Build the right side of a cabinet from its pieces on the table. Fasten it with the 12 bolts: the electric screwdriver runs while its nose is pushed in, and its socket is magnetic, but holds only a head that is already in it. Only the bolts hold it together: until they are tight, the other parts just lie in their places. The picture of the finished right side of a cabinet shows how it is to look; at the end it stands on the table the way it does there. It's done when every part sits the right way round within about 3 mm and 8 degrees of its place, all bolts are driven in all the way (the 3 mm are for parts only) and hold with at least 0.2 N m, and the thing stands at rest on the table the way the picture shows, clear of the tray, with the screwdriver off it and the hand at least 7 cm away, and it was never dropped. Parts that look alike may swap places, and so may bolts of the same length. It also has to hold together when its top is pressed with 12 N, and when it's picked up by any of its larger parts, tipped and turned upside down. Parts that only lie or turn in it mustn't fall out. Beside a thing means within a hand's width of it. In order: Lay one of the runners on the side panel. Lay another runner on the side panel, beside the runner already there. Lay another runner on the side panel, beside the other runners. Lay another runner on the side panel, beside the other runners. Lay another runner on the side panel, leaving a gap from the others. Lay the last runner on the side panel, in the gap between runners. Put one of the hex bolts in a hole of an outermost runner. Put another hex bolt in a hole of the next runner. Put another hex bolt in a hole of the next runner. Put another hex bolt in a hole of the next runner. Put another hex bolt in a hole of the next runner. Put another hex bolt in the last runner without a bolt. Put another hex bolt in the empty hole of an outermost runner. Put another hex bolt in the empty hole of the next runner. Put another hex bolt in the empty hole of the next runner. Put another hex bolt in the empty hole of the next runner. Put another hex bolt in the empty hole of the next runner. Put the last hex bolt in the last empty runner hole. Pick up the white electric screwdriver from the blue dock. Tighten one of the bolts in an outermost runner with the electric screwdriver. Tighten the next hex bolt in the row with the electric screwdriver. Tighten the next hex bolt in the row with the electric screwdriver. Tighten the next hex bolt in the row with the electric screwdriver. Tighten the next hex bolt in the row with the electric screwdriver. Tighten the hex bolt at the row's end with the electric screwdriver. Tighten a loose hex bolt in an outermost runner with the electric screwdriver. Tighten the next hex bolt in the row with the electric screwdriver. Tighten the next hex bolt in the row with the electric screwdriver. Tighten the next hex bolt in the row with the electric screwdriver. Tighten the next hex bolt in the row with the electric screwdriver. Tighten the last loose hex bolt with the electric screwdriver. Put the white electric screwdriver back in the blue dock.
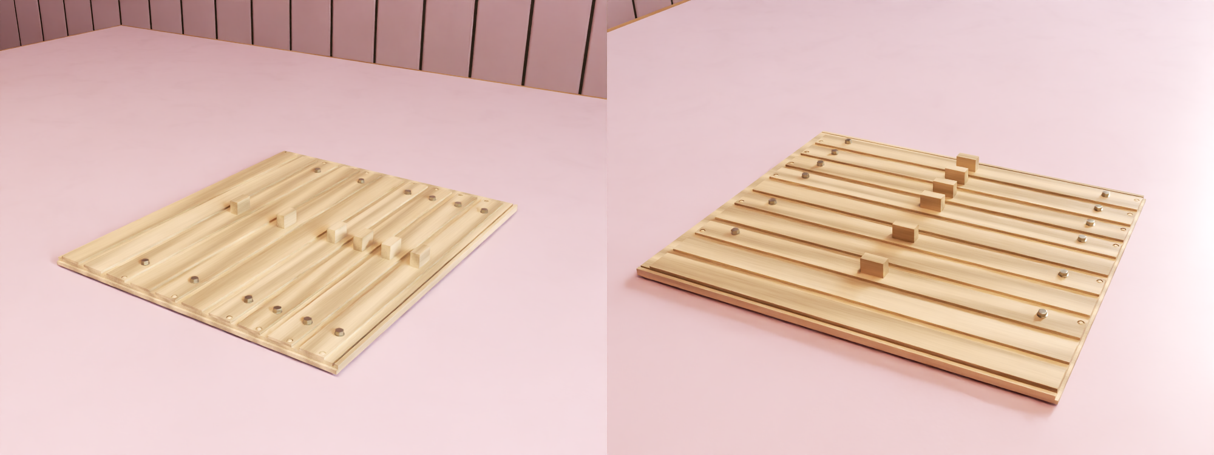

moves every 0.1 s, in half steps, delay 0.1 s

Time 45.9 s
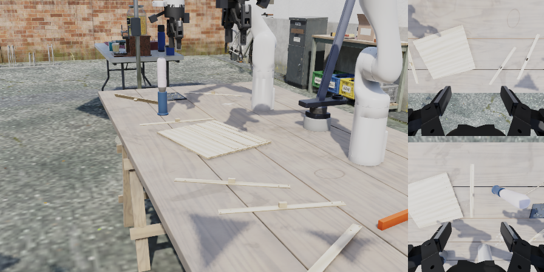C518 R472538638500600500466500594085e512447704 L521525537500600499534499406085e597435518

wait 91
R500506500500504500460 L500506496500498500460
R502522498500518500460 L499520486500490500460
R504540496500534500460 L499540472500480500460
R504550496500544500460 L498562458500472500500
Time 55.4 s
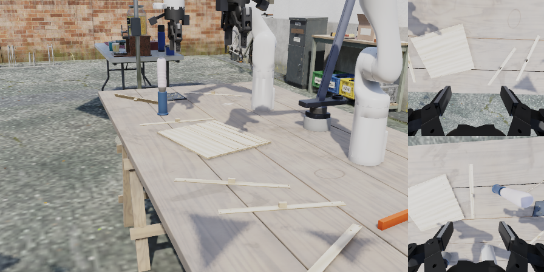C518 R473541637500600500474500597070e512447704 L521527535500600499539499408085e597435518

R504552496500546500500 L498576448500466500500
R504554496500546500500 L497584444500462500500
R504556496498546500500 L497584442500460502500
R504554498498548502500 L497586440500460502463
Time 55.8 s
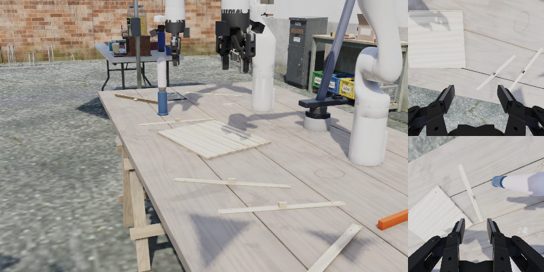C518 R474554636500600501512499599041e511447699 L520546522501600499564499423054e592437514

R506554496500546502500 L495586438500460502500
R506552496500546500500 L495588440500460502500
R506554496498546500500 L495586440500460502500
R502552496498546502500 L495584442500460502500
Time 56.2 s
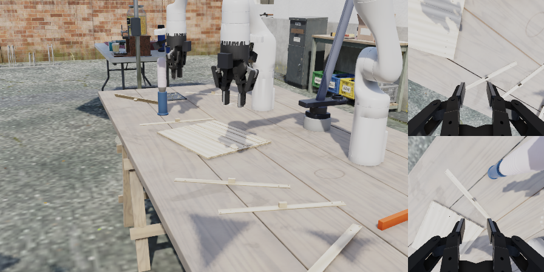C518 R474564635500600501541499591041e509448695 L519562511501600500581499442040e587440510

R504552496500544500500 L495584440498460500500
R504550498500544500500 L497586440498460500500
R504552496500544500500 L495582444500462502500
R506552494498546502500 L496572450500466502500
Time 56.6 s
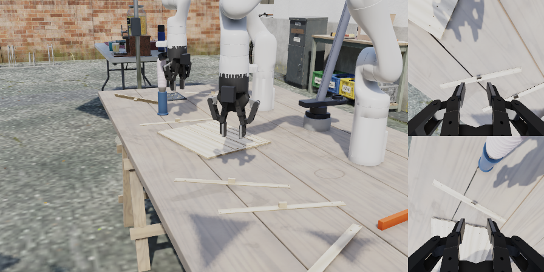C518 R475575634500600501569499573041e507449690 L518580498501600500595499468040e577446503

R504554494498546502500 L498558460498472502500
R504552496500544502500 L499542470498480502500
R504550498500542500500 L499526480500488500500
R504540498500536500500 L498512490500494500500
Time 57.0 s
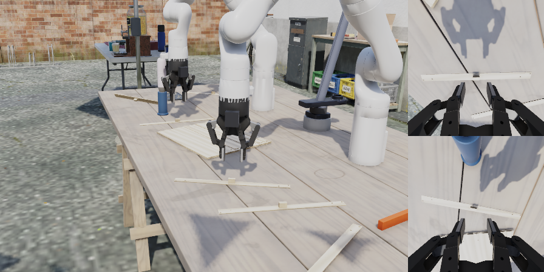C518 R476588633500600500591499543041e502452681 L518592490501600500599499486040e568452497

R502528498500526502500
R502514498
hold
R500498500500500500500
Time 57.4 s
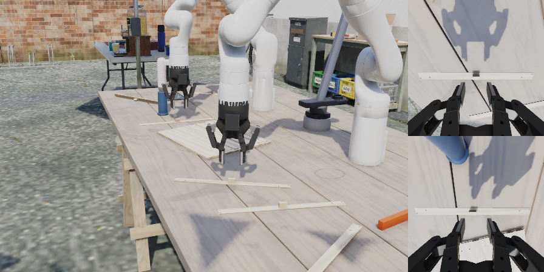C518 R476592633500600501595500532041e501453678 L518593490501600500599499487040e568452497

hold
hold
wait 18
R498504500
R494520498
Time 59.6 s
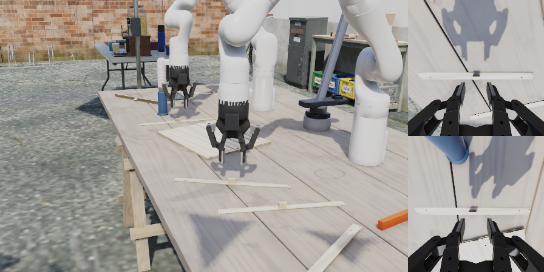C518 R476592633500600500595500532041e501453678 L518593490500600500599500487040e568452497

R492536494
R492542494
R496538496
R498534498
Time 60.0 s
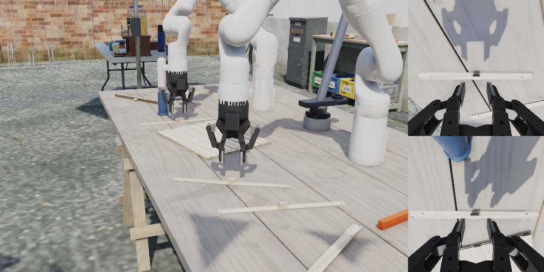C518 R475599632500600501595500532041e496458674 L518593490500600500599500487040e568452497

R500528500
R500516498
hold
hold
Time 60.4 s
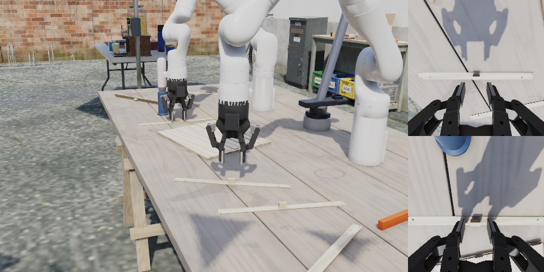C518 R475604632500600501595500532041e494460672 L518593490500600500599500487040e568452497

R500500500498500500460
hold
R500500502500500500500
hold
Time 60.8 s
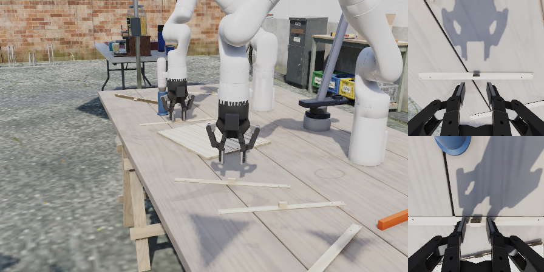C518 R475604632500600500595500532027e494460673 L518593490500600500599500487040e568452497

hold
hold
hold
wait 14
R500498500
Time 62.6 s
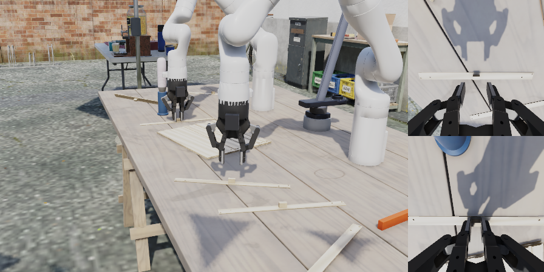C518 R475604632500600500595500532017e494460673 L518593490500600500599500487040e568452497

R500484500
R498464496
R499448484500490500500
R505446470500476498500
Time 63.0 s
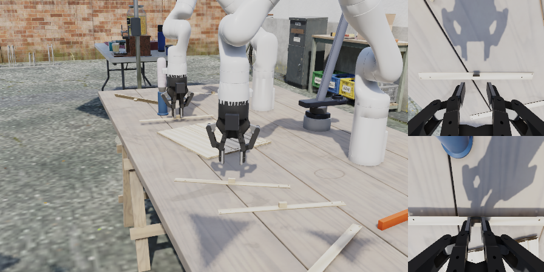C518 R474599631500600500595500532017e496458674 L518593490500600500599500487040e568452497

R507458444500454500500
R510476419502434500500
R515492405502424500500
R515496405500422500500 L500500498
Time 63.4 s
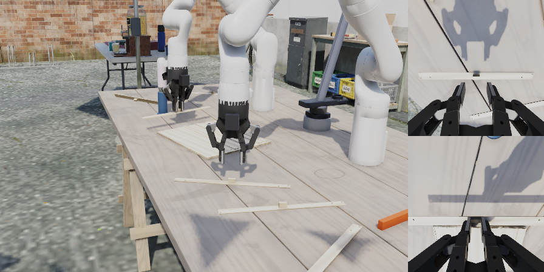C518 R476591618500600500576500565017e497457674 L518593490500600500599499487040e568452497

R514498409500426500500
R514498411500428500500
R512500415500432500500
R510500417500434500500 L500500502
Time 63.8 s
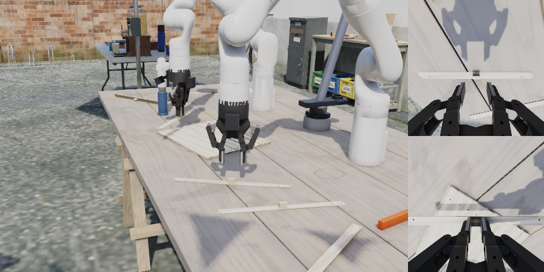C518 R479591599500600500531500595017e491465664 L518593490500600500599500487040e568452497

R510500419500438500500
R510500423500440500500e480546453
R509500428500442500500
R507502430500442500500
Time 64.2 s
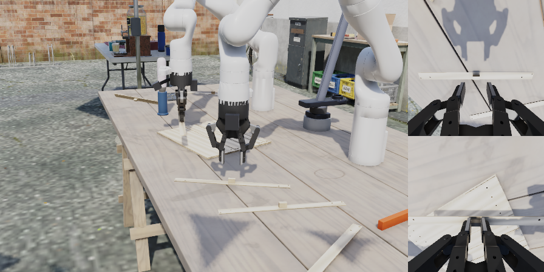C518 R481590583500600500486500599017e486474654 L518593490500600500599500487040e568452497

R509508432500444500500
R509514437500450502500
R508524450500462502500
R504532466498474502500
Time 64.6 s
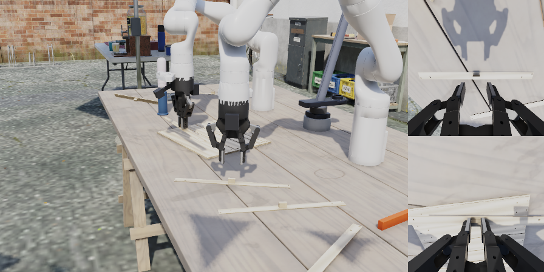C518 R483592569500600501449499586017e485484643 L518593490500600500599500487040e568452497

R501536484498486500500
R502532494
R500520498
R500510500500500500500
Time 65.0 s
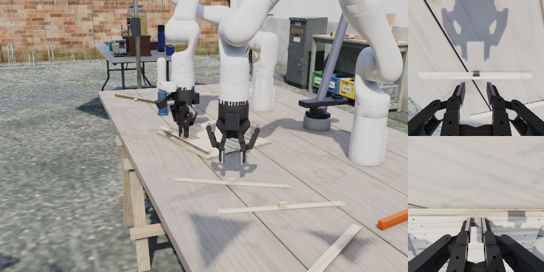C518 R483599566500600500442500581017e484489639 L518593490500600500599500487040e568452497

hold
hold
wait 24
R502502500
R504506500
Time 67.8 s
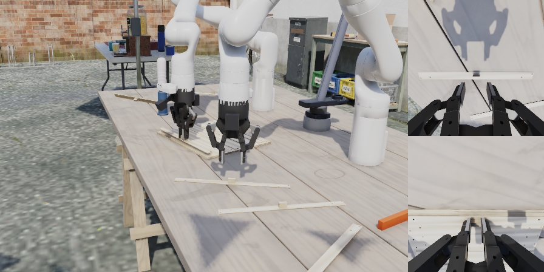C518 R483600566500600500442500581017e484490638 L518593490500600500599500487040e568452497

R506510500
R504508500
R502504498
R500502498
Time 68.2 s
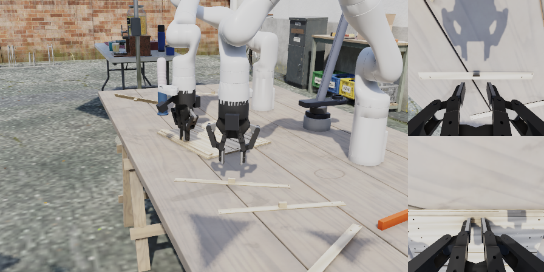C518 R484601566500600500442500581017e484490638 L518593490500600500599500487040e568452497

R500502500
R498502504
R496502502
R496502498
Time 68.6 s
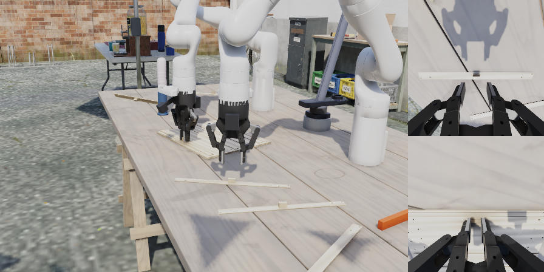C518 R484602566499600500442500581017e483491638 L518593490500600500599500487040e568452497

hold
R502502500
hold
R500504502
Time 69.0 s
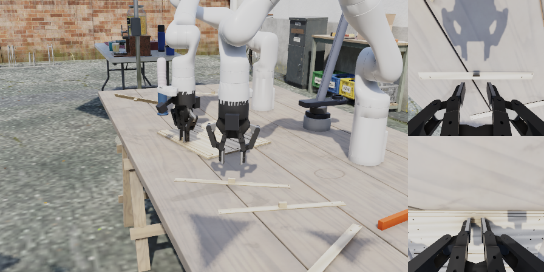C518 R484602566500600500442500581017e483491638 L518593490500600500599500487040e568452497

R498504500
R498506500
hold
hold
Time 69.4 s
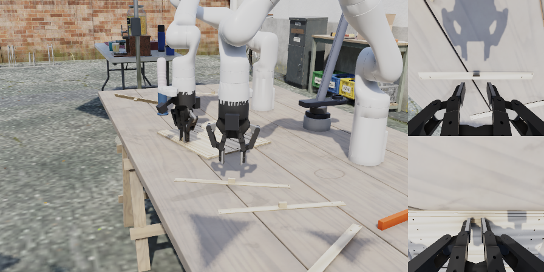C518 R484602566500600500442500581017e483491638 L518593490500600500599500487040e568452497

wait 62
R500506502500500500519
R500504500 L500514498
R500502500 L500532494
R500496498 L502544496
R500494498498500500500 L498540496
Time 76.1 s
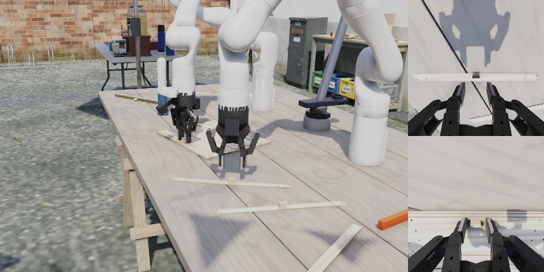C518 R484603566500600500442500581036e483491637 L518597489501600500599499487040e566454496

R500482502 L500534498
R498464504500500500504 L500530500498500500460
R487448513500506500500 L500520502
R471452531500516500500 L500508502500500500500
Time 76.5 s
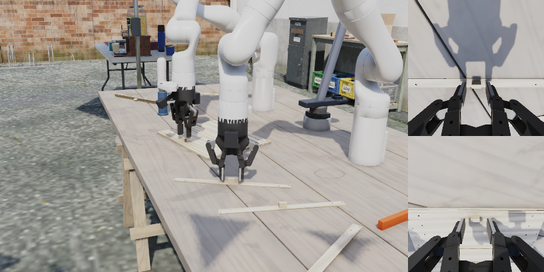C518 R484597566499600499442500581040e484489639 L517604489501600499599499487026e561458494

R449466555500526500500e487476555
R435482569500534498500
R428494580502538498500
R426498580500540500500
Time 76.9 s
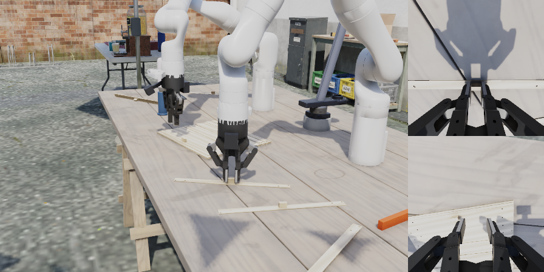C518 R473591578500600500460500592040e482483649 L518604489501600500599499487017e561458494

R426496578500540500500
R424498578500540500500
R426496580500540500500
R426496582500540500500
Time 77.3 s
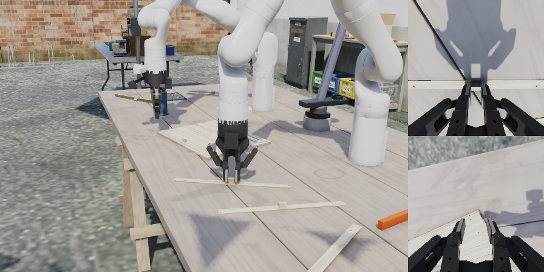C518 R457590595499600500488500599040e479480662 L518604489501600500599499487017e561458494

R426496582500538500500
R430498581500538500500e489504555
R434500585502536500500
R434500589502534500500
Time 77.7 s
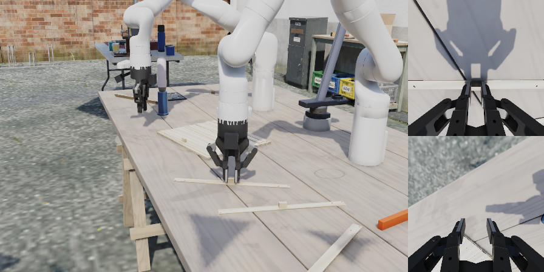C518 R440590614500600500519500598040e477480677 L518604489501600500599499487017e561458494

R440500593500530500500
R447500599500528500500
R455498600500526500500
R459496602500522500500
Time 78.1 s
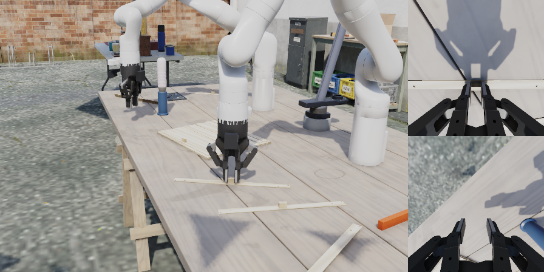C518 R430590632500600500538500593040e476480686 L518604489501600500599499487017e561458494

R467498604500518500500
R475498603500516500500
R483498607500514500500
R487500611500510500500e515498571
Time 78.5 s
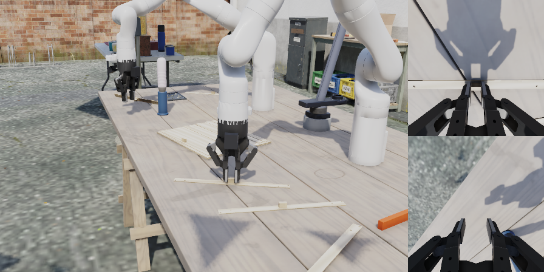C518 R423589654500600500550500587040e478478699 L518604489501600500599499487017e561458494

R491500611500506500500
R495498608500504500500
R497496608500504500500
R495496610500504500500
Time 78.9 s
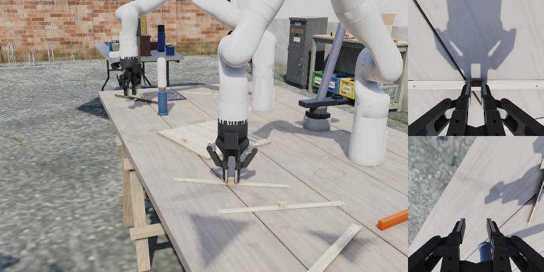C518 R422589677500600500554500584040e482477713 L518604489501600500599499487017e561458494

R495500608500504500500
R497500608
R499502608502504500500
R497498608502504500500
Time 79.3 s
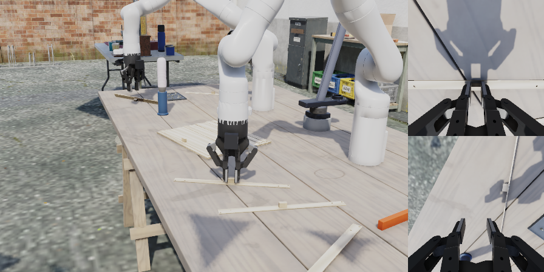C518 R421588700500600500556500583040e487477726 L518604489501600500599499487017e561458494

R499502598500504500500
R498506588e516518547
R501516558
R500522532
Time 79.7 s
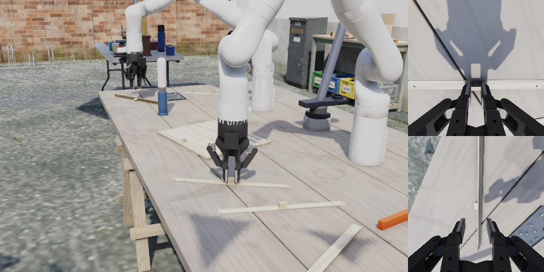C518 R421589720500600500557500582040e491480736 L518604489501600500599499487017e561458494

R498518510
hold
hold
hold
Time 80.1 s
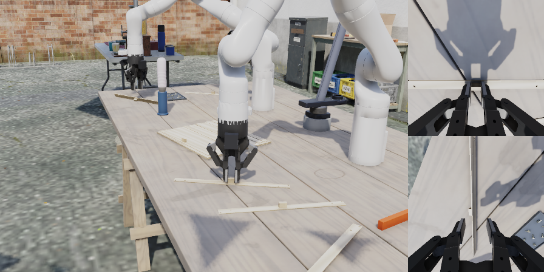C518 R421592723500600500558500582040e491482739 L518604489501600500599499487017e561458494

hold
R500500500
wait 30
L500492500
L500470502
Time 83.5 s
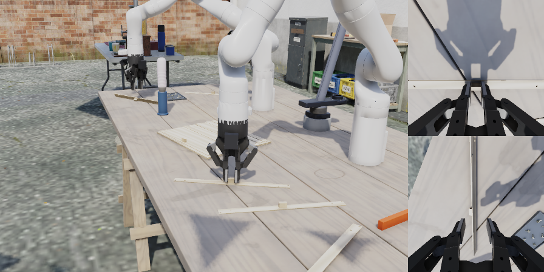C518 R421592722500600500557500582040e491482739 L518604489500600500599499487017e561458494

L494450510500504500500
L489444527500514500500
L482454549500528500500
L470470576500542500500e496490536
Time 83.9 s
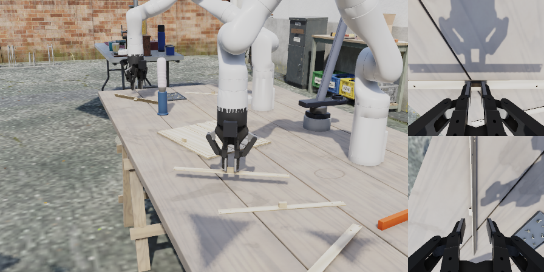C518 R421592722500600500557500582040e491482739 L517596492500600500599500483017e566454497

L464486594500550498500
L463496602500554498500
L463498602500552500500
L463500602500546500500
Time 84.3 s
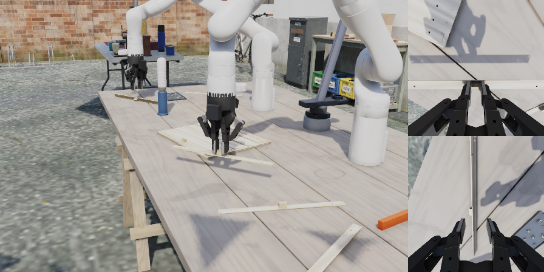C518 R421592722500600500557500582040e491482739 L510591510501600499587499450017e563453504

L465498602500540500500
L465498604500534500500
L465498604500526502500
L463496604500518502500
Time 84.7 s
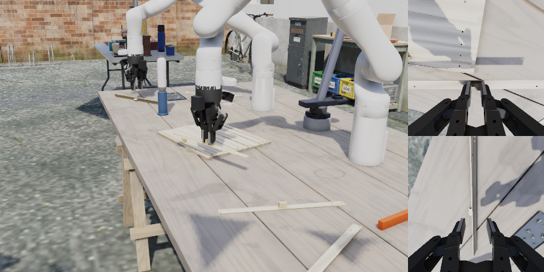C518 R421592722500600500557500582040e491482739 L502591531501600499568499427017e555457512

L463498602500512500500
L463498602500508500500e465524562
L468504594500506500500
L472506581
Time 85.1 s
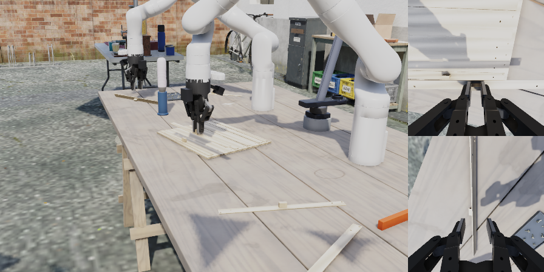C518 R421592722500600500557500582040e491482739 L494591553500600499560499420017e548461523

L479516563500502500500
L484528545
L491538524500502500500
L496538510502502502500
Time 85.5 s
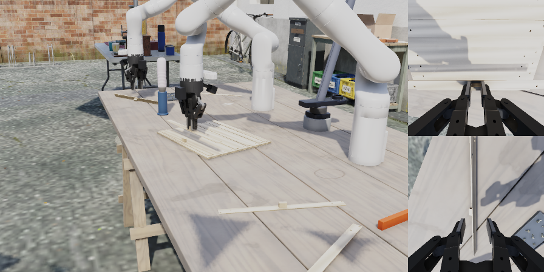C518 R421592722500600500557500582040e491482739 L489595568500600499558499419017e541468533

L498530502
hold
hold
hold
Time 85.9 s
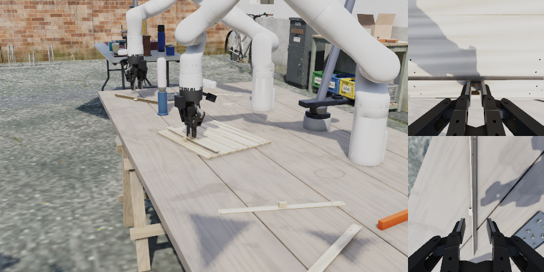C518 R421592722500600500557500582040e491482739 L489600569500600500558500418017e539470533

L500500500
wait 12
L500502500
L500508500
L502512500
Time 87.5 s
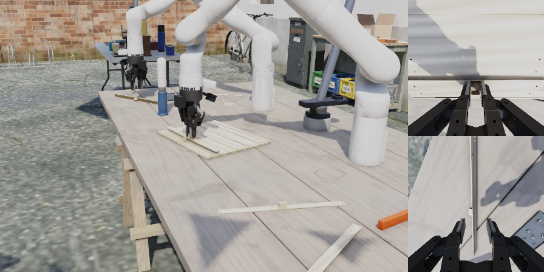C518 R421592722500600500557500582040e491482739 L489600569499600500558500418017e539470533

L502510502
L500504502
L502504500
L502504500
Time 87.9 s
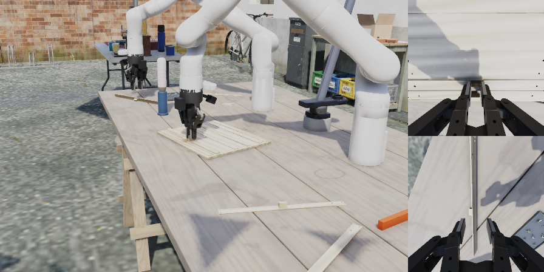C518 R421592722500600500557500582040e491482739 L489602569500600500558500418017e538471534

L500502502
L498502502
L498504498
L500502496
L502502498
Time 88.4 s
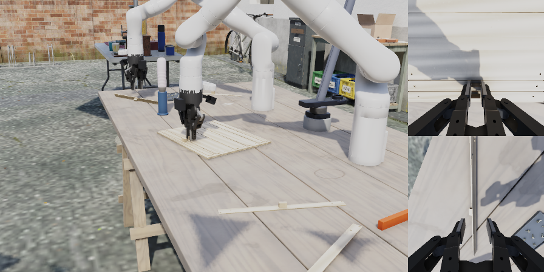C518 R421592722500600500557500582040e491482739 L489602569500600500558500418017e538471534

L504504500
L502504500
L502506500
L502508500
L502510500
hold
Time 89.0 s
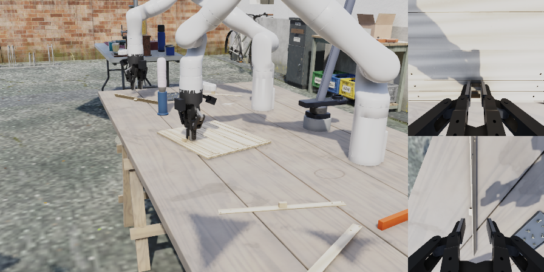C518 R421592722500600500557500582040e491482739 L489602569499600500558500418017e538471534

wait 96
R498502502500500500488 L502508500500500500519
R484510507 L502506500
R473520513 L502504500
R469528516 L498496500
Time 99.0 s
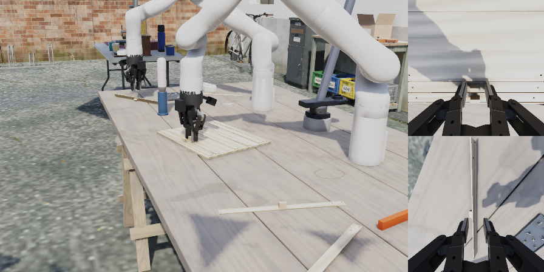C518 R418594724500600500557500582028e489485739 L489603569499600500558500418036e538471534

R471530517 L498490500
R480530509500498500500 L500476500
R490530504 L502458496500498500504
R496528502 L509446480500494500500
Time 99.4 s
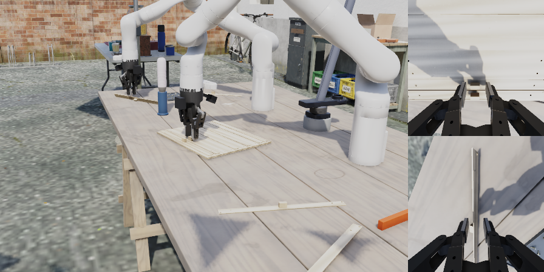C518 R414600726500600500557500582028e486491739 L489600569499600500558500418040e539470534

R498524502500500500472 L520452457500488498500
R500514500 L533468432500480498500
L540484416500476500500
L546496406500474500500e544462458
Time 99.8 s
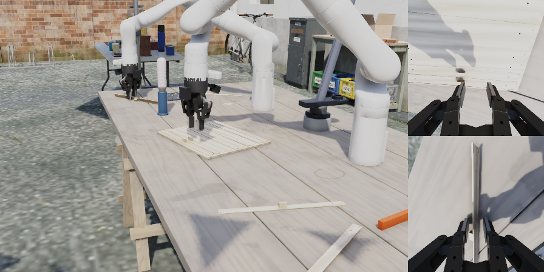C518 R413604726500600500557500582018e484494739 L494591558500600499566500425040e546462528

L547496404502474500500
L548496406502474500500
L547498402500472500500
L548498408500474498500
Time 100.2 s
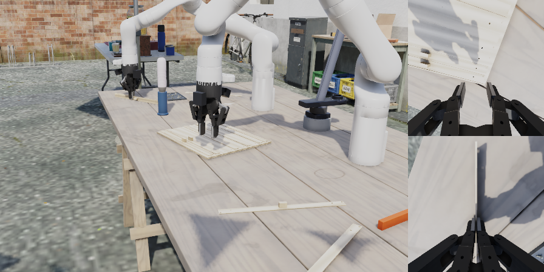C518 R413604726500600500557500582001e484493739 L504591538499600500580501439040e555455519

L548498406500474498500
L547498404500474500500
L549500404500472500500
L548500406500472500500
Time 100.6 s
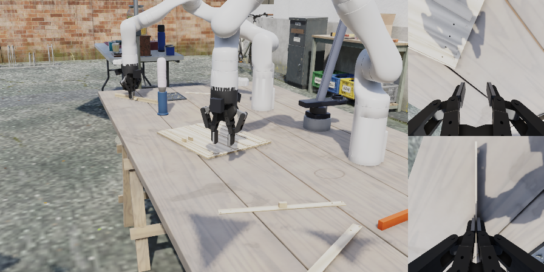C518 R413604726500600500557500582001e484493739 L516590515499600500591500458040e566450508

L546498408500474498500
L546498406500474498500e535490470
L546498408500474500500
L546496408500474500500
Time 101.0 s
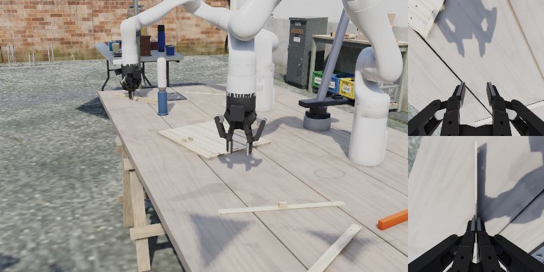C518 R413604726500600500557500582001e484493739 L524590498500600500597500475040e572448502

L548498408500472500500
L546498406500472500500
L546498406500474498500
L546496408500474498500
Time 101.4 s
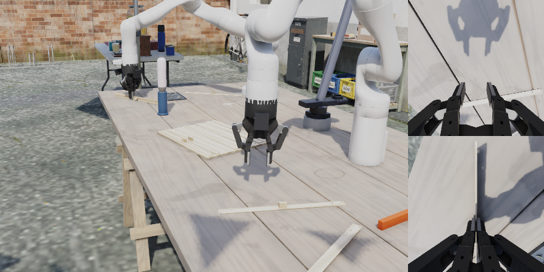C518 R413604726500600500557500582001e484493739 L534589478500600500600500494040e580447495

L546500412500474500500
L538502420498478500500
L531508436498482500500
L518516461500488500500
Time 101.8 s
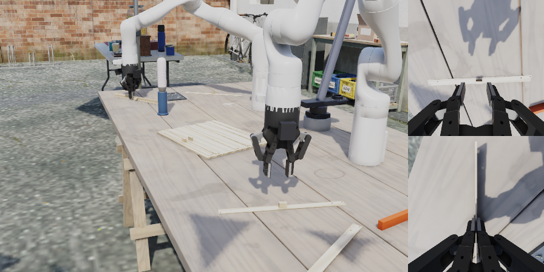C518 R413604726500600500557500582001e484493739 L543589461500600500599500511040e586448487

L509520480500494500500
L502514494
hold
hold
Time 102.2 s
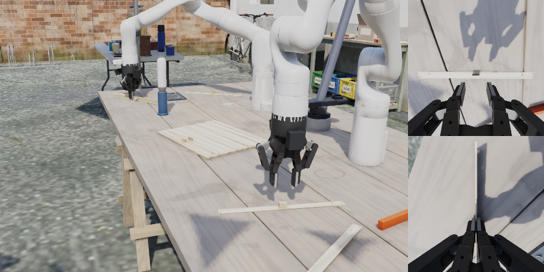C518 R413604726500600500557500582001e484493739 L545593457500600500599500516040e586450483

hold
L500500500
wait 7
R500500500498500502500
R500500502488500509500
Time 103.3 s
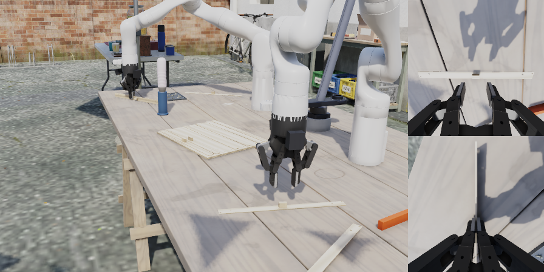C518 R413604726500600500557500582001e484493739 L545593457500600500599500515040e585450484

R502498504479500515500
R504498506473500519500
R504500502469500522500 L500500500
R504502504469500522500
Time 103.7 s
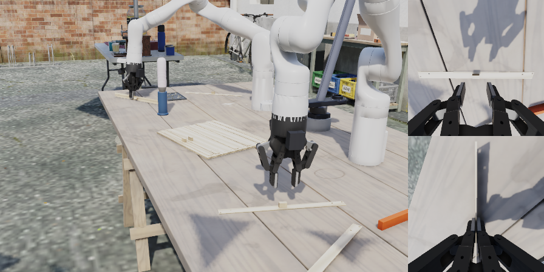C518 R414604727490598486556518581001e491493749 L545593457500600500599500515040e585450483

R502500506473500519500
R502498502479500515500
R502500500484500509500
R500500502
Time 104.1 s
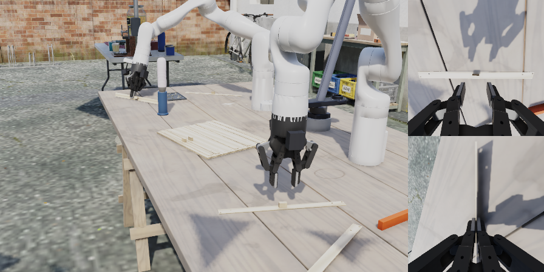C518 R414604728477592468552539576001e504500764 L545593457500600500599500515040e585450483

hold
R500498502502500500500
R500498502504500498509
R500498500506500496500
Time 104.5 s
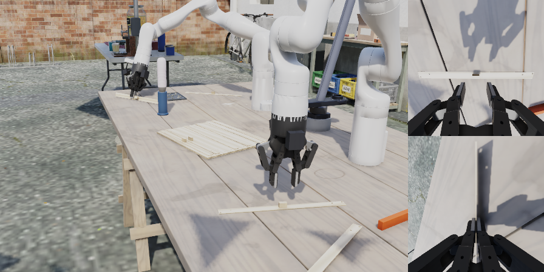C518 R415604728477592468552540576001e504500765 L545593457500600500599500515040e585450484

R502498500508500494514
R500498502512500493504
R500500502514500491492
R500502496514500489500
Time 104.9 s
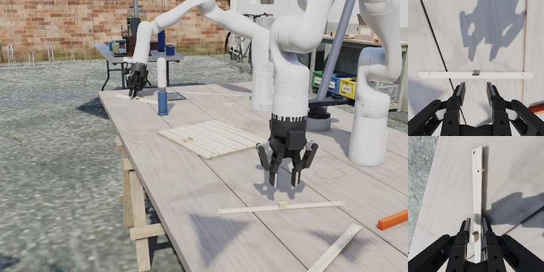C518 R415603728481595474553532578020e501497761 L545593457500600500599500515040e585450484

R500502500516502489505
R500502498516500489500
R498502498516500489504
R498500500516500491500
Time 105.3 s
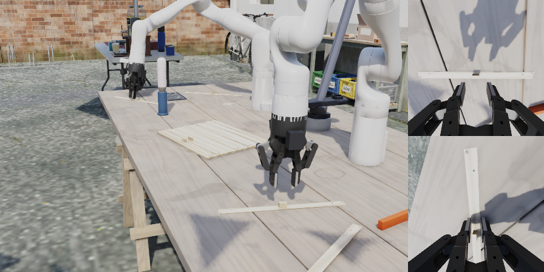C518 R415604728490598485556518581022e494494751 L545593457500600500599500515040e585450484

R500500500514500491511
R502502502510500494500
R502496504508502496500
R502480500504506496500
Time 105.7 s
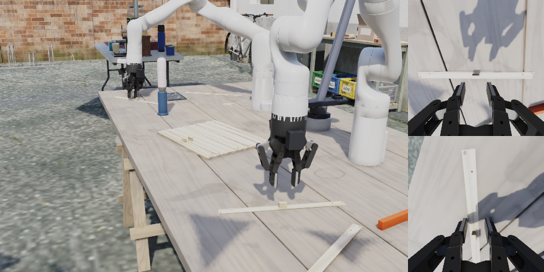C518 R415604728494599492557510582033e490493747 L545593457500600500599500515040e585450484

R502464498502516496508
R504464498500532496500
R506476494500544496500
R508484494500548496500
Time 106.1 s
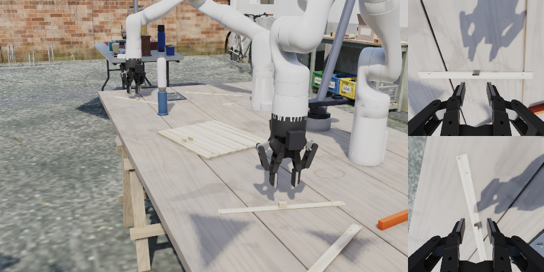C518 R416598728496600494570507571041e490488743 L545593457500600500599500515040e585450483

R508484494500548496500e501480484
R508486496500550496500
R508488494502550496500
R508488496502550496500
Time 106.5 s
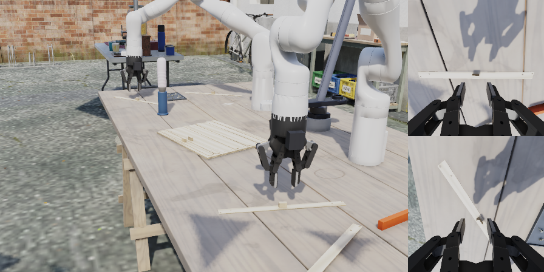C518 R417594726497600496593505537041e491482738 L545593457500600500599500515040e585450483

R508488496500550496500
R508490498500550496500
R508490492500548496500
R506488494502548496500
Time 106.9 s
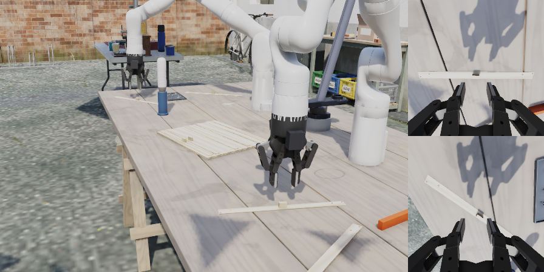C518 R419592725498600497600502501041e491478733 L545593457500600500599500515040e585450484

R508492496502550496500
R508492494502550498500
R506490496502550498500
R506492494502550498500
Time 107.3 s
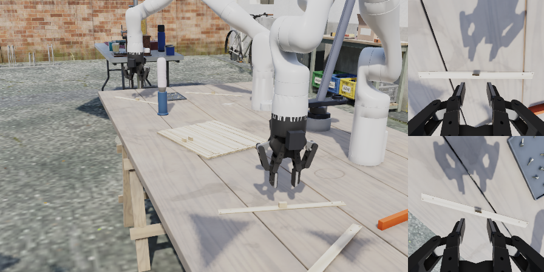C518 R420590724499600499595500469041e491476730 L545593457500600500599500515040e585450484

R506498496502546498500e499492484
R504508498502530500500
R504518500502514500500
R502514498
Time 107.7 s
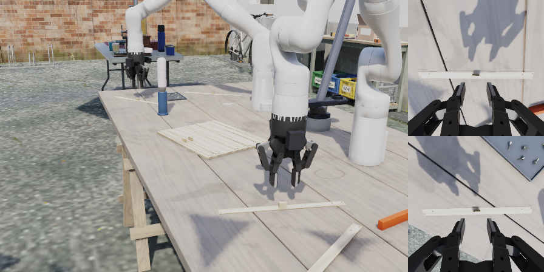C518 R421591723500600500583500444041e490474726 L545593457500600500599500515040e585450484

hold
R500500500500500500500
hold
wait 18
R498506500
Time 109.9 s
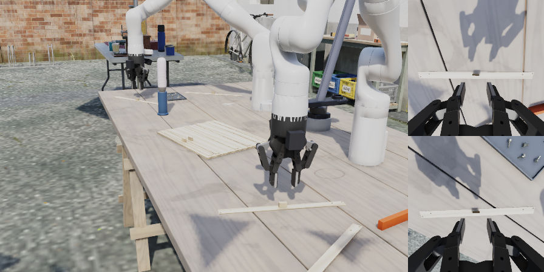C518 R421592723500600500582500443041e490474726 L545593457500600500599500515040e585450483

R498524496500496500500
R498540494500492500500
R500544492500492500500
R498536496500496500500
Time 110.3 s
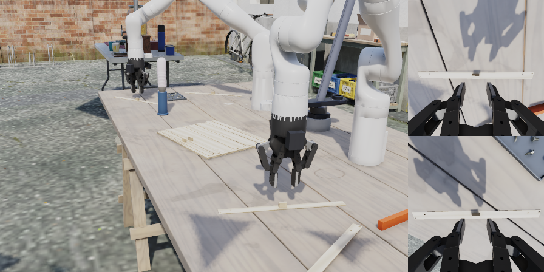C518 R421599722500600500584500447041e487477726 L545593457500600500599500515040e585450484

R500532496
R500526500
hold
hold
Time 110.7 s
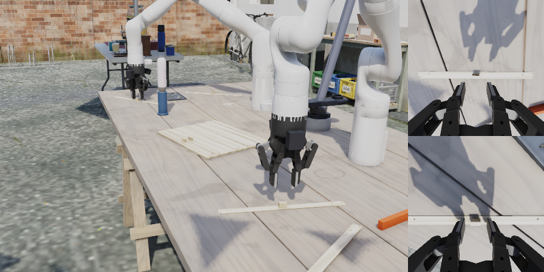C518 R420604722500600500585500447041e485480726 L545593457500600500599500515040e585450484

R500498500500500500460
hold
hold
hold
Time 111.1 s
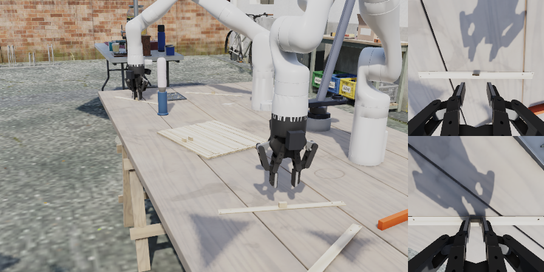C518 R420604722500600500585500447017e485480726 L545593457500600500599500515040e585450483

hold
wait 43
R500498500
R500480498
R498458494500496500500
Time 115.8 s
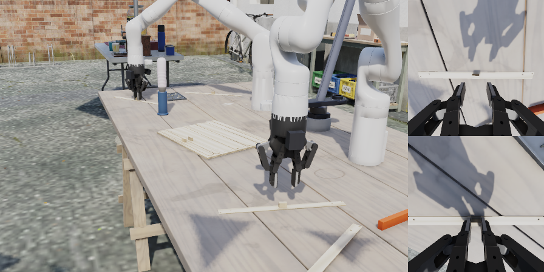C518 R420604722500600500585500447017e485480726 L545593457500600500599500515040e585450483

R493442480500482502500
R494448460500466500500
R493464438500448500500
R490480426500434498500
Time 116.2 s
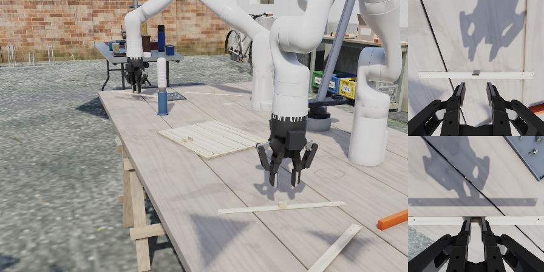C518 R420593716500600500593500463017e488475723 L545593457500600500599500515040e585450483

R490494422500430498500
R488498420500430500500
R486500419500430500500
R488500420500430500500
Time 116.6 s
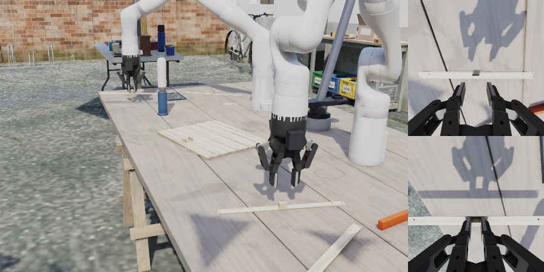C518 R418591702500600500600500507017e486476720 L545593457500600500599500515040e585450484

R488500422500432500500
R488498422500434500500e477522479
R490502422500434500500
R490502424500436500500
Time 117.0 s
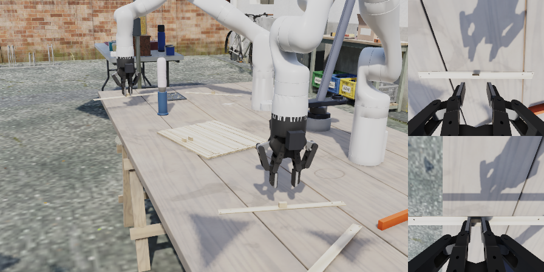C518 R415591685500600500584500554017e481480715 L545593457500600500599500515040e585450484

R490500426500436500500
R492500424500436500500
R496500422500436500500
R498500418500436500500
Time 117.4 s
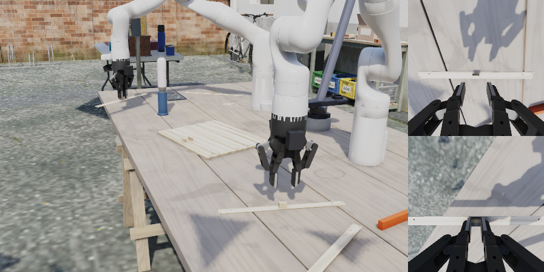C518 R414591670500600500549500587017e476484708 L545593457500600500599500515040e585450484

R504500416500436500500
R510498409500434500500
R521498403500436500500
R533498398500438502500
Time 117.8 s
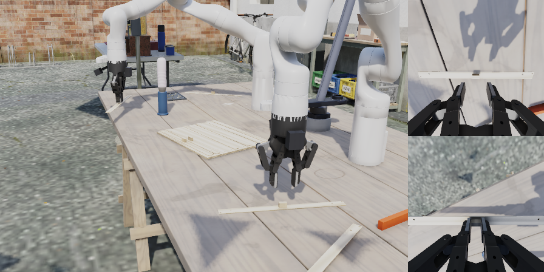C518 R414591652500600500503500600017e472488699 L545593457500600500599500515040e585450484

R543498402500446502500
R554498405500454500500e498500456
R562498413500464500500
R570500419500472500500
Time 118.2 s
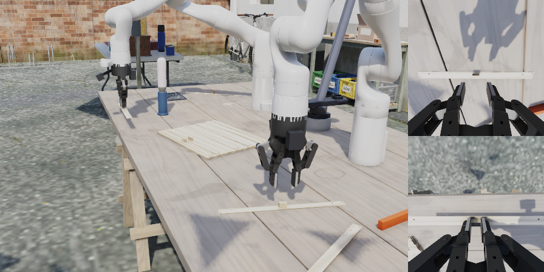C518 R424590629500600500461500592017e471488687 L545593457500600500599500515040e585450484

R576500424500482500500
R581498428500488500500
R585500432
R587498434498496498500
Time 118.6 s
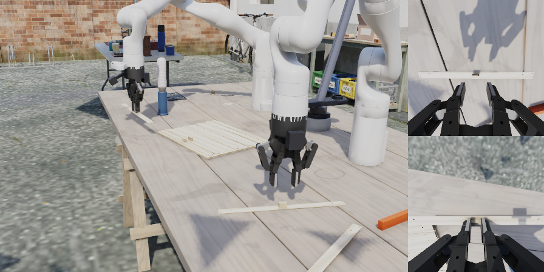C518 R439590615499600501450499587017e473485680 L545593457500600500599500515040e585450483

R587498434498496498500
R585498436500496500500e516488455
R587498436500496500500
R587498438500496500500
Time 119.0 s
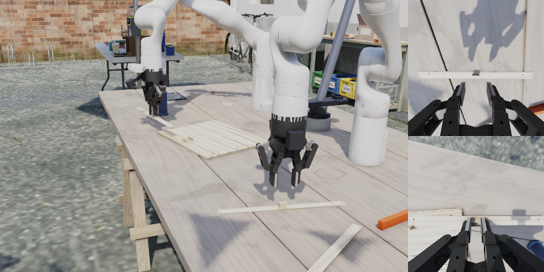C518 R457590601499600500447500585017e477481671 L545593457500600500599500515040e585450483

R587498438500494500500
R587498436
R585500436500496498500
R581500436500496498500
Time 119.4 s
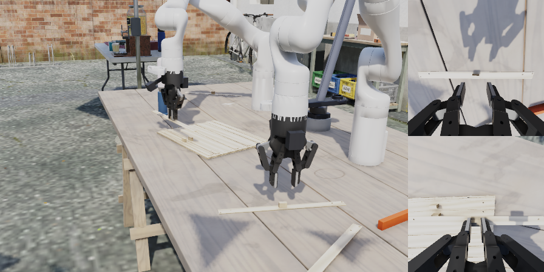C518 R478590586499600500444499583017e483478655 L545593457500600500599500515040e585450484

R571504445500496498500
R560512455500496500500
R541524468
R529534479
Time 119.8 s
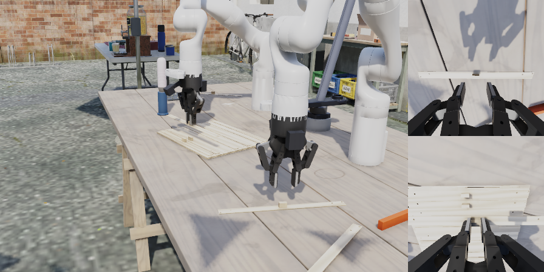C518 R490591576500600501442499582017e487479647 L545593457500600500599500515040e585450484

R514538491
R504534498
R500522500
R500508500
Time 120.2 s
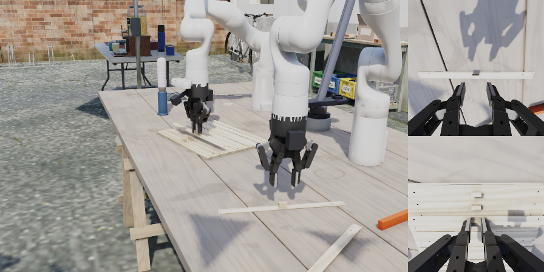C518 R494598573500600501442499582017e487482642 L545593457500600500599500515040e585450483

hold
hold
hold
hold
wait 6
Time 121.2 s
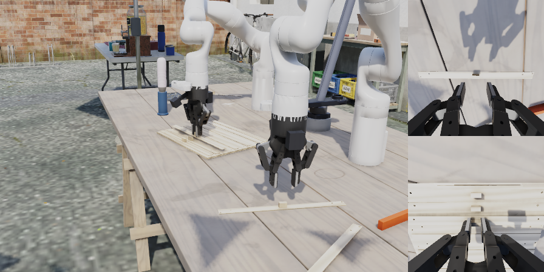C518 R494599573500600500442500581017e486483642 L545593457500600500599500515040e585450483

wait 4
R500502500
R500508500
R500510502
R502510502
hold
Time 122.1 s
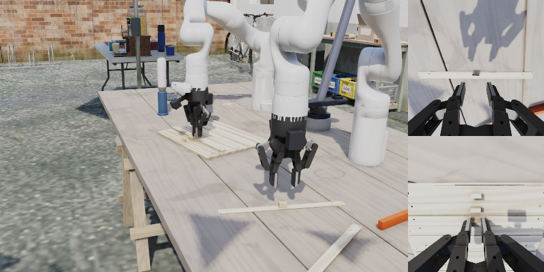C518 R494601573500600500442500581017e486483641 L545593457500600500599500515040e585450483

R502504498
R500502500
R500502502
R498502502
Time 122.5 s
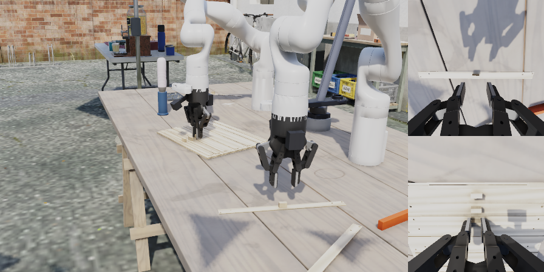C518 R494601573500600500442499581017e486484641 L545593457500600500599500515040e585450484

R496500498
R498502498
R504502500
R504504500
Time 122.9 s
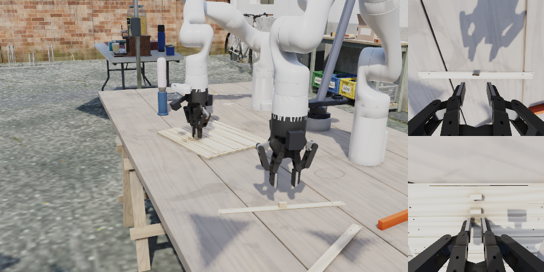C518 R494601573500600500442500581017e486484641 L545593457500600500599500515040e585450483

R500504500
hold
R498506500
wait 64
R500506500500500502519
R500504500 L500512500
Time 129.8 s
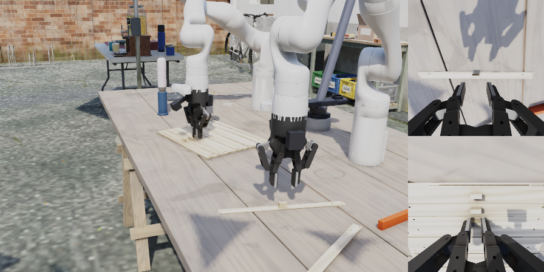C518 R494602573500600500442500581017e486484641 L545593457500600500599500515040e585450483

R500502500500500500500 L500530498
R498496500 L500544498
L500542498
R500484500 L500536498
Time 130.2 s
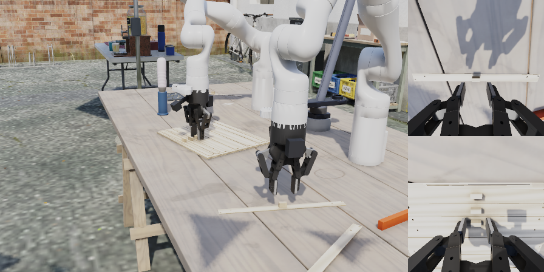C518 R494602573499600500442499581036e486484641 L545598456500600500599500515040e583453481

R500466502500502500504 L500530500500500500460
R499450516500506500500 L500520500
R496448540500514500500e504460546
R495462568500526500500
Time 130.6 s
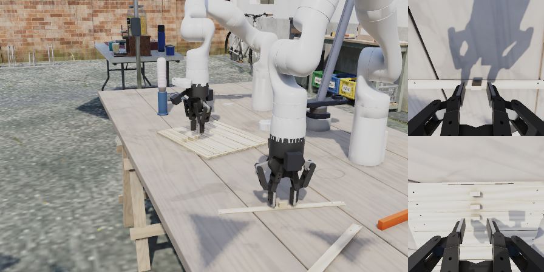C518 R494596574499600500443499582040e487480643 L545604456501600500599499515038e579457477

R496478592500534500500 L500500500
R495492606500538498500
R491496609500540498500
R491500609500540498500
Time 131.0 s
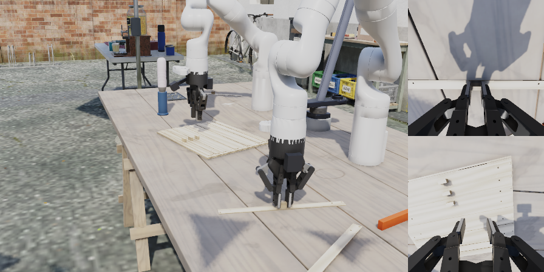C518 R493590592499600500463500593040e489469658 L545605456500600500599500515017e579457477

R493500610500540500500
R491498613500540500500
R493498612500540500500
R491498611500540498500
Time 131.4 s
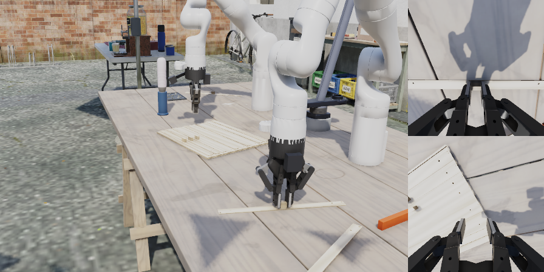C518 R492590615499600500492500600040e495459675 L545605456500600500599500515017e579457477

R493498608500540498500
R495498610500540500500
R499500610500540500500
R499500610500540500500
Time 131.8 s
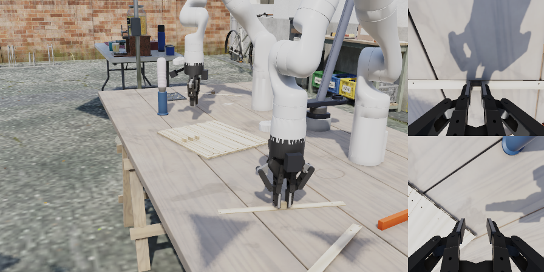C518 R490590641499600500525500597040e506450693 L545605456500600500599500515017e579457477

R501500610500540498500
R505498608500540498500
R509500610500542500500
R509500608500542500500
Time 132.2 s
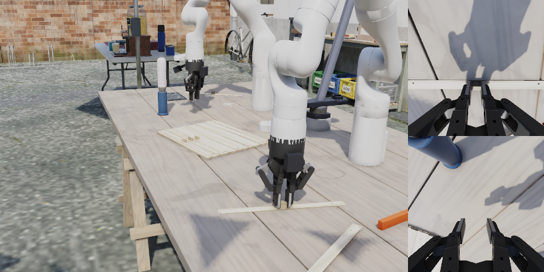C518 R491589664500600500553500585040e516446705 L545605456500600500599500515017e579457477

R513498607500540500500
R515498609502540500500
R519500609502540500500
R521500609500540500500
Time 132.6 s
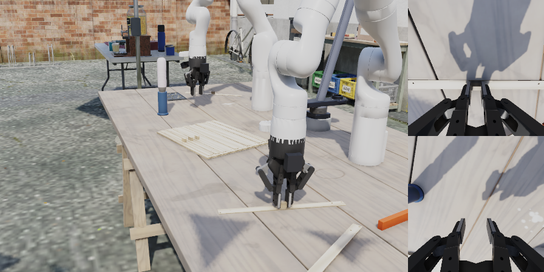C518 R494589684500600500573500568040e525443713 L545605456500600500599500515017e579457477

R525498607500540500500
R527498607500540500500
R525498607500540500500
R525498607502540500500
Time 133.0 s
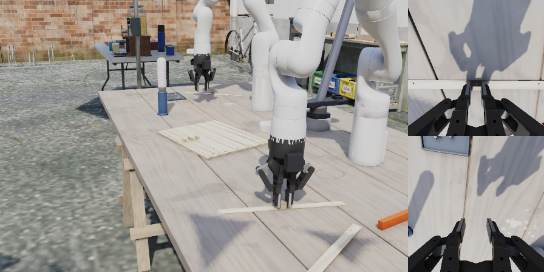C518 R499589707500600500590500544040e536442721 L545605456500600500599500515017e579457477

R527498605502542498500
R527500605500542498500
R525500605500540500500
R525498605502540500500
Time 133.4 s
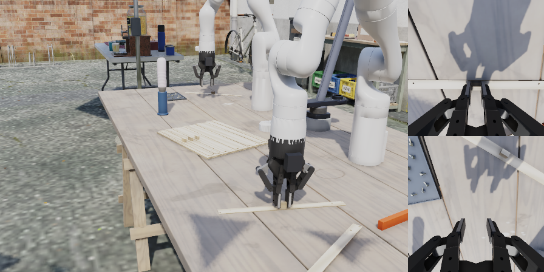C518 R504589729500600500599500515040e545442728 L545605456500600500599500515017e579457477

R527496605502540500500
R527500599500536500500e530514537
R524506585500532500500
R515512561502524500500
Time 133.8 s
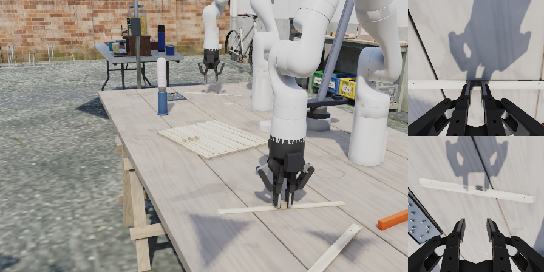C518 R510589753500600499599500484040e553446737 L545605456500600500599500515017e579457477

R508520536502512500500
R503518514502504500500
L500500500
R498500498
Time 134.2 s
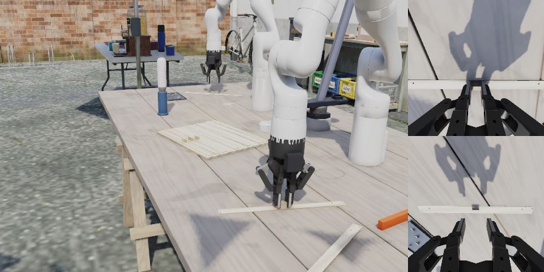C518 R512592760500600500597500475040e552448740 L545605456500600500599500515017e579457477

hold
R500500500
hold
hold
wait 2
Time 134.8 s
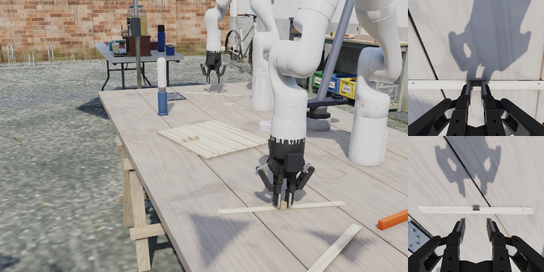C518 R512592760500600501597500476040e552447740 L545605456500600500599500515017e579457477

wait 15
L500484500
L500464502
L494444508498492500500e518466541
L491438522500480500500
L484442535500468500500
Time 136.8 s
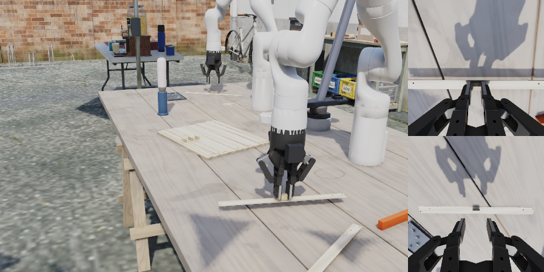C518 R512592760500600501597500476040e552447740 L545598457500600500598500518017e582453481

L482454545500458500500
L481464553502454498500
L481468553500454498500
L480472551500454500500
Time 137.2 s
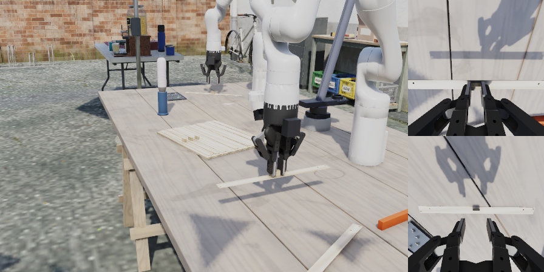C518 R512592760500600501597500476040e552447740 L541588466500600500590500544017e583446493

L480474551500456500500
L480474549500456500500
L482476549500458500500
L482476549500458500500
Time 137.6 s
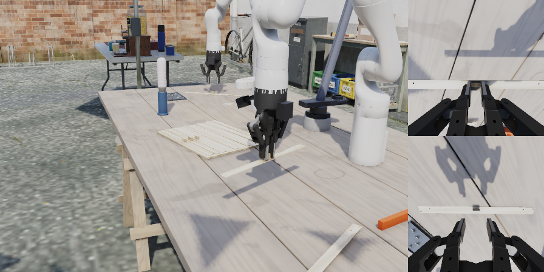C518 R512592760500600501597500476040e552447740 L537582476501600500570500571017e582443504

L482476549502458500500
L482476549500460500500
L482478547500460500500
L482480547500462500500
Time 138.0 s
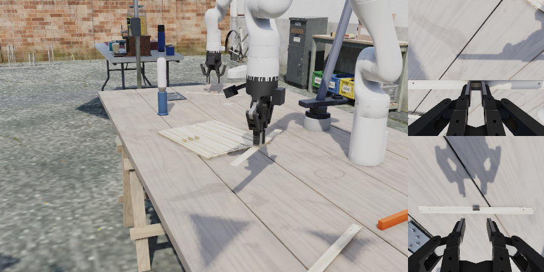C518 R512592760500600501597500476040e552447740 L534577487500600500545500589017e583441512

L480482547500462500500
L480482549500462500500
L480482551500462500500
L479486553500464500500
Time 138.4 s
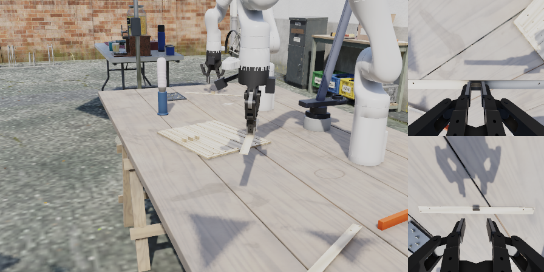C518 R512592760500600501597500476040e552447740 L530573497500600500518500598017e583439519

L481488555500464498500
L481490557500464498500
L479492557500466500500
L475496563500468500500
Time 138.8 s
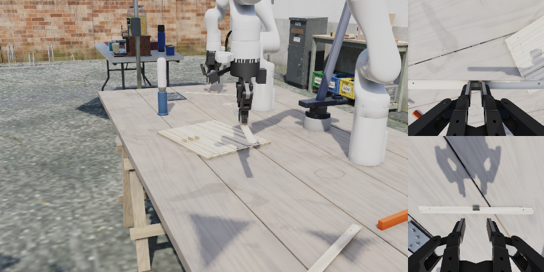C518 R512592760500600501597500476040e552447740 L526570509500600500491500600017e583439526

L473500567500468500500
L471504571500468500500
L472506575500470502500e480508543
L468514586500472500500
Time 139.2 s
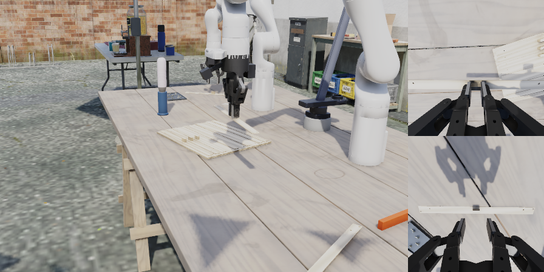C518 R512592760500600501597500476040e552447740 L520569523500600500467500594017e580440532

L466524592500476500500
L465534596500482500500
L466540594500486502500
L464544594500490502500
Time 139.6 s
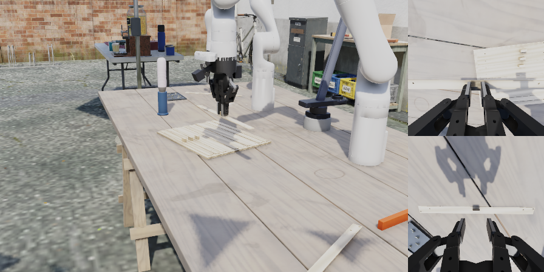C518 R512592760500600501597500476040e552447740 L513574542500600500451500587017e573444542

L464544594502492500500
L466544590502494500500
L466544588500494502500
L472542577500494502500
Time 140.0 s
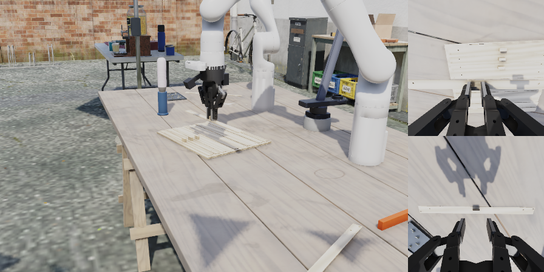C518 R512592760500600501597500476040e552447740 L506583561500600500445500584017e563451553

L477540561500496500500
L484540539502496500500
L489546529
L495544514
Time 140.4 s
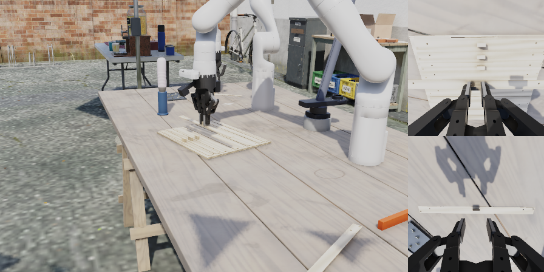C518 R512592760500600501597500476040e552447740 L501593575500600500442500581017e555461563

L498538506
L500522500
hold
hold
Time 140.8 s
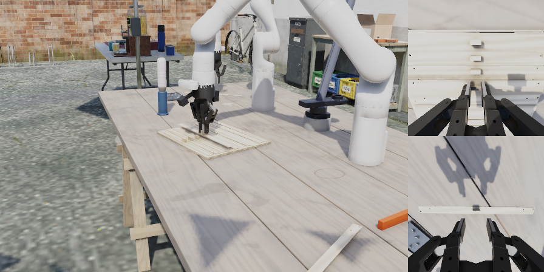C518 R512592760500600501597500476040e552447740 L500600577500600501442500581017e553463565

hold
hold
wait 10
L500504500
L500508500
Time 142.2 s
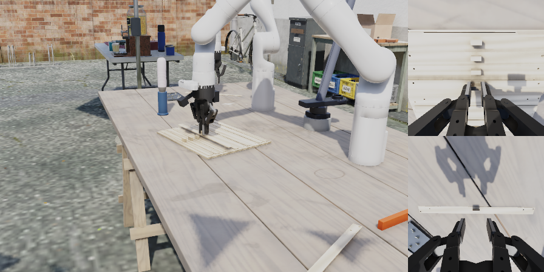C518 R512592760500600501597500476040e552447740 L500600577500600501442499581017e553463564

L500512500
L500508500
L500506498
L502504498
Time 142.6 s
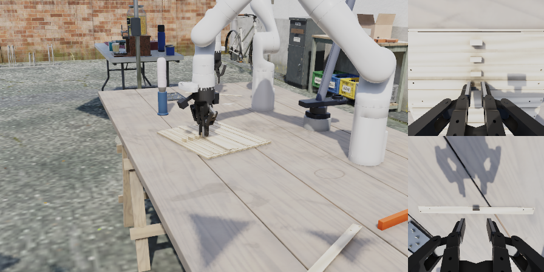C518 R512592760500600501597500476040e552447740 L500602577500600501442500581017e552464565

L502504498
L500502502
L498502502
L498502500
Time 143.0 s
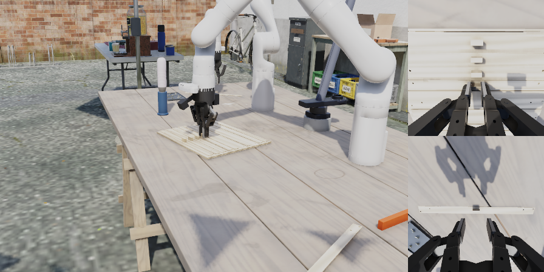C518 R512592760500600501597500476040e552447740 L500602576500600501442499581017e552464565

L498502496
L502502498
hold
L502504500
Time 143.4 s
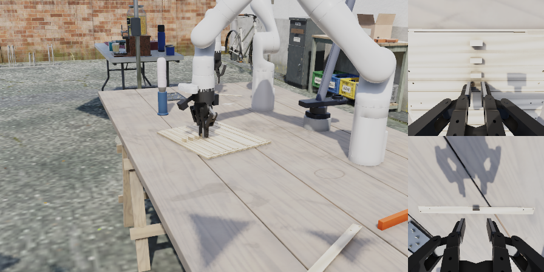C518 R512592760500600501597500476040e552447740 L500603576500600501442499581017e552465565

L500506500
L500508500
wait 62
L500508500500498500519
R500514500 L500506500
R500532502498502500500 L500502500500500500500
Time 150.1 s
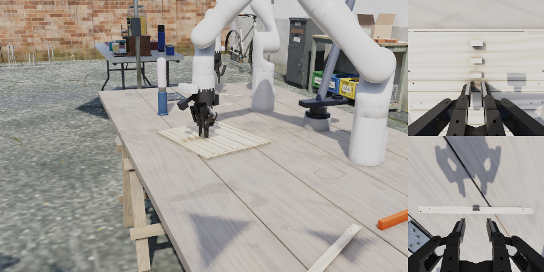C518 R512592760500600501597500476040e552447740 L500603576500600501442499581017e552465565

R500542500
R498538500500502500500
R500534500 L500484500
R502532500502500500460 L500462498500500500504
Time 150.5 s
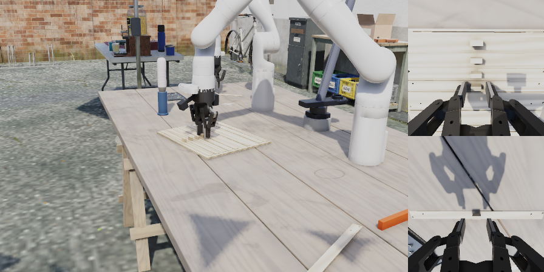C518 R512599760500600500597500474040e548451745 L500603576500600501442499581036e551465565

R500520498 L503446482
R500508498500500500500 L514450457500498500500
L523464429500496500500
L530480410500496500500
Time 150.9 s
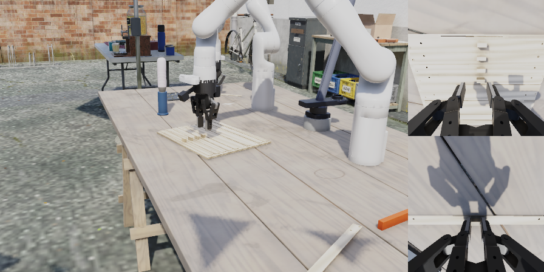C518 R512604760500600500597500474017e545454747 L501594572500600500441499581040e556459561

L535494398500496498500
L535498396500496498500
L533498396500496500500
L537498394500496500500
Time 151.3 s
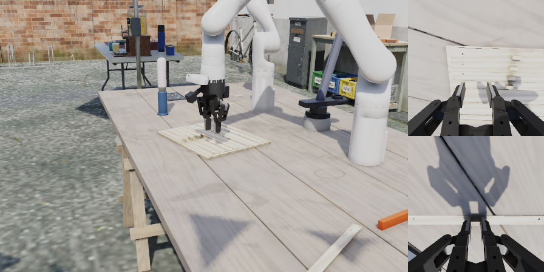C518 R512604760500600500597500474017e545454748 L508591552500600501439499579040e560453550

L535498394500494500500
L533498396
L533498394500496500500
L535498394500494500500
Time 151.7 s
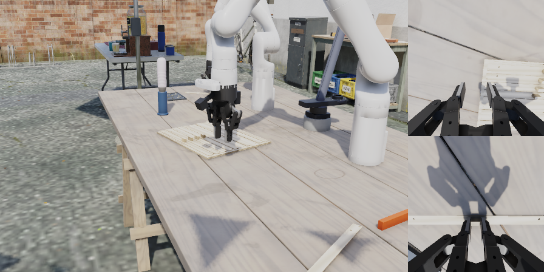C518 R512604760500600500597500474017e545454748 L516591527500600501436499577040e564448534

L535498394
L535498396498496500500
L535498394498494500500
L531498394
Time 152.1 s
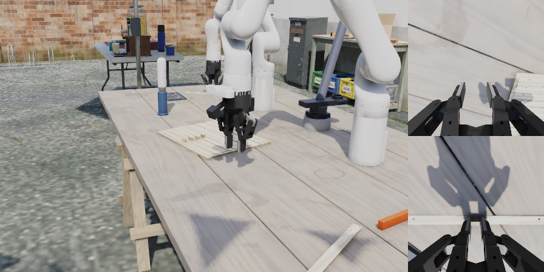C518 R512604760500600500597500474017e545454748 L524591505500600501434499575040e567447522

L533498394500496500500
L533498396500496500500
L535498394500494498500
L535500394
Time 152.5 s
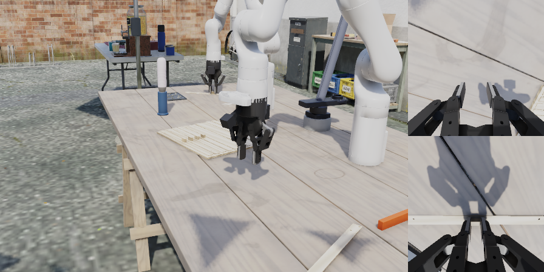C518 R512604760500600500597500474017e545454748 L530590486499600501432499573040e569447512

L535500394500496500500
L535500396500494500500e508512450
L533498396
L533500396498496500500
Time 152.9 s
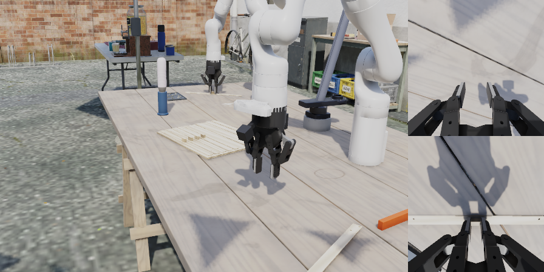C518 R512604760500600500597500474017e545454748 L537590463500600501429499570040e570450501

L535498392498494500500
L533498394
L535498394500496500500
L533500394500496500500
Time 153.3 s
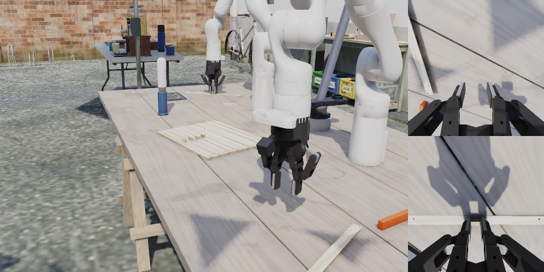C518 R512604760500600500597500474017e545454748 L544589441500600500427500568040e572454488

L535500394500494500500
L533500396500494500500
L531500404
L528504417500496502500
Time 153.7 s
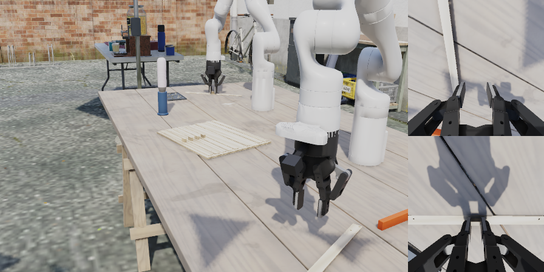C518 R512604760500600500597500474017e545454748 L553589416500600500424500565040e576462472

L519514443
L510522467
L502518490
L502508496
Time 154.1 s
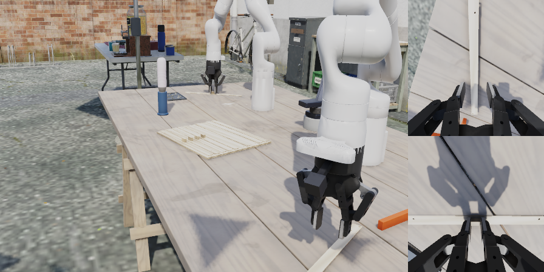C518 R512604760500600500597500474017e545454748 L556592406500600501423499564040e577467466

L500500500
hold
hold
hold
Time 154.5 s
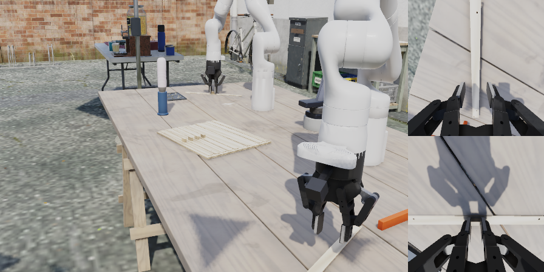C518 R512604760500600500597500474017e545454748 L556593406500600501423499564040e577467466

L500500500
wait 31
R500498500
R500482500
R500460500500498500500
R495446486500488500500
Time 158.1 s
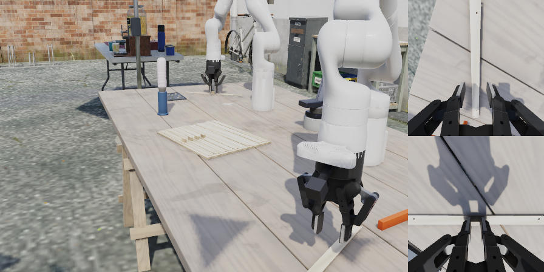C518 R512602760500600500597500474017e546453747 L556593406500600500423499564040e577467466

R488446465500474500500
R479460435500454498500
R472480413500434498500
R469496397498424498500
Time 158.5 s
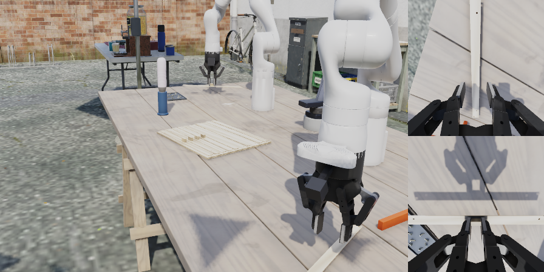C518 R509592753500600501600500493017e551447738 L556593406500600500423499564040e577467466

R467498395500422500500
R467500393500422500500
R467500393498422500500
R465500394498422500500
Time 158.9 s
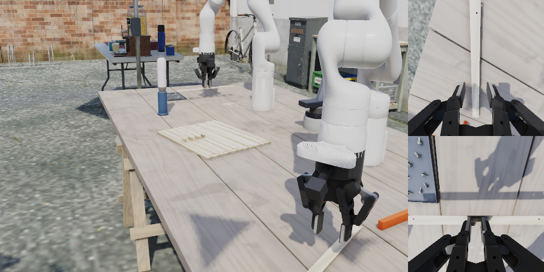C518 R503591731500600501588499548017e544445733 L556593406500600500423499564040e577467466

R465500396498422500500
R465500396498422500500
R469500395498424500500
R475500393500428500500
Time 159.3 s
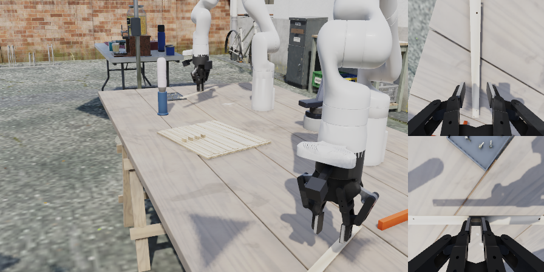C518 R495591709500600500548500588017e534447731 L556593406500600500423500564040e577467466

R479500393500432500500
R485498393500438500500
R491500390498444500500
R499500390500450500500
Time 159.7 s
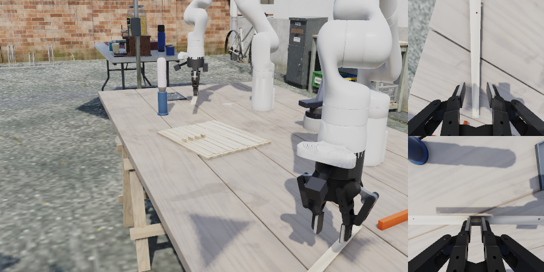C518 R491591684500600500494500600017e517450723 L556593406500600500423500564040e577467466

R505500390500454500500
R513496391500462500500
R519496393498468500500
R525496395498474500500
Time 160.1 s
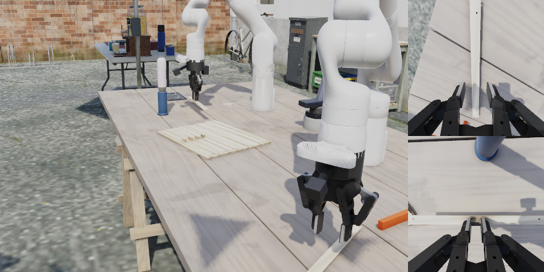C518 R492591664500600501466499594017e508452713 L556593406500600500423500564040e577467466

R533498396498480500500
R539498398500486502500
R541500400500490500500
R543500400500492500500
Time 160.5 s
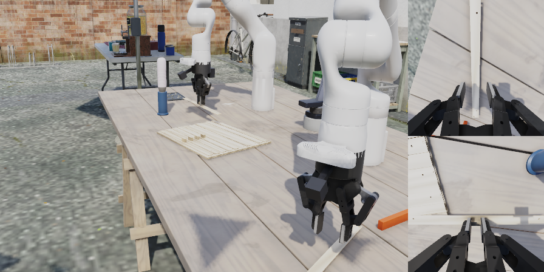C518 R498590642499600500452500588017e501454696 L556593406500600500423500564040e577467466

R543500400498494500500
R545500398498494500500
R543498400500492500500
R545498400500492500500
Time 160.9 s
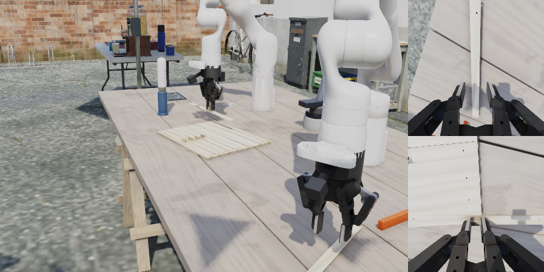C518 R507590621499600500448500585017e498456676 L556593406500600500423499564040e577467466

R543500404500494500500
R538504412498494500500
R533510426498494500500
R525522445
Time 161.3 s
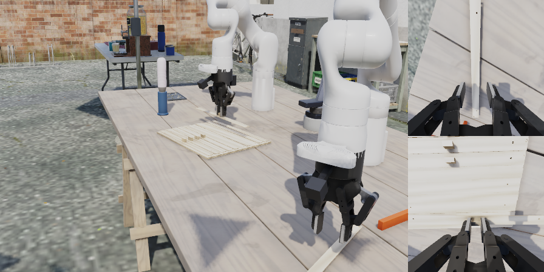C518 R516590600500600500443500582017e498461658 L556593406500600500423499564040e577467466

R518532463500498500500
R509538482e488528467
R502534494
R500524500
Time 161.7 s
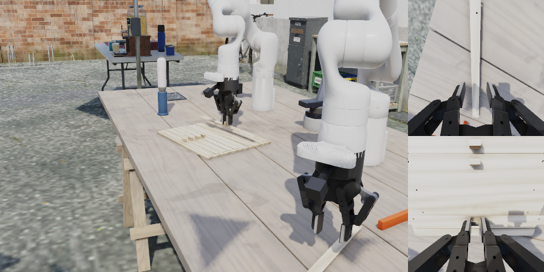C518 R520596592500600500442499581017e497467647 L556593406500600500423499564040e577467466

hold
hold
hold
hold
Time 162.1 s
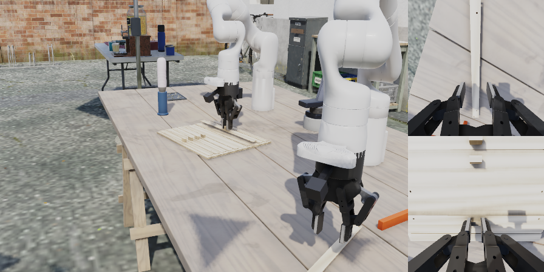C518 R520599592500600500442500581017e496468646 L556593406500600500423499564040e577467466

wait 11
R500504500
R500510500
R502510500
R500506500
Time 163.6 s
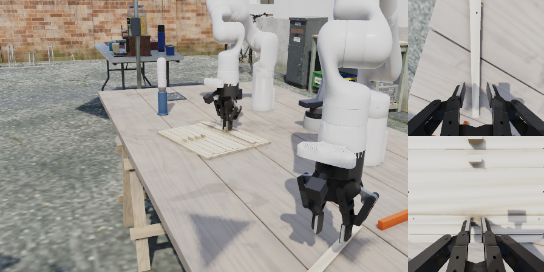C518 R520601592500600500442500581017e496469645 L556593406500600500423499564040e577467466

R500504500
R502504500
R500502502
R498500504
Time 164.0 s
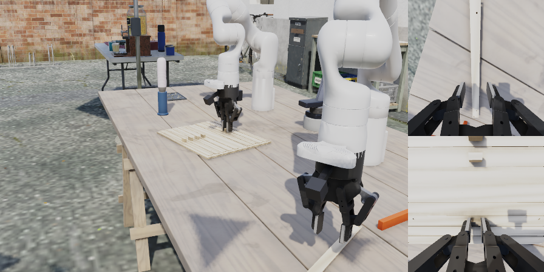C518 R521602592500600500442500581017e496469645 L556593406500600500423499564040e577467466

R496502502
R496502498
R498502498
R502502500
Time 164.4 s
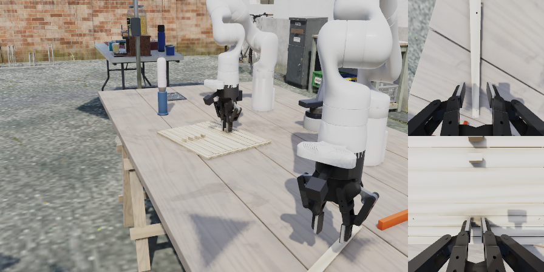C518 R520602592500600500442500581017e496469645 L556593406500600500423499564040e577467466

R502504500
R500506502
R498506500
hold
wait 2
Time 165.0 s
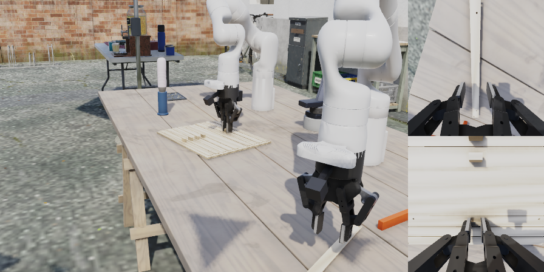C518 R521602592500600500442500581017e496469644 L556593406500600500423499564040e577467466

R498508500
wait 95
R498506502500500500519 L500502500500500500488
R498504502 L498516496
R498502502 L496532490
L496540492
R500494498 L496534494
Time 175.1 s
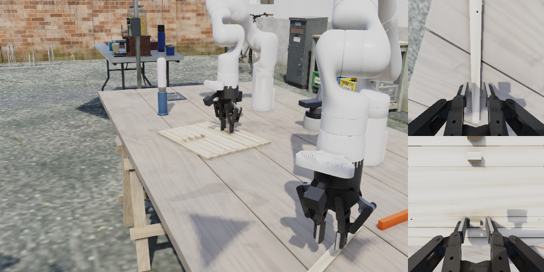C518 R520602592500600500442500581036e495470644 L556597404500600501423499564028e576469464

R500478500 L498530498
R500460502500504500500 L500528498
R491450518500514500500 L502520498
R480454539500526500479 L504512498
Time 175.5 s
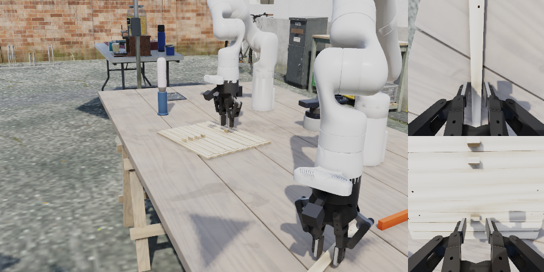C518 R520597592500600500443500582036e497467647 L555603404500600501423499564028e575473461

R465468566498542502500 L506500494
R458486582498556502500 L508496494
R452500594498562502500 L506494494
R451502596498562502500 L506494494
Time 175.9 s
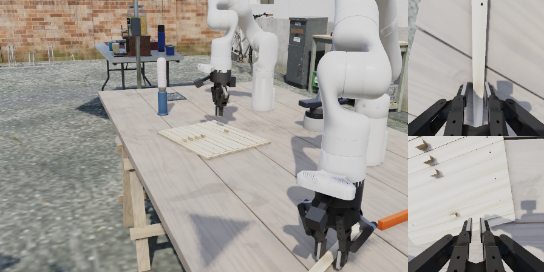C518 R513591607498600499474500596015e501457660 L557604403500600501423499564028e575474460

R451502598496562502500 L506494496
R451502596496564502500 L508496500
R452502594496564502500 L512496507
R450502594496562502500 L517498515
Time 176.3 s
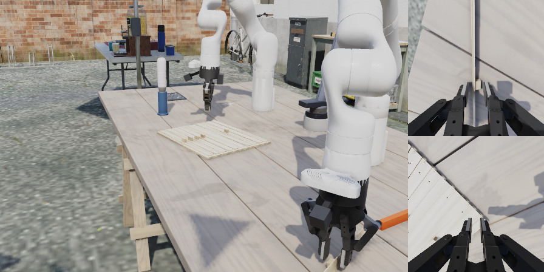C518 R501592629495600498525503597015e509448677 L559603403500600501423499564028e577473460

R453500596496562502500 L517500517
R455500596494564502500 L517502519
R459502598494564502500 L515508519
R461502600494564502500 L513510515498500498472
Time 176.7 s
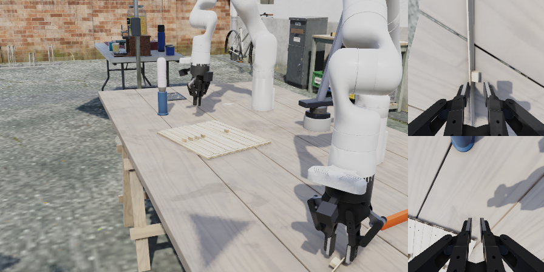C518 R493592647493600497562507578015e513445686 L562603406500600501423499564028e578471461

R465502602494562502500 L507510512500500498500
R467500602494562502500 L502504504500500500500
R471500602492564500500
R471500602492564502500
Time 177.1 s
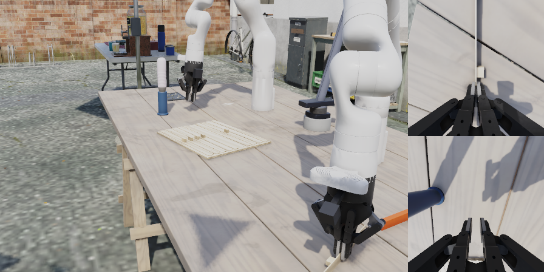C518 R485592668490599496590511542015e518443696 L563604407500600500423500564001e578470462

R475502605492564502500
R479502605492562500500
R481504607490562500500
R483504605490562500500
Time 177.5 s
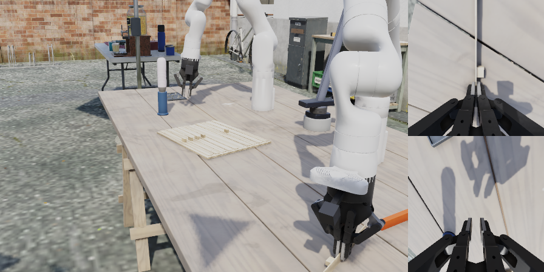C518 R480593690488599495599512496015e522443708 L563604408500600500423500564001e578470462

R487502605490562500500
R487498605490562500500
R487500607490562500500
R487502607490562500500
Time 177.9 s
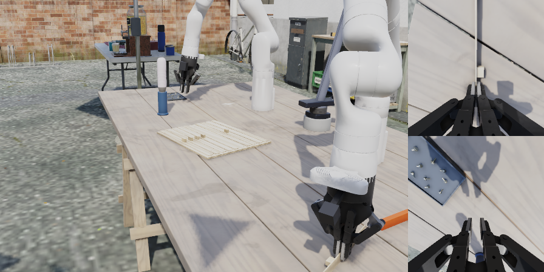C518 R477593713485599494587510451015e527445722 L563604408500600500423500564001e578470462

R487502605490562498500
R485502605488560499500
R488502593490554500500
R494502580492546500500
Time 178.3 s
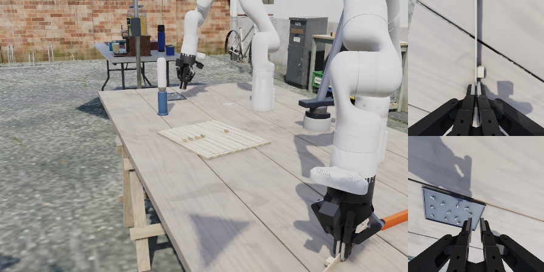C518 R474593735482598493557504418015e531449733 L563604408500600500423500564001e578470462

R495502558494534500500
R496502542494524500500
R497500520496512500500
R498498510500504500500
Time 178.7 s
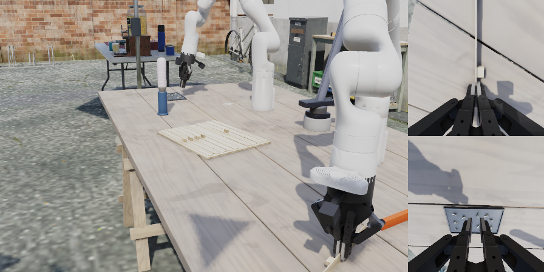C518 R473593746480598492537500407015e533452739 L563604408500600500423500564001e578470462

hold
hold
hold
hold
hold
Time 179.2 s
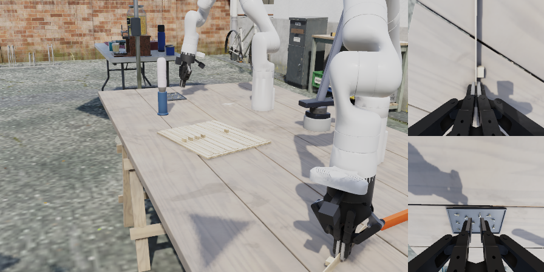C518 R473593747480598493536500407015e533452739 L563604408500600500423500564001e578470462

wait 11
L500502500502500502500
L502502500508500508500
L502502498515500517500
L504502496521500525500
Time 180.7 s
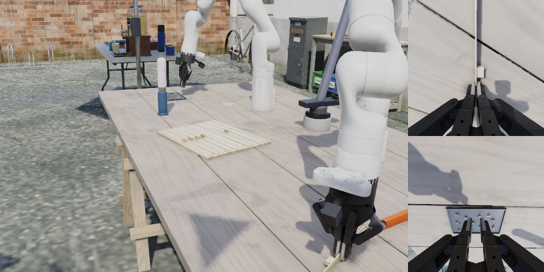C518 R473593747480598492536500407015e533452739 L563604408494600505424492564001e583471458

R500500500 L506502496523500527500
L506502496523500527500
L506502496521498527500
L504502496517498521500
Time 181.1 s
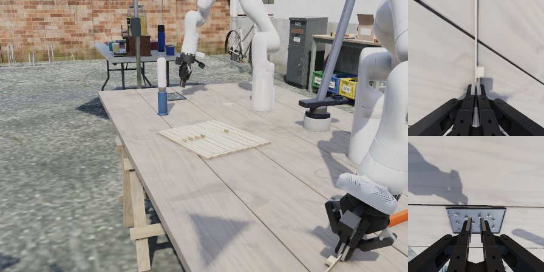C518 R473593747480598492536500407015e533452739 L564604407478595520427470562001e595475450

L504502496511500516500
L500502498504500508500
L502500498
L502500498
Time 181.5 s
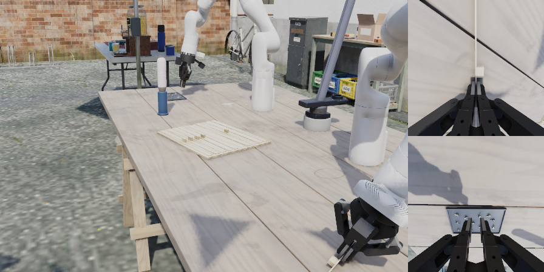C518 R473593747480598492536500407015e533452739 L564605407469591526430459559001e603481444

L502498498496500496509
L504498498494500494500
L502498498494500492514
L500500500494500490504
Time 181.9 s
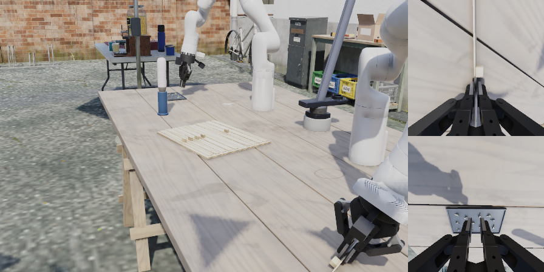C518 R473593747480598493536500407015e533452739 L565604407471593524429463559011e602479445

L500500498491500488493
L500500500489500486500
L498500500487500487500
L496500502487500487504
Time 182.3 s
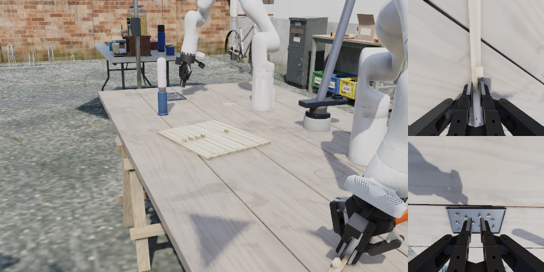C518 R473593747480598493536500407015e533452739 L565605406479596518426473561013e597476449

L498502500487500485508
L498502502489500486500
L498502502489502488512
L504500498491500488500
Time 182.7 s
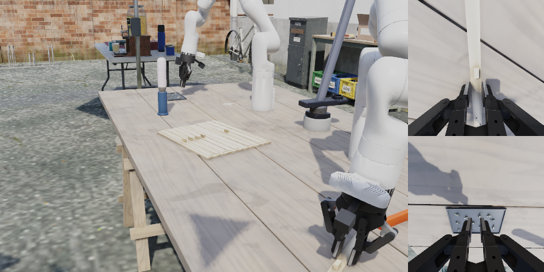C518 R473593747480598493536500407015e533452739 L565605407489599509424486563034e588472455

L500498498494502492500
L502482498496506494500
L500466498496514498507
L494460494496536500500
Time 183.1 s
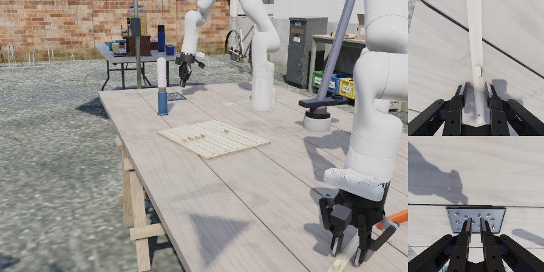C518 R473593747480598493536500407015e533452739 L565601406493600505427492568041e586469458

L494468492496558500500
L494476490494568500500
L491478488494570500500
L490484490494570500500
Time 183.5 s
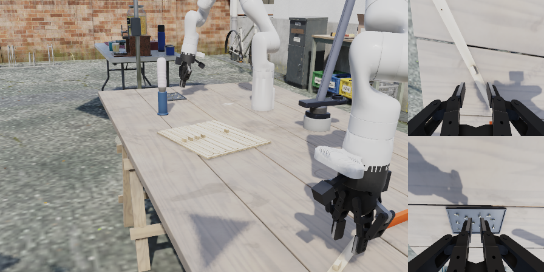C518 R473593747480598493536500407015e533452739 L564596404495600504459495591040e589468459

L492486490496568498500
L492486490496568498500
L492486492496568498500
L494488492496566498500
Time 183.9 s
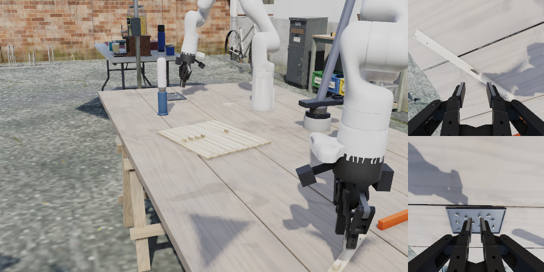C518 R473593747480598492536500407015e533452739 L562593402498600502509498600040e591467458

L492486490498566498500
L492490490498564498500
L494498492498556498500
L498508496498536498500
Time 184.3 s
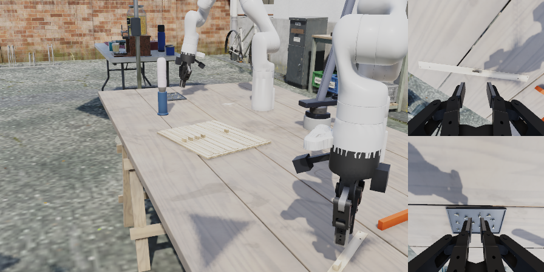C518 R473593747480598493536500407015e533452739 L560591400500600500557500582040e595468456

L496516500500518500500
hold
L500506500500502500500
hold
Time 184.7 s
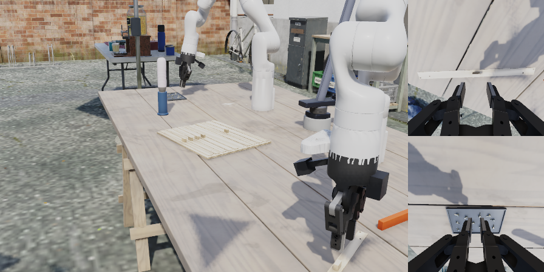C518 R473593747480598493536500407015e533452739 L560593400501600500564500577040e595469455

hold
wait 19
L498508500500498500500
L498526502500496500500e486510497
L498542504500494500500
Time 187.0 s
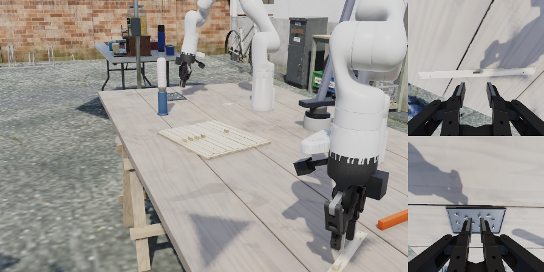C518 R473593747480598493536500407015e533452739 L559593399501600500564500577040e595469455

L498544504500494500500
L498536500
L498534502500498500500
L502524502
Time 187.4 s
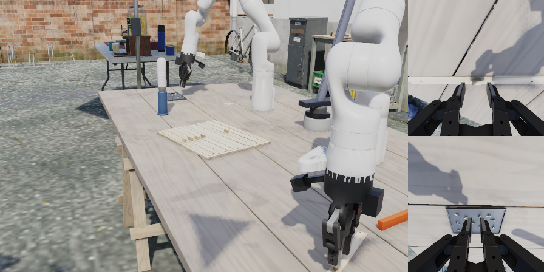C518 R473593747480598493536500407015e533452739 L559602400500600500561500579040e592473453

L500510500
L500502500
hold
L500500500500500500460
L500500500
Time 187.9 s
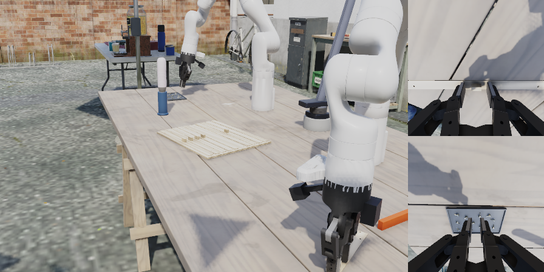C518 R473593747480598493536500407015e533452739 L559605400501600500560500580040e591475452

hold
hold
hold
hold
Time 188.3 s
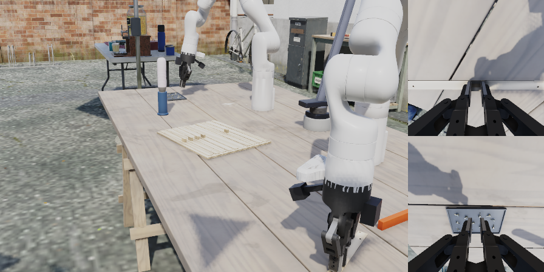C518 R473593747480598493536500407015e533452739 L559605400501600500560500580017e591475452

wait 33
L500498500
L500482500
L500460502
L499444516
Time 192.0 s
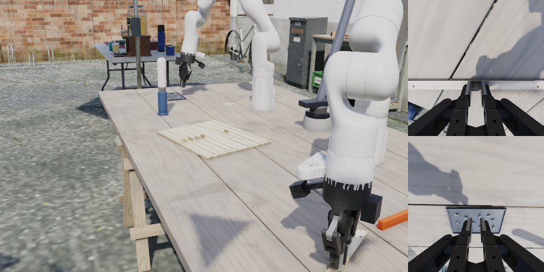C518 R473593747480598493536500407015e533452739 L559602400501600500561500580017e591474452

L498444538500502500500
L493460568500504500500
L488478591500504500500
L489494609502506500500
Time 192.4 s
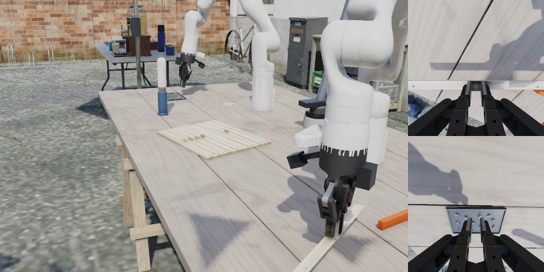C518 R473593747480598493536500407015e533452739 L558592413500600500562500578017e593462463

L489496611500506500500
L489496611500506500500
L489500611
L489498609500504500500
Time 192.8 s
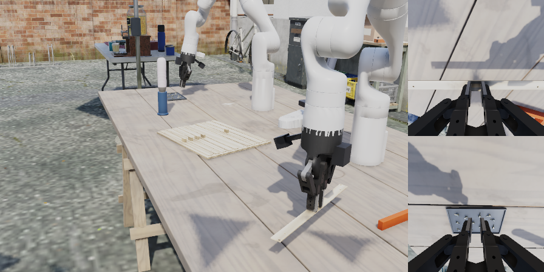C518 R473593747480598493536500407015e533452739 L556592434500600500565500576017e592455472

L489498609502506500500
L489498609502506500500
L487498609500506500500
L485498611500508500500
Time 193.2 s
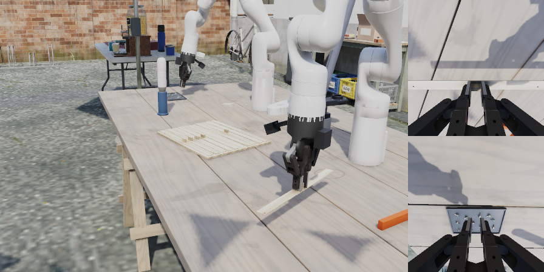C518 R473593747480598493536500407015e533452739 L553592457500600500567500574017e590448483

L485500611500512500500
L481500611500514500500
L477498611500518500500
L475498609502524500500
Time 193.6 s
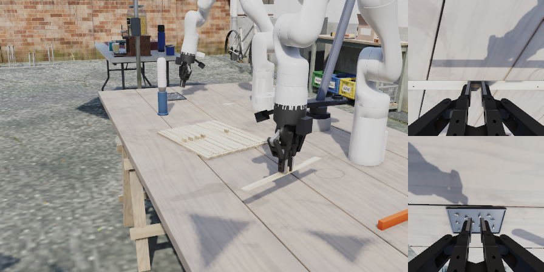C518 R473593747480598493536500407015e533452739 L549592483500600499575500566017e586443498

L475500609502528500500
L471500608500532500500
L469500606500536500500
L467500604502540500500
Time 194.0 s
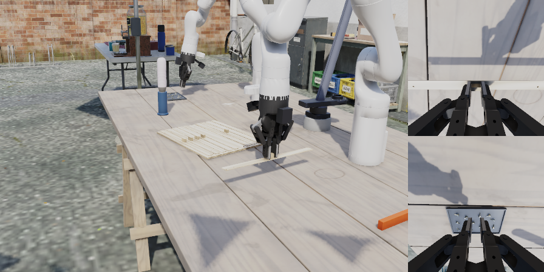C518 R473593747480598493536500407015e533452739 L543592503500600499587500550017e582443505

L465500606502544500500
L461500604500548500500
L457500604500550500500
L455500602500554500500
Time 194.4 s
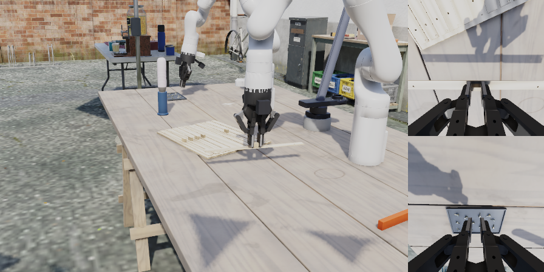C518 R473593747480598493536500407015e533452739 L535592525500600499598500519017e576444514

L457500602500556500500e458516538
L457498600502556500500
L457498600502556500500
L455498598500556500500
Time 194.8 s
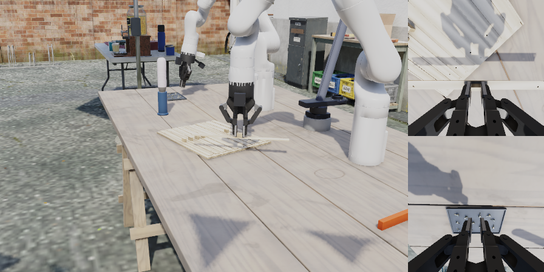C518 R473593747480598493536500407015e533452739 L525591549500600500596500473017e564448522

L455498600500556502500
L457500600500556500500
L457502598500556500500
L460506588500550500500
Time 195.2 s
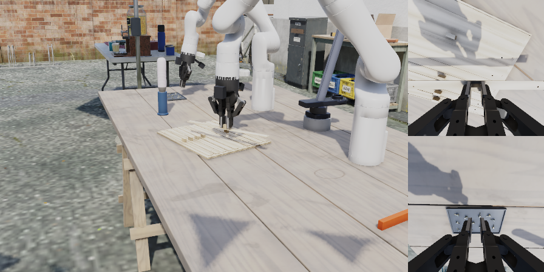C518 R473593747480598493536500407015e533452739 L516591568500600500581500441017e557453528

L465510574500540502500
L477522553500530502500
L484532539500520500500
L493538518500512500500
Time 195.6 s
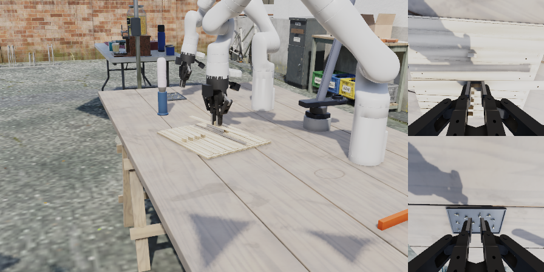C518 R473593747480598493536500407015e533452739 L510595583500600499560499420017e545463536

L496536506
L500524500
L500510500
hold
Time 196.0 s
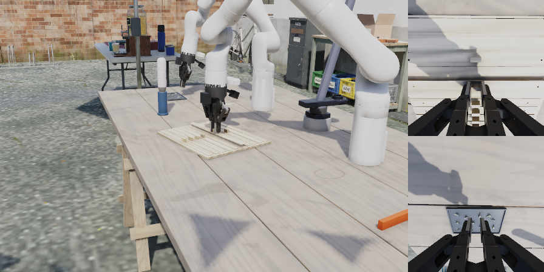C518 R473593747480598493536500407015e533452739 L509601584500600499558499419017e543466537

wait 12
L500502500
L500506500
L500510500
L500510500
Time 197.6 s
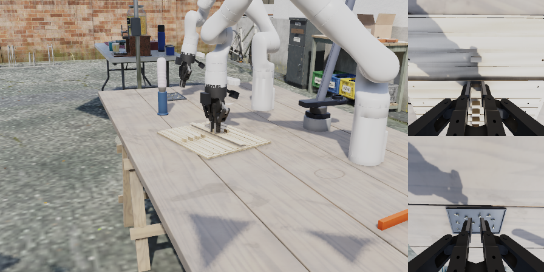C518 R473593747480598493536500407015e533452739 L509601584500600499559500419017e542466537

L500506500
L502502498
L502502498
L500500502
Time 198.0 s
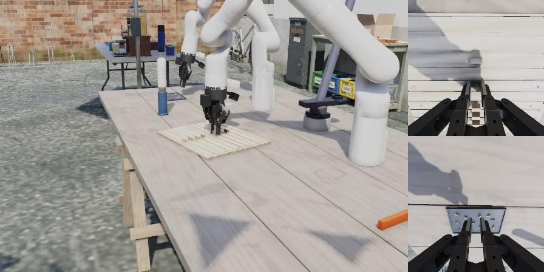C518 R473593747480598493536500407015e533452739 L509603584500600499559500419017e542467538

L498502502
L496502500
L498502498
L500502498
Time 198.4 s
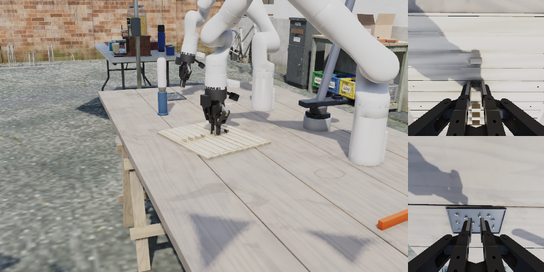C518 R473593747480598493536500407015e533452739 L509603584500600499558499419017e542467538

L502502500
L500504500
L500506500
L500508500
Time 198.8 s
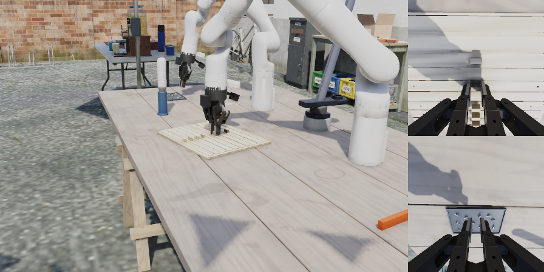C518 R473593747480598493536500407015e533452739 L509603584500600499559500419017e542467538

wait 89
R498502496500500498495 L500508500500500500519
R491504482502502494500 L500504500
R482506467505502488500 L500502500
R472506451507500484500
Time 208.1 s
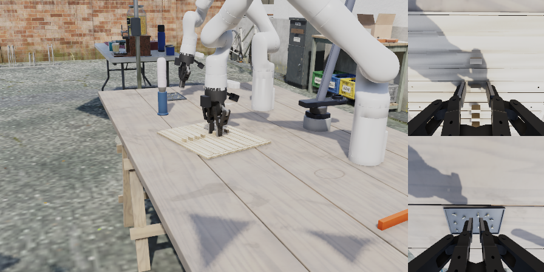C518 R471594743485599494535500407010e527451735 L509603584500600499559500419036e541467538

R467508447507500480500 L500492500
R471510447507502480500 L500472498
R476508453507502484500 L500452492500496500500
R482506465507500488500 L503442476502490500500
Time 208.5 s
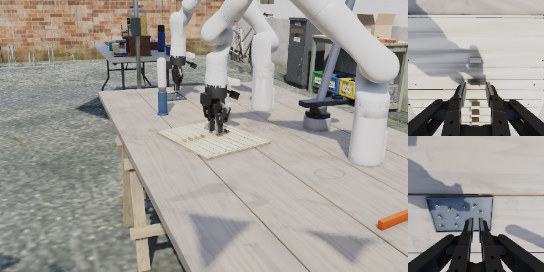C518 R466596734496600498535499406010e516453726 L509600583499600499559500419036e543466537

R489506477506500492500 L510448453504482500500
R494502490 L512460425506470502500
L516472407508462502500
R500500500 L519478395510460500500
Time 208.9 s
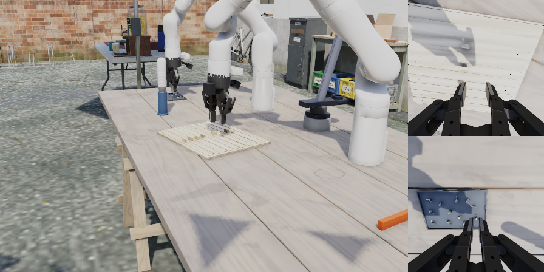C518 R464596730501600501534501406010e509454719 L511590572498600502571503430036e551458529

L519478395510460500500e559464433
L519480395510458500500
L519482395510458500500
L519482391510458498500
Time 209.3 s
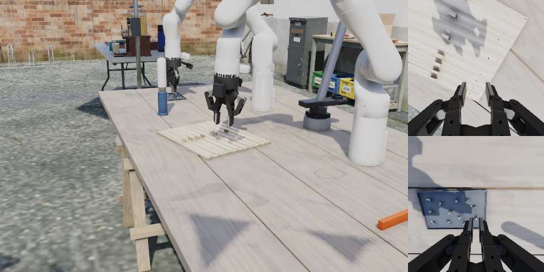C518 R464597730501600501534500406010e509454719 L515585549496600509589507455036e564450515

L517480395510460498500
L517480395510460496500
L519482397510460496500
L515480397510460496500
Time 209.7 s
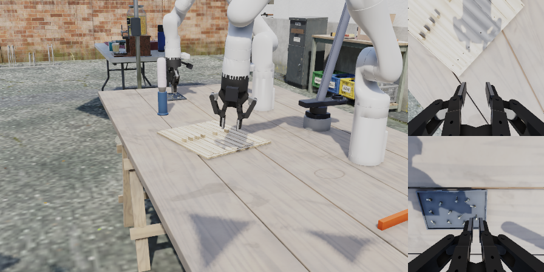C518 R464597730501600501534500406010e509454719 L520581524494599515599508487036e579446499

L515480397510460496500
L517482395510460494500
L517482399512460493500
L516484409510466494500
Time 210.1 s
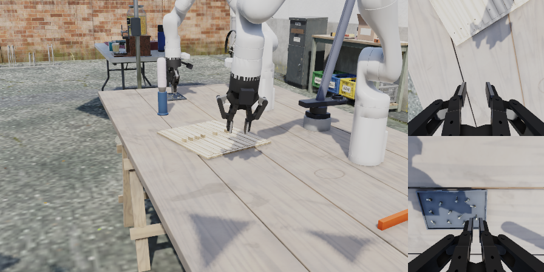C518 R464597730501600501534500406010e509454719 L524576503493598521598504517036e588446490

L512488425508472496500
L507492446506480496500
L506496464504486498500
L501498484
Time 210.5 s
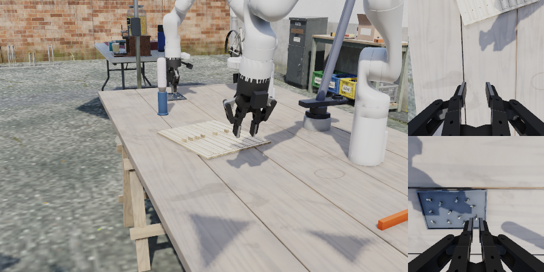C518 R464597730501600501534500406010e509454719 L526574491492597524595500532036e592447486

L502500496
hold
L500500500500500498500
hold
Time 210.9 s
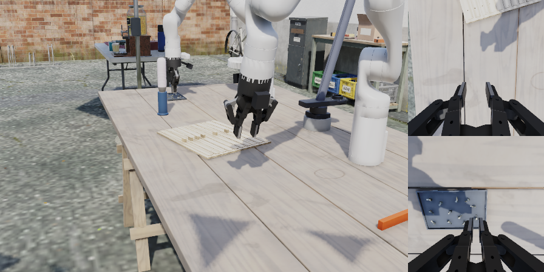C518 R464597730501600501534500406010e509454719 L526574490491597524594500534036e592447485

hold
hold
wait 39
R492508496
R482520493
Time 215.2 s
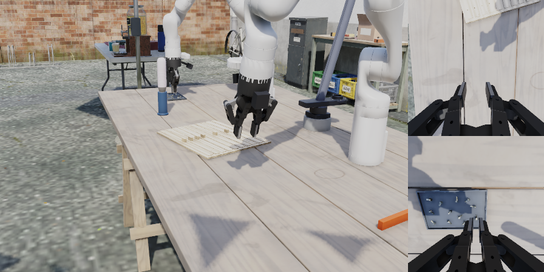C518 R464597730501600501534500406010e509454719 L526574490492597524594499534036e592447485

R478526491500500498500
R484522495
R490518498
R496520500
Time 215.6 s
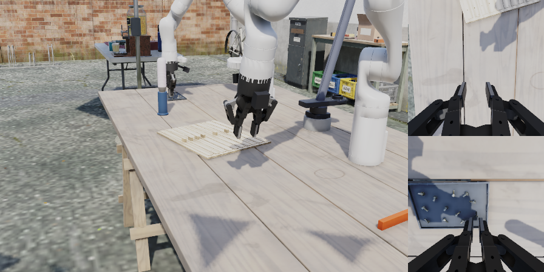C518 R460601728502600501534500406010e504457719 L526574490492597524594499534036e592447485

R498518500
R500514500
R502508500
hold
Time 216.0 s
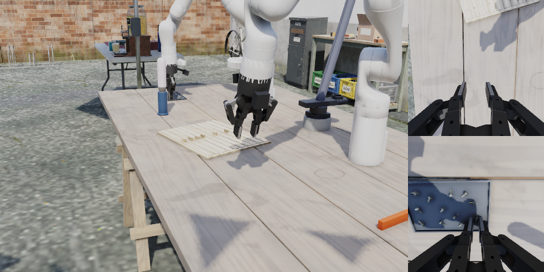C518 R459604728502600501535500406010e502459720 L526574490492597524594499534036e592447485

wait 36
R502504500500500500495
hold
hold
hold
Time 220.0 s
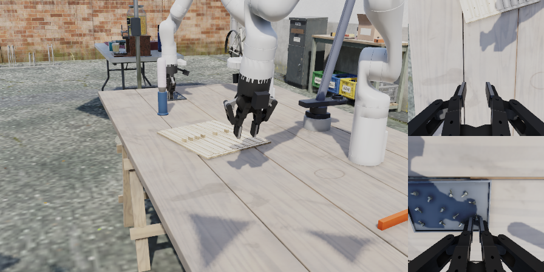C518 R459604728501600501535500406007e502459720 L526574490492597524594499534036e592447485

R502500500
R504482498
R508462490
R517454469498500500500
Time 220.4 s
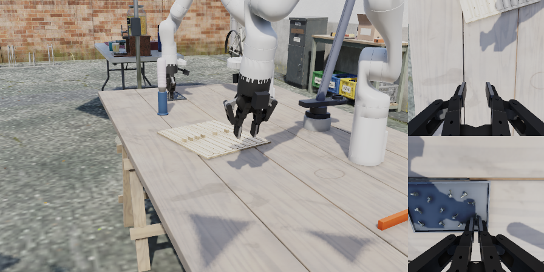C518 R460602728502600501534500406006e504457719 L526574490492597524594499534036e592447485

R535466444
R546480424498496500500
R554488413498496500500
R560496411496496498500
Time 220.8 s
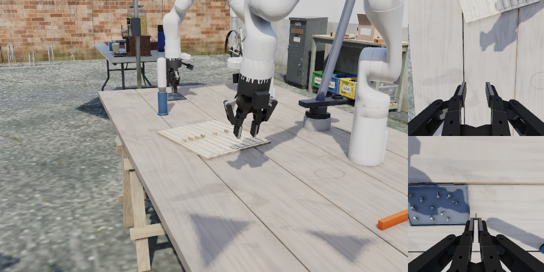C518 R466596718501600499535499406006e510451713 L526574490492597524594499534036e592447485

R558496413
R558496411498496500500
R558496409496496500500
R560496411496496500500
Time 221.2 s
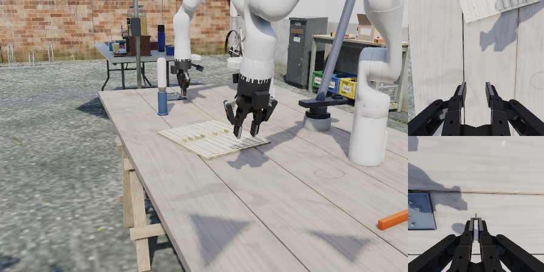C518 R478595699502600498538497407006e514446704 L526574490492597524594499534036e592447485

R558496409496496500500
R558496407496496500500
R556496407496496498500
R551494403494492498500
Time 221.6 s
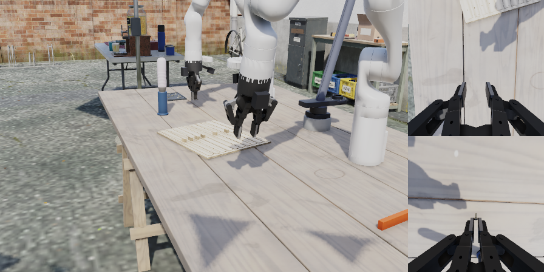C518 R491594680502600495540495409006e519442694 L526574490492597524594499534036e592447485

R547496402490490500500
R541498400488488501500
R537498400486484501500
R531496396482480501500
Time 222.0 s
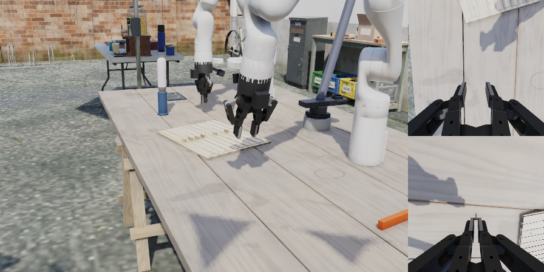C518 R501593659502599490546490412006e522441685 L526574490492597524594499534036e592447485

R529496396480478501500
R519496395476476503500
R511496391474472505500
R503494390470470505500
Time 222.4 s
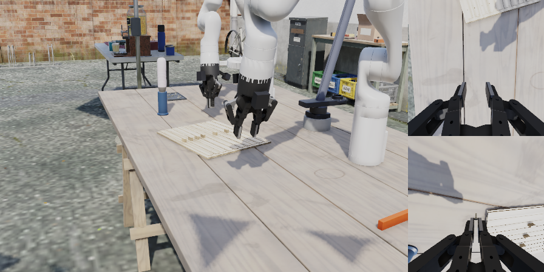C518 R507592637503597478560480422006e519442683 L526574490492597524594499534036e592447485

R499494390468468508500
R491494390467468512500
R489496390465466514500
R483494389463466516500
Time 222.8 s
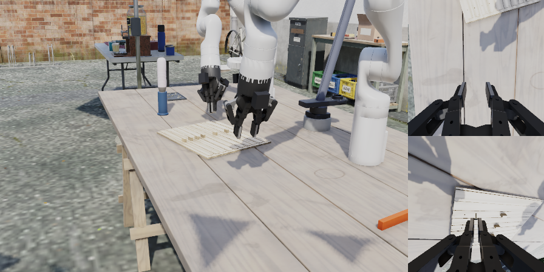C518 R508591615505591459577471443006e506449684 L526574490492597524594499534036e592447485

R483494391463468518500
R481494389463470520500
R483494389461470522500
R481494387461470524500
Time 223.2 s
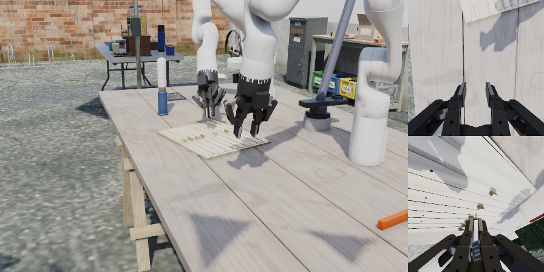C518 R505590592506579439591470471006e489464685 L526574490492597524594499534036e592447485

R481494389463472526500
R481494395463476528500
R483496403465478526500
R486502417469482524500
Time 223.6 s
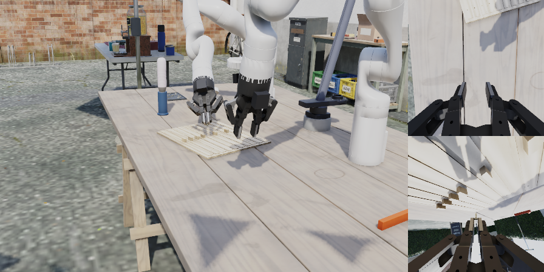C518 R502589566508560421599486499006e472487679 L526574490492597524594499534036e592447485

R487508433475488519500
R492520452483492515500
R493530470488496511500
R493536486
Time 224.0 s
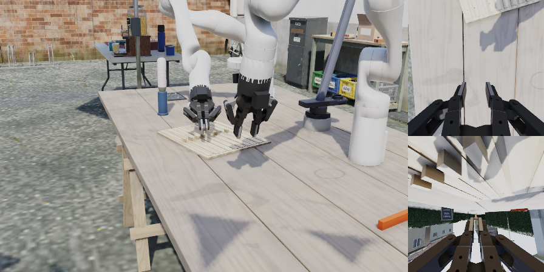C518 R500590554509549413600498509006e467498675 L526574490492597524594499534036e592447485

R496532496
R496518500498500500500
R498506500
hold
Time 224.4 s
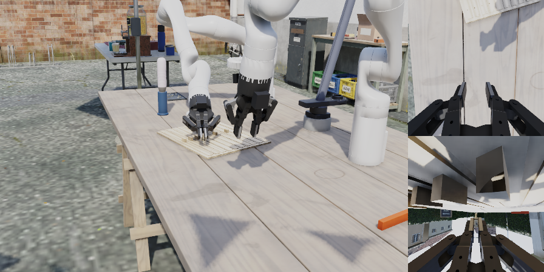C518 R500596552509547412600500510006e464506673 L526574490492597524594499534036e592447485

R500500500
hold
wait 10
R500500498
R501502480
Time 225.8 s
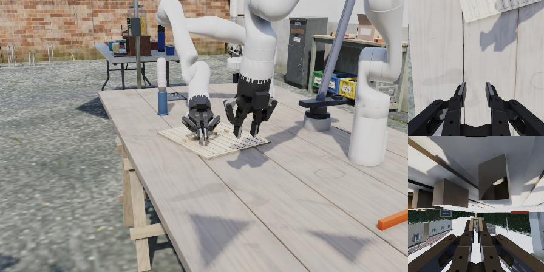C518 R499597552508547412600500510006e464507673 L526574490492597524594499534036e592447485

R504504460
R508506452
R504508456
R503512472
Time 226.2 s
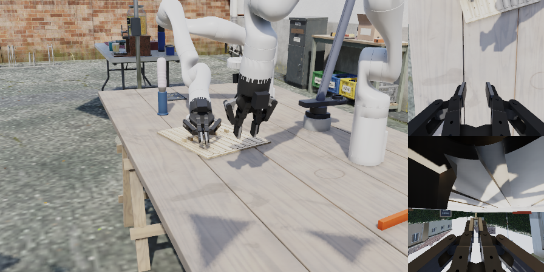C518 R500598544509547412600500510006e465508667 L526574490492597524594499534036e592447485

R503514486
R500512498
R500506502
R498504500
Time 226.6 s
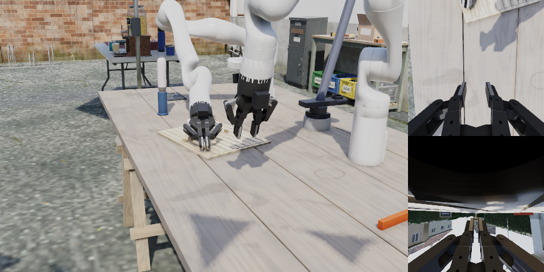C518 R501600542509547412600500510006e465510662 L526574490492597524594499534036e592447485

R498502494
R500502494
R504502500
R504502504
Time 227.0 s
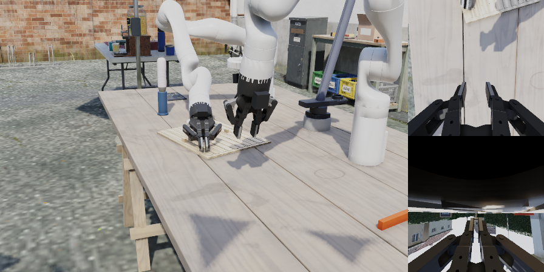C518 R501600541508547412600500510006e466510662 L526574490492597524594499534036e592447485

R500500506
R496500502
R494502498
R498502496
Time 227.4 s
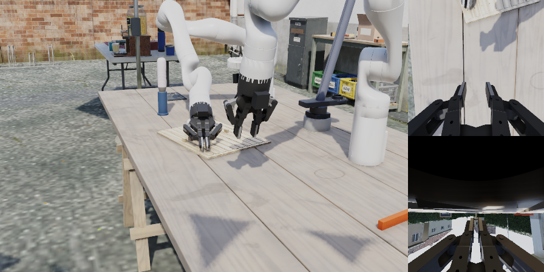C518 R501600541509547412600500510006e465510662 L526574490492597524594499534036e592447485

R502504498
R504504502
R502502504
R498500502
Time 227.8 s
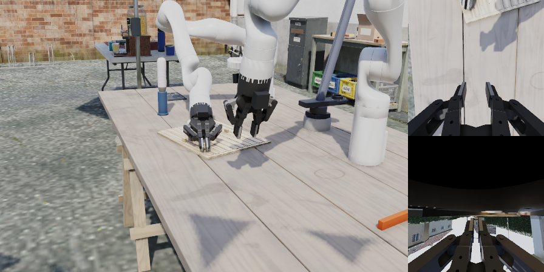C518 R501601541508547412600500510006e465511662 L526574490492597524594499534036e592447485

R496500498
hold
R498502500
hold
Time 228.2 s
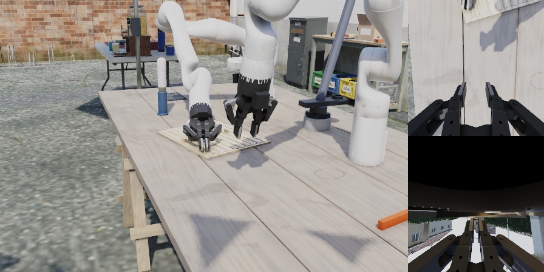C518 R501601541509547412600500510006e465511662 L526574490492597524594499534036e592447485

R500504502
hold
hold
hold
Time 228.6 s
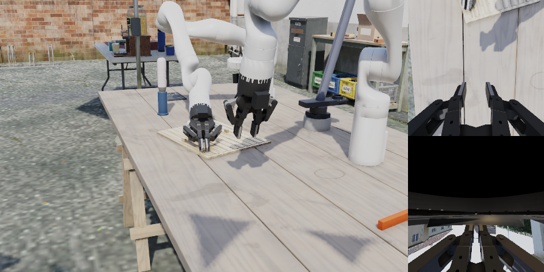C518 R501601541508547412600500510006e465511662 L526574490492597524594499534036e592447485

R500500500
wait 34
R500500500500500500509
hold
hold
hold
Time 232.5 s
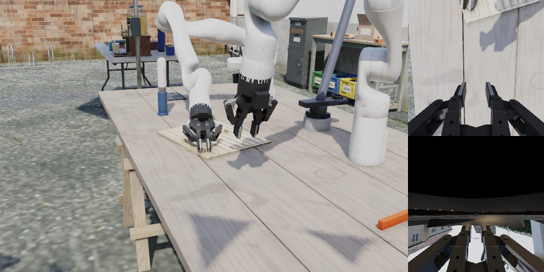C518 R501601541508547412600500510016e465511662 L526574490492597524594499534036e592447485

R500496500
R500482502
R498466506
R498454510502500502500
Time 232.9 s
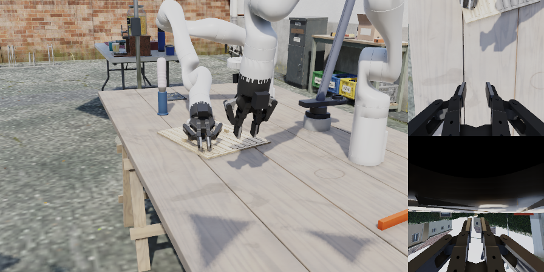C518 R501599542508547412600500510016e465510662 L526574490492597524594499534036e592447485

R497454524504498504500
R497464554506496508500
R492484584513494511500
R495494600515492515500
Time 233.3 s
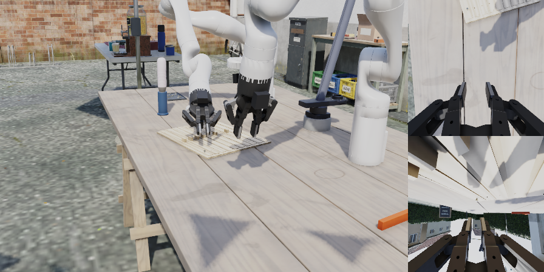C518 R500591550508550414599504511016e469498668 L526574490492597524594499534036e592447485

R495498608515490515496
R495502614515490515500
R493500612515490515500
R495502610517488513506
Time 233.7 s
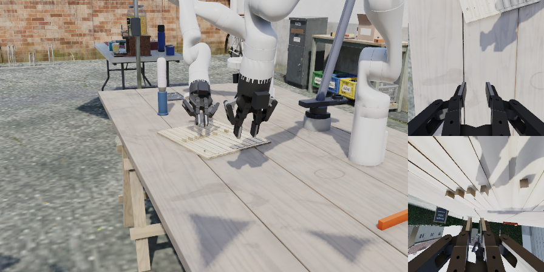C518 R499590576506561421597515520012e475482686 L526574490492597524594499534036e592447485

R493504610517488513500
R495502612517488513500
R495500612517488513500
R493500612517488513500
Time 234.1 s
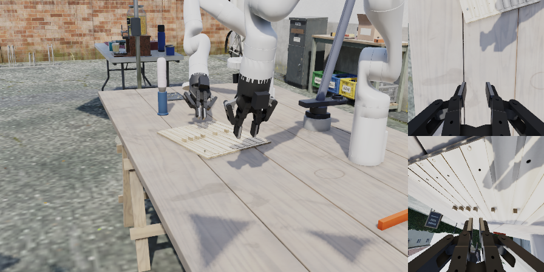C518 R497591600506571430593522529011e482474705 L526574490492597524594499534036e592447485

R493502612517486513500
R491504611517486511500
R487502611517486511500
R487502611517486511500
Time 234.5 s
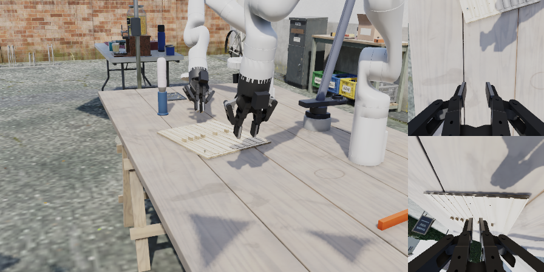C518 R496591620505578438588526539011e489472722 L526574490492597524594499534036e592447485

R483502611517486511500
R481502609516486509500
R477500609516484509500
R475500609516484509500
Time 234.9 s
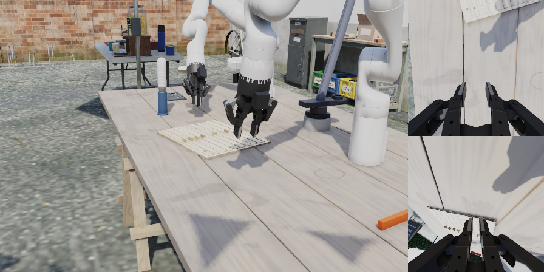C518 R492591647504586450581527553011e505477749 L526574490492597524594499534036e592447485

R471500608516484509500
R469500606516484509500
R467500606516486509500
R463502608518486507500
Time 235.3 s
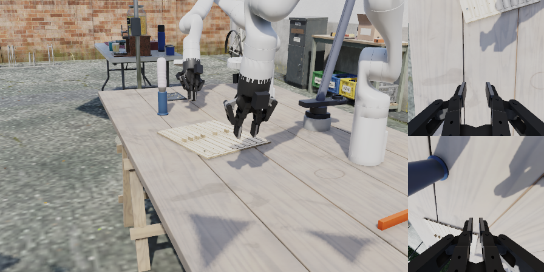C518 R487591667503591459573526563011e515480759 L526574490492597524594499534036e592447485

R461502608518484507500
R461502606518484507500
R461504606516484505500
R459502606518484505500
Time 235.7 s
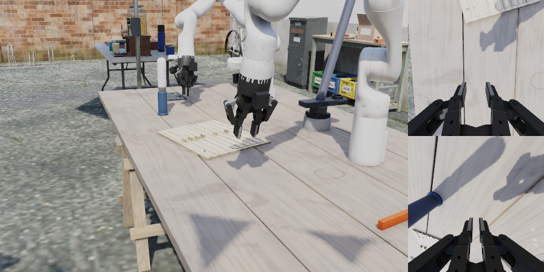C518 R480591689501596471564522574011e524481766 L526574490492597524594499534036e592447485

R457502608518484505500
R459500606518484505500
R459500608518484505500e513512513
R457500608518484505500
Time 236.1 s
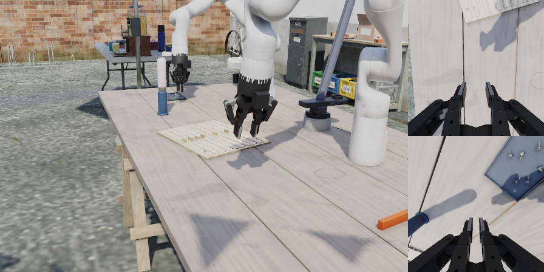C518 R472591712501598482554514583011e529483769 L526574490492597524594499534036e592447485

R457502606518484505500
R459502606518484503500
R461504600516484503500
R466510586514486501500e492516506
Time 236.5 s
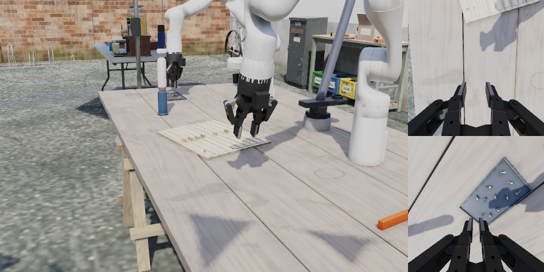C518 R464591734499600494543505590011e530485771 L526574490492597524594499534036e592447485

R477518563512490501500
R486526535
R493528512
hold
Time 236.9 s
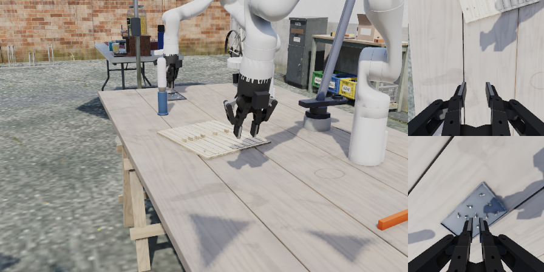C518 R460595746499600500538500592011e529488773 L526574490492597524594499534036e592447485

hold
hold
hold
hold
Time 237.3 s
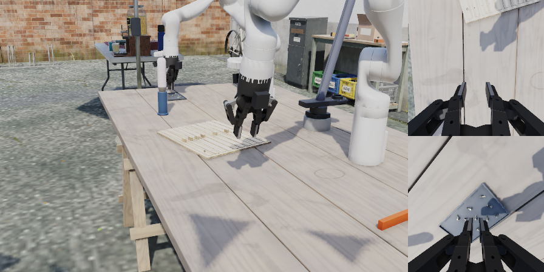C518 R459596746498600501538500592011e528489773 L526574490492597524594499534036e592447485

hold
hold
R500502500
hold
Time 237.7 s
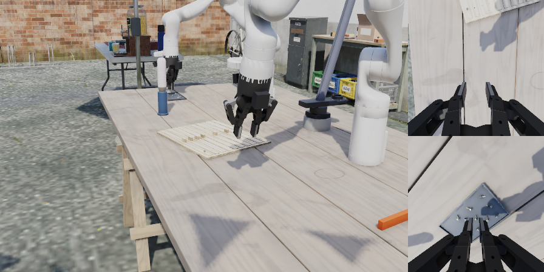C518 R459596746498600501538500592011e528489773 L526574490492597524594499534036e592447485

hold
hold
hold
hold
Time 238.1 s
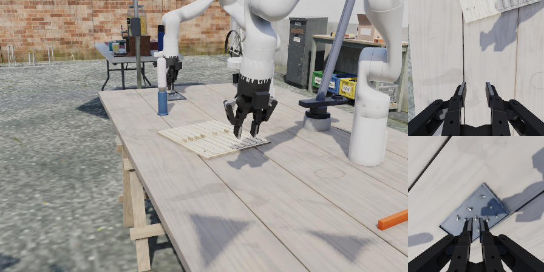C518 R459597746498600501538500592011e528489773 L526574490492597524594499534036e592447485

hold
hold
hold
hold
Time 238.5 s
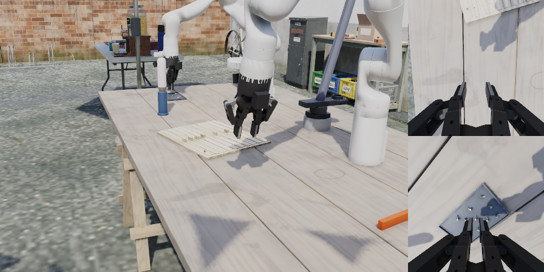C518 R459597746498600501538500592011e528489773 L526574490492597524594499534036e592447485

hold
hold
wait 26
R508508496
R520520493
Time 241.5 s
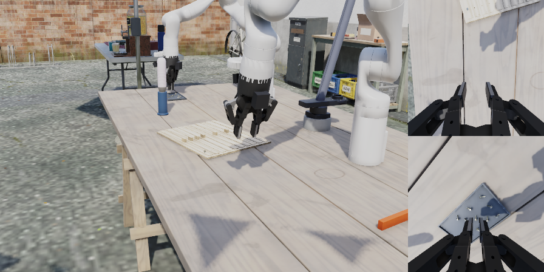C518 R459597745498600501538500592011e528489773 L526574490492597524594499534036e592447485

R522526493e508510510
R516522495
R506518496
R504518498
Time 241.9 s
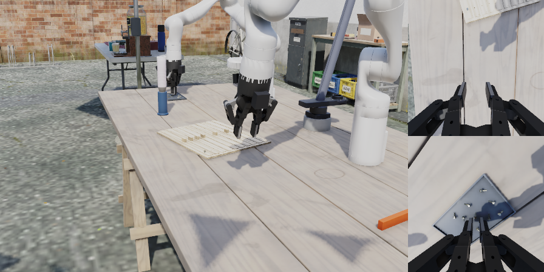C518 R463602744498600501538500592011e529491774 L526574490492597524594499534036e592447485

R500516498
R500510500
hold
R500502500
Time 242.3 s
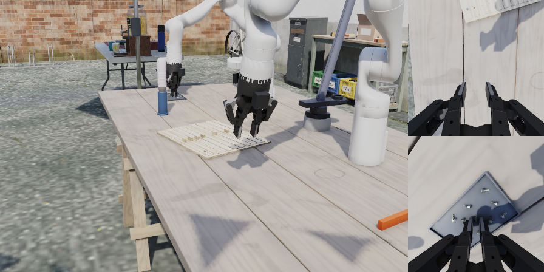C518 R463604744498600501538500592011e529492775 L526574490492597524594499534036e592447485

hold
hold
hold
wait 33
R500502500500500500494
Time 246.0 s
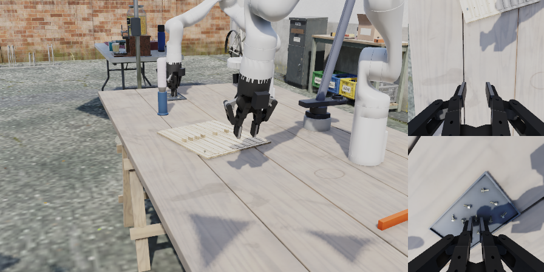C518 R463604744498600501538500592011e528492775 L526574490492597524594499534036e592447485

hold
hold
R500496500
R502490498
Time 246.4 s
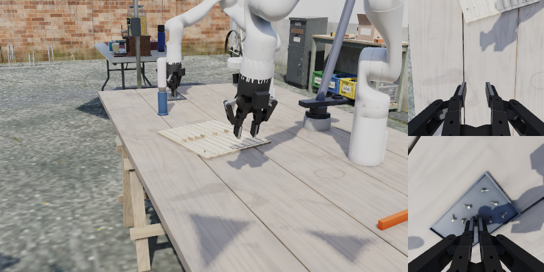C518 R463604744499600501538500592006e528492775 L526574490492597524594499534036e592447485

R502478496
R505464486496504500500
R514458461488514499500e520484499
R525466433478522497500
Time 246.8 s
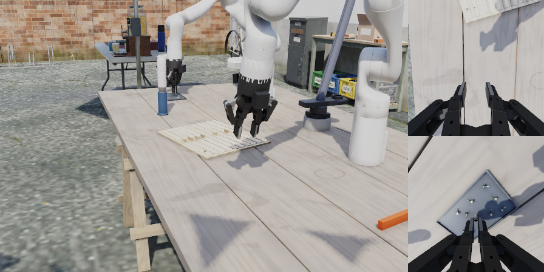C518 R464599742498600499540502591006e530489774 L526574490492597524594499534036e592447485

R534484410472526493500
R539492402470530491500
R541496394465530490500
R541496396465532488500e515526519
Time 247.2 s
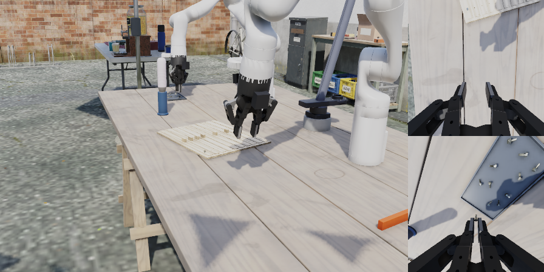C518 R471595723501598480558516580006e534488775 L526574490492597524594499534036e592447485

R543498394465530486500
R543498392467530484500
R543496394467530482500
R541496394465528482500
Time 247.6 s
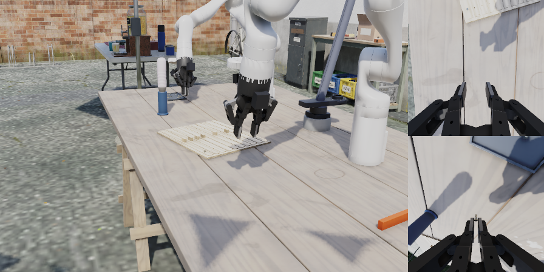C518 R480594701504590457576525560006e536493778 L526574490492597524594499534036e592447485

R541496394467526480500
R539496392467524480500e489550517
R537494392469522479500
R537494392471520479500
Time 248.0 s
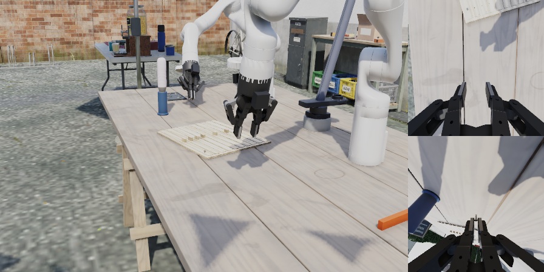C518 R488593679506577437589524538006e534500780 L526574490492597524594499534036e592447485

R535494390475518479500
R533496392477516481500
R529494390479514483500
R525494393481512485500
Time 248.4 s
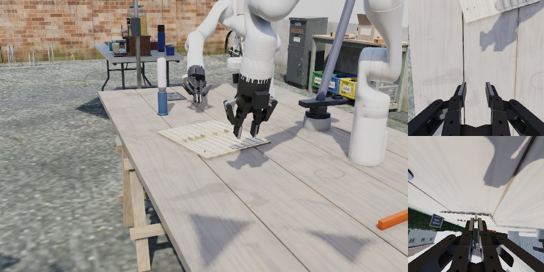C518 R495592656508565424596516523006e525507780 L526574490492597524594499534036e592447485

R525494391483510487500
R521494391485508489500
R519494391490506490500
R515496393492506492500
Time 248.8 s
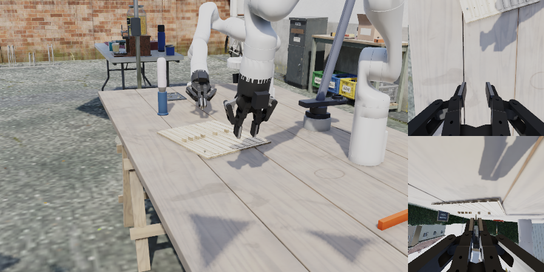C518 R499591633508555417598508515006e506511770 L526574490492597524594499534036e592447485

R513496391494504494500
R511496391494502496500
R509496391496502498500
R507498392498502498500
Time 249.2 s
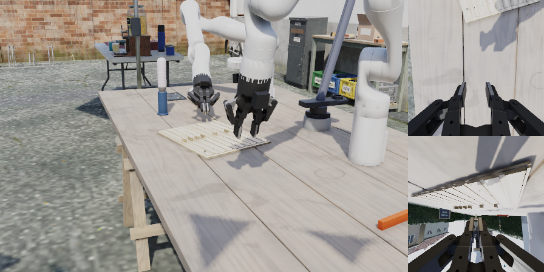C518 R502590611509551415599504513006e483509748 L526574490492597524594499534036e592447485

R505496390498502498500
R505496388498502498500
R505494388496502498500
R507494390
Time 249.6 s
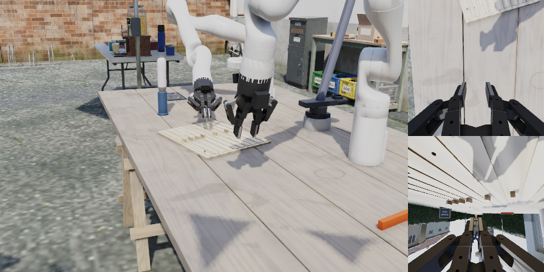C518 R503590587509550414599502512006e469506718 L526574490492597524594499534036e592447485

R507496392496502498500
R509498397
R506504414498502498500e492512406
R505510432
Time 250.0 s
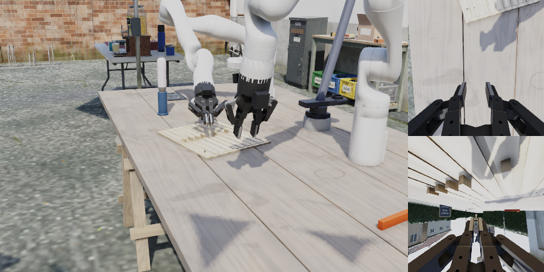C518 R504589566509548413599501511006e464505693 L526574490492597524594499534036e592447485

R502524452498502500500
R502532468
R501538486
R498530494
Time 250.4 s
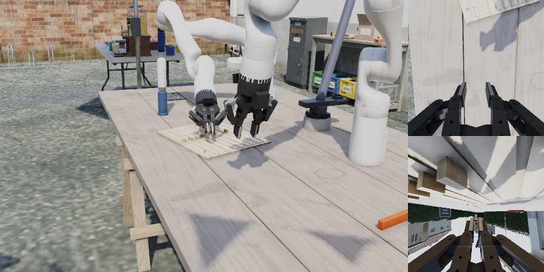C518 R505594556509547412599501510006e463511681 L526574490492597524594499534036e592447485

R500520500
hold
hold
hold
hold
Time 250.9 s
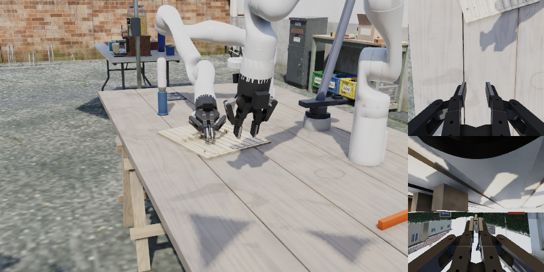C518 R505597556509547412599501510006e462515679 L526574490492597524594499534036e592447485

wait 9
R501500488
R504502468
R506504454
R504506452
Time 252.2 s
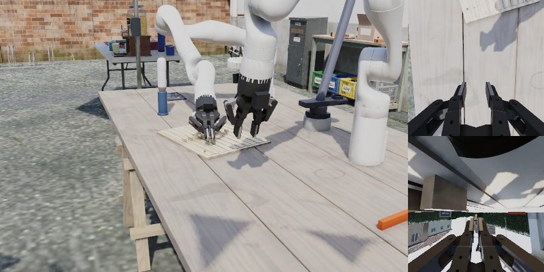C518 R505597552509547412599501510006e462515673 L526574490492597524594499534036e592447485

R500508464
R503512480
R502514494
R500510502
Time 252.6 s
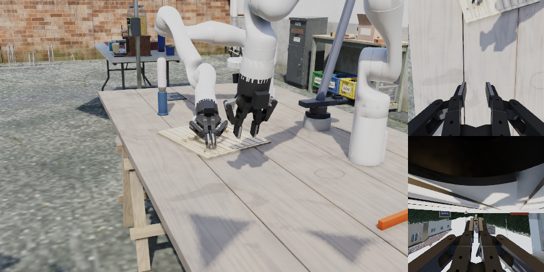C518 R506599545509547412599501510006e463516668 L526574490492597524594499534036e592447485

R498506502
R498504496
R500502494
R504500496
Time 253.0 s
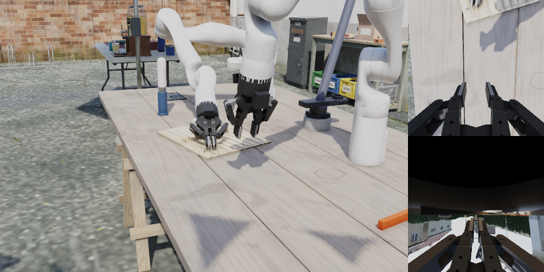C518 R506601545509547412599501510006e462518668 L526574490492597524594499534036e592447485

R504500502
R502500506
R496500506
R494502500
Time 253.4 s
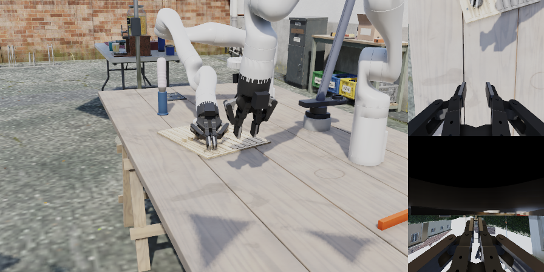C518 R506601545509547412599501510006e463518668 L526574490492597524594499534036e592447485

R498502494
R502502494
R504502500
R504502504
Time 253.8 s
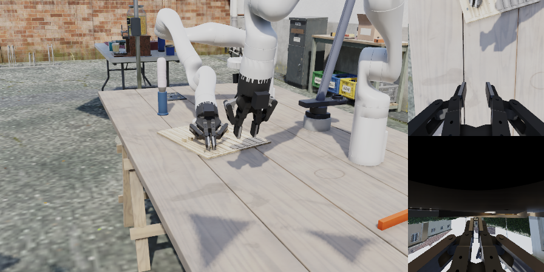C518 R506601545509547412599501510006e462518668 L526574490492597524594499534036e592447485

R500500504
R496500500
hold
R496502500
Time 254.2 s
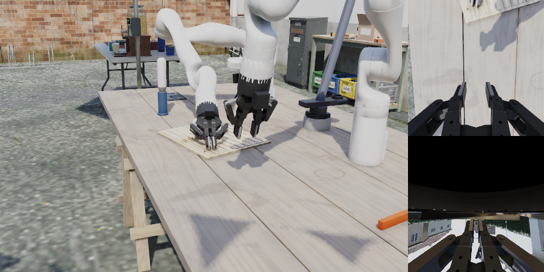C518 R506601545509547412599501510006e462518668 L526574490492597524594499534036e592447485

R500502502e498510506
R500504502
hold
hold
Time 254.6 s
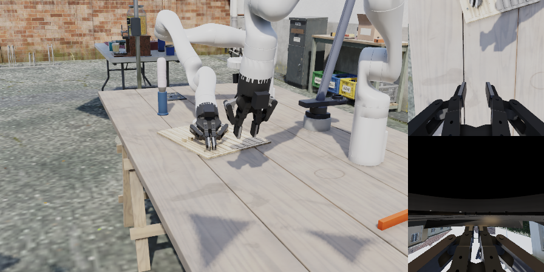C518 R506602545509547412599501510006e462520669 L526574490492597524594499534036e592447485

R498500500
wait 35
R500500500500500500509
hold
hold
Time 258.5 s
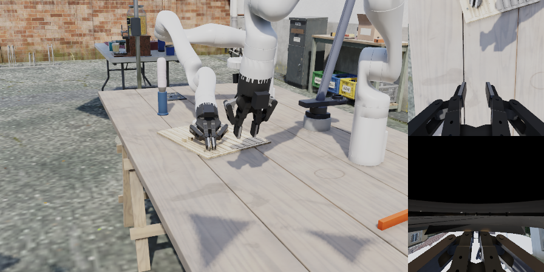C518 R506602545509547412599501510009e462520669 L526574490492597524594499534036e592447485

hold
hold
R500490502
R500476504
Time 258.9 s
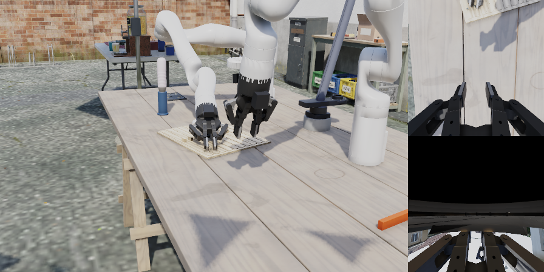C518 R506602545509547412599501510015e462520669 L526574490492597524594499534036e592447485

R498458506502502498500
R498452510504504494500
R498458534511514475500
R493474564520528455500
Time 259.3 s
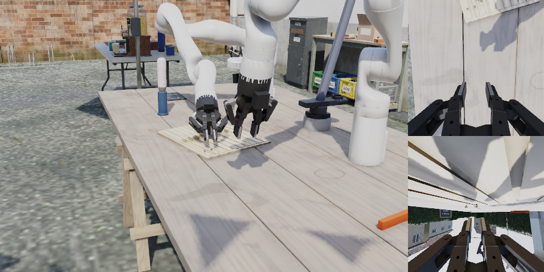C518 R505594547508548412600499509016e464511670 L526574490492597524594499534036e592447485

R492486586525538441500
R493496596527546435500
R491502601529550435500
R491502599529552437500
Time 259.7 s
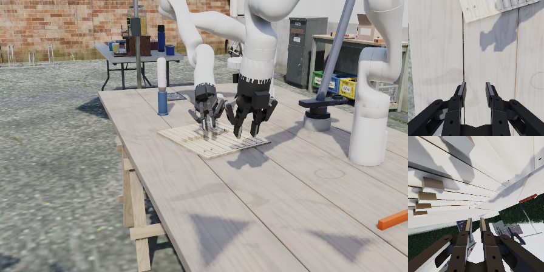C518 R503591566507560420586456475016e468494686 L526574490492597524594499534036e592447485

R493502598529556439500
R493504600529560441500
R493502600529562443500
R491502601529564445500
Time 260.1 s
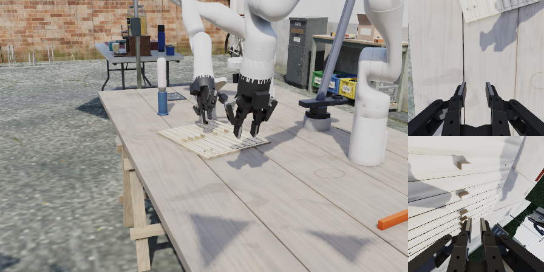C518 R502591587506572431542436436016e478478696 L526574490492597524594499534036e592447485

R491500601530566449500
R489502601530568453500
R488502593528564459500
R492502582524558463500
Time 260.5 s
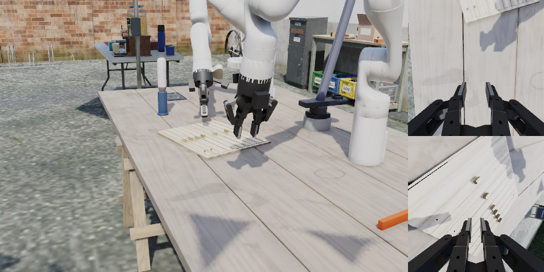C518 R500591605504582443490444418016e491463697 L526574490492597524594499534036e592447485

R491500572521554471500
R491500566519550475500
R495500560517544479500
R495502556517542481500
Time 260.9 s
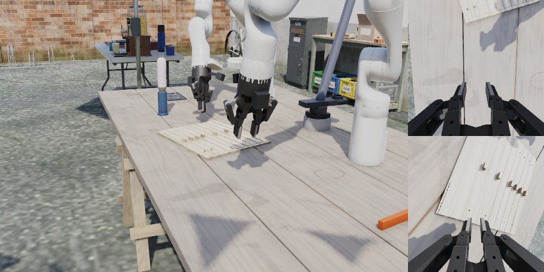C518 R498592621503589454446463425016e507449688 L526574490492597524594499534036e592447485

R497502554517540483500
R495502554515540483500
R494502552515540485500
R494502552515540487500
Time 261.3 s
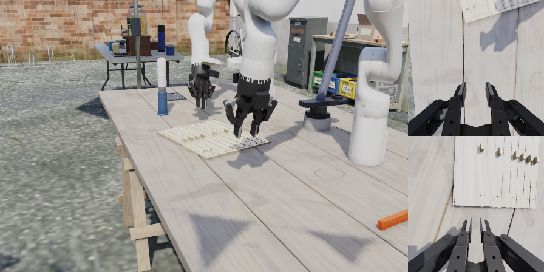C518 R497591633502593462421478443016e516444681 L526574490492597524594499534036e592447485

R493502554515540487500
R491504559515542487500
R489502563515542487500
R489500567516544489500
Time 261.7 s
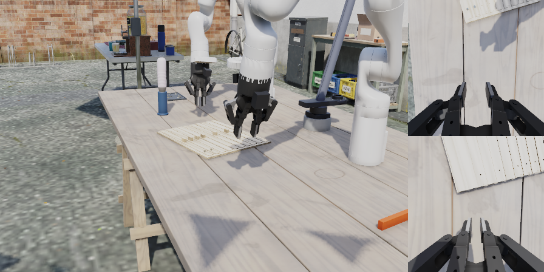C518 R496592645501596471406491468016e521442676 L526574490492597524594499534036e592447485

R484502575516548491500
R482502583516550491500
R476502593516550491500
R471500600516550491500
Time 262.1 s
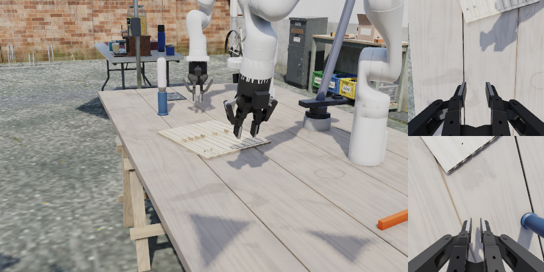C518 R492591662500598482400501507016e524441673 L526574490492597524594499534036e592447485

R465502604516548493500
R463502604514542495500
R457502604512534497500
R453502602510526498500
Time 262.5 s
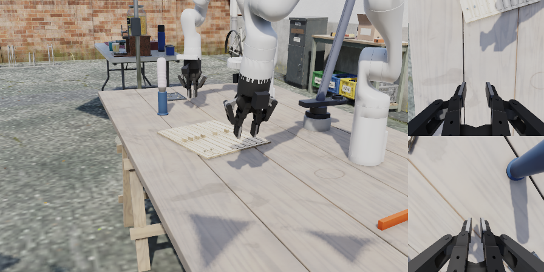C518 R486591681499600490407503536016e520443673 L526574490492597524594499534036e592447485

R453502598508520498500
R449500597506516500500
R446500595504510500500
R447500597502508500500
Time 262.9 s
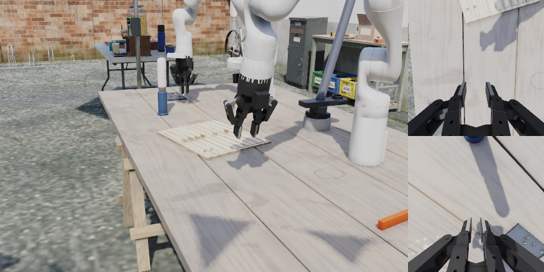C518 R476591702499600496414501551016e511447677 L526574490492597524594499534036e592447485

R446500595502508500500
R444498595502508502500
R444498593502506502500
R446500595502506500500
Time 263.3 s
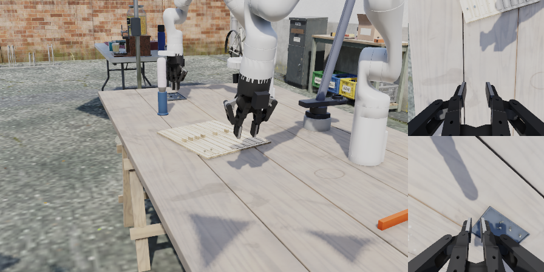C518 R465591722499600497417501556016e501453685 L526574490492597524594499534036e592447485

R452506582502506500500
R459514570502506500500
R472522547
R487530523500502502500
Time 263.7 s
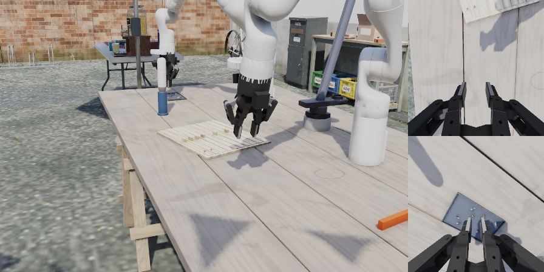C518 R455592740499600499420500560016e492461694 L526574490492597524594499534036e592447485

R494524506
R498512500
hold
R502500498
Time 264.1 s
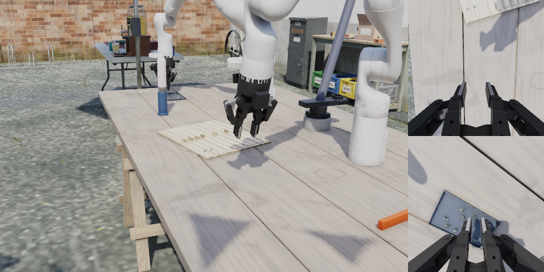C518 R453597743498600499420500561016e489465697 L526574490492597524594499534036e592447485

hold
hold
hold
hold
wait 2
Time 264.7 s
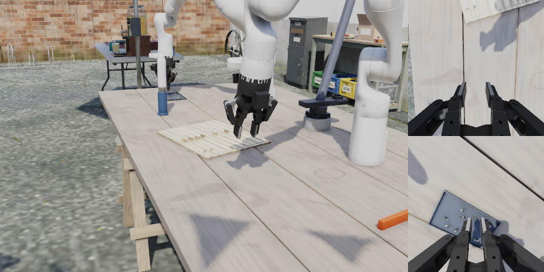C518 R453597743498600499420499560016e489464696 L526574490492597524594499534036e592447485

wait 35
R502502502
R508512510
R515522517
R515526517
R507520512500500500500
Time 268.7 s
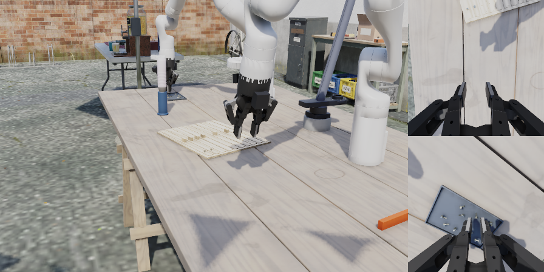C518 R455600745499600499420500560016e488465698 L526574490492597524594499534036e592447485

R502518504
R502518502
R502514500
R500508502
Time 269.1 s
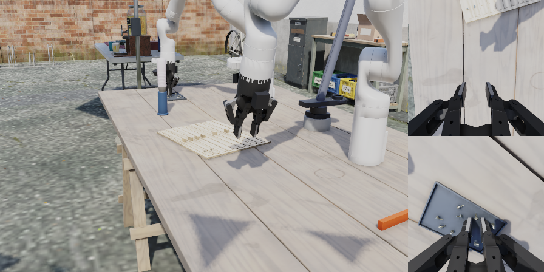C518 R456604746499600499420500561016e487468701 L526574490492597524594499534036e592447485

hold
R500502500
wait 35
R500502500500500500491
hold
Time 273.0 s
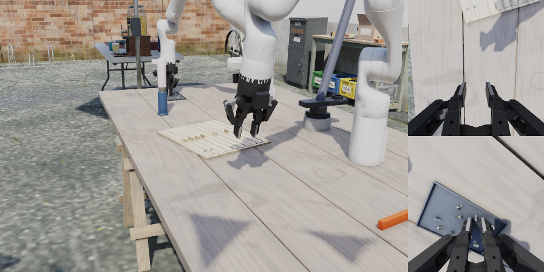C518 R455604746499600499420500561016e486468701 L526574490492597524594499534036e592447485

hold
hold
R500496500
R500484498500498500497
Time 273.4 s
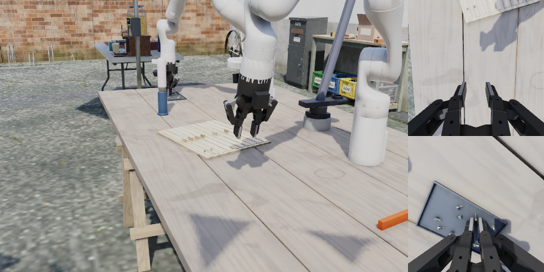C518 R455604746499600499420500561007e486468701 L526574490492597524594499534036e592447485

R498462494500496500505
R489460475500484498500
R479464447498466494500
R470478419494450490500
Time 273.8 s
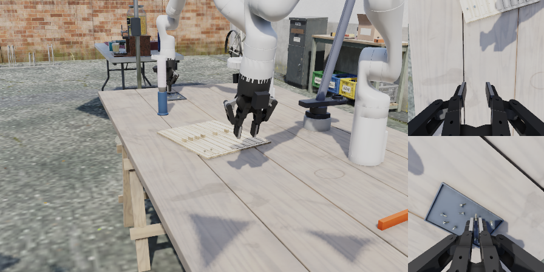C518 R455598744499600499418500557006e489465699 L526574490492597524594499534036e592447485

R463486406491440488490
R463496398489434488500
R461498394489432488500
R463498396488434491500
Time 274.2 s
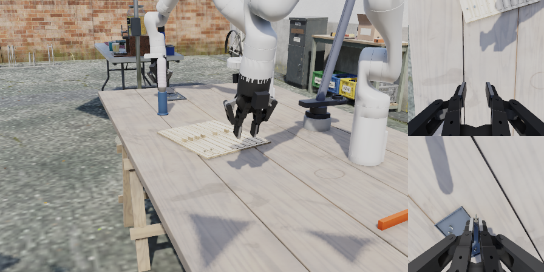C518 R448595725507600494402508518006e488465691 L526574490492597524594499534036e592447485

R463498394484434491500
R463500396482434493500
R461500396482434493500
R463502394480436495500
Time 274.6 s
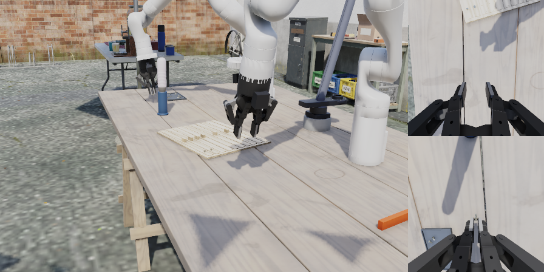C518 R439594703518598490406514469006e484470686 L526574490492597524594499534036e592447485

R465500394478436495500
R471498395476434495500
R475496391472432495500
R485496391470432495500
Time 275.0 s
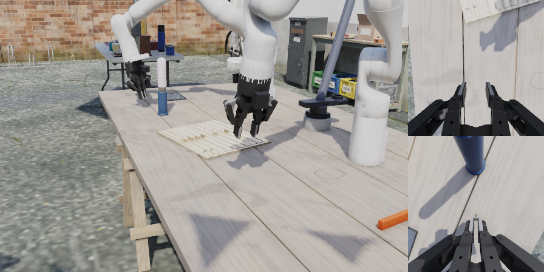C518 R432594681527595486433509427006e477478682 L526574490492597524594499534036e592447485

R495498390468432496500
R503498392466432498500
R513498397464434500500
R523498405462436500500
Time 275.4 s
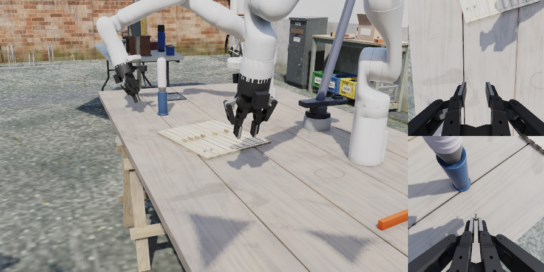C518 R430593657538591482477490403006e471488678 L526574490492597524594499534036e592447485

R532496406460438500500
R538496410460440502500
R544496414460444502500
R550498414460444502500
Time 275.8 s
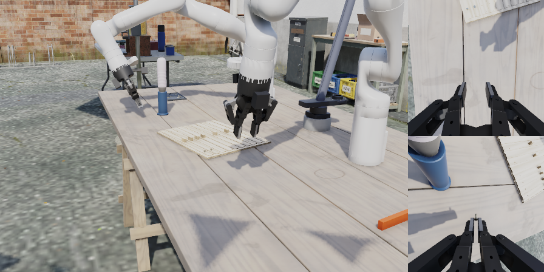C518 R438592635548585477527461412006e469494673 L526574490492597524594499534036e592447485

R558498415460446502500
R560496417458448504500
R560496419456448504500
R564496417454448504500
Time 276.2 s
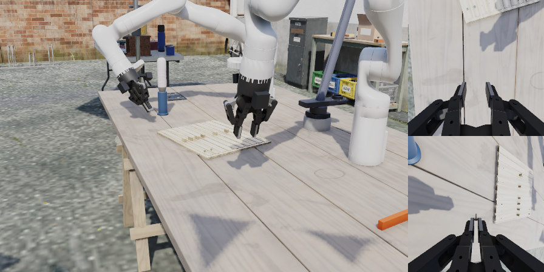C518 R448592619555579474555442440006e469496670 L526574490492597524594499534036e592447485

R564496419454450504500
R562496421452454504500
R562494421452454504500
R562496421450454506500
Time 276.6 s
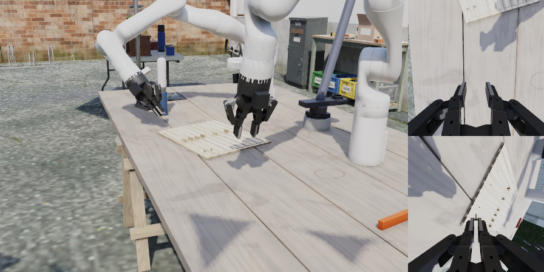C518 R462591602563572471571431486006e468498667 L526574490492597524594499534036e592447485

R562496419450456506500
R562496421450458506500
R560494421448460508500
R558496421446462509500
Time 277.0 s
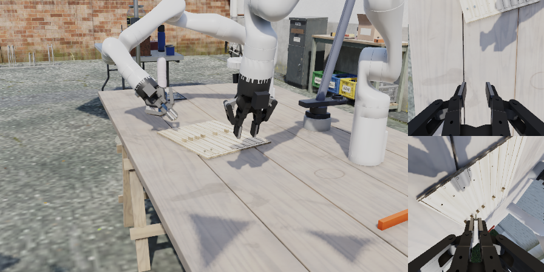C518 R477590583571563468571441539006e467505660 L526574490492597524594499534036e592447485

R560496421446462507500
R558498423446464509500
R558496425446466509500
R555500431450470508500
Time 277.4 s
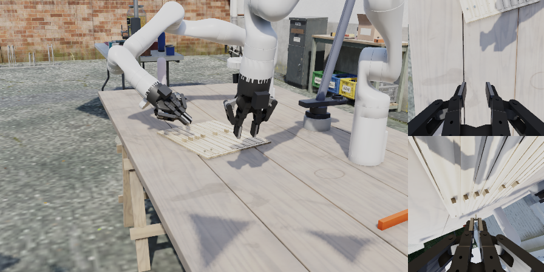C518 R488589569576556466559464572006e467512655 L526574490492597524594499534036e592447485

R549504438454474506500
R538514450464480506500
R526526465474488505500
R515534479486494503500
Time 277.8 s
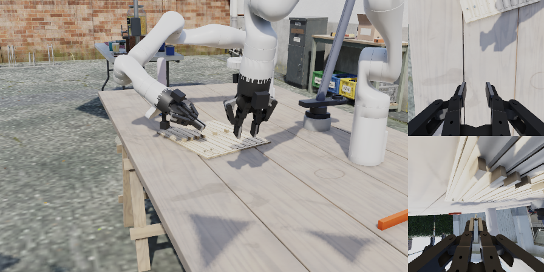C518 R499591555580548465542496590006e468523648 L526574490492597524594499534036e592447485

R506536492494498500500
R500526500
R498512502
R498502500
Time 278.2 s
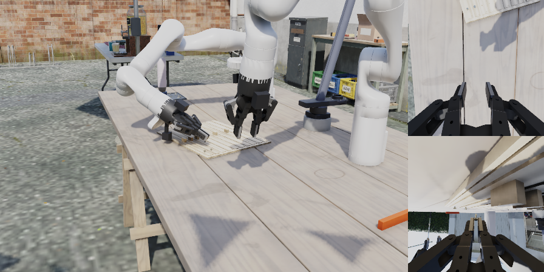C518 R500597553581547464541500591006e467528646 L526574490492597524594499534036e592447485

hold
hold
hold
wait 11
R512502495
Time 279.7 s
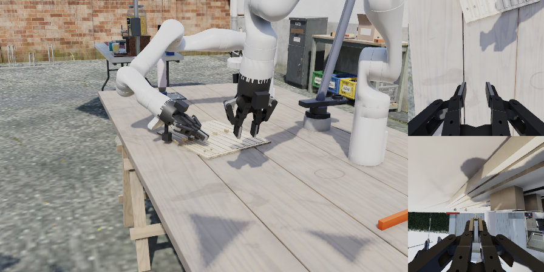C518 R500597553580547464541500591006e467527646 L526574490492597524594499534036e592447485

R529504487
R543504478
R545504478
R533506484
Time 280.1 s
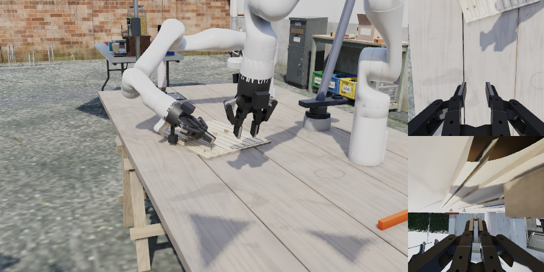C518 R506598550580547464541500591006e468527645 L526574490492597524594499534036e592447485

R522510491
R506510496
R498510502
R498506500
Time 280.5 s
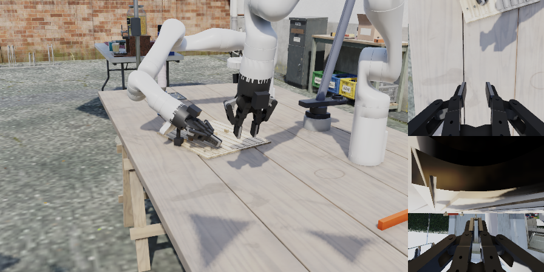C518 R510600549580547464541500591006e469527644 L526574490492597524594499534036e592447485

R502504498
R506502496
R506502502
R500500504
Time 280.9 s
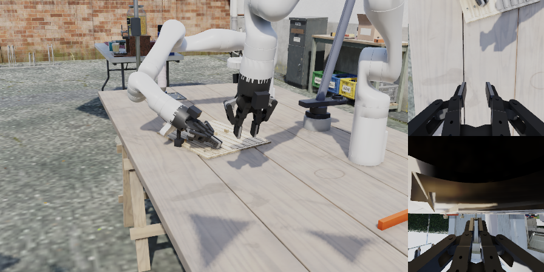C518 R510600548580547464541500591006e469528643 L526574490492597524594499534036e592447485

R496500504
R494502500
R498502494
R504502494
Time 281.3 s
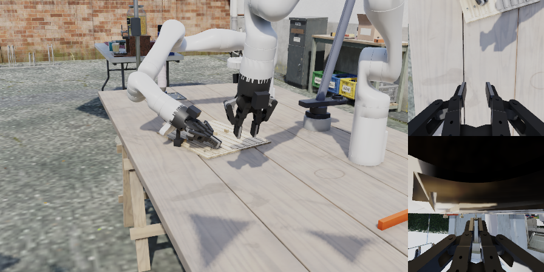C518 R510600549580547464541500591006e468528644 L526574490492597524594499534036e592447485

R506502500
R504502504
R500504506
R498500502
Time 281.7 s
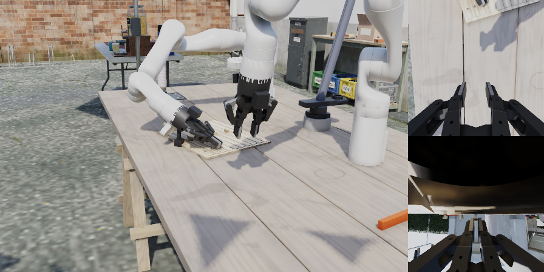C518 R510601548580547464541501591006e469527644 L526574490492597524594499534036e592447485

R498500496
R498502496
R500502498
R500504502
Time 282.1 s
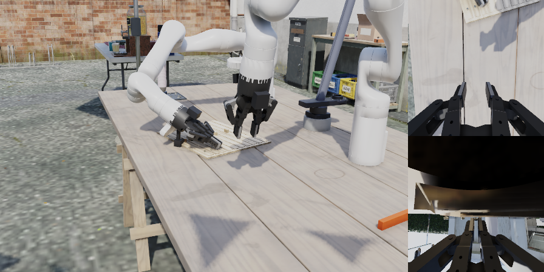C518 R510601548580547464541500591006e469528643 L526574490492597524594499534036e592447485

hold
hold
R500502500
hold
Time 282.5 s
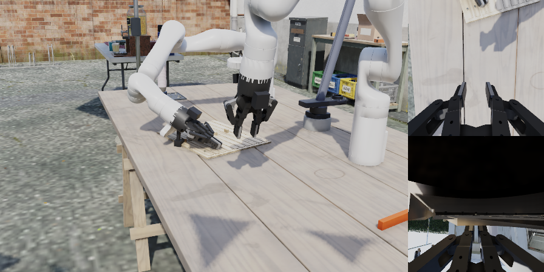C518 R510602548580547464541500591006e469528644 L526574490492597524594499534036e592447485

R500500500
hold
hold
hold
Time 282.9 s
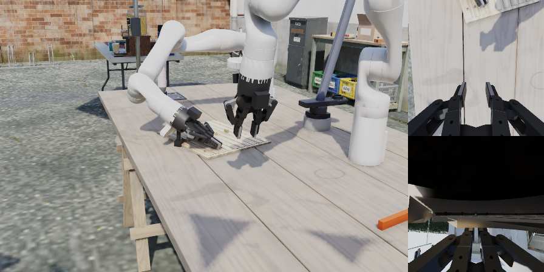C518 R510602548580547464541500591006e469528644 L526574490492597524594499534036e592447485

hold
hold
hold
hold
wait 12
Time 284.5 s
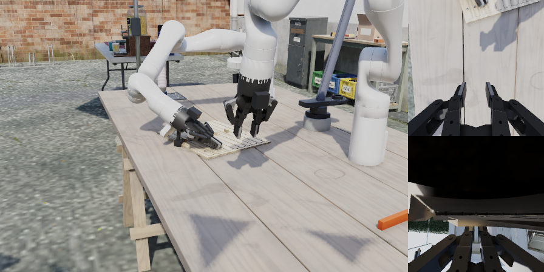C518 R510602548580547464541500591006e469528644 L526574490492597524594499534036e592447485

hold
hold
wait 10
R500500500500500500514
R500500500500500500509
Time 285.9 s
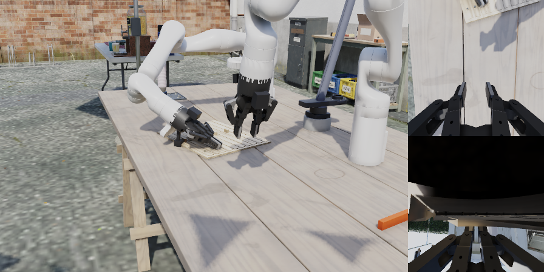C518 R510602548580547464541500591006e469528644 L526574490492597524594499534036e592447485

hold
hold
hold
hold
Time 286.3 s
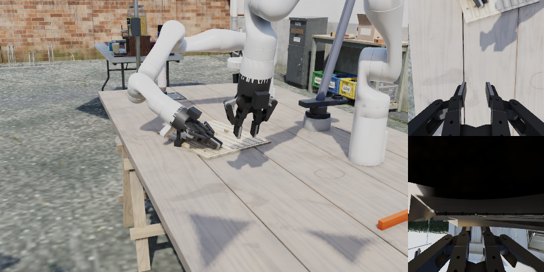C518 R510602548580547464541500591015e469528644 L526574490492597524594499534036e592447485

R498494500
R496482500
R494464502
R496452508502500502500
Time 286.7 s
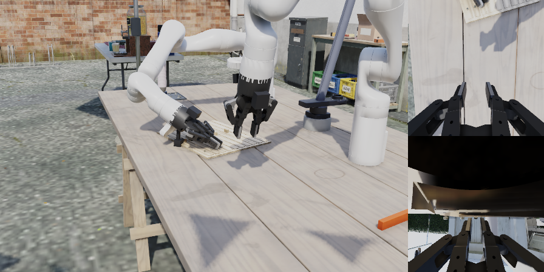C518 R510600548580547464541500591015e469527644 L526574490492597524594499534036e592447485

R497456528508502506500
R495468558519508511500
R492486588527512515500
R491494603531514519500
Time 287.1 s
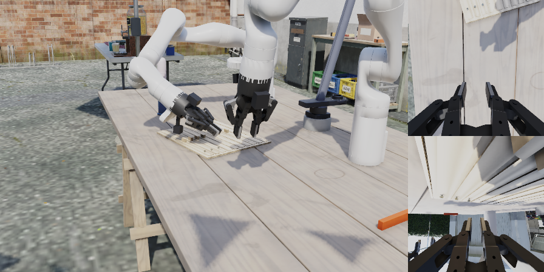C518 R509592555577553465543496590015e468514649 L526574490492597524594499534036e592447485

R493502608533516520500
R491502613533518522500
R491502613533518522500
R491498611531520523500
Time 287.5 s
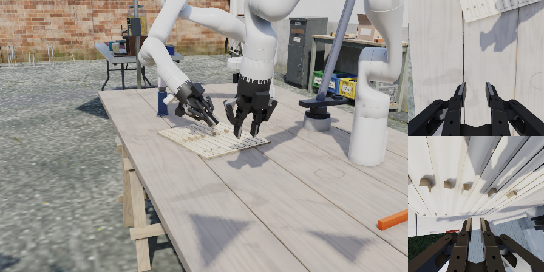C518 R508591577565570471555483582015e473490662 L526574490492597524594499534036e592447485

R491500611529520525500
R491500611529522525500
R493500608527522525500e581408516
R489500611525522525500
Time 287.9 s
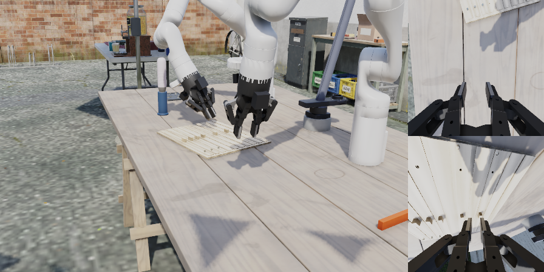C518 R506592600548585479570478567015e486469670 L526574490492597524594499534036e592447485

R489500609523522525500
R487498609521520523500
R485498609519520521500
R483498609517518519500
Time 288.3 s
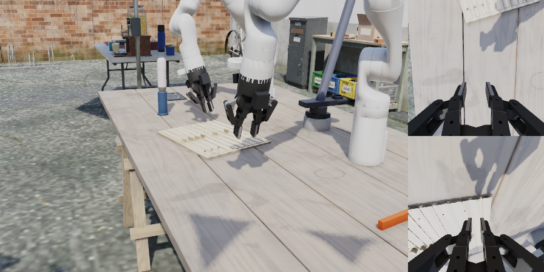C518 R503592626527596488585482549015e506450676 L526574490492597524594499534036e592447485

R481498607515516519500
R477498607511514518500
R475498607509514516500
R471500608509512514500
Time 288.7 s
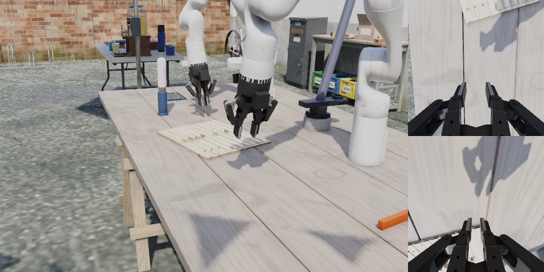C518 R499591649514599495592489537015e516444683 L526574490492597524594499534036e592447485

R469500606509510512500
R467500606506508508500
R465498604504506506500
R461498604504504506500
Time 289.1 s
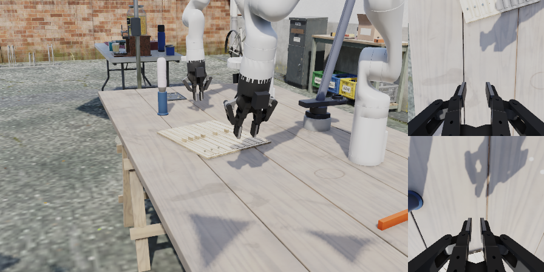C518 R493591668507600498595494531015e519442689 L526574490492597524594499534036e592447485

R461500602
R461502602502502502500
R461502604502502502500
R459500604502504504500
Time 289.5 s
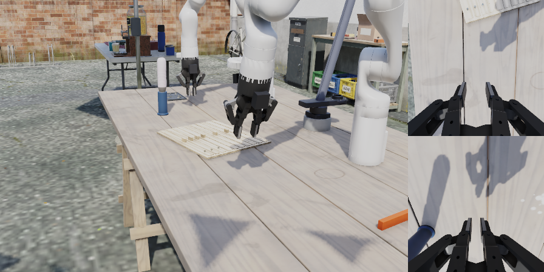C518 R485591690504600499596496529015e519443700 L526574490492597524594499534036e592447485

R459500602e494512542
R461500600502502502500
R459502600502502504500
R461502600
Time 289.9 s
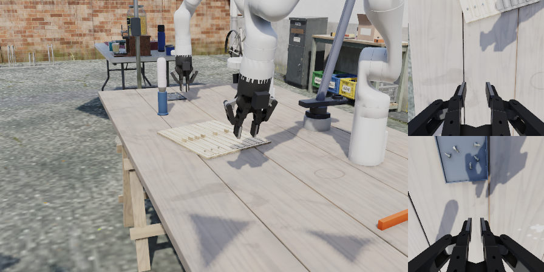C518 R477591712502600500596498527015e518446711 L526574490492597524594499534036e592447485

R462506590502502502500
R468510578502504502500
R479520555502502502500
R489526529
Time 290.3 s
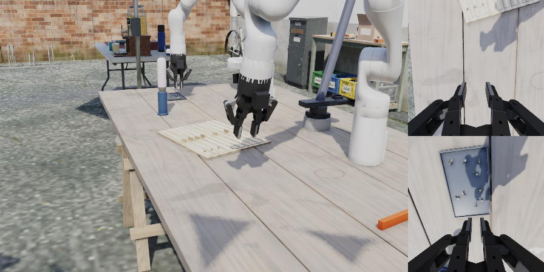C518 R468593733500600501597499525015e515452723 L526574490492597524594499534036e592447485

R496524504
R500512500
R500502498
hold
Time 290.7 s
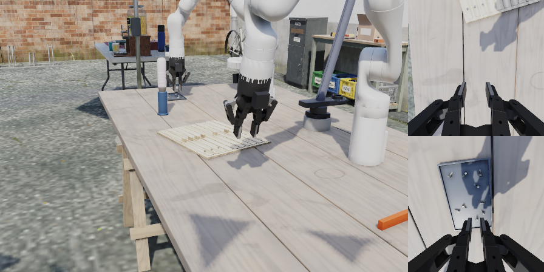C518 R468597735500600502597500525015e513453724 L526574490492597524594499534036e592447485

hold
hold
hold
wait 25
R502504496
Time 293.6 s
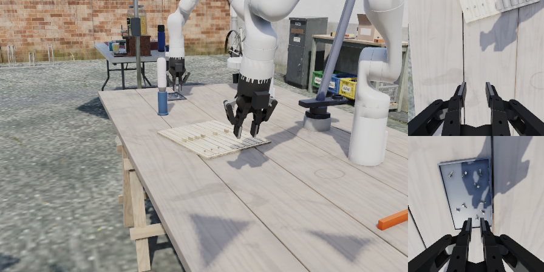C518 R468597734500600502597500525015e513453724 L526574490492597524594499534036e592447485

R503514488
R507524480
R505524482
R503520488
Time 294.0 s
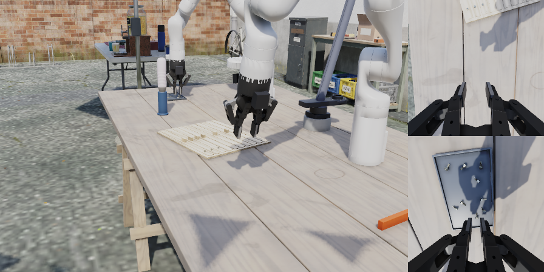C518 R469600732500600502597500525015e511454723 L526574490492597524594499534036e592447485

R502518492
R502518498
R500512500
R500508500
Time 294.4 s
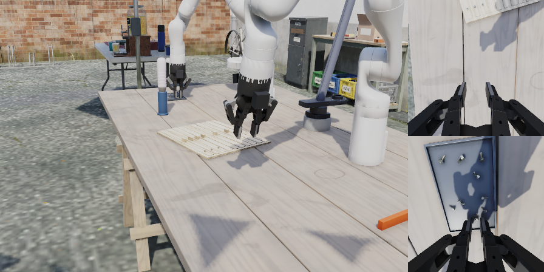C518 R469604730500600502597500525015e508456723 L526574490492597524594499534036e592447485

hold
hold
hold
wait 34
R502502500500500500492
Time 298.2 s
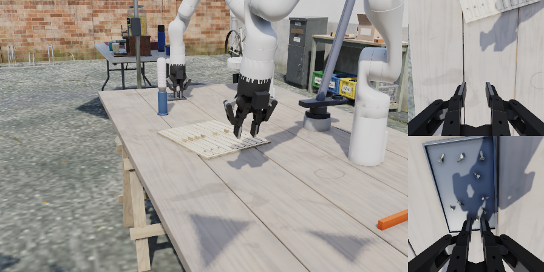C518 R469604730500600502597500525015e508456723 L526574490492597524594499534036e592447485

hold
R500502500500500500492
hold
hold
R500488498500500500497
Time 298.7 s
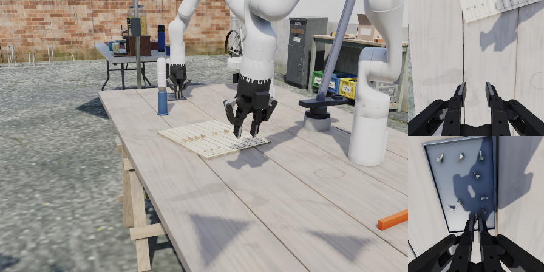C518 R469604730500600502597500525007e508456723 L526574490492597524594499534036e592447485

R502466494
R509454476
R522458449
R532474420500498496500
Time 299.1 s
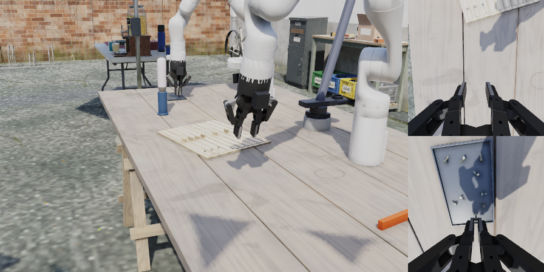C518 R469598728499600502597500525006e512453721 L526574490492597524594499534036e592447485

R534484406
R539496398498498496500
R539496400498498498500
R539498400498496496500
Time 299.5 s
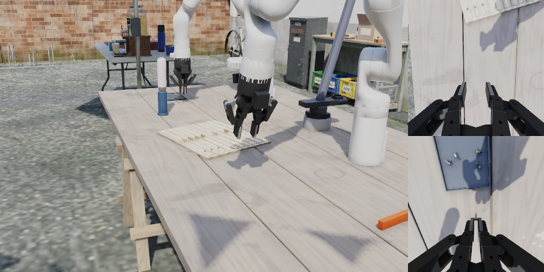C518 R478595707502600501596498526006e515446707 L526574490492597524594499534036e592447485

R539496398 L500500500
R539496398498498496500
R537496398498496496500
R537498398498496496500
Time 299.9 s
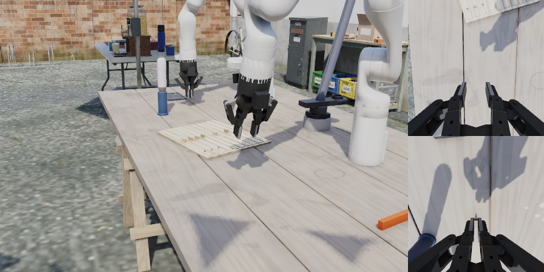C518 R485594688504600501596496528006e516444698 L526574490492597524594499534036e592447485

R535498396496496496500
R535496396496494492500
R533496396494490490500
R529496396491488488500e484510461
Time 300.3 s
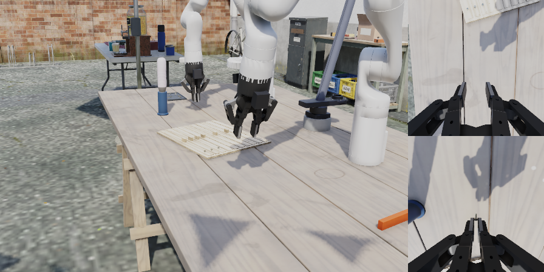C518 R493593667507600499595493531006e516444687 L526574490492597524594499534036e592447485

R529498394491488486500
R523496393489486484500
R521496393487484483500
R517496393485482481500
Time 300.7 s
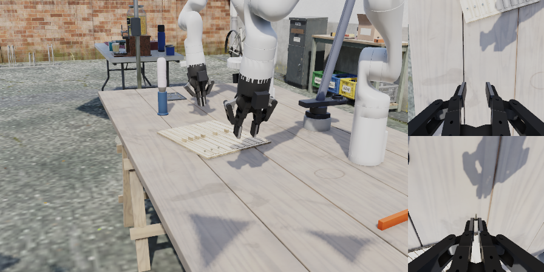C518 R499593644517598495590487541006e512446679 L526574490492597524594499534036e592447485

R515496393483480477500
R511496391479480475500
R509496391477478475500
R507496392475476475500
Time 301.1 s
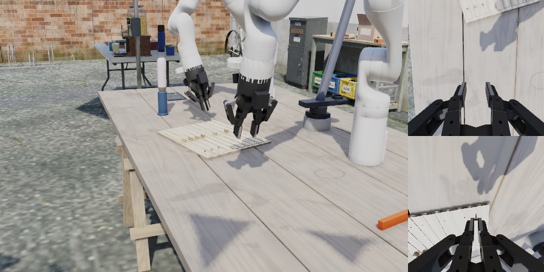C518 R502591619535593486580479557006e496458674 L526574490492597524594499534036e592447485

R505496392473476473500
R503496390471476473500
R503496390469478473500
R503496388467478476500
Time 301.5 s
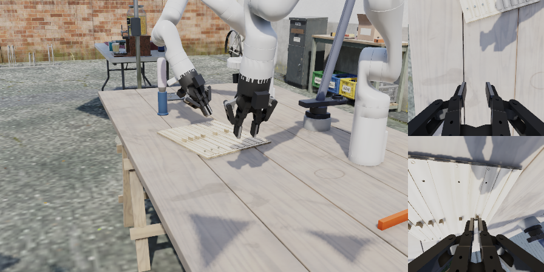C518 R503590599552583478566478572006e484472671 L526574490492597524594499534036e592447485

R501498390465480476500
R503498392465482476500
R503500396465484478500
R504502408469486481500
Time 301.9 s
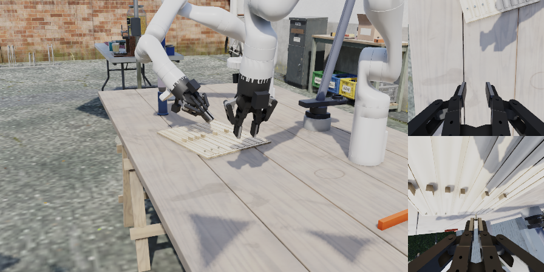C518 R504589573571563469549488586006e469501660 L526574490492597524594499534036e592447485

R502506424473490483500
R501516442479494487500
R500530460486496491500
R503534476490498494500 L500500500
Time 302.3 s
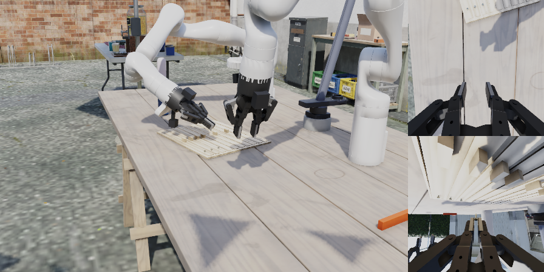C518 R505590560579550465542497591006e467515653 L526574490492597524594499534036e592447485

R500536492
R498524498
hold
hold
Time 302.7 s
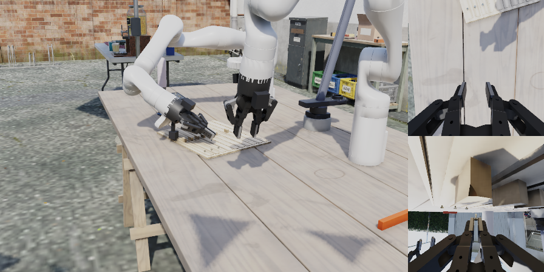C518 R505597557581547464541500591006e466524650 L526574490492597524594499534036e592447485

hold
hold
hold
R500500500
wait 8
R512502495
R529504487
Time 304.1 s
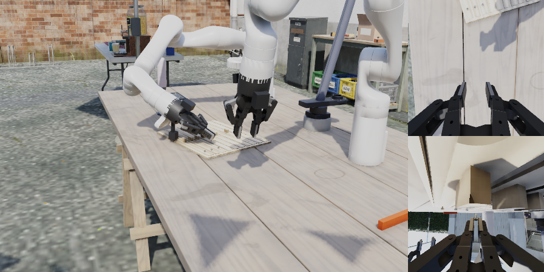C518 R505597557580547464541500591006e466524651 L526574490492597524594499534036e592447485

R545504482
R547504482
R533508484500500502500
R519512489
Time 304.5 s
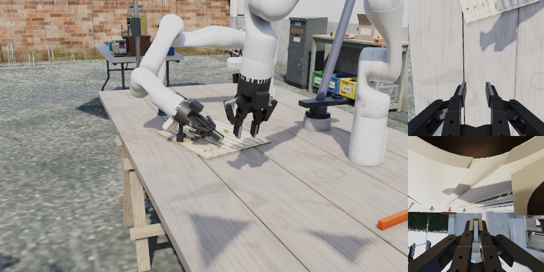C518 R513598553581547464541500591006e467523649 L526574490492597524594499534036e592447485

R506512498
R498512502
hold
R502504496
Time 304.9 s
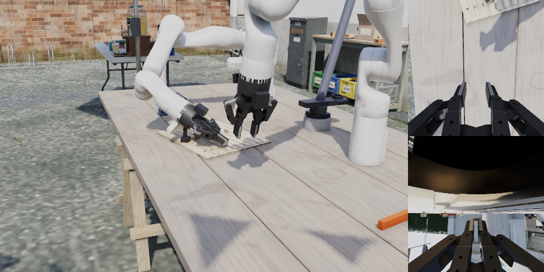C518 R515600552580547464541501591006e468524647 L526574490492597524594499534036e592447485

hold
R506500500
R500500504
R496500504
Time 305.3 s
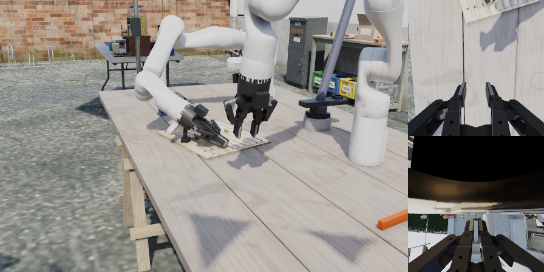C518 R516600552580547464541501591006e468524647 L526574490492597524594499534036e592447485

R494502500
R498502496
R502502496
R504502500
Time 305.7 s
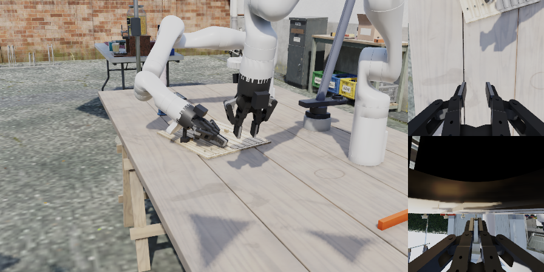C518 R515600552580547464541501591006e468524647 L526574490492597524594499534036e592447485

R502502504
R500502506
R496502502
R498500496
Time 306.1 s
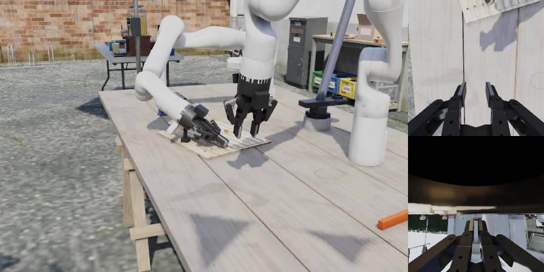C518 R515601552580547464541501591006e467524647 L526574490492597524594499534036e592447485

R498502496
R500502498
R500504502
hold
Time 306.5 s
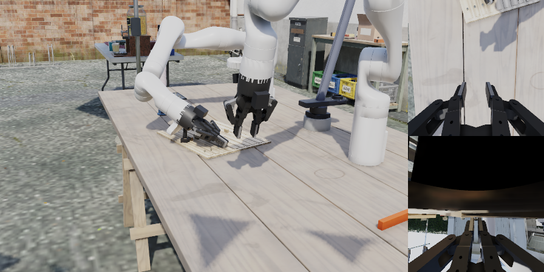C518 R515601552580547464541500591006e468524647 L526574490492597524594499534036e592447485

R500504500
R500500500
R500500500
hold
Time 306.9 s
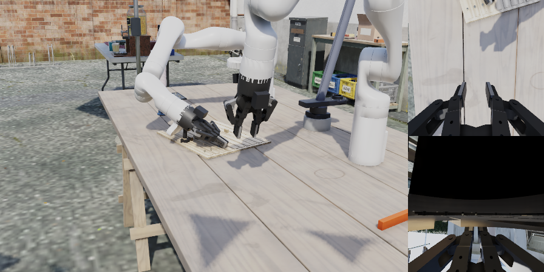C518 R515602552580547464541501591006e468525647 L526574490492597524594499534036e592447485

hold
hold
hold
hold
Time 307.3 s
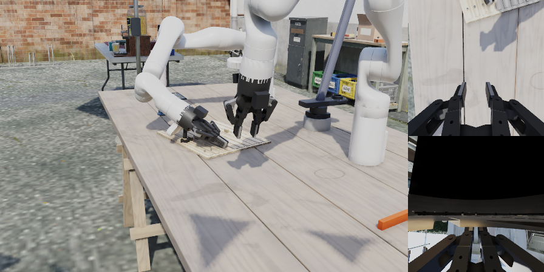C518 R515602552580547464541501591006e468525647 L526574490492597524594499534036e592447485

hold
hold
hold
hold
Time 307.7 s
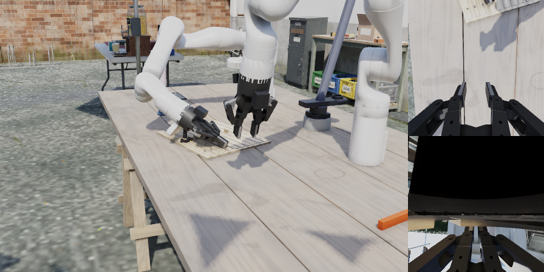C518 R515602552580547464541501591006e468525647 L526574490492597524594499534036e592447485

hold
hold
hold
hold
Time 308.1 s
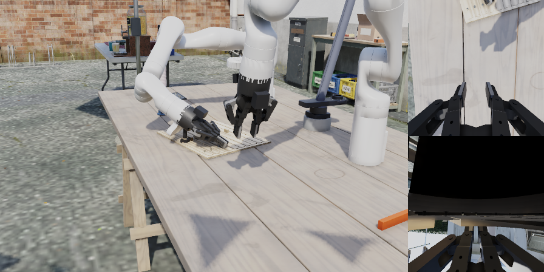C518 R515602552580547464541501591006e468525647 L526574490492597524594499534036e592447485

hold
hold
hold
hold
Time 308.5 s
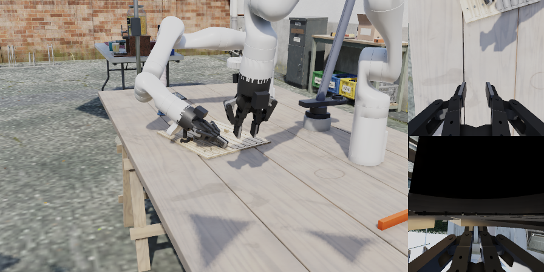C518 R515602552580547464541501591006e468525647 L526574490492597524594499534036e592447485

hold
hold
hold
hold
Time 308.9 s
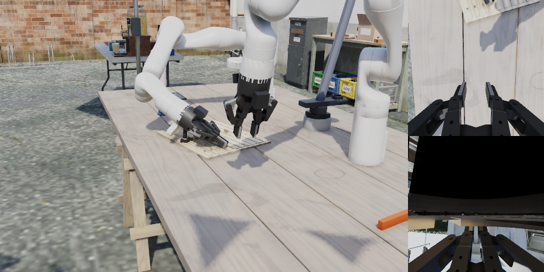C518 R515602552580547464541501591006e468525647 L526574490492597524594499534036e592447485

hold
hold
hold
hold
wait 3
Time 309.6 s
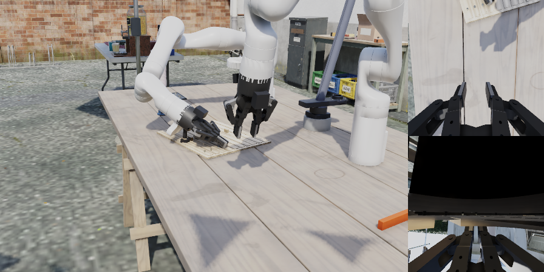C518 R515602552580547464541501591006e468525647 L526574490492597524594499534036e592447485

hold
hold
hold
hold
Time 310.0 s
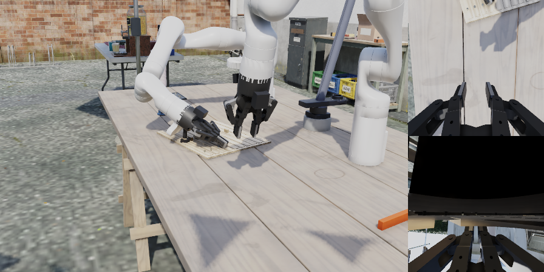C518 R515602552580547464541501591006e468525647 L526574490492597524594499534036e592447485

hold
hold
hold
hold
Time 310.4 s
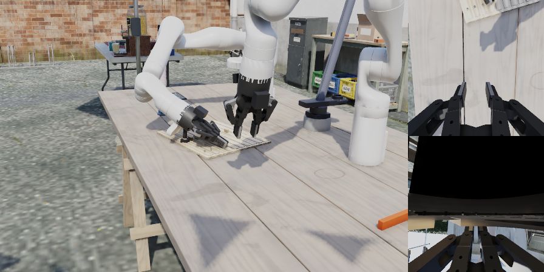C518 R515602552580547464541501591006e468525647 L526574490492597524594499534036e592447485

R500500500500500500509
hold
hold
hold
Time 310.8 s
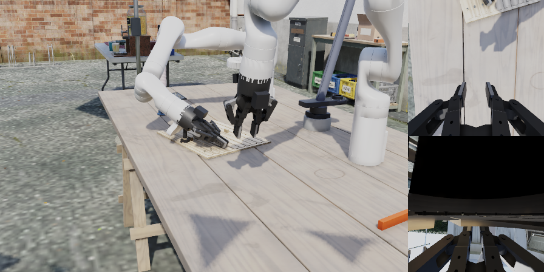C518 R515602552580547464541501591016e468525647 L526574490492597524594499534036e592447485

hold
R498492500
R496480502
R496462504
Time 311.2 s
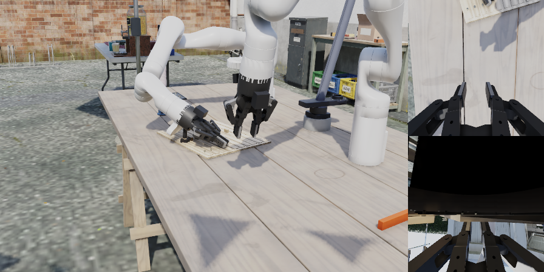C518 R515601552580547464541501591015e468525647 L526574490492597524594499534036e592447485

R496452508502502500500
R499456528512506499500
R503472560526514499500
R504486588536520496500
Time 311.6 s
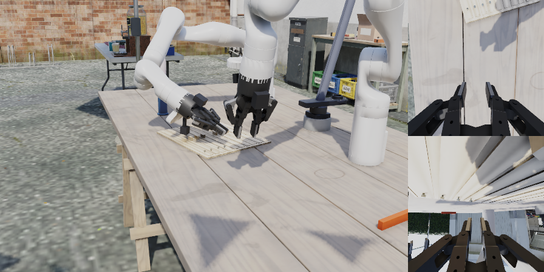C518 R515592557579549464544495590015e468516650 L526574490492597524594499534036e592447485

R503494602542524496495e511408560
R503498608544526498500
R503498608542528500500
R505500610542528500500
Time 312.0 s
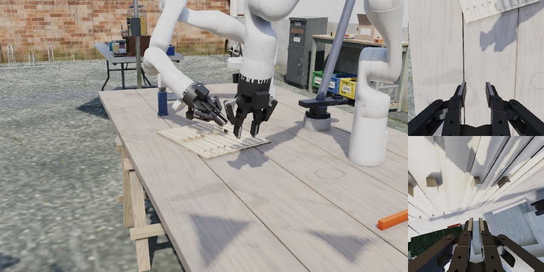C518 R516591578574558466559469575010e470498663 L526574490492597524594499534036e592447485

R507502610542528498500
R507500608542530498500
R505500608540532500500
R505500608538532502500
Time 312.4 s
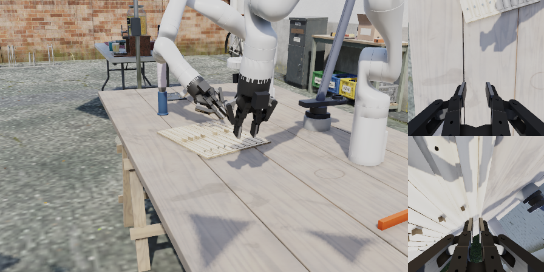C518 R517591600567567469572450547010e477480674 L526574490492597524594499534036e592447485

R503500610538534500500
R501498608538534500500
R499500606538536502500
R495500606536538502500
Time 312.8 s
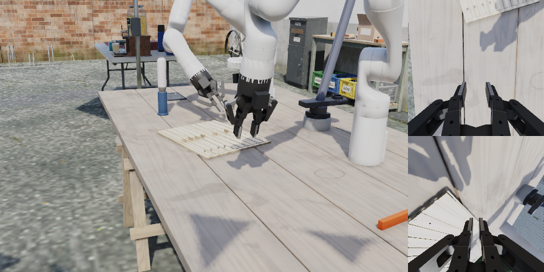C518 R518591623559576473580442513010e487466682 L526574490492597524594499534036e592447485

R489500607536540502500
R483500607536540502500
R477500605534540504500
R471500604532540504500
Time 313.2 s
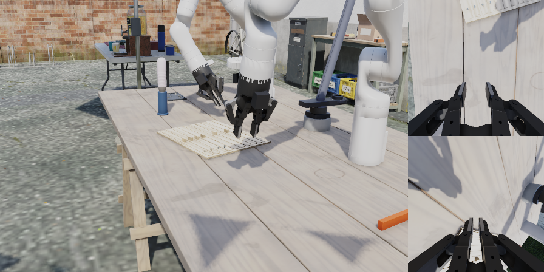C518 R515591646550583476579445473010e499455688 L526574490492597524594499534036e592447485

R467500604532542504500
R459500602530544507500e534476502
R455500600530544507500
R449500597528544507500
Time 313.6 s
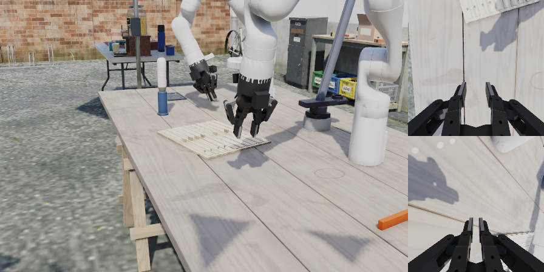C518 R506591670539590481564459435010e509448691 L526574490492597524594499534036e592447485

R444502595526544507500
R440502593524544507500
R436502593524544507500
R434502591522544509500
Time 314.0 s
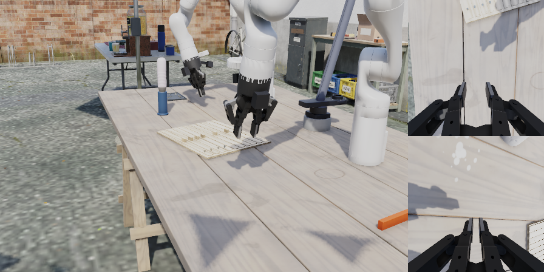C518 R496591688530594485543473414010e510447693 L526574490492597524594499534036e592447485

R434502589520546509500
R436500589519546511500
R438500589519546511500
R438500589517546511500
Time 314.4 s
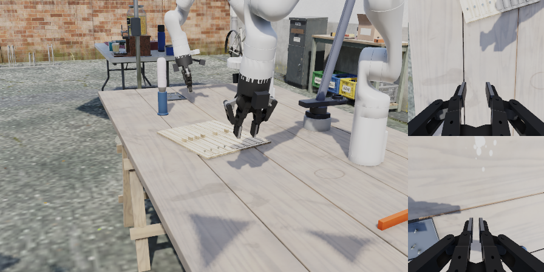C518 R481591709518598491508490401010e507449696 L526574490492597524594499534036e592447485

R438500589515548511500
R438500589513548513500
R440502587513546513500
R446506579511542512500
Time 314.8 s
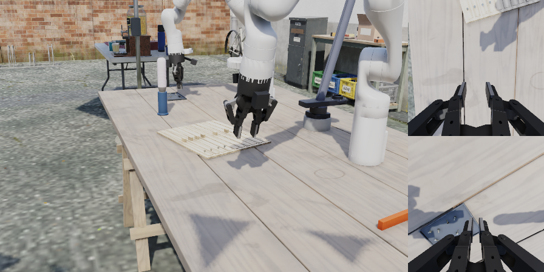C518 R469591726508600495478497403010e504452699 L526574490492597524594499534036e592447485

R455512568508536510500
R468520546504524508500
R485528519
R496524504502502502500
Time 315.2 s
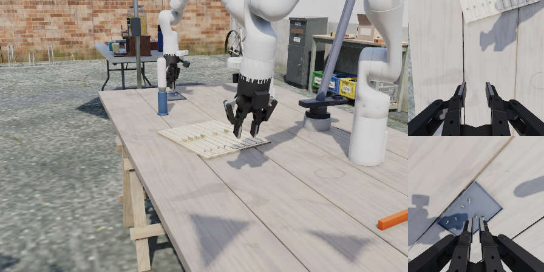C518 R461594738502600499456500410010e499456703 L526574490492597524594499534036e592447485

R500512498
hold
hold
hold
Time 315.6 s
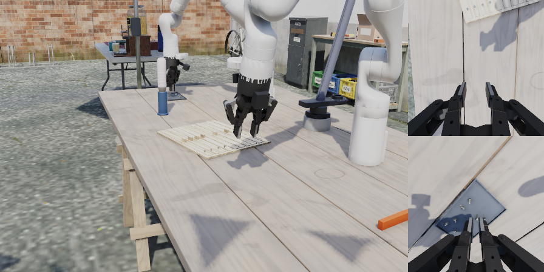C518 R461597738502600499456500410010e497458704 L526574490492597524594499534036e592447485

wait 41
R498504500500500500497
R492516500500500502500
R488526503500502504500
R490526502
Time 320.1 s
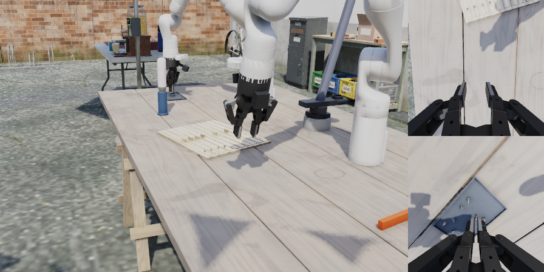C518 R460599738501600500456500410005e497458704 L526574490492597524594499534036e592447485

R494520502
R496516502
R500512506
R498504508
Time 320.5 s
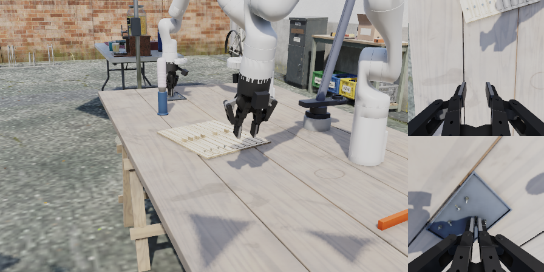C518 R459603739500600500456500410005e494461706 L526574490492597524594499534036e592447485

R501502512
R501502514
R501496512500500500503
R504482504
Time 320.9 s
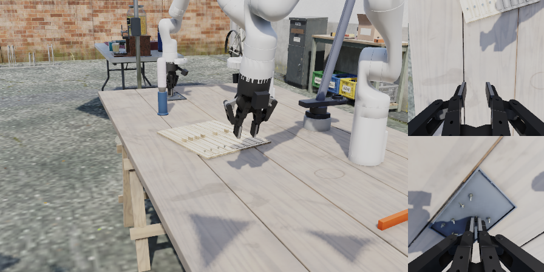C518 R458603741500600499455499410005e494462708 L526574490492597524594499534036e592447485

R506468498500500498510
R510466492
R510478490
R508490494500500498500
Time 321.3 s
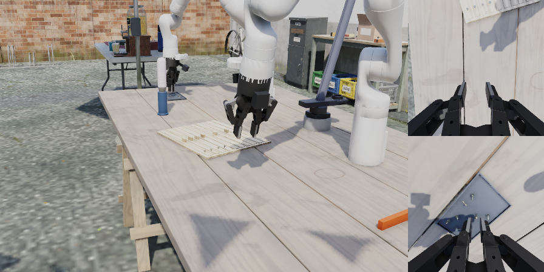C518 R460597740501600499455500410015e497459706 L526574490492597524594499534036e592447485

R502496498
hold
hold
hold
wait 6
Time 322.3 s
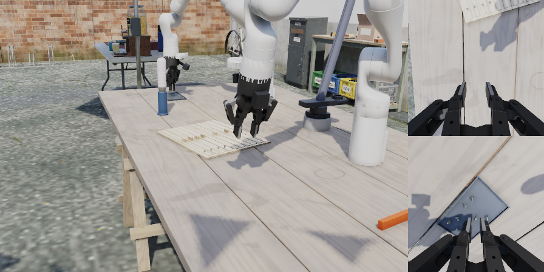C518 R461597740501600499455500410015e498458705 L526574490492597524594499534036e592447485

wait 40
R498502502
R488512509500508500500
R481522513500514500500
R482524511500514500500
R486522509500510500500
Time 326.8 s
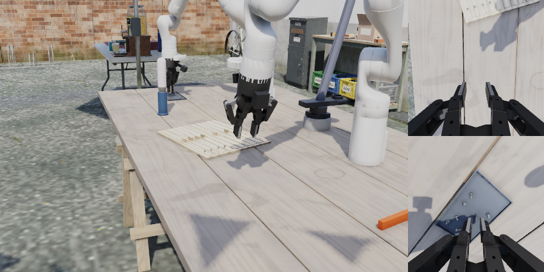C518 R458600742501600499450500413015e495460706 L526574490492597524594499534036e592447485

R494520504
R498518502
R500512500
R500508500
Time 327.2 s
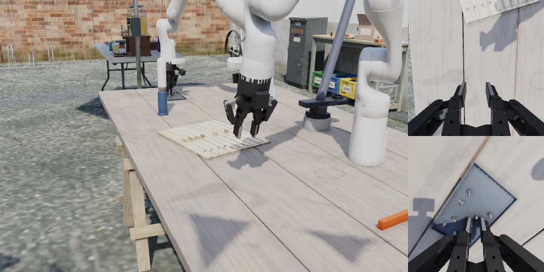C518 R457604742501600499447500415015e492464707 L526574490492597524594499534036e592447485

hold
hold
hold
hold
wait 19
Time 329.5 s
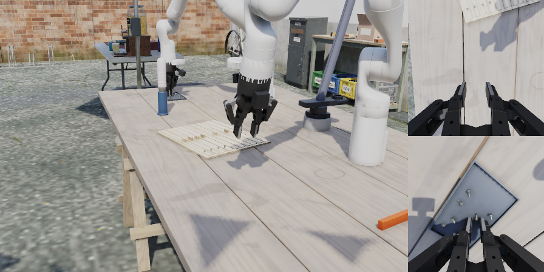C518 R457604742501600499447500415015e491464707 L526574490492597524594499534036e592447485

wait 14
R500502500500500500492
hold
hold
hold
hold
hold
hold
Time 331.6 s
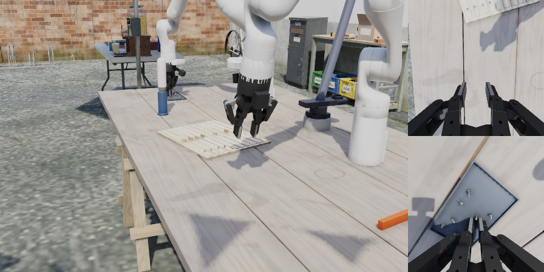C518 R457604742501600499447500415006e491464707 L526574490492597524594499534036e592447485

R502488498
R504468496500500500497
R513454479500498500500
R532458454500496498500
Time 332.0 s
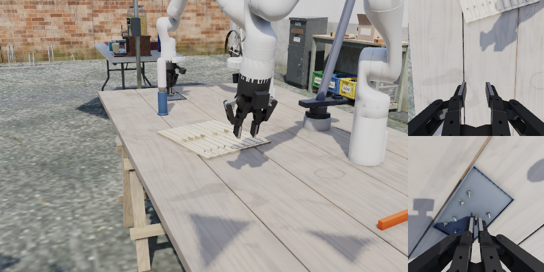C518 R457600742501600499447500415006e493462706 L526574490492597524594499534036e592447485

R551474429498494498500
R558486419498492498500
R564494415498490496500
R566494409500490496500e538468448
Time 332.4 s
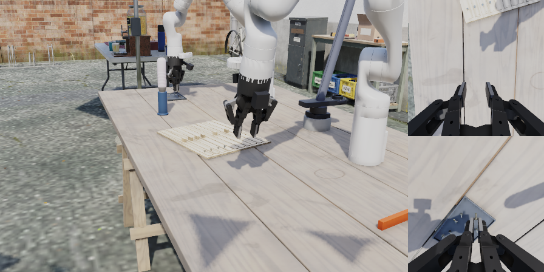C518 R468595727503600498452499412006e501454699 L526574490492597524594499534036e592447485

R566492413500492498500
R566494411498492498500
R566496411498492496500
R568498411498492496500
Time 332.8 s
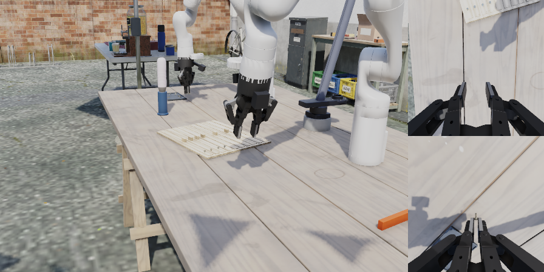C518 R482594708504600497457499410006e510447689 L526574490492597524594499534036e592447485

R568498413498492496500
R566498413498490496500
R564496409498486496500
R560496409496482496500
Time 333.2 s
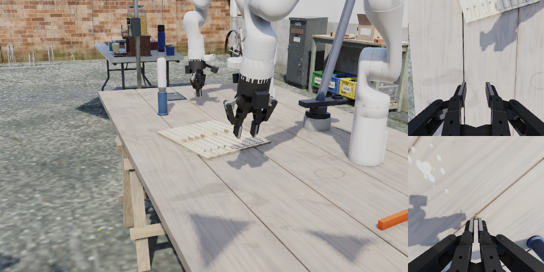C518 R496594690507600496464499407006e519442681 L526574490492597524594499534036e592447485

R556496405494476494500
R551496401492468490500
R547496400489460488500
R541496398485454489500
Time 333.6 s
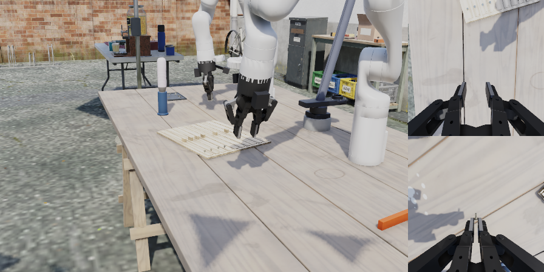C518 R508593669513599494483496402006e525440674 L526574490492597524594499534036e592447485

R535496392481446487500
R529496389475438487500
R519498393471434487500e459522482
R513498401469432487500
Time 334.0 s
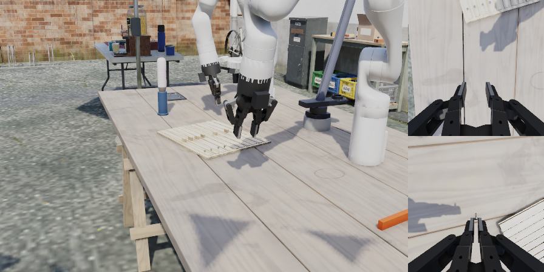C518 R515592647524596489523483404006e523442669 L526574490492597524594499534036e592447485

R506498408465432488500
R500498414463436488500
R496498418461440490500
R496496420460440492500
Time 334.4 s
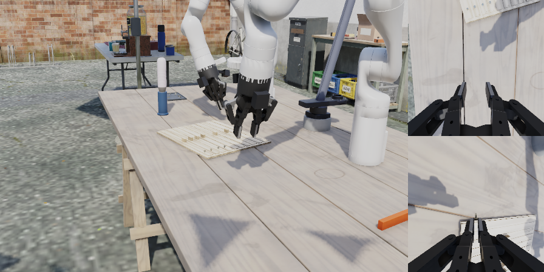C518 R516591628539590483561461432006e512448666 L526574490492597524594499534036e592447485

R496496420458440492500
R496498418454442492500
R496498418452442494500
R496496418450442496500
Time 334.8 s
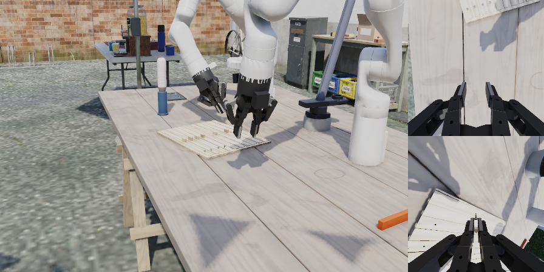C518 R517591611552582477579443478006e498458667 L526574490492597524594499534036e592447485

R496496416448444496500
R496498418444448497500
R496498418442450497500
R496496418442452499500
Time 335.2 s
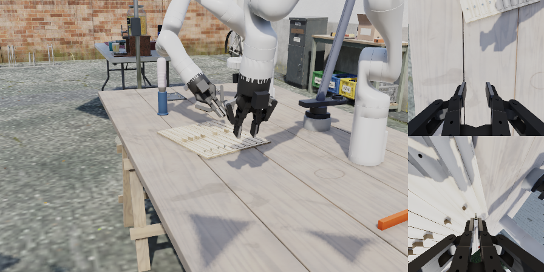C518 R516590591566569471574446540006e480478667 L526574490492597524594499534036e592447485

R498496418442454501500
R500498418440458501500
R500500422440462501500
R499502428442466503500
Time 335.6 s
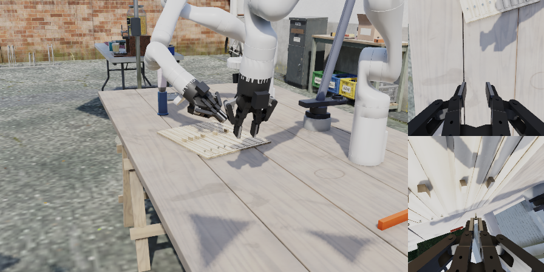C518 R516589575576556466555474579006e469498664 L526574490492597524594499534036e592447485

R499508436450472502500
R502522452462480502500
R503532470476488501500
R499536486
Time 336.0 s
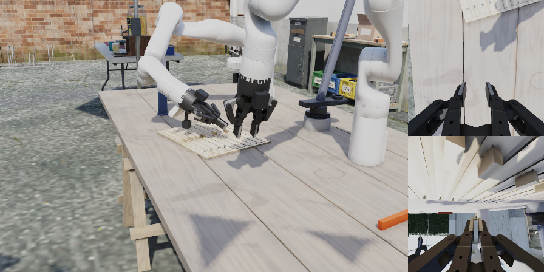C518 R516592565580548464542498591006e466512660 L526574490492597524594499534036e592447485

R500530496
R500516500500500500500
R500504500
hold
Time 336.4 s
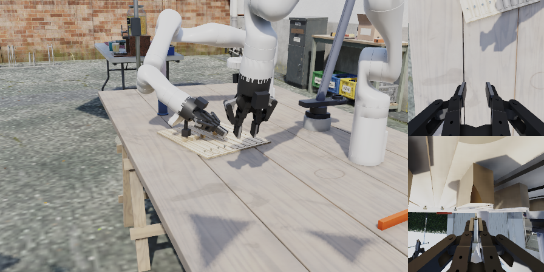C518 R516597564581547464540500591006e465518658 L526574490492597524594499534036e592447485

hold
R500500500
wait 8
R502500500
R518502493
R537504484
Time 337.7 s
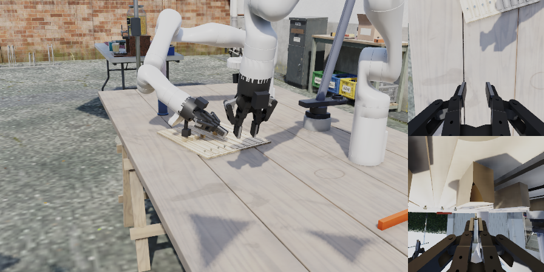C518 R516597564580547464541500591006e465518658 L526574490492597524594499534036e592447485

R549504480
R543506482
R525508489
R514510495
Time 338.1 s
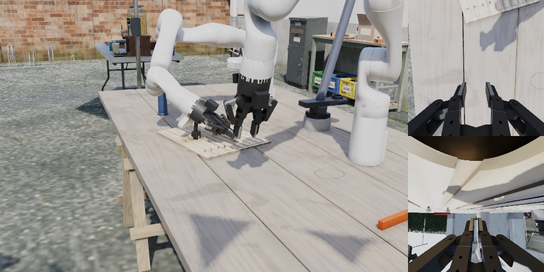C518 R525598560581547464540500591006e466518655 L526574490492597524594499534036e592447485

R502512500
R498510502
R498504498
R504502496
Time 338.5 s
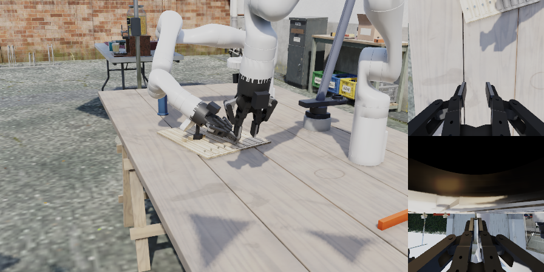C518 R526600560581547464540500591006e466520654 L526574490492597524594499534036e592447485

R506502498
R504502502
R500502504
R494500504
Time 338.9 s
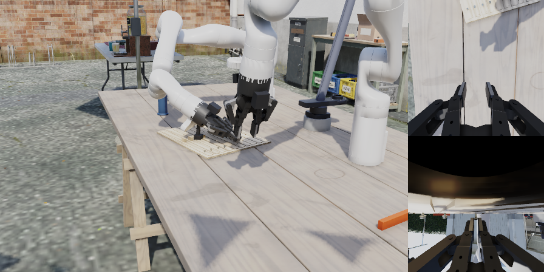C518 R526600560580547464541500591006e466520654 L526574490492597524594499534036e592447485

R496500500
R500502496
R504504496
R504504502
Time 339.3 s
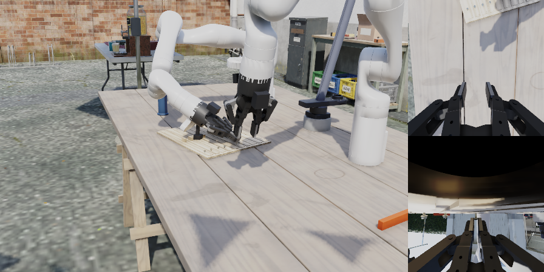C518 R526600559581547464541500591006e466520654 L526574490492597524594499534036e592447485

R500502504
R498502504
R498500500
R498500496
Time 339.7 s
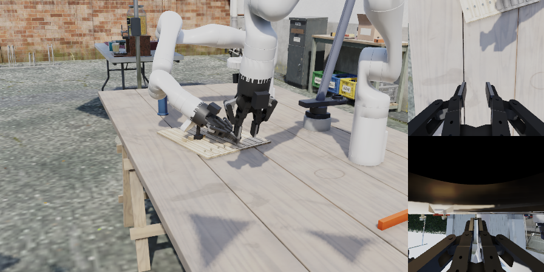C518 R526601560581547464541500591006e466520654 L526574490492597524594499534036e592447485

hold
R498502500
hold
R500504502
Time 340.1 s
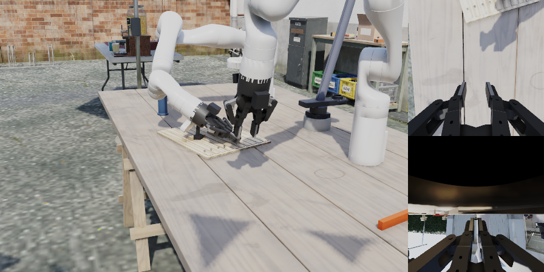C518 R526601560581547464540500591006e466520654 L526574490492597524594499534036e592447485

hold
hold
R500500500
hold
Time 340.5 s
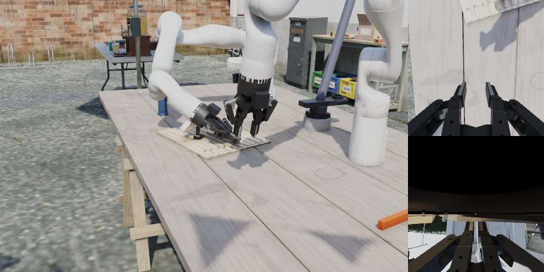C518 R526601560580547464541500591006e466521654 L526574490492597524594499534036e592447485

hold
hold
hold
hold
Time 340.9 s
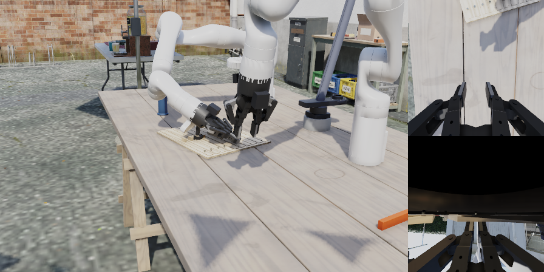C518 R526601560580547464541500591006e466521654 L526574490492597524594499534036e592447485

hold
hold
hold
hold
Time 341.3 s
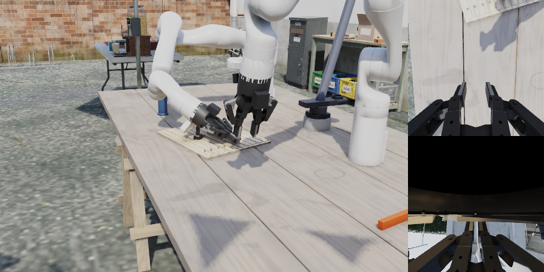C518 R526601560580547464541500591006e466521654 L526574490492597524594499534036e592447485

hold
hold
hold
hold
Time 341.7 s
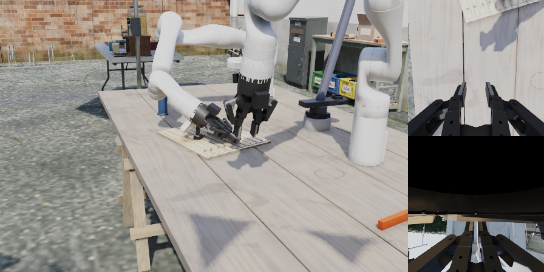C518 R526601560580547464541500591006e466521654 L526574490492597524594499534036e592447485

hold
hold
hold
hold
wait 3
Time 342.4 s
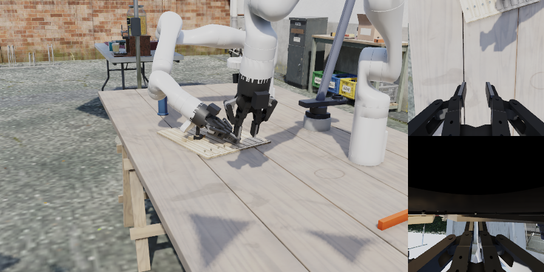C518 R526601560580547464541500591006e466521654 L526574490492597524594499534036e592447485

hold
hold
hold
hold
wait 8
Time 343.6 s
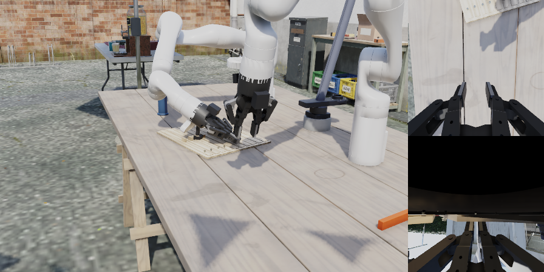C518 R526601560580547464541500591006e466521654 L526574490492597524594499534036e592447485

hold
hold
hold
R500500500500500500509
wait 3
R500498500
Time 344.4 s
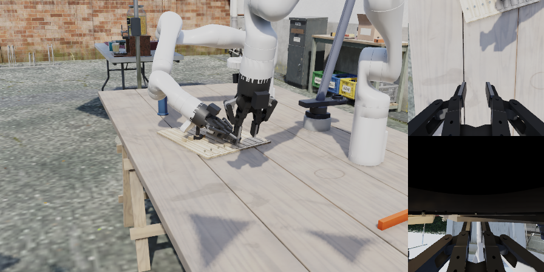C518 R526601560580547464541500591015e466521654 L526574490492597524594499534036e592447485

R498486500
R496472502
R494456504500500502500
R493452516502500504500
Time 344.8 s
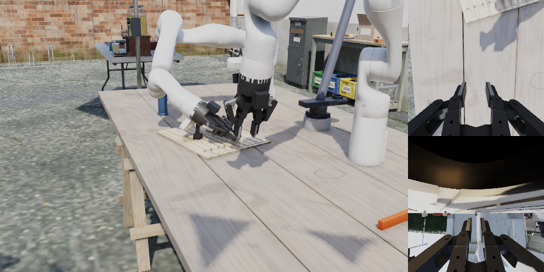C518 R525598560580547464541500591015e466519654 L526574490492597524594499534036e592447485

R488462543505500512500
R481480573507500522500
R477492595509498528500
R475498605511498529500e533392555
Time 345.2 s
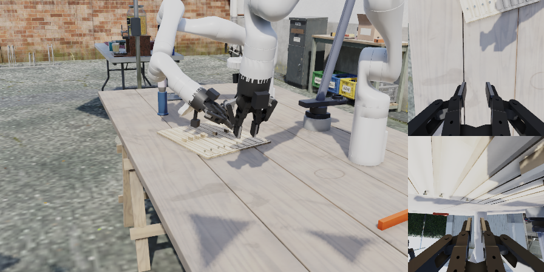C518 R523591568576555466541501591015e467505662 L526574490492597524594499534036e592447485

R473500607514498531500
R475500607514498531500
R475502607514498531500
R475504607514496531500
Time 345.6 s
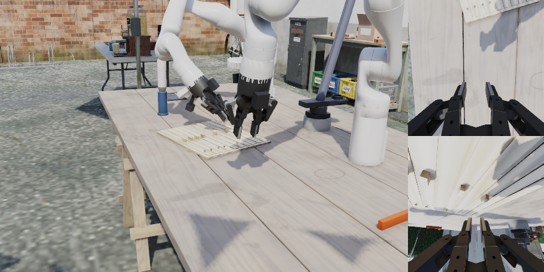C518 R517591594560575473539502592015e478478676 L526574490492597524594499534036e592447485

R475502607514496531500
R475500607514498531500
R475500605514498531500
R473500605511496529500
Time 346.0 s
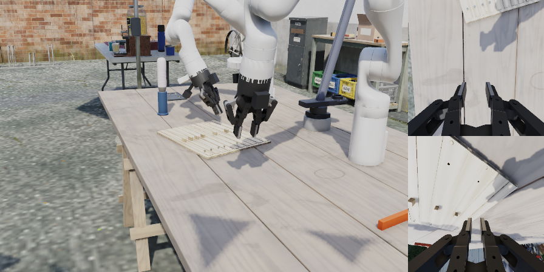C518 R512591616542589481537502593015e492461684 L526574490492597524594499534036e592447485

R469500608511496527500
R467500606511498525500
R465500604511498523500
R463500604511498521500
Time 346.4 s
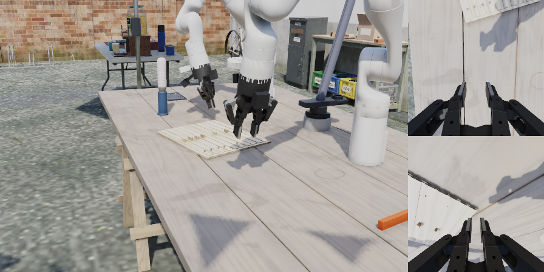C518 R507591636526596488535503594015e502452690 L526574490492597524594499534036e592447485

R463500602511498519500
R461500600509498518500e545476524
R457500600507500514500
R453500600507500512500
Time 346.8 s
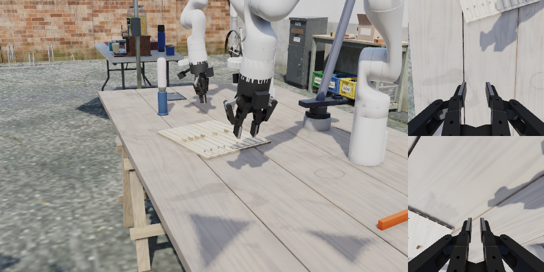C518 R499592657512599494534501594015e513446696 L526574490492597524594499534036e592447485

R453500598506500510500
R451500596504500510500
R446498595
R446500595502500504500
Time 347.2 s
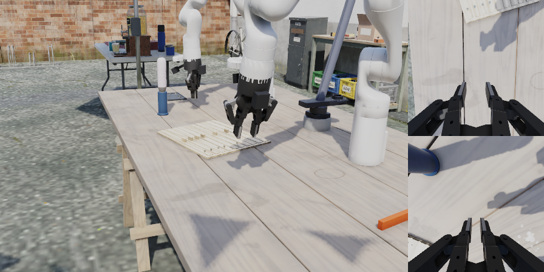C518 R489592678504600498533501594015e517445705 L526574490492597524594499534036e592447485

R446500595504500504500
R446502595
R444500593502500504500
R446500595
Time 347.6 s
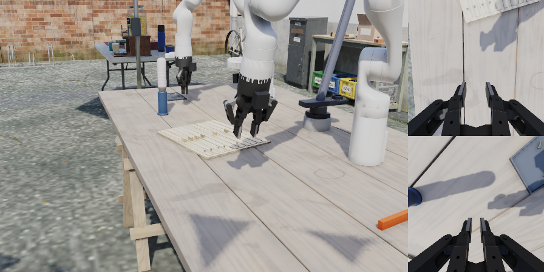C518 R477591698502600499533500594015e517448717 L526574490492597524594499534036e592447485

R444498593502500504500e494522542
R444498595
R446500591502500502500
R448504589502500502500
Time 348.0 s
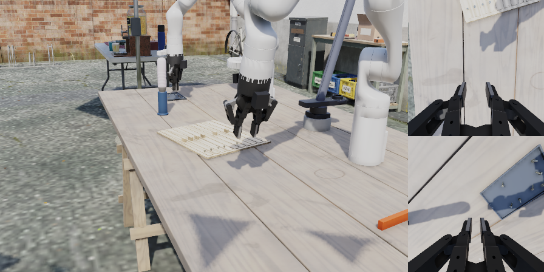C518 R466591718500600500533500594015e517453728 L526574490492597524594499534036e592447485

R455510574
R465516560502500502500
R479524531
R490528510502500502500
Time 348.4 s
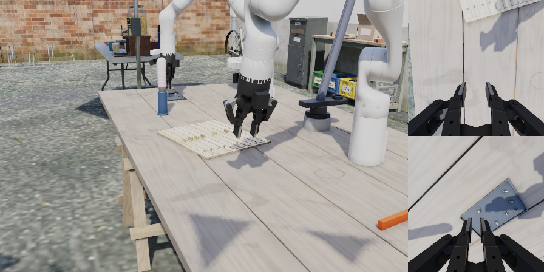C518 R456593734499600500533500594015e514460737 L526574490492597524594499534036e592447485

R498518500
R500506498
hold
hold
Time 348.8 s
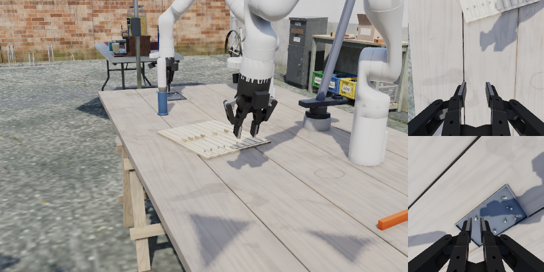C518 R455597736498600501533499594015e512462738 L526574490492597524594499534036e592447485

hold
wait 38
R502502500
R510510498
R520520493
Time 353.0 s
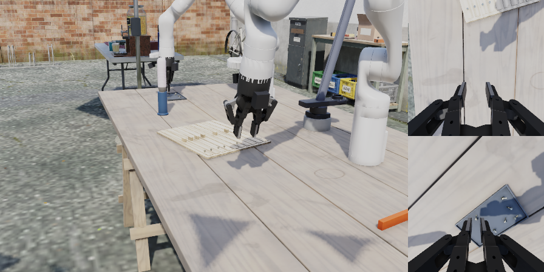C518 R455597735498600501533499594015e512462738 L526574490492597524594499534036e592447485

R522524493
R516522495
R508520498
R502518498
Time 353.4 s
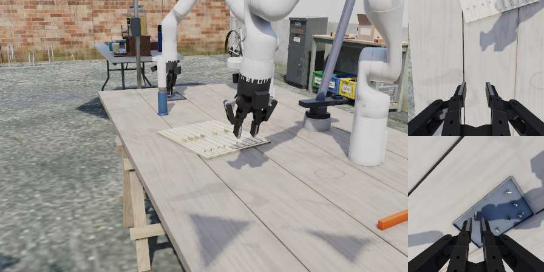C518 R459601734498600501533499594015e511462738 L526574490492597524594499534036e592447485

R500514500
R500510500
hold
R500502498
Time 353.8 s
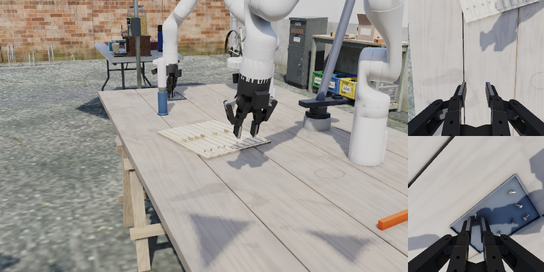C518 R459604734498600501533499594015e510464738 L526574490492597524594499534036e592447485

hold
hold
hold
hold
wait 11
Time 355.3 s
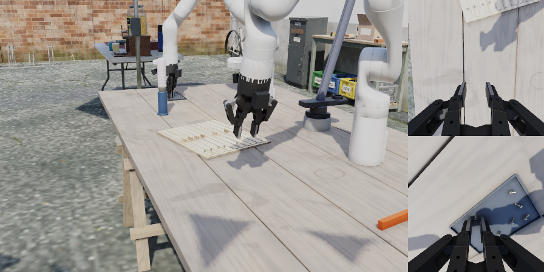C518 R459604734498600501533499594015e510464738 L526574490492597524594499534036e592447485

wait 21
R500502498500500500492
hold
hold
hold
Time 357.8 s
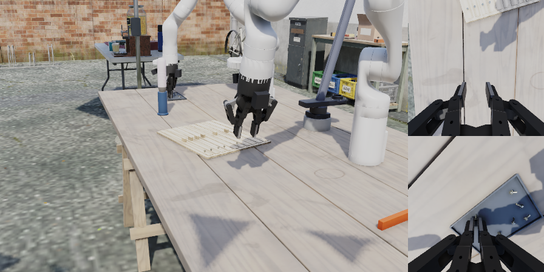C518 R459604734498600501533499595006e509464738 L526574490492597524594499534036e592447485

R500502502500500500497
hold
R502498500
R502480498
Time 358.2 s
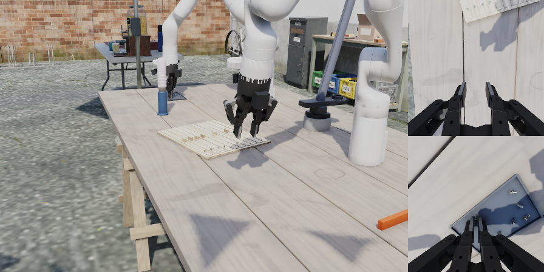C518 R459604734498600501533499595006e510464738 L526574490492597524594499534036e592447485

R506462490
R512454467500500500500
R525464441
R532478418498500498500
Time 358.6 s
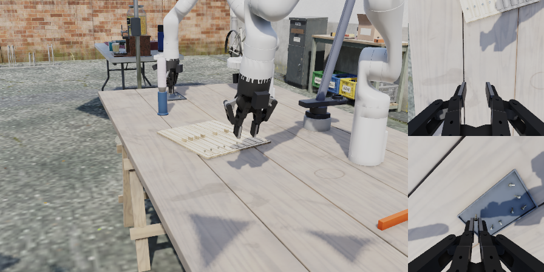C518 R462597729499600501533499594006e513459736 L526574490492597524594499534036e592447485

R536488408498500496500
R541496402
R539496400500500498500
R541498402498500496500
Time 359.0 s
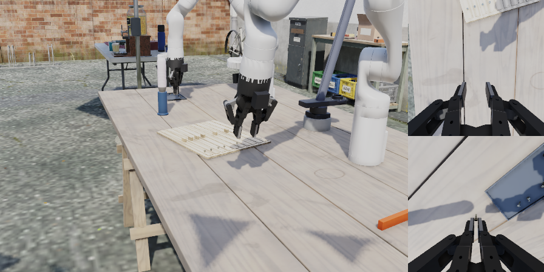C518 R469595710500600500533500594006e514453725 L526574490492597524594499534036e592447485

R539496402e495480440
R539496402498500496500
R539496402498500496500
R539496404498500494500
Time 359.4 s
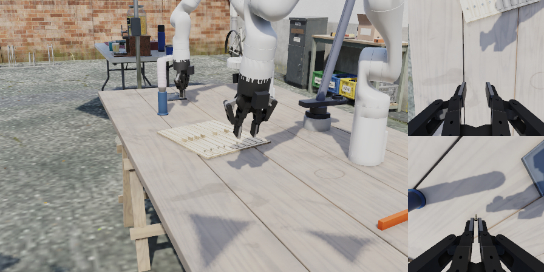C518 R477594689503600499533500594006e513449712 L526574490492597524594499534036e592447485

R541498402496500494500
R539498400496500492500
R541496400495502488500
R539494398493502486500
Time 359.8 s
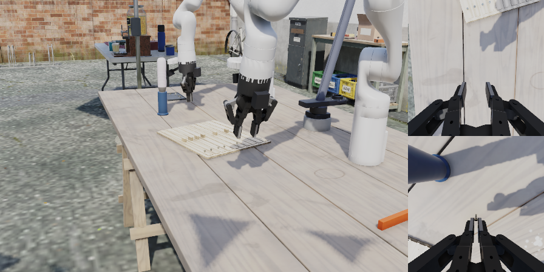C518 R486593668507600497533500594006e511448702 L526574490492597524594499534036e592447485

R541496400491500484500
R541498400491500482500
R541498402491502480500
R539496400489502477500
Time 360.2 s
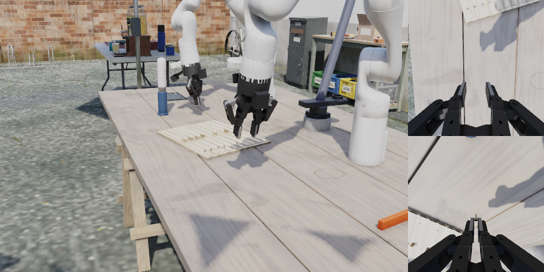C518 R495592647519598492535501594006e505451694 L526574490492597524594499534036e592447485

R539496400489502475500
R539496400487502473500e445544475
R543496400487502471500
R541494402486502469500
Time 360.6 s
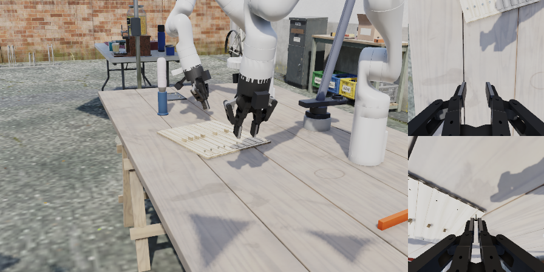C518 R503591626536592484536502593006e495458688 L526574490492597524594499534036e592447485

R541494402486502469500
R539496402484504467500
R541496400484504467500
R541496402486504467500
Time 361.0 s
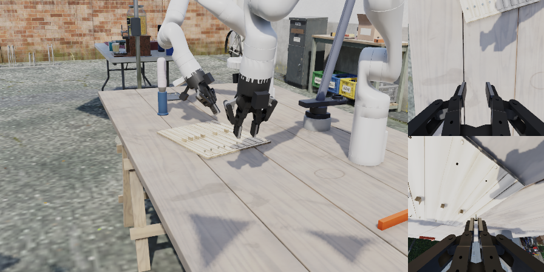C518 R512590605556579475538502592006e482472682 L526574490492597524594499534036e592447485

R541492400486502467500
R539496404486502467500
R536496410486502469500
R532504424489502473500
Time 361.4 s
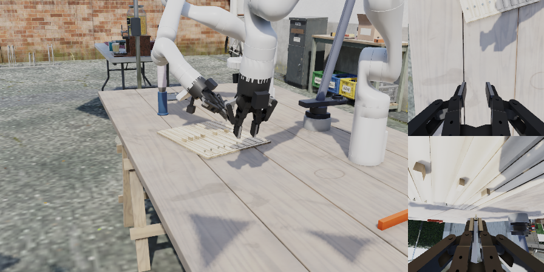C518 R521589585572561468540501592006e471491674 L526574490492597524594499534036e592447485

R523510437491502478500
R520522455493502484500
R513530471496502490500
R505536488
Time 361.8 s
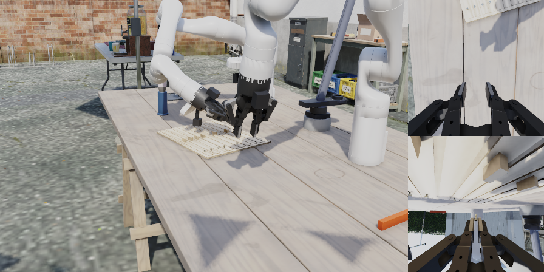C518 R526592573580548464541500591006e465507666 L526574490492597524594499534036e592447485

R500532496
R500518500
hold
hold
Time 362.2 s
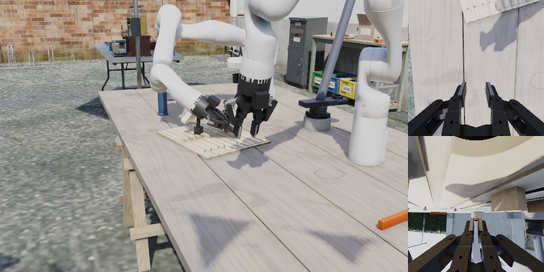C518 R526597572580547464541500591006e464514665 L526574490492597524594499534036e592447485

hold
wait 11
R508502496
R527504489
R543504482
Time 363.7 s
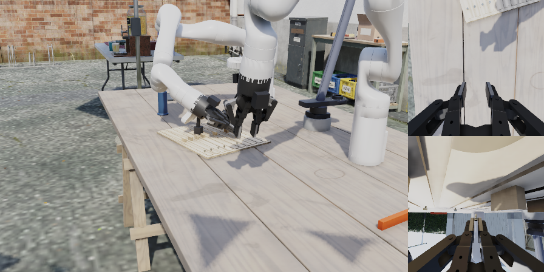C518 R527597571580547463541500591006e464514664 L526574490492597524594499534036e592447485

R545504480
R533506484
R522512491
R508514496
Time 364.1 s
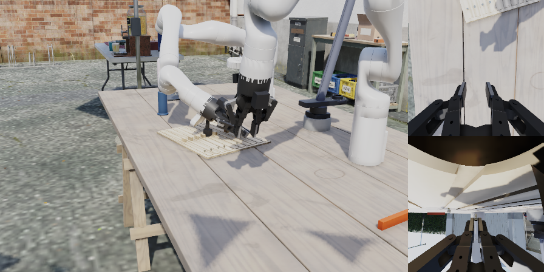C518 R535598568580547464541500591006e465515660 L526574490492597524594499534036e592447485

R498510500
R498506500
R502502498
R506502498
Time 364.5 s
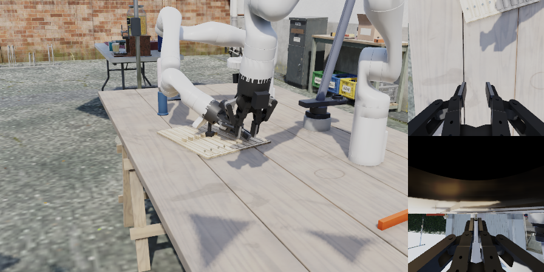C518 R536601567580547464541500591006e465517659 L526574490492597524594499534036e592447485

R506500500
R500500504
R496500504
R494500500
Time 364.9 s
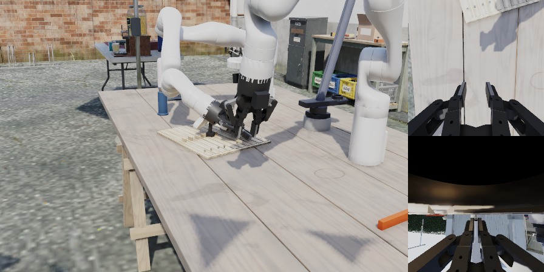C518 R536601567580547464541500591006e465516659 L526574490492597524594499534036e592447485

R498500496
R502502496
R506502500
R504502504
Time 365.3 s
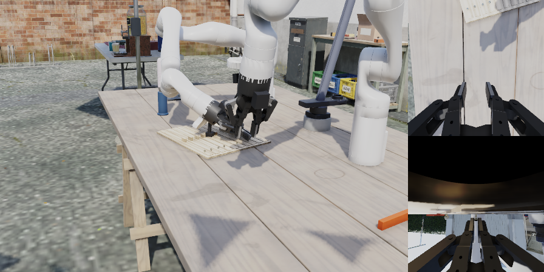C518 R536601567580547464541500591006e465517659 L526574490492597524594499534036e592447485

R498502506
R496500504
R496500496
R498502494
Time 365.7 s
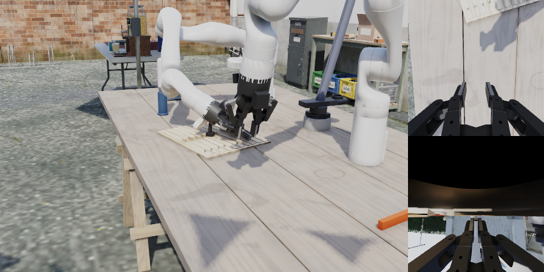C518 R536601568580547464541500591006e465517659 L526574490492597524594499534036e592447485

R500502498
R500504502
hold
hold
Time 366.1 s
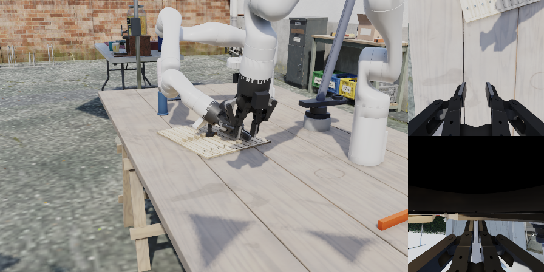C518 R536601567580547464541500591006e465517659 L526574490492597524594499534036e592447485

R500502500
hold
hold
hold
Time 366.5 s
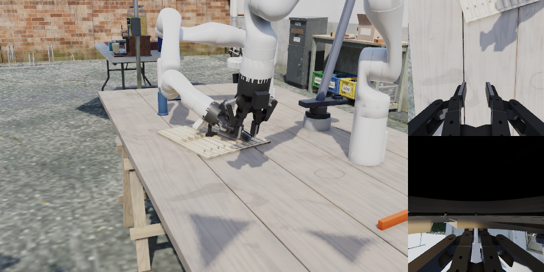C518 R536602567580547464541500591006e465517659 L526574490492597524594499534036e592447485

hold
hold
hold
hold
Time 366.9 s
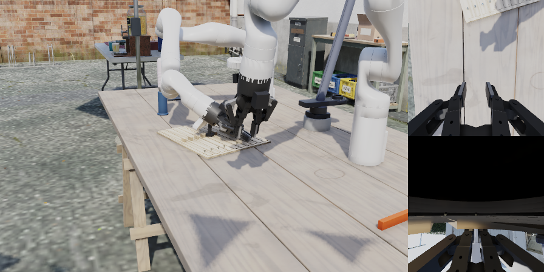C518 R536602567580547464541500591006e465517659 L526574490492597524594499534036e592447485

hold
hold
hold
hold
hold
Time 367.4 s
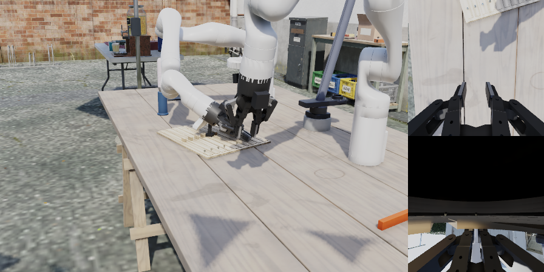C518 R536602567580547464541500591006e465517659 L526574490492597524594499534036e592447485

hold
hold
hold
hold
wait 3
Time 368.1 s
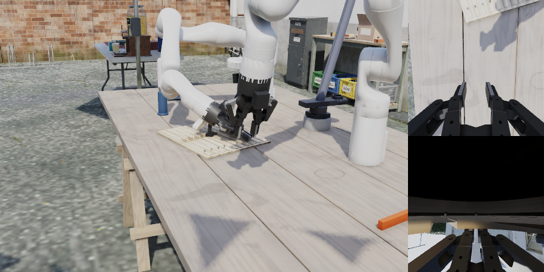C518 R536602567580547464541500591006e465517659 L526574490492597524594499534036e592447485

hold
hold
hold
hold
hold
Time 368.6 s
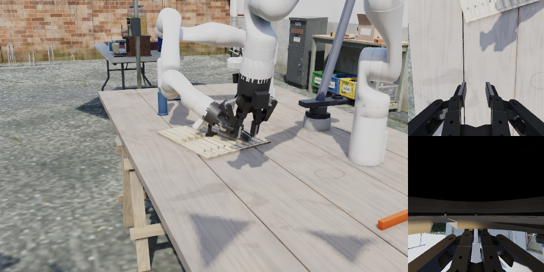C518 R536602567580547464541500591006e465517659 L526574490492597524594499534036e592447485

hold
hold
hold
hold
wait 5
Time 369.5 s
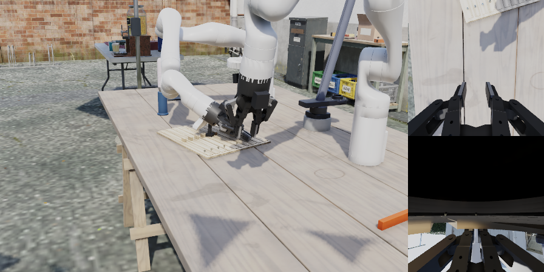C518 R536602567580547464541500591006e465517659 L526574490492597524594499534036e592447485

hold
hold
hold
R500500500500500500509
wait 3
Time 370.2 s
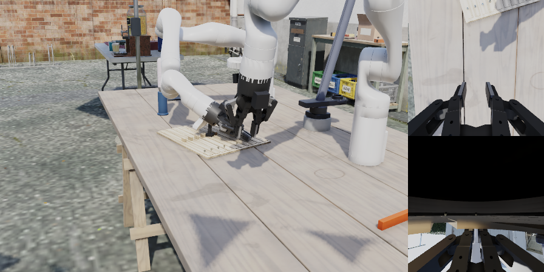C518 R536602567580547464541500591006e465517659 L526574490492597524594499534036e592447485

hold
R500490500e504486498
R498478502
R496460504
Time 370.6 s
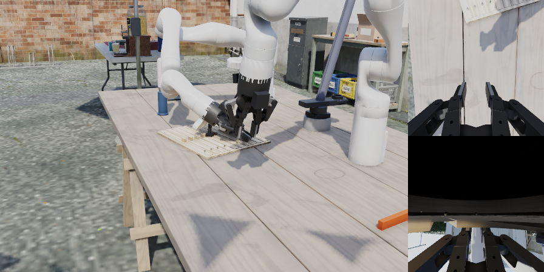C518 R536601567580547464541500591015e465517659 L526574490492597524594499534036e592447485

R494450508
R487448527502500504500
R477454553502500510500
R468460580505500514500
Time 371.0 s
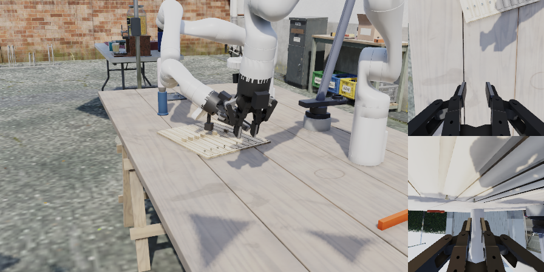C518 R534592570580548464541500591015e466508663 L526574490492597524594499534036e592447485

R464464592507498514495
R463468598507498514500
R461470598507498516500
R463470598507498516500
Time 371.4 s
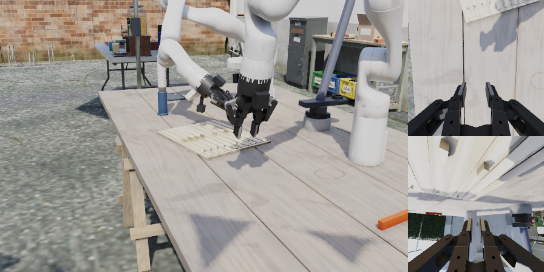C518 R526583591573559466541501591011e472487682 L526574490492597524594499534036e592447485

R465468598507498516500e547422566
R461470600507498516500
R461470600507498516500
R461470600509498514500
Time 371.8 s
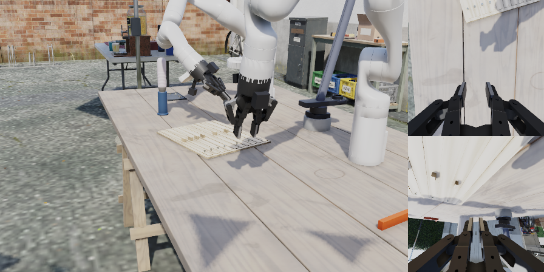C518 R518577612566569469540502591010e483471697 L526574490492597524594499534036e592447485

R461468598509498514500
R459470598507498516500
R459472598507498516500
R457478600507498516500
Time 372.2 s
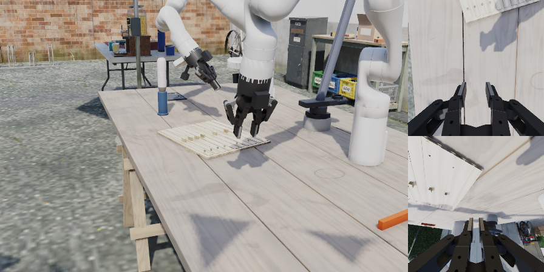C518 R511571630559576473540502592010e493463707 L526574490492597524594499534036e592447485

R457482602509498516500
R457488602509498516500e559466529
R457492602509498516500
R457500602507498516500
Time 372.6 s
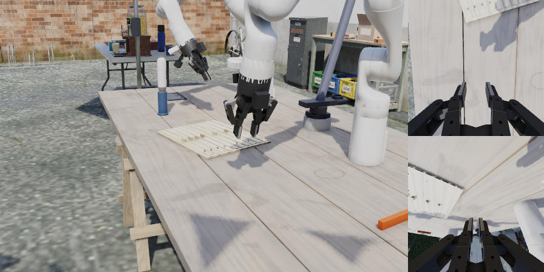C518 R502567652550584477539502592010e506454716 L526574490492597524594499534036e592447485

R459506602509498516500
R461510602509498516500
R461514602509498518500
R459520600507498518500
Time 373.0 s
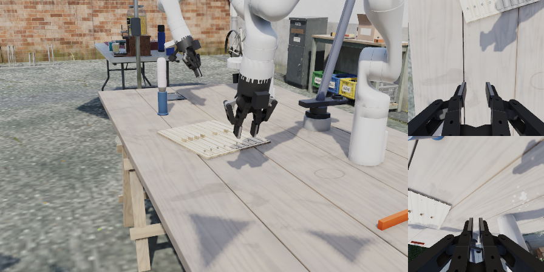C518 R492568676538591483538502593010e518450724 L526574490492597524594499534036e592447485

R461524598507500516500
R461528600509500516500
R461532598509498516500
R459534598509498516500
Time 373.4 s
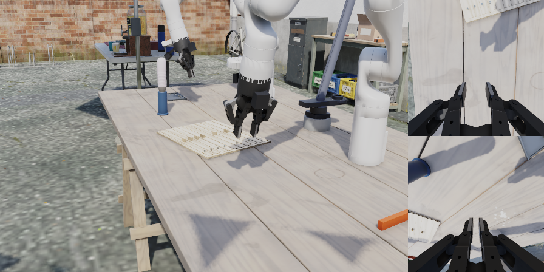C518 R484573697528595488537501593010e521452730 L526574490492597524594499534036e592447485

R459534598509500518500
R461532600509500518500
R461532600507498516500
R459532600507498516500
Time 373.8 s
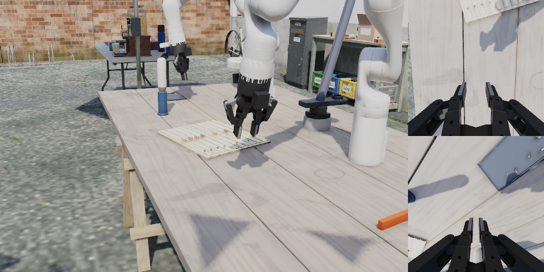C518 R477579715518598492536501593010e523454736 L526574490492597524594499534036e592447485

R459534600509500518500
R459534598509500518500
R463534596507498516500
R466532584507498514500
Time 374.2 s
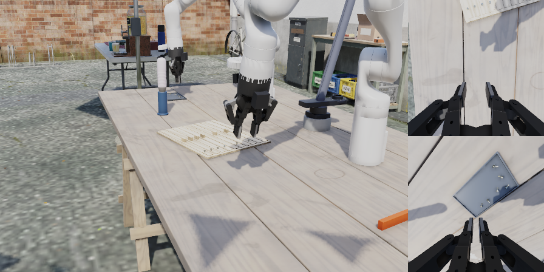C518 R467587739506600497535500594010e524460746 L526574490492597524594499534036e592447485

R471532569507500512500
R480532541504500508500
R493532518
R496524502502500502500
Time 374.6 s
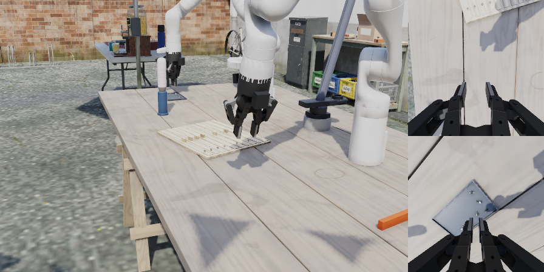C518 R463593751499600500535500594010e524464751 L526574490492597524594499534036e592447485

hold
hold
hold
hold
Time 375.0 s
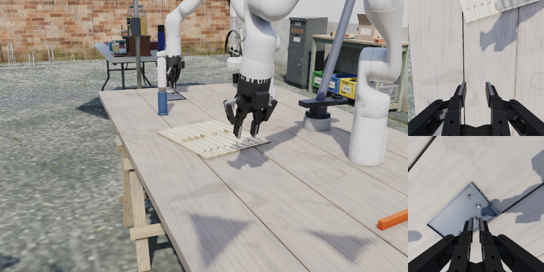C518 R462596752499600501535499594010e522465751 L526574490492597524594499534036e592447485

hold
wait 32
R506506498
R514516493
R518524491
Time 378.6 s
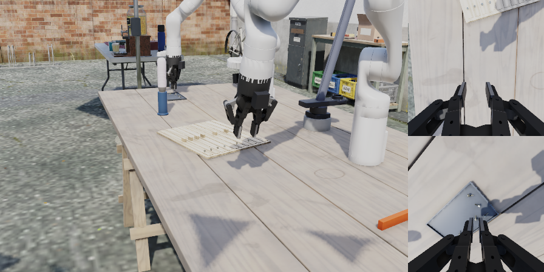C518 R463598751499600501535499594010e522465751 L526574490492597524594499534036e592447485

R514522493
R510520496
R504518498
R504514498
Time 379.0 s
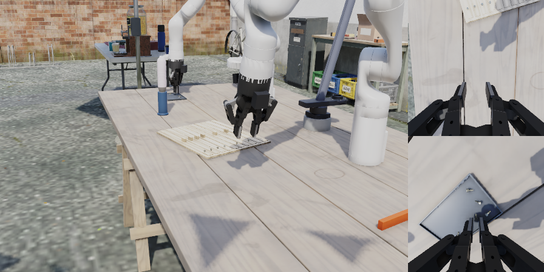C518 R466602750499600501535499594010e522466751 L526574490492597524594499534036e592447485

R504508498
R504504500
R502504500
R502504502
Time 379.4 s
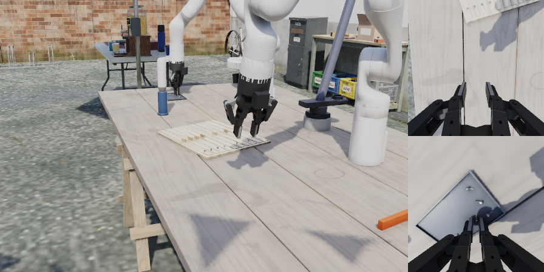C518 R466604750498600501535499594010e521467752 L526574490492597524594499534036e592447485

hold
hold
hold
R500504500
hold
hold
R500504500
R500506500
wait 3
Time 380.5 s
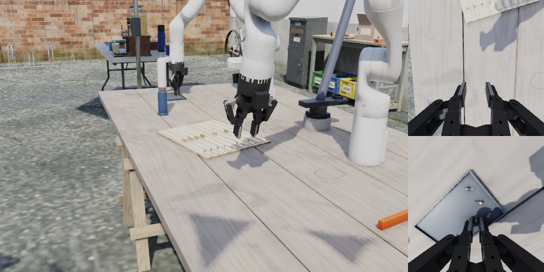C518 R466604750499600501535499594010e521467752 L526574490492597524594499534036e592447485

hold
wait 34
R500504500500500500495
hold
hold
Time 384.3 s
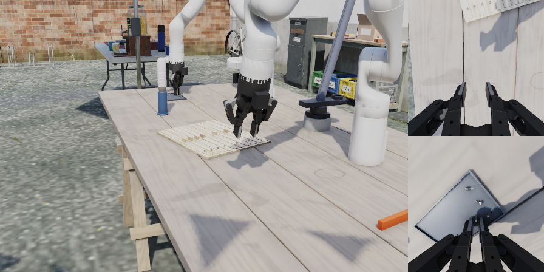C518 R466604750499600501535499594010e521467752 L526574490492597524594499534036e592447485

hold
hold
hold
R500492498
R498472494498500500500
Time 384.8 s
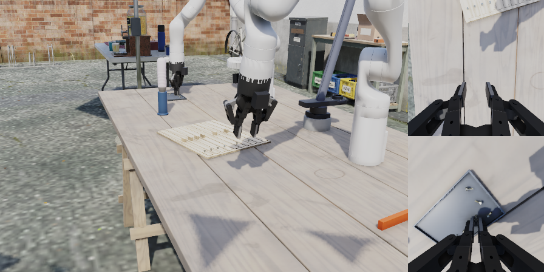C518 R466604750499600501535499594006e521467752 L526574490492597524594499534036e592447485

R487456479496502498500
R472458453490506494500
R462474424485508489500
R456486410481510485500
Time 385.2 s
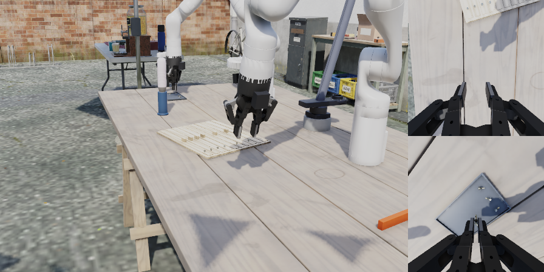C518 R463596743501600497538503593006e522465750 L526574490492597524594499534036e592447485

R451494398479510483500
R451498396481512483500
R447498394481512483500
R447500396481510483500
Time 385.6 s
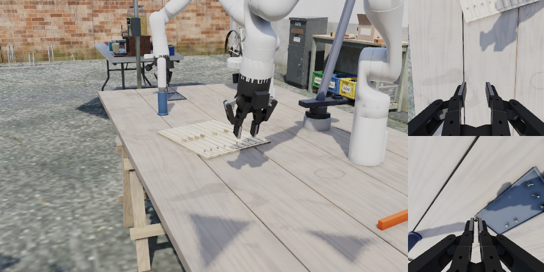C518 R453595722512598483546510588006e509471747 L526574490492597524594499534036e592447485

R447498398481510483500
R449496396481510481500
R451496400481512481500
R453496398481512481500
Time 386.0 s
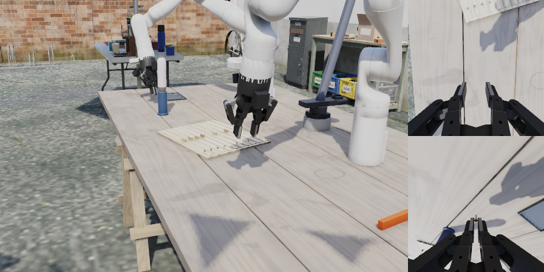C518 R442594701522592469554515583006e493482742 L526574490492597524594499534036e592447485

R455496396481510481500
R459496392481510481500
R469498389483510479500
R479496389483510479500
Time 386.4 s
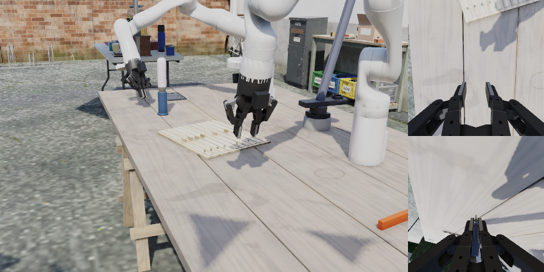C518 R433593679532583455563517576006e480495733 L526574490492597524594499534036e592447485

R491496386481510479500
R501496388481510479500
R513496387483510477500
R523496389485508477500
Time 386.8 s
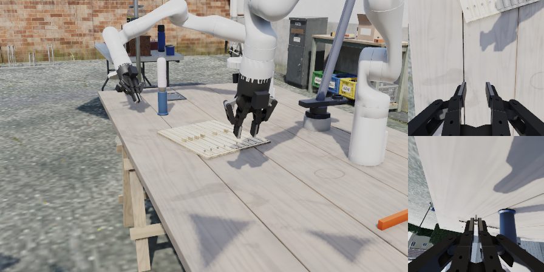C518 R431592656541571443570515569006e470507723 L526574490492597524594499534036e592447485

R533498394485508479500
R543498396483508479500
R549496400485508479500
R553494403485506481500
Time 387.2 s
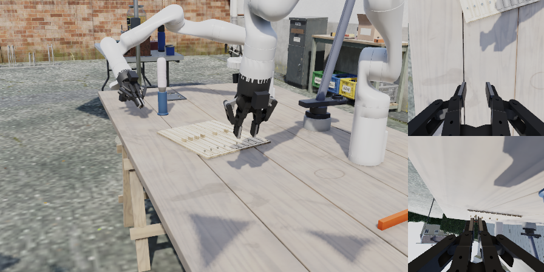C518 R440591631549556433577509563006e465515716 L526574490492597524594499534036e592447485

R556494405487506481500
R554494409487506481500
R550496416487506483500
R543502430489504484500
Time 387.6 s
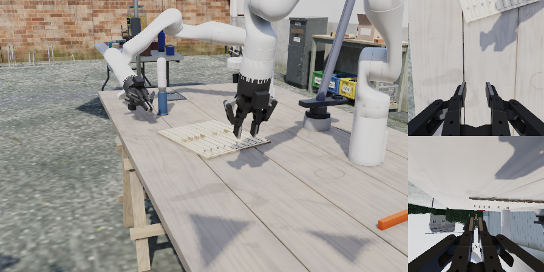C518 R450590613553544427579504561006e464518713 L526574490492597524594499534036e592447485

R533510444491502488500
R524524459494502490500
R513534477
R506538490
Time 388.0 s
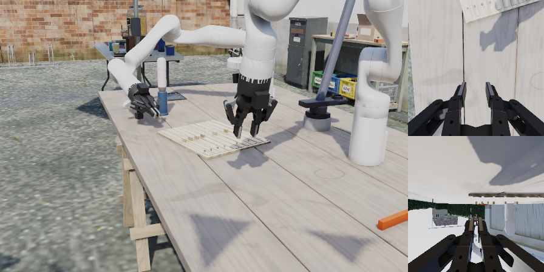C518 R457593602555535424581500559006e462525709 L526574490492597524594499534036e592447485

R500526498
R500516502
hold
hold
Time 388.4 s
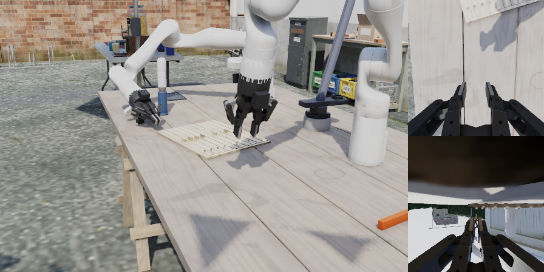C518 R457598602555535424581501559006e462530708 L526574490492597524594499534036e592447485

hold
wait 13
R504500494
R513502483
R523502471
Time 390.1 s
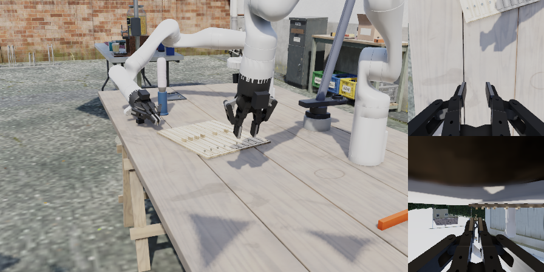C518 R457598601555535424581501559006e462529708 L526574490492597524594499534036e592447485

R528502463
R526502463
R523504471
R513506481
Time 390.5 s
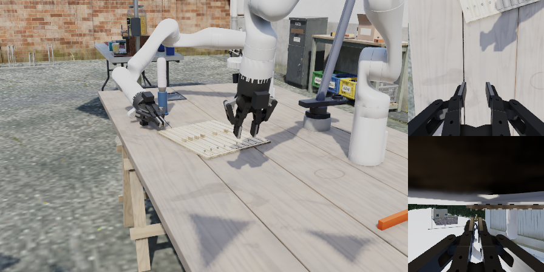C518 R462599594555535424581501559006e461529706 L526574490492597524594499534036e592447485

R506510490
R502510496
R500510502
R498506502
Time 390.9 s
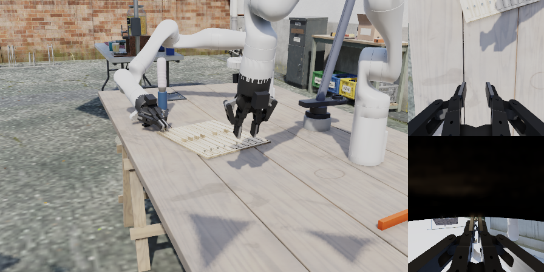C518 R464600592555535424581501559006e461530704 L526574490492597524594499534036e592447485

R500504496
R502502494
R506502498
hold
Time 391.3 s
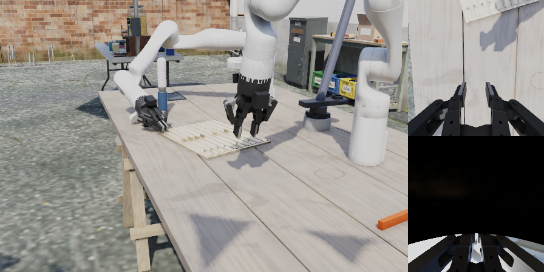C518 R464601591555535424581501559006e461531704 L526574490492597524594499534036e592447485

R500502504
R496502502
R496502498
R500502496
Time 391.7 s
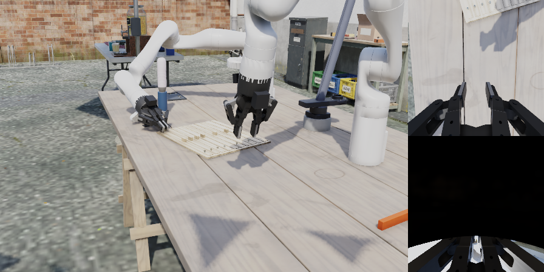C518 R464601592555535424581501559006e461531704 L526574490492597524594499534036e592447485

R504500498
R504500502
R502500504
R498500504
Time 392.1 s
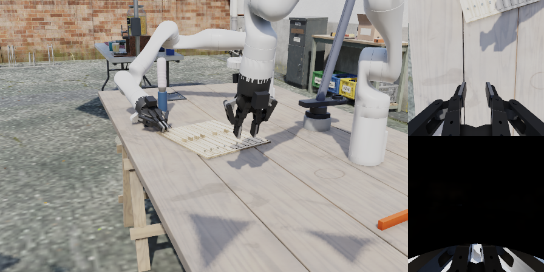C518 R465602591555535424581501559006e461531704 L526574490492597524594499534036e592447485

R496500498
R496502494
R498502498
R500502502
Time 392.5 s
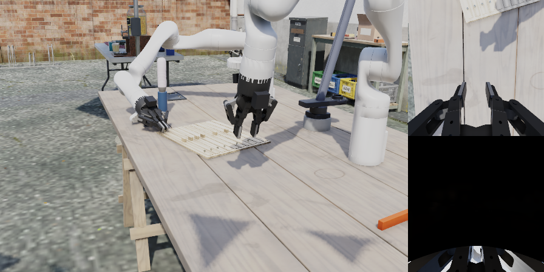C518 R464602591555535424581501559006e461531704 L526574490492597524594499534036e592447485

R502504502
hold
hold
hold
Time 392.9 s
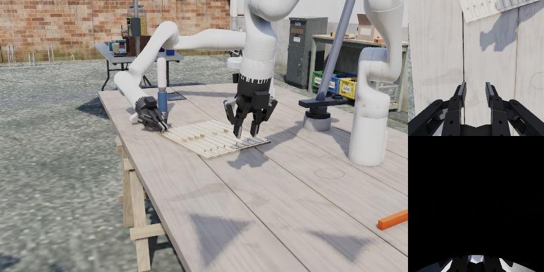C518 R464602591555535424581501559006e461532704 L526574490492597524594499534036e592447485

hold
hold
hold
hold
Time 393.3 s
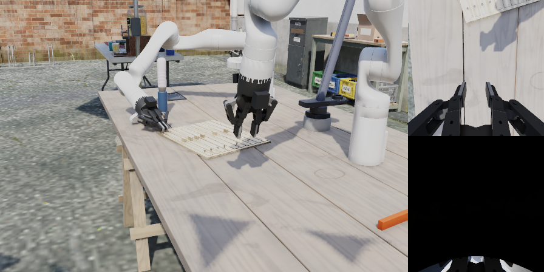C518 R464602591555535424581501559006e461532704 L526574490492597524594499534036e592447485

hold
hold
hold
hold
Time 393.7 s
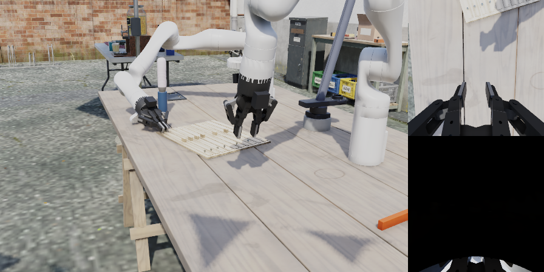C518 R464602591555535424581501559006e461532704 L526574490492597524594499534036e592447485

hold
hold
hold
hold
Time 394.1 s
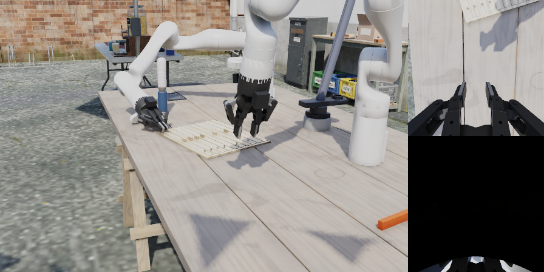C518 R464602591555535424581501559006e461532704 L526574490492597524594499534036e592447485

hold
hold
hold
hold
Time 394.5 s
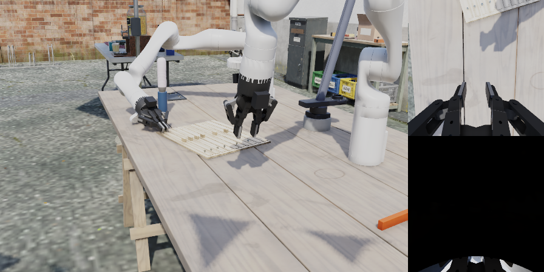C518 R464602591555535424581501559006e461532704 L526574490492597524594499534036e592447485

hold
hold
hold
hold
hold
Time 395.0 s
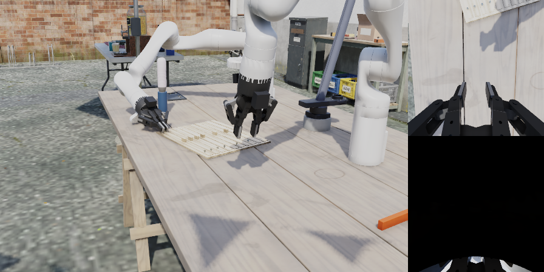C518 R464602591555535424581501559006e461532704 L526574490492597524594499534036e592447485

hold
hold
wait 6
R500502500500500500509
hold
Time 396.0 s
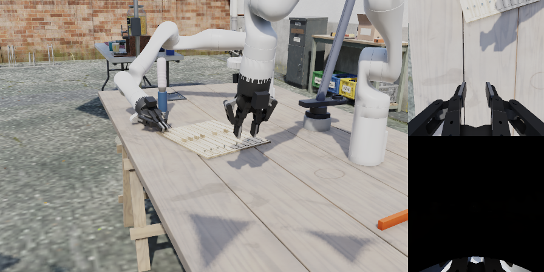C518 R464602591555535424581501559006e461532704 L526574490492597524594499534036e592447485

hold
hold
R500500500
R500490502
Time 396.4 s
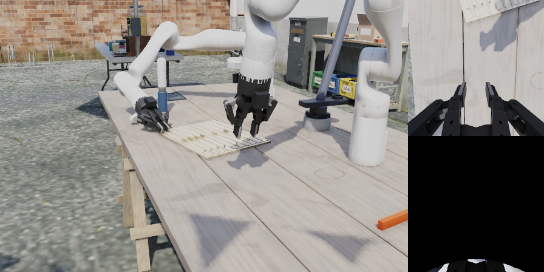C518 R464602592555534424581501559015e461532704 L526574490492597524594499534036e592447485

R498474504
R494456506502502500500
R491450512504502498500
R478460537514504495500
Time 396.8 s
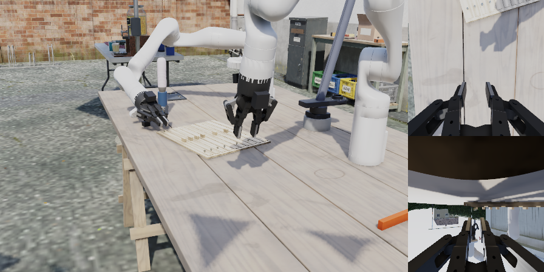C518 R464596593555535424581500558015e461528705 L526574490492597524594499534036e592447485

R463478564524508491500
R446490583530512491500
R446500591533512488496
R442500593533514488500
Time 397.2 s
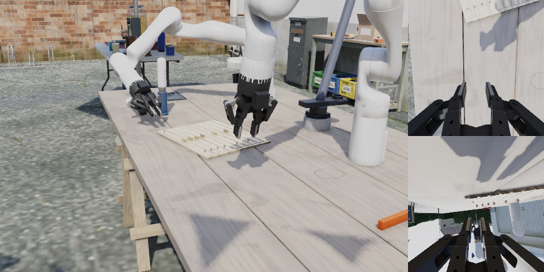C518 R455592606552545427585485551015e463517709 L526574490492597524594499534036e592447485

R442500595533516488500
R442500595534516490500
R442500595534518490500
R447502597536518490500
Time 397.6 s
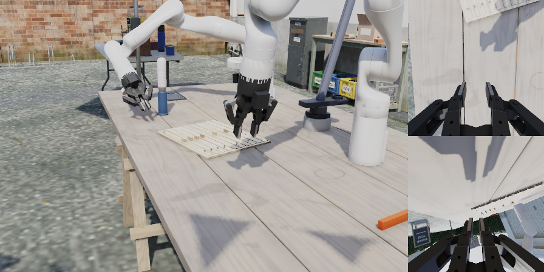C518 R443591626548558434588468535011e466508711 L526574490492597524594499534036e592447485

R451502600536520490500
R457502600536522492500
R465504606536526492500
R477500605536528494500
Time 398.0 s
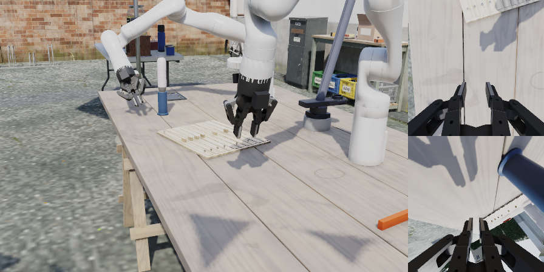C518 R433592647542570443589456511011e468503712 L526574490492597524594499534036e592447485

R489500611536528494500
R501500608536528494500
R511500608536530496500
R523498607534532498500
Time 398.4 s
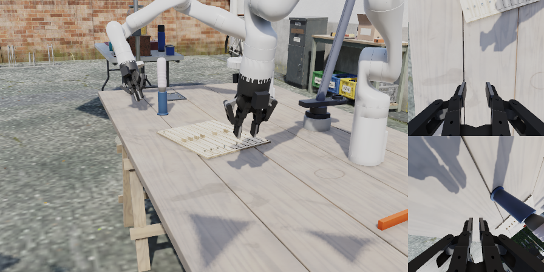C518 R432592670534582454586453480011e473493715 L526574490492597524594499534036e592447485

R535498604532532500500
R547500604530532501500
R553498600530532501500
R555498599528532503500
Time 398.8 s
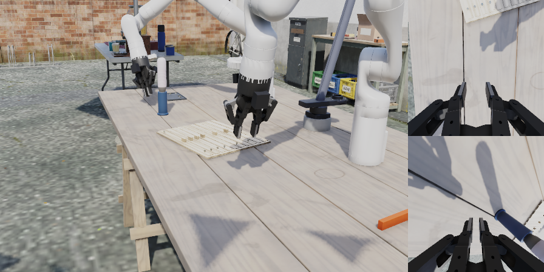C518 R441592695524592468576462447011e487474720 L526574490492597524594499534036e592447485

R557498593526530503500
R557498595526532505500
R557498593524532505500
R557498595524532507500
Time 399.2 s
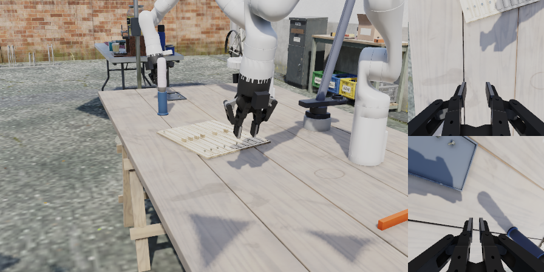C518 R453592715515597481561476425011e499462720 L526574490492597524594499534036e592447485

R557498595524534507500
R556498591522534509500
R554502590520532509500
R548508576518526509500
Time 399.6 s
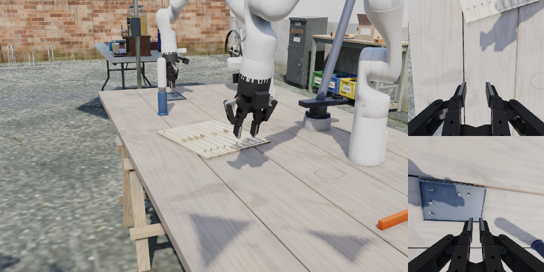C518 R463592732507599492544490411011e507455719 L526574490492597524594499534036e592447485

R537512562514522507500
R522522537508514506500
R507528516
R500520500502500500500
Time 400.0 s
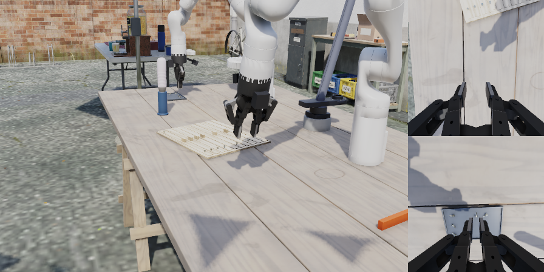C518 R470595743502600500531499405011e511453720 L526574490492597524594499534036e592447485

R498506500
hold
R500500498
hold
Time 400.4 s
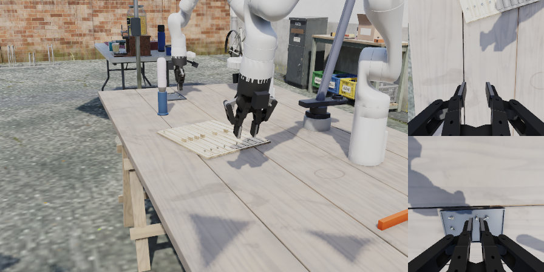C518 R470597743502600500532500405011e510454721 L526574490492597524594499534036e592447485

hold
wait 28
R494506498500508500500
R486516497500524500500
R480524495500532500500
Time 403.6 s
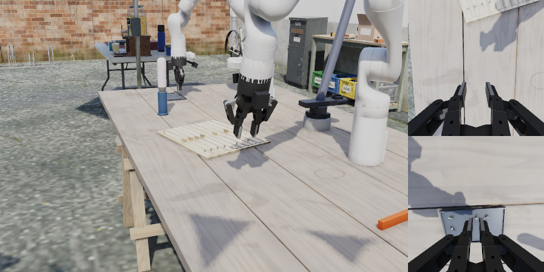C518 R468598743502600500524500403011e508455720 L526574490492597524594499534036e592447485

R482524499500530500500
R488522497500520500500
R496520498
R498516498
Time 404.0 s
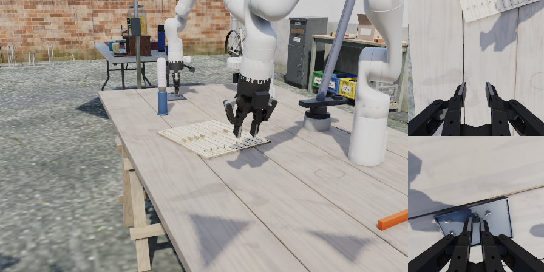C518 R466602742502600500509500400011e504458720 L526574490492597524594499534036e592447485

R500510500
R500506500
hold
hold
hold
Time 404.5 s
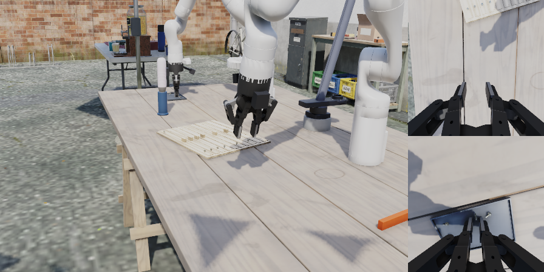C518 R466604742502600500509500400011e502459720 L526574490492597524594499534036e592447485

hold
hold
hold
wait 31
R502502500500500500494
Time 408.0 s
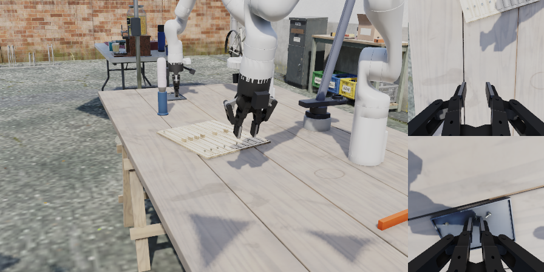C518 R466604742502600500509500400011e502459720 L526574490492597524594499534036e592447485

hold
hold
hold
R500500500
R500482496
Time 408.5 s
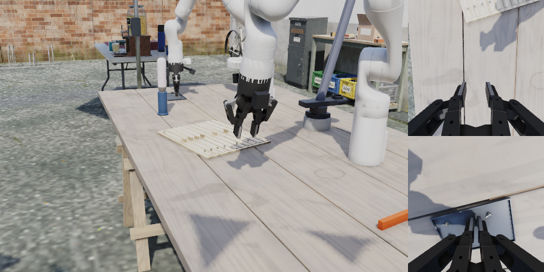C518 R466604742501600500509500400006e502459720 L526574490492597524594499534036e592447485

R496462490498496498500
R480454469494484494500
R469464443490472490500
R456478420483462487500
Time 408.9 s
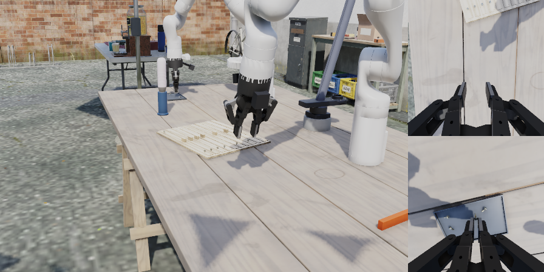C518 R464598740503600498514498401006e505456718 L526574490492597524594499534036e592447485

R450490412479458487500
R447498404477456487500
R445498405475456487500
R445496403473454489500
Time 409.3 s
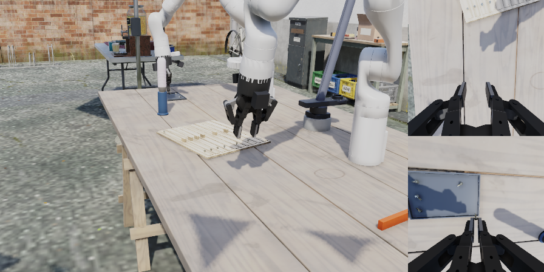C518 R455595722514598488541483410006e498461717 L526574490492597524594499534036e592447485

R449498406472456491500
R447496404470456493500
R447498406470458493500
R449498402468458494500
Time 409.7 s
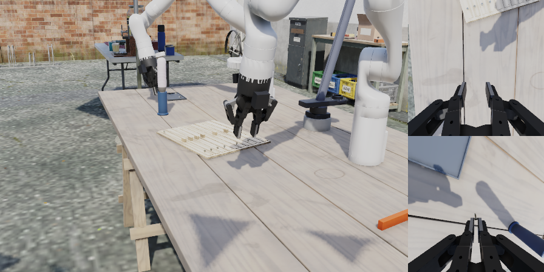C518 R442594700528593474567462436006e483477717 L526574490492597524594499534036e592447485

R453498400466458496500
R461498398462458498500
R469498395460460500500
R481498393460460500500
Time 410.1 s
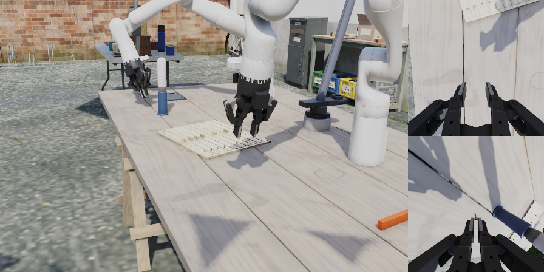C518 R434593682538585464580450466006e474490714 L526574490492597524594499534036e592447485

R491496388458460502500
R503496388456462504500
R513498393454464504500
R523498395454466506500
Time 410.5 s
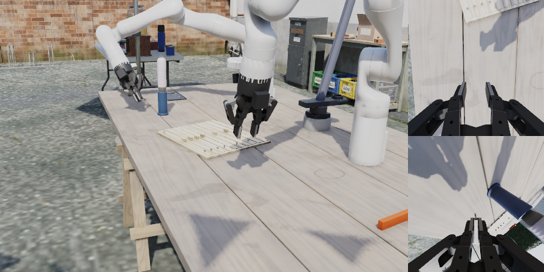C518 R432591659549574453585447506006e466506708 L526574490492597524594499534036e592447485

R535496396456468506500
R545494400456472506500
R553494403456476506500
R556494409458478508500
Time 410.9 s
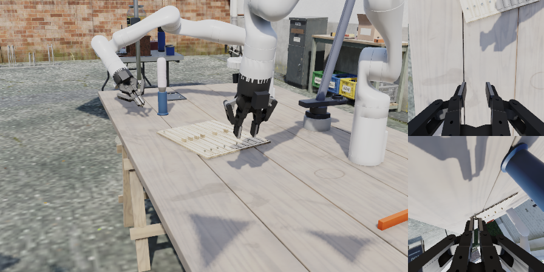C518 R439590637558560445581459541006e463515702 L526574490492597524594499534036e592447485

R560492411458480510500
R560494413458482510500
R556498417460484508500
R549502428466488508500
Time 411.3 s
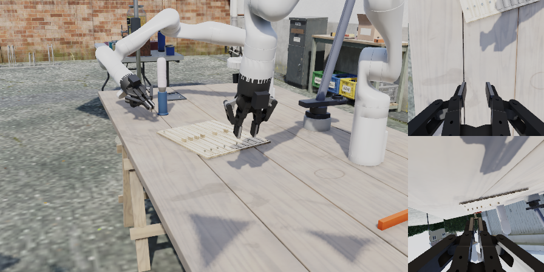C518 R451589619564546439575480563006e462519702 L526574490492597524594499534036e592447485

R541508442472490507500
R528520461480494505500
R521530473486496503500
R509534488
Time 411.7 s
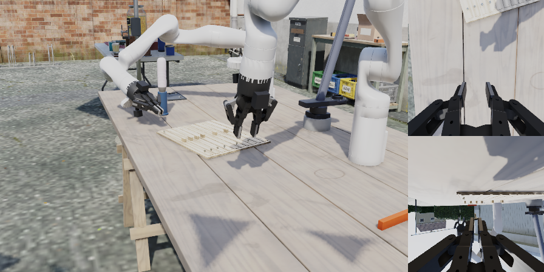C518 R460591606567536436570498572006e460525700 L526574490492597524594499534036e592447485

R502530496
R498520500
hold
hold
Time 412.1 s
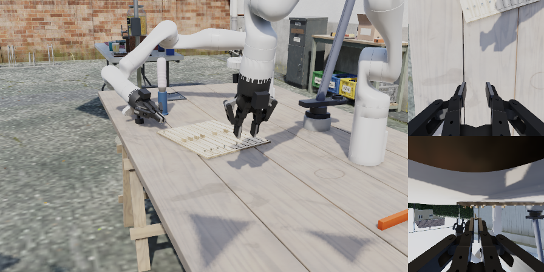C518 R461597604567535435569500572006e460531699 L526574490492597524594499534036e592447485

hold
hold
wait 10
R506500494
R515502483504502496500
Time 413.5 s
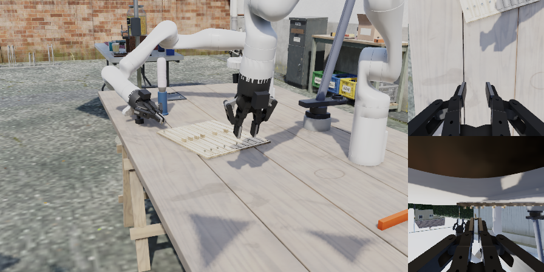C518 R461597604567535435570500572006e460530699 L526574490492597524594499534036e592447485

R527502471506504494500
R532504464508504492500
R531504469508504492500
R523504475508504494500
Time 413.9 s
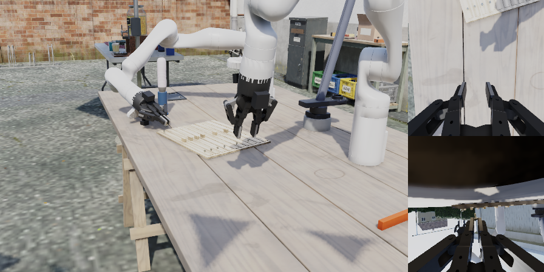C518 R467598597568534435571492570006e460529696 L526574490492597524594499534036e592447485

R513506483
R508510490502502498500
R504514498
R500512502
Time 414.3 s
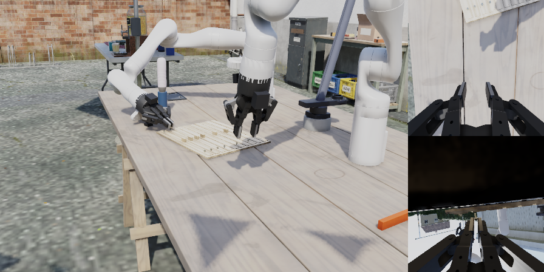C518 R469600595567534435572489569006e460529695 L526574490492597524594499534036e592447485

R498506502
R500502498
R502502496
R504500498
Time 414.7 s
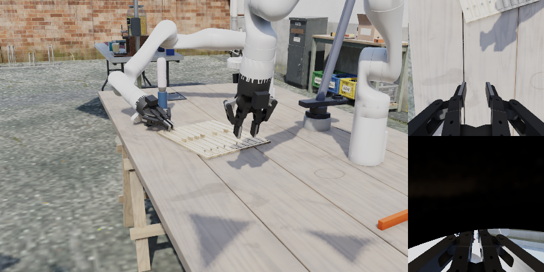C518 R469601595567534434572489568006e460530695 L526574490492597524594499534036e592447485

R502500504
R498500506
R494500504
R496500496
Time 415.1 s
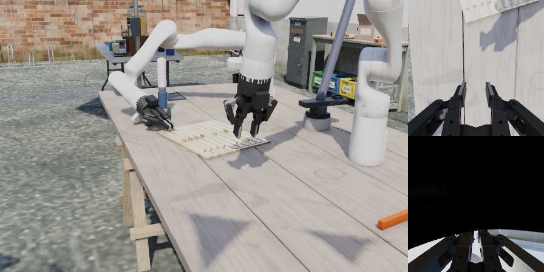C518 R469601595567534434572489568006e460530695 L526574490492597524594499534036e592447485

R500502494
R504502498
R504500504
R500500506
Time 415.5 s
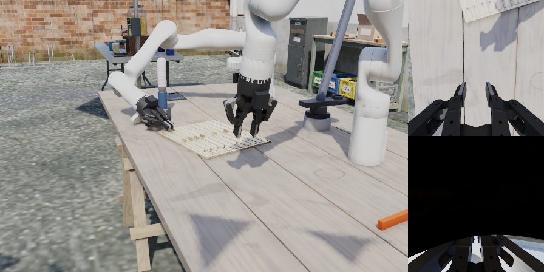C518 R469601595567534434572489568006e460530695 L526574490492597524594499534036e592447485

hold
R498500496
R498502494
R500502498
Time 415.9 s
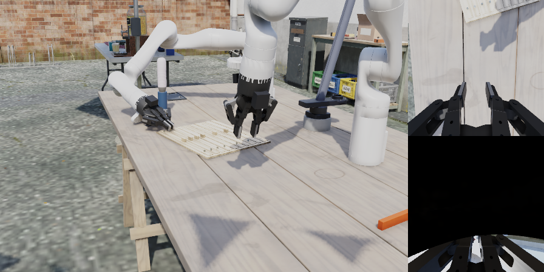C518 R469601595567534434572489568006e460530695 L526574490492597524594499534036e592447485

R500504502
hold
R500504500
hold
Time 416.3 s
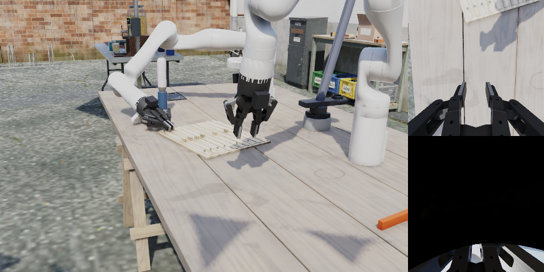C518 R469602595567534434572489568006e460531695 L526574490492597524594499534036e592447485

hold
hold
hold
hold
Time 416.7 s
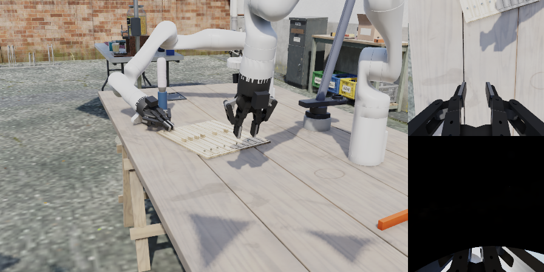C518 R469602595567534434572489569006e460531695 L526574490492597524594499534036e592447485

hold
hold
hold
hold
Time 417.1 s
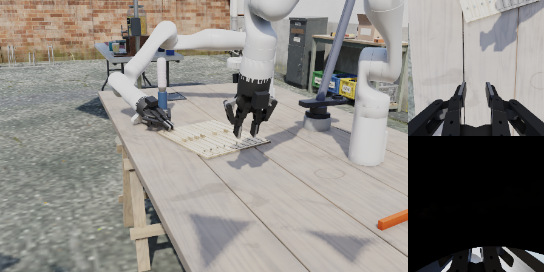C518 R469602595567534434572489569006e460531695 L526574490492597524594499534036e592447485

hold
hold
hold
hold
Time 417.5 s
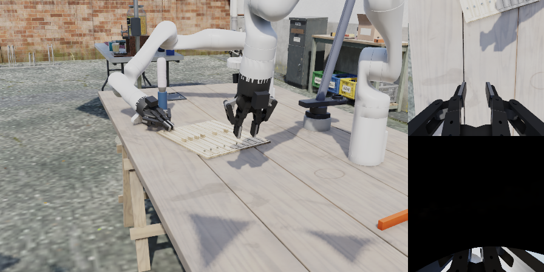C518 R469602595567534434572489569006e460531695 L526574490492597524594499534036e592447485

hold
hold
hold
hold
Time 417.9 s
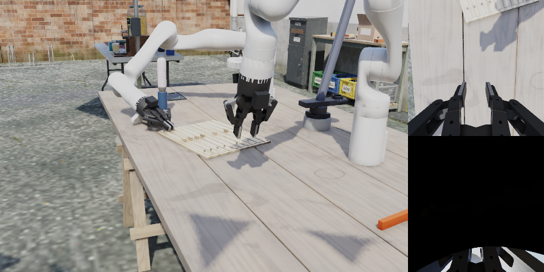C518 R469602595567534434572489569006e460531695 L526574490492597524594499534036e592447485

hold
hold
hold
hold
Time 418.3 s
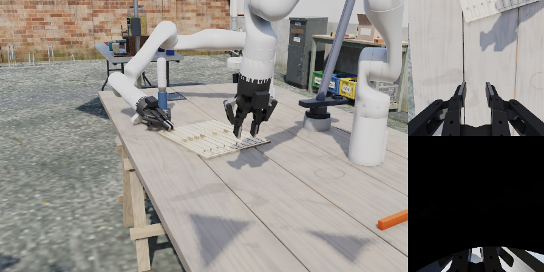C518 R469602595567534434572489569006e460531695 L526574490492597524594499534036e592447485

hold
hold
hold
hold
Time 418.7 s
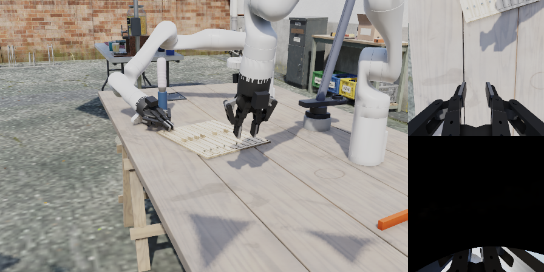C518 R469602595567534434572489569006e460531695 L526574490492597524594499534036e592447485

hold
hold
hold
hold
hold
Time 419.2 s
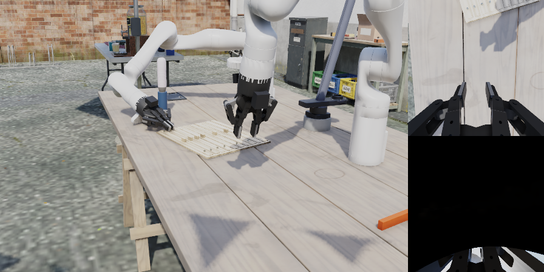C518 R469602595567534434572489569006e460531695 L526574490492597524594499534036e592447485

hold
hold
hold
hold
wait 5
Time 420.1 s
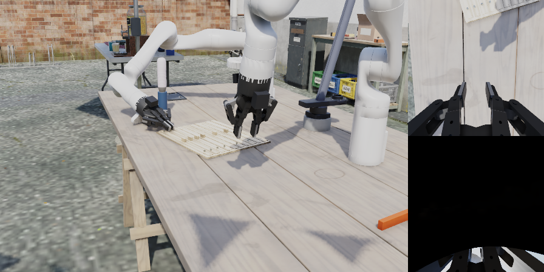C518 R469602595567534434572489569006e460531695 L526574490492597524594499534036e592447485

R500502500500500500509
hold
hold
hold
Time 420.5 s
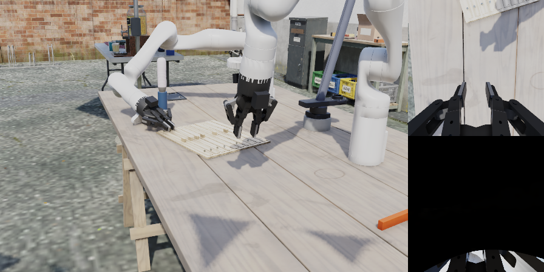C518 R469602595567534434572489569015e459531695 L526574490492597524594499534036e592447485

R498496500
R496486502
R494470504
R492454506502500502500
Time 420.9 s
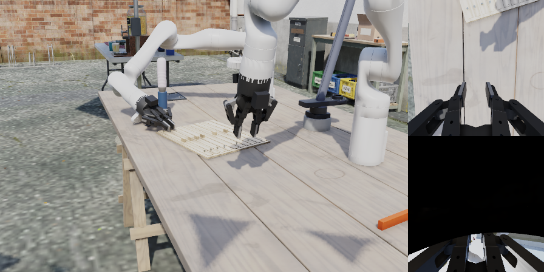C518 R469600595567534434572489568015e460530695 L526574490492597524594499534036e592447485

R489452515504500502500
R472462539508500506500
R455480566512500507500
R442492581514502509500
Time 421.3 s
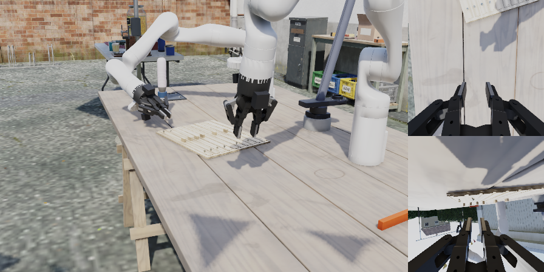C518 R465592601566539436573489568015e461522698 L526574490492597524594499534036e592447485

R438500585516502509495
R434500589517502511500
R434500591517502511500
R434502591517502511500
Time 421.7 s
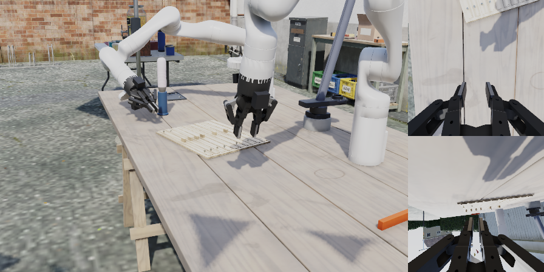C518 R451591619561551440575486565010e462516703 L526574490492597524594499534036e592447485

R438502589519502511500
R442502591519502511500
R446502595519502511500
R455504598519502513500
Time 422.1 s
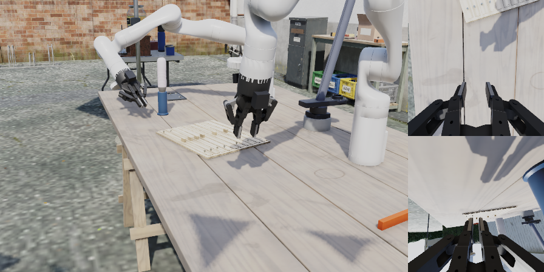C518 R438591639556563446577485561010e463513705 L526574490492597524594499534036e592447485

R463502602521502513500
R473500605521504515500
R483502609521504515500
R493500610521504515500
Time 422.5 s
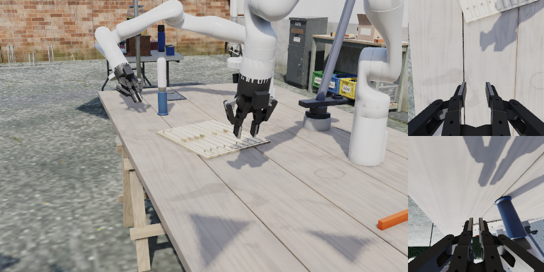C518 R432591660547575454581484557010e466508711 L526574490492597524594499534036e592447485

R505500608521504513500
R515500607521504515500
R521500605519504515500
R529498605519506515500
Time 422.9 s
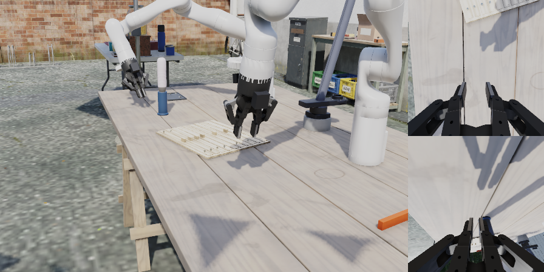C518 R433592683538586464584485552010e474496720 L526574490492597524594500534036e592447485

R537500604519506513500
R541498602517504515500
R543500600517504513500
R543498602517506515500
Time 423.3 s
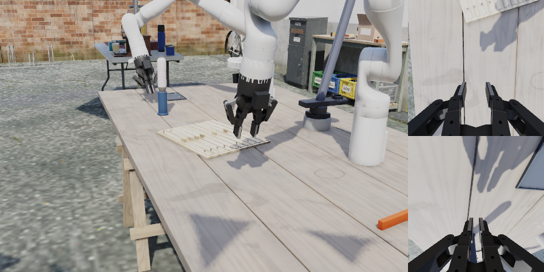C518 R441592705527593474587487547010e486482730 L526574490492597524594499534036e592447485

R541498598517506515500
R543498602519506515500
R541498600517504513500
R541496602517504515500
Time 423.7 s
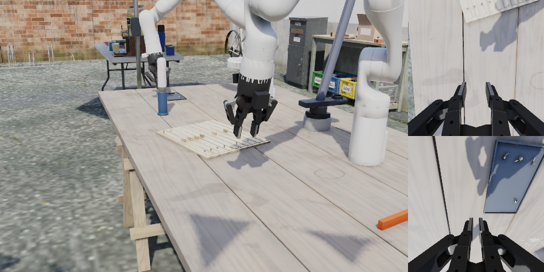C518 R450592726516598485590491542010e499470735 L526574490492597524594499534036e592447485

R543498602517506515500
R543498598517506515500
R541502594515506513500
R534508582513504511500
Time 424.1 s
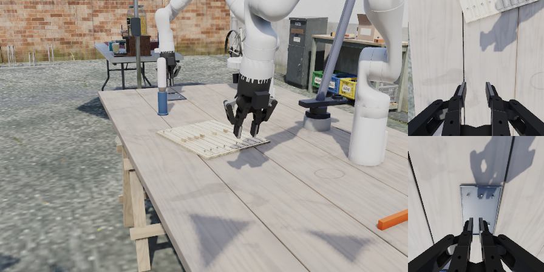C518 R459592747505600496592497538010e512462739 L526574490492597524594499534036e592447485

R525516563510504510500
R514524533506502506500
R505526512
R500518500
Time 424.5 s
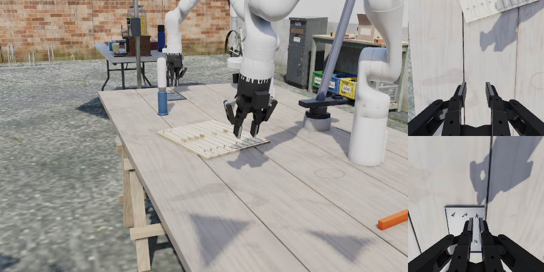C518 R463595758499600502593500536010e518461742 L526574490492597524594499534036e592447485

hold
R500500500
hold
R500500500
hold
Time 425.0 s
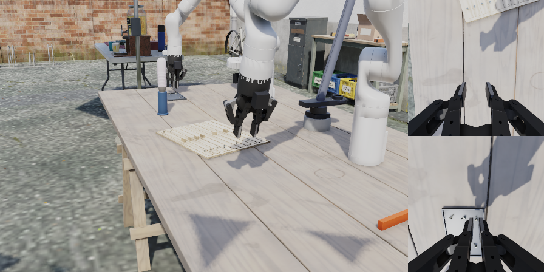C518 R463597758500600502593500536010e517462743 L526574490492597524594499534036e592447485

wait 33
R502504498500500500497
R504516492498500500500
R507526488
R506526490498500498500
R502520496
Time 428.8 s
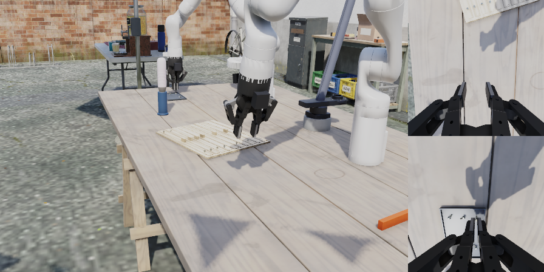C518 R464600757500600501593500536005e516463744 L526574490492597524594499534036e592447485

R498516496
R498512496
R494502492
R494502490
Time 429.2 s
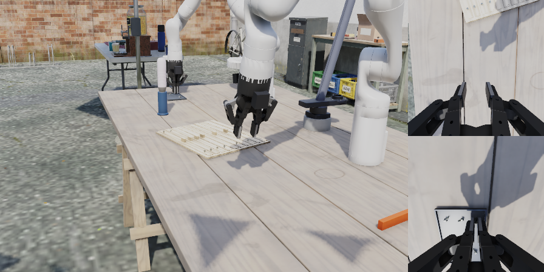C518 R464603756500600501593499536005e514465744 L526574490492597524594499534036e592447485

R491502488
R494498490500500500503
R496482496
R498468506500500502509
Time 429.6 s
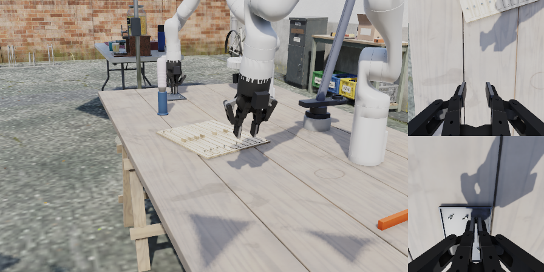C518 R462603754500600501593499536004e513465743 L526574490492597524594499534036e592447485

R495464516502500502500
R499478514502500500500
R496488508
hold
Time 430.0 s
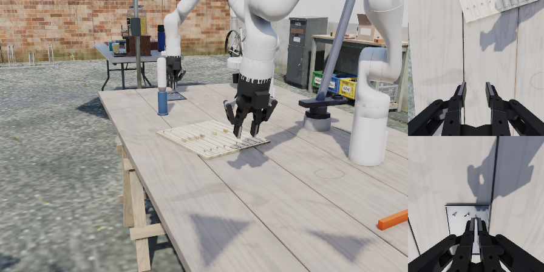C518 R462597756500600502593500536010e516462742 L526574490492597524594499534036e592447485

hold
hold
hold
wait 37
R504508490500504500500
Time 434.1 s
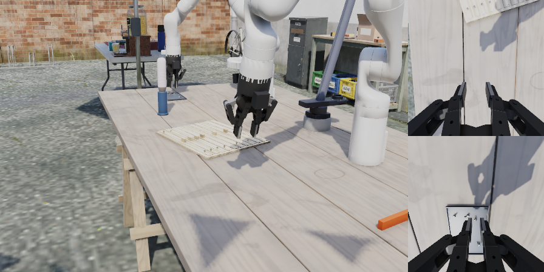C518 R462597756500600502593500536015e516462742 L526574490492597524594499534036e592447485

R505518478500512500500
R505524474500514500500
R503522482500510500500
R504522492500506500500
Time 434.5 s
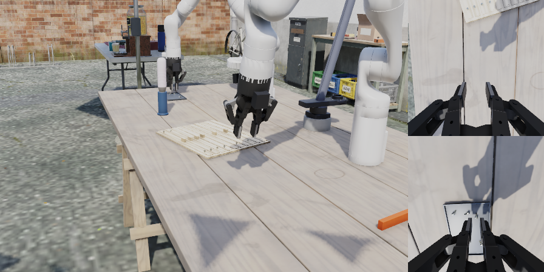C518 R462600753500600502595500530015e514462740 L526574490492597524594499534036e592447485

R502520494
R500514498
R500510500
R500506500
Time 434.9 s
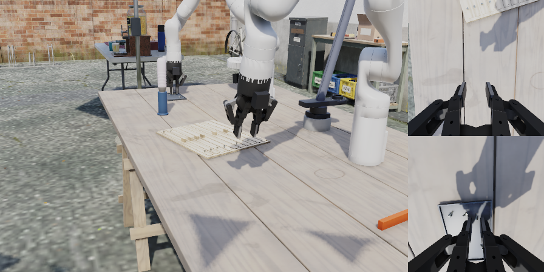C518 R463604752500600502596500528015e512464741 L526574490492597524594499534036e592447485

hold
hold
hold
R500502500
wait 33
R500502500500500500493
hold
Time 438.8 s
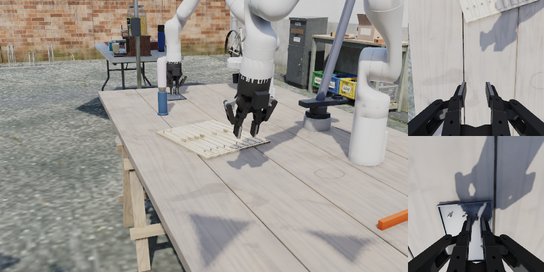C518 R463604752500600502596500528015e512464741 L526574490492597524594499534036e592447485

hold
hold
R500496500500500500497
hold
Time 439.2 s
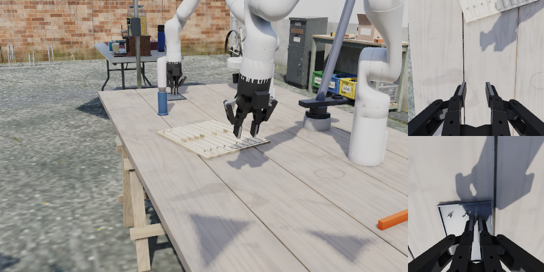C518 R463604752500600502596500528007e512464741 L526574490492597524594499534036e592447485

R500500500
R502484498
R508462490496502500500
R516452467484504503500
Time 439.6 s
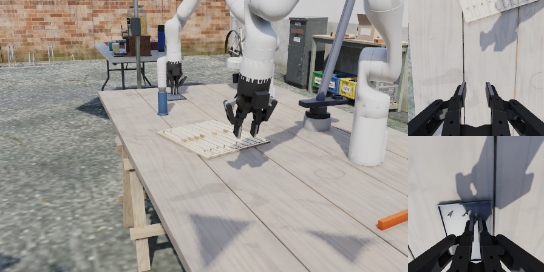C518 R463602751500600501596500528006e514461740 L526574490492597524594499534036e592447485

R535464438470508501500
R550482418460510500500
R554488407454512500500
R559496399450514498500
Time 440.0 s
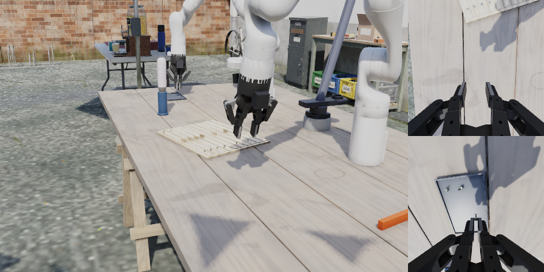C518 R471595738498598480598506521006e527460747 L526574490492597524594499534036e592447485

R557494397450514498500
R555494397448512498500
R553494395448512498500
R551496395450510496500e537558566
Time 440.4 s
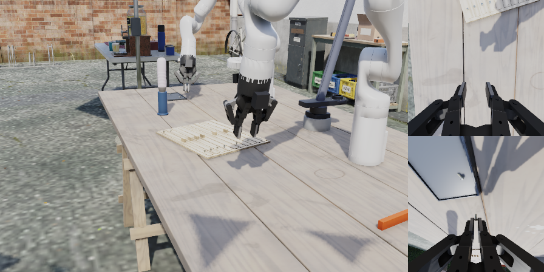C518 R481594720497588452599510511006e535465757 L526574490492597524594499534036e592447485

R547496394454510496500
R539494392458508494500
R531492390460508494500
R523490389464506496500
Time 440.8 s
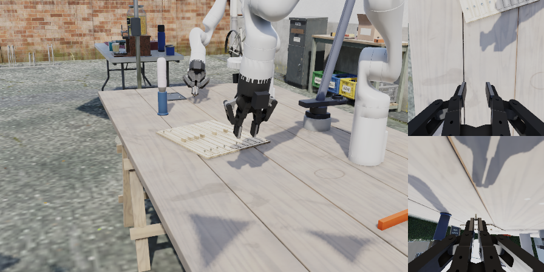C518 R491593698495568427600508501006e541477770 L526574490492597524594499534036e592447485

R515492389468506496500
R507492388472504495500
R497494388476502497500
R489494388482502497500
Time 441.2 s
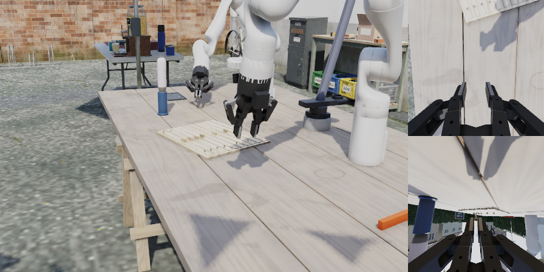C518 R494592674494550413600504495006e538494779 L526574490492597524594499534036e592447485

R481494389486502497500
R473494391490502498500
R467496393494502500500
R465496396496502500500
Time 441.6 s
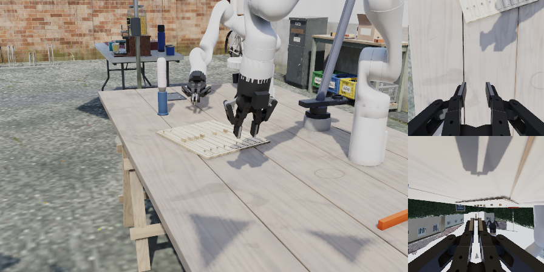C518 R490590651494540408600501494006e523511780 L526574490492597524594499534036e592447485

R465496398496502500500
R463496398496502500500
R465498398496502500500
R470504409496502500500
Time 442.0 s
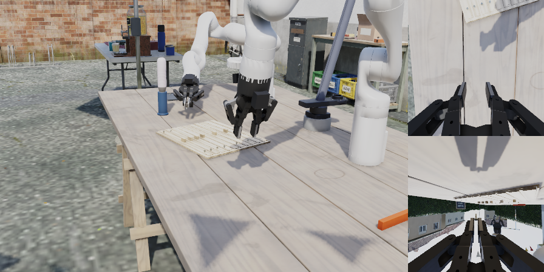C518 R483589630494537407600501494006e503524771 L526574490492597524594499534036e592447485

R474510427496502500500
R480520449
R488530465 L500500500
R491536480
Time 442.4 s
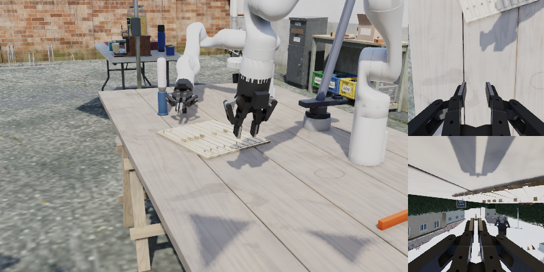C518 R477591614494535406600500494006e490536762 L526574490492597524594499534036e592447485

R498534492
R500520500
R500508502
hold
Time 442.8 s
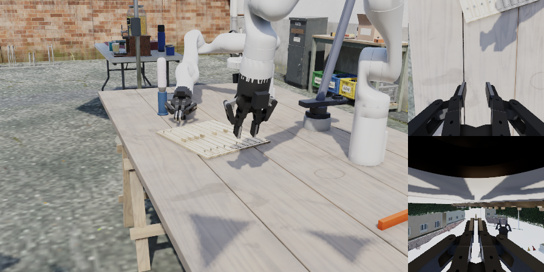C518 R477598611493535406600501493006e489544760 L526574490492597524594499534036e592447485

hold
hold
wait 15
R500500494
R497500478
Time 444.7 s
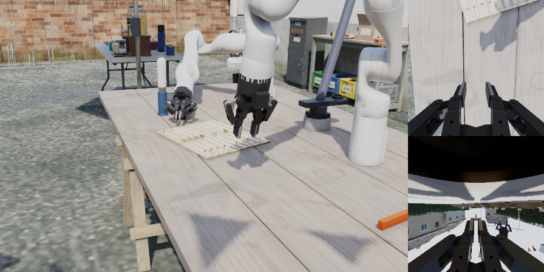C518 R476598611493535407600501493006e489544760 L526574490492597524594499534036e592447485

R498502462
R498504452
R496506454
R496504462
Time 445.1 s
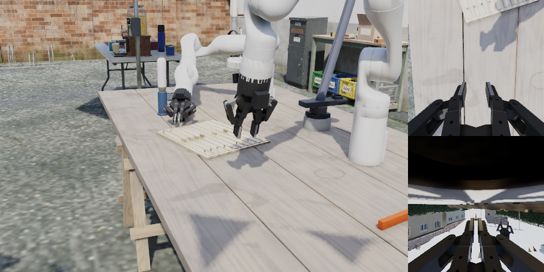C518 R476598603493535406600501493006e484547754 L526574490492597524594499534036e592447485

R499506474
R499508486
R500510496
R500508502
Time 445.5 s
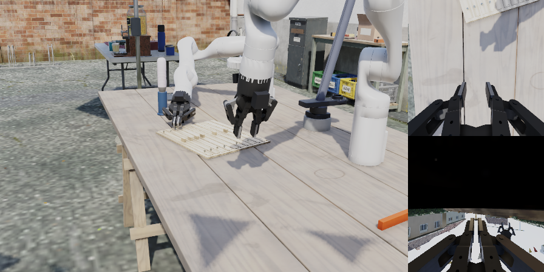C518 R475600599493535407600501493006e481551749 L526574490492597524594499534036e592447485

R500506502
R498504498
R498502494
R500500496
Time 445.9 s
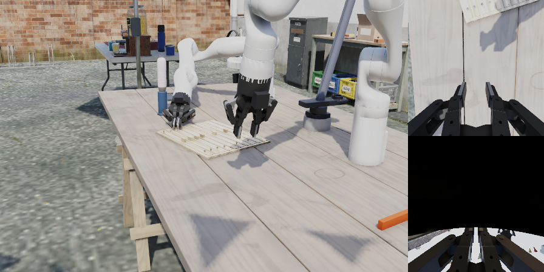C518 R475601598493535406600501493006e481553749 L526574490492597524594499534036e592447485

R502500500
R502500504
R500500506
R496500502
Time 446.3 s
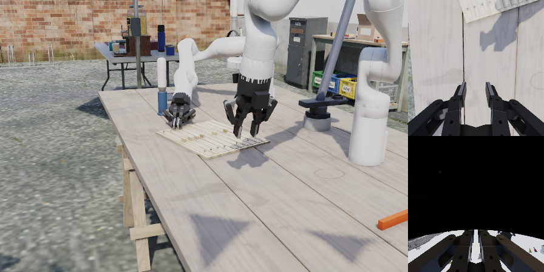C518 R475601599493535406600501493006e481553749 L526574490492597524594499534036e592447485

R496502498
R500502496
R502502498
R504500502
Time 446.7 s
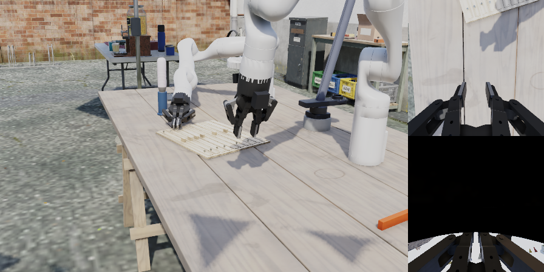C518 R475601598493535407600501493006e481553749 L526574490492597524594499534036e592447485

R502500502
R496500500
hold
R498502500
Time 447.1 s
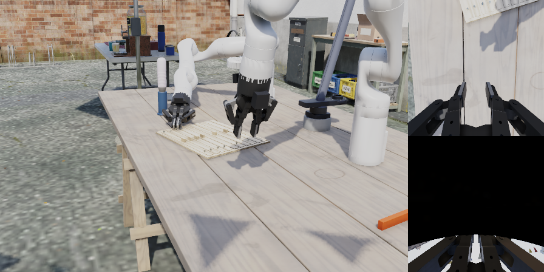C518 R475601599493535406600501493006e481553749 L526574490492597524594499534036e592447485

R500504502
R500504500
R500504500
hold
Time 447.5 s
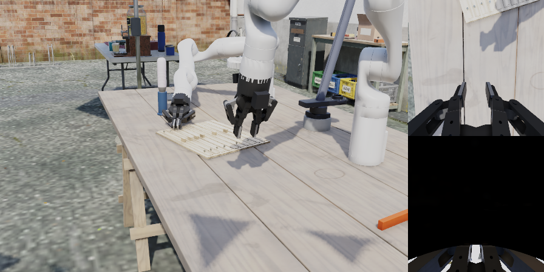C518 R475602599493535406600501493006e481553749 L526574490492597524594499534036e592447485

hold
hold
hold
hold
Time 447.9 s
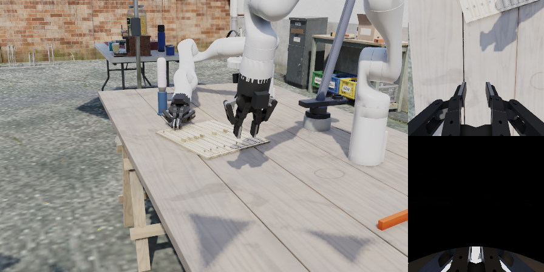C518 R475602599493535406600501493006e481553749 L526574490492597524594499534036e592447485

hold
hold
hold
R500502500500500500500
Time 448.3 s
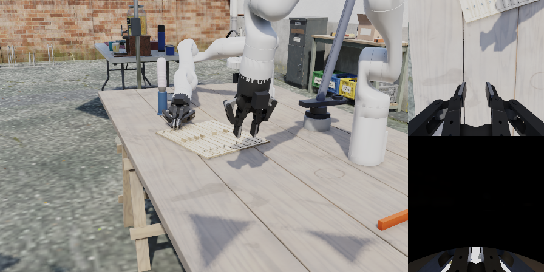C518 R475602599493535406600501493006e481554749 L526574490492597524594499534036e592447485

hold
hold
hold
hold
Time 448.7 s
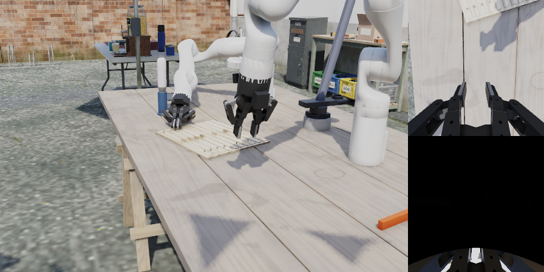C518 R475602599493534406600501493006e481554749 L526574490492597524594499534036e592447485

hold
hold
hold
hold
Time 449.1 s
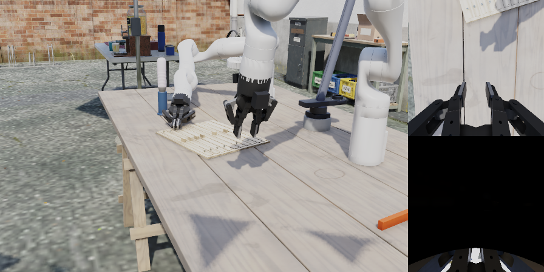C518 R475602599493534406600501493006e481554749 L526574490492597524594499534036e592447485

hold
hold
hold
hold
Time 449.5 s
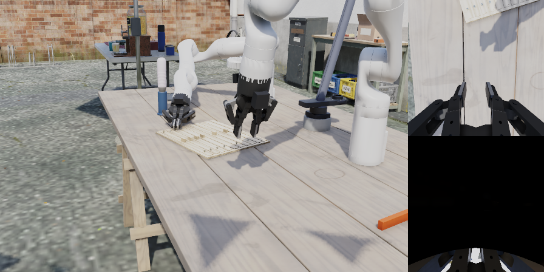C518 R475602599493534406600501493006e481554749 L526574490492597524594499534036e592447485

hold
hold
hold
hold
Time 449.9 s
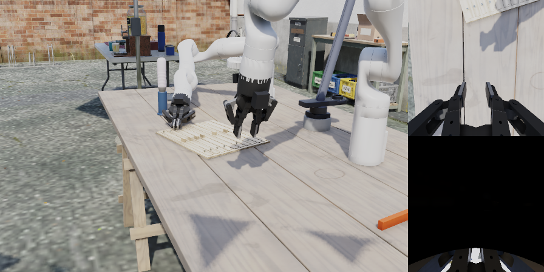C518 R475602599493534406600501493006e481554749 L526574490492597524594499534036e592447485

hold
hold
hold
hold
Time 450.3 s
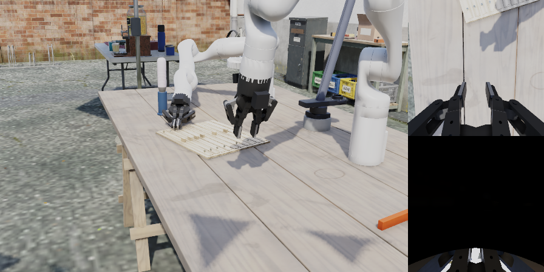C518 R475602599493534406600501493006e481554749 L526574490492597524594499534036e592447485

hold
hold
hold
hold
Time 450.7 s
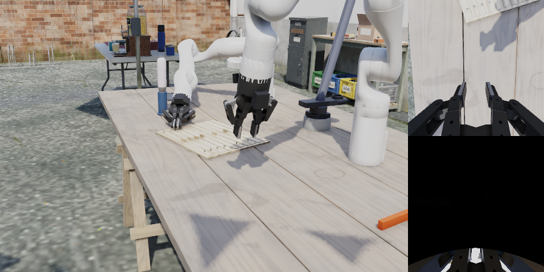C518 R475602599493534406600501493006e481554749 L526574490492597524594499534036e592447485

hold
hold
hold
hold
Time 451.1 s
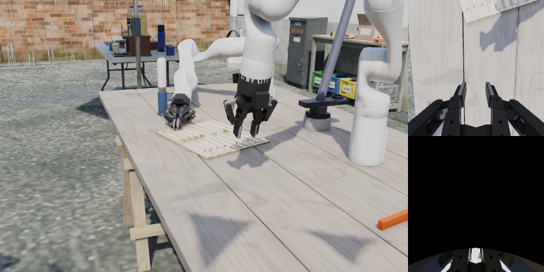C518 R475602599493534406600501493006e481554749 L526574490492597524594499534036e592447485

hold
R500502500500500500509
hold
hold
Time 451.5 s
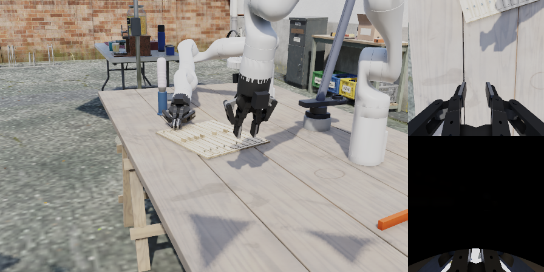C518 R475602599493534406600501493016e481554749 L526574490492597524594499534036e592447485

hold
R502492500
R500480504
R500464506
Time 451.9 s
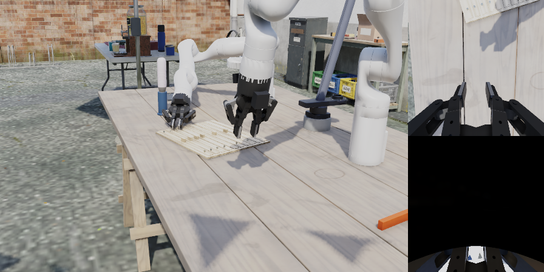C518 R475601599493534406600501493015e481554749 L526574490492597524594499534036e592447485

R500454510
R509454526500500498500
R517466557502502496500
R526482585502502492500
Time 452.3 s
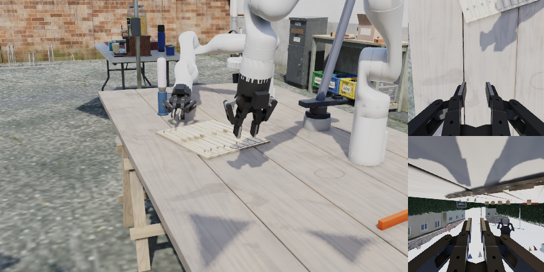C518 R476592603493535406600500493015e482544752 L526574490492597524594499534036e592447485

R531494599502502492500
R533500603502502492495e584438574
R533500605502502492500
R531498607504504490500
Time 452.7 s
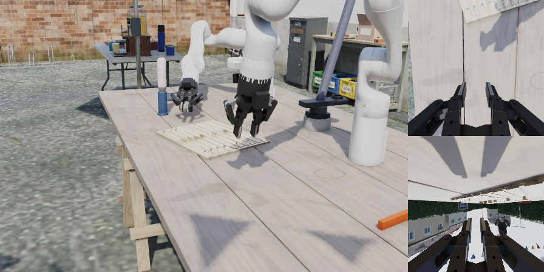C518 R483591623493536407599494491015e497533767 L526574490492597524594500534036e592447485

R529498607503506486505
R527498605505506480500
R517502609509510472500
R511502610510514463500e551370482
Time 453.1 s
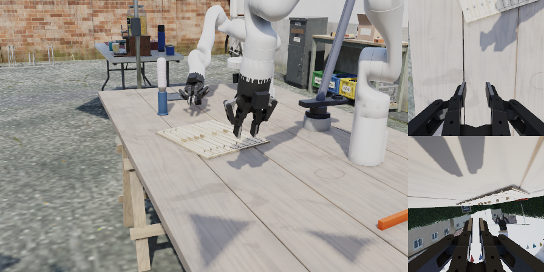C518 R489590646492540409597483485010e516515777 L526574490492597524594500534036e592447485

R505502610512520455500
R497502606513526447500
R491502595515528443500
R486502581515530445500e480400423
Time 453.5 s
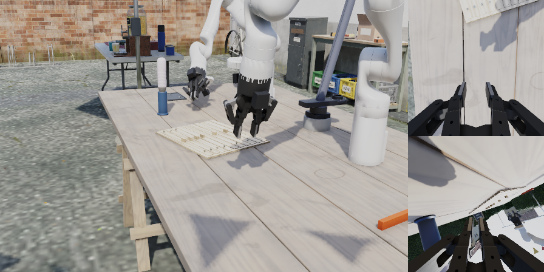C518 R489591669493550414582454466010e526489772 L526574490492597524594500534036e592447485

R483502571516532451500
R481502563516532453500
R481502555514532455500
R480502549514532457500
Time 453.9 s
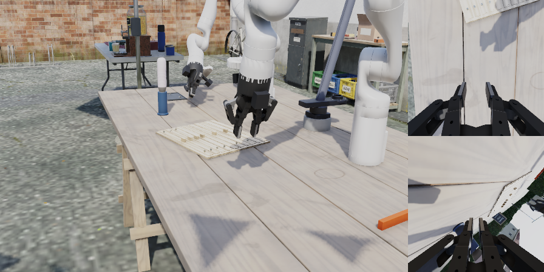C518 R486591683494562422551435444010e523472758 L526574490492597524594499534036e592447485

R478502549514534459500
R478502545514534461500
R478502545514536461500
R478502543514536463500
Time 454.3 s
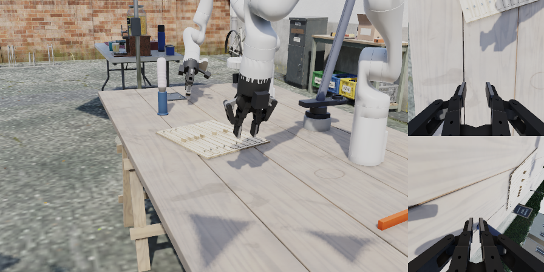C518 R482591693494571429515431429010e519464747 L526574490492597524594499534036e592447485

R480500545514536465500
R480500545514538467500
R480500545515538469500
R480502543515538469500
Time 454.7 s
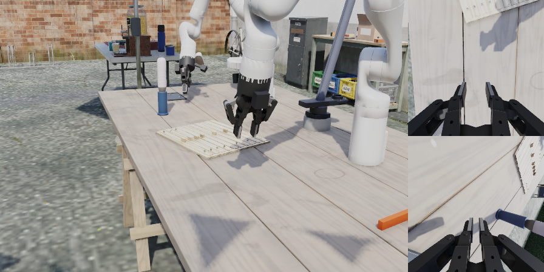C518 R477591704494580440473441424010e514458735 L526574490492597524594499534036e592447485

R482502541515540469500
R480500543515540471500
R482500541515540473500
R482502541515542475500
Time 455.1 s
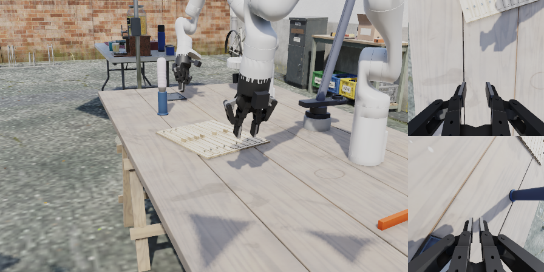C518 R473591713496586449440457432010e510456727 L526574490492597524594499534036e592447485

R482502541515542477500
R480500543515544477500
R480500541513544477500
R482502543515544479500
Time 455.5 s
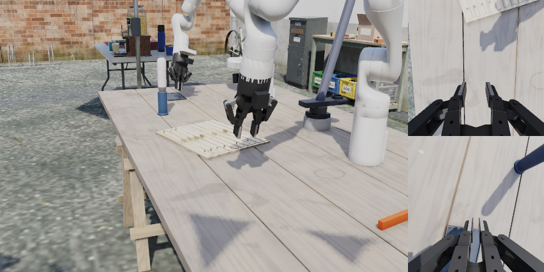C518 R469591721496591459418473449010e508456722 L526574490492597524594499534036e592447485

R484502543515544481500
R480500543515546483500
R480500543515548483500
R480502541515548483500
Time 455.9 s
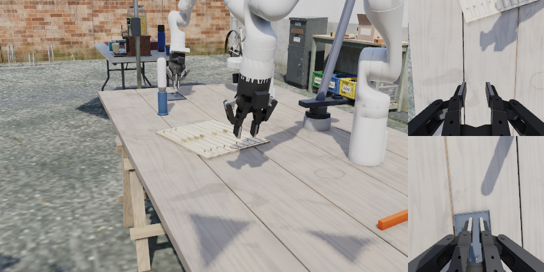C518 R465591730496595469403489478010e504456716 L526574490492597524594499534036e592447485

R482500543515548485500
R482500545515548487500
R482500545516548489500
R480502545516548489500
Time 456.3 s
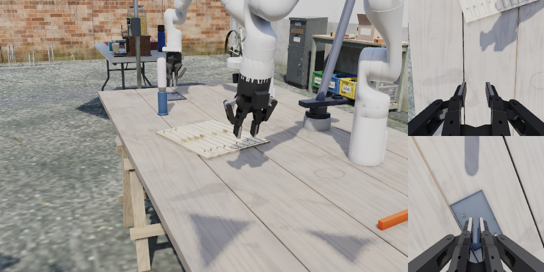C518 R462591739497598481401500513010e499458710 L526574490492597524594499534036e592447485

R478502545516550491500
R478506545516552493500
R478508545518552495500
R482514541516544495500
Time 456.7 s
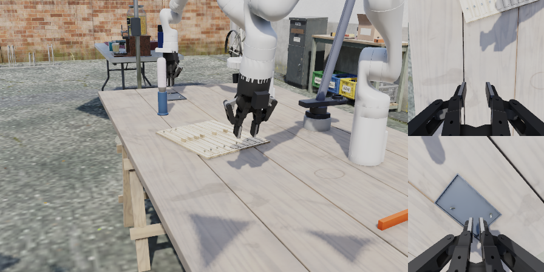C518 R457592749498600493413502549010e493462704 L526574490492597524594499534036e592447485

R491526522508526498500
R498528510504510500500
R498516500
hold
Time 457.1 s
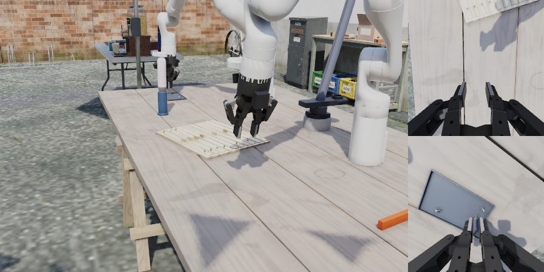C518 R456597754499600499422500563010e487467702 L526574490492597524594499534036e592447485

hold
hold
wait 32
R502504502500500500497
R506516508
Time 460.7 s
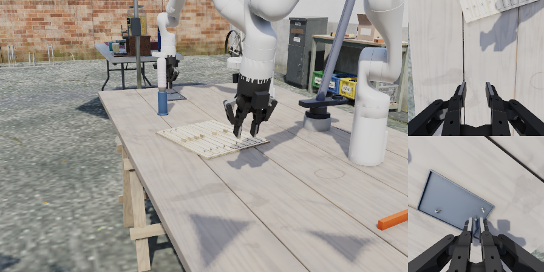C518 R455597753498600499422499563010e487467701 L526574490492597524594499534036e592447485

R509526514502500498500
R507526512
R502520504
R504518502
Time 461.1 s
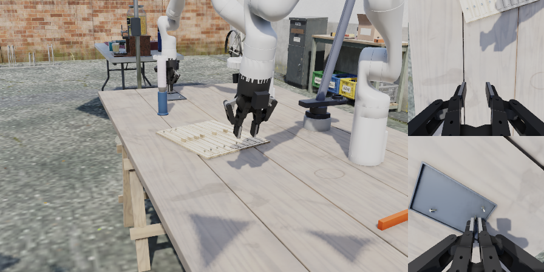C518 R457601755499600500422500562005e485469703 L526574490492597524594499534036e592447485

R504514496
R502504494
R503504488
R505502486
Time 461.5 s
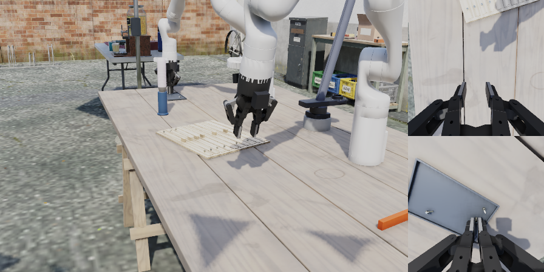C518 R457603755499600500422499563005e485470704 L526574490492597524594499534036e592447485

R505502486
R505502486
R503498488500500498503
R502484492
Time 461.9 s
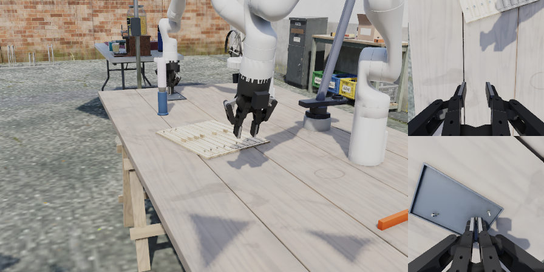C518 R458603752499600500422499563004e485469702 L526574490492597524594499534036e592447485

R496470496500500500510
R492466498498500502500
R492476494
R496488496498500502500
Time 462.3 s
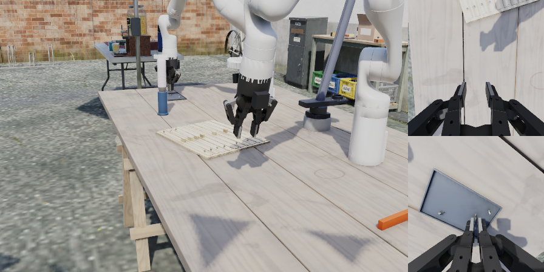C518 R458598751499600500422500563005e487467700 L526574490492597524594499534036e592447485

hold
R500502500
hold
hold
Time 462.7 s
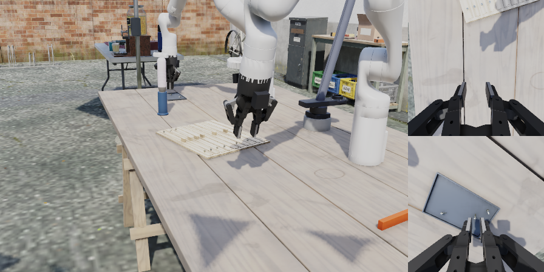C518 R457597750498600499422499563015e488466700 L526574490492597524594499534036e592447485

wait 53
R502502500500502500500
R508510506500510500500
R515520511500516500500
R517524513500516500500
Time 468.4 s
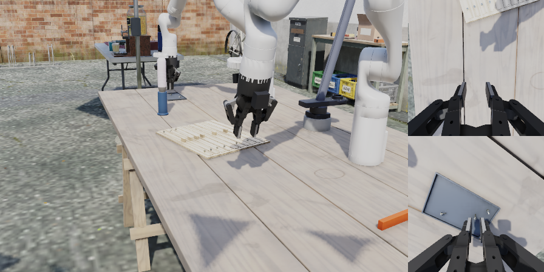C518 R457598751498600499424499565015e488466700 L526574490492597524594499534036e592447485

R510522510500510500500
R504520504500506500500
R502518500
R500512500
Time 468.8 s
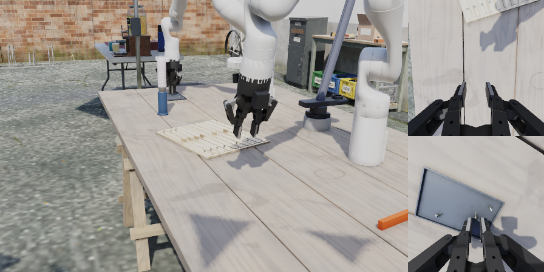C518 R460602753498600499430500571015e486469702 L526574490492597524594499534036e592447485

R500508500
R500504500
hold
hold
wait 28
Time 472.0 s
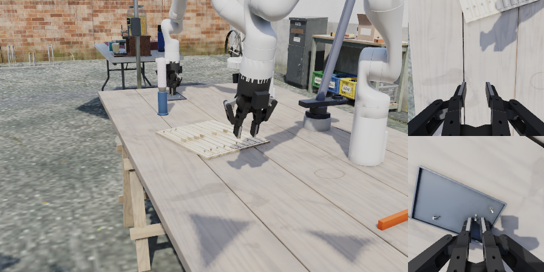C518 R460604753498600499430499571015e485469703 L526574490492597524594499534036e592447485

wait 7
R500502500500500500493
hold
hold
R500502500500500500493
R500490500
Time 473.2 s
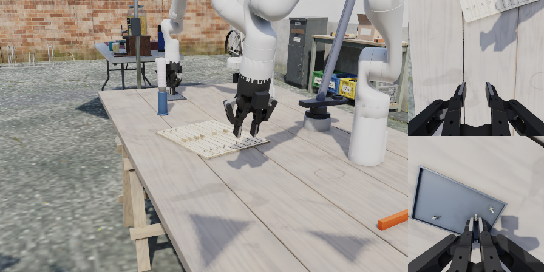C518 R460604753498600499430500571007e485469703 L526574490492597524594499534036e592447485

R502472498500496500500
R506460490498488500500
R521464469492472502500
R534474448486458503500
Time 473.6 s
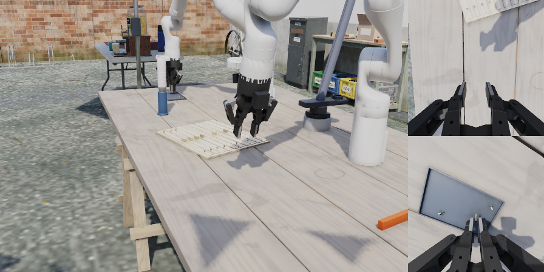C518 R461599751498600498425500567007e490464702 L526574490492597524594499534036e592447485

R537482444486452505500
R537490444484450507500
R537494444484452507500
R537494446486454509500
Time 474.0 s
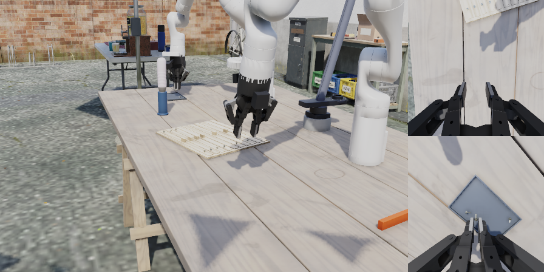C518 R468596741497599488409503541007e497458705 L526574490492597524594499534036e592447485

R535498444486454509500
R536498448486454511500
R533498446485456513500
R535498446487456513500
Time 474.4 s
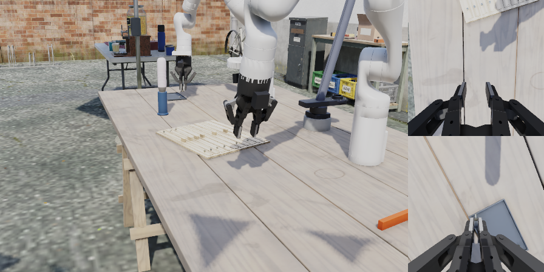C518 R475595729497597477400499507007e504454709 L526574490492597524594499534036e592447485

R535498446487458513500
R533496446487458515500
R532496450487458517500
R530496449487458517500
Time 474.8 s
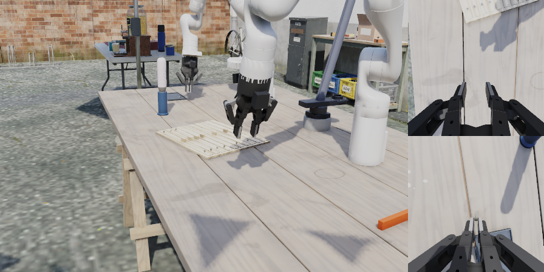C518 R483595718496594467404488476007e511451714 L526574490492597524594499534036e592447485

R528496449487460519500
R525496447487460519500
R523496447487460521500
R519496447487460523500
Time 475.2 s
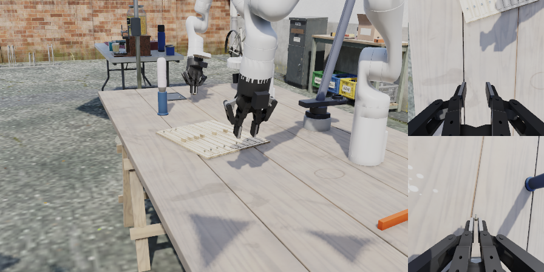C518 R489594705496590456420471447007e517450720 L526574490492597524594499534036e592447485

R519498447487460523500
R517498445487460523500
R515496443485462525500
R513498443485462527500
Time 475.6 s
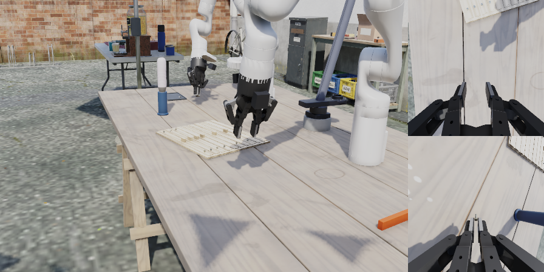C518 R493593694496585447445454430007e519451727 L526574490492597524594499534036e592447485

R511498443487462527500
R509496441487462529500
R505496442487464531500
R501496440486464533500
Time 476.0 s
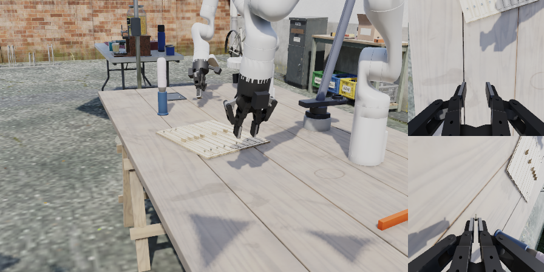C518 R495593683496579439473441424007e519454732 L526574490492597524594499534036e592447485

R499496438486464533500
R497496438486466535500
R495496436486466537500
R493496434486466539500
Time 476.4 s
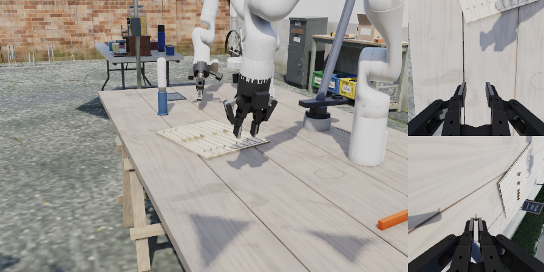C518 R495592668495571430513431429007e518463745 L526574490492597524594499534036e592447485

R489494430486464541500
R483494429486464543500
R480496425484466547500
R478496423484466549500
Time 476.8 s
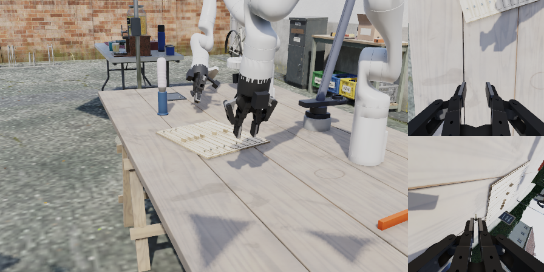C518 R492591653495562422551434445007e512479757 L526574490492597524594499534036e592447485

R476496417485466553500
R474496411483466559500
R473494403481464565500
R471496403481466567500
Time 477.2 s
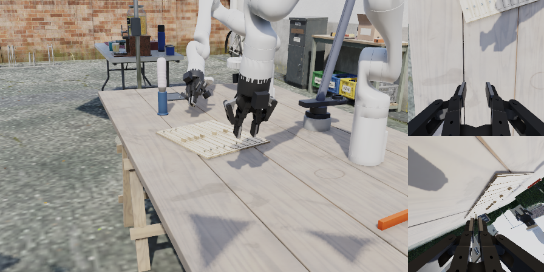C518 R488590637494551414581453466007e505500766 L526574490492597524594499534036e592447485

R476500415483472561500
R481510433484480549500
R486522449490486537500
R490532464493492524500
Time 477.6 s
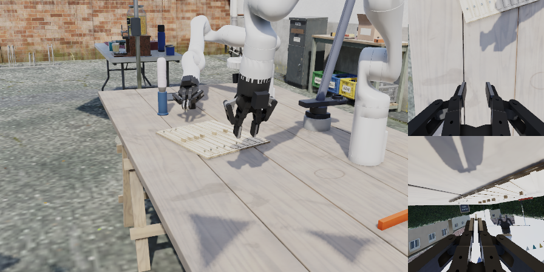C518 R483590620494538408599490489007e495530766 L526574490492597524594499534036e592447485

R495534482
R498532496
R498520500
R500508500500500500500
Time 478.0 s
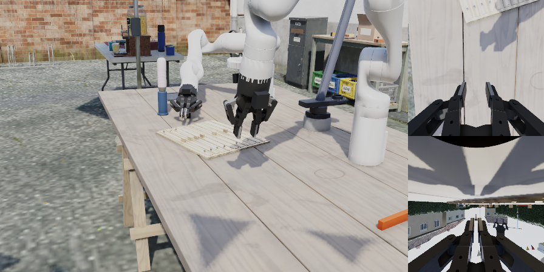C518 R481597615494534406600501493007e493544764 L526574490492597524594499534036e592447485

hold
hold
hold
hold
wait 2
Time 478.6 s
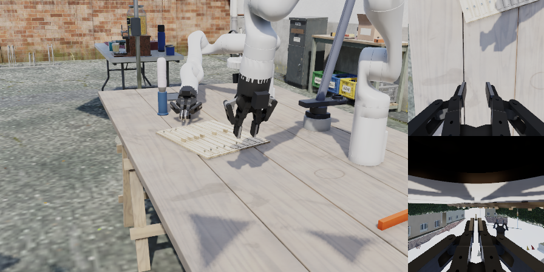C518 R481598615494534406600501493007e493545764 L526574490492597524594499534036e592447485

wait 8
R500500494
R499500480
R498502464
R498504454
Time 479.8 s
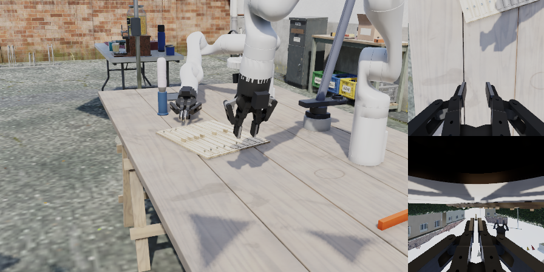C518 R481598612494534406600501494007e492546762 L526574490492597524594499534036e592447485

R496504454
R498504462
R497506476
R497508486
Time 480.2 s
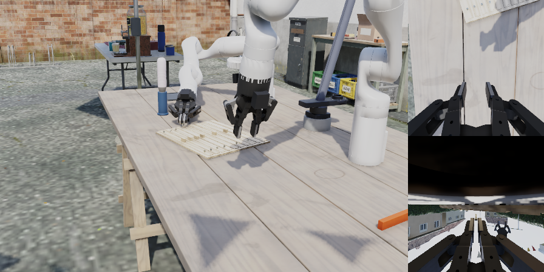C518 R481599604494534406600501494007e486551755 L526574490492597524594499534036e592447485

R498510496
R500510502
R502506502
R498504498
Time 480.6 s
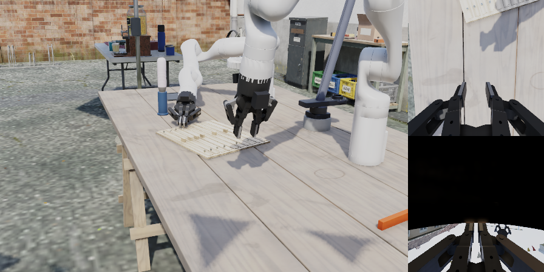C518 R481601603494534406600501493007e485554754 L526574490492597524594499534036e592447485

R498502492
R500500494
R502498500
R502500506
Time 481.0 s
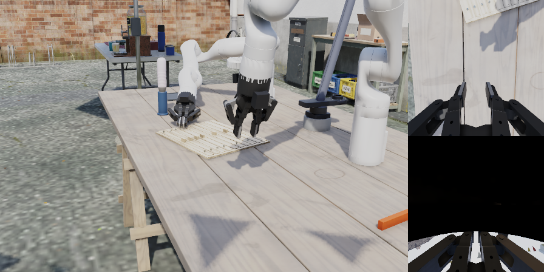C518 R480601602493534406600501493007e484555753 L526574490492597524594499534036e592447485

hold
R496502500
R496502496
R500502496
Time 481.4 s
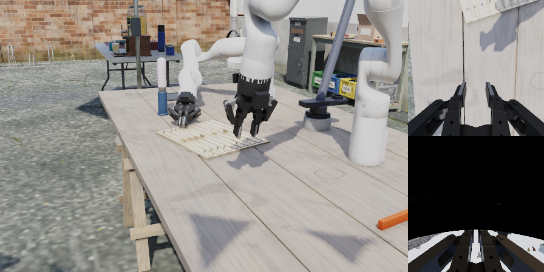C518 R480601602494534406600501493007e485555754 L526574490492597524594499534036e592447485

R504502498
R506500502
R502500504
R498500502
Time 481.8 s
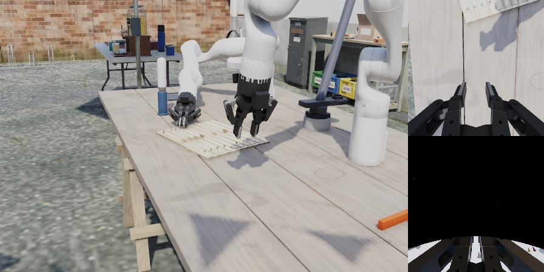C518 R481601602493534406600501493007e485555753 L526574490492597524594499534036e592447485

R494500500
R496502500
R500504500
hold
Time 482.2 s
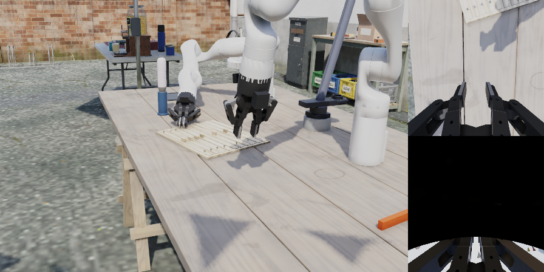C518 R480601602494534406600501494007e485555753 L526574490492597524594499534036e592447485

R500502500
hold
hold
hold
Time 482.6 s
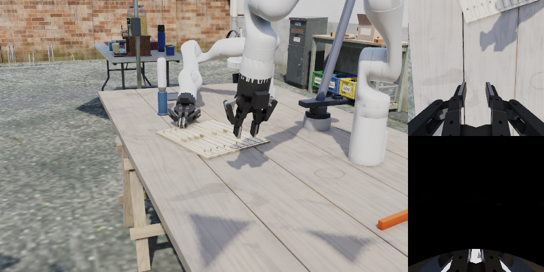C518 R480602602494534406600501493007e485555753 L526574490492597524594499534036e592447485

hold
hold
hold
hold
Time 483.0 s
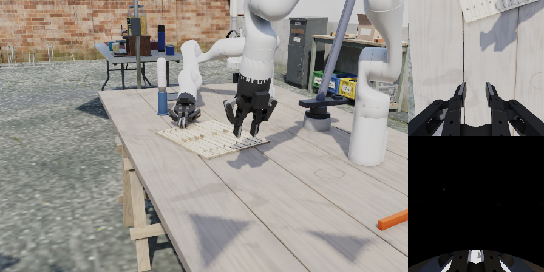C518 R480602602494534406600501493007e485555753 L526574490492597524594499534036e592447485

hold
hold
hold
hold
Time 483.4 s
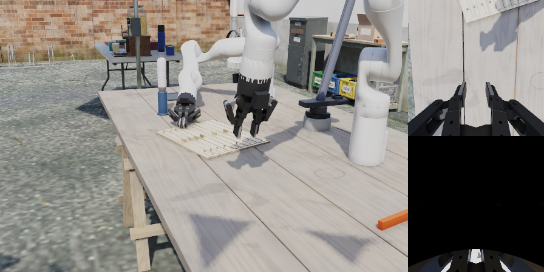C518 R480602602494534406600501493007e485555753 L526574490492597524594499534036e592447485

hold
hold
hold
hold
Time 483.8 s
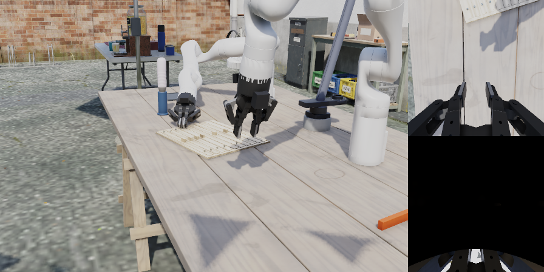C518 R480602602494534406600501493007e485555753 L526574490492597524594499534036e592447485

hold
hold
hold
hold
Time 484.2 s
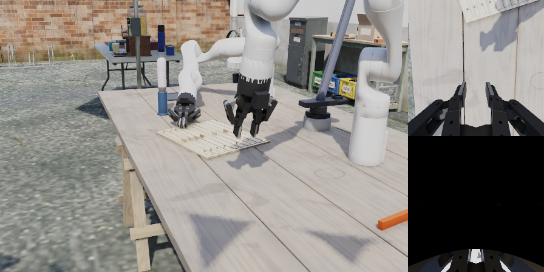C518 R480602602494534406600501493007e485555753 L526574490492597524594499534036e592447485

hold
hold
hold
hold
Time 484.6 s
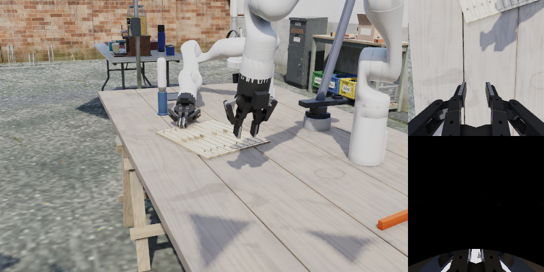C518 R480602602494534406600501493007e485555753 L526574490492597524594499534036e592447485

hold
hold
hold
hold
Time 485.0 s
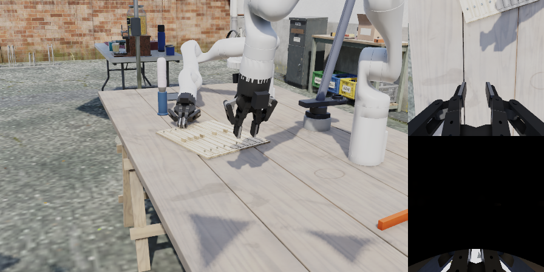C518 R480602602494534406600501493007e485555753 L526574490492597524594499534036e592447485

hold
hold
R500500500500500500508
hold
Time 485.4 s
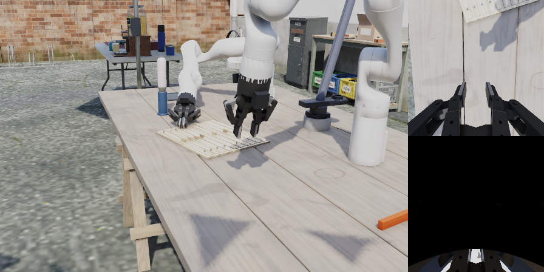C518 R480602602494534406600501493007e485555753 L526574490492597524594499534036e592447485

hold
hold
hold
hold
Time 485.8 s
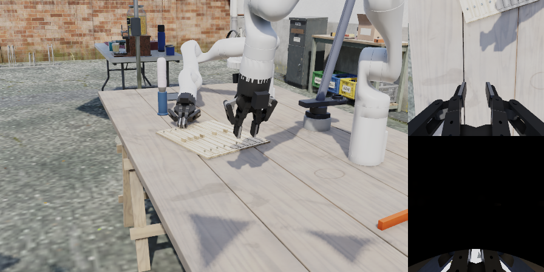C518 R480602602494534406600501493007e485555753 L526574490492597524594499534036e592447485

hold
hold
R500494502
R500482504
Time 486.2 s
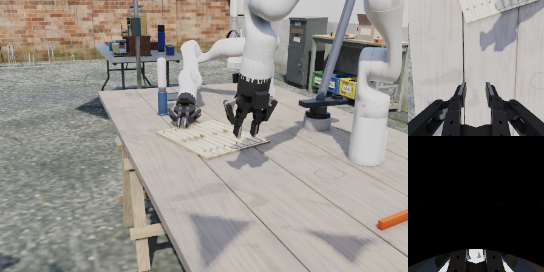C518 R480602602494534406600501493015e485555753 L526574490492597524594499534036e592447485

R500466506e500470506
R502454508502500502500
R505454526508498506500
R509468558517494511500
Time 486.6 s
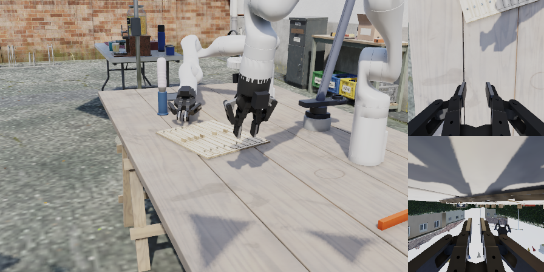C518 R481594604493535407600502493015e485549754 L526574490492597524594499534036e592447485

R510484588523492515500
R513494603527490517500
R515500609529488519496
R515502613531486519500
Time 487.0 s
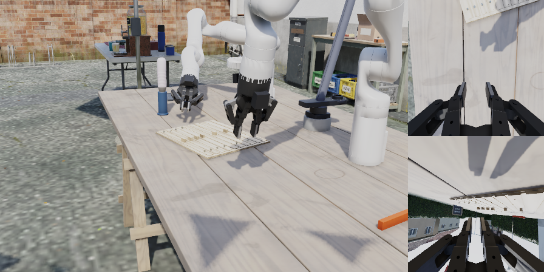C518 R483591623494550414599514500015e491519760 L526574490492597524594499534036e592447485

R515502613531484519500e575334480
R511502612531484519500
R507502612531482517500
R505504614533482514500
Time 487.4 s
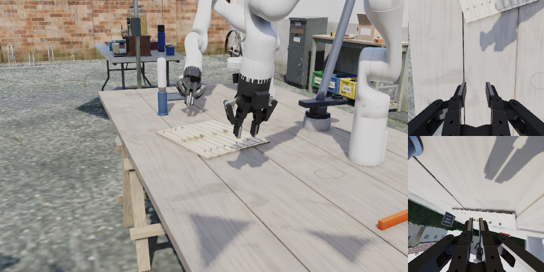C518 R486591646494567426596526515011e507486759 L526574490492597524594499534036e592447485

R499502614533480514500
R497502612533480512500
R493502614533478512500
R489502615533478510500e533440444
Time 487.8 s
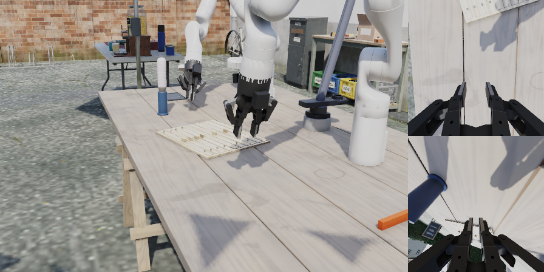C518 R486591670495581442589530534011e521464749 L526574490492597524594499534036e592447485

R483502615533478510500
R477502613532476508500
R473502613532476506500
R469502612532476506500
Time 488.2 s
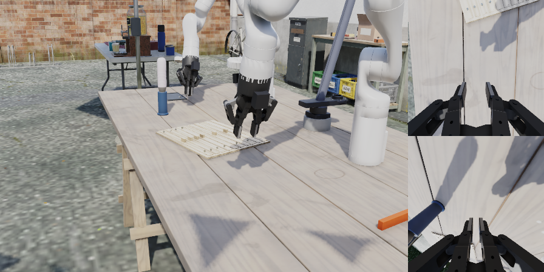C518 R483591694496592460580527554011e528454740 L526574490492597524594499534036e592447485

R467504610532476504500
R465502610532476502500e478492469
R463502608532474502500
R463502608530474503500
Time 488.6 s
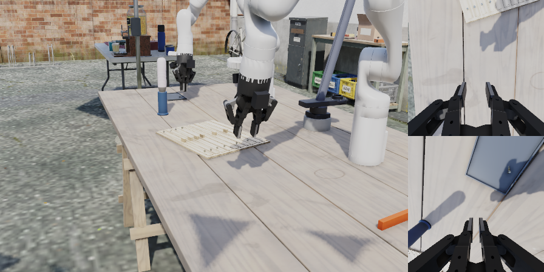C518 R476591716497598480568516571011e527452735 L526574490492597524594499534036e592447485

R469506600528478501500
R472510587526480499500
R479520563520486499500
R488530533512492499500
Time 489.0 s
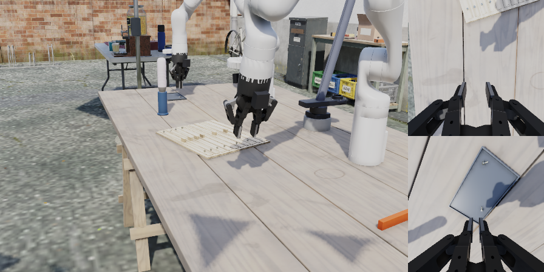C518 R470593736498600498556503583011e522453733 L526574490492597524594499534036e592447485

R496530510
hold
hold
hold
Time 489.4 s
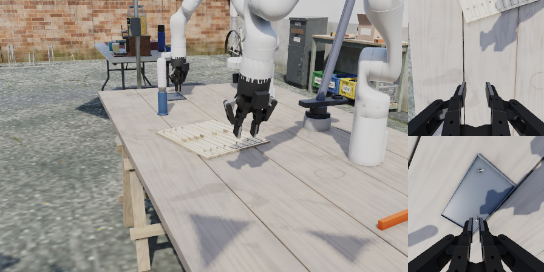C518 R469597738499600501555500584011e518455734 L526574490492597524594499534036e592447485

hold
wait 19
R500502500500500500497
R506510500500500498504
R514520495498500498500
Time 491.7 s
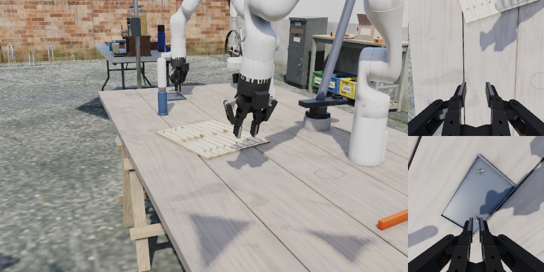C518 R469597738498600502555500584010e518455734 L526574490492597524594499534036e592447485

R516524495498500498500
R510522498
R504520498
R500516498
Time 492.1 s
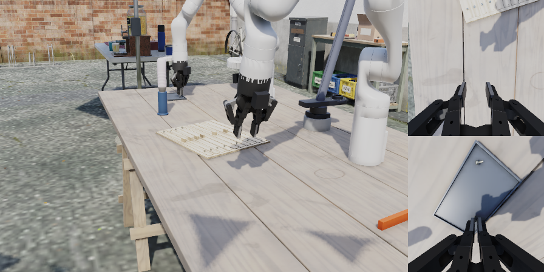C518 R471602738500600501555500584005e516457735 L526574490492597524594499534036e592447485

R496510498
R490504496
R488504495
R488502495
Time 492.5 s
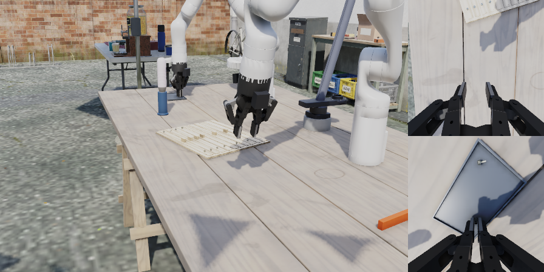C518 R470603737500600501555500584005e514459735 L526574490492597524594499534036e592447485

R488502495
R488502495
R488502495
R490502494500500500503
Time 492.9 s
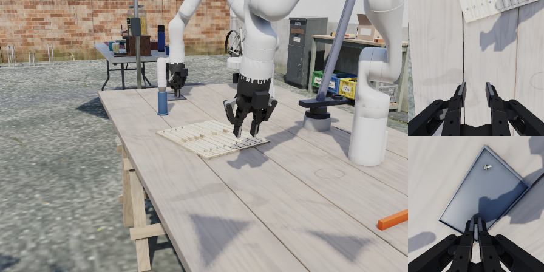C518 R468603736500600501555500584005e513459735 L526574490492597524594499534036e592447485

R492490496
R494476500500500500509
R494466508500500502500
R494470508500500502500
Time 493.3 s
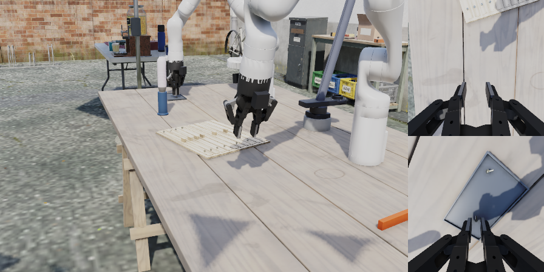C518 R466599736499600501555500584015e514457734 L526574490492597524594499534036e592447485

R496482508502500502500
hold
hold
hold
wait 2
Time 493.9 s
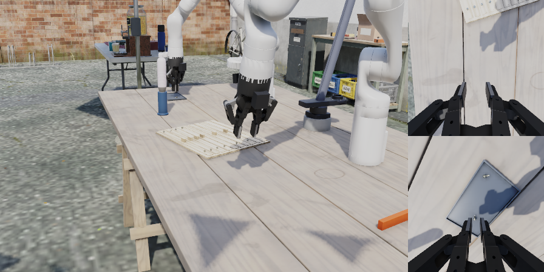C518 R465597737499600502555499584015e516456733 L526574490492597524594499534036e592447485

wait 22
R504504496
R511516487
R517524483
R515524487
R508520494
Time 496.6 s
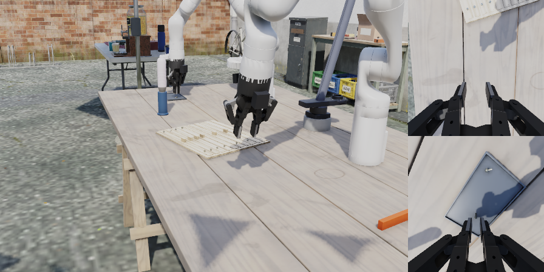C518 R467600735499600502555499584015e515457733 L526574490492597524594499534036e592447485

R504518496
R502516498
R500512500
hold
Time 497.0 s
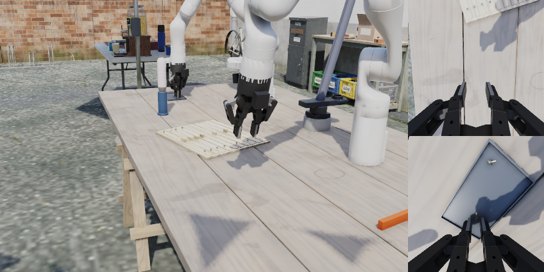C518 R469603734498600502555499584015e513458733 L526574490492597524594499534036e592447485

R500502500
hold
hold
hold
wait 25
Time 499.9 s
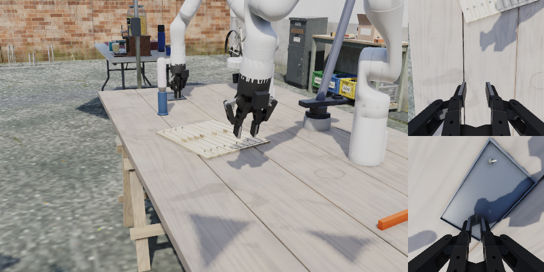C518 R469604734499600502555499584015e512459733 L526574490492597524594499534036e592447485

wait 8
R500502500500500500493
hold
hold
R502502502500500500497
hold
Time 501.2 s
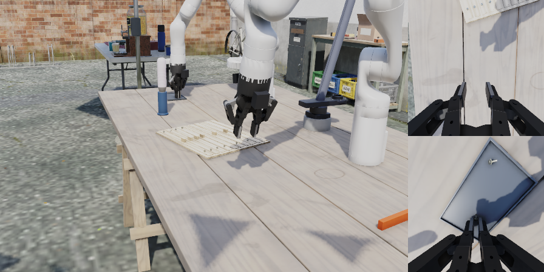C518 R468604734498600501554500584007e512459733 L526574490492597524594499534036e592447485

hold
R502500500
R502484496e510488490
R504462490498502500500
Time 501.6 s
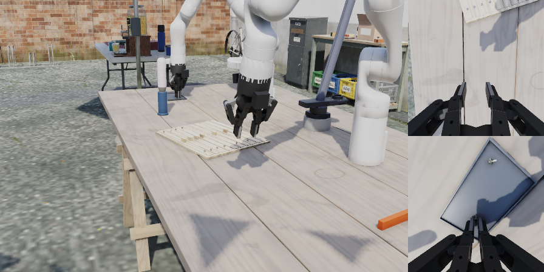C518 R469604734499600501554500584006e512459733 L526574490492597524594499534036e592447485

R510454467490508498500
R527464443480514497500
R540478416472520495500
R545488404468522494500
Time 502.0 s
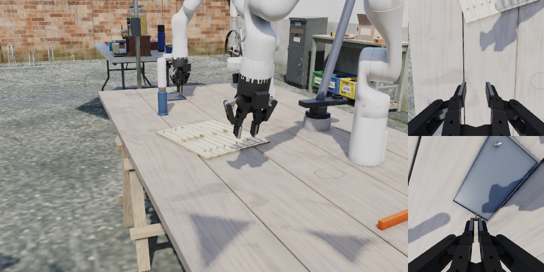C518 R474595723500599490562508578006e521453733 L526574490492597524594499534036e592447485

R549494394463524490500
R549494394463524490500e518510533
R547494394463524488500
R541494392463522486500
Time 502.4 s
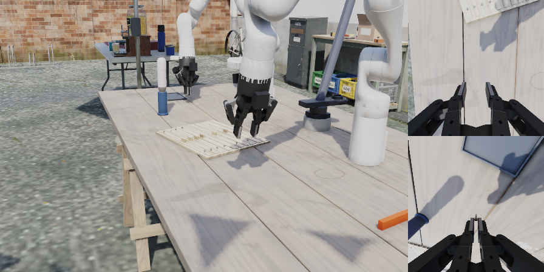C518 R484594701503594466575520562006e525455739 L526574490492597524594499534036e592447485

R535492388463522484500
R531492386463522484500
R525492385463522484500
R519492385463520482500
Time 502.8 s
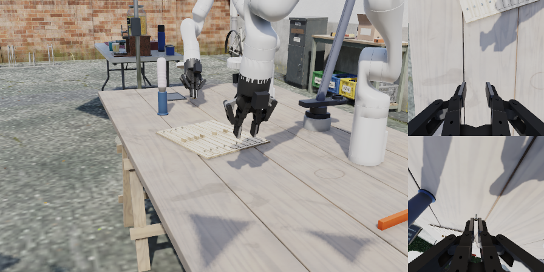C518 R490593678506582443587524544006e522463748 L526574490492597524594499534036e592447485

R511492385463518480500e454572546
R507490386465518478500
R497490386465518478500
R495492386465516478500
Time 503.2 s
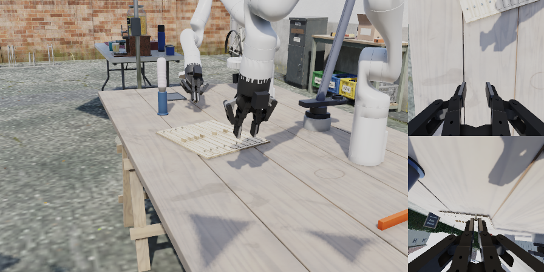C518 R492591657509567426594519529006e514473754 L526574490492597524594499534036e592447485

R493492388467514478500
R493492390467512478500
R491496402471512479500
R492504420477510481500
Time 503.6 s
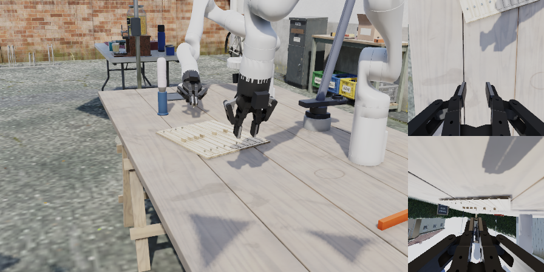C518 R490590632511544411599507515006e497504761 L526574490492597524594499534036e592447485

R495514440481506487500
R498526458486504491500
R499534476
R498534492498502498500
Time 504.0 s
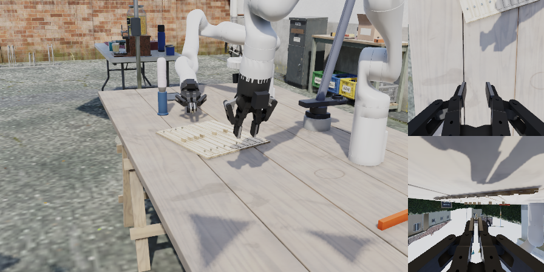C518 R489593623511535407599501512006e492520761 L526574490492597524594499534036e592447485

R498524500
hold
hold
R500500500
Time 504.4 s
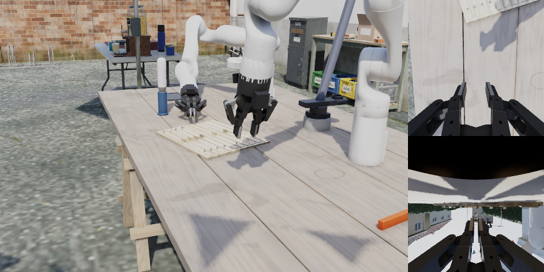C518 R489597622511534407599501512006e491527761 L526574490492597524594499534036e592447485

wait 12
R500500496
R501502482
R504502466
R506504456
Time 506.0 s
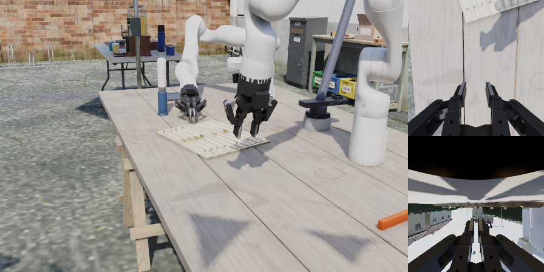C518 R489598621511535407599501512006e490528761 L526574490492597524594499534036e592447485

R506504454
R504504462
R503504474
R501510486
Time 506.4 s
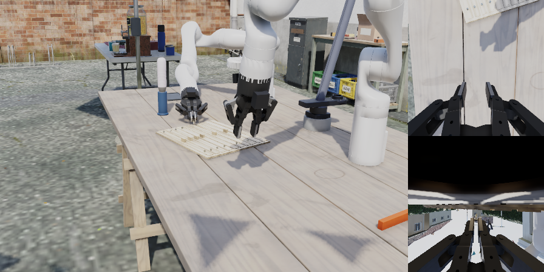C518 R490598612511534407599500512006e485534755 L526574490492597524594499534036e592447485

R502512494
R500510502
R500506504
R498504500
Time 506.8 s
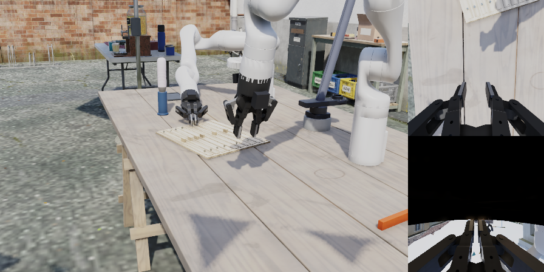C518 R490600610511535407599501512006e484537754 L526574490492597524594499534036e592447485

R500502494
R502500494
R504500500
R502500504
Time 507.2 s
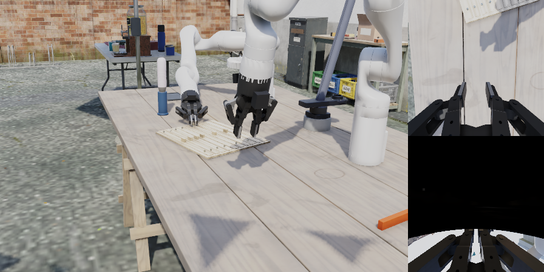C518 R490601610511535407599501512006e484538754 L526574490492597524594499534036e592447485

R498502506
R496502502
R494504496
R498504496
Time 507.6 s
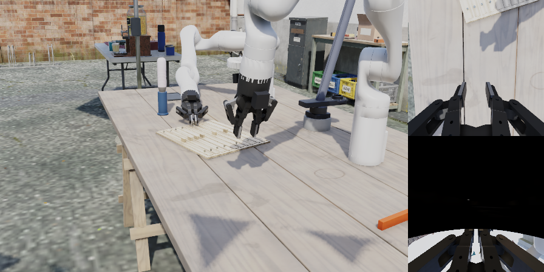C518 R491601610511534407599501512006e484538755 L526574490492597524594499534036e592447485

R502504500
R504500504
hold
R498500500
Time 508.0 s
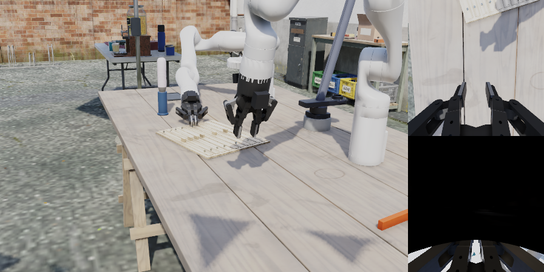C518 R490601610511534407599501512006e484539755 L526574490492597524594499534036e592447485

R494500498
R496502498
R500502500
R500504502
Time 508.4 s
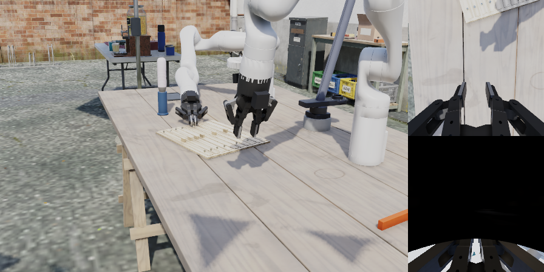C518 R490601610511534407599500512006e484538754 L526574490492597524594499534036e592447485

R500504502
R500502500
hold
hold
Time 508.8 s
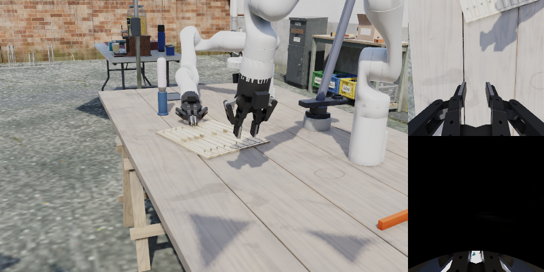C518 R490602610511534407599501512006e484539755 L526574490492597524594499534036e592447485

hold
hold
hold
hold
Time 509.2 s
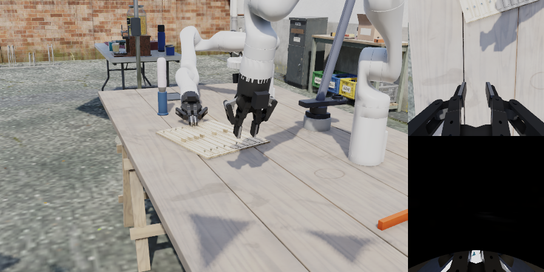C518 R490602610511534407599501512006e484539755 L526574490492597524594499534036e592447485

hold
hold
hold
hold
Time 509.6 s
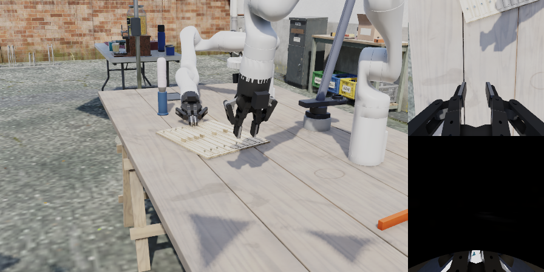C518 R490602610511534407599501512006e484539755 L526574490492597524594499534036e592447485

hold
hold
hold
hold
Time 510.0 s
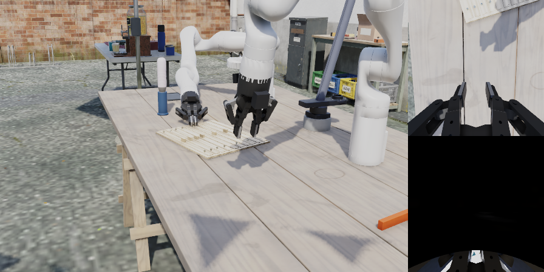C518 R490602610511534407599501512006e484539755 L526574490492597524594499534036e592447485

hold
hold
hold
hold
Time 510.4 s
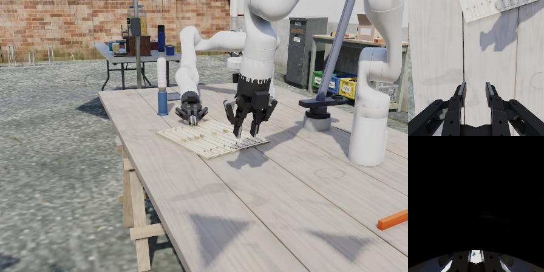C518 R490602610511534407599501512006e484539755 L526574490492597524594499534036e592447485

hold
hold
hold
hold
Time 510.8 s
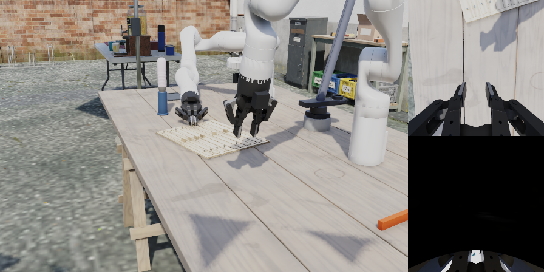C518 R490602610511534407599501512006e484539755 L526574490492597524594499534036e592447485

hold
hold
hold
hold
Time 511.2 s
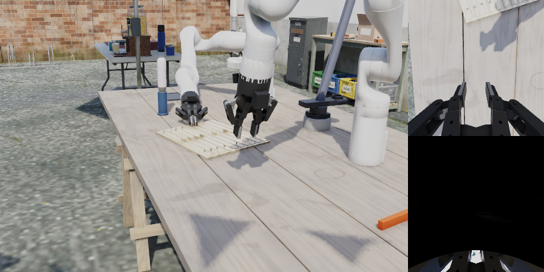C518 R490602610511534407599501512006e484539755 L526574490492597524594499534036e592447485

hold
hold
hold
R500502500500500500509
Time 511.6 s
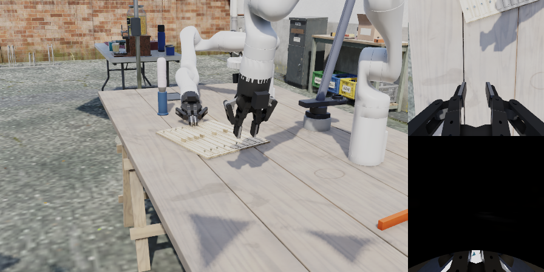C518 R490602610511534407599501512006e484539755 L526574490492597524594499534036e592447485

hold
hold
hold
R500498500e496490496
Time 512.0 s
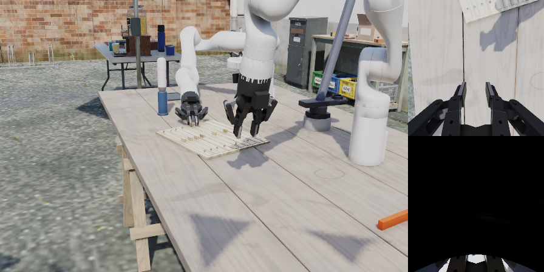C518 R490602610511534407599501512015e484539755 L526574490492597524594499534036e592447485

R500488502
R500474504
R500460506
R501452514502500500500
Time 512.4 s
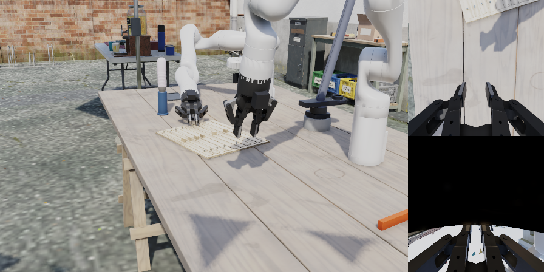C518 R490600611511534407599501512015e484536754 L526574490492597524594499534036e592447485

R506458540510500498500
R509472570516502497500
R514488591522504495500
R517498603524504495495
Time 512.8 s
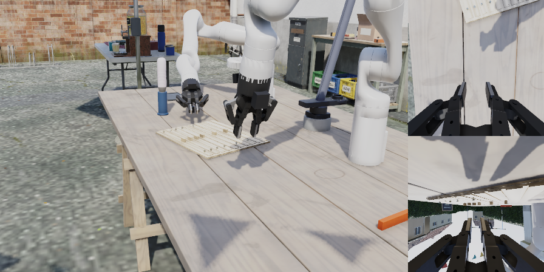C518 R491591619510540409599499511015e489517757 L526574490492597524594499534036e592447485

R515502607524504495500
R517502609524504493500e567368481
R515502609526504493500
R515502609526504495500
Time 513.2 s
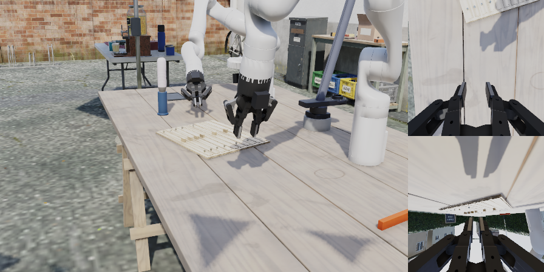C518 R495591644509557418600493506010e507483756 L526574490492597524594499534036e592447485

R513504609526504495500
R509504612528504495500
R501502612528504495500
R493502612528504495500
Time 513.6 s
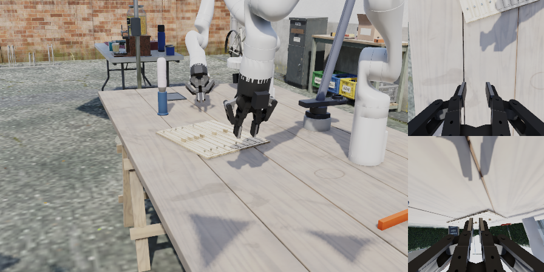C518 R497591664508569428599489500010e517469751 L526574490492597524594499534036e592447485

R485502613528506495500
R479502611528506497500
R471502610528506497500
R463500608528508497500
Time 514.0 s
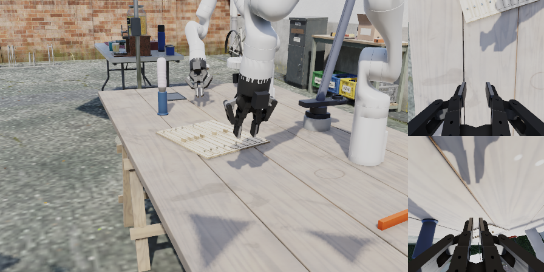C518 R495591687506581442599487493010e525457742 L526574490492597524594499534036e592447485

R455500604528508497500
R449502601528508497500
R441502597528506497500
R434502593528508499500
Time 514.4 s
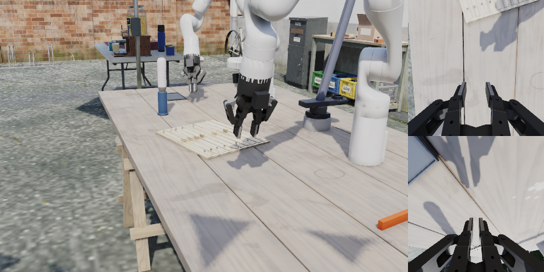C518 R486591709505591458598488484010e525453736 L526574490492597524594499534036e592447485

R430502589528508499500
R428504588526508499500
R426502586526508501500e453514474
R430502585526508501500
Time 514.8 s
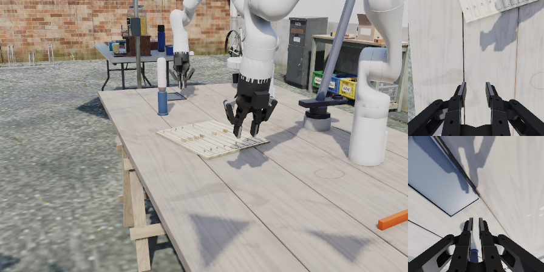C518 R472591728504597476597490476010e518454731 L526574490492597524594499534036e592447485

R430502583526508501500
R434506583526508501500
R439508573522506503500
R451514558518506503500
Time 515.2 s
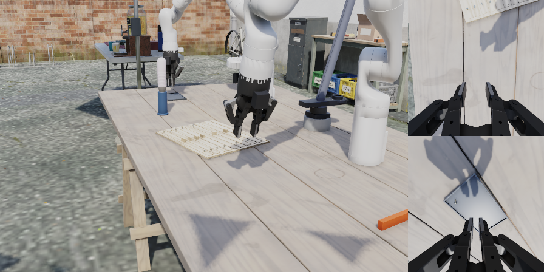C518 R458591746502600493595496469010e508458728 L526574490492597524594499534036e592447485

R470524537512504501500
R487530515
R496524502
R498508500
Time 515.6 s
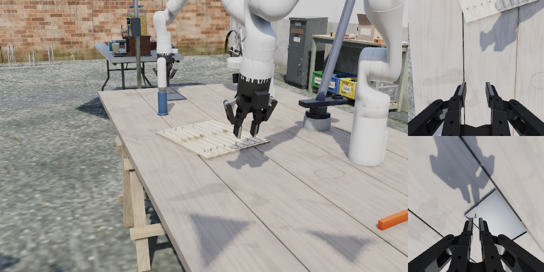C518 R451596754501600501594499466010e502463728 L526574490492597524594499534036e592447485

hold
hold
hold
hold
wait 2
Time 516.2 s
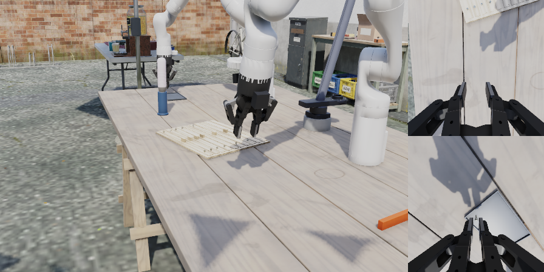C518 R451597754501600501594500466010e502463728 L526574490492597524594499534036e592447485

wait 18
R500502500500500500497
R498510494
R493522488498500502500
R493526488
R498522494
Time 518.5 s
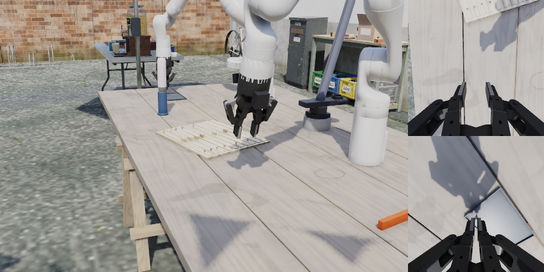C518 R450600753500600500594500466005e500465728 L526574490492597524594499534036e592447485

R500518498
R500516498
R504510502
R510506504
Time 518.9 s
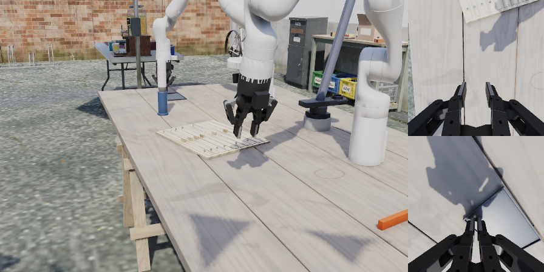C518 R450603752500600501594501466005e499466729 L526574490492597524594499534036e592447485

R514504505
R514504505
R514504503
R514504501
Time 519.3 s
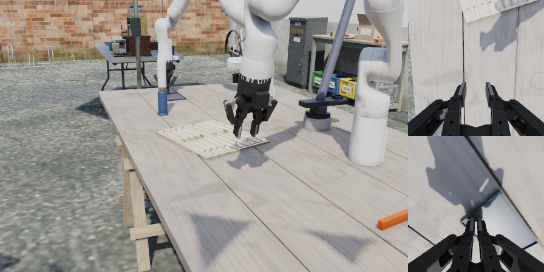C518 R452603753500600501594501466005e500466730 L526574490492597524594499534036e592447485

R512502501
R512502503498500498503
R508490506
R504476506500500500509
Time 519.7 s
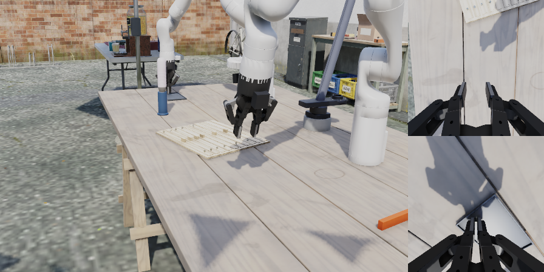C518 R455603754501600500594499466008e501465730 L526574490492597524594499534036e592447485

R496464506504500502500
R498470508504500500500
R500484506
hold
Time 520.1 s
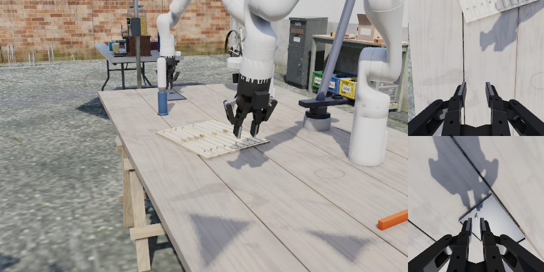C518 R455597755500600502594500466015e504462729 L526574490492597524594499534036e592447485

hold
hold
hold
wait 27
R498504496500502500497
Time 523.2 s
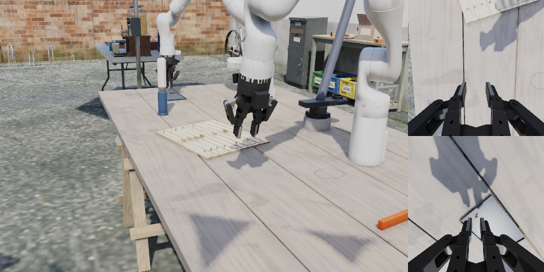C518 R455597756500600502594500466015e504462729 L526574490492597524594499534036e592447485

R495516488500508500500
R495526482500512498500
R497526486500510498507
R498518494
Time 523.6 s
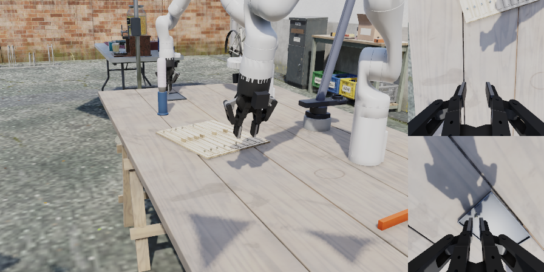C518 R454601753501600501592499460012e502463728 L526574490492597524594499534036e592447485

R500518498500502500500
R500516498
R498512498
R500506500
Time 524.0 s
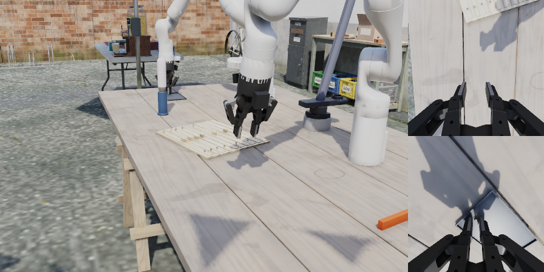C518 R454604753501600502591499459012e499465728 L526574490492597524594499534036e592447485

hold
hold
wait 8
R500504500500500500495
hold
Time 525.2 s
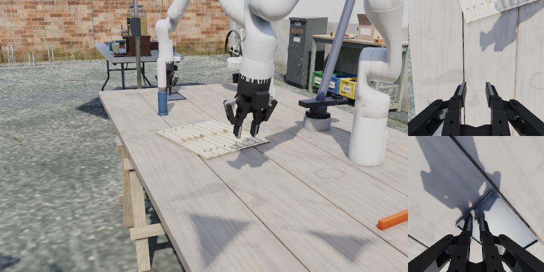C518 R454604753501600502591500459012e499466728 L526574490492597524594499534036e592447485

hold
R502498500
hold
R502486498500500500497
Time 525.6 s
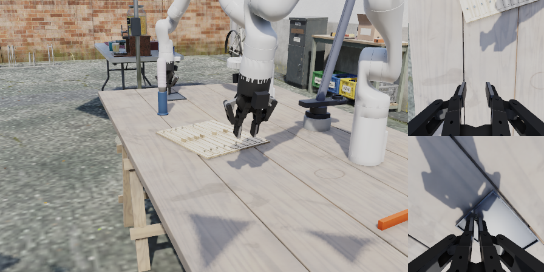C518 R454604752501600501591500459007e499466728 L526574490492597524594499534036e592447485

R500474498
R501462488496498500500
R511462471492496498500
R520468449484494499500
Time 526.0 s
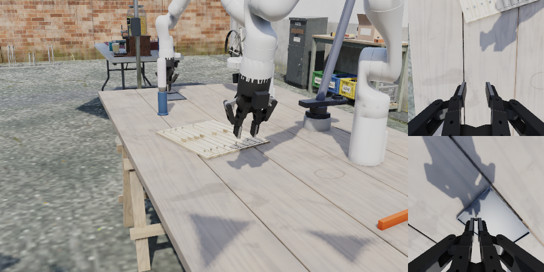C518 R455597750501600499592498460006e503461727 L526574490492597524594499534036e592447485

R528482425476490499500
R536494406472488497500
R535494400470488497500
R537494400470488499500
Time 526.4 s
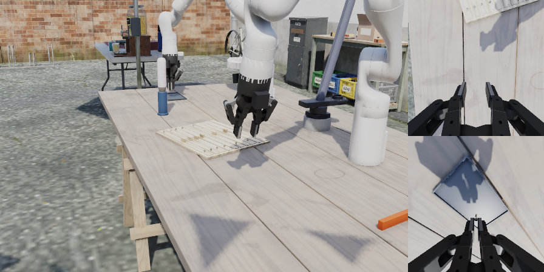C518 R460595734503599484594492468006e508459729 L526574490492597524594499534036e592447485

R539496400468488500500e521498521
R537494398468488502500
R539494400468488502500
R539494400468488502500
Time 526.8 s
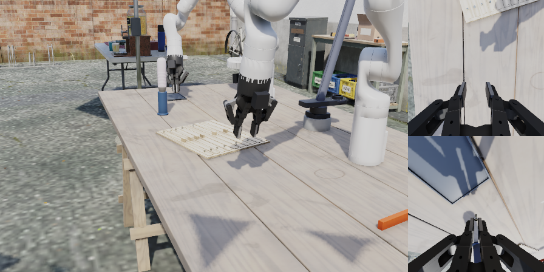C518 R468593713505593463597486478006e512458733 L526574490492597524594499534036e592447485

R537496400466488502500
R537496400466488504500
R541496400466490504500
R539494400468490506500
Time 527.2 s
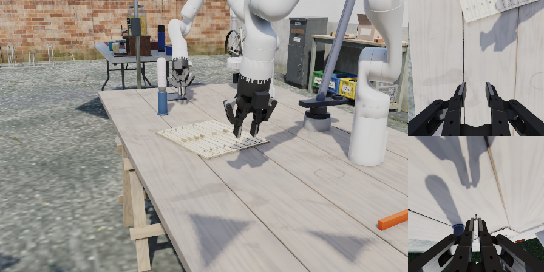C518 R477592690508581441599485492006e515463742 L526574490492597524594499534036e592447485

R541494400468492506500
R539494398466492506500
R539494400466492506500
R537494400466492508500e481572553
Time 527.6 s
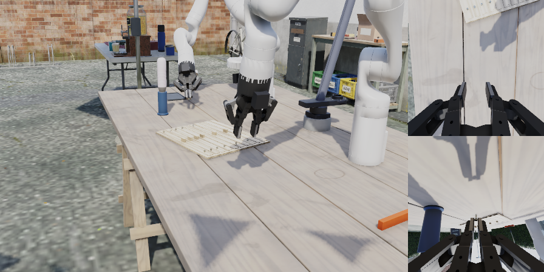C518 R485591671509568427599487501006e514470750 L526574490492597524594499534036e592447485

R535494400468492508500
R535494400468494508500
R537494402468494508500
R536498410470496507500
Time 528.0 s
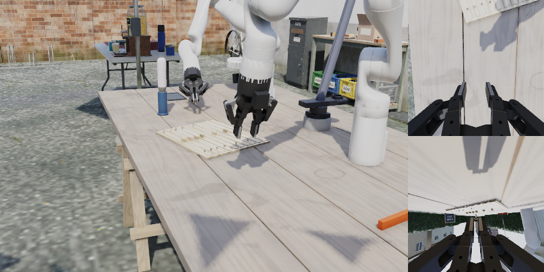C518 R492590650511550414599494509006e509486760 L526574490492597524594499534036e592447485

R530502420474498507500
R523516435482498505500
R517530447488498503500
R510536461
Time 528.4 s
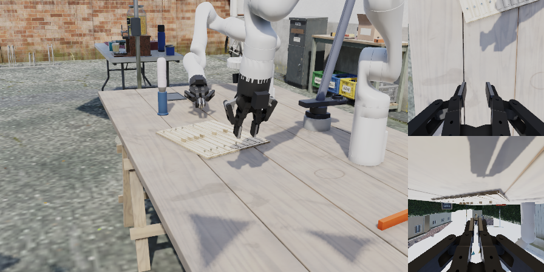C518 R498593633511535407599500512006e501517768 L526574490492597524594499534036e592447485

R505534476
R501524486
hold
hold
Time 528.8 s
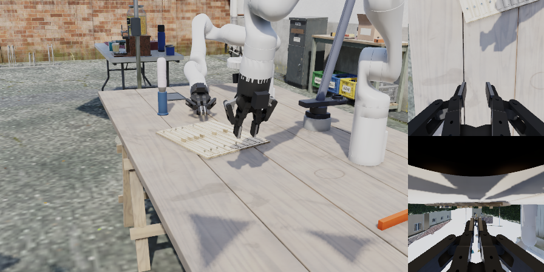C518 R499598629511535407599500512006e499525768 L526574490492597524594499534036e592447485

hold
hold
hold
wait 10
R502502490
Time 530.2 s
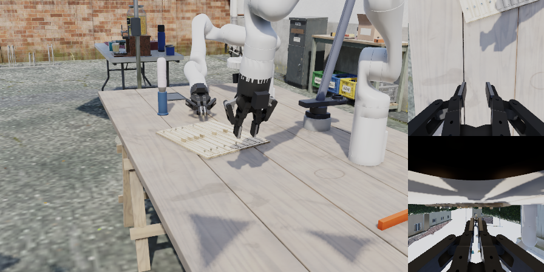C518 R499598630511535407599500512006e498525768 L526574490492597524594499534036e592447485

R503502474
R506502460
R504504454
R504506458
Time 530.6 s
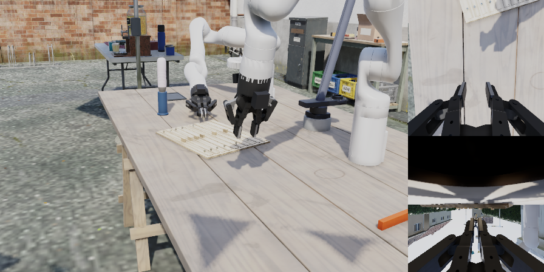C518 R500598622511535407599500512006e494532765 L526574490492597524594499534036e592447485

R504504468
R503506482
R502510490
R500510500
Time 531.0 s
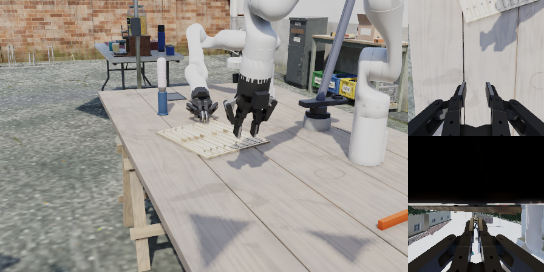C518 R501599618511535407599500512006e491536762 L526574490492597524594499534036e592447485

R500508504
R498504502
R498504494
R500502494
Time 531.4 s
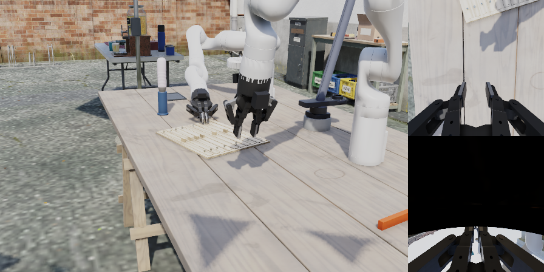C518 R501601618511535407599500512006e491538762 L526574490492597524594499534036e592447485

R504502498
R502500502
R500500506
R498500504
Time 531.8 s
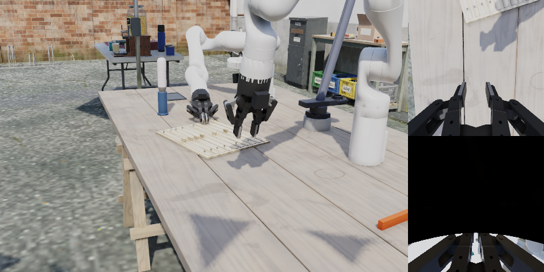C518 R501601617511535407599500512006e491539762 L526574490492597524594499534036e592447485

R496500498
R498502496
R502502496
R504500500
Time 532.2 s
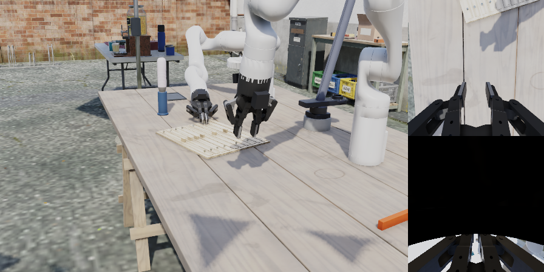C518 R500601617511535407599500512006e491539762 L526574490492597524594499534036e592447485

R504500504
R500500502
R496500498
hold
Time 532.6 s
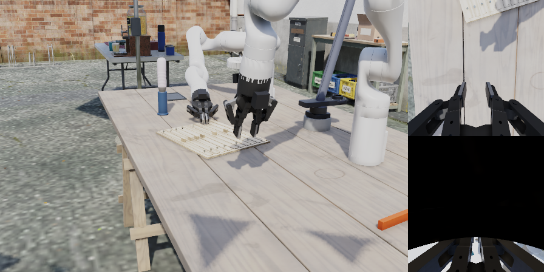C518 R501601617511535407599500512006e491539762 L526574490492597524594499534036e592447485

R498502500
R500504502
hold
R500502500
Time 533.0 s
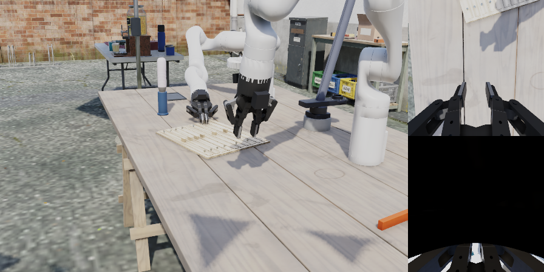C518 R500602617511535407599500512006e491539762 L526574490492597524594499534036e592447485

R500502500
hold
hold
hold
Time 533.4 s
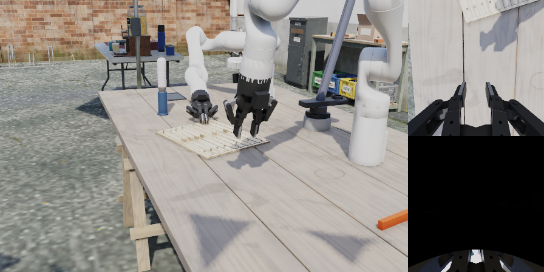C518 R500602617511535407599500512006e491540762 L526574490492597524594499534036e592447485

hold
hold
hold
hold
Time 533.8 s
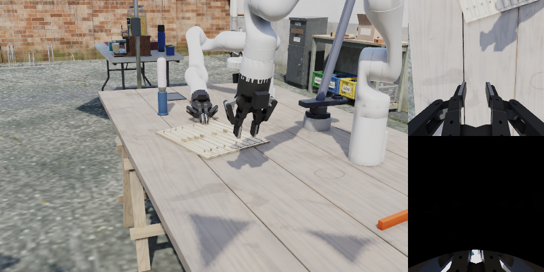C518 R500602617511535407599500512006e491540762 L526574490492597524594499534036e592447485

hold
hold
hold
hold
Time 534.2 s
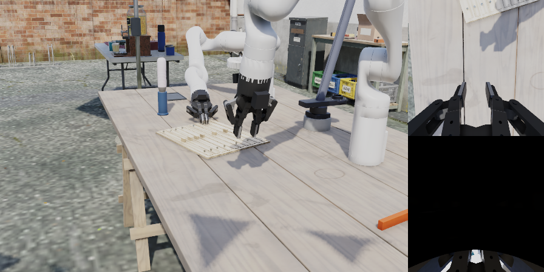C518 R500602617511535407599500512006e491540762 L526574490492597524594499534036e592447485

hold
hold
hold
hold
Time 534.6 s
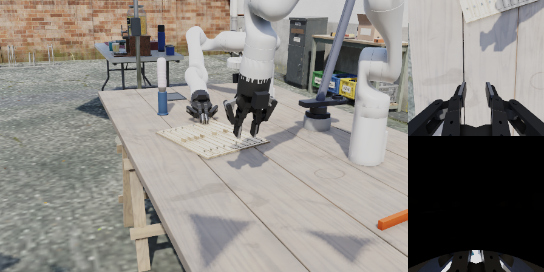C518 R500602617511535407599500512006e491540762 L526574490492597524594499534036e592447485

hold
hold
hold
hold
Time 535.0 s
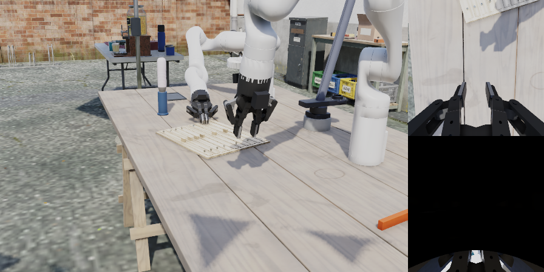C518 R500602617511535407599500512006e491540762 L526574490492597524594499534036e592447485

hold
hold
hold
hold
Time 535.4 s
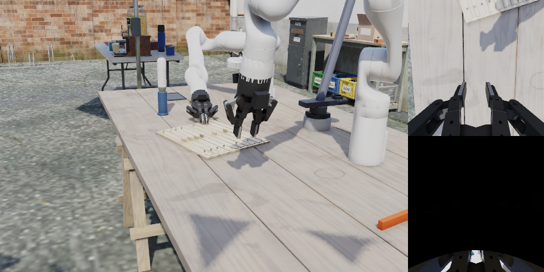C518 R500602617511535407599500512006e491540762 L526574490492597524594499534036e592447485

hold
hold
hold
hold
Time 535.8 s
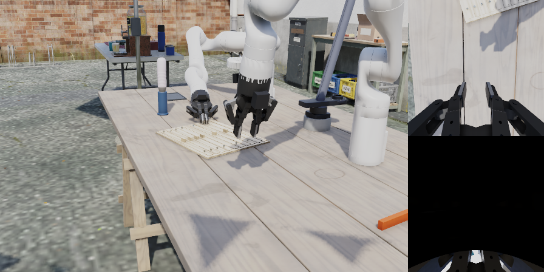C518 R500602617511535407599500512006e491540762 L526574490492597524594499534036e592447485

hold
hold
hold
hold
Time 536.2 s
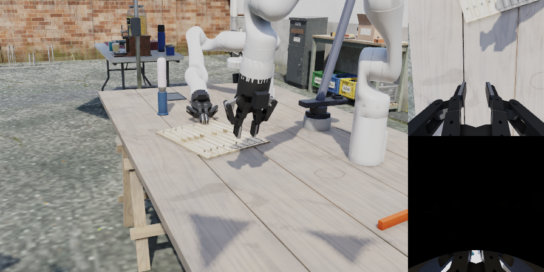C518 R500602617511535407599500512006e491540762 L526574490492597524594499534036e592447485

hold
hold
hold
hold
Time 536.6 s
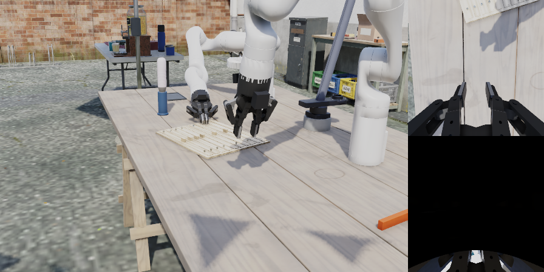C518 R500602617511535407599500512006e491540762 L526574490492597524594499534036e592447485

hold
hold
R500500500500500500509
hold
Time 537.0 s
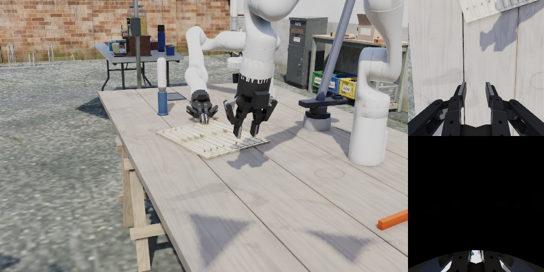C518 R500602617511535407599500512006e491540762 L526574490492597524594499534036e592447485

hold
hold
R502498500
R500488502
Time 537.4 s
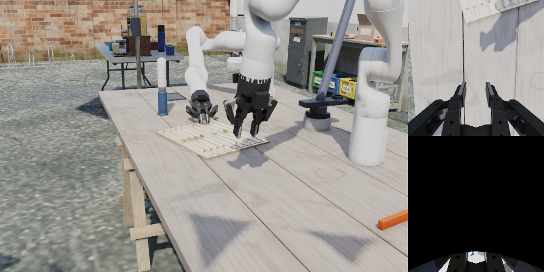C518 R500602617511535407599500512015e491540762 L526574490492597524594499534036e592447485

R500474504
R500460504
R500450502500500502540
R496442506506500508540
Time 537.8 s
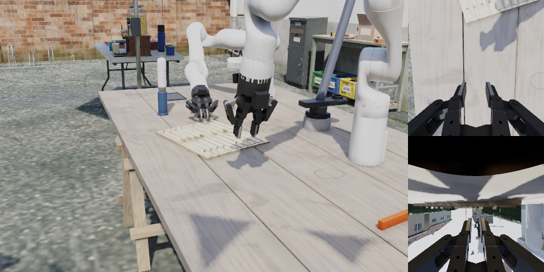C518 R500594618511535407599501512016e492532763 L526574490492597524594499534036e592447485

R490438510513498513540
R485442519521494519536
R479448525529490525500
R475454529533488528500e544292424
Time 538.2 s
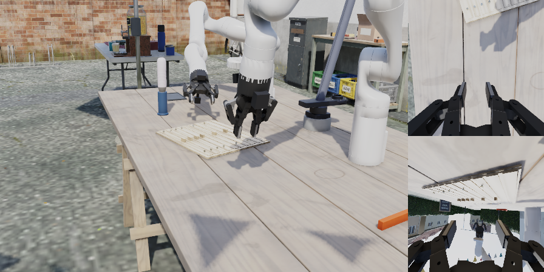C518 R498584621509547412598510515070e493510759 L526574490492597524594499534036e592447485

R475458531533488528500
R474460533535486528500e580328406
R474456533537482528500e591342396
R472456535539480528500
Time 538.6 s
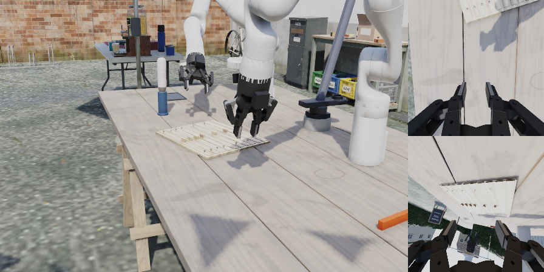C518 R493574628505569428593524529070e506469742 L526574490492597524594499534036e592447485

R470456537541480528500
R468454538543478526500
R468452538545476524500
R470452539545476522500
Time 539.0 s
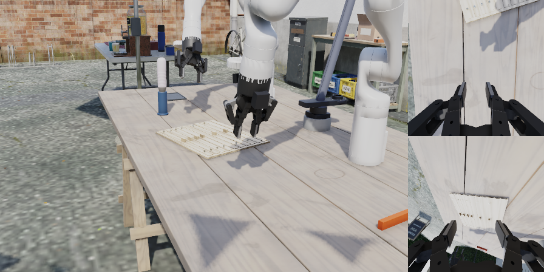C518 R487565636498587452581530551070e527444717 L526574490492597524594499534036e592447485

R470450539545474520500
R470450539545474518500
R468452540547474516500
R470454537545476512500
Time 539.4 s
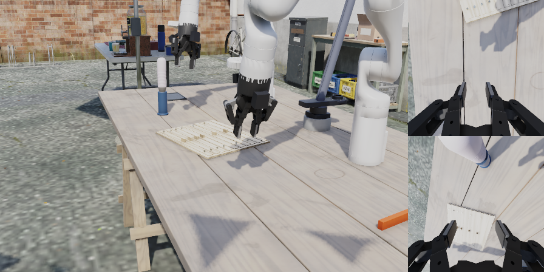C518 R480553645490598484564518575070e542435698 L526574490492597524594499534036e592447485

R472458533540478508500
R477468527532482506500
R483480521524486505500
R491488512518492503500
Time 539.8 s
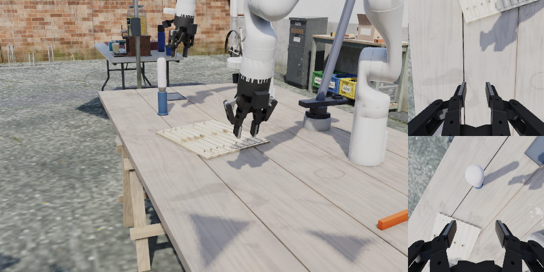C518 R476546650486599504553504584070e542435694 L526574490492597524594499534036e592447485

R494494506
hold
hold
hold
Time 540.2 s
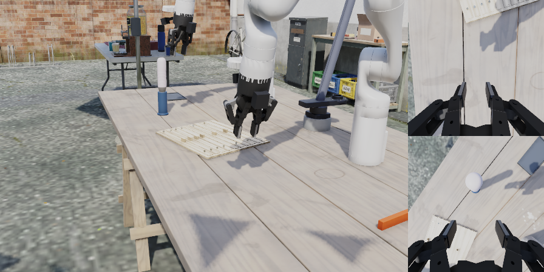C518 R475545651485598509551500586070e540435693 L526574490492597524594499534036e592447485

hold
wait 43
R498502500500498500494 L500498502500500502473
R484514507 L498486510504500502500
R471528515 L499476524508500504500
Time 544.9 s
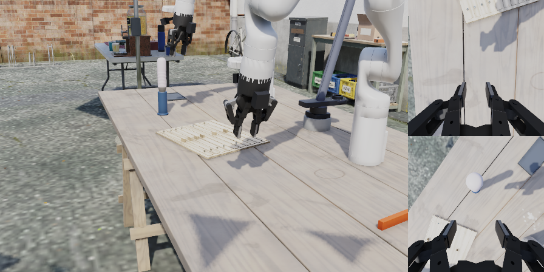C518 R474545651484598509551500586067e540435693 L526574490491597524594500534032e592447485

R459536524 L499492554518500507500
R453536524 L500518580530502509500
R457534524 L498540594537502510500
R465528520 L495544598539500514500
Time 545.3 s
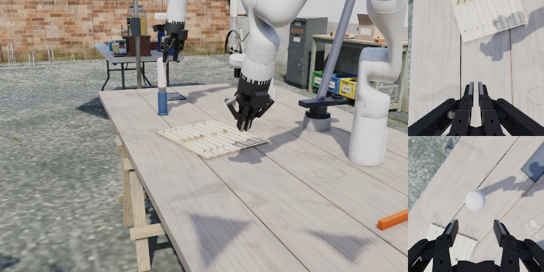C518 R465553657485598509551500586064e529439695 L525575505486590542594499533008e594450479

R469524518 L497546602539500514500
R471524517 L497544600539500514500
R475520515 L497546602539500514500
R479516513500500500460 L497546604539500514500e479630389
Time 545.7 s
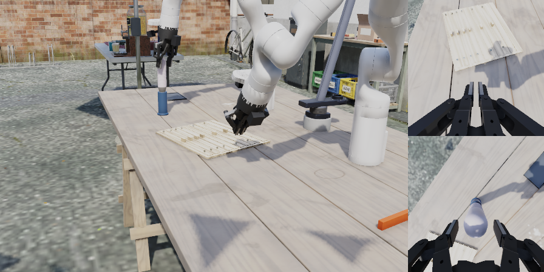C518 R459558660485598509551500586064e524440696 L524584524479576562595499532008e592461464

R488510509500500500460 L499544600539500512500
R496504502500500500460 L500540590535500512500
R498498498500500502460 L502534574529500511500
R500500500500500500460 L499528558522500509500
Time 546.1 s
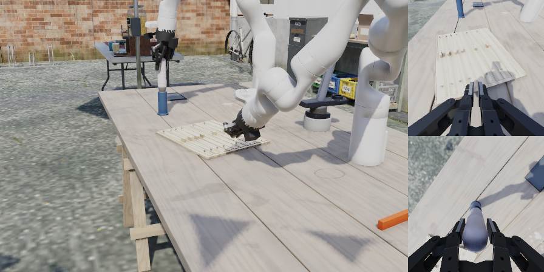C518 R457559661485598509551500586036e521442697 L524594545474554580595500531008e587497440

L500530542516498505500
L499532530512498503500
R500500500 L501532516506500504500
L500530504502500502500
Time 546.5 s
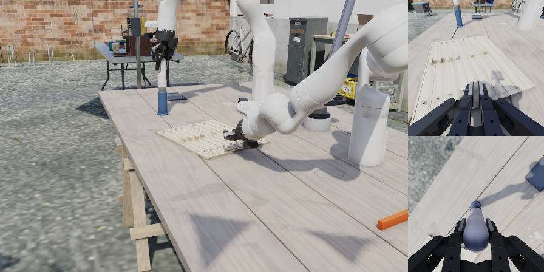C518 R457559661485598509551500586036e521442697 L524600552472546584595500532008e585516434

L500522500
L500514500
L500510500
L500512500
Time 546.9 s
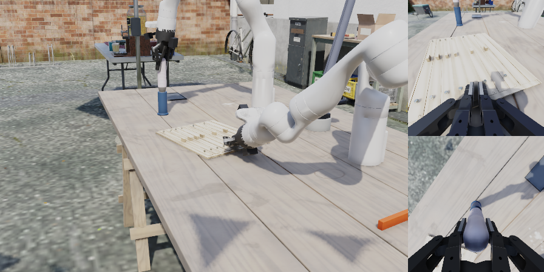C518 R457559661485598509551500586036e521442697 L524603552472545585595500532008e585520434

L500516500
L500518500
hold
hold
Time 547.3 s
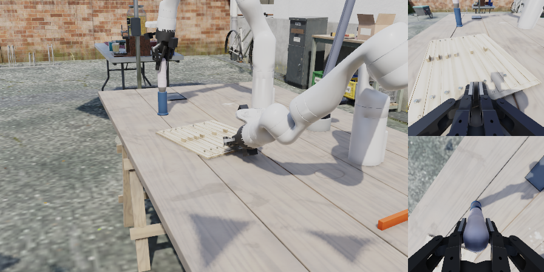C518 R457559661485598509551500586036e521442697 L524603552472544585595500531008e585521433

hold
hold
hold
hold
hold
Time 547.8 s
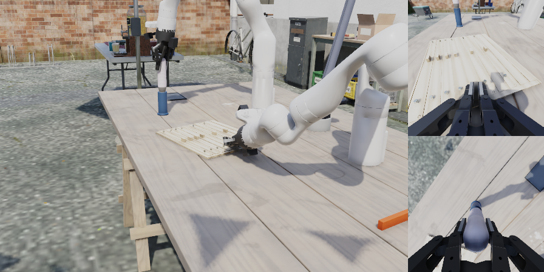C518 R457559661485598509551500586036e521442697 L524603552472544585595500531008e586521433

R500492500
R500478500
R500456500
R498438500
R498426500
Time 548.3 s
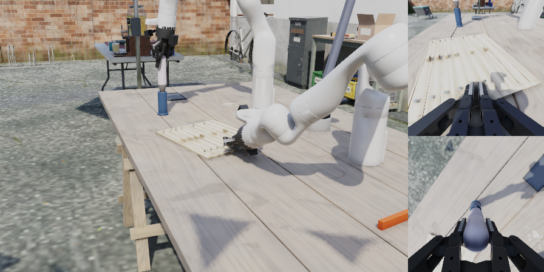C518 R457555661485598509551500586036e523441697 L524603552472544585595500531008e586521433

R500408500
R502400490
R507406474
R513434445
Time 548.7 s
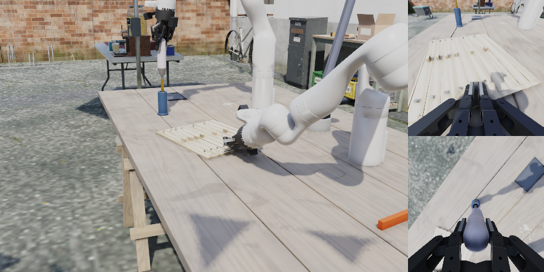C518 R457537661485598509551500586036e531438697 L524603552472544585595500531008e586521433

R522468415
R527496397502498500500
R531508390500494500500
R529508390498490500500
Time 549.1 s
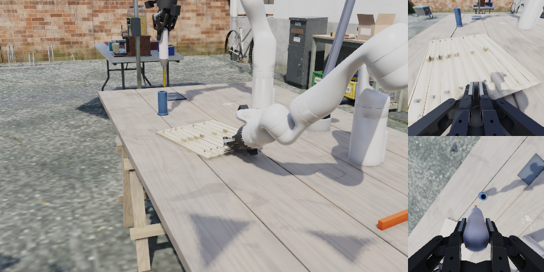C518 R461529645485598510550499586036e529438691 L524603552472544585595500531008e586521433

R531512390498488500500
R531512392500488500500
R535512394500488500500
R541512398498488500500
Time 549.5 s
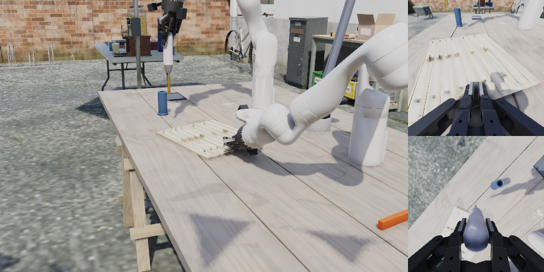C518 R468532622485598508544499590036e522441681 L524603552472544585595500531008e586521433

R553510403498488500500
R564510411498488500500
R572510418500488500500
R578510424500490500500
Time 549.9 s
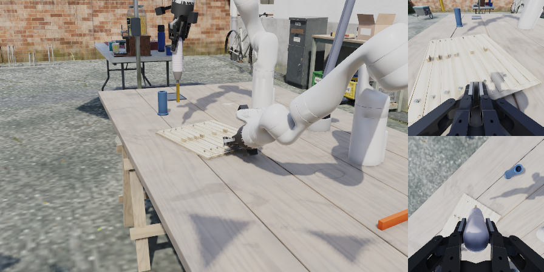C518 R480535600484599506535500594036e518445667 L524603552472544585595500531008e586521433

R587510430498490500500
R593510437498490500500e512504461
R597510443498490500500
R600510447500490500500
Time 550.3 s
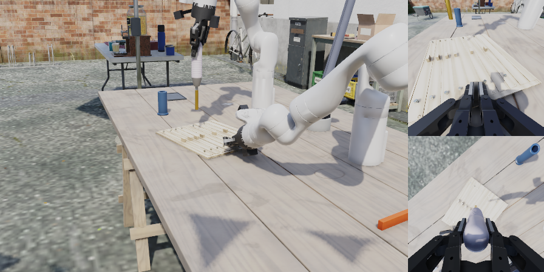C518 R496537587483598505529500596036e520445660 L524603552472544585595500531008e586521433

R600508451500492500500
R600508453500492498500
R598506451498492498500
R592512456500492498500
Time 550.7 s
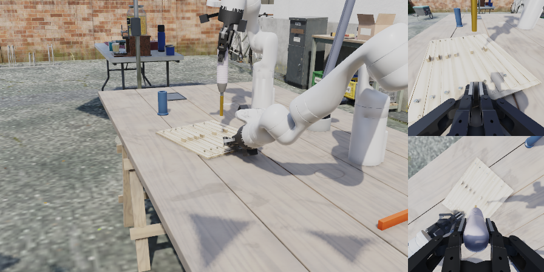C518 R517539577483598504523500597036e525447651 L524603552472544585595500531008e586521433

R578516464500492500500
R559526473
R537538482498496500500
R520546491
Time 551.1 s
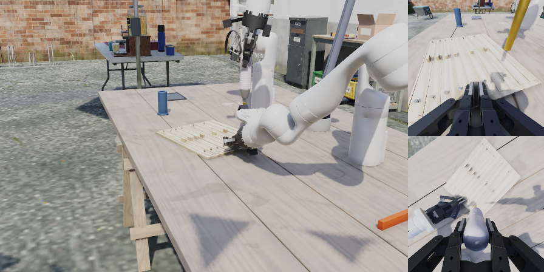C518 R535544568483598503518500598036e529450640 L524603552472544585595500531008e586521433

R506540496
R502528498500500498500
hold
hold
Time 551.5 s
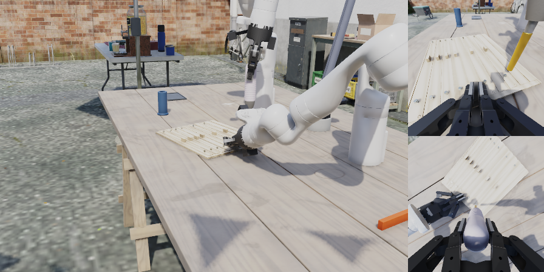C518 R537552567483599502517500599036e528451638 L524603552472544585595500531008e586521433

hold
hold
hold
hold
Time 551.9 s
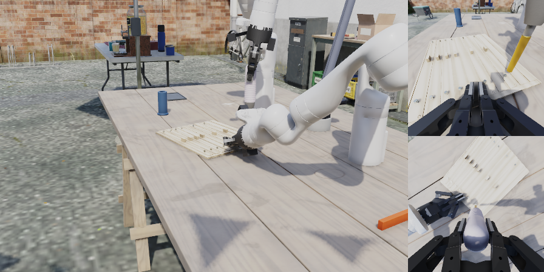C518 R537553567484599502517500599036e528451638 L524603552472544585595500531008e586521433

R500498500
hold
hold
hold
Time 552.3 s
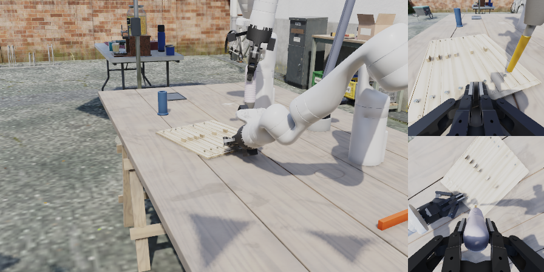C518 R537553567483599502517500599036e528451638 L524603552472544585595500531008e586521433

hold
hold
hold
hold
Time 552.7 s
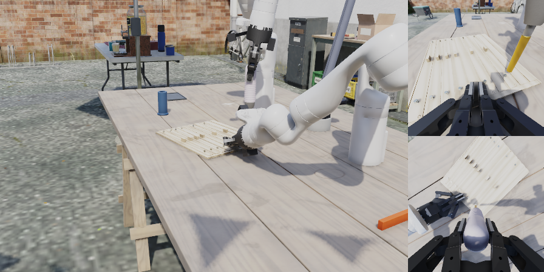C518 R537553567483599502517500599036e528451638 L524603552472544585595500531008e586521433

hold
hold
hold
hold
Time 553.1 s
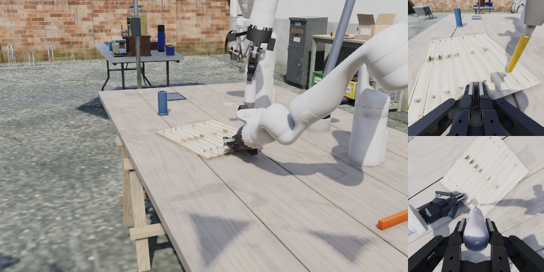C518 R537553567483599502517500599036e528451638 L524603552472544585595500531008e586521433

hold
hold
hold
hold
hold
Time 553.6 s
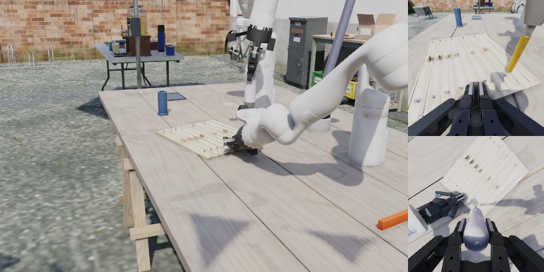C518 R537553567483599502517500599036e528451638 L524603552472544585595500531008e586521433

hold
hold
hold
hold
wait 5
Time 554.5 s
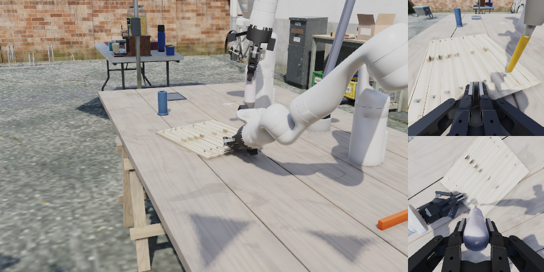C518 R537553567483599502517500599036e528451638 L524603552472544585595500531008e586521433

hold
hold
hold
hold
hold
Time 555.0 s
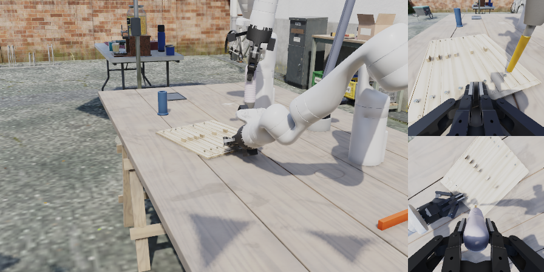C518 R537553567483599502517500599036e528451638 L524603552472544585595500531008e586521433

hold
hold
hold
hold
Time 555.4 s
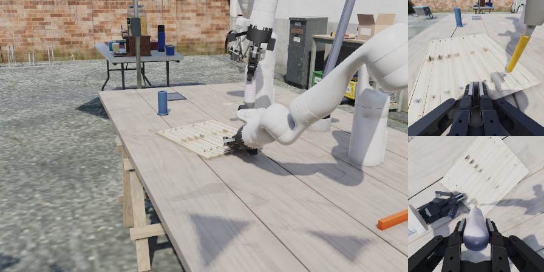C518 R537553567483599502517500599036e528451638 L524603552472544585595500531008e586521433

hold
hold
hold
hold
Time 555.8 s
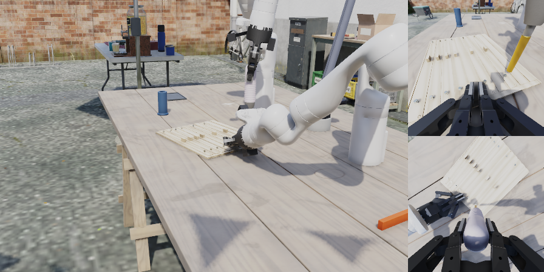C518 R537553567483599502517500599036e528451638 L524603552472544585595500531008e586521433

hold
hold
hold
hold
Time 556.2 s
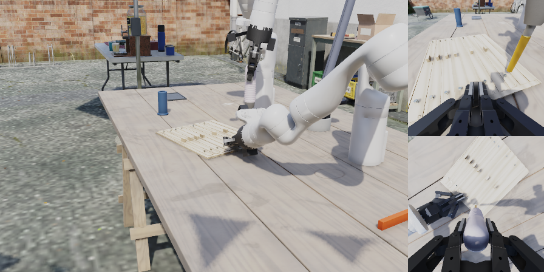C518 R537553567483599502517500599036e528451638 L524603552472544585595500531008e586521433

hold
hold
hold
hold
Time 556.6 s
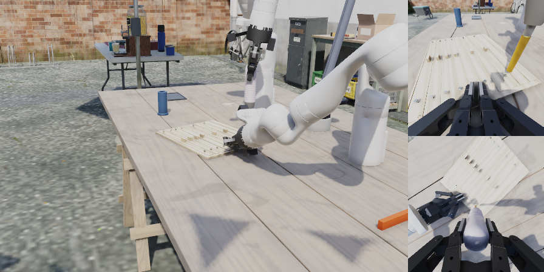C518 R537553567483599502517500599036e528451638 L524603552472544585595500531008e586521433

hold
hold
hold
hold
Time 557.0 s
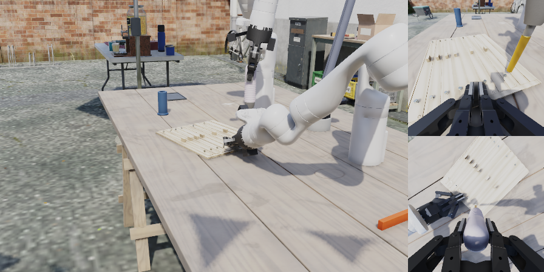C518 R537553567483599502517500599036e528451638 L524603552472544585595500531008e586521433

hold
hold
hold
hold
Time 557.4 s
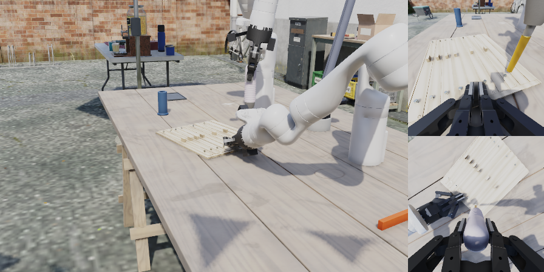C518 R537553567483599502517500599036e528451638 L524603552472544585595500531008e586521433

hold
hold
hold
hold
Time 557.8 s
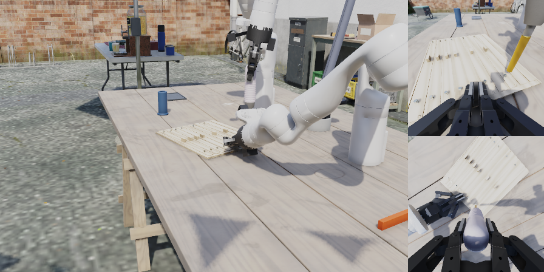C518 R537553567483599502517500599036e528451638 L524603552472544585595500531008e586521433

hold
hold
hold
hold
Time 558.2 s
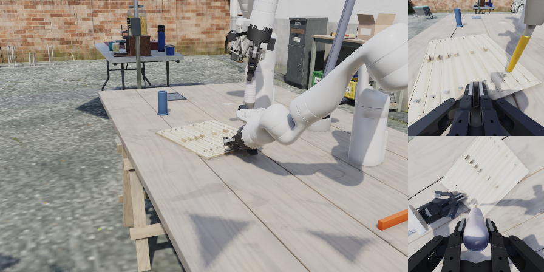C518 R537553567483599502517500599036e528451638 L524603552472544585595500531008e586521433

hold
hold
hold
hold
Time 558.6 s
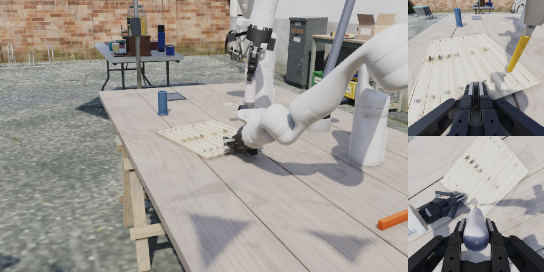C518 R537553567483599502517500599036e528451638 L524603552472544585595500531008e586521433

hold
hold
hold
hold
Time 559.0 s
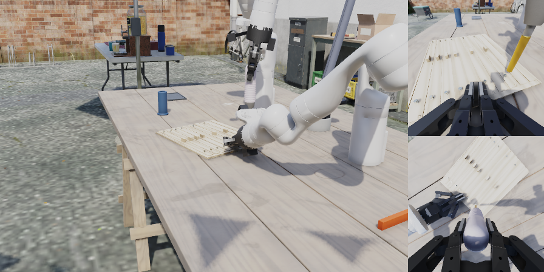C518 R537553567483599502517500599036e528451638 L524603552472544585595500531008e586521433

hold
hold
hold
hold
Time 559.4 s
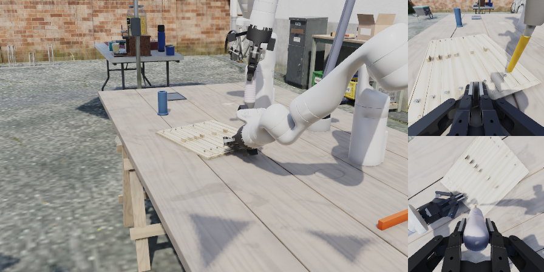C518 R537553567483599502517500599036e528451638 L524603552472544585595500531008e586521433

hold
hold
hold
hold
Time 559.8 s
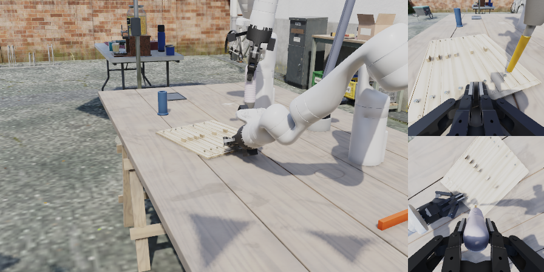C518 R537553567483599502517500599036e528451638 L524603552472544585595500531008e586521433

hold
hold
hold
hold
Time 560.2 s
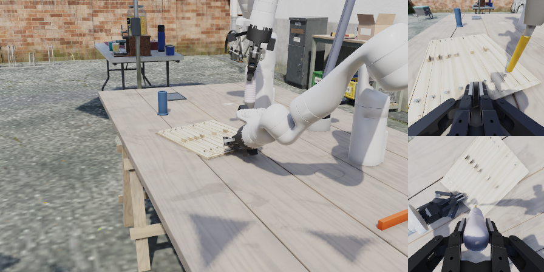C518 R537553567483599502517500599036e528451638 L524603552472544585595500531008e586521433

hold
hold
hold
hold
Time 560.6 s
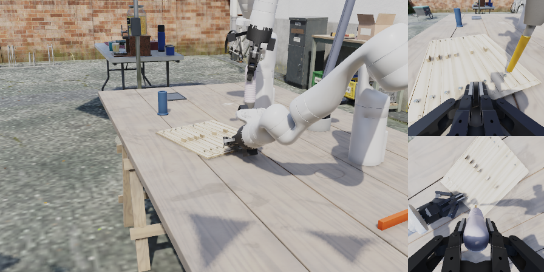C518 R537553567483599502517500599036e528451638 L524603552472544585595500531008e586521433

hold
hold
hold
hold
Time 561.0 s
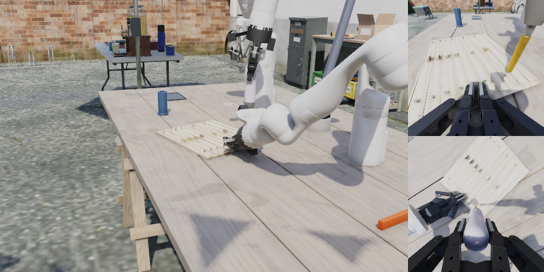C518 R537553567483599502517500599036e528451638 L524603552472544585595500531008e586521433

hold
hold
hold
hold
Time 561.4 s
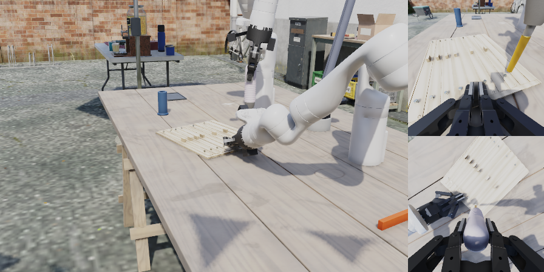C518 R537553567483599502517500599036e528451638 L524603552472544585595500531008e586521433

hold
hold
hold
hold
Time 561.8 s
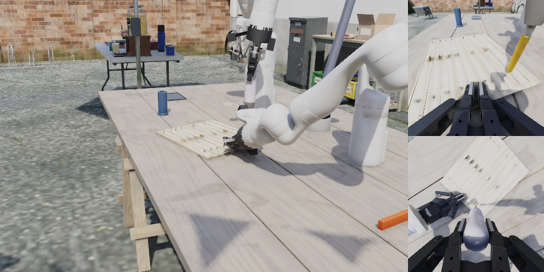C518 R537553567483599502517500599036e528451638 L524603552472544585595500531008e586521433

hold
hold
hold
hold
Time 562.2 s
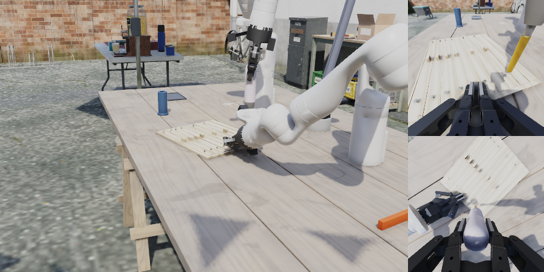C518 R537553567483599502517500599036e528451638 L524603552472544585595500531008e586521433

hold
hold
hold
hold
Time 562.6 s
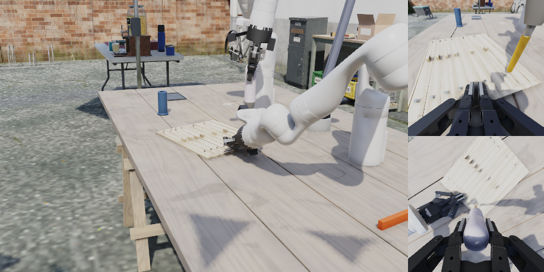C518 R537553567483599502517500599036e528451638 L524603552472544585595500531008e586521433

hold
hold
hold
hold
hold
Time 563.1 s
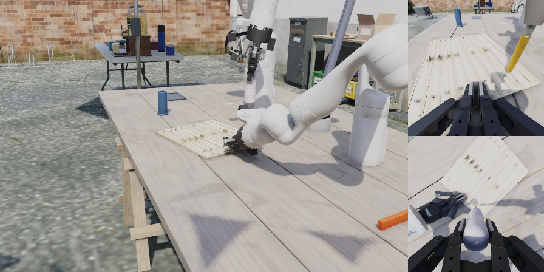C518 R537553567483599502517500599036e528451638 L524603552472544585595500531008e586521433

hold
hold
R500502500
R498510500
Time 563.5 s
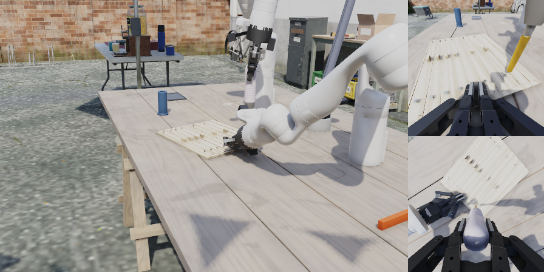C518 R537553567483599502517500599036e528451638 L524603552472544585595500531008e586521433

R498516502
R498518500
R498512500
R500508500
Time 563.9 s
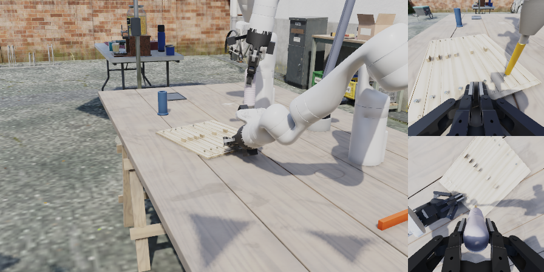C518 R536556567483599502517501599036e528452637 L524603552472544585595500531008e586521433

R502504498
R502502496
R502502498
R504502504
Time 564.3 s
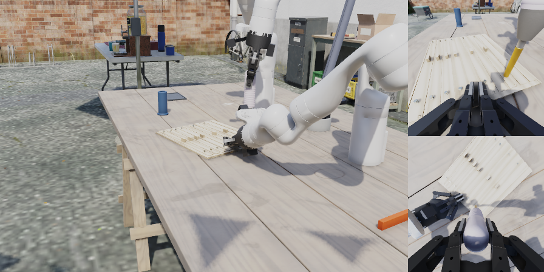C518 R536557567483599503517500599036e528453636 L524603552472544585595500531008e586521433

R504502508
R498502508
R492502504
R490502498
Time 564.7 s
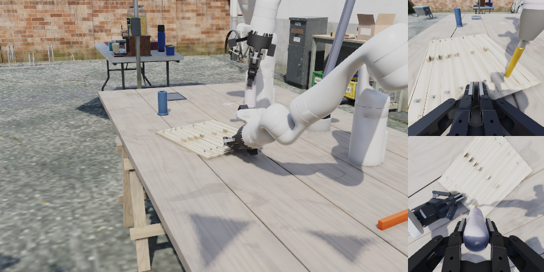C518 R537557568483599502517501599036e528452637 L524603552472544585595500531008e586521433

R496502492
R502500490
R506500494
R510500500498500502500
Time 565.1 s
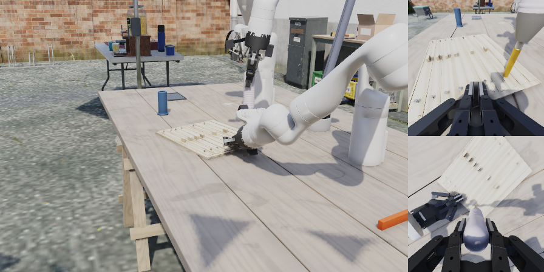C518 R536557567484599504517499599036e527453635 L524603552472544585595500531008e586521433

R506500504
R500500508
R496500506
R492500502
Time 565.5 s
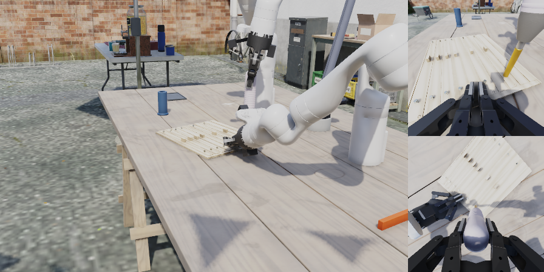C518 R537557568482598502517501599036e528452636 L524603552472544585595500531008e586521433

R494500496
R498500492
R502500494
R504500498
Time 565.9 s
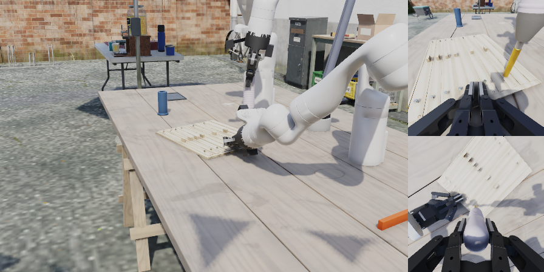C518 R536557567484599503517500598036e527453636 L524603552472544585595500531008e586521433

R502502502
hold
hold
hold
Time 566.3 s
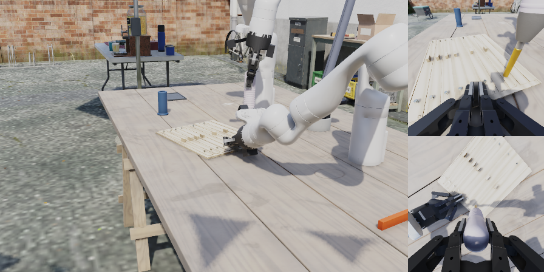C518 R536557567483599503517500598036e528453636 L524603552472544585595500531008e586521433

hold
hold
hold
hold
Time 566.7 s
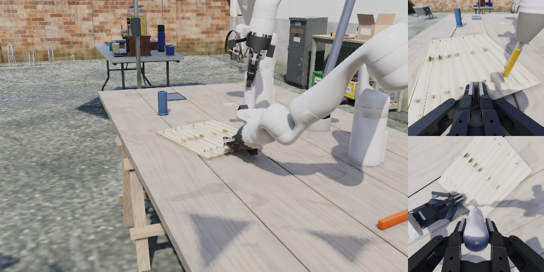C518 R536557567483599503517500599036e528453636 L524603552472544585595500531008e586521433

hold
hold
R500502500
hold
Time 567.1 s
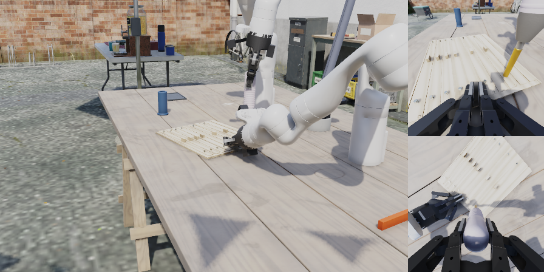C518 R536558567483599503517500599036e528453636 L524603552472544585595500531008e586521433

hold
hold
hold
hold
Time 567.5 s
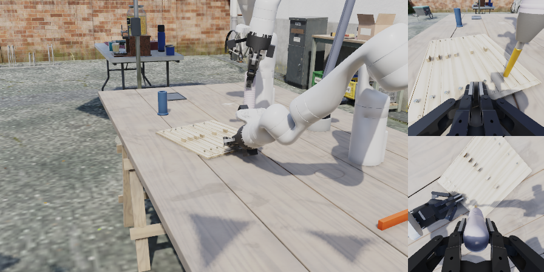C518 R536558568483599503517500599036e528453636 L524603552472544585595500531008e586521433

R500502500
R500504502
R500508502
R500512502
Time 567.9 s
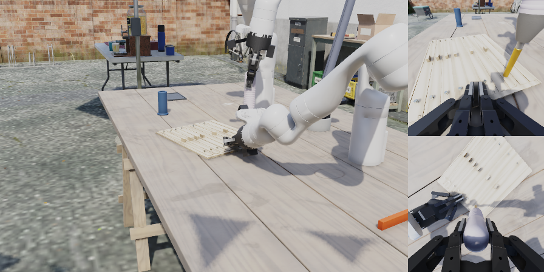C518 R536558568483598503517500599036e528452636 L524603552472544585595500531008e586521433

R500512502
R500512502
hold
R498512502
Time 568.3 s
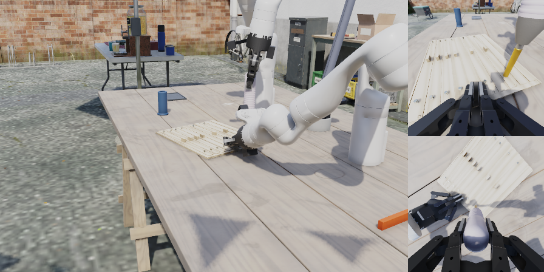C518 R536559568483599502517501599036e528452636 L524603552472544585595500531008e586521433

hold
hold
hold
R500512502
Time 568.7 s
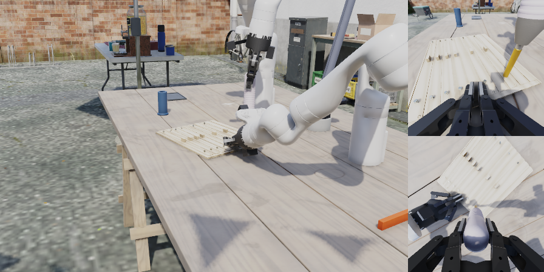C518 R536559568483599502517501599036e528452636 L524603552472544585595500531008e586521433

hold
R500512502
hold
R500512502
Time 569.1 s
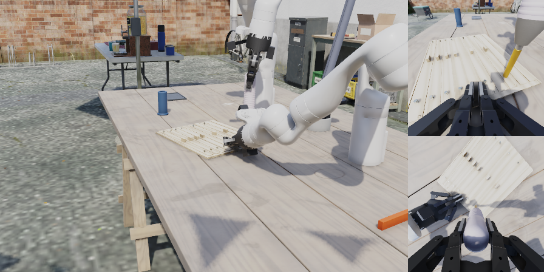C518 R536559568483599502517501599036e528452636 L524603552472544585595500531008e586521433

hold
hold
R498512502
hold
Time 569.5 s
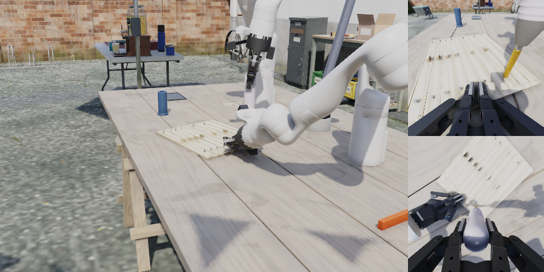C518 R536559568483599502517501599036e528452636 L524603552472544585595500531008e586521433

hold
R500512502
hold
hold
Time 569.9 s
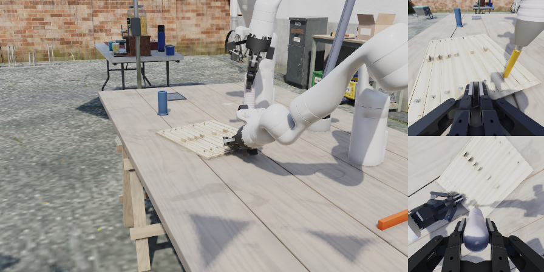C518 R536559568483599502517501598036e528453636 L524603552472544585595500531008e586521433

hold
hold
hold
hold
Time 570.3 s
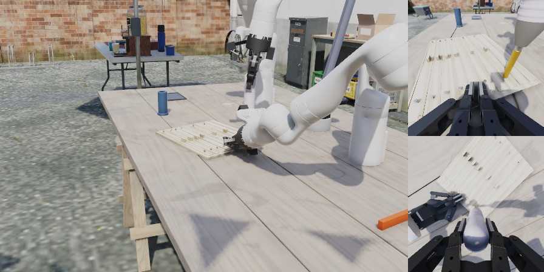C518 R536559568483599502517501599036e528453636 L524603552472544585595500531008e586521433

hold
hold
hold
hold
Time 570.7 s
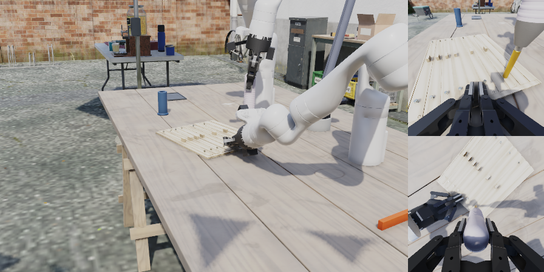C518 R536559568483599502517501599036e527452636 L524603552472544585595500531008e586521433

hold
R500506502
R498502502
R498498502
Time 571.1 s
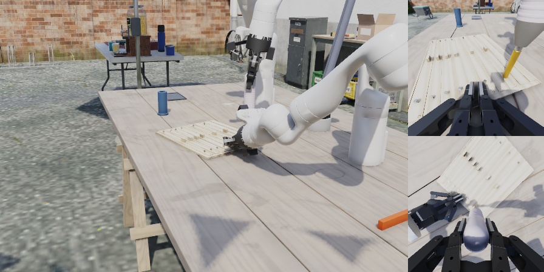C518 R536559568483599502517501599036e528452636 L524603552472544585595500531008e586521433

R500498502
hold
hold
hold
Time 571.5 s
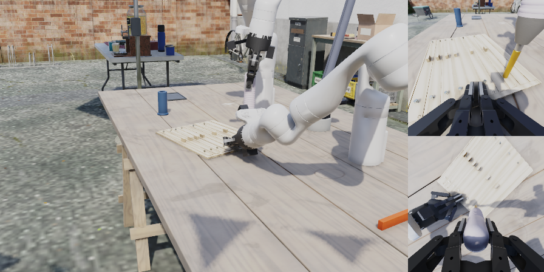C518 R536558568483599502517501599036e528452636 L524603552472544585595500531008e586521433

hold
hold
hold
hold
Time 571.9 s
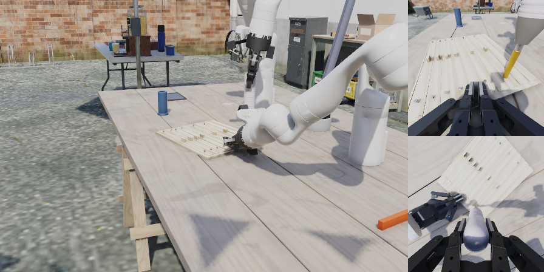C518 R536558568483599502517501599036e528452636 L524603552472544585595500531008e586521433

R500500500
R498494500
R498486498
R498480498
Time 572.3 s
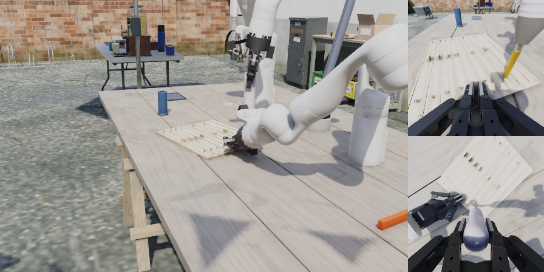C518 R536558568483599502517501599036e528452636 L524603552472544585595500531008e586521433

R496474494
R485484487
R471494477
R459498472
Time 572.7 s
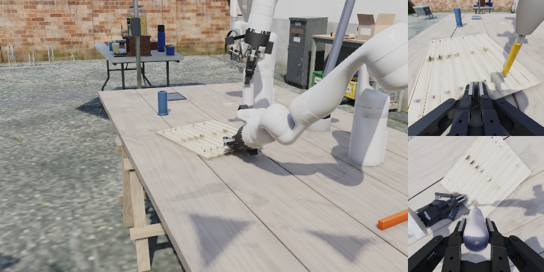C518 R534555566483599503517500599036e527452637 L524603552472544585595500531008e586521433

R457500470
R467502476
R479508485e483516487
R492508492
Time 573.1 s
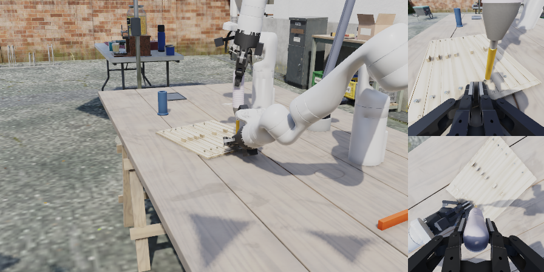C518 R526556560484599503517500599036e523457632 L524603552472544585595500531008e586521433

R498506496
R502502498
R502502498
R504502500
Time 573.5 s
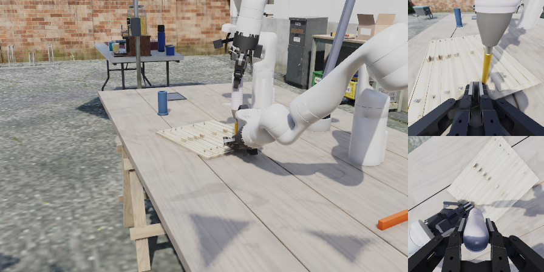C518 R526557560483599503517500598036e523458632 L524603552472544585595500531008e586521433

R504502504
R502502508
R496502506
R492502500
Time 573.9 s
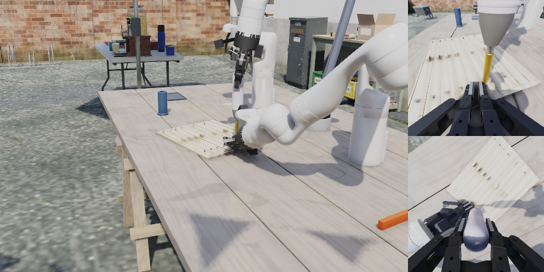C518 R526557561483599502517501599036e523457632 L524603552472544585595500531008e586521433

R492502496
R498502494
R504502494
R508502496
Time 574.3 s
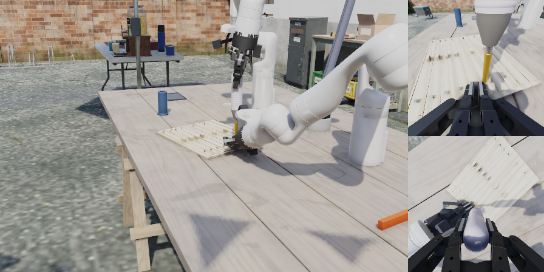C518 R526557560484599503517499599036e522458632 L524603552472544585595500531008e586521433

R506502502
R504498506
R498500506
R496500500
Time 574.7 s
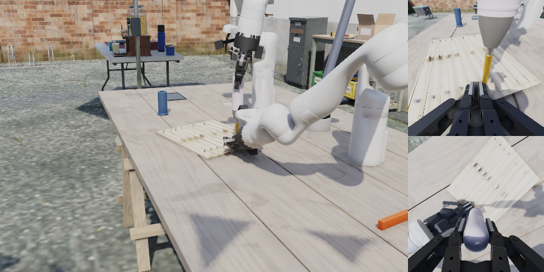C518 R526557560483598502517501599036e523457632 L524603552472544585595500531008e586521433

hold
hold
R500502500
hold
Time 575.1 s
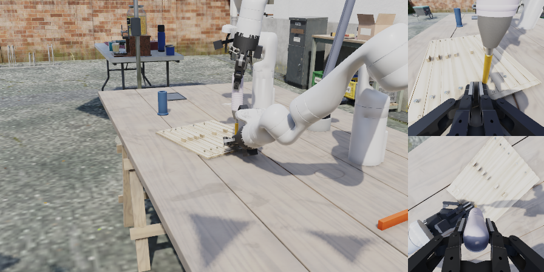C518 R526557560483599503517500599036e523457632 L524603552472544585595500531008e586521433

hold
hold
hold
hold
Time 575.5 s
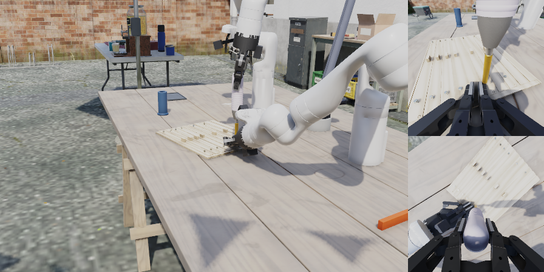C518 R526558560484599503517500599036e522458632 L524603552472544585595500531008e586521433

hold
hold
hold
hold
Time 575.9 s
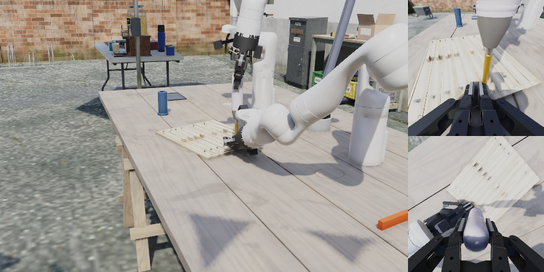C518 R526558560484599503517500599036e522458632 L524603552472544585595500531008e586521433

hold
hold
hold
hold
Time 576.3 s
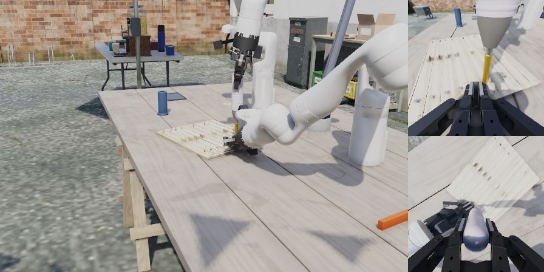C518 R526558560484599503517500599036e522458632 L524603552472544585595500531008e586521433

hold
hold
R500504500
R500508502
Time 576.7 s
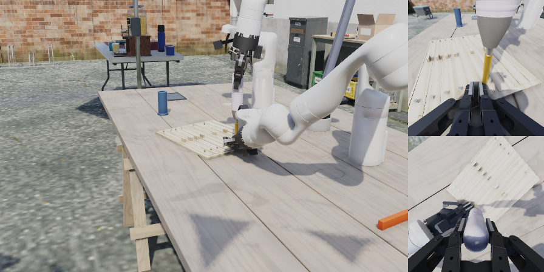C518 R526558560484599503517500599036e522458632 L524603552472544585595500531008e586521433

R500512504
R500512504
R498512502
hold
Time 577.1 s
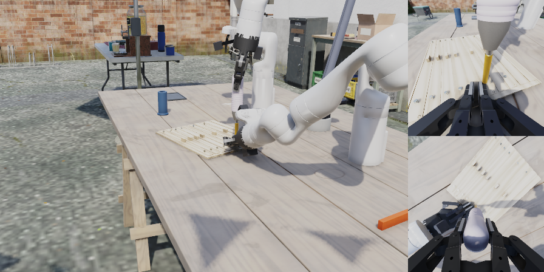C518 R526558560483599502517501599036e522457632 L524603552472544585595500531008e586521433

hold
R500510502
hold
R500512502
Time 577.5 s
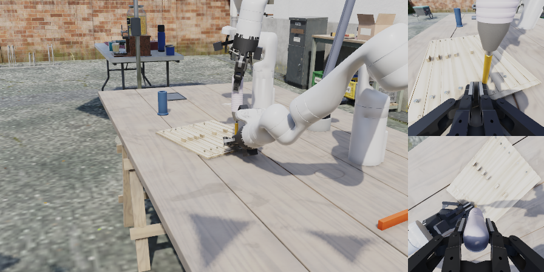C518 R526559560484599502517501598036e522457632 L524603552472544585595500531008e586521433

hold
hold
hold
R500512502
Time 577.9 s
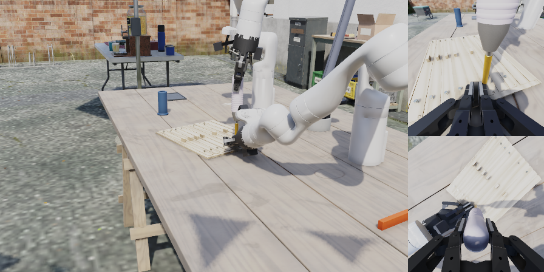C518 R526559560483599502517501599036e522457632 L524603552472544585595500531008e586521433

hold
hold
R500512502
hold
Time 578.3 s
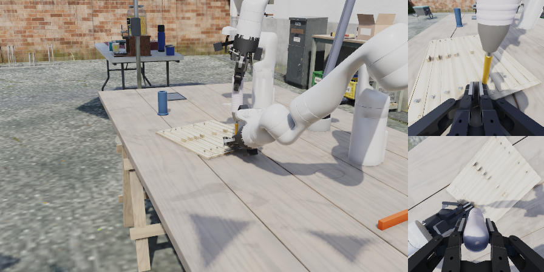C518 R526559560483599502517501598036e522457632 L524603552472544585595500531008e586521433

hold
hold
hold
hold
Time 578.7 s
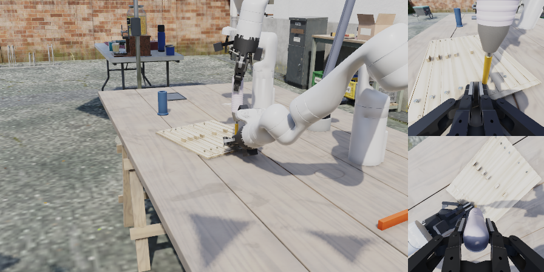C518 R526559560483599502517501598036e522457632 L524603552472544585595500531008e586521433

hold
hold
hold
hold
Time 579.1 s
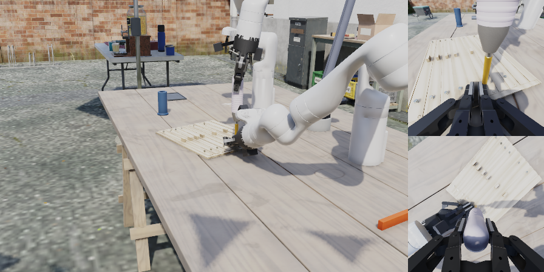C518 R526559560483599502517501599036e522458632 L524603552472544585595500531008e586521433

hold
hold
hold
hold
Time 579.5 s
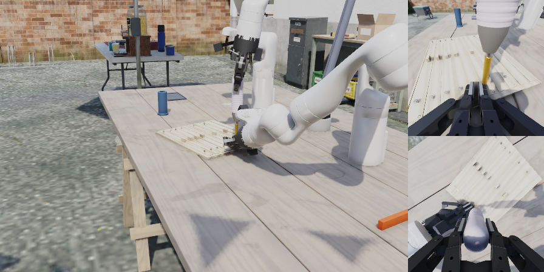C518 R526559560483599502517501599036e522458632 L524603552472544585595500531008e586521433

hold
hold
R500506502
R500502502
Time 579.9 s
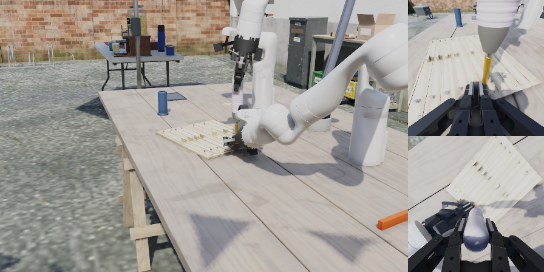C518 R526559560483599502517501599036e522458632 L524603552472544585595500531008e586521433

R500498502
R500498502
hold
hold
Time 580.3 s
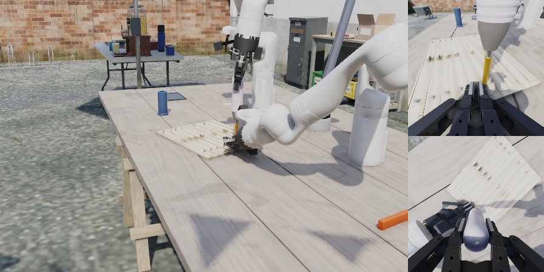C518 R526558560483599502517501599036e523457632 L524603552472544585595500531008e586521433

hold
hold
hold
R500502500
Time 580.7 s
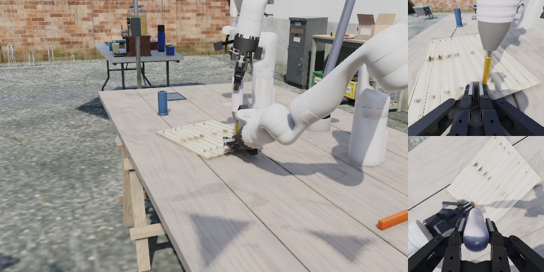C518 R526558560483599502517501599036e523457632 L524603552472544585595500531008e586521433

R500494500
R500486498
R496478500
R492472500
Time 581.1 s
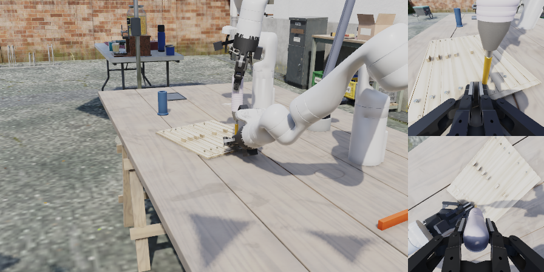C518 R526557561483599502517501599036e523457633 L524603552472544585595500531008e586521433

R472478505
R456494506
R451498484
R468498453
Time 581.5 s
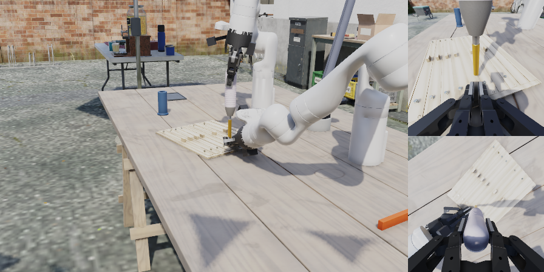C518 R518555560484599503517500598036e520458634 L524603552472544585595500531008e586521433

R484502451
R490508464
R493510482
R498506492
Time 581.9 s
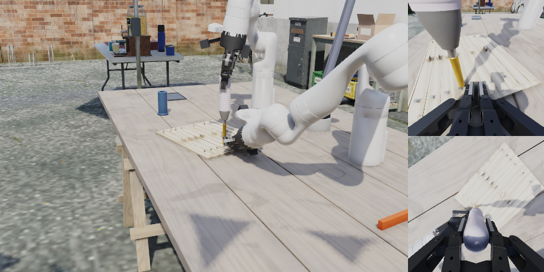C518 R516557553484599503517500598036e519463627 L524603552472544585595500531008e586521433

R502502498
R502500498
R504500500
R504500504
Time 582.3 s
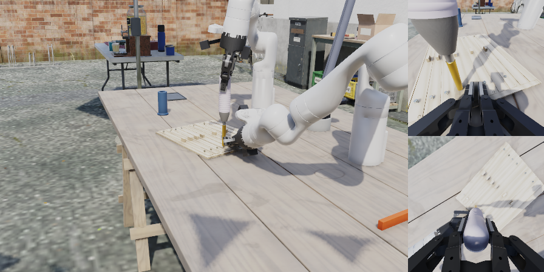C518 R516557552483599503517500598036e520463626 L524603552472544585595500531008e586521433

R502502508
R498502506
R494502502
R494502498
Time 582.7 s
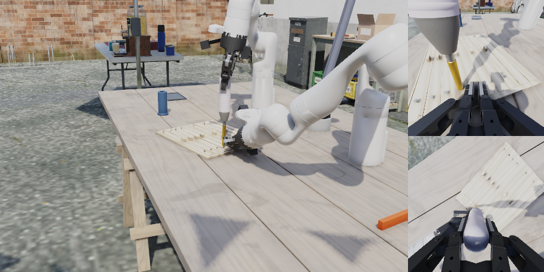C518 R516557553483599502517501599036e520462628 L524603552472544585595500531008e586521433

R496502494
R502502494
R506498496
R508498502
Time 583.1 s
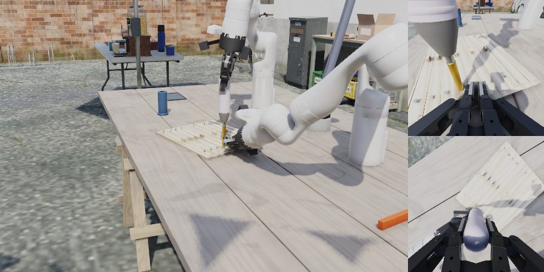C518 R515557552484599503517499598036e519464626 L524603552472544585595500531008e586521433

R504498506
R500498506
R496498502
R498498498
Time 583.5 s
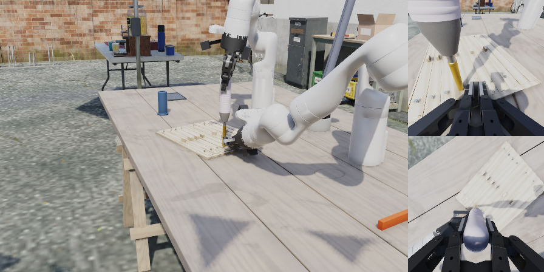C518 R516557553483599502517501598036e520462628 L524603552472544585595500531008e586521433

R498500496
hold
R500500500
hold
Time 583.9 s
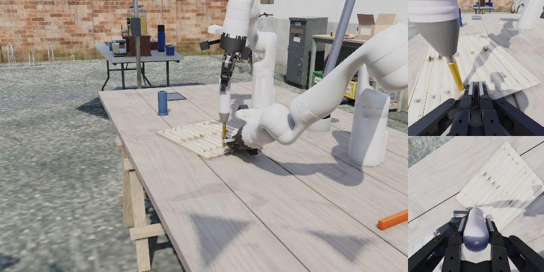C518 R516557552483599503517500599036e519463627 L524603552472544585595500531008e586521433

hold
hold
hold
hold
hold
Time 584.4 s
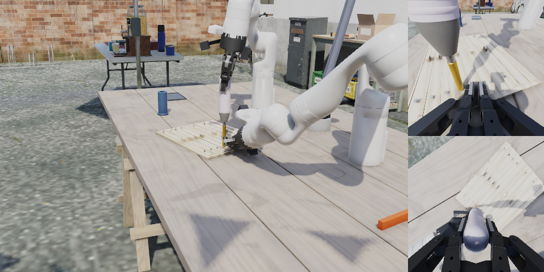C518 R516557553483599503517500599036e519463627 L524603552472544585595500531008e586521433

hold
hold
hold
hold
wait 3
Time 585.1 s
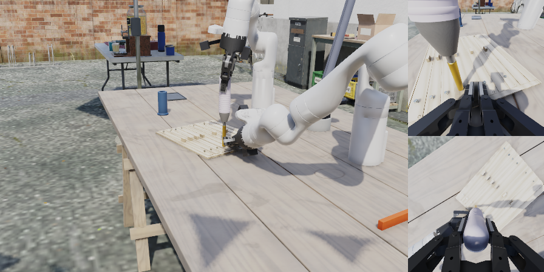C518 R516557553483599503517500599036e519463627 L524603552472544585595500531008e586521433

hold
R500502500
R500504500
R500508502
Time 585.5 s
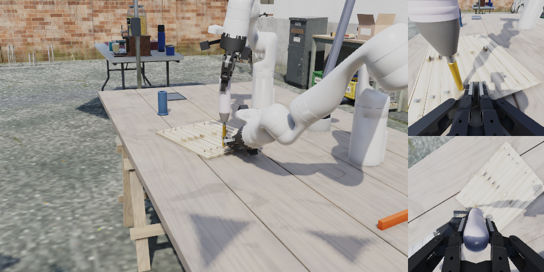C518 R516557553483599503517500599036e519463627 L524603552472544585595500531008e586521433

R500512502
R500514502
hold
R500512502
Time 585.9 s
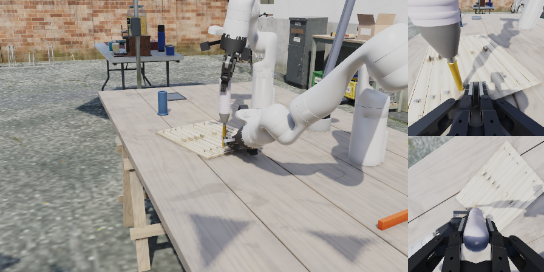C518 R516558553483599502517500598036e519463627 L524603552472544585595500531008e586521433

hold
R500512502
hold
R500512502
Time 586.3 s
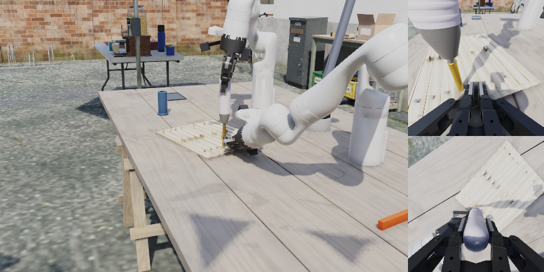C518 R516558553483599502517501598036e519463627 L524603552472544585595500531008e586521433

hold
R500512502
hold
R500512502
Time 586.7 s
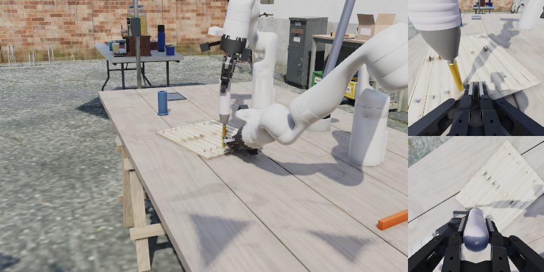C518 R516559553483599502517501598036e519463627 L524603552472544585595500531008e586521433

hold
R500512502
hold
R500512502
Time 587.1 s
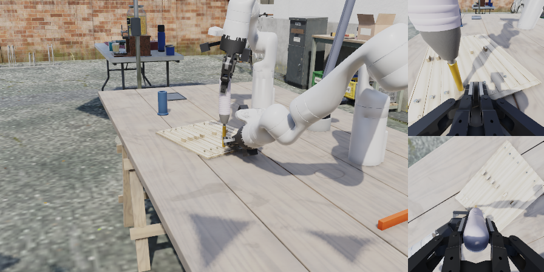C518 R516559553483599502517501598036e519463627 L524603552472544585595500531008e586521433

hold
hold
hold
hold
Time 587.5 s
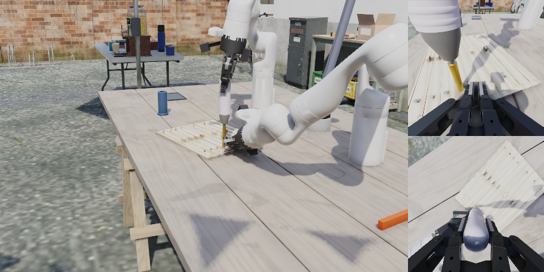C518 R516559553483599502517501598036e519463627 L524603552472544585595500531008e586521433

hold
hold
hold
hold
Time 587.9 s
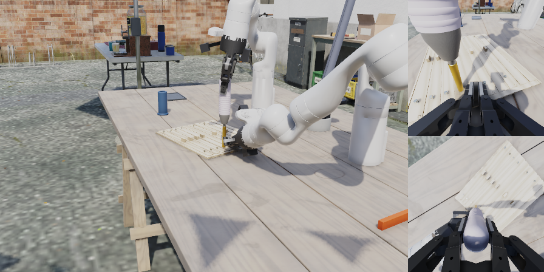C518 R516559553483599502517501598036e519463627 L524603552472544585595500531008e586521433

hold
hold
hold
hold
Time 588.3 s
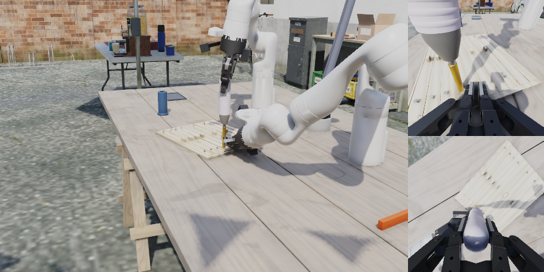C518 R516559553483599502517501598036e519463627 L524603552472544585595500531008e586521433

hold
hold
R500506502
R500500502
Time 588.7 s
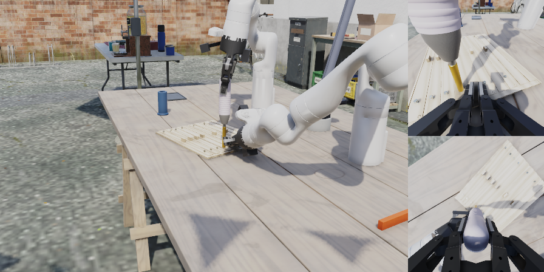C518 R516559553483599502517501599036e519463627 L524603552472544585595500531008e586521433

R500498502
R500500502
hold
R500502502
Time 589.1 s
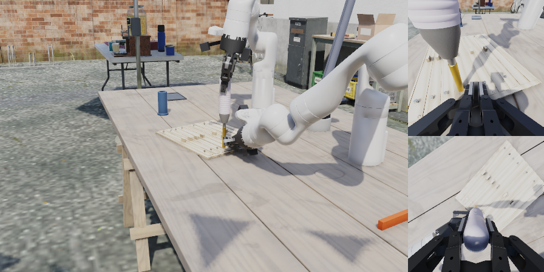C518 R516558553483599502517501599036e519463627 L524603552472544585595500531008e586521433

hold
hold
hold
hold
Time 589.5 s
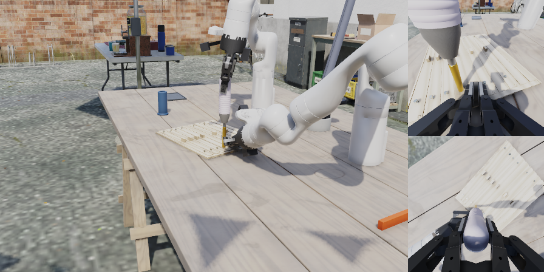C518 R516558553483599502517501599036e519463627 L524603552472544585595500531008e586521433

hold
hold
hold
hold
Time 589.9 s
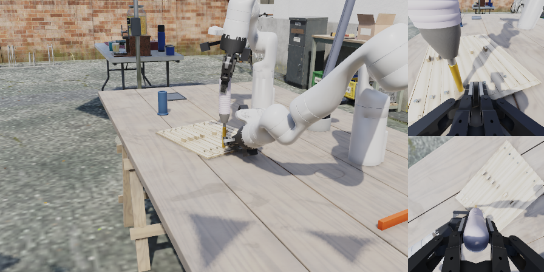C518 R516558553483599502517501599036e519463627 L524603552472544585595500531008e586521433

hold
hold
hold
hold
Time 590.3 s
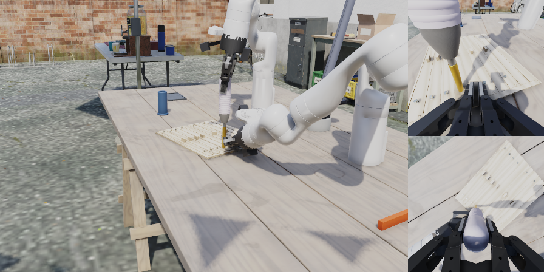C518 R516558553483599502517501599036e519463627 L524603552472544585595500531008e586521433

hold
hold
hold
hold
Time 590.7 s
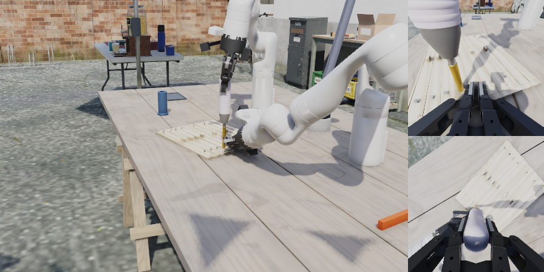C518 R516558553483599502517501599036e519463627 L524603552472544585595500531008e586521433

hold
hold
hold
hold
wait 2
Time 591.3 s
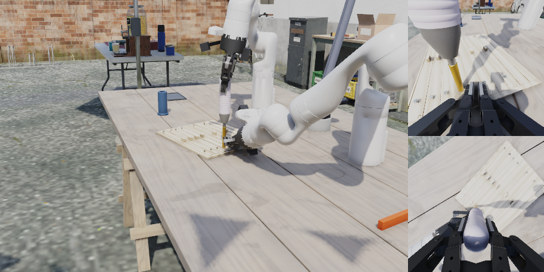C518 R516558553483599502517501599036e519463627 L524603552472544585595500531008e586521433

hold
hold
hold
hold
hold
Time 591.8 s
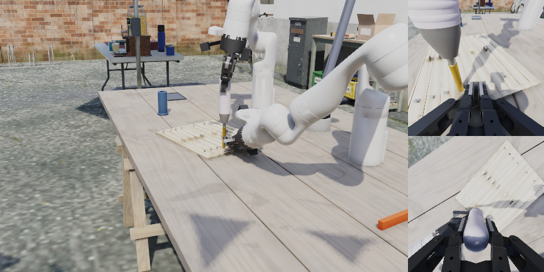C518 R516558553483599502517501599036e519463627 L524603552472544585595500531008e586521433

hold
hold
hold
hold
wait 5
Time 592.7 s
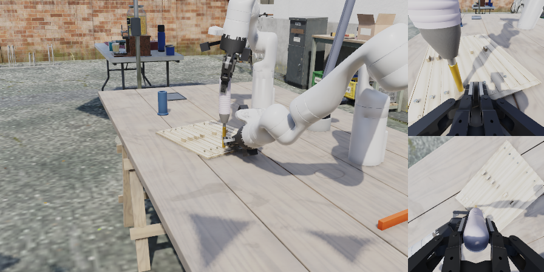C518 R516558553483599502517501599036e519463627 L524603552472544585595500531008e586521433

hold
hold
R500500500
R500492500
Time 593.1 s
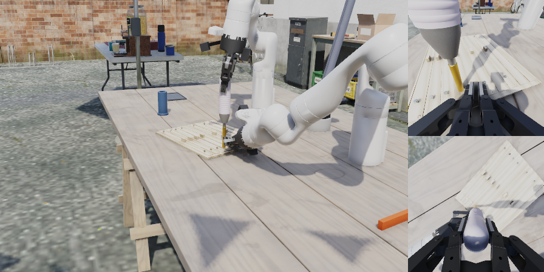C518 R516558553483599502517501599036e519463627 L524603552472544585595500531008e586521433

R500486498
R500478498
R496472494
R485482485
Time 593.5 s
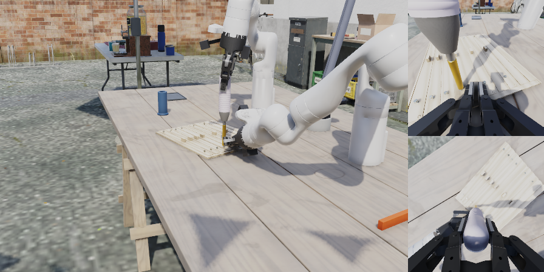C518 R516556553483599503517500599036e520463627 L524603552472544585595500531008e586521433

R475498481
R475506483
R483508487
R492506492
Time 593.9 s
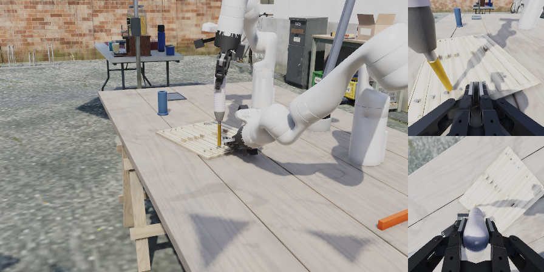C518 R511556550484599503517500598036e519465625 L524603552472544585595500531008e586521433

R496506496
R500502496
R502502496
R506500500
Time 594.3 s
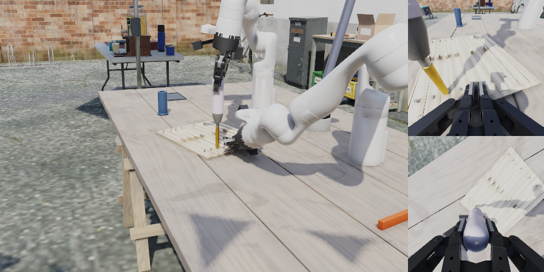C518 R510557548483598503517500598036e518466624 L524603552472544585595500531008e586521433

R506500506
R502500508
R494498506
R492498500
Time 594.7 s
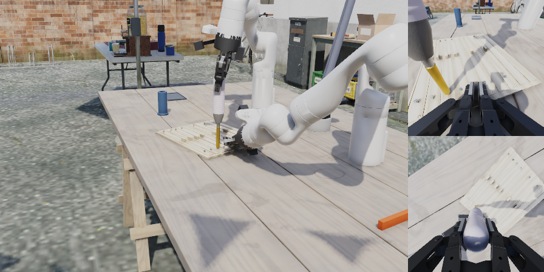C518 R511557549483598502517501599036e519465625 L524603552472544585595500531008e586521433

R494498496502500498500
R498500492
R504500494
R508498498500500502500
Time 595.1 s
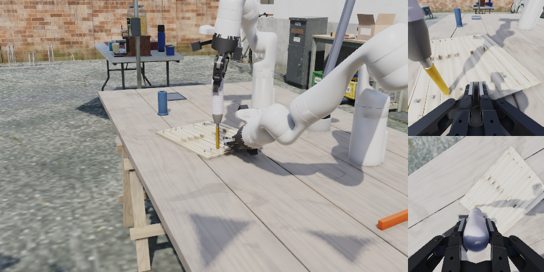C518 R510557548484599503517499598036e518467624 L524603552472544585595500531008e586521433

R508498502
R502498506
R498500506
R496500502
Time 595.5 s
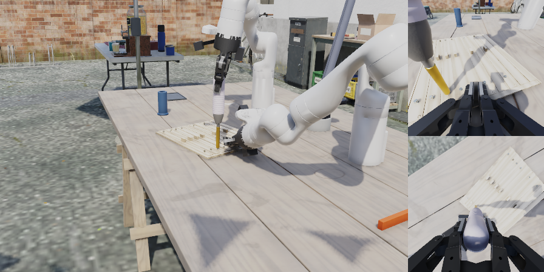C518 R511557549483598503517500598036e519466624 L524603552472544585595500531008e586521433

R498500498
hold
hold
hold
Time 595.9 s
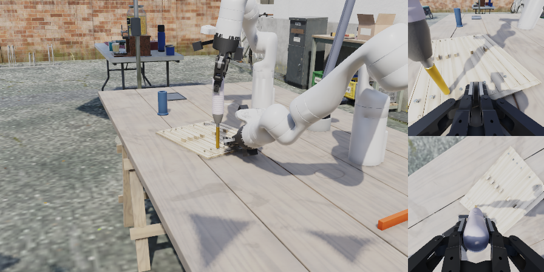C518 R511557549483599503517500598036e518466624 L524603552472544585595500531008e586521433

hold
hold
hold
hold
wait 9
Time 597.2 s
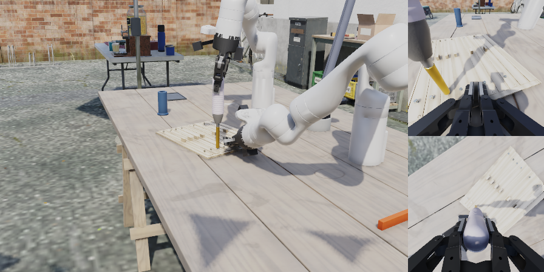C518 R510557549484599503517500598036e518466624 L524603552472544585595500531008e586521433

hold
hold
hold
hold
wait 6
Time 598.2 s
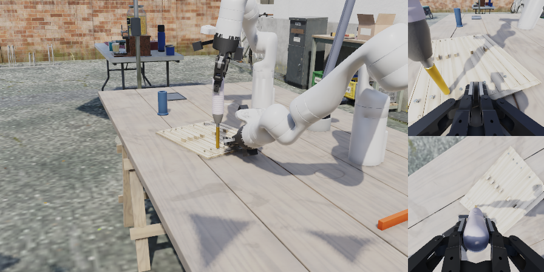C518 R510557549484599503517500598036e518466624 L524603552472544585595500531008e586521433

hold
R500502500
R502506502
R502510502
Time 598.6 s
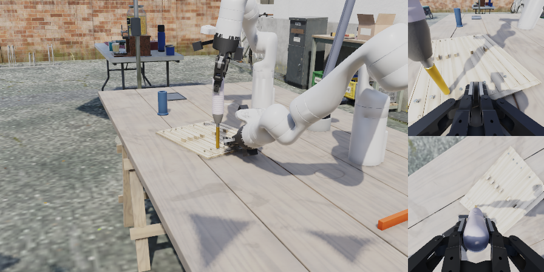C518 R510557549484599503517500598036e518466624 L524603552472544585595500531008e586521433

R500514502
R500514502
hold
R500512502
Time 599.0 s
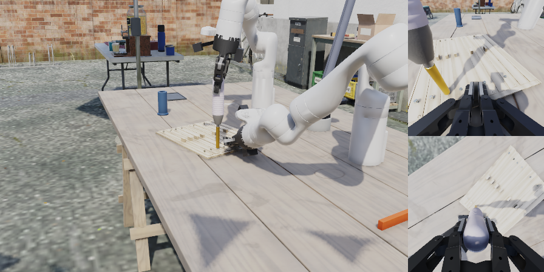C518 R511558549483599502517501598036e518466624 L524603552472544585595500531008e586521433

hold
hold
hold
R500512502
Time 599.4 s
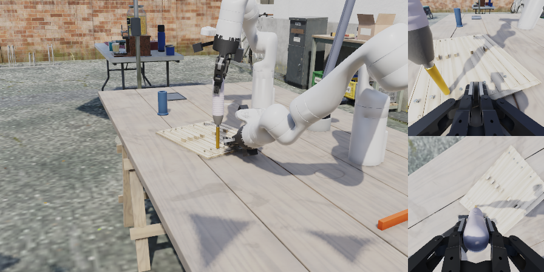C518 R511558549483599502517500598036e518466624 L524603552472544585595500531008e586521433

hold
hold
R500512502
hold
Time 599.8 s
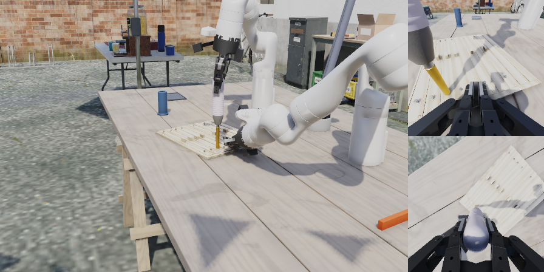C518 R511559549483599502517500598036e518466624 L524603552472544585595500531008e586521433

R500514502
hold
hold
hold
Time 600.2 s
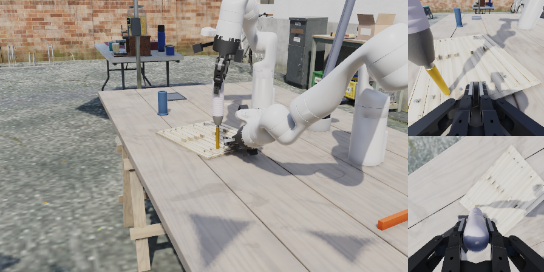C518 R511559549483599503517500598036e518466624 L524603552472544585595500531008e586521433

hold
hold
hold
hold
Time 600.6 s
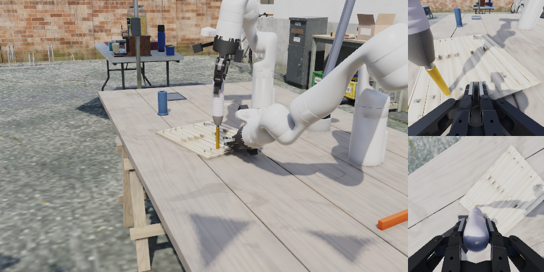C518 R511559549483599503517500598036e518466624 L524603552472544585595500531008e586521433

hold
hold
hold
hold
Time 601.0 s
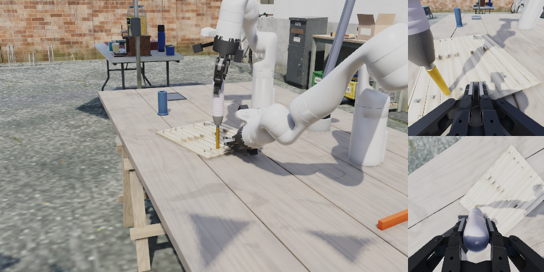C518 R511559549483599502517500598036e518466624 L524603552472544585595500531008e586521433

hold
hold
hold
hold
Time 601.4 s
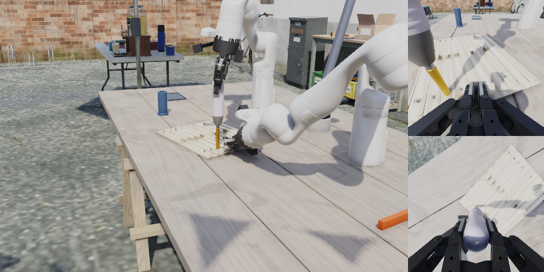C518 R511559549483599502517500598036e518466624 L524603552472544585595500531008e586521433

hold
R500510502
R500504502
R500500502
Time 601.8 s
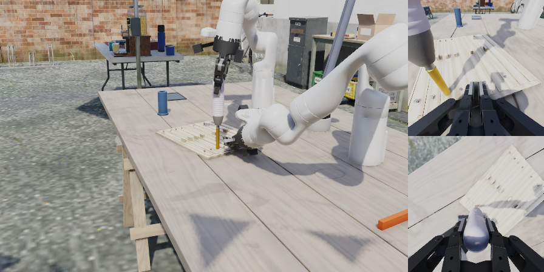C518 R511559549483599502517500598036e518466624 L524603552472544585595500531008e586521433

R500498502
hold
hold
hold
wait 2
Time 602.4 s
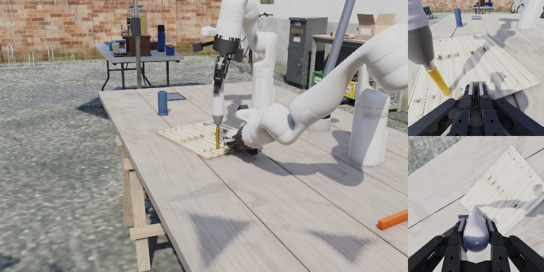C518 R511558549484599502517501598036e518466624 L524603552472544585595500531008e586521433

hold
R500498500
R500490500
R500482498
R500476498
R492472492
R481486483
R475500479
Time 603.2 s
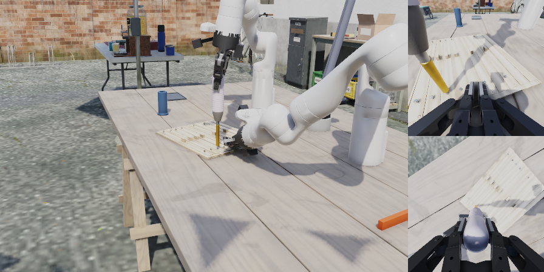C518 R510555548484599503517500599036e519466624 L524603552472544585595500531008e586521433

R477506483
R485506489
R494508496
R498502496
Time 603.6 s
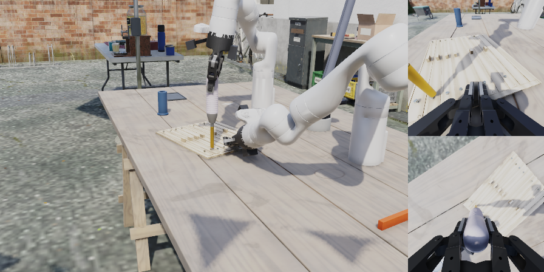C518 R506557545484599504517499598036e517470621 L524603552472544585595500531008e586521433

R502500496
R504500498
R506500502
R504500506
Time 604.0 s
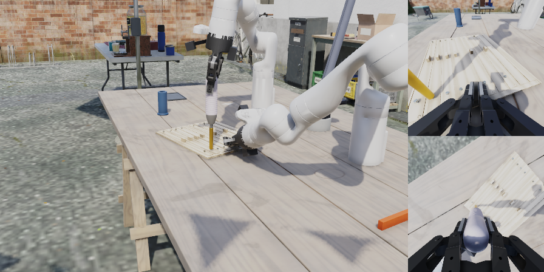C518 R506557545483599503518500598036e518470620 L524603552472544585595500531008e586521433

R498502508e488500509
R494502506
R492502500
R496502496
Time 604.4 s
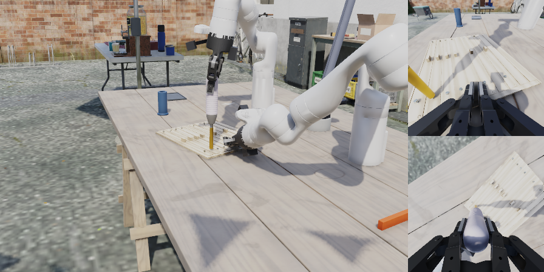C518 R506557545483599502517501599036e516469622 L524603552472544585595500531008e586521433

R500502494
R506502496
R506502500
R504498504
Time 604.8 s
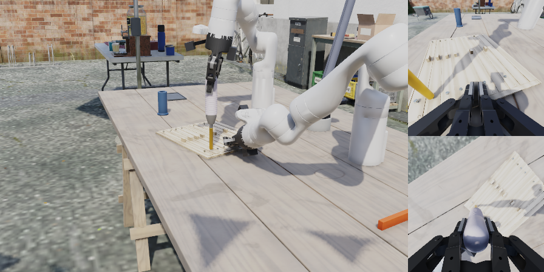C518 R505557545484599503517500598036e517471621 L524603552472544585595500531008e586521433

R500498506
R498498504
R496498500
hold
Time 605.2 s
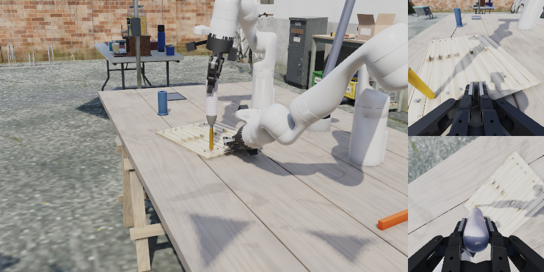C518 R506557545483599502517501598036e516470621 L524603552472544585595500531008e586521433

R500500498
hold
R500500500
hold
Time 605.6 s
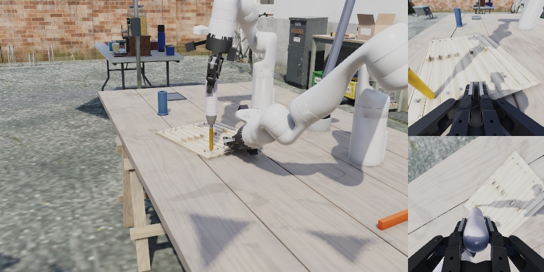C518 R505557545484599503517500598036e517470621 L524603552472544585595500531008e586521433

hold
hold
hold
hold
hold
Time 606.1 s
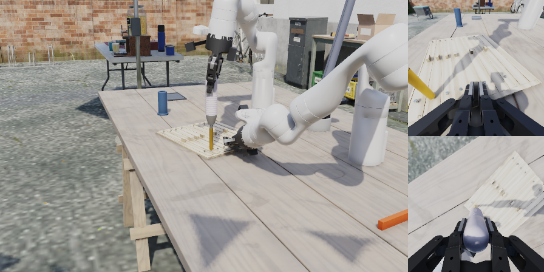C518 R505557545484599503517500598036e516470621 L524603552472544585595500531008e586521433

hold
hold
hold
hold
hold
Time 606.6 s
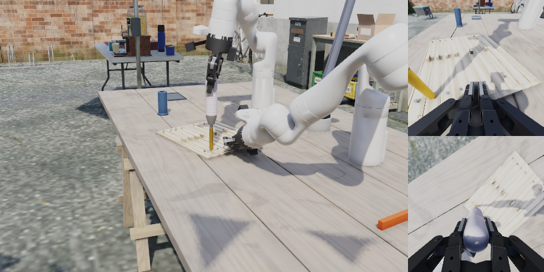C518 R505557545484599503517500598036e516470621 L524603552472544585595500531008e586521433

hold
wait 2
R500504502
R500508504
R500512504
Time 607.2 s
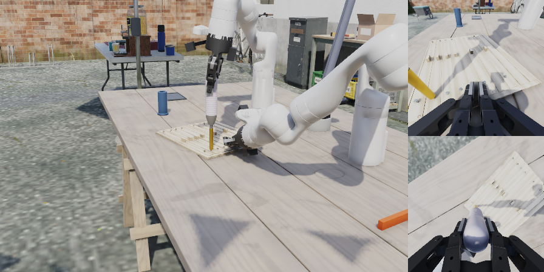C518 R505557545484599503517500598036e516470621 L524603552472544585595500531008e586521433

R500512502
R500512502
hold
R500512502
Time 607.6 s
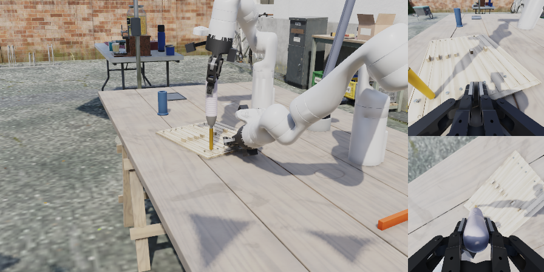C518 R505558545483599502517501598036e516470622 L524603552472544585595500531008e586521433

hold
hold
R500512502
hold
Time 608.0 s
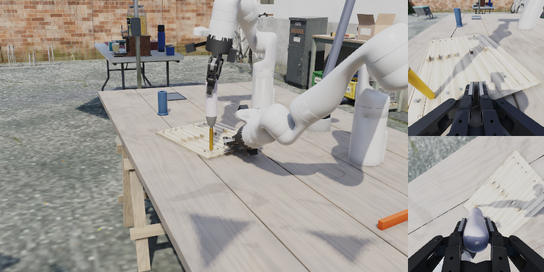C518 R505558545484599502517501598036e516470622 L524603552472544585595500531008e586521433

R500514502
hold
hold
hold
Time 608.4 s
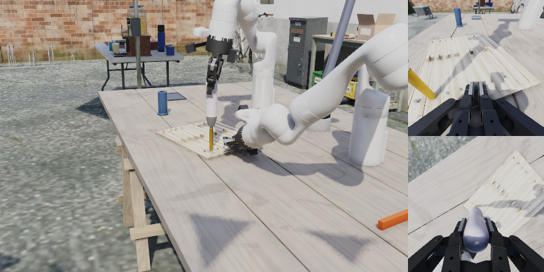C518 R505559545484599502517501598036e516470622 L524603552472544585595500531008e586521433

hold
hold
hold
R500512502
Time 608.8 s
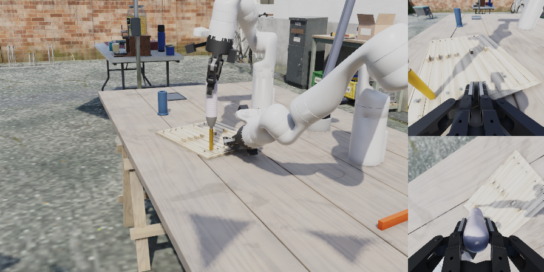C518 R505559545484599502517501598036e516470621 L524603552472544585595500531008e586521433

hold
hold
hold
hold
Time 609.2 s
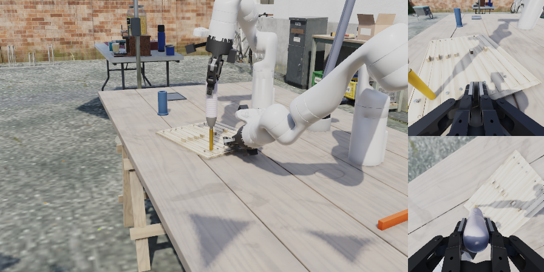C518 R505559545484599502517501598036e516470621 L524603552472544585595500531008e586521433

hold
hold
hold
hold
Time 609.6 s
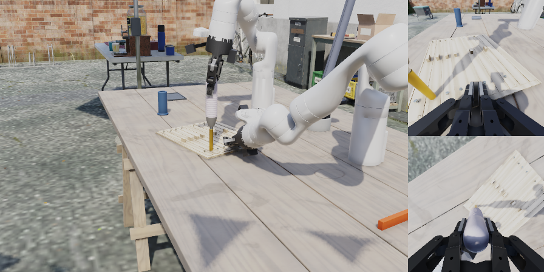C518 R505559545484599502517501598036e516470621 L524603552472544585595500531008e586521433

hold
hold
hold
hold
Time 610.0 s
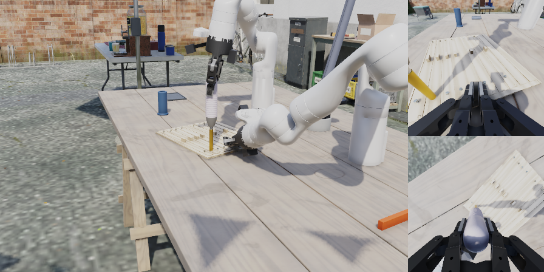C518 R505559545484599502517501598036e516470621 L524603552472544585595500531008e586521433

hold
R500506502
R500500502
R500498502
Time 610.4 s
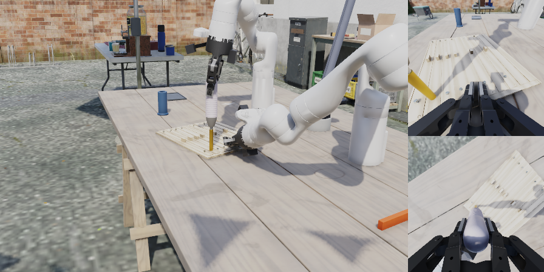C518 R505559545483599502517501599036e516470621 L524603552472544585595500531008e586521433

R502500502
hold
hold
hold
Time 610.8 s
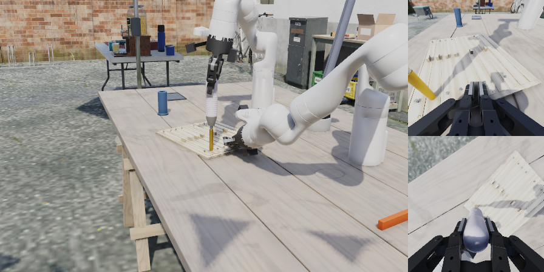C518 R506558545483599502517501598036e516470622 L524603552472544585595500531008e586521433

hold
hold
R500500500
R500496500
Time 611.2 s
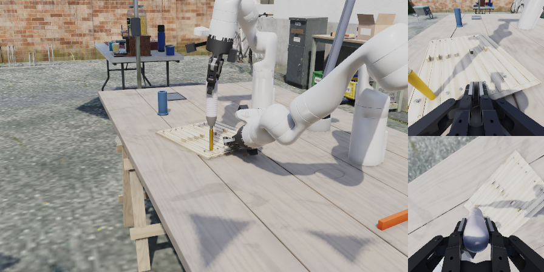C518 R506558545483599502517501598036e516470622 L524603552472544585595500531008e586521433

R500488500
R500480498
R498474496
R488474491
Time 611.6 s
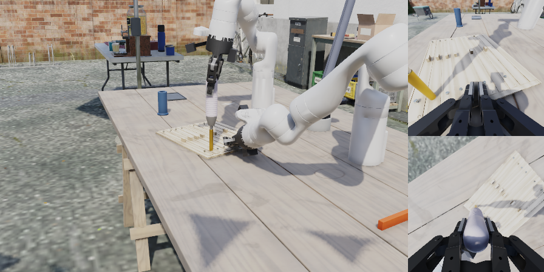C518 R505558545483599502517501598036e517470621 L524603552472544585595500531008e586521433

R475492483
R471504481
R479506483
R492506490
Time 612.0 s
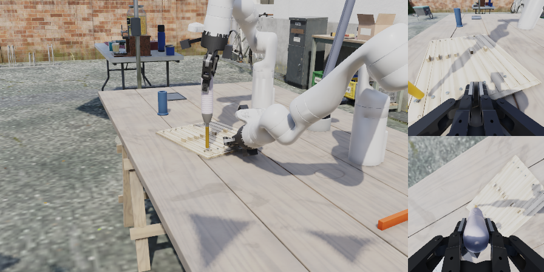C518 R501556543484599504518499598036e516473618 L524603552472544585595500531008e586521433

R498506496
R500502498
R502500498
R504500498
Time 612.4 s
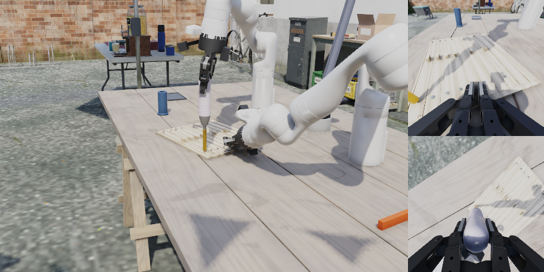C518 R500557541484599503517500598036e516474617 L524603552472544585595500531008e586521433

R506500502
R502500506
R498500506
R494500502
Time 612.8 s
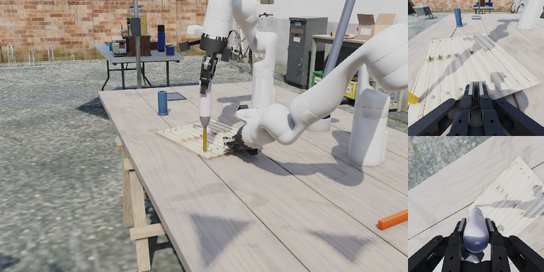C518 R501557541482598503517501599036e517473618 L524603552472544585595500531008e586521433

R494500498
R496500496
R502500494
R506502496
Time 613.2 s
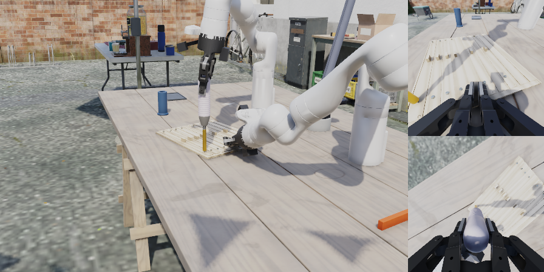C518 R500557541484599503517500598036e516475617 L524603552472544585595500531008e586521433

R508502500
R504500504
R500496506
R496498504
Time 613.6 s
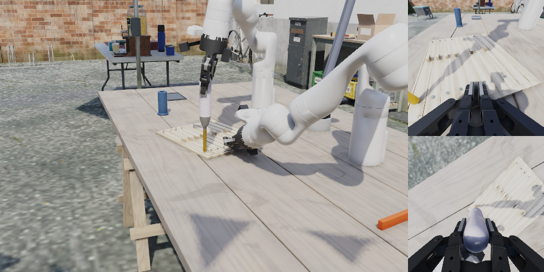C518 R501558541483598503517500598036e516474618 L524603552472544585595500531008e586521433

R496498500
R498498498
hold
R500500500
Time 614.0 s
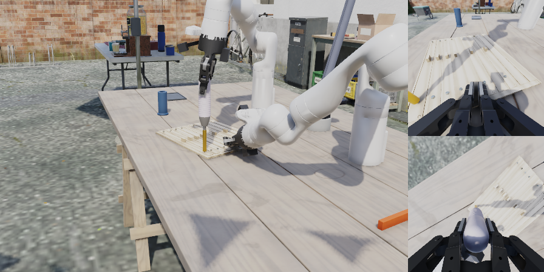C518 R500558541484599503517500598036e516474618 L524603552472544585595500531008e586521433

hold
hold
hold
hold
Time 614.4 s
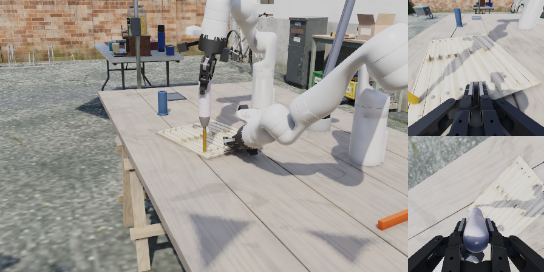C518 R500558541484599503517500598036e516474617 L524603552472544585595500531008e586521433

hold
hold
hold
hold
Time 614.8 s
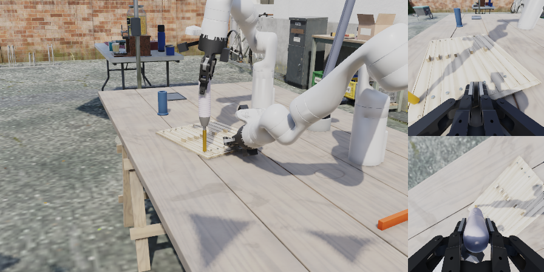C518 R500558541484599503517500598036e516474617 L524603552472544585595500531008e586521433

hold
hold
hold
hold
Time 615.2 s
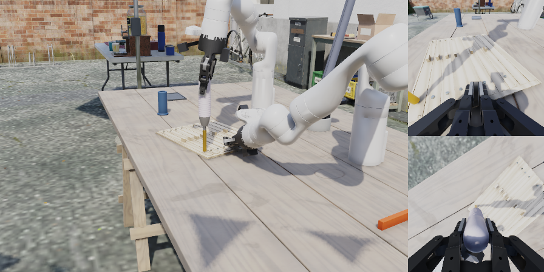C518 R500558541484599503517500598036e516474617 L524603552472544585595500531008e586521433

hold
hold
hold
hold
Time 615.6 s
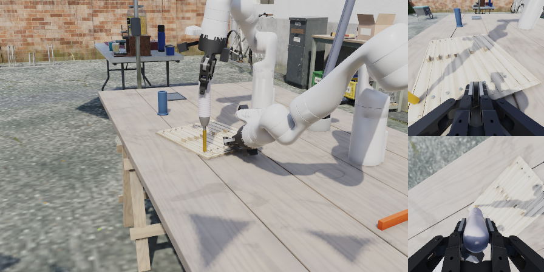C518 R500558541484599503517500598036e516474617 L524603552472544585595500531008e586521433

R502502500
R502504500
hold
R500504502
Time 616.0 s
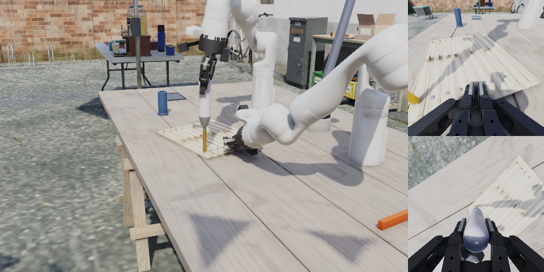C518 R500558541483599503517500598036e516474617 L524603552472544585595500531008e586521433

hold
hold
hold
R500504500
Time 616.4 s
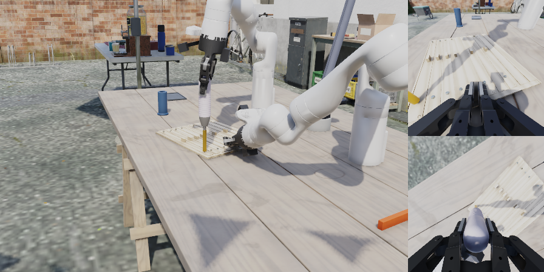C518 R500558541483599503517500598036e516474618 L524603552472544585595500531008e586521433

R500506500
R500508502
R502510502
R500510502
R500512502
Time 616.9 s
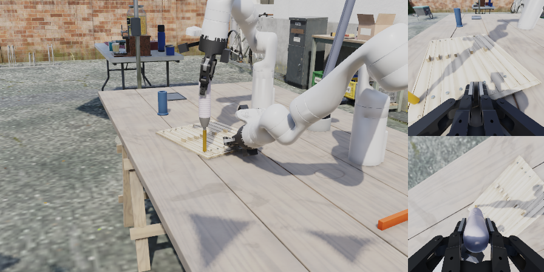C518 R500558541483599502517501598036e516474618 L524603552472544585595500531008e586521433

hold
hold
R500510502
hold
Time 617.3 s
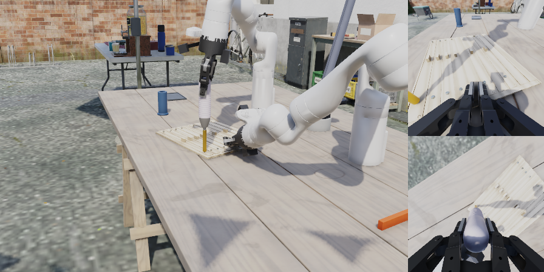C518 R500559541483599502517501598036e516474618 L524603552472544585595500531008e586521433

R500512502
hold
hold
hold
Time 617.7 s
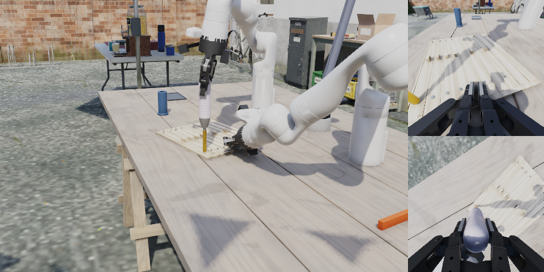C518 R500559541483599502517501598036e516474618 L524603552472544585595500531008e586521433

R500512502
hold
hold
hold
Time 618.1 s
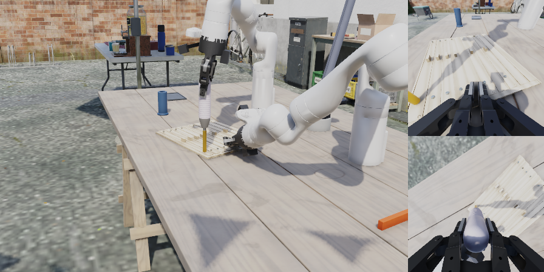C518 R500559541483599502517501598036e516474618 L524603552472544585595500531008e586521433

hold
hold
hold
hold
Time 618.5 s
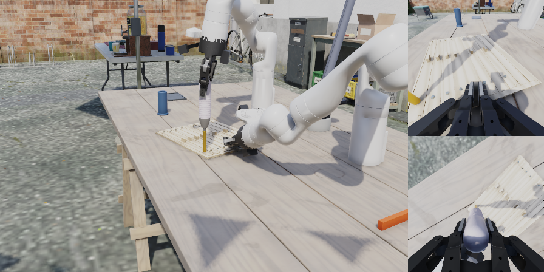C518 R500559541483599502517501598036e516474618 L524603552472544585595500531008e586521433

hold
hold
hold
hold
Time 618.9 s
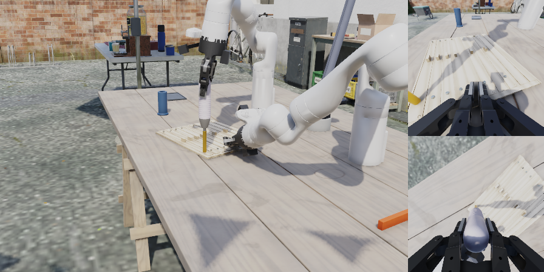C518 R500559541483599502517501598036e516474618 L524603552472544585595500531008e586521433

hold
R500510502
hold
hold
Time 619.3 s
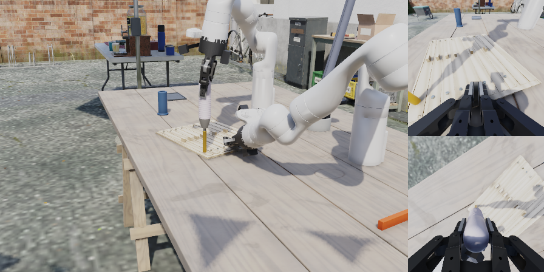C518 R500559541483599502517501599036e516474618 L524603552472544585595500531008e586521433

hold
hold
hold
R500506502
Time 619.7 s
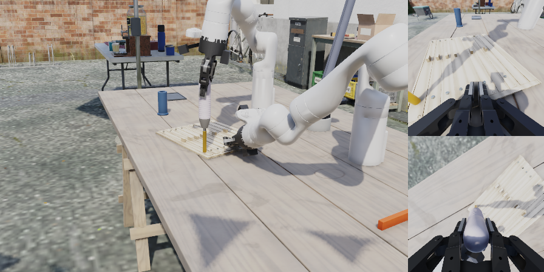C518 R500559541483599502517501598036e516474618 L524603552472544585595500531008e586521433

R500500502
R500496502
hold
hold
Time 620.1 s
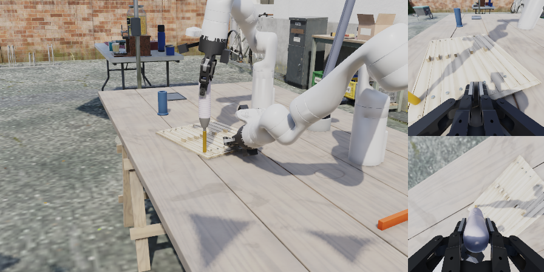C518 R500558541483599502517501598036e516474618 L524603552472544585595500531008e586521433

hold
hold
hold
hold
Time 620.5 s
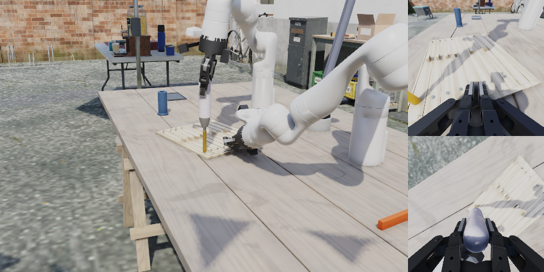C518 R500558542483599502517501598036e516474618 L524603552472544585595500531008e586521433

R500500500
R500492500
R500486500
R500478500
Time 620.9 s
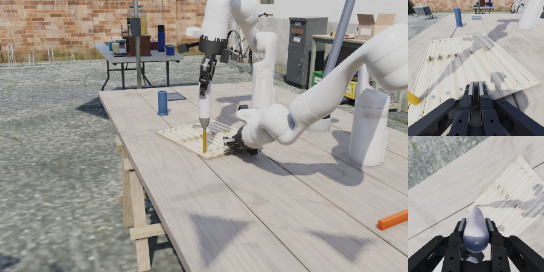C518 R500558541484599502517500598036e516474618 L524603552472544585595500531008e586521433

R500474498
hold
hold
hold
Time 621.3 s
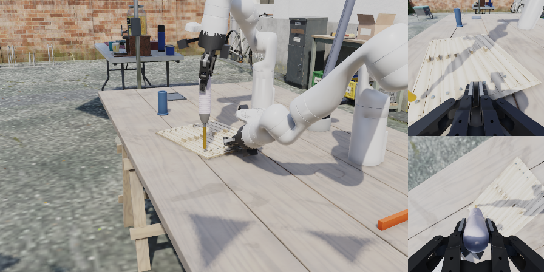C518 R500555541484599503517500598036e517474617 L524603552472544585595500531008e586521433

hold
hold
hold
R496492504 L500514500
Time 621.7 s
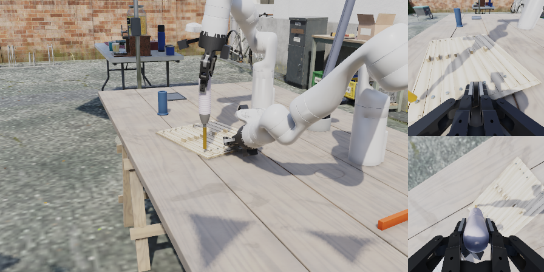C518 R500556541484599503517500598036e517474617 L524603552472544585595500531008e586521433

R491480512 L500502500
R479470527 L496490506
R460478552 L487484519496500498500
R444494575e457466572 L478484535496500498500
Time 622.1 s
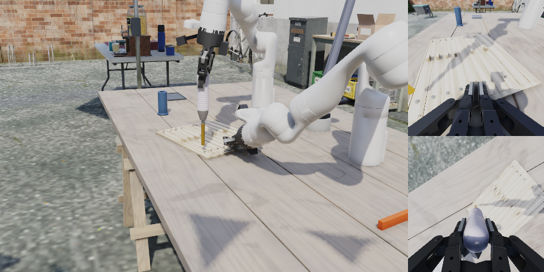C518 R498552544483599503517500598036e516472620 L523602552472545585595500532008e585520434

R434502587 L468494550494500498500
R436498587 L463500556494500498500
R436496587 L464500552
R436498587 L472502539496500500500
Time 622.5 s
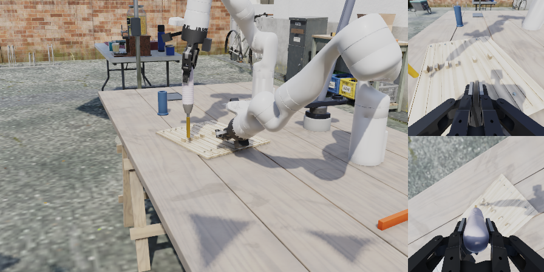C518 R484552563483599503517500599036e507462640 L516601563473549583595500531008e570517441

R436500589 L483508525
R438498585 L491512512
R444498575 L496514502
R453498562 L498510502
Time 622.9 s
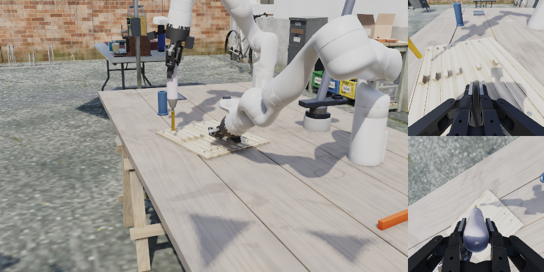C518 R471553581484599503517500599036e503458655 L513603568473550582595500531008e565519443

R468498546 L498510500
R479498529 L500514498
R491496512 L500516498
L500518498
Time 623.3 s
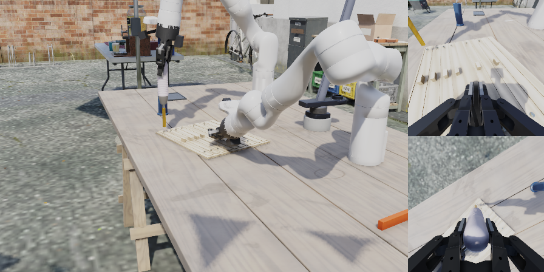C518 R464552589484599503517500599036e502457660 L513603568473549583595500531008e566521443

hold
hold
hold
hold
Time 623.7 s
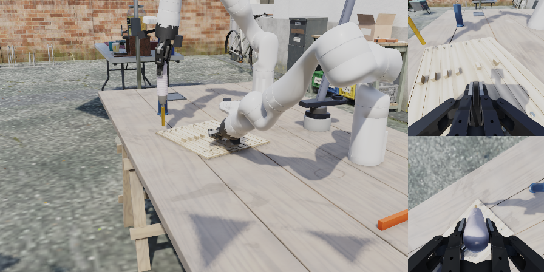C518 R464552590484599503517500598036e502457660 L513603568473549583595501531008e566521442

hold
hold
hold
hold
hold
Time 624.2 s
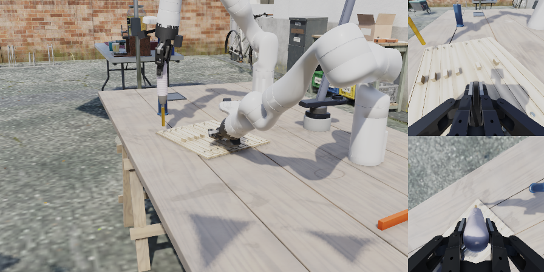C518 R464552590484599503517500598036e502457660 L513603568473549583595501531008e566522442

hold
hold
hold
hold
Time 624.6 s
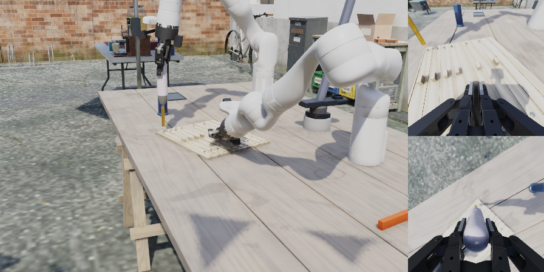C518 R464553590484599503517500598036e502457660 L513603568473549583595501531008e566522442

hold
hold
hold
hold
hold
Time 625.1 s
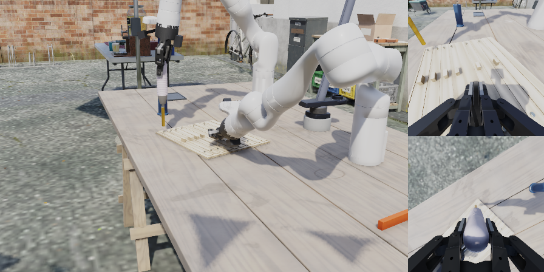C518 R464552590484599503517500598036e502457660 L513603568473548583595501531008e566522442

hold
hold
hold
hold
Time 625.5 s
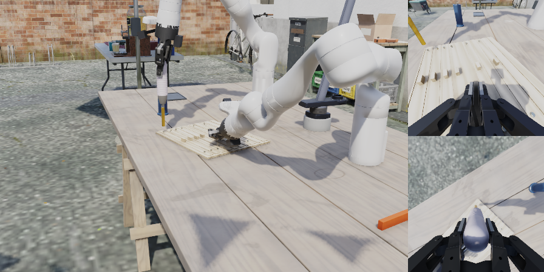C518 R464552590484599503517500598036e502457660 L513603568473548583595501531008e566522442

R500500500
R500506500
R500514500
R500518500
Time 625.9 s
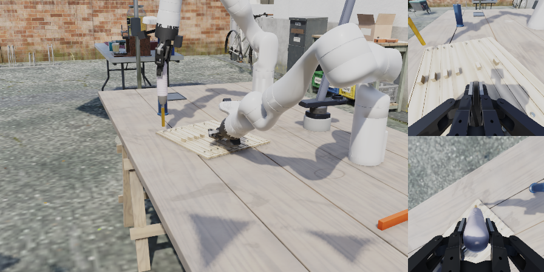C518 R464553590484599503517500598036e501457660 L513603568473548583595501531008e566522442

R500514500
R500508500
R502506502
R502504500
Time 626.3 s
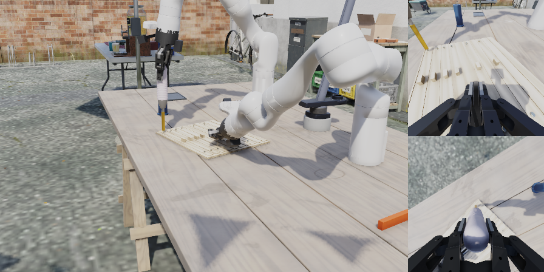C518 R464556590484599503517500598036e501458659 L513603568473548583595501531008e566522442

R502500496
R504498500
R504498504
R500498508e497498512
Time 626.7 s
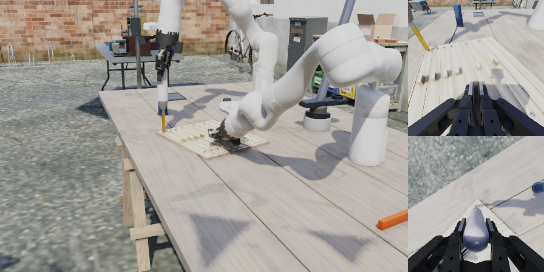C518 R465557590483599504517499598036e501458659 L513603568473548583595501531008e566522442

R494498506
R492498502
R494500496
R498498492
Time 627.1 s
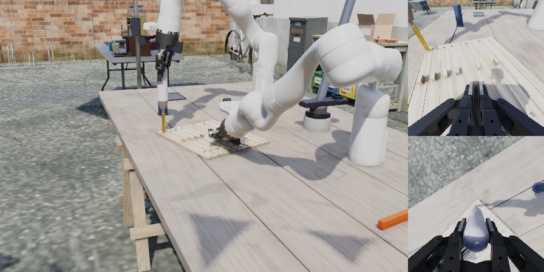C518 R464557590484599502517501599036e500458661 L513603568473548583595501531008e566522442

R504498492
R508498498
R508498502
R502498506
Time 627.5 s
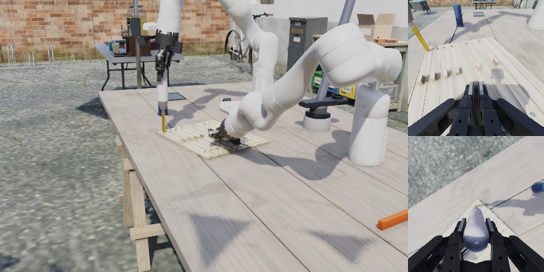C518 R465557590484599504517499598036e500459659 L513603568473548583595501531008e566522442

R498498508
R494498504
R494500500
R496500498
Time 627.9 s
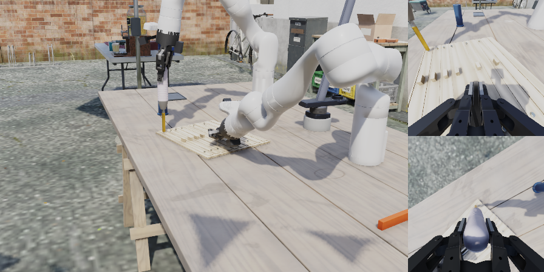C518 R464557590484599502517501599036e500458661 L513603568473548583595501531008e566522442

R500500498
hold
R502502500
hold
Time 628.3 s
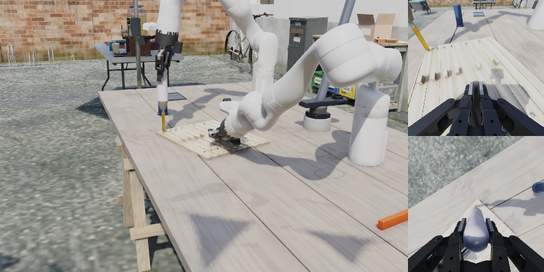C518 R464557590484599503517500598036e500458660 L513603568473548583595501531008e566522442

hold
hold
hold
hold
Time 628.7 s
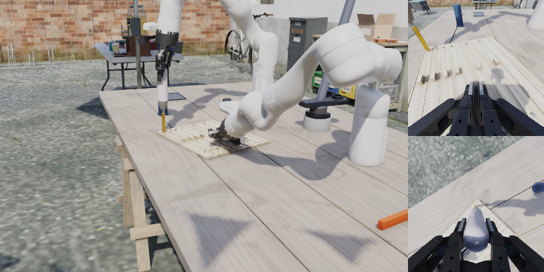C518 R464557590484599503517500598036e500458660 L513603568473548583595501531008e566522442

hold
hold
hold
hold
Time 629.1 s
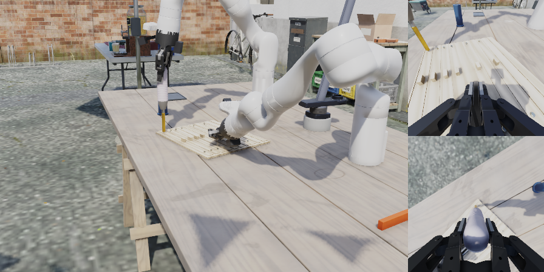C518 R464557590484599503517500598036e500458660 L513603568473548583595501531008e566522442

hold
hold
hold
hold
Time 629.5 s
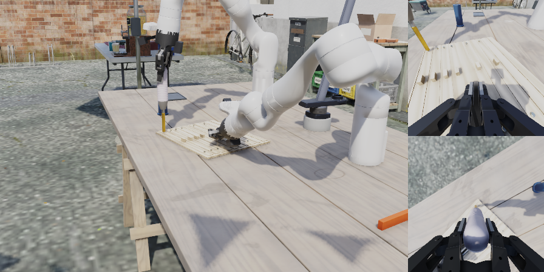C518 R464557590484599503517500598036e500458660 L513603568473548583595501531008e566522442

hold
hold
hold
R500506502
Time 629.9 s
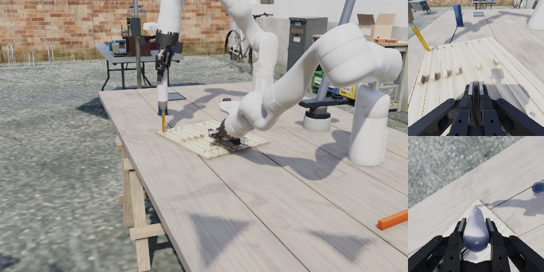C518 R464557590484599503517500598036e500458660 L513603568473548583595501531008e566522442

R502510502
R502512502
R500512502
R500512502
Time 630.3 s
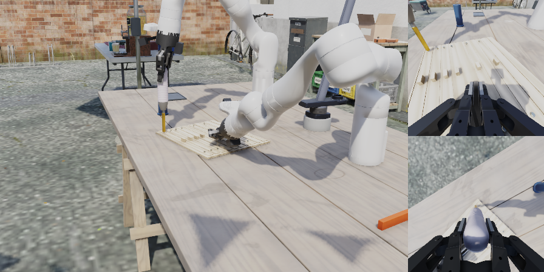C518 R465558590483599503517500598036e500458660 L513603568473548583595501531008e566522442

hold
hold
R500510502
hold
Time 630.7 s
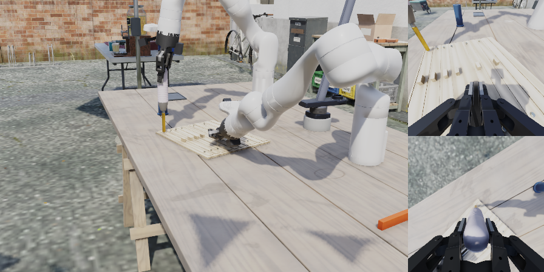C518 R465559590483599503517500598036e500458660 L513603568473548583595501531008e566522442

R500512502
hold
hold
hold
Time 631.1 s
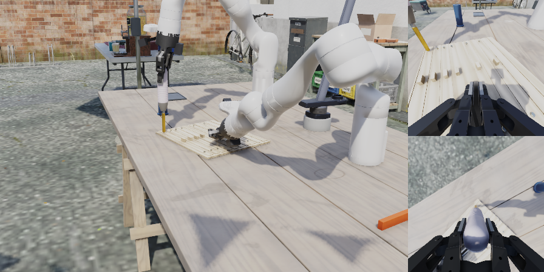C518 R465559590483599503517500599036e500458660 L513603568473548583595501531008e566522442

hold
R500512502
hold
hold
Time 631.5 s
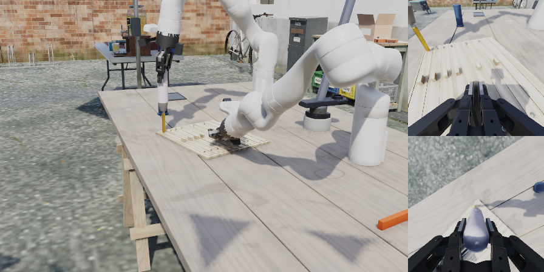C518 R465559590483599503517500599036e500458660 L513603568473549583595501531008e566522442

hold
hold
hold
hold
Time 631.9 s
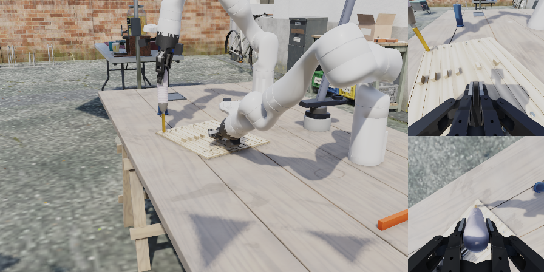C518 R465559590484599503517500598036e500458660 L513603568473549583595501531008e566522442

hold
hold
hold
hold
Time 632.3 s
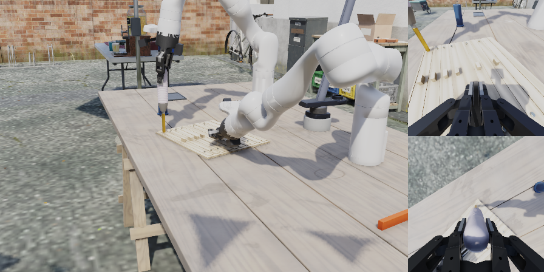C518 R465559590484599503517500599036e500458660 L513603568473549583595501531008e566522442

hold
hold
hold
hold
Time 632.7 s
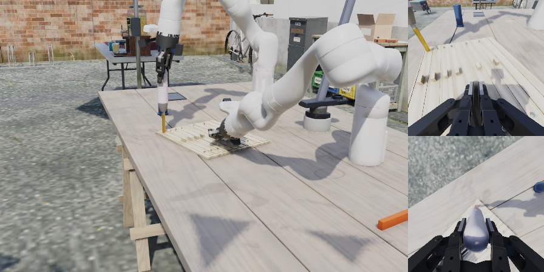C518 R465559590484599503517500598036e500458660 L513603568473549583595501531008e566522442

hold
hold
hold
R500504502
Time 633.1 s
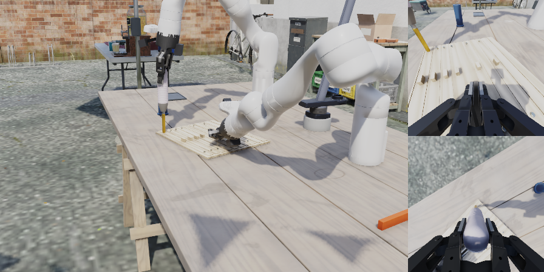C518 R465559590483599503517500599036e500458660 L513603568473549583595501531008e566522442

R502500502
R502496502
hold
hold
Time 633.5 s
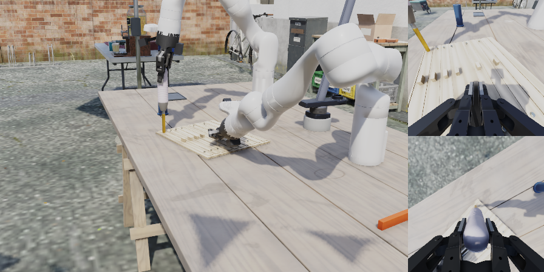C518 R465558590483599503517500599036e500458660 L513603568473548583595501531008e566522442

hold
hold
hold
hold
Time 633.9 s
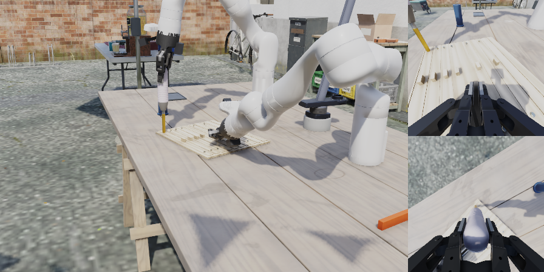C518 R465558590483599503517500598036e500458660 L513603568473548583595501531008e566522442

hold
hold
hold
hold
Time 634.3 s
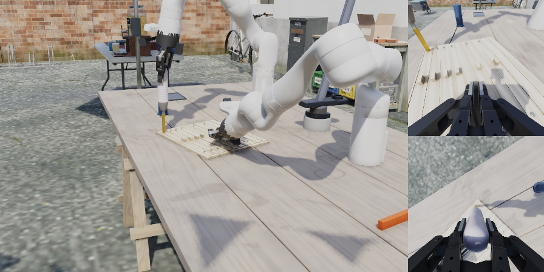C518 R465558590483599503517500598036e500458660 L513603568473548583595501531008e566522442

hold
hold
hold
hold
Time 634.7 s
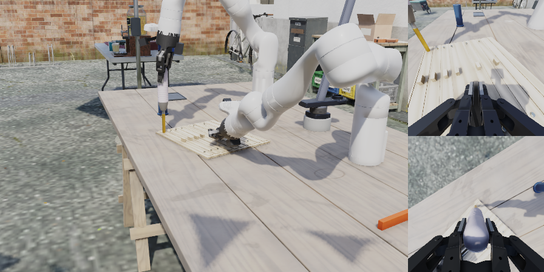C518 R465558590483599502517500598036e500458660 L513603568473548583595501531008e566522442

hold
hold
hold
hold
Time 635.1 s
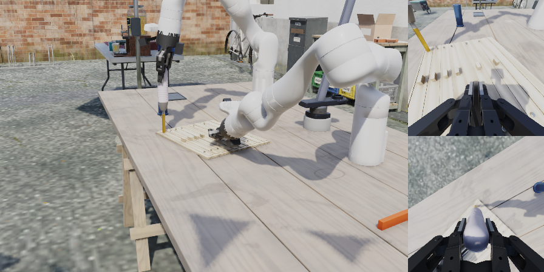C518 R465558590483599502517500598036e500458660 L513603568473548583595501531008e566522442

hold
hold
hold
hold
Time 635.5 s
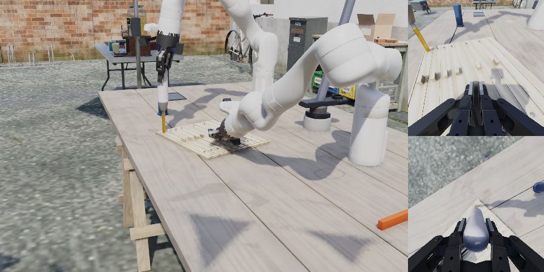C518 R465558590483599502517500598036e500458660 L513603568473548583595501531008e566522442

hold
hold
hold
hold
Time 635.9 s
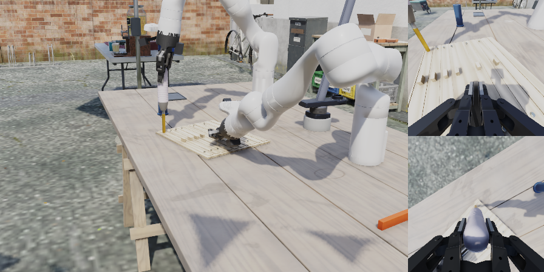C518 R465558590483599502517500598036e500458660 L513603568473548583595501531008e566522442

hold
hold
hold
hold
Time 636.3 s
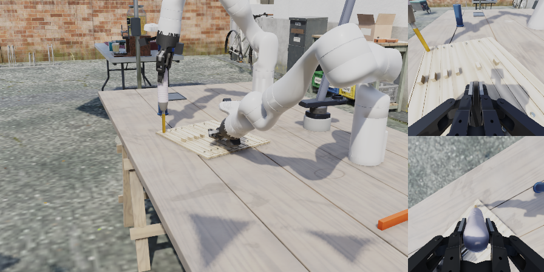C518 R465558590483599502517500598036e500458660 L513603568473548583595501531008e566522442

hold
hold
hold
hold
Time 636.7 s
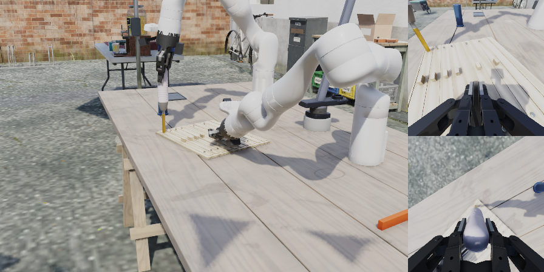C518 R465558590483599502517500598036e500458660 L513603568473548583595501531008e566522442

hold
hold
hold
hold
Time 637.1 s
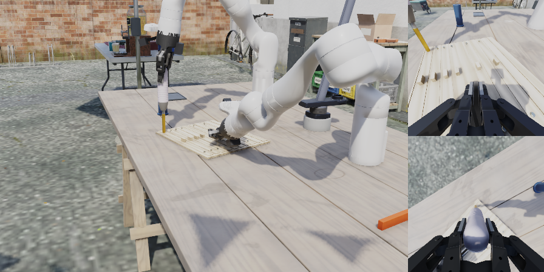C518 R465558590483599502517500598036e500458660 L513603568473548583595501531008e566522442

hold
R500498500
R500492500
R500484498
R500476498
R504472502
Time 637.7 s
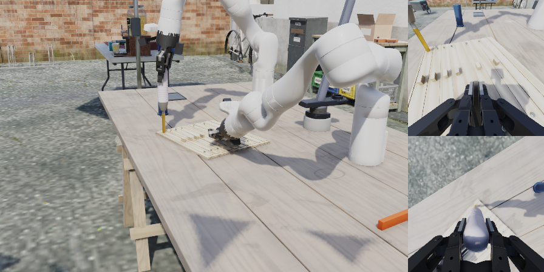C518 R465558590483599503517500598036e501458660 L513603568473548583595501531008e566522442

R514484509
R523498519
R523502517
R517506511
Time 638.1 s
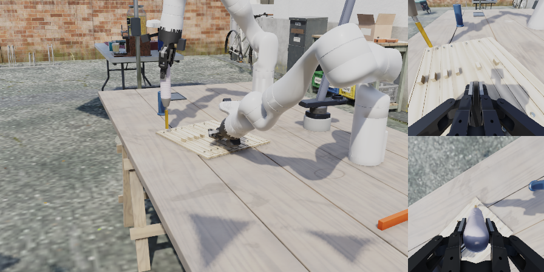C518 R467555592484599503517500599036e503456662 L513603568473548583595501531008e566522442

R508506504
R502506500
R500502496
R502500496
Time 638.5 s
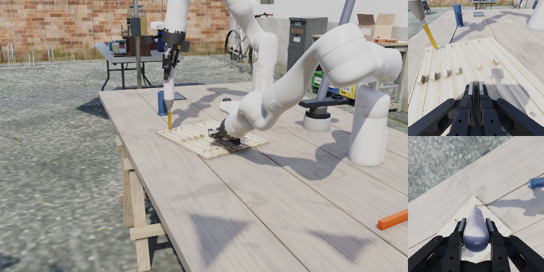C518 R470557594484599503517500598036e503455663 L513603568473548583595501531008e566522442

R506500500
R504500504
R498500508
R492500506
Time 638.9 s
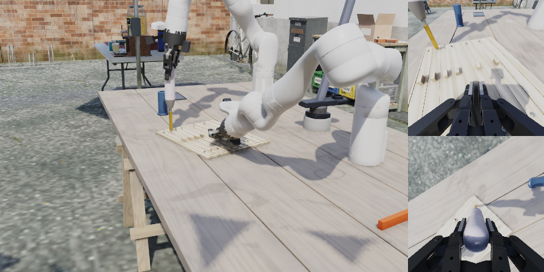C518 R470557594484599503517499599036e504454663 L513603568473548583595501531008e566522442

R492500500
R494500494
R500500490
R504500494
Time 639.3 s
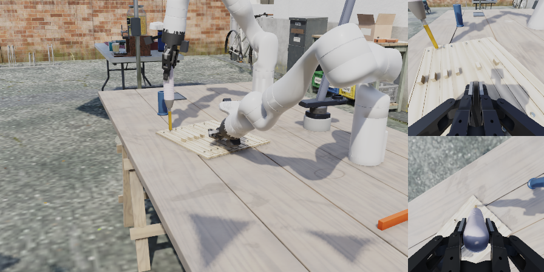C518 R469557594485599504517499598036e503455663 L513603568473548583595501531008e566522442

R508500498
R506500502
R500502506
R494502506
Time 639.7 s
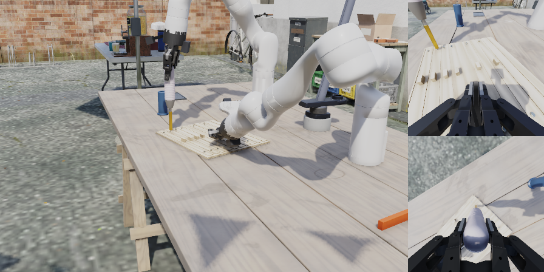C518 R470557594483598503517500599036e504454663 L513603568473548583595501531008e566522442

R496502500
R498502498
hold
hold
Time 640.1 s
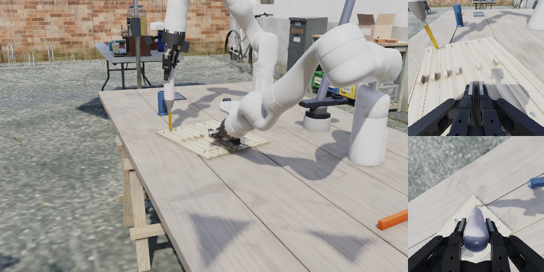C518 R470557594484599503517499598036e503455663 L513603568473548583595501531008e566522442

R500504500
hold
hold
hold
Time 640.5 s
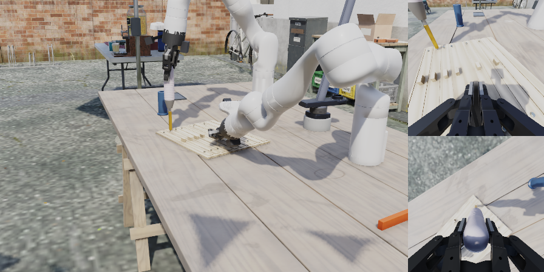C518 R470557594484599503517499598036e503455663 L513603568473548583595501531008e566522442

hold
hold
hold
hold
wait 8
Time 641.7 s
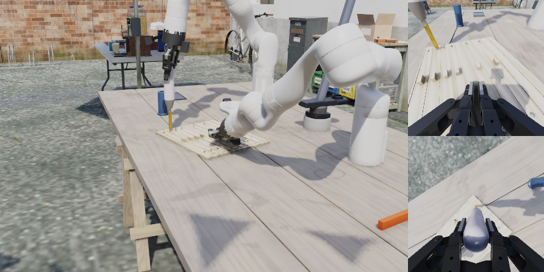C518 R470557594484599503517499598036e503455663 L513603568473548583595501531008e566522442

hold
hold
hold
R500506500
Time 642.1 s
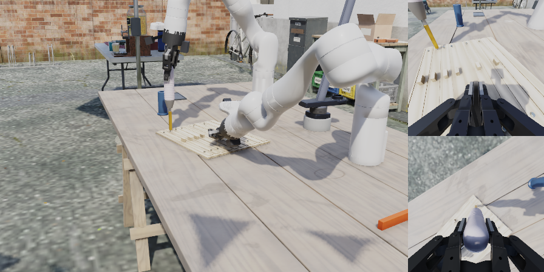C518 R470557594484599503517499598036e503455663 L513603568473548583595501531008e566522442

R502510502
R502514502
R500512502
R500512500
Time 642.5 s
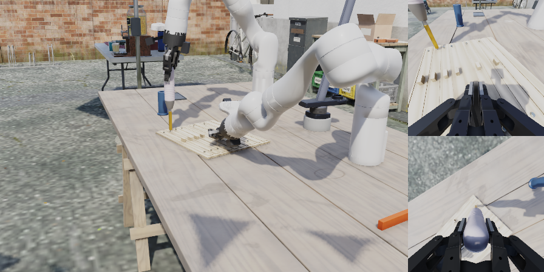C518 R470558594483599503517500599036e503454663 L513603568473548583595501531008e566522442

R500512502
hold
R500514502
hold
hold
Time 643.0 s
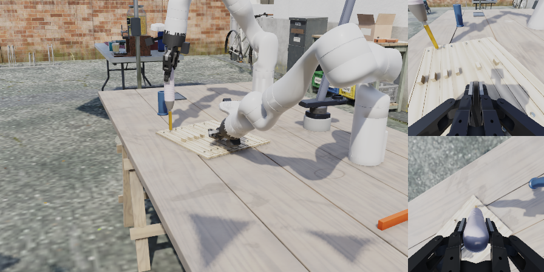C518 R470558594483599503517500598036e503455663 L513603568473548583595501531008e566522442

hold
hold
R502514500
hold
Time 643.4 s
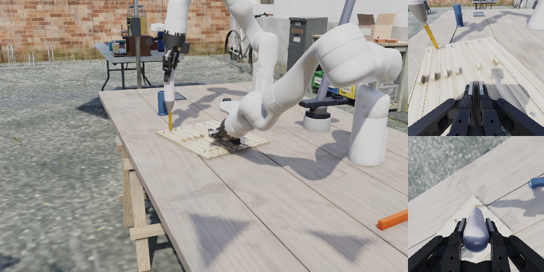C518 R470558594484599503517500598036e503455663 L513603568473548583595501531008e566522442

R502516502
hold
hold
R500516502
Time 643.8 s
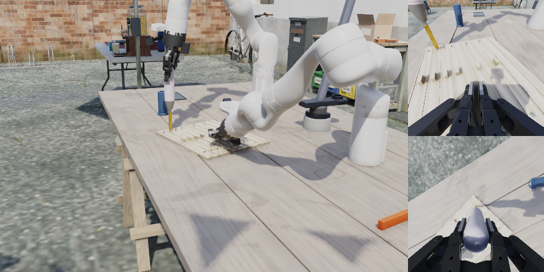C518 R470558594483599503517500598036e503455663 L513603568473548583595501531008e566522442

hold
hold
hold
hold
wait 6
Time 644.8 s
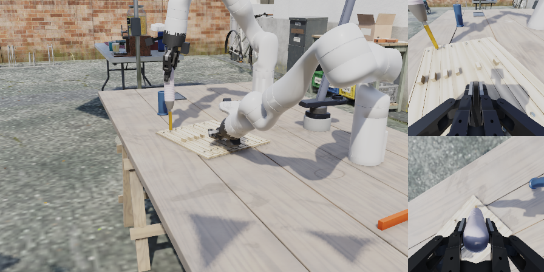C518 R470558594483599503517500598036e503455663 L513603568473549583595501531008e566522442

hold
hold
hold
hold
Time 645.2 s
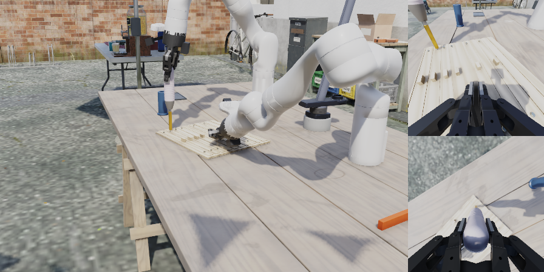C518 R470558594483599503517500598036e503455663 L513603568473549583595501531008e566522442

R500512502
R500506502
R500504502
hold
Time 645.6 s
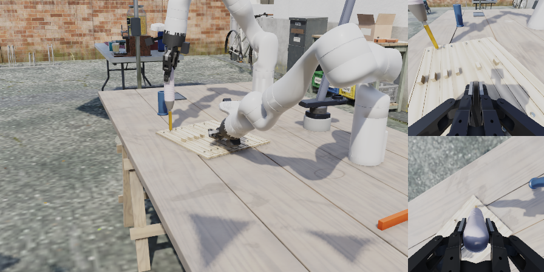C518 R470558594484599503517500599036e503455663 L513603568473548583595501531008e566522442

hold
R502506500
hold
hold
R500506502
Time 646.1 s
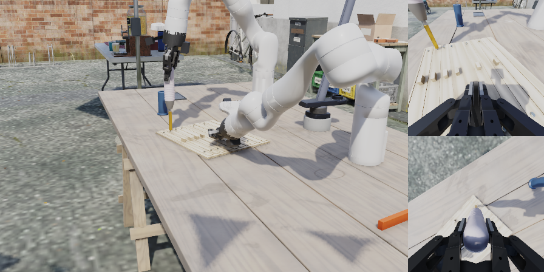C518 R470558594483599503517500598036e503455663 L513603568473548583595501531008e566522442

hold
hold
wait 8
R500500500
R498494498
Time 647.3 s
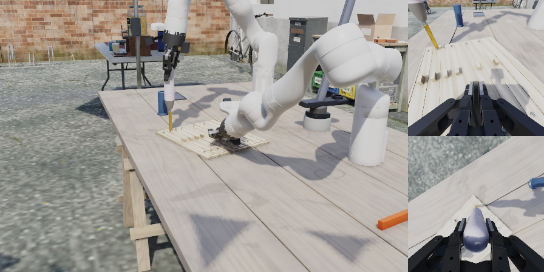C518 R470558594484599503517500598036e503455663 L513603568473548583595501531008e566522442

R502494498
R504498500
R502498502498500502500
R496498504
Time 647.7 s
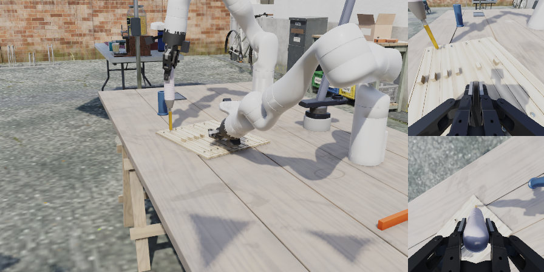C518 R470557594483599503517500599036e504454663 L513603568473548583595501531008e566522442

R492498502
R492498496500500500500
R496498492
R504500492
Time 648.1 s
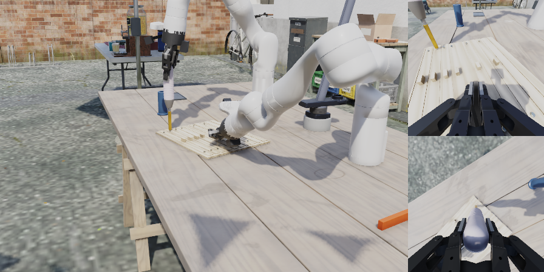C518 R469557594484599503517500598035e503455664 L513603568473548583595501531008e566522442

R508500496
R510500500
R506500506
R500500508
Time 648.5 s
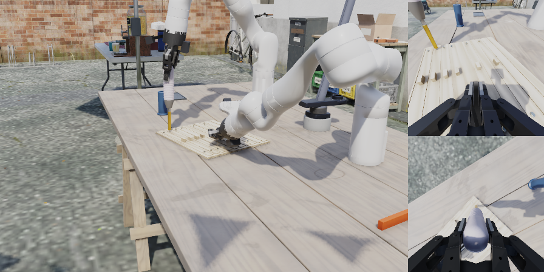C518 R470557594482598503517500598036e504454663 L513603568473548583595501531008e566522442

R494500506
R492500500
R496500496
R500500496
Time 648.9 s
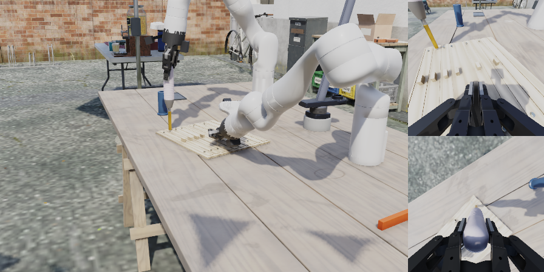C518 R469557594484599502517501598036e504454664 L513603568473548583595501531008e566522442

R502502498
hold
R502502500
hold
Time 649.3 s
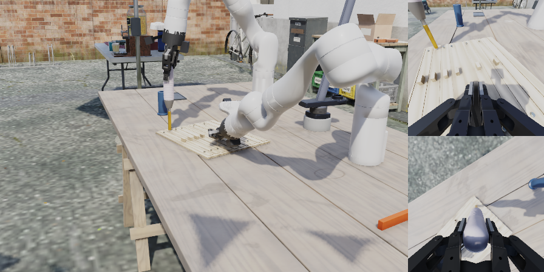C518 R469557594483599503517500598036e504454663 L513603568473548583595501531008e566522442

hold
hold
hold
hold
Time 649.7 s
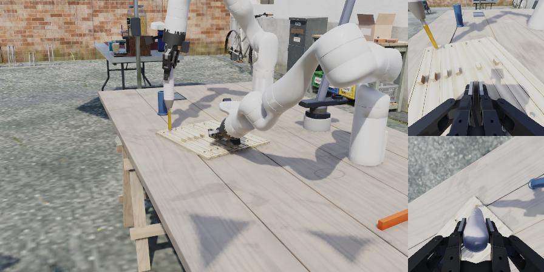C518 R469557594483598503517500598036e504454663 L513603568473548583595501531008e566522442

hold
hold
hold
hold
hold
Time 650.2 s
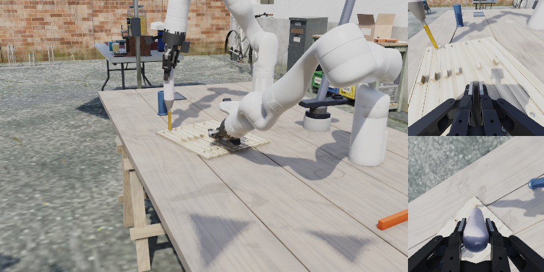C518 R469557594483598503517500598036e504454663 L513603568473548583595501531008e566522442

hold
hold
hold
hold
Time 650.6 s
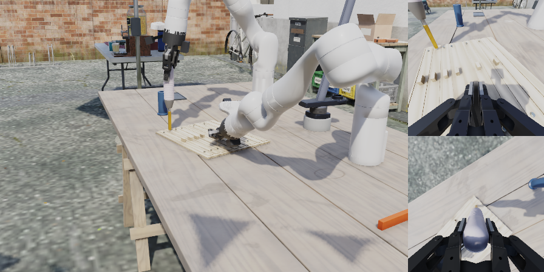C518 R470557594483598503517500598036e504454663 L513603568473548583595501531008e566522442

hold
R500506500
R502510502
R502512502
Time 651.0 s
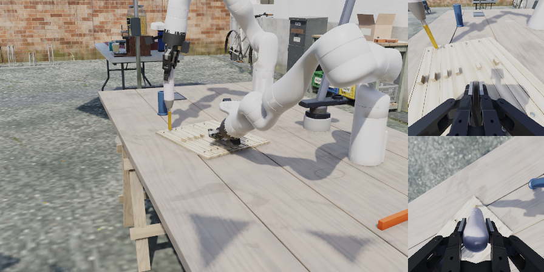C518 R470558594483598503517500598036e504454663 L513603568473548583595501531008e566522442

R500512502
R500512500
R500512500
hold
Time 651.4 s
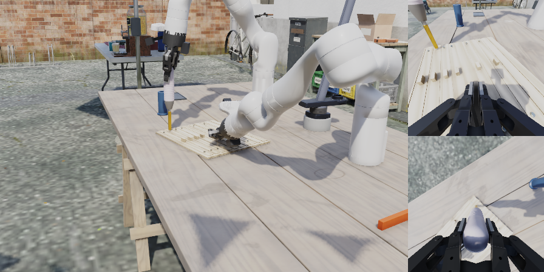C518 R470558594483598503517500598036e504454663 L513603568473548583595501531008e566522442

R500512502
R500514502
hold
hold
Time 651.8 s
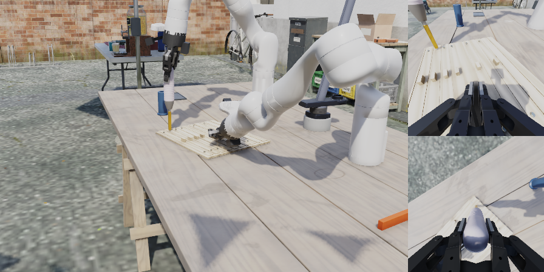C518 R470558594483598503517500598036e504454663 L513603568473548583595501531008e566522442

hold
hold
R502516502
hold
hold
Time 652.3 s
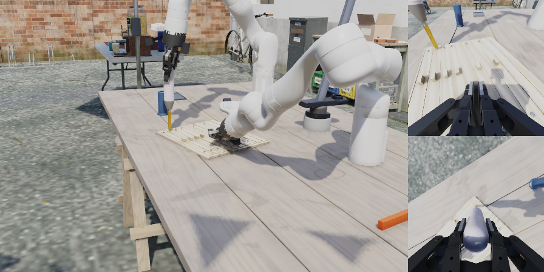C518 R470558594483598503517500598036e504454663 L513603568473548583595501531008e566522442

hold
hold
hold
hold
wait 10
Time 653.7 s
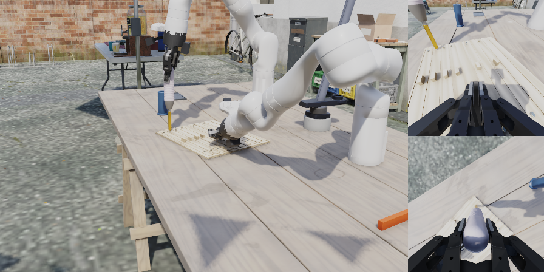C518 R470558594483598503517500598036e504454663 L513603568473548583595501531008e566522442

hold
hold
R500512500
R500508500
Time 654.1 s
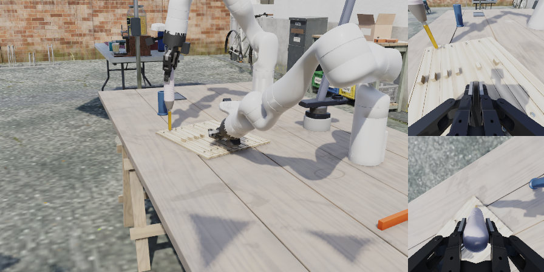C518 R470558594483598503517500598036e504454663 L513603568473548583595501531008e566522442

R500504500
R502502502
hold
hold
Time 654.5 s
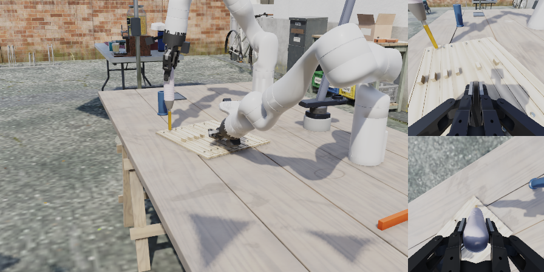C518 R470558594482598503517501598036e504454664 L513603568473548583595501531008e566522442

R500506500
hold
hold
hold
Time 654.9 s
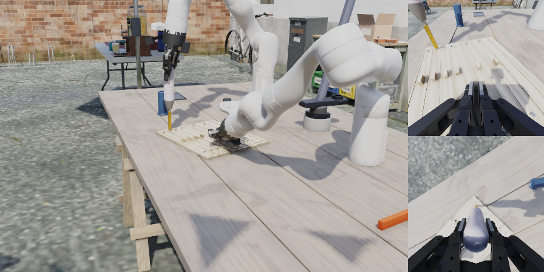C518 R470558594483598503517500598036e504454663 L513603568473548583595501531008e566522442

hold
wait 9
R500498500
R500494498498502498500
R500494502496516498500
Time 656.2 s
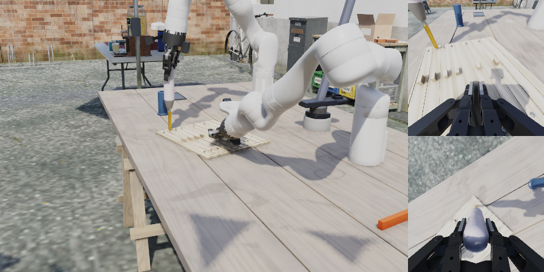C518 R470558594483598503517500598036e504454663 L513603568473548583595501531008e566522442

R498494506494532500500e504496506
R498494508494544500500
R499496512494552500500
R501498514492556498500
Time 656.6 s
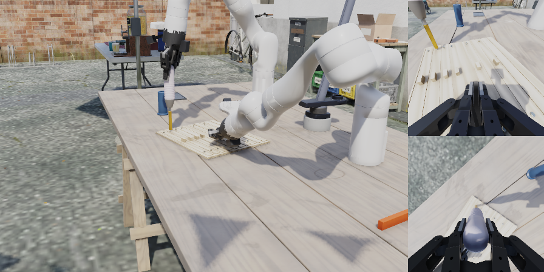C518 R470557595484599503537503593036e505454664 L513603568473548583595501531008e566522442

R501496512492556498500
R500498510494554498500
R500500510496550496500
R500500506498540498500
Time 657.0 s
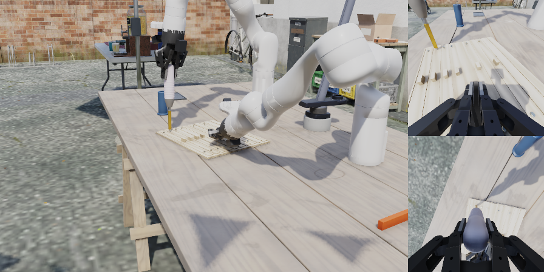C518 R470557598487599504571506570036e507452663 L513603568473548583595501531008e566522442

R500500502498528498500
R502500500498514500500
R500502500500502500500
R500502500500482502500
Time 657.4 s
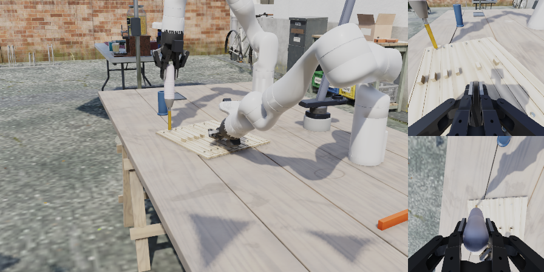C518 R470557598489599505585506553036e508452662 L513603568473549583595501531008e566522442

R498502500500462502500
R500502500500454504500
R500502500500452504500
R500502500500452504500
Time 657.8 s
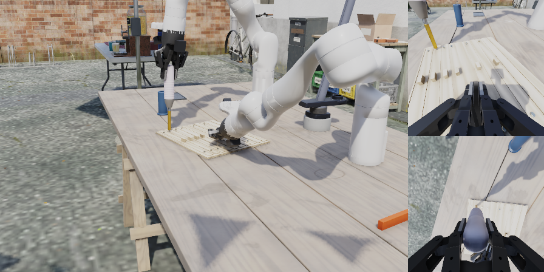C518 R470557598486599502568508573036e508451666 L513603568473548583595501531008e566522442

R498502500500452502500
R498502500500454502500
R502502500500454504500
R502502498500454504500
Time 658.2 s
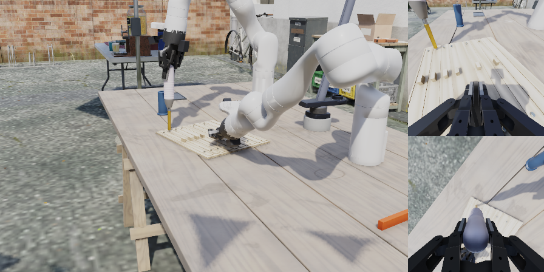C518 R469558598483599497542510590036e507450669 L513603568473548583595501531008e566522442

R500500500502454502500
R498500500502454502500
R500502500502452502500
R502500494502452502500e477514519
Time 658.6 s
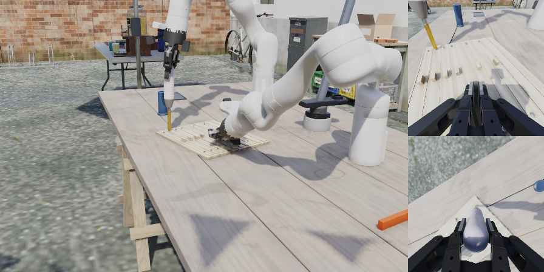C518 R469558598482598492509510599036e506450674 L513603568473548583595501531008e566522442

R500500490504454502500
R501500488506454502500
R501500488506454502500
R499502488506452500500
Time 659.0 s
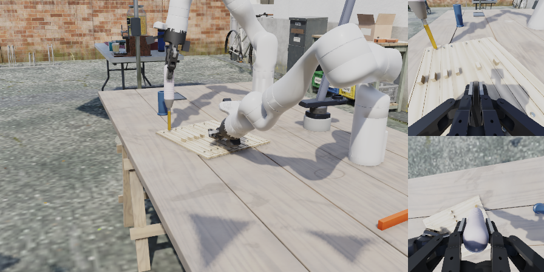C518 R469557596483598489470506595036e501454677 L513603568473548583595501531008e566522442

R499502488506452500500
R499502488506454500500
R502502490506460500500
R500502494504486498500
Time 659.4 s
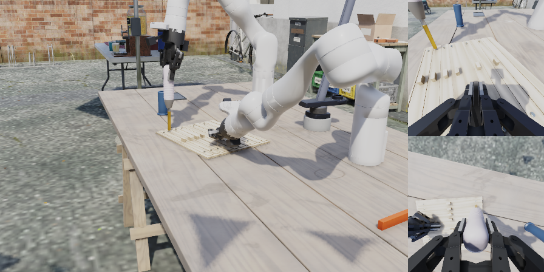C518 R469557594486598488442502582036e497457678 L513603568473548583595501531008e566522442

R500500498500516498500
R500500500500538498500
R502500500500548500500
R502500500500554500500
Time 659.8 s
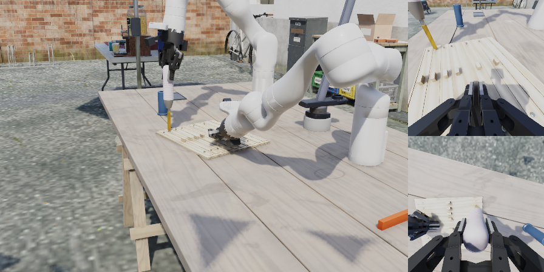C518 R469557594486599490447501585036e496457675 L513603568473548583595501531008e566522442

R500500500500556500500
R500500500500558498500
R502500500500556500500
R500500500500552500500
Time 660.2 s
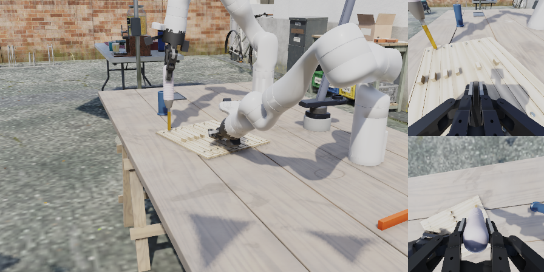C518 R469557594483599497485501599036e501455669 L513603568473549583595501531008e566522442

R500500500498546500500
R500500500498528500500
R500500500500510500500
hold
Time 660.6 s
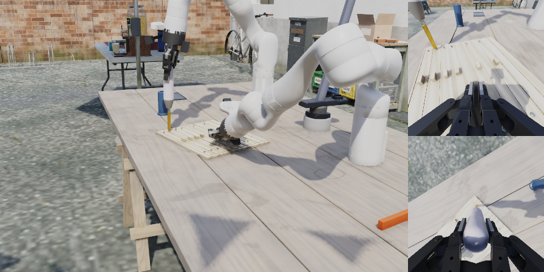C518 R469557594483599502517501599036e504454664 L513603568473549583595501531008e566522442

hold
hold
hold
hold
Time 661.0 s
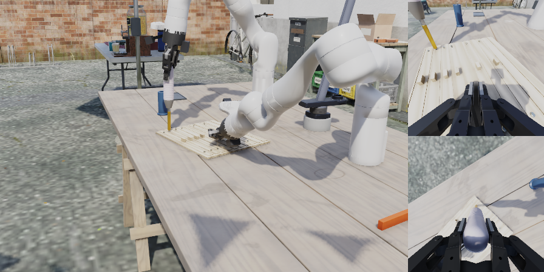C518 R469557594483598502517501599036e504454664 L513603568473548583595501531008e566522442

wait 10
R500502500
R502508502e492504502
R502512502
R502514504
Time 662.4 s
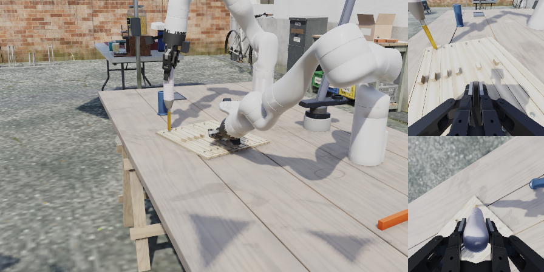C518 R470558594482598502517501599036e504454664 L513603568473548583595501531008e566522442

R500512502
R500514502
hold
hold
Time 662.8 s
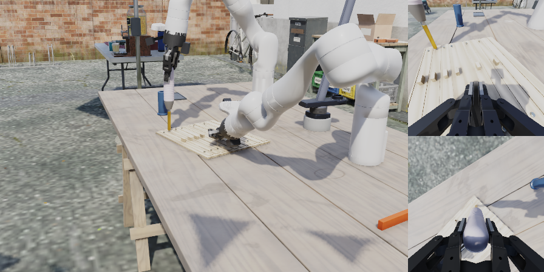C518 R470558594482598502517501599036e503454664 L513603568473548583595501531008e566522442

R502514504
hold
hold
R500514502
R500516502
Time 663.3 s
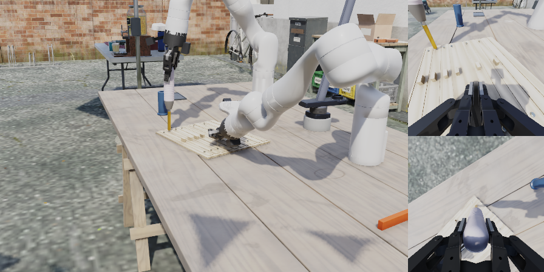C518 R470558594482598502517502599036e504454664 L513603568473548583595501531008e566522442

hold
hold
hold
hold
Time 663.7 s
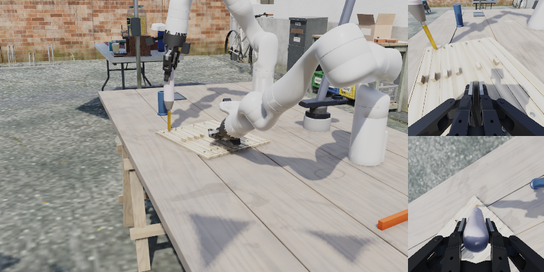C518 R470558594482598502517501599036e503454664 L513603568473548583595501531008e566522442

hold
hold
hold
hold
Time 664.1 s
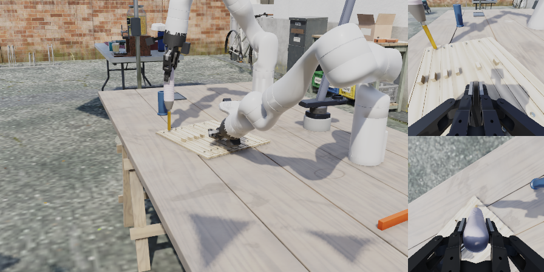C518 R470558594482598502517501599036e503454664 L513603568473548583595501531008e566522442

hold
hold
hold
hold
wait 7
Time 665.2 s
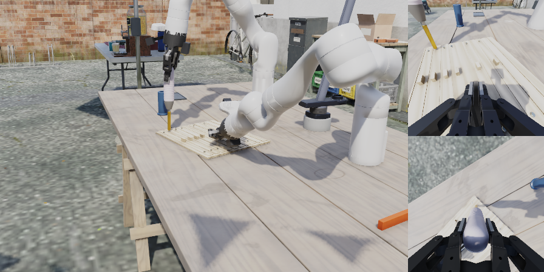C518 R470558594482598502517501599036e503454664 L513603568473548583595501531008e566522442

hold
R500512502
R500508502
R502504502
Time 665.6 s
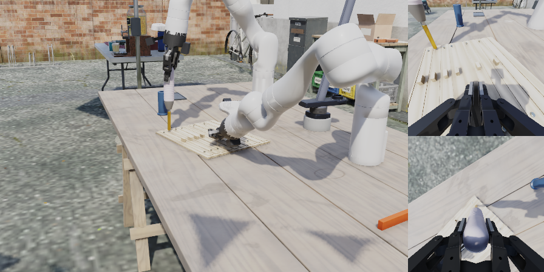C518 R470558594482598502517501599036e503454664 L513603568473549583595501531008e566522442

R502502502
hold
hold
hold
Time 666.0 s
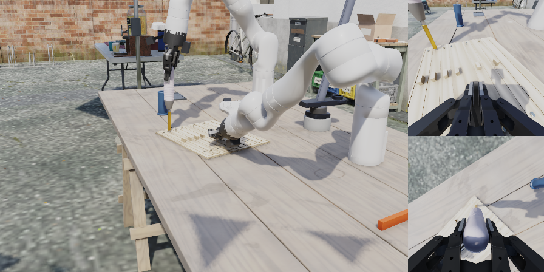C518 R470558594482598502517502599036e504454664 L513603568473548583595501531008e566522442

hold
hold
hold
hold
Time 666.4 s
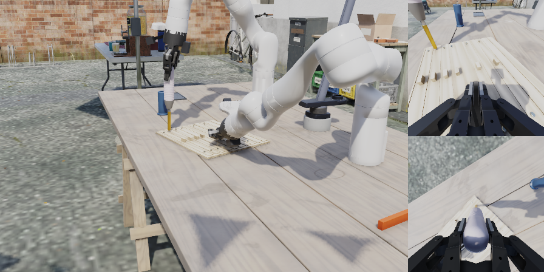C518 R470558594482598502517501599036e504454664 L513603568473548583595501531008e566522442

hold
hold
hold
hold
hold
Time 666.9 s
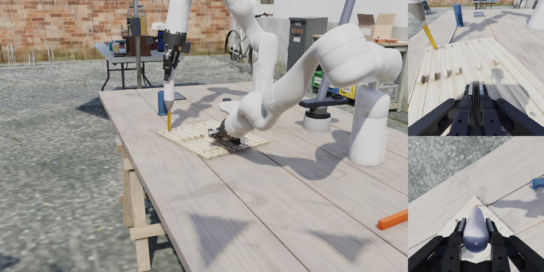C518 R470558594482598502517501599036e504454664 L513603568473548583595501531008e566522442

hold
hold
hold
R498500500
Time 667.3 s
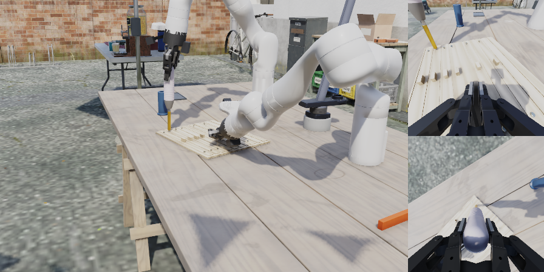C518 R470558594482598502517501599036e504454664 L513603568473548583595501531008e566522442

R498496500500500496500
R494498500
R494498500
R498498494
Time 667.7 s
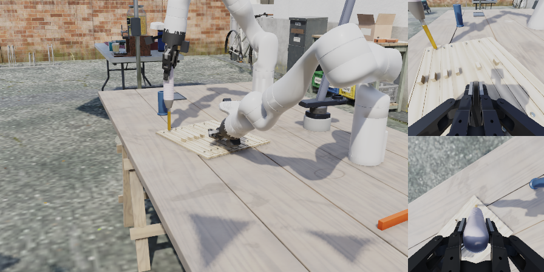C518 R469557594484599502517501599036e503455665 L513603568473548583595501531008e566522442

R502498492
R510500494
R510500502
R506500510
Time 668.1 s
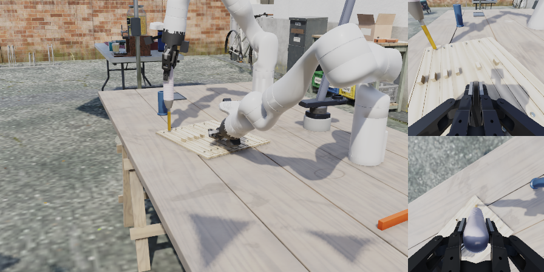C518 R470557593484599502517501598036e503455663 L513603568473548583595501531008e566522442

R499500514
R490500510
R486500501
R490500492
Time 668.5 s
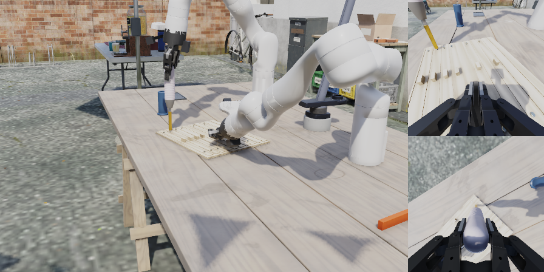C518 R470557595484599500517502599036e503454666 L513603568473548583595501531008e566522442

R497500488
R508500490
R512498495
R510498506
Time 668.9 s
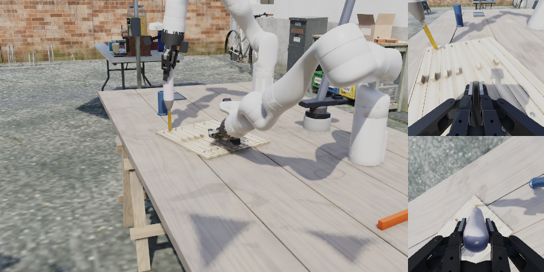C518 R469558593485599503517500598036e502456663 L513603568473548583595501531008e566522442

R504498510
R496500508
R490500502
R494498498
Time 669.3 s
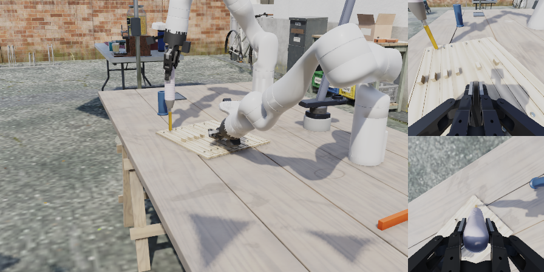C518 R470558594483599501517502599036e503454665 L513603568473548583595501531008e566522442

R500498494
R504500496
hold
hold
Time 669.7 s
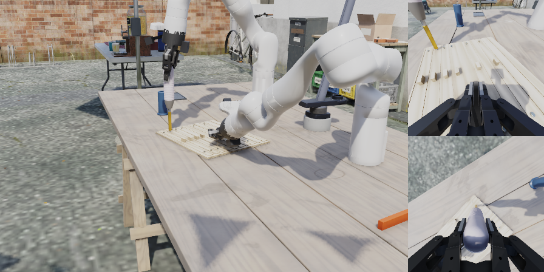C518 R470558594484599502517501599036e503455664 L513603568473548583595501531008e566522442

hold
hold
hold
hold
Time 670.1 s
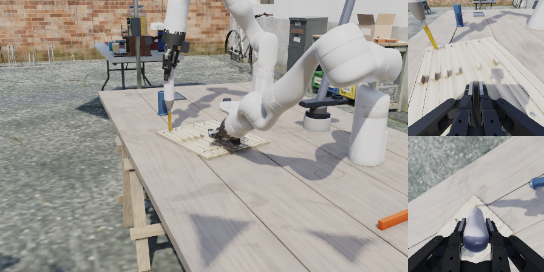C518 R470558594484599502517501599036e503455664 L513603568473548583595501531008e566522442

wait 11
R500502500
R500506502
R502510502
R502512502
R500512502
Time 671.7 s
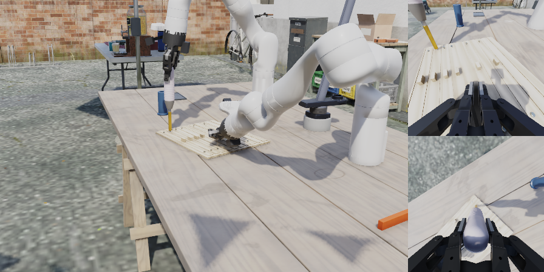C518 R470558594483599502517501598036e503454664 L513603568473548583595501531008e566522442

R500512502
R500512502
hold
R500512500
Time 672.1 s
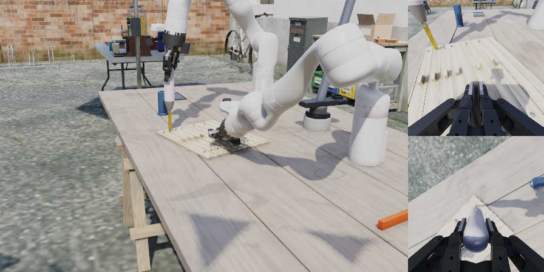C518 R470559594484599502517501599036e503455664 L513603568473548583595501531008e566522442

hold
R500512502
hold
hold
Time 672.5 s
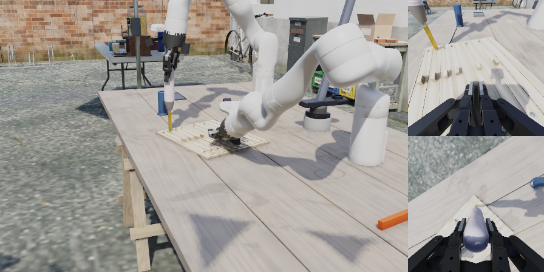C518 R470559594484599502517501599036e503455664 L513603568473548583595501531008e566522442

hold
hold
R500512502
hold
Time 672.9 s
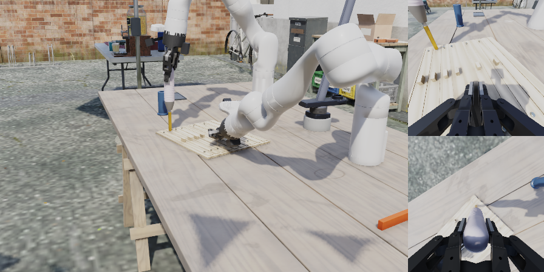C518 R470559594484599501517501599036e503455664 L513603568473548583595501531008e566522442

hold
hold
hold
hold
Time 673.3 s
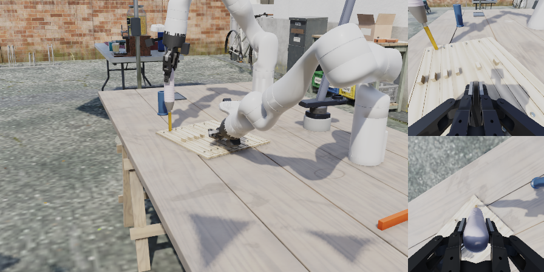C518 R470559594484599501517501599036e503455664 L513603568473548583595501531008e566522442

hold
hold
hold
hold
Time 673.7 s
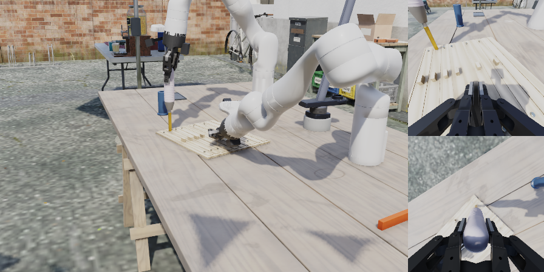C518 R470559594484599501517501599036e503455664 L513603568473548583595501531008e566522442

hold
hold
hold
hold
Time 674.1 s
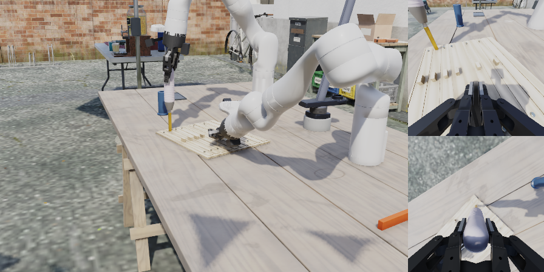C518 R470559594484599501517501599036e503455664 L513603568473548583595501531008e566522442

hold
hold
hold
hold
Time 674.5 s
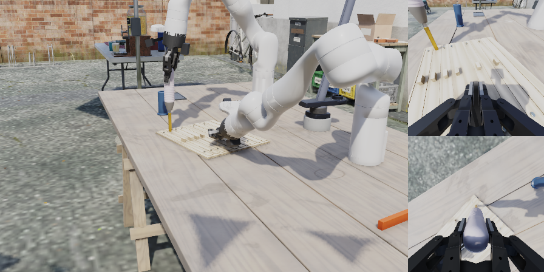C518 R470559594484599502517501599036e503455664 L513603568473548583595501531008e566522442

R500504502
R500496502
hold
hold
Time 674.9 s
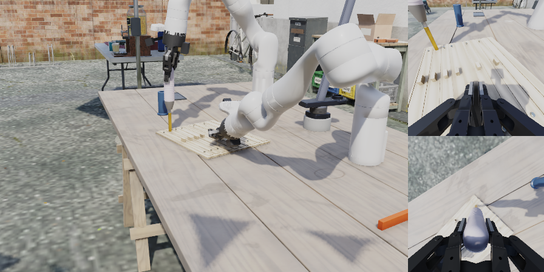C518 R470559594484599501517501599036e503455664 L513603568473548583595501531008e566522442

hold
hold
hold
hold
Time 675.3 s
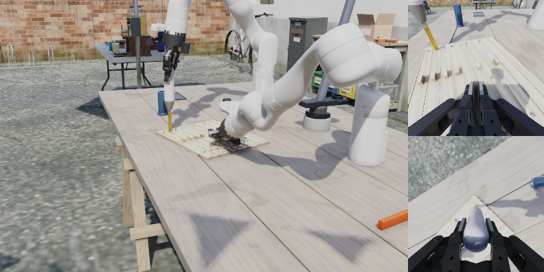C518 R470558594484599501517502599036e503454665 L513603568473548583595501531008e566522442

R500500500
R500494500
R498486498
R498480498
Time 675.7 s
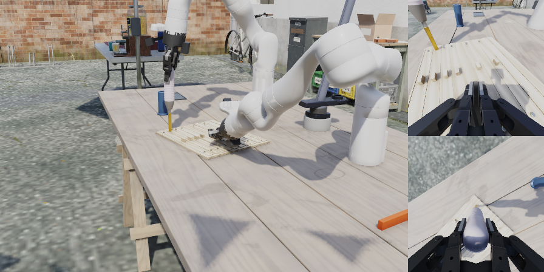C518 R470558594484599501517502599036e503454665 L513603568473548583595501531008e566522442

R498476498
R500486498
hold
hold
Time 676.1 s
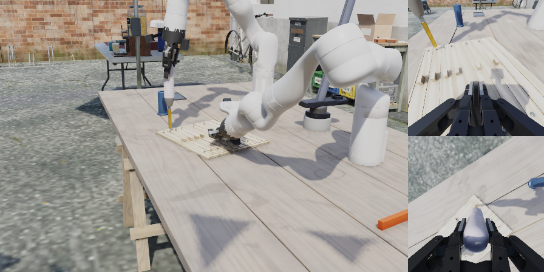C518 R469555594484599502517501599036e504454665 L513603568473548583595501531008e566522442

hold
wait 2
R506498504
R519496511
R525498519
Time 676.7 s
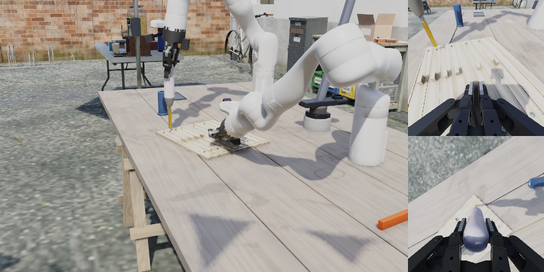C518 R470556595484599502517501599036e504454665 L513603568473548583595501531008e566522442

R523502519
R517508513
R508506504
R502504500
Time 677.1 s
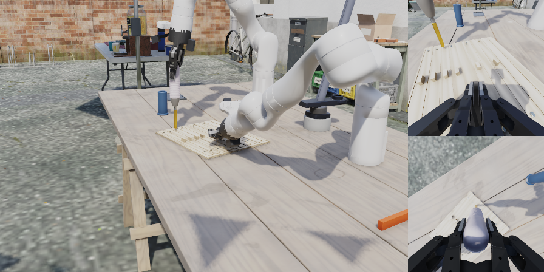C518 R475557598484599502517501599036e507451668 L513603568473548583595501531008e566522442

R502502498
hold
R506500502
R504502506
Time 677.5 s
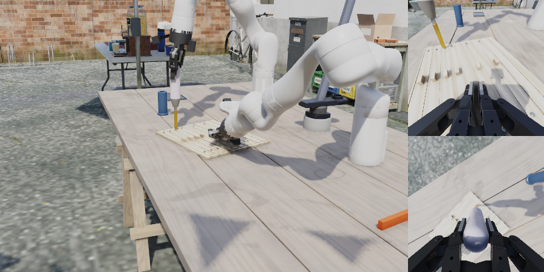C518 R475557597483599502517501599036e507451667 L513603568473548583595501531008e566522442

R500502508
R494502506
R492502500
R494502496
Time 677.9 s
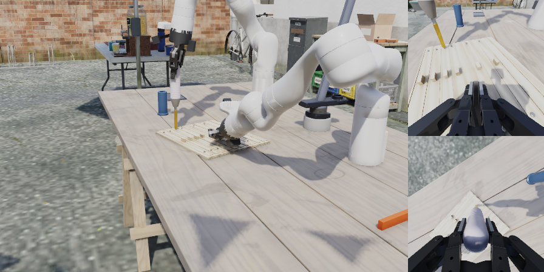C518 R474557598484599500517502598036e507451669 L513603568473548583595501531008e566522442

R500502494
R506502494
R508502500
R506502504500500500500
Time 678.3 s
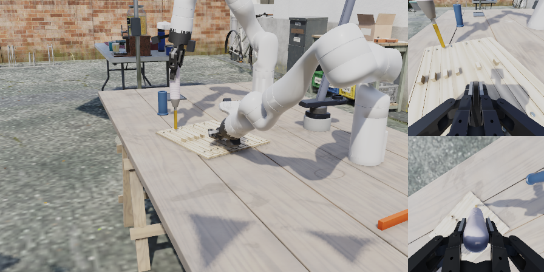C518 R475557597484599502517501598036e506452667 L513603568473548583595501531008e566522442

R502502506
R498502506
R498502502
R498502498
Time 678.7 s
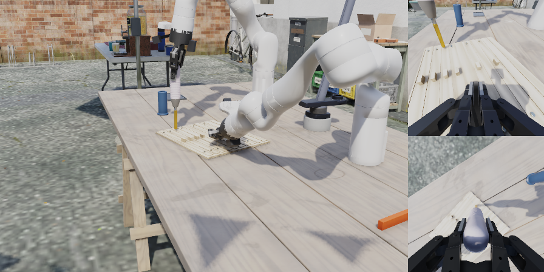C518 R475557598483599501517502598036e507451668 L513603568473548583595501531008e566522442

R498504498
R500506500
hold
hold
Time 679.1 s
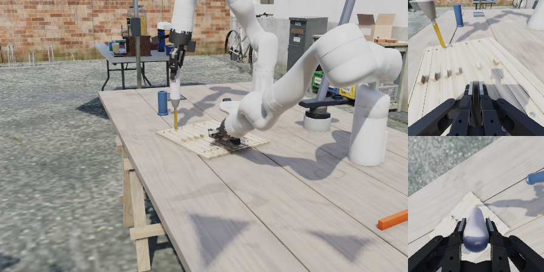C518 R475557598483599502517501598036e507451667 L513603568473548583595501531008e566522442

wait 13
R500504502
R502508504
R502512504
R502512504
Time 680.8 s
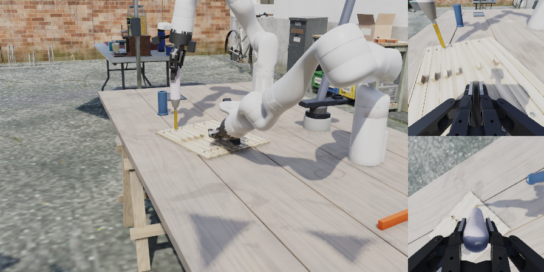C518 R475558598483599501517502598036e507451668 L513603568473548583595501531008e566522442

R500514504
hold
hold
R500514504
hold
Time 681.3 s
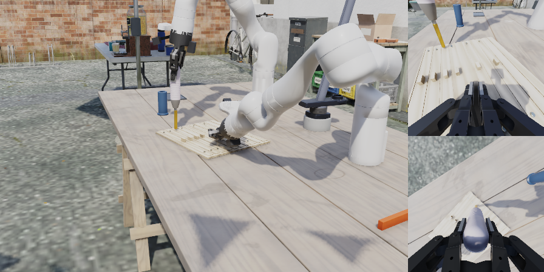C518 R475558598483599501517502599036e507451668 L513603568473548583595501531008e566522442

hold
hold
R502516504
hold
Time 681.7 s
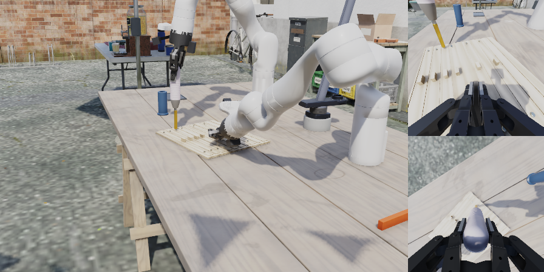C518 R475558598483599501517502598036e507451668 L513603568473548583595501531008e566522442

hold
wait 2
R500518504
hold
hold
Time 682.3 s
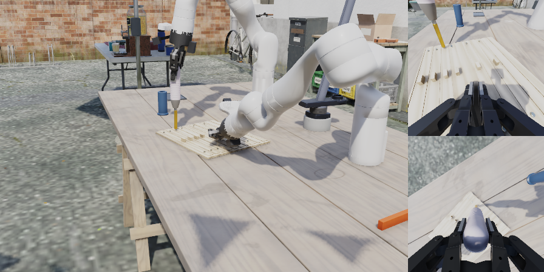C518 R475558598483599501517502599036e507451668 L513603568473548583595501531008e566522442

hold
hold
hold
hold
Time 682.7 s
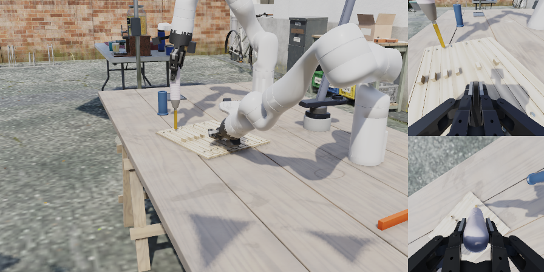C518 R475558598483599501517502598036e507451668 L513603568473548583595501531008e566522442

hold
hold
hold
hold
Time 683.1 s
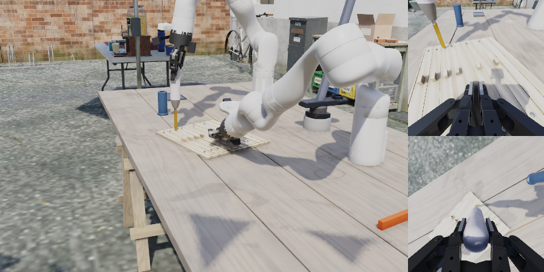C518 R475558598483599501517502599036e507451668 L513603568473548583595501531008e566522442

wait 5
R502516504
R502512504
R502508504
R500504502
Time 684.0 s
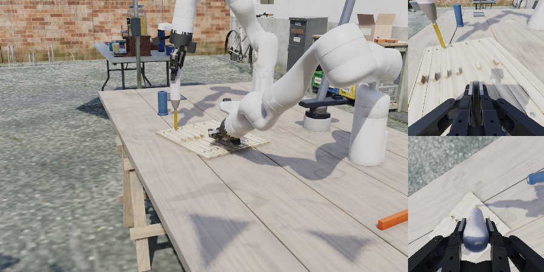C518 R475558598483599501517502598036e507451668 L513603568473548583595501531008e566522442

hold
hold
hold
hold
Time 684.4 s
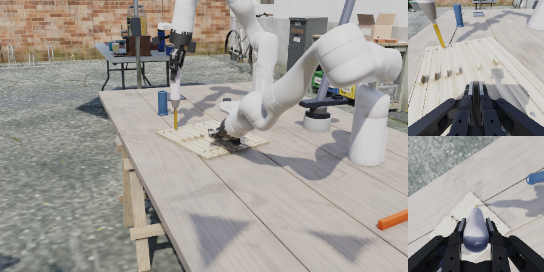C518 R475558598483599501517502598036e507451668 L513603568473548583595501531008e566522442

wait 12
R500500502
R498492500502502498500
R496494498504516498500
R494496494506532496500
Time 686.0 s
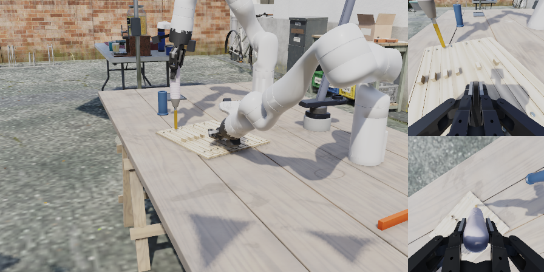C518 R475557598484599503522501598036e507451667 L513603568473548583595501531008e566522442

R494496492506544496500
R492498492506552498500
R492498490506556500500
R494498490508556500500
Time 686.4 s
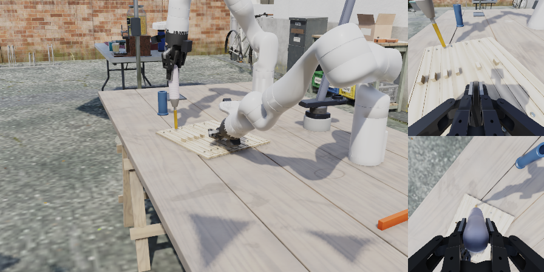C518 R473557596490599512555495583036e505455658 L513603568473549583595501531008e566522442

R494498490508554500500
R496498492506550500500
R498500496504540500500
R498500498502528502500
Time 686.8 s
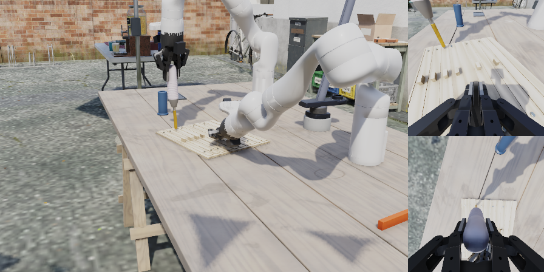C518 R472557595496598519579492560036e504458651 L513603568473549583595501531008e566522442

R500502498500514502500
R500504500500500500500
R498502502500480500500e493500512
R498500500498464498500
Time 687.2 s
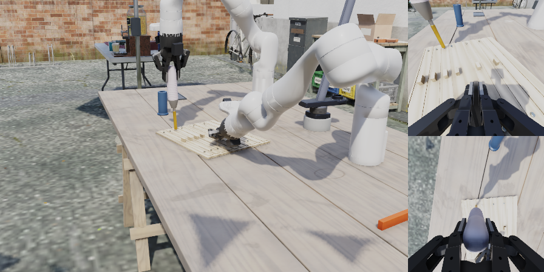C518 R472558594496598519581492558036e503460650 L513603568473548583595501531008e566522442

R498500502498456498500
R498500500498452498500
R498500500498452498500
R498500500498454498500
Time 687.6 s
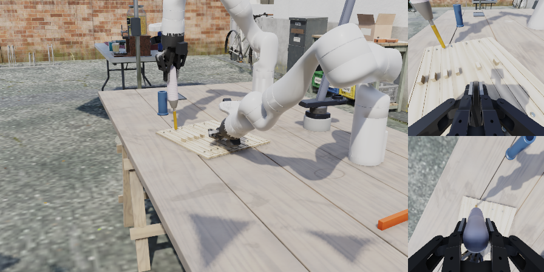C518 R472558594492599515557492582036e502458654 L513603568473548583595501531008e566522442

R498500500498454498500
R500500500498452498500
R498500500498452498500
R498500500498454498500
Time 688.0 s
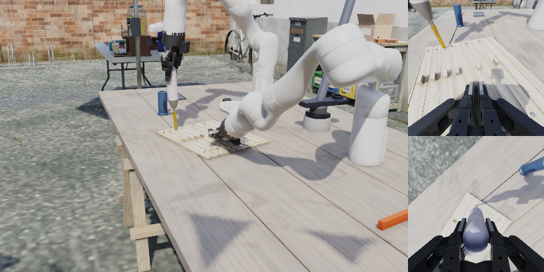C518 R472558594490599511530493595036e502458658 L513603568473548583595501531008e566522442

R498500500498454498500
R500500500498454498500
R502500502496454500500
R504500506494454500500
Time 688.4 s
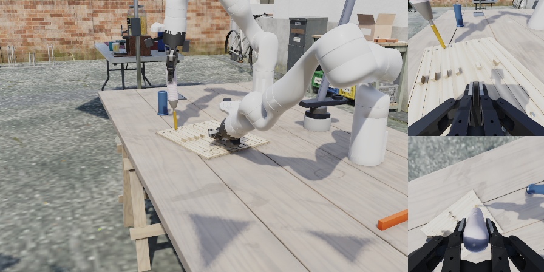C518 R472558594490599505496495600036e500457663 L513603568473548583595501531008e566522442

R506498508494452502500
R506500506494452502500
R506500506496454502500
R506500508496454502500
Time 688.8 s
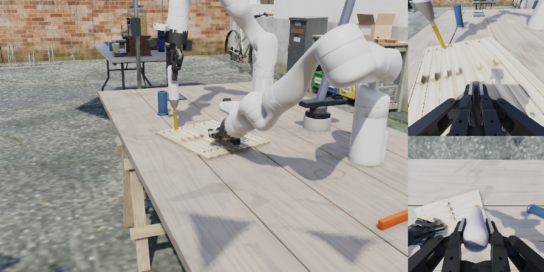C518 R473558596488599496461499592036e499456671 L513603568473548583595501531008e566522442

R508500508496454502500
R508500508496458502500
R506500506500486502500e495502514
R502500502502518500500
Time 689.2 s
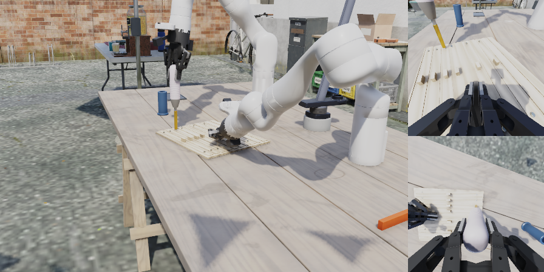C518 R474558597488599489435501576036e498456680 L513603568472548583595501531008e566522442

R500498502502538500500
R500498502502548500500
R500498502502554500500
R500500502502556500500
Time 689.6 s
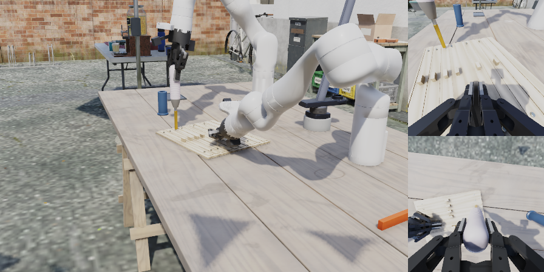C518 R475558598485599493460501592036e500454677 L513603568473548583595501531008e566522442

R500498502502556500500
R500498500502556500500
R500498500502552500500
R500498500502546500500
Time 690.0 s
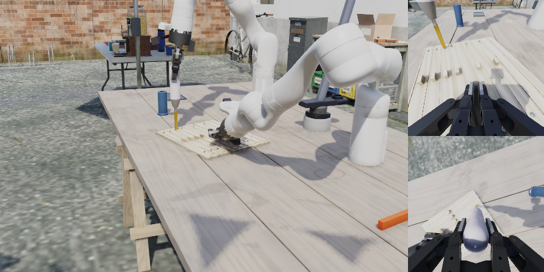C518 R475558598484599499500501600036e505452671 L513603568473549583595501531008e566522442

R500498502500528500500
hold
R500498500
hold
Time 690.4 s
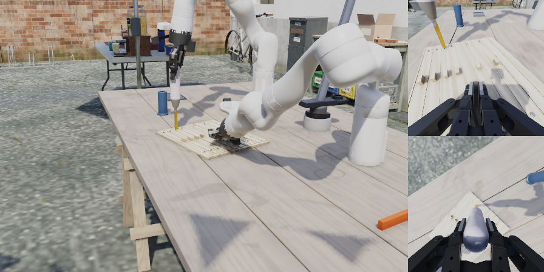C518 R475558598484599502517501599036e506451667 L513603568473549583595501531008e566522442

hold
hold
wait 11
R502502502
R502508502
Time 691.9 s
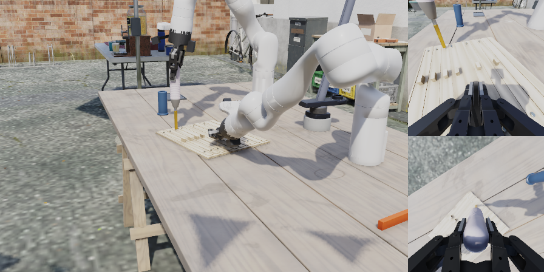C518 R475558598484599502517501599036e506452667 L513603568473548583595501531008e566522442

R502512504
R502514502
R502512502
R502512502
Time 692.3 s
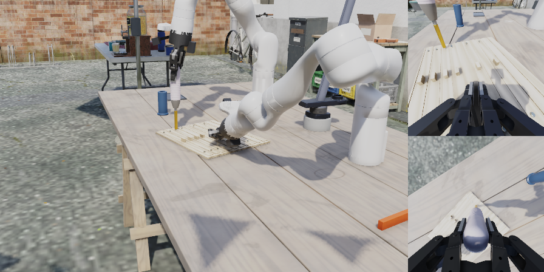C518 R475558598484599502517501599036e506451668 L513603568473548583595501531008e566522442

hold
hold
R500512504
hold
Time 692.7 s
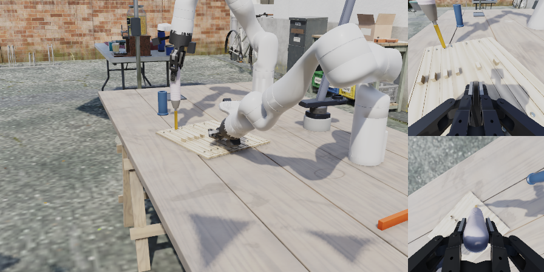C518 R475559598484599502517501599036e506451667 L513603568473548583595501531008e566522442

R502512502
R502512502502502500500
hold
hold
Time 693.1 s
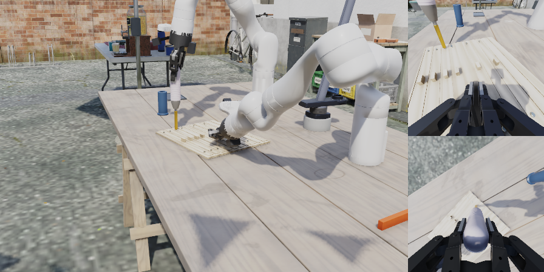C518 R475559598483599502517501598036e506452667 L513603568473548583595501531008e566522442

R500512504
hold
hold
R500512504
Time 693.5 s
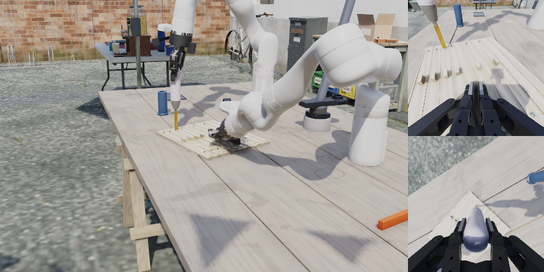C518 R475559598484599502517501598036e506451667 L513603568473548583595501531008e566522442

hold
hold
hold
hold
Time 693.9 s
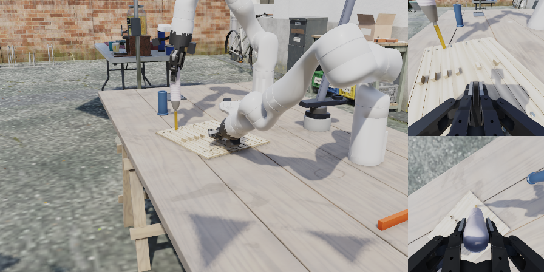C518 R475559598484599502517501598036e506452667 L513603568473548583595501531008e566522442

hold
hold
hold
hold
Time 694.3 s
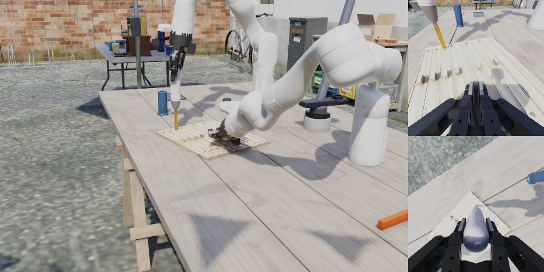C518 R475559598484599502517501598036e506452667 L513603568473548583595501531008e566522442

hold
hold
hold
hold
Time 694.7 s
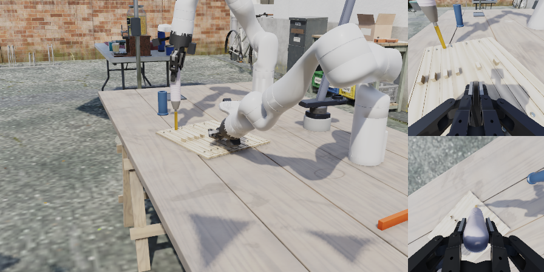C518 R475559598484599502517501598036e506452667 L513603568473548583595501531008e566522442

hold
hold
R500508502
R500502504
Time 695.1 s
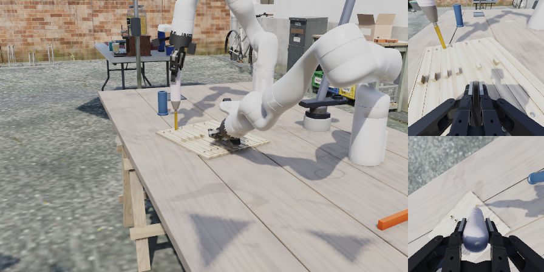C518 R475559598483599501517502599035e506451668 L513603568473548583595501531008e566522442

R500498504
R500500504
hold
hold
hold
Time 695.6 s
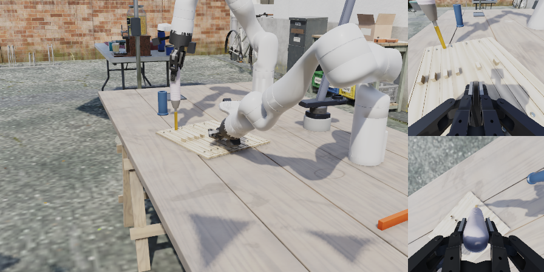C518 R475559598484599501517502598035e507451667 L513603568473548583595501531008e566522442

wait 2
R500500502
R500492502
R498486500
R498480498
R498478496
R500486496
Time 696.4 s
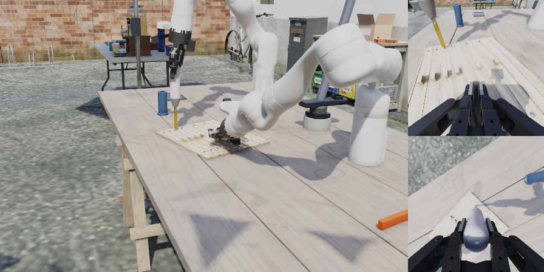C518 R475556598484599503518500598035e507451667 L513603568473548583595501531008e566522442

hold
hold
hold
hold
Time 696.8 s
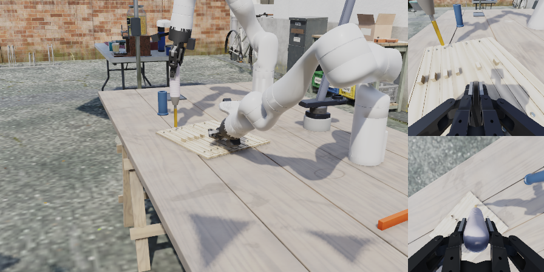C518 R475555598484599503518500598035e507451667 L513603568473548583595501531008e566522442

hold
R504498502
R517498511
R525498519
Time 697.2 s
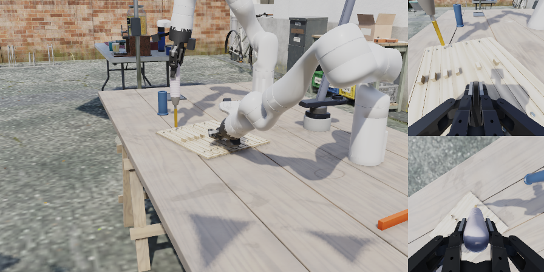C518 R475556598484599503518500598035e507451667 L513603568473548583595501531008e566522442

R523502519
R517506513
R510508506
R504504500
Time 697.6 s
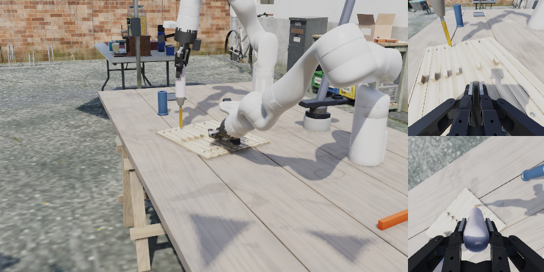C518 R480557601484599502518501598035e510448670 L513603568473548583595501531008e566522442

R502502498
R502502498
R504502500
R504502504
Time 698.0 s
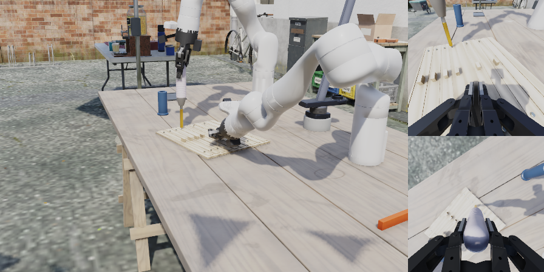C518 R480557601483599503518500598035e510448670 L513603568473548583595501531008e566522442

R500504506
R494502506
R492502502
R494498494
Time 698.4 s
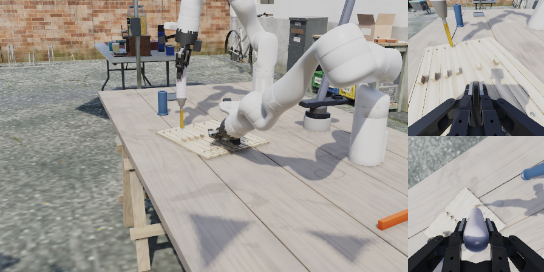C518 R480558602484599502517501598035e511448671 L513603568473548583595501531008e566522442

R498498492
R504498492
R508498498
R506500502
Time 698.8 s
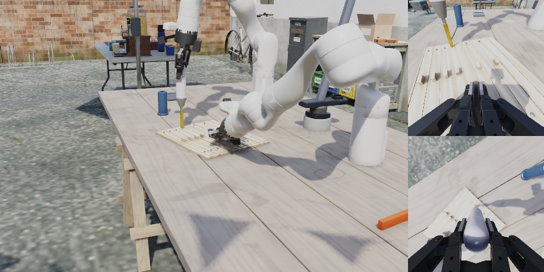C518 R480557601484599504518499598035e510449669 L513603568473548583595501531008e566522442

R502500506
R498498504
R496498500
R498500496
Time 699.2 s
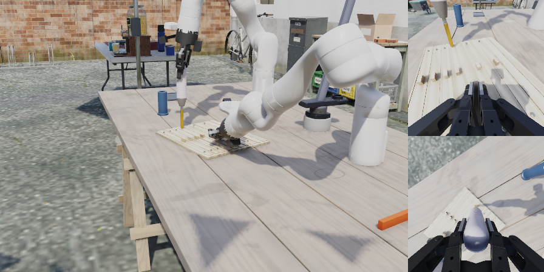C518 R480558602484599502518501598035e511448670 L513603568473548583595501531008e566522442

hold
hold
hold
hold
hold
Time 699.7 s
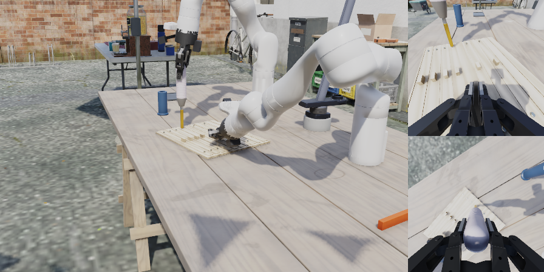C518 R480558602484599503518500598035e510449669 L513603568473548583595501531008e566522442

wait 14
R500502500
R502506500500500500500
R502510502
R502514502502500500500
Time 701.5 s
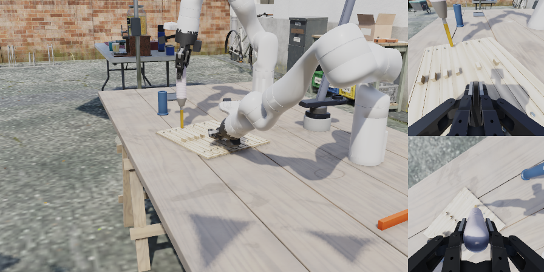C518 R480558602484599503518500598035e510449669 L513603568473548583595501531008e566522442

R500512502
R500512502
R500510504500500500500
R500512504
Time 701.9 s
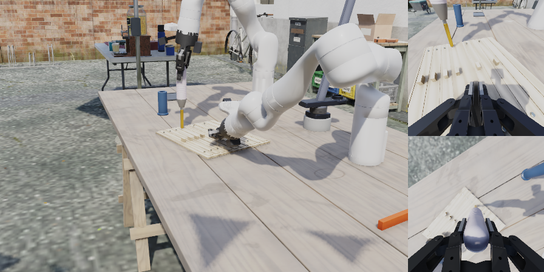C518 R480558601484599504517499598035e510449669 L513603568473548583595501531008e566522442

hold
hold
hold
R500512502
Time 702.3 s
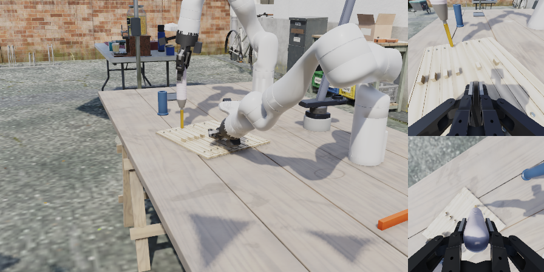C518 R480559601483599503517500598035e510449669 L513603568473548583595501531008e566522442

hold
R500512502
hold
hold
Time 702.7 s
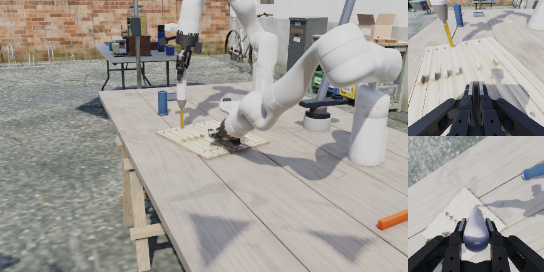C518 R480559601483599503517499599035e510449669 L513603568473548583595501531008e566522442

R500512504
hold
hold
hold
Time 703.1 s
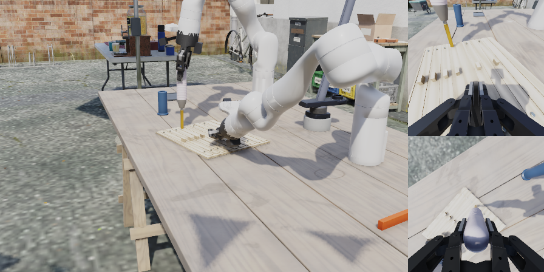C518 R480559601483599503517500599035e510449669 L513603568473548583595501531008e566522442

hold
hold
hold
hold
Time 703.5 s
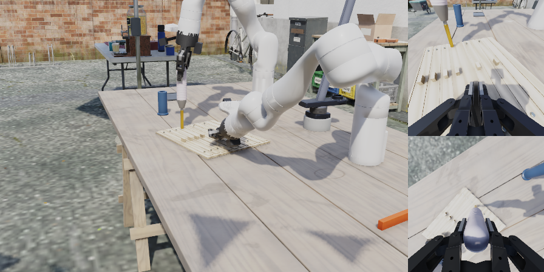C518 R480559601483599503517500599035e510449669 L513603568473548583595501531008e566522442

hold
R500510502
hold
hold
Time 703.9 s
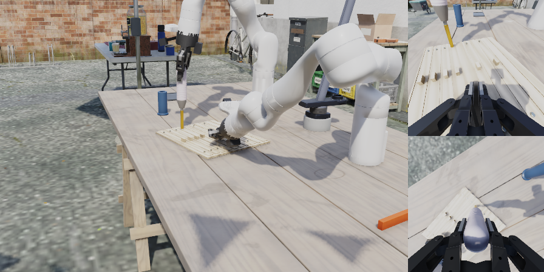C518 R480559601483599503517500598035e510449669 L513603568473548583595501531008e566522442

hold
hold
hold
hold
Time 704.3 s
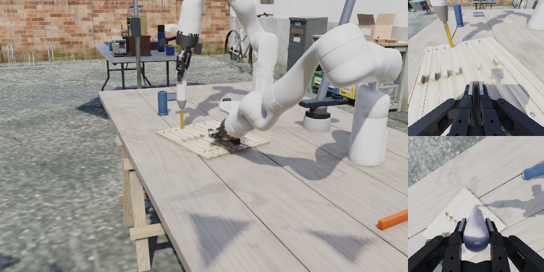C518 R480559601483599503517500598035e510449669 L513603568473548583595501531008e566522442

R498506502
R498502502
R498498504
R500498504
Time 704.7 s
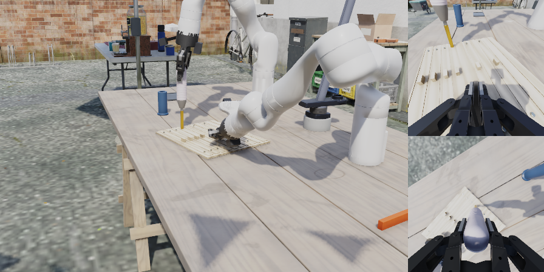C518 R480559601483599503517499599035e510449669 L513603568473548583595501531008e566522442

R500500502
hold
hold
hold
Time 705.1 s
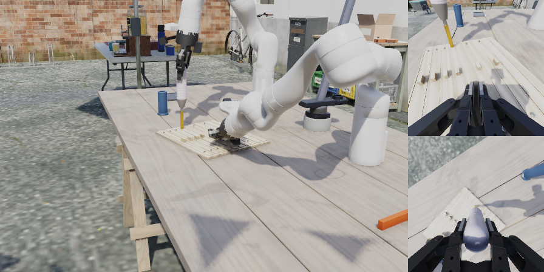C518 R480558602483599503517500598035e510449669 L513603568473548583595501531008e566522442

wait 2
R500498502
R498490500
R498482500
R498474498
R508478504
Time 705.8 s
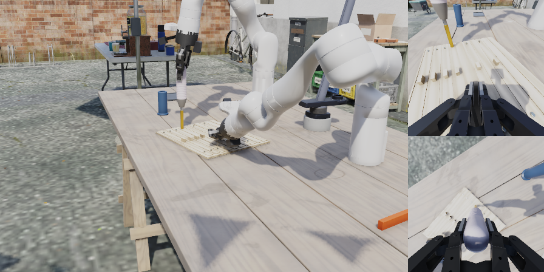C518 R480557602484599503518500598035e511448670 L513603568473548583595501531008e566522442

R523492513
R535496524
R542496532
R537500530
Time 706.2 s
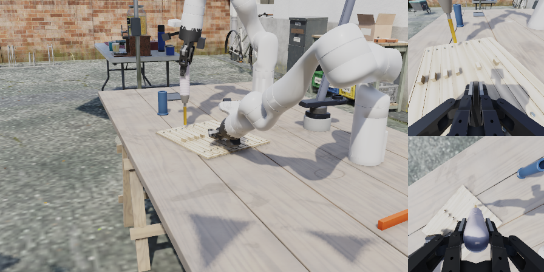C518 R484555604483599504517499598035e514446672 L513603568473548583595501531008e566522442

R525506521
R514508509
R506508504
R502504500
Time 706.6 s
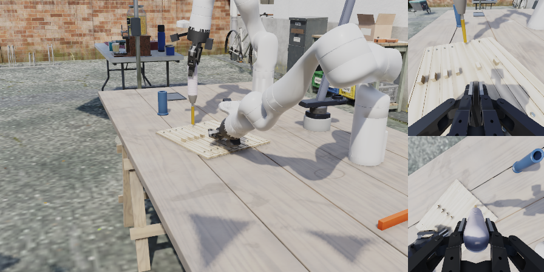C518 R490557609483599504518499598035e519443675 L513603568473548583595501531008e566522442

R502502496
R504502498
R506502502
R504502506
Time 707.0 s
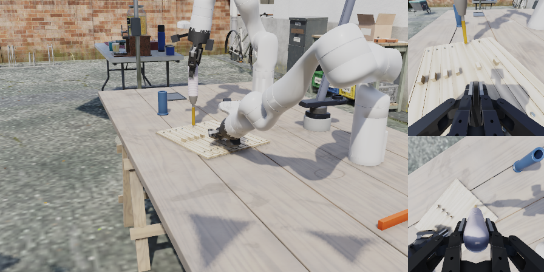C518 R490557609483599504517499598035e519443674 L513603568473548583595501531008e566522442

R498500506e492502510
R492500504
R490502500
R496502494
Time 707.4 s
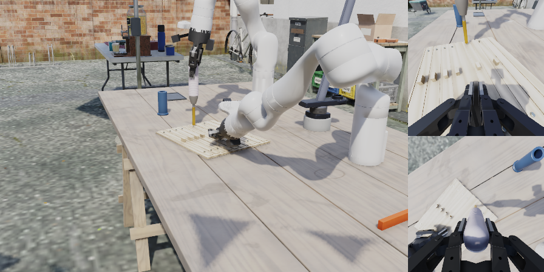C518 R490557610484599503517500598035e518443676 L513603568473548583595501531008e566522442

R502500492
R506498496
R506498500
R504498504
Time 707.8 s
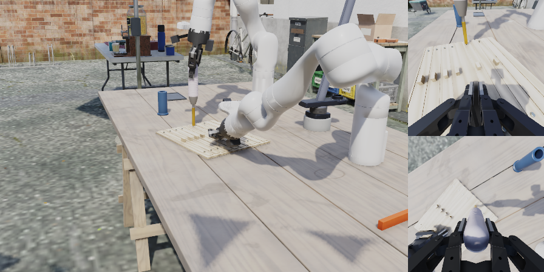C518 R490557609484599504518499598035e517444674 L513603568473548583595501531008e566522442

R500498506
R496498504
R496498500502500498500
R498500496
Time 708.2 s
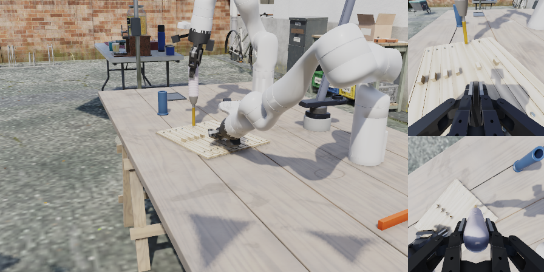C518 R490557609483599503517500598035e518443676 L513603568473548583595501531008e566522442

R502500498
hold
hold
R500500502
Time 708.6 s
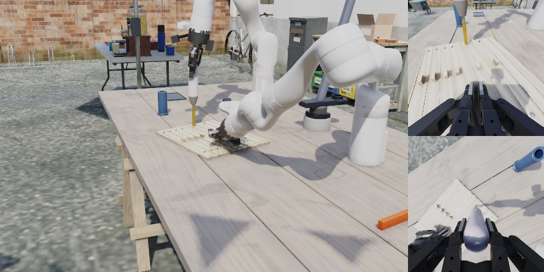C518 R490557609484599504517499598035e517444675 L513603568473548583595501531008e566522442

hold
hold
hold
hold
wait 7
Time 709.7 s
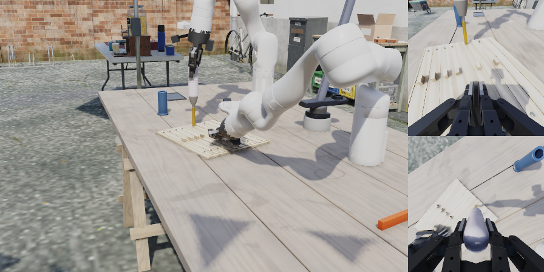C518 R490557609484599503517500598035e518444675 L513603568473548583595501531008e566522442

hold
R500502500
R502506502
R502510504
R502512504
R500512502
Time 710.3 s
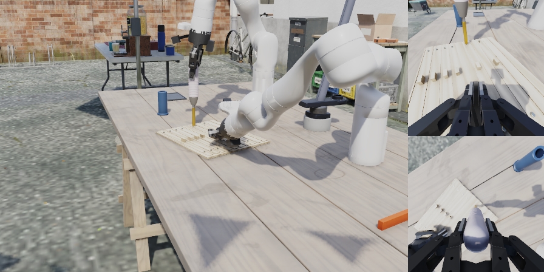C518 R491558609483599503517500598035e518443675 L513603568473548583595501531008e566522442

R500512502
hold
R502510504
hold
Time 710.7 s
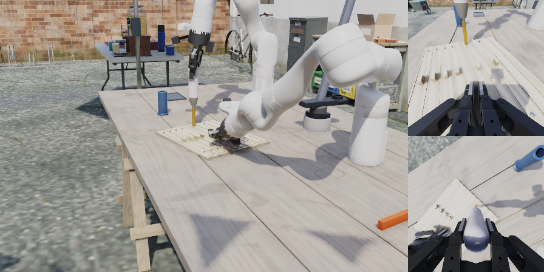C518 R490559609483599503517500598035e517444675 L513603568473548583595501531008e566522442

R500498500500500500500 L500500500500500500500
R500498500502500498500
hold
hold
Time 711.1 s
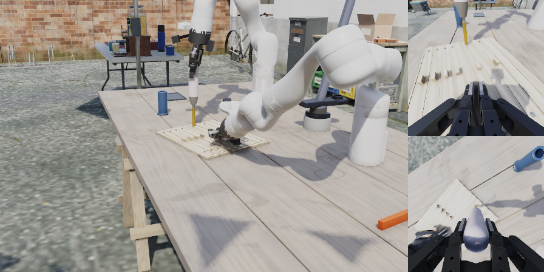C518 R490558609483599503517500598035e518443675 L513603568472548583595501531008e566522442

hold
hold
hold
hold
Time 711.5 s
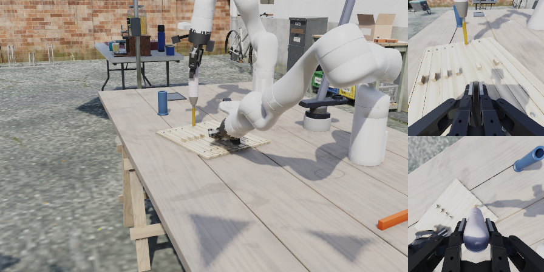C518 R490558609483599503517500598035e518443675 L513603568473548583595501531008e566522442

R500504502502500498500
R502508502 L500502500498500498500
R502510502504500496500 L500506498496498496500
L500510498
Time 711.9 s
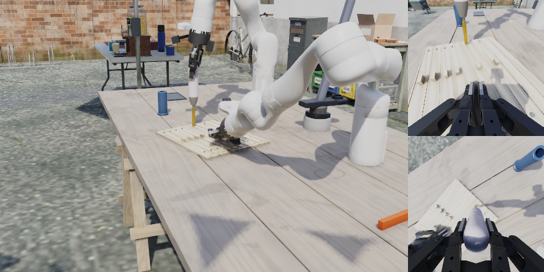C518 R490558609483599503517500598035e518443675 L513603568473549583595500531008e566521443

L500512498
L500516498
L500518498
hold
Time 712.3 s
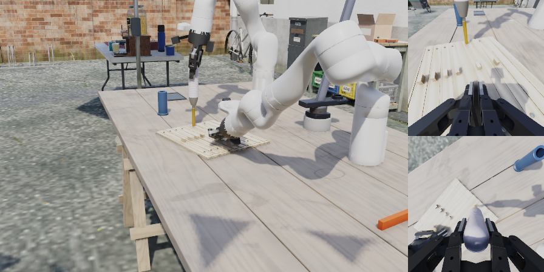C518 R490558609484599503517500598035e517444675 L513603568472549583595500532008e566521443

hold
hold
R502506504
hold
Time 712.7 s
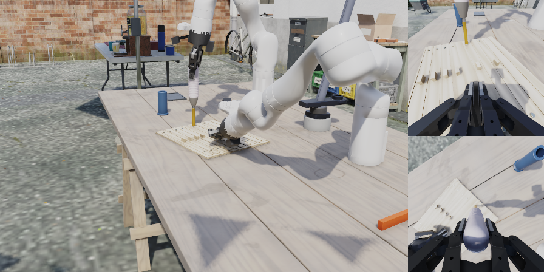C518 R490559609483599503517500598035e517444675 L513603568472549583595500532008e566521443

hold
hold
hold
hold
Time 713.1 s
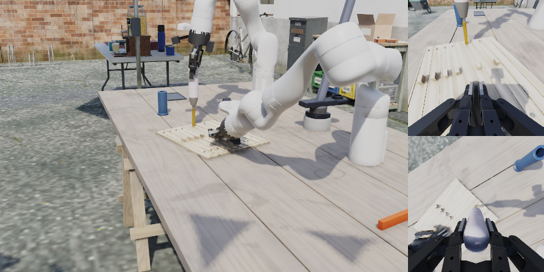C518 R490558609484599503517500598035e517444675 L513603568472549583595500532008e566521443

hold
hold
hold
hold
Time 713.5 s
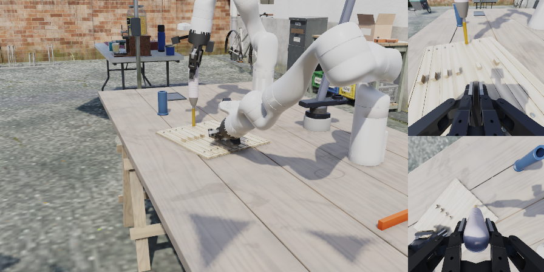C518 R490559609483599503517500598035e517444675 L513603568472549583595500532008e566521443

hold
hold
hold
hold
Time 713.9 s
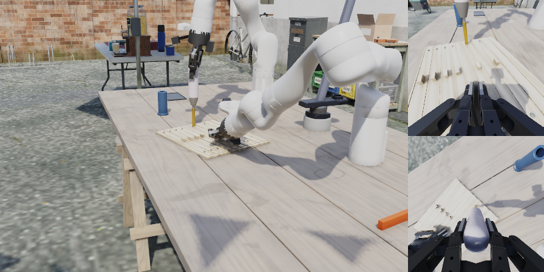C518 R490559609483599503517500598035e517444675 L513603568472549583595500532008e566521443

hold
R502508504
R502512504
R502516504
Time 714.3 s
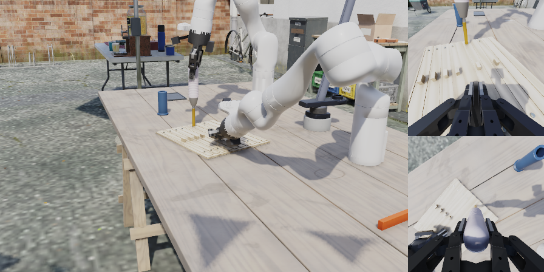C518 R490559609483599503517500598035e517444675 L513603568472549583595500532008e566521443

R502518504504500498500
hold
hold
hold
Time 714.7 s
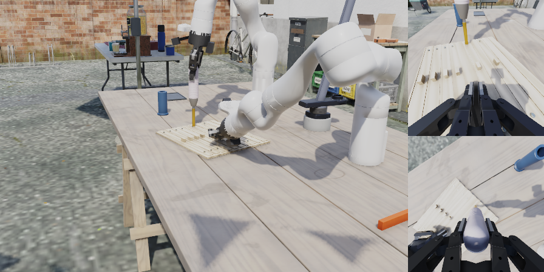C518 R491559609483599503517500599035e517444675 L513603568472549583595500532008e566521443

hold
hold
hold
R500508506
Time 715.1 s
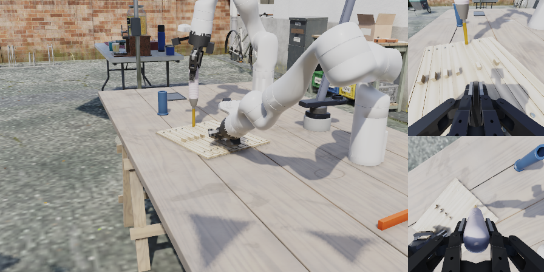C518 R490560609483599503517500599035e517444674 L513603568472549583595500531008e566521443

R502502506
R502498504
hold
hold
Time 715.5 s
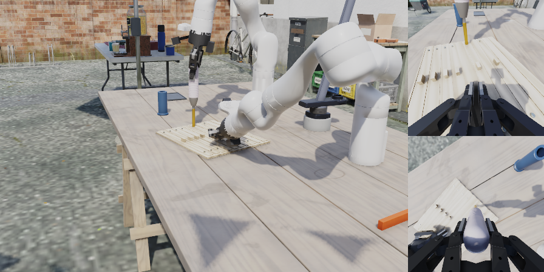C518 R491559609483599503517500599035e518444675 L513603568472549583595500531008e566521443

hold
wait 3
R500502504
R500494502
R500488500
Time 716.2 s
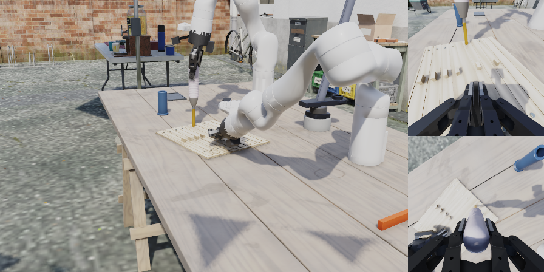C518 R490559609483599503517500599035e518444675 L513603568472549583595500531008e566521443

R500484500
R498480498
R498488496
hold
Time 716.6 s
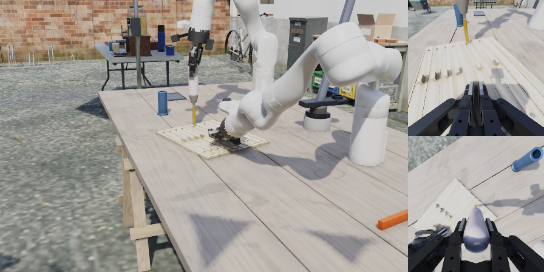C518 R490557609485599505517498598035e517444675 L513603568472549583595500531008e566521443

hold
hold
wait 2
R504496504
R519496513
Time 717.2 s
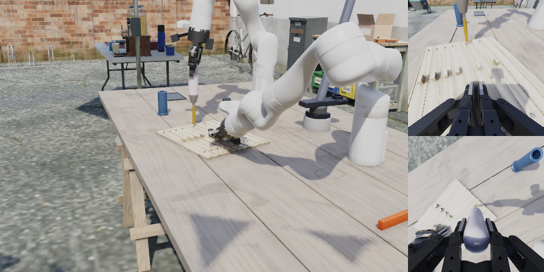C518 R491556609485599505517498598035e518444675 L513603568472549583595500531008e566521443

R533496522
R541496530
R539498530
R529504525
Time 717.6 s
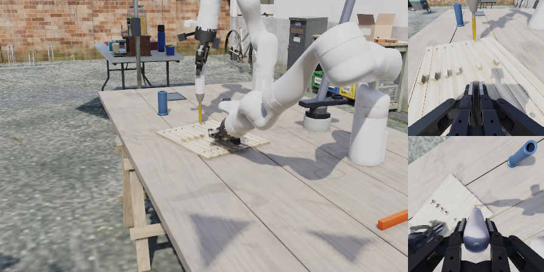C518 R497556614484599504517498598035e523441678 L513603568472549583595500531008e566521442

R517508513
R508508506
R504506502
R504506500
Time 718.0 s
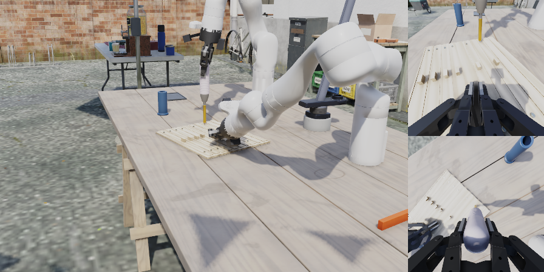C518 R500557617484599504517498598035e526439680 L513603568472549583595500531008e566521442

R504504498
R506504502
R504504506
R500504508
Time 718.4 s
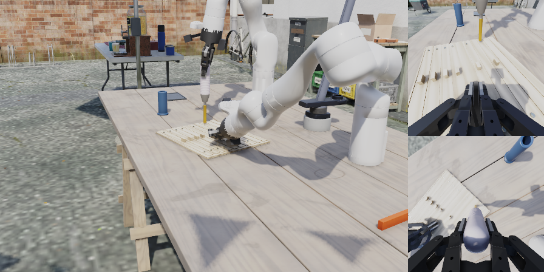C518 R501557617483599504517499598035e527439680 L513603568472549583595500531008e566521443

R496504504
R494506500
R494506496
R498504496
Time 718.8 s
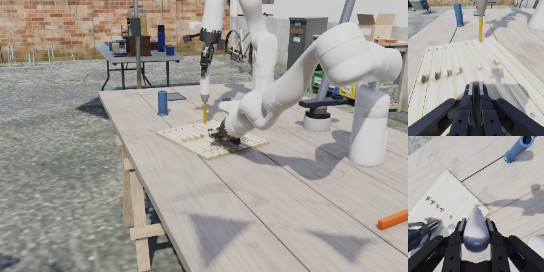C518 R500558617485599504517498598035e527439680 L513603568472549583595500531008e566521443

R506504496
R508506500
R508506504
R502506508
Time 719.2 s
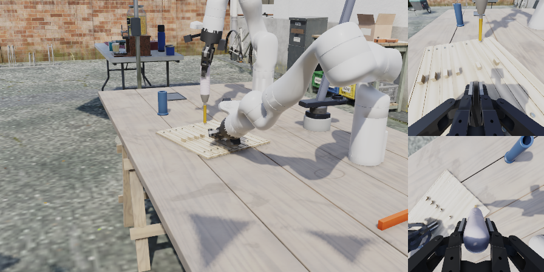C518 R501558616483598505517498598035e527439679 L513603568472549583595500531008e566521443

R498504506
R496504502
R496506500
hold
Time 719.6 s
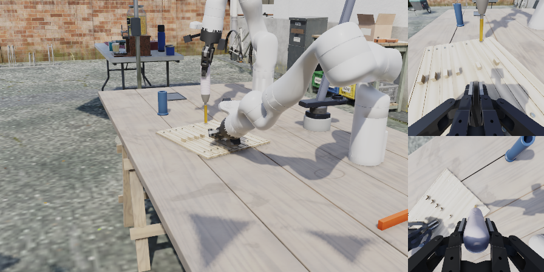C518 R501558617485599504517499599035e527439680 L513603568472549583595500531008e566521443

hold
hold
hold
hold
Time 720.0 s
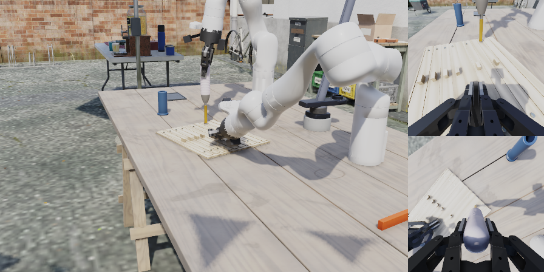C518 R500558616484599503517500598035e527439680 L513603568472549583595500531008e566521443

hold
hold
hold
hold
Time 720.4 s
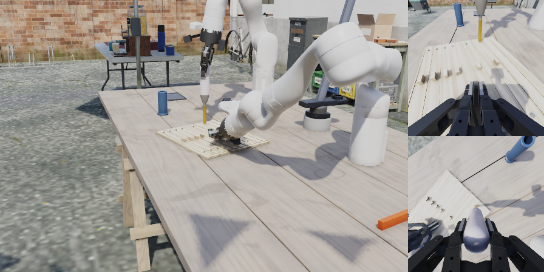C518 R501558616484599503517499598035e527439680 L513603568472549583595500531008e566521443

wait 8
R502506504
R504512506
R504514506
R502514506
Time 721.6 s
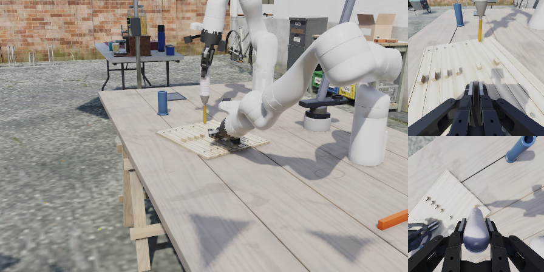C518 R501559617483598503517500599035e527439680 L513603568472549583595500531008e566521443

hold
R502514506
hold
hold
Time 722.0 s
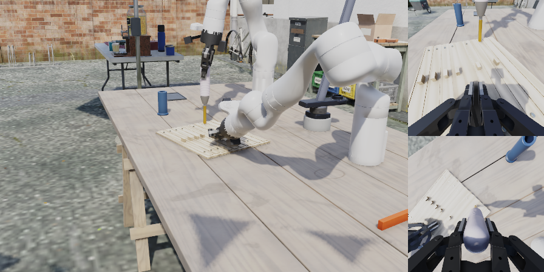C518 R501559617483599503517500598035e527439680 L513603568472549583595500531008e566521443

hold
R502514504
hold
hold
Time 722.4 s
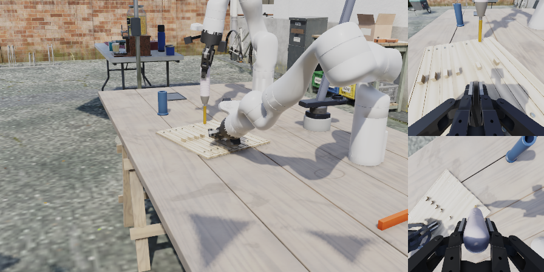C518 R501559617483598503517500598035e527439680 L513603568472549583595500531008e566521443

R502516506
hold
hold
R502516506
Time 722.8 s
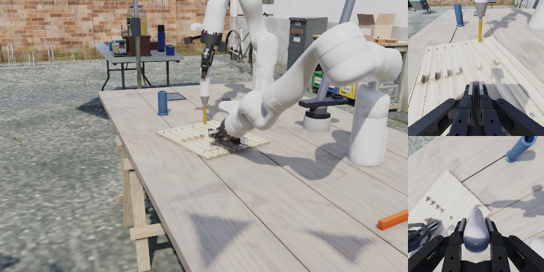C518 R501559617483598503517500598035e527439680 L513603568472549583595500531008e566521443

hold
hold
hold
hold
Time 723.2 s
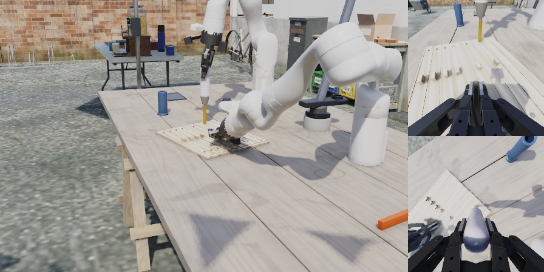C518 R501559617483598503517500598035e527439680 L513603568472549583595500531008e566521443

hold
hold
hold
hold
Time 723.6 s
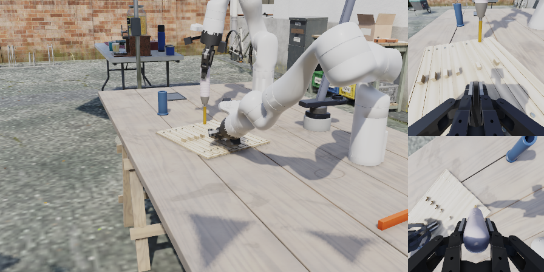C518 R501560617483598503517500598035e527439679 L513603568472549583595500531008e566521443

hold
hold
hold
hold
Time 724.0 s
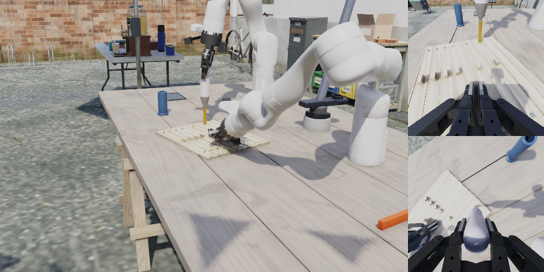C518 R501560617483598503517500598035e527439679 L513603568472549583595500531008e566521443

hold
hold
hold
hold
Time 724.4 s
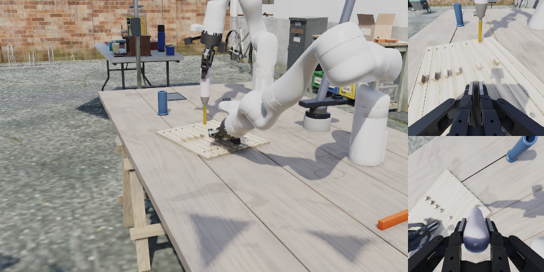C518 R501560617483599503517500599035e527439679 L513603568472549583595500531008e566521443

R502510506
R502504506
R502500504
R502500504
hold
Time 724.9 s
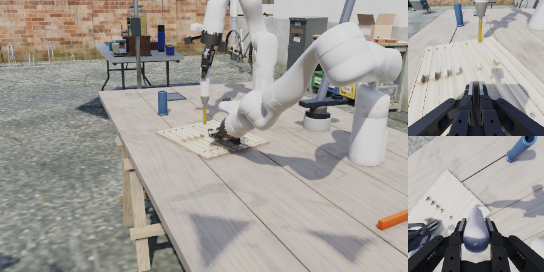C518 R501559617483599503517500599035e527439680 L513603568472549583595500531008e566521443

hold
hold
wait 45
R500502504
R500496502
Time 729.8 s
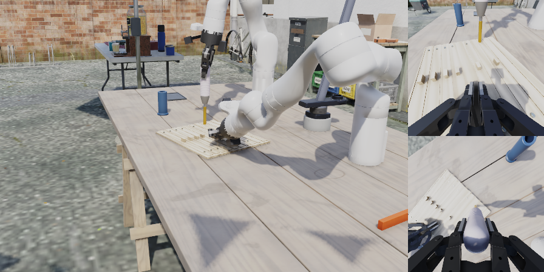C518 R501559617483599503517500599035e527439680 L513603568472549583595500531008e566521443

R498490500
R498486500
R498482498
R498488496
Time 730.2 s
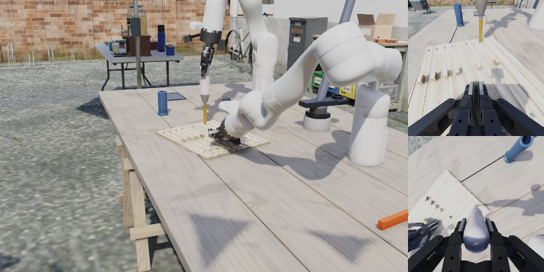C518 R501557617485599505517498598035e527439680 L513603568472549583595500531008e566521443

hold
hold
R500498500
hold
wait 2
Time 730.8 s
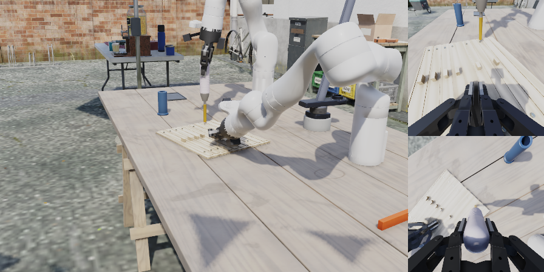C518 R500557617484599505517498598035e527439680 L513603568472549583595500531008e566521443

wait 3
R500496500
R498482502 L502504496
R494462504 L504484492496500498540
R477452519500506500500 L513462477494500496540
R458452540500514500500 L524446463492500496540
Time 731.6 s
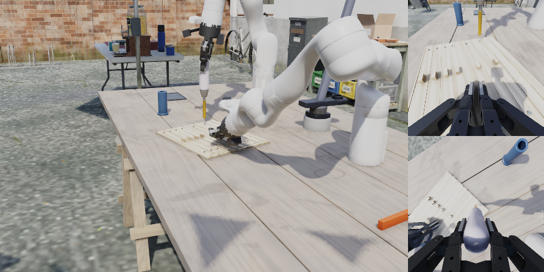C518 R500552617484599505517498598035e529438681 L513601567473550582595500532008e566519443

R443456559500518500500 L537450444488500497540
R437456565500520500500 L545456430486500495536
R433458569500522500500 L548460422484500495500
R433460569500522500500 L550462422484502495500e578376538
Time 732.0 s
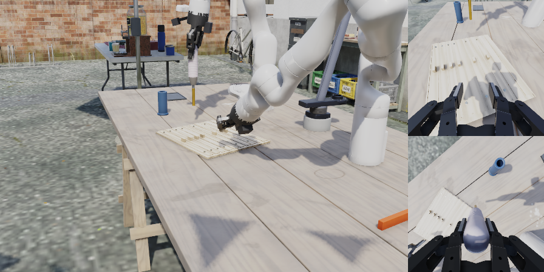C518 R486541631486599506532499595035e536436689 L523589552474560576595500532062e582489446

R435462569502520500500 L552462421484502493500
R433462569502520502500 L550462420484500493500
R437468565500518502500 L552462419484500495500
R445474559500514500500 L552462419484502495500
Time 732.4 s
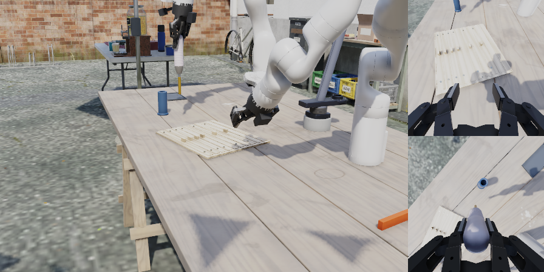C518 R474535644486599509544498590035e536436692 L532582537476569569595500532061e595471454

R452482550500510500500 L552460421484502493500
R456488544500508502500e483506517 L550462422484502493500
R460496544 L545466428486502495500
R460500542 L539472440488502495500
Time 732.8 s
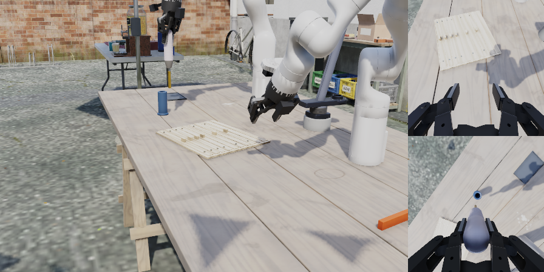C518 R464532655487599509551499586035e534437696 L543574521479577560595500532061e611455467

R466502536 L530478455492500494500
R473502525 L520484467494500496500
R487498513 L511492481
R494500506
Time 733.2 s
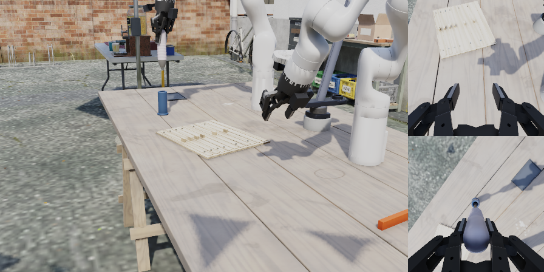C518 R457532661487599509550499586035e531438698 L549570512481581555595500532061e619448475

hold
hold
hold
hold
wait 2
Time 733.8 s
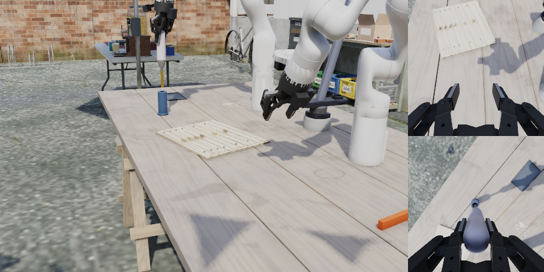C518 R457533662487599509551499586035e530438699 L549570512482581556595500532061e619448476

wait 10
R500506500
R500526500
R500548500
R500566498
R500570498500502500500
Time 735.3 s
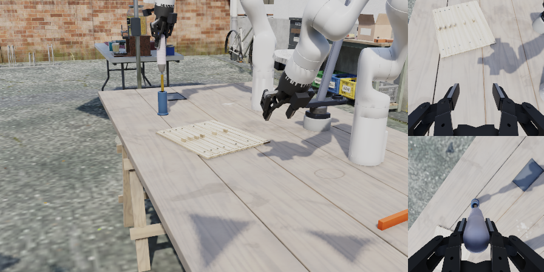C518 R457538662487599510551498586035e528439699 L549570512482581555595500532061e619448476

R502566498
R502550498500500500500
R502536498
R500526500
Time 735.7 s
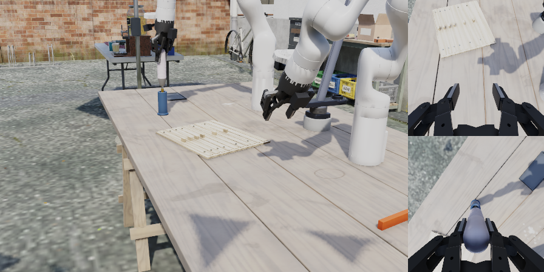C518 R457552661487599510551498586035e523441699 L549570512482581555595500532061e619448476

R500522498
R500522500
R502524502
R500516500
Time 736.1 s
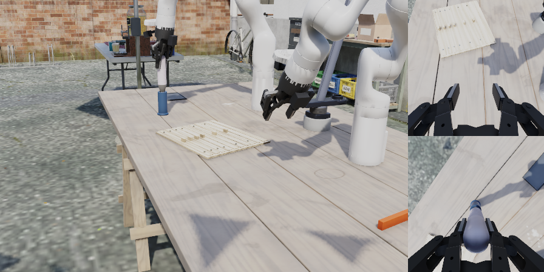C518 R457558661487599510551498586035e520443698 L549570512482581555595500532061e619448476

R502508498
R502504500
hold
hold
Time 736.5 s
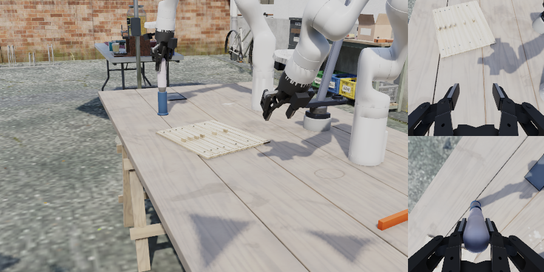C518 R457560661487599510551498586035e519443698 L549570512482581556595500532061e619448476

hold
R502504500500500498535
R500506500
hold
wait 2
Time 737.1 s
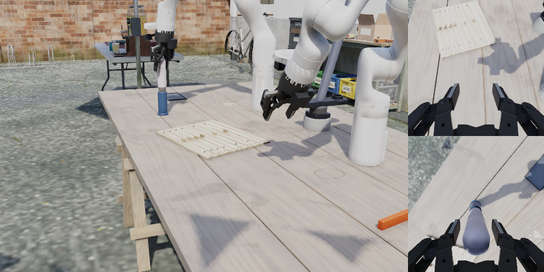C518 R457561661487599510551498586069e518443698 L549570512482581556595500532061e619448476

hold
hold
R508494496
R519484489
R529474483
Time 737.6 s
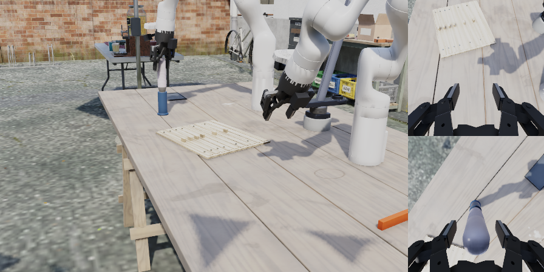C518 R457560661488599510551498586070e518443698 L549570512482581556595500532061e619448476

R535470480
R539468478
R543464474500500502500
R543464474
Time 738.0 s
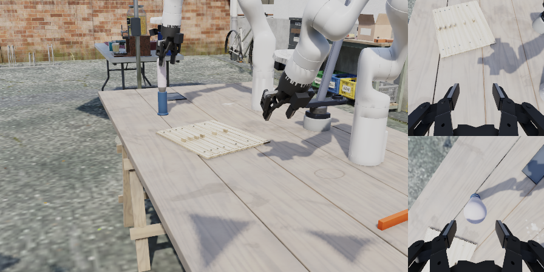C518 R464554657487599510551498586070e526440696 L549570512482581556595500532061e619448476

R543464472
R535468478500500500500
R527476485
R516486491500500500500
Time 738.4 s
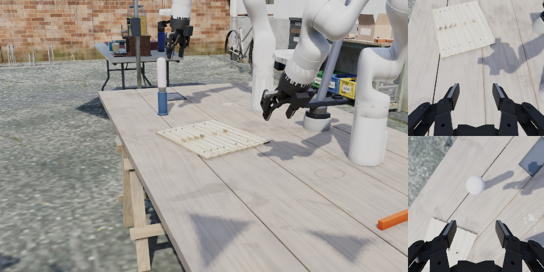C518 R473547651486598510551499586070e535436694 L549570512482581556595500532061e619448476

hold
hold
hold
hold
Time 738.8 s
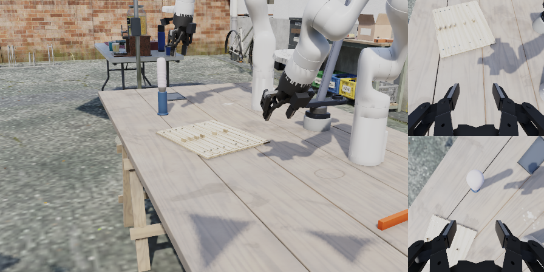C518 R475545650486598510551499586070e537436693 L549570512482581556595500532061e619448476

hold
hold
hold
hold
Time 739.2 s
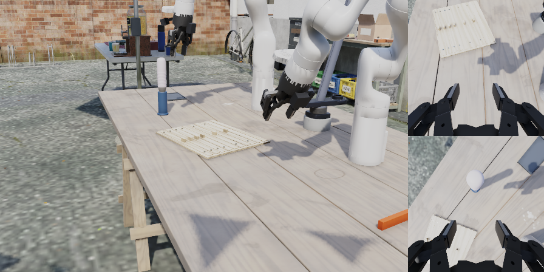C518 R475545650486598510551499586070e537436693 L549570512482581556595500532061e619448476

hold
hold
hold
hold
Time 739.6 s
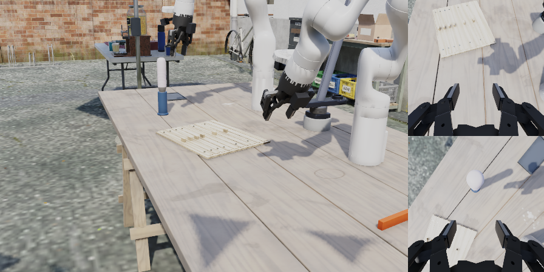C518 R475545650486598510551499586070e537436693 L549570512482581555595500532061e619448476

done
